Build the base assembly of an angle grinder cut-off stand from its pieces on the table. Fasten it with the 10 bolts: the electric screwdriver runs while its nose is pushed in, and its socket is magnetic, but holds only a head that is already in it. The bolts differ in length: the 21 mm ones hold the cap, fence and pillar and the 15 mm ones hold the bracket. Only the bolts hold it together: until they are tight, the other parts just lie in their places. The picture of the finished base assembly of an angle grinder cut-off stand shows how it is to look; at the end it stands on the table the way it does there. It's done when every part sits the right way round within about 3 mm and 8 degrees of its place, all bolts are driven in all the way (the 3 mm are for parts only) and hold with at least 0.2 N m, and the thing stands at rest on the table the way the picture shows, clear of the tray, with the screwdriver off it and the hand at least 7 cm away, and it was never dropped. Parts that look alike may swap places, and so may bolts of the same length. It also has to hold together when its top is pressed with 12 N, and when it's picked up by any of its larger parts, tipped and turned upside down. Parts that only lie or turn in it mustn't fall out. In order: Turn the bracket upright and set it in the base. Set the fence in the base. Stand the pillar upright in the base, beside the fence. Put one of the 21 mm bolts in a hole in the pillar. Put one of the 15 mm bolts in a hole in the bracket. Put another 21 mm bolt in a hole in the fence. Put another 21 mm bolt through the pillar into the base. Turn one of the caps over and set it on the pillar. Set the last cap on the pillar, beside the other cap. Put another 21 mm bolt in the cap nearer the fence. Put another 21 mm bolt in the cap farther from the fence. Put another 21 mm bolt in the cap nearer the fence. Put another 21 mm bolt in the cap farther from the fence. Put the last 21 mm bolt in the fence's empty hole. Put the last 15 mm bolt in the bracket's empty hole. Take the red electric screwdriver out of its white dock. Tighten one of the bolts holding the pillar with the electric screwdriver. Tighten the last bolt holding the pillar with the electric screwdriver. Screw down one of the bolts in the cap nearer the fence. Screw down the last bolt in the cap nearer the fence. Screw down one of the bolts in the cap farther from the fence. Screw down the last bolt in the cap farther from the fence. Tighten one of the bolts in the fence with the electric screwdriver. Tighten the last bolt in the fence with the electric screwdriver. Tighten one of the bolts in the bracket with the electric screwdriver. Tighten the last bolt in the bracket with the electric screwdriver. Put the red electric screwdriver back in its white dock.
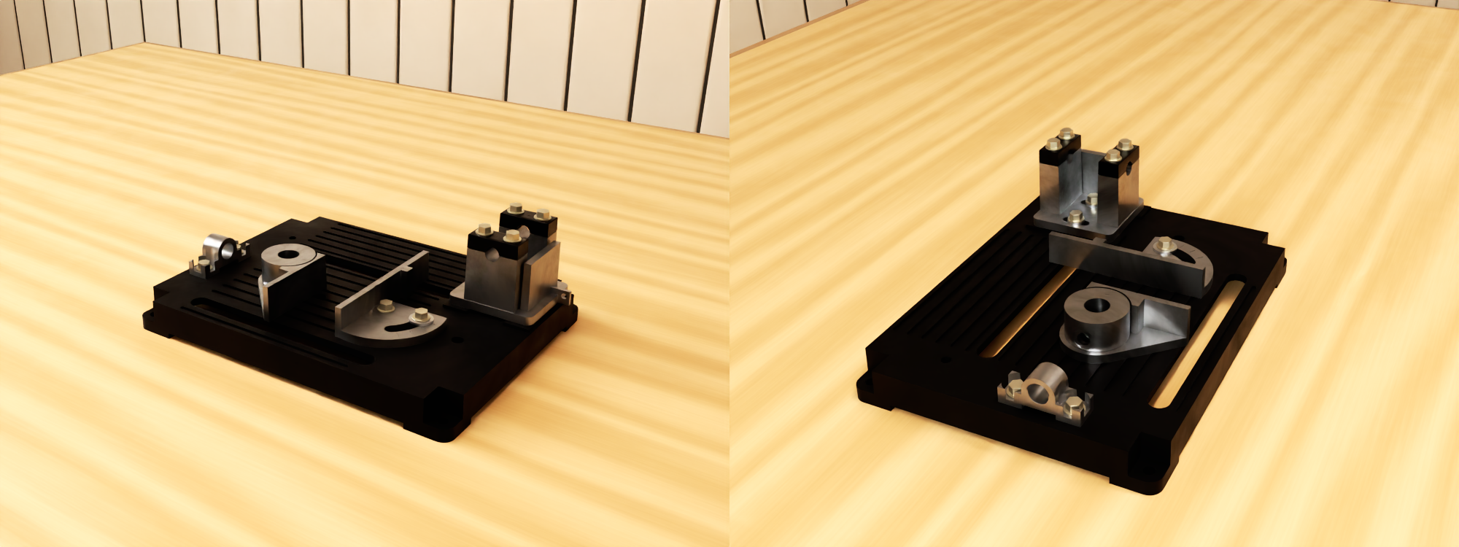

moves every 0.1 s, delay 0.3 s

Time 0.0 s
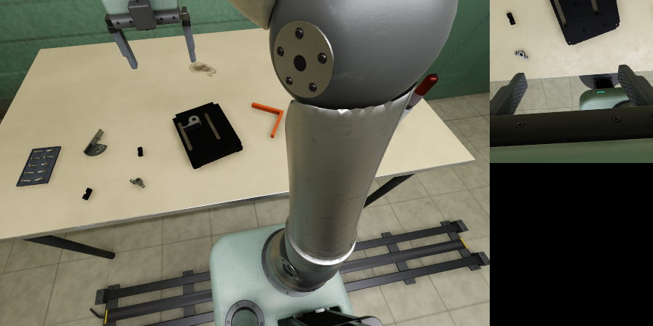C560 R455567350501600498598500518110e515515283

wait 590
R499502500500499500500
R498506498499495501500
R494512496497489501500
R490520495495482502500
R485530494494475504496
R482537491493469506500
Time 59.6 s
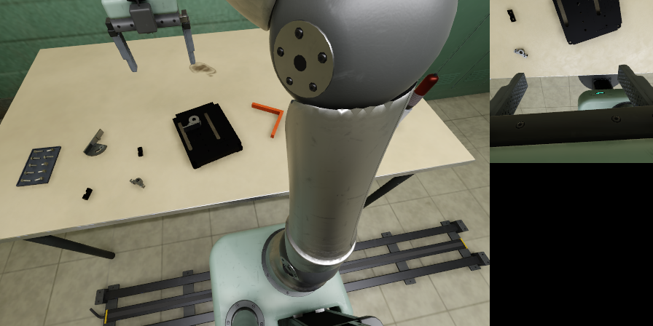C560 R454569349500600497597501523110e515515283

R480540489493465508489
R478542489493463510500
R477542488494463511490
R477542487494463512500
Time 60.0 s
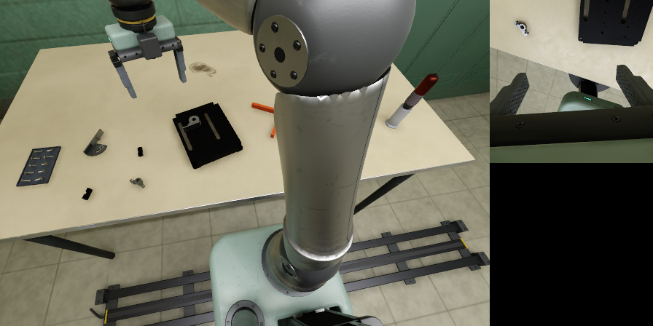C560 R448583345497599486579511560095e513516287

R478540488495464514489
R478540489495465515500
R478540488496465516489
R478541489496465518500
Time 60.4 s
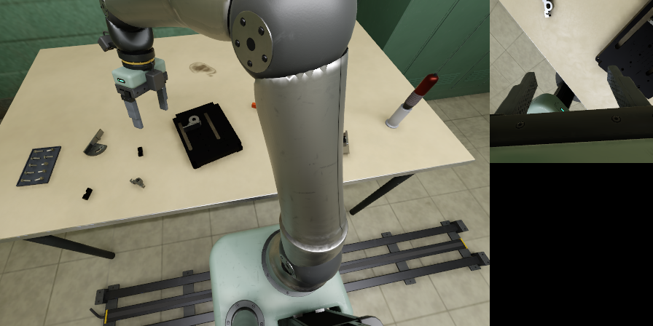C560 R437604339490595472524530592074e507521298

R479541489497466519500
R478541489498467520500
R478540489498467521500
R479540490498468523500
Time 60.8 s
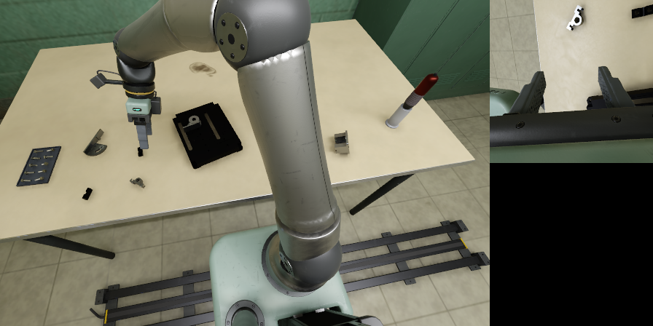C560 R429620335485590460472535589063e503527308

R480538490499471522500
R483532491500476520500
R487525493500482516500
R492517496500488511500
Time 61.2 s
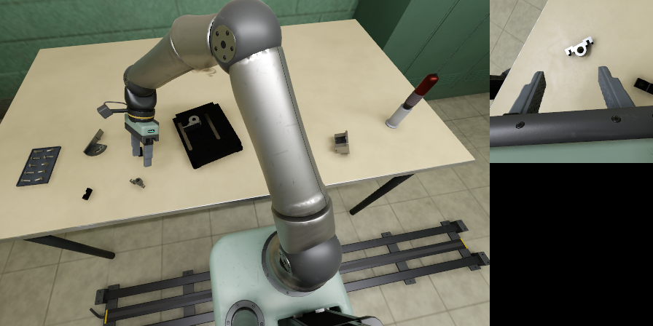C560 R420638331480583448424520562063e499539324

R494509497500493507500
R497503498500497503500
hold
hold
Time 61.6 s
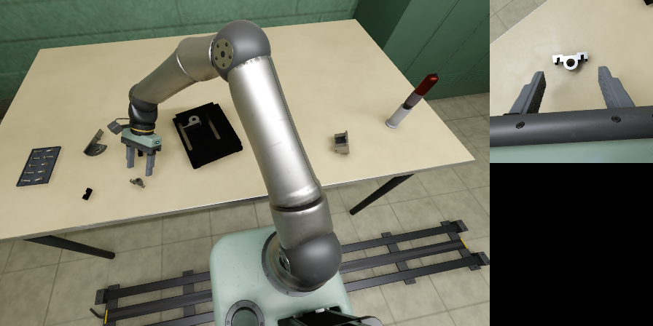C560 R414649328476578442408502540063e497552335

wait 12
R501501499
R501501498499500501500
R500501497
R499503496
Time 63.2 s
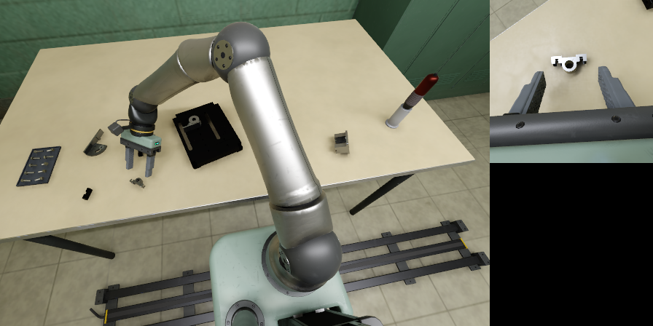C560 R414649328476578442408501539063e497552335

R498505494499500500500
R498507494
R498509493
R497509493
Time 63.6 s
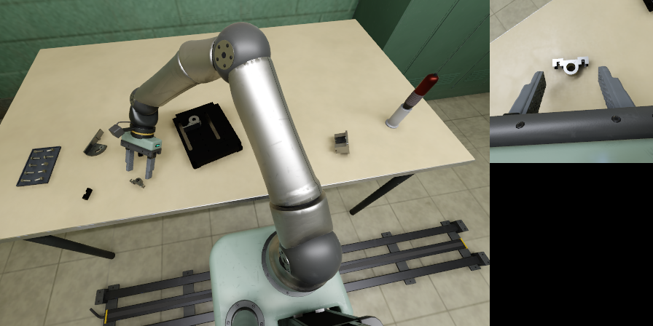C560 R414650326476577441408501539063e497552335

R497509494
R498507495
R499504497
R499502498
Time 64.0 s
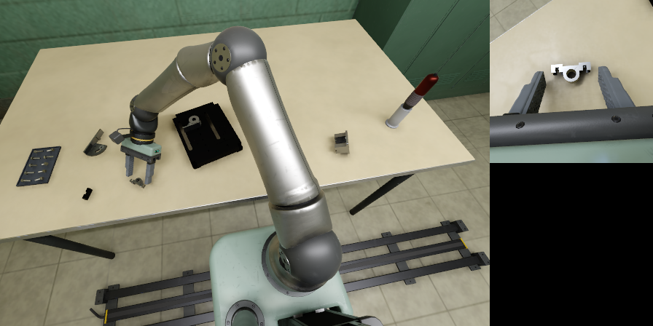C560 R413654323476577441408501539063e496554336

hold
R500500500
R500500501500500500460
R500500500500500500460
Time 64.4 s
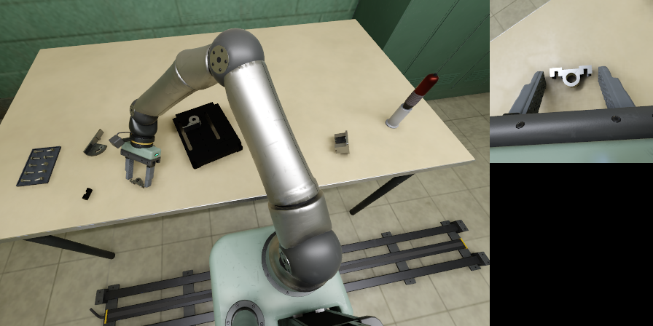C560 R412655322476577441408501539063e495555336

R500500500500500500460
R500500500500500500490
R500500500500500500490
R500500500500500500490
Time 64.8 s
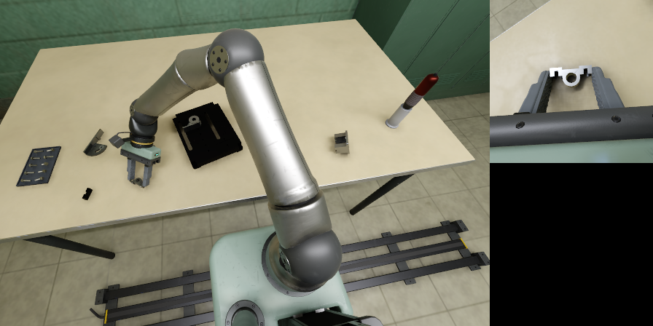C560 R412655322476577440408501539048e495555336

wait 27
R500499500
R500496500
R500492500501500501500
R499486500503500501500
R499480500506499500500
R499473500510498501500
R499470500514497501500e503466469
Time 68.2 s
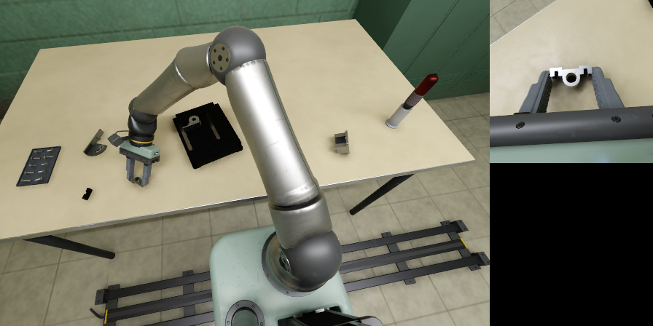C560 R412653322475577441408500539048e496554335

R500472499519496501500
R500478499523495501500
R501485500526494501500
R500493501527494500500
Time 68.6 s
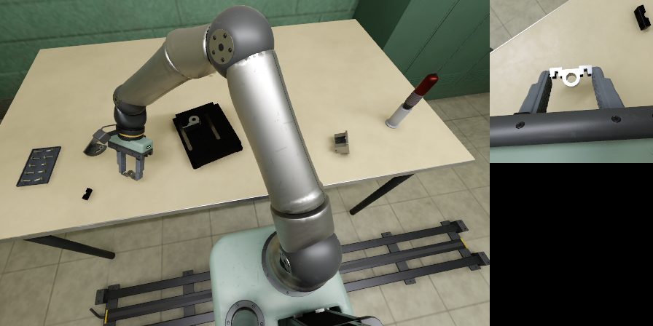C560 R412641322476586455407492535048e497543326

R500498501528494499500
R500500501529494498500
R500499501529493497500
R500499502528493496500
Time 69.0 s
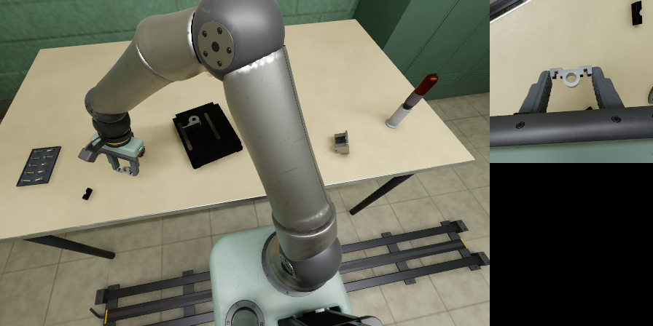C560 R412636323477597490404480521048e497529308

R500500502528494495500
R501503501529494495500
R501510501529494494500
R500517501527495493500
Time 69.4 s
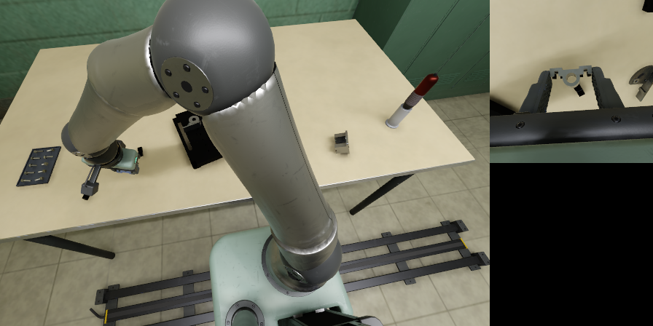C560 R412635324481594529402479501048e493524290

R499522501525496494500
R500524500521497495500
R500523500515498496500
R499519500510499497500
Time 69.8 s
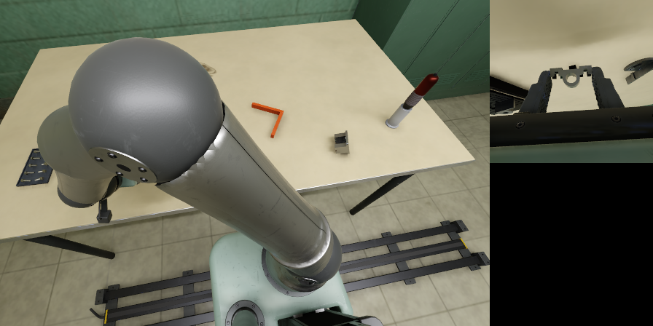C560 R412639325484576563401491486048e482526276

R500513500
R500507500
R501503501
hold
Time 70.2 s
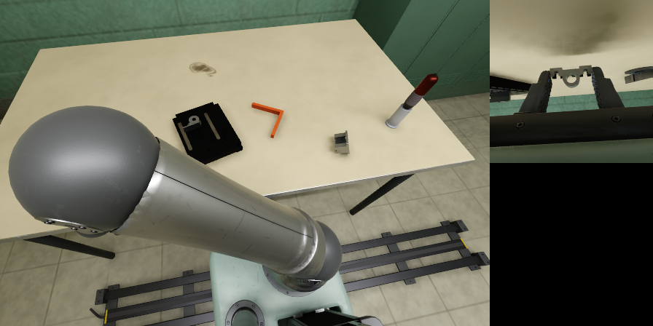C560 R411648325486563577402499482048e469534269

hold
hold
hold
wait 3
R500501500
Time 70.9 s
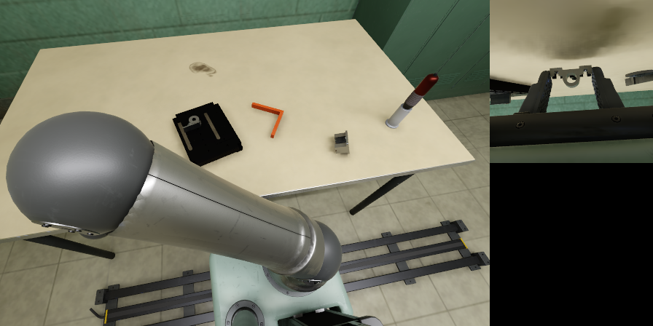C560 R412649325486563577402499482048e468536269

R500502500
R500503500
R500503499
R500504500
R500505500
R501506501
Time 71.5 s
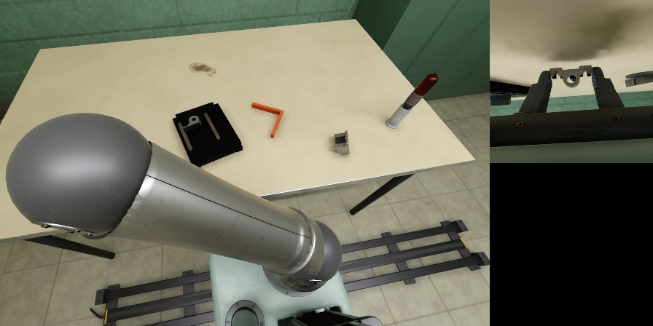C560 R412650325486563577402499482048e467536269

R501505500
R500504500
R499503500501499500500
hold
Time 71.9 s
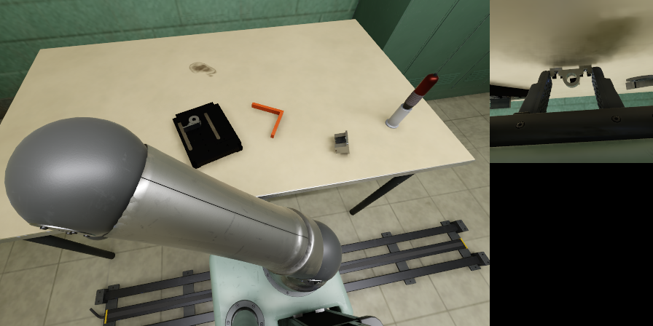C560 R412652325486563577402499482048e466537269

R500501500500500500500
hold
hold
hold
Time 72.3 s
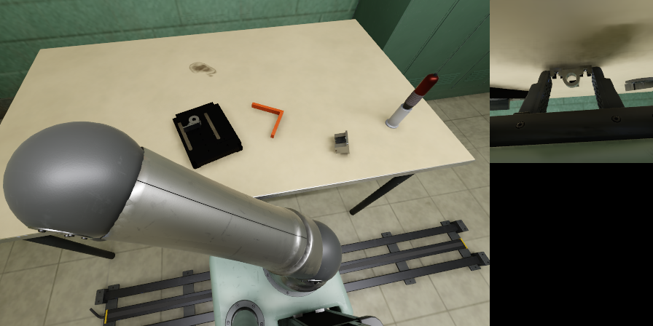C560 R412653325485562577402499482048e465538268

hold
hold
R500500500500500500515
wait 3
R500500499
R500498498
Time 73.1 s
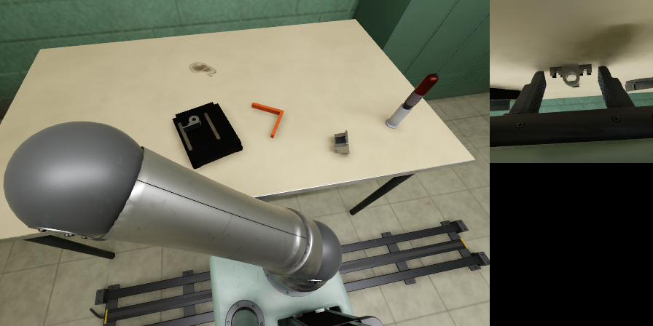C560 R412653325485562577402499482063e465538269

R501496496
R502492493
R502489490
R502488489
R502488489
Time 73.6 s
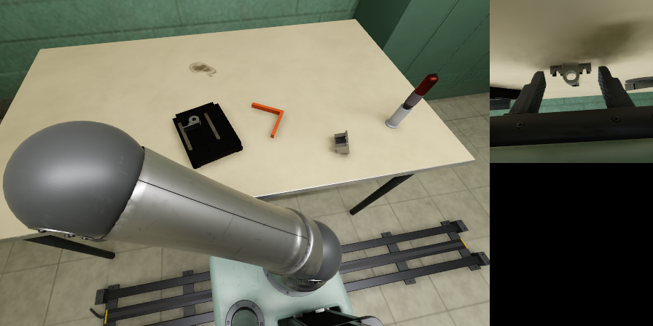C560 R412653324485562577402499482063e465538268

R501490492
R501493496
hold
hold
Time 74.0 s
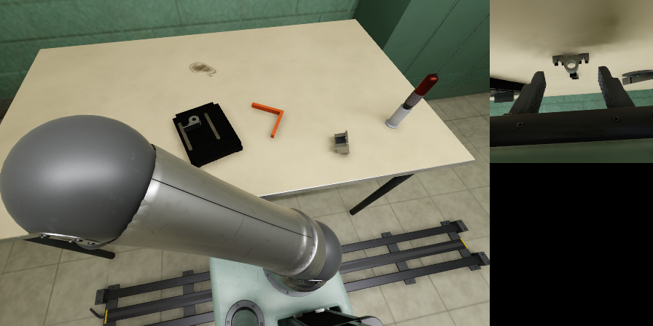C560 R413647319485562577402499482063e470534267

hold
R500500500
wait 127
R500500500499501501500
R500500500497503502500
R499500501494506505500
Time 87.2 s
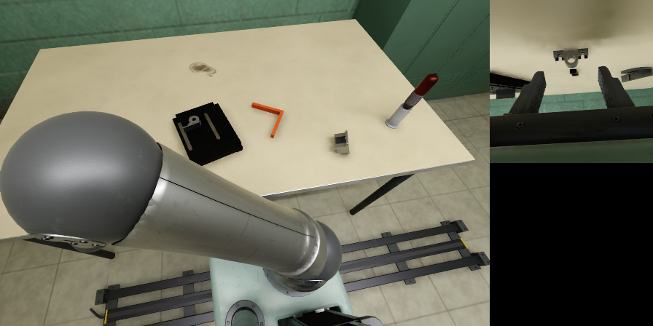C560 R413646318485562577402499482063e471533266

R499501503491509509500
R500501504487514512492
R500501504483519514500
R499501505481522515484
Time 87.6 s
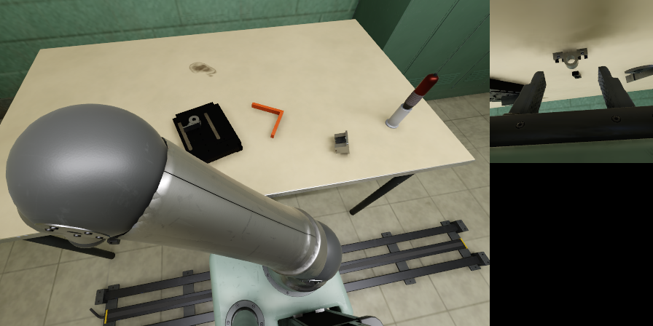C560 R413646319487566573401492489063e472532267

R499501505480524514500
R499500505480525512491
R500500505481526511500
R500500505481527509493
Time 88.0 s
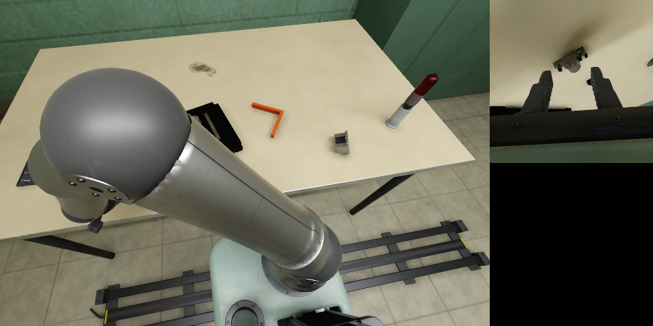C560 R413647320491581558407473523045e476530274

R499500505481528507500
R499500505481528506500
R500499504482528504500
R501499504484527502500
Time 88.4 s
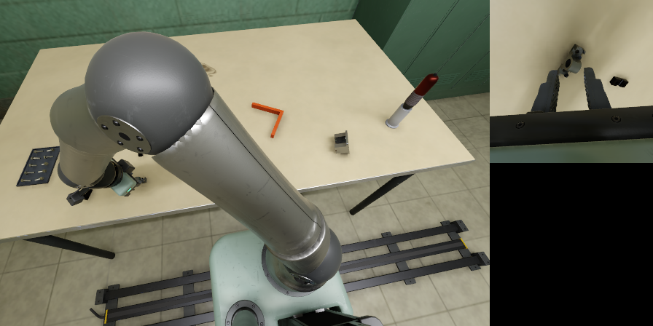C560 R413647322496594534430473566029e479529284

R500499503486524500500
R500499502489519499500
R500500501493513499500
R500500500496507500500
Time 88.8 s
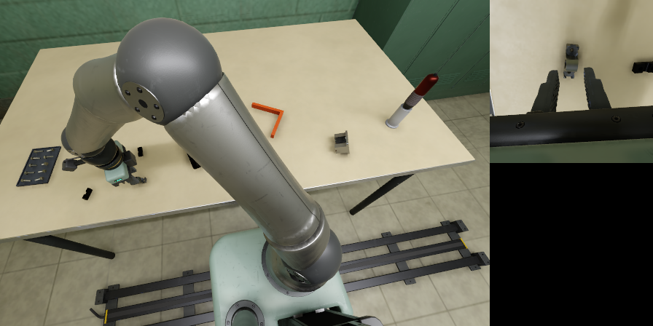C560 R413647323500599510466491593029e481532294

R499500501498503500500
hold
hold
hold
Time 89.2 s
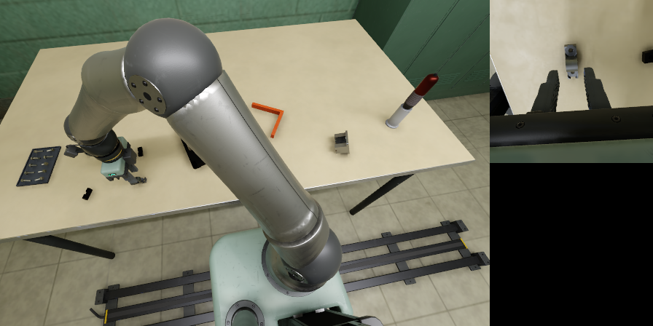C560 R413647323502600500482500598029e480534298

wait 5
R500501499
R500503499
R500505500
R499508501
R499510501
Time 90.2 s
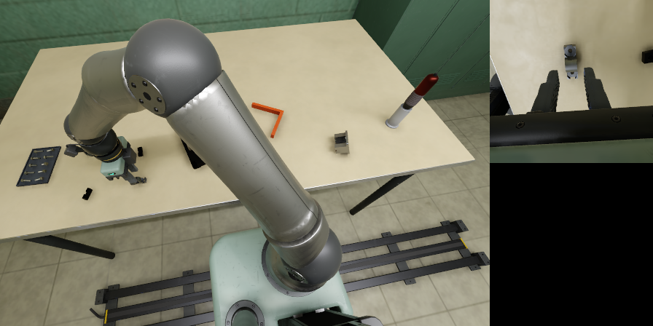C560 R412647323502600500482501598029e480534299

R499512500
R500512500501500500500
R500510500
R500508500
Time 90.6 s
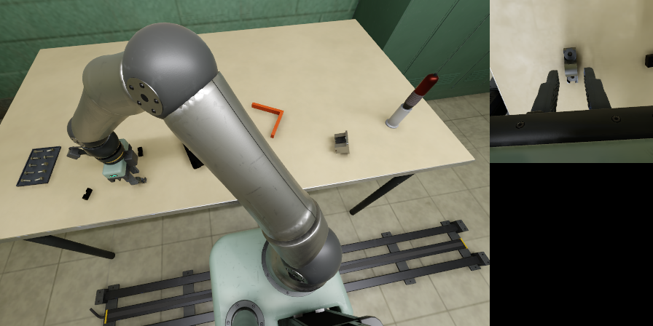C560 R412650323502600500482501598029e479536300

R500506500
R500503500
hold
R500500500500500500471
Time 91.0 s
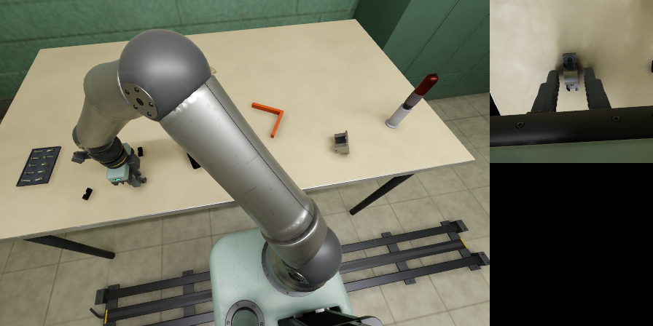C560 R412655323502600501482500598029e477537300

hold
hold
hold
hold
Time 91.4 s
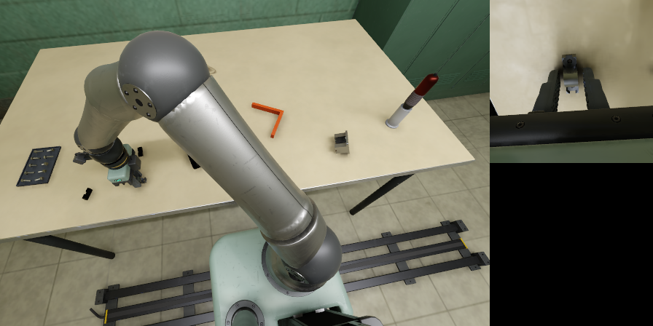C560 R412655323502600501482500598015e476538300

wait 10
R500499500
R500497500
R500493500
R500486500
R501479500
R501471501
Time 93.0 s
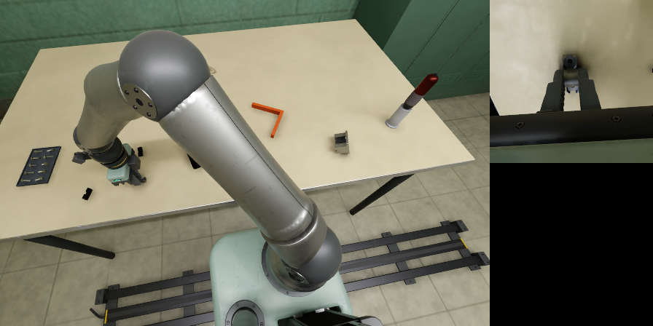C560 R412654323502600501482500598015e477537300

R502467505
R506468514500498500500
R510475523499497500500
R515484533499497500500
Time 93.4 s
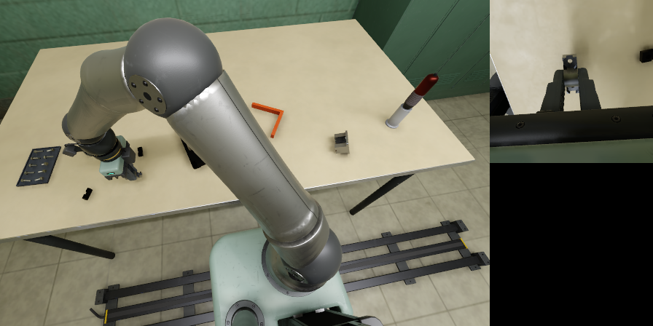C560 R412644324502600501482500598015e480534298

R518492541500496500500e509500511
R521498545501495500500
R523501546501495500500
R523502546500495500500
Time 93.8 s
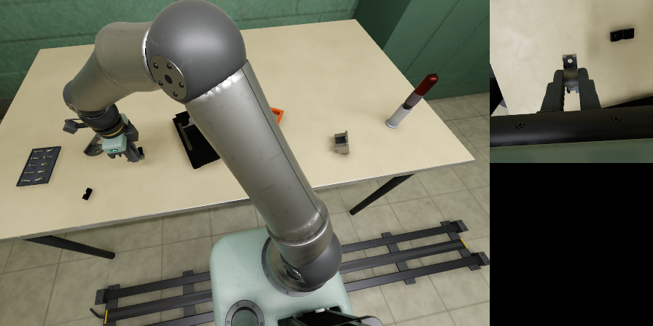C560 R418634335502600500478500598015e487531300

R522502546500495500500
R521502547501495500500
R521501546501495500500
R521500546501495500500
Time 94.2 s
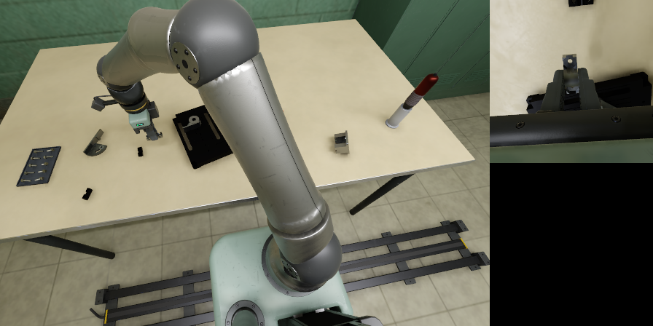C560 R427634356502600500470500595015e490532308

R521501545501495500500
R519503544500496500500
R516505541500496500500
R514511534501496500500
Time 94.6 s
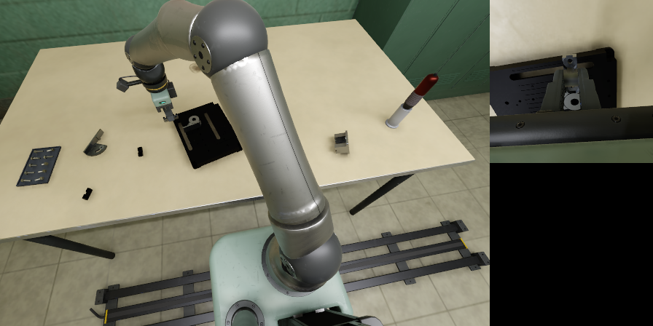C560 R437635377502600502463499593015e494537317

R511516524
R507519514501499500500
R503518507500499500500
R501513503
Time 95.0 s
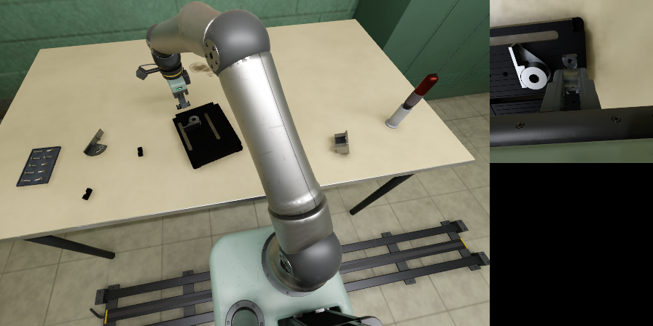C560 R444639393502600502457499591015e496544327

R500508501
R500503500
hold
hold
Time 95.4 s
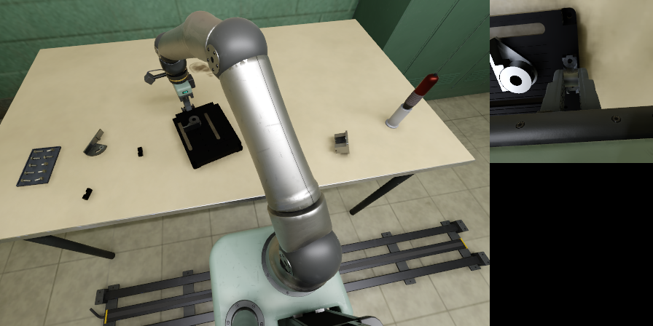C560 R445645396502600502457499590015e496549331

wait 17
R501501500
R501503499
R501504499
R500504499499501500500
R500505499
R500505499
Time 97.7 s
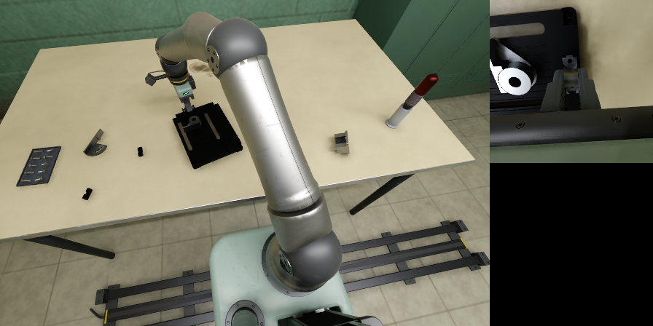C560 R445646396502600502457499590015e496549331

R500505499
R500504500
R500503501
hold
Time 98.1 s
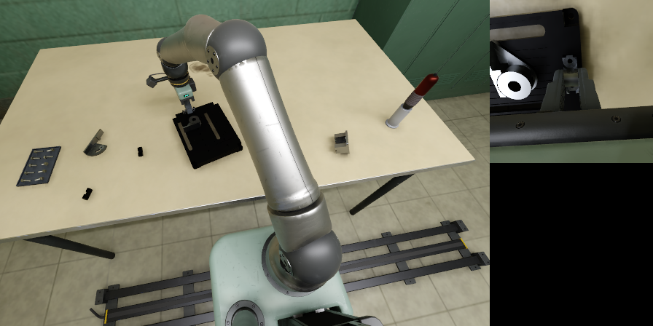C560 R446648395502600501457500590015e495550332

R500502500
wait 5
R500502500500500500515
R500502500500500500514
hold
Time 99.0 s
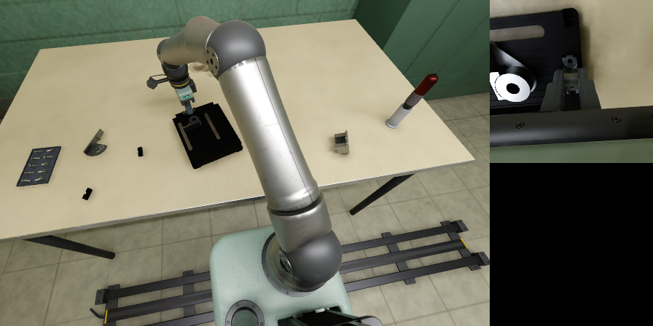C560 R445649395502600501457500590015e495550332

hold
R500499500
R500497500
R500494500
R500489500
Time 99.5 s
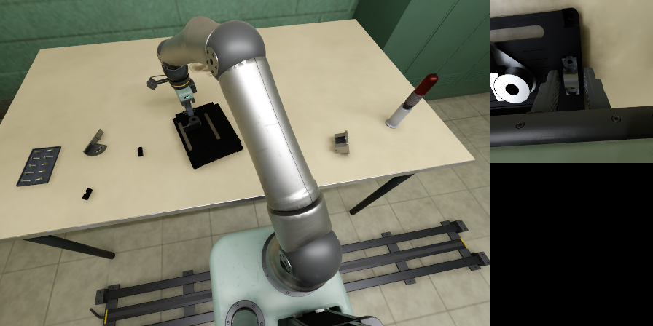C560 R446650395502600501457500590029e495550332

R500484500
R500481500
R500483500
R500487500
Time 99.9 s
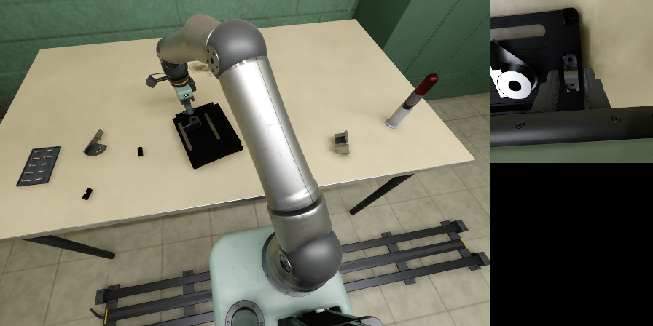C560 R446647395502600501457500590029e495549332

R500491500
hold
hold
hold
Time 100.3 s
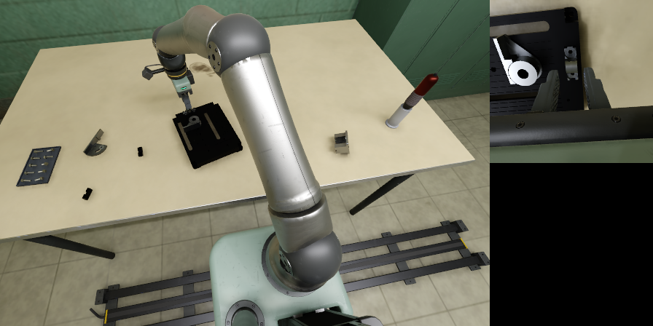C560 R445640395502600501457500590029e496547330

hold
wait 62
B500506500
B500518500
R498500499 B500533500
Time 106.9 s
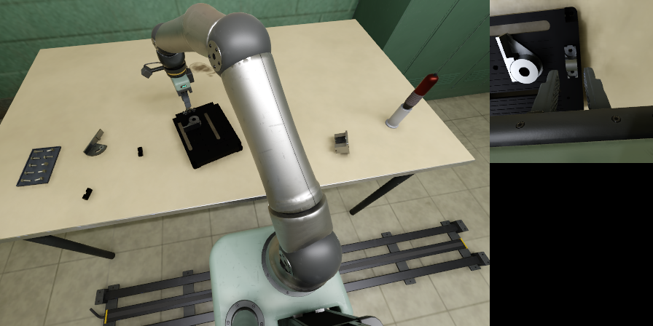C560 R446639395502600501457500590029e497546330

B501546500
B501554500
B500557500
B501556500
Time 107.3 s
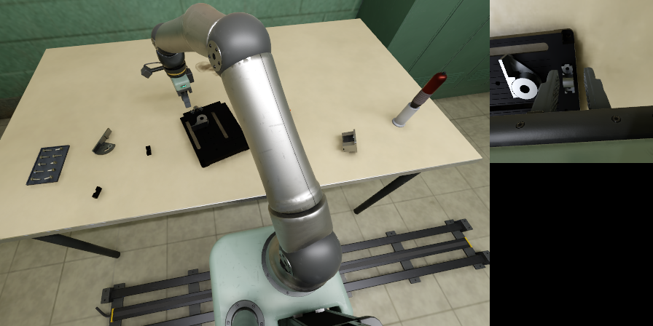C560 R445639395502600501457500590029e499546330

B501551499
B500542499
R501499500 B500529500
B501514500
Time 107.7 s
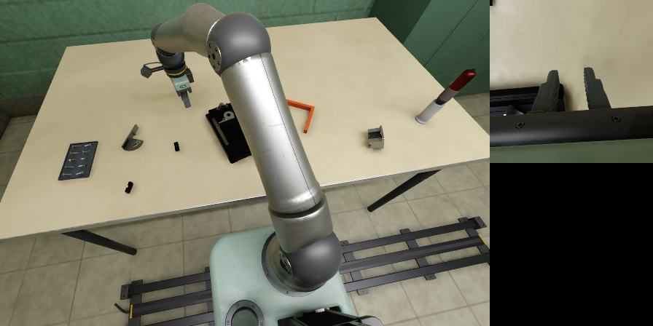C560 R445639395502600501457500590029e500546330

hold
hold
hold
hold
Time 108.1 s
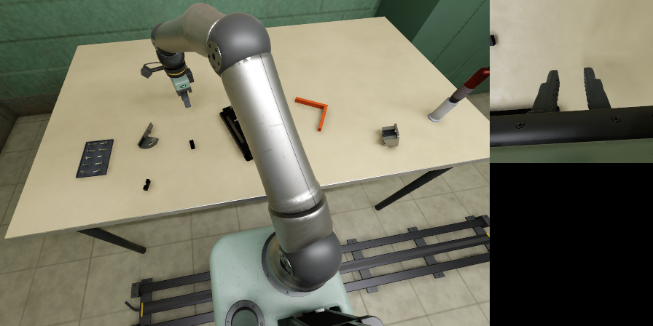C560 R445639395502600501457500590029e497546329

hold
hold
hold
hold
hold
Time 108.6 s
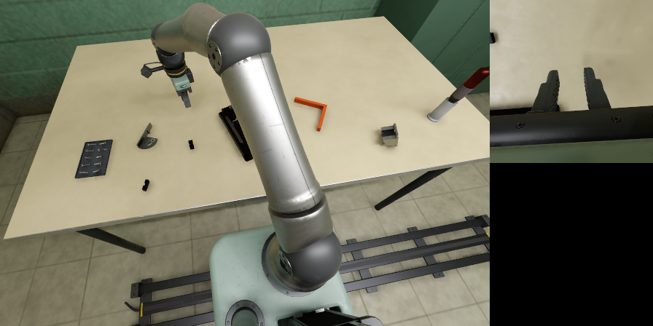C560 R445639395502600501457500590029e497546330

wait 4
R497501498500498500500
R493502495500495500503
R485503490500491500500
R477503485500486500492
R470504480500481500500
R466505477500478500495
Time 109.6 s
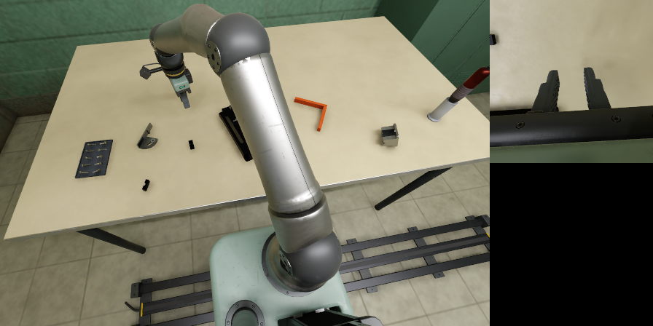C560 R444639394502600501454500589033e496547329

R463507475500476500500
R462507475500476500500
R462507474500476500500
R463508474500476500500
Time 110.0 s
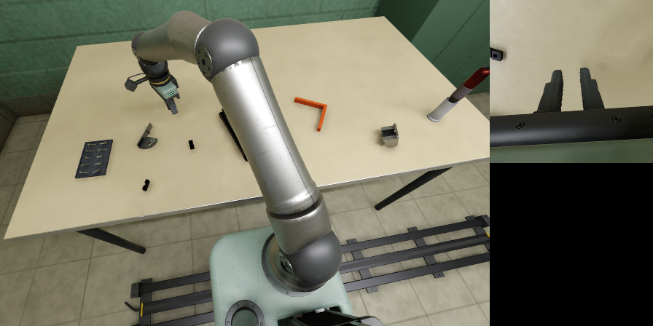C560 R432641386502600501432500573020e491548328

R467507477500479500500
R472506482500482500503
R480504487500487500500
R488502492500492500500
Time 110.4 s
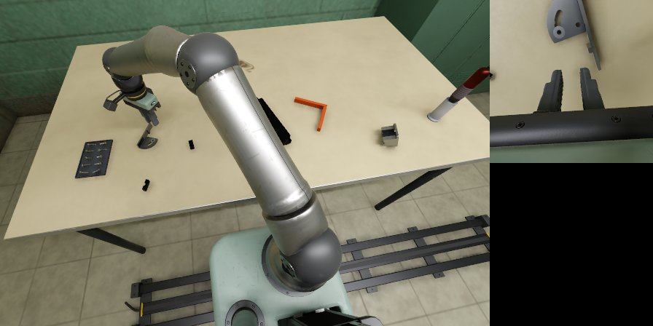C560 R415644375502600502410501543020e483553327

R494500496500496501500
R498500498500499501503
R500500500500500500503
R500500500500500500496
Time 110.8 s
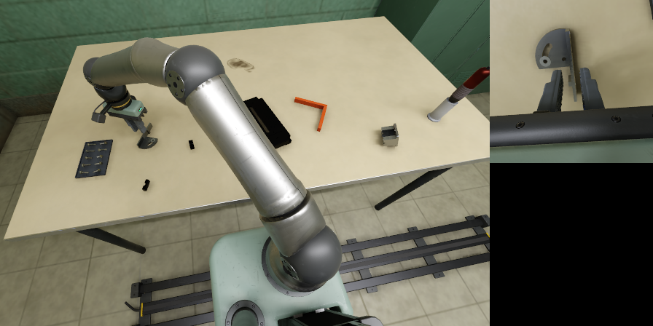C560 R406646369502600502403501523020e478556326

hold
hold
hold
hold
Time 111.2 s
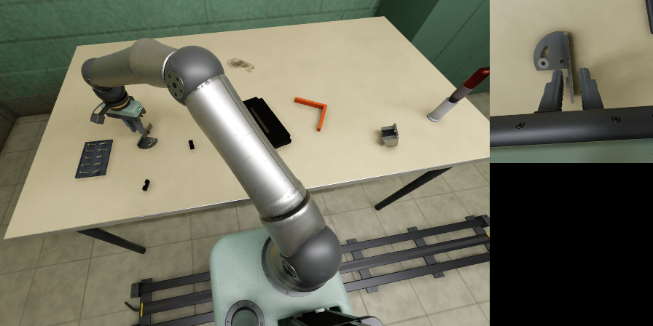C560 R405646369501600502402500522019e478556326

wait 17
R501501500
R501502499
R502503499
R501505499
R501507499499500501500
R500510499
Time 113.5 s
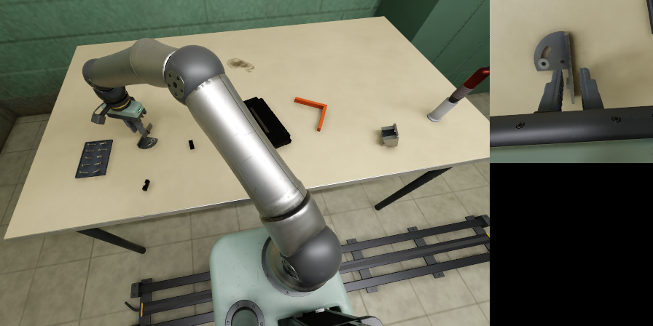C560 R405647369501600502403500522019e478556326

R500511499
R499511499
R499510500
R500508500
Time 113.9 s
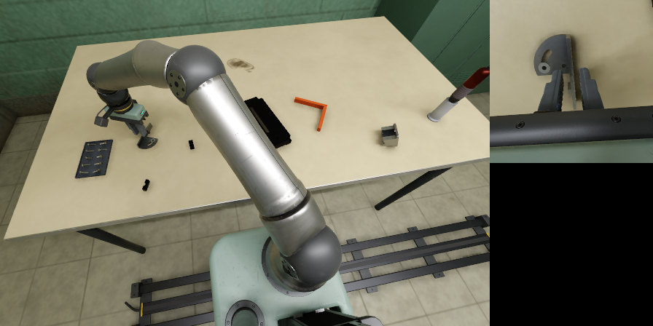C560 R406650368500600501403500522019e478557326

R500504499
R500502499
R500501500
hold
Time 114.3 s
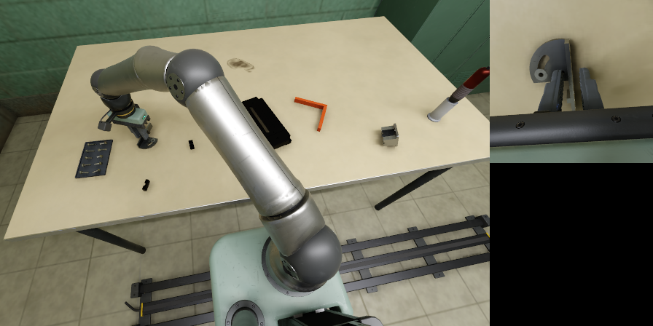C560 R406654368500600501402500522019e477559327

R500499500500501500481
hold
hold
hold
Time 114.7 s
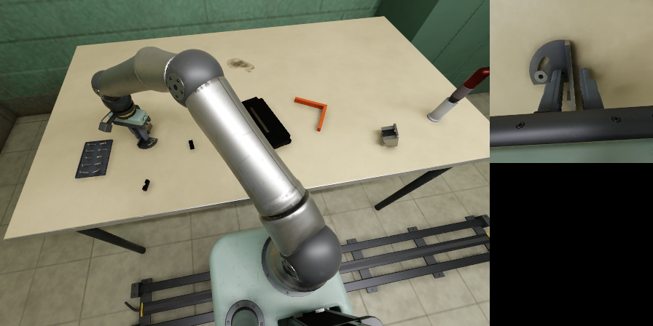C560 R406655368500600501402500522019e477559327

R500500500
hold
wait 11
R500497500
R500493500
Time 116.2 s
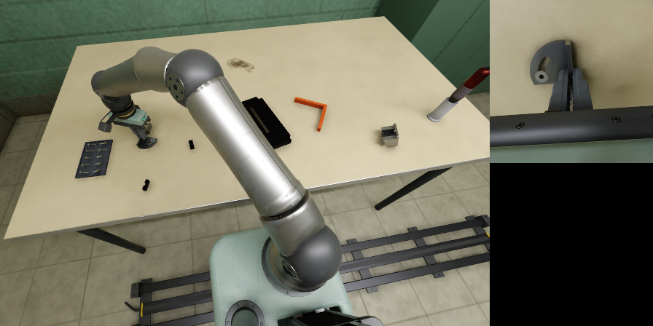C560 R405654368500600501403500523004e477559327

R500485500
R501477501
R503470500
R507468500500501499500
R514470500500504499500
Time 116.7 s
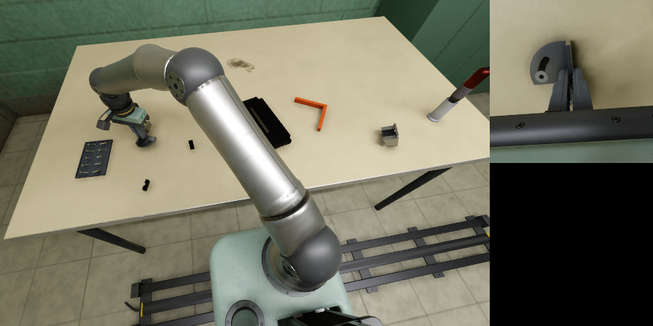C560 R406651368500600501403500523004e478557326

R524476502500507500500
R535485503500509500500
R543493504500511500500
R547498503499512500500
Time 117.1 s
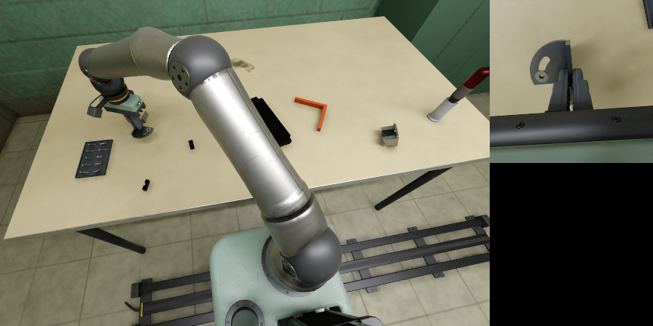C560 R410637368500600502404500527004e485548323

R549499502499512500500
R549500503500512500500
R550500504500513499500
R551500504500513499500
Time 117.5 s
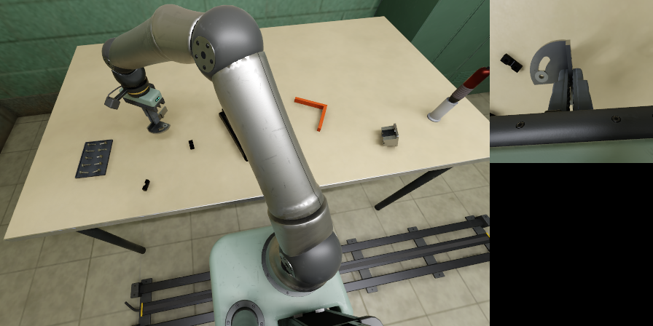C560 R427634369500600501409500541004e494539321

R551499503500513500500
R550499502500513500500
R549500502499513500500
R549500503499512500500
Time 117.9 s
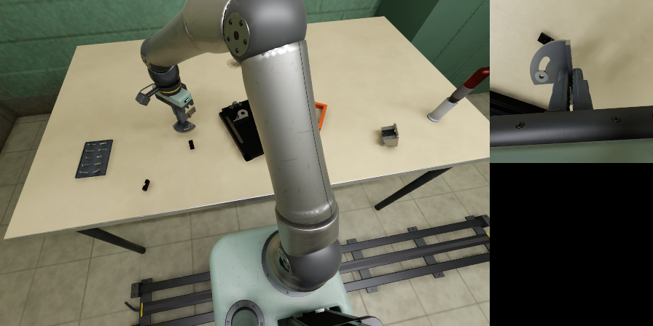C560 R449634371501600502419500558004e506531316

R549499502500512499500
R549499503500513499500
R549500503500513500500
R549503503500512500500
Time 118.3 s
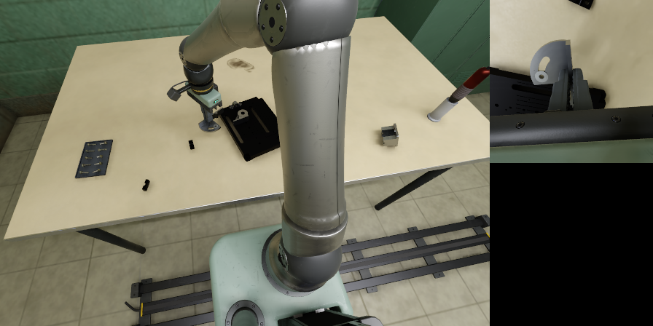C560 R471634371500600501432500573004e516525311

R545506502500511500500
R535512502499509500500
R525516502500506499500
R515518500500504499500e499504507
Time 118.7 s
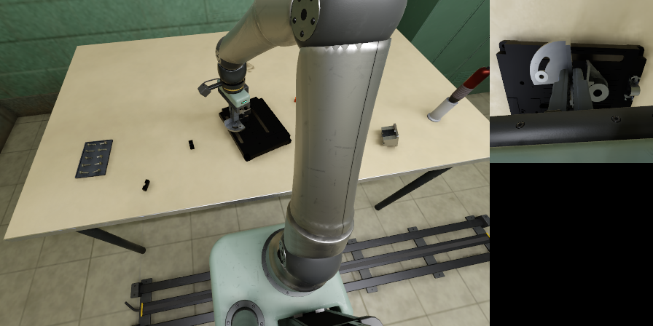C560 R496634373501600501449499586004e525522306

R507516500
R501512500
R500507500
hold
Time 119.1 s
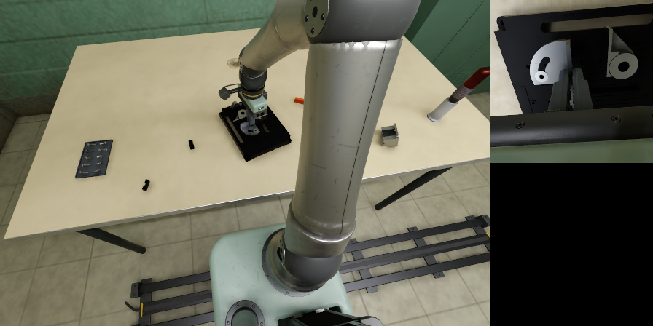C560 R505641373501600501456500590004e526523308

hold
hold
hold
hold
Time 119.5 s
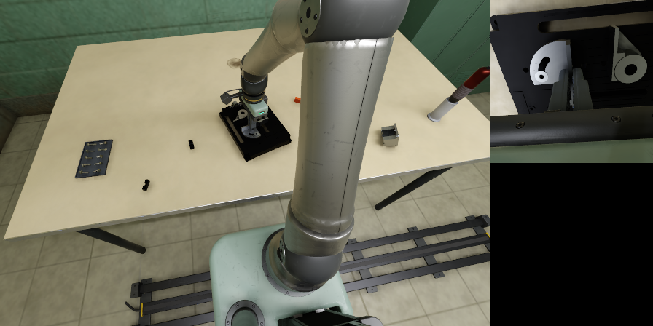C560 R506644373501600501456500590004e526524310

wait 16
R500501499
hold
R500501500
R500502500501500500500
R500504500
R500505500501500500500
R500505501
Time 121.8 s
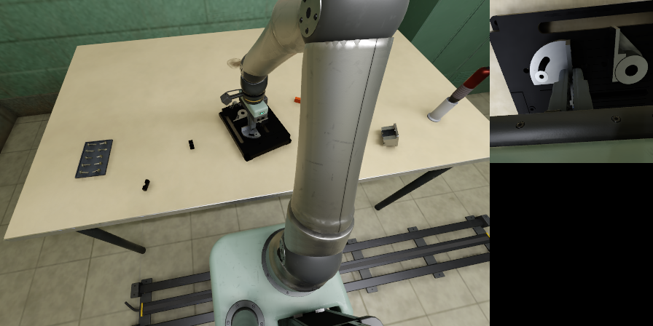C560 R506644373501600501456500590004e526524310

R500505500
R500504500
R500503500
R500502500
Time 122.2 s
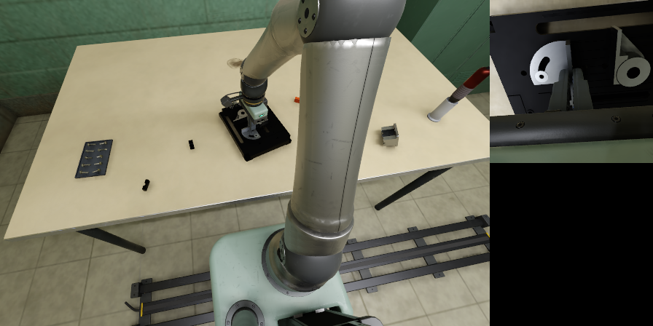C560 R506647373501600502456499590004e526524311

R500502499
hold
R500501500
hold
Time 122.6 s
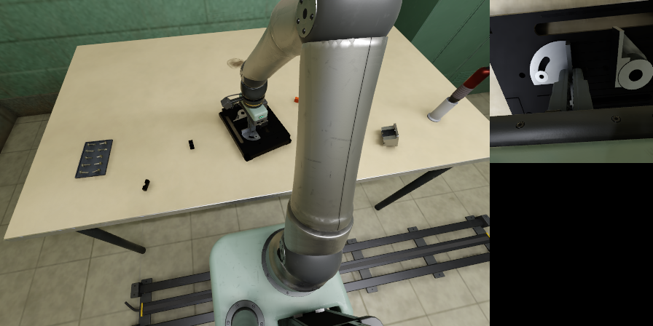C560 R506648373501600502456499590004e525525312

hold
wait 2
R500501500501500500515
hold
hold
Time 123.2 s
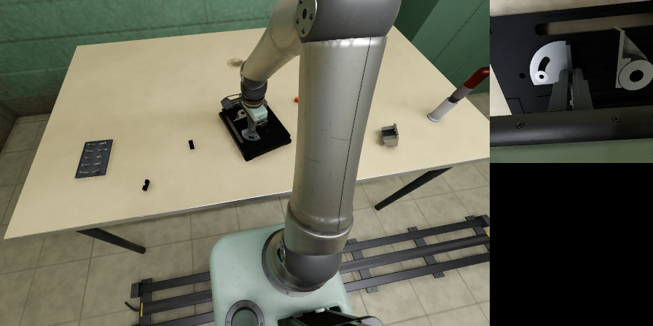C560 R506648373501600502456499590004e525525312

hold
R500498500
R500497500
R499493500
R499488500
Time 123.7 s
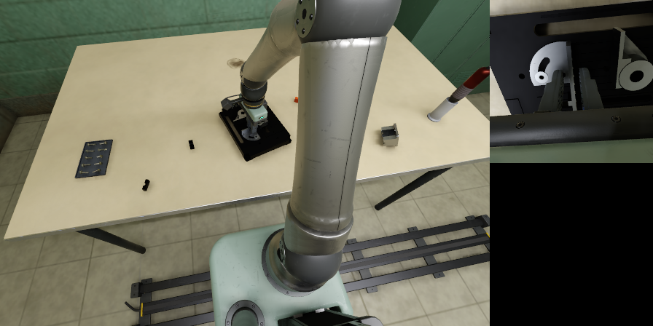C560 R506648373501600503456498590019e525525312

R500484500
R501482500
R500484500
R500488500
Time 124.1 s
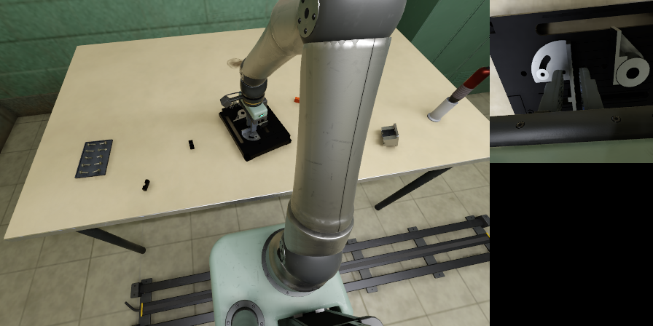C560 R505645373501600503456498590019e526524310

R500493500
hold
hold
hold
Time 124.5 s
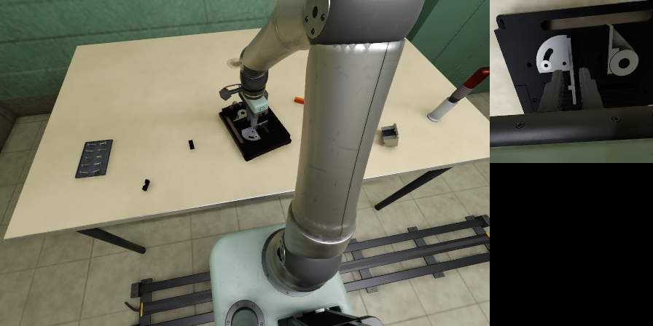C560 R505638373501600503456498590019e526521306

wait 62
R501500500
R505500500499503500500
R511500501498506500500
R520500501496511499500
R530501501494517498500
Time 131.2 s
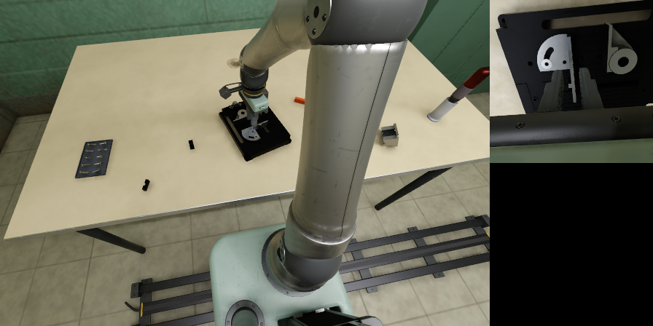C560 R506638373501600503456498590019e526521305

R539501502493522496500
R546501502492526495506
R550502502492528494500
R551502502492528493507
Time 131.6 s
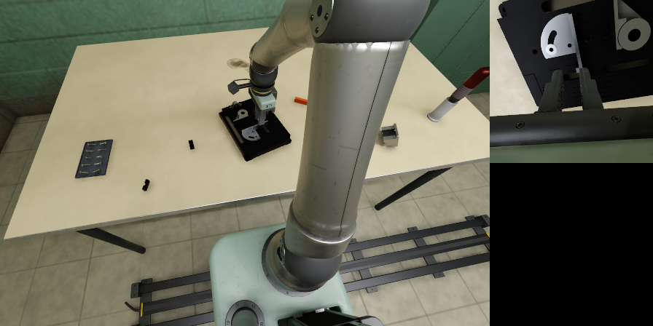C560 R514638373503600497473504596019e528522307

R550502503492528491500
R550502503492527490508
R550502502492527489500
R550502501493527489507
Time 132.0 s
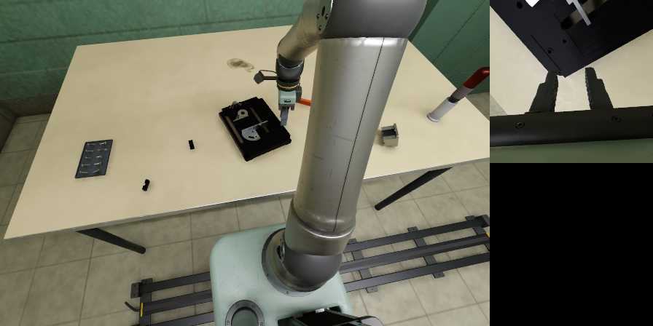C560 R535638373507598482515516598032e532525313

R551502501494527488500
R551501502494526486507
R552501503494525485500
R553502503494525484503
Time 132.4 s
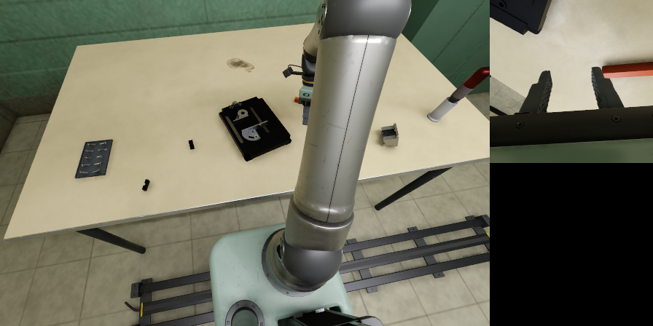C560 R557639374512594467556521580047e535531322

R553502502495525484500e509528526
R551502502495524483500
R550502502495523482500
R550501503495523481500
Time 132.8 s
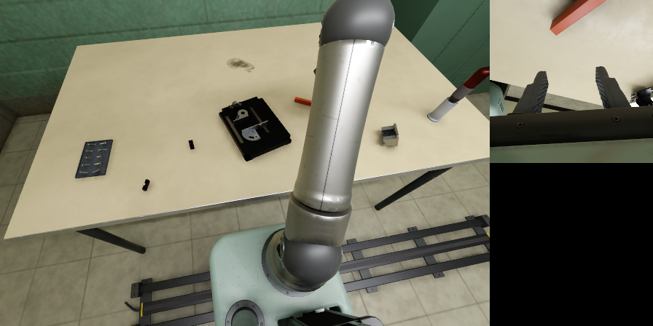C560 R580639375516587453587511549057e540541333

R550500503496522480500
R549501503496520480500
R543501503497517482500
R536501503498514484500
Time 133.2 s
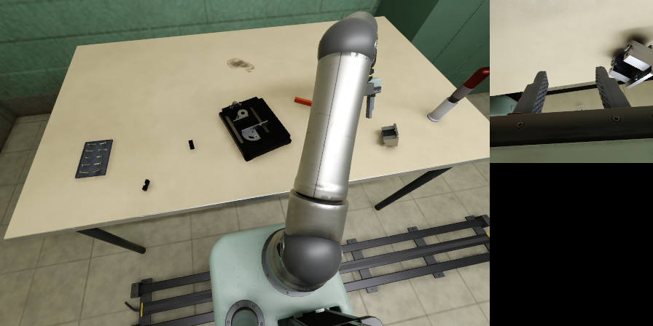C560 R602639377518578440598488514057e546556344

R525501502498510488500
R516501501499506493500
R508500500500503496500
hold
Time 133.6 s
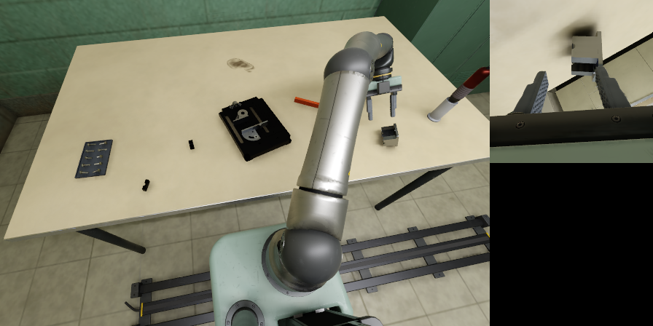C560 R621640378521570431591461489057e556573350

hold
hold
hold
R500500500
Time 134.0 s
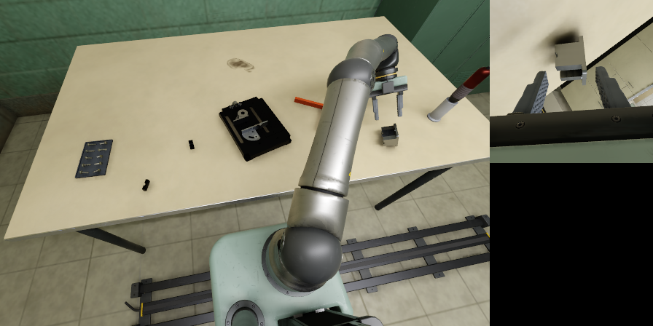C560 R625640379522567429587454483057e559578351

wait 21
R501502498
R501504496
R502506494
R503508493
R504510491
R503511489501499500500
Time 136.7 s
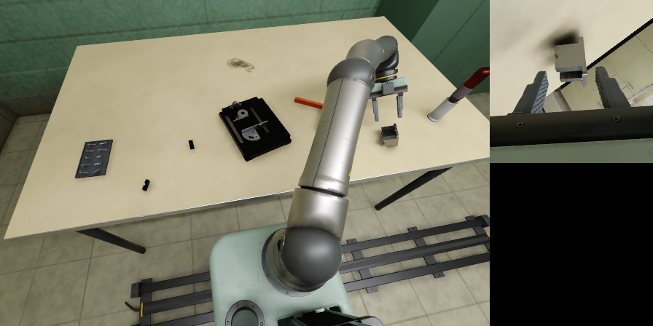C560 R625641378522567430587454484057e559577351

R503511489
R503511489500500500500
R503510491
R503508492
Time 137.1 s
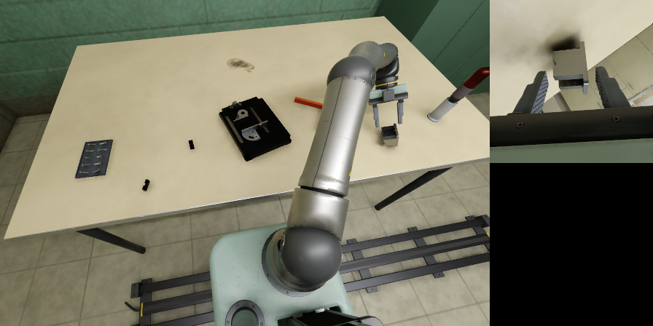C560 R627645374522568430587454484057e558576350

R502505495
R501503497
hold
hold
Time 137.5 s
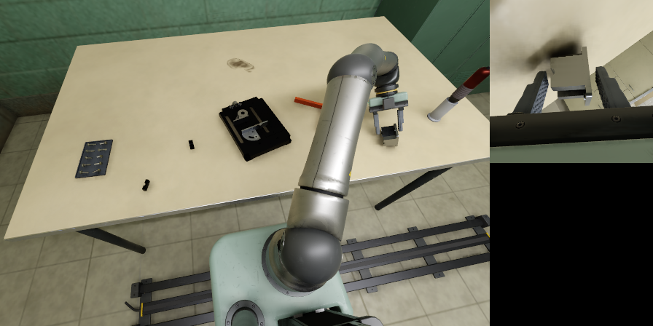C560 R628650369522568430587454484057e558575350

R500500500500500500460
R500500500500500500460
R500500500500500500460
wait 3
R500500500500500500460
R500500500500500500490
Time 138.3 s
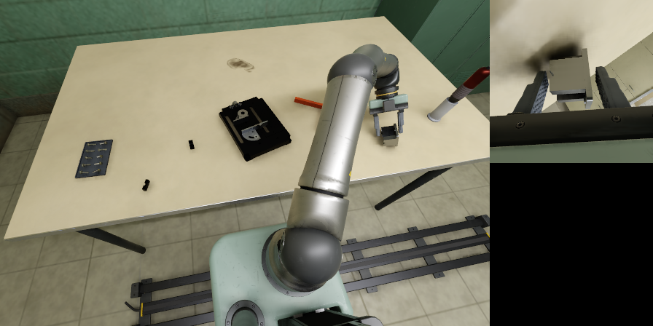C560 R628650369522568430587454484057e558575350

R500500500500500500490
R500500500500500500490
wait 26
R500499500
R500497500
R500493499
R499488499
R499483500500500501500
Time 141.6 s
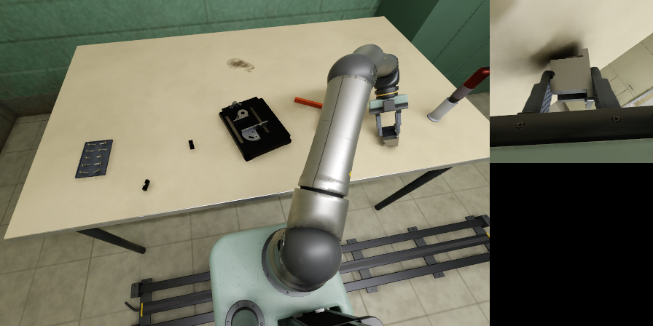C560 R628650369522568430588454484043e558575350

R500479500500499502500
R501478500501498505500
R500480499504496510500
R500485499507493516500
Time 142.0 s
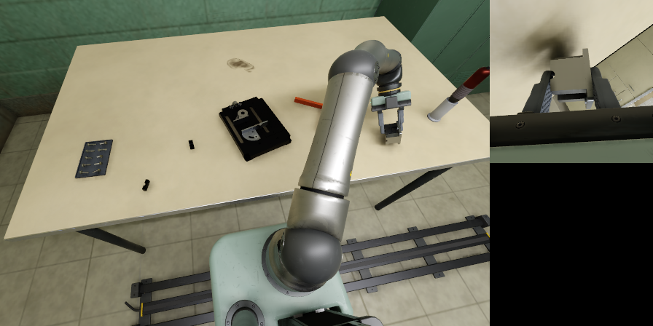C560 R628646368522568430588455484043e558572349

R500492498509489522500
R500497498512486526500
R499500498515485528500
R499501499517483527500
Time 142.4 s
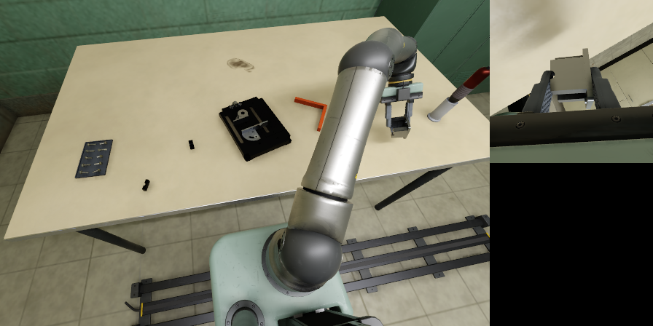C560 R628637368515575436595470488043e561564344

R499501499518482526500
R498500499520482525500
R499500498521482524500
R499499498523481523500
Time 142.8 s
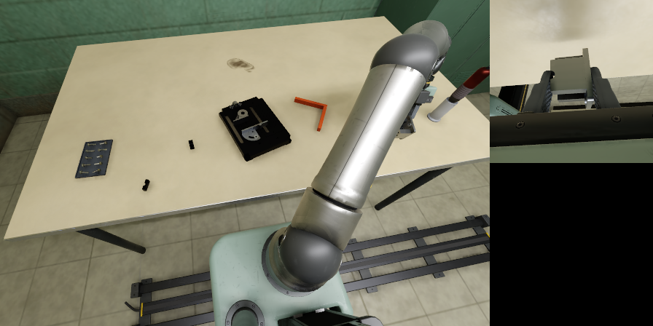C560 R628637367494589455599511510043e571556334

R499499499524481521500
R499498499525482519500
R499498498527483518500
R500498498528483517500e525507477
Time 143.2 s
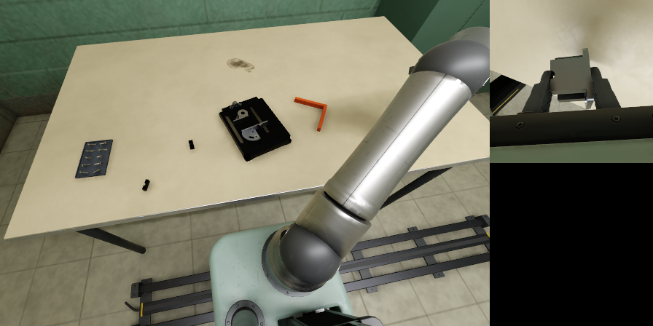C560 R628637366469593480582537545043e583553322

R500499498529484515500
R500501499528486513500
R501504498525489510500
R500509499520492508500
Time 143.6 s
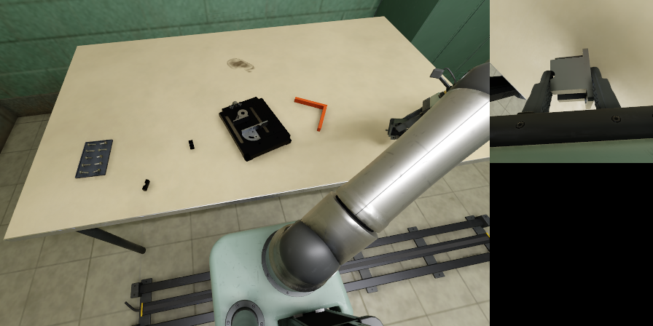C560 R628637366446584504555530578043e594554312

R499512498513495505500
R500513499507497503500
R500510499
R500506500
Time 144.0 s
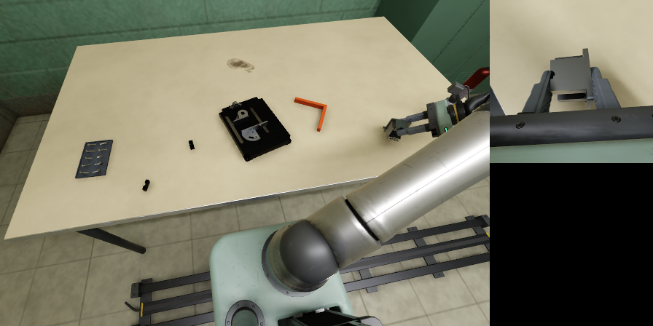C560 R628639366431569523536505593043e604560303

R500502500
hold
R500500500
R500500500501500500500
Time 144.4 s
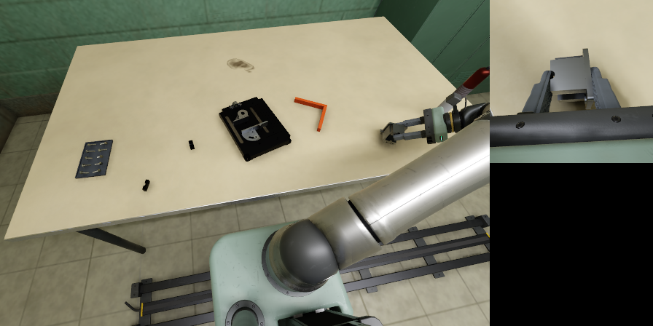C560 R627644365429566525533500594043e607564302

hold
hold
hold
hold
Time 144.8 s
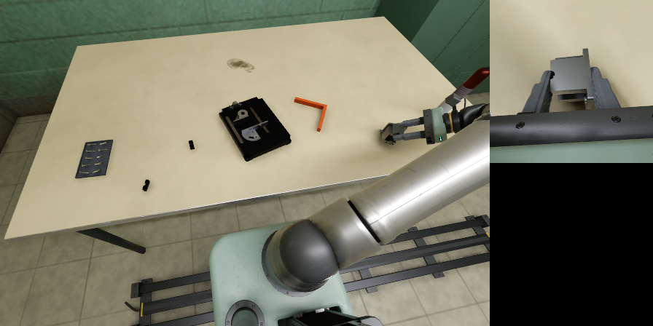C560 R628644365429566526533499594043e607564302

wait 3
R500500500
R500501500
R500503500
R500504500
R500505500
R500506500
R500505500
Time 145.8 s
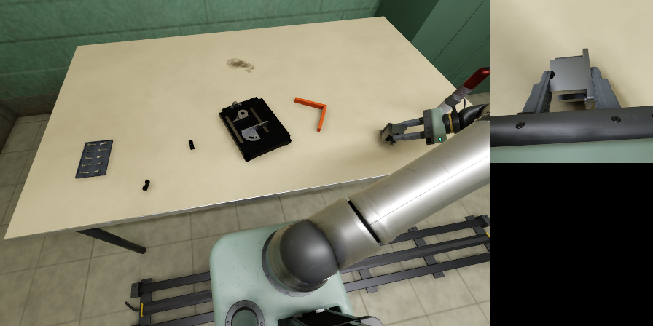C560 R628645365429566526533499594043e607564302

R500504500
hold
R500502500
hold
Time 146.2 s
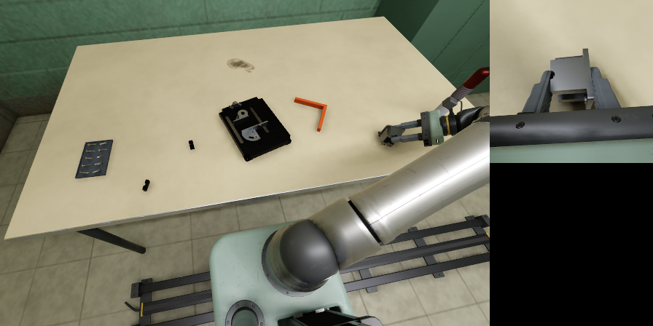C560 R628647366429566526533499594043e607566303

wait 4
R500502500500500500515
R500502500500500500514
hold
hold
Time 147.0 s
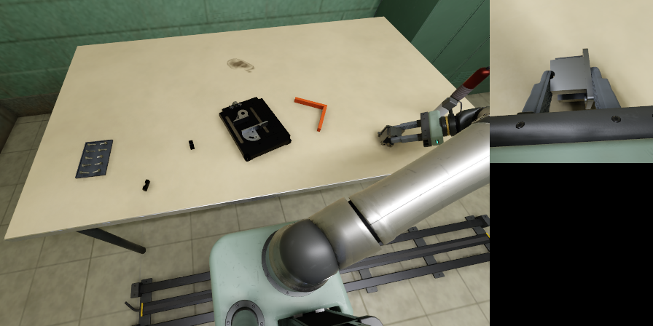C560 R628647366429565526533499594043e608566303

hold
R501499499
R503497499
R507494498
R509492496
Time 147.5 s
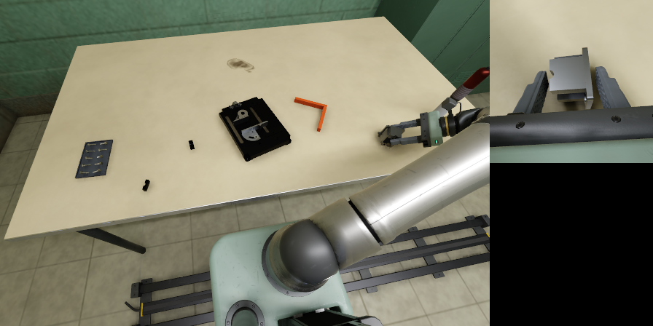C560 R628648366429565526533499594057e608566303

R512488495
R515484495
R515484495
R512486495
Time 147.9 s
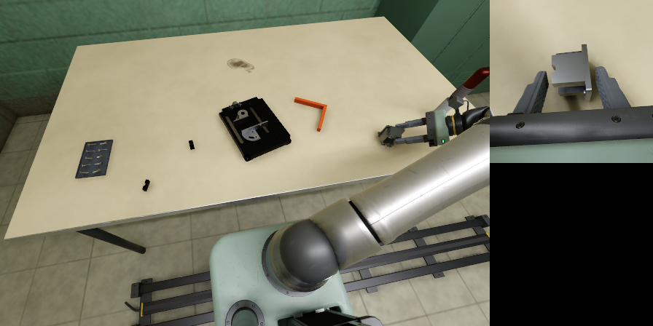C560 R631645364429565526533499594057e608566302

R508489497
R505493498
R503496499
hold
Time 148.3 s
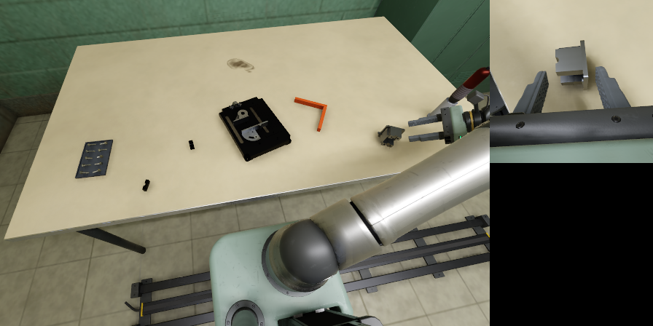C560 R637638362429565526533499594057e609568301

R500500500
hold
hold
hold
hold
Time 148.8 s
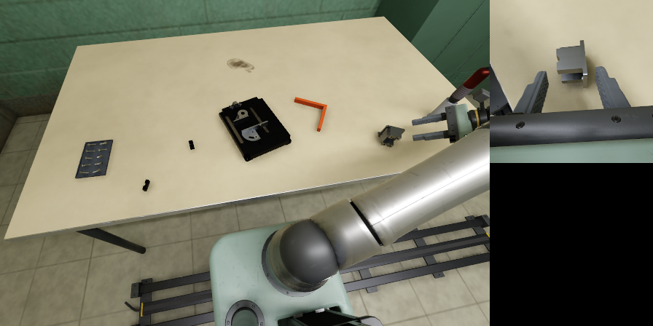C560 R638637362429565526533499594057e610568301

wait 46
R499500500499501499500
R499498499497503498500
R497496498495507497500
R496497498492513495500
R494497498490518493500
R492496498489523492500
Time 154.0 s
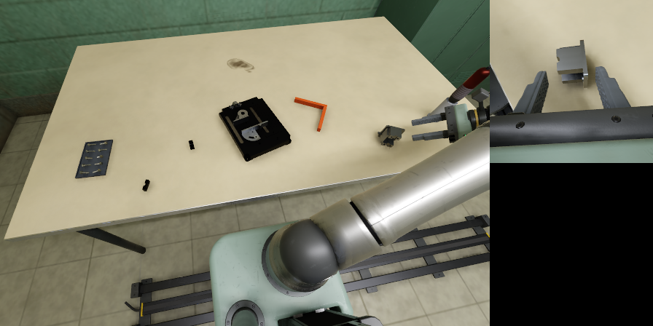C560 R637636362430567526535501594057e609566300

R492497497489527492500
R492499496490529492500
R491501496492530493500
R491501496494530493500
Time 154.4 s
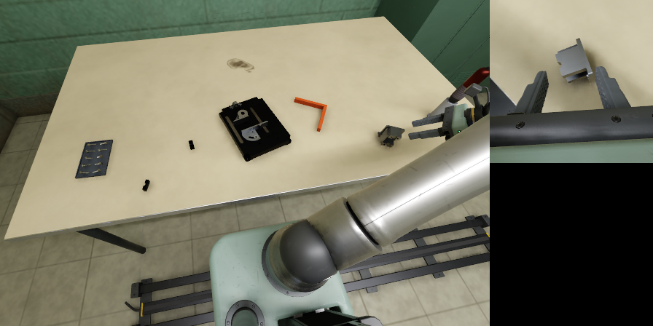C560 R635635361445577533559508580057e600551298

R492501495497531494500
R492501496499531495500
R492503496501531496500
R492505498504530497500
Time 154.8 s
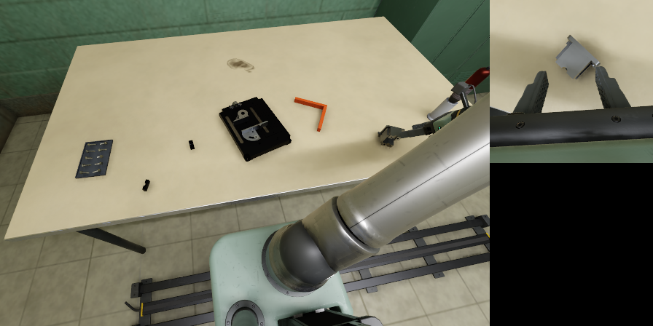C560 R631635359472586542590508544057e585535294

R493507497505528497500
R494508497506524498500e487493492
R495507498505518499500
R497505498504512499500
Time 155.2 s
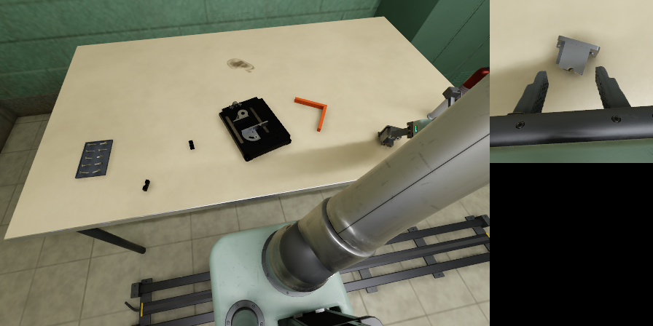C560 R627636358499586551600502497057e572525290

R498504499502507499500
R499502499501503500500
hold
R500500500
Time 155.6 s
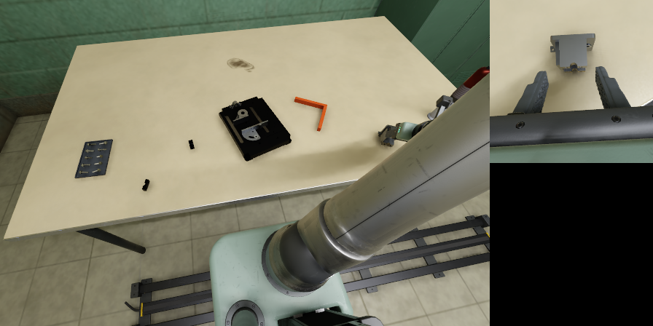C560 R625639357517582555595501469057e569523286

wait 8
R500501501
R501502502
R502505504
R502507505
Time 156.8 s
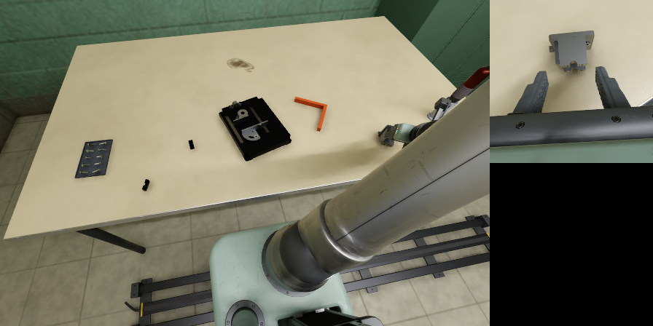C560 R624640357519581555594501466057e569523286

R502509506500500499500
R502510507
R502512508
R502511507
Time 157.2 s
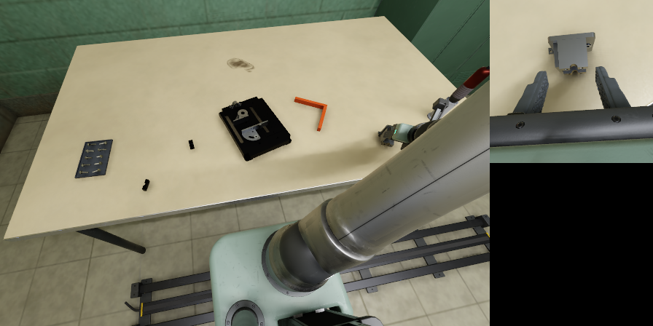C560 R625642359518581555594502466057e571524287

R502511507
R503510508
R503510508
R503509507
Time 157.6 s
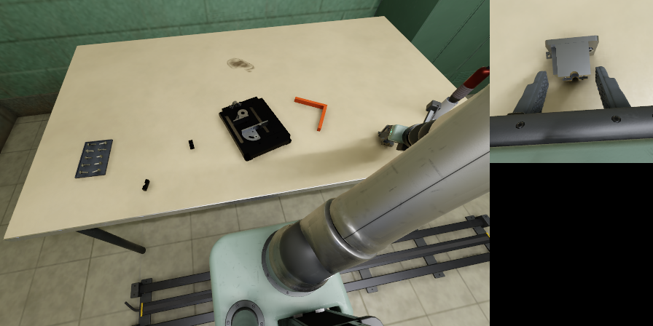C560 R626647362519581555594501466057e576527289

R502506505
R501503503
R500502501
hold
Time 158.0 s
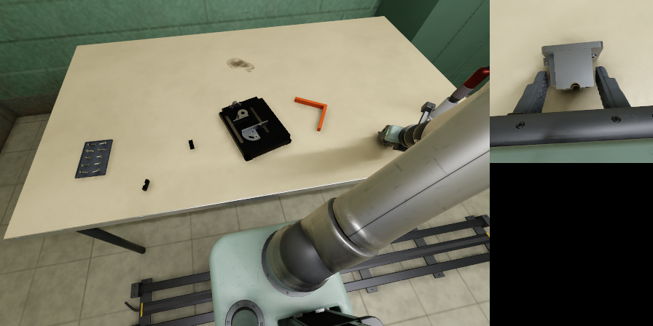C560 R627651365519581555594501466057e580531292

hold
R500500500500500500460
R500500500500500500460
R500500500500500500460
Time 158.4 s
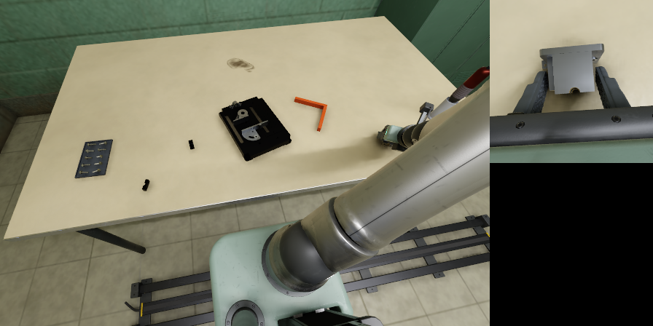C560 R627652366519581555594501466057e581531293

R500500501500500500490
R500500501500500500490
R500500500500499500490
hold
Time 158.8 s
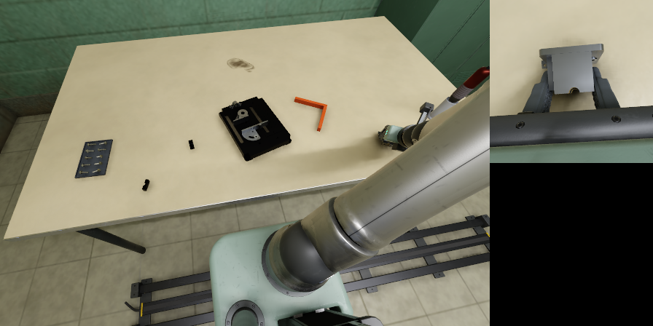C560 R627652366519581555594501466042e581531293

hold
hold
hold
hold
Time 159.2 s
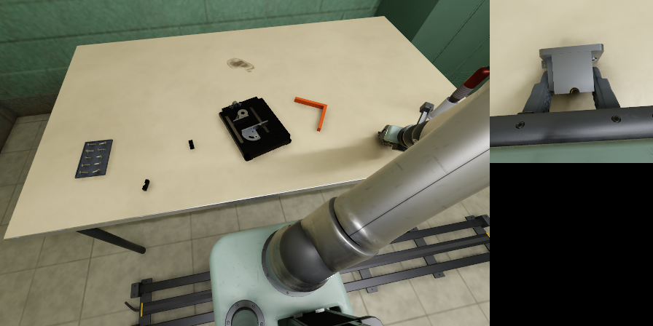C560 R627652366519581556594501467042e581531293

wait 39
R500499500
R500497500
R500491500
R499483500e492491493
R499475501
R500466501
R500459502
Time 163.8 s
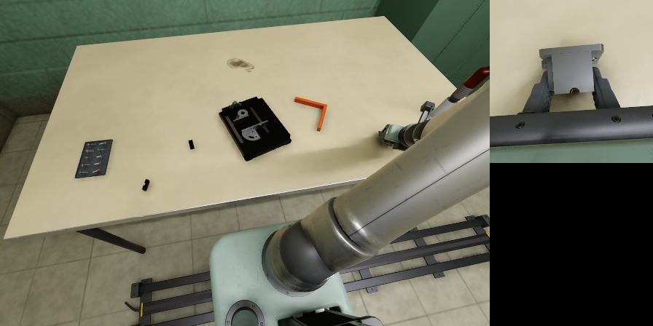C560 R627650366519581555594500467042e580531292

R500454501
R497454500500499498500
R491459500498496495500
R483467500496492491500
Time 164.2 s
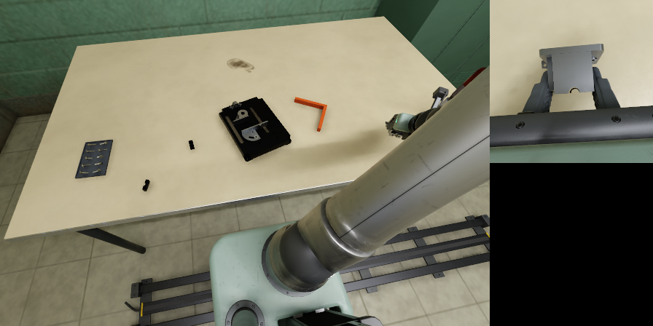C560 R627637367519581555594500467042e570524291

R473477501495487485500
R464486500493483480500
R458493501490480477500
R458497501489480478500
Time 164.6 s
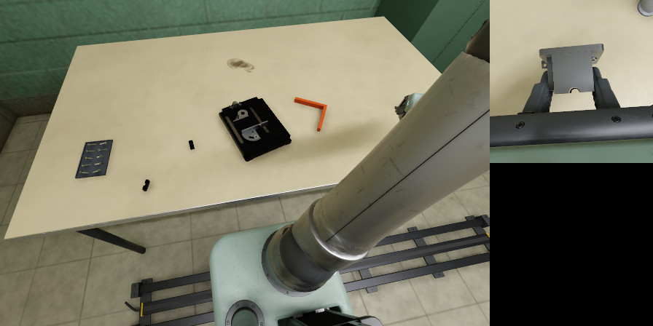C560 R623619366522581554596492473042e555518286

R468499500491485483500
R479500499494490489500
R483500500495491491500
R484500500495492491500
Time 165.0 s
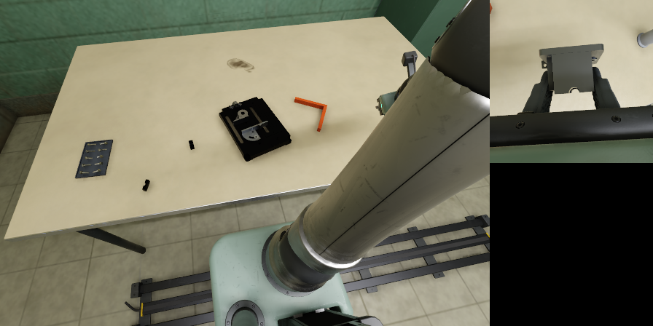C560 R606615366533579551591459504042e542514279

R483499500495492491500
R482499500495492491500
R481500499494491491500
R481500500493491490500
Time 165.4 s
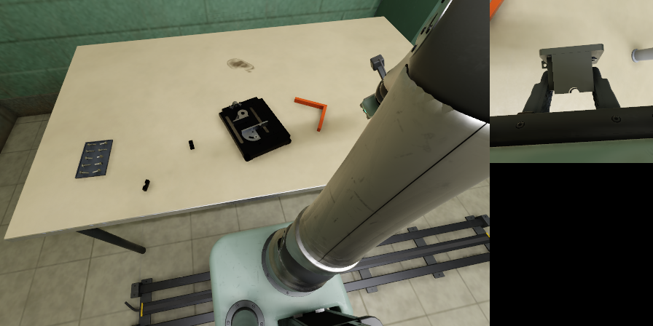C560 R598615366538578549582447521042e537513277

R480500500493491489500
R480500501493490489500
R472499501490487486500
R460499500486482480500
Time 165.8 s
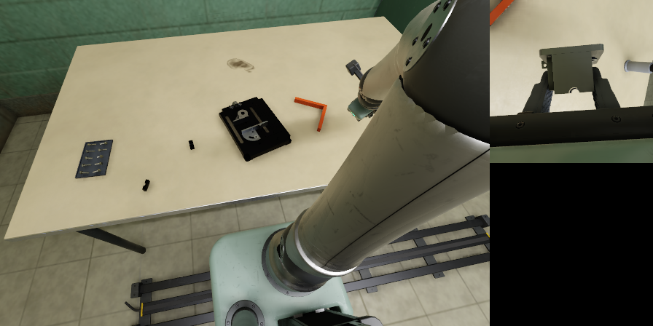C560 R590615366543577548570438536042e535513274

R453498500483479477500
R453499501480479476500
R452500502479480476500
R451500501478480477500
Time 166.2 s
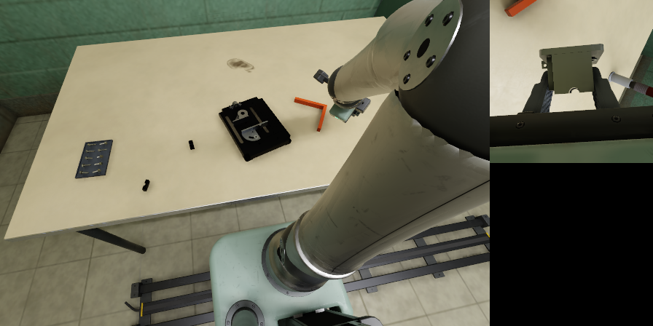C560 R577615366551573546544432559042e533512271

R451499500478480478500
R452500500477481479500
R455504500478483480500
R460509499480486482500
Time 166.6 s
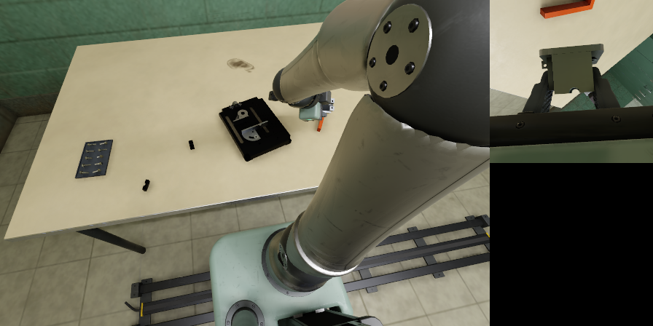C560 R554613366564565541492452588042e527513278

R469518500484489487500e476510528
R479527501489493491500
R488535501494496495500
R496540502
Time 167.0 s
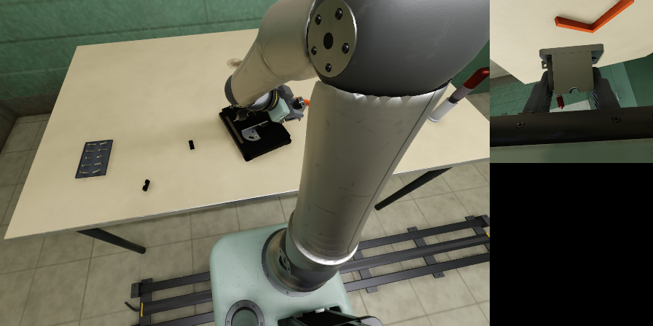C560 R537615366572558538463485592042e521515287

R500538501
R500531500
R500521499
R500512500
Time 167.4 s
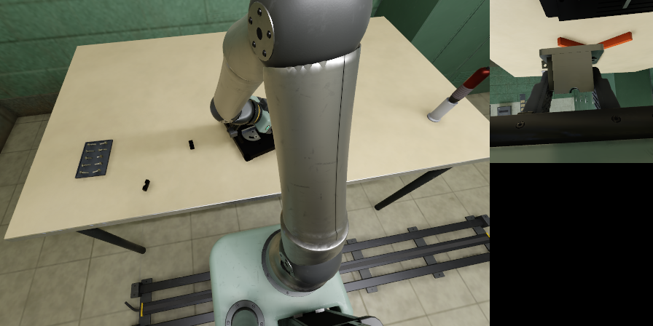C560 R531629367574556537456498590042e511521300

R500505500
R500501500
hold
hold
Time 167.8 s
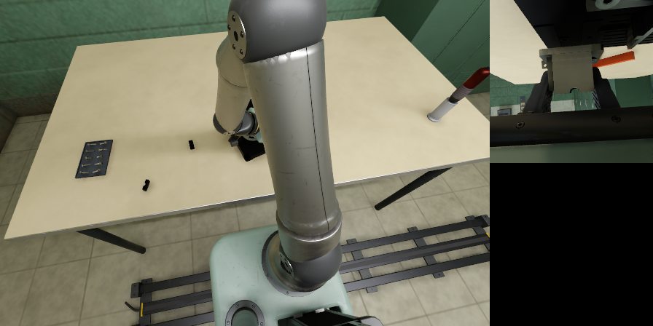C560 R531639367574556537456498590042e507526308

hold
R500500500
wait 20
R500501500
R500502499499500499500
R500503499
R500504500
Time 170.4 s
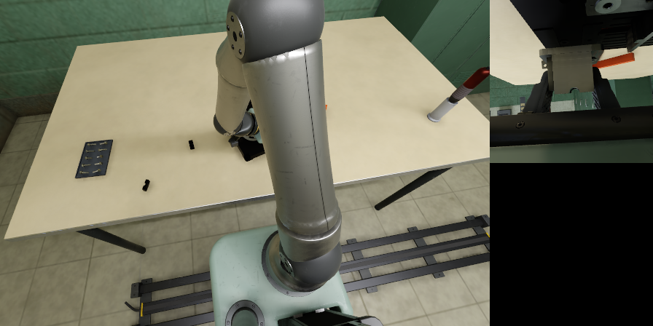C560 R531640367574556537456498590042e507526308

R500504500
R500504500
R499505500
R499504500
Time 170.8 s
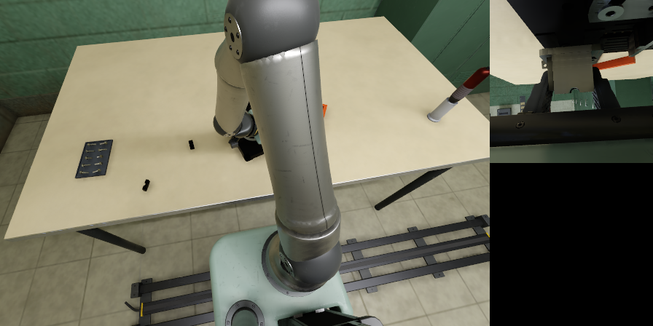C560 R531641367574556537456499590042e506527310

R499503500
R500502500
hold
hold
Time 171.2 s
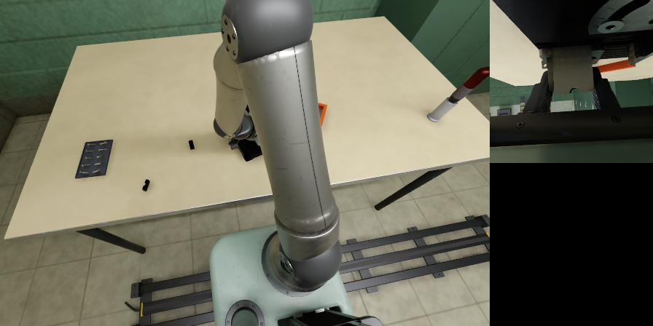C560 R531643367574556537456499590042e505528311

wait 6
R501500500
hold
hold
hold
hold
hold
R501501500499500500514
hold
R500500501500500500500
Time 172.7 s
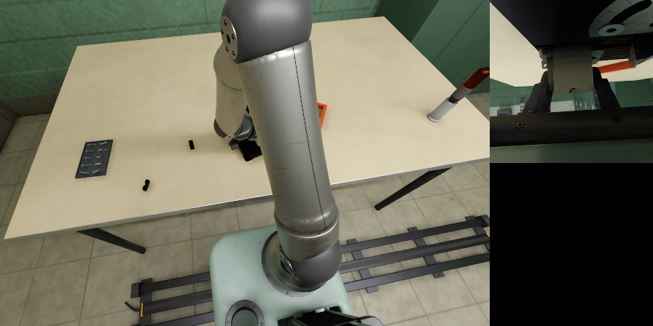C560 R531644367574556537456499590042e505528311

R498499500
R497497498
R494494496
R491492495
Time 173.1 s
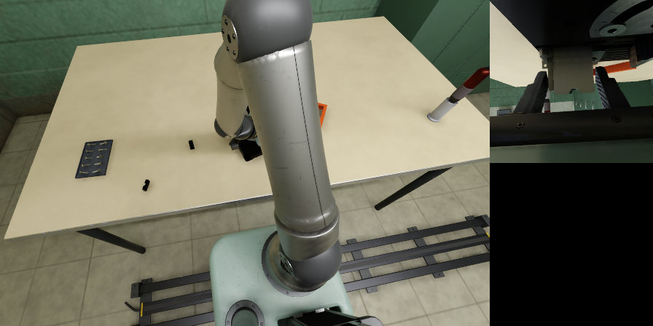C560 R531644367574557536456500590056e505528312

R487489494
R484485493
R484484492
R486485493
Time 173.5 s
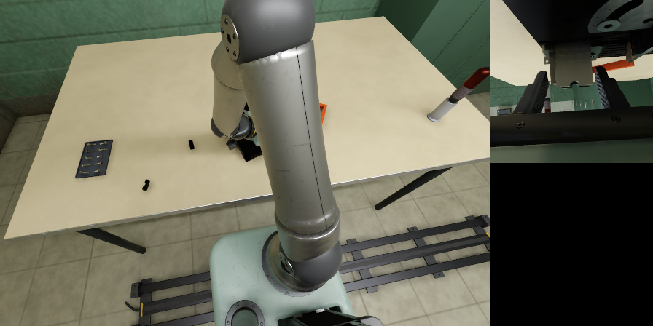C560 R528642365574556537456500590056e505527309

R490488495
R493492497
R496496499
hold
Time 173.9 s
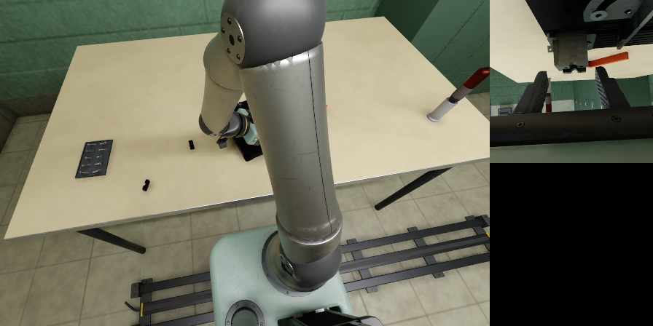C560 R522635362574556537456500590056e506524303

R500500500
hold
hold
hold
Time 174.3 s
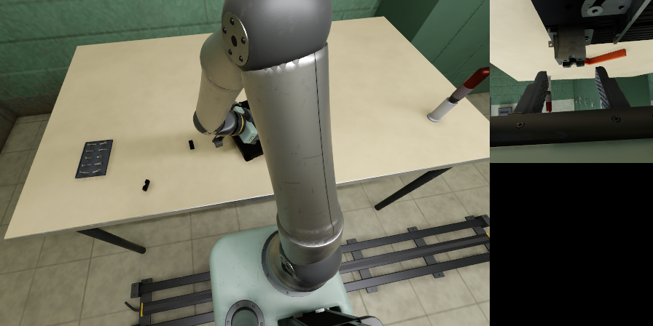C560 R520633361574556537456500590056e506523302

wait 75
R496501499502501502500
R491501498504503505500
R483503497506507511500
R475505497509512517500
R465506496512517522500
R457508494514521526503
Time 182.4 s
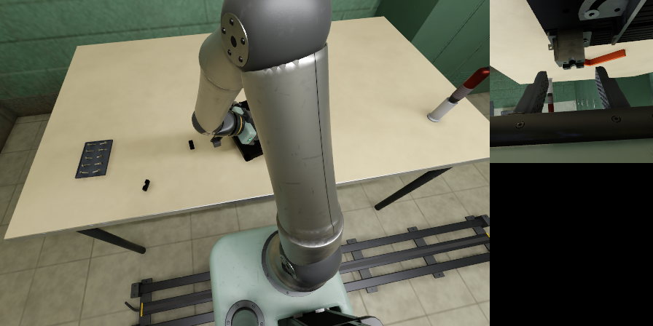C560 R518633361573558537458495591056e506523301

R453509492514524527500
R451509492512527528488
R451508493510528528500
R452506494508529527494
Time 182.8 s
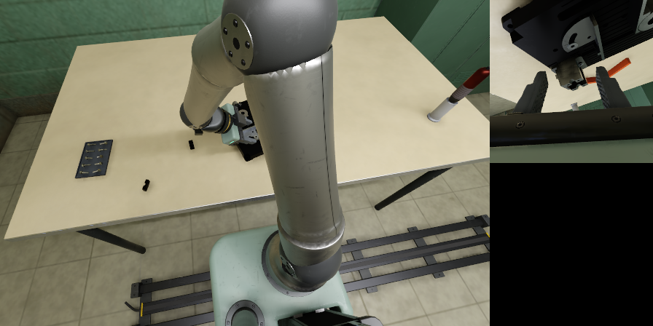C560 R503636358560573532487470594059e506522299

R451506493506530527500
R452507493504531526493
R452507494502532525500
R451507494499533525494
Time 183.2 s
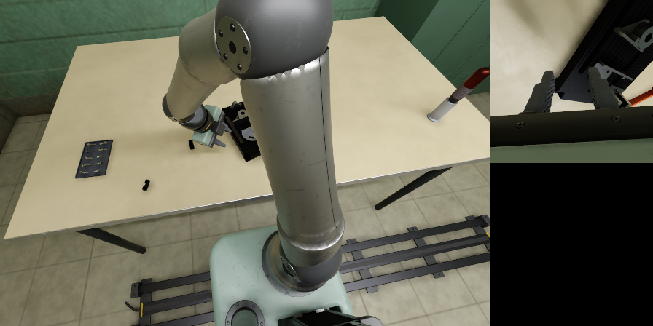C560 R481640355537589524542460582041e505522298

R450506493497533524500
R450505493495533523493
R450505493492533523500
R450505493490533522496
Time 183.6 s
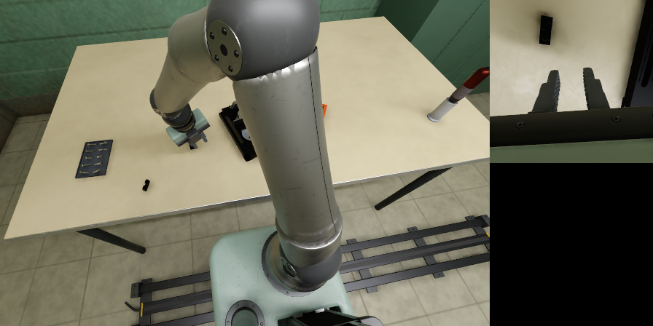C560 R458643352510598516586483548028e502523299

R450505493487533521500
R450505492485532521500
R452504493483531520500
R452503493481531519500
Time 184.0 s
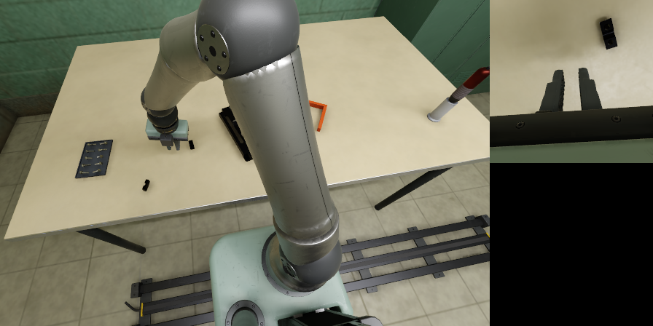C560 R435645349482598507598518498017e499526303

R452502493479530518500
R451502493477529518500
R452503494475527517500
R454502495473525516500
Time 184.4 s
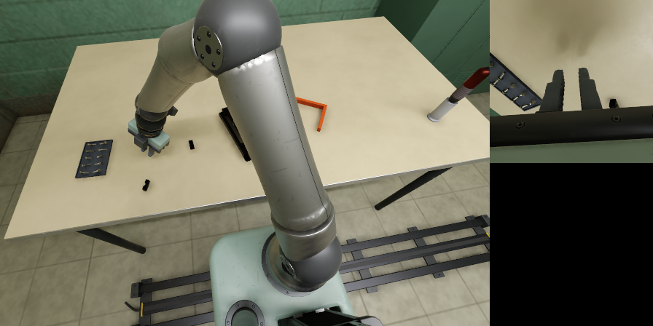C560 R412646346455589498576537446017e497532312

R458502495474521514500
R464501496478517512500
R474501497483512509500
R484500498489508506500
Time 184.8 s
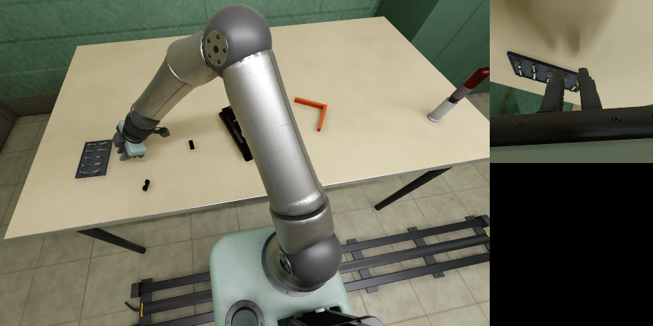C560 R391647343433573491537523410017e496544327

R491500499494504503500
hold
hold
hold
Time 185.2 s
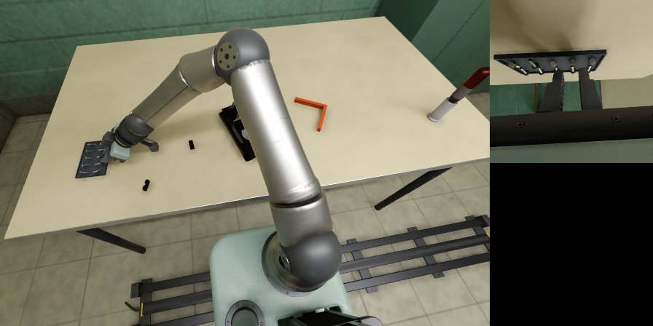C560 R379647342422561488516501401017e498557338

hold
hold
hold
hold
hold
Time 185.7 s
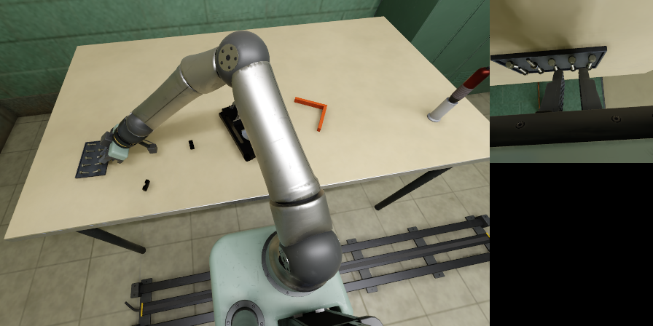C560 R378647342421560487515499401017e498558339

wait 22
R500500500500501500500
R499500499500502501500
R499501499500503501500
R499502498500503500500
R497503498500503500500
R495504499500503500500
R494506499500502500500
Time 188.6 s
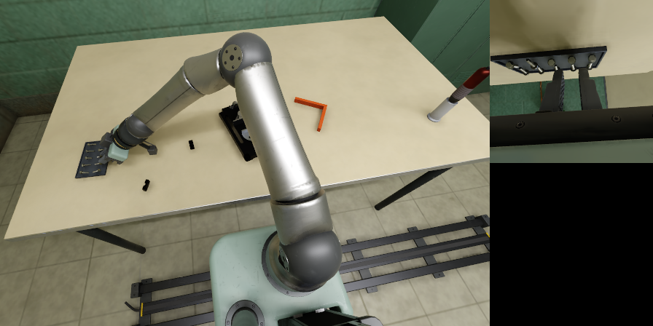C560 R378648342420559489512499401017e499560341

R492505498
R492506499
R493506499
R493505499
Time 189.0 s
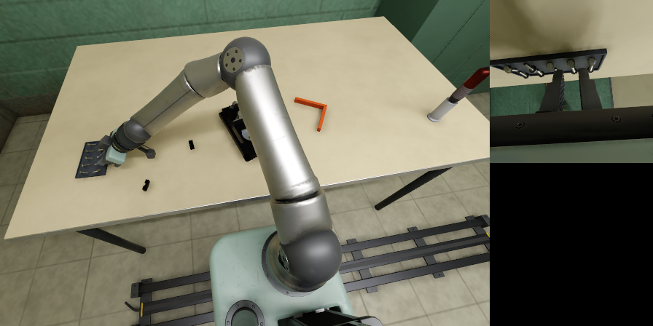C560 R376649341420559492509499400017e499563343

R494504500
R496503499
hold
R499500500
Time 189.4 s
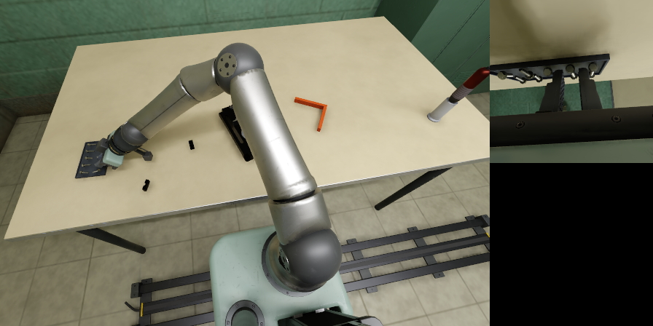C560 R373652341420559493508499400017e495565343

R499500500500500500483
hold
hold
hold
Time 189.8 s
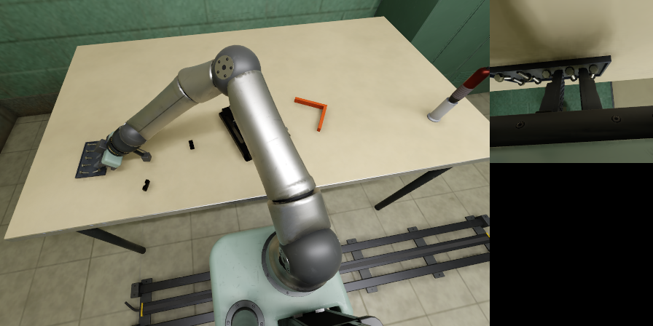C560 R372653341420559493508499400017e494566343

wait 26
R500499500
R500497500
R500494500
R501492500
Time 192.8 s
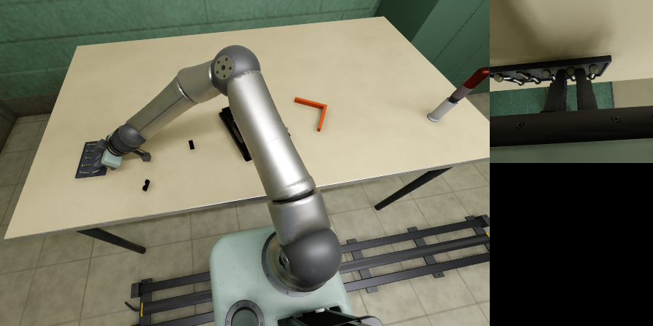C560 R372653340420559493508499400011e494566343

R501488500
R500483501
R499477500
R499471500
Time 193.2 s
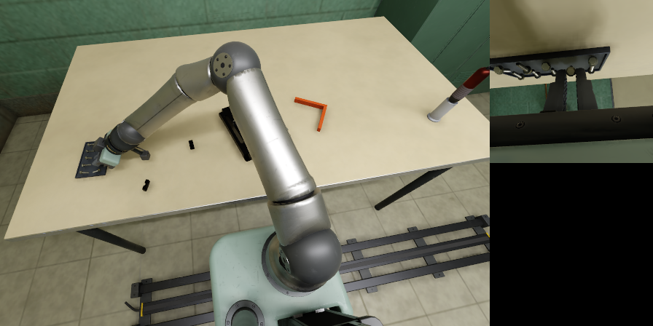C560 R372650340420559493508499400011e494564341

R501464500
R505461502499501499500e500464467
R514465504497502496500
R523473505494502494500
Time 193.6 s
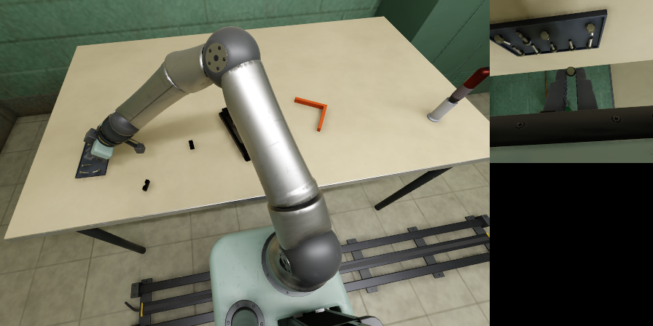C560 R372638341420559493508499400011e493553334

R534483507492504492500
R544494510490505490500
R548499510489506488500
R550502511489506487500
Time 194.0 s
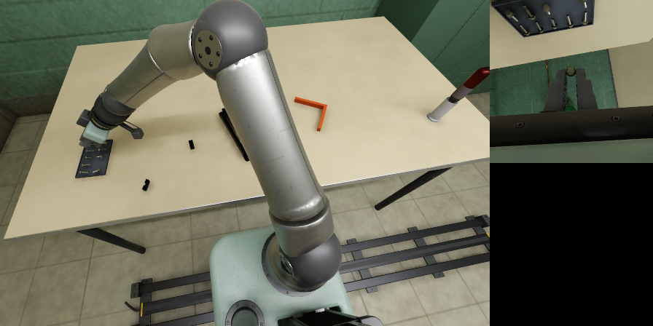C560 R379624343424564491505492400011e494538319

R551502511489506487500
R552502512489507486500
R553503512490508486500
R554504511490508486500
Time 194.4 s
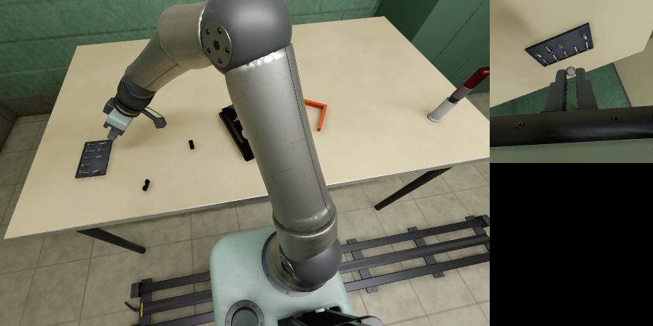C560 R401624347435575487493476403011e499529310

R554504512490508486500
R553503512491507485500
R553502511491508485500
R553502512492508485500
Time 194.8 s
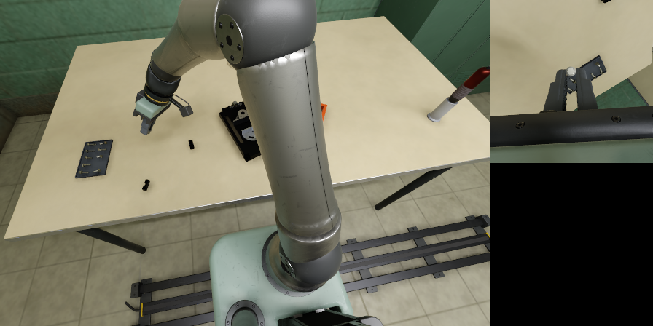C560 R425625353449584482475465410011e504525306

R553502511492508485500
R553501510492509485500
R553501510493509485500
R553502511494508485500e507501507
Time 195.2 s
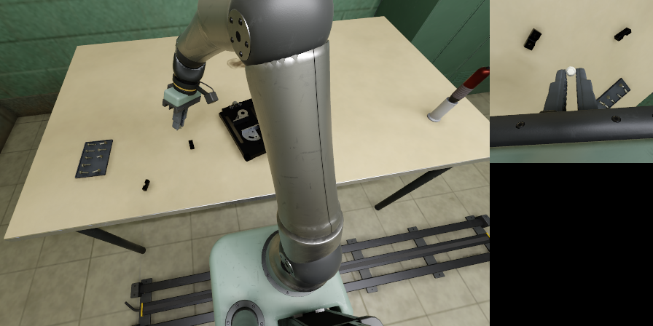C560 R449625358466591476456462419011e507524305

R553503512495508485500
R554502512495509484500
R552501511495509484500
R552501512495509484500
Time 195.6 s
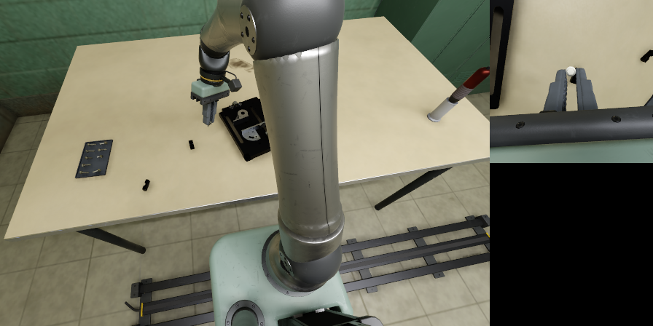C560 R473626362482594470437466430011e510524306

R552501512496508484500
R552500512497508484500
R550502512497508485500
R546505512498507486500
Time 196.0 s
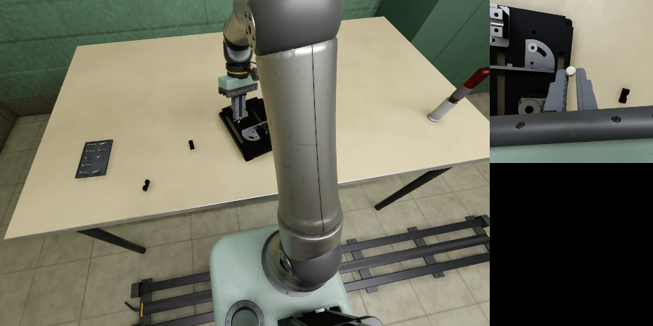C560 R496626367500593464421478443011e511526310

R537509509499506489500
R526512506499504492500
R516515503500502495500
R507516501500501497500
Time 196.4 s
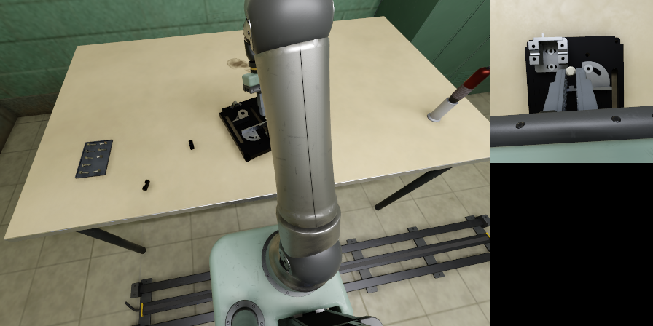C560 R518627372516590460412495454011e511529316

R501515500
R499515501
R499515500
R500514499
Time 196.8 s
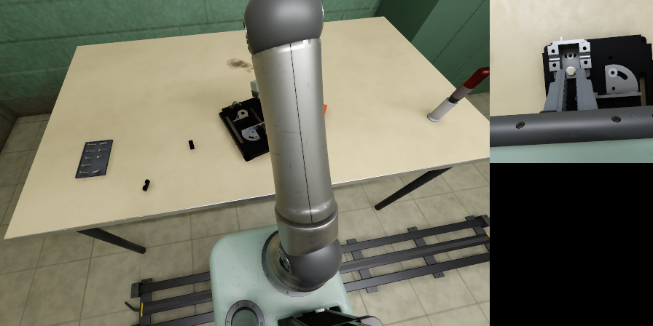C560 R524634373521589459410501457011e510533321

R500513500
R500511500
R500508500
R501505500
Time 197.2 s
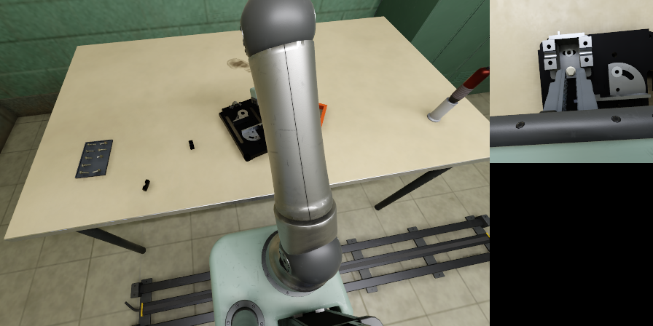C560 R524640373521589459410501457011e509535323

hold
R500501500
hold
hold
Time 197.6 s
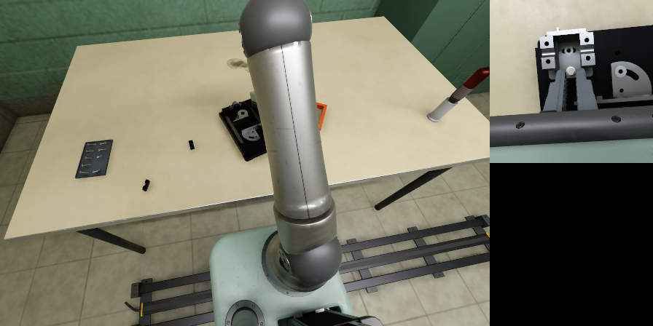C560 R524643373520589459410501457011e509537325

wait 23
R501501500
R501502500
R501503500
R500503500
R500503500
R500503500
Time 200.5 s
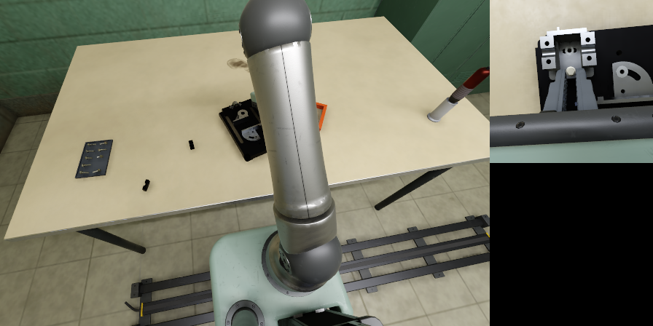C560 R524644373520589459410501457011e509537325

R500503500
hold
R500501500
hold
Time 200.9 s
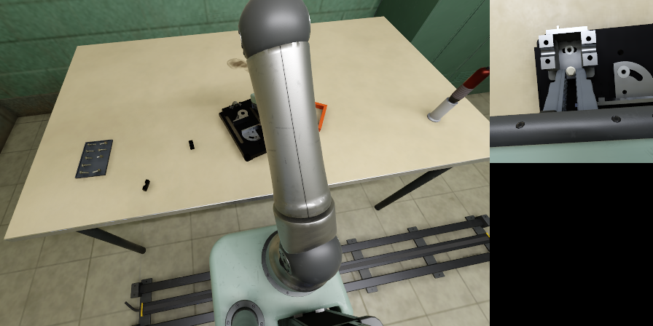C560 R524645373520589459410501457011e509538326

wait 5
R500501500
R500503500
R500504500
R500504500
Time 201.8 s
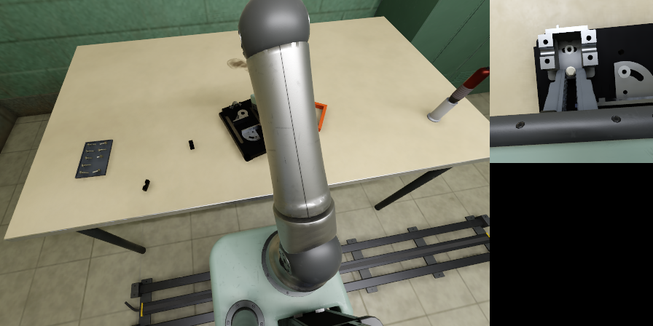C560 R524646373520589459410501457011e509538326

R500505500
R500504500
R500503500
R500502500
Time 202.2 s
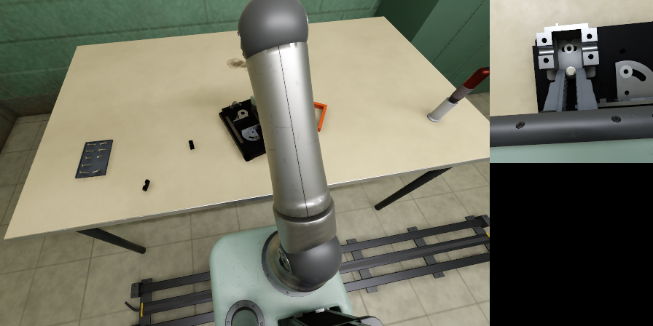C560 R524647373520589459410501457011e508538327

hold
hold
hold
hold
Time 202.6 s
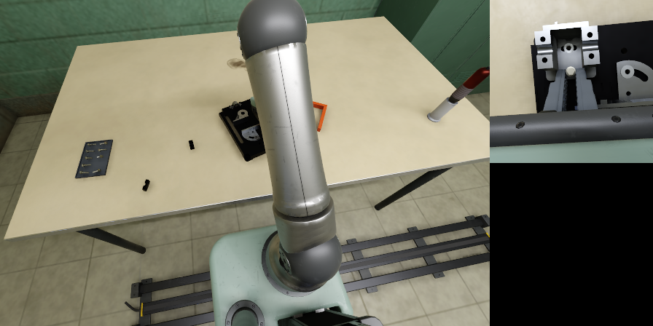C560 R524649373520589459410501457011e508539327

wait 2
R500500501500500500514
R500500501500500500504
hold
R499499500
R499496502
R498491504e505497498
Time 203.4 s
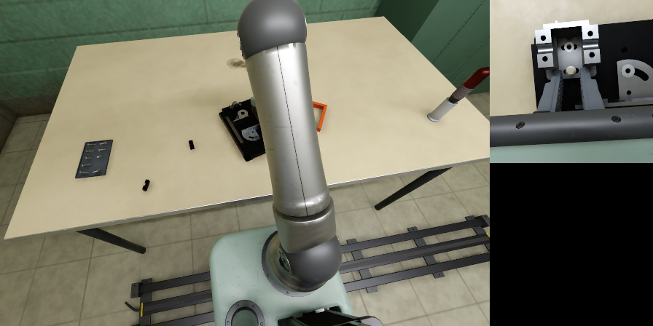C560 R524649374520589459410501457014e508539328

R498488505
R498486505
R497485505
R498488503
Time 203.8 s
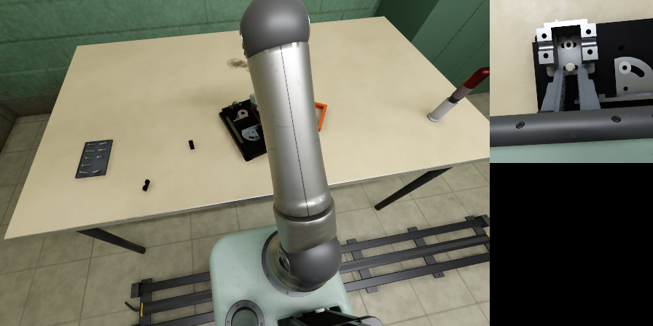C560 R524646375520589459410500457015e509539327

R499492502
hold
hold
hold
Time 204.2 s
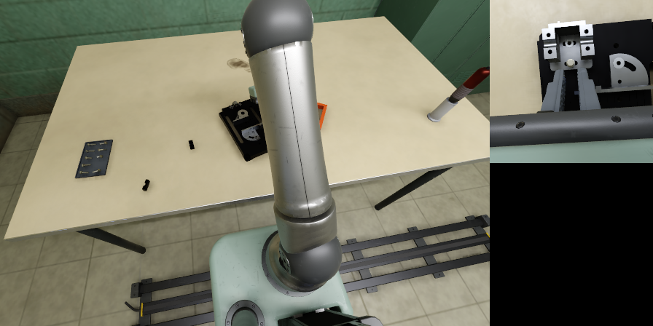C560 R523640376520589459410501457015e510537326

R500500500
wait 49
R499500500
R494500499500499502500
R487500497501497505500
R478500495501496508500
R468500494501494510500
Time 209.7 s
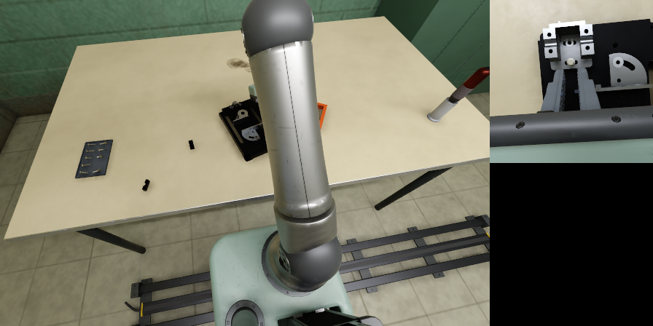C560 R523640377520589459410501457015e510537326

R458500493501492513500
R451500491502491516500
R449500491502491517500
R450500490503491516500
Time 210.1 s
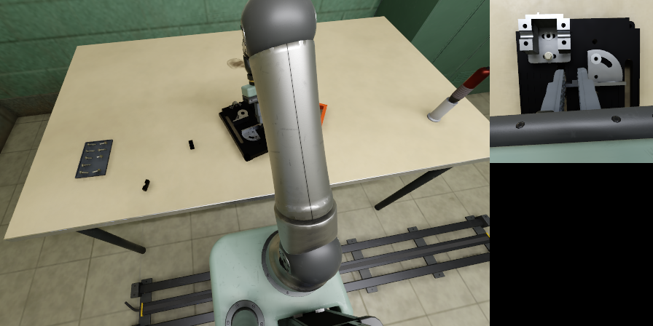C560 R513640375513591461413491451015e509535323

R450501490504491516500
R449500490504491517504
R449499490504490517500
R449499490505490516500
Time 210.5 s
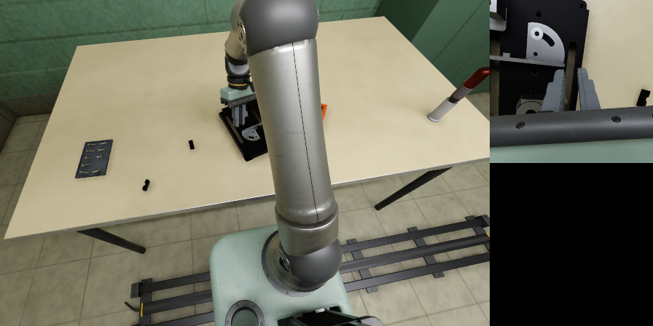C560 R490640371496593465426474439015e509532319

R449499490506491516497
R449501490506491516500
R449502491507491516500
R448503491507491515500e499504505
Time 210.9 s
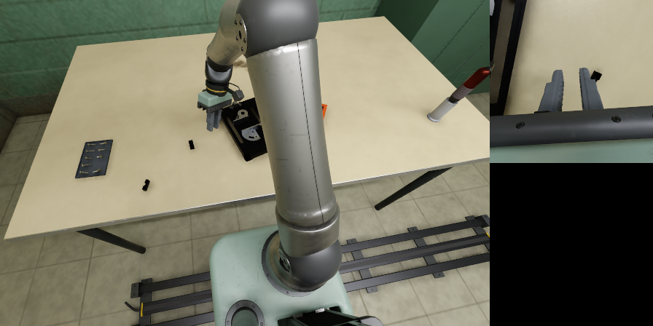C560 R467640366478592469444462426019e508531317

R449504491508491515500
R450506492508492515500
R450507491509492515500
R450508490509492515504
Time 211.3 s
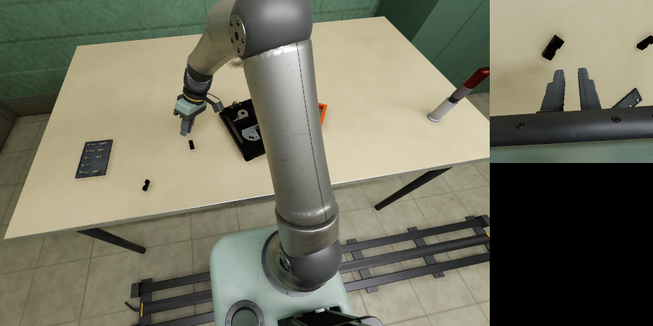C560 R444640362461588473465459416016e507532318

R451507489510492515500
R451507490510493515500
R452507491510493515500
R452507492511493514504
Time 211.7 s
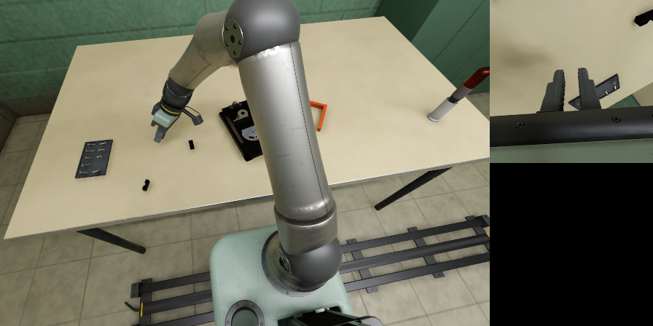C560 R421643357445581478485465407016e504536322

R452506492512494514504
R453505492511494514500
R460504494510495512497
R468503495508497509500
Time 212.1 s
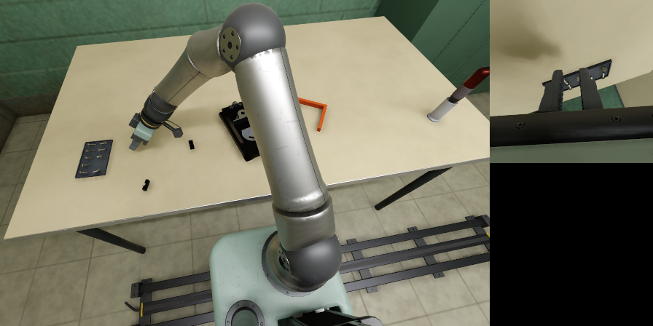C560 R397646352429569483505481402020e501548333

R477502496506498507500
R486502498504499504500
R494501500502499502500
hold
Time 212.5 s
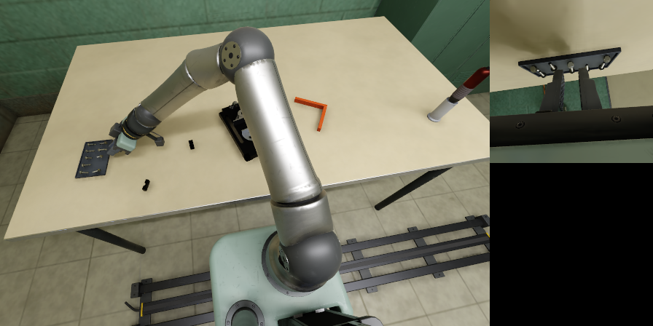C560 R381647349421560487513495401017e499557340

hold
hold
hold
hold
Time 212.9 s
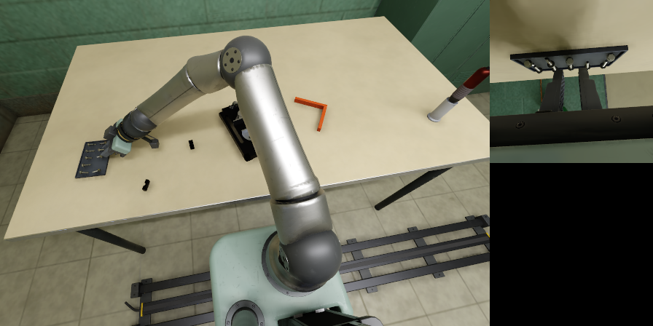C560 R378648348419557487515499401017e499562342

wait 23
R500500500500501500500
R499500500
R499500500500502500500
R498501500500504500500
R497502500500505501500
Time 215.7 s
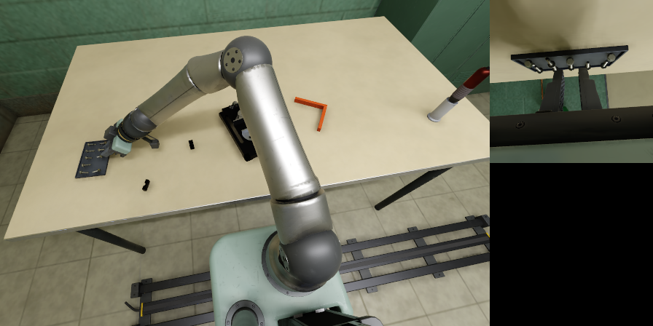C560 R378648348419557488514499401017e500562342

R496503500500505501500
R495504500500504500500
R493505499500502500500
R491506498
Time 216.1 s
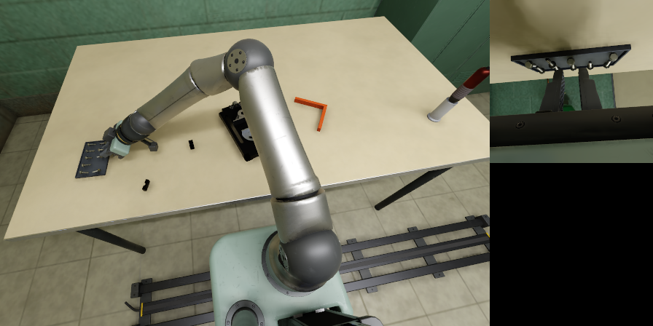C560 R376648348418556493508499400017e501564344

R491506499
R491506499
R492505500
R494503501
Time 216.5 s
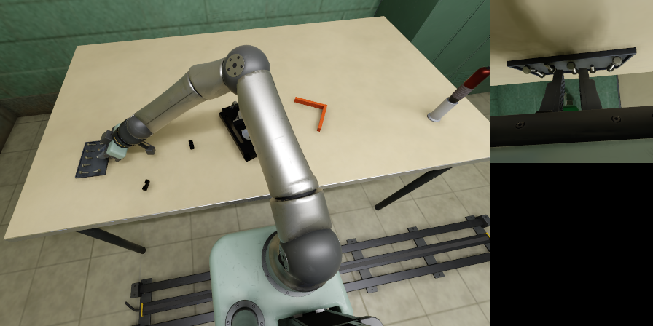C560 R373651348417556495505499400017e499568346

R496502499
R498502499
hold
hold
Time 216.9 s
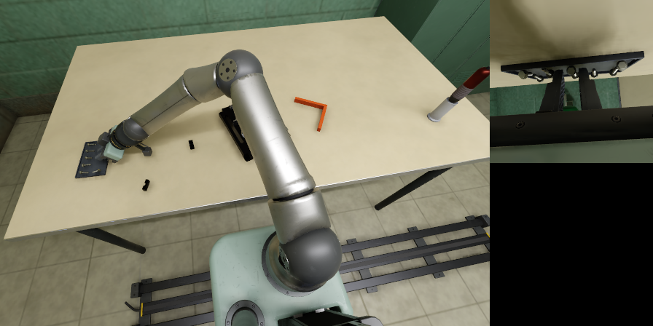C560 R370652348417556495506499400017e496570345

R500500500500501500483
hold
hold
hold
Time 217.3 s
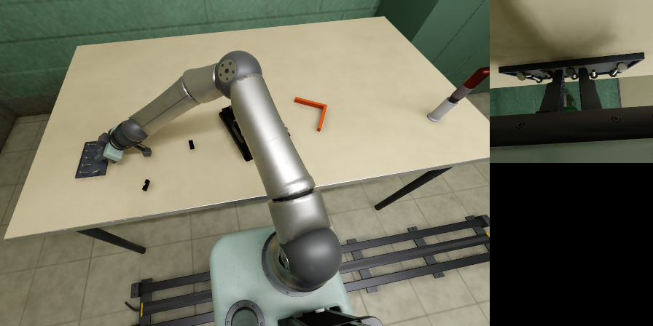C560 R370653348417556495505499400014e495571345

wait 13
R500499500
R500498500
R500495500
R499492500
R500488500
R500485500
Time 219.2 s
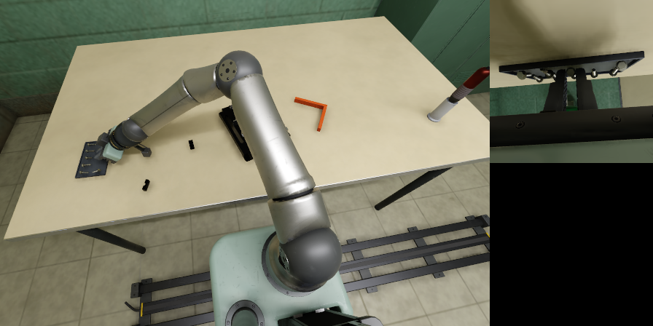C560 R370652348417556496505499400011e496571345

R503483502500499499500
R508481504500499497500
R517482508501500494500
R527485513502500491500e494459465
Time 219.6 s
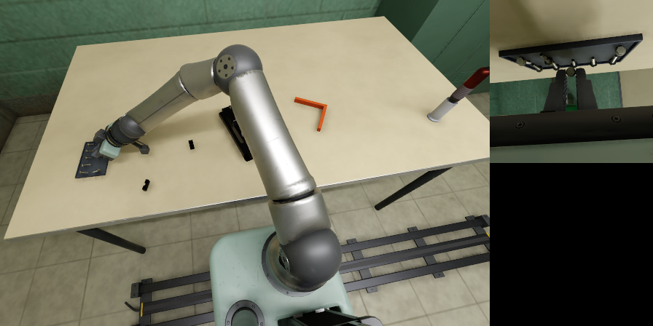C560 R370647348417556496505499400011e495565342

R536489517502499488500
R543494520502499484500
R547497522503499483500
R550499524503499482500
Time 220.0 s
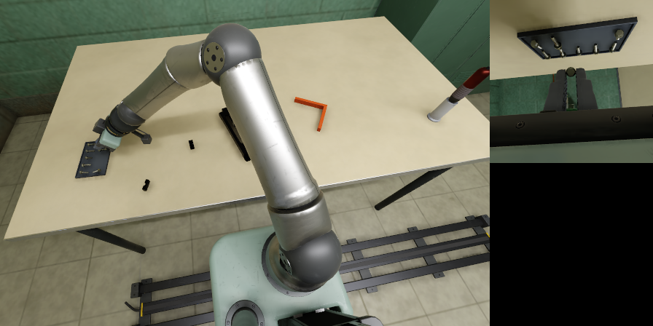C560 R377640352422563496505500400011e493549330

R551500525503499482500
R549499524503499482500
R549499525502499482500
R549500526502499482500
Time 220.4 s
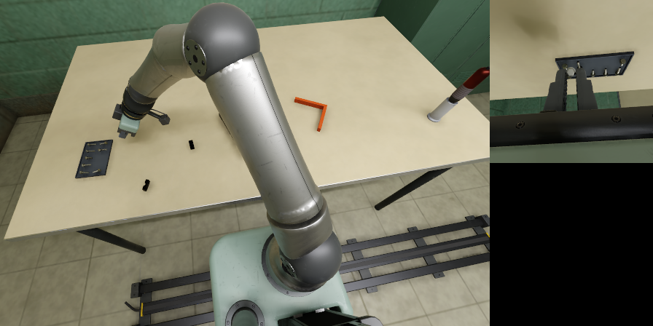C560 R397638361440580498507502400011e491538316

R550500525502499482500
R550499524502498482500
R550499524502498482500
R550499525502498482500
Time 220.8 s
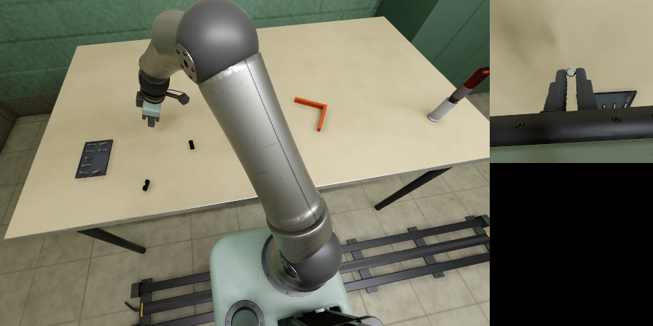C560 R419637372462593500509504400011e490535312

R551499525502498482500
R552499525502498482500
R552499524502499482500
R551498524502499482500
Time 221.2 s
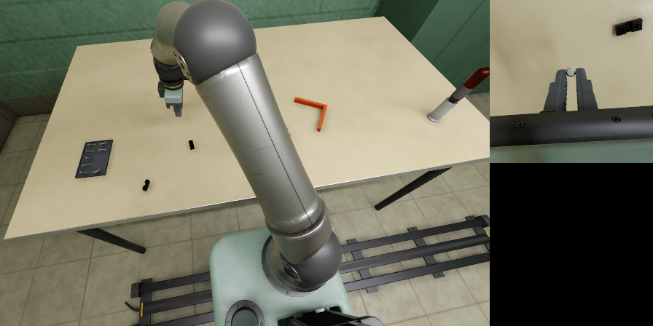C560 R442636383488599502512504401011e490535312

R548499522501498483500e499509511
R544500521501498484500
R537502518501499487500
R526505513501499490500
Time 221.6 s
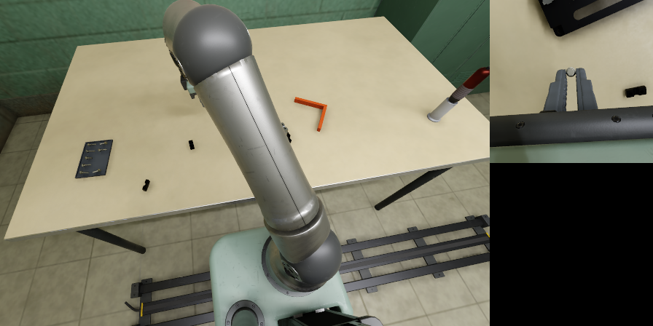C560 R465635394514599505515503401011e488538314

R517508508500499493500
R507513504
R502514502
R500514501
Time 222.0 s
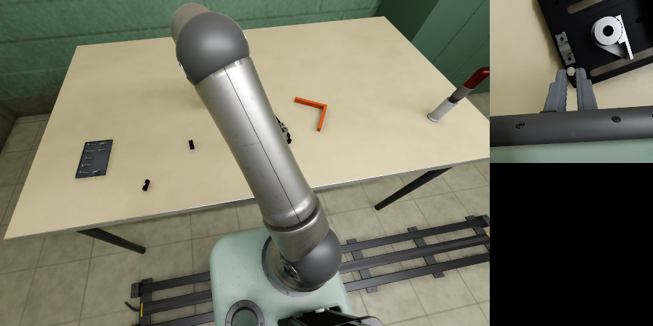C560 R481636401533594507517501401011e487542319

R500513500
R501511500
R500508500
R500505500
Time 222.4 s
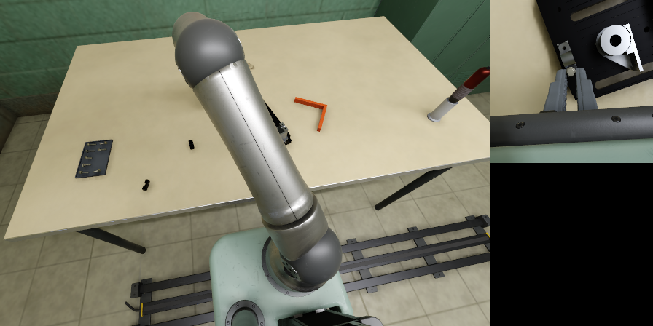C560 R483642403536593507518501402011e486545321

hold
R500501500
hold
hold
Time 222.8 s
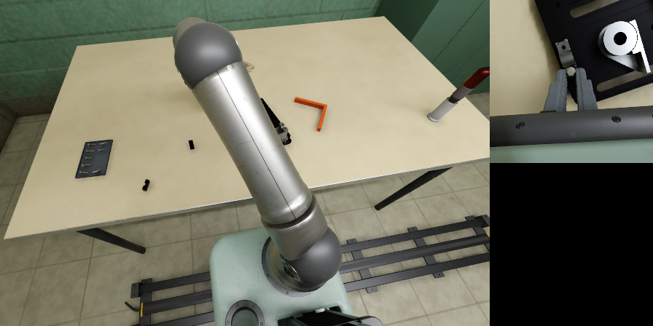C560 R483645403536593507518501402011e485546322

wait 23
R500500499
hold
R500501499
R500503500
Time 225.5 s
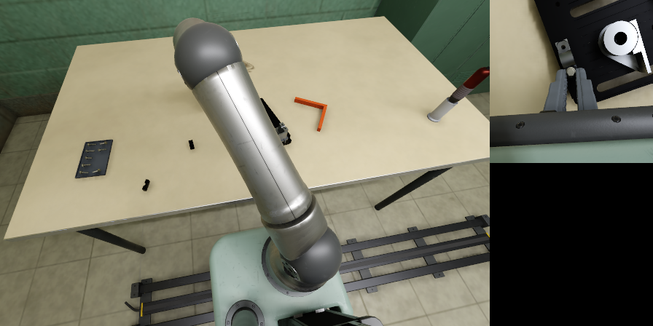C560 R483646403535593507518501402011e485546322

R500503500
R499503500
R499503499
R499503500
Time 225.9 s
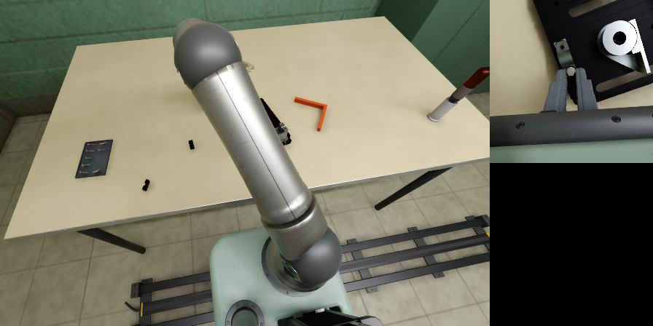C560 R483646402535593507518501402011e485546322

R500502500
hold
R501502500
hold
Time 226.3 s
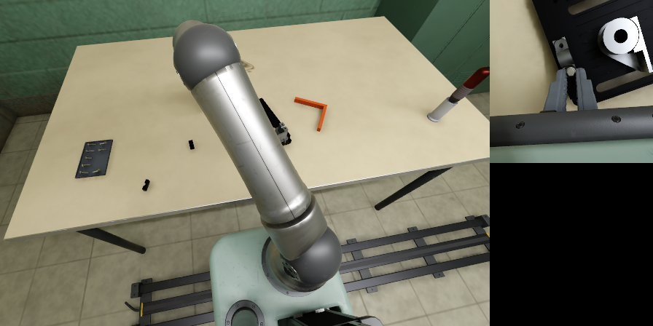C560 R483647402536593507518501402011e485547322

hold
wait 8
R500501500
hold
hold
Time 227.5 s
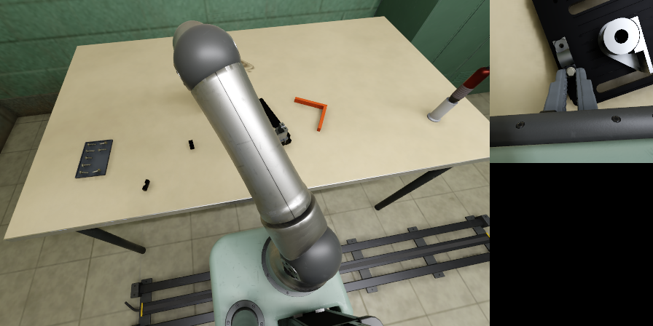C560 R483648402535593507518501402011e485547322

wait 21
R500500500500500500514
R500500500500500500504
hold
hold
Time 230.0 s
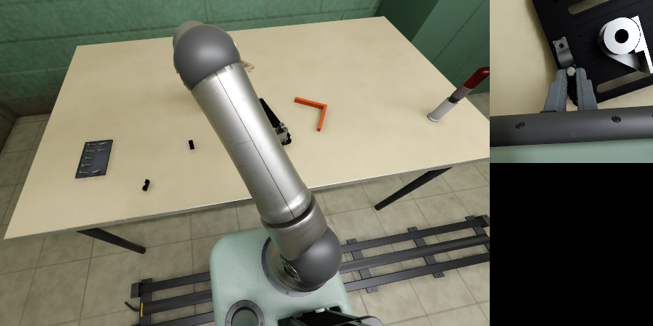C560 R483648402535593507518501402013e485547322

hold
R500499500
R499497500
R497492500
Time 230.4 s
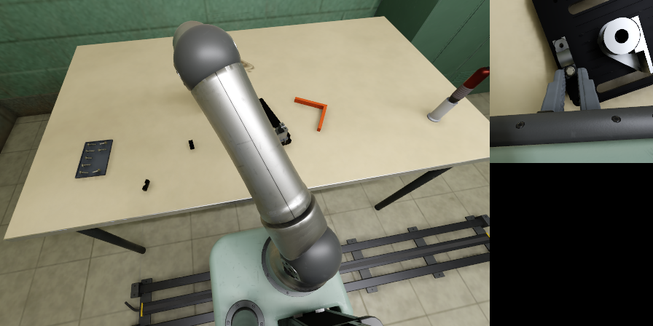C560 R483648402535593507518501402015e485547322

R495488500
R494485499
R495484498
R496487498
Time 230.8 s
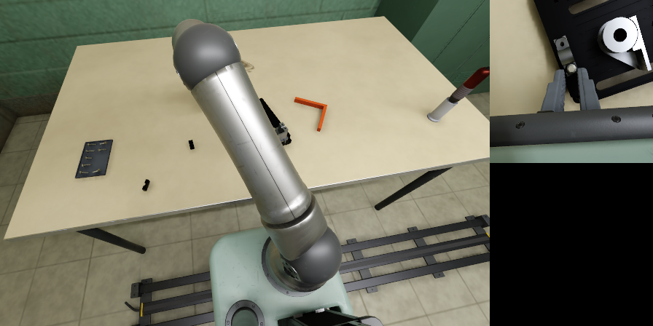C560 R482645402535593507518501402015e485546322

R497491500
R499495500
R500498500
hold
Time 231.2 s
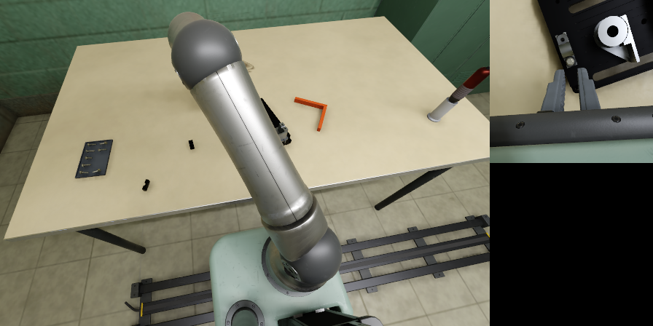C560 R480639402535593507518501402015e485544320

hold
hold
hold
hold
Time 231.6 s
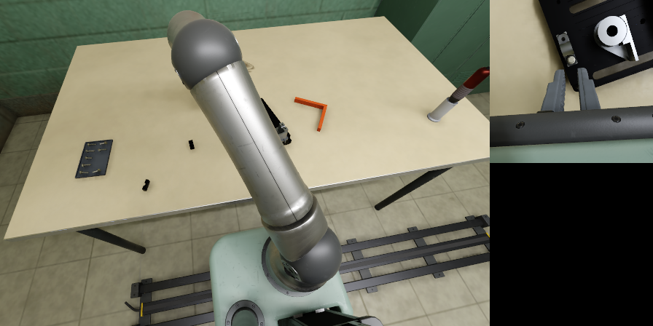C560 R480638402535593507518501402015e485544319

hold
hold
hold
hold
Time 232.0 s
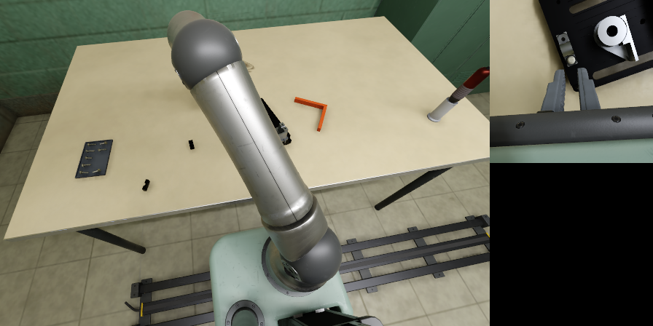C560 R480638402535593507518501402015e485544319

hold
hold
hold
hold
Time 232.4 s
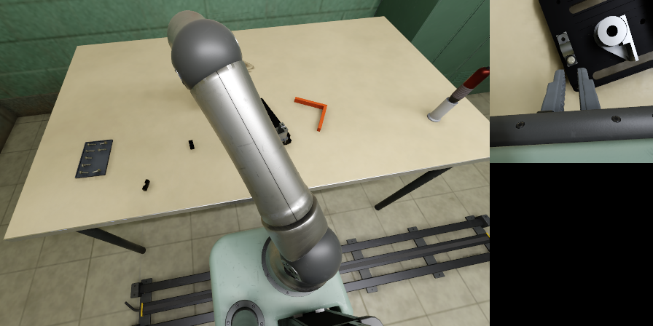C560 R480638402535593507518501402015e485544319

hold
hold
hold
hold
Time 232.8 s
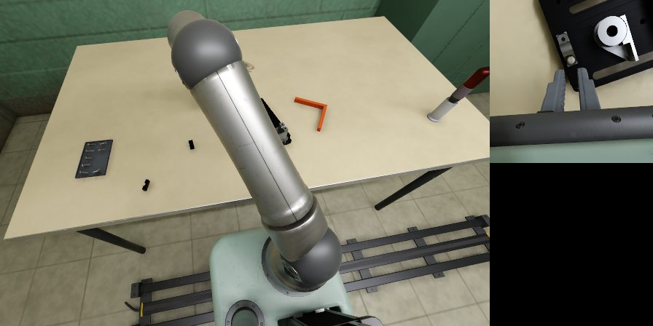C560 R480638402535593507518501402015e485544319

hold
hold
hold
hold
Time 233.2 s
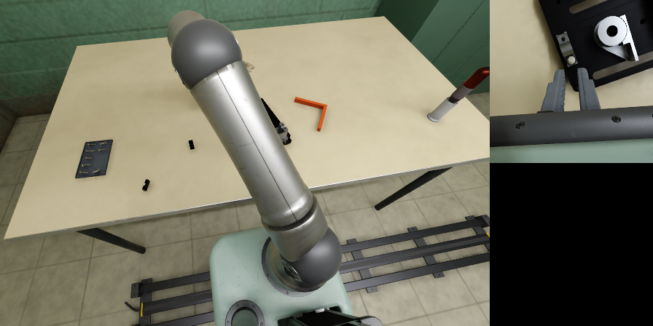C560 R480638402535593507518501402015e485544319

hold
hold
hold
hold
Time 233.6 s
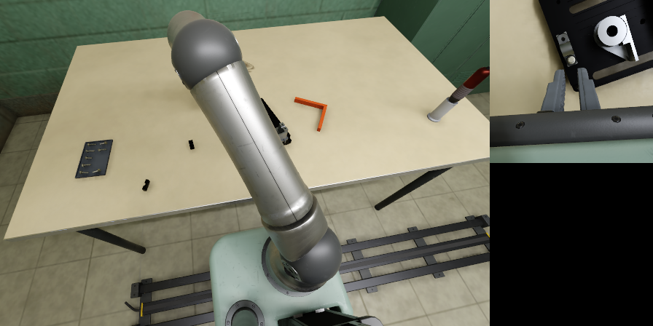C560 R480638402535593507518501402015e485544319

hold
hold
hold
hold
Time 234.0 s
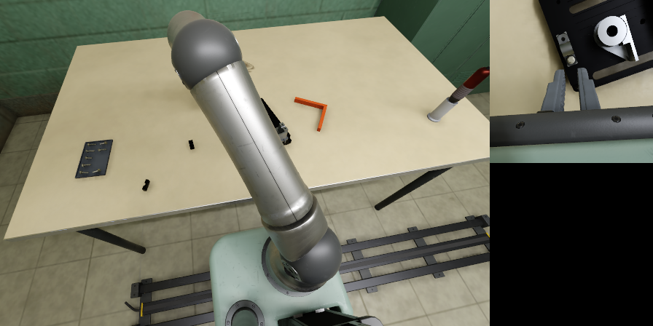C560 R480638402535593507518501402015e485544319

hold
hold
hold
hold
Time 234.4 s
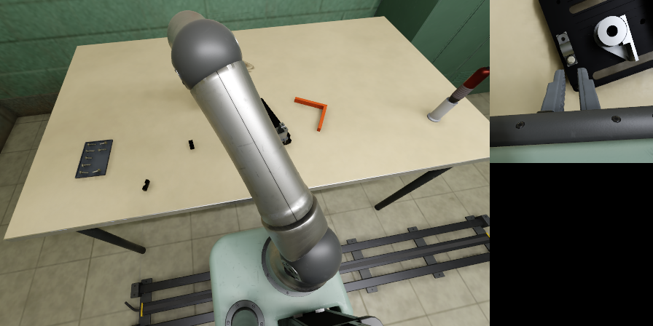C560 R480638402535593507518501402015e485544319

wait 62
B500503500
B500512500
B500523500
B500533500
B500542500
B501551500
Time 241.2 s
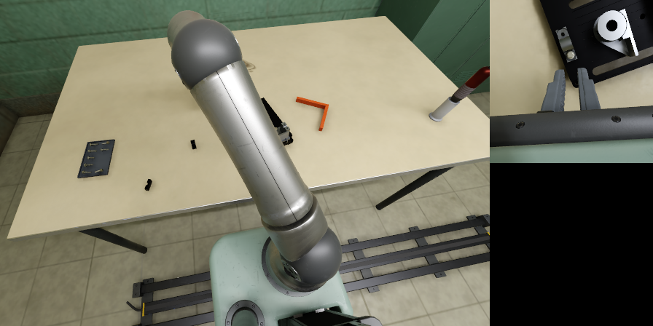C560 R480638402535593507518501402015e486544320

B501557500
B500561500
B500564500
B501565500
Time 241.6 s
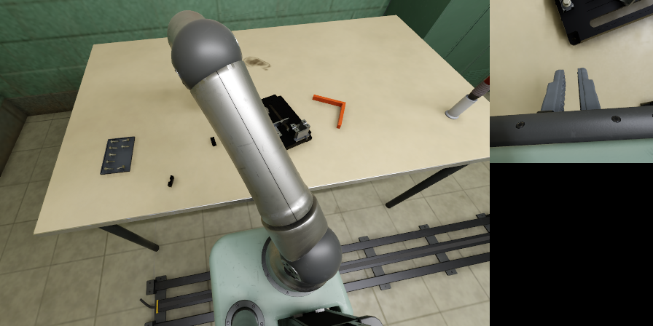C560 R480639402535593507518500402015e485544319

B501565500
B501562499
B501558499
B500552500
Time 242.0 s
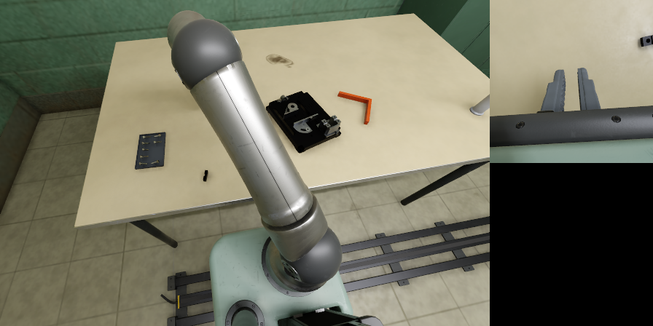C560 R480638402535593507518501402015e489544320

B500546500
B500537500
B500527500
B501517500
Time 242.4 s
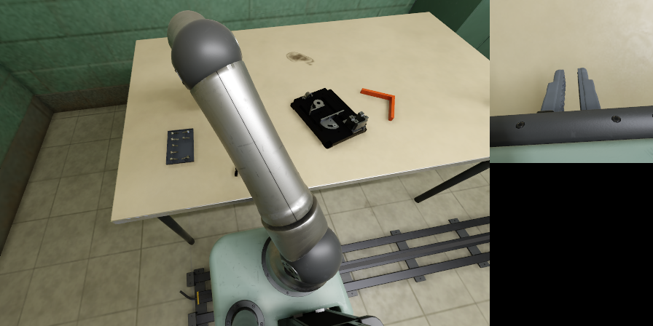C560 R480638402536593507518501402015e488544320

hold
hold
hold
hold
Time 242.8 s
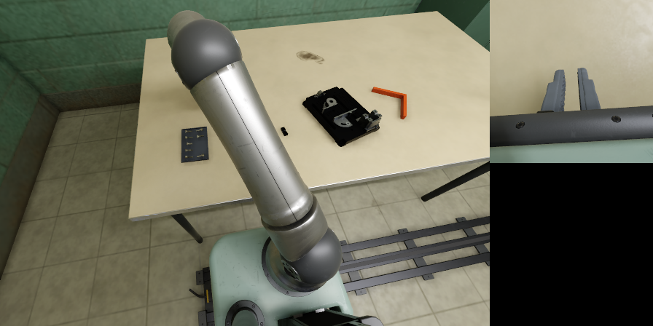C560 R480639402536593507518501402015e486544319

hold
hold
hold
hold
hold
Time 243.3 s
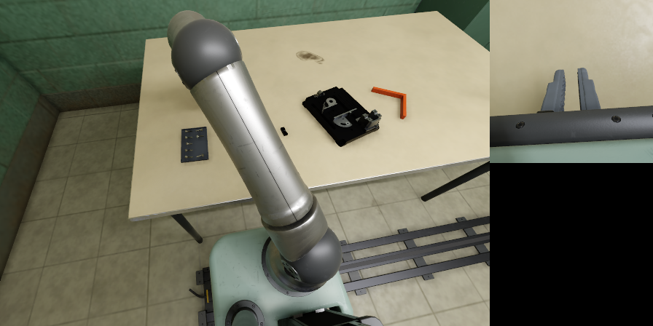C560 R480638402535593507518501402015e485544319

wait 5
R499500499499497499500
R498501497497493498500
R495502494495486497500
R493503491492479495500
R489504488489472492500
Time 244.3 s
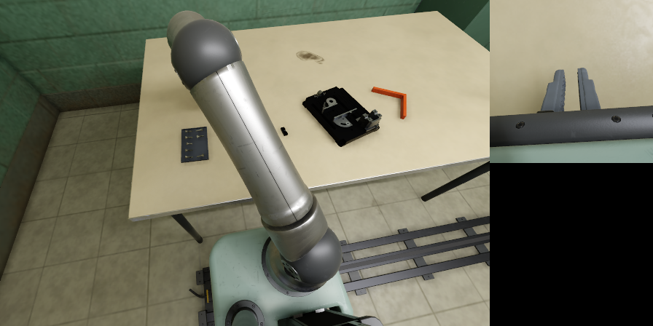C560 R480639401536593507521499402015e485544319

R486505485486466490500
R485504484483463490500
R485504484482463489504
R485505485481464489500
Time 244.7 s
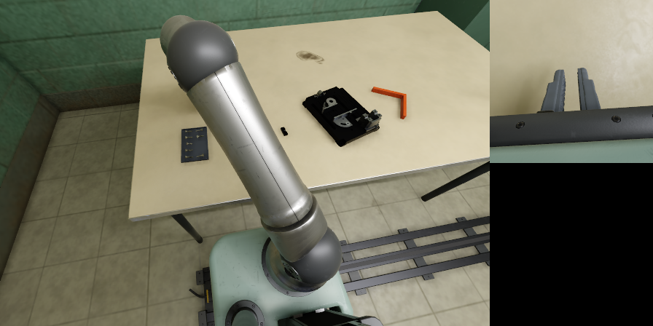C560 R476640396542590508553482417015e484544318

R485505486480464488497
R486504487479465488500
R486504485478465488500
R486504485477466488500
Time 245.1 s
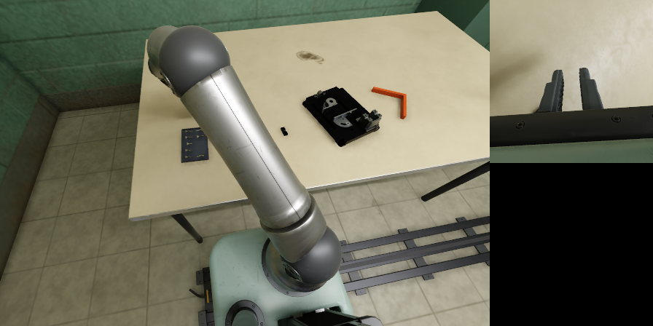C560 R469642389552585510582454467019e481545317

R485505485477467487500
R485506486476468487500
R485505485474468487500
R485504485474469487500
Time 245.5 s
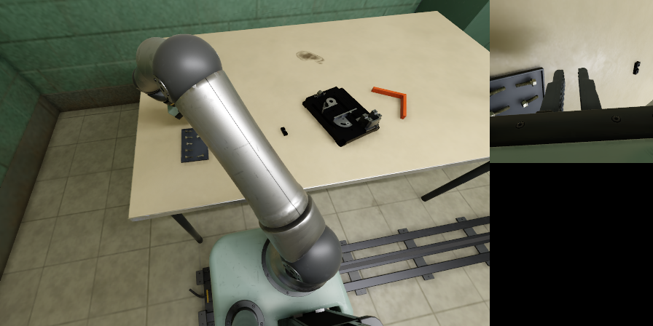C560 R463644382562578513573438529016e478547317

R485504485473470486500
R486504485472471486500
R486503486472472486500
R487502487475475488500
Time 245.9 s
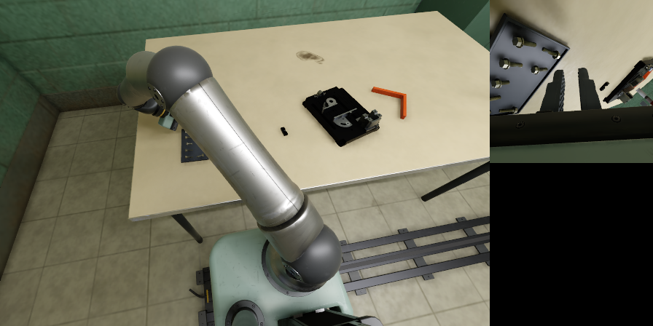C560 R457645375570570516533449579016e474552318

R489503489478480489500
R493503492484486492500
R496503495489491495500
R498500497494495497500
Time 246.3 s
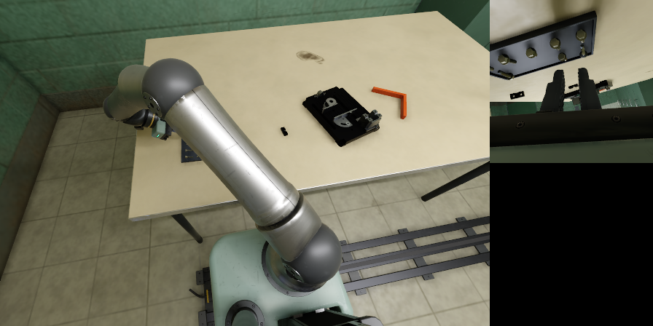C560 R452646369576562519489484598016e470557318

hold
hold
hold
hold
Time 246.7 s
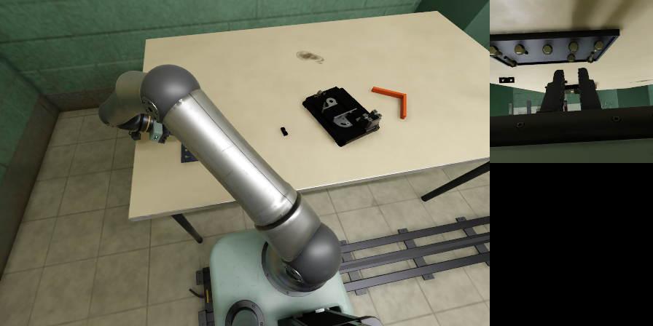C560 R450647367579559519476499597016e468560319

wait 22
R501501500
R502503501
R504504502
R507506502500500501500
R509508502
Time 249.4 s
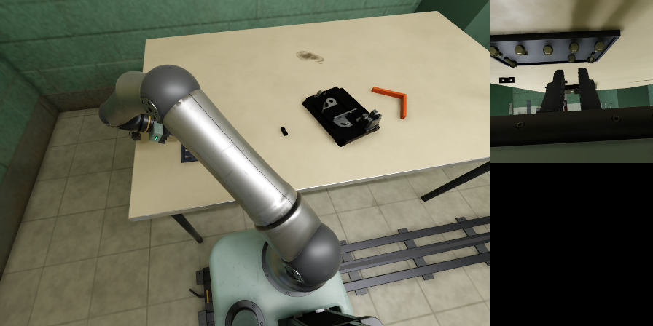C560 R450647367579559519477499597016e468560319

R510508503
R509508503
R508506502
R506504501
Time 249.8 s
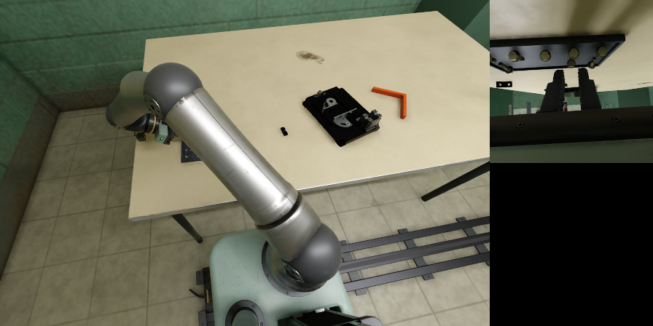C560 R454650369578559519477499597016e469560320

R504502501
hold
R501501500
R500501500500500500484
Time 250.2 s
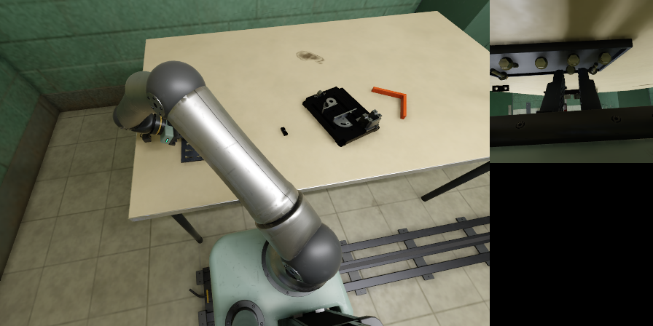C560 R457652369578559519477499597016e470560321

R500500500
hold
hold
hold
hold
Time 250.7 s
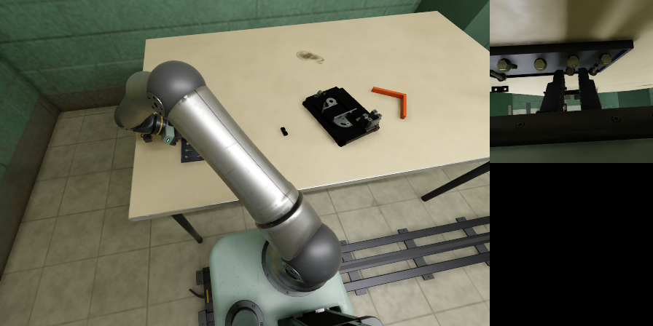C560 R457653369578559519477499597016e470560321

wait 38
R500499500
R500498500
R500496500
R500493500
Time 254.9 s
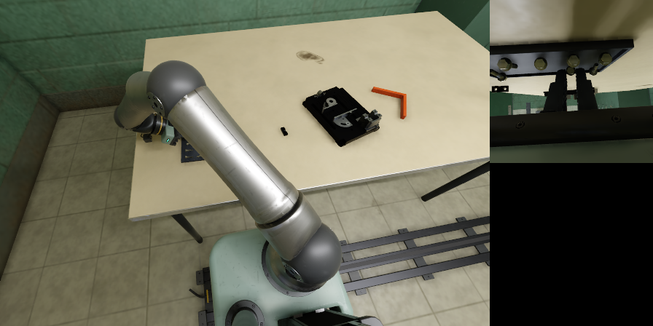C560 R457652369578559519477499597011e470560321

R501487500
R501480501
R502474501
R504469501501501501500
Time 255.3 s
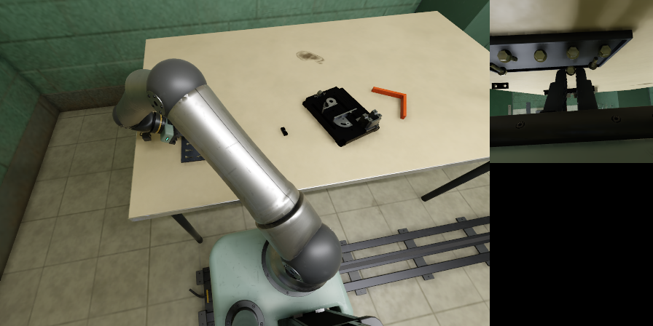C560 R457650369578559519477499597011e470559320

R511469502503502503500
R519473503505503505500
R529482503507504508500
R538491505509505511500
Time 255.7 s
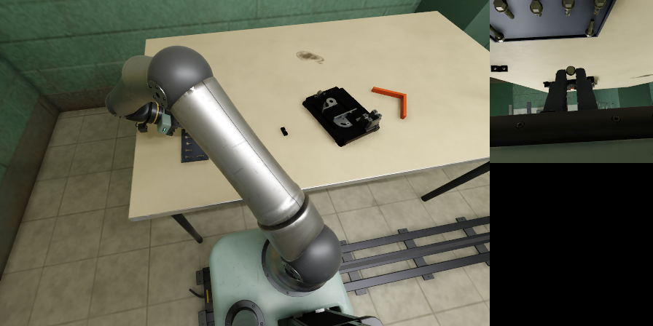C560 R460636370577561520478496597011e476549317

R544496505510507513500
R548498504510508514500
R549500504510508514500
R549502504510508515500
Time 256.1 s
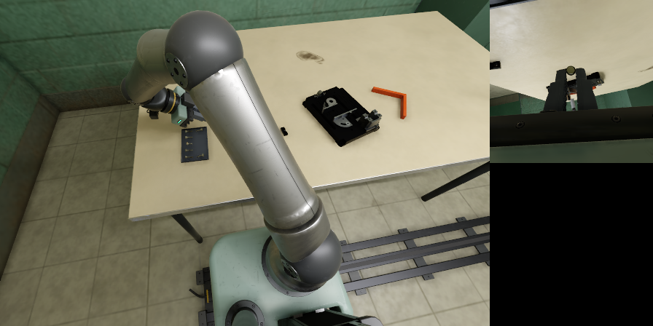C560 R473631372570568522486483597011e486539313

R548502504510509515500
R549502505509510515500
R548502506508509515500
R548501506508509515500
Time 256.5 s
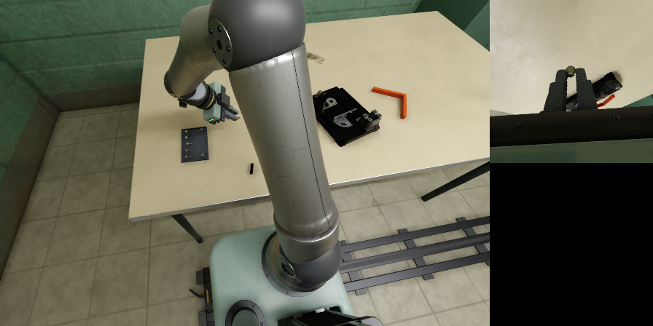C560 R495632373556579526503467594011e502527306

R548500505508510515500
R547500505507510515500
R547499506506510516500
R548499507506510516500
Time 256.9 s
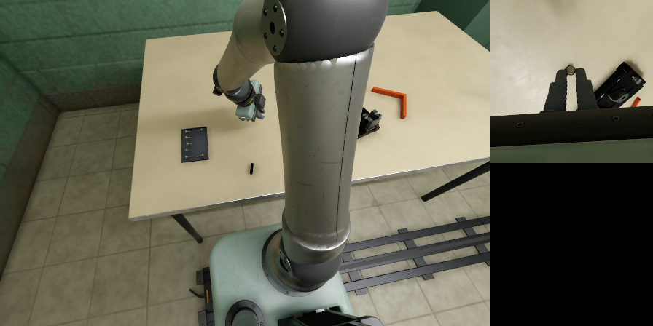C560 R516633376541586529526458587011e515520299

R548500507506510516500
R548501505505511516500
R548500504504511515500
R547498504504510515500
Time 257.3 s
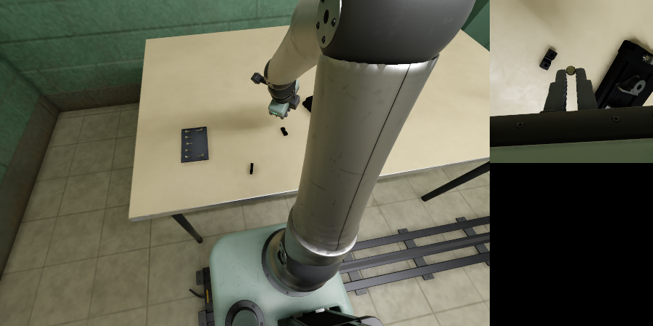C560 R537634379524591533549460577011e526517294

R548499505503510516500e532504503
R550500506503510516500
R550501507502510516500
R549500506502510517500
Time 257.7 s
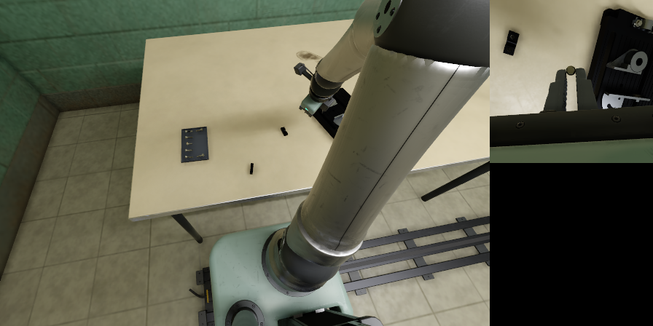C560 R558634381507593536570469565011e539517294

R544501505502510516500
R539504503501509514500
R531507503500506510500
R522510502500504507500
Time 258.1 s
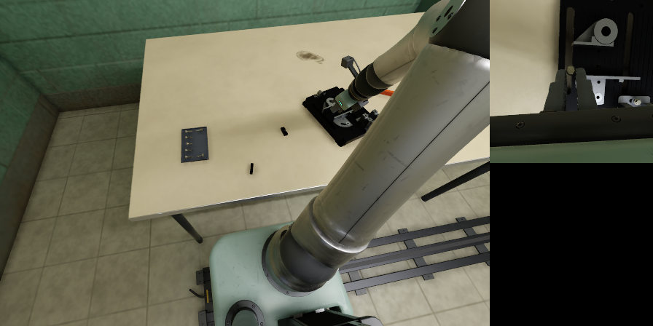C560 R579634383490592539584488552011e555521297

R511512501500503504500
R504514501
R501514500
R500511500
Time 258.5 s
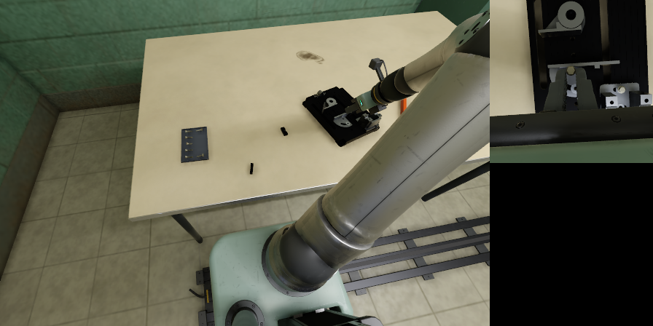C560 R591637385480589540590500545011e568527300

R499508500
R499506500
R500504500
hold
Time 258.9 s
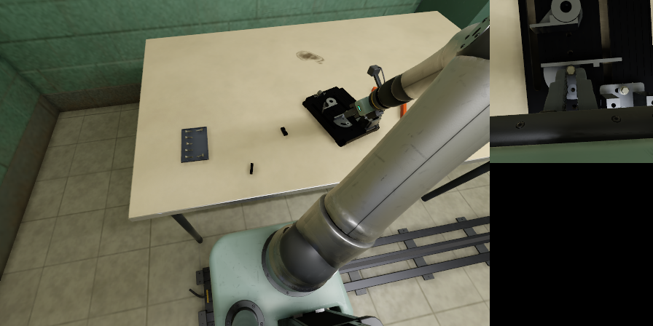C560 R591642385480589540590500544011e571529302

hold
hold
hold
hold
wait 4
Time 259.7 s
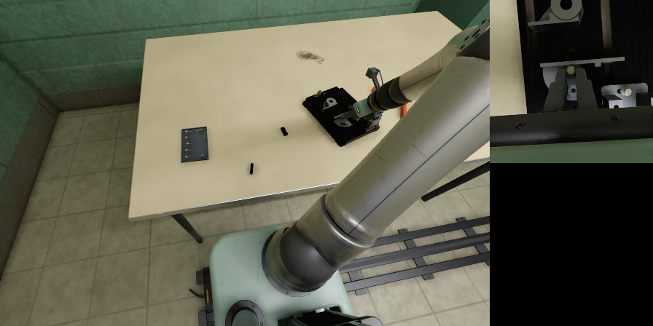C560 R591644385480589540590500544011e572530302

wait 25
R500500501
R500501502
hold
R500501500
R500502499
R500503500
R500502500
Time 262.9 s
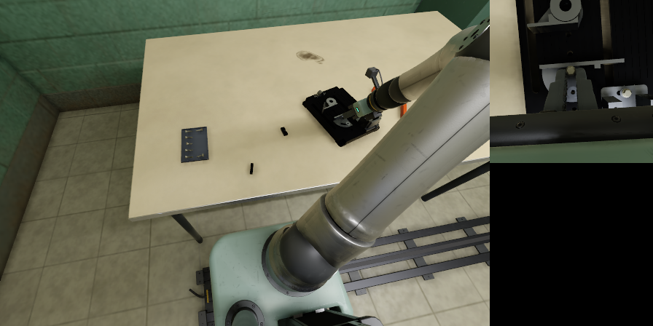C560 R591644385480589540590500544011e572530303

R500502500
R500502500
R500503500
hold
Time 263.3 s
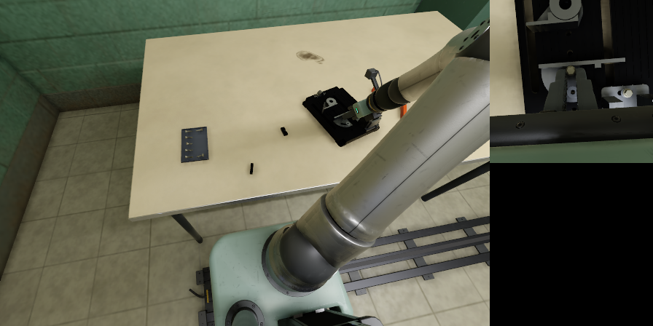C560 R591645385480589540590500544011e572531303

hold
hold
hold
hold
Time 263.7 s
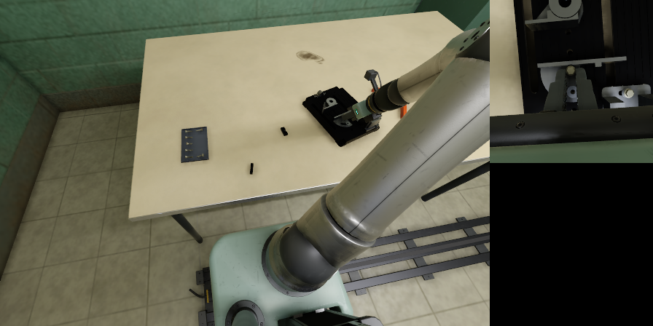C560 R591646385480589540590500544011e573531303

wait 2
R500501500
R500503500
R500504500
R500504500
R500503500
R500502500
hold
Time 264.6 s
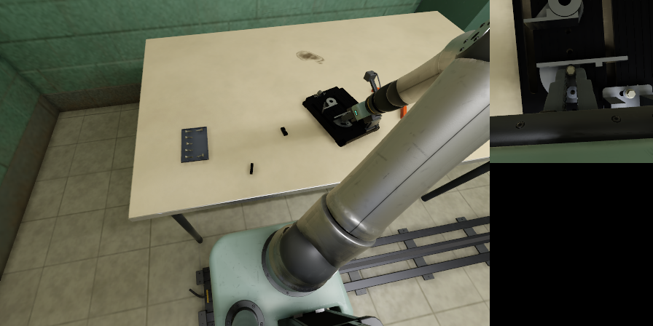C560 R591647385480589540590500544011e574532304

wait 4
R500500500500500501514
R500500500500500501504
R500500501500500500500
hold
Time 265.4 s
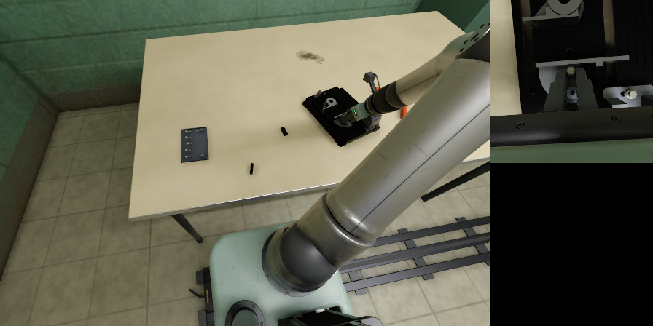C560 R591648385480589540590500544011e574532304

R501500500
R501498498
R500496497
R501491496
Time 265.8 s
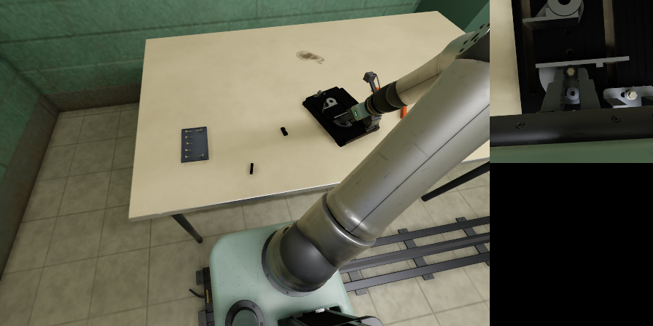C560 R591648385479589540590501544015e574532304

R503487495
R504485495
R503485495
R502489496
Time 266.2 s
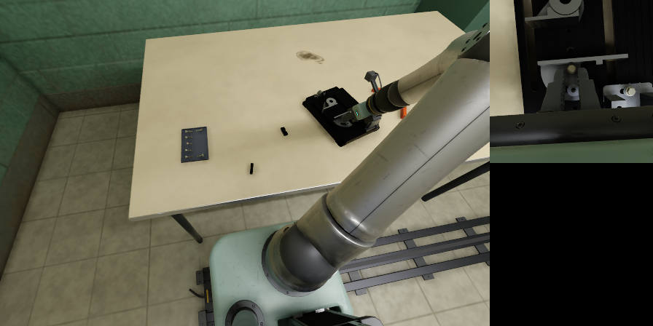C560 R591646384479589540590501544015e573531302

R502493498
R501497499
R500499499
hold
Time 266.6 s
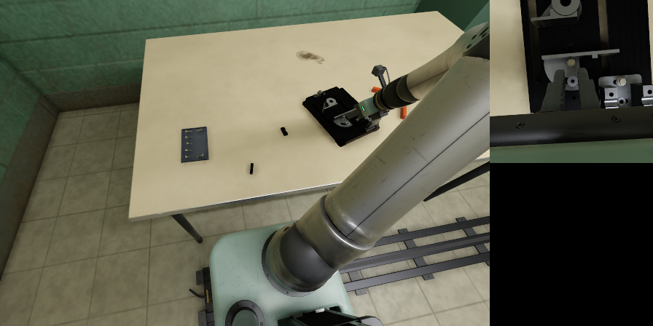C560 R593640382479589540590501544015e571528299

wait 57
R497500500500499499500
R492501499500499498500
R485501497500498495500
R477502496500496492500
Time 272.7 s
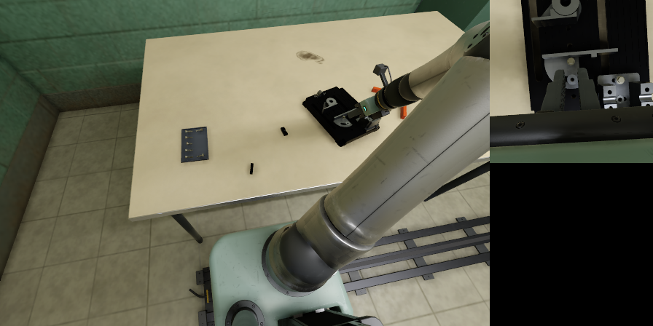C560 R593639382479589540590501544015e570528299

R467502494500494490500
R459503493499492488500
R455503491498491487500
R454503490498492486500
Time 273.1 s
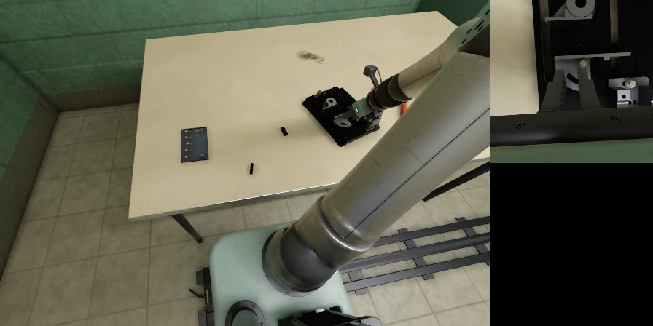C560 R587640381484590540588494547015e565525298

R456502490498492486500
R456502490498491487500
R458502491497492487500e464494497
R459502492497493488500
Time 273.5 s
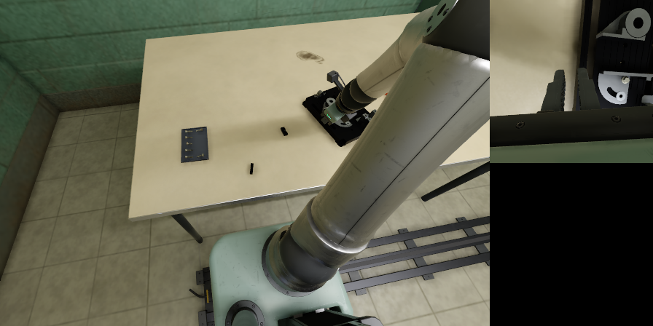C560 R568641377498593537579479558015e550520296

R460502492497493489504e469498498
R456503492496492488500e472500498
R454503492496491487497
R453502492496491486500
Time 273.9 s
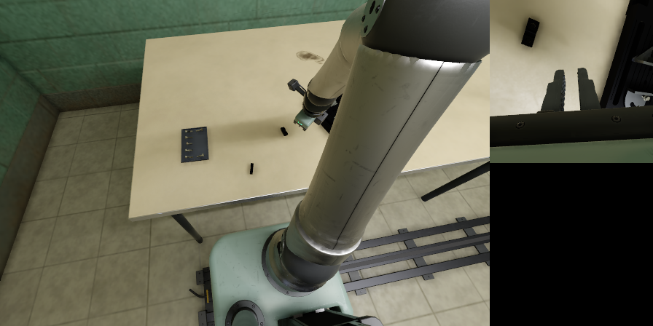C560 R549642373512593534565467568015e534517295

R453502491495492486500
R453502491494492487500
R453502492494491487500
R453502492494491487500
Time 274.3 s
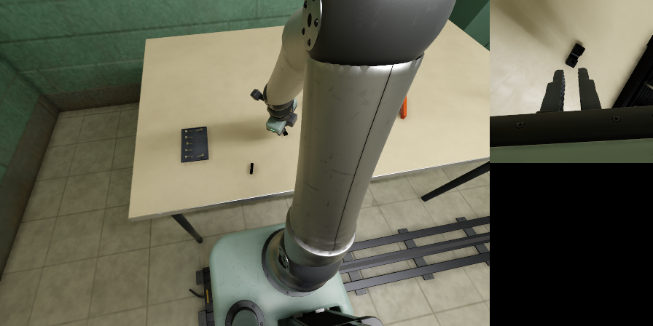C560 R530642369526591531548460578016e521517294

R453502492493492487504
R453501491493492488500
R452501491493492488500
R453501491493492488497
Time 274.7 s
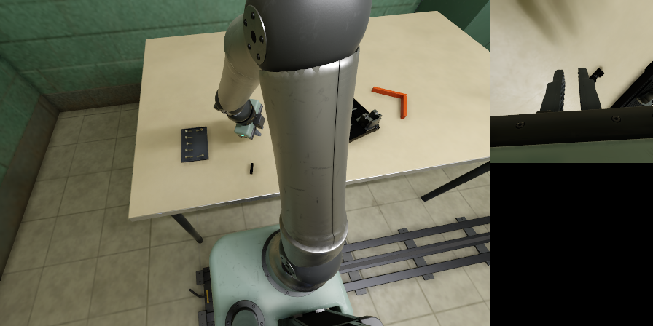C560 R509643365540587528529459587016e510520297

R453502491492493488500
R453502490491493488500
R453504490491493488500
R454504490491493488500
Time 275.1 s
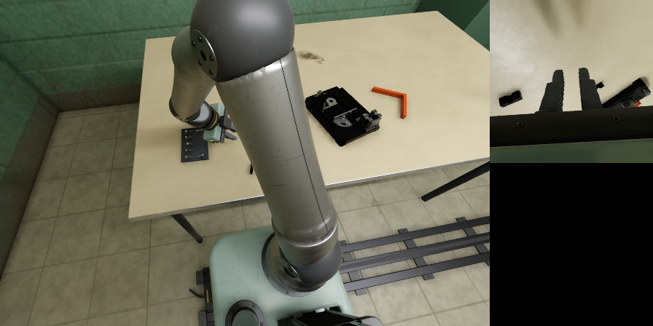C560 R489643361553581525510465593017e497527302

R454505490491493488500
R455506492491494488500
R456506493491494489500
R461505494492495491500
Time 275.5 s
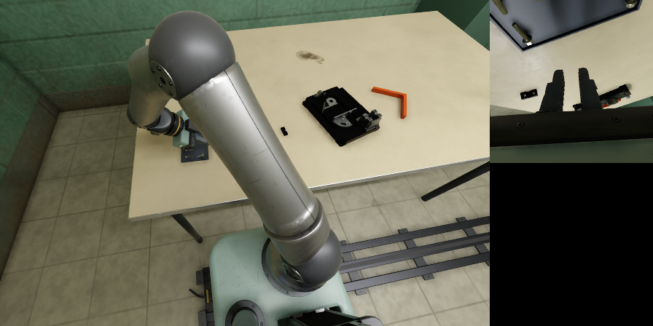C560 R468644357566573520495478597017e482537307

R468504494493496492500
R478503496495497494500
R485503497497498497500
R493501499
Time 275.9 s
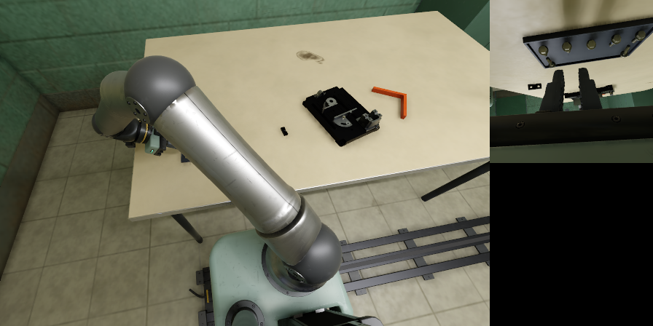C560 R449646353575564517484493598017e467552310

hold
hold
hold
hold
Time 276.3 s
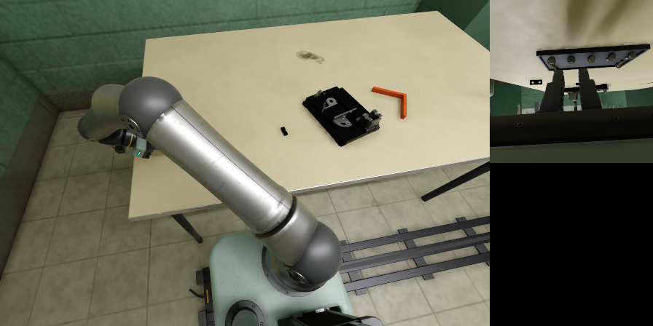C560 R441647352578560516480499598017e462560310

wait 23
R502501500
R504503501500500499500
R505505501
R507506501
R509507502
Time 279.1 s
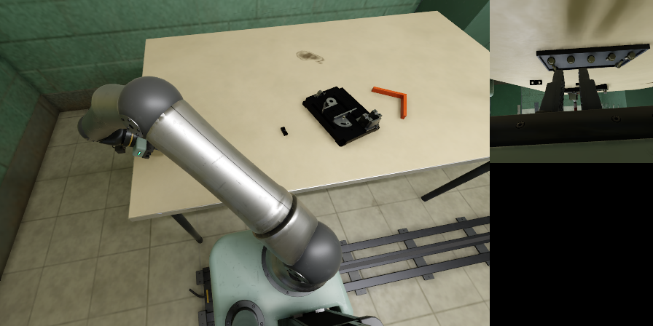C560 R442647352578560516480499598017e462559310

R509507502
R508507502
R507505502
R506504502
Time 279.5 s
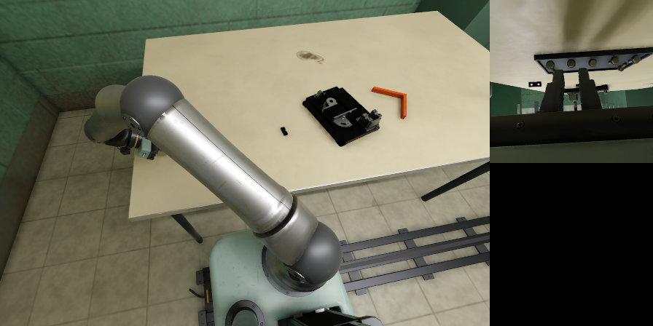C560 R445649352579559516480499598017e462559311

R505504501
R503503501
R502502500
R501501500500500500483
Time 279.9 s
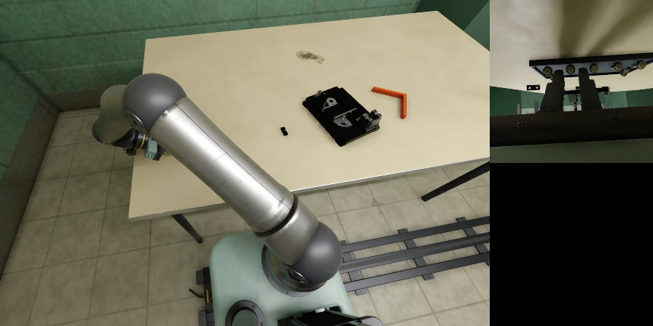C560 R448652353579559516480499598017e463559312

hold
hold
hold
hold
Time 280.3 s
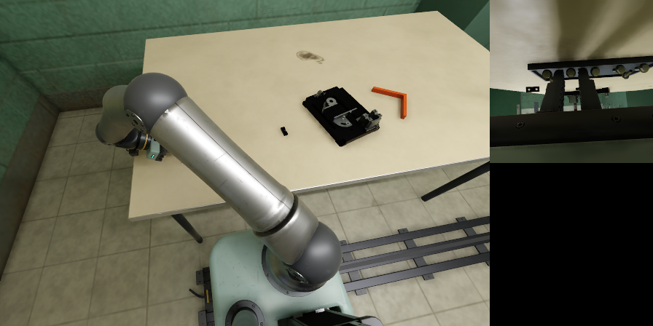C560 R449653353579559516480499598011e463559312

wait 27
R500497500
R500494500
R500487500
R501481500
R504474500501500501500
R509471501501500502500
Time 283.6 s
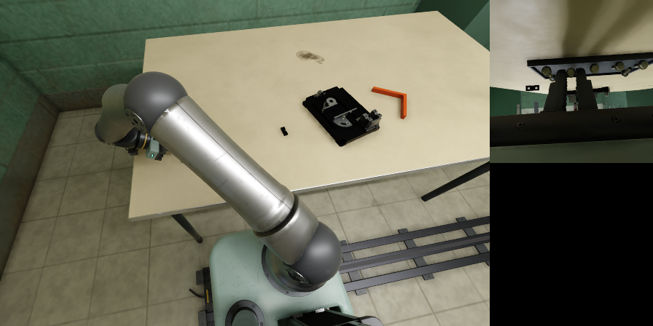C560 R449652354579559516480499598011e464558312

R519475504501501505500
R529481506501502507500
R539489508502502510500
R545497509503502512500
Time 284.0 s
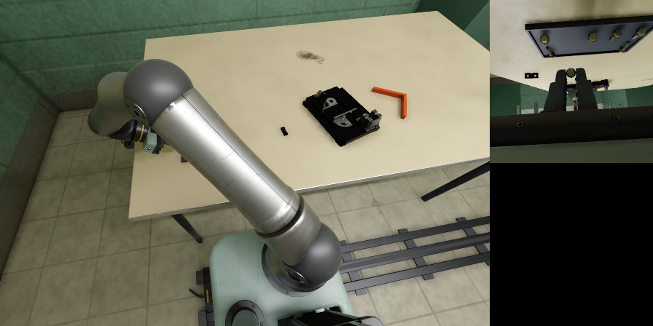C560 R451641354578561517480498598011e469551310

R548501509503503513500
R548502508502503514500
R548502508502503514500
R549501509502503514500
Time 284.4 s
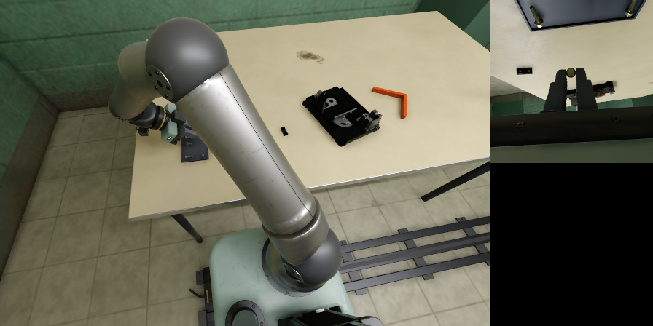C560 R467636357569571517484492598011e484536307

R548500508502503514500
R548500506502503514500
R548501507502503513500
R549501508501504513500
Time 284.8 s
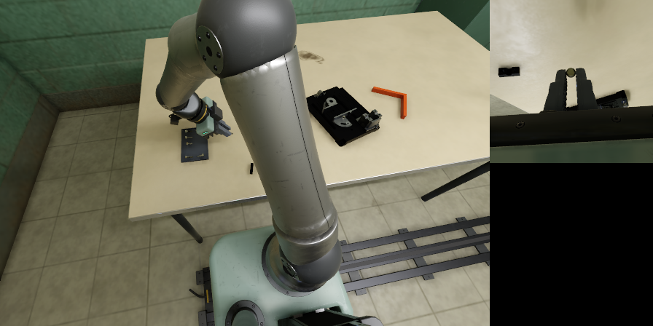C560 R489637361553583517491486599011e501525303

R548501509501504514500
R547500509501504514500
R547500509501504513500
R548501509501503513500
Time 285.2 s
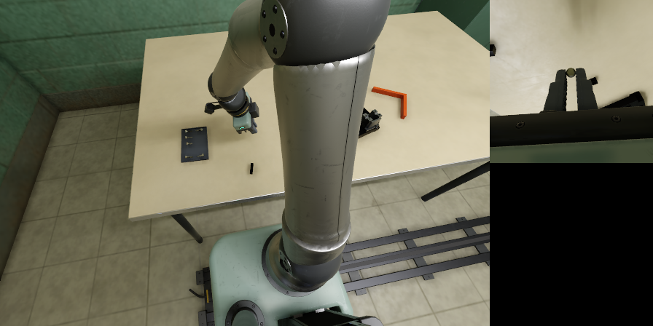C560 R510638364535592517499483598011e516519297

R548501509500503513500
R548500509500504514500
R547499509500504514500
R547498508500503513500
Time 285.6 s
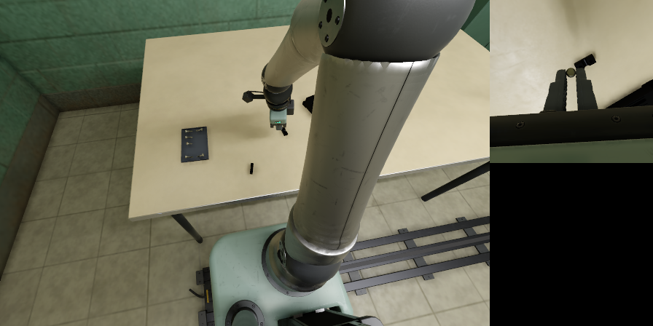C560 R531639368516597516509482598011e528517295

R547499508500503513500
R547500509499504514500
R547500509499504514500
R548499509499503514500
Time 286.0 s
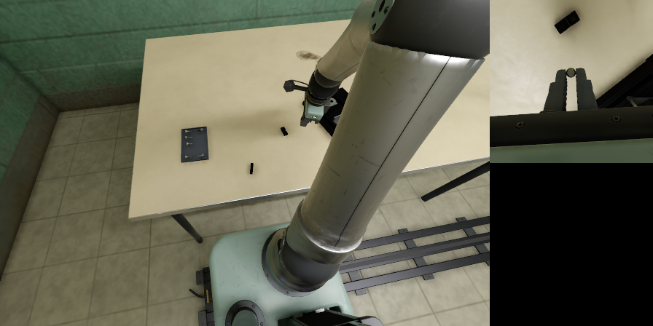C560 R552638372496599516518485597011e541519298

R548499508499503513500
R547500508498504513500
R541502507498503511500
R534505506499502509500
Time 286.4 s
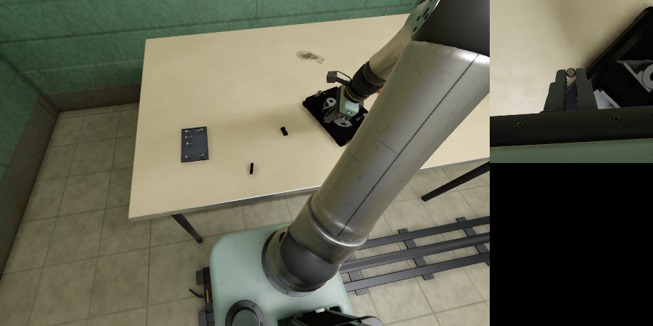C560 R573638376476596515526492596011e557525304

R524508504499502507500
R516509502500502504500
R507508501500501502500
R502506500
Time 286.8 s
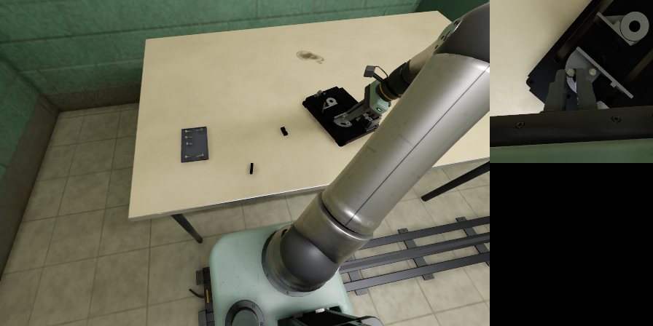C560 R591639379460591514531499595011e573535310

R500504500
hold
hold
R500500500
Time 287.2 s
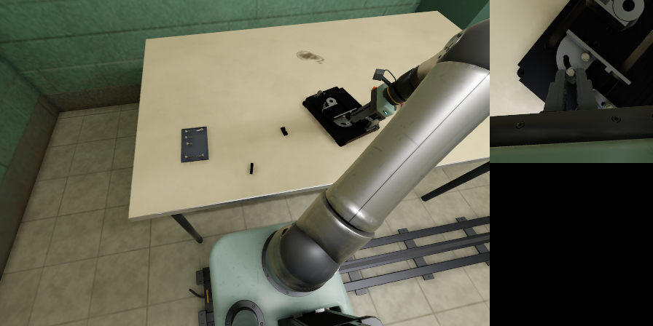C560 R595642379456589514532501595011e577539312

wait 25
R500501501
R500502501
R499503501
R499503500
R500503500
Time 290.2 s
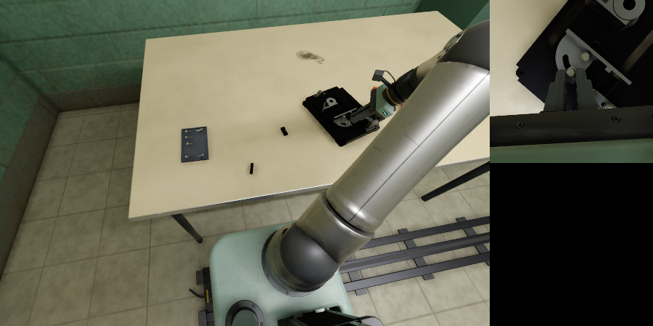C560 R595643380457589514532501595011e577539312

R500503500
R500503501
R500502500
R500502500
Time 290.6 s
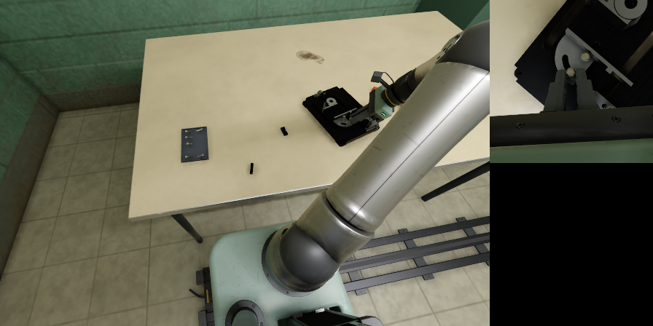C560 R595645380457589514532501595011e578540313

hold
hold
hold
hold
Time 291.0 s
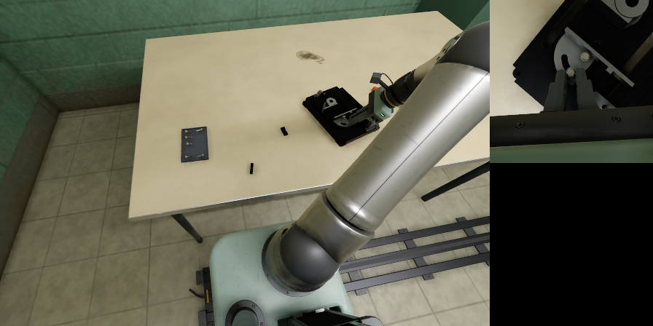C560 R595646380457589514532501595011e578540313

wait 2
R500501500
R500502500
R500503500
R500503500
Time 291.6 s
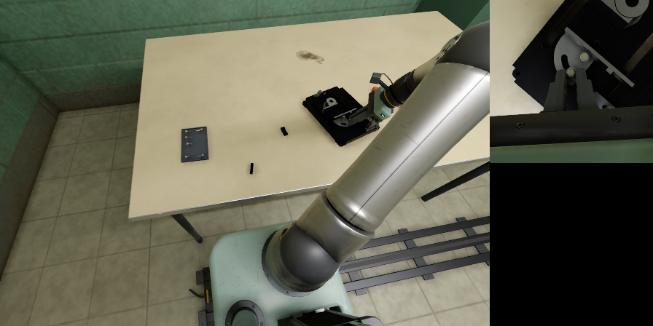C560 R595646380457589514532501595011e578540313

R500504500
R500505500
R500504500
R500502500
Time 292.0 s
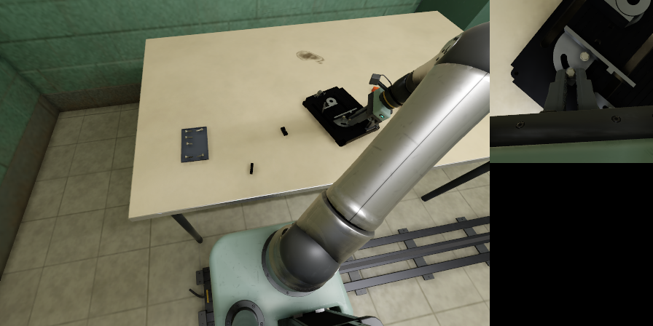C560 R595647380457589514532501595011e578541313

hold
hold
hold
hold
hold
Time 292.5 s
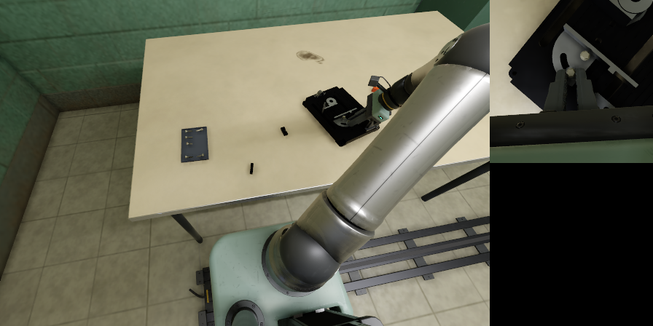C560 R595648380457589514532501595011e579541314

hold
R500500500500500500515
R500500500500500500504
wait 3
R501498499
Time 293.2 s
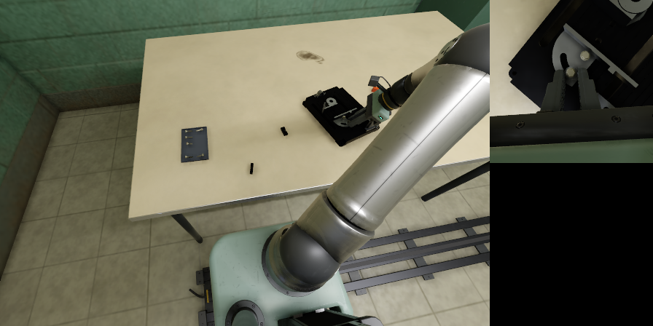C560 R595648380457589514532501595015e579541314

R503494499
R505490498
R506487498
R507484498
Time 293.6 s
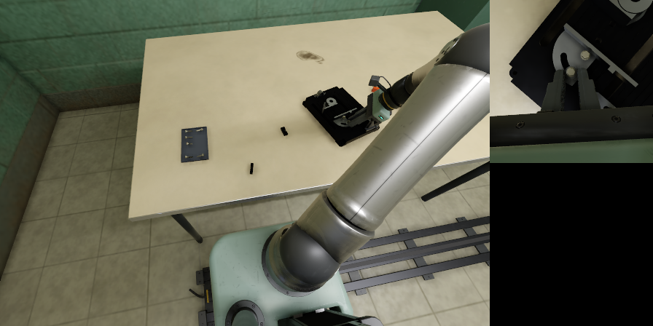C560 R595648380457589514532501595015e579541314

R505485499
R503490499
R501495500
hold
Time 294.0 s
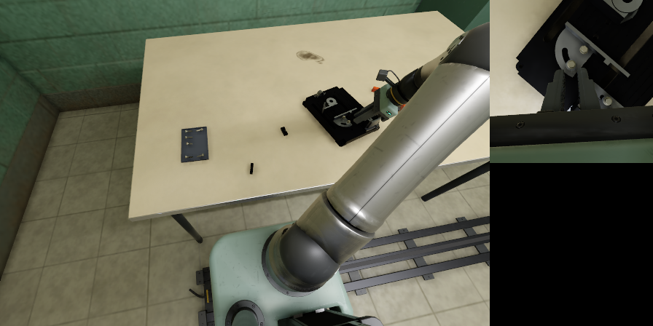C560 R598641379457589514533501595015e578540312

R500499500
hold
hold
hold
hold
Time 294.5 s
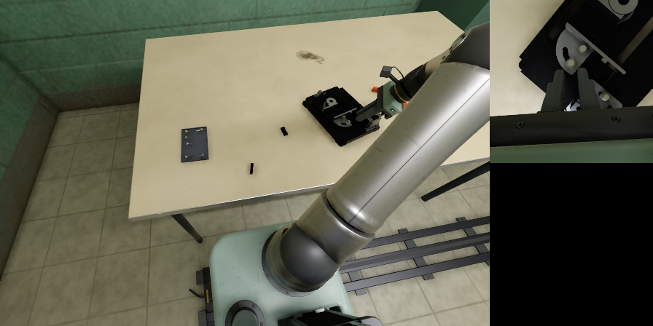C560 R599639379457589514532501595015e578539311

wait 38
R500500500499501500500
R499499500497504499500
R499499500495509498500
R498498500492515497500
R497497501489521496500
R497496501486527495500
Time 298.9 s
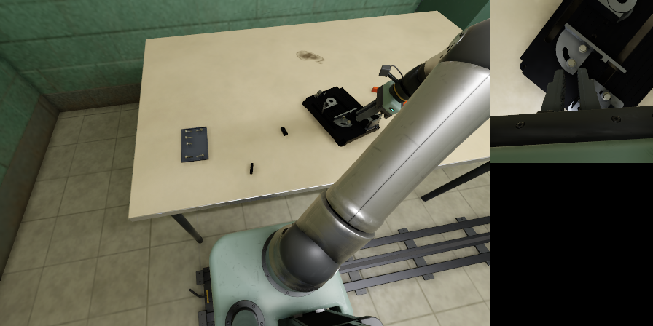C560 R598639379458590513537504593015e577538311

R497496501485531494500
R496498501486533493500
R496500501487534493500
R497502500488534492500
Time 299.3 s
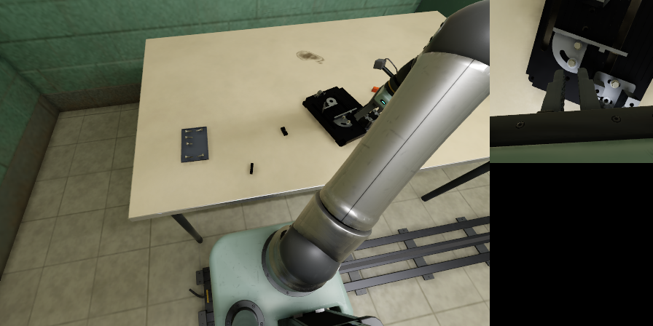C560 R597637379468594509568515572015e570535313

R496504501490535492500
R496506501492535491500
R497507500493533491500
R497506501495528493500
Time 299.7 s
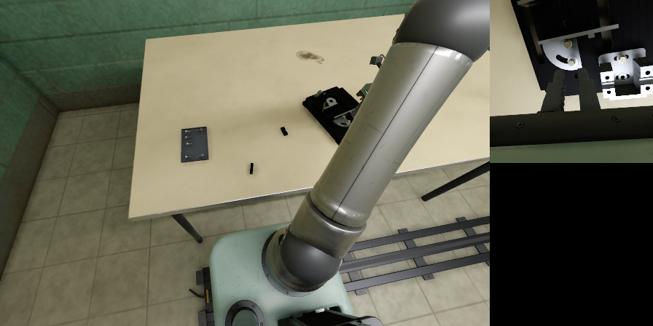C560 R595638379483599504596515525015e559532316

R498505501496522494500
R499503500498515496500
R499502500499509497500
hold
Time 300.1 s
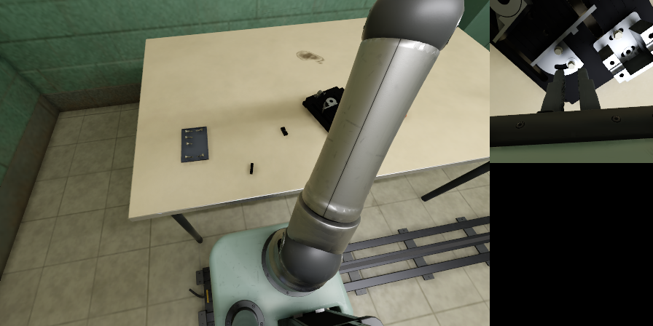C560 R593640380496600500598504478015e550532320

hold
R500500500
hold
hold
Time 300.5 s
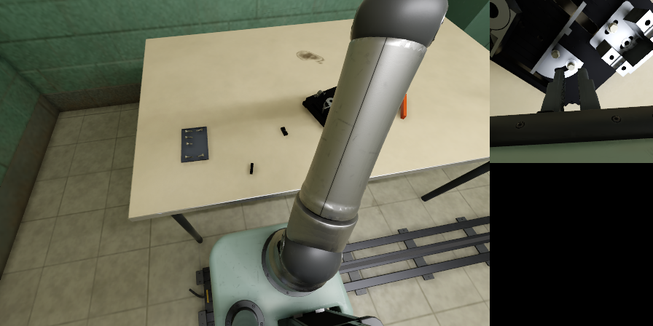C560 R593641380500600498594500467015e547532321

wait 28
R500501500
R500503500500501500500
R500506500
R500507500500501500500
R499507500
R499508500
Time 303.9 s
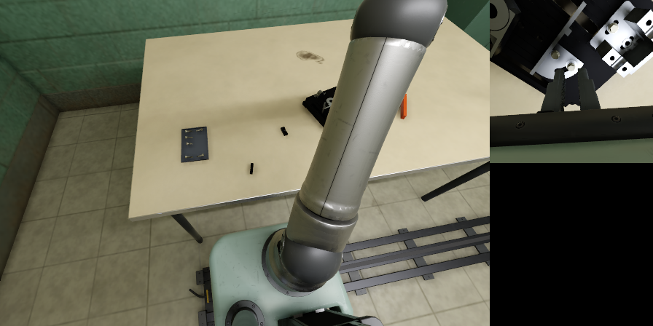C560 R593642380500600498594500466015e547533322

R499507500
R500505500
R500503500
R500503500
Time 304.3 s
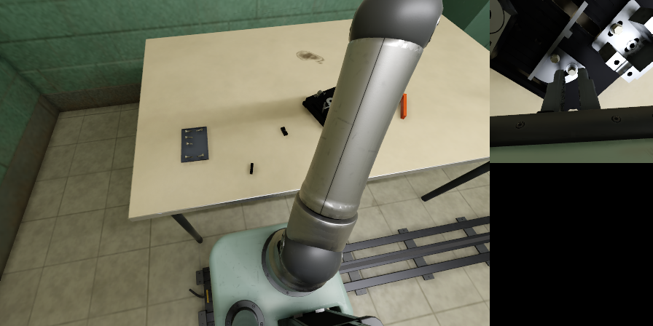C560 R592645380500600498594500466015e547534323

hold
hold
R500500500500501500485
hold
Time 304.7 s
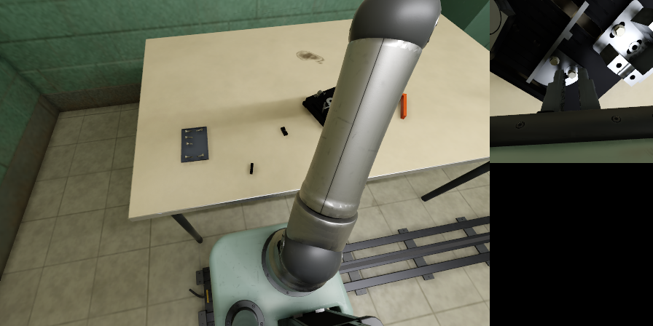C560 R592647380500600498594500466015e547535324

hold
hold
hold
hold
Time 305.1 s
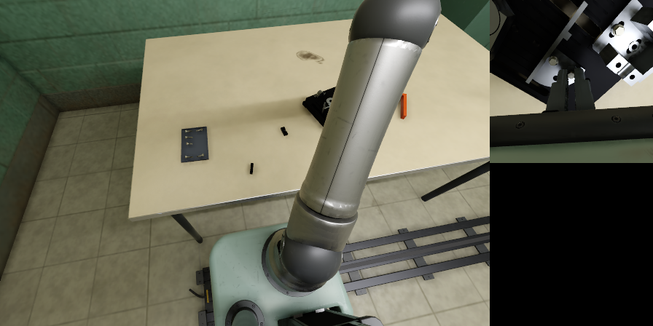C560 R593647380500600498594500465007e547535324

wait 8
R499499500
R499498500
R500496500
R500493500
R500490500
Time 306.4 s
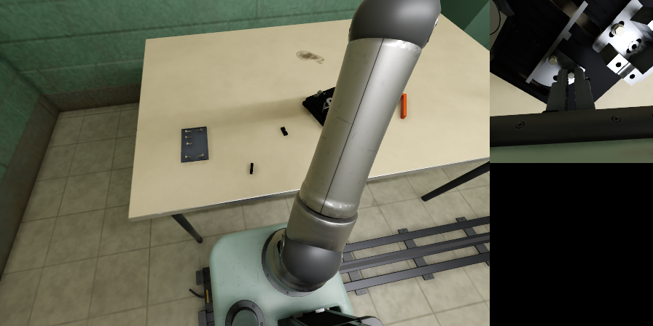C560 R592647380500600498594499465007e547534324

R500487500
R501485500
R501483500500501500500
R502482501500505500500
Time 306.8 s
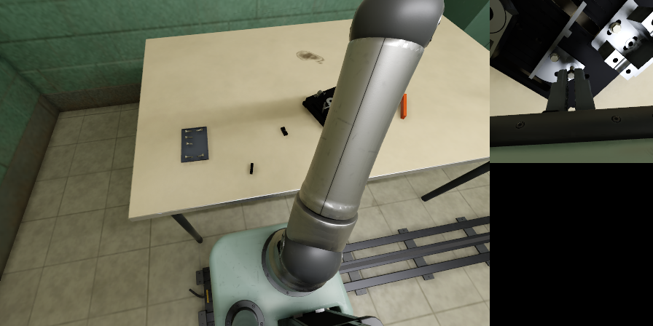C560 R592643380500600498594500465007e547533322

R504482501500513500500
R507485501500521501500
R509488501500530500500
R510491501499537500500
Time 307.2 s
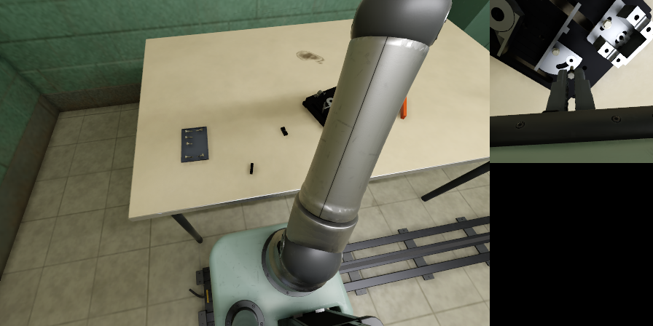C560 R593635381500600498591500459007e546531320

R511495500500542500500
R514497500500544500500
R513497500500545500500
R513497501500545500500
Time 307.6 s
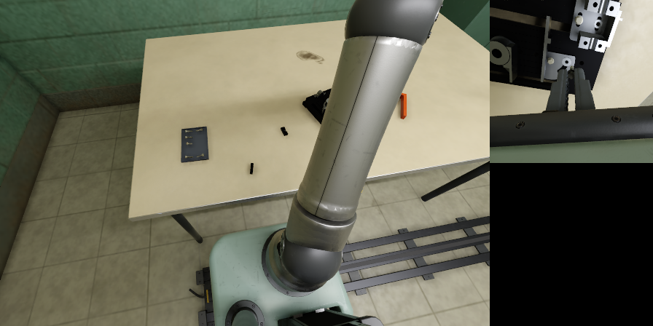C560 R597630382499600498561500421007e544531321

R513496500500545500500e494508512
R513496500500545500500
R512496501500545500500
R514497501500544499500
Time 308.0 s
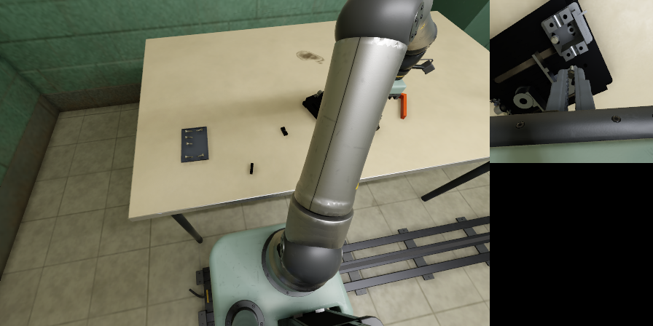C560 R603629382498600500496500400007e543534325

R512499500500541499500
R510500501500536500500
R508503500500528500500
R506507500500519500500
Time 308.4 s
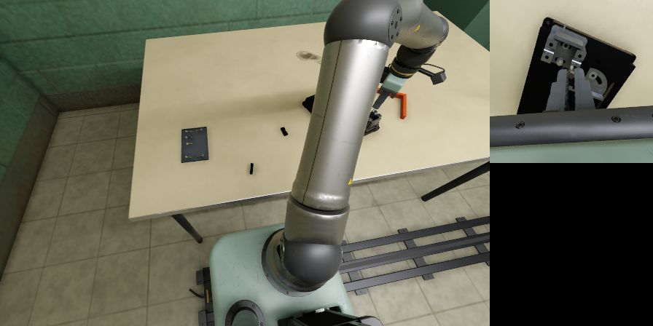C560 R610628383499600501434500425007e541539330

R502510500501510500500
R501513500
R500514500500501500500
R500514499
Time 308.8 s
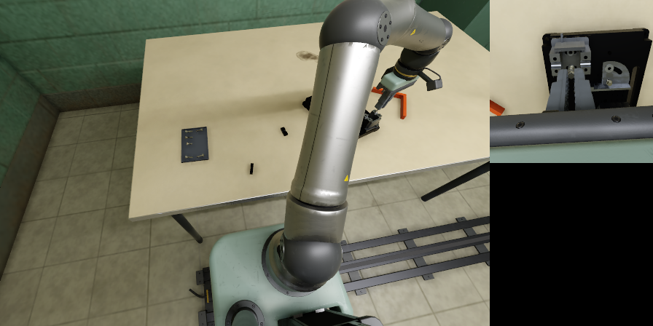C560 R613630383499600501411500455007e541543334

R500512499
R500509500
R500506500
R500504500
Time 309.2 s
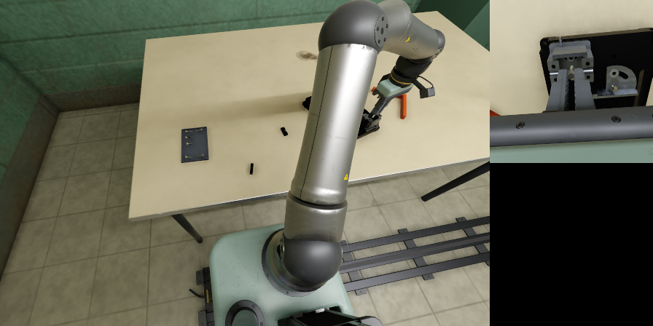C560 R613636383499600502410500456007e542545336

hold
hold
hold
hold
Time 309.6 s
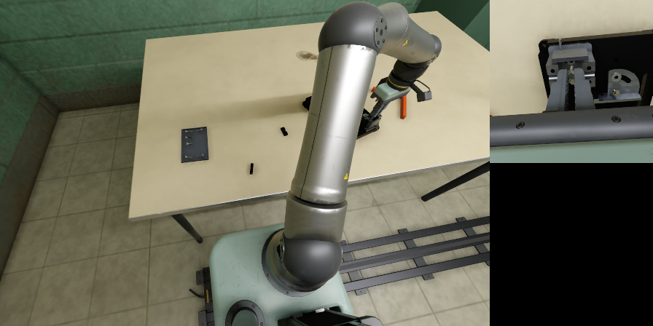C560 R613638383499600502410500456007e542546337

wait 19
R501501499
R501502499
R500503499
R500503500
R500503500
R500503500
R500502500
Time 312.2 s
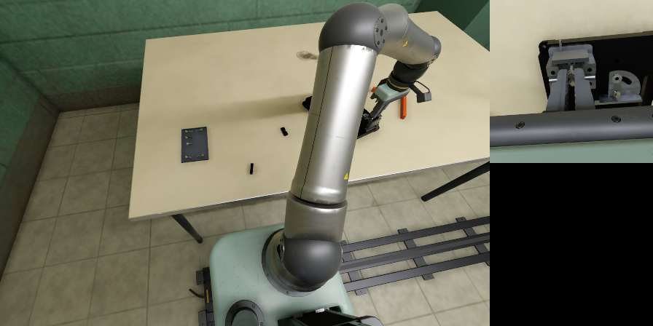C560 R614639382499600502410500456007e542546337

R500502500
R500502500
hold
hold
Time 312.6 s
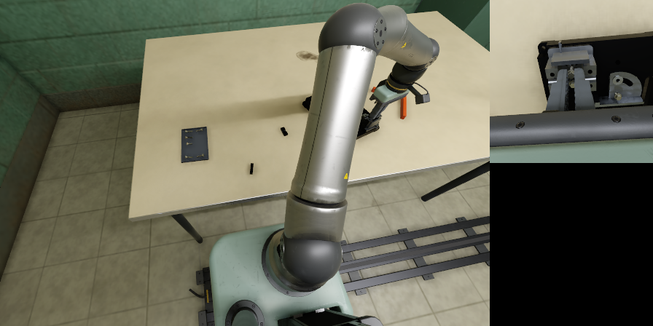C560 R614640382499600502410500456007e542546337

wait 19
R501500500
R501501500
R500503500
R500504500
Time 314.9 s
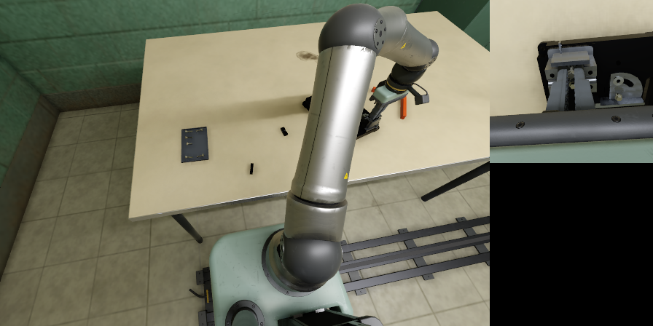C560 R614641383499600502410500456007e542547337

R500504500
R500504500
R500504500
R500503500
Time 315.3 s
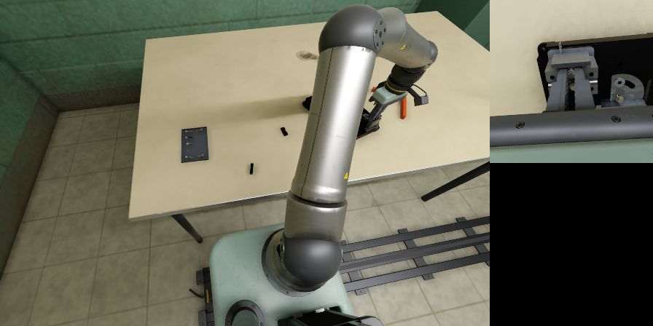C560 R614642383499600502410500456007e543547338

R500502500
hold
R500501500
hold
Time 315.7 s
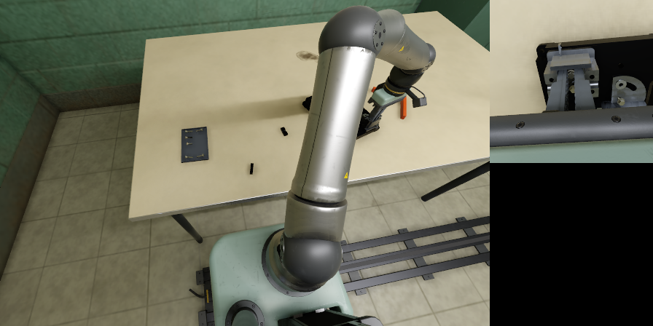C560 R614643383499600502410500456007e543548338

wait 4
R500501500
R500502500
R500502500
R500502500
R500502500
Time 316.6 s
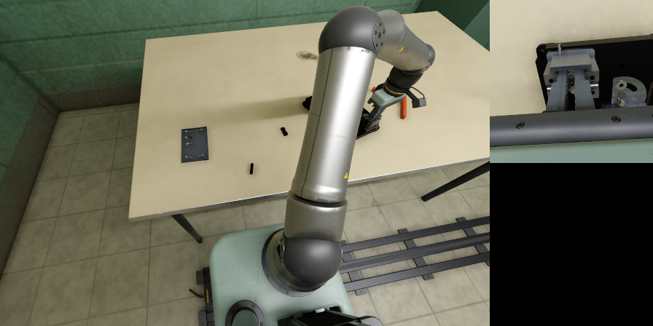C560 R614644383499600502410500456007e543548338

hold
hold
hold
hold
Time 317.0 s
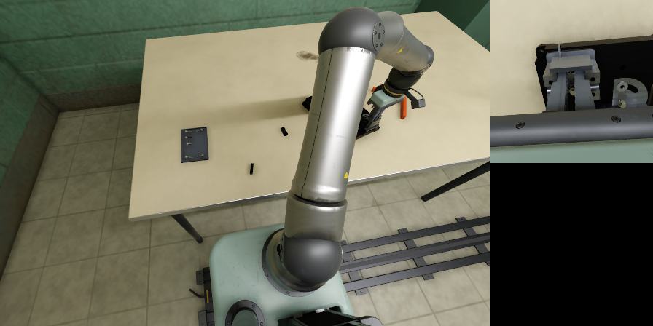C560 R614645383499600502410500456007e543548338

R500500500500500500514
hold
R500500500500500500497
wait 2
R500500500500500500505
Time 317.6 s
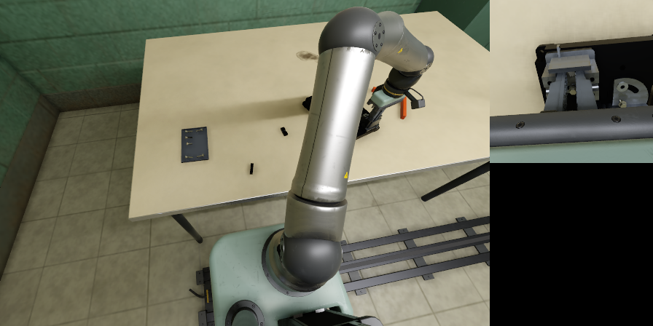C560 R614645383499600502410500456010e543548338

hold
hold
hold
hold
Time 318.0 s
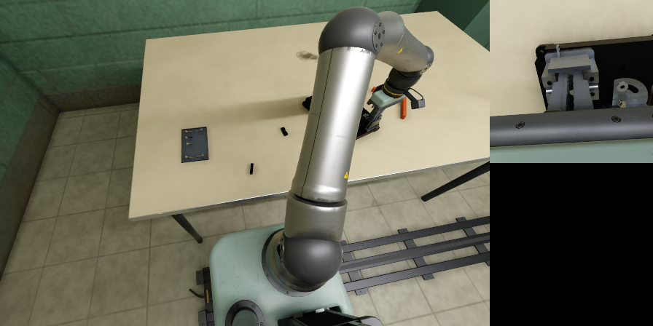C560 R614645383499600502410500456005e543548338

hold
R500500500500500500497
hold
hold
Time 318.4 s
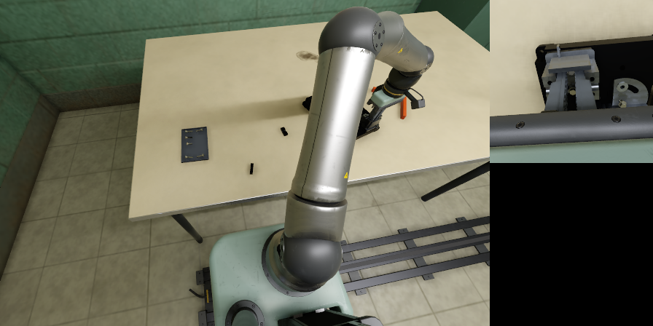C560 R614645383499600502410500456009e543548338

hold
hold
hold
hold
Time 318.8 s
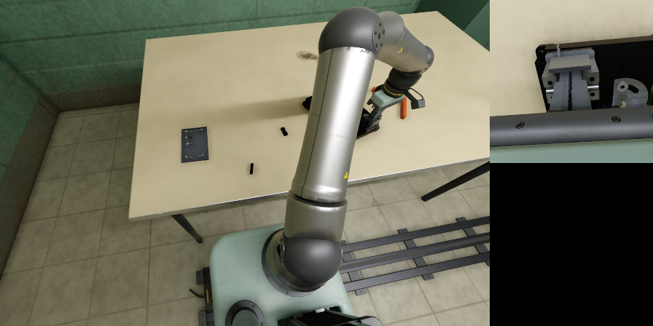C560 R614645383499600502410500456002e543548338

hold
hold
hold
R500499500
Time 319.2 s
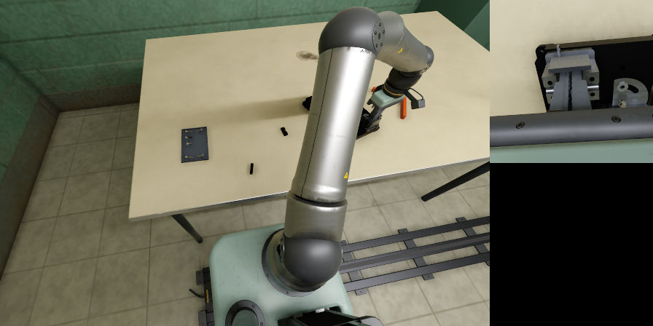C560 R614645383499600502410500456002e543548338

R500497500
R500495500
R500493500
R500489500
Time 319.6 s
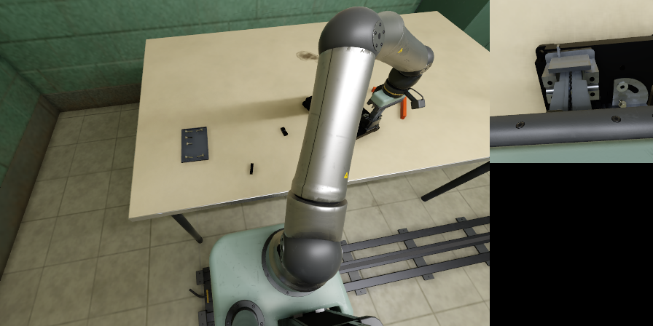C560 R614645383499600502410500456002e543548338

R500485500
R500482500500500500513
R500481500
R500485500e496497498
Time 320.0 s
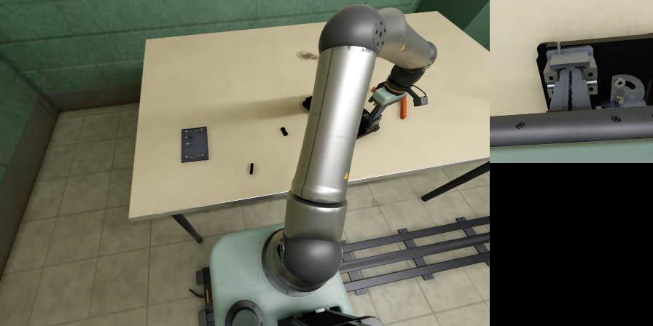C560 R614641383499600502410500456002e543547337

R499492500
R500497500
hold
hold
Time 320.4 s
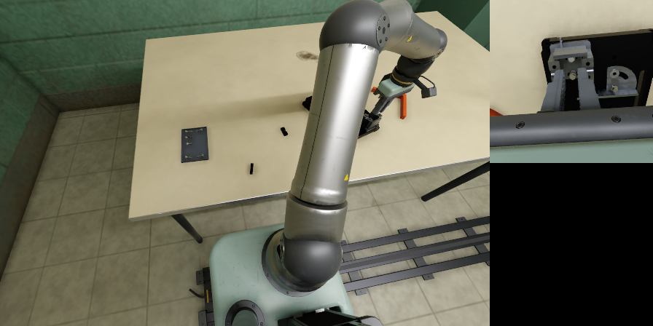C560 R614634383499600502410500456015e541544335

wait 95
R499500500
R496501500499500500500
R492501501497501499500
R483502501495501498500
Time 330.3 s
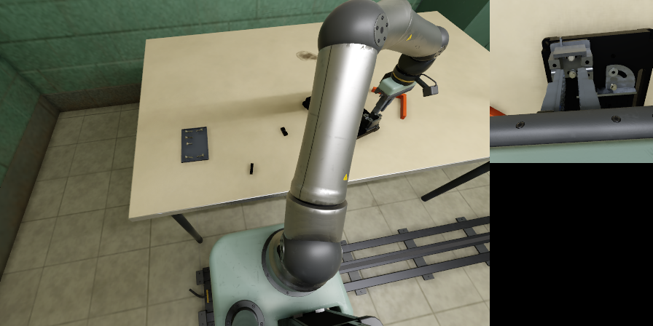C560 R614633382499600502410500456015e541544335

R473503501494501498505
R464505500492502497500
R458507500490502496500
R454506501489502496500
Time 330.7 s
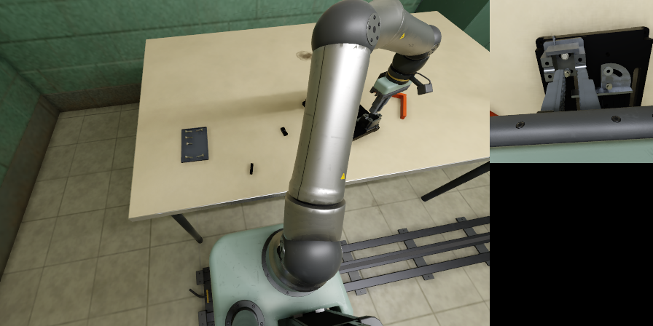C560 R610634383501600498410500457015e538545336

R453505502489503496504
R452506502489502496500
R452506501489502496504
R453508501489502495500
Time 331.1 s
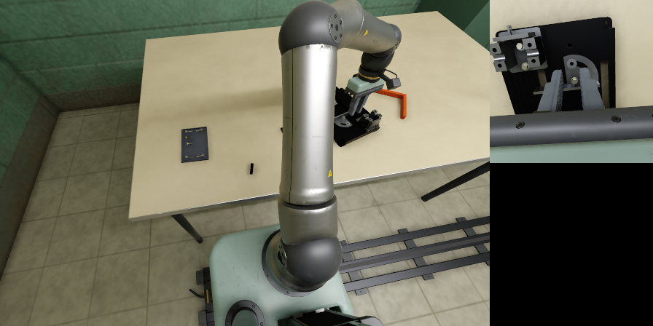C560 R592636383506599484408499460020e523546337

R453511501489502495500
R453512500489502496500
R454511500489503496500
R454511501489502496500
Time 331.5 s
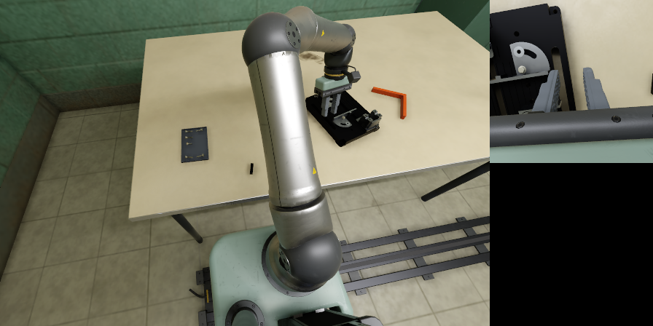C560 R568640383513593466407499464028e504553339

R454512501490502496504
R459510501491502496500e478523503
R466508501492501496500
R476506502494501498497
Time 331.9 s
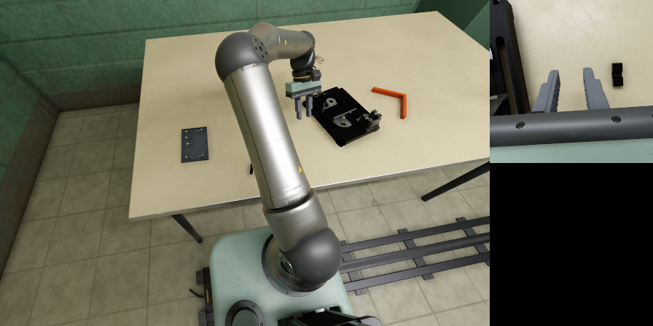C560 R550644383517586452406500467028e496560339

R485504502497501499500
R493502501
R497501500499500500500
R500500500
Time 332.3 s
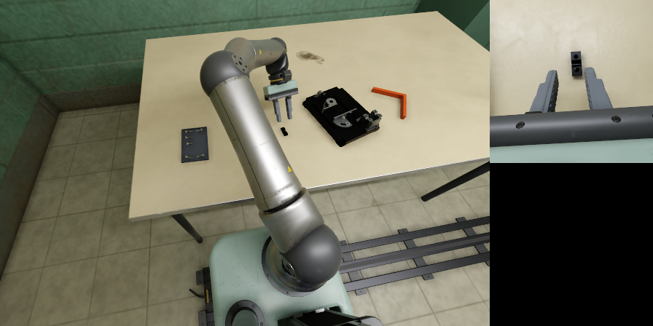C560 R535648383520579442405501468029e489568341

hold
hold
hold
hold
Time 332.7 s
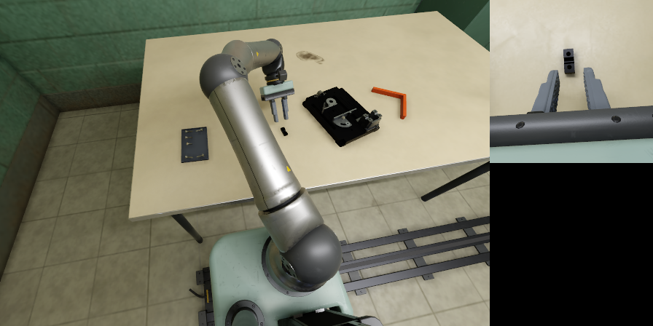C560 R533648384521578441405501469029e488570341

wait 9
R501502499
R502504497
R502506495
R503507493
R504509492
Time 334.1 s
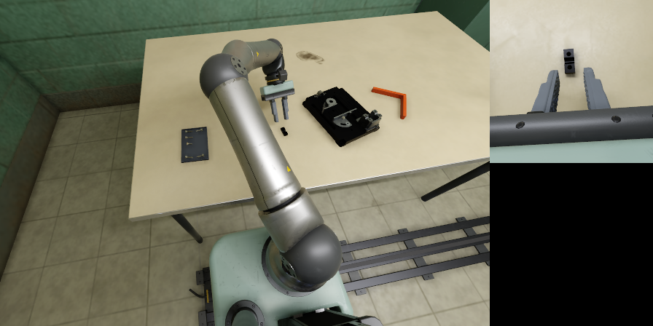C560 R533649384521578441405501469029e488570341

R504510492
R503509494
R502507495
R501505496
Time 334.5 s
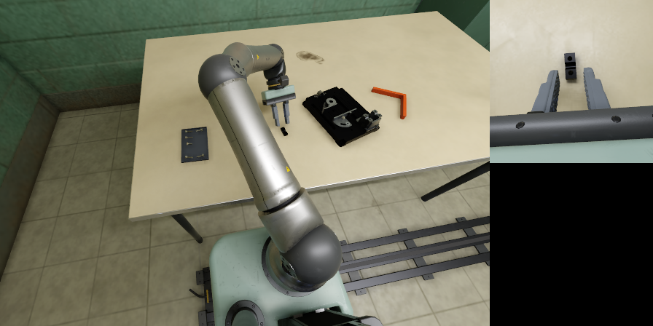C560 R535652381521578441405501469029e487570341

R501503498
hold
hold
R500500500500500500471
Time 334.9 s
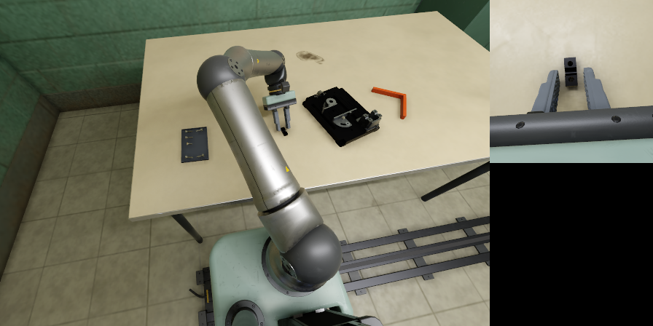C560 R536655378521578441405501469029e486570340

hold
hold
hold
hold
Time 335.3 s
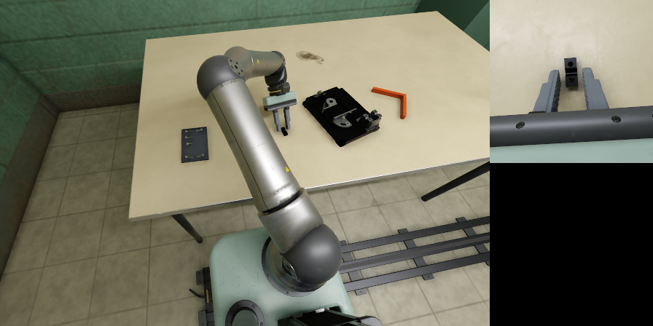C560 R536655378521578441405501469014e486570341

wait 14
R500498500
R500495500
R500492500
R500489500500500501500
R500486500500499503500
R500485499502497508500
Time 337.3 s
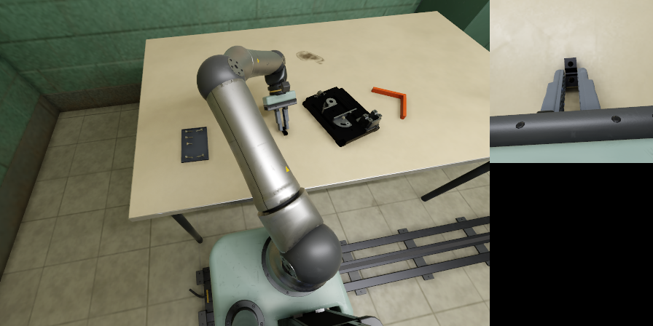C560 R536654378521578441405501469015e486570340

R500486499504495514500
R501490500506492520500
R501496501508489525500
R501498500510487528500
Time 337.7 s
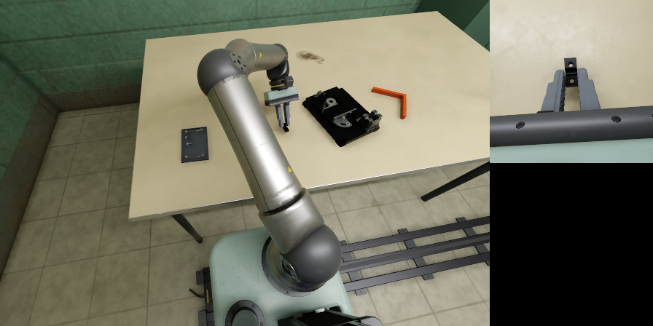C560 R536649378517580442406496466015e488564338

R500500499513485529500
R500500499515485528500
R500499500516485527500
R500499500517485527500
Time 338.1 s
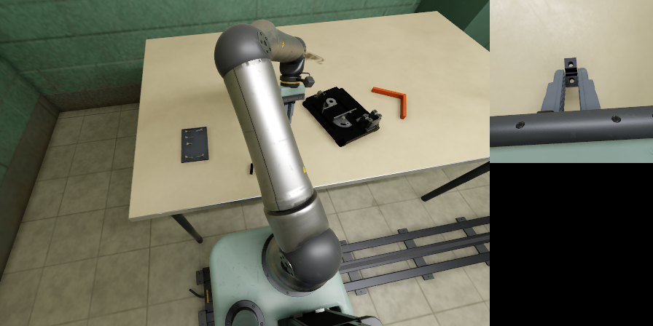C560 R536646378495588453419469450015e500552336

R500498499518485526500
R500498500520486525500
R500498500522486525500e532494496
R501497499523487523500
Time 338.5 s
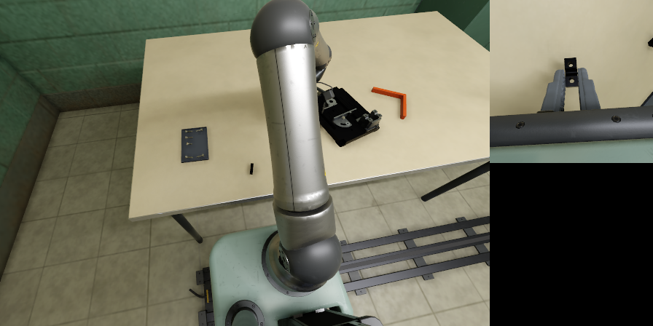C560 R535646378466589470451456425015e515542332

R501497499523488521500
R501499500521490518500
R501502500517492514500
R501504499513494510500
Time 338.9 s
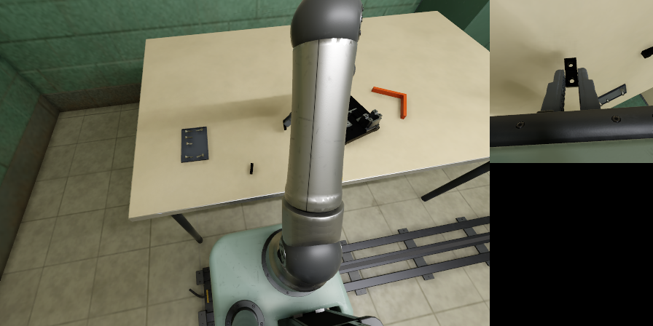C560 R534644378439578487484472405015e530538330

R501506499508497506500
R501506499503499503500
R500504499
R500503500
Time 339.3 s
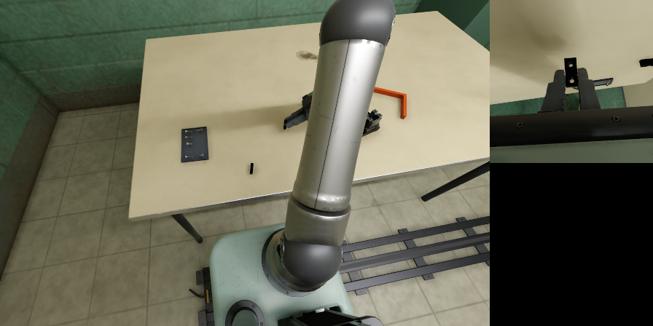C560 R535644378424565498500497400015e540540331

hold
hold
hold
hold
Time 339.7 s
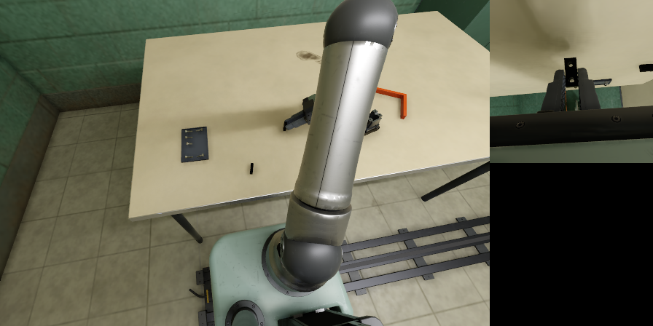C560 R535646377422563499501499400015e542541332

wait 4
R500501500
R500502500
R500503500
R500504500
R500505501
R500505501
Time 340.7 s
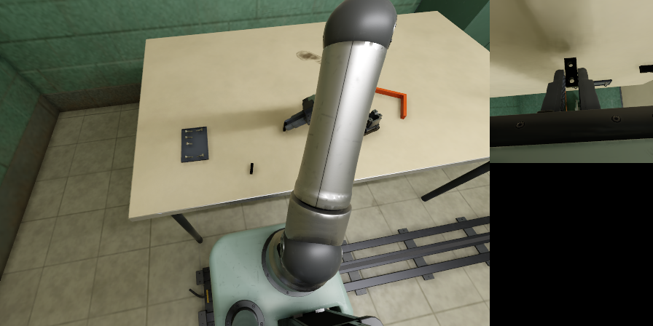C560 R535647377422563499501499400015e542541333

R500504501
R500504500
R500503500
R501502500
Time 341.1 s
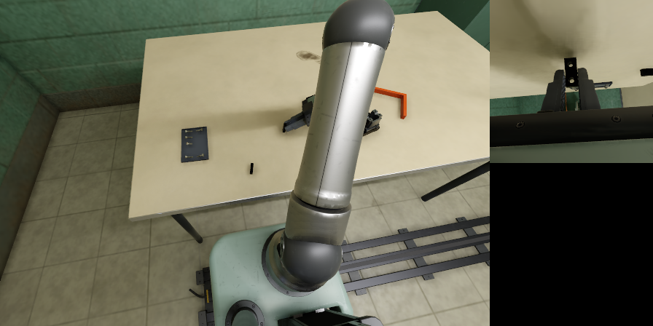C560 R535649378422563499501499400015e542543334

R501502500
hold
hold
hold
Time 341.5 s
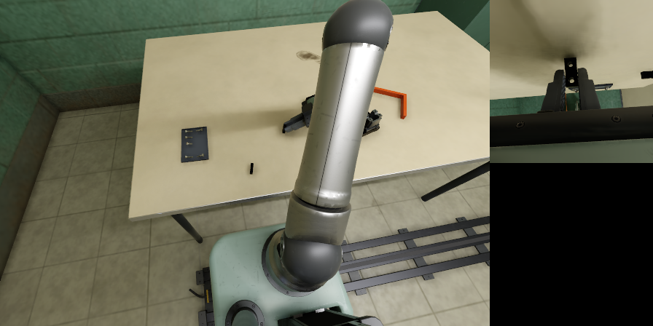C560 R535650378422563499501499400015e542543334

hold
hold
hold
R500500500500500500514
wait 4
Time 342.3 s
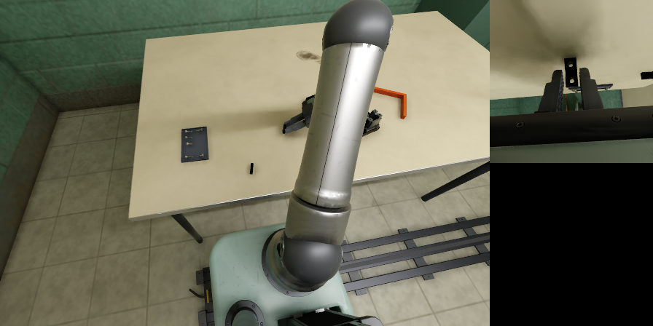C560 R535650378422562499501499400029e543544334

R502498500
R505495500
R508492501
R510489501
R511487500
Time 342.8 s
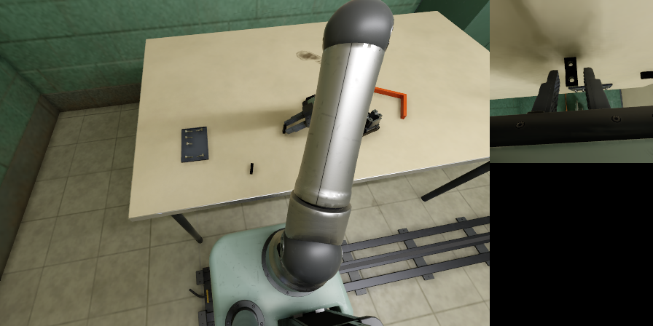C560 R536650378422562499501499400029e543543334

R510488499
R507491500
R504495500
R501498500
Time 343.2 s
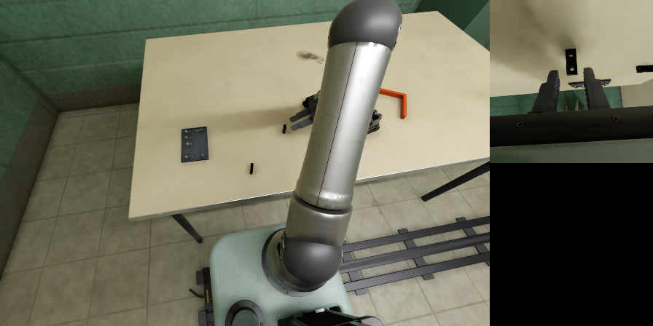C560 R540645378422563499501499400029e544542333

hold
R500500500
hold
hold
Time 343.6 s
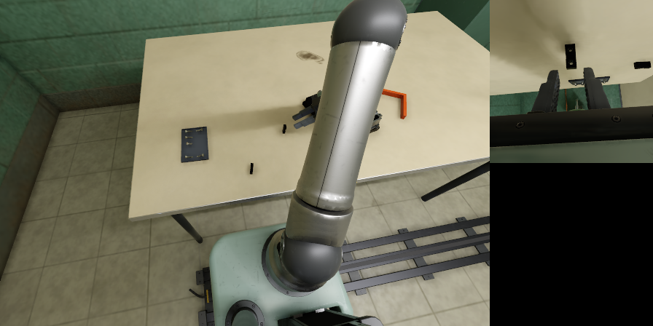C560 R541643378422563499501499400029e545541331

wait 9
R499500500500500498500
R498499500500500495500
R496498500501500490500
R495498500501500485500
R493498499500500479500
R492499500500500475500
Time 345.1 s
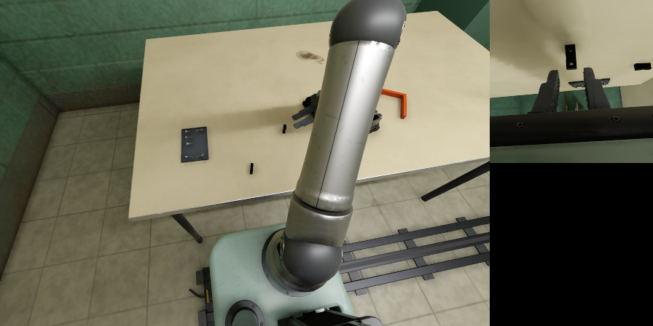C560 R541643378424565499501499400029e543540331

R491499500500500473500
R491501500500500472500
R492501500501500471500e458490479
R492501500500500471500
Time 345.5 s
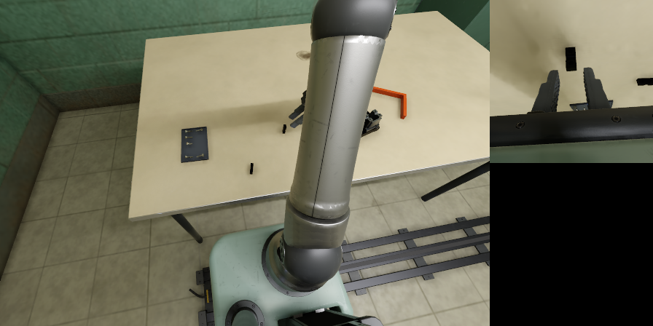C560 R538642378447585499501500400029e531531322

R492501499500500472500
R493501500500500472500
R492501500500500471500
R492501500500500471500
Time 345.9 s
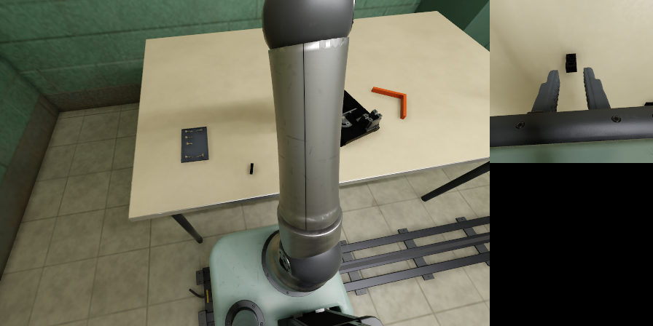C560 R535643378487599500501500400029e514527313

R492502499500500471500
R491503499500500471500
R491504500500500474500
R493505501501500479500
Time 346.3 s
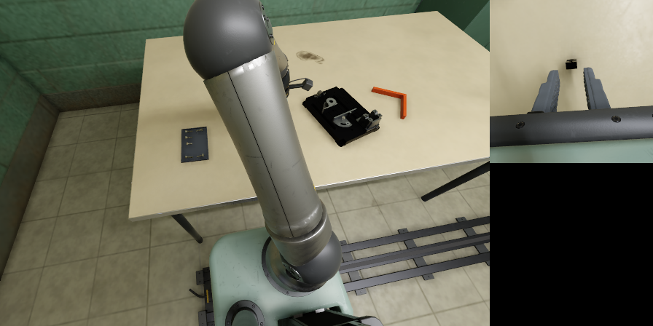C560 R531644378534594501501501400029e484536307

R496505500500500484500
R497503500500500489500
R499502500500500495500
hold
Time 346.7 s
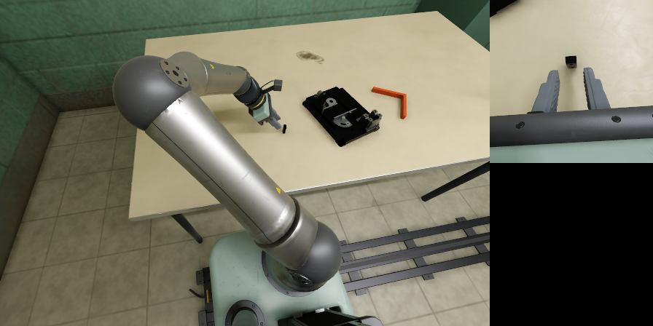C560 R528645378562578502501501400029e466550304

R500500500
hold
hold
hold
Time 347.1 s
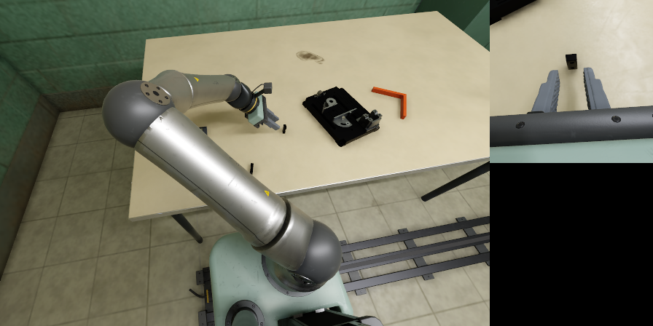C560 R528646378570572502501501400029e460556304

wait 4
R501501500
R502502500500501500500
R504504500
R506506500500502500500
R508507500
R509508500500501500500
R508508500500501500500
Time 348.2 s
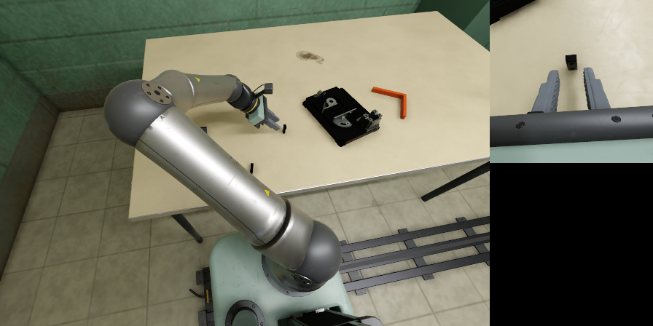C560 R529647378570572501500501400029e460556305

R506507500
R505505500
R504504500
hold
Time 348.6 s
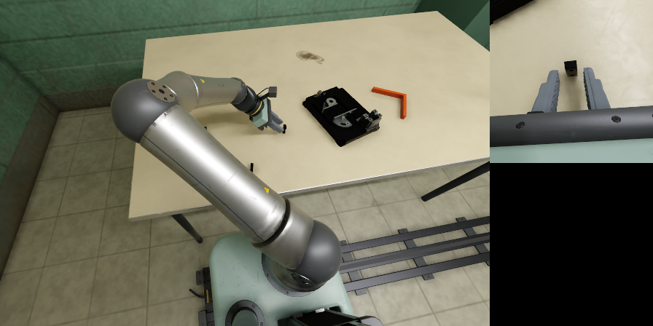C560 R532650378570571499498501400029e461559308

hold
R500500499500500500471
hold
hold
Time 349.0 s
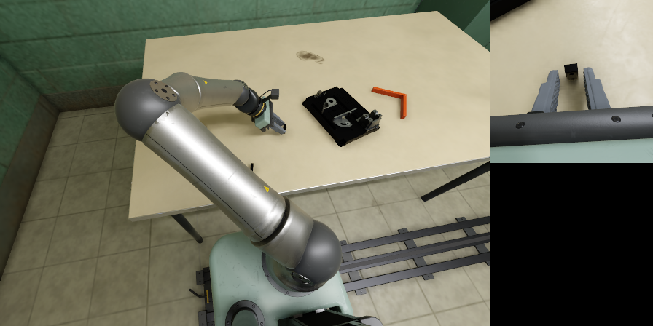C560 R534652378570571499498501400029e461560309

hold
hold
hold
hold
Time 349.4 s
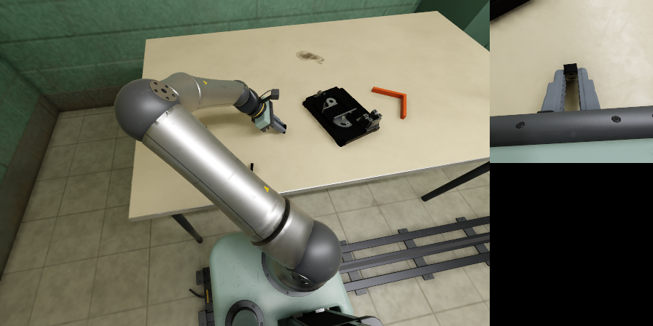C560 R534652378570571499498501400014e461559309

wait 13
R500498500
R500496501
R500489500
R500481499
R504476500502501502500
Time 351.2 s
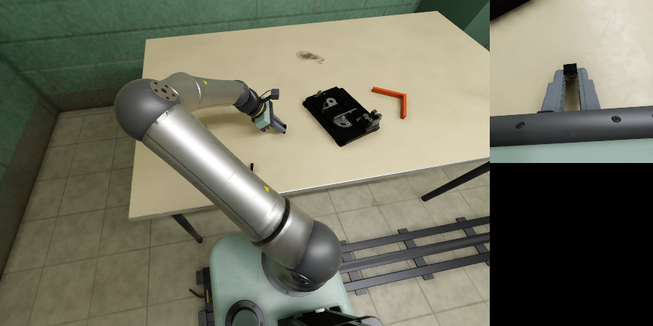C560 R534652378570571499498501400015e461559309

R511474501505502504500
R520477502509504507500
R529482503513505511500
R537488503516507515500
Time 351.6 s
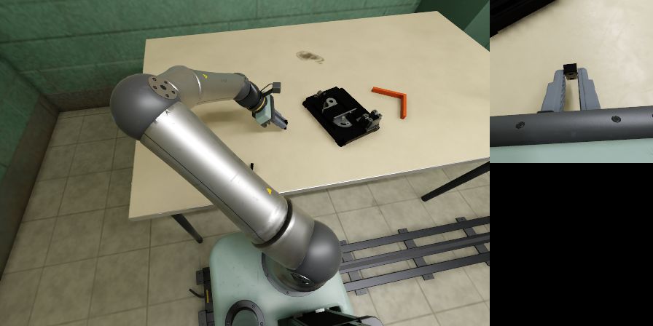C560 R535644378569572500497502400015e463554306

R542494503518509518500
R545498505519510520500
R545499505518511521500
R543498505517511521500e573471501
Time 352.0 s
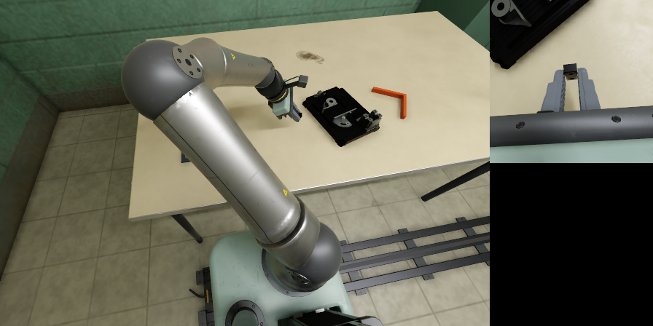C560 R547636379556582509488519403015e476541305

R541497505516510520500e567479499
R540496504514509520500e560487498
R540496503513509521500e554494501
R540496503512510521500e546500506
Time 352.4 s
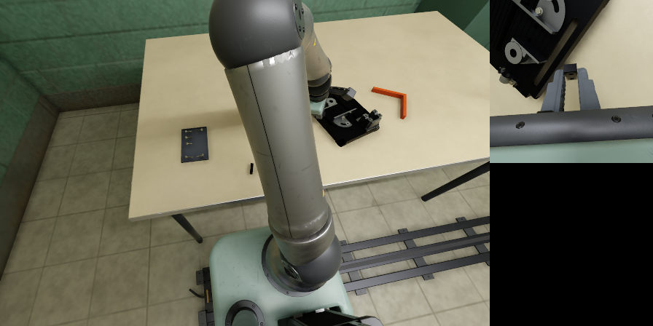C560 R566635381532591525463537415015e506526307

R543495504512510523500
R546494505512510525500
R548493504511510526500
R545494504510510526500
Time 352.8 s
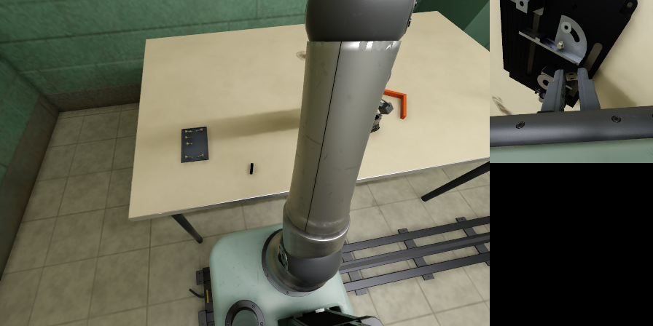C560 R584633383508591541439537430015e529523309

R542496503508509524500
R536499502507507521500
R526503502505505516500
R518506502503503511500
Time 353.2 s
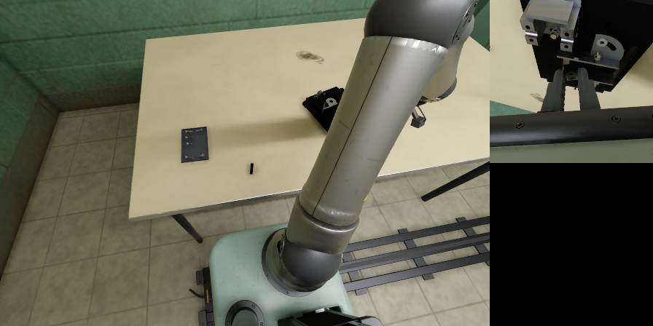C560 R605630385482581556418519446015e550529316

R509506502501502506500
R503505501
hold
hold
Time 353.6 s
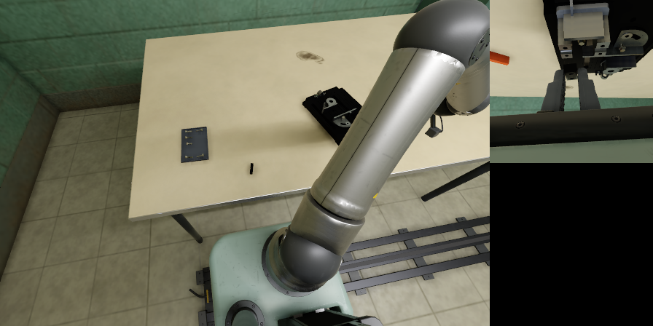C560 R618631386468570563411501454015e566539321

R500501499
hold
hold
hold
hold
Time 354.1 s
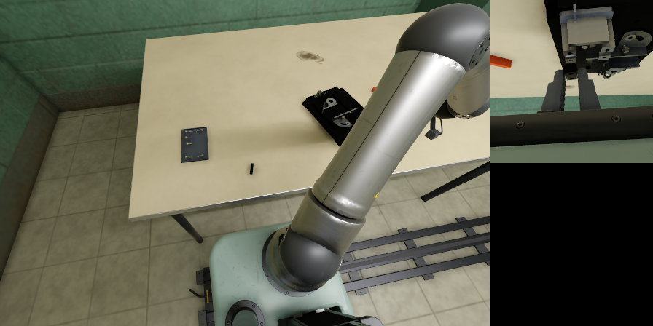C560 R618632386467570564411499455015e567540322

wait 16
R500500500501500500500
R500501500
R500503500501499499500
R500505500
R500506500
R500506500501500499500
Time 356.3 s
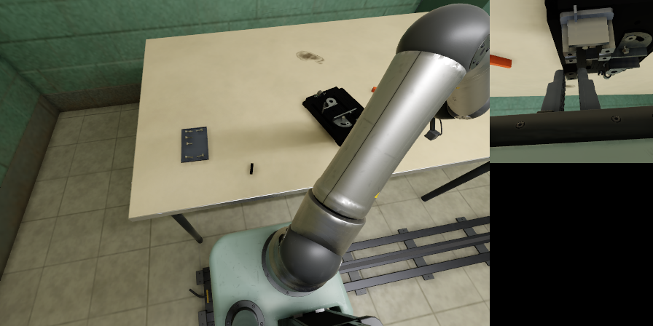C560 R618633386467569564411501454015e567540322

R500505501
R500504501
hold
R500501500
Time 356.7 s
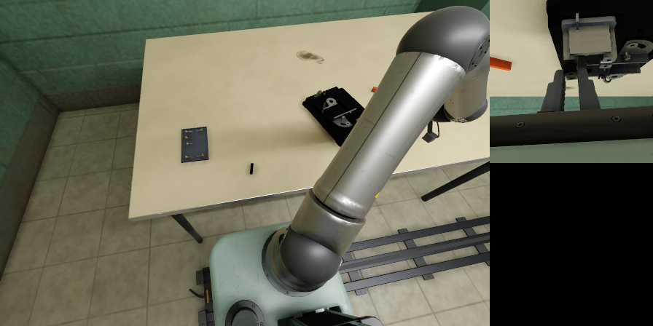C560 R618635386468569565411502454015e568541322

hold
hold
hold
hold
hold
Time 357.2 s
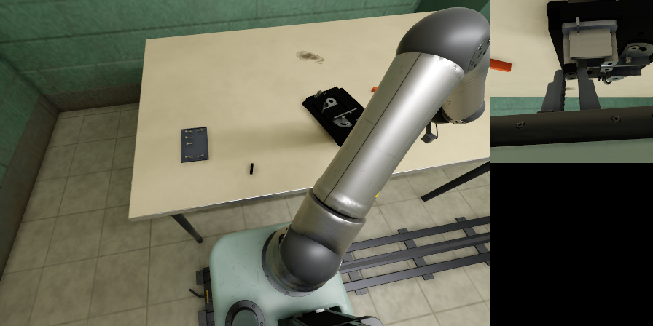C560 R618636386468569565411502454015e568542322

R500500500500500500514
hold
hold
hold
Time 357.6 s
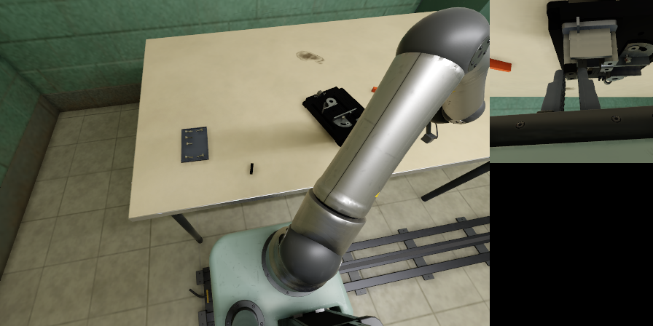C560 R618636386468569565411502454015e568542322

hold
R501499499
R501497497
R503493494
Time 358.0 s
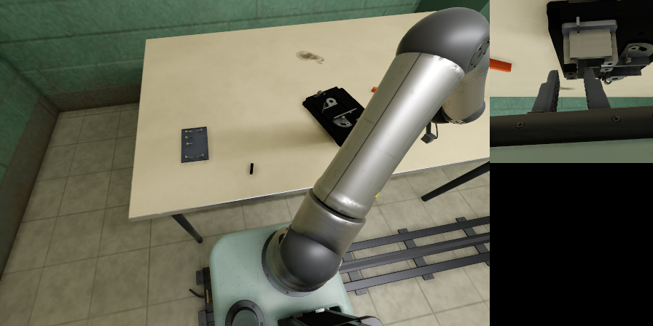C560 R618636386468569565411502454029e568542322

R504489492
R505488491
R505488491
R504489493
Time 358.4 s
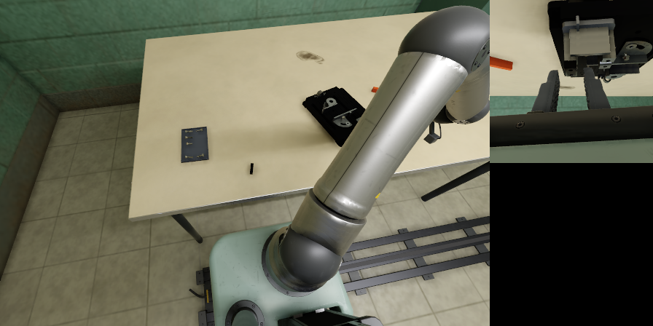C560 R619634384468569565411502454029e568541321

R502491496
R501496498
hold
hold
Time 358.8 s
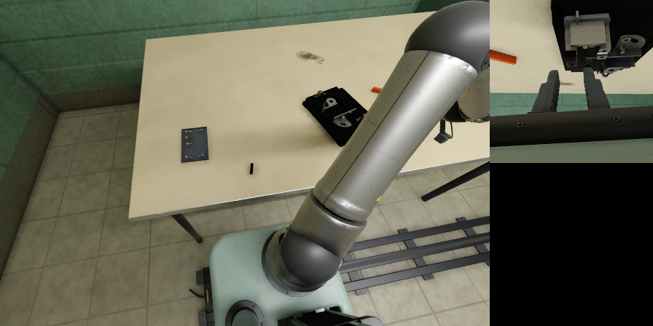C560 R621629381468569565411502454029e568538319

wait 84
R500499502
R498497506
R496494512500500500505
R495490518
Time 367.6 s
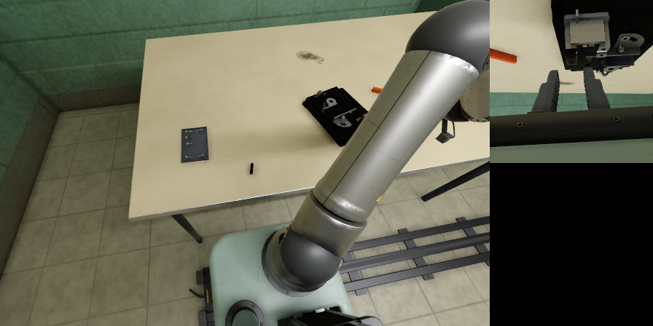C560 R621628381468569565411502454029e568538318

R495487524500500500509
R494484530
R493482533500500500508
R493482534
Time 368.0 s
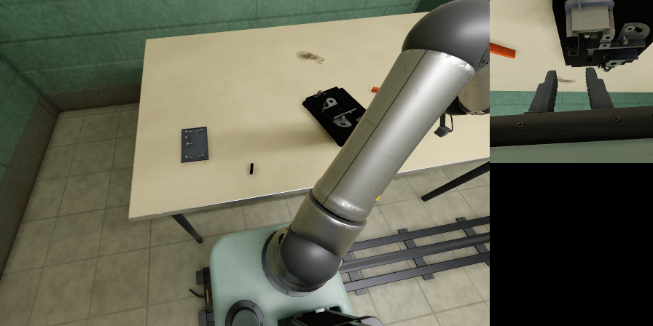C560 R620626386468569565411502454034e566538319

R494484533
R496487528
R497490521
R498493513
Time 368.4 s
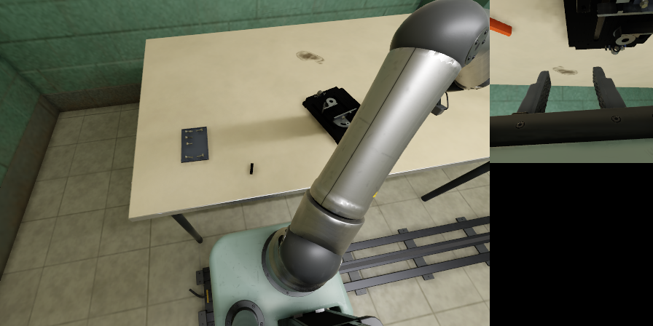C560 R617618400468569565411502454051e564539322

R499497507
R499499503
hold
hold
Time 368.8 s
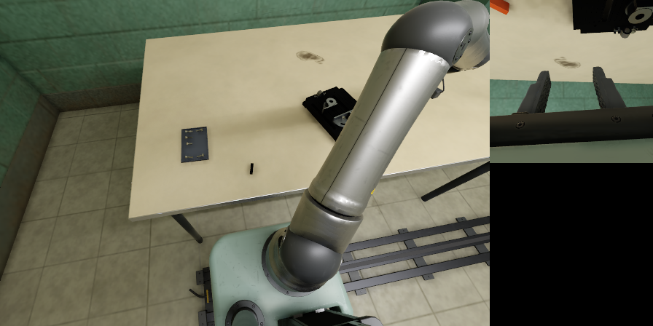C560 R615614409468569565411502454051e563541325

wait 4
R499500500 B500499500
R498500500 B500498500
R498500500 B500497500
R497500499 B500497500
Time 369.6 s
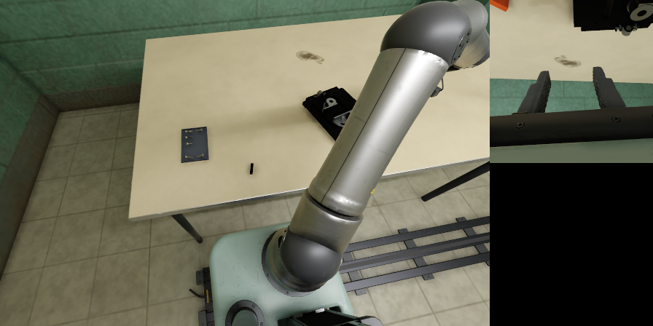C560 R615613410468569565411502454051e563541325

R496500499 B500497500
R496499499 B500496500
R496500500 B500496500
R495500499 B500495500
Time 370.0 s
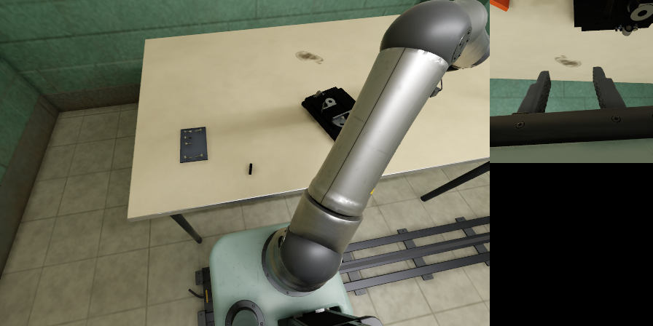C560 R614613410468569565411502454051e562540324

R494500499 B499494500
R495500499 B499494500
R494500499 B501494500
R492500499e493498501 B501493500
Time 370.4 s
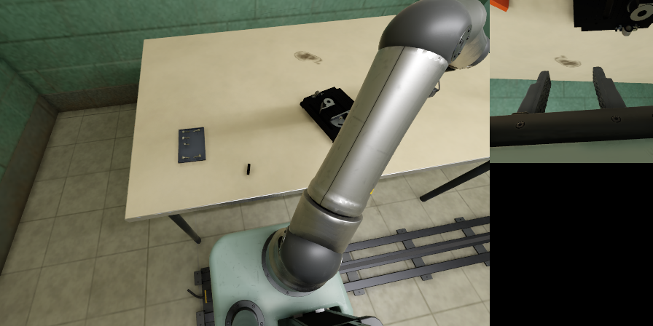C560 R612613410468569565411502454051e561539324

R493500498 B499492500
R492500498 B499492500
R491500498 B500491500
R490500499 B500491500
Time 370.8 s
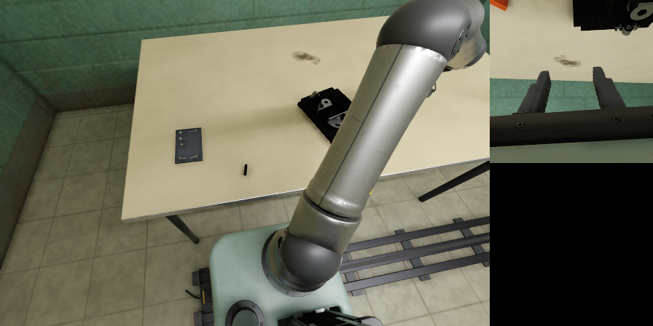C560 R609613409468569565411502454051e559538323

R491500498 B500490500
R490500499 B500490500
R490500498 B500490500
R489500498 B500489499
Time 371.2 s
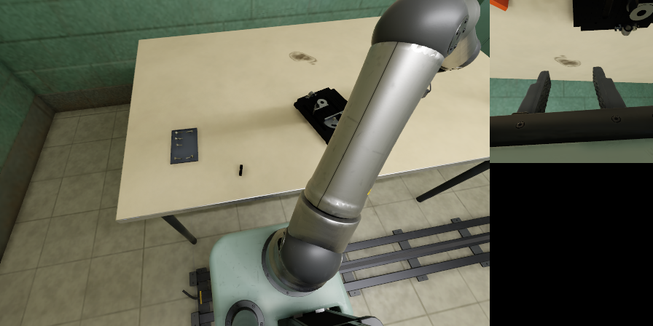C560 R605613408468569565411502454051e556535322

R489500498 B500488499
R489500498 B500488500
R488499498 B500488500
R487500498 B500488500
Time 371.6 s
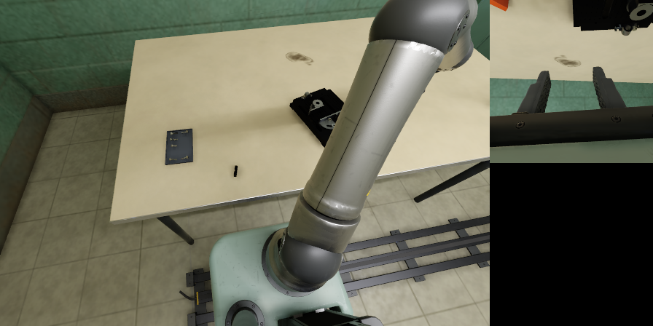C560 R601613408468569565411502454051e553534321

R488500497 B500487500
R487500497 B500486500
R486501498 B500486500
R486500498 B500486500
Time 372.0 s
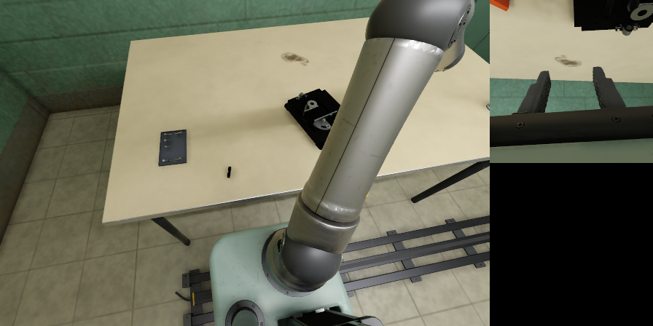C560 R596613407468569565411502454051e550531318

R486499497 B500486500
R485500497 B500485500
R485500498 B499485500
R485500498 B499485500
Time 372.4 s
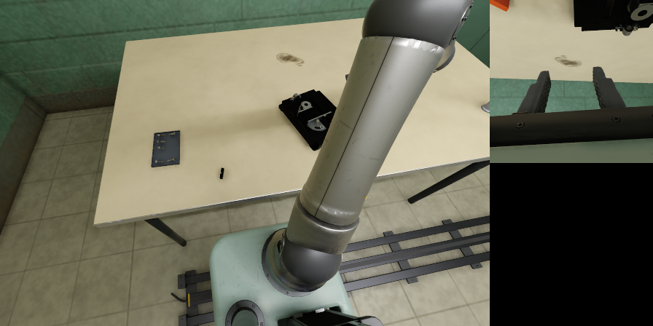C560 R590613406468569565411502454051e547529316

R484500497 B501484500
R484500498 B500484500
R485500497 B499484500
R484499496 B500484499
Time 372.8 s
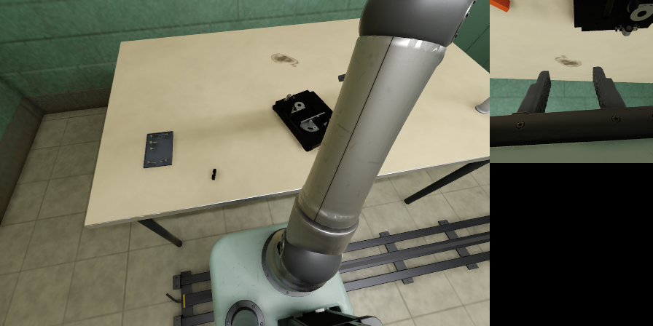C560 R583613404468569565411502454051e544526313

R484501498 B500484499
R485500496 B500483500
R483500497 B500483500
R483500497 B500483500
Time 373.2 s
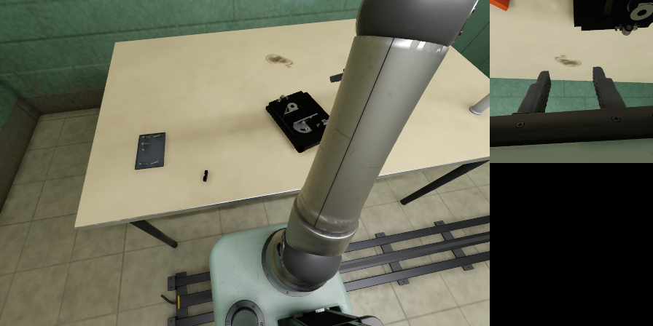C560 R576613403468569565411502454051e541524309

R483499497 B500483500
R483500497 B500483500
R483500497 B500483500
R483500497 B500483500
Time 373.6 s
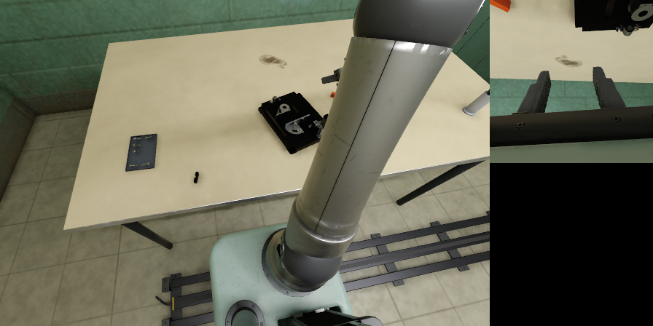C560 R569613402468569565411502454051e539522305

R484501497 B500482500
R483500497 B500482500
R482499497 B500483500
R483500497 B500483500
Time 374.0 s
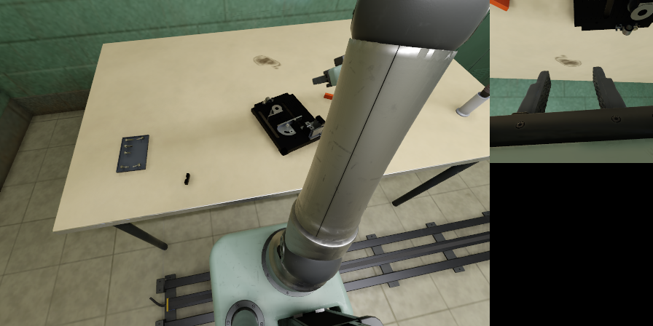C560 R561613400468569565411502454051e536520302

R483500497 B500483500
R484501497 B499483499
R483500497 B499483499
R483499497 B501483500
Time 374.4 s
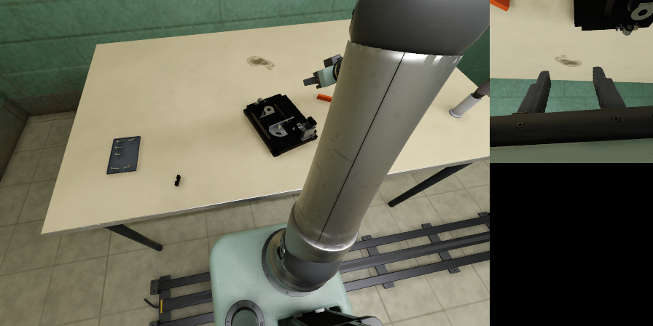C560 R554613399468569565411502454051e535518298

R483500497 B501483500
R483500497 B499483500
R484500496 B499483500
R484500497 B500483500
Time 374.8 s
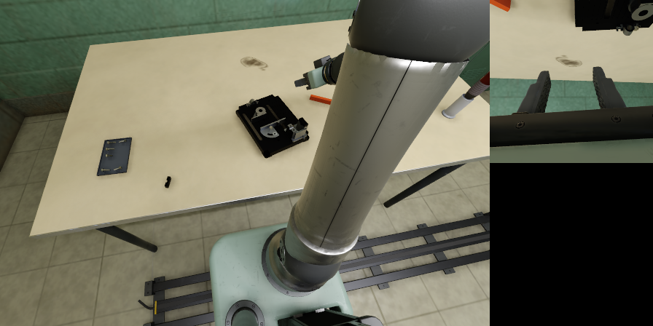C560 R546613398468569565411502454051e533517294

R484500498 B500483500
R484500497 B500484500
R484500497 B500484500
R484500497 B500484500
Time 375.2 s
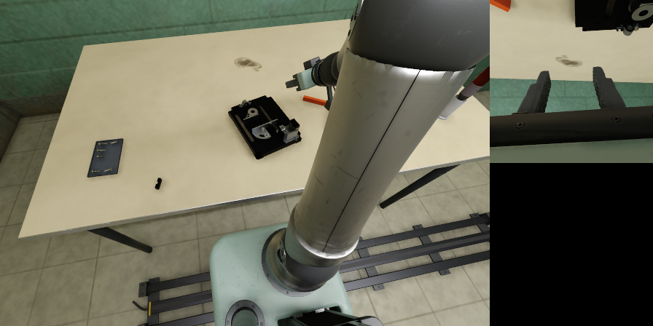C560 R539613396468569565411502454051e532516291

R485500497 B500485500
R485500498 B500485500
R485500498 B500485500
R486500497 B500485499
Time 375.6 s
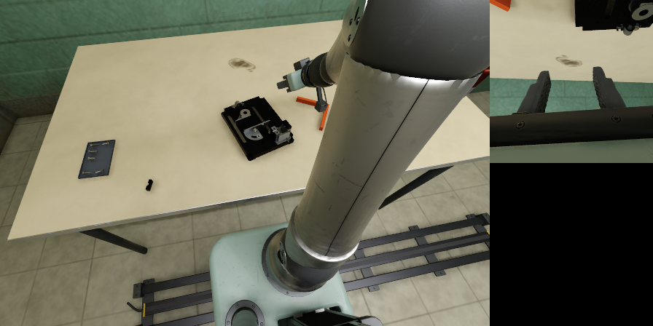C560 R532613395468569565411502454051e531515289

R486500497 B500486499
R486500497 B500486500
R487500498 B500486500
R487500498 B500487500
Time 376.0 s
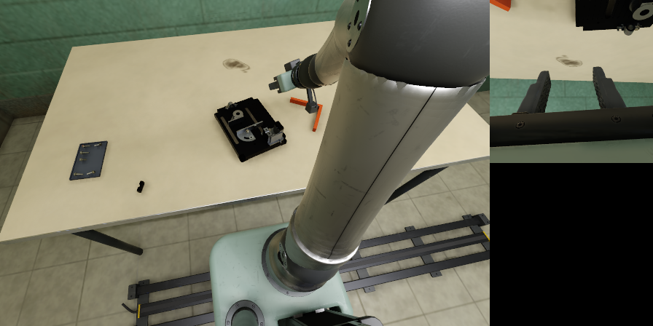C560 R525613394468569565411502454051e530515286

R487500498 B500487500
R488500497 B500487500
R489500497 B500488500
R488500498 B500489500
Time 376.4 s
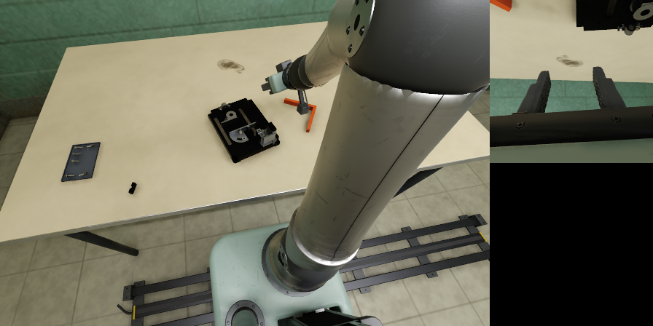C560 R519613393468569565411502454051e529514285

R488500498 B500489500
R490500498 B500489500
R490500498 B500489500
R490500499 B500490500
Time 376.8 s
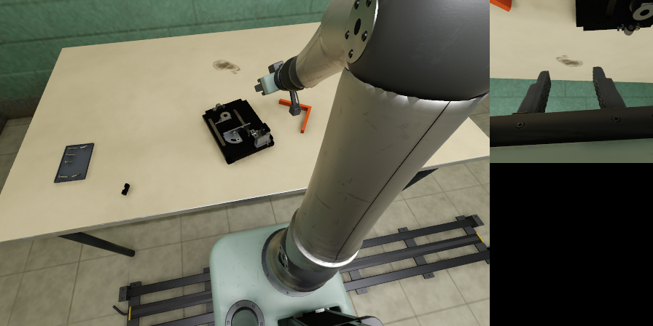C560 R514613392468569565411502454051e528514283

R490500499 B500490500
R491500498 B500491500
R492500498 B500492500
R492500499 B500492500
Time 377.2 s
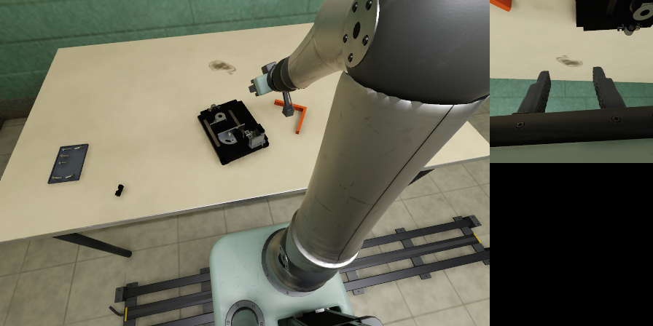C560 R509613391468569565411502454051e528514283

R493500499 B500492500
R494500499 B500493500
R493500499 B500494500
R493500499 B500494500
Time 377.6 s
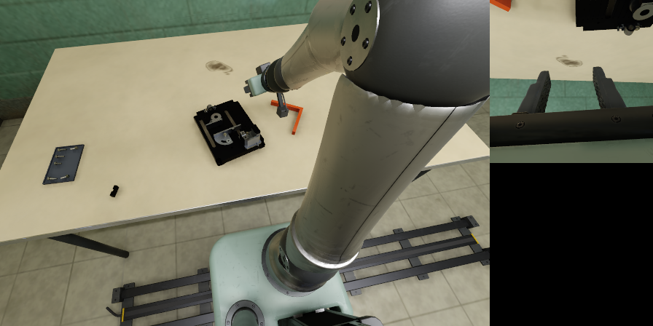C560 R505613390468569565411502454051e527514282

R495500499 B500494500
R496500499 B500495500
R496500499 B500496499
R496500499 B500497499
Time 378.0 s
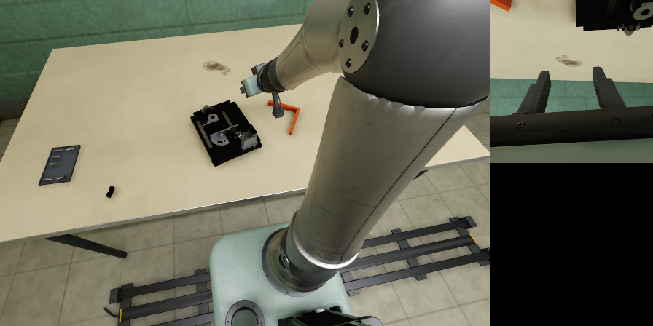C560 R502613390468569565411502454051e527514282

R497500499 B500497500
R497500499 B500497501
hold
R499500500 B500499500
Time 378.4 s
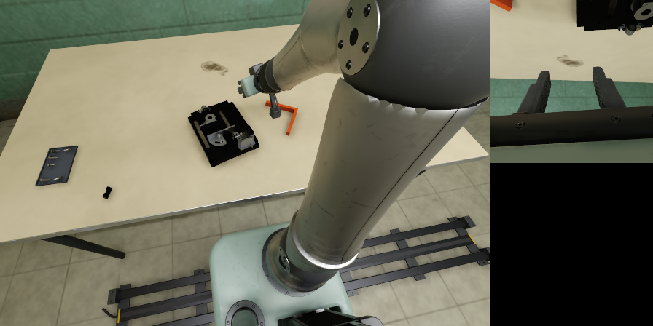C560 R501613389468569565411502454051e527514282

R499500500
R499500500
hold
hold
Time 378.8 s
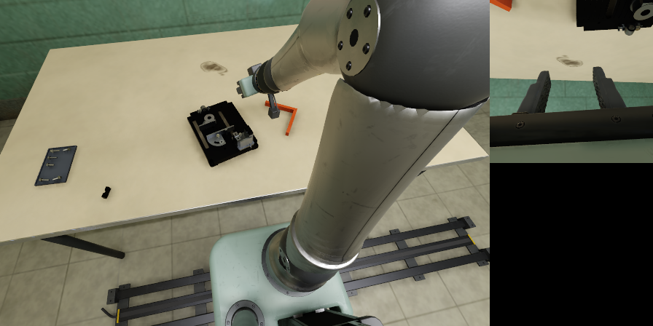C560 R500613389468569565411502454051e527514282

hold
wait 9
R498500498500498499500
R495501494501495496500
R489502487502490492500
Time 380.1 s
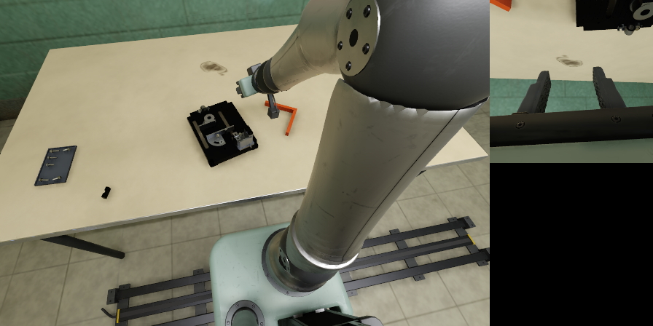C560 R500613389468569565411502454051e527514282

R482503480503485487500
R476504474505479483500
R470505467506473479500
R468506465506470478500
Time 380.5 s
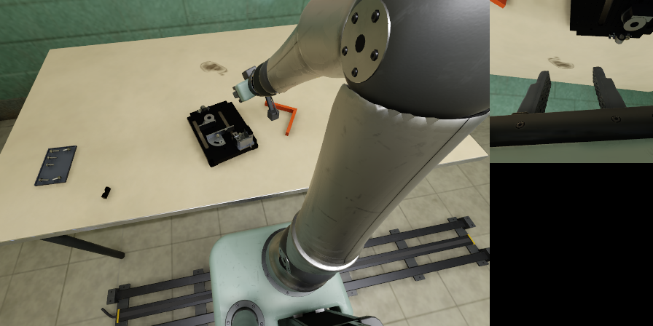C560 R496614385467570563418511444051e527513280

R469506466506471480500
R470506468506471482500
R468506466507469481500
R466506465507467480500
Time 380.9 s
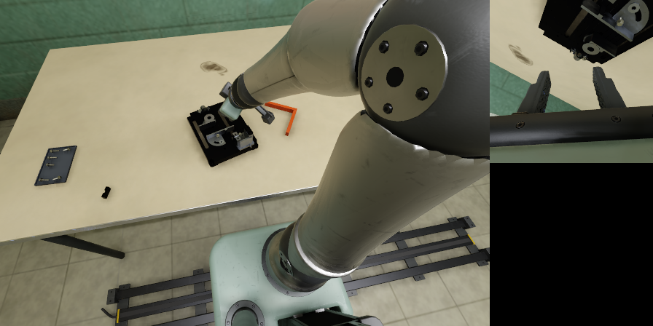C560 R482616371465575556454538420051e527512273

R465505463507465481500
R466505463508465482500
R465505463509464483500
R465507464508464483500
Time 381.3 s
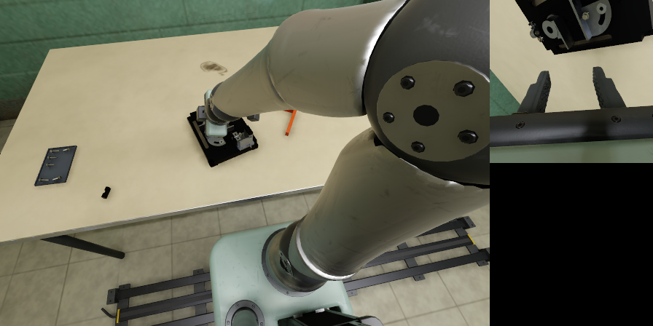C560 R467619355463580547509553416051e527512269

R463510468508464484500
R462512473509463486500
R460514477509462487500
R459516480509462487500
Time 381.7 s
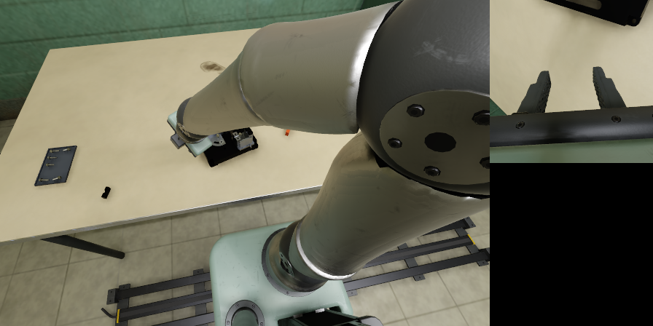C560 R452622338462585537564553444051e525512268

R459517484509462489500
R460517486509461490500
R460518486510461491500
R459518485510461492500
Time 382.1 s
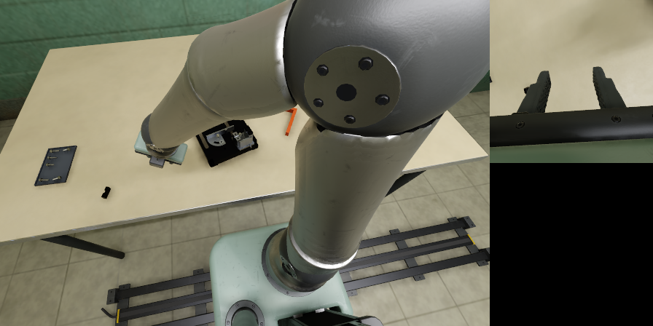C560 R434628328462588527592540498051e517514277

R460518484510461493500
R461517486510461494500
R460517486511461496500
R462516488510462497500e478525535
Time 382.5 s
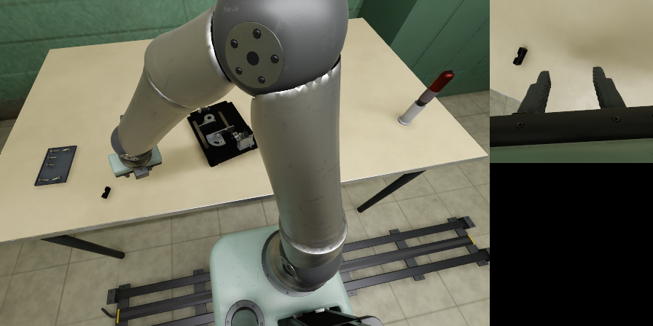C560 R417637321461591517579523556051e505519291

R467514489509467498500
R474512492507474499500
R481509492505481499500
R488505496503489500500
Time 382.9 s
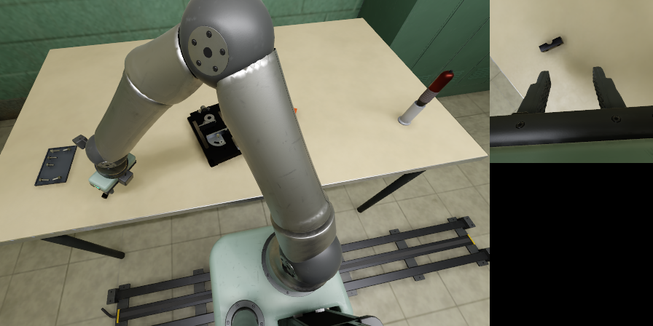C560 R401644315460591508535507594051e494529306

R495502498501495501500
R498500499
hold
hold
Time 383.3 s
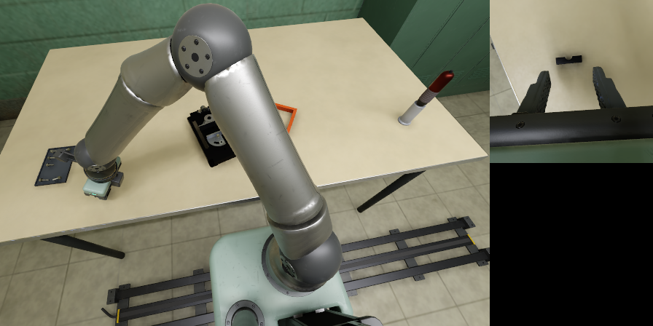C560 R393648312460591504510500599051e489537313

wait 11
R500501500
hold
R500503499
R499504499500500501500
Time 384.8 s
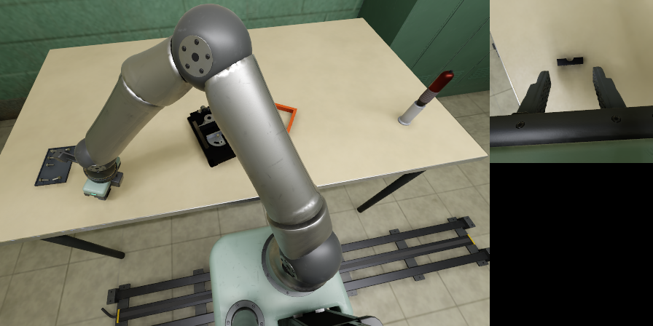C560 R393648312459591504510501600051e489537313

R498506499
R497507500
R495509500
R495510500
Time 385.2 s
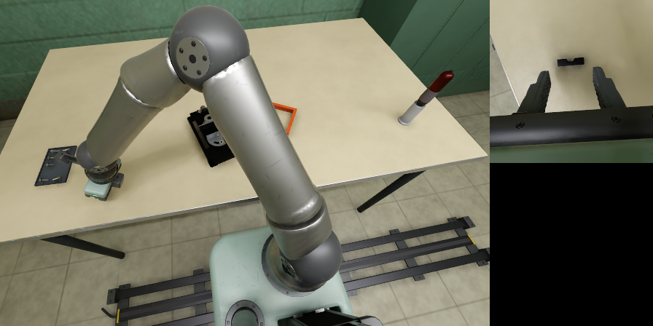C560 R393649312459591504510501600051e488537313

R495510501
R496508501
R497506501
R498504500
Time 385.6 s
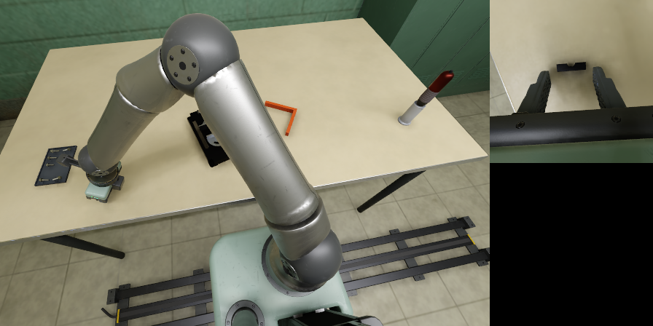C560 R391653312459591503510501600051e485539313

R499502500
hold
R500500500501500501460
R500500500501500501460
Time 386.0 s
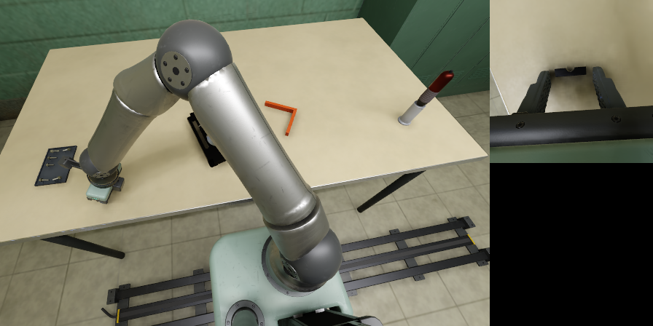C560 R390656312459591503510501600051e482541313

R500500500500500500465
R500500501
hold
hold
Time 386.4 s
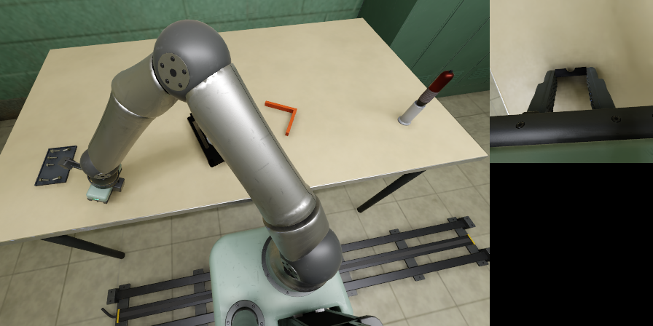C560 R390656312458591504510500600035e482541312

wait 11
R500498500
R501495500
R501488500
R501481500
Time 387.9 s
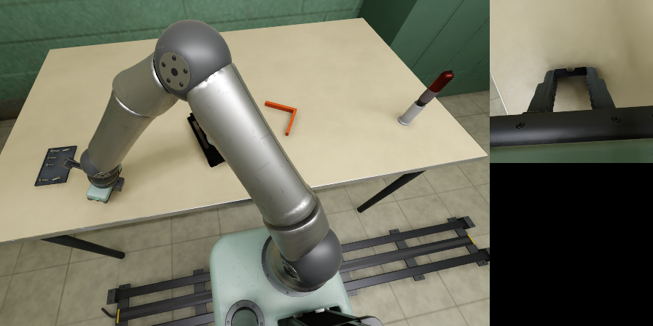C560 R390656312458591504510500600035e482541313

R505476502501500497500
R512474505502499494500e518492503
R522477510504497491500
R532483515506496487500
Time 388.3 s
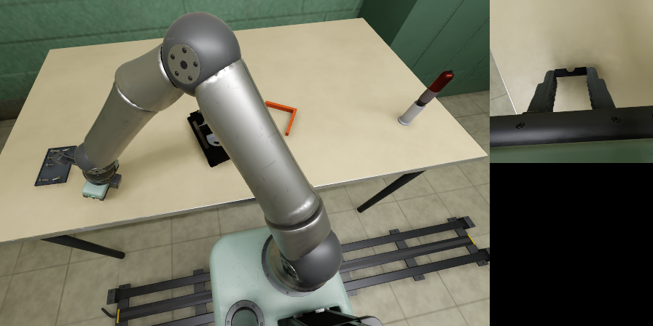C560 R390650313458591504510500600035e485539313

R541490519507495483500
R548496523508495480500
R551498524508494478500
R551498524508494477500e507497500
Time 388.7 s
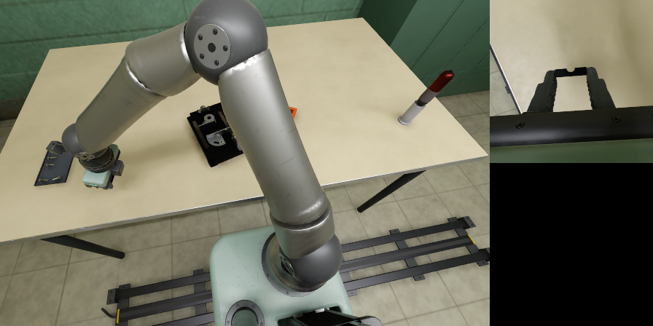C560 R402640318473596510505491600035e493534313

R551497524507494477500
R551496523506494477500
R551495522506494477500
R551494522506494476500
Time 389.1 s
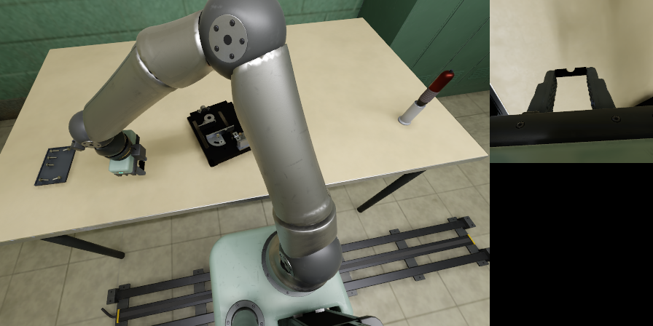C560 R424639329504598520491480598035e498531312

R551494521505494476500
R552494521504495476500
R552494523504495476500
R551493523504495476500
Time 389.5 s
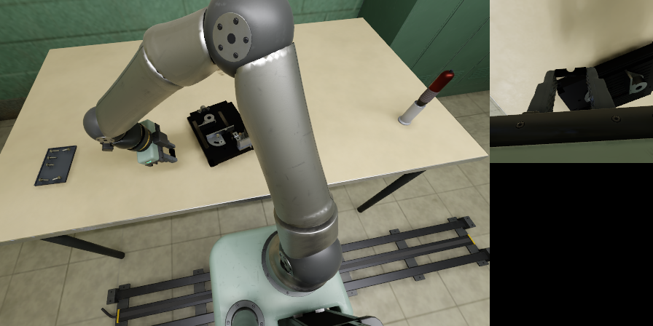C560 R447635338534589530475478594035e500530310

R551493523503496476500e500505508
R551493522502496476500
R547495520502497477500
R540497517502497480500
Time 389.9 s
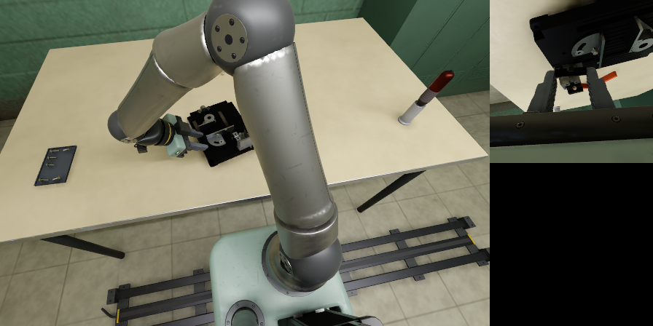C560 R470632348560571538461485591035e500530311

R529501514501498485500
R520503509500499489500
R511505505500499493500
R505506502
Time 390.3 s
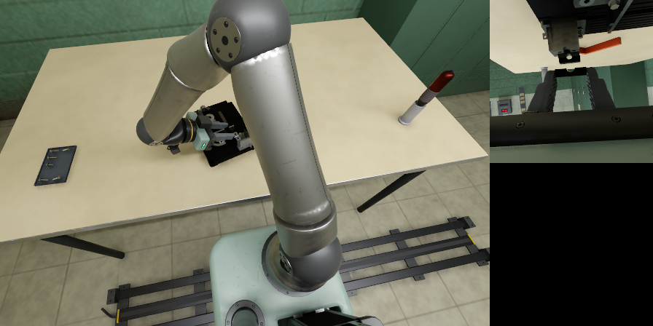C560 R489629357577548542454497589035e500532315

R501504500
hold
hold
hold
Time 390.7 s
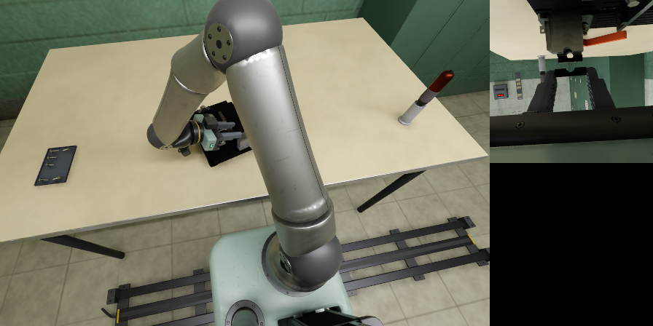C560 R493631359581541543453500588035e498535318

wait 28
R500501499
R500502499501501499500
R500503499
R500505499
R500505499501500499500
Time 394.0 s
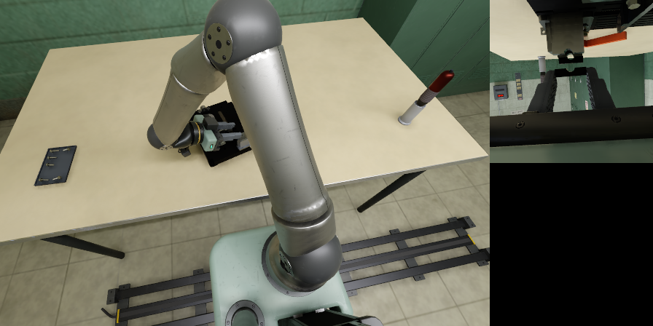C560 R493632358581541543453500588035e498535318

R500506500
R500505500
R500504500
R499504500
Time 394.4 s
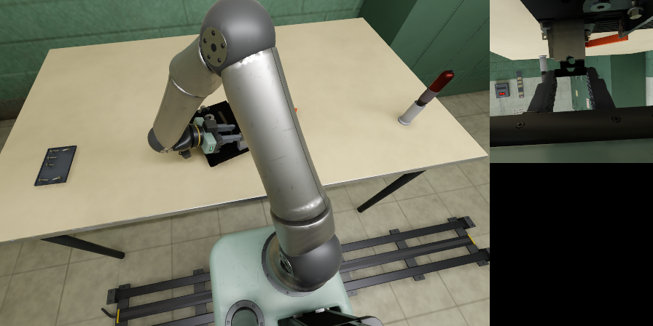C560 R493634358582539543454500589035e496537319

hold
R500502500
hold
hold
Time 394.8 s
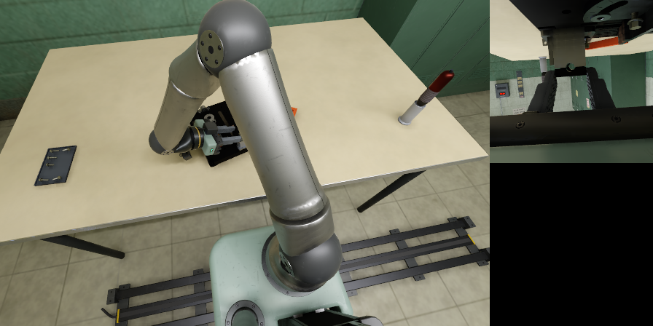C560 R493636358582539543454499589035e495538320

hold
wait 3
R500501500500500500515
hold
hold
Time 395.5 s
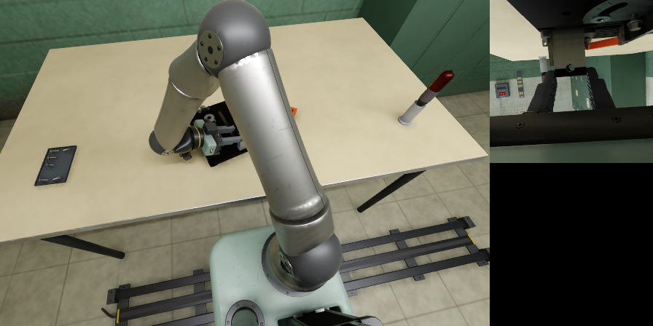C560 R493636358582539543454499589035e495539321

hold
R499499500
R497498499
R494497497
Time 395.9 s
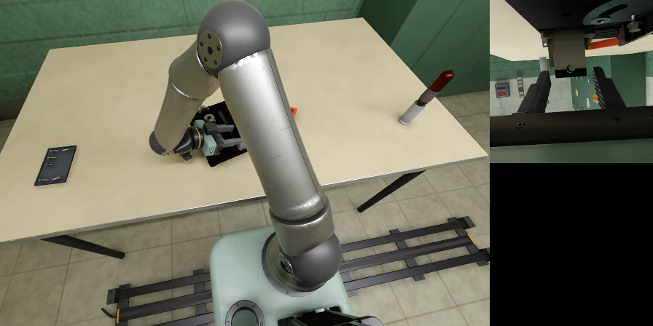C560 R493636358582539543454499589050e495539321

R491494495
R489492494
R488490494e499498498
R490491495
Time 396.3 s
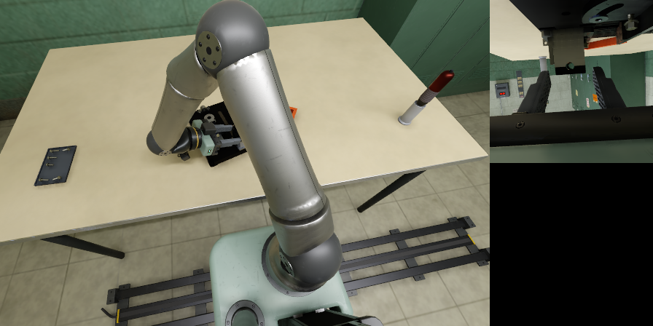C560 R491635357582539543454499589050e495539320

R494493496
R496496498
hold
hold
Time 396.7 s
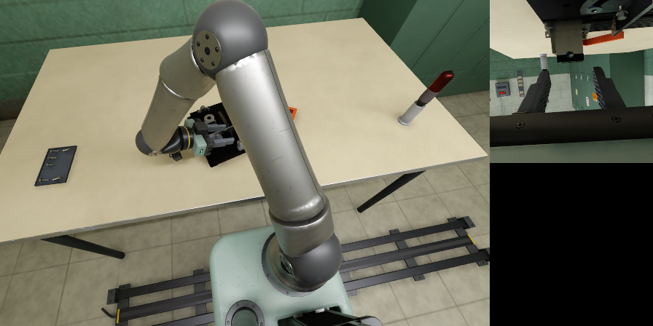C560 R487631355581539543454499589050e494538319

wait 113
B500502500
B500508500
B500516500
B500523500
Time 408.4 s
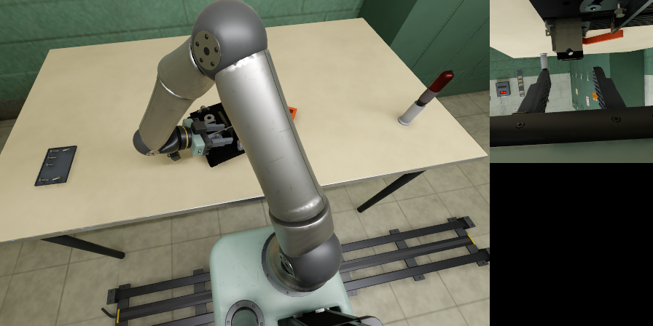C560 R486631354582539543454499589050e494538318

B500530500
B500537500
B500543501
B500548501
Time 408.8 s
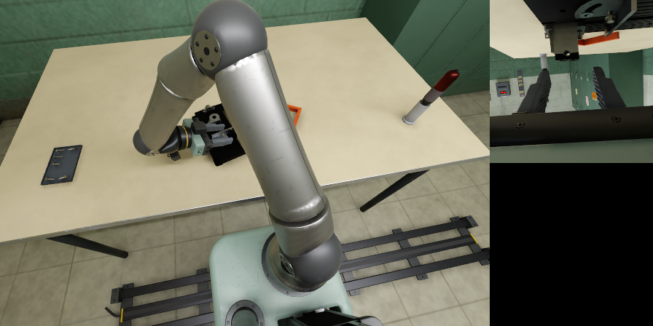C560 R486631354582539543454499589050e492538318

B500553500
B500558500
B500562501
B500565501
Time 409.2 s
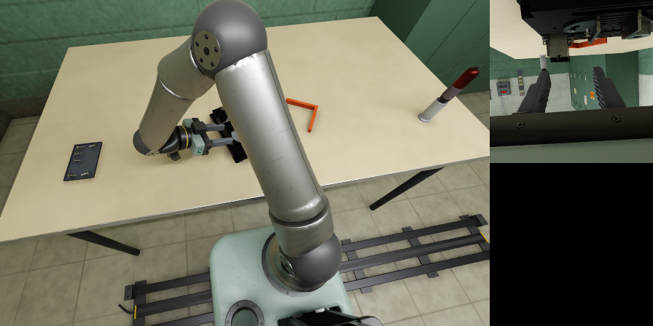C560 R486631354582539543454499589050e494538318

B501567500
B501569500
B500570501
B500570501
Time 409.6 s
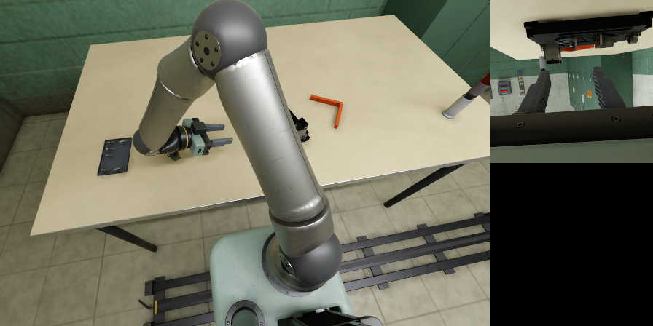C560 R486631354582539543454499589050e494538318

B500570500
B501568500
B501566501
B500563501
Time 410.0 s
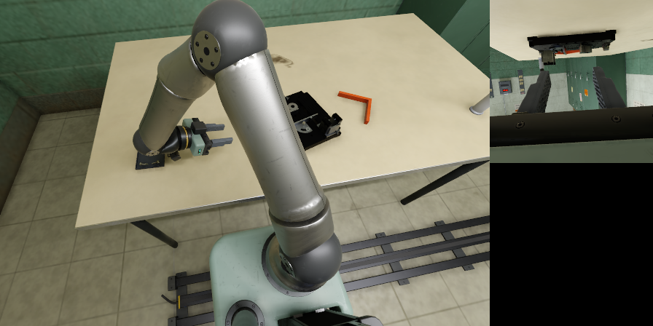C560 R486631354582539543454499589050e494538318

B500559500
B501555500
B501550500
B500544501
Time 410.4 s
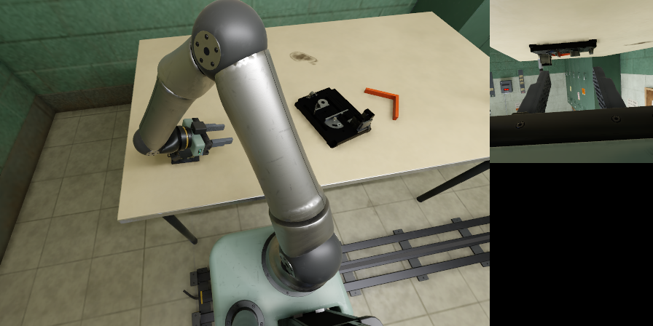C560 R486631355582539543454499589050e494538318

B500538501
B500532500
B500526500
B501518500
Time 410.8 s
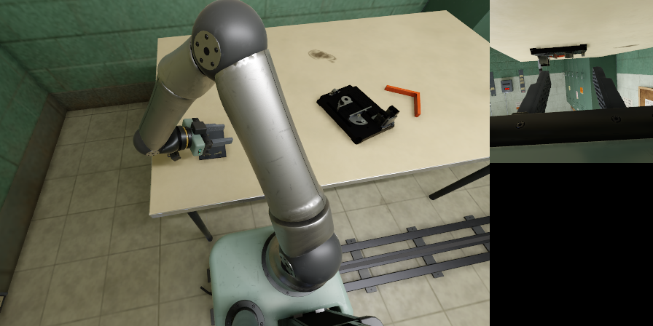C560 R486631354582539543454499589050e494538318

B501511500
hold
hold
hold
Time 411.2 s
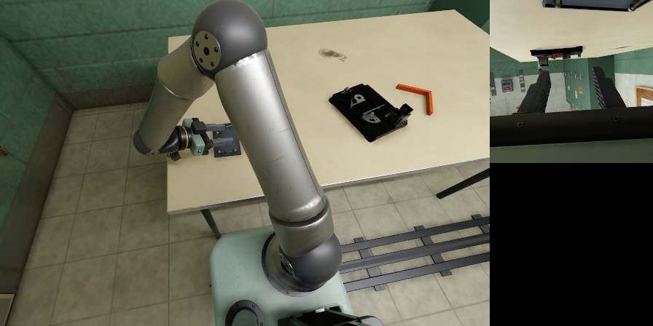C560 R486631354582539543454499589050e494538318

hold
hold
hold
hold
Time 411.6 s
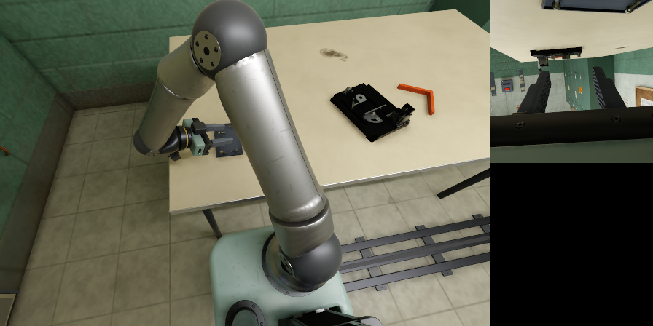C560 R486631354582539543454499589050e494538318

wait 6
R499501501
R496503503500502502500
R493507508499504504486
R489512515498507506500
R484518520498510507478
R478522524498513509500
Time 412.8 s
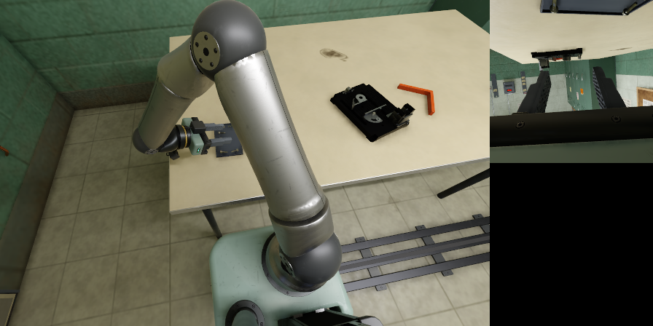C560 R485632355582541541456498590050e493538319

R476524526497514509496
R479522524497513508500
R483518519498511506500
R488512513499508504500
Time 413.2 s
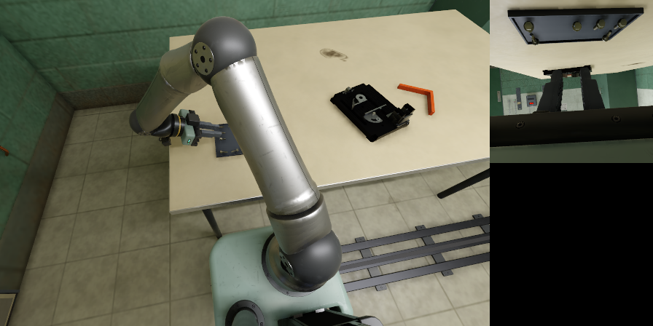C560 R476640365582551526472497596016e491546326

R493508508499504503500
hold
R499501501500500500500
hold
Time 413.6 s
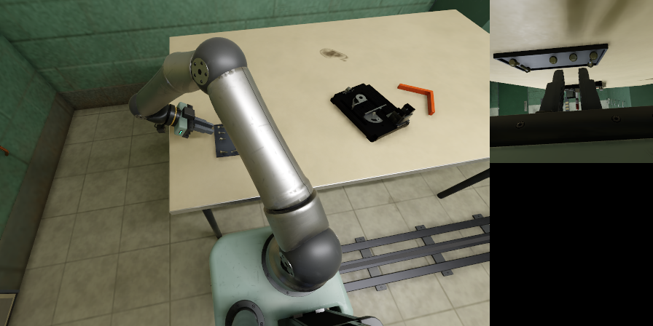C560 R470647372580559511487499599017e487558334

hold
hold
hold
hold
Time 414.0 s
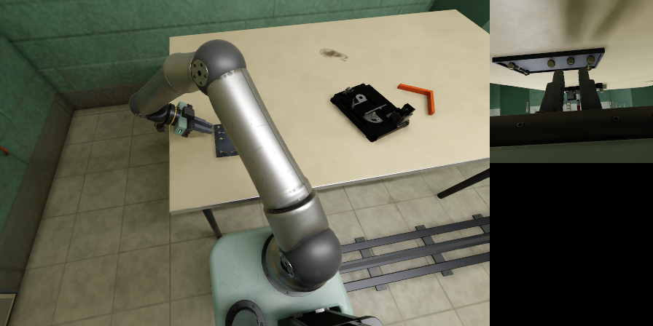C560 R469648372580559511487499599017e487559334

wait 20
R501500500
R503501500
R506503501
R508506501
R509507501
R511508501
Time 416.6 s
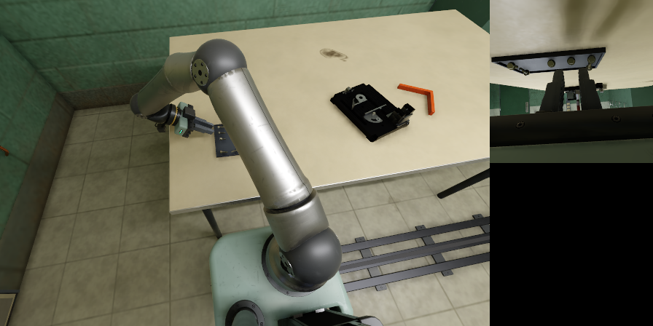C560 R470648372580559511487499599017e487559334

R511508501
R508506502500499501500
R505504501
R504503501500500500500
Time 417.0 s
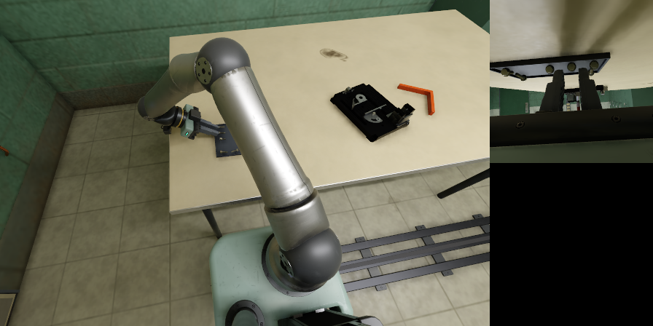C560 R475651373580559511487499599017e489559335

Re503503503
R501501500
hold
hold
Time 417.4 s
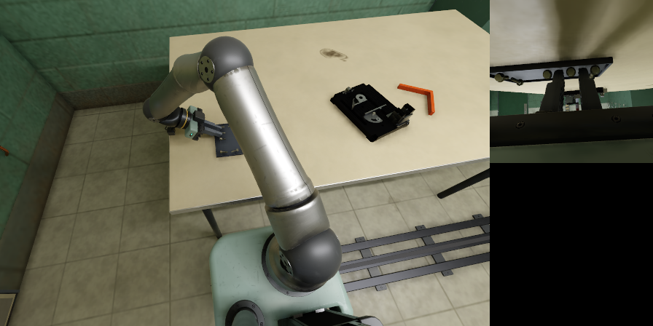C560 R477653373580559512487499599017e490558336

R500500500500500500483
hold
hold
hold
hold
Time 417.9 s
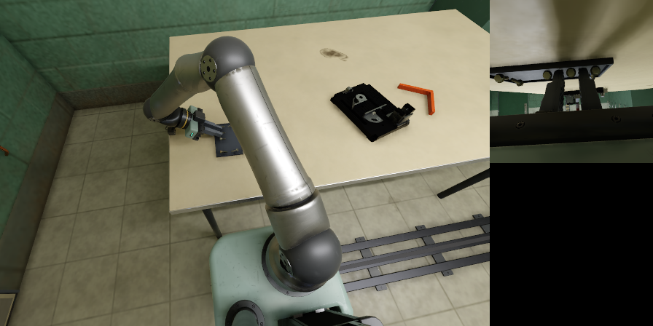C560 R477653373580559511487499599010e491559336

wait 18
R500498500
R500496500
R501491500
R501484500
R501476500
R501470500501500500500
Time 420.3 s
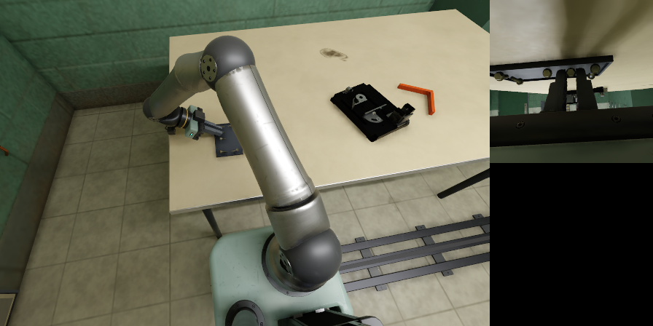C560 R477652373580559511487499599011e491558336

R506468500502501501500
R514469501504503503500
R524476502507504505500
R533484502510506506500
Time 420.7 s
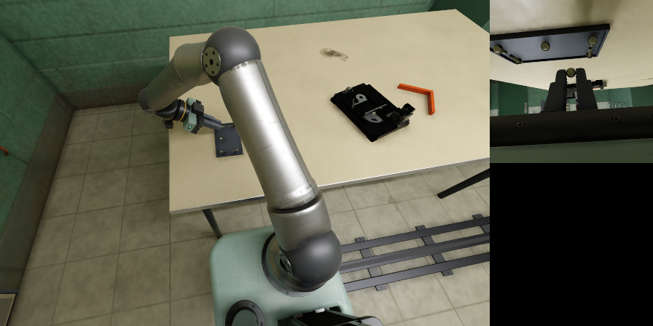C560 R478642373580559512487498599011e494552333

R542491502511507507500e532473485
R548496501512508509500
R549499501513509510500
R547500502513509510500
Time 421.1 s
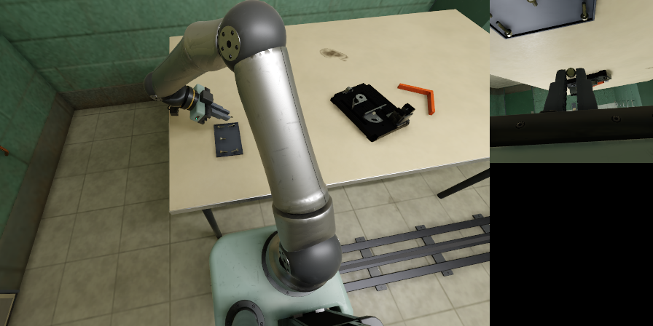C560 R488632374576563514493487599011e503540326

R546499503512509510500
R547498503512509510500
R548498503512509510500
R549497502512510511500
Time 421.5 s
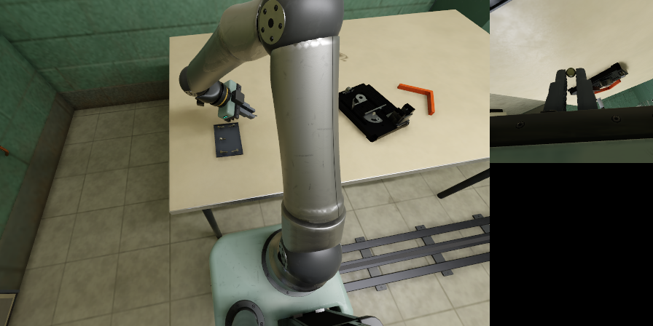C560 R509631375569571517509468594011e517529317

R549497501511510511500
R548498502511510511500
R547498503511510511500
R548497502510510511500
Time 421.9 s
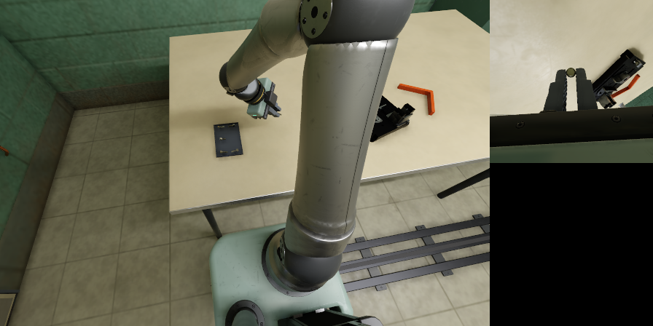C560 R530631376559578522529455584011e527522306

R548497502510511511500
R547498502510511511500
R547499501509511512500
R548499501508511512500
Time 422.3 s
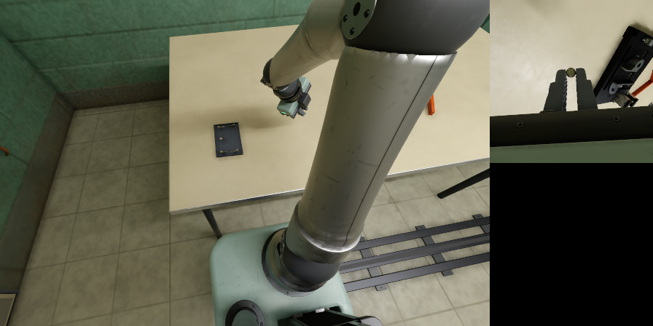C560 R551630377549583526549449570011e534518297

R549498501508511512500
R548498502508511512500e525502496
R549498502508511512500
R550499502508511512500
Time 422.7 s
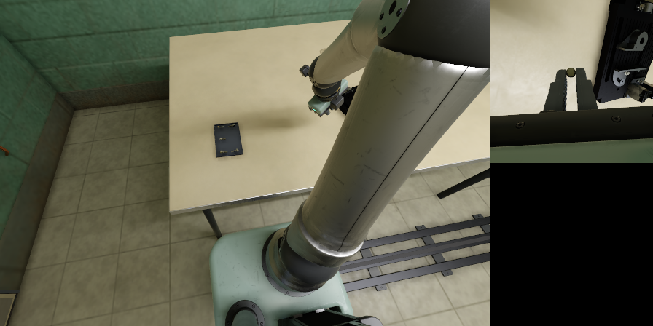C560 R575630378537588531572452551011e542517293

R549498501507511513500
R549498502507512513500
R549497502506512513500
R548497502506511513500
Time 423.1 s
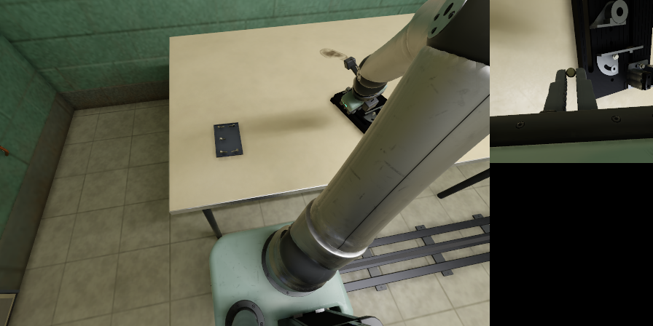C560 R593629378527590535585460534011e553519292

R548498502506511513500
R547499503505511514500
R543501503504510513500e538523495
R537504502503509510500
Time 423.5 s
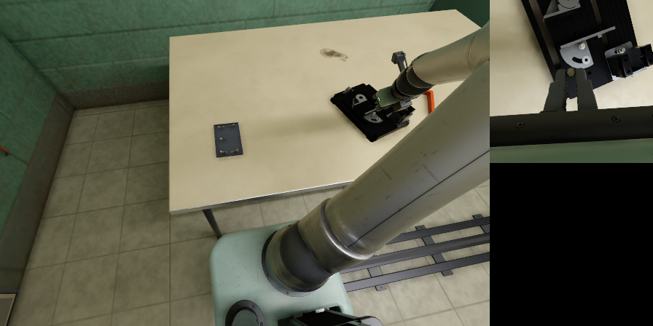C560 R615628379516590540596477515011e570524290

R527506501502507507500
R517508501502505505500
R509508500
R503508500500501501500
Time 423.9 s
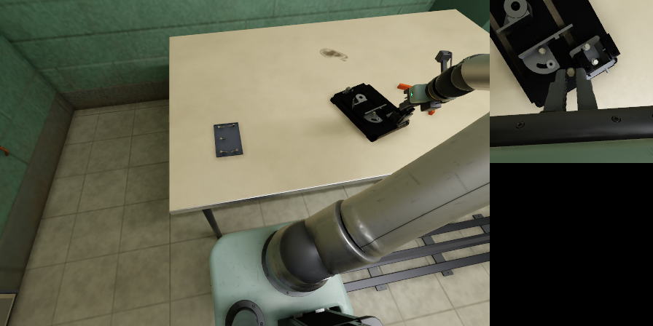C560 R633628381505590543600495499011e586534288

R500505501
hold
hold
hold
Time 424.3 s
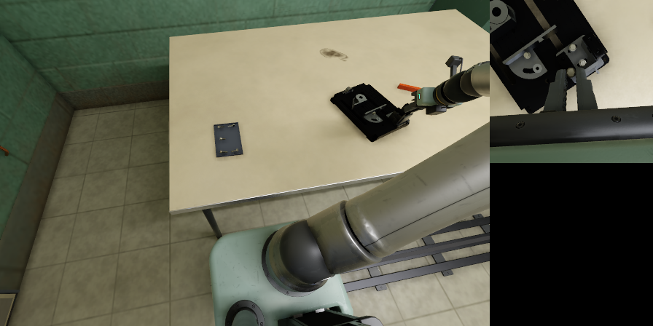C560 R638632381502589545600500494011e591538289

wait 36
R500501500
R500502502
R500503502
hold
R499502500
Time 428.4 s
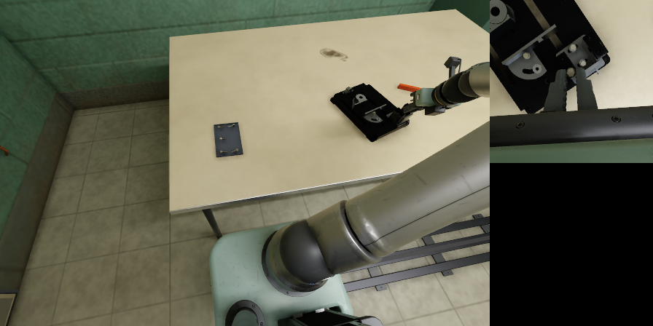C560 R638632381503589545600500494011e591538289

R499502500
hold
hold
hold
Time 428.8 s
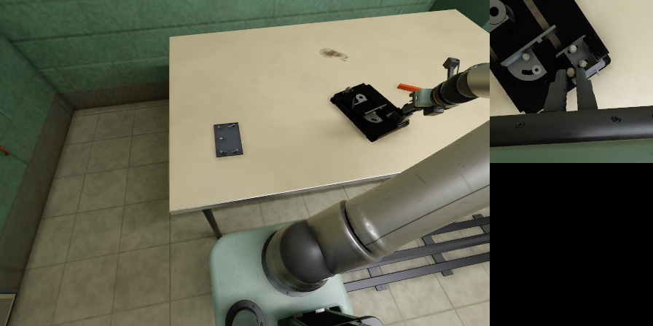C560 R638633382503589545600500494011e592538289

hold
hold
hold
R500501500
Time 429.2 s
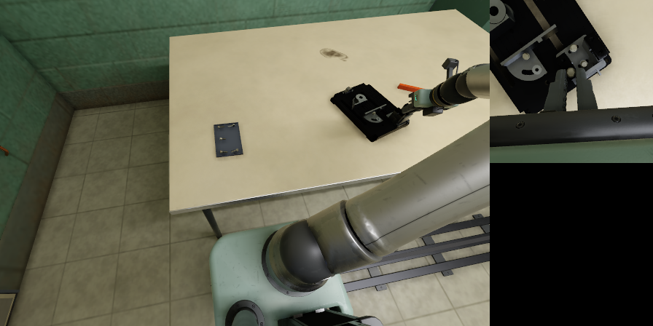C560 R638634382503590545600500494011e592538290

R500502500
R500503500
R500504500
R500504500
R500504500
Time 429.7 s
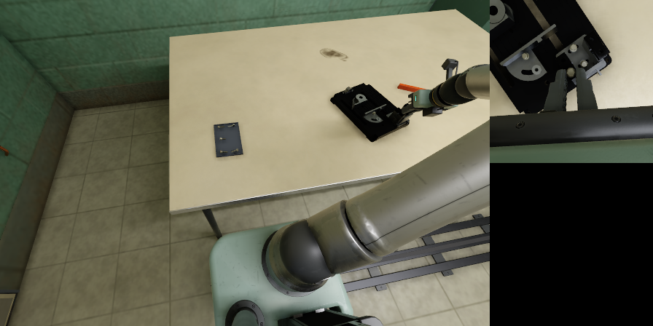C560 R638634382503589545600500494011e592539290

R500504500
R500503500
hold
hold
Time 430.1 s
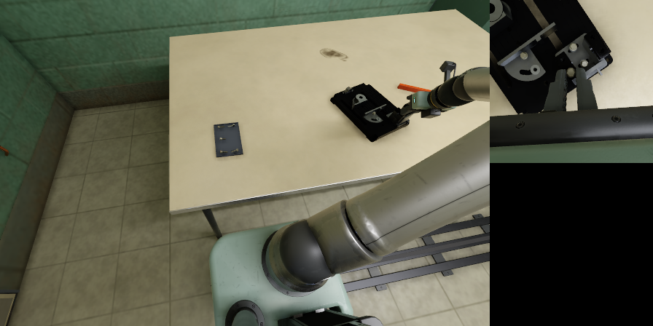C560 R638636382502590545600500494011e592539290

hold
hold
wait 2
R500501500500500500514
R500501500500500500504
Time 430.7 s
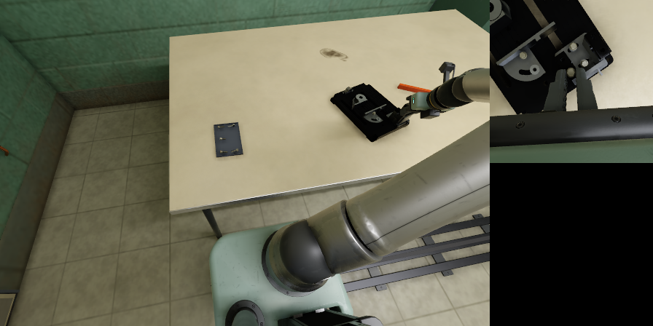C560 R638637382502589545600500494011e593540290

hold
hold
R500499499
R500497499
R500493497
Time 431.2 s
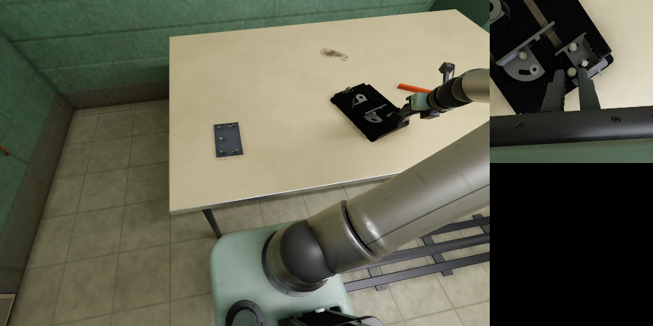C560 R638637382502589545600500494015e593540290

R500489495
R499486494
R499485494
R500486495
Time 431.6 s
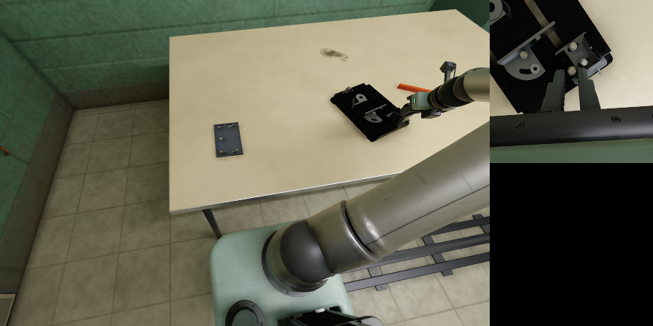C560 R638635381503589545600500494015e592539289

R500490497
R500494499
hold
hold
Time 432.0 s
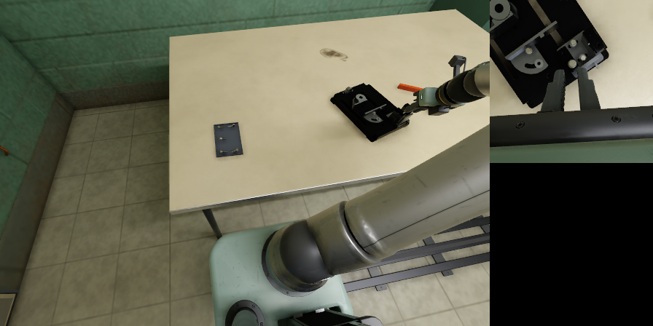C560 R638629379503589545600500494015e590536287

hold
hold
hold
hold
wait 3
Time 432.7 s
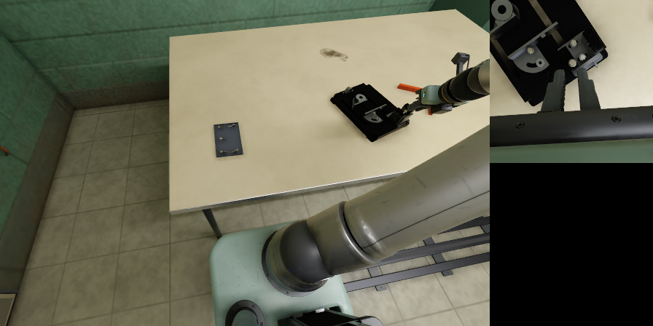C560 R638628378502589545600500494015e589535286

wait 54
R499500499
R495501498499501502500
R488502498498502504500
R478504497497504506500
R468505495496506508500
R458506494494508510500
R452507493492510512500
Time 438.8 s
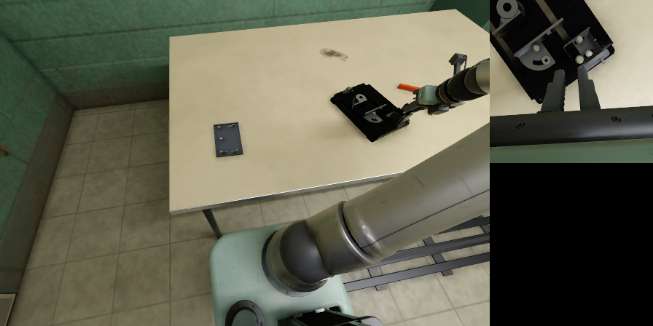C560 R634628377500590543600504491015e588534286

R450508492491510513500
R450508491490510513500e486492505
R449508493490510512500
R449508494490511512504
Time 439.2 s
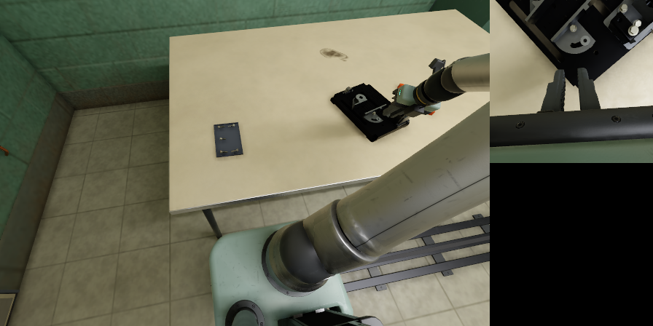C560 R615631375490593534596518477015e581530288

R449508493490511511500
R450508492489510511500
R450508492489510511497
R450508492489510511500
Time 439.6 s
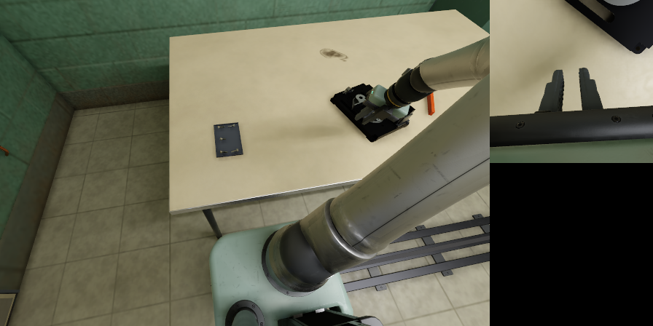C560 R592635371478595523585530458019e574527291

R449507492488510510500
R449508492488510509500
R450507493488510509500e495501509
R451506493487510509500
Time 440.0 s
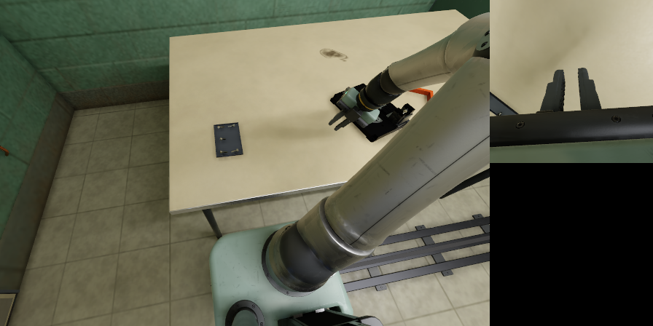C560 R569638368465593511572534440016e568525295

R452506492487510509504
R450506492487510508500
R450507492486510508497
R449507493486509508500
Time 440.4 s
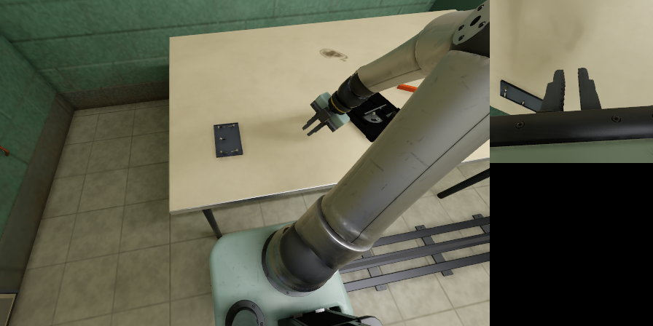C560 R547641365454589500557529423017e564525299

R450507492486509507500
R451506492485509507500
R452506492485509507500e498511519
R454505492486508506500
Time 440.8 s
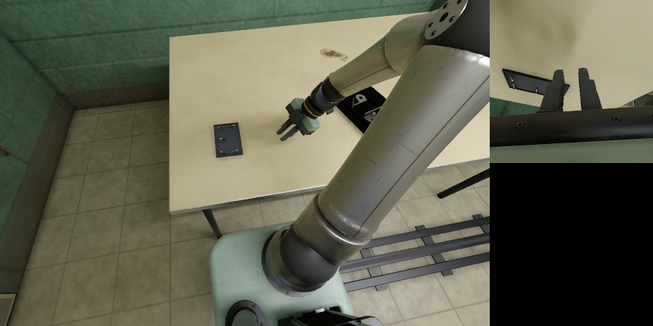C560 R525644361443582489541517411017e561527306

R459503493488506505500
R466503495490505504500
R477502497493504502500
R486501498495502501500
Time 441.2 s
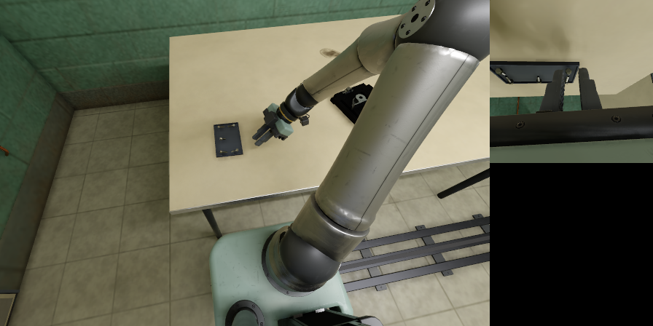C560 R504646358434573480529499404017e559531314

R494500499498501501500
hold
hold
hold
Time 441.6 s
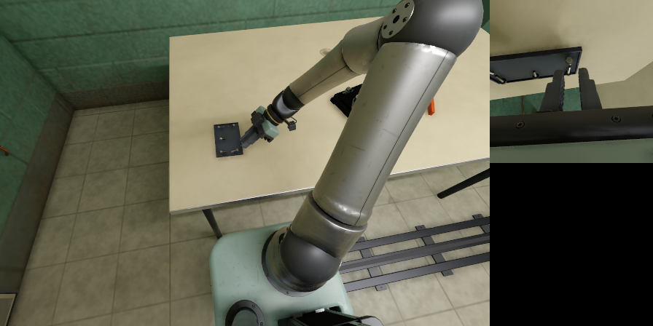C560 R495647356431569475524490404017e556534319

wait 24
R498501500
R497503500
R495505499500501499500
R493507498
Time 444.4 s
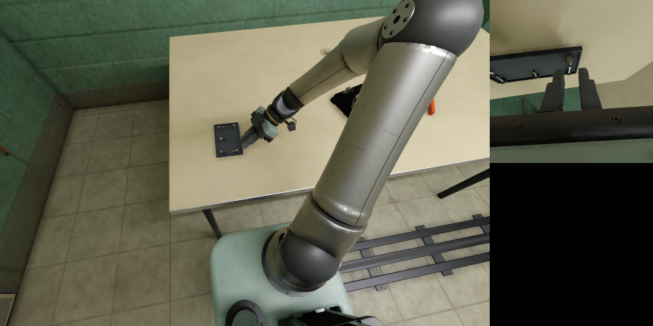C560 R495647357431568476524490403017e557534319

R492509497
R492510498500501500500
R492508498
R494506498
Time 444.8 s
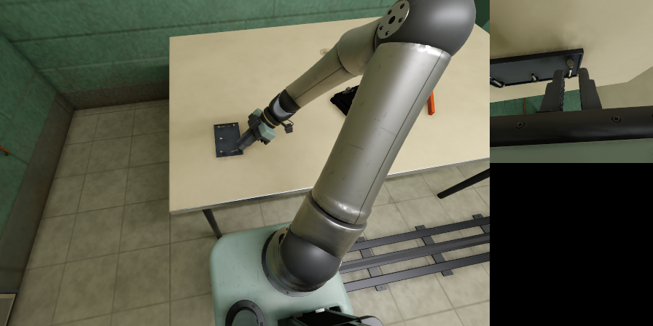C560 R492649356431569477523490403017e556535321

R496504498
R497502499
hold
hold
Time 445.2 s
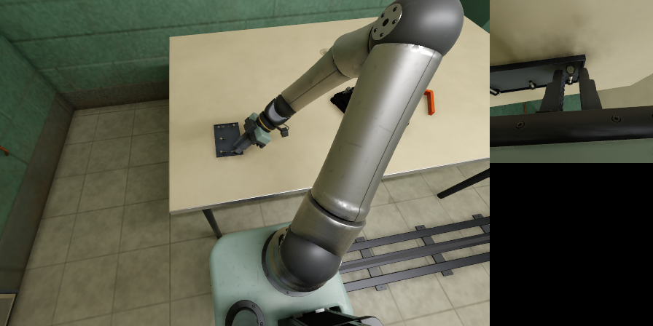C560 R489653355431569477522490403017e556537323

R500500500500500500483
hold
hold
hold
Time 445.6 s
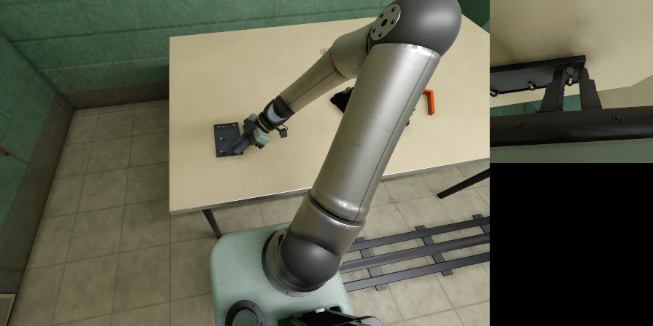C560 R488653355431569477522490403017e556537324

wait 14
R500498500
R500494500
R500487500
R500481500
R501474500e495484481
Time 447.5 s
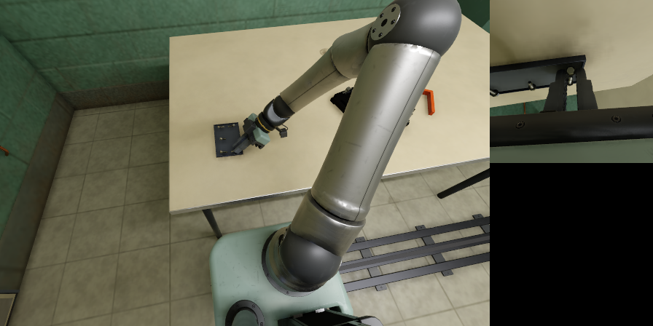C560 R488653355431569477522490403011e556537324

R505469502500500499500
R513469504499501496500
R521474506497502494500
R532483509496502492500
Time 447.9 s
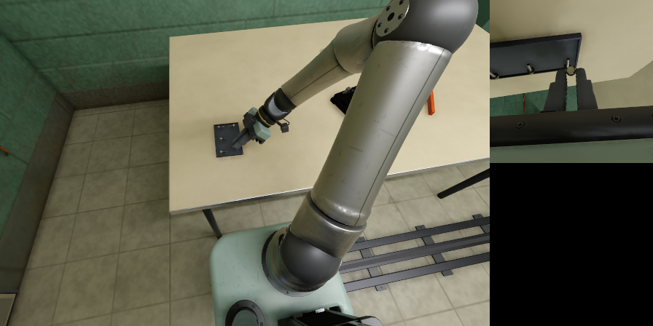C560 R489644355431569477522490403011e554531317

R542490511496503489500
R549495512496504487500
R552498512495504486500
R554499513495504486500e505502502
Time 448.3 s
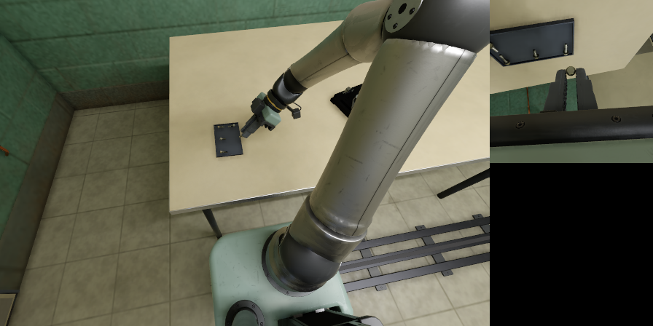C560 R498633358437574477519485403011e550525308

R553500513496504486500
R552500513496504485500
R551500513496504485500
R552500512497505485500
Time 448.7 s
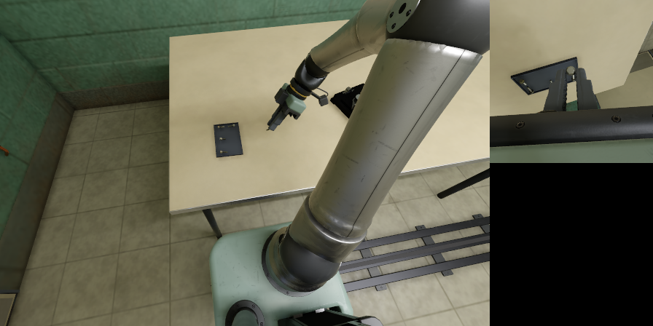C560 R521632363452584475508476403011e550524307

R552500512498505486500
R552500514498505486500e508508510
R553499514498505485500
R553498514498505485500
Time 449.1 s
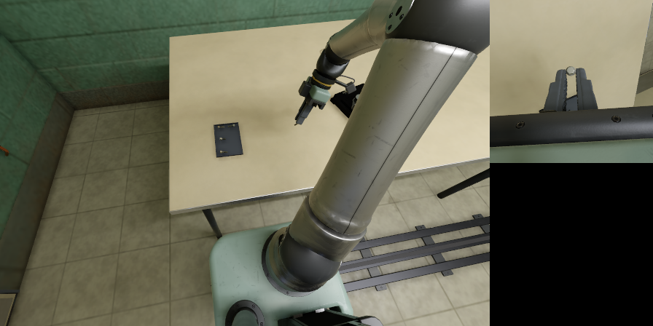C560 R547632369471592473493470405011e552527311

R552497513498505485500
R553499514499505485500
R553499514499505485500
R553498514500505485500e509514515
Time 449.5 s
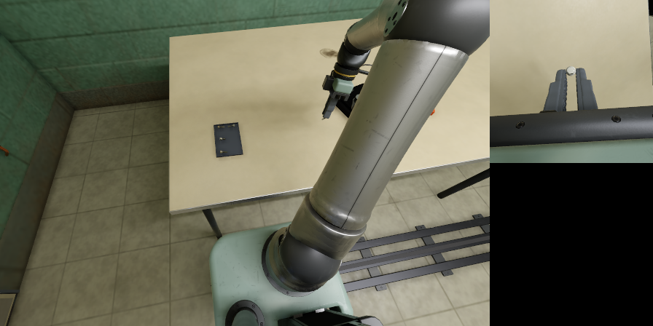C560 R568631375487595472481469407011e554530315

R552498514500505486500
R552498514500505486500
R553499515500504485500
R553499514501504485500
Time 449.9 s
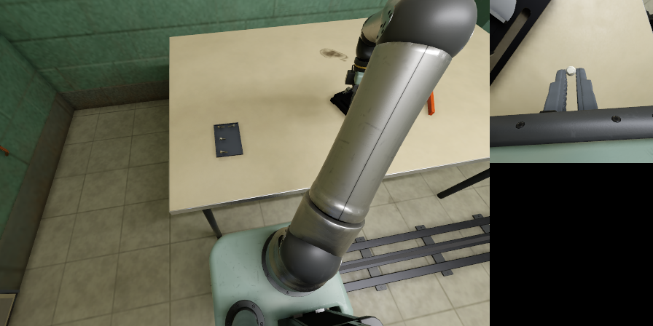C560 R592630381506595470467474409011e557535321

R552499514502505485500
R552499514502504485500
R550499514501504485500e513526516
R544501512501503487500
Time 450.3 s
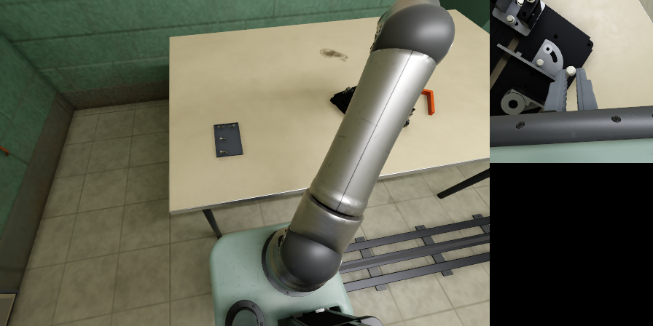C560 R615629387524592469455482412011e561544329

R537504510502502490500
R526507508502502493500
R517508505501501495500
R509508502500500497500
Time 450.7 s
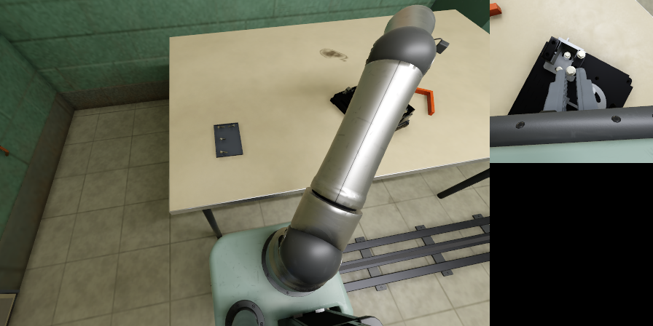C560 R637628392541586469447494416011e566555336

R503507501
hold
hold
hold
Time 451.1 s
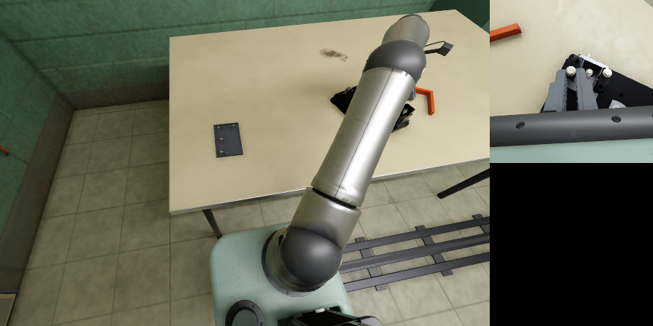C560 R646631395547583469445500417011e569561339

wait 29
R500501499
R501502499
R501502499
R500503500
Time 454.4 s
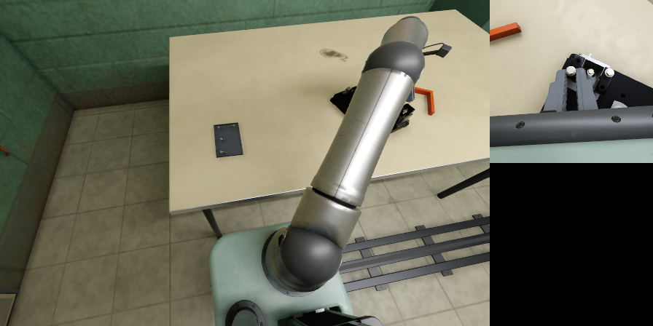C560 R646632395547583469445500417011e569562339

R499503500
R499504500
R500503500
R501503500
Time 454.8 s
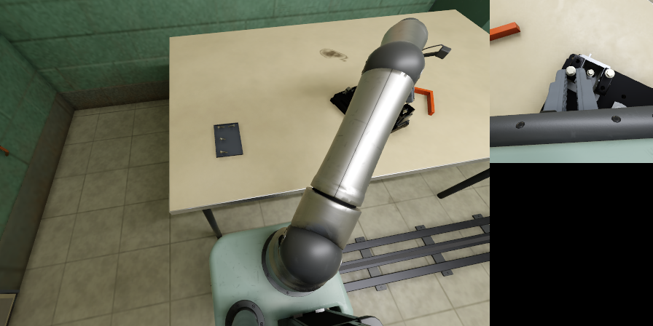C560 R646633395547583469445500417011e569562339

hold
R500502500
R500502500
hold
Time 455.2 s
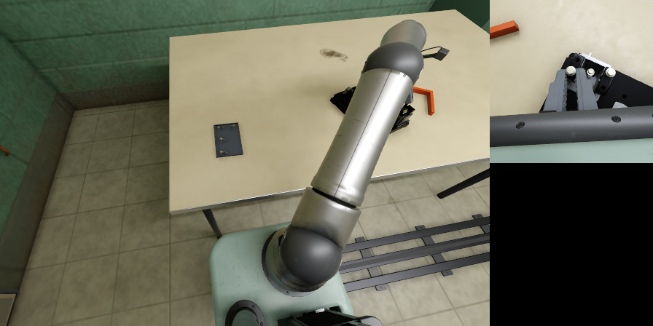C560 R646634395547583469445500417011e569562339

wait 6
R500501500
R500503500
R500503499
R500504499
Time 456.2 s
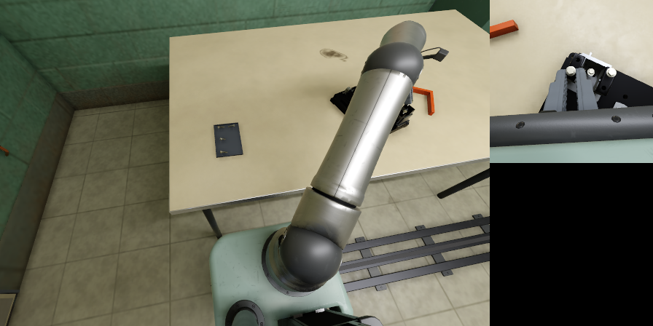C560 R646635395547583469445500417011e569563339

R500504500
R500504500
R500503500
R500502500
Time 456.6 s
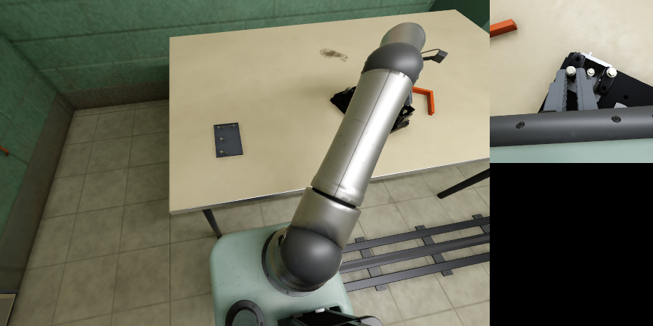C560 R646636394547583469445500417011e569563340

hold
hold
hold
hold
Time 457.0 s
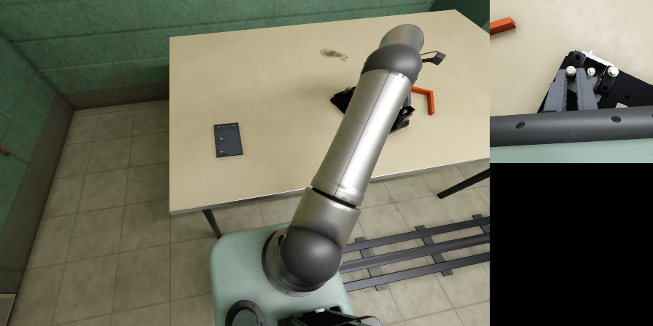C560 R646637394547583469445500417011e569563340

hold
R500500500500500500515
R500500500500500500504
hold
hold
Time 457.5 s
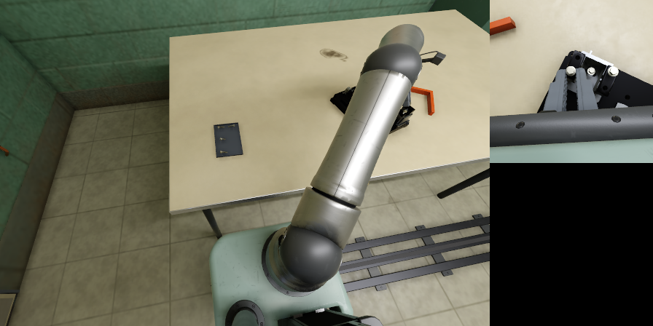C560 R646637394547583469445500417011e569563340

hold
hold
hold
hold
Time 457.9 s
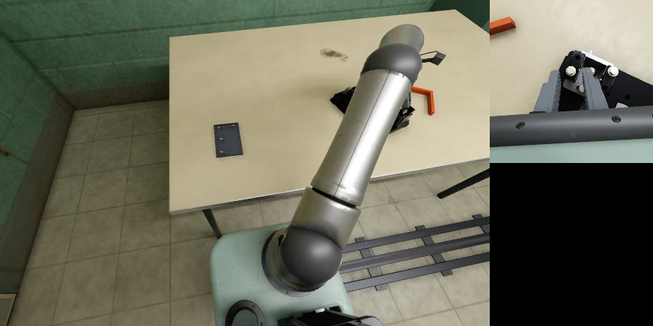C560 R646637394547583469445500417026e569563340

R499499501
R498497502
R497494502
R496490503
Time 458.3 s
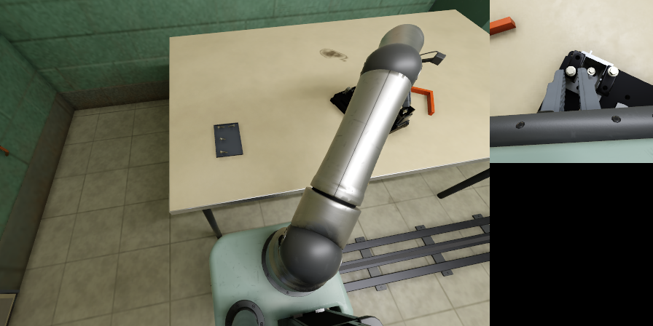C560 R646637394547583469445500417015e569563340

R494487504
R493485504
R495487503
R497491502
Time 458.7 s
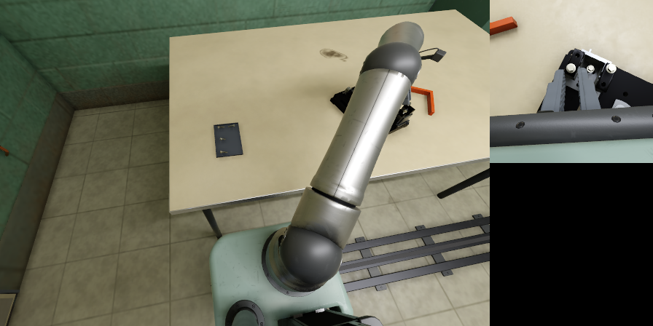C560 R645635395547583469445500417015e569563340

R498495501
hold
hold
R500500500
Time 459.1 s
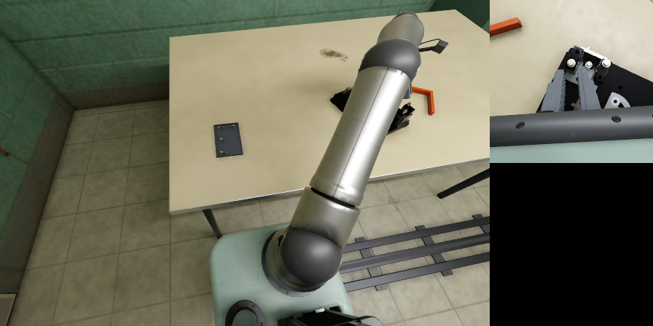C560 R642629397547583469445500417015e567561340

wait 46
R495501500500500501500
R488502499500499503500
R478504499500498506500
R469505498500497509500
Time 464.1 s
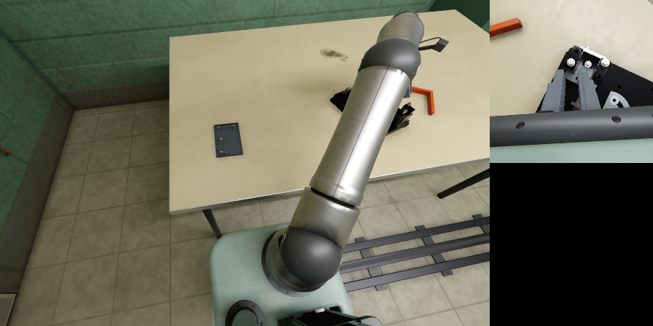C560 R642629397547583469445500417015e567561340

R460506497500496512500
R453507496500495515500e495480487
R448508496500495516500
R446507495501495516500
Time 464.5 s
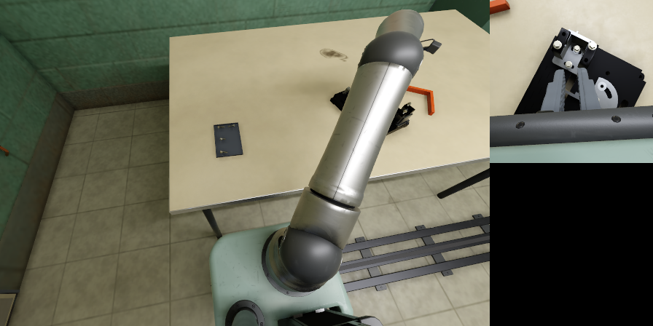C560 R633631396540587470448495415015e564556338

R446508495501494516500
R448508495502494516504
R448508495502494516500e499487487
R447506495502494515497
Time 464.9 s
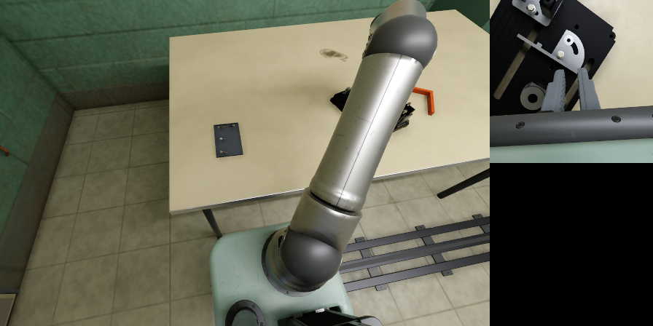C560 R610634394522594473457485411015e561547332

R447507495502494515500
R446507495503494516500
R448506496503494516500
R448507496504494515500
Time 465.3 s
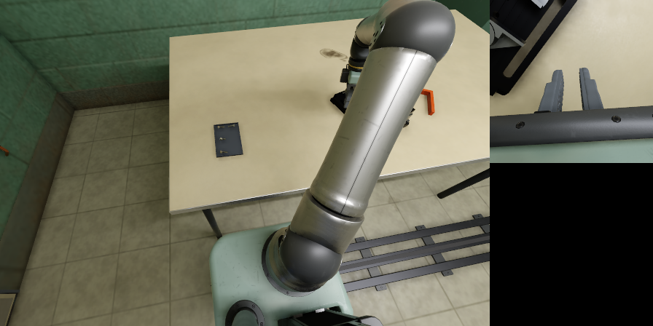C560 R587637392502597477470479407016e559541327

R447507496504494515500e503495493
R446506496504495515504
R446507497505495515500
R446506496505494515500
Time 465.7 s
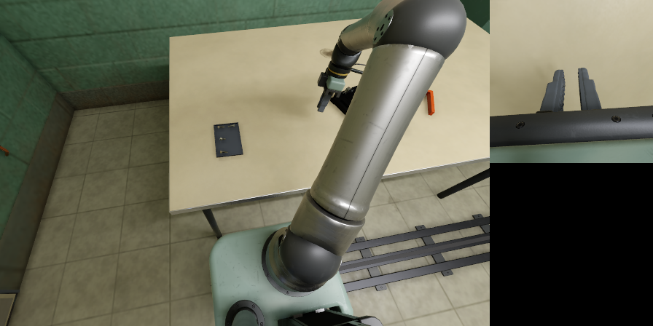C560 R563640390482597481484478404016e558537323

R448505496505494515497
R448505496506495515500e508503500
R448505496507495515500
R449505496507495515500
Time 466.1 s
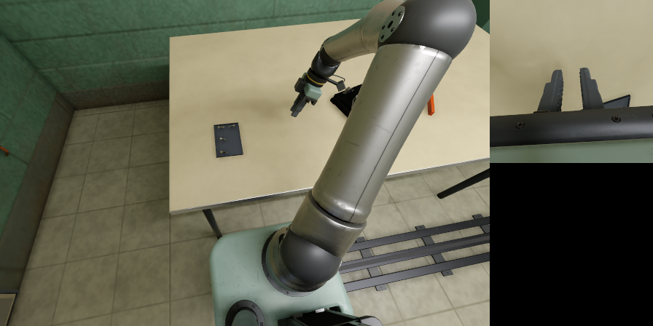C560 R538643388462591485497483401020e558536322

R449506497507495514500
R452506496507496513500
R458505496506496512500
R465503496505497511500e513514507
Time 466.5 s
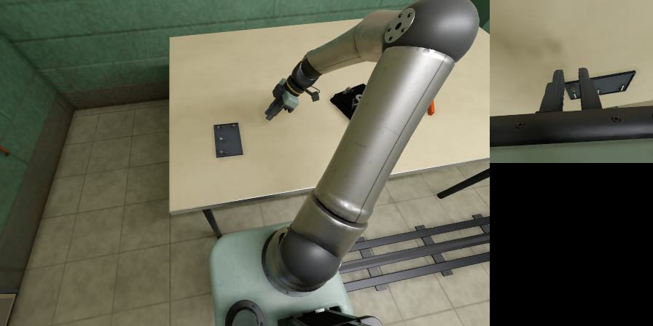C560 R515645386444582490508493401017e561538323

R475502498504498508500
R484501499503499505500
R491500500
hold
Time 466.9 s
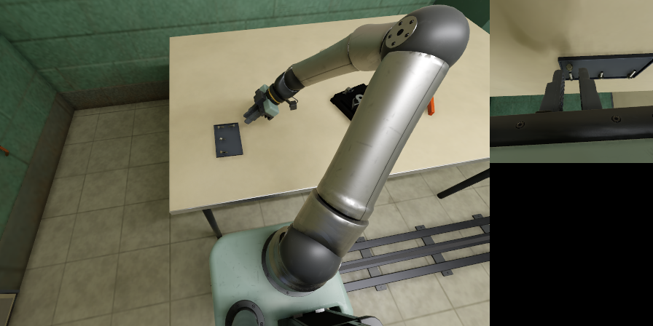C560 R496646384430571493515504401017e565543326

hold
hold
hold
hold
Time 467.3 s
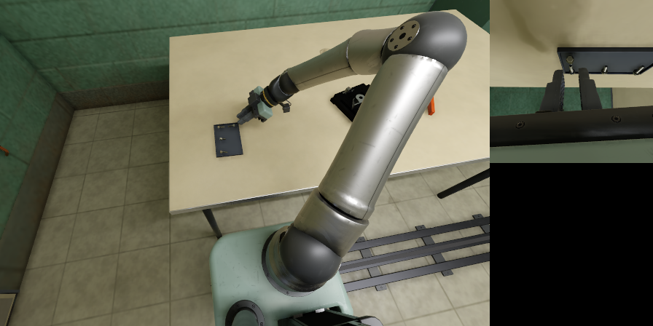C560 R491647384427568494515508401017e566545327

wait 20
R499502500
R497504500
R494505500
R492507499
R490509499500501500500
R490509499
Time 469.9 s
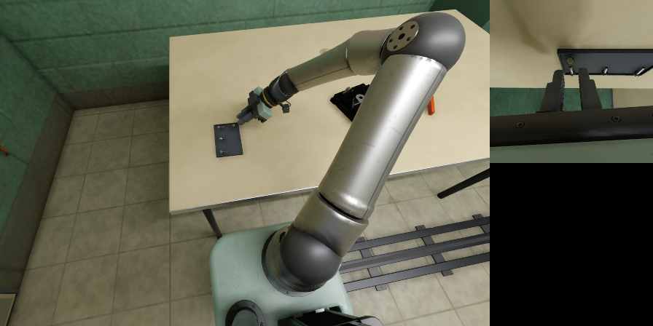C560 R491647384427568494515508401017e566545328

R491507499
R493506500
R495504500
R497503501
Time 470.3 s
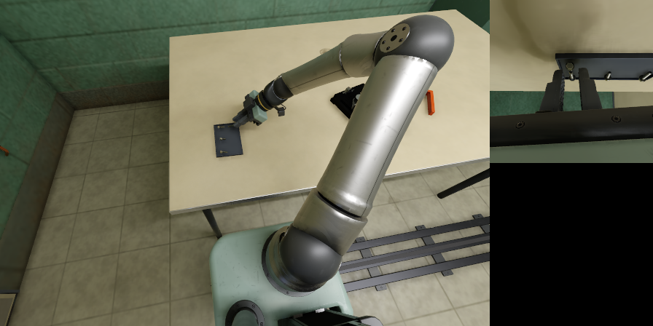C560 R487651383427568495514507401017e565548330

hold
hold
R500500500500500500483
hold
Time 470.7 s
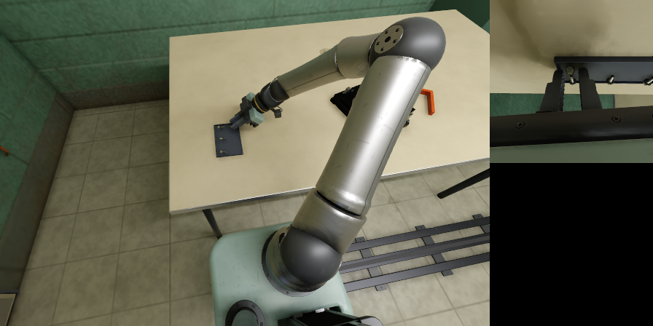C560 R484653383427568495514508401017e564549332

hold
hold
hold
hold
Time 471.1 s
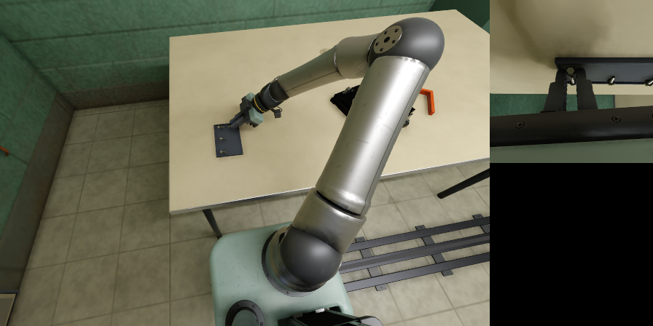C560 R484653383427568495514508401011e564549332

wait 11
R500499500
R500497500
R500494500
R499488499
R499481499
R501474500
R504470500500500499500e497482483
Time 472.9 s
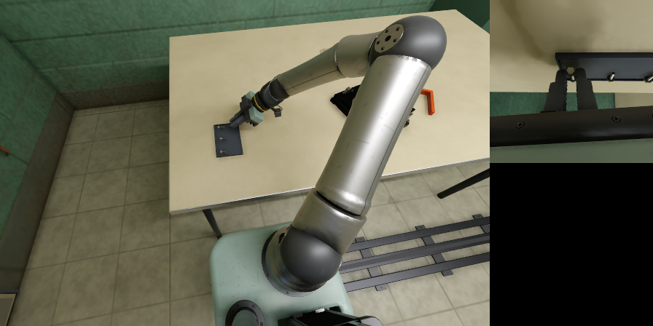C560 R484651383427568495514507401011e564548331

R510469500499500497500
R519473501499500495500
R530481501499501492500
R539489501499501490500
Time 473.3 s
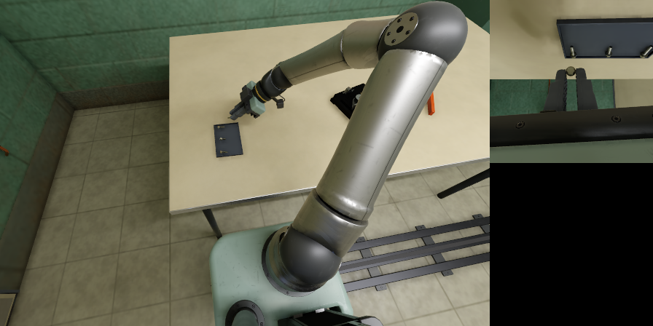C560 R485639383428570495514507401011e562541326

R546495501499501488500
R551499501499501486500
R553499501499502485500
R553499502499502485500
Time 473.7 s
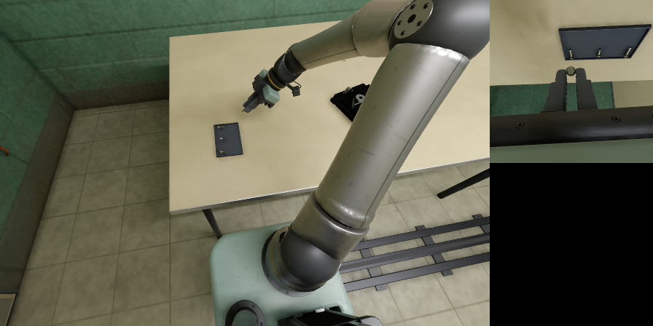C560 R500632384438578495514504401011e559533317

R552499502499502485500e498495493
R551499501499502485500
R552499501499502485500
R552499500499501485500
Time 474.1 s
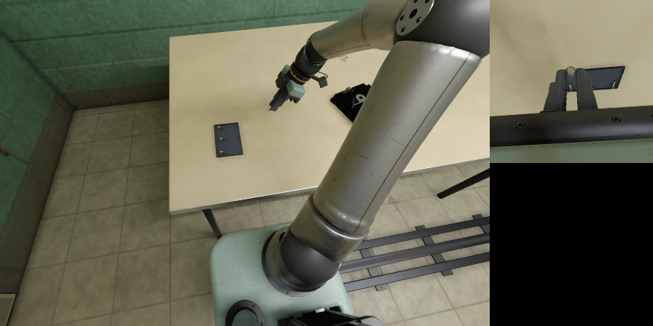C560 R523632384456590495511500401011e556528312

R553499502500501485500
R552498502500502485500
R551497503500502485500
R552496503500502485500e503502502
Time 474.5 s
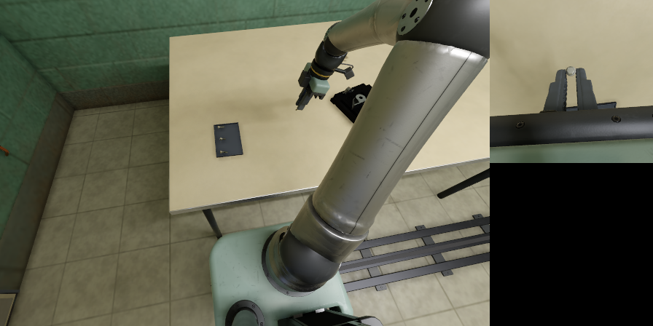C560 R547631385477597495508497400011e555527310

R553497503500502485500
R553498503500502485500
R552498503501502485500
R553497502501502485500
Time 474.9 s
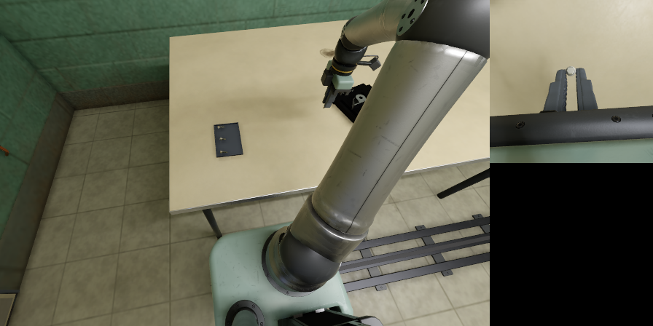C560 R570630386499600496504496400011e555527310

R553495502501502485500
R552495503501502485500e506506507
R552497503501502485500
R553498503501502486500
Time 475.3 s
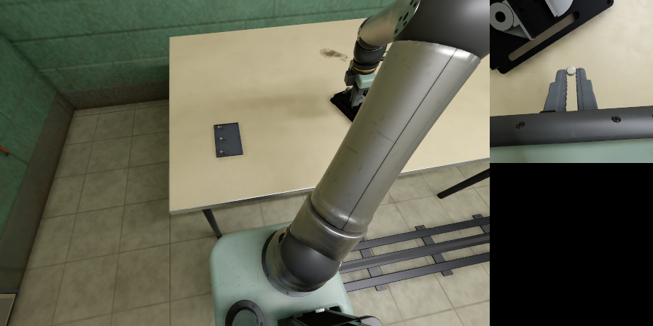C560 R594628387521598496500496400011e556529312

R550498502501501486500
R547500500501501487500
R538504501501501489500
R528508501501501491500
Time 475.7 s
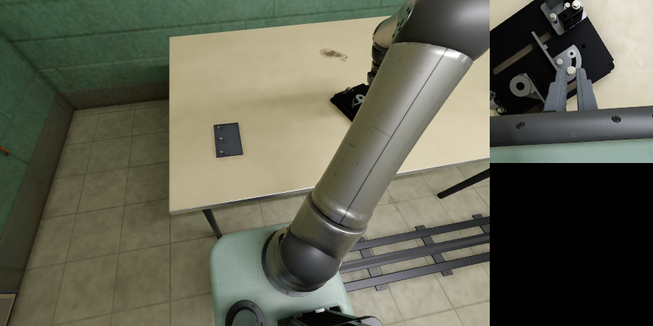C560 R618627388541591496496498400011e559532316

R516510501501500494500
R508511500
R504509500500500499500
R502506500
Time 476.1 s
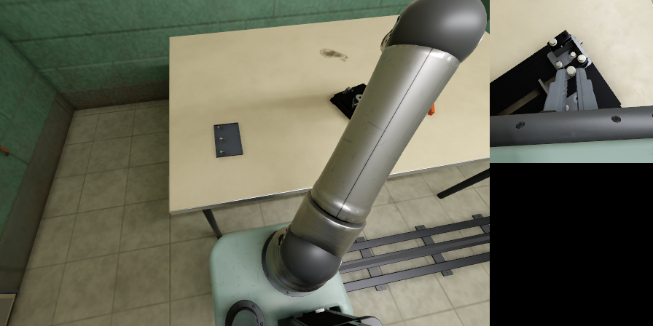C560 R633629388555584496494500400011e560536320

R500503501
hold
hold
hold
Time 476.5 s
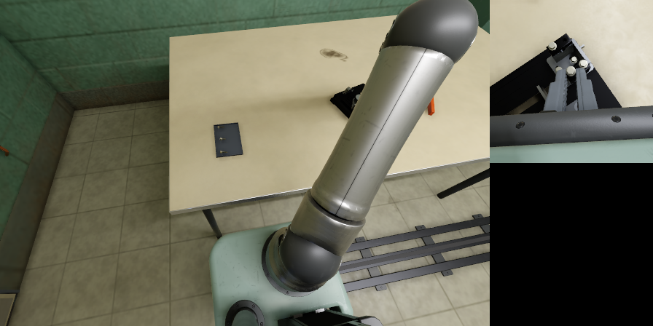C560 R635632388556583497494500400011e561538323

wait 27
R500501500
R500503500
R500503500
R500503500
R500503500
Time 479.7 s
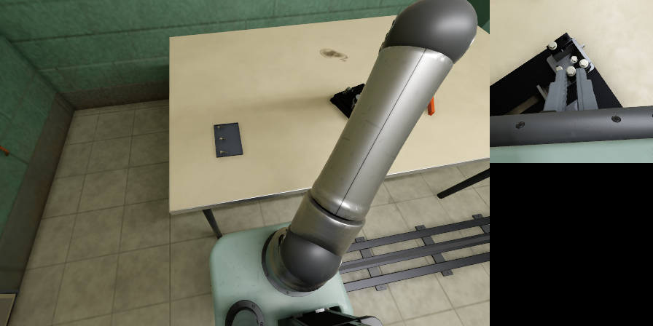C560 R635633389556583497494500400011e561538323

hold
R501502500
hold
hold
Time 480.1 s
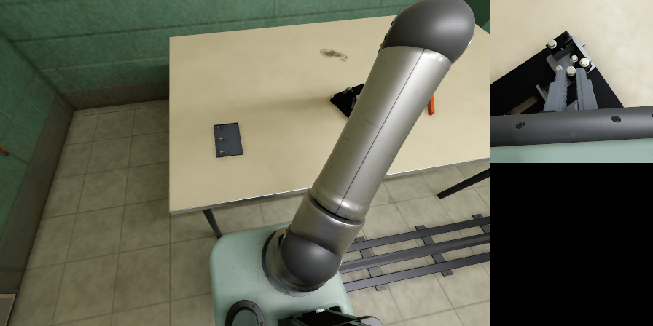C560 R635634389556583497494500400011e561539323

hold
hold
hold
hold
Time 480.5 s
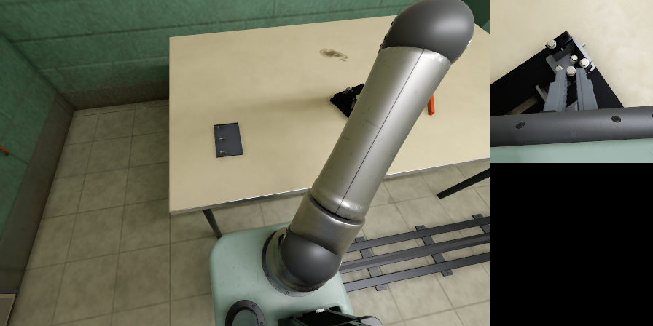C560 R635634389556583497494500400011e561539324

R500501500
R500502500
R500503500
R500503500e504501499
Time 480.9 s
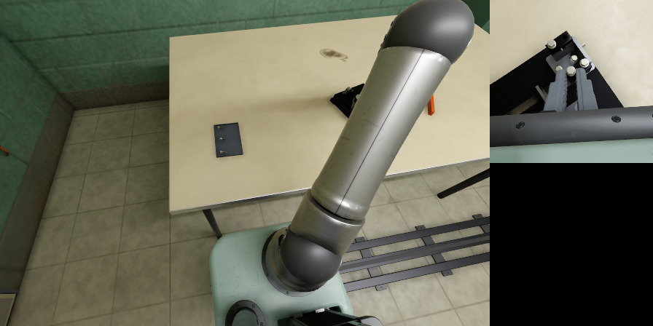C560 R635634389556583497494500400011e561539324

R500504500
R500505500
R500505500
hold
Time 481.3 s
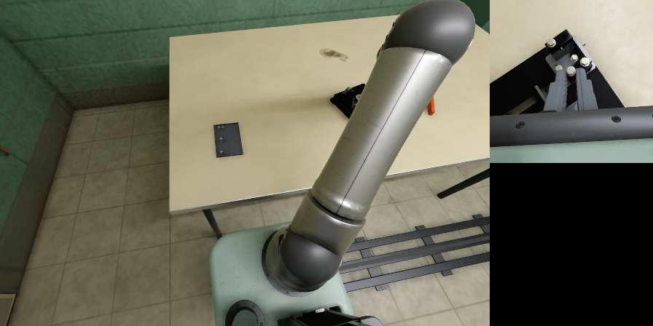C560 R635636389556583497494500400011e562539324

R500501500
R500501500
hold
hold
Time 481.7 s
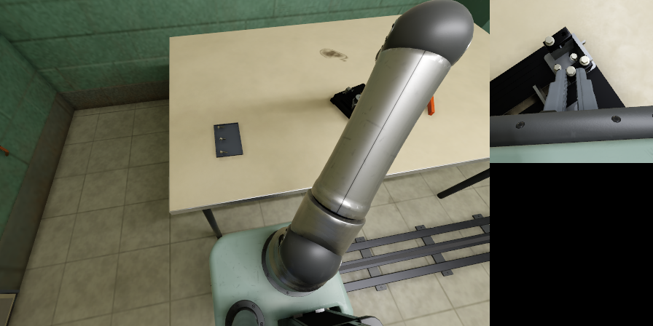C560 R635637389556583497494500400011e562540324

hold
hold
R500500500500500500514
R500500500500500500504
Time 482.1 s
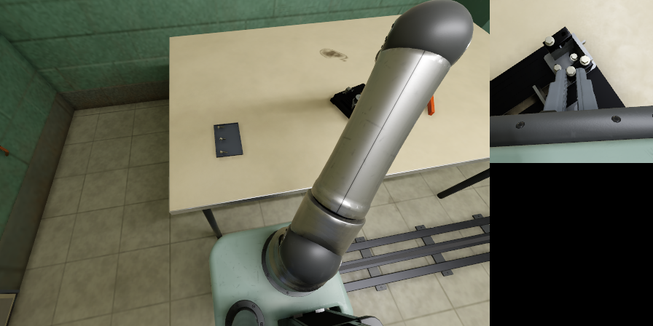C560 R635638389556583497494500400011e562540324

hold
hold
hold
R499498500
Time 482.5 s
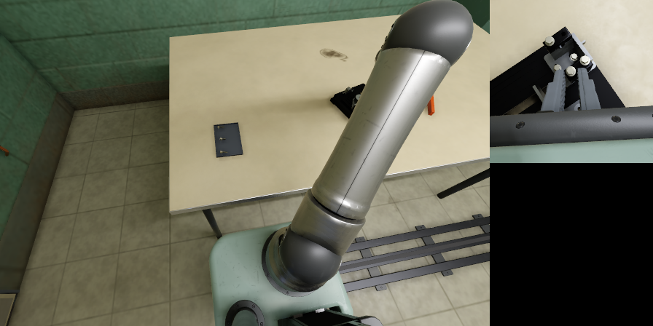C560 R635638389556583497494500400015e562540324

R497496501
R495492501
R494489501
R492487500
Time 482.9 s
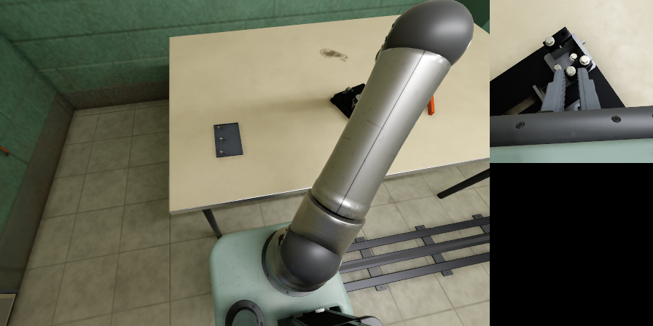C560 R635637389556583497494500400015e562540324

R492487500
R494488500
R496492500
hold
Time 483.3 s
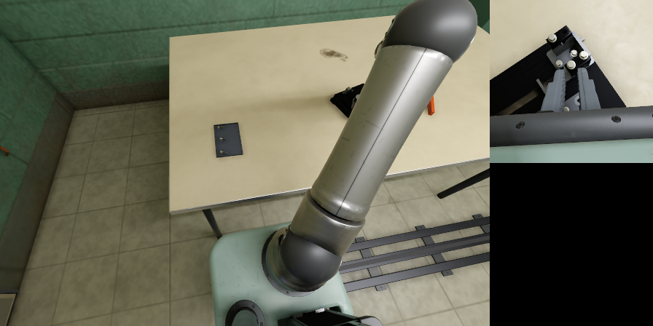C560 R632632389556583497494500400015e560538322

hold
hold
hold
hold
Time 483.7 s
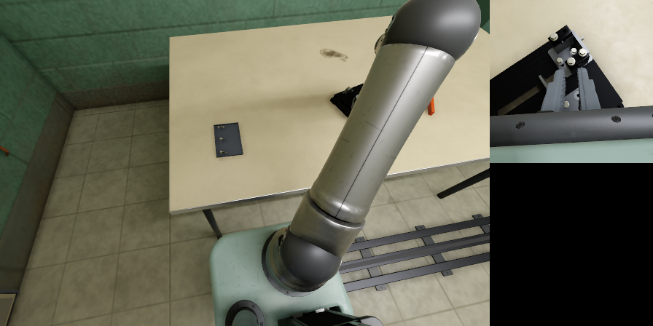C560 R631629389556583497494500400015e559536321

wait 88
R499500500
R495500499499498500500
R490500498496495500500
R480502496493490499500
R470504494490486499500
R461503492487481499500
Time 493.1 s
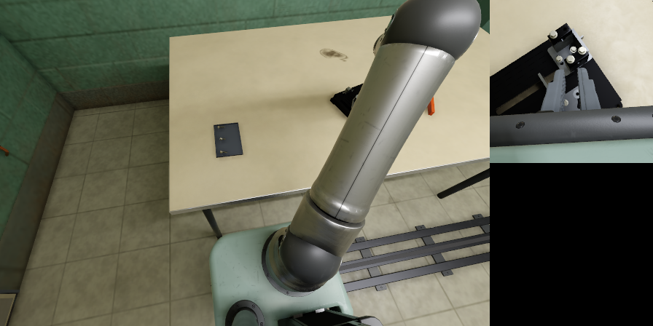C560 R629629389556583497496499400015e558535321

R457504490484479498500
R453505489483478498500e483490491
R451506490482477498500
R452506489482478498500
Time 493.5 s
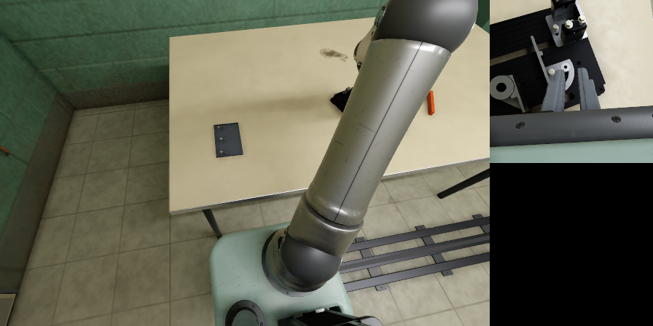C560 R615631385559581497521482404015e552532318

R451507490482478498500
R451507489481478498500
R451507489481478499504
R452507491481479499500
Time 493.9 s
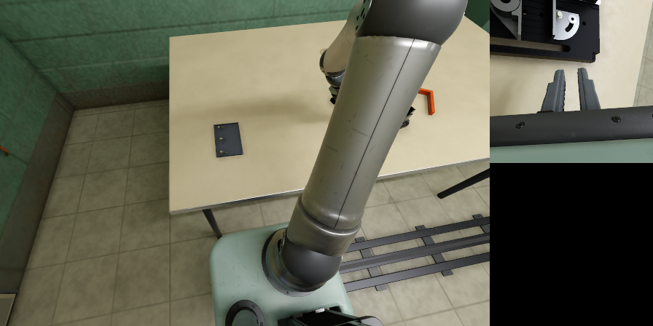C560 R593633380563578496550457425015e544527315

R452506491481479498500e488501503
R451506490481479498497
R452506489481479498500
R452507490480480498500
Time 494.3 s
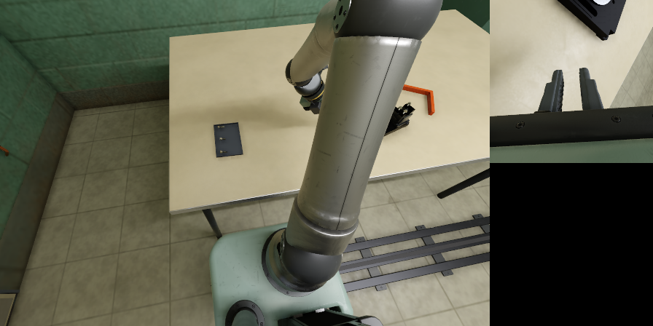C560 R572636375566575496568438461019e537526314

R451506490480480498500
R450505489480480498500
R451505489480480498500
R452507489479480498504e486510512
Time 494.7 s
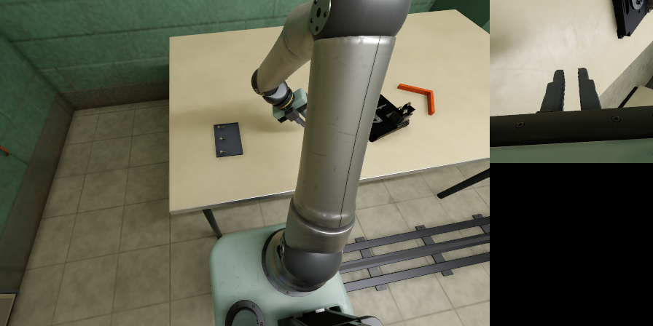C560 R550639370570571496571430504016e531527316

R453507489479480498500
R453506489479481498500
R452506489479481498497
R452506489479481498500
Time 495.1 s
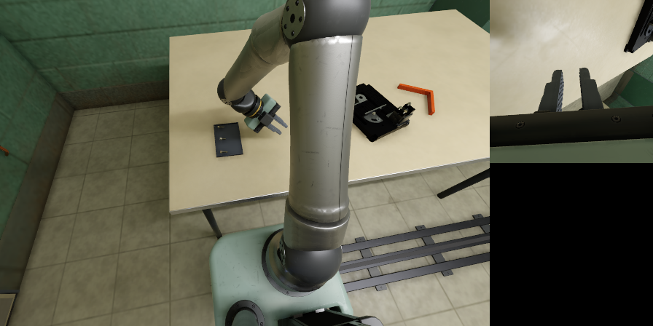C560 R529641365574568497561436547020e523530320

R452505488479481498500e480517515
R453506489479481498500
R453507491478482498500
R453506490478483498500
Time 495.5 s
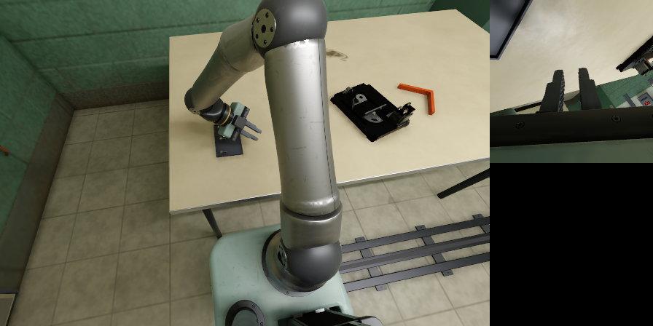C560 R508643359577564498540455580017e514536326

R454506489479483498500
R460505491482485498500
R467504493485488499500e482520508
R478503495489492499500
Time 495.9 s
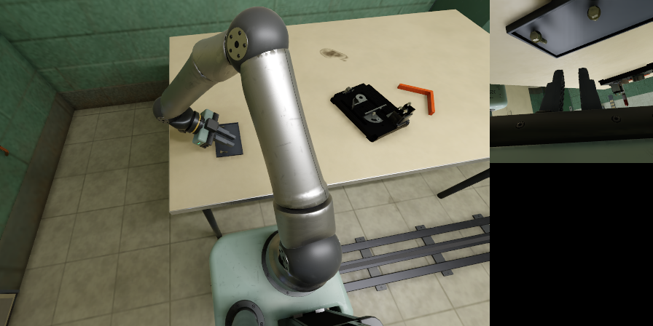C560 R487645355579561498514485598017e504546332

R486502497493494499500
R494501499497497500500
hold
hold
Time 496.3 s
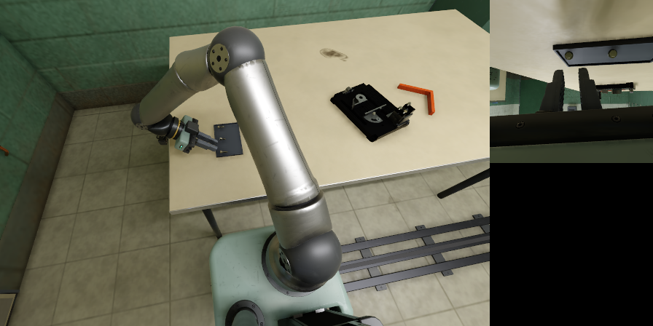C560 R474646352581559499496507600017e494555335

hold
hold
hold
hold
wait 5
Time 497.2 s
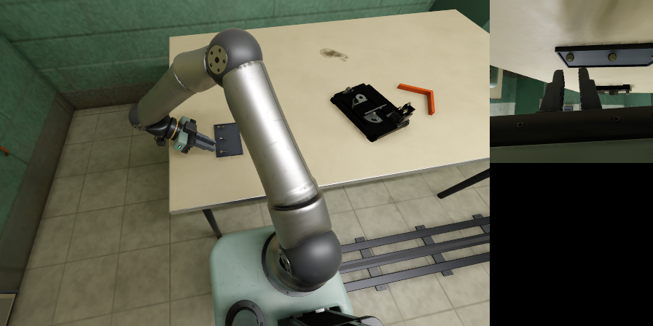C560 R473646352581559499495507600017e494555335

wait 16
R499500500
R500501500
R501502499500499500500
R503503499
R504504499500499500500
R506505500
R508506500
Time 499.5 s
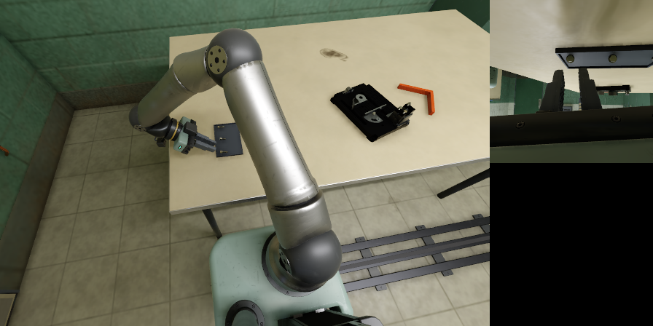C560 R474647352581559500495507600017e494555335

R509507500
R508507500
R507506500
R507505500
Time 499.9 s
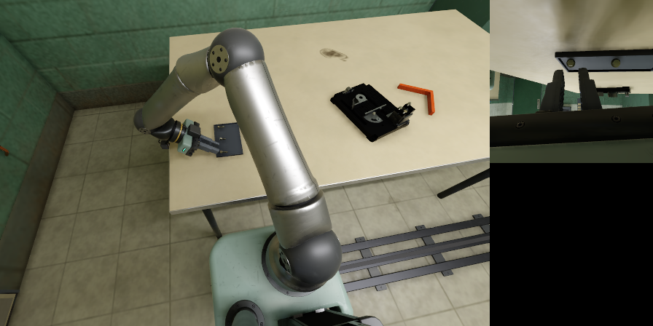C560 R477650352581559501494507600017e495555336

R505504500
R503502500
R502501500
hold
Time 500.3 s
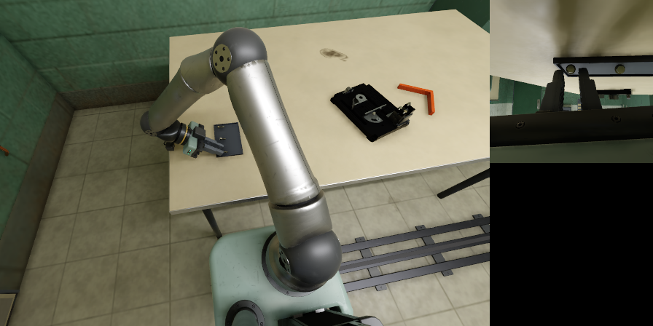C560 R480652352581559500494507600017e496555337

hold
R500500500500500500483
hold
hold
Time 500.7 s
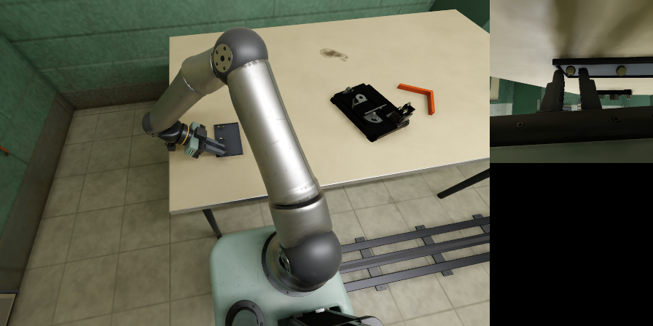C560 R481652352581559500494507600017e497555337

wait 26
R500499500
R500497500
R500495500
R500492500
R500487500
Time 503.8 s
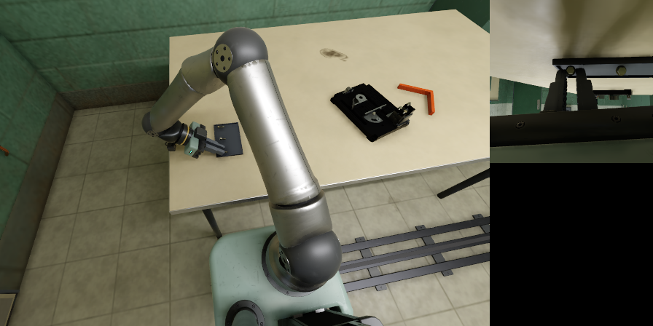C560 R481652352581559500494507600011e497555337

R500483500
R501477500e508487494
R502471501
R507468502502501500500
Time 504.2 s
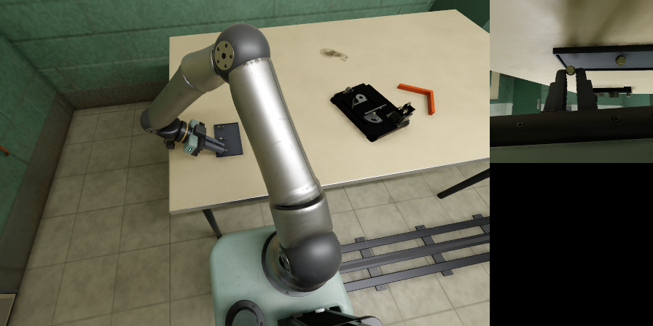C560 R480649352581559501494507600011e498553335

R513469502504502502500
R523475504507503503500
R531482506509504505500
R539489508511506506500
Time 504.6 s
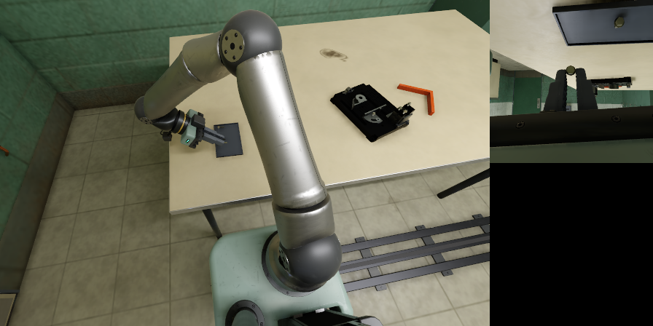C560 R482637352581559501494506600011e502545331

R546494509513508507500e533475476
R548498509514508508500
R548499509514508509500
R547499509513508509500
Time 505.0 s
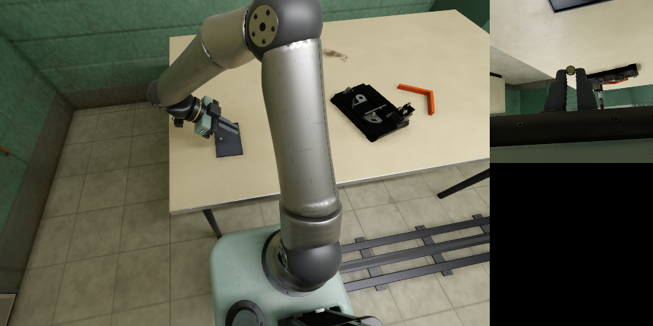C560 R495629355576565504501492600011e513533322

R548500511513509509500
R549500511513509509500
R549499511512509509500
R548498510512509509500
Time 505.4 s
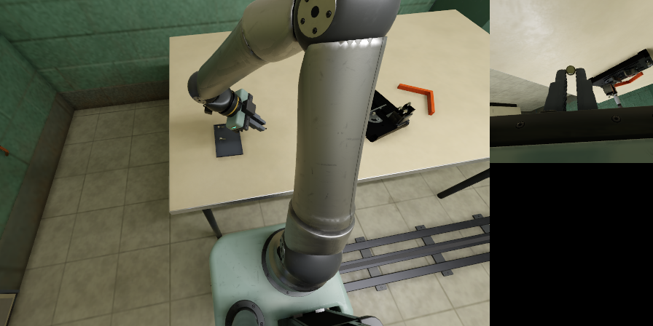C560 R516628359568573509516473595011e526523309

R548498509512509509500
R549497509511510510500
R550497509511510510500
R550498510511510510500
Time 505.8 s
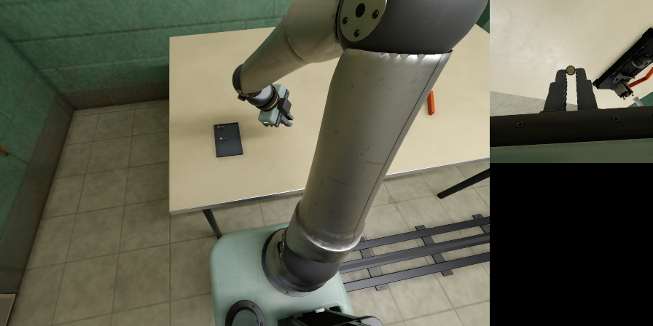C560 R541628364558580516536458583011e534517294

R550498510511510510500
R550498511510510511500
R549498511510511511500e520502500
R549499511510511511500
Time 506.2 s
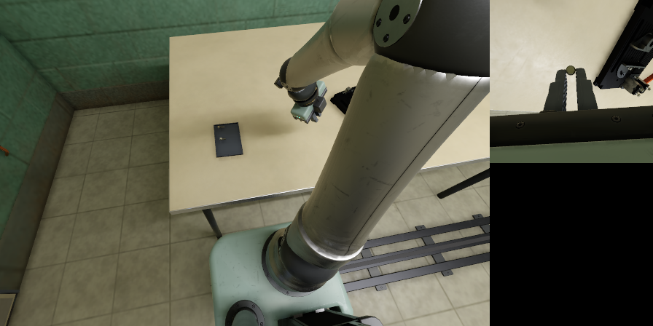C560 R560628368548585520553453571011e537516290

R548499510509510511500
R548497509509511511500
R549495508508511511500
R550496508508511512500
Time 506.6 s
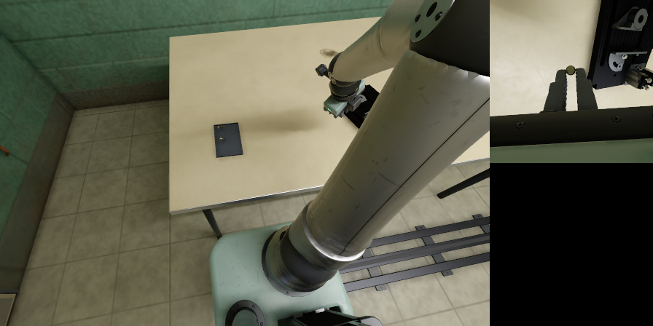C560 R581627373537589526571454553011e545516289

R550499509508511512500
R550499509507511512500
R549498508507511512500e545520495
R549498508507511513500
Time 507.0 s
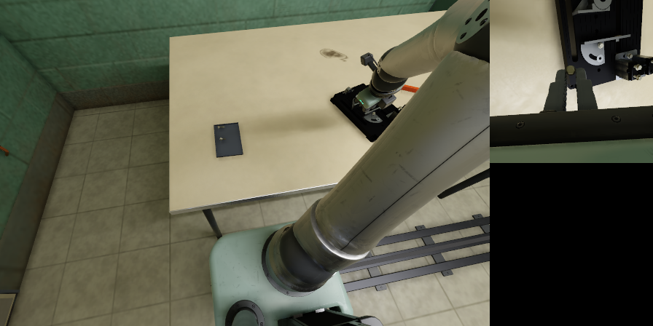C560 R603626377526591532586463535011e559520290

R550498509507511513500
R547500510506510512500
R544501508505510512500
R537502506504508510500
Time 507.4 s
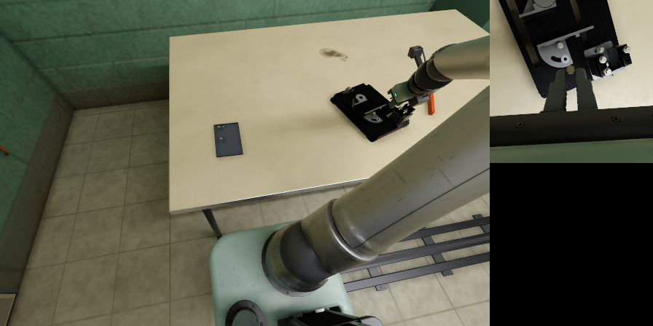C560 R625625381514591538596478516011e578528289

R528505505503506508500
R517508504502504505500
R508511502501502502500
R502511501
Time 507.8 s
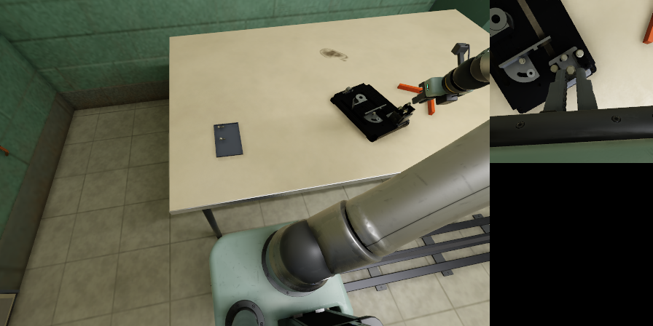C560 R643625385504590544600496500011e593540290

R500510501
R500507501
R500504500
R500502500
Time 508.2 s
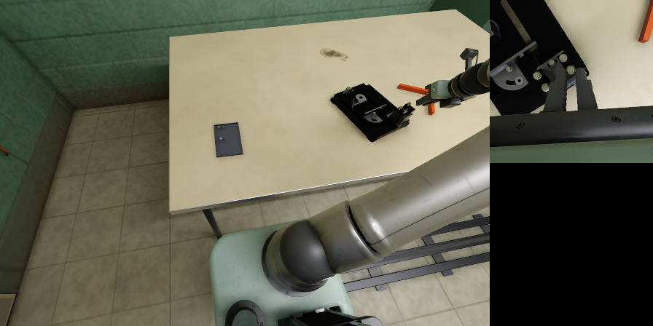C560 R648630386501589545600501496011e598545291

R500501500
hold
hold
hold
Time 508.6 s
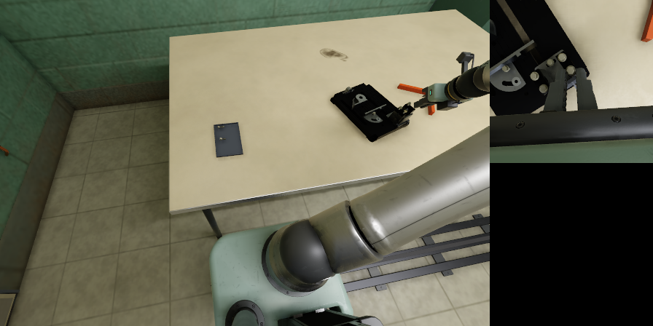C560 R648632386501589545600500497011e598546292

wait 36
R499501501
R499502501
R500503500
R500503499
R500503500
R500503500
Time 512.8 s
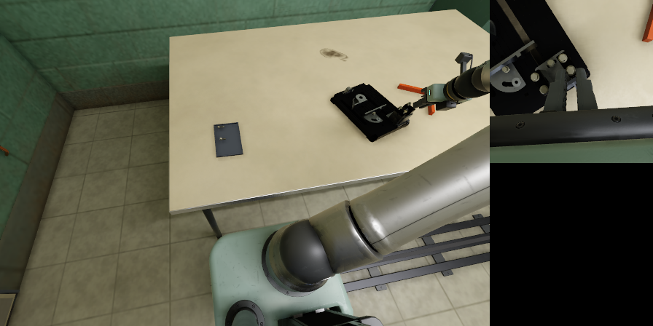C560 R648632386501589545600500497011e598546292

hold
R500502500
R500502501
hold
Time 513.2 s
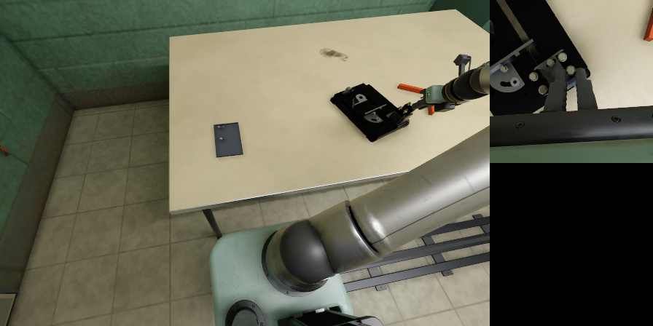C560 R648634386501589545600500497011e599547292

hold
hold
hold
hold
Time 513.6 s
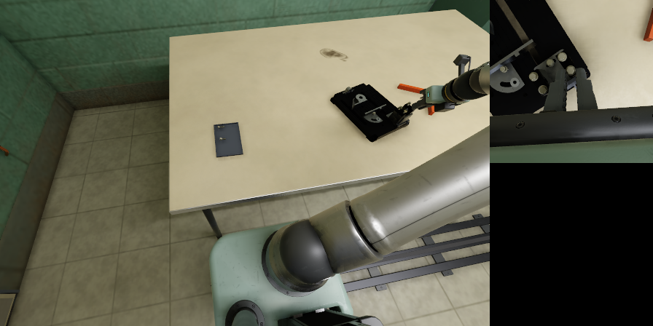C560 R648634386501589545600500497011e599547292

hold
R500503500
hold
hold
hold
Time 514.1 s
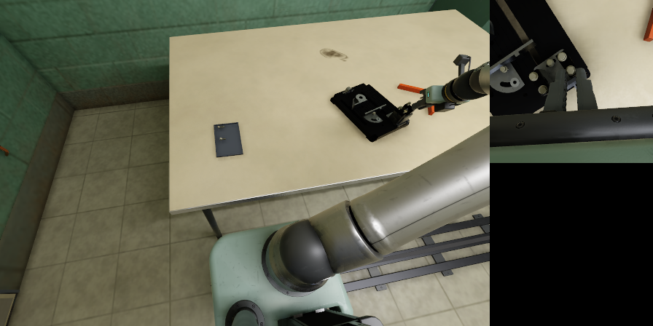C560 R648634386501589545600500497011e599547292

hold
hold
hold
hold
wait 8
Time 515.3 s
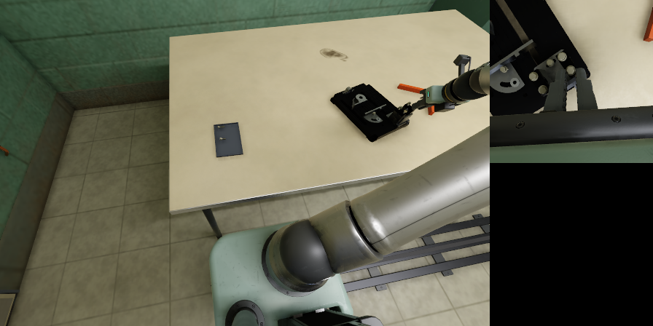C560 R648634386501589546600500497011e599547292

hold
hold
hold
hold
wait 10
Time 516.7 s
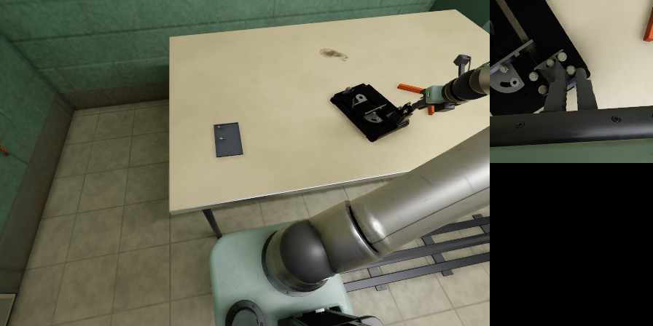C560 R648634386501589546600500497011e599547292

hold
hold
hold
hold
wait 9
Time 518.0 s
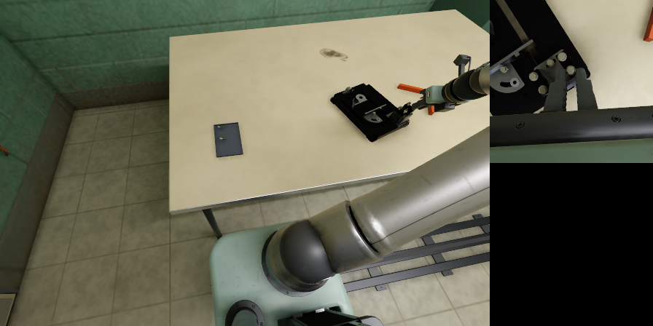C560 R648634386501589546600500497011e599547292

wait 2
R500502500
R500499500
R500498500
R501498501
hold
R500501500
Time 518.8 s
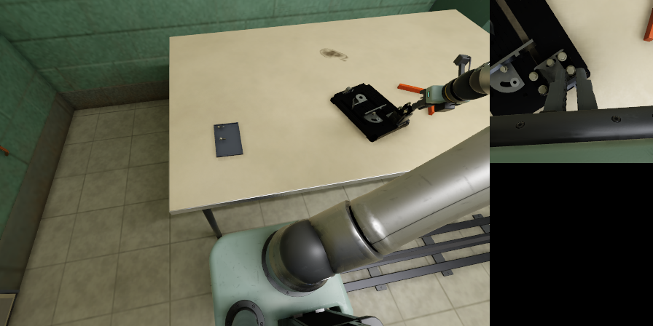C560 R648634386501589545600501497011e599547292

R499502500
R500502500
R500502500
R500502500
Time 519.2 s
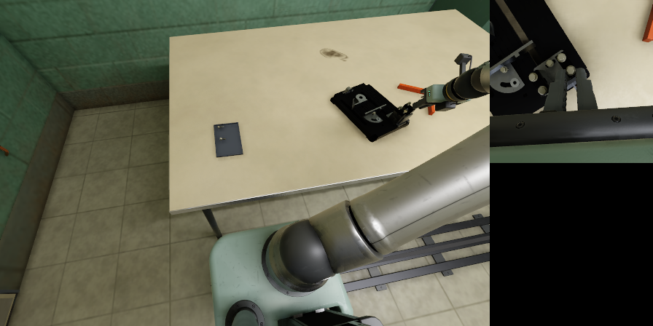C560 R648633387501589545600500497011e599547292

R500502500
hold
hold
hold
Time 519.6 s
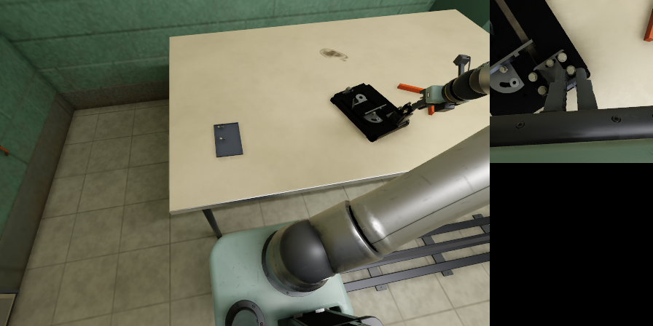C560 R648634387501589545600500497011e599547292

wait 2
R500501500
R500502500
R500503500
R501504500
R500504500
R500504500
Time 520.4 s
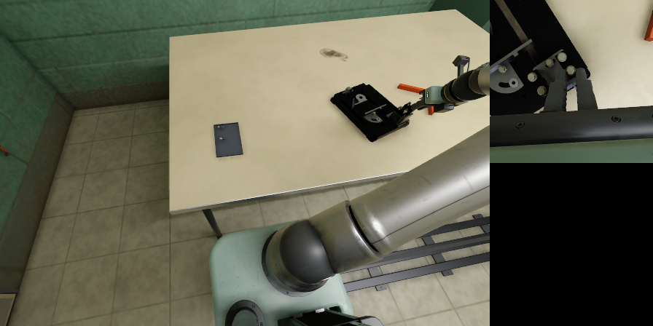C560 R648635387501589545600500497011e599547292

R500503500
R500502500
R499501500
hold
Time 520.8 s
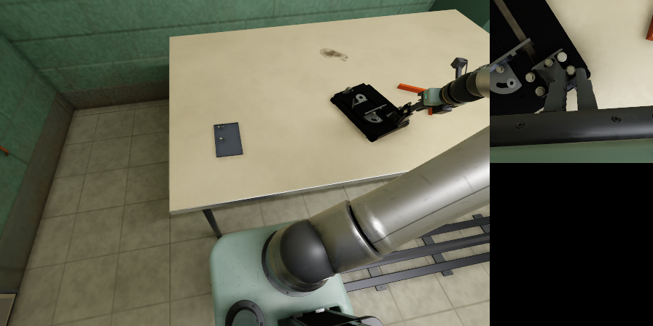C560 R648636387501589545600500497011e600548293

R500500500
hold
hold
R500500500500500500515
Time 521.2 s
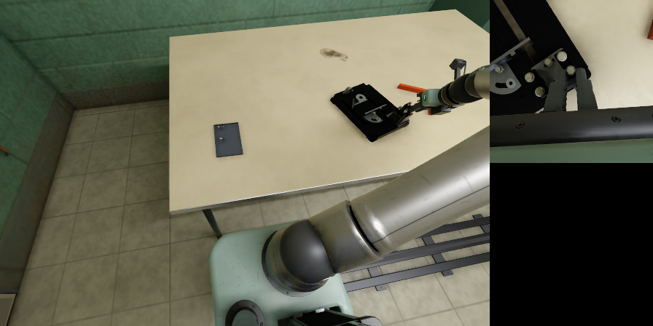C560 R648637387501589545600500497011e600548293

R500500500500500500504
hold
R500499499
R500497498
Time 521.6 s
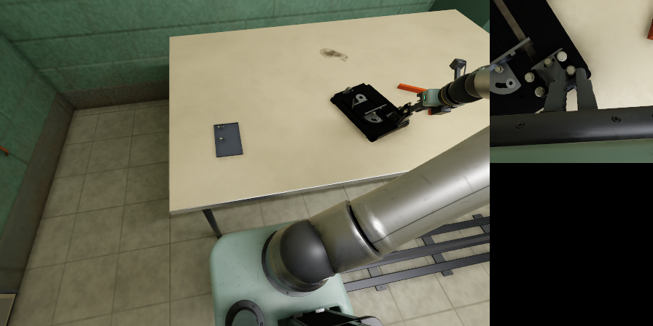C560 R648637387501589545600500497018e600548293

R500493496
R500489494
R499486494
R499485494
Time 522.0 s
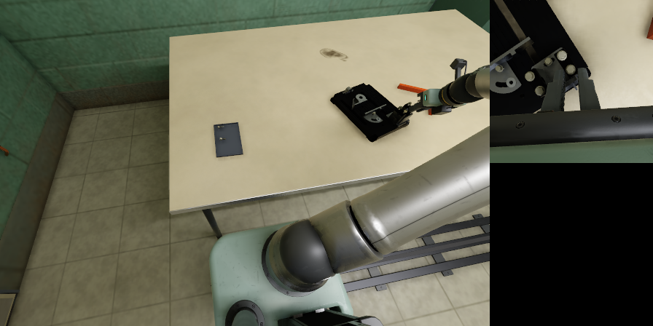C560 R648637386501589545600500497015e600548292

R500487495
R500491497
R500495499
hold
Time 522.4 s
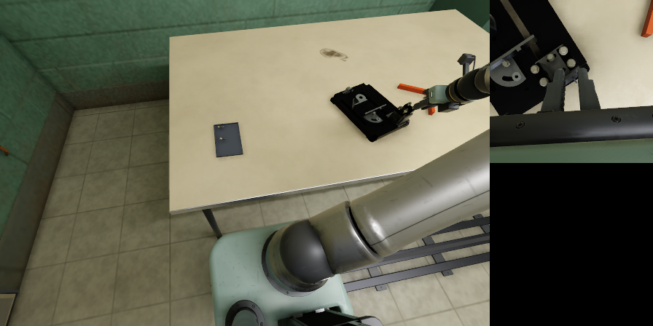C560 R648631384501589545600500496015e598544290

hold
hold
hold
hold
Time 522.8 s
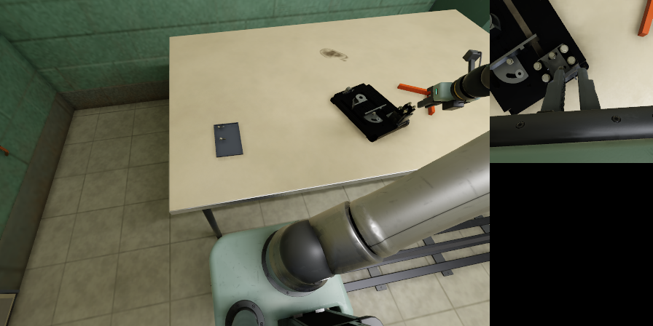C560 R648628383501589545600500497015e597543289

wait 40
R499500500
R495500500500499499500
R490501500499498498500
R481502500499496495500
R472504500499494492500
R462504499498492490500
R456505499497491489500
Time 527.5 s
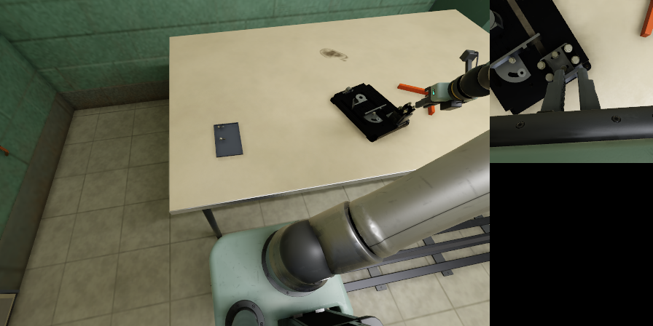C560 R646628383502589545600499498015e595542289

R452505499497490488500
R451506499496489487500
R452506498496489487500
R451505499496490488500
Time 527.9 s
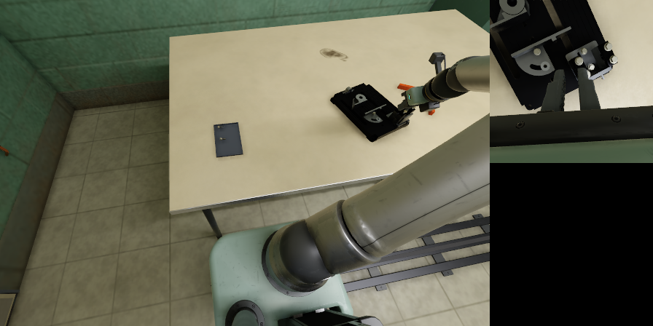C560 R630630382510590543598485510015e585533289

R451505498495490488500
R451506499494490488504
R452506499494490489500e461491511
R453506500495490489497e466494508
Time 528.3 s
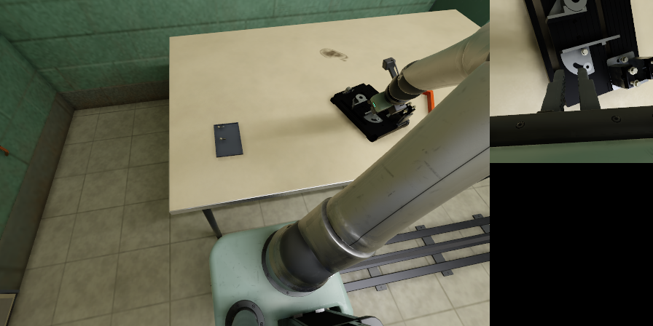C560 R609633381521589541591467527015e568524293

R454506500495490488500
R452507501494490488500
R452507501493490488500
R453507500493490489500
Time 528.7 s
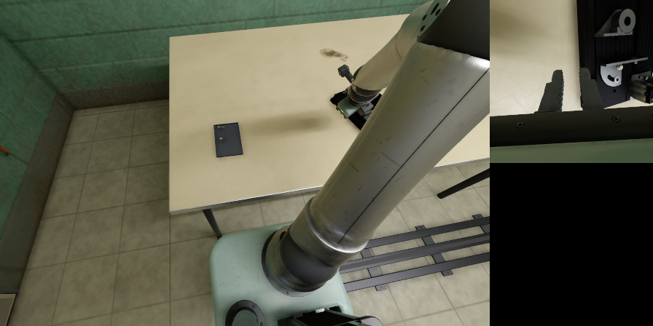C560 R588636381530587538578454543016e550520298

R452506500493490489500
R452505499492491488500e484503509
R451506499492491488500
R451506499492490489500
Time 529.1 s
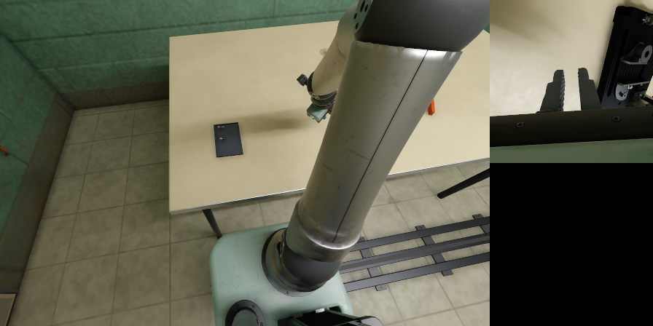C560 R565639381541584535559446561016e533520302

R450506499492490490500
R451505499492491490500
R451506499491491489500
R451506499490491489500
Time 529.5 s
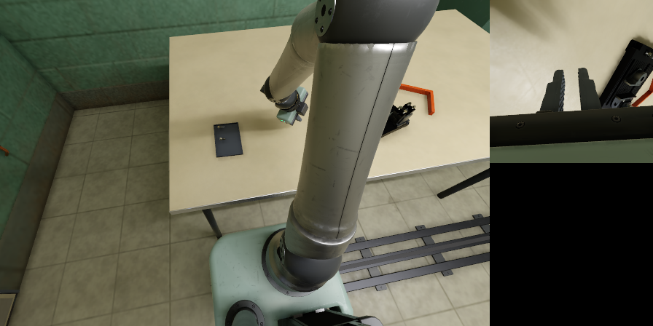C560 R544641380551580532539446574016e525522308

R451505498490492489500
R450505498491492490500
R449505499490491490500
R450505499490491490500
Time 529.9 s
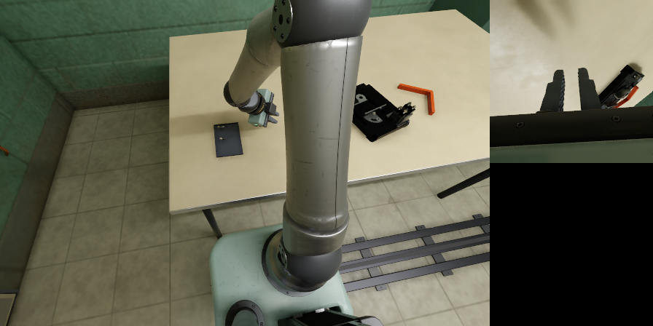C560 R525643380559575529521451584016e518527313

R451505499490492490500
R451504498490493490500
R452504499489493490500
R454504500489493490500e472529514
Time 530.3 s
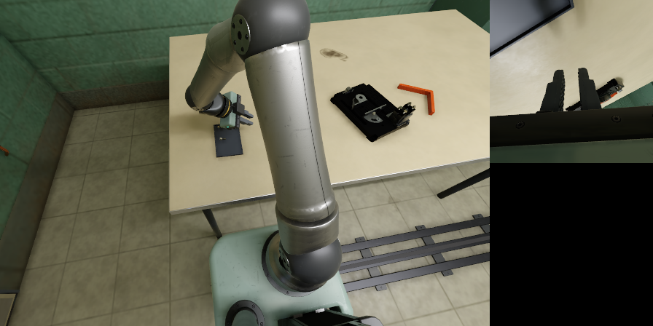C560 R502644379567570526503462593016e505535321

R459504500491493492500
R465503500492494493500
R475502500494496495500
R484502500496498497500
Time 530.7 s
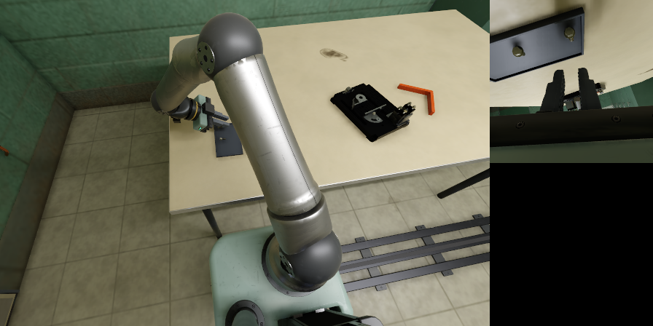C560 R479646379575562523486481597016e489550328

R493500500
R498500500
R500500500
hold
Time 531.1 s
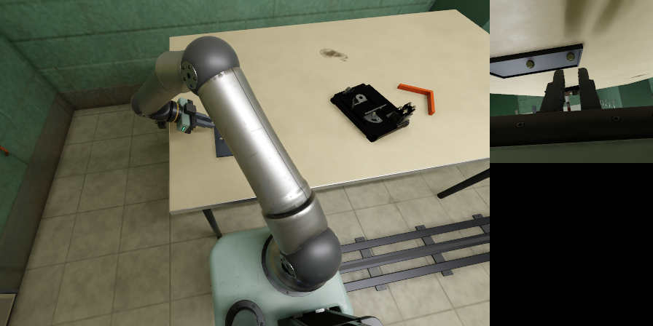C560 R469646378578559522480490598016e484555329

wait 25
R502502501
R504503501
R506505502
R507506502
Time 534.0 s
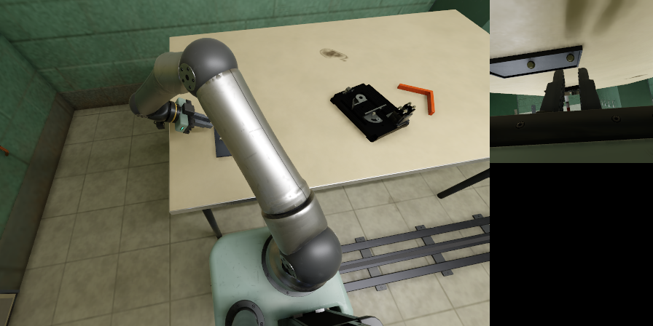C560 R469647378578559522480490597016e483555329

R509507502
R509507502
R508507503
R507507503
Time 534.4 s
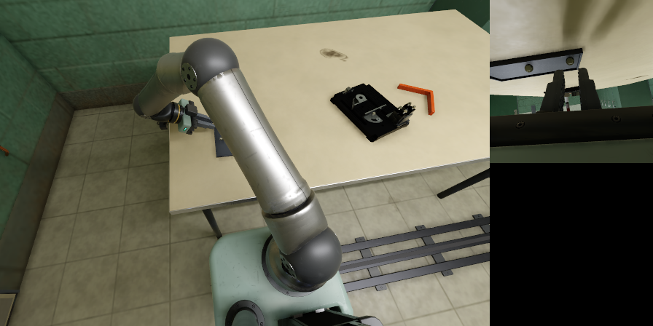C560 R471649379578559522480490597016e484556330

R506505501
R505504501
R503503501
R502502501
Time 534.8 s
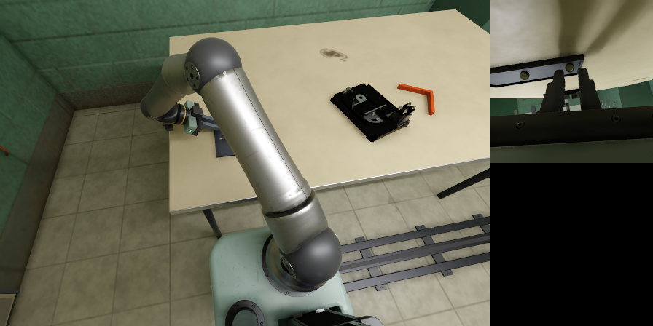C560 R475652380578559522480490597016e485556331

hold
R501500500500500500484
hold
hold
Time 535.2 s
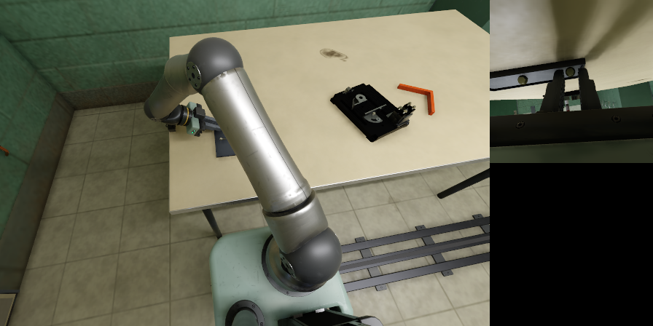C560 R476653381578559522480490597016e486557332

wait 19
R500497500
R500493500
R500486500
R501479500
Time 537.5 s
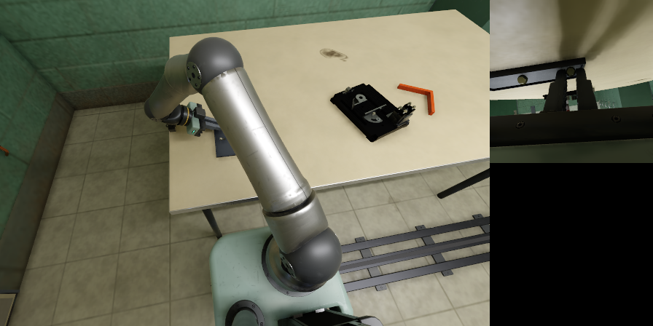C560 R476653381578559522480490597011e486556332

R502471500
R505466500501501501500
R511468500502502503500
R519473501504502505500e524475489
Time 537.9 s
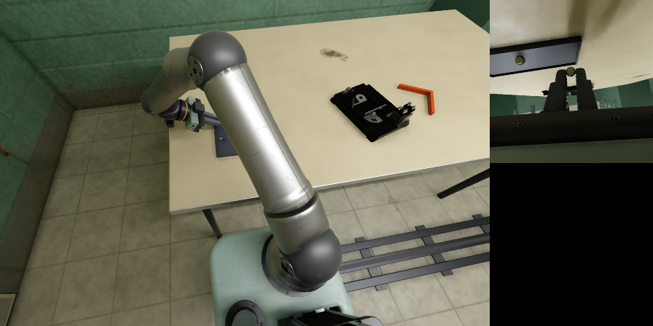C560 R477645381578559522480490597011e487553330

R530482502506503508500
R539490502507505510500
R544497501508506512500
R547500500509507513500
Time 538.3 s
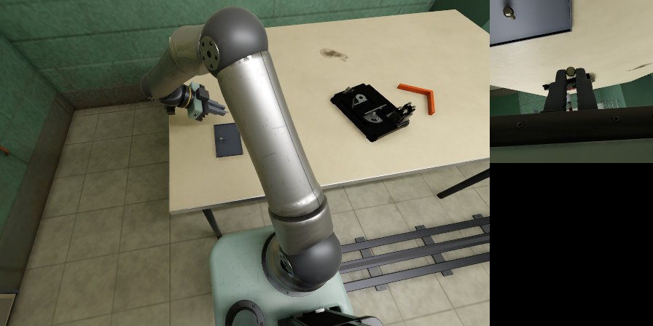C560 R483633381575563523483484597011e495542325

R550501500509507513500
R551502501508507513500
R550502501508507513500
R548502501508507513500
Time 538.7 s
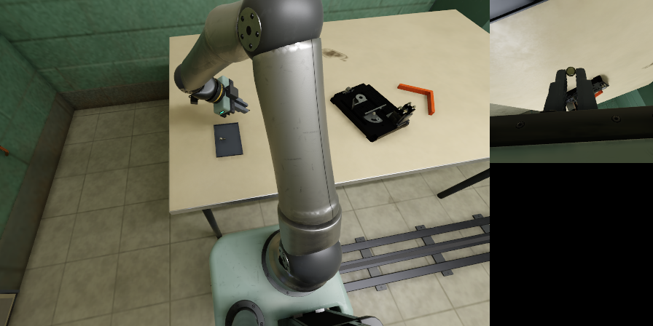C560 R503632381564572525497470595011e509531317

R547502501507508514500
R548501501507508514500
R549500500507508513500
R548500500506508513500
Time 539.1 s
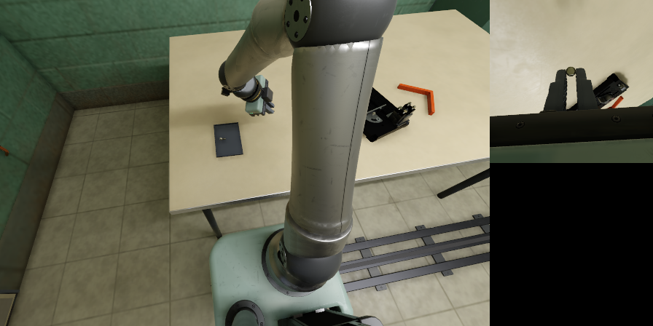C560 R525633382552581528514459590011e522523308

R547501501506508514500
R547500501506508514500
R548500501505508514500
R548501502504508514500
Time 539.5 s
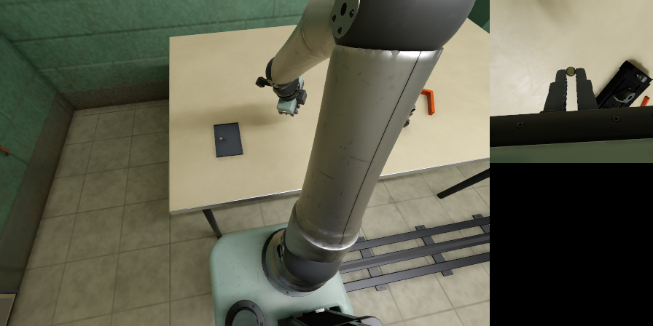C560 R546634382537587531534456583011e531519300

R550501503504509514500
R550500502504509514500
R550500500504509514500e548509493
R550501500503509514500
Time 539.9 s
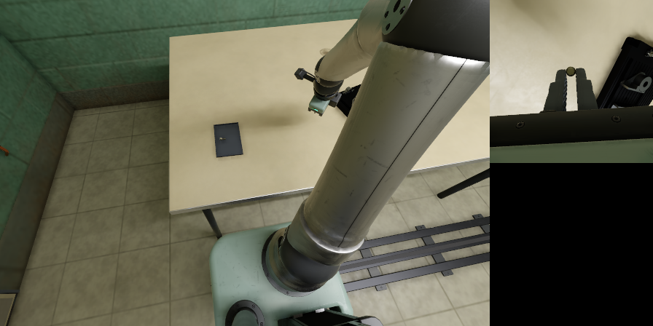C560 R567634383522592534554460574011e542519297

R550501501503509515500
R549500501502509515500
R549499500502509514500
R547500501502508514500
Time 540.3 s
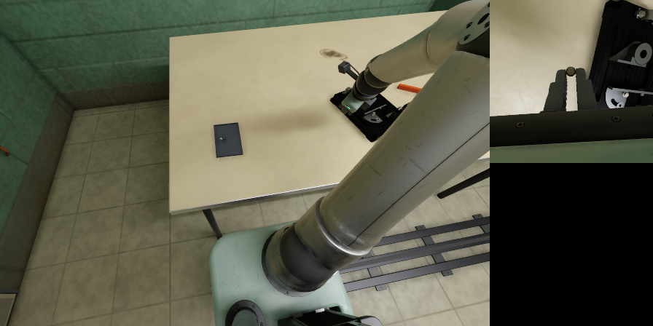C560 R589635383507593536571470563011e562523295

R546502502501508514500
R543506502500508513500
R535510502500506511500
R525513501500505508500
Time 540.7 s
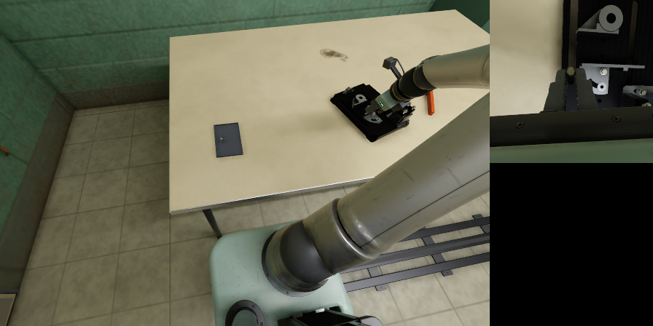C560 R610635384491592539584486553011e582531292

R515515500500503504500
R508515499
R504511499500501500500
R500507500
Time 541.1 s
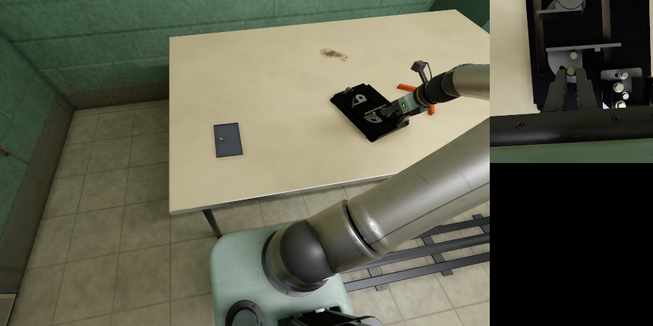C560 R623639385480590539589500545011e595543292

hold
hold
hold
hold
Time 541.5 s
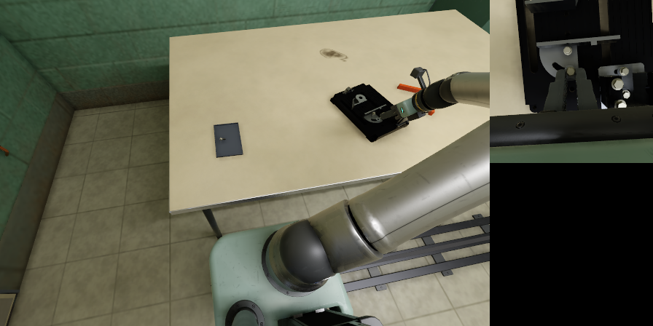C560 R625644384480590540590500544011e598546293

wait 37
R500501500
R500502500
hold
R500502500
R500502500
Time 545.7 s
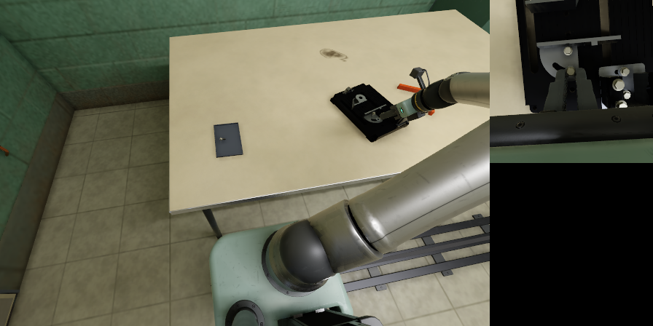C560 R625644384480590540590500544011e598546293

R500503499
R500503499
R500503500
R500502500
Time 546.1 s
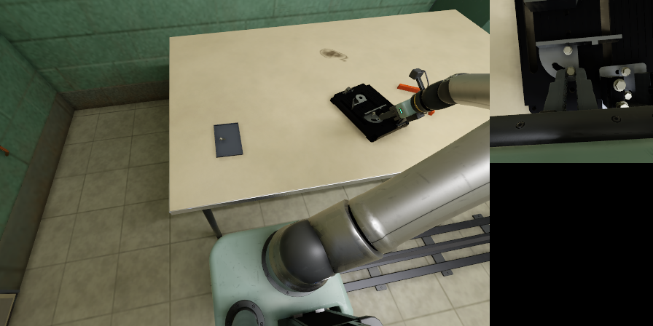C560 R624645384480590540590500544011e598546293

R500502500
hold
R500502500500500501500
hold
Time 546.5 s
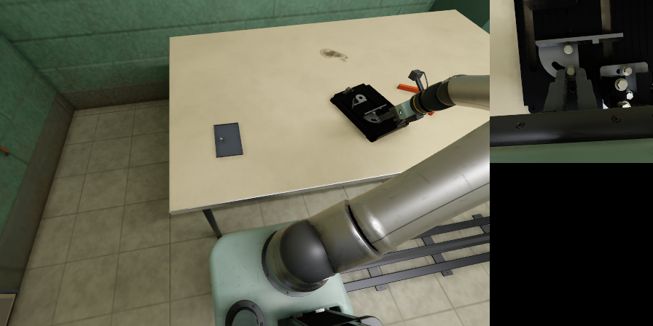C560 R625645384480590540590500544011e598546293

hold
hold
hold
hold
hold
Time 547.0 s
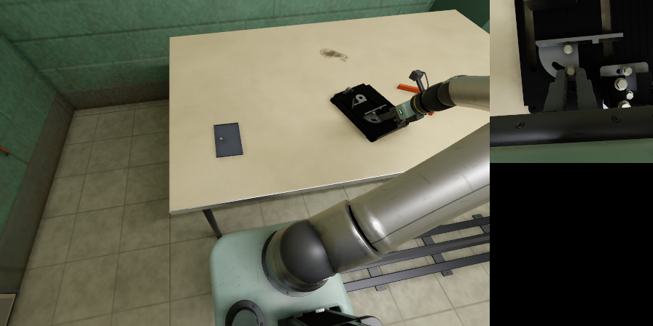C560 R625645384480589540590501544011e599547293

hold
hold
hold
hold
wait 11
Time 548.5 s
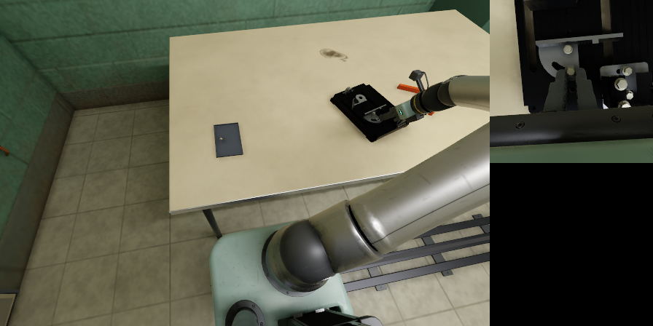C560 R625645384480589540590501544011e599547293

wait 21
R500500500
R501498500
R500498501
hold
R499501501
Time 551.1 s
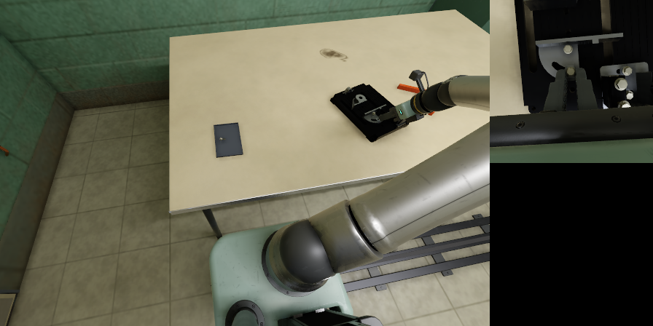C560 R625645384480589540590501544011e599547293

hold
R499502500
R500502500
R500502500
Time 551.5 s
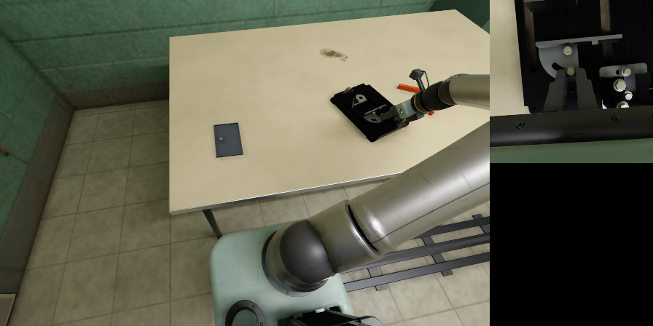C560 R624645385480589540590501544011e598547294

hold
R500501500
hold
hold
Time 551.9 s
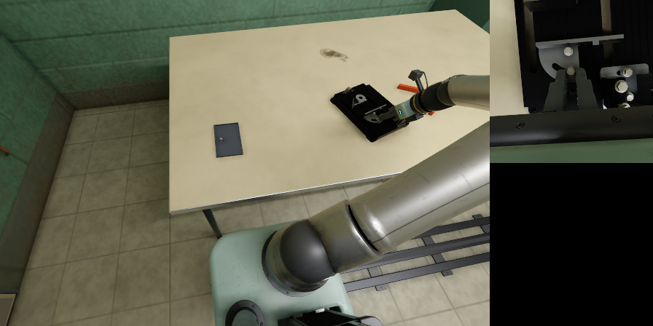C560 R624646385480589540590501544011e599547294

hold
hold
hold
R500501500
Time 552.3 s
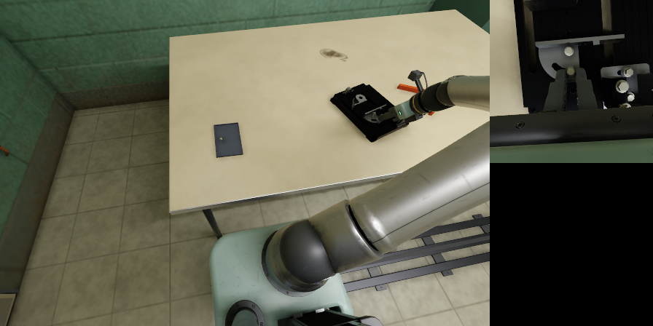C560 R624646385480589540590501544011e599547294

R500502500
R500503500
R500504500
R500505500
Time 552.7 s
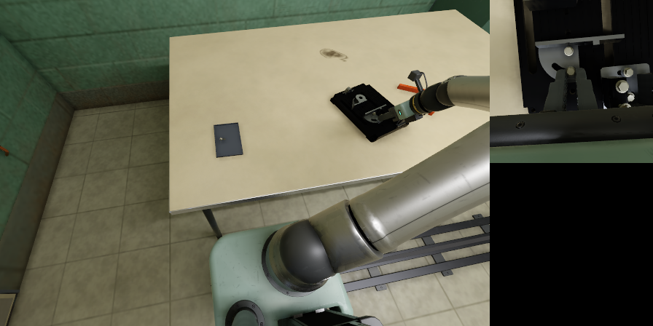C560 R624646385480589540590501544011e599547294

R500504500
R500503500
R500502500
R500502500
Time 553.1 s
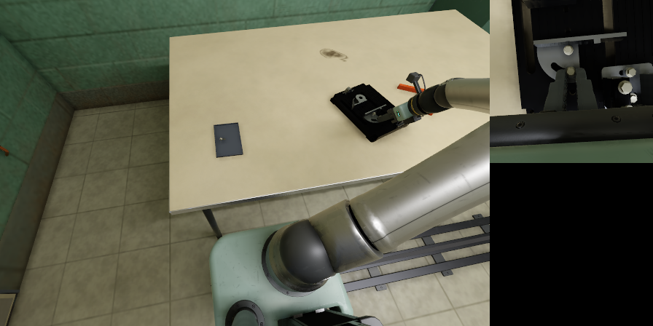C560 R624648385480589540590501544011e599548294

hold
hold
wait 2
R500501500500500500514
R500501500500500500504
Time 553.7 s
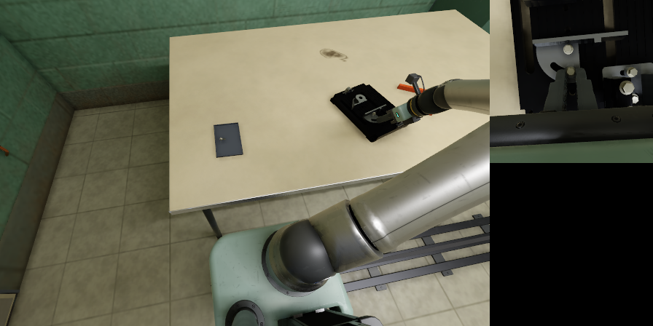C560 R624649385480589540590501544011e600548294

hold
hold
R500500500
R500498499
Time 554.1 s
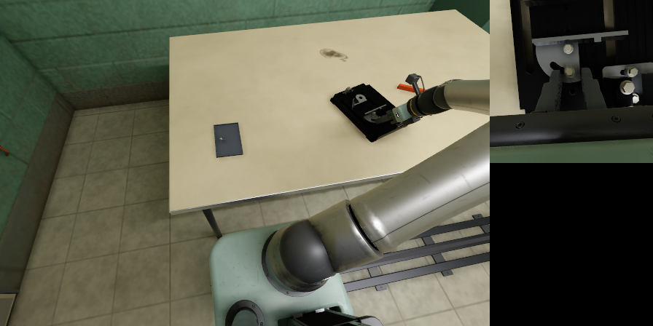C560 R624649385480589540590501544015e600548294

R501496498
R502492497
R502488496
R503485495
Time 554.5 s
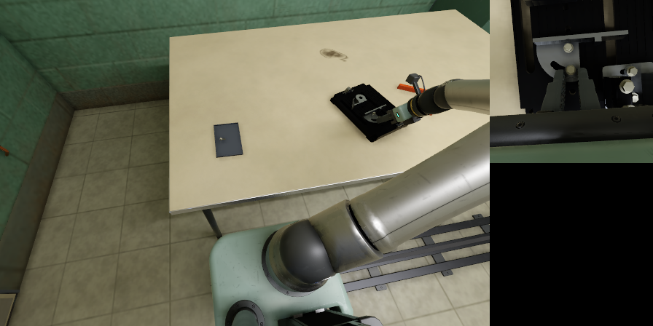C560 R624648384480589540590501544015e599548294

R503485495
R502488496
R501492497
R501496499
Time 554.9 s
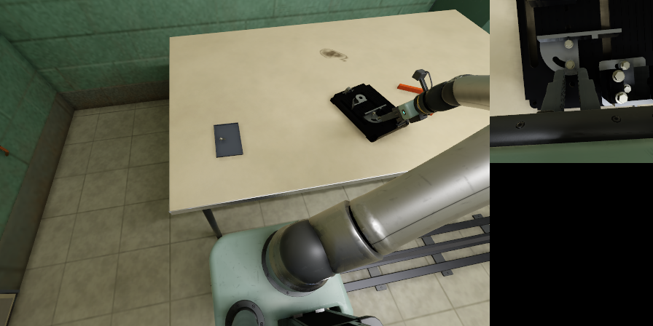C560 R626643382480589540590501544015e598546292

hold
hold
hold
hold
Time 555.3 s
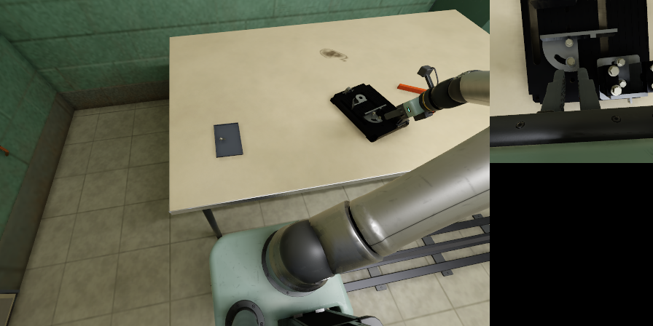C560 R626640381480589540590501544015e597544290

hold
hold
hold
hold
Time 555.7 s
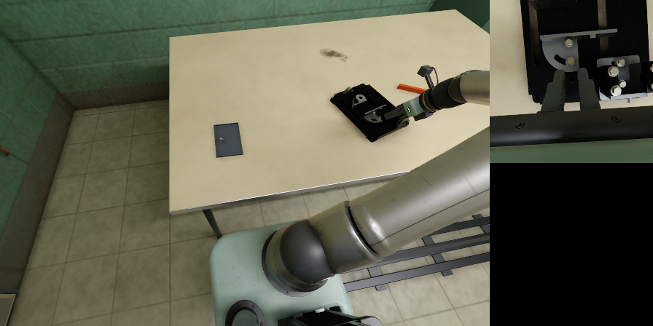C560 R626640381480589540590501544015e597544291

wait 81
R499500500500499499500
R494501499500499498500
R488501499500498497500
R479501499500497494500
R471502498499495491500
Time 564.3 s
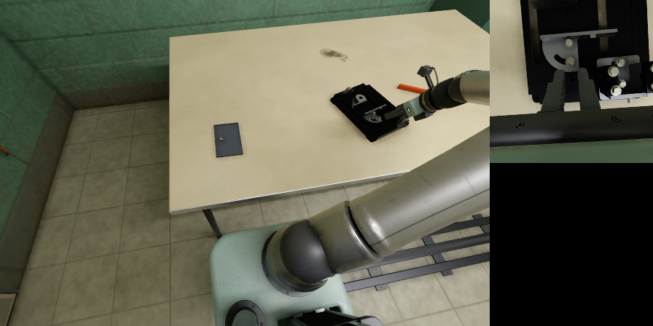C560 R626640381480589540589500545015e597544291

R462503497498494488500
R456504496498493487500
R452503495498492486500
R453503495497492486500
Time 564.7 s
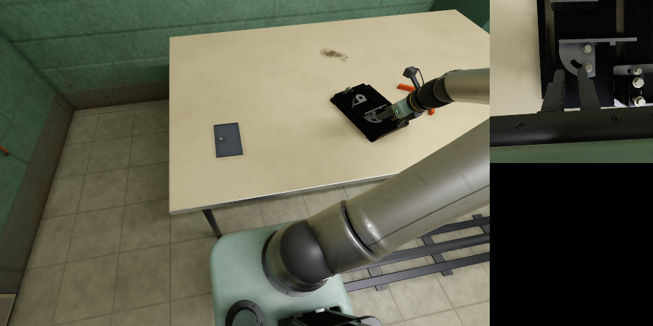C560 R617641381486591539587492549015e591538291

R452503496497492486500
R452503495497492486500
R452503495496492486500e451487511
R452503496495492487504e455490509
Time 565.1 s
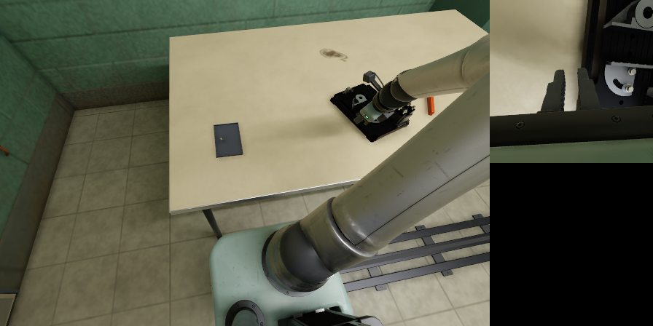C560 R597642379502594535577477559015e573527294

R452502495495492487500e459492507
R452501494495492486497
R452502494495492486500e465497506
R452503495494492487500
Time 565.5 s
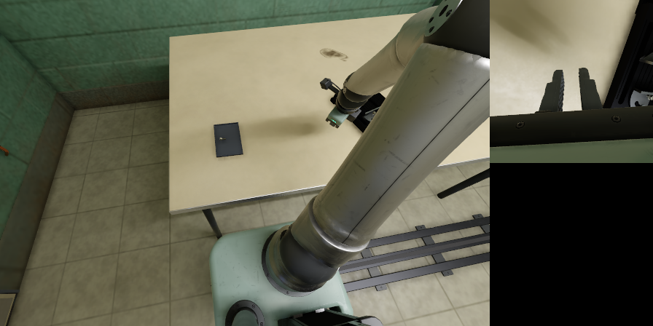C560 R576643376517593531563465570019e552521299

R454503495494492487500
R454502495493492487500
R454501495493493487500
R453501494493493487500
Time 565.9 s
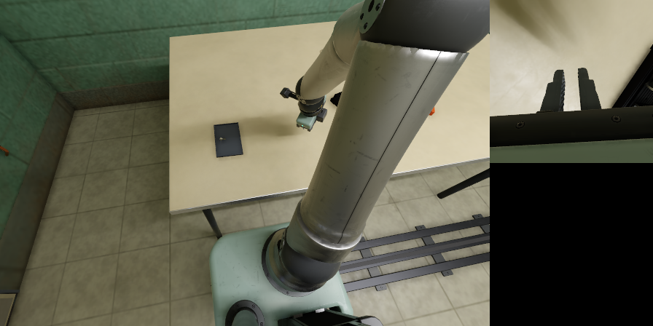C560 R556644374533590527546460579016e537520301

R451502494492493488504
R451501494492493488500
R451502495492493488497
R451502496491493488500
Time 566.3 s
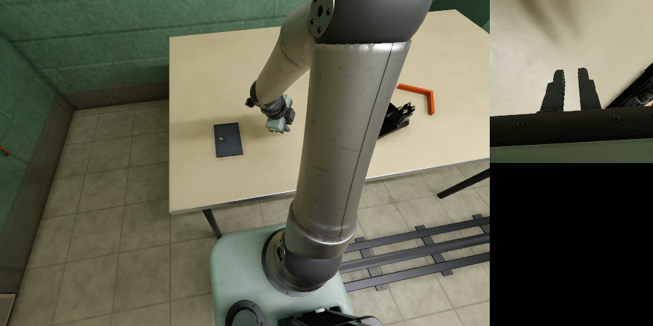C560 R535644371548585523528461588016e526522306

R451502496491494488500
R451502495491494488500
R452503495491494488500
R453505496490494488500
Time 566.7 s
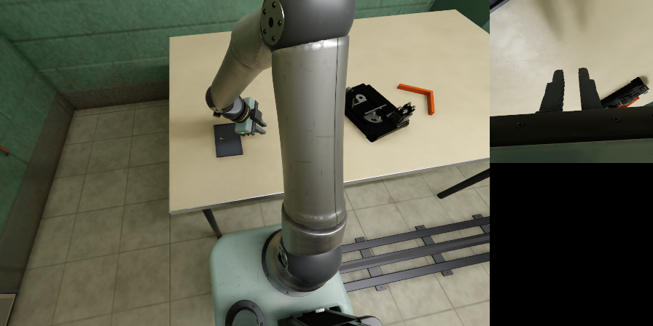C560 R514645369561577519511469594017e514528315

R453506496490494489500
R455506496491495489500
R462505496492496491500
R469504497493497493500
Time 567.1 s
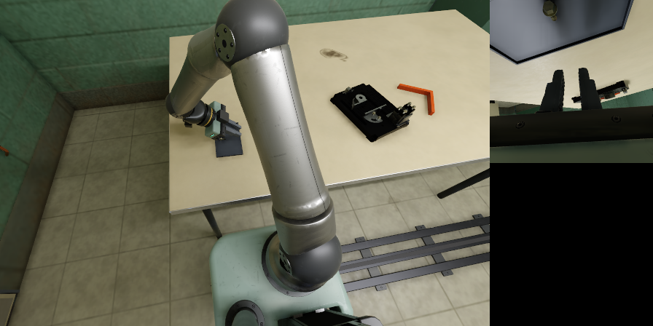C560 R492646367573567514497482598017e499539323

R479503498495498495500e485519506
R487503499497498496500
R495501500
R498500500500500500500
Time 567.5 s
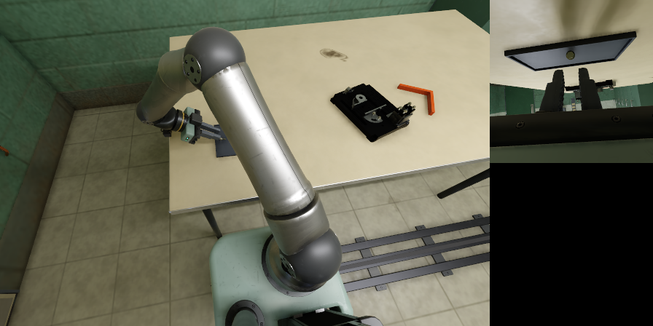C560 R475647365581558511490496599017e485551327

hold
hold
hold
hold
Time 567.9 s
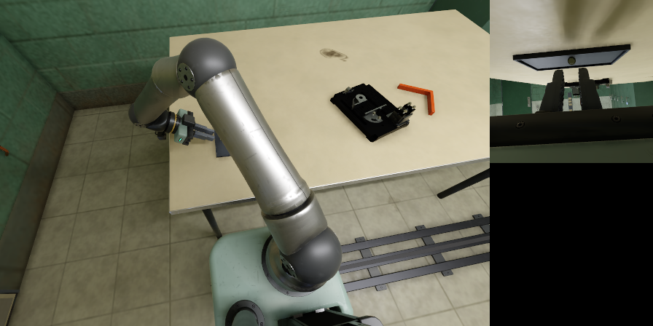C560 R471648365582556511488499599017e483555328

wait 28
R502500500
R504501500
R506503501
R508505501
R510507501
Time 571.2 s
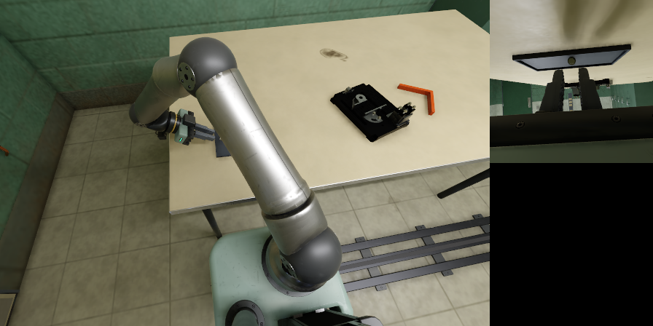C560 R472648365582556511488499599017e483555328

R511507502
R510507502
R507506501
R505504500
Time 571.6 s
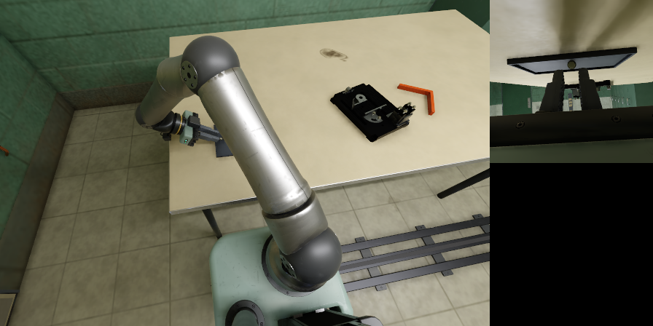C560 R476650366582556511488499599017e484554329

R504503500
hold
R501500500
R501500500500501500483
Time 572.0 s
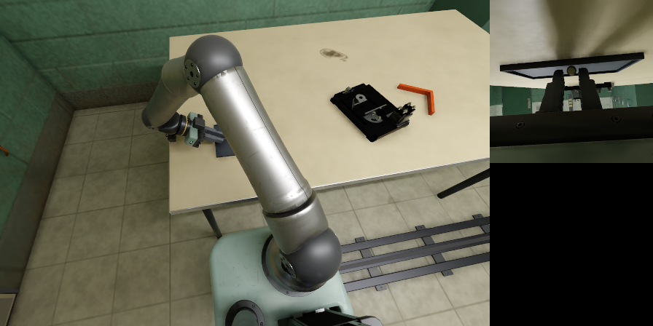C560 R479653366582556511488499599017e485555330

hold
R500500500500500500500
hold
hold
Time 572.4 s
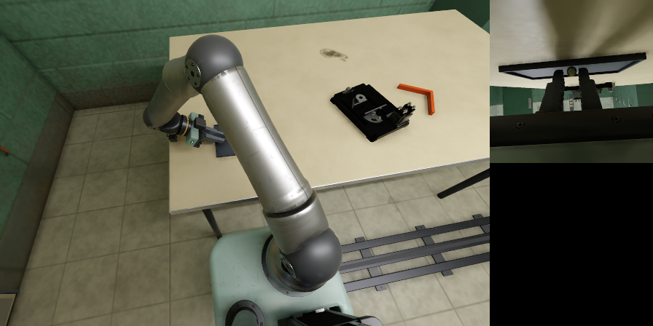C560 R479653366583556510489499599017e486555330

hold
hold
hold
hold
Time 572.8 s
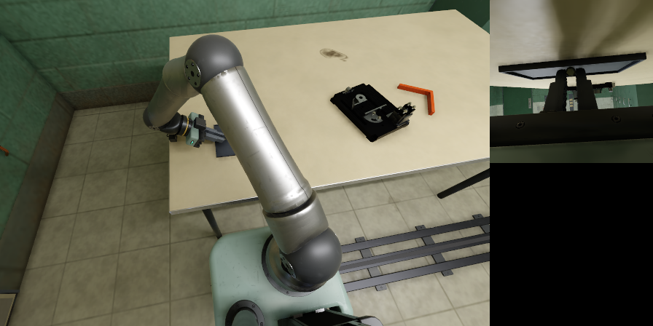C560 R479653366582556510489499599011e486555330

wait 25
R500498501
R500496501
R500494501
R500492500
R500491500
R500491500
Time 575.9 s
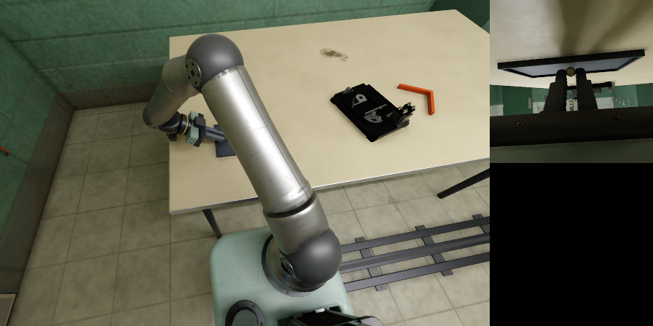C560 R479652366582556510489499599011e486554330

R500493500
R500495500
R500497500
R500498500
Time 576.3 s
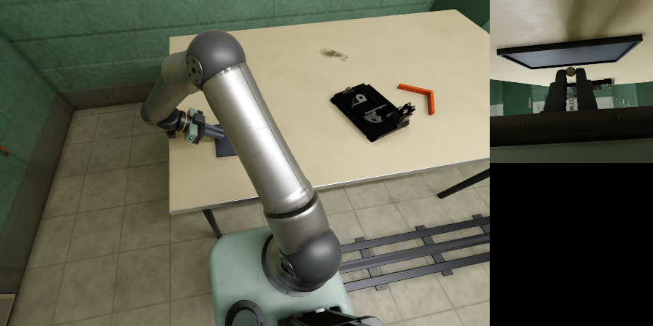C560 R479648366582556510489499599011e487552329

hold
hold
hold
hold
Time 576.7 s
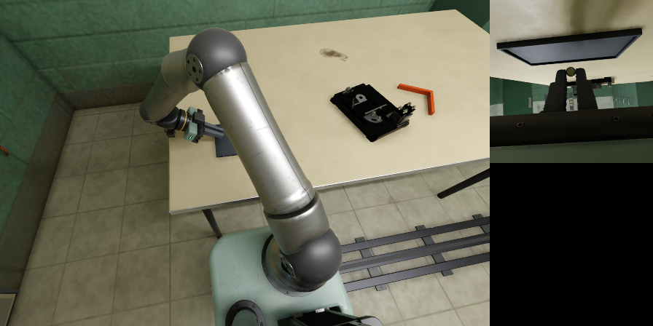C560 R479647366582556510489499599011e487551328

hold
B499496500
B499487500
B500476500
B500466500
B500457500
B500449500
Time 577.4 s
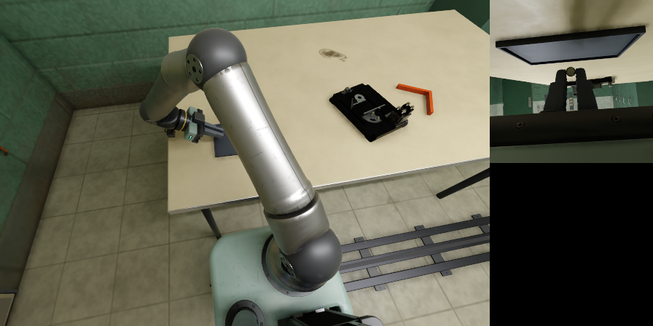C560 R479647366583555510489499599011e488551328

B499443500
B499438500
B500435500
B499434500
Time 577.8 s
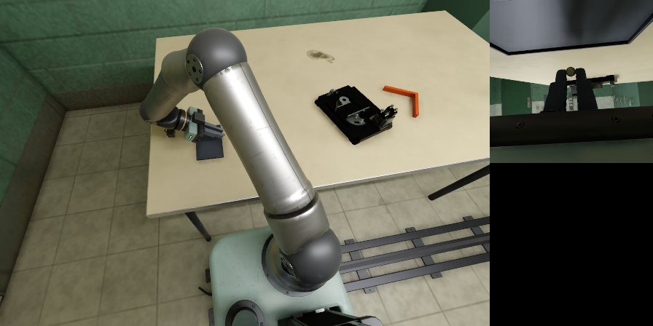C560 R479647366583556510489499599011e487551328

B499435501
B500438501
B499442500
B499447500
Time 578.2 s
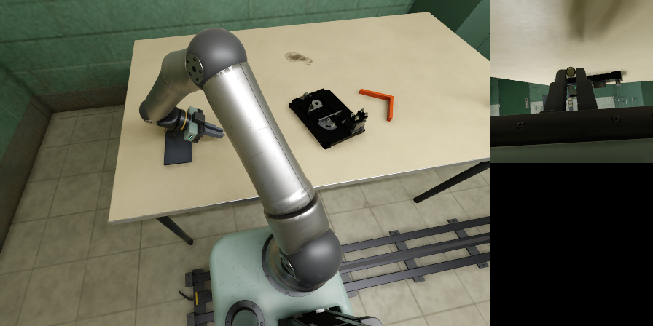C560 R479647366583556510489499599011e487551328

B500454500
B500462500
R499500500 B499472500
B499482500
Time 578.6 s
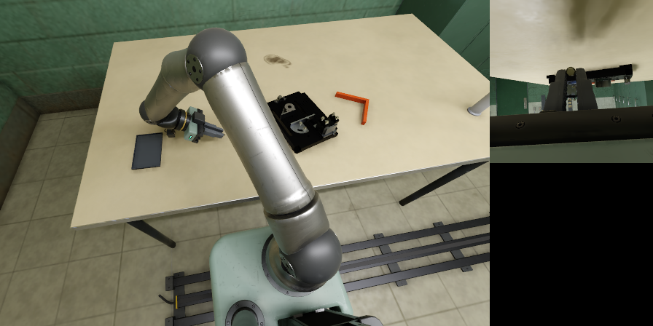C560 R479647366582556510489499599011e489551329

hold
hold
hold
hold
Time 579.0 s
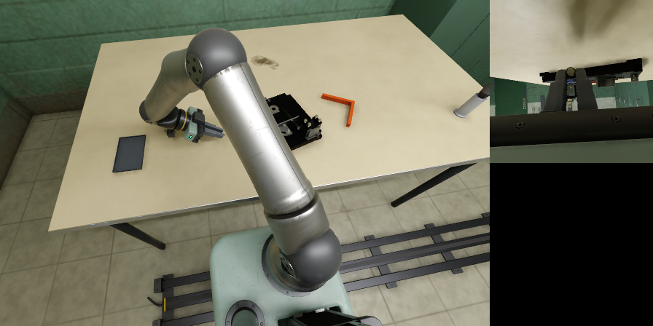C560 R479647366582556510489499599011e487551328

hold
hold
hold
hold
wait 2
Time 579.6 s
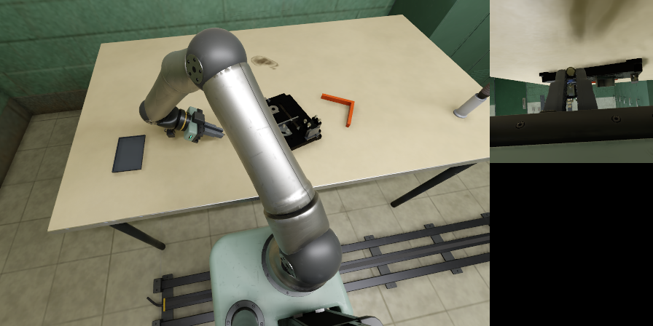C560 R479647366582556510489499599011e487551328

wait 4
R501500501
R504499504500500503500
R508499508499500506500
R515498513498500512500
R520497518497499517500
R528493524496499522500
R532491529495499525500
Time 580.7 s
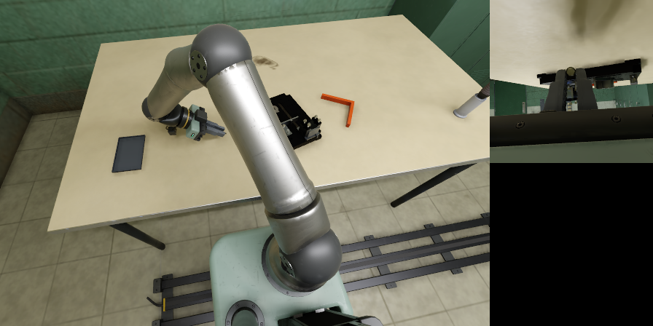C560 R481646368580559510489499599011e490549329

R533490530495499527500
R533491531496499528500
R532491532496499528500
R531491532496499528500
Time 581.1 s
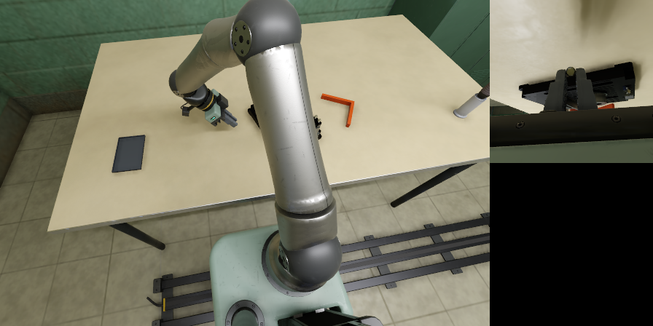C560 R494644380553585505487502599011e516537327

R532490531496498527500
R534489530496498527500
R532490530496499527500e558523509
R528493528497499525500
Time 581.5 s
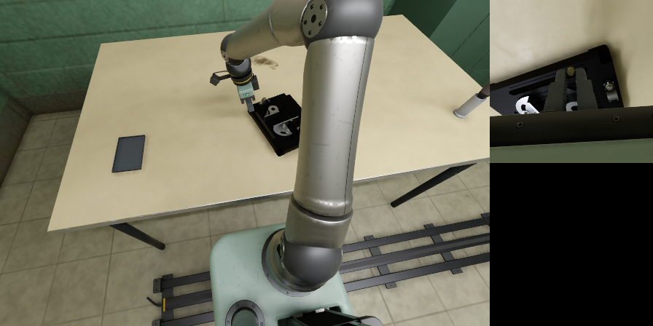C560 R507641392519598500485502599011e534535326

R521497522498499519500
R515501516498499514500
R508507510498500508500
R503511505499500504500
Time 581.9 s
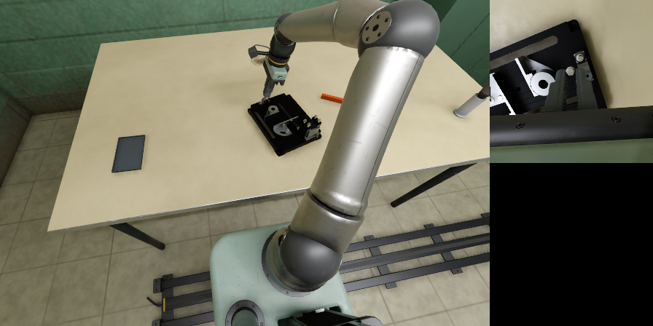C560 R521636407476597494482501598011e561546331

R500513501
R500513500
R499512500
R499510501
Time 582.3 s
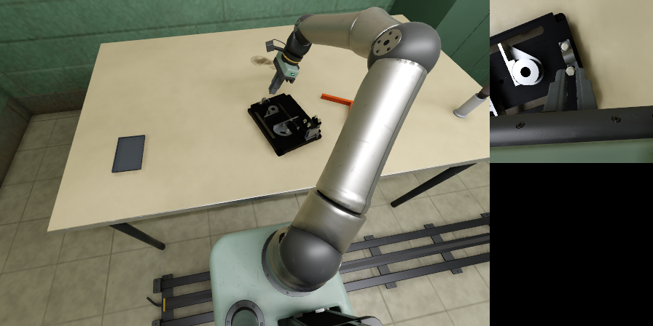C560 R524639410465593492481501598011e566552334

R500507501
R500504501
hold
hold
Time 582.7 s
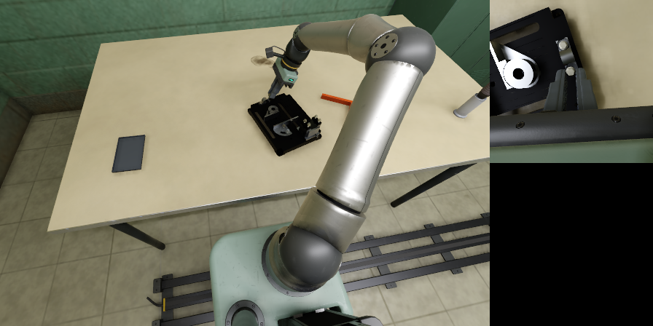C560 R524644411465593492481501598011e566554335

hold
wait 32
R499501499
R499502499
R500502500
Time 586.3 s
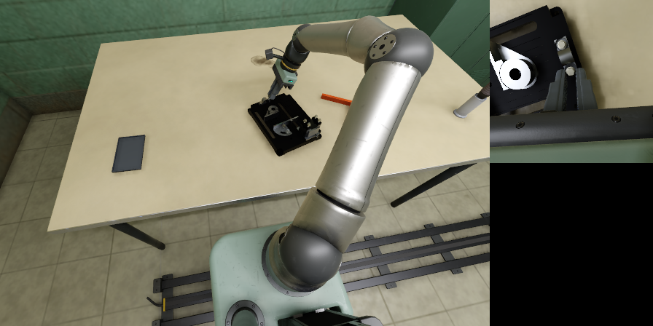C560 R524645411465593492481501598011e566555336

R500503500
R500504500
R500504500
R500503500
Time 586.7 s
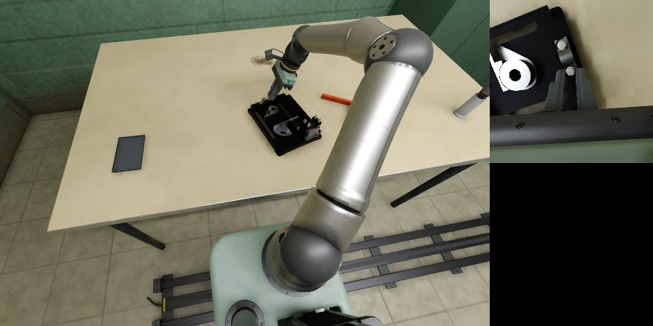C560 R524646411465593492481501598011e566555336

R500502500
R500503499
hold
R500501500
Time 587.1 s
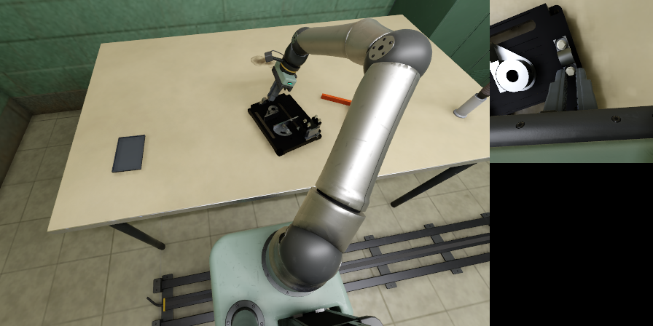C560 R524648411465593492481501598011e566555336

hold
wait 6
R500501500
hold
hold
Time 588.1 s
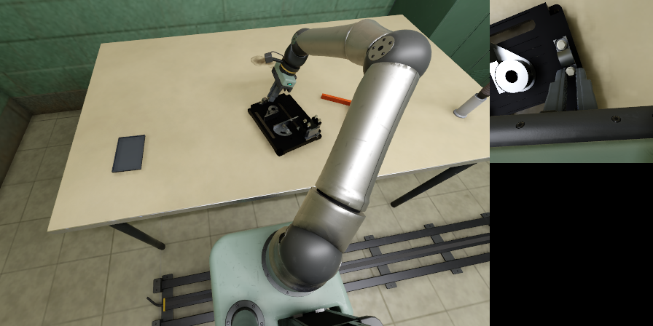C560 R524648411465593492481501598011e566556336

hold
hold
R500500500500500500514
R500500500500500500504
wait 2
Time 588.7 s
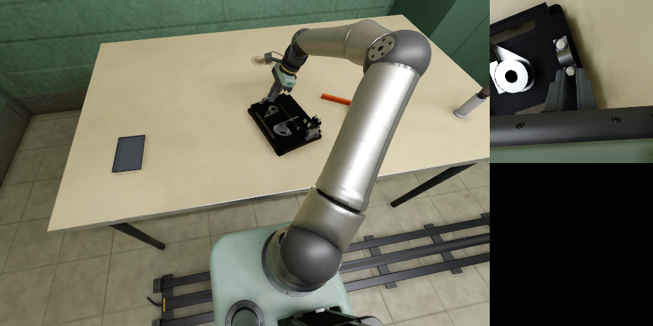C560 R524648411465593492481501598011e566556336

hold
R501498500
R502496500
R503491501
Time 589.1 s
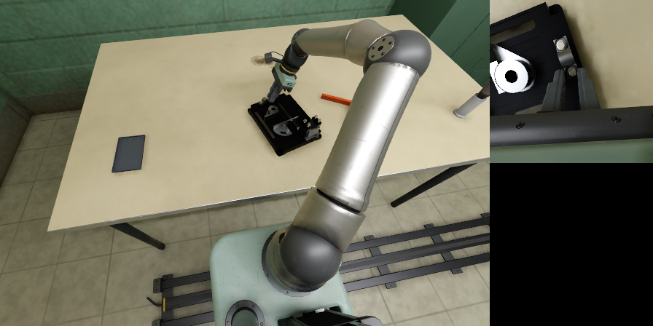C560 R524648411465593492481501598015e566556336

R504487501
R504485502
R504485502
R503488501
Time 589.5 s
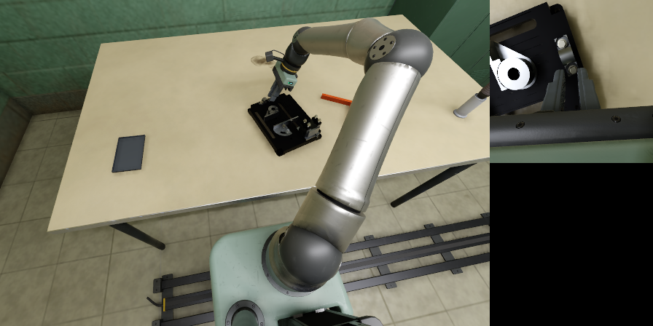C560 R524646411465593492481501598015e566555336

R502492500
R501496500
hold
hold
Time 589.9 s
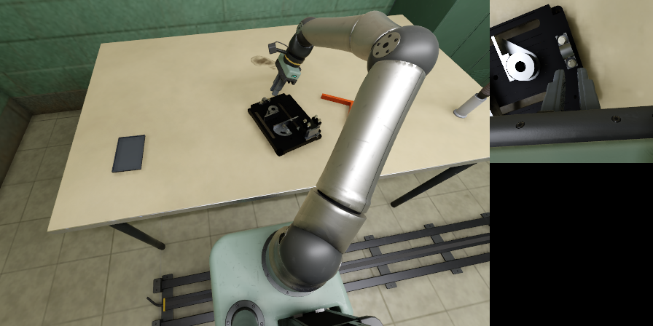C560 R526640411465593492481501598015e566553334

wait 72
R500496500
R501490500
R501481500
R500474500
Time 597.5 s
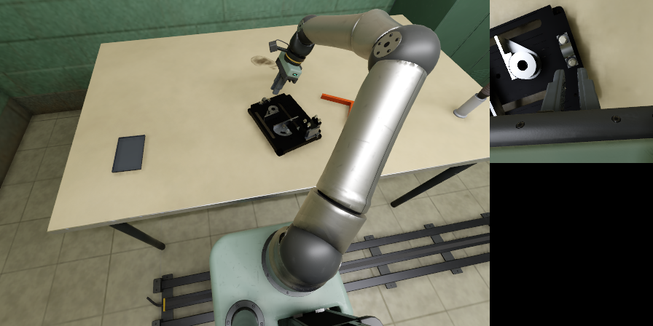C560 R526639411465593492481501598015e566553334

R499465500
R499458500500500500506
R502456499500501500500
R506459497499502499508
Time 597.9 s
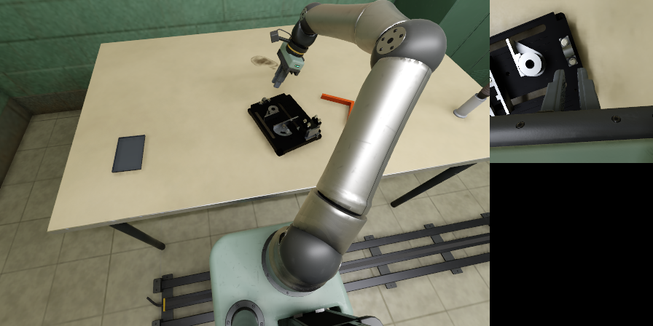C560 R527630411465593492481501598015e565550332

R513465494498505498500
R521472492497509497508
R531481490496513495500e505489485
R539489487495516494508
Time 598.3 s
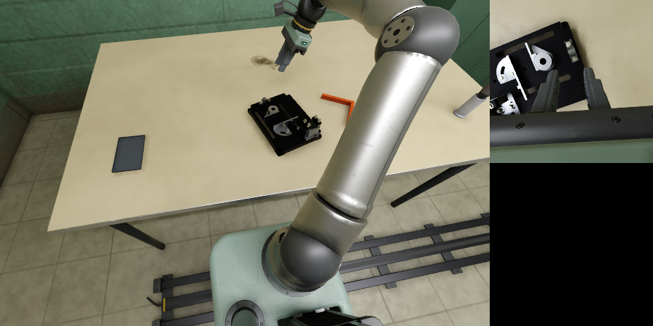C560 R528611410466594493484502599029e563543328

R544494485495518494500
R545495485495518493509
R546496485496519493500
R546496484496519493508
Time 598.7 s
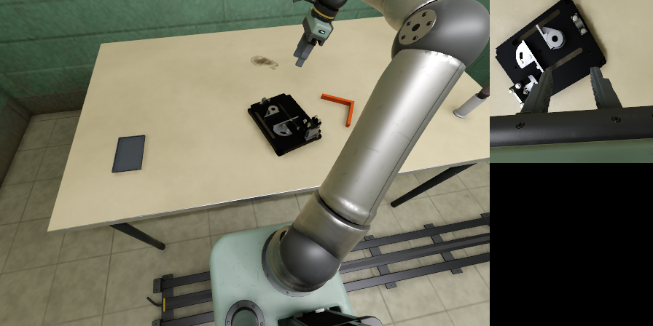C560 R543603405472596494506508600045e564538321

R546496483496519493500
R546496484497520493500
R547496484498520494500
R546497484498519494500
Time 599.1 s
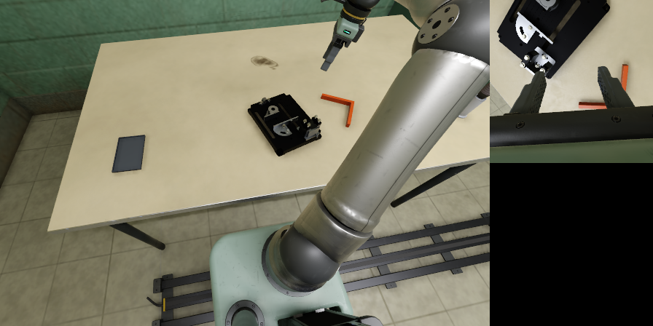C560 R563601398480598495535512593062e566533314

R546497484498519493500
R545497483498520493500
R546497484499520494500
R546497485500519494500
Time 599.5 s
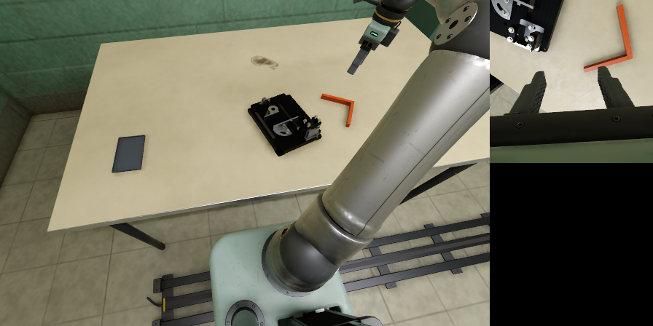C560 R584599391489599496562510577062e567530308

R541497486500517495500
R534497488500514495500
R524498492500510496500
R515498495500507498500
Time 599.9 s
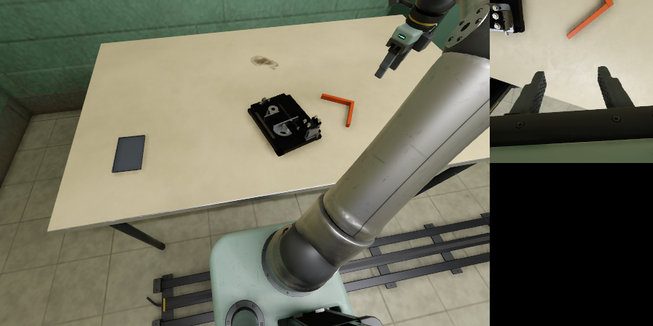C560 R604598384497600497583504555062e569529304

R508499497
hold
R500500500
hold
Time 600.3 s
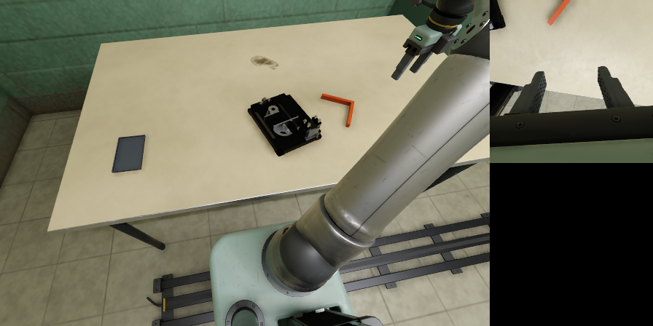C560 R613597380501600498590500543062e570530303

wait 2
B500497500
B500490500
B500480500
B500470500
B500461500
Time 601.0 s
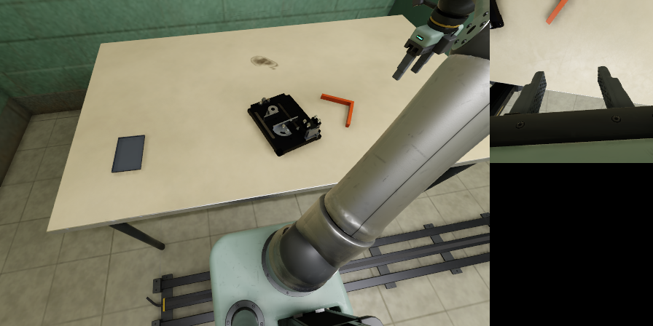C560 R613597380501600498590500543062e570530303

B499454500
B499447501
B500442501
B499438500
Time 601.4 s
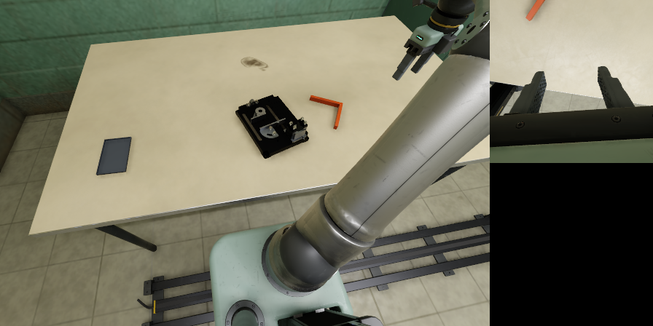C560 R613597380501600498590500543062e568530303

B499435500
B499433500
B499433501
B500434501
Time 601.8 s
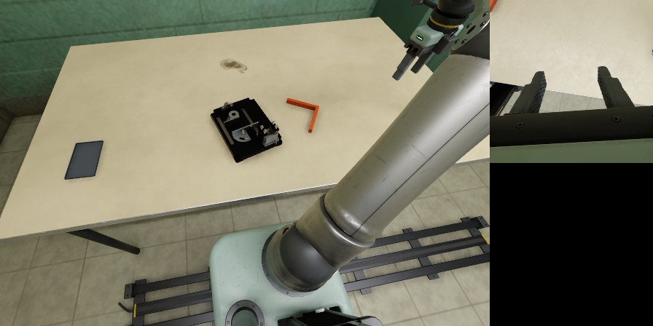C560 R613597380501600498590500543062e567530303

B499437500
B498440500
B499445500
B500452501
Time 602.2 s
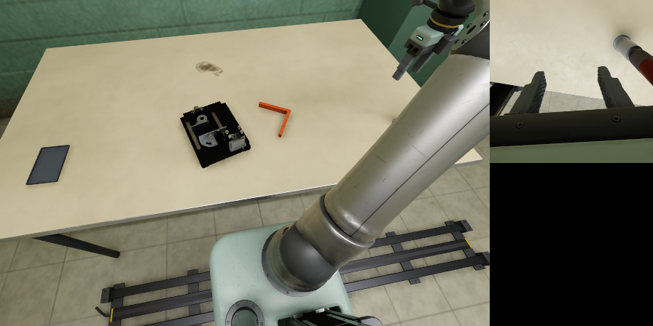C560 R613597380501600498590500543062e570530303

B500459500
B499467500
B499476500
B500485500
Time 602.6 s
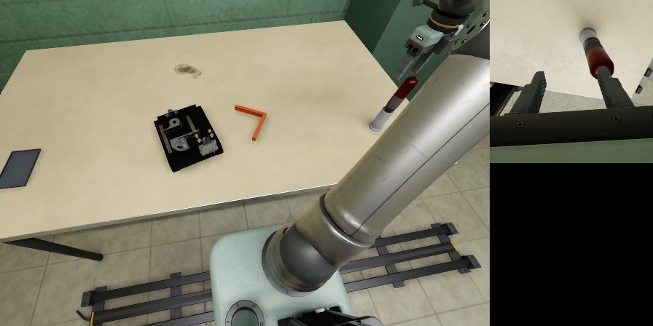C560 R613597380501600498590500543062e568530303

hold
hold
hold
hold
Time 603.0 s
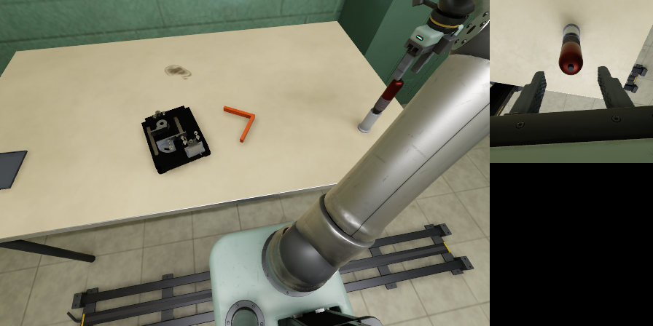C560 R613597380501600498590501543062e570530303

hold
hold
hold
hold
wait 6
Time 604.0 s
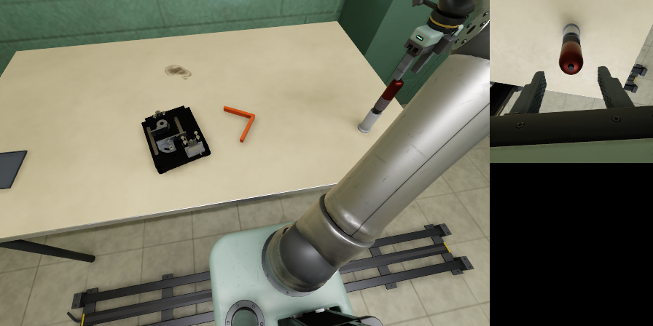C560 R613597380501600498590500543062e570530303

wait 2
R500501500
R499502501
R499502502
R499503502
R499505501
R499509501501501500500
R500513501
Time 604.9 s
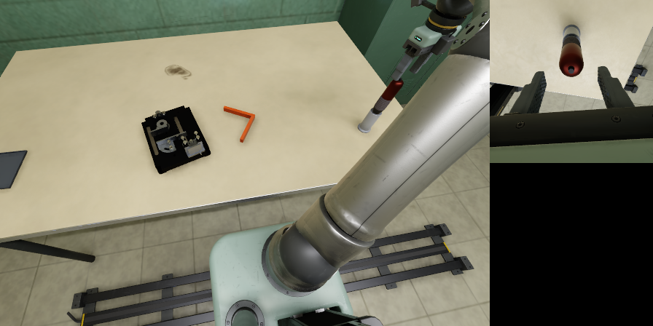C560 R613598381501600498590500543062e570530304

R500517500
R501522500
R501525500
R500527501
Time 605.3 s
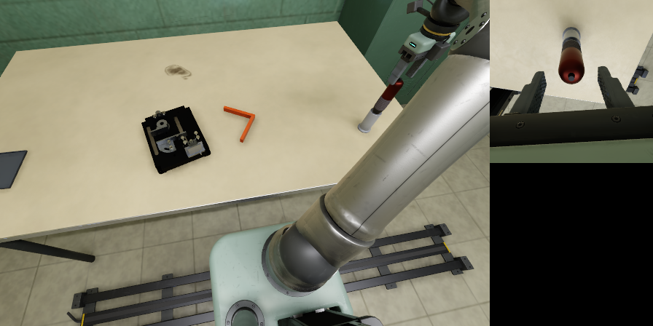C560 R613603381501600498591500542062e571530304

R499527501
R500522501
R500516500
R500511499
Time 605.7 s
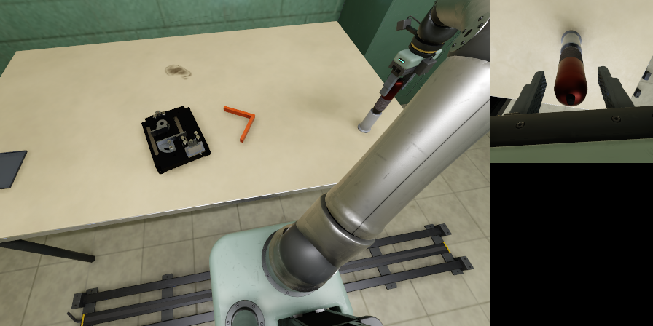C560 R613614382501600498591500542062e572532305

R500507500
hold
hold
R500500500500500500460
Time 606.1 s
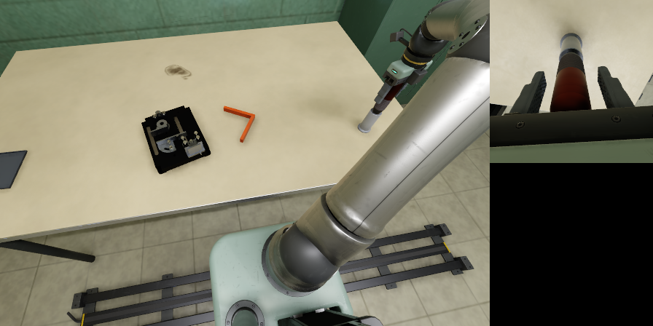C560 R613621381501600498591500542062e573533307

R500500500500500500460
R500500500500500500460
R501500500500500500490
R501500500500500499490
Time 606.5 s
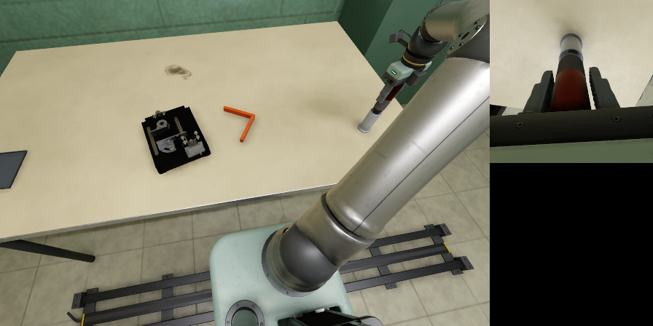C560 R613621382501600498591500542036e574533307

R501500500500500499490
hold
hold
hold
hold
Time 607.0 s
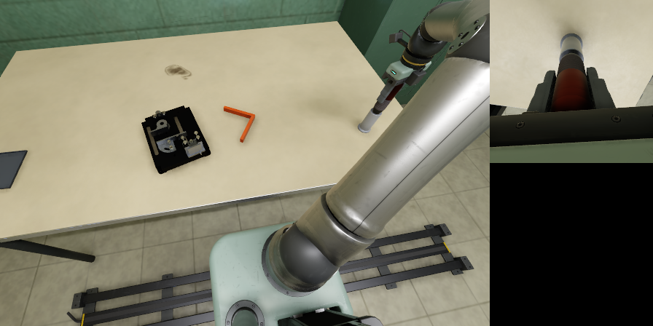C560 R613621382501600498591500542036e574533307

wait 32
R501498500
R501497500
R501493500
R501489499
R500486500
R499485500
R499485500
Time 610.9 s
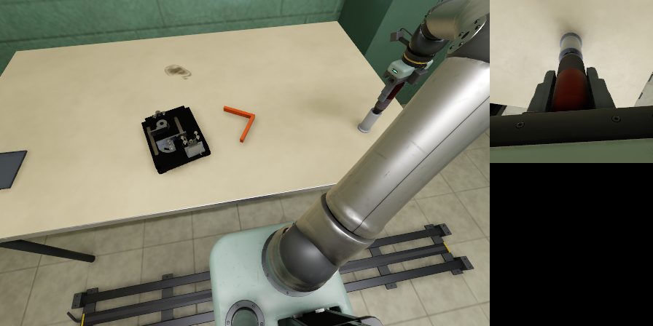C560 R613619381501600498591500542036e573533307

R500484500
R500484501
R499485500
R499486500
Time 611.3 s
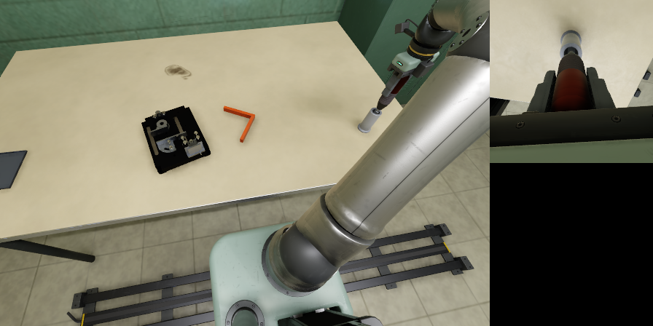C560 R613613381501600498591500542036e572532305

R500485500
R500485500
R500485500
R500485500
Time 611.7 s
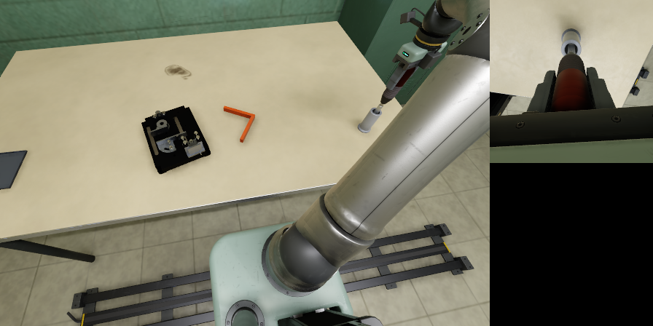C560 R613607381501600498591500542036e571531305

R499485499
R498484499
R496483499
R488485498
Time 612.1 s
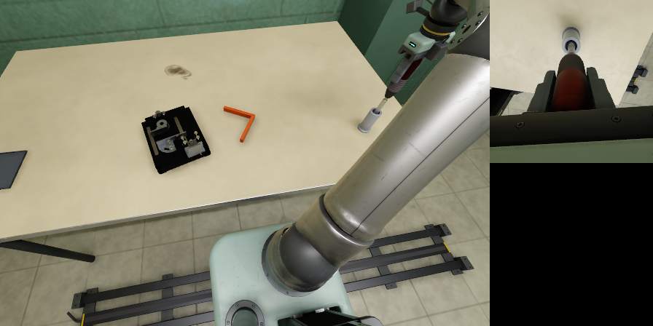C560 R612600381501600498591500542036e570530304

R479487496
R469491494
R461495492
R454498491
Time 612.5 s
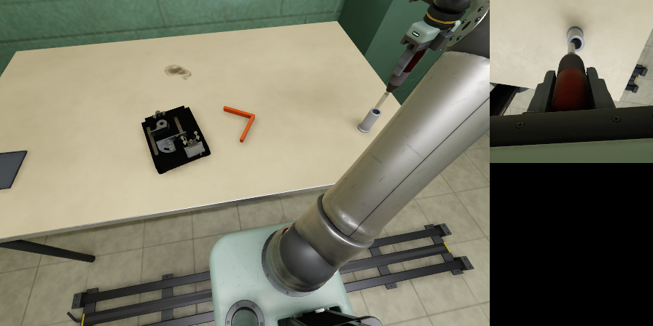C560 R608594381501600498591500542036e568528303

R451499491
R451499491
R450498491
R451498490
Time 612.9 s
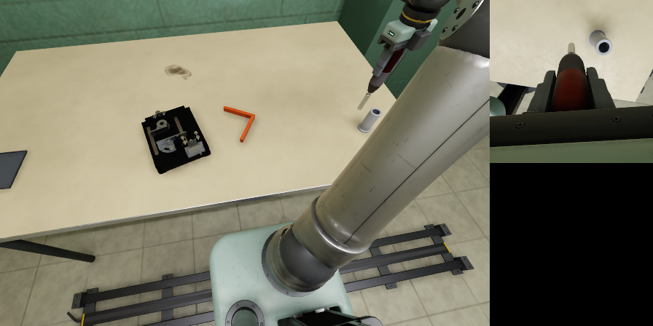C560 R591593377501600498591499542036e558522297

R452498490
R452498490
R451499490
R451499490
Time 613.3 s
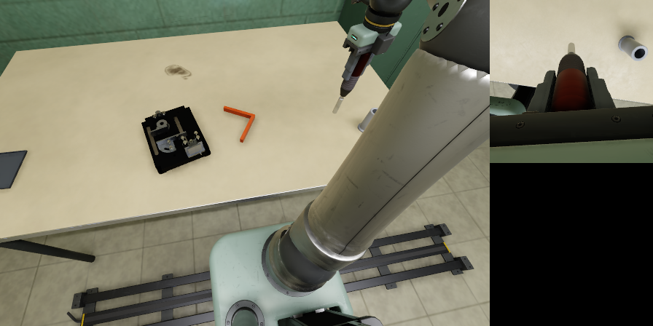C560 R569593373502600498591499542036e547517289

R451499492
R450498492
R449498492
R450498491
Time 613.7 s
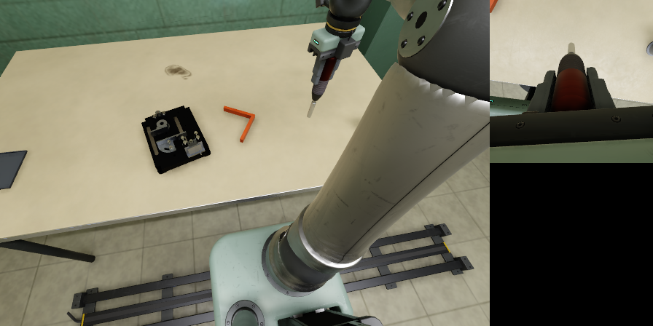C560 R547593369502600499591499542036e538514283

R451499492
R451499491
R450499491
R451498491
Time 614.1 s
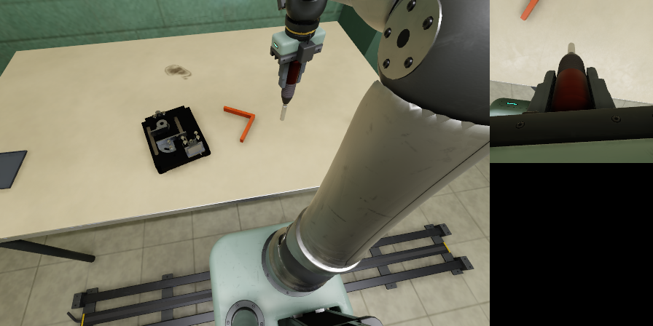C560 R525593365502600498591499542036e532513278

R452498491
R452499490
R451500490
R452500490e501502514
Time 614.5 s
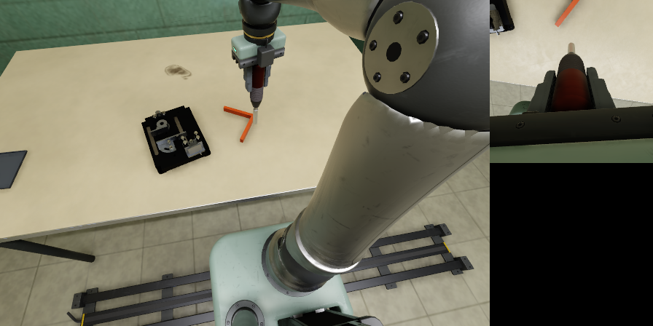C560 R503593361502600499591499542036e530513278

R452499490
R453499490
R451500490
R457503492
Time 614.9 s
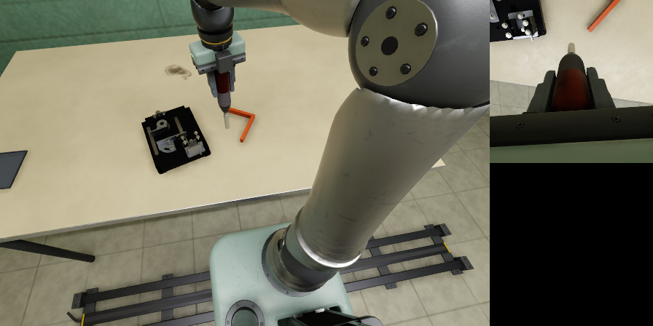C560 R481593356502600499591499542036e529514282

R464507494
R473511495
R481514497
R491515499
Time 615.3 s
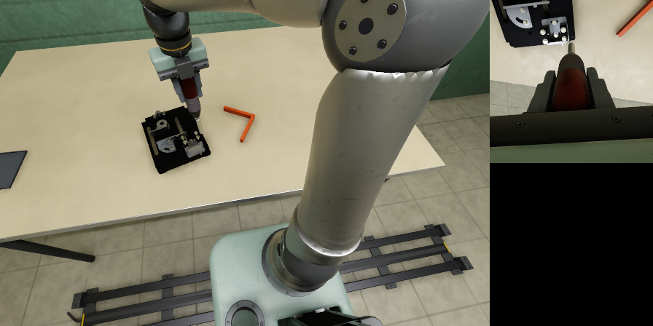C560 R461594352502600499591499542036e526516291

R498515499
R501512499
R500509500
R500506500
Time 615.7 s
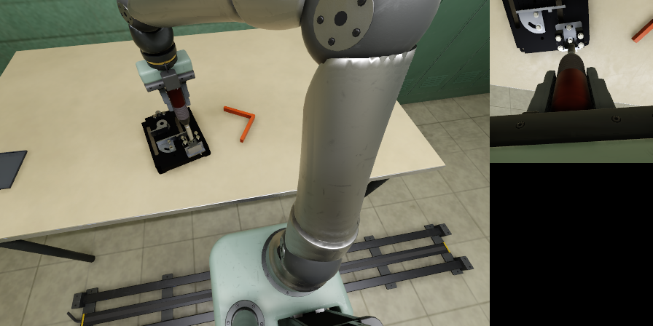C560 R454602351502600499591499542036e524519299

R500503499
hold
R500499500
hold
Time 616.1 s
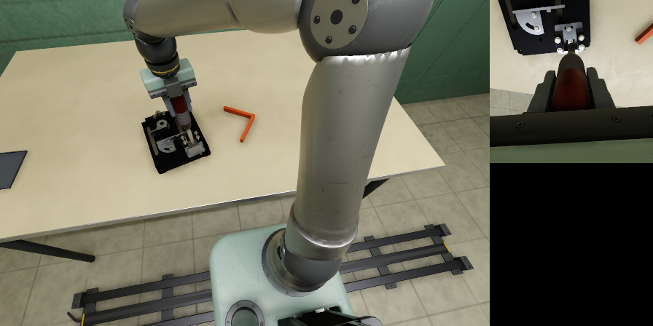C560 R454605351501600498591499542036e523519300

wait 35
R499500499
hold
R499502499
R499503499
R500505500
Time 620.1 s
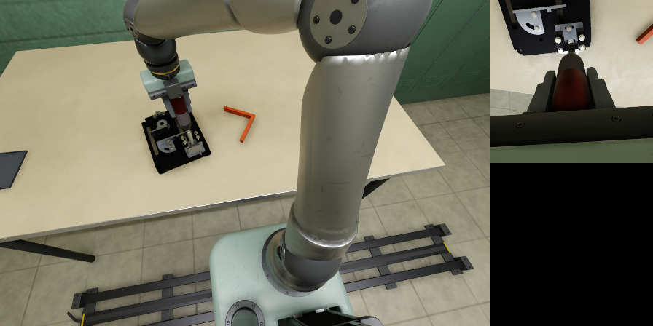C560 R454606351501600499591499542036e523519300

R500508500
R500508500
R500506500
R500504500
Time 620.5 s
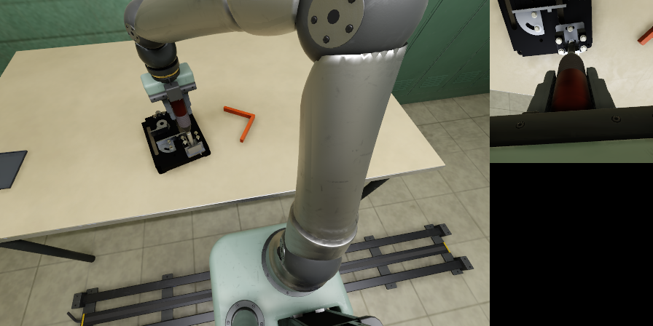C560 R454608351501600499591499542036e523519300

R500504500
R500503500
R500504500
R500503499
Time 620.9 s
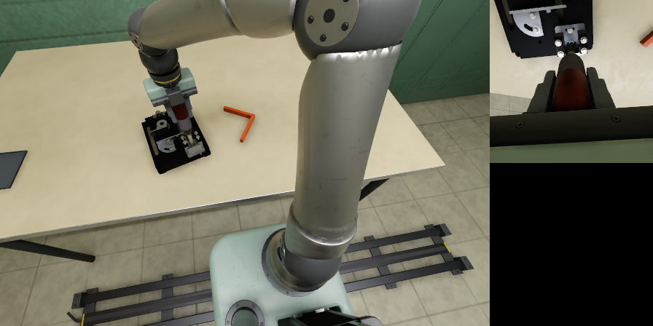C560 R454611351502600499591499542036e523520302

hold
hold
hold
hold
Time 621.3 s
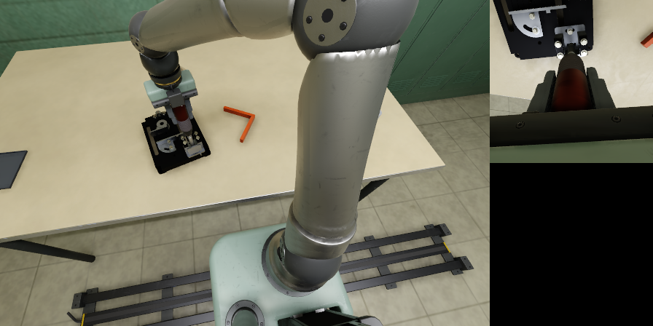C560 R454612351501600499591499542036e522520302

hold
R500500500
R500497501
R499497501
hold
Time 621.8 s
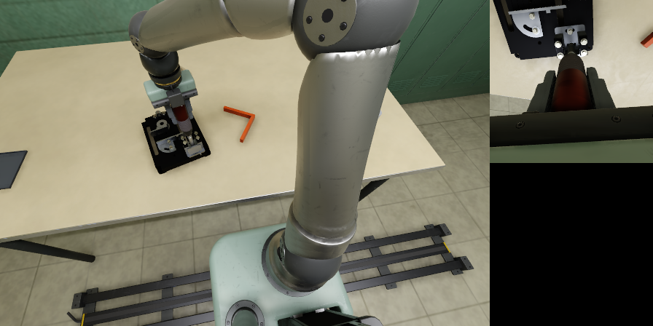C560 R454612351501600499591499542036e522520302

R500498500
hold
hold
hold
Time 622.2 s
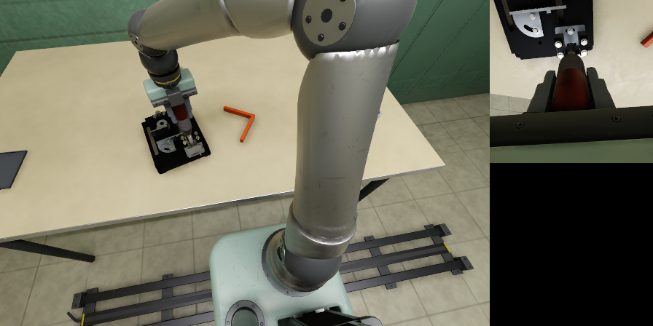C560 R454612351502600498591499542036e522520302

R500501500
R500504500
R500505500
R500504500
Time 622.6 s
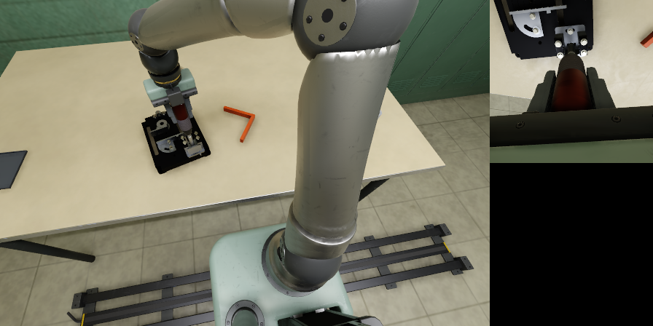C560 R454612351501600499591499542036e522520302

R500504500
hold
hold
R501504500
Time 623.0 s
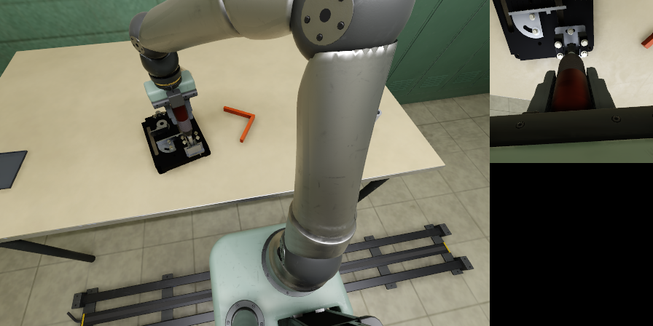C560 R453613351502600499591499542036e522520303

hold
hold
R500503500
R500504500
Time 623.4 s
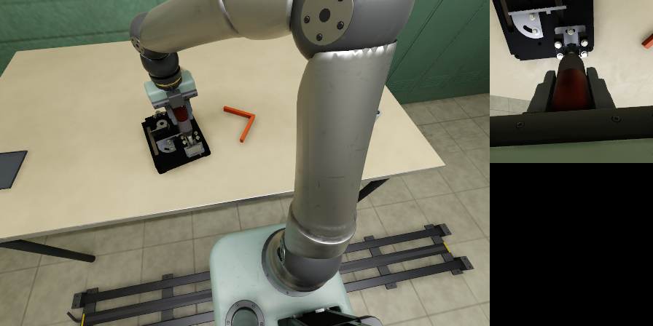C560 R453613351501600499591499542036e522520303

hold
hold
hold
R501504500
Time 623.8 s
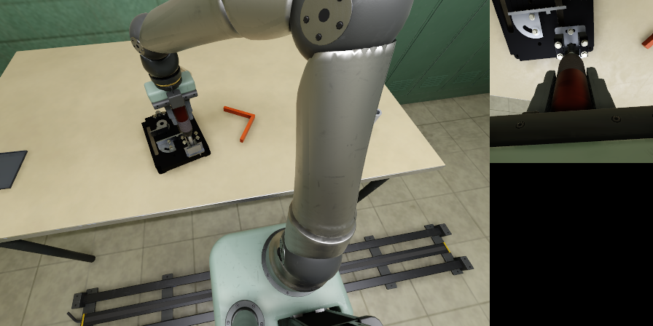C560 R453613351502600499591499542036e522521303

hold
hold
hold
R500504500
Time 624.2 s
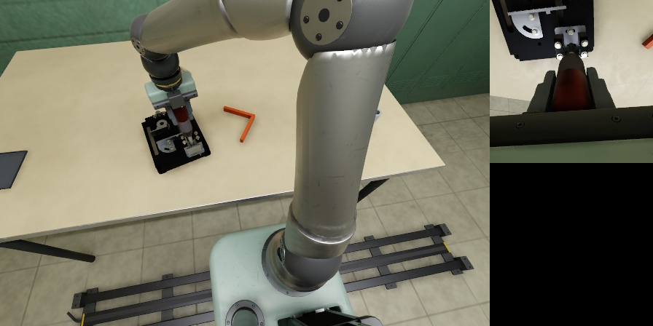C560 R453614351501600499591499542036e522521303

hold
hold
hold
R501504500
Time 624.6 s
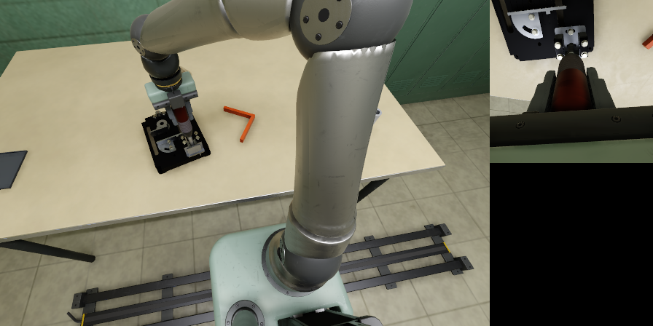C560 R453614351501600499591499542036e522521303

hold
hold
R500504500
hold
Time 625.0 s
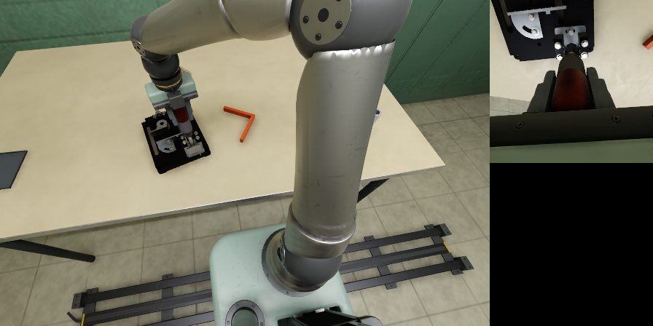C560 R453614351501600499591499542036e522521303

hold
hold
R501504500
hold
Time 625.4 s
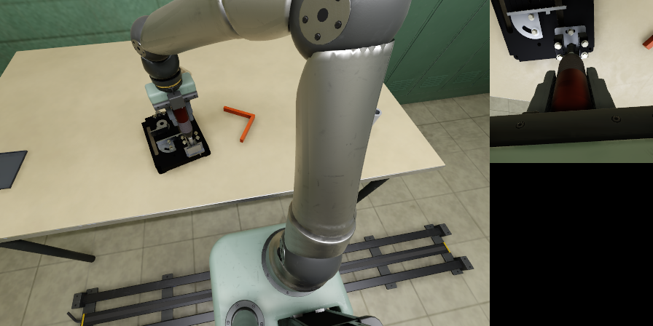C560 R453614351502600499591499542036e522521304

R500504500
hold
hold
hold
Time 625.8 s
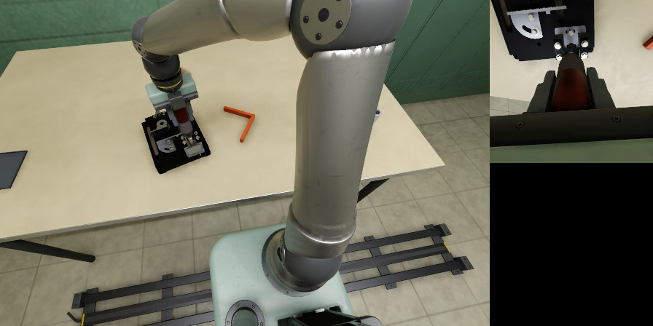C560 R453615351501600499591499542036e522521304

hold
Re478494477
hold
hold
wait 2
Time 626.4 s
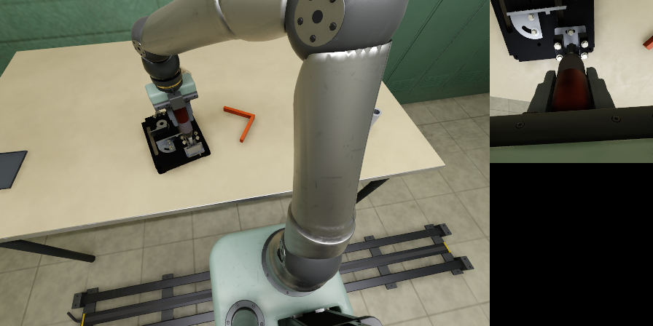C560 R453615351501600498591500542036e519520301

hold
hold
hold
hold
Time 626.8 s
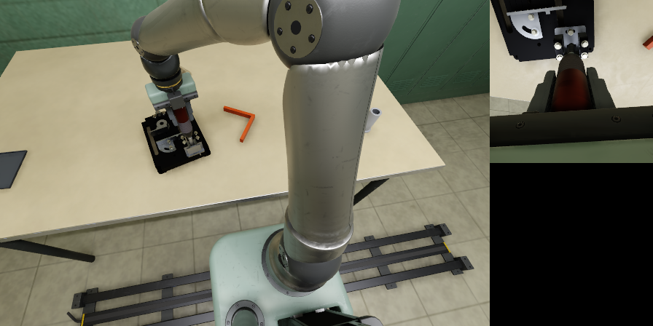C560 R453614351501600499591499542036e516519298

hold
hold
hold
hold
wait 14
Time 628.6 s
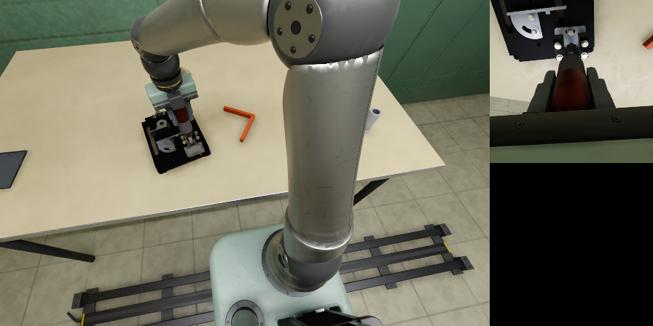C560 R453614351501600499591499542036e516519298

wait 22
R500502500
R500500500
R501497500
R501494500
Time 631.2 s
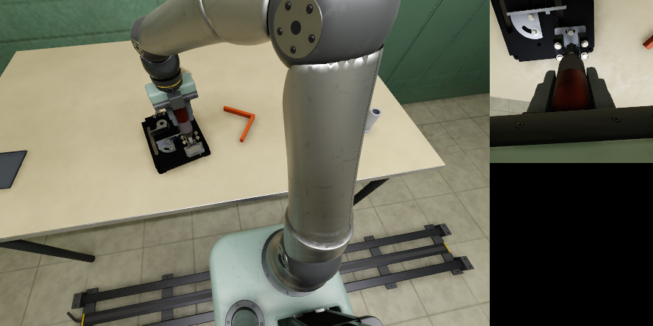C560 R453614351502600499591499542036e516519298

R501490500
R501485500
R500484500
R499484499
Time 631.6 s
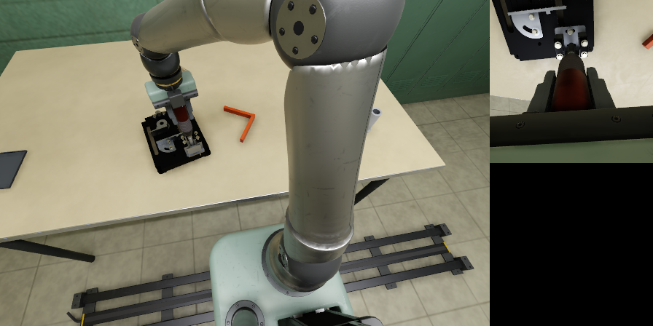C560 R454613351501600498591500542036e517519297

R499485499
R499485499
R500484500
R500484500
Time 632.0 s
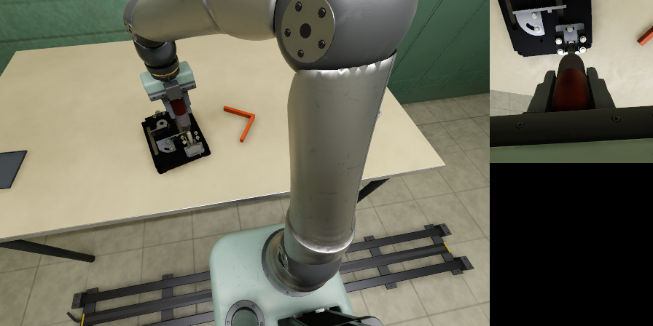C560 R454606351501600499591499542036e518518295

R499486503
R497489505
R496494509
R494499512
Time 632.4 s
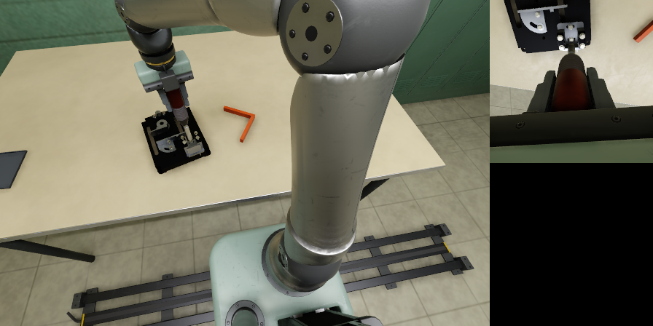C560 R453599351501600499591499542036e518517293

R494505513
R495510511
R497513507
R499513503
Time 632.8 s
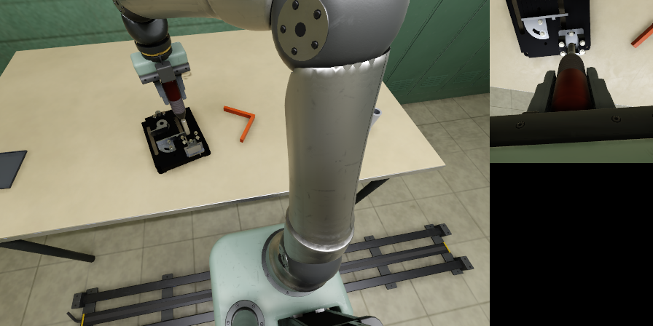C560 R451598355502600498591499542036e517518296

R500511500
R500509500
R501506500
R501503500
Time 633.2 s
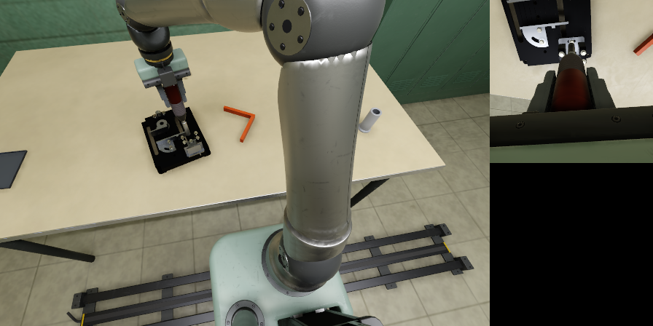C560 R450604358502600499591499542036e515520300

hold
hold
hold
hold
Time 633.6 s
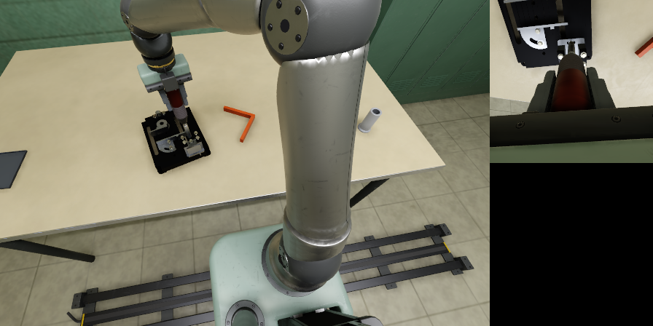C560 R450607358501600499591499542036e515521301

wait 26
R501500499
R501502498
R501505499
R500507500
R500507500
R501505500
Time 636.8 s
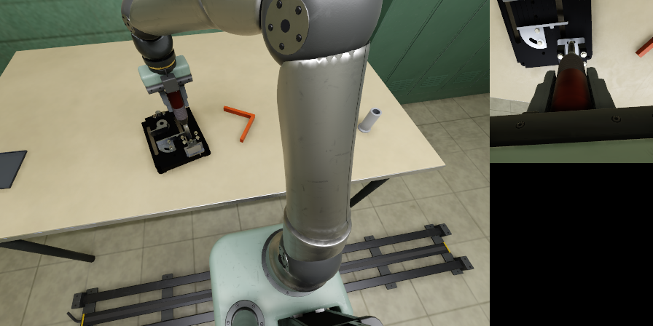C560 R451608358501600499591499542036e515521301

R501504500
R501504500
R500505500
R500506500
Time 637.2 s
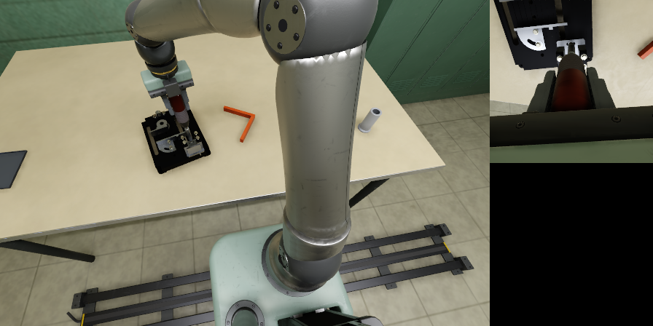C560 R451611358501600499591499542036e515521302

hold
hold
hold
hold
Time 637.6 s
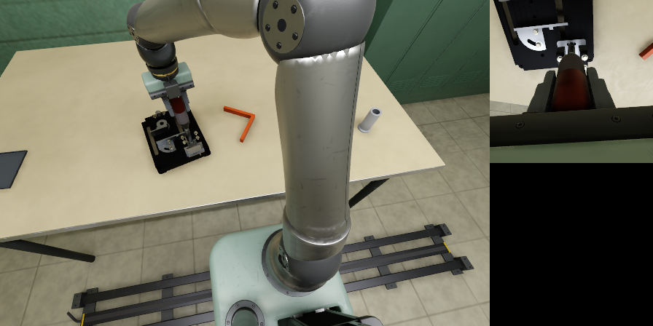C560 R450612358501600498591500542036e515521303

hold
hold
R500501500
R499497500
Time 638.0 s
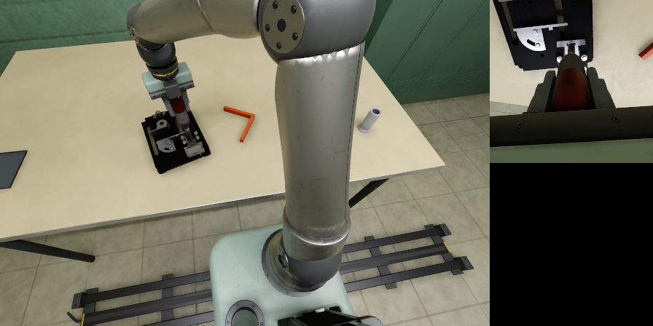C560 R451612358501600498591500542036e515521302

hold
hold
hold
hold
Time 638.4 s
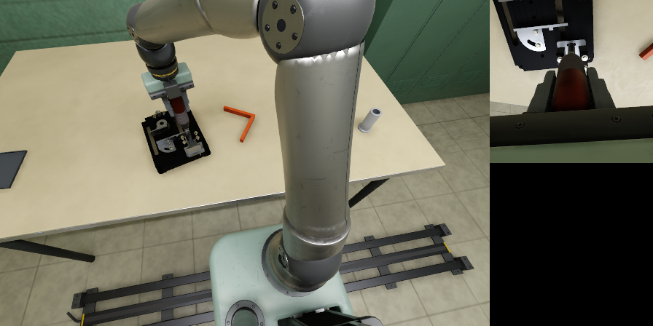C560 R450612358501600498591499542036e515521302

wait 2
R500500500
R500504500
R500508500
hold
R500503500
hold
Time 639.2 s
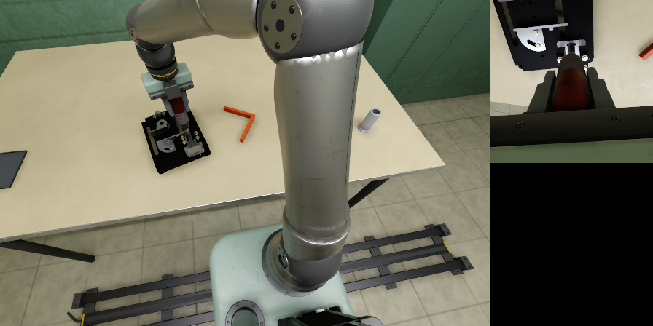C560 R450612358502600499591499542036e514522303

R500505500
hold
hold
hold
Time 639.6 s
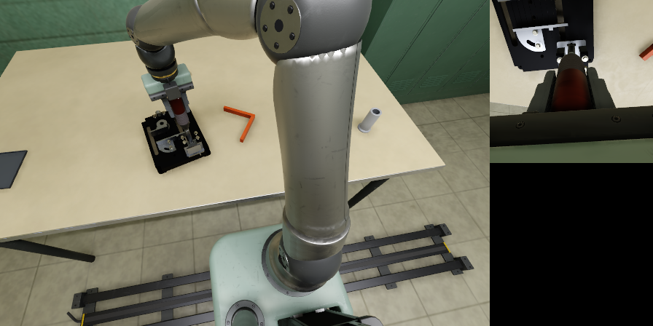C560 R450613358502600499591499542036e514522303

hold
R500504500
R500505500
hold
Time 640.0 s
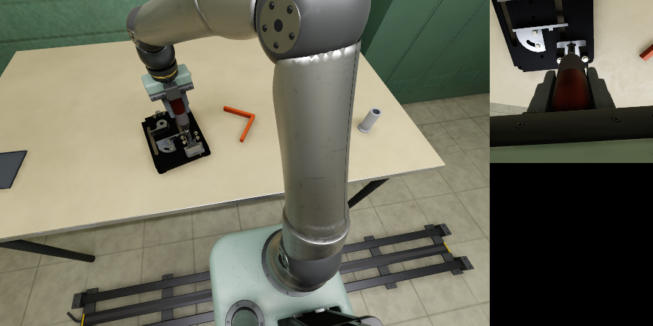C560 R450613358502600499591499542036e514522303

hold
hold
R500504500
hold
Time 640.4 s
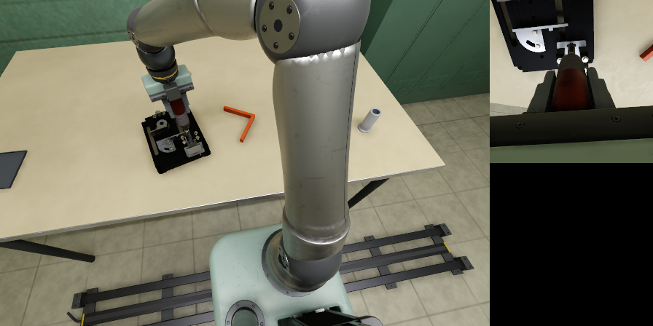C560 R450614358502600498591499542036e514522303

R500504500
R500505500
hold
R499506500
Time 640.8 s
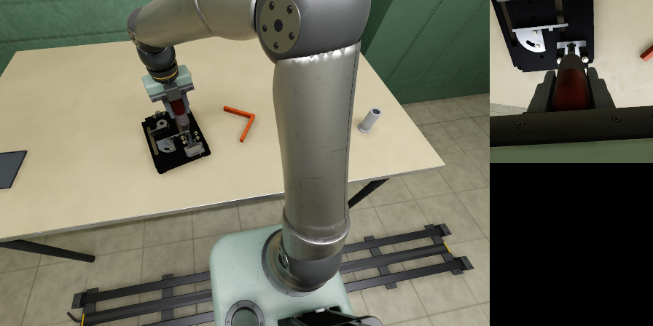C560 R450614358502600499591499542036e514522303

R500504500
hold
R500504499
hold
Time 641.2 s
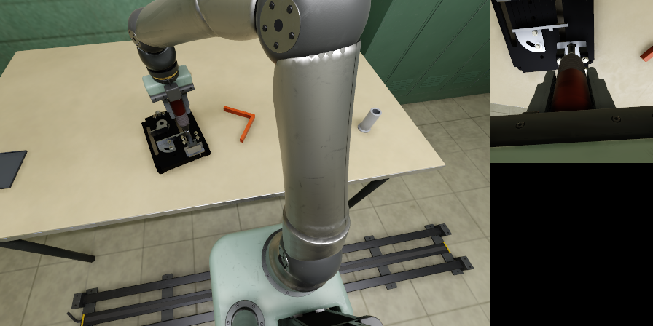C560 R450614358502600498591499542036e514522304

hold
R500505500
hold
hold
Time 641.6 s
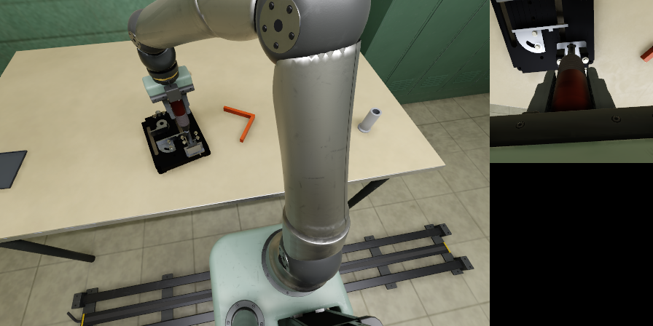C560 R450614358501600499591499542036e514522303

hold
R500505499
hold
hold
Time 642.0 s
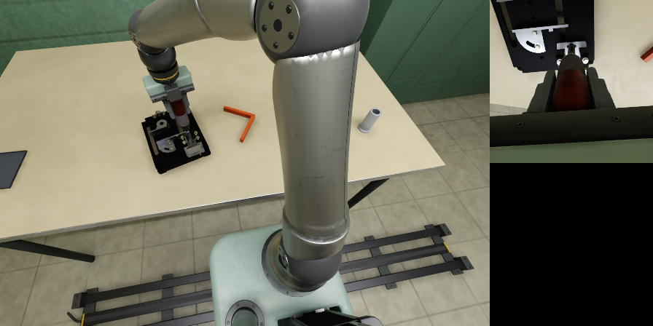C560 R450614358501600498590500543036e514522304

hold
hold
hold
Re488498490
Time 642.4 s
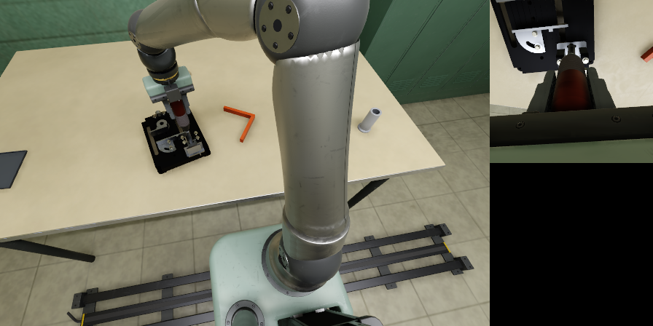C560 R450615358501600499591499542036e514522303

hold
hold
hold
hold
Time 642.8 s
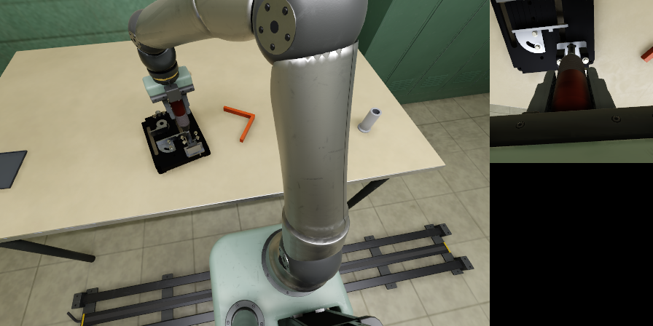C560 R450615358501600498591500542036e512521302

hold
R500504500
R500502500
R500499500
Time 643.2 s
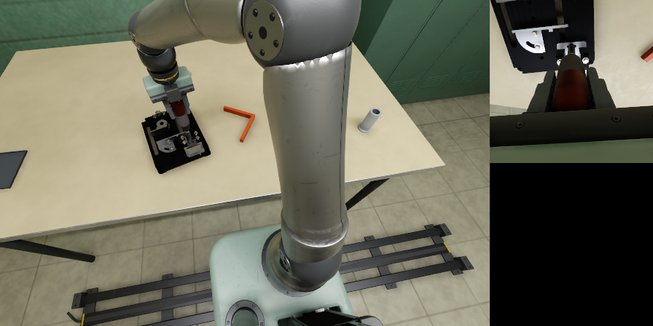C560 R450615358501600499591499542036e511521301

R500496499
R500493499
R501489499
R500485500
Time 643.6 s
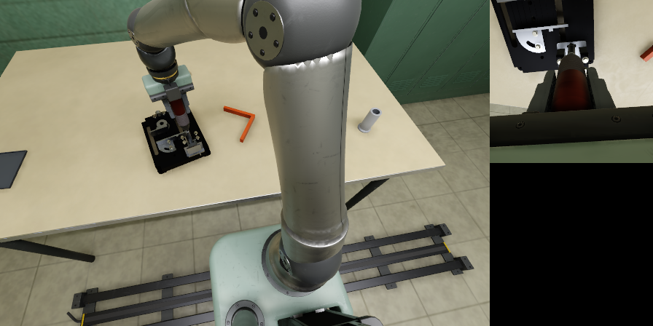C560 R450614358502600499591499542036e511521301

R499485501
R500485500
R500485499
R500486500
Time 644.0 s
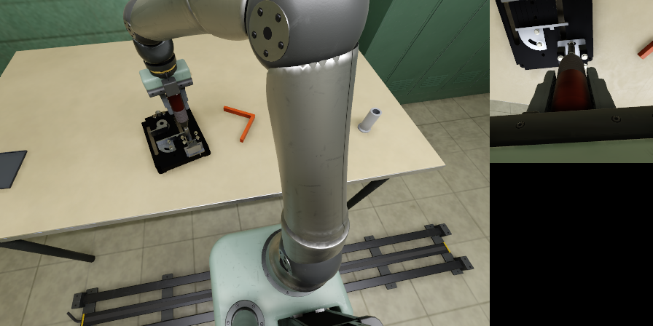C560 R450609358501600499591499542036e512520299

R500486500
R500485499
R500485499
R498485497
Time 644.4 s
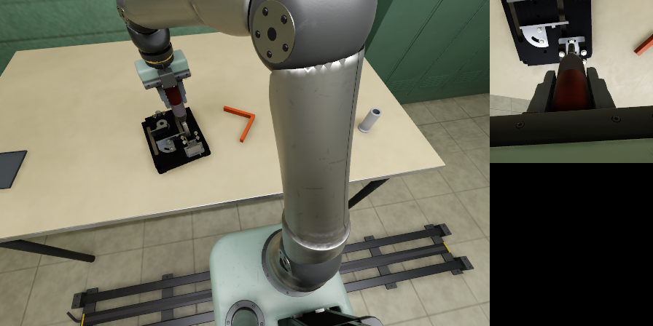C560 R450603358501600498591499542036e512520297

R495485494
R493487492
R493491492
R495497494
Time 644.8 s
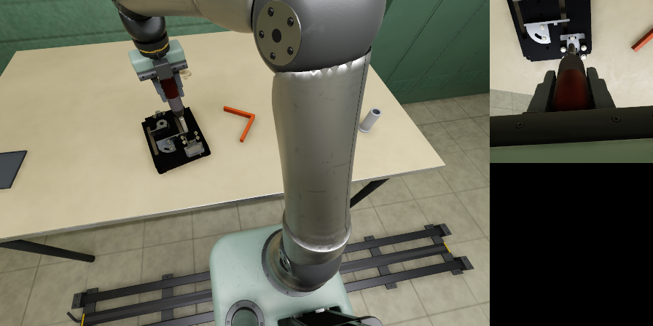C560 R449597357501600499591499542036e513519296

R496501496
R498503498
R499502498
R500501499
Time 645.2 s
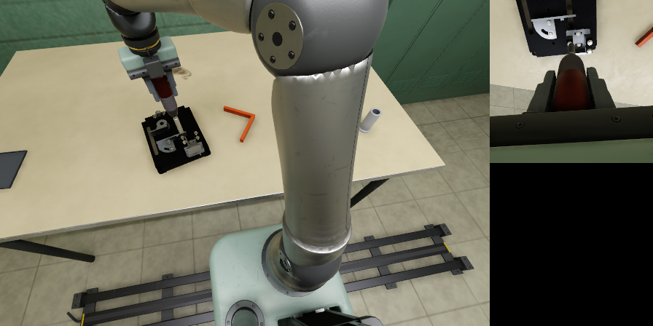C560 R447594354501600499591499542036e513519294

hold
hold
hold
hold
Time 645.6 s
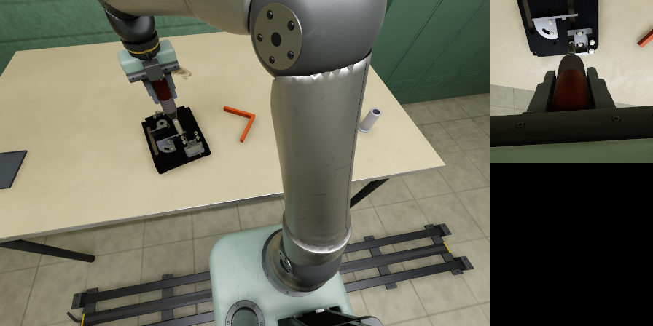C560 R446595353501600499591499542036e512519294

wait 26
R501500500
R501501499
R501503499
R500506500
R500507501
R500505501
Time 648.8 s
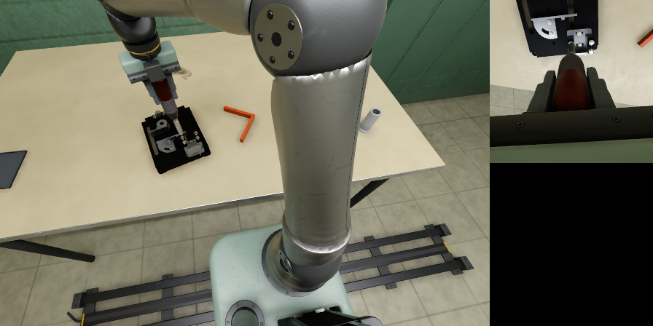C560 R447596353501600499591499542036e513519294

R500504500
R500505499
R500505499
R500506500
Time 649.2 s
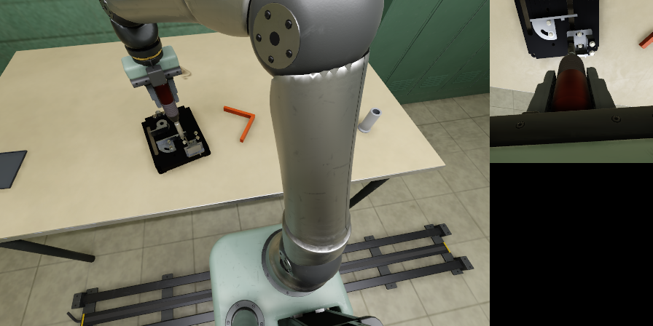C560 R447599353501600499591499542036e512519295

R500506500
hold
hold
hold
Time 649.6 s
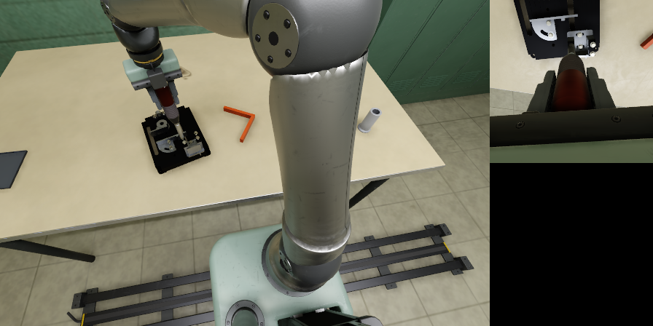C560 R447601353501600499591499542036e512519295

hold
hold
R499502500
R499500501
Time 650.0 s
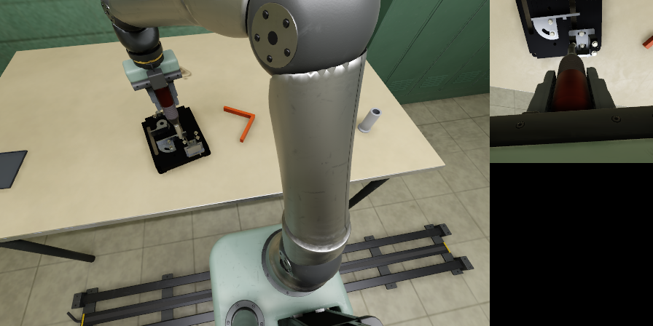C560 R446601353501600498591500542036e512519295

R501499501
hold
hold
hold
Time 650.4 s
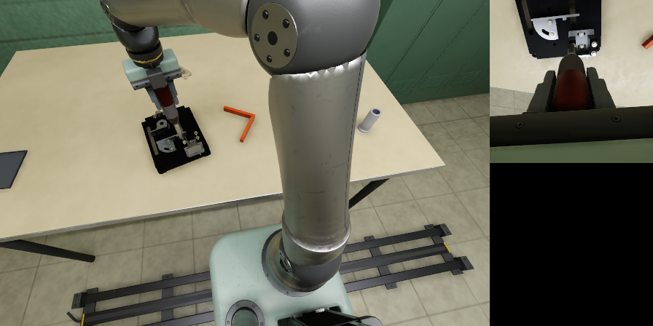C560 R446600353501600498591500542036e512519295

hold
hold
R500501500
R500500501
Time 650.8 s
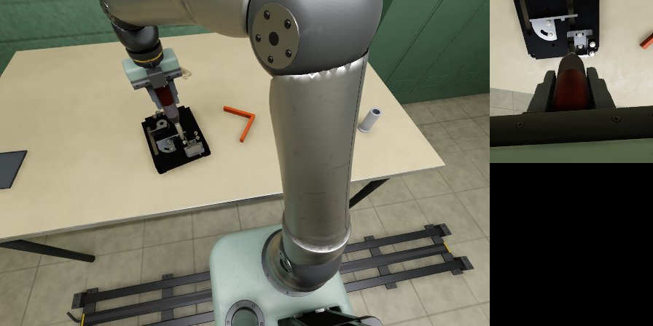C560 R447600353501600499591499542036e512519295

R500502501
R500506500
R500507500
R500505500
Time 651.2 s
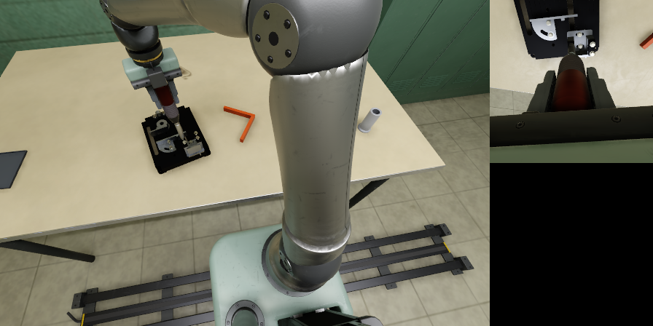C560 R447600353501600499591499542036e512519295

hold
hold
R500504501
R501504501501500500500
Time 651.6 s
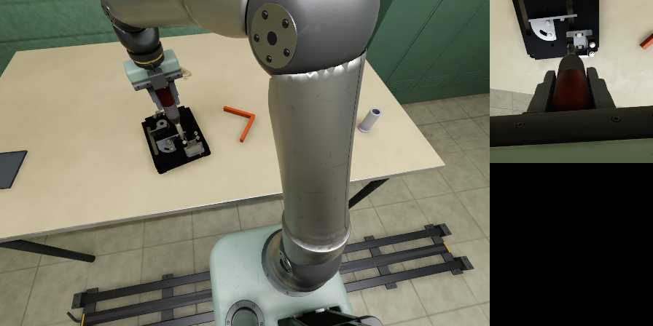C560 R447601353502600498591499542036e512519296

R500502500
R500497500
R500496501
hold
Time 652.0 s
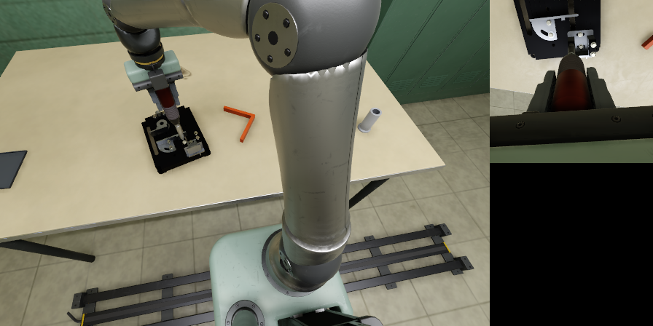C560 R447601353501600498591500542036e512519295

R500497500
hold
hold
hold
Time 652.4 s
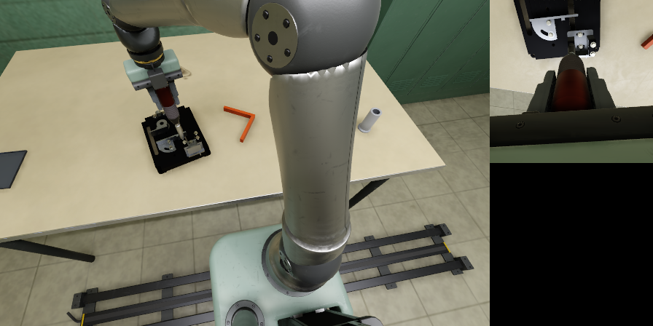C560 R447601353501600498591500542036e512519295

R500500500
R500505500
R500507501
R500508501
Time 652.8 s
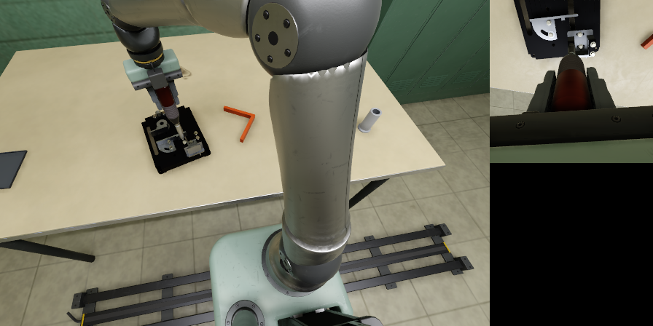C560 R447601353501600498591500542036e512519295

R500505501
hold
hold
R500505500
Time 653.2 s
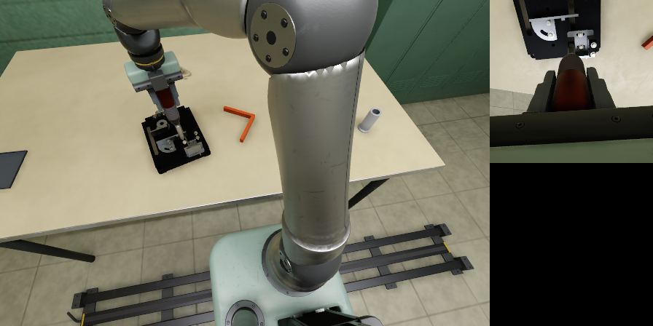C560 R446602353501600498591500542036e512519296

hold
hold
hold
R501505501
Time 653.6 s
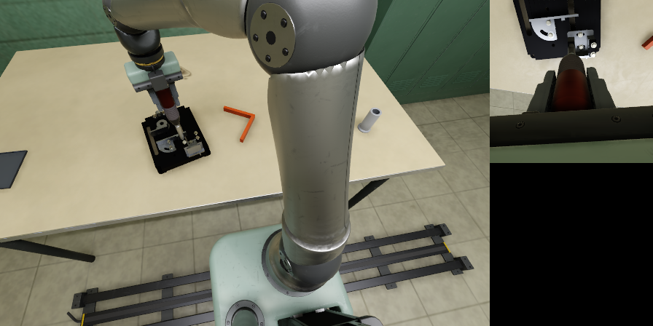C560 R446602353501600498591500542036e512519296

hold
hold
hold
hold
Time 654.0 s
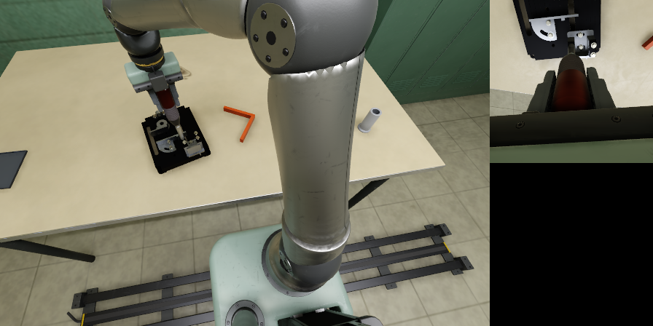C560 R447602353501600498591500542036e512519296

R500505501
hold
R500505500
hold
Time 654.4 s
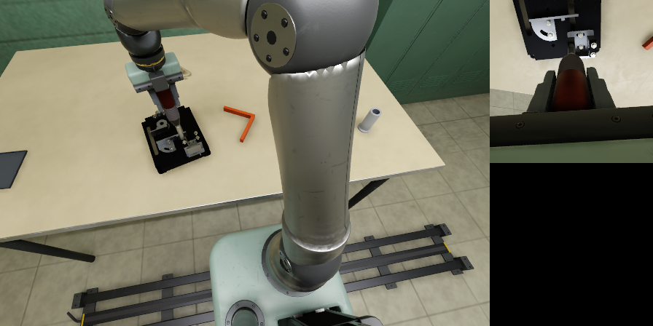C560 R447602353501600498591500542036e512519296

hold
R500505501
hold
hold
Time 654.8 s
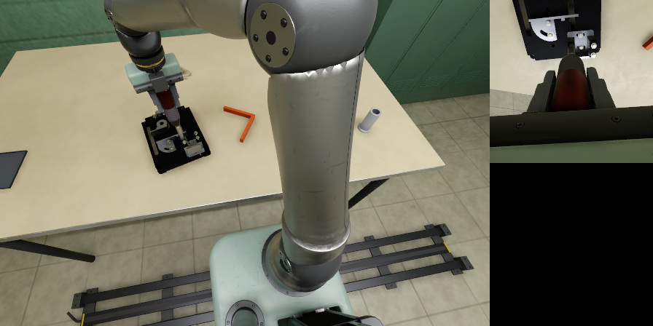C560 R447603353501600498591500542036e512519296

hold
hold
hold
hold
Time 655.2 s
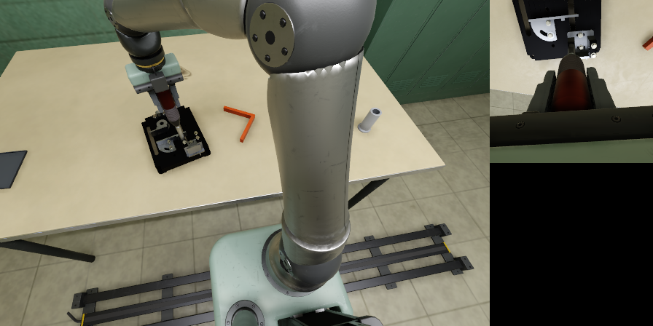C560 R446603353501600498591500542036e512519296

R500505500
hold
hold
hold
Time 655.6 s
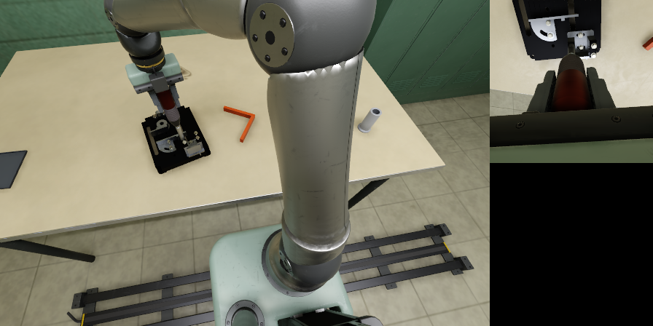C560 R447603353501600498591500542035e512519296

R500505501
hold
hold
hold
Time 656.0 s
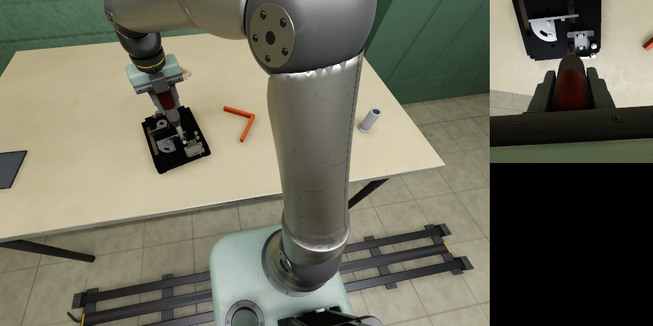C560 R446603353501600498591500542036e512519296

hold
hold
hold
hold
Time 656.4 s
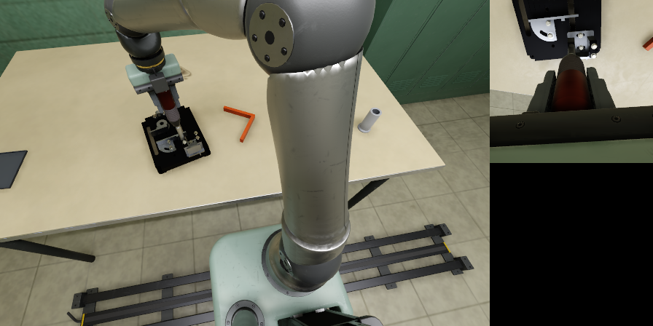C560 R446603353501600498591500542036e511519296

hold
Re495499495
hold
R500505500
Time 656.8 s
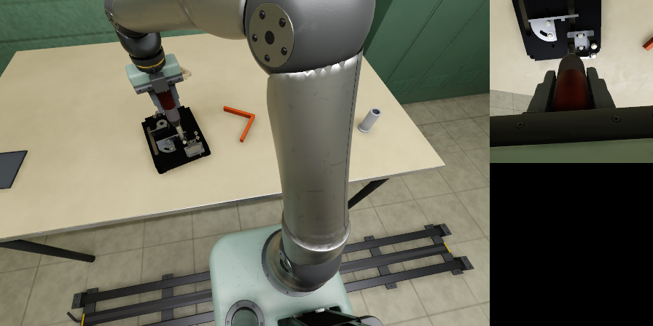C560 R446603353501600498591500542036e511519296

hold
hold
R500504500
R500501501
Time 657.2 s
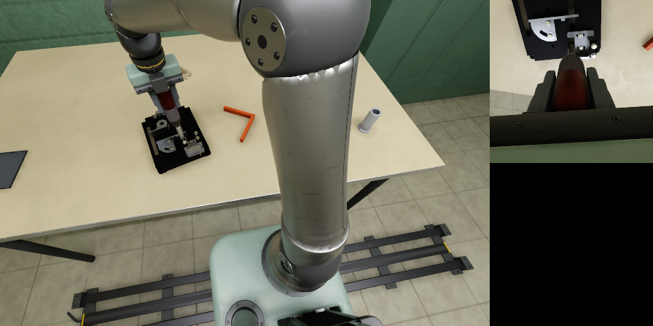C560 R446604353501600498591500542036e510519295

R501496500
R501490500
R502483499
R502474497
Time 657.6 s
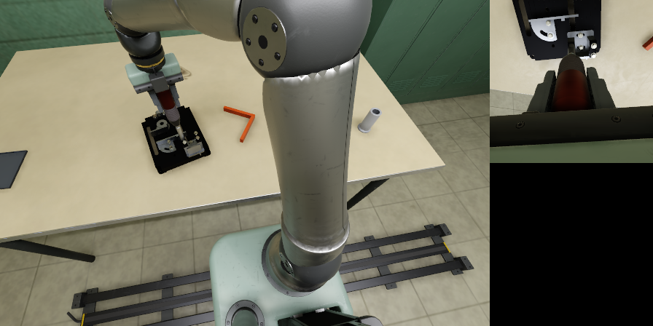C560 R447603353501600498591500542036e510519295

R502477495
R502485493
R502495493
R503504494
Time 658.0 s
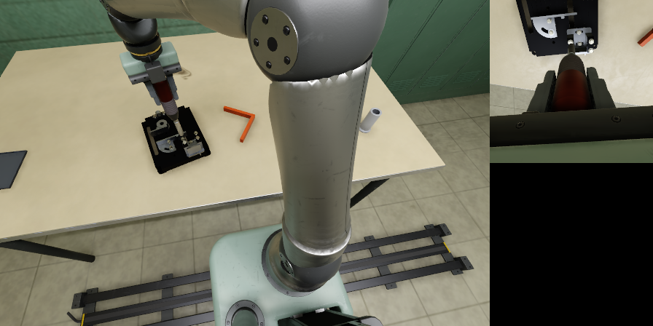C560 R447595352501600499591500542036e512518292

R502508496
R501507498
R500504499
hold
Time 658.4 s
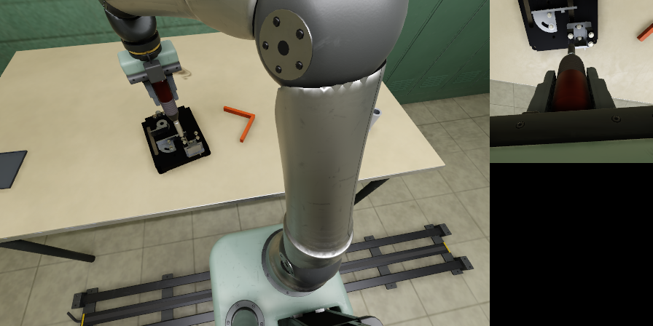C560 R448594350501600498591500542036e513517290

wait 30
R501499500
R502499499500500501500
R504499498501500502500
R505499497501500503500
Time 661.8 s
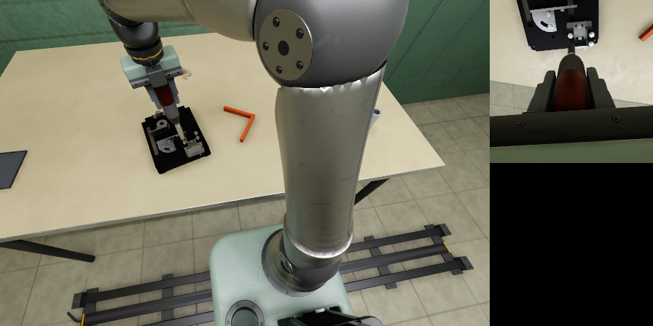C560 R449596349501600498591500542036e513517290

R505499497501500504500
R505499498501500503500
R504498498500500502500
R502499499
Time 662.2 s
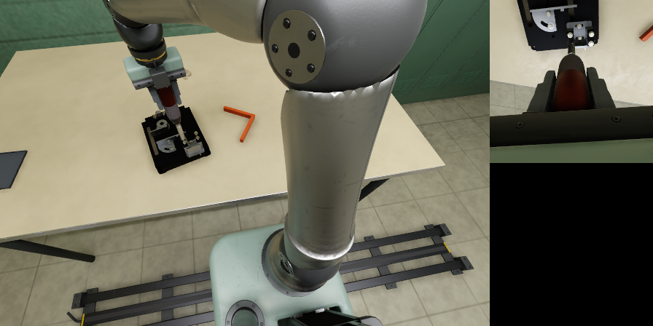C560 R450596348498600499591502542036e515516287

R501499500500500501500
hold
hold
hold
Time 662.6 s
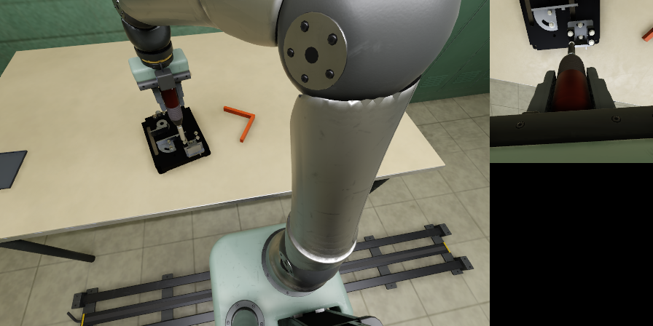C560 R452596348495600500591505542036e517515285

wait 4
R501500500
R501502500
R501504499
R500505499
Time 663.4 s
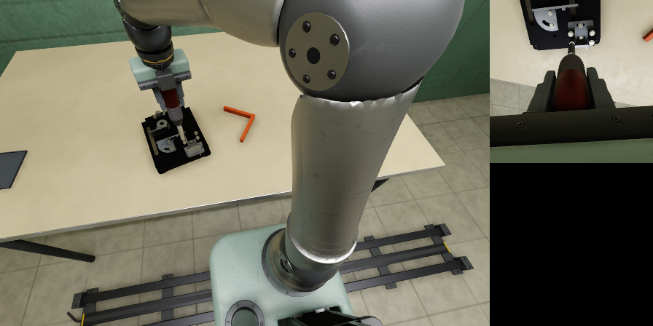C560 R452596348494600500591505542036e517515285

R500504500
R500504500
R500504500
R500504500
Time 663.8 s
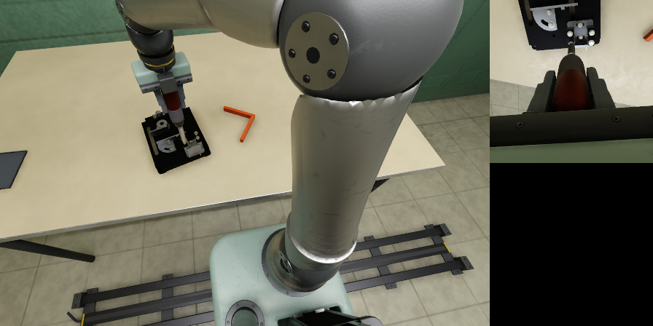C560 R452598348494600500591505542036e517515285

R500506500
R500506500
hold
R501504500
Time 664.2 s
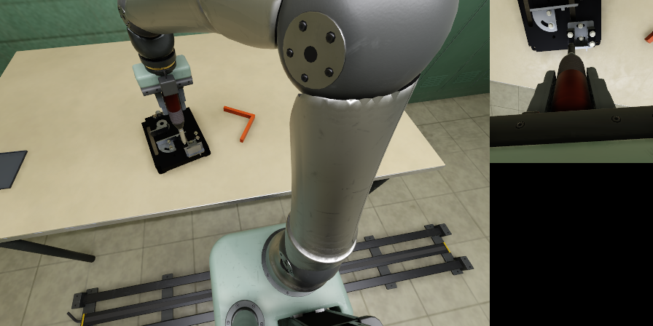C560 R452600348494600500591506542036e517515285

hold
hold
hold
R501500500
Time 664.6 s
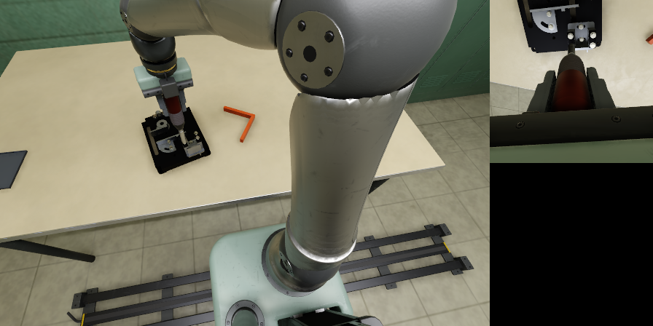C560 R452601348493600500590506542036e517515286

R501498500
R500497500500500498500
R497497500499500497500
R495497501499500495500
R494498501499500495500
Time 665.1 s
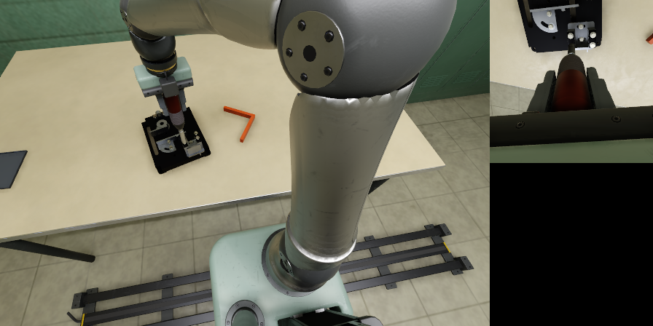C560 R452601348493600500590506542036e517515285

R495498501499500496500
hold
R499499500500500499500
hold
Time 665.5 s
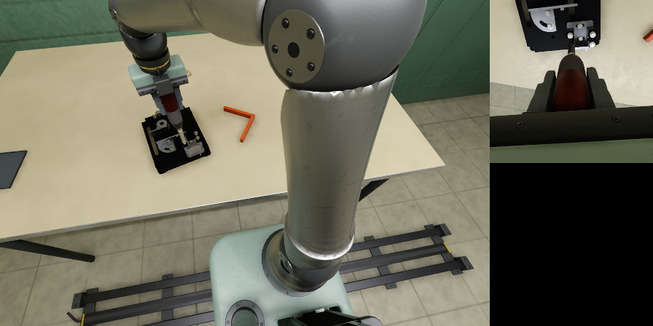C560 R450600348499600499591501542036e514516288

hold
hold
R501500500
R501503500
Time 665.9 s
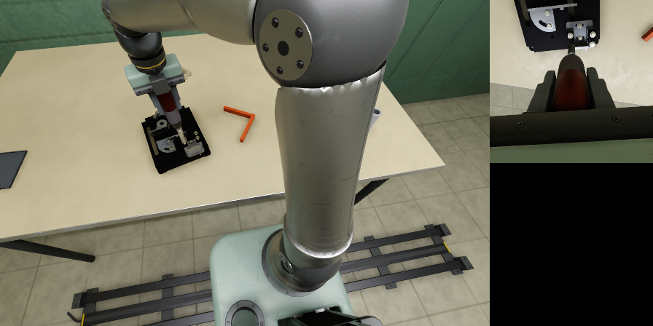C560 R449600348501600499591499542036e513517290

R500504500
R500503500
hold
R501503500
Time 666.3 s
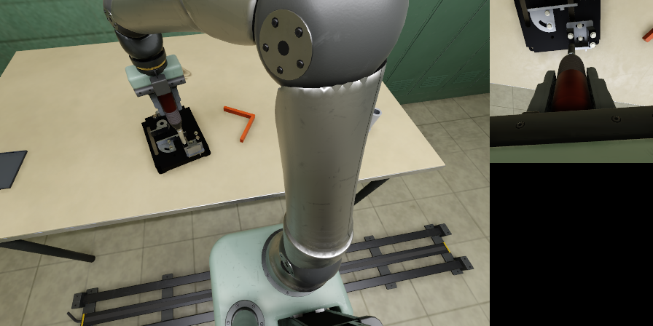C560 R449601348501600499591500542036e513517290

R501504500
hold
R500504500
hold
hold
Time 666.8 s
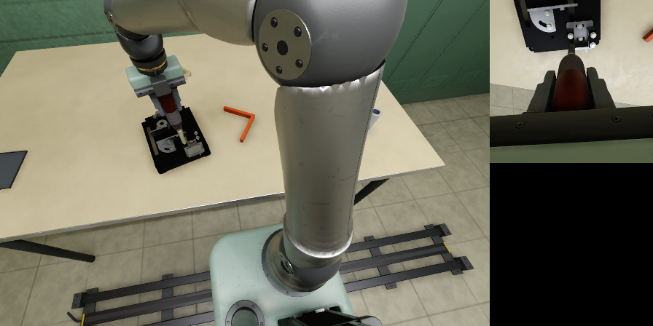C560 R449601348501600499591500542036e513517290

R501504500
hold
hold
R500504500
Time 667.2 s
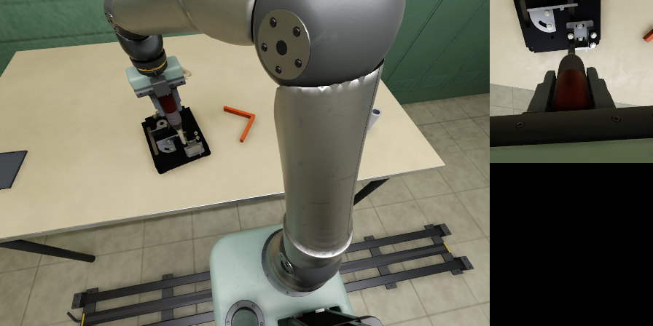C560 R449602348501600499591500542036e513517290

hold
hold
R501504500
hold
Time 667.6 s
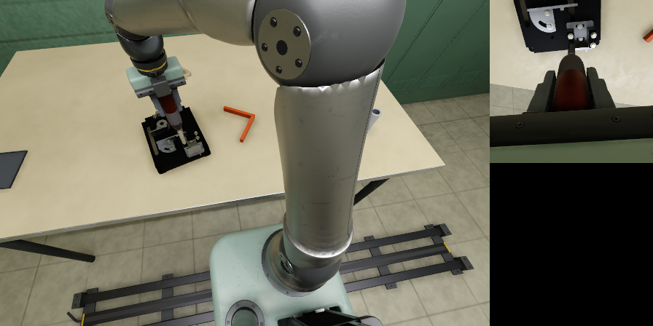C560 R449602348501600499591500542036e513517290

R501504500
R500504500
R500504500
hold
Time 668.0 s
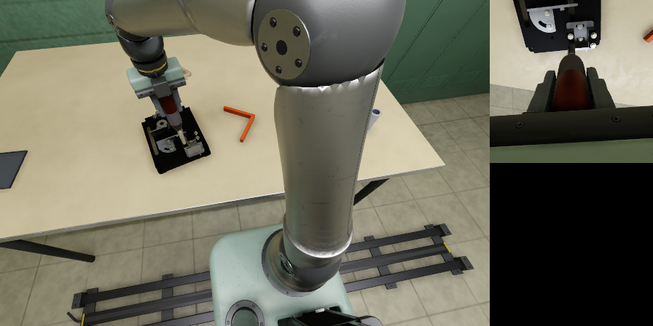C560 R449602348501600499591500542036e513517290

R501504500
R501505500
hold
hold
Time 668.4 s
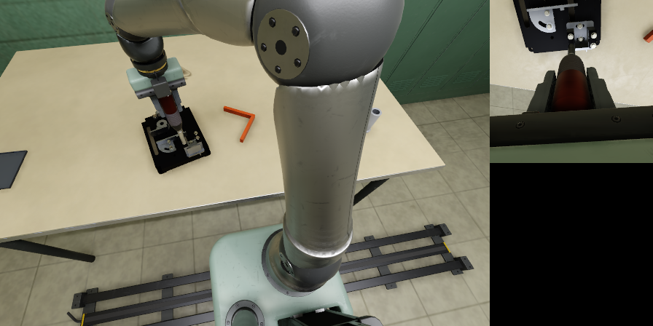C560 R449602348501600499591500542036e513517290

hold
R500504500
hold
R500504500
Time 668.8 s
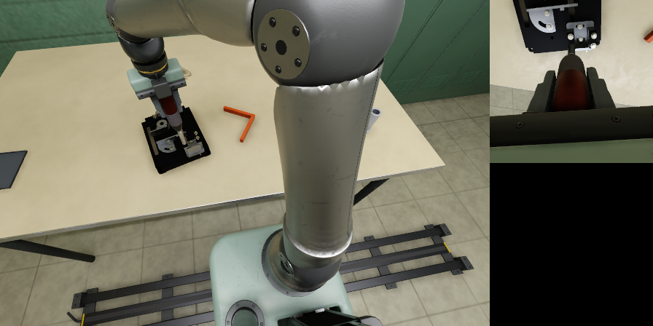C560 R449603348501600499591500542036e513517290

hold
R501504500
hold
R501504500
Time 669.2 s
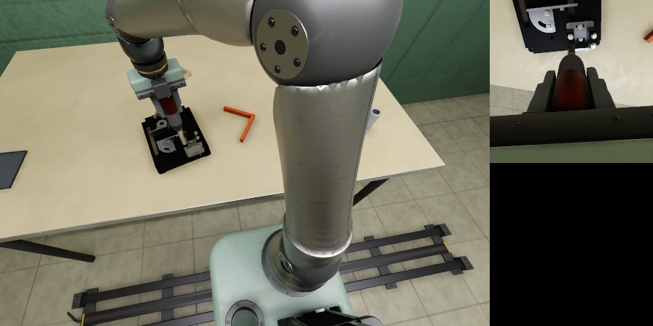C560 R449603348501600499591500542036e513517290

hold
R500504500
hold
hold
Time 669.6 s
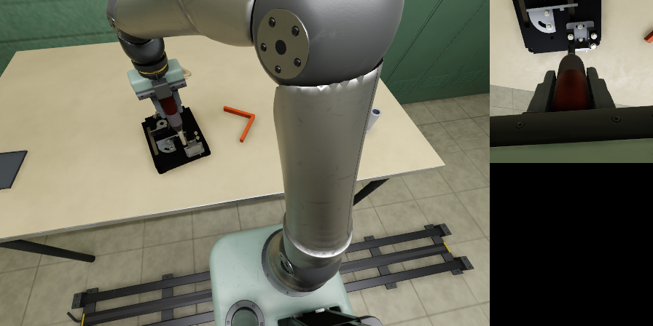C560 R449603348501600499590500543036e513517290

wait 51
R501502500
R501500500
R501497500
R501494500
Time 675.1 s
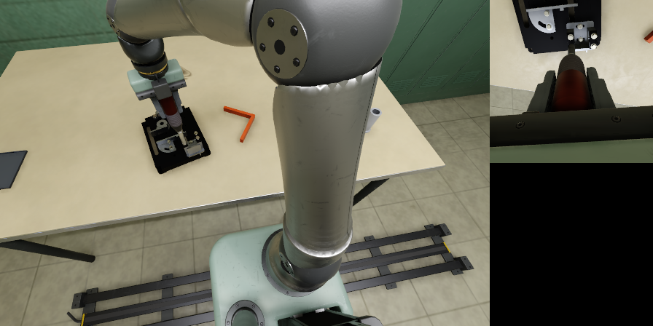C560 R449603348501600499591500542036e513517290

R501490500
R501484500
R503483502
R507483504
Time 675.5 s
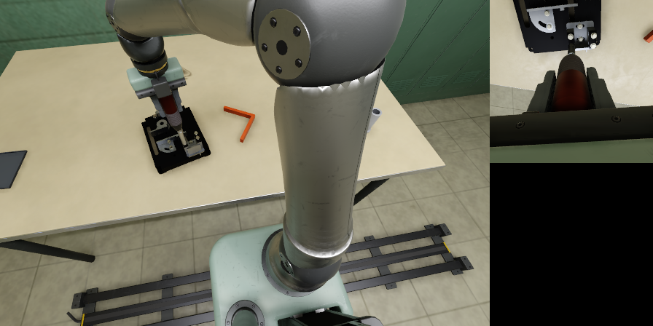C560 R449602348501600499591500542036e513517290

R513485507
R516489508
R517496509
R516502508
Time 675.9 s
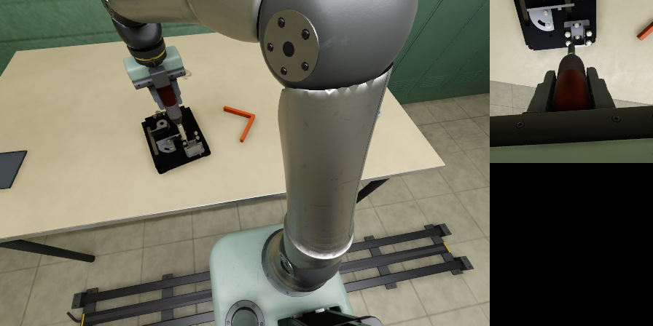C560 R451595349501600499591499542036e514516288

R510504505
R505505502
R502504501
R501502500
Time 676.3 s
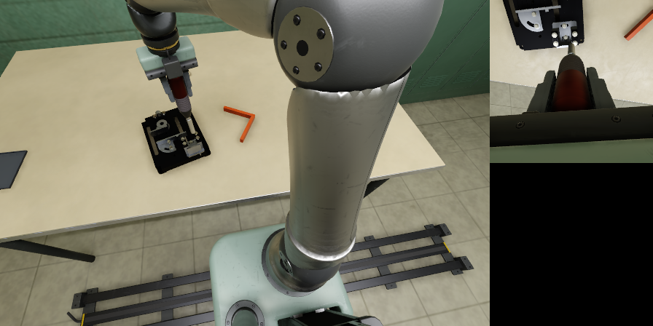C560 R458594353501600499591500542036e517516287

R500500500
hold
hold
hold
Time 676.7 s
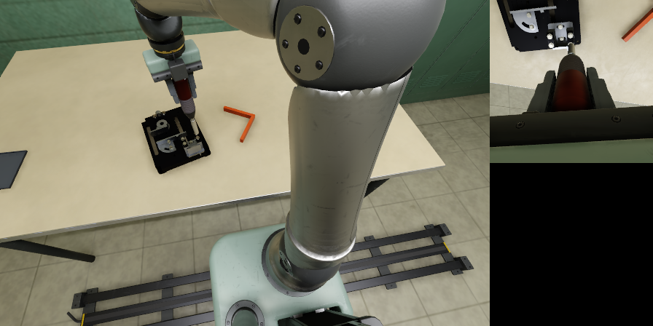C560 R459596354501600499591499542036e517516288

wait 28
R500500498
R500501497
R500503497
R501506499
R501507499
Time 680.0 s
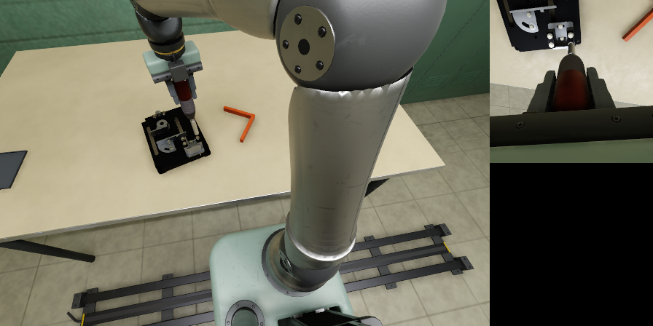C560 R459596353501600499591499542036e517516287

R500505500
R500504500
R500504500
R500504499
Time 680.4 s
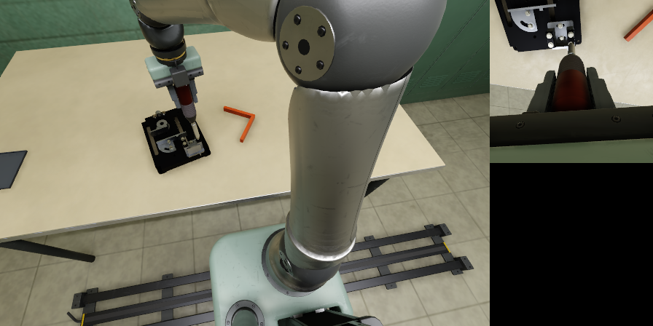C560 R459599353501600499591499542036e517516287

R500504499
R500503499
hold
hold
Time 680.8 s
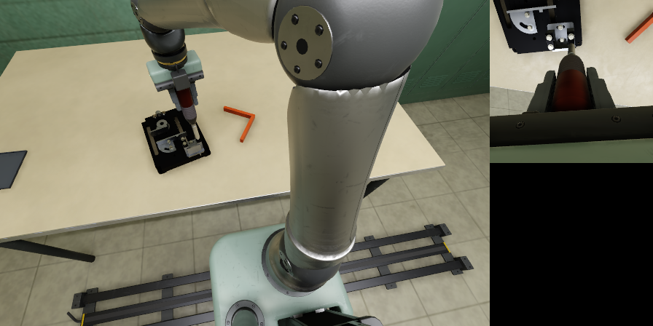C560 R459601353501600500591499542036e517516288

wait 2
R501501499
R501499500
R500497500
hold
R500498500
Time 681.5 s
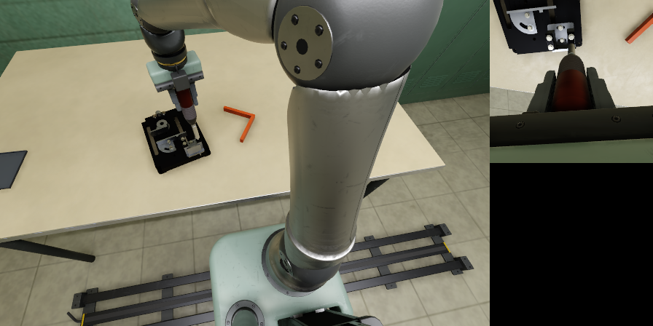C560 R459601353501600500591499542036e517516288

hold
hold
hold
hold
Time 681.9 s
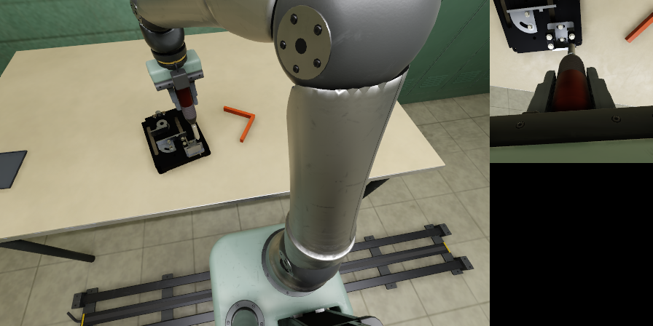C560 R459601353501600499591499542036e517516288

R500502500
R500505500
R500506500
hold
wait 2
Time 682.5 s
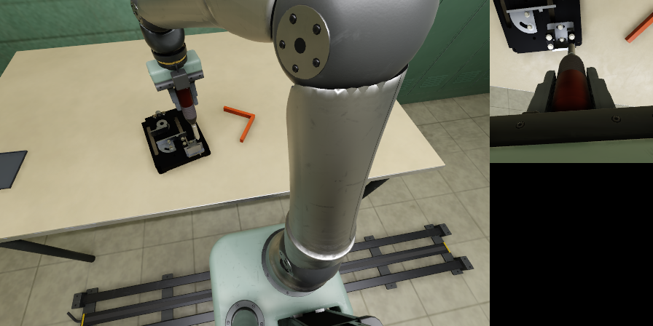C560 R459601353501600499591499542036e516516288

R499504501
hold
hold
hold
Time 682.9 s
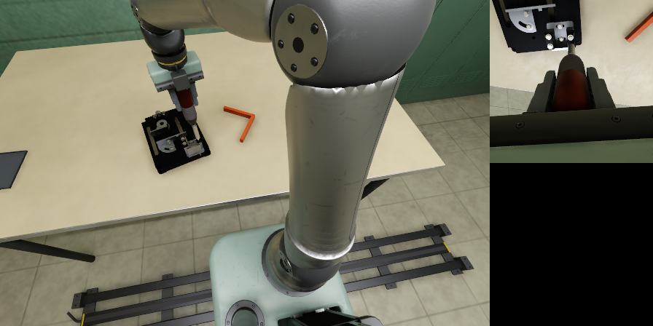C560 R459601353502600498591499542036e516516289

hold
R501504501
hold
hold
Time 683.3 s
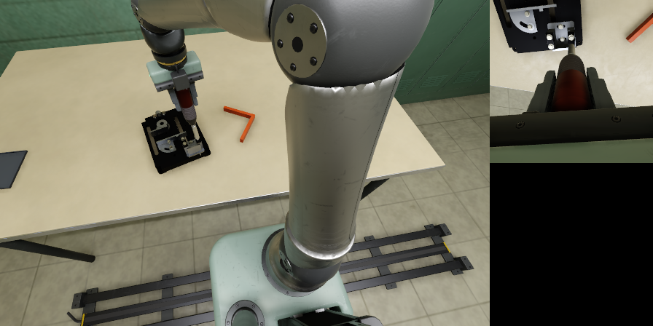C560 R459602353501600498591500542036e516516289

R501505500500500499500
hold
R499504500
hold
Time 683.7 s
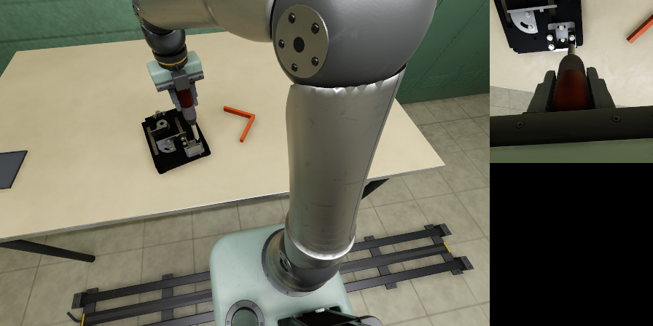C560 R459602353501600498591500542036e516516289

hold
hold
R501505500
hold
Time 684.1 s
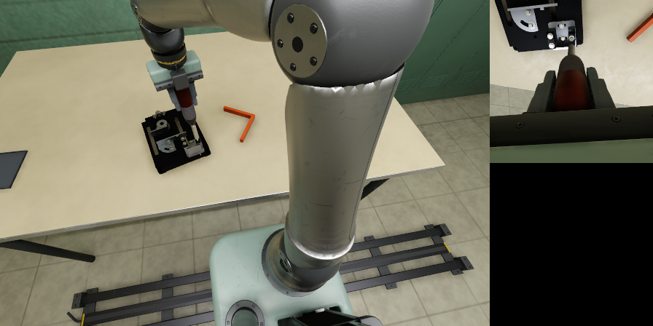C560 R459601353501600497590500543036e516516289

R500504500
hold
hold
hold
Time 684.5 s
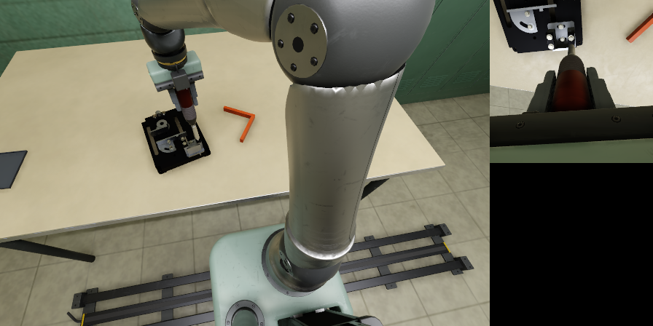C560 R459601353501600498591500542035e516516289

hold
hold
R501504500
R501508501
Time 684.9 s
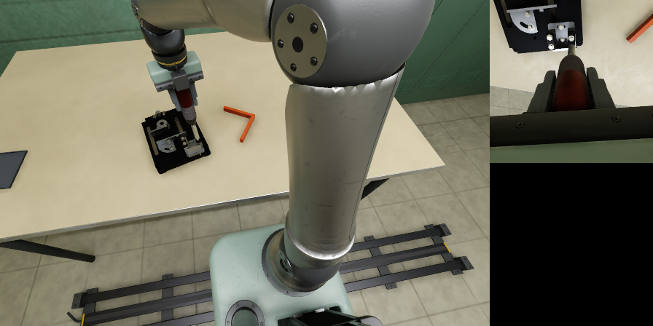C560 R459602353501600498591500542035e516516289

hold
R500503500
hold
R500504499
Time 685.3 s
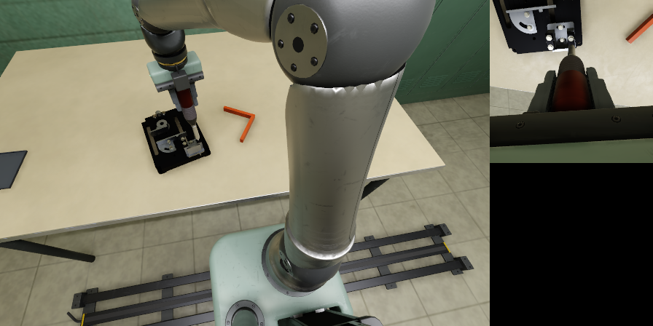C560 R459602353501600498591500542035e516516289

R500505500
hold
R500506500
R500505500
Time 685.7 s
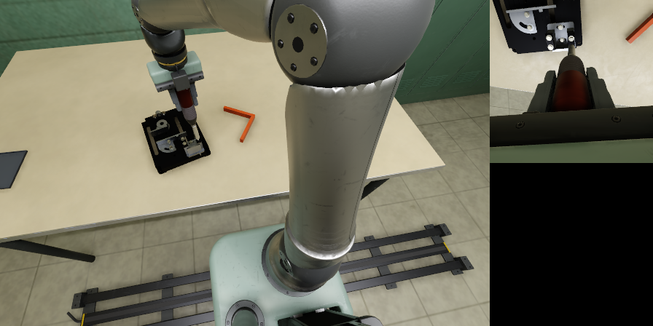C560 R459602353501600498591500542035e516516289

hold
hold
hold
hold
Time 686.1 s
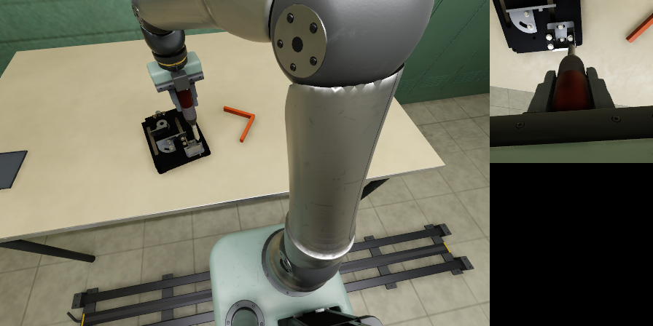C560 R459602353501600498591500542035e516516289

hold
hold
hold
hold
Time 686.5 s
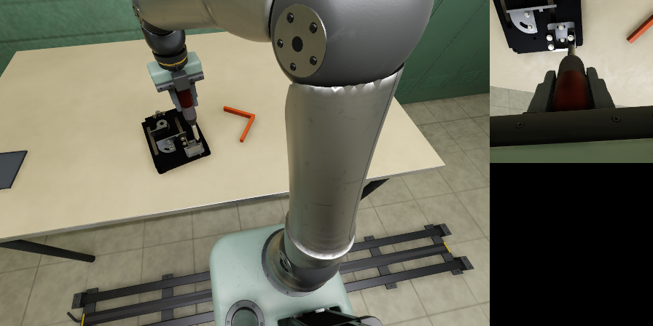C560 R459602353501600498591500542035e516516289

hold
hold
R500504500
hold
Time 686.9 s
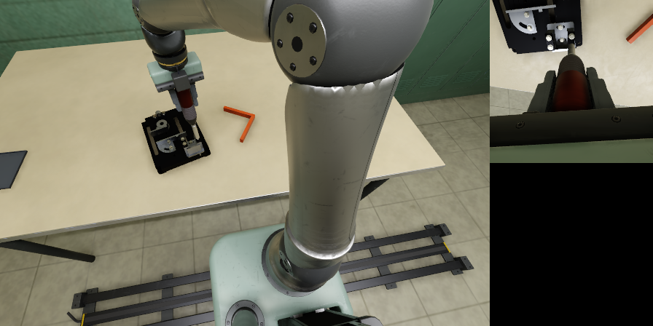C560 R459602353501600498591500542035e516516289

R500505500
hold
hold
hold
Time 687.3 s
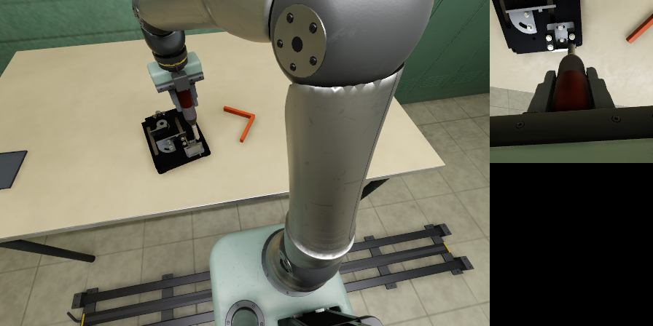C560 R459602353501600498591500542035e516516289

hold
hold
R500504500
hold
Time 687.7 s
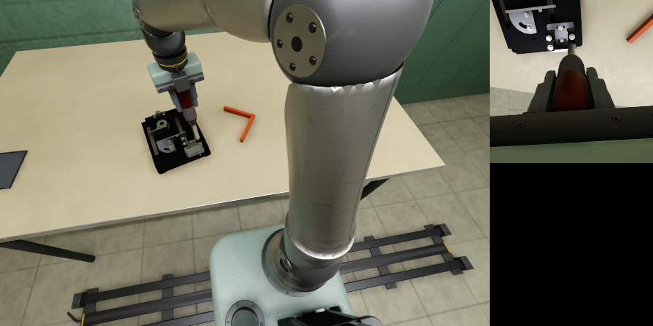C560 R459603353501600498591500542035e516516289

hold
hold
hold
hold
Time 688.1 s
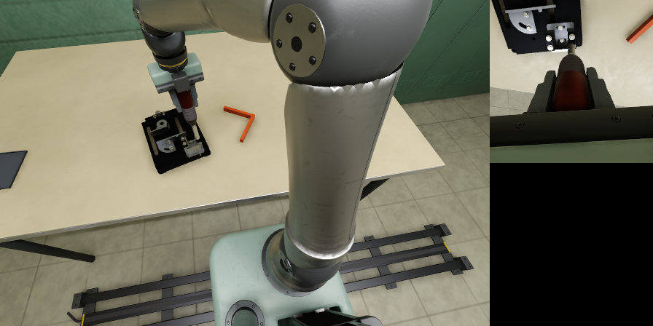C560 R459603353501600498591500542035e516516289

hold
hold
hold
hold
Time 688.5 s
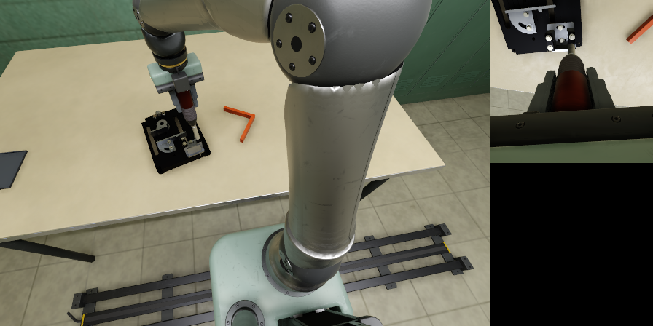C560 R459603353501600498591500542035e516516289

R500504500
hold
hold
R500504500
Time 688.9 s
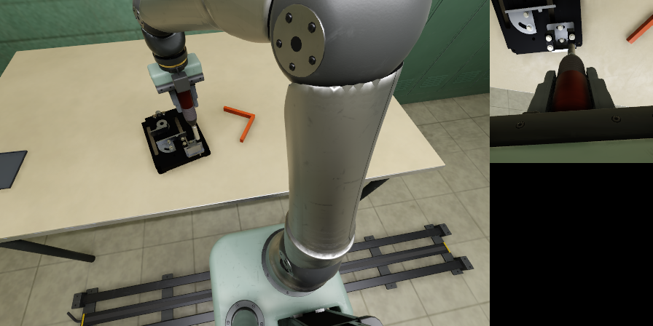C560 R459603353501600498591500542035e516516289

hold
hold
hold
R501504500
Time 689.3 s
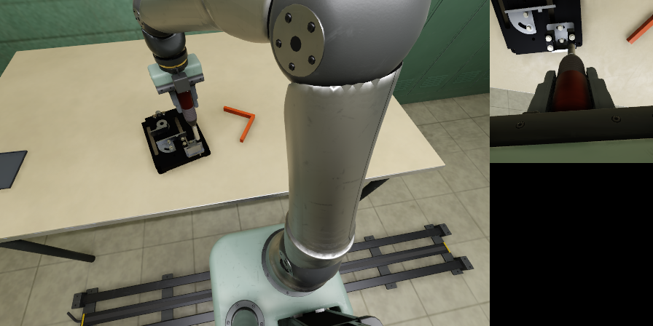C560 R459603353501600498591500542035e516516289

hold
R500505500
R500504500
hold
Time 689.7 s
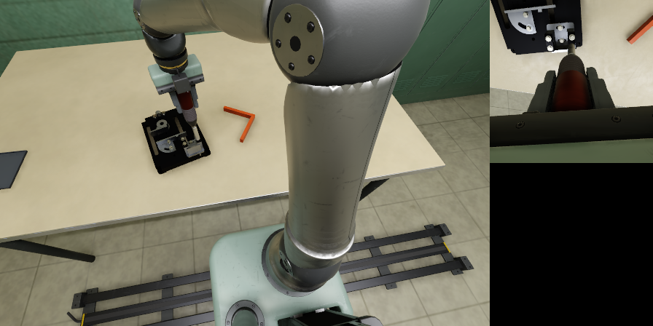C560 R459604353501600498590500543035e516516289

hold
hold
R500504500
hold
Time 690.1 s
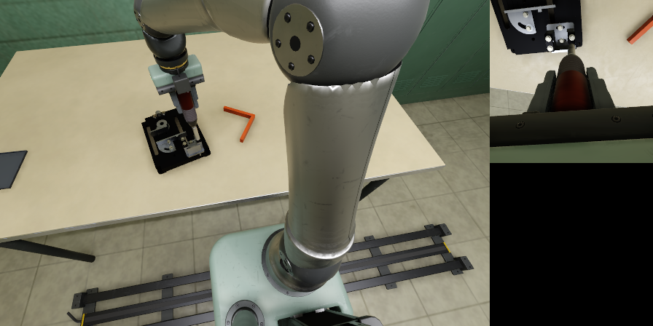C560 R459604353501600498591500542035e516516290

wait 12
R500503500
R501501499
R501496499
R501491500
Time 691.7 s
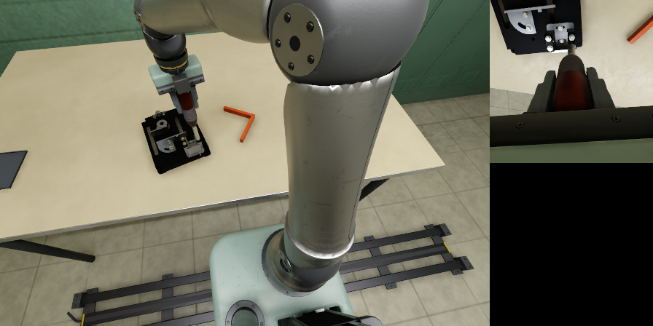C560 R459604353501600498591500542035e516517290

R500485501
R499477502
R498479504
R497485507
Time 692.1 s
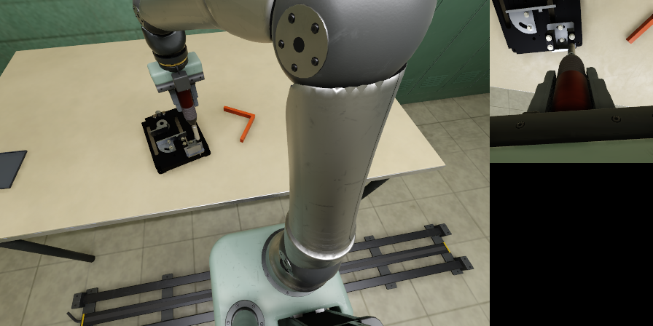C560 R459601353501600498591500542035e516516289

R496493509
R496501509
R497505507
R498505504
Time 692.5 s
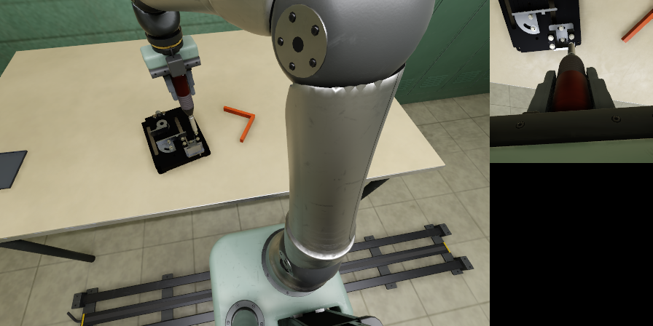C560 R458594355501600498591500542035e516516289

R499503501
R500501500
hold
R500499500
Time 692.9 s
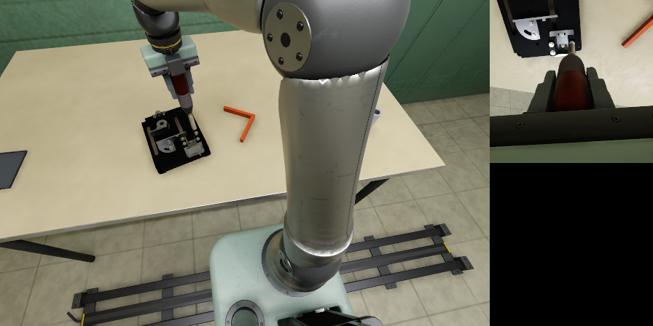C560 R457596358501600498591500542035e515517292

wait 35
R501499500500500501500
R502499501
R503499501499500502500
R504500501498500503500
R506500501499500503500
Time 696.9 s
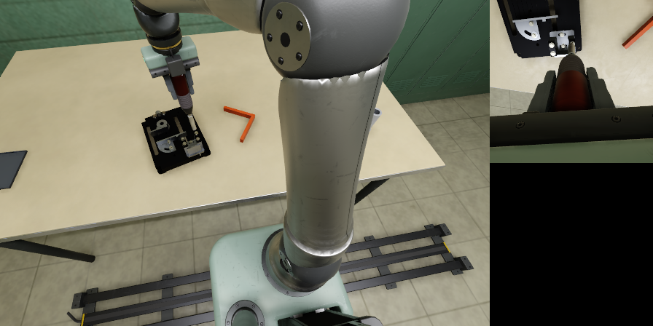C560 R457596358501600498591500542035e515517292

R506500501499500503500
R504500501499500502500
R503499500499500501500
R502499500
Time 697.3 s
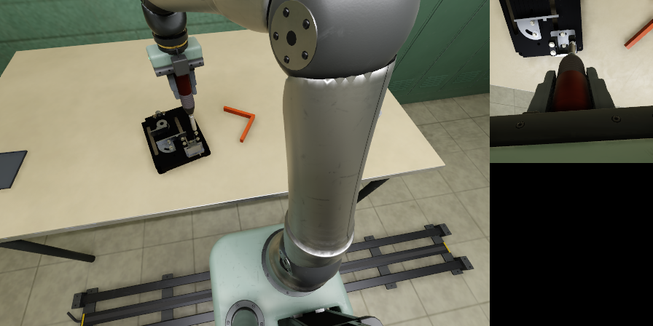C560 R459597358497600496591504542035e516517291

hold
hold
R500499500500500501500
hold
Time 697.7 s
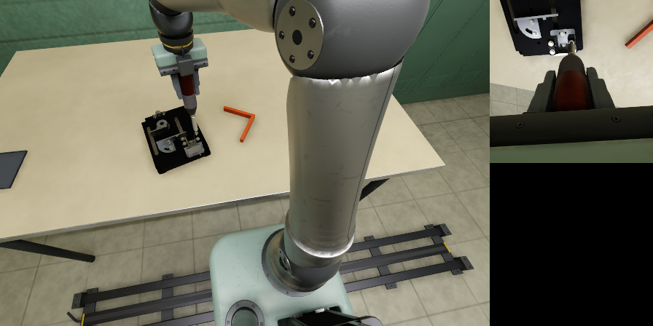C560 R460597359495600495590507542035e517517291

hold
hold
hold
hold
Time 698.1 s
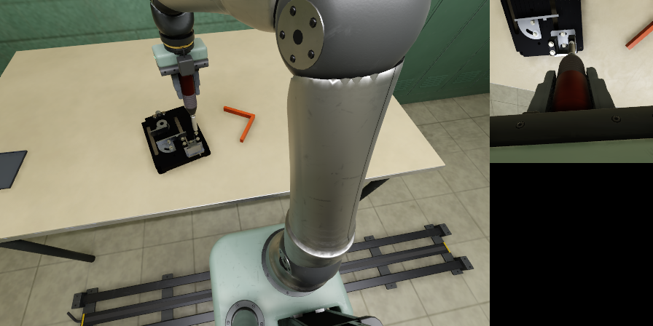C560 R460597359494600495590508542035e517517291

hold
R500500499
R500501499
R500503500
R500504500
R500505500
R500504500
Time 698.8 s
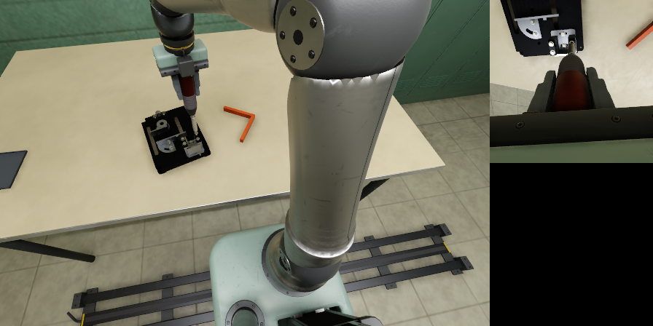C560 R460598359494600495590508542035e517517291

R500504500
R500504500
R500505500
R500507500
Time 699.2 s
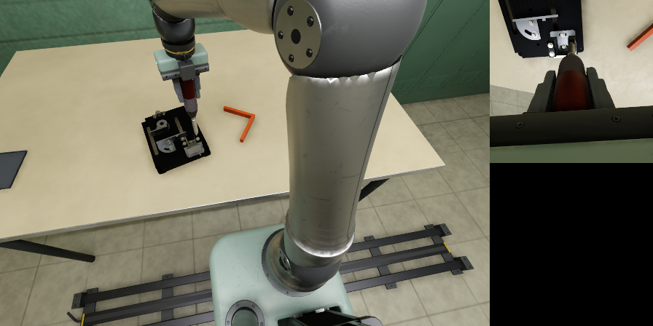C560 R460600359494600495590508542035e517517292

hold
hold
hold
hold
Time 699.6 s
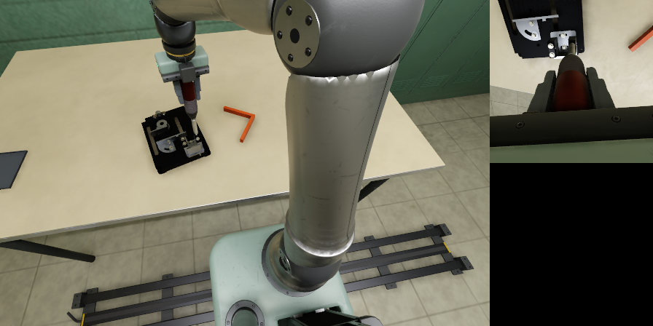C560 R460601359493600495590508542035e517517292

hold
R500501499
R500499499
R499498499500500499500
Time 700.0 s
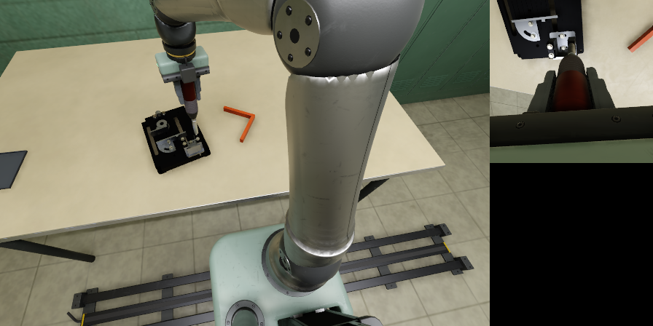C560 R460602359494600495590508542035e517517292

R496498498501500497500
R494497497501500496500
R493497496501500495500
R493498496501500496500
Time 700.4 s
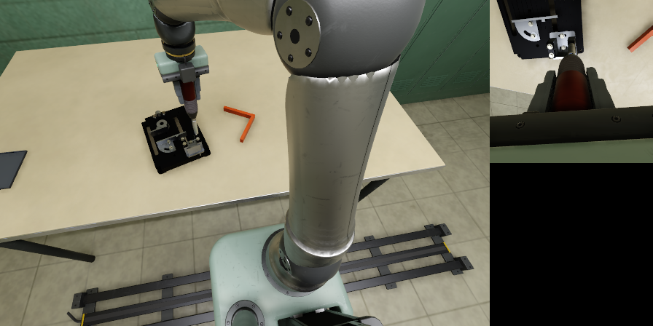C560 R460601359495600496591507542035e517517292

R495498497501500498500
hold
hold
hold
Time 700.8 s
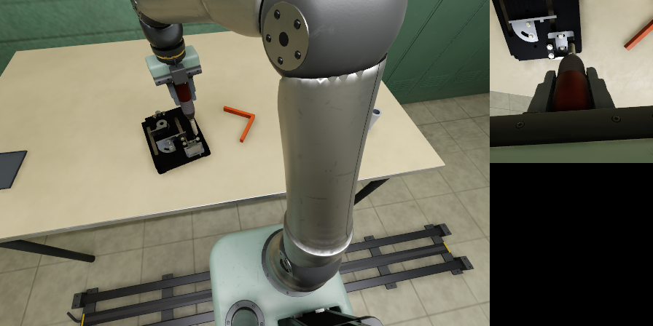C560 R457601357501600499591499542035e515518292

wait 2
R499501499
R499504498
R498506498
R498504499
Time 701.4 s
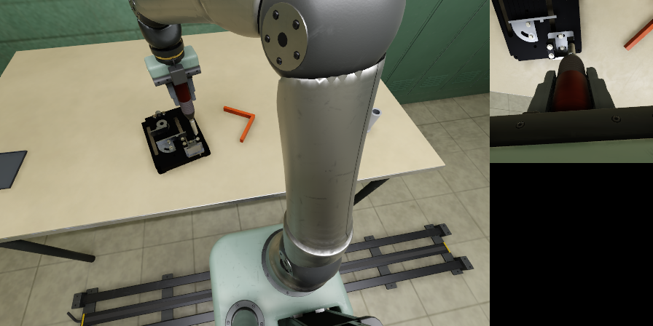C560 R457601357502600499591499542035e514518292

R498502499
R499503499
hold
hold
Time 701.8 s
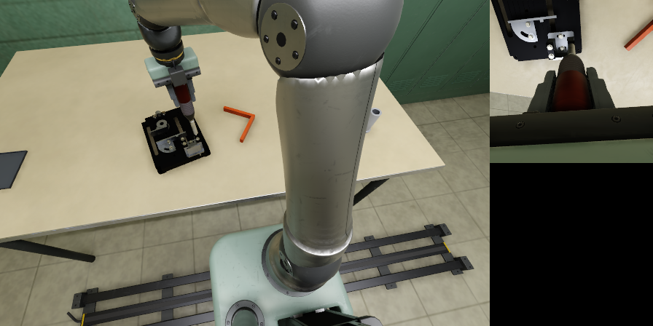C560 R457602357502600499591499542035e514518293

R499503499
R499504499
hold
hold
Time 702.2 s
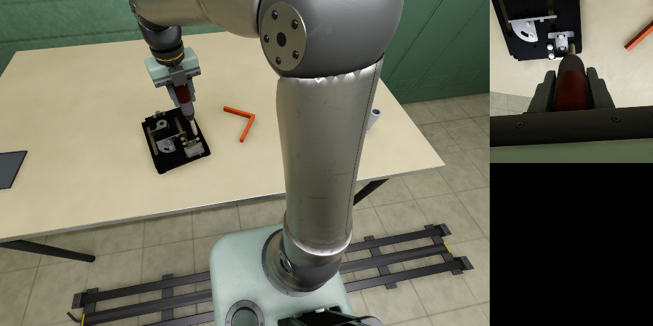C560 R457602357501600499590499543035e514518293

hold
R500504500
R500504500
hold
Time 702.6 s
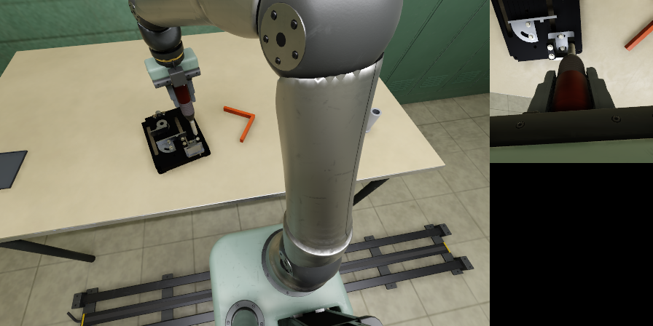C560 R457602357502600499591498542035e514518293

R499504499
R499504499
hold
hold
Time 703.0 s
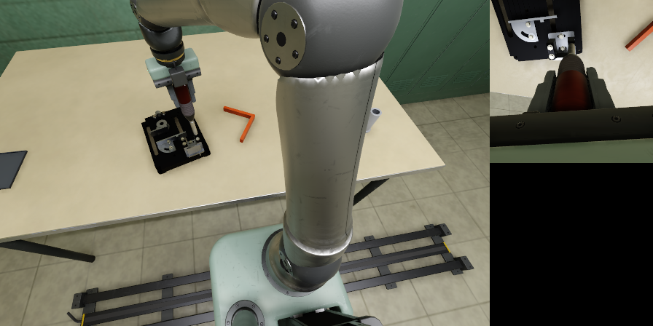C560 R457603357501600499591499542035e514518293

R500504500
hold
hold
hold
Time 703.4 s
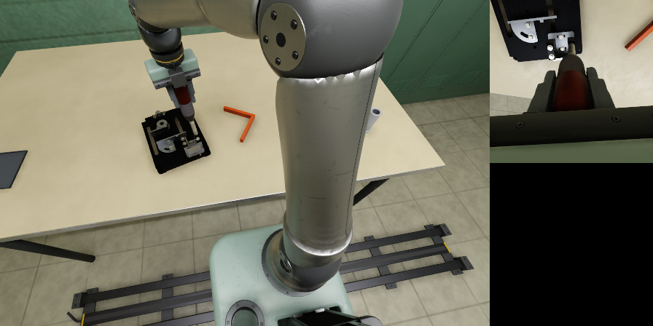C560 R457603357502600499591499542035e514518293

R499504499
hold
R500504500
hold
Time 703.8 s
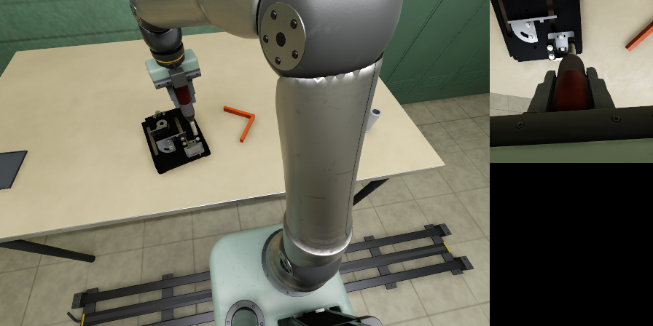C560 R457603357502600499591499542035e514518293

R500504500
R499504499
R499504499
R499504499
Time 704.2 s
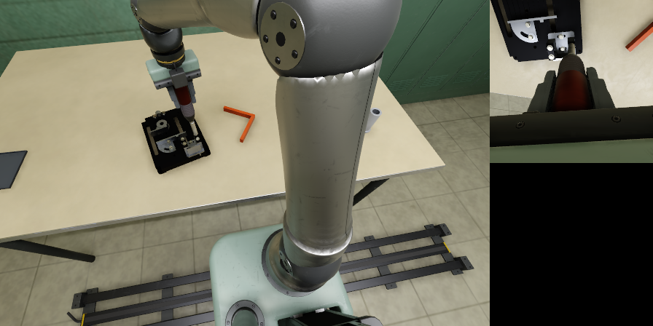C560 R457603357501600498591500542035e514518293

hold
R500504500
hold
R499504499
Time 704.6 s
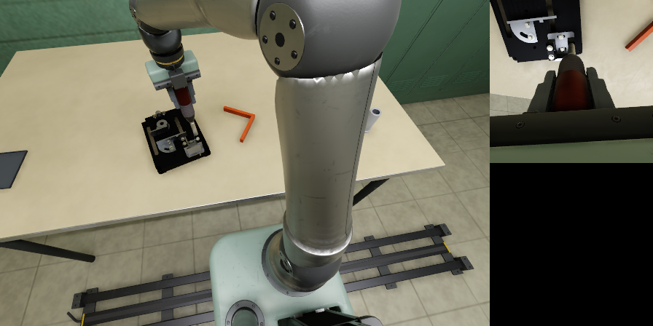C560 R457604357502600500591499542035e514518293

hold
hold
hold
hold
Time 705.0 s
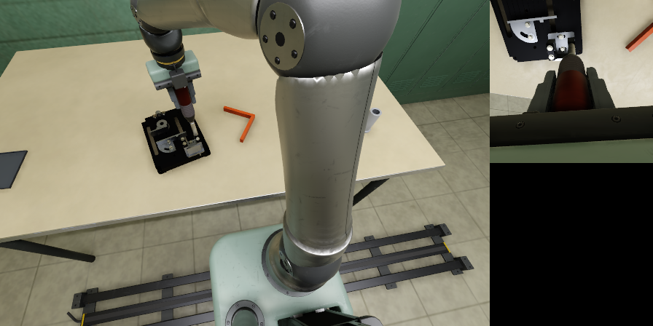C560 R457604357501600499591499542035e514518293

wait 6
R500502500
R499501500
R499498500
R499494500
R500490500
R499484499
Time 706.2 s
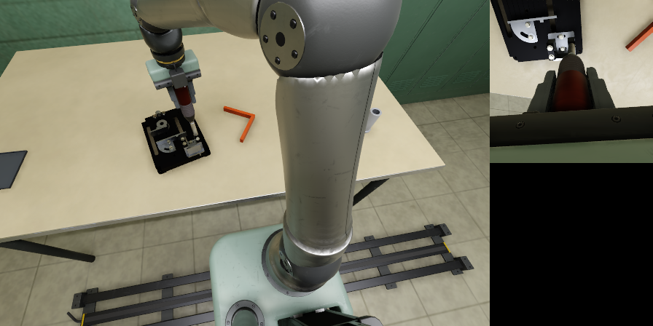C560 R457603357501600499591499542035e514518293

R495482498
R489483498
R480485496
R473489494
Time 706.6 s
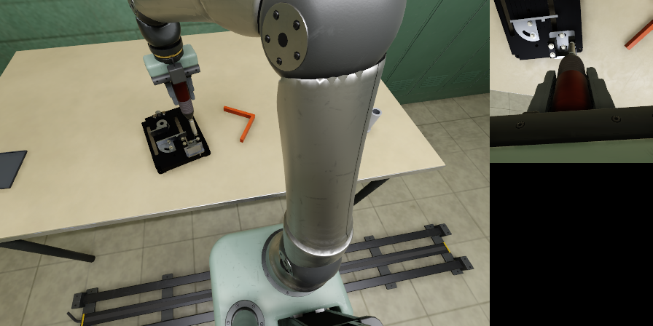C560 R456599357501600499591500542035e514517292

R466495492e483506506
R464502492
R470511493
R479519495
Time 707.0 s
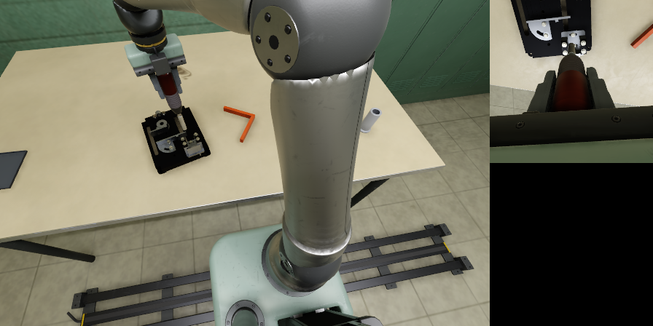C560 R446593355501600498591500542035e509519294

R488523497
R494523498
R498518500
R500512500
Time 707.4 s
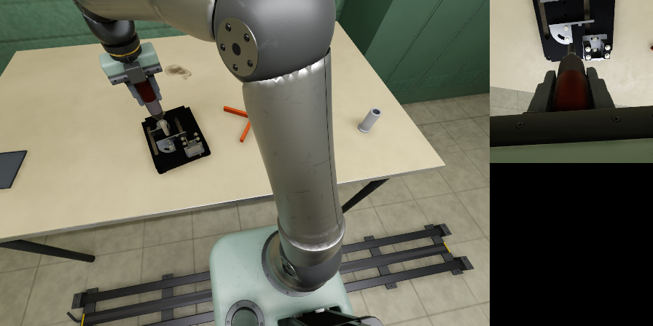C560 R435598352501600499591500542035e504522297

R501506500
R501503500
hold
R500500500
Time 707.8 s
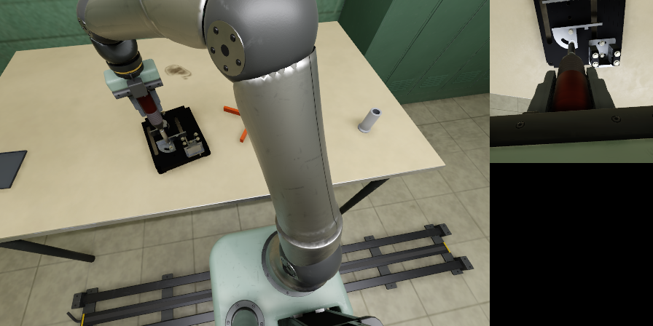C560 R434607352501600499591500542035e502523298

hold
hold
hold
hold
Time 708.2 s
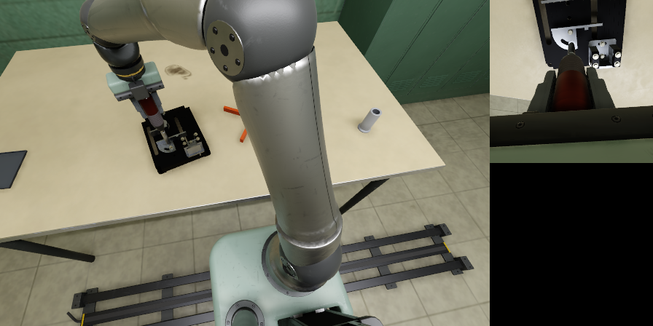C560 R434608352501600499591500542035e502523299

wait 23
R501499498
R502501497
R501504498
R500507499
R500507500
R500506500
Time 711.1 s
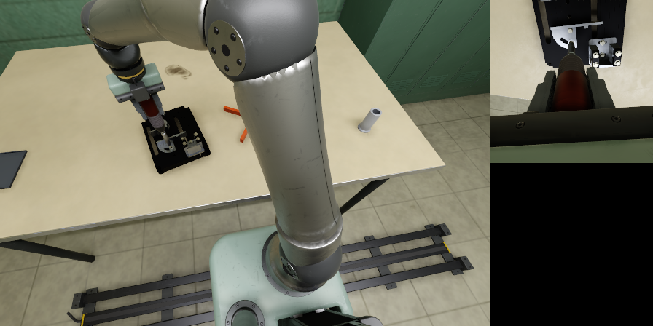C560 R434608351501600499591500542035e502523298

R500505500
R500504500
R500504500
R500504500
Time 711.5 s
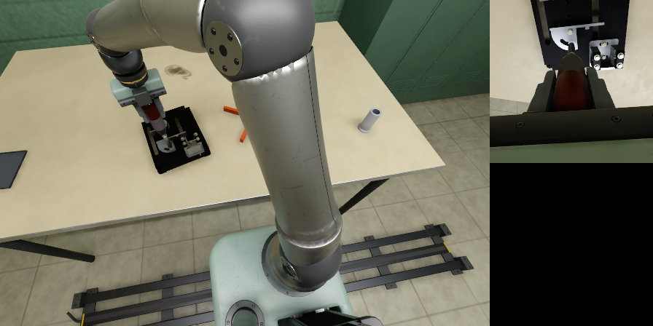C560 R434612351501600499591500542035e502523299

R500504500
R500503500
hold
hold
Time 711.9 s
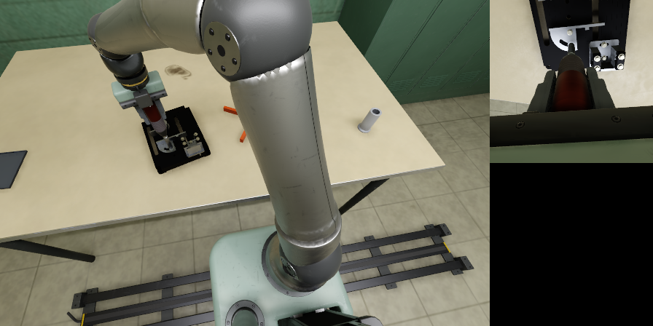C560 R434613351501600499591499542035e501524300

hold
hold
R500500500
R500498499
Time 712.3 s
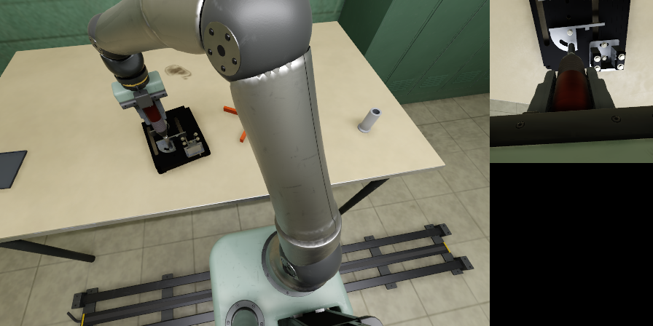C560 R434613351501600499591499542035e501524300

R500498499
hold
hold
hold
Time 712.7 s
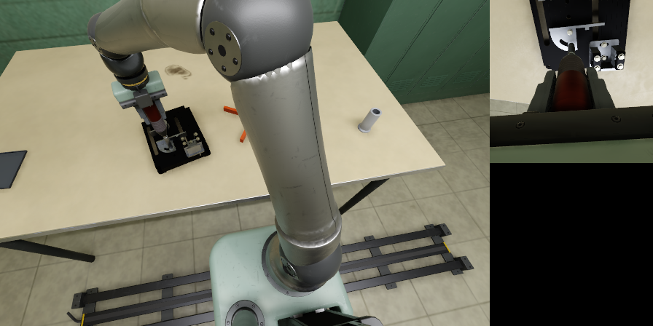C560 R434613351501600499591499542035e502523299

hold
hold
R500501500
R500505500
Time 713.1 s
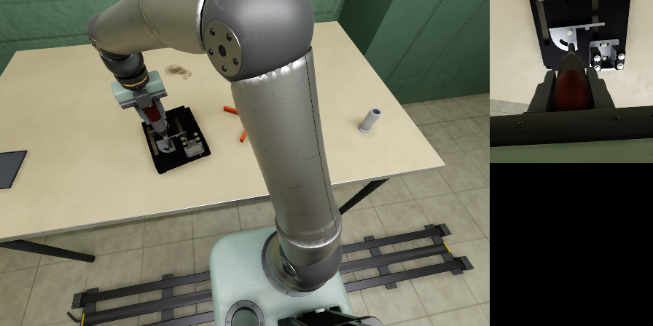C560 R434613351501600499591499542035e502523299

R499506500
hold
R500504500
hold
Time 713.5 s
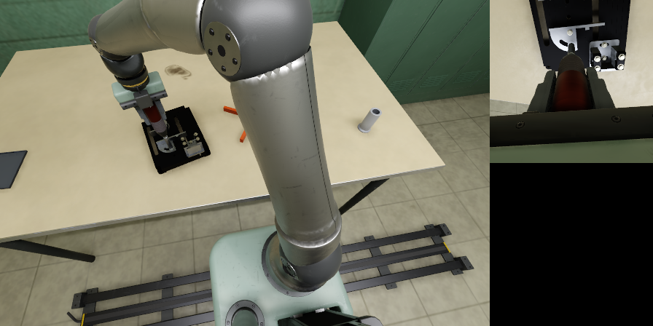C560 R434614351501600499591499542035e501523299

hold
hold
R500504500
hold
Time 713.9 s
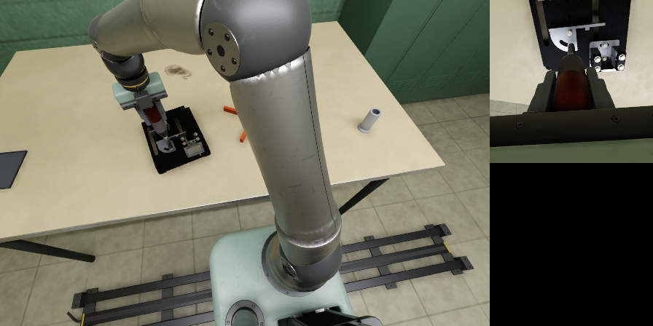C560 R434614351501600499591499542035e501524300

R500504500
R500504500
hold
R499504500
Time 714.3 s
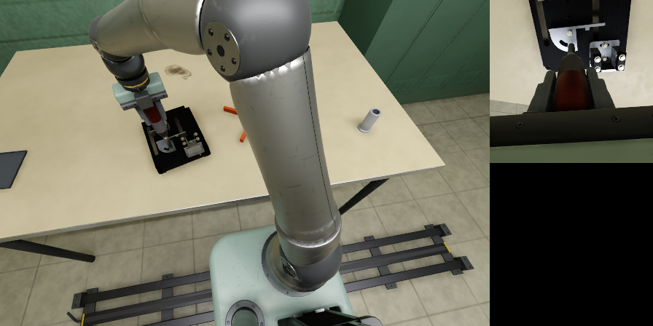C560 R434614351501600499591499542035e501524300

R499505500
hold
hold
hold
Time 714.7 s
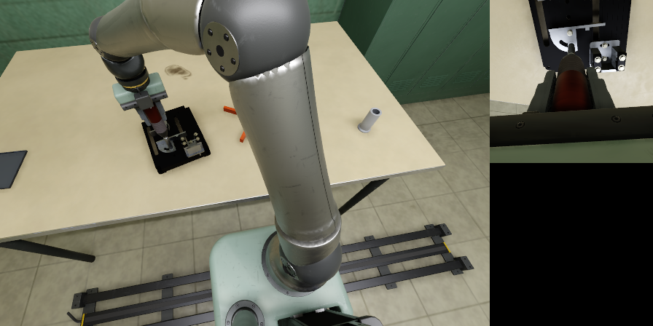C560 R434615351501600499591499542035e501524300

R500504500
hold
R500504500
hold
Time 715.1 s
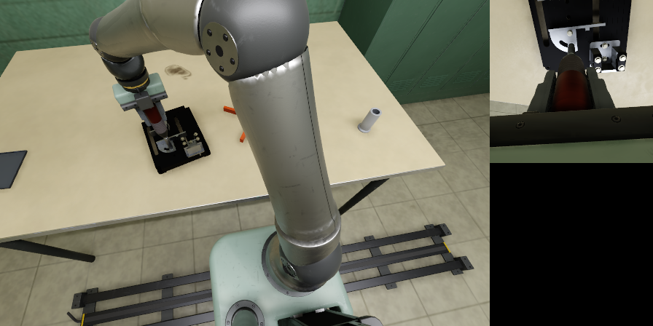C560 R434615351502600499591499542035e501524300

hold
R500504500
hold
R500504500
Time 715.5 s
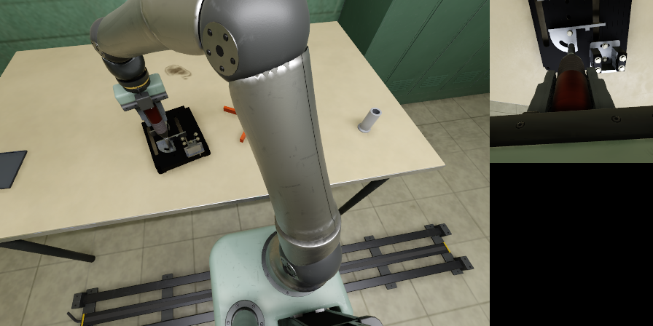C560 R434615351501600499591499542035e501524300

hold
R499504499
hold
R500505500
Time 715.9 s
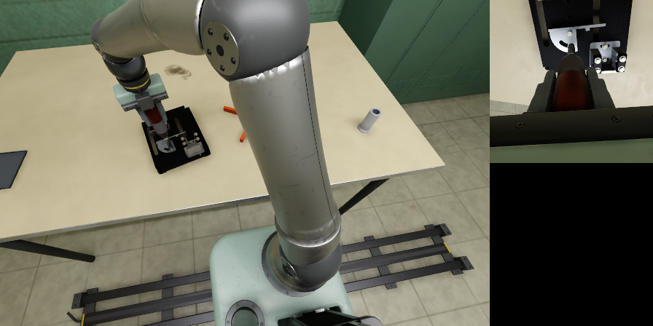C560 R434615351501600498591500543035e501524300

hold
R500504500
hold
hold
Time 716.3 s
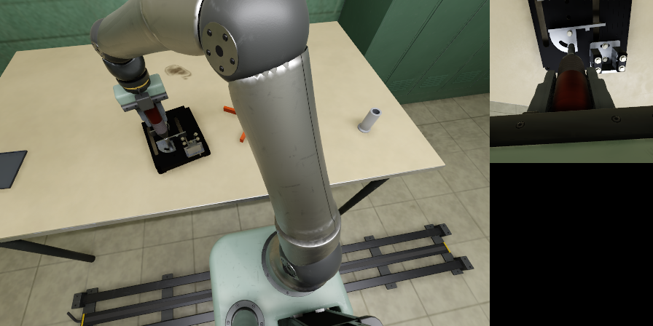C560 R434615351501600499591499542035e501524300

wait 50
R500502500
R500500500
R500497500
R500493500
R500488500
R498482502
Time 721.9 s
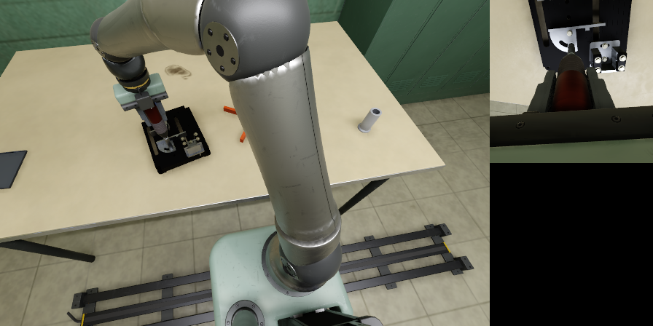C560 R434615351501600499591499542035e501524300

R496482507
R494486510
R494491511
R495496511
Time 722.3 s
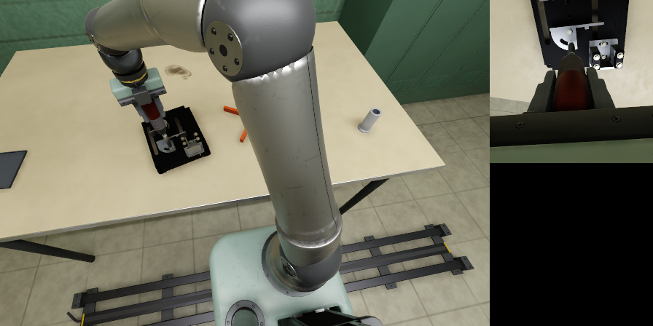C560 R434610352501600499591500542035e502523299

R496501509
R498505505
R499504502
R500502500
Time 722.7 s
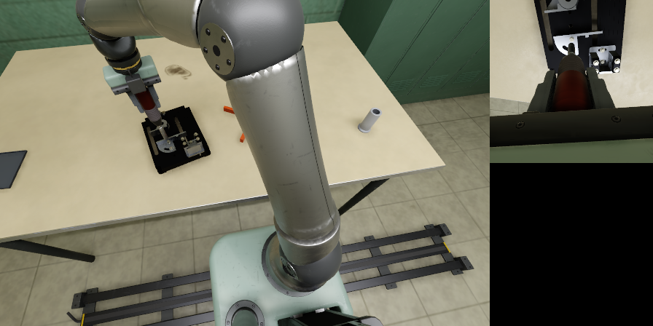C560 R431606356501600498591500542035e500525302

hold
hold
hold
hold
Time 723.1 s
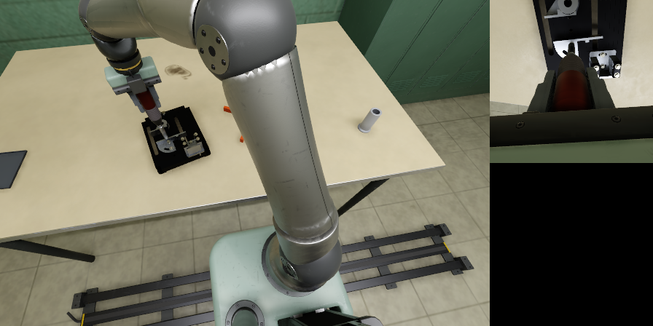C560 R431608358501600499591500542035e499526303

R500499500
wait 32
R500499499
R501501498
R501503497
R501505499
R501507500
R501506500
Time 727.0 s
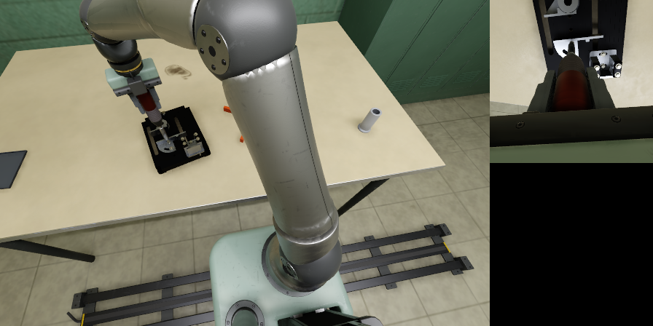C560 R431609357501600499591500542035e499526303

R500504500
R500504501
R500505501
R500507500
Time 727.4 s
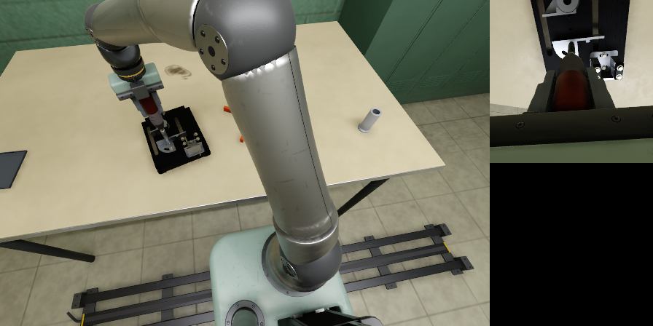C560 R431612357501600499591500542035e499526303

R500507500
hold
hold
hold
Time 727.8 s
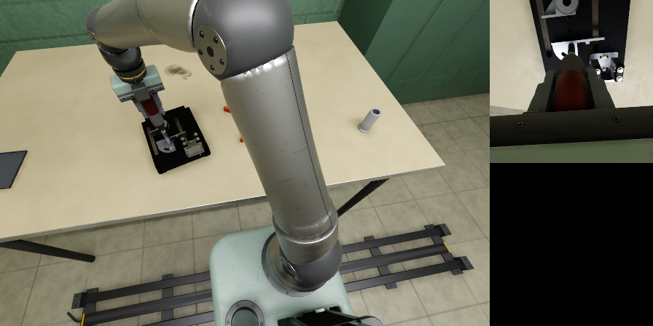C560 R431614357501600499591499542035e499526304

hold
hold
R500501500
R500499500
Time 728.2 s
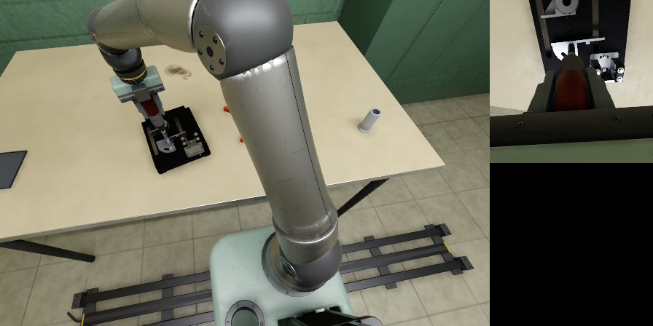C560 R431614357501600499591499542035e498527304

R500498500
R500498500
hold
hold
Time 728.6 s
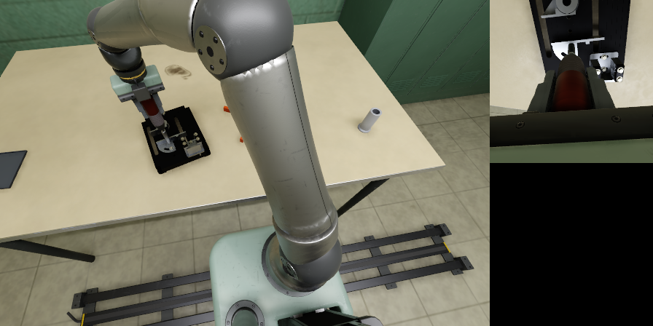C560 R431613357501600499591500542035e498527304

hold
hold
R500499500
R500503500
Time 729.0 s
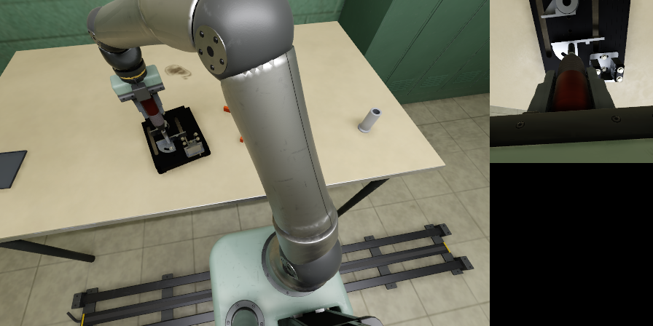C560 R431613357501600499591500542035e499527304

R500507500
R500508500
R500505500
R500503500
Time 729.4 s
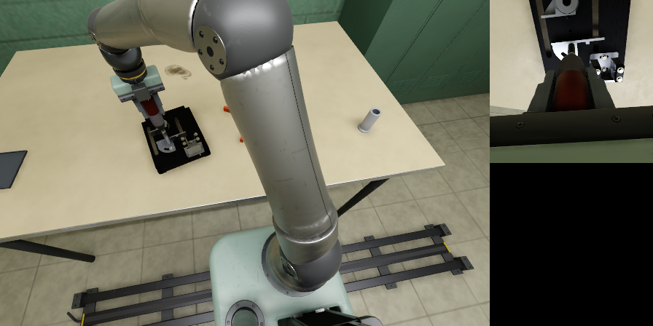C560 R431614357501600499591500542035e498527304

hold
R500504500
R500505500
hold
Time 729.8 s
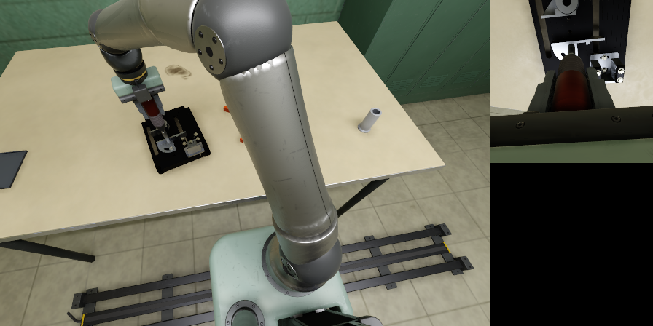C560 R431614357501600499591500542035e498527304

hold
hold
hold
hold
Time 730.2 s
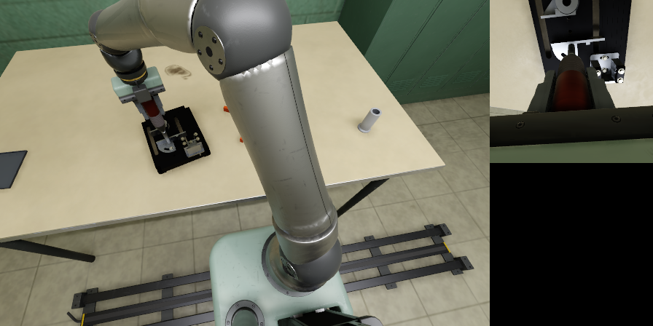C560 R431615357501600499591500542035e498527304

R500504500
hold
R500504500
hold
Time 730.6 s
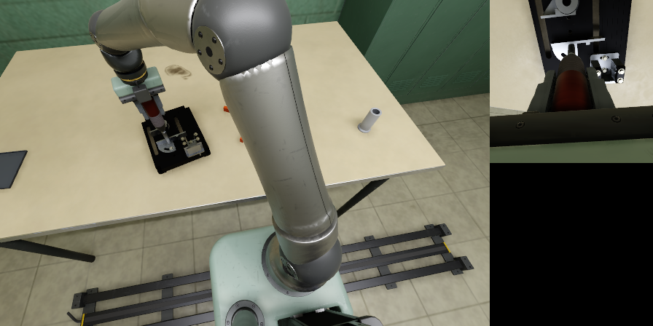C560 R431615357501600499591500542035e498527304

R500505500
hold
hold
hold
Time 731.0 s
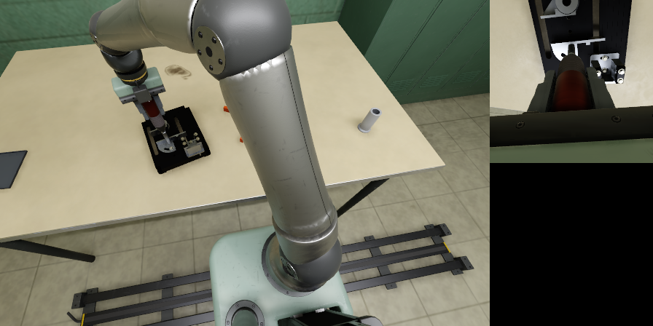C560 R431615357501600499591500542035e498527304

hold
R500504500
hold
R500505500
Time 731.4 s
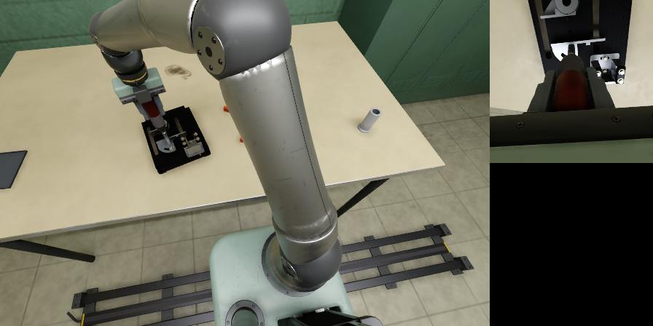C560 R431615357501600499591500542035e498527304

hold
R500504499
hold
hold
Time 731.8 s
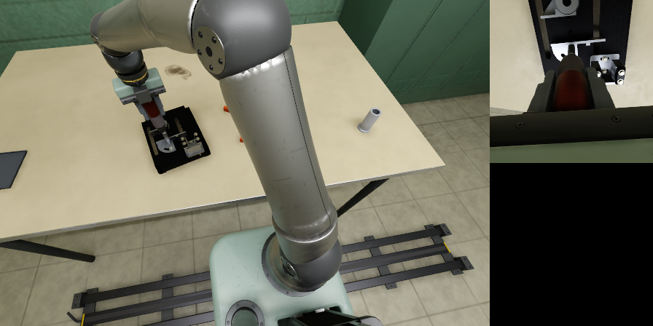C560 R431616357501600498591500542035e498527305

R500505500
hold
hold
hold
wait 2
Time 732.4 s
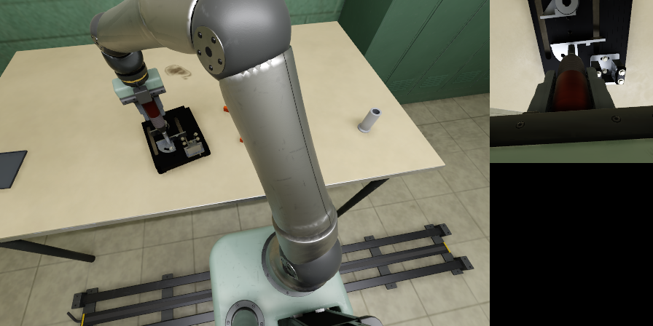C560 R431616357501600499591500542035e498527304

hold
Re495500496
hold
hold
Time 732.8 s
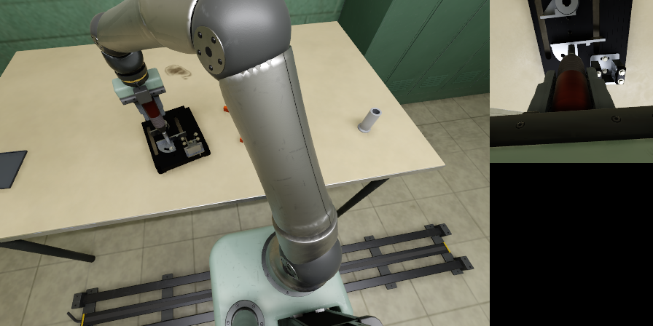C560 R431616357501600499591500542035e498527304

hold
hold
hold
hold
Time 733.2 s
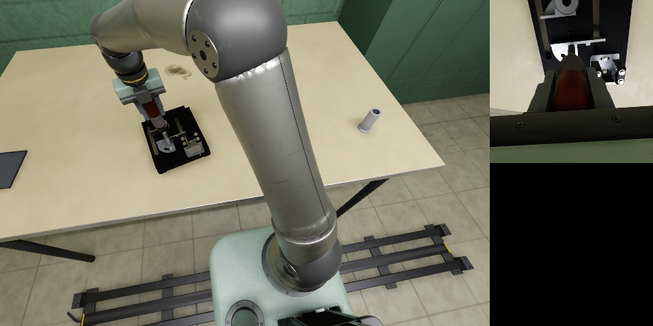C560 R431616357501600499591500542035e497527303

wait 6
R500503499
R500500499
R500494499
R500489499
R500484500
R500482500
R500486501
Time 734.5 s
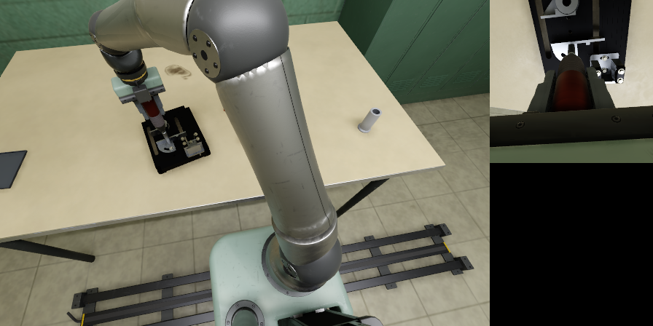C560 R431615357501600499591500542035e497527303

R501491500
R500495501
hold
hold
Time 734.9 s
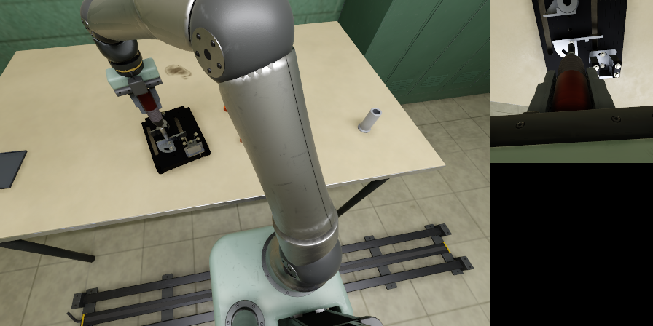C560 R431608357501600498591500542035e498526302

hold
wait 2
B500505500
B500518500
R499499499 B501532500
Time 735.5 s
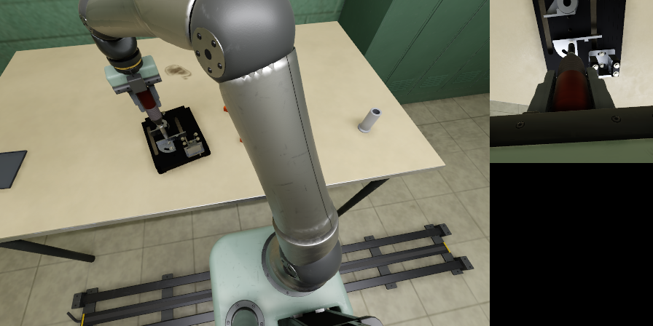C560 R431607358501600499591500542035e498526301

B501537499
B500530499
B500515500
hold
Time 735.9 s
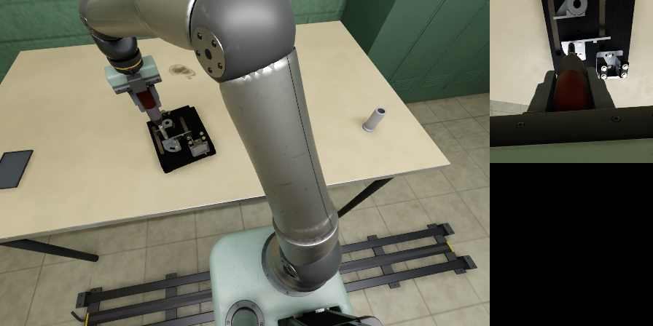C560 R431607357501600499591500542035e498525301

hold
hold
hold
hold
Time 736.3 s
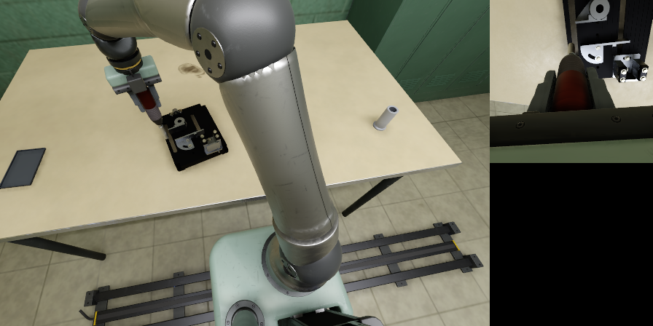C560 R431607357501600499591500542035e499525301

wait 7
R500499501
R499498505
R499498512
R498497520
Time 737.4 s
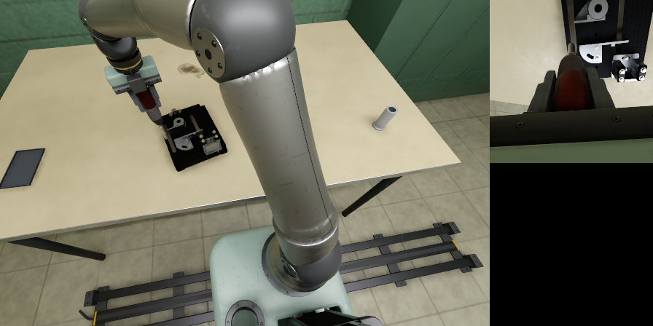C560 R431607357501600499591500542035e499525301

R496496528
R494496534499500500500
R493496538
R492496541
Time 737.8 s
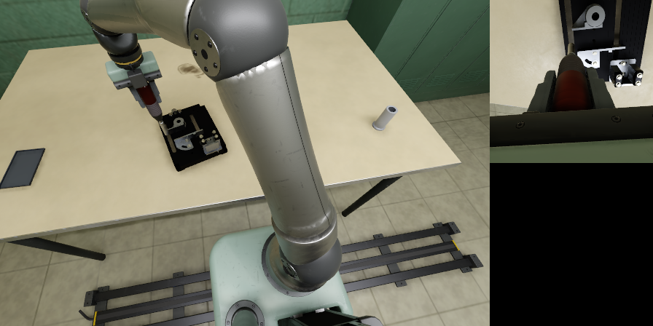C560 R431607363501600498591500542035e497528305

R493496539500500500500
R494500533
R496504525
R498506517
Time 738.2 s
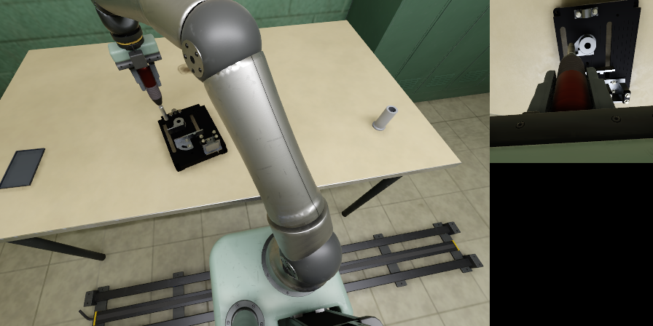C560 R428605379501600497591500542035e491538316

R499506510
R500505504500500499500
R501504501
hold
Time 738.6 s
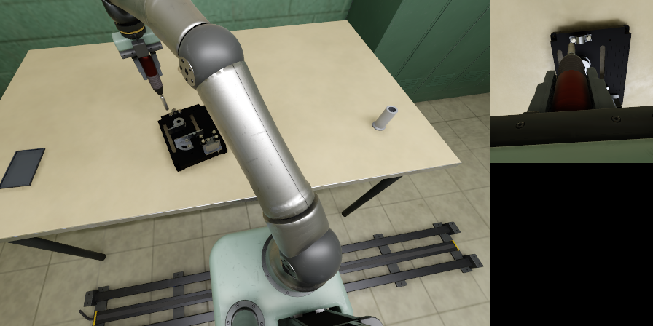C560 R426607391501600497591500542035e486548325

R500499499
hold
hold
hold
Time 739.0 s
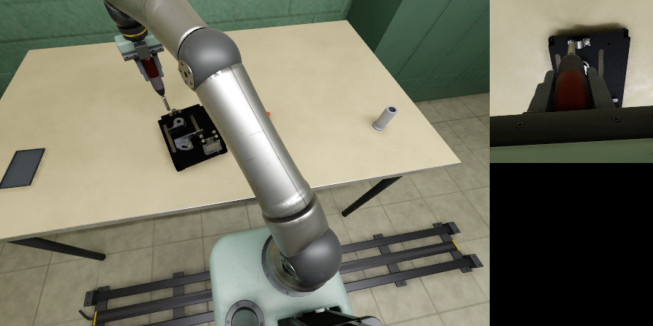C560 R426609392502600497591499542035e485550326

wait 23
R501499500
R501500499
R502503498
R501506499
R501506500
R500506500
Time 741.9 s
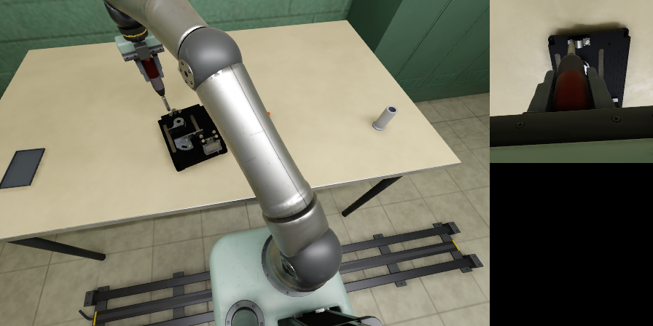C560 R426609391502600497591499542035e485550325

R500504500
R500504500
R500504500
R500505500
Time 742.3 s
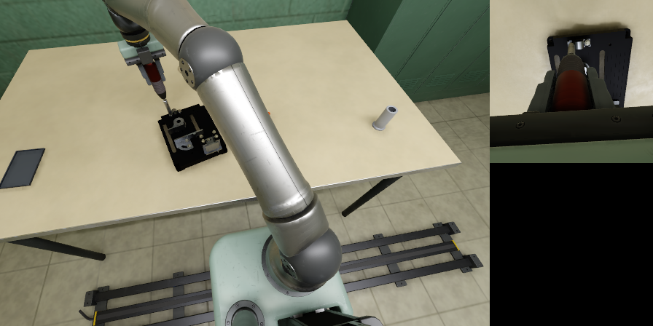C560 R426613391502600497591499542035e486549325

R500506500
hold
hold
hold
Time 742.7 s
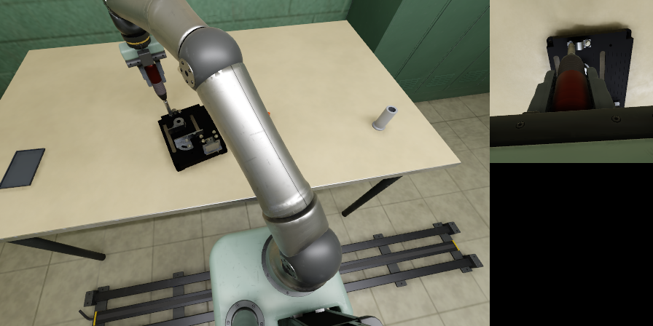C560 R426614391502600497591499542035e485549326

hold
hold
R501501500
R501499500
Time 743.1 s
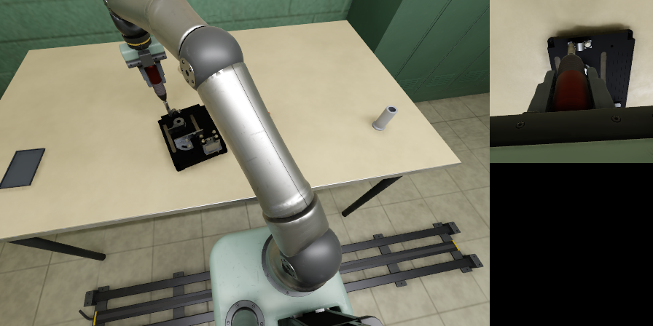C560 R426614391502600497591500542035e486549325

R500498500
R499498500
hold
R499498500
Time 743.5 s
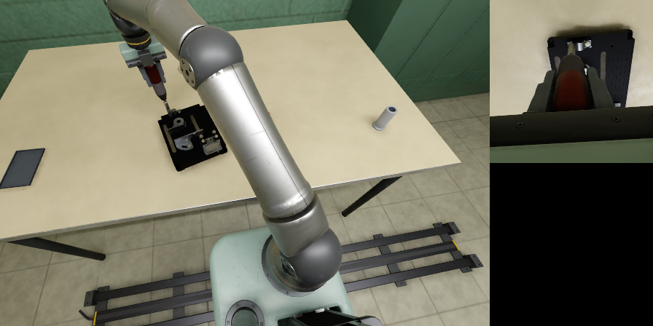C560 R426614391502600497591500542035e486549325

hold
hold
hold
hold
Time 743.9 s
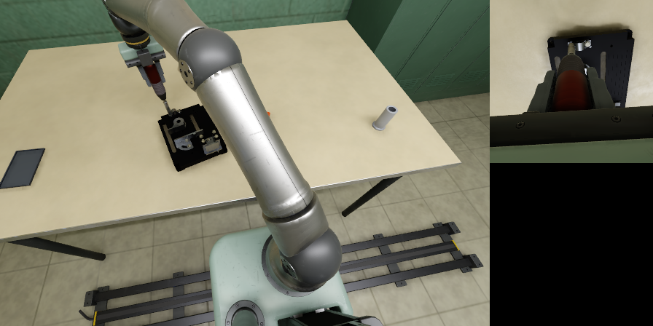C560 R426614391502600497591499542035e485550326

R500499499
R500502499
R500505499
R500506500
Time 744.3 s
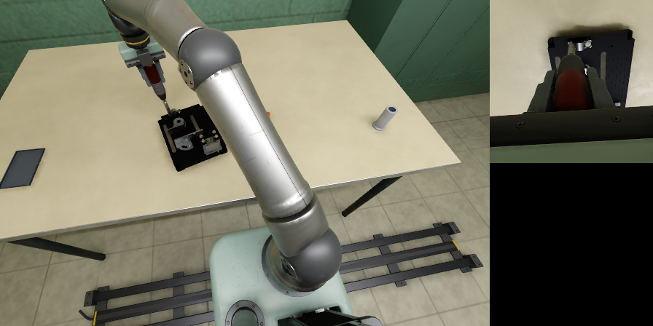C560 R425614391502600497591499542035e485550326

hold
R500505500
hold
hold
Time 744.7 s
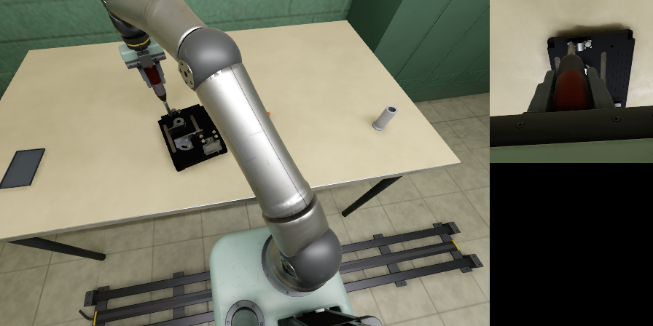C560 R425615391502600497591499542035e485550326

R500505500
hold
R500505500
hold
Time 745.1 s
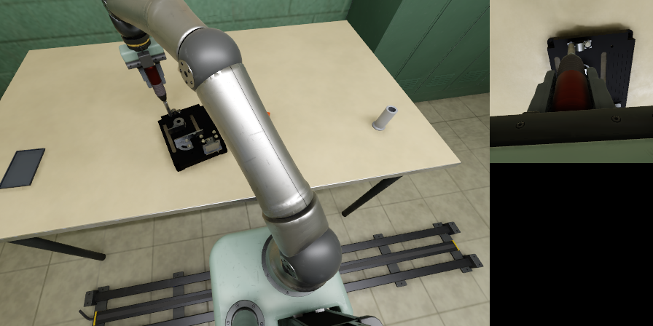C560 R426615391502600497591499542035e485550326

hold
R500505500
hold
R500505500
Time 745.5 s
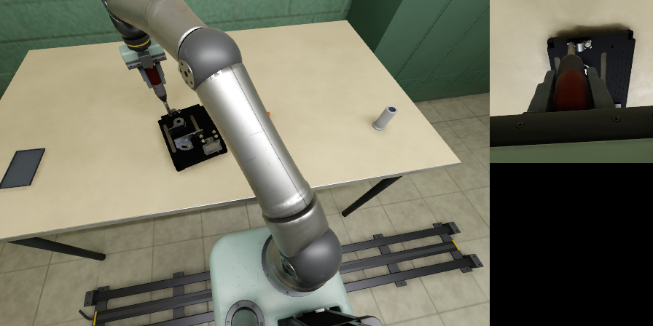C560 R426615391502600497591499542035e485550326

hold
R500505500
hold
hold
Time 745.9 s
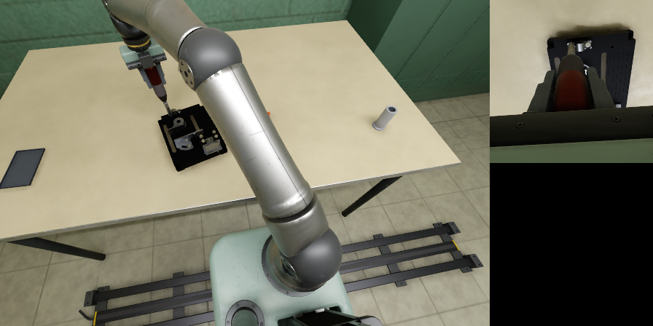C560 R426615391502600497591499542035e485550326

R500505500
hold
hold
R500505500
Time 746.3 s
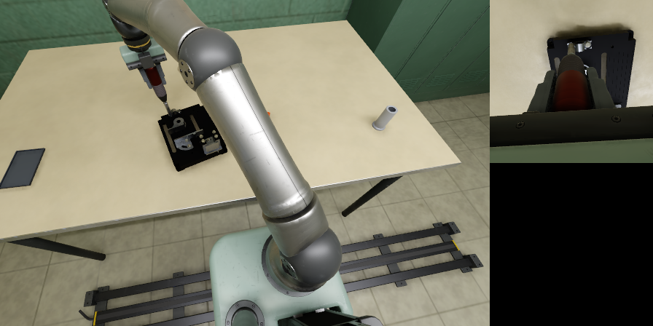C560 R426616391502600497591499542035e485550326

hold
hold
R500505500
hold
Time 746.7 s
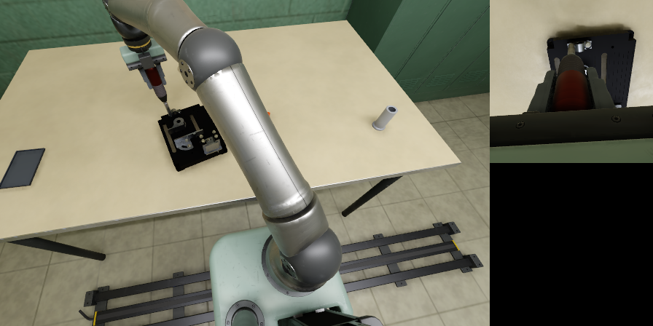C560 R426616391502600497591499542035e485550326

hold
hold
hold
hold
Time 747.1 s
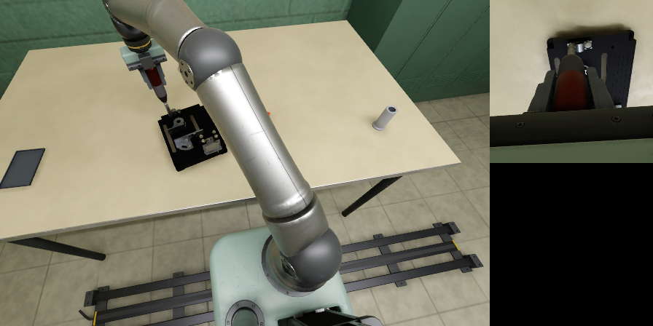C560 R426616391502600497590499543035e485550326

hold
hold
hold
hold
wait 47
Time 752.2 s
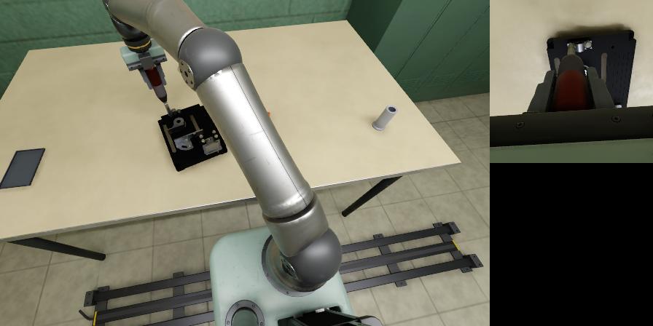C560 R426616391502600497591499542035e485550326

hold
hold
hold
hold
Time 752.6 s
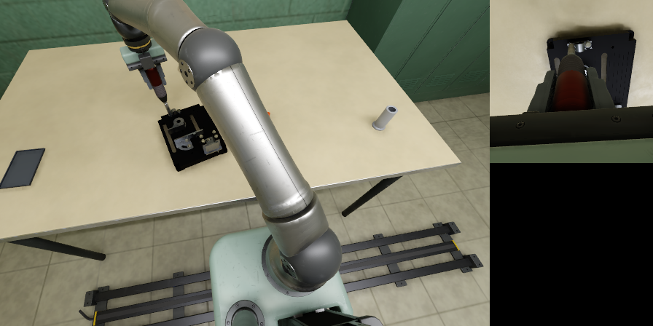C560 R426616391502600497591499542035e485550326

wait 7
R500503500
R500501500
R500498500
R500494500
R500490499
R500485499
R500484499
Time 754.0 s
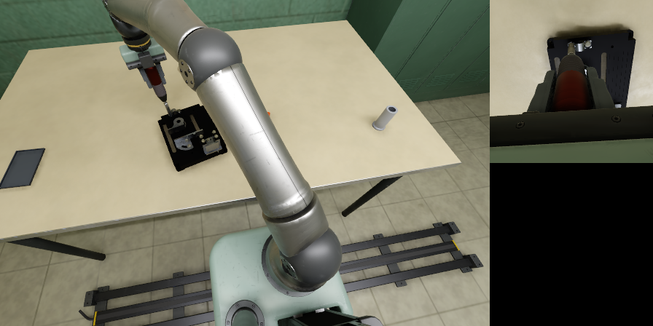C560 R426615391502600497591499542035e485550325

R501485501
R505486501
R508488503
R511491505501500501500
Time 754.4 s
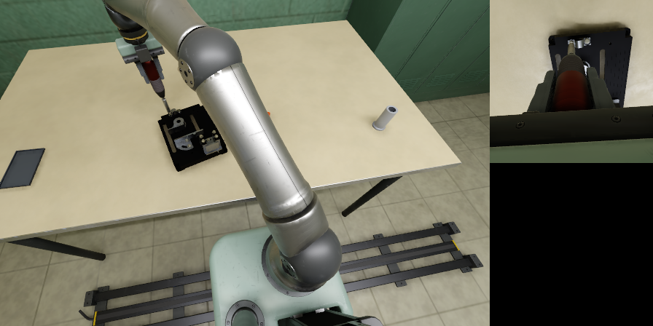C560 R426610391502600497591499542035e485549325

R513495506
R514500507
R512504506
R507507503
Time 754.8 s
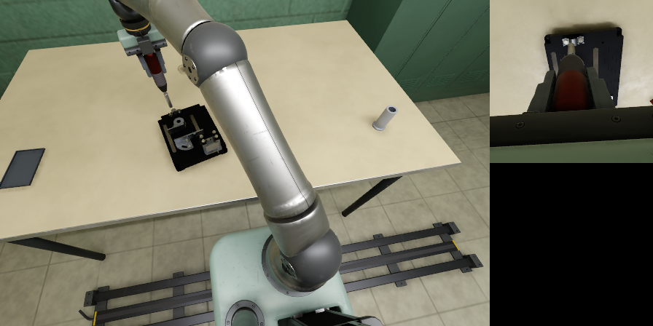C560 R430605393502600498591499542035e487547325

R502506501501500500500
R500505500
R500502500
R500501500
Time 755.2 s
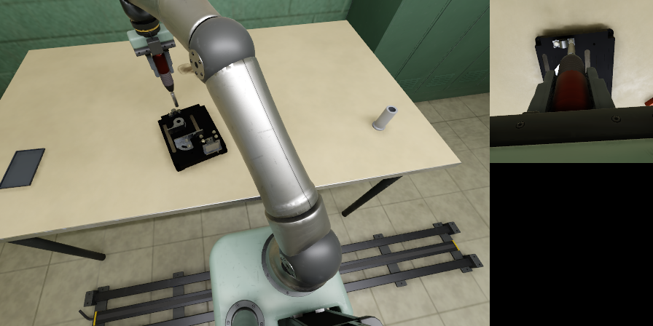C560 R434608395501600498591500542035e490546325

hold
hold
hold
hold
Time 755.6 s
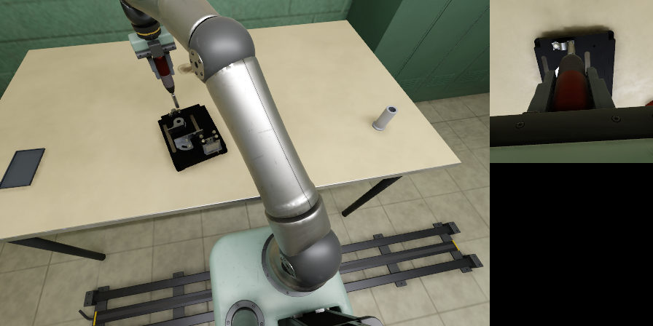C560 R434609395502600499591499542035e490546325

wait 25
R499499501499500500500
R498499502499500499500
R497499503498500498500
R496498503497500497500
R496500505496500496500
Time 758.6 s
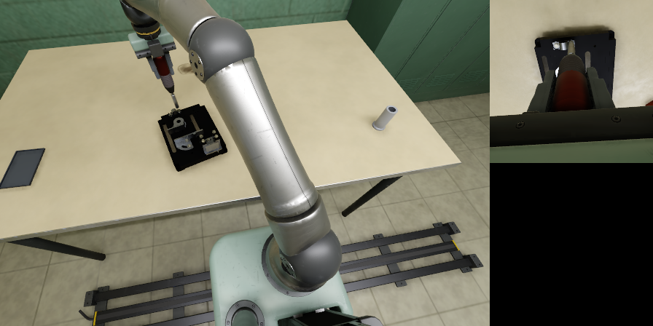C560 R433609395502600498591499542035e490546326

R495500505497500496500
R495500505497500497500
R496500504497500498500
R498501502498500498500
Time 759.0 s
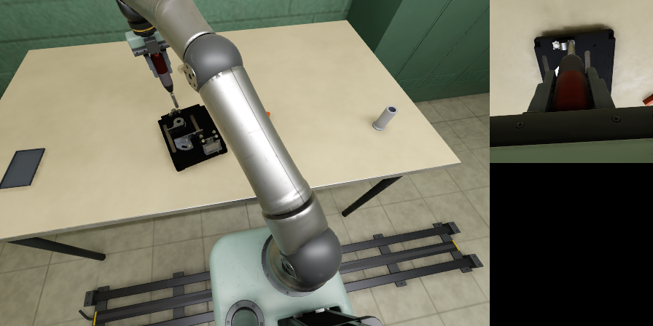C560 R431609397507599493591496542035e484557331

hold
R500499500
hold
hold
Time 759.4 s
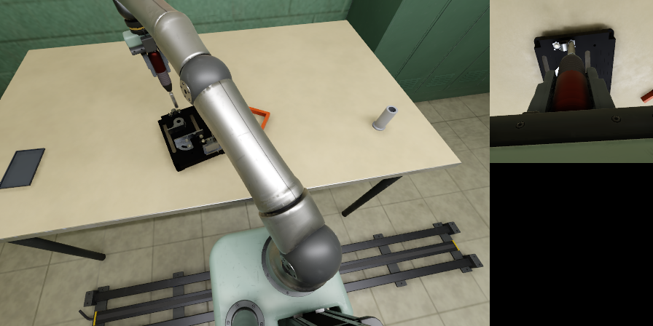C560 R430610398510599490590495542035e480566334

hold
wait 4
R500500500
R500503500
R500505499
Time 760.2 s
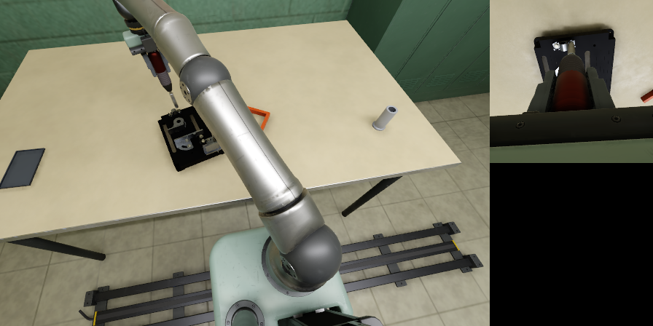C560 R430610398510599490590495542035e480567334

R501504499
R500503500
R500504500
R500505500
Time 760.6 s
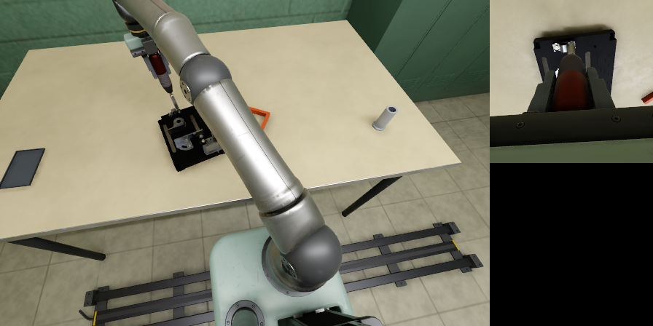C560 R430612398510599490590495542035e480566334

R501504500
R501506500
R500505500
hold
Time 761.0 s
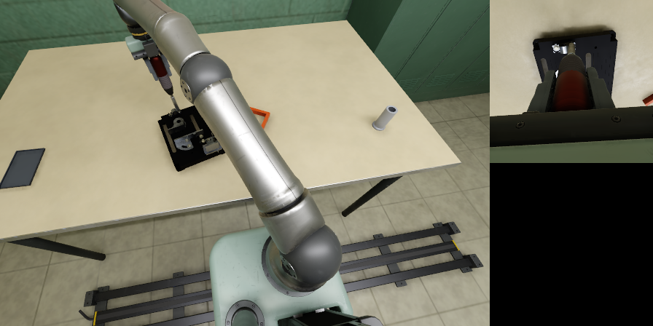C560 R430613398510599490590495542035e480565334

hold
hold
hold
hold
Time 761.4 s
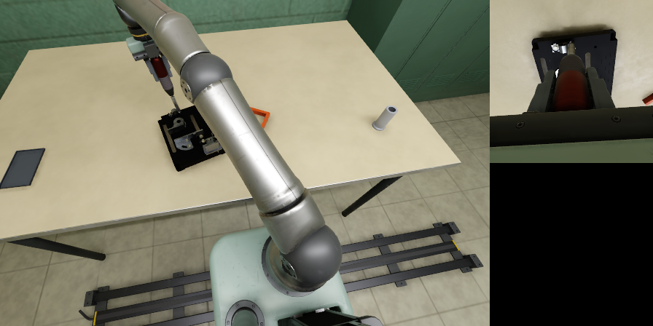C560 R430614398511599490590495542035e481565334

R500500501500500500500
R500497501
R502496499502500502500
R505496495505500505500
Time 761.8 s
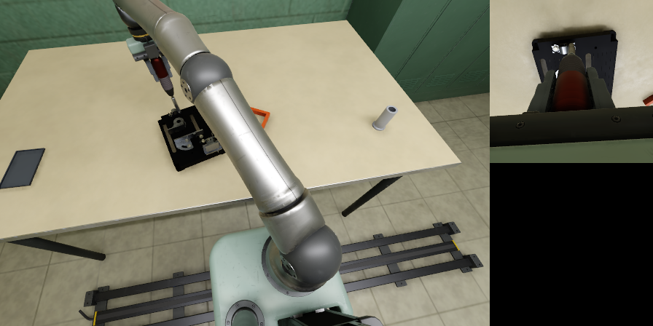C560 R430614398510599490590495542035e481565334

R508497492506500506500
R508498492506500506500
R506498494504500504500
hold
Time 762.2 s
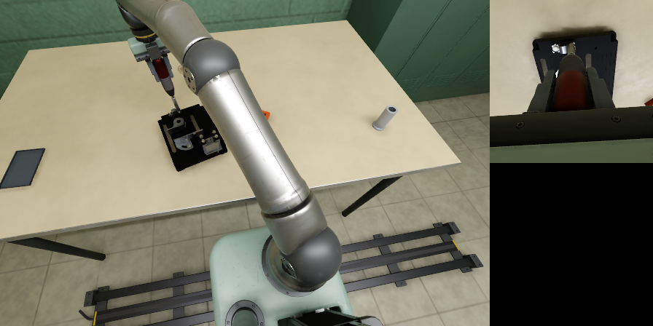C560 R432614397506600494591497542035e484557331

hold
hold
hold
hold
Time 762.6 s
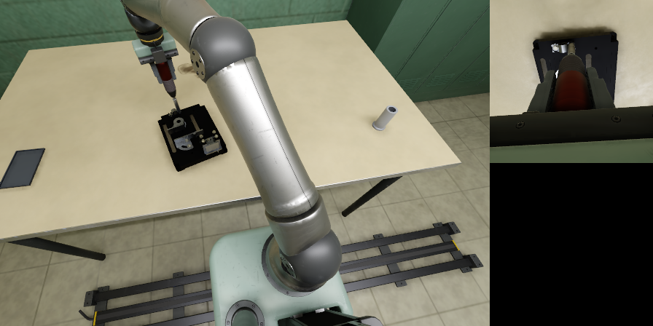C560 R434614395501600498591500542035e491546325

R501502500
R501506499
R501507499
R500505500
R500505500
hold
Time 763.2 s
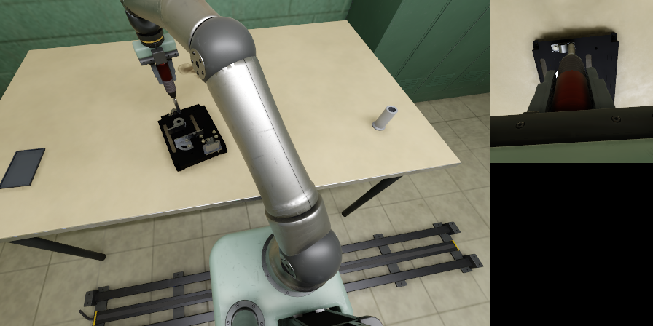C560 R434615395501600499591500542035e490546326

R501505499
R500505500
R500505500
R500506500
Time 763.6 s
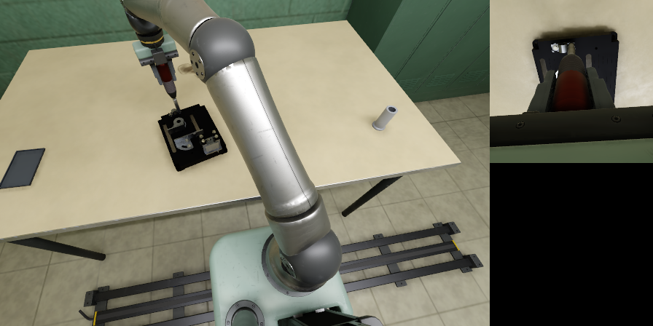C560 R434615395501600498591500542035e490546326

hold
hold
hold
R500506500
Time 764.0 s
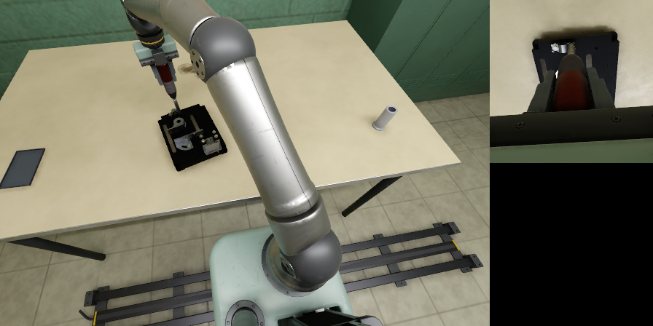C560 R434615395501600498591500542035e490546326

hold
R500505501
hold
hold
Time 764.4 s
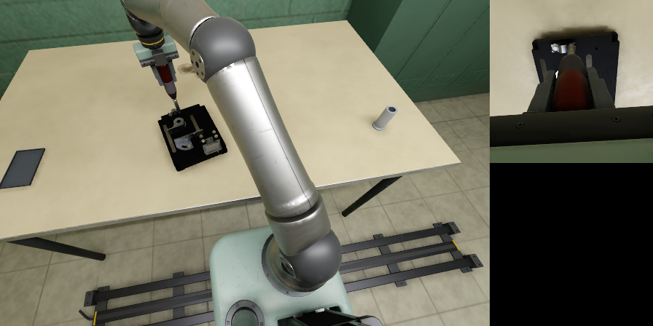C560 R434615395501600498591500542035e490546326

hold
hold
R500505500
R500505500
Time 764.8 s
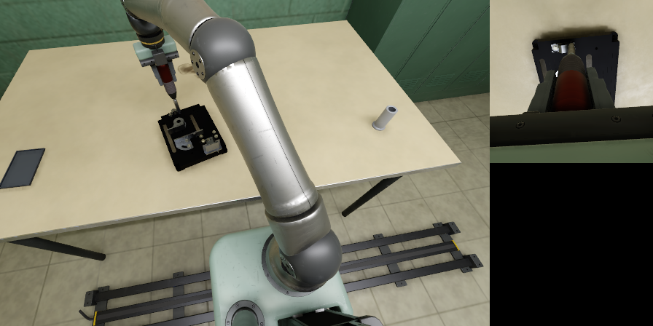C560 R434616395501600498591500542035e490546326

hold
hold
R500505500
hold
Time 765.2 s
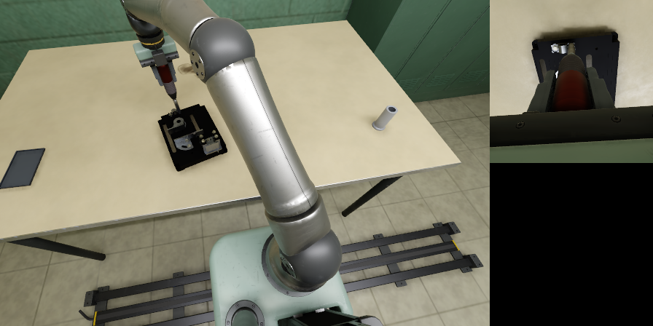C560 R434616395501600498591500542035e490546326

hold
R501505501
hold
hold
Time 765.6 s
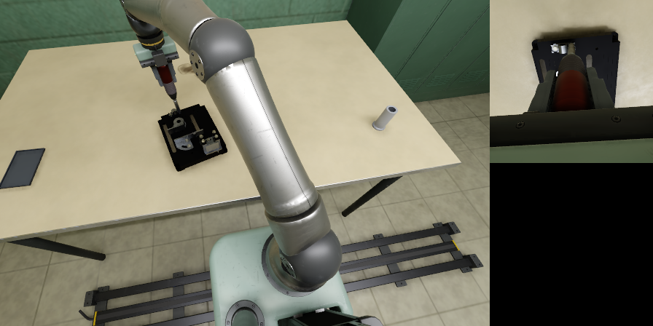C560 R434616395501600498591500542035e490547326

hold
hold
Re496499496
hold
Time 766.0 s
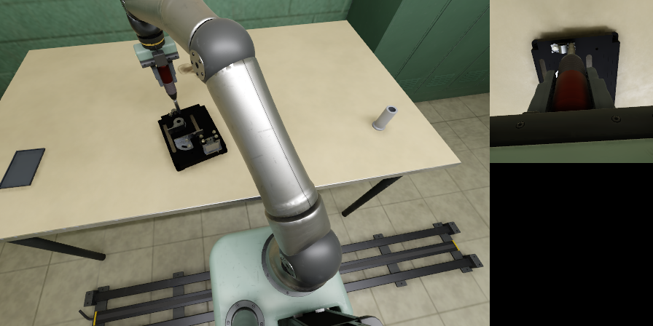C560 R434616395501600498591500542035e490547326

hold
hold
hold
hold
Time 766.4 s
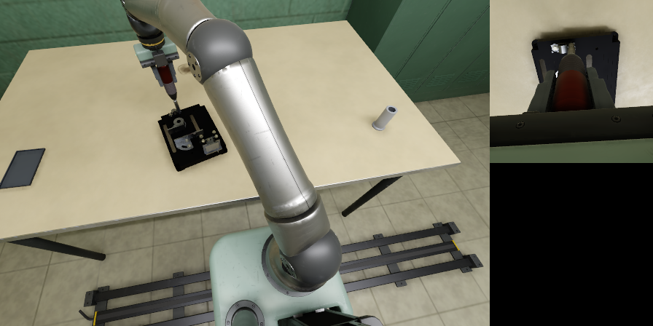C560 R434616395501600498591500542035e489546325

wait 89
R500502501
R500499501
R500495500
R501489500
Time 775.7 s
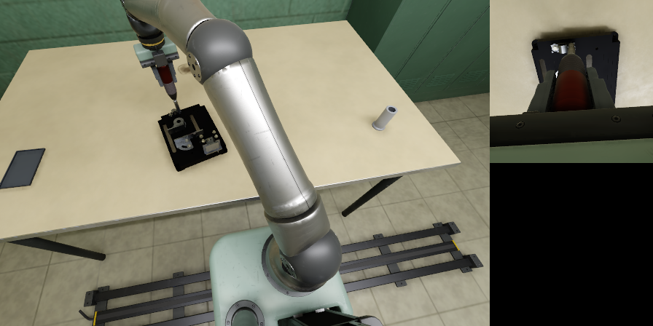C560 R434616395501600498591500542035e489546325

R501478500
R501471500
R502470500
R506469501
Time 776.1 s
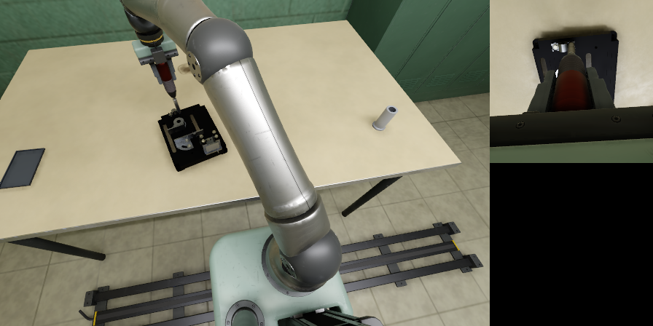C560 R434613395501600498591500542035e489546325

R515471500
R524477499
R534484498
R542491498
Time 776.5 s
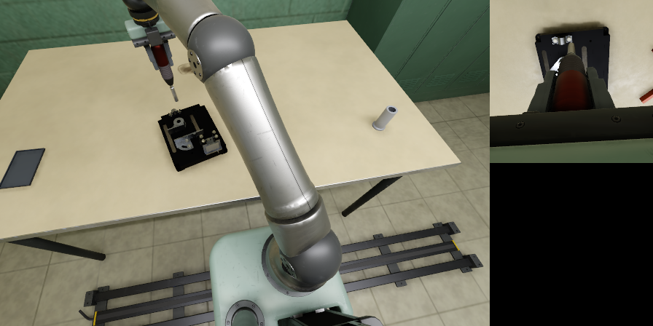C560 R437598395501600498591500542035e492543323

R548495498
R549498498
R550499498
R551498497
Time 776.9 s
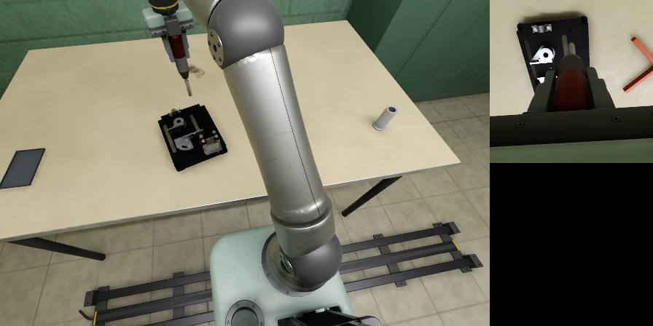C560 R452594394501600498591500542035e499536320

R551498498
R550498498
R549499497
R550499496
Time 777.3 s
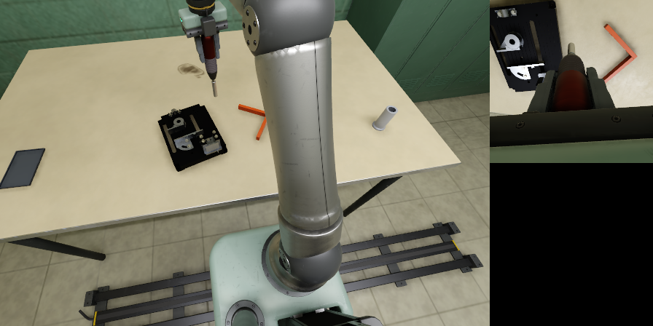C560 R475594393501600498591500542035e511528313

R551500497
R552500497
R552499497
R551498497
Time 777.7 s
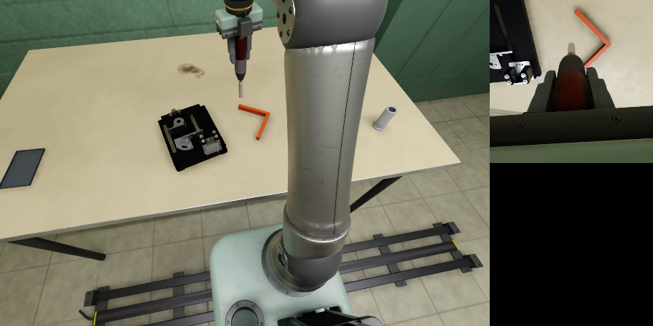C560 R497594392501600498591500542035e520523307

R550498497
R550498497
R550498496
R550498495
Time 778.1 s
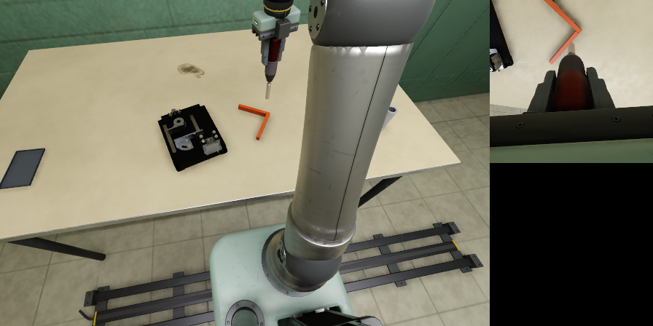C560 R520594391501600498591500542035e527520303

R550499496
R551500497
R551500497
R550499497
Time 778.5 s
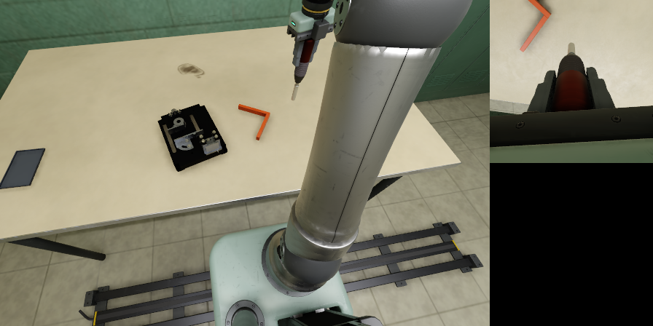C560 R542594389501600498591500542035e532520302

R549498497
R549498496
R549497496
R549497496
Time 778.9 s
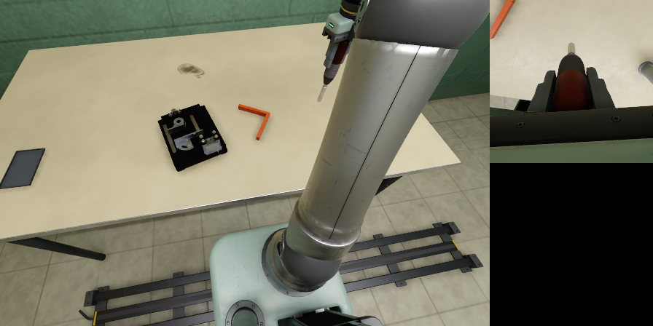C560 R565594388501600498591500542035e538521304

R550499497
R550500499
R551500499
R551500497
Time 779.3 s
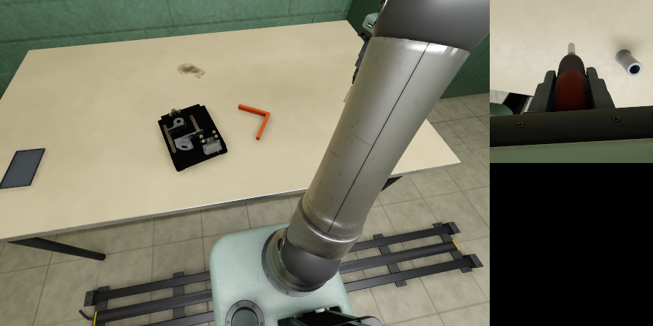C560 R586593386501600498591500542035e545523307

R550500496
R547501497
R540502498
R532503498
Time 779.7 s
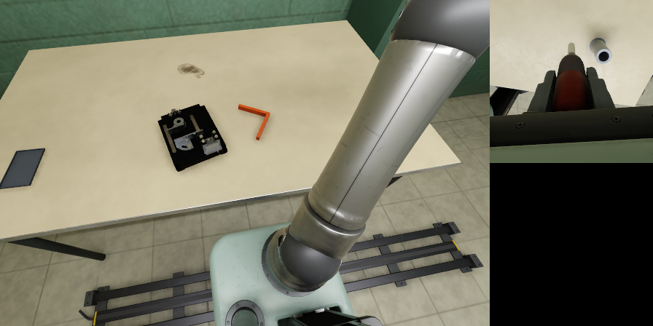C560 R609594385501600498591500542035e556529313

R521503499
R512503500
R505502500
R502500500
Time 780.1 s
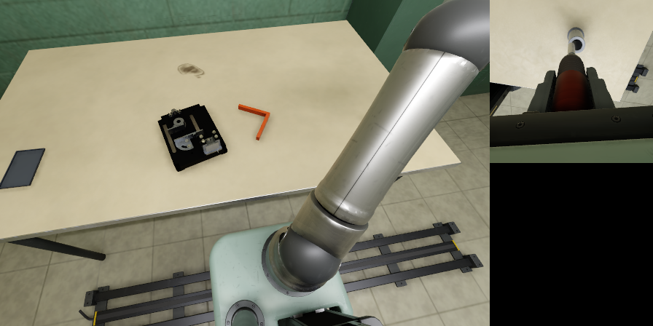C560 R625595384501600498591500542035e566537318

hold
hold
hold
hold
hold
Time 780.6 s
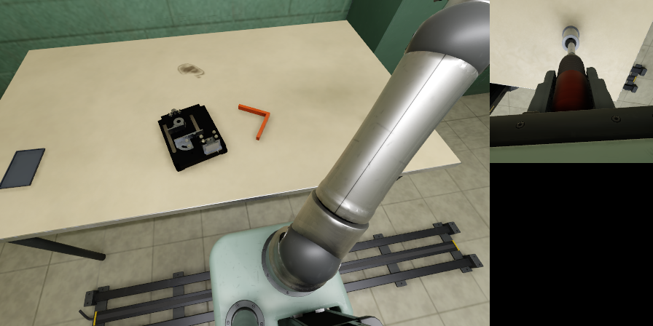C560 R628596385501600498591500542035e568538319

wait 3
R500500499
R500503499
R500506500
R499509501
R499512501
R500517501
R500521500
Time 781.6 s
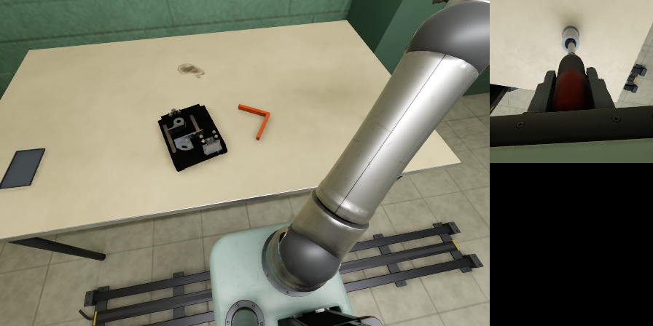C560 R628598385501600498591500542035e568538319

R499524500
R499525500
R500524500
R500520500
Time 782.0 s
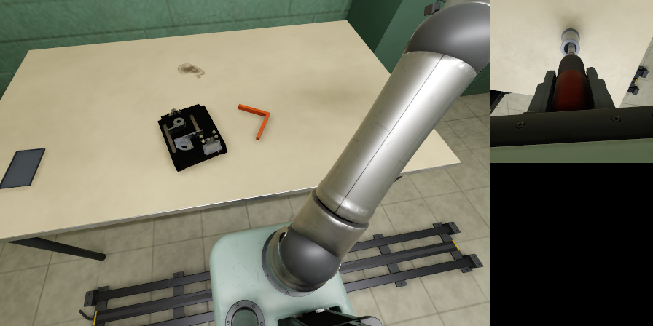C560 R628606385501600498591500542035e568539319

R500513500
R500508500
R500505500
hold
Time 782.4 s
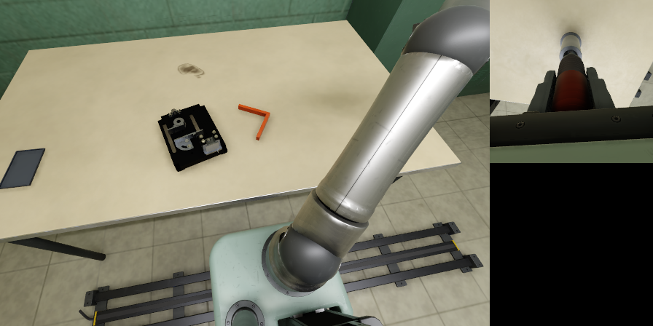C560 R627618385501600498591500542035e569541321

R499500500
hold
R500499500
hold
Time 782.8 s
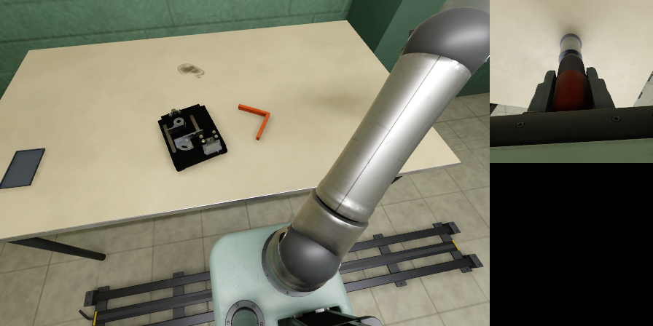C560 R628620385501600498591500542035e569541321

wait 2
R500500500
R500502500
R500503500
R500503500
R500503500501500500527
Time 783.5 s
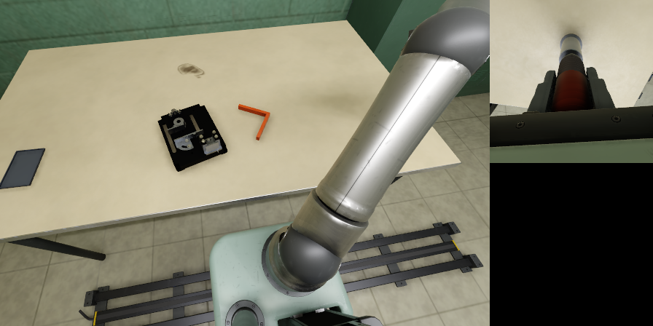C560 R627620385501600498591500542035e569541321

hold
hold
hold
R500498500
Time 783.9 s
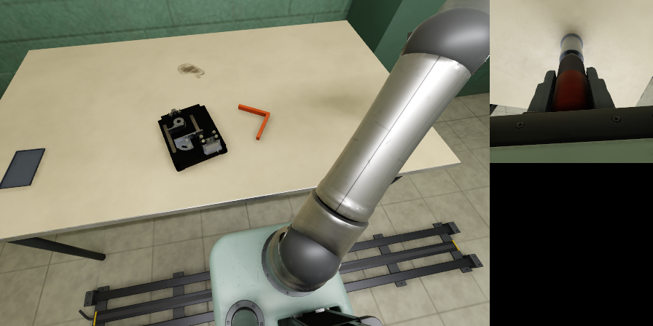C560 R627621385501600498591500542043e569541321

R500495500
R500490500
R501485500
R500479499
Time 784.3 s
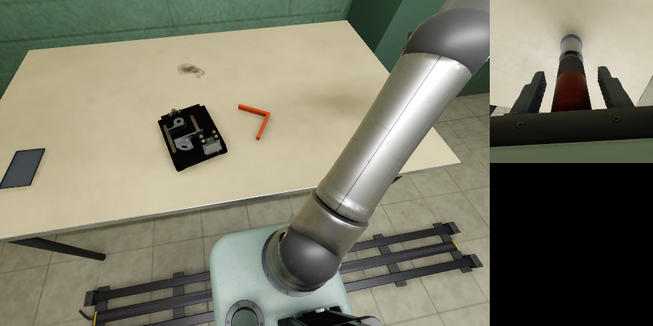C560 R627621385501600498591500542062e569541321

R500474499
R499471500
R500471500
R499473500
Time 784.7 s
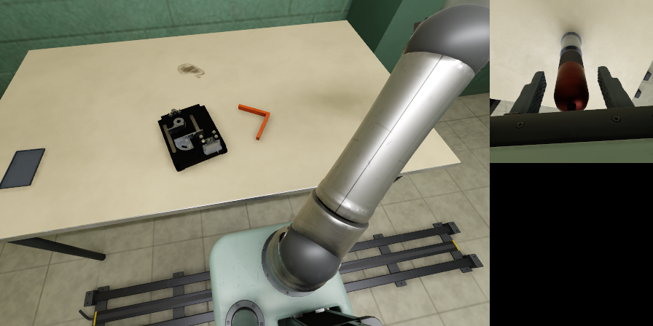C560 R627613385501600498591500542062e569540320

R499477500
R499483500
R500489499
R501494500
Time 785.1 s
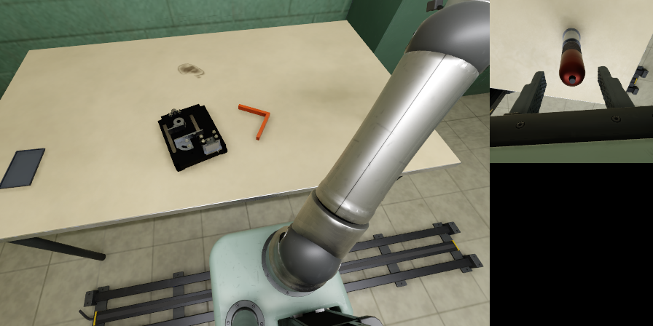C560 R627601385501600498591500542062e568538318

hold
R500500500
hold
hold
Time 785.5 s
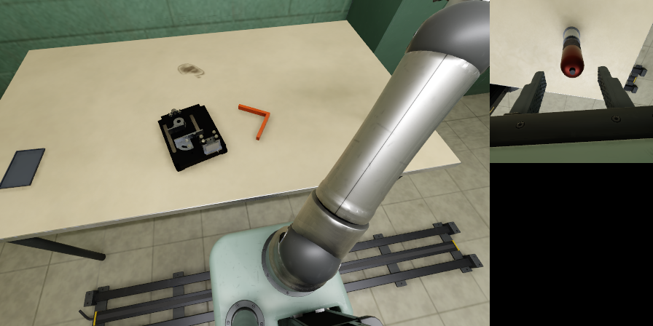C560 R627596385501600498591500542062e568538318

hold
hold
hold
hold
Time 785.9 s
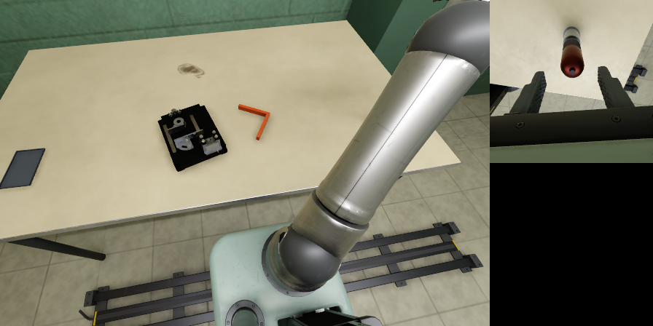C560 R627596385501600498591500542062e568538318

hold
hold
hold
hold
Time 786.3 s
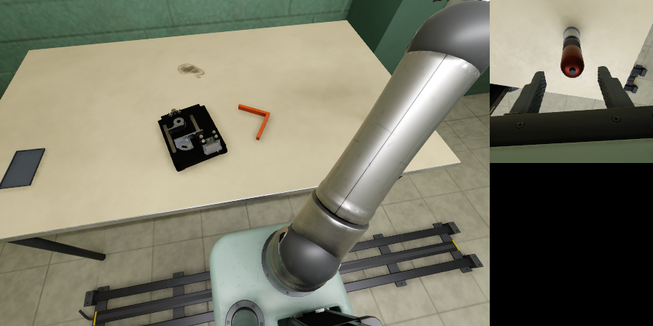C560 R627596385501600498591500542062e568538318

done
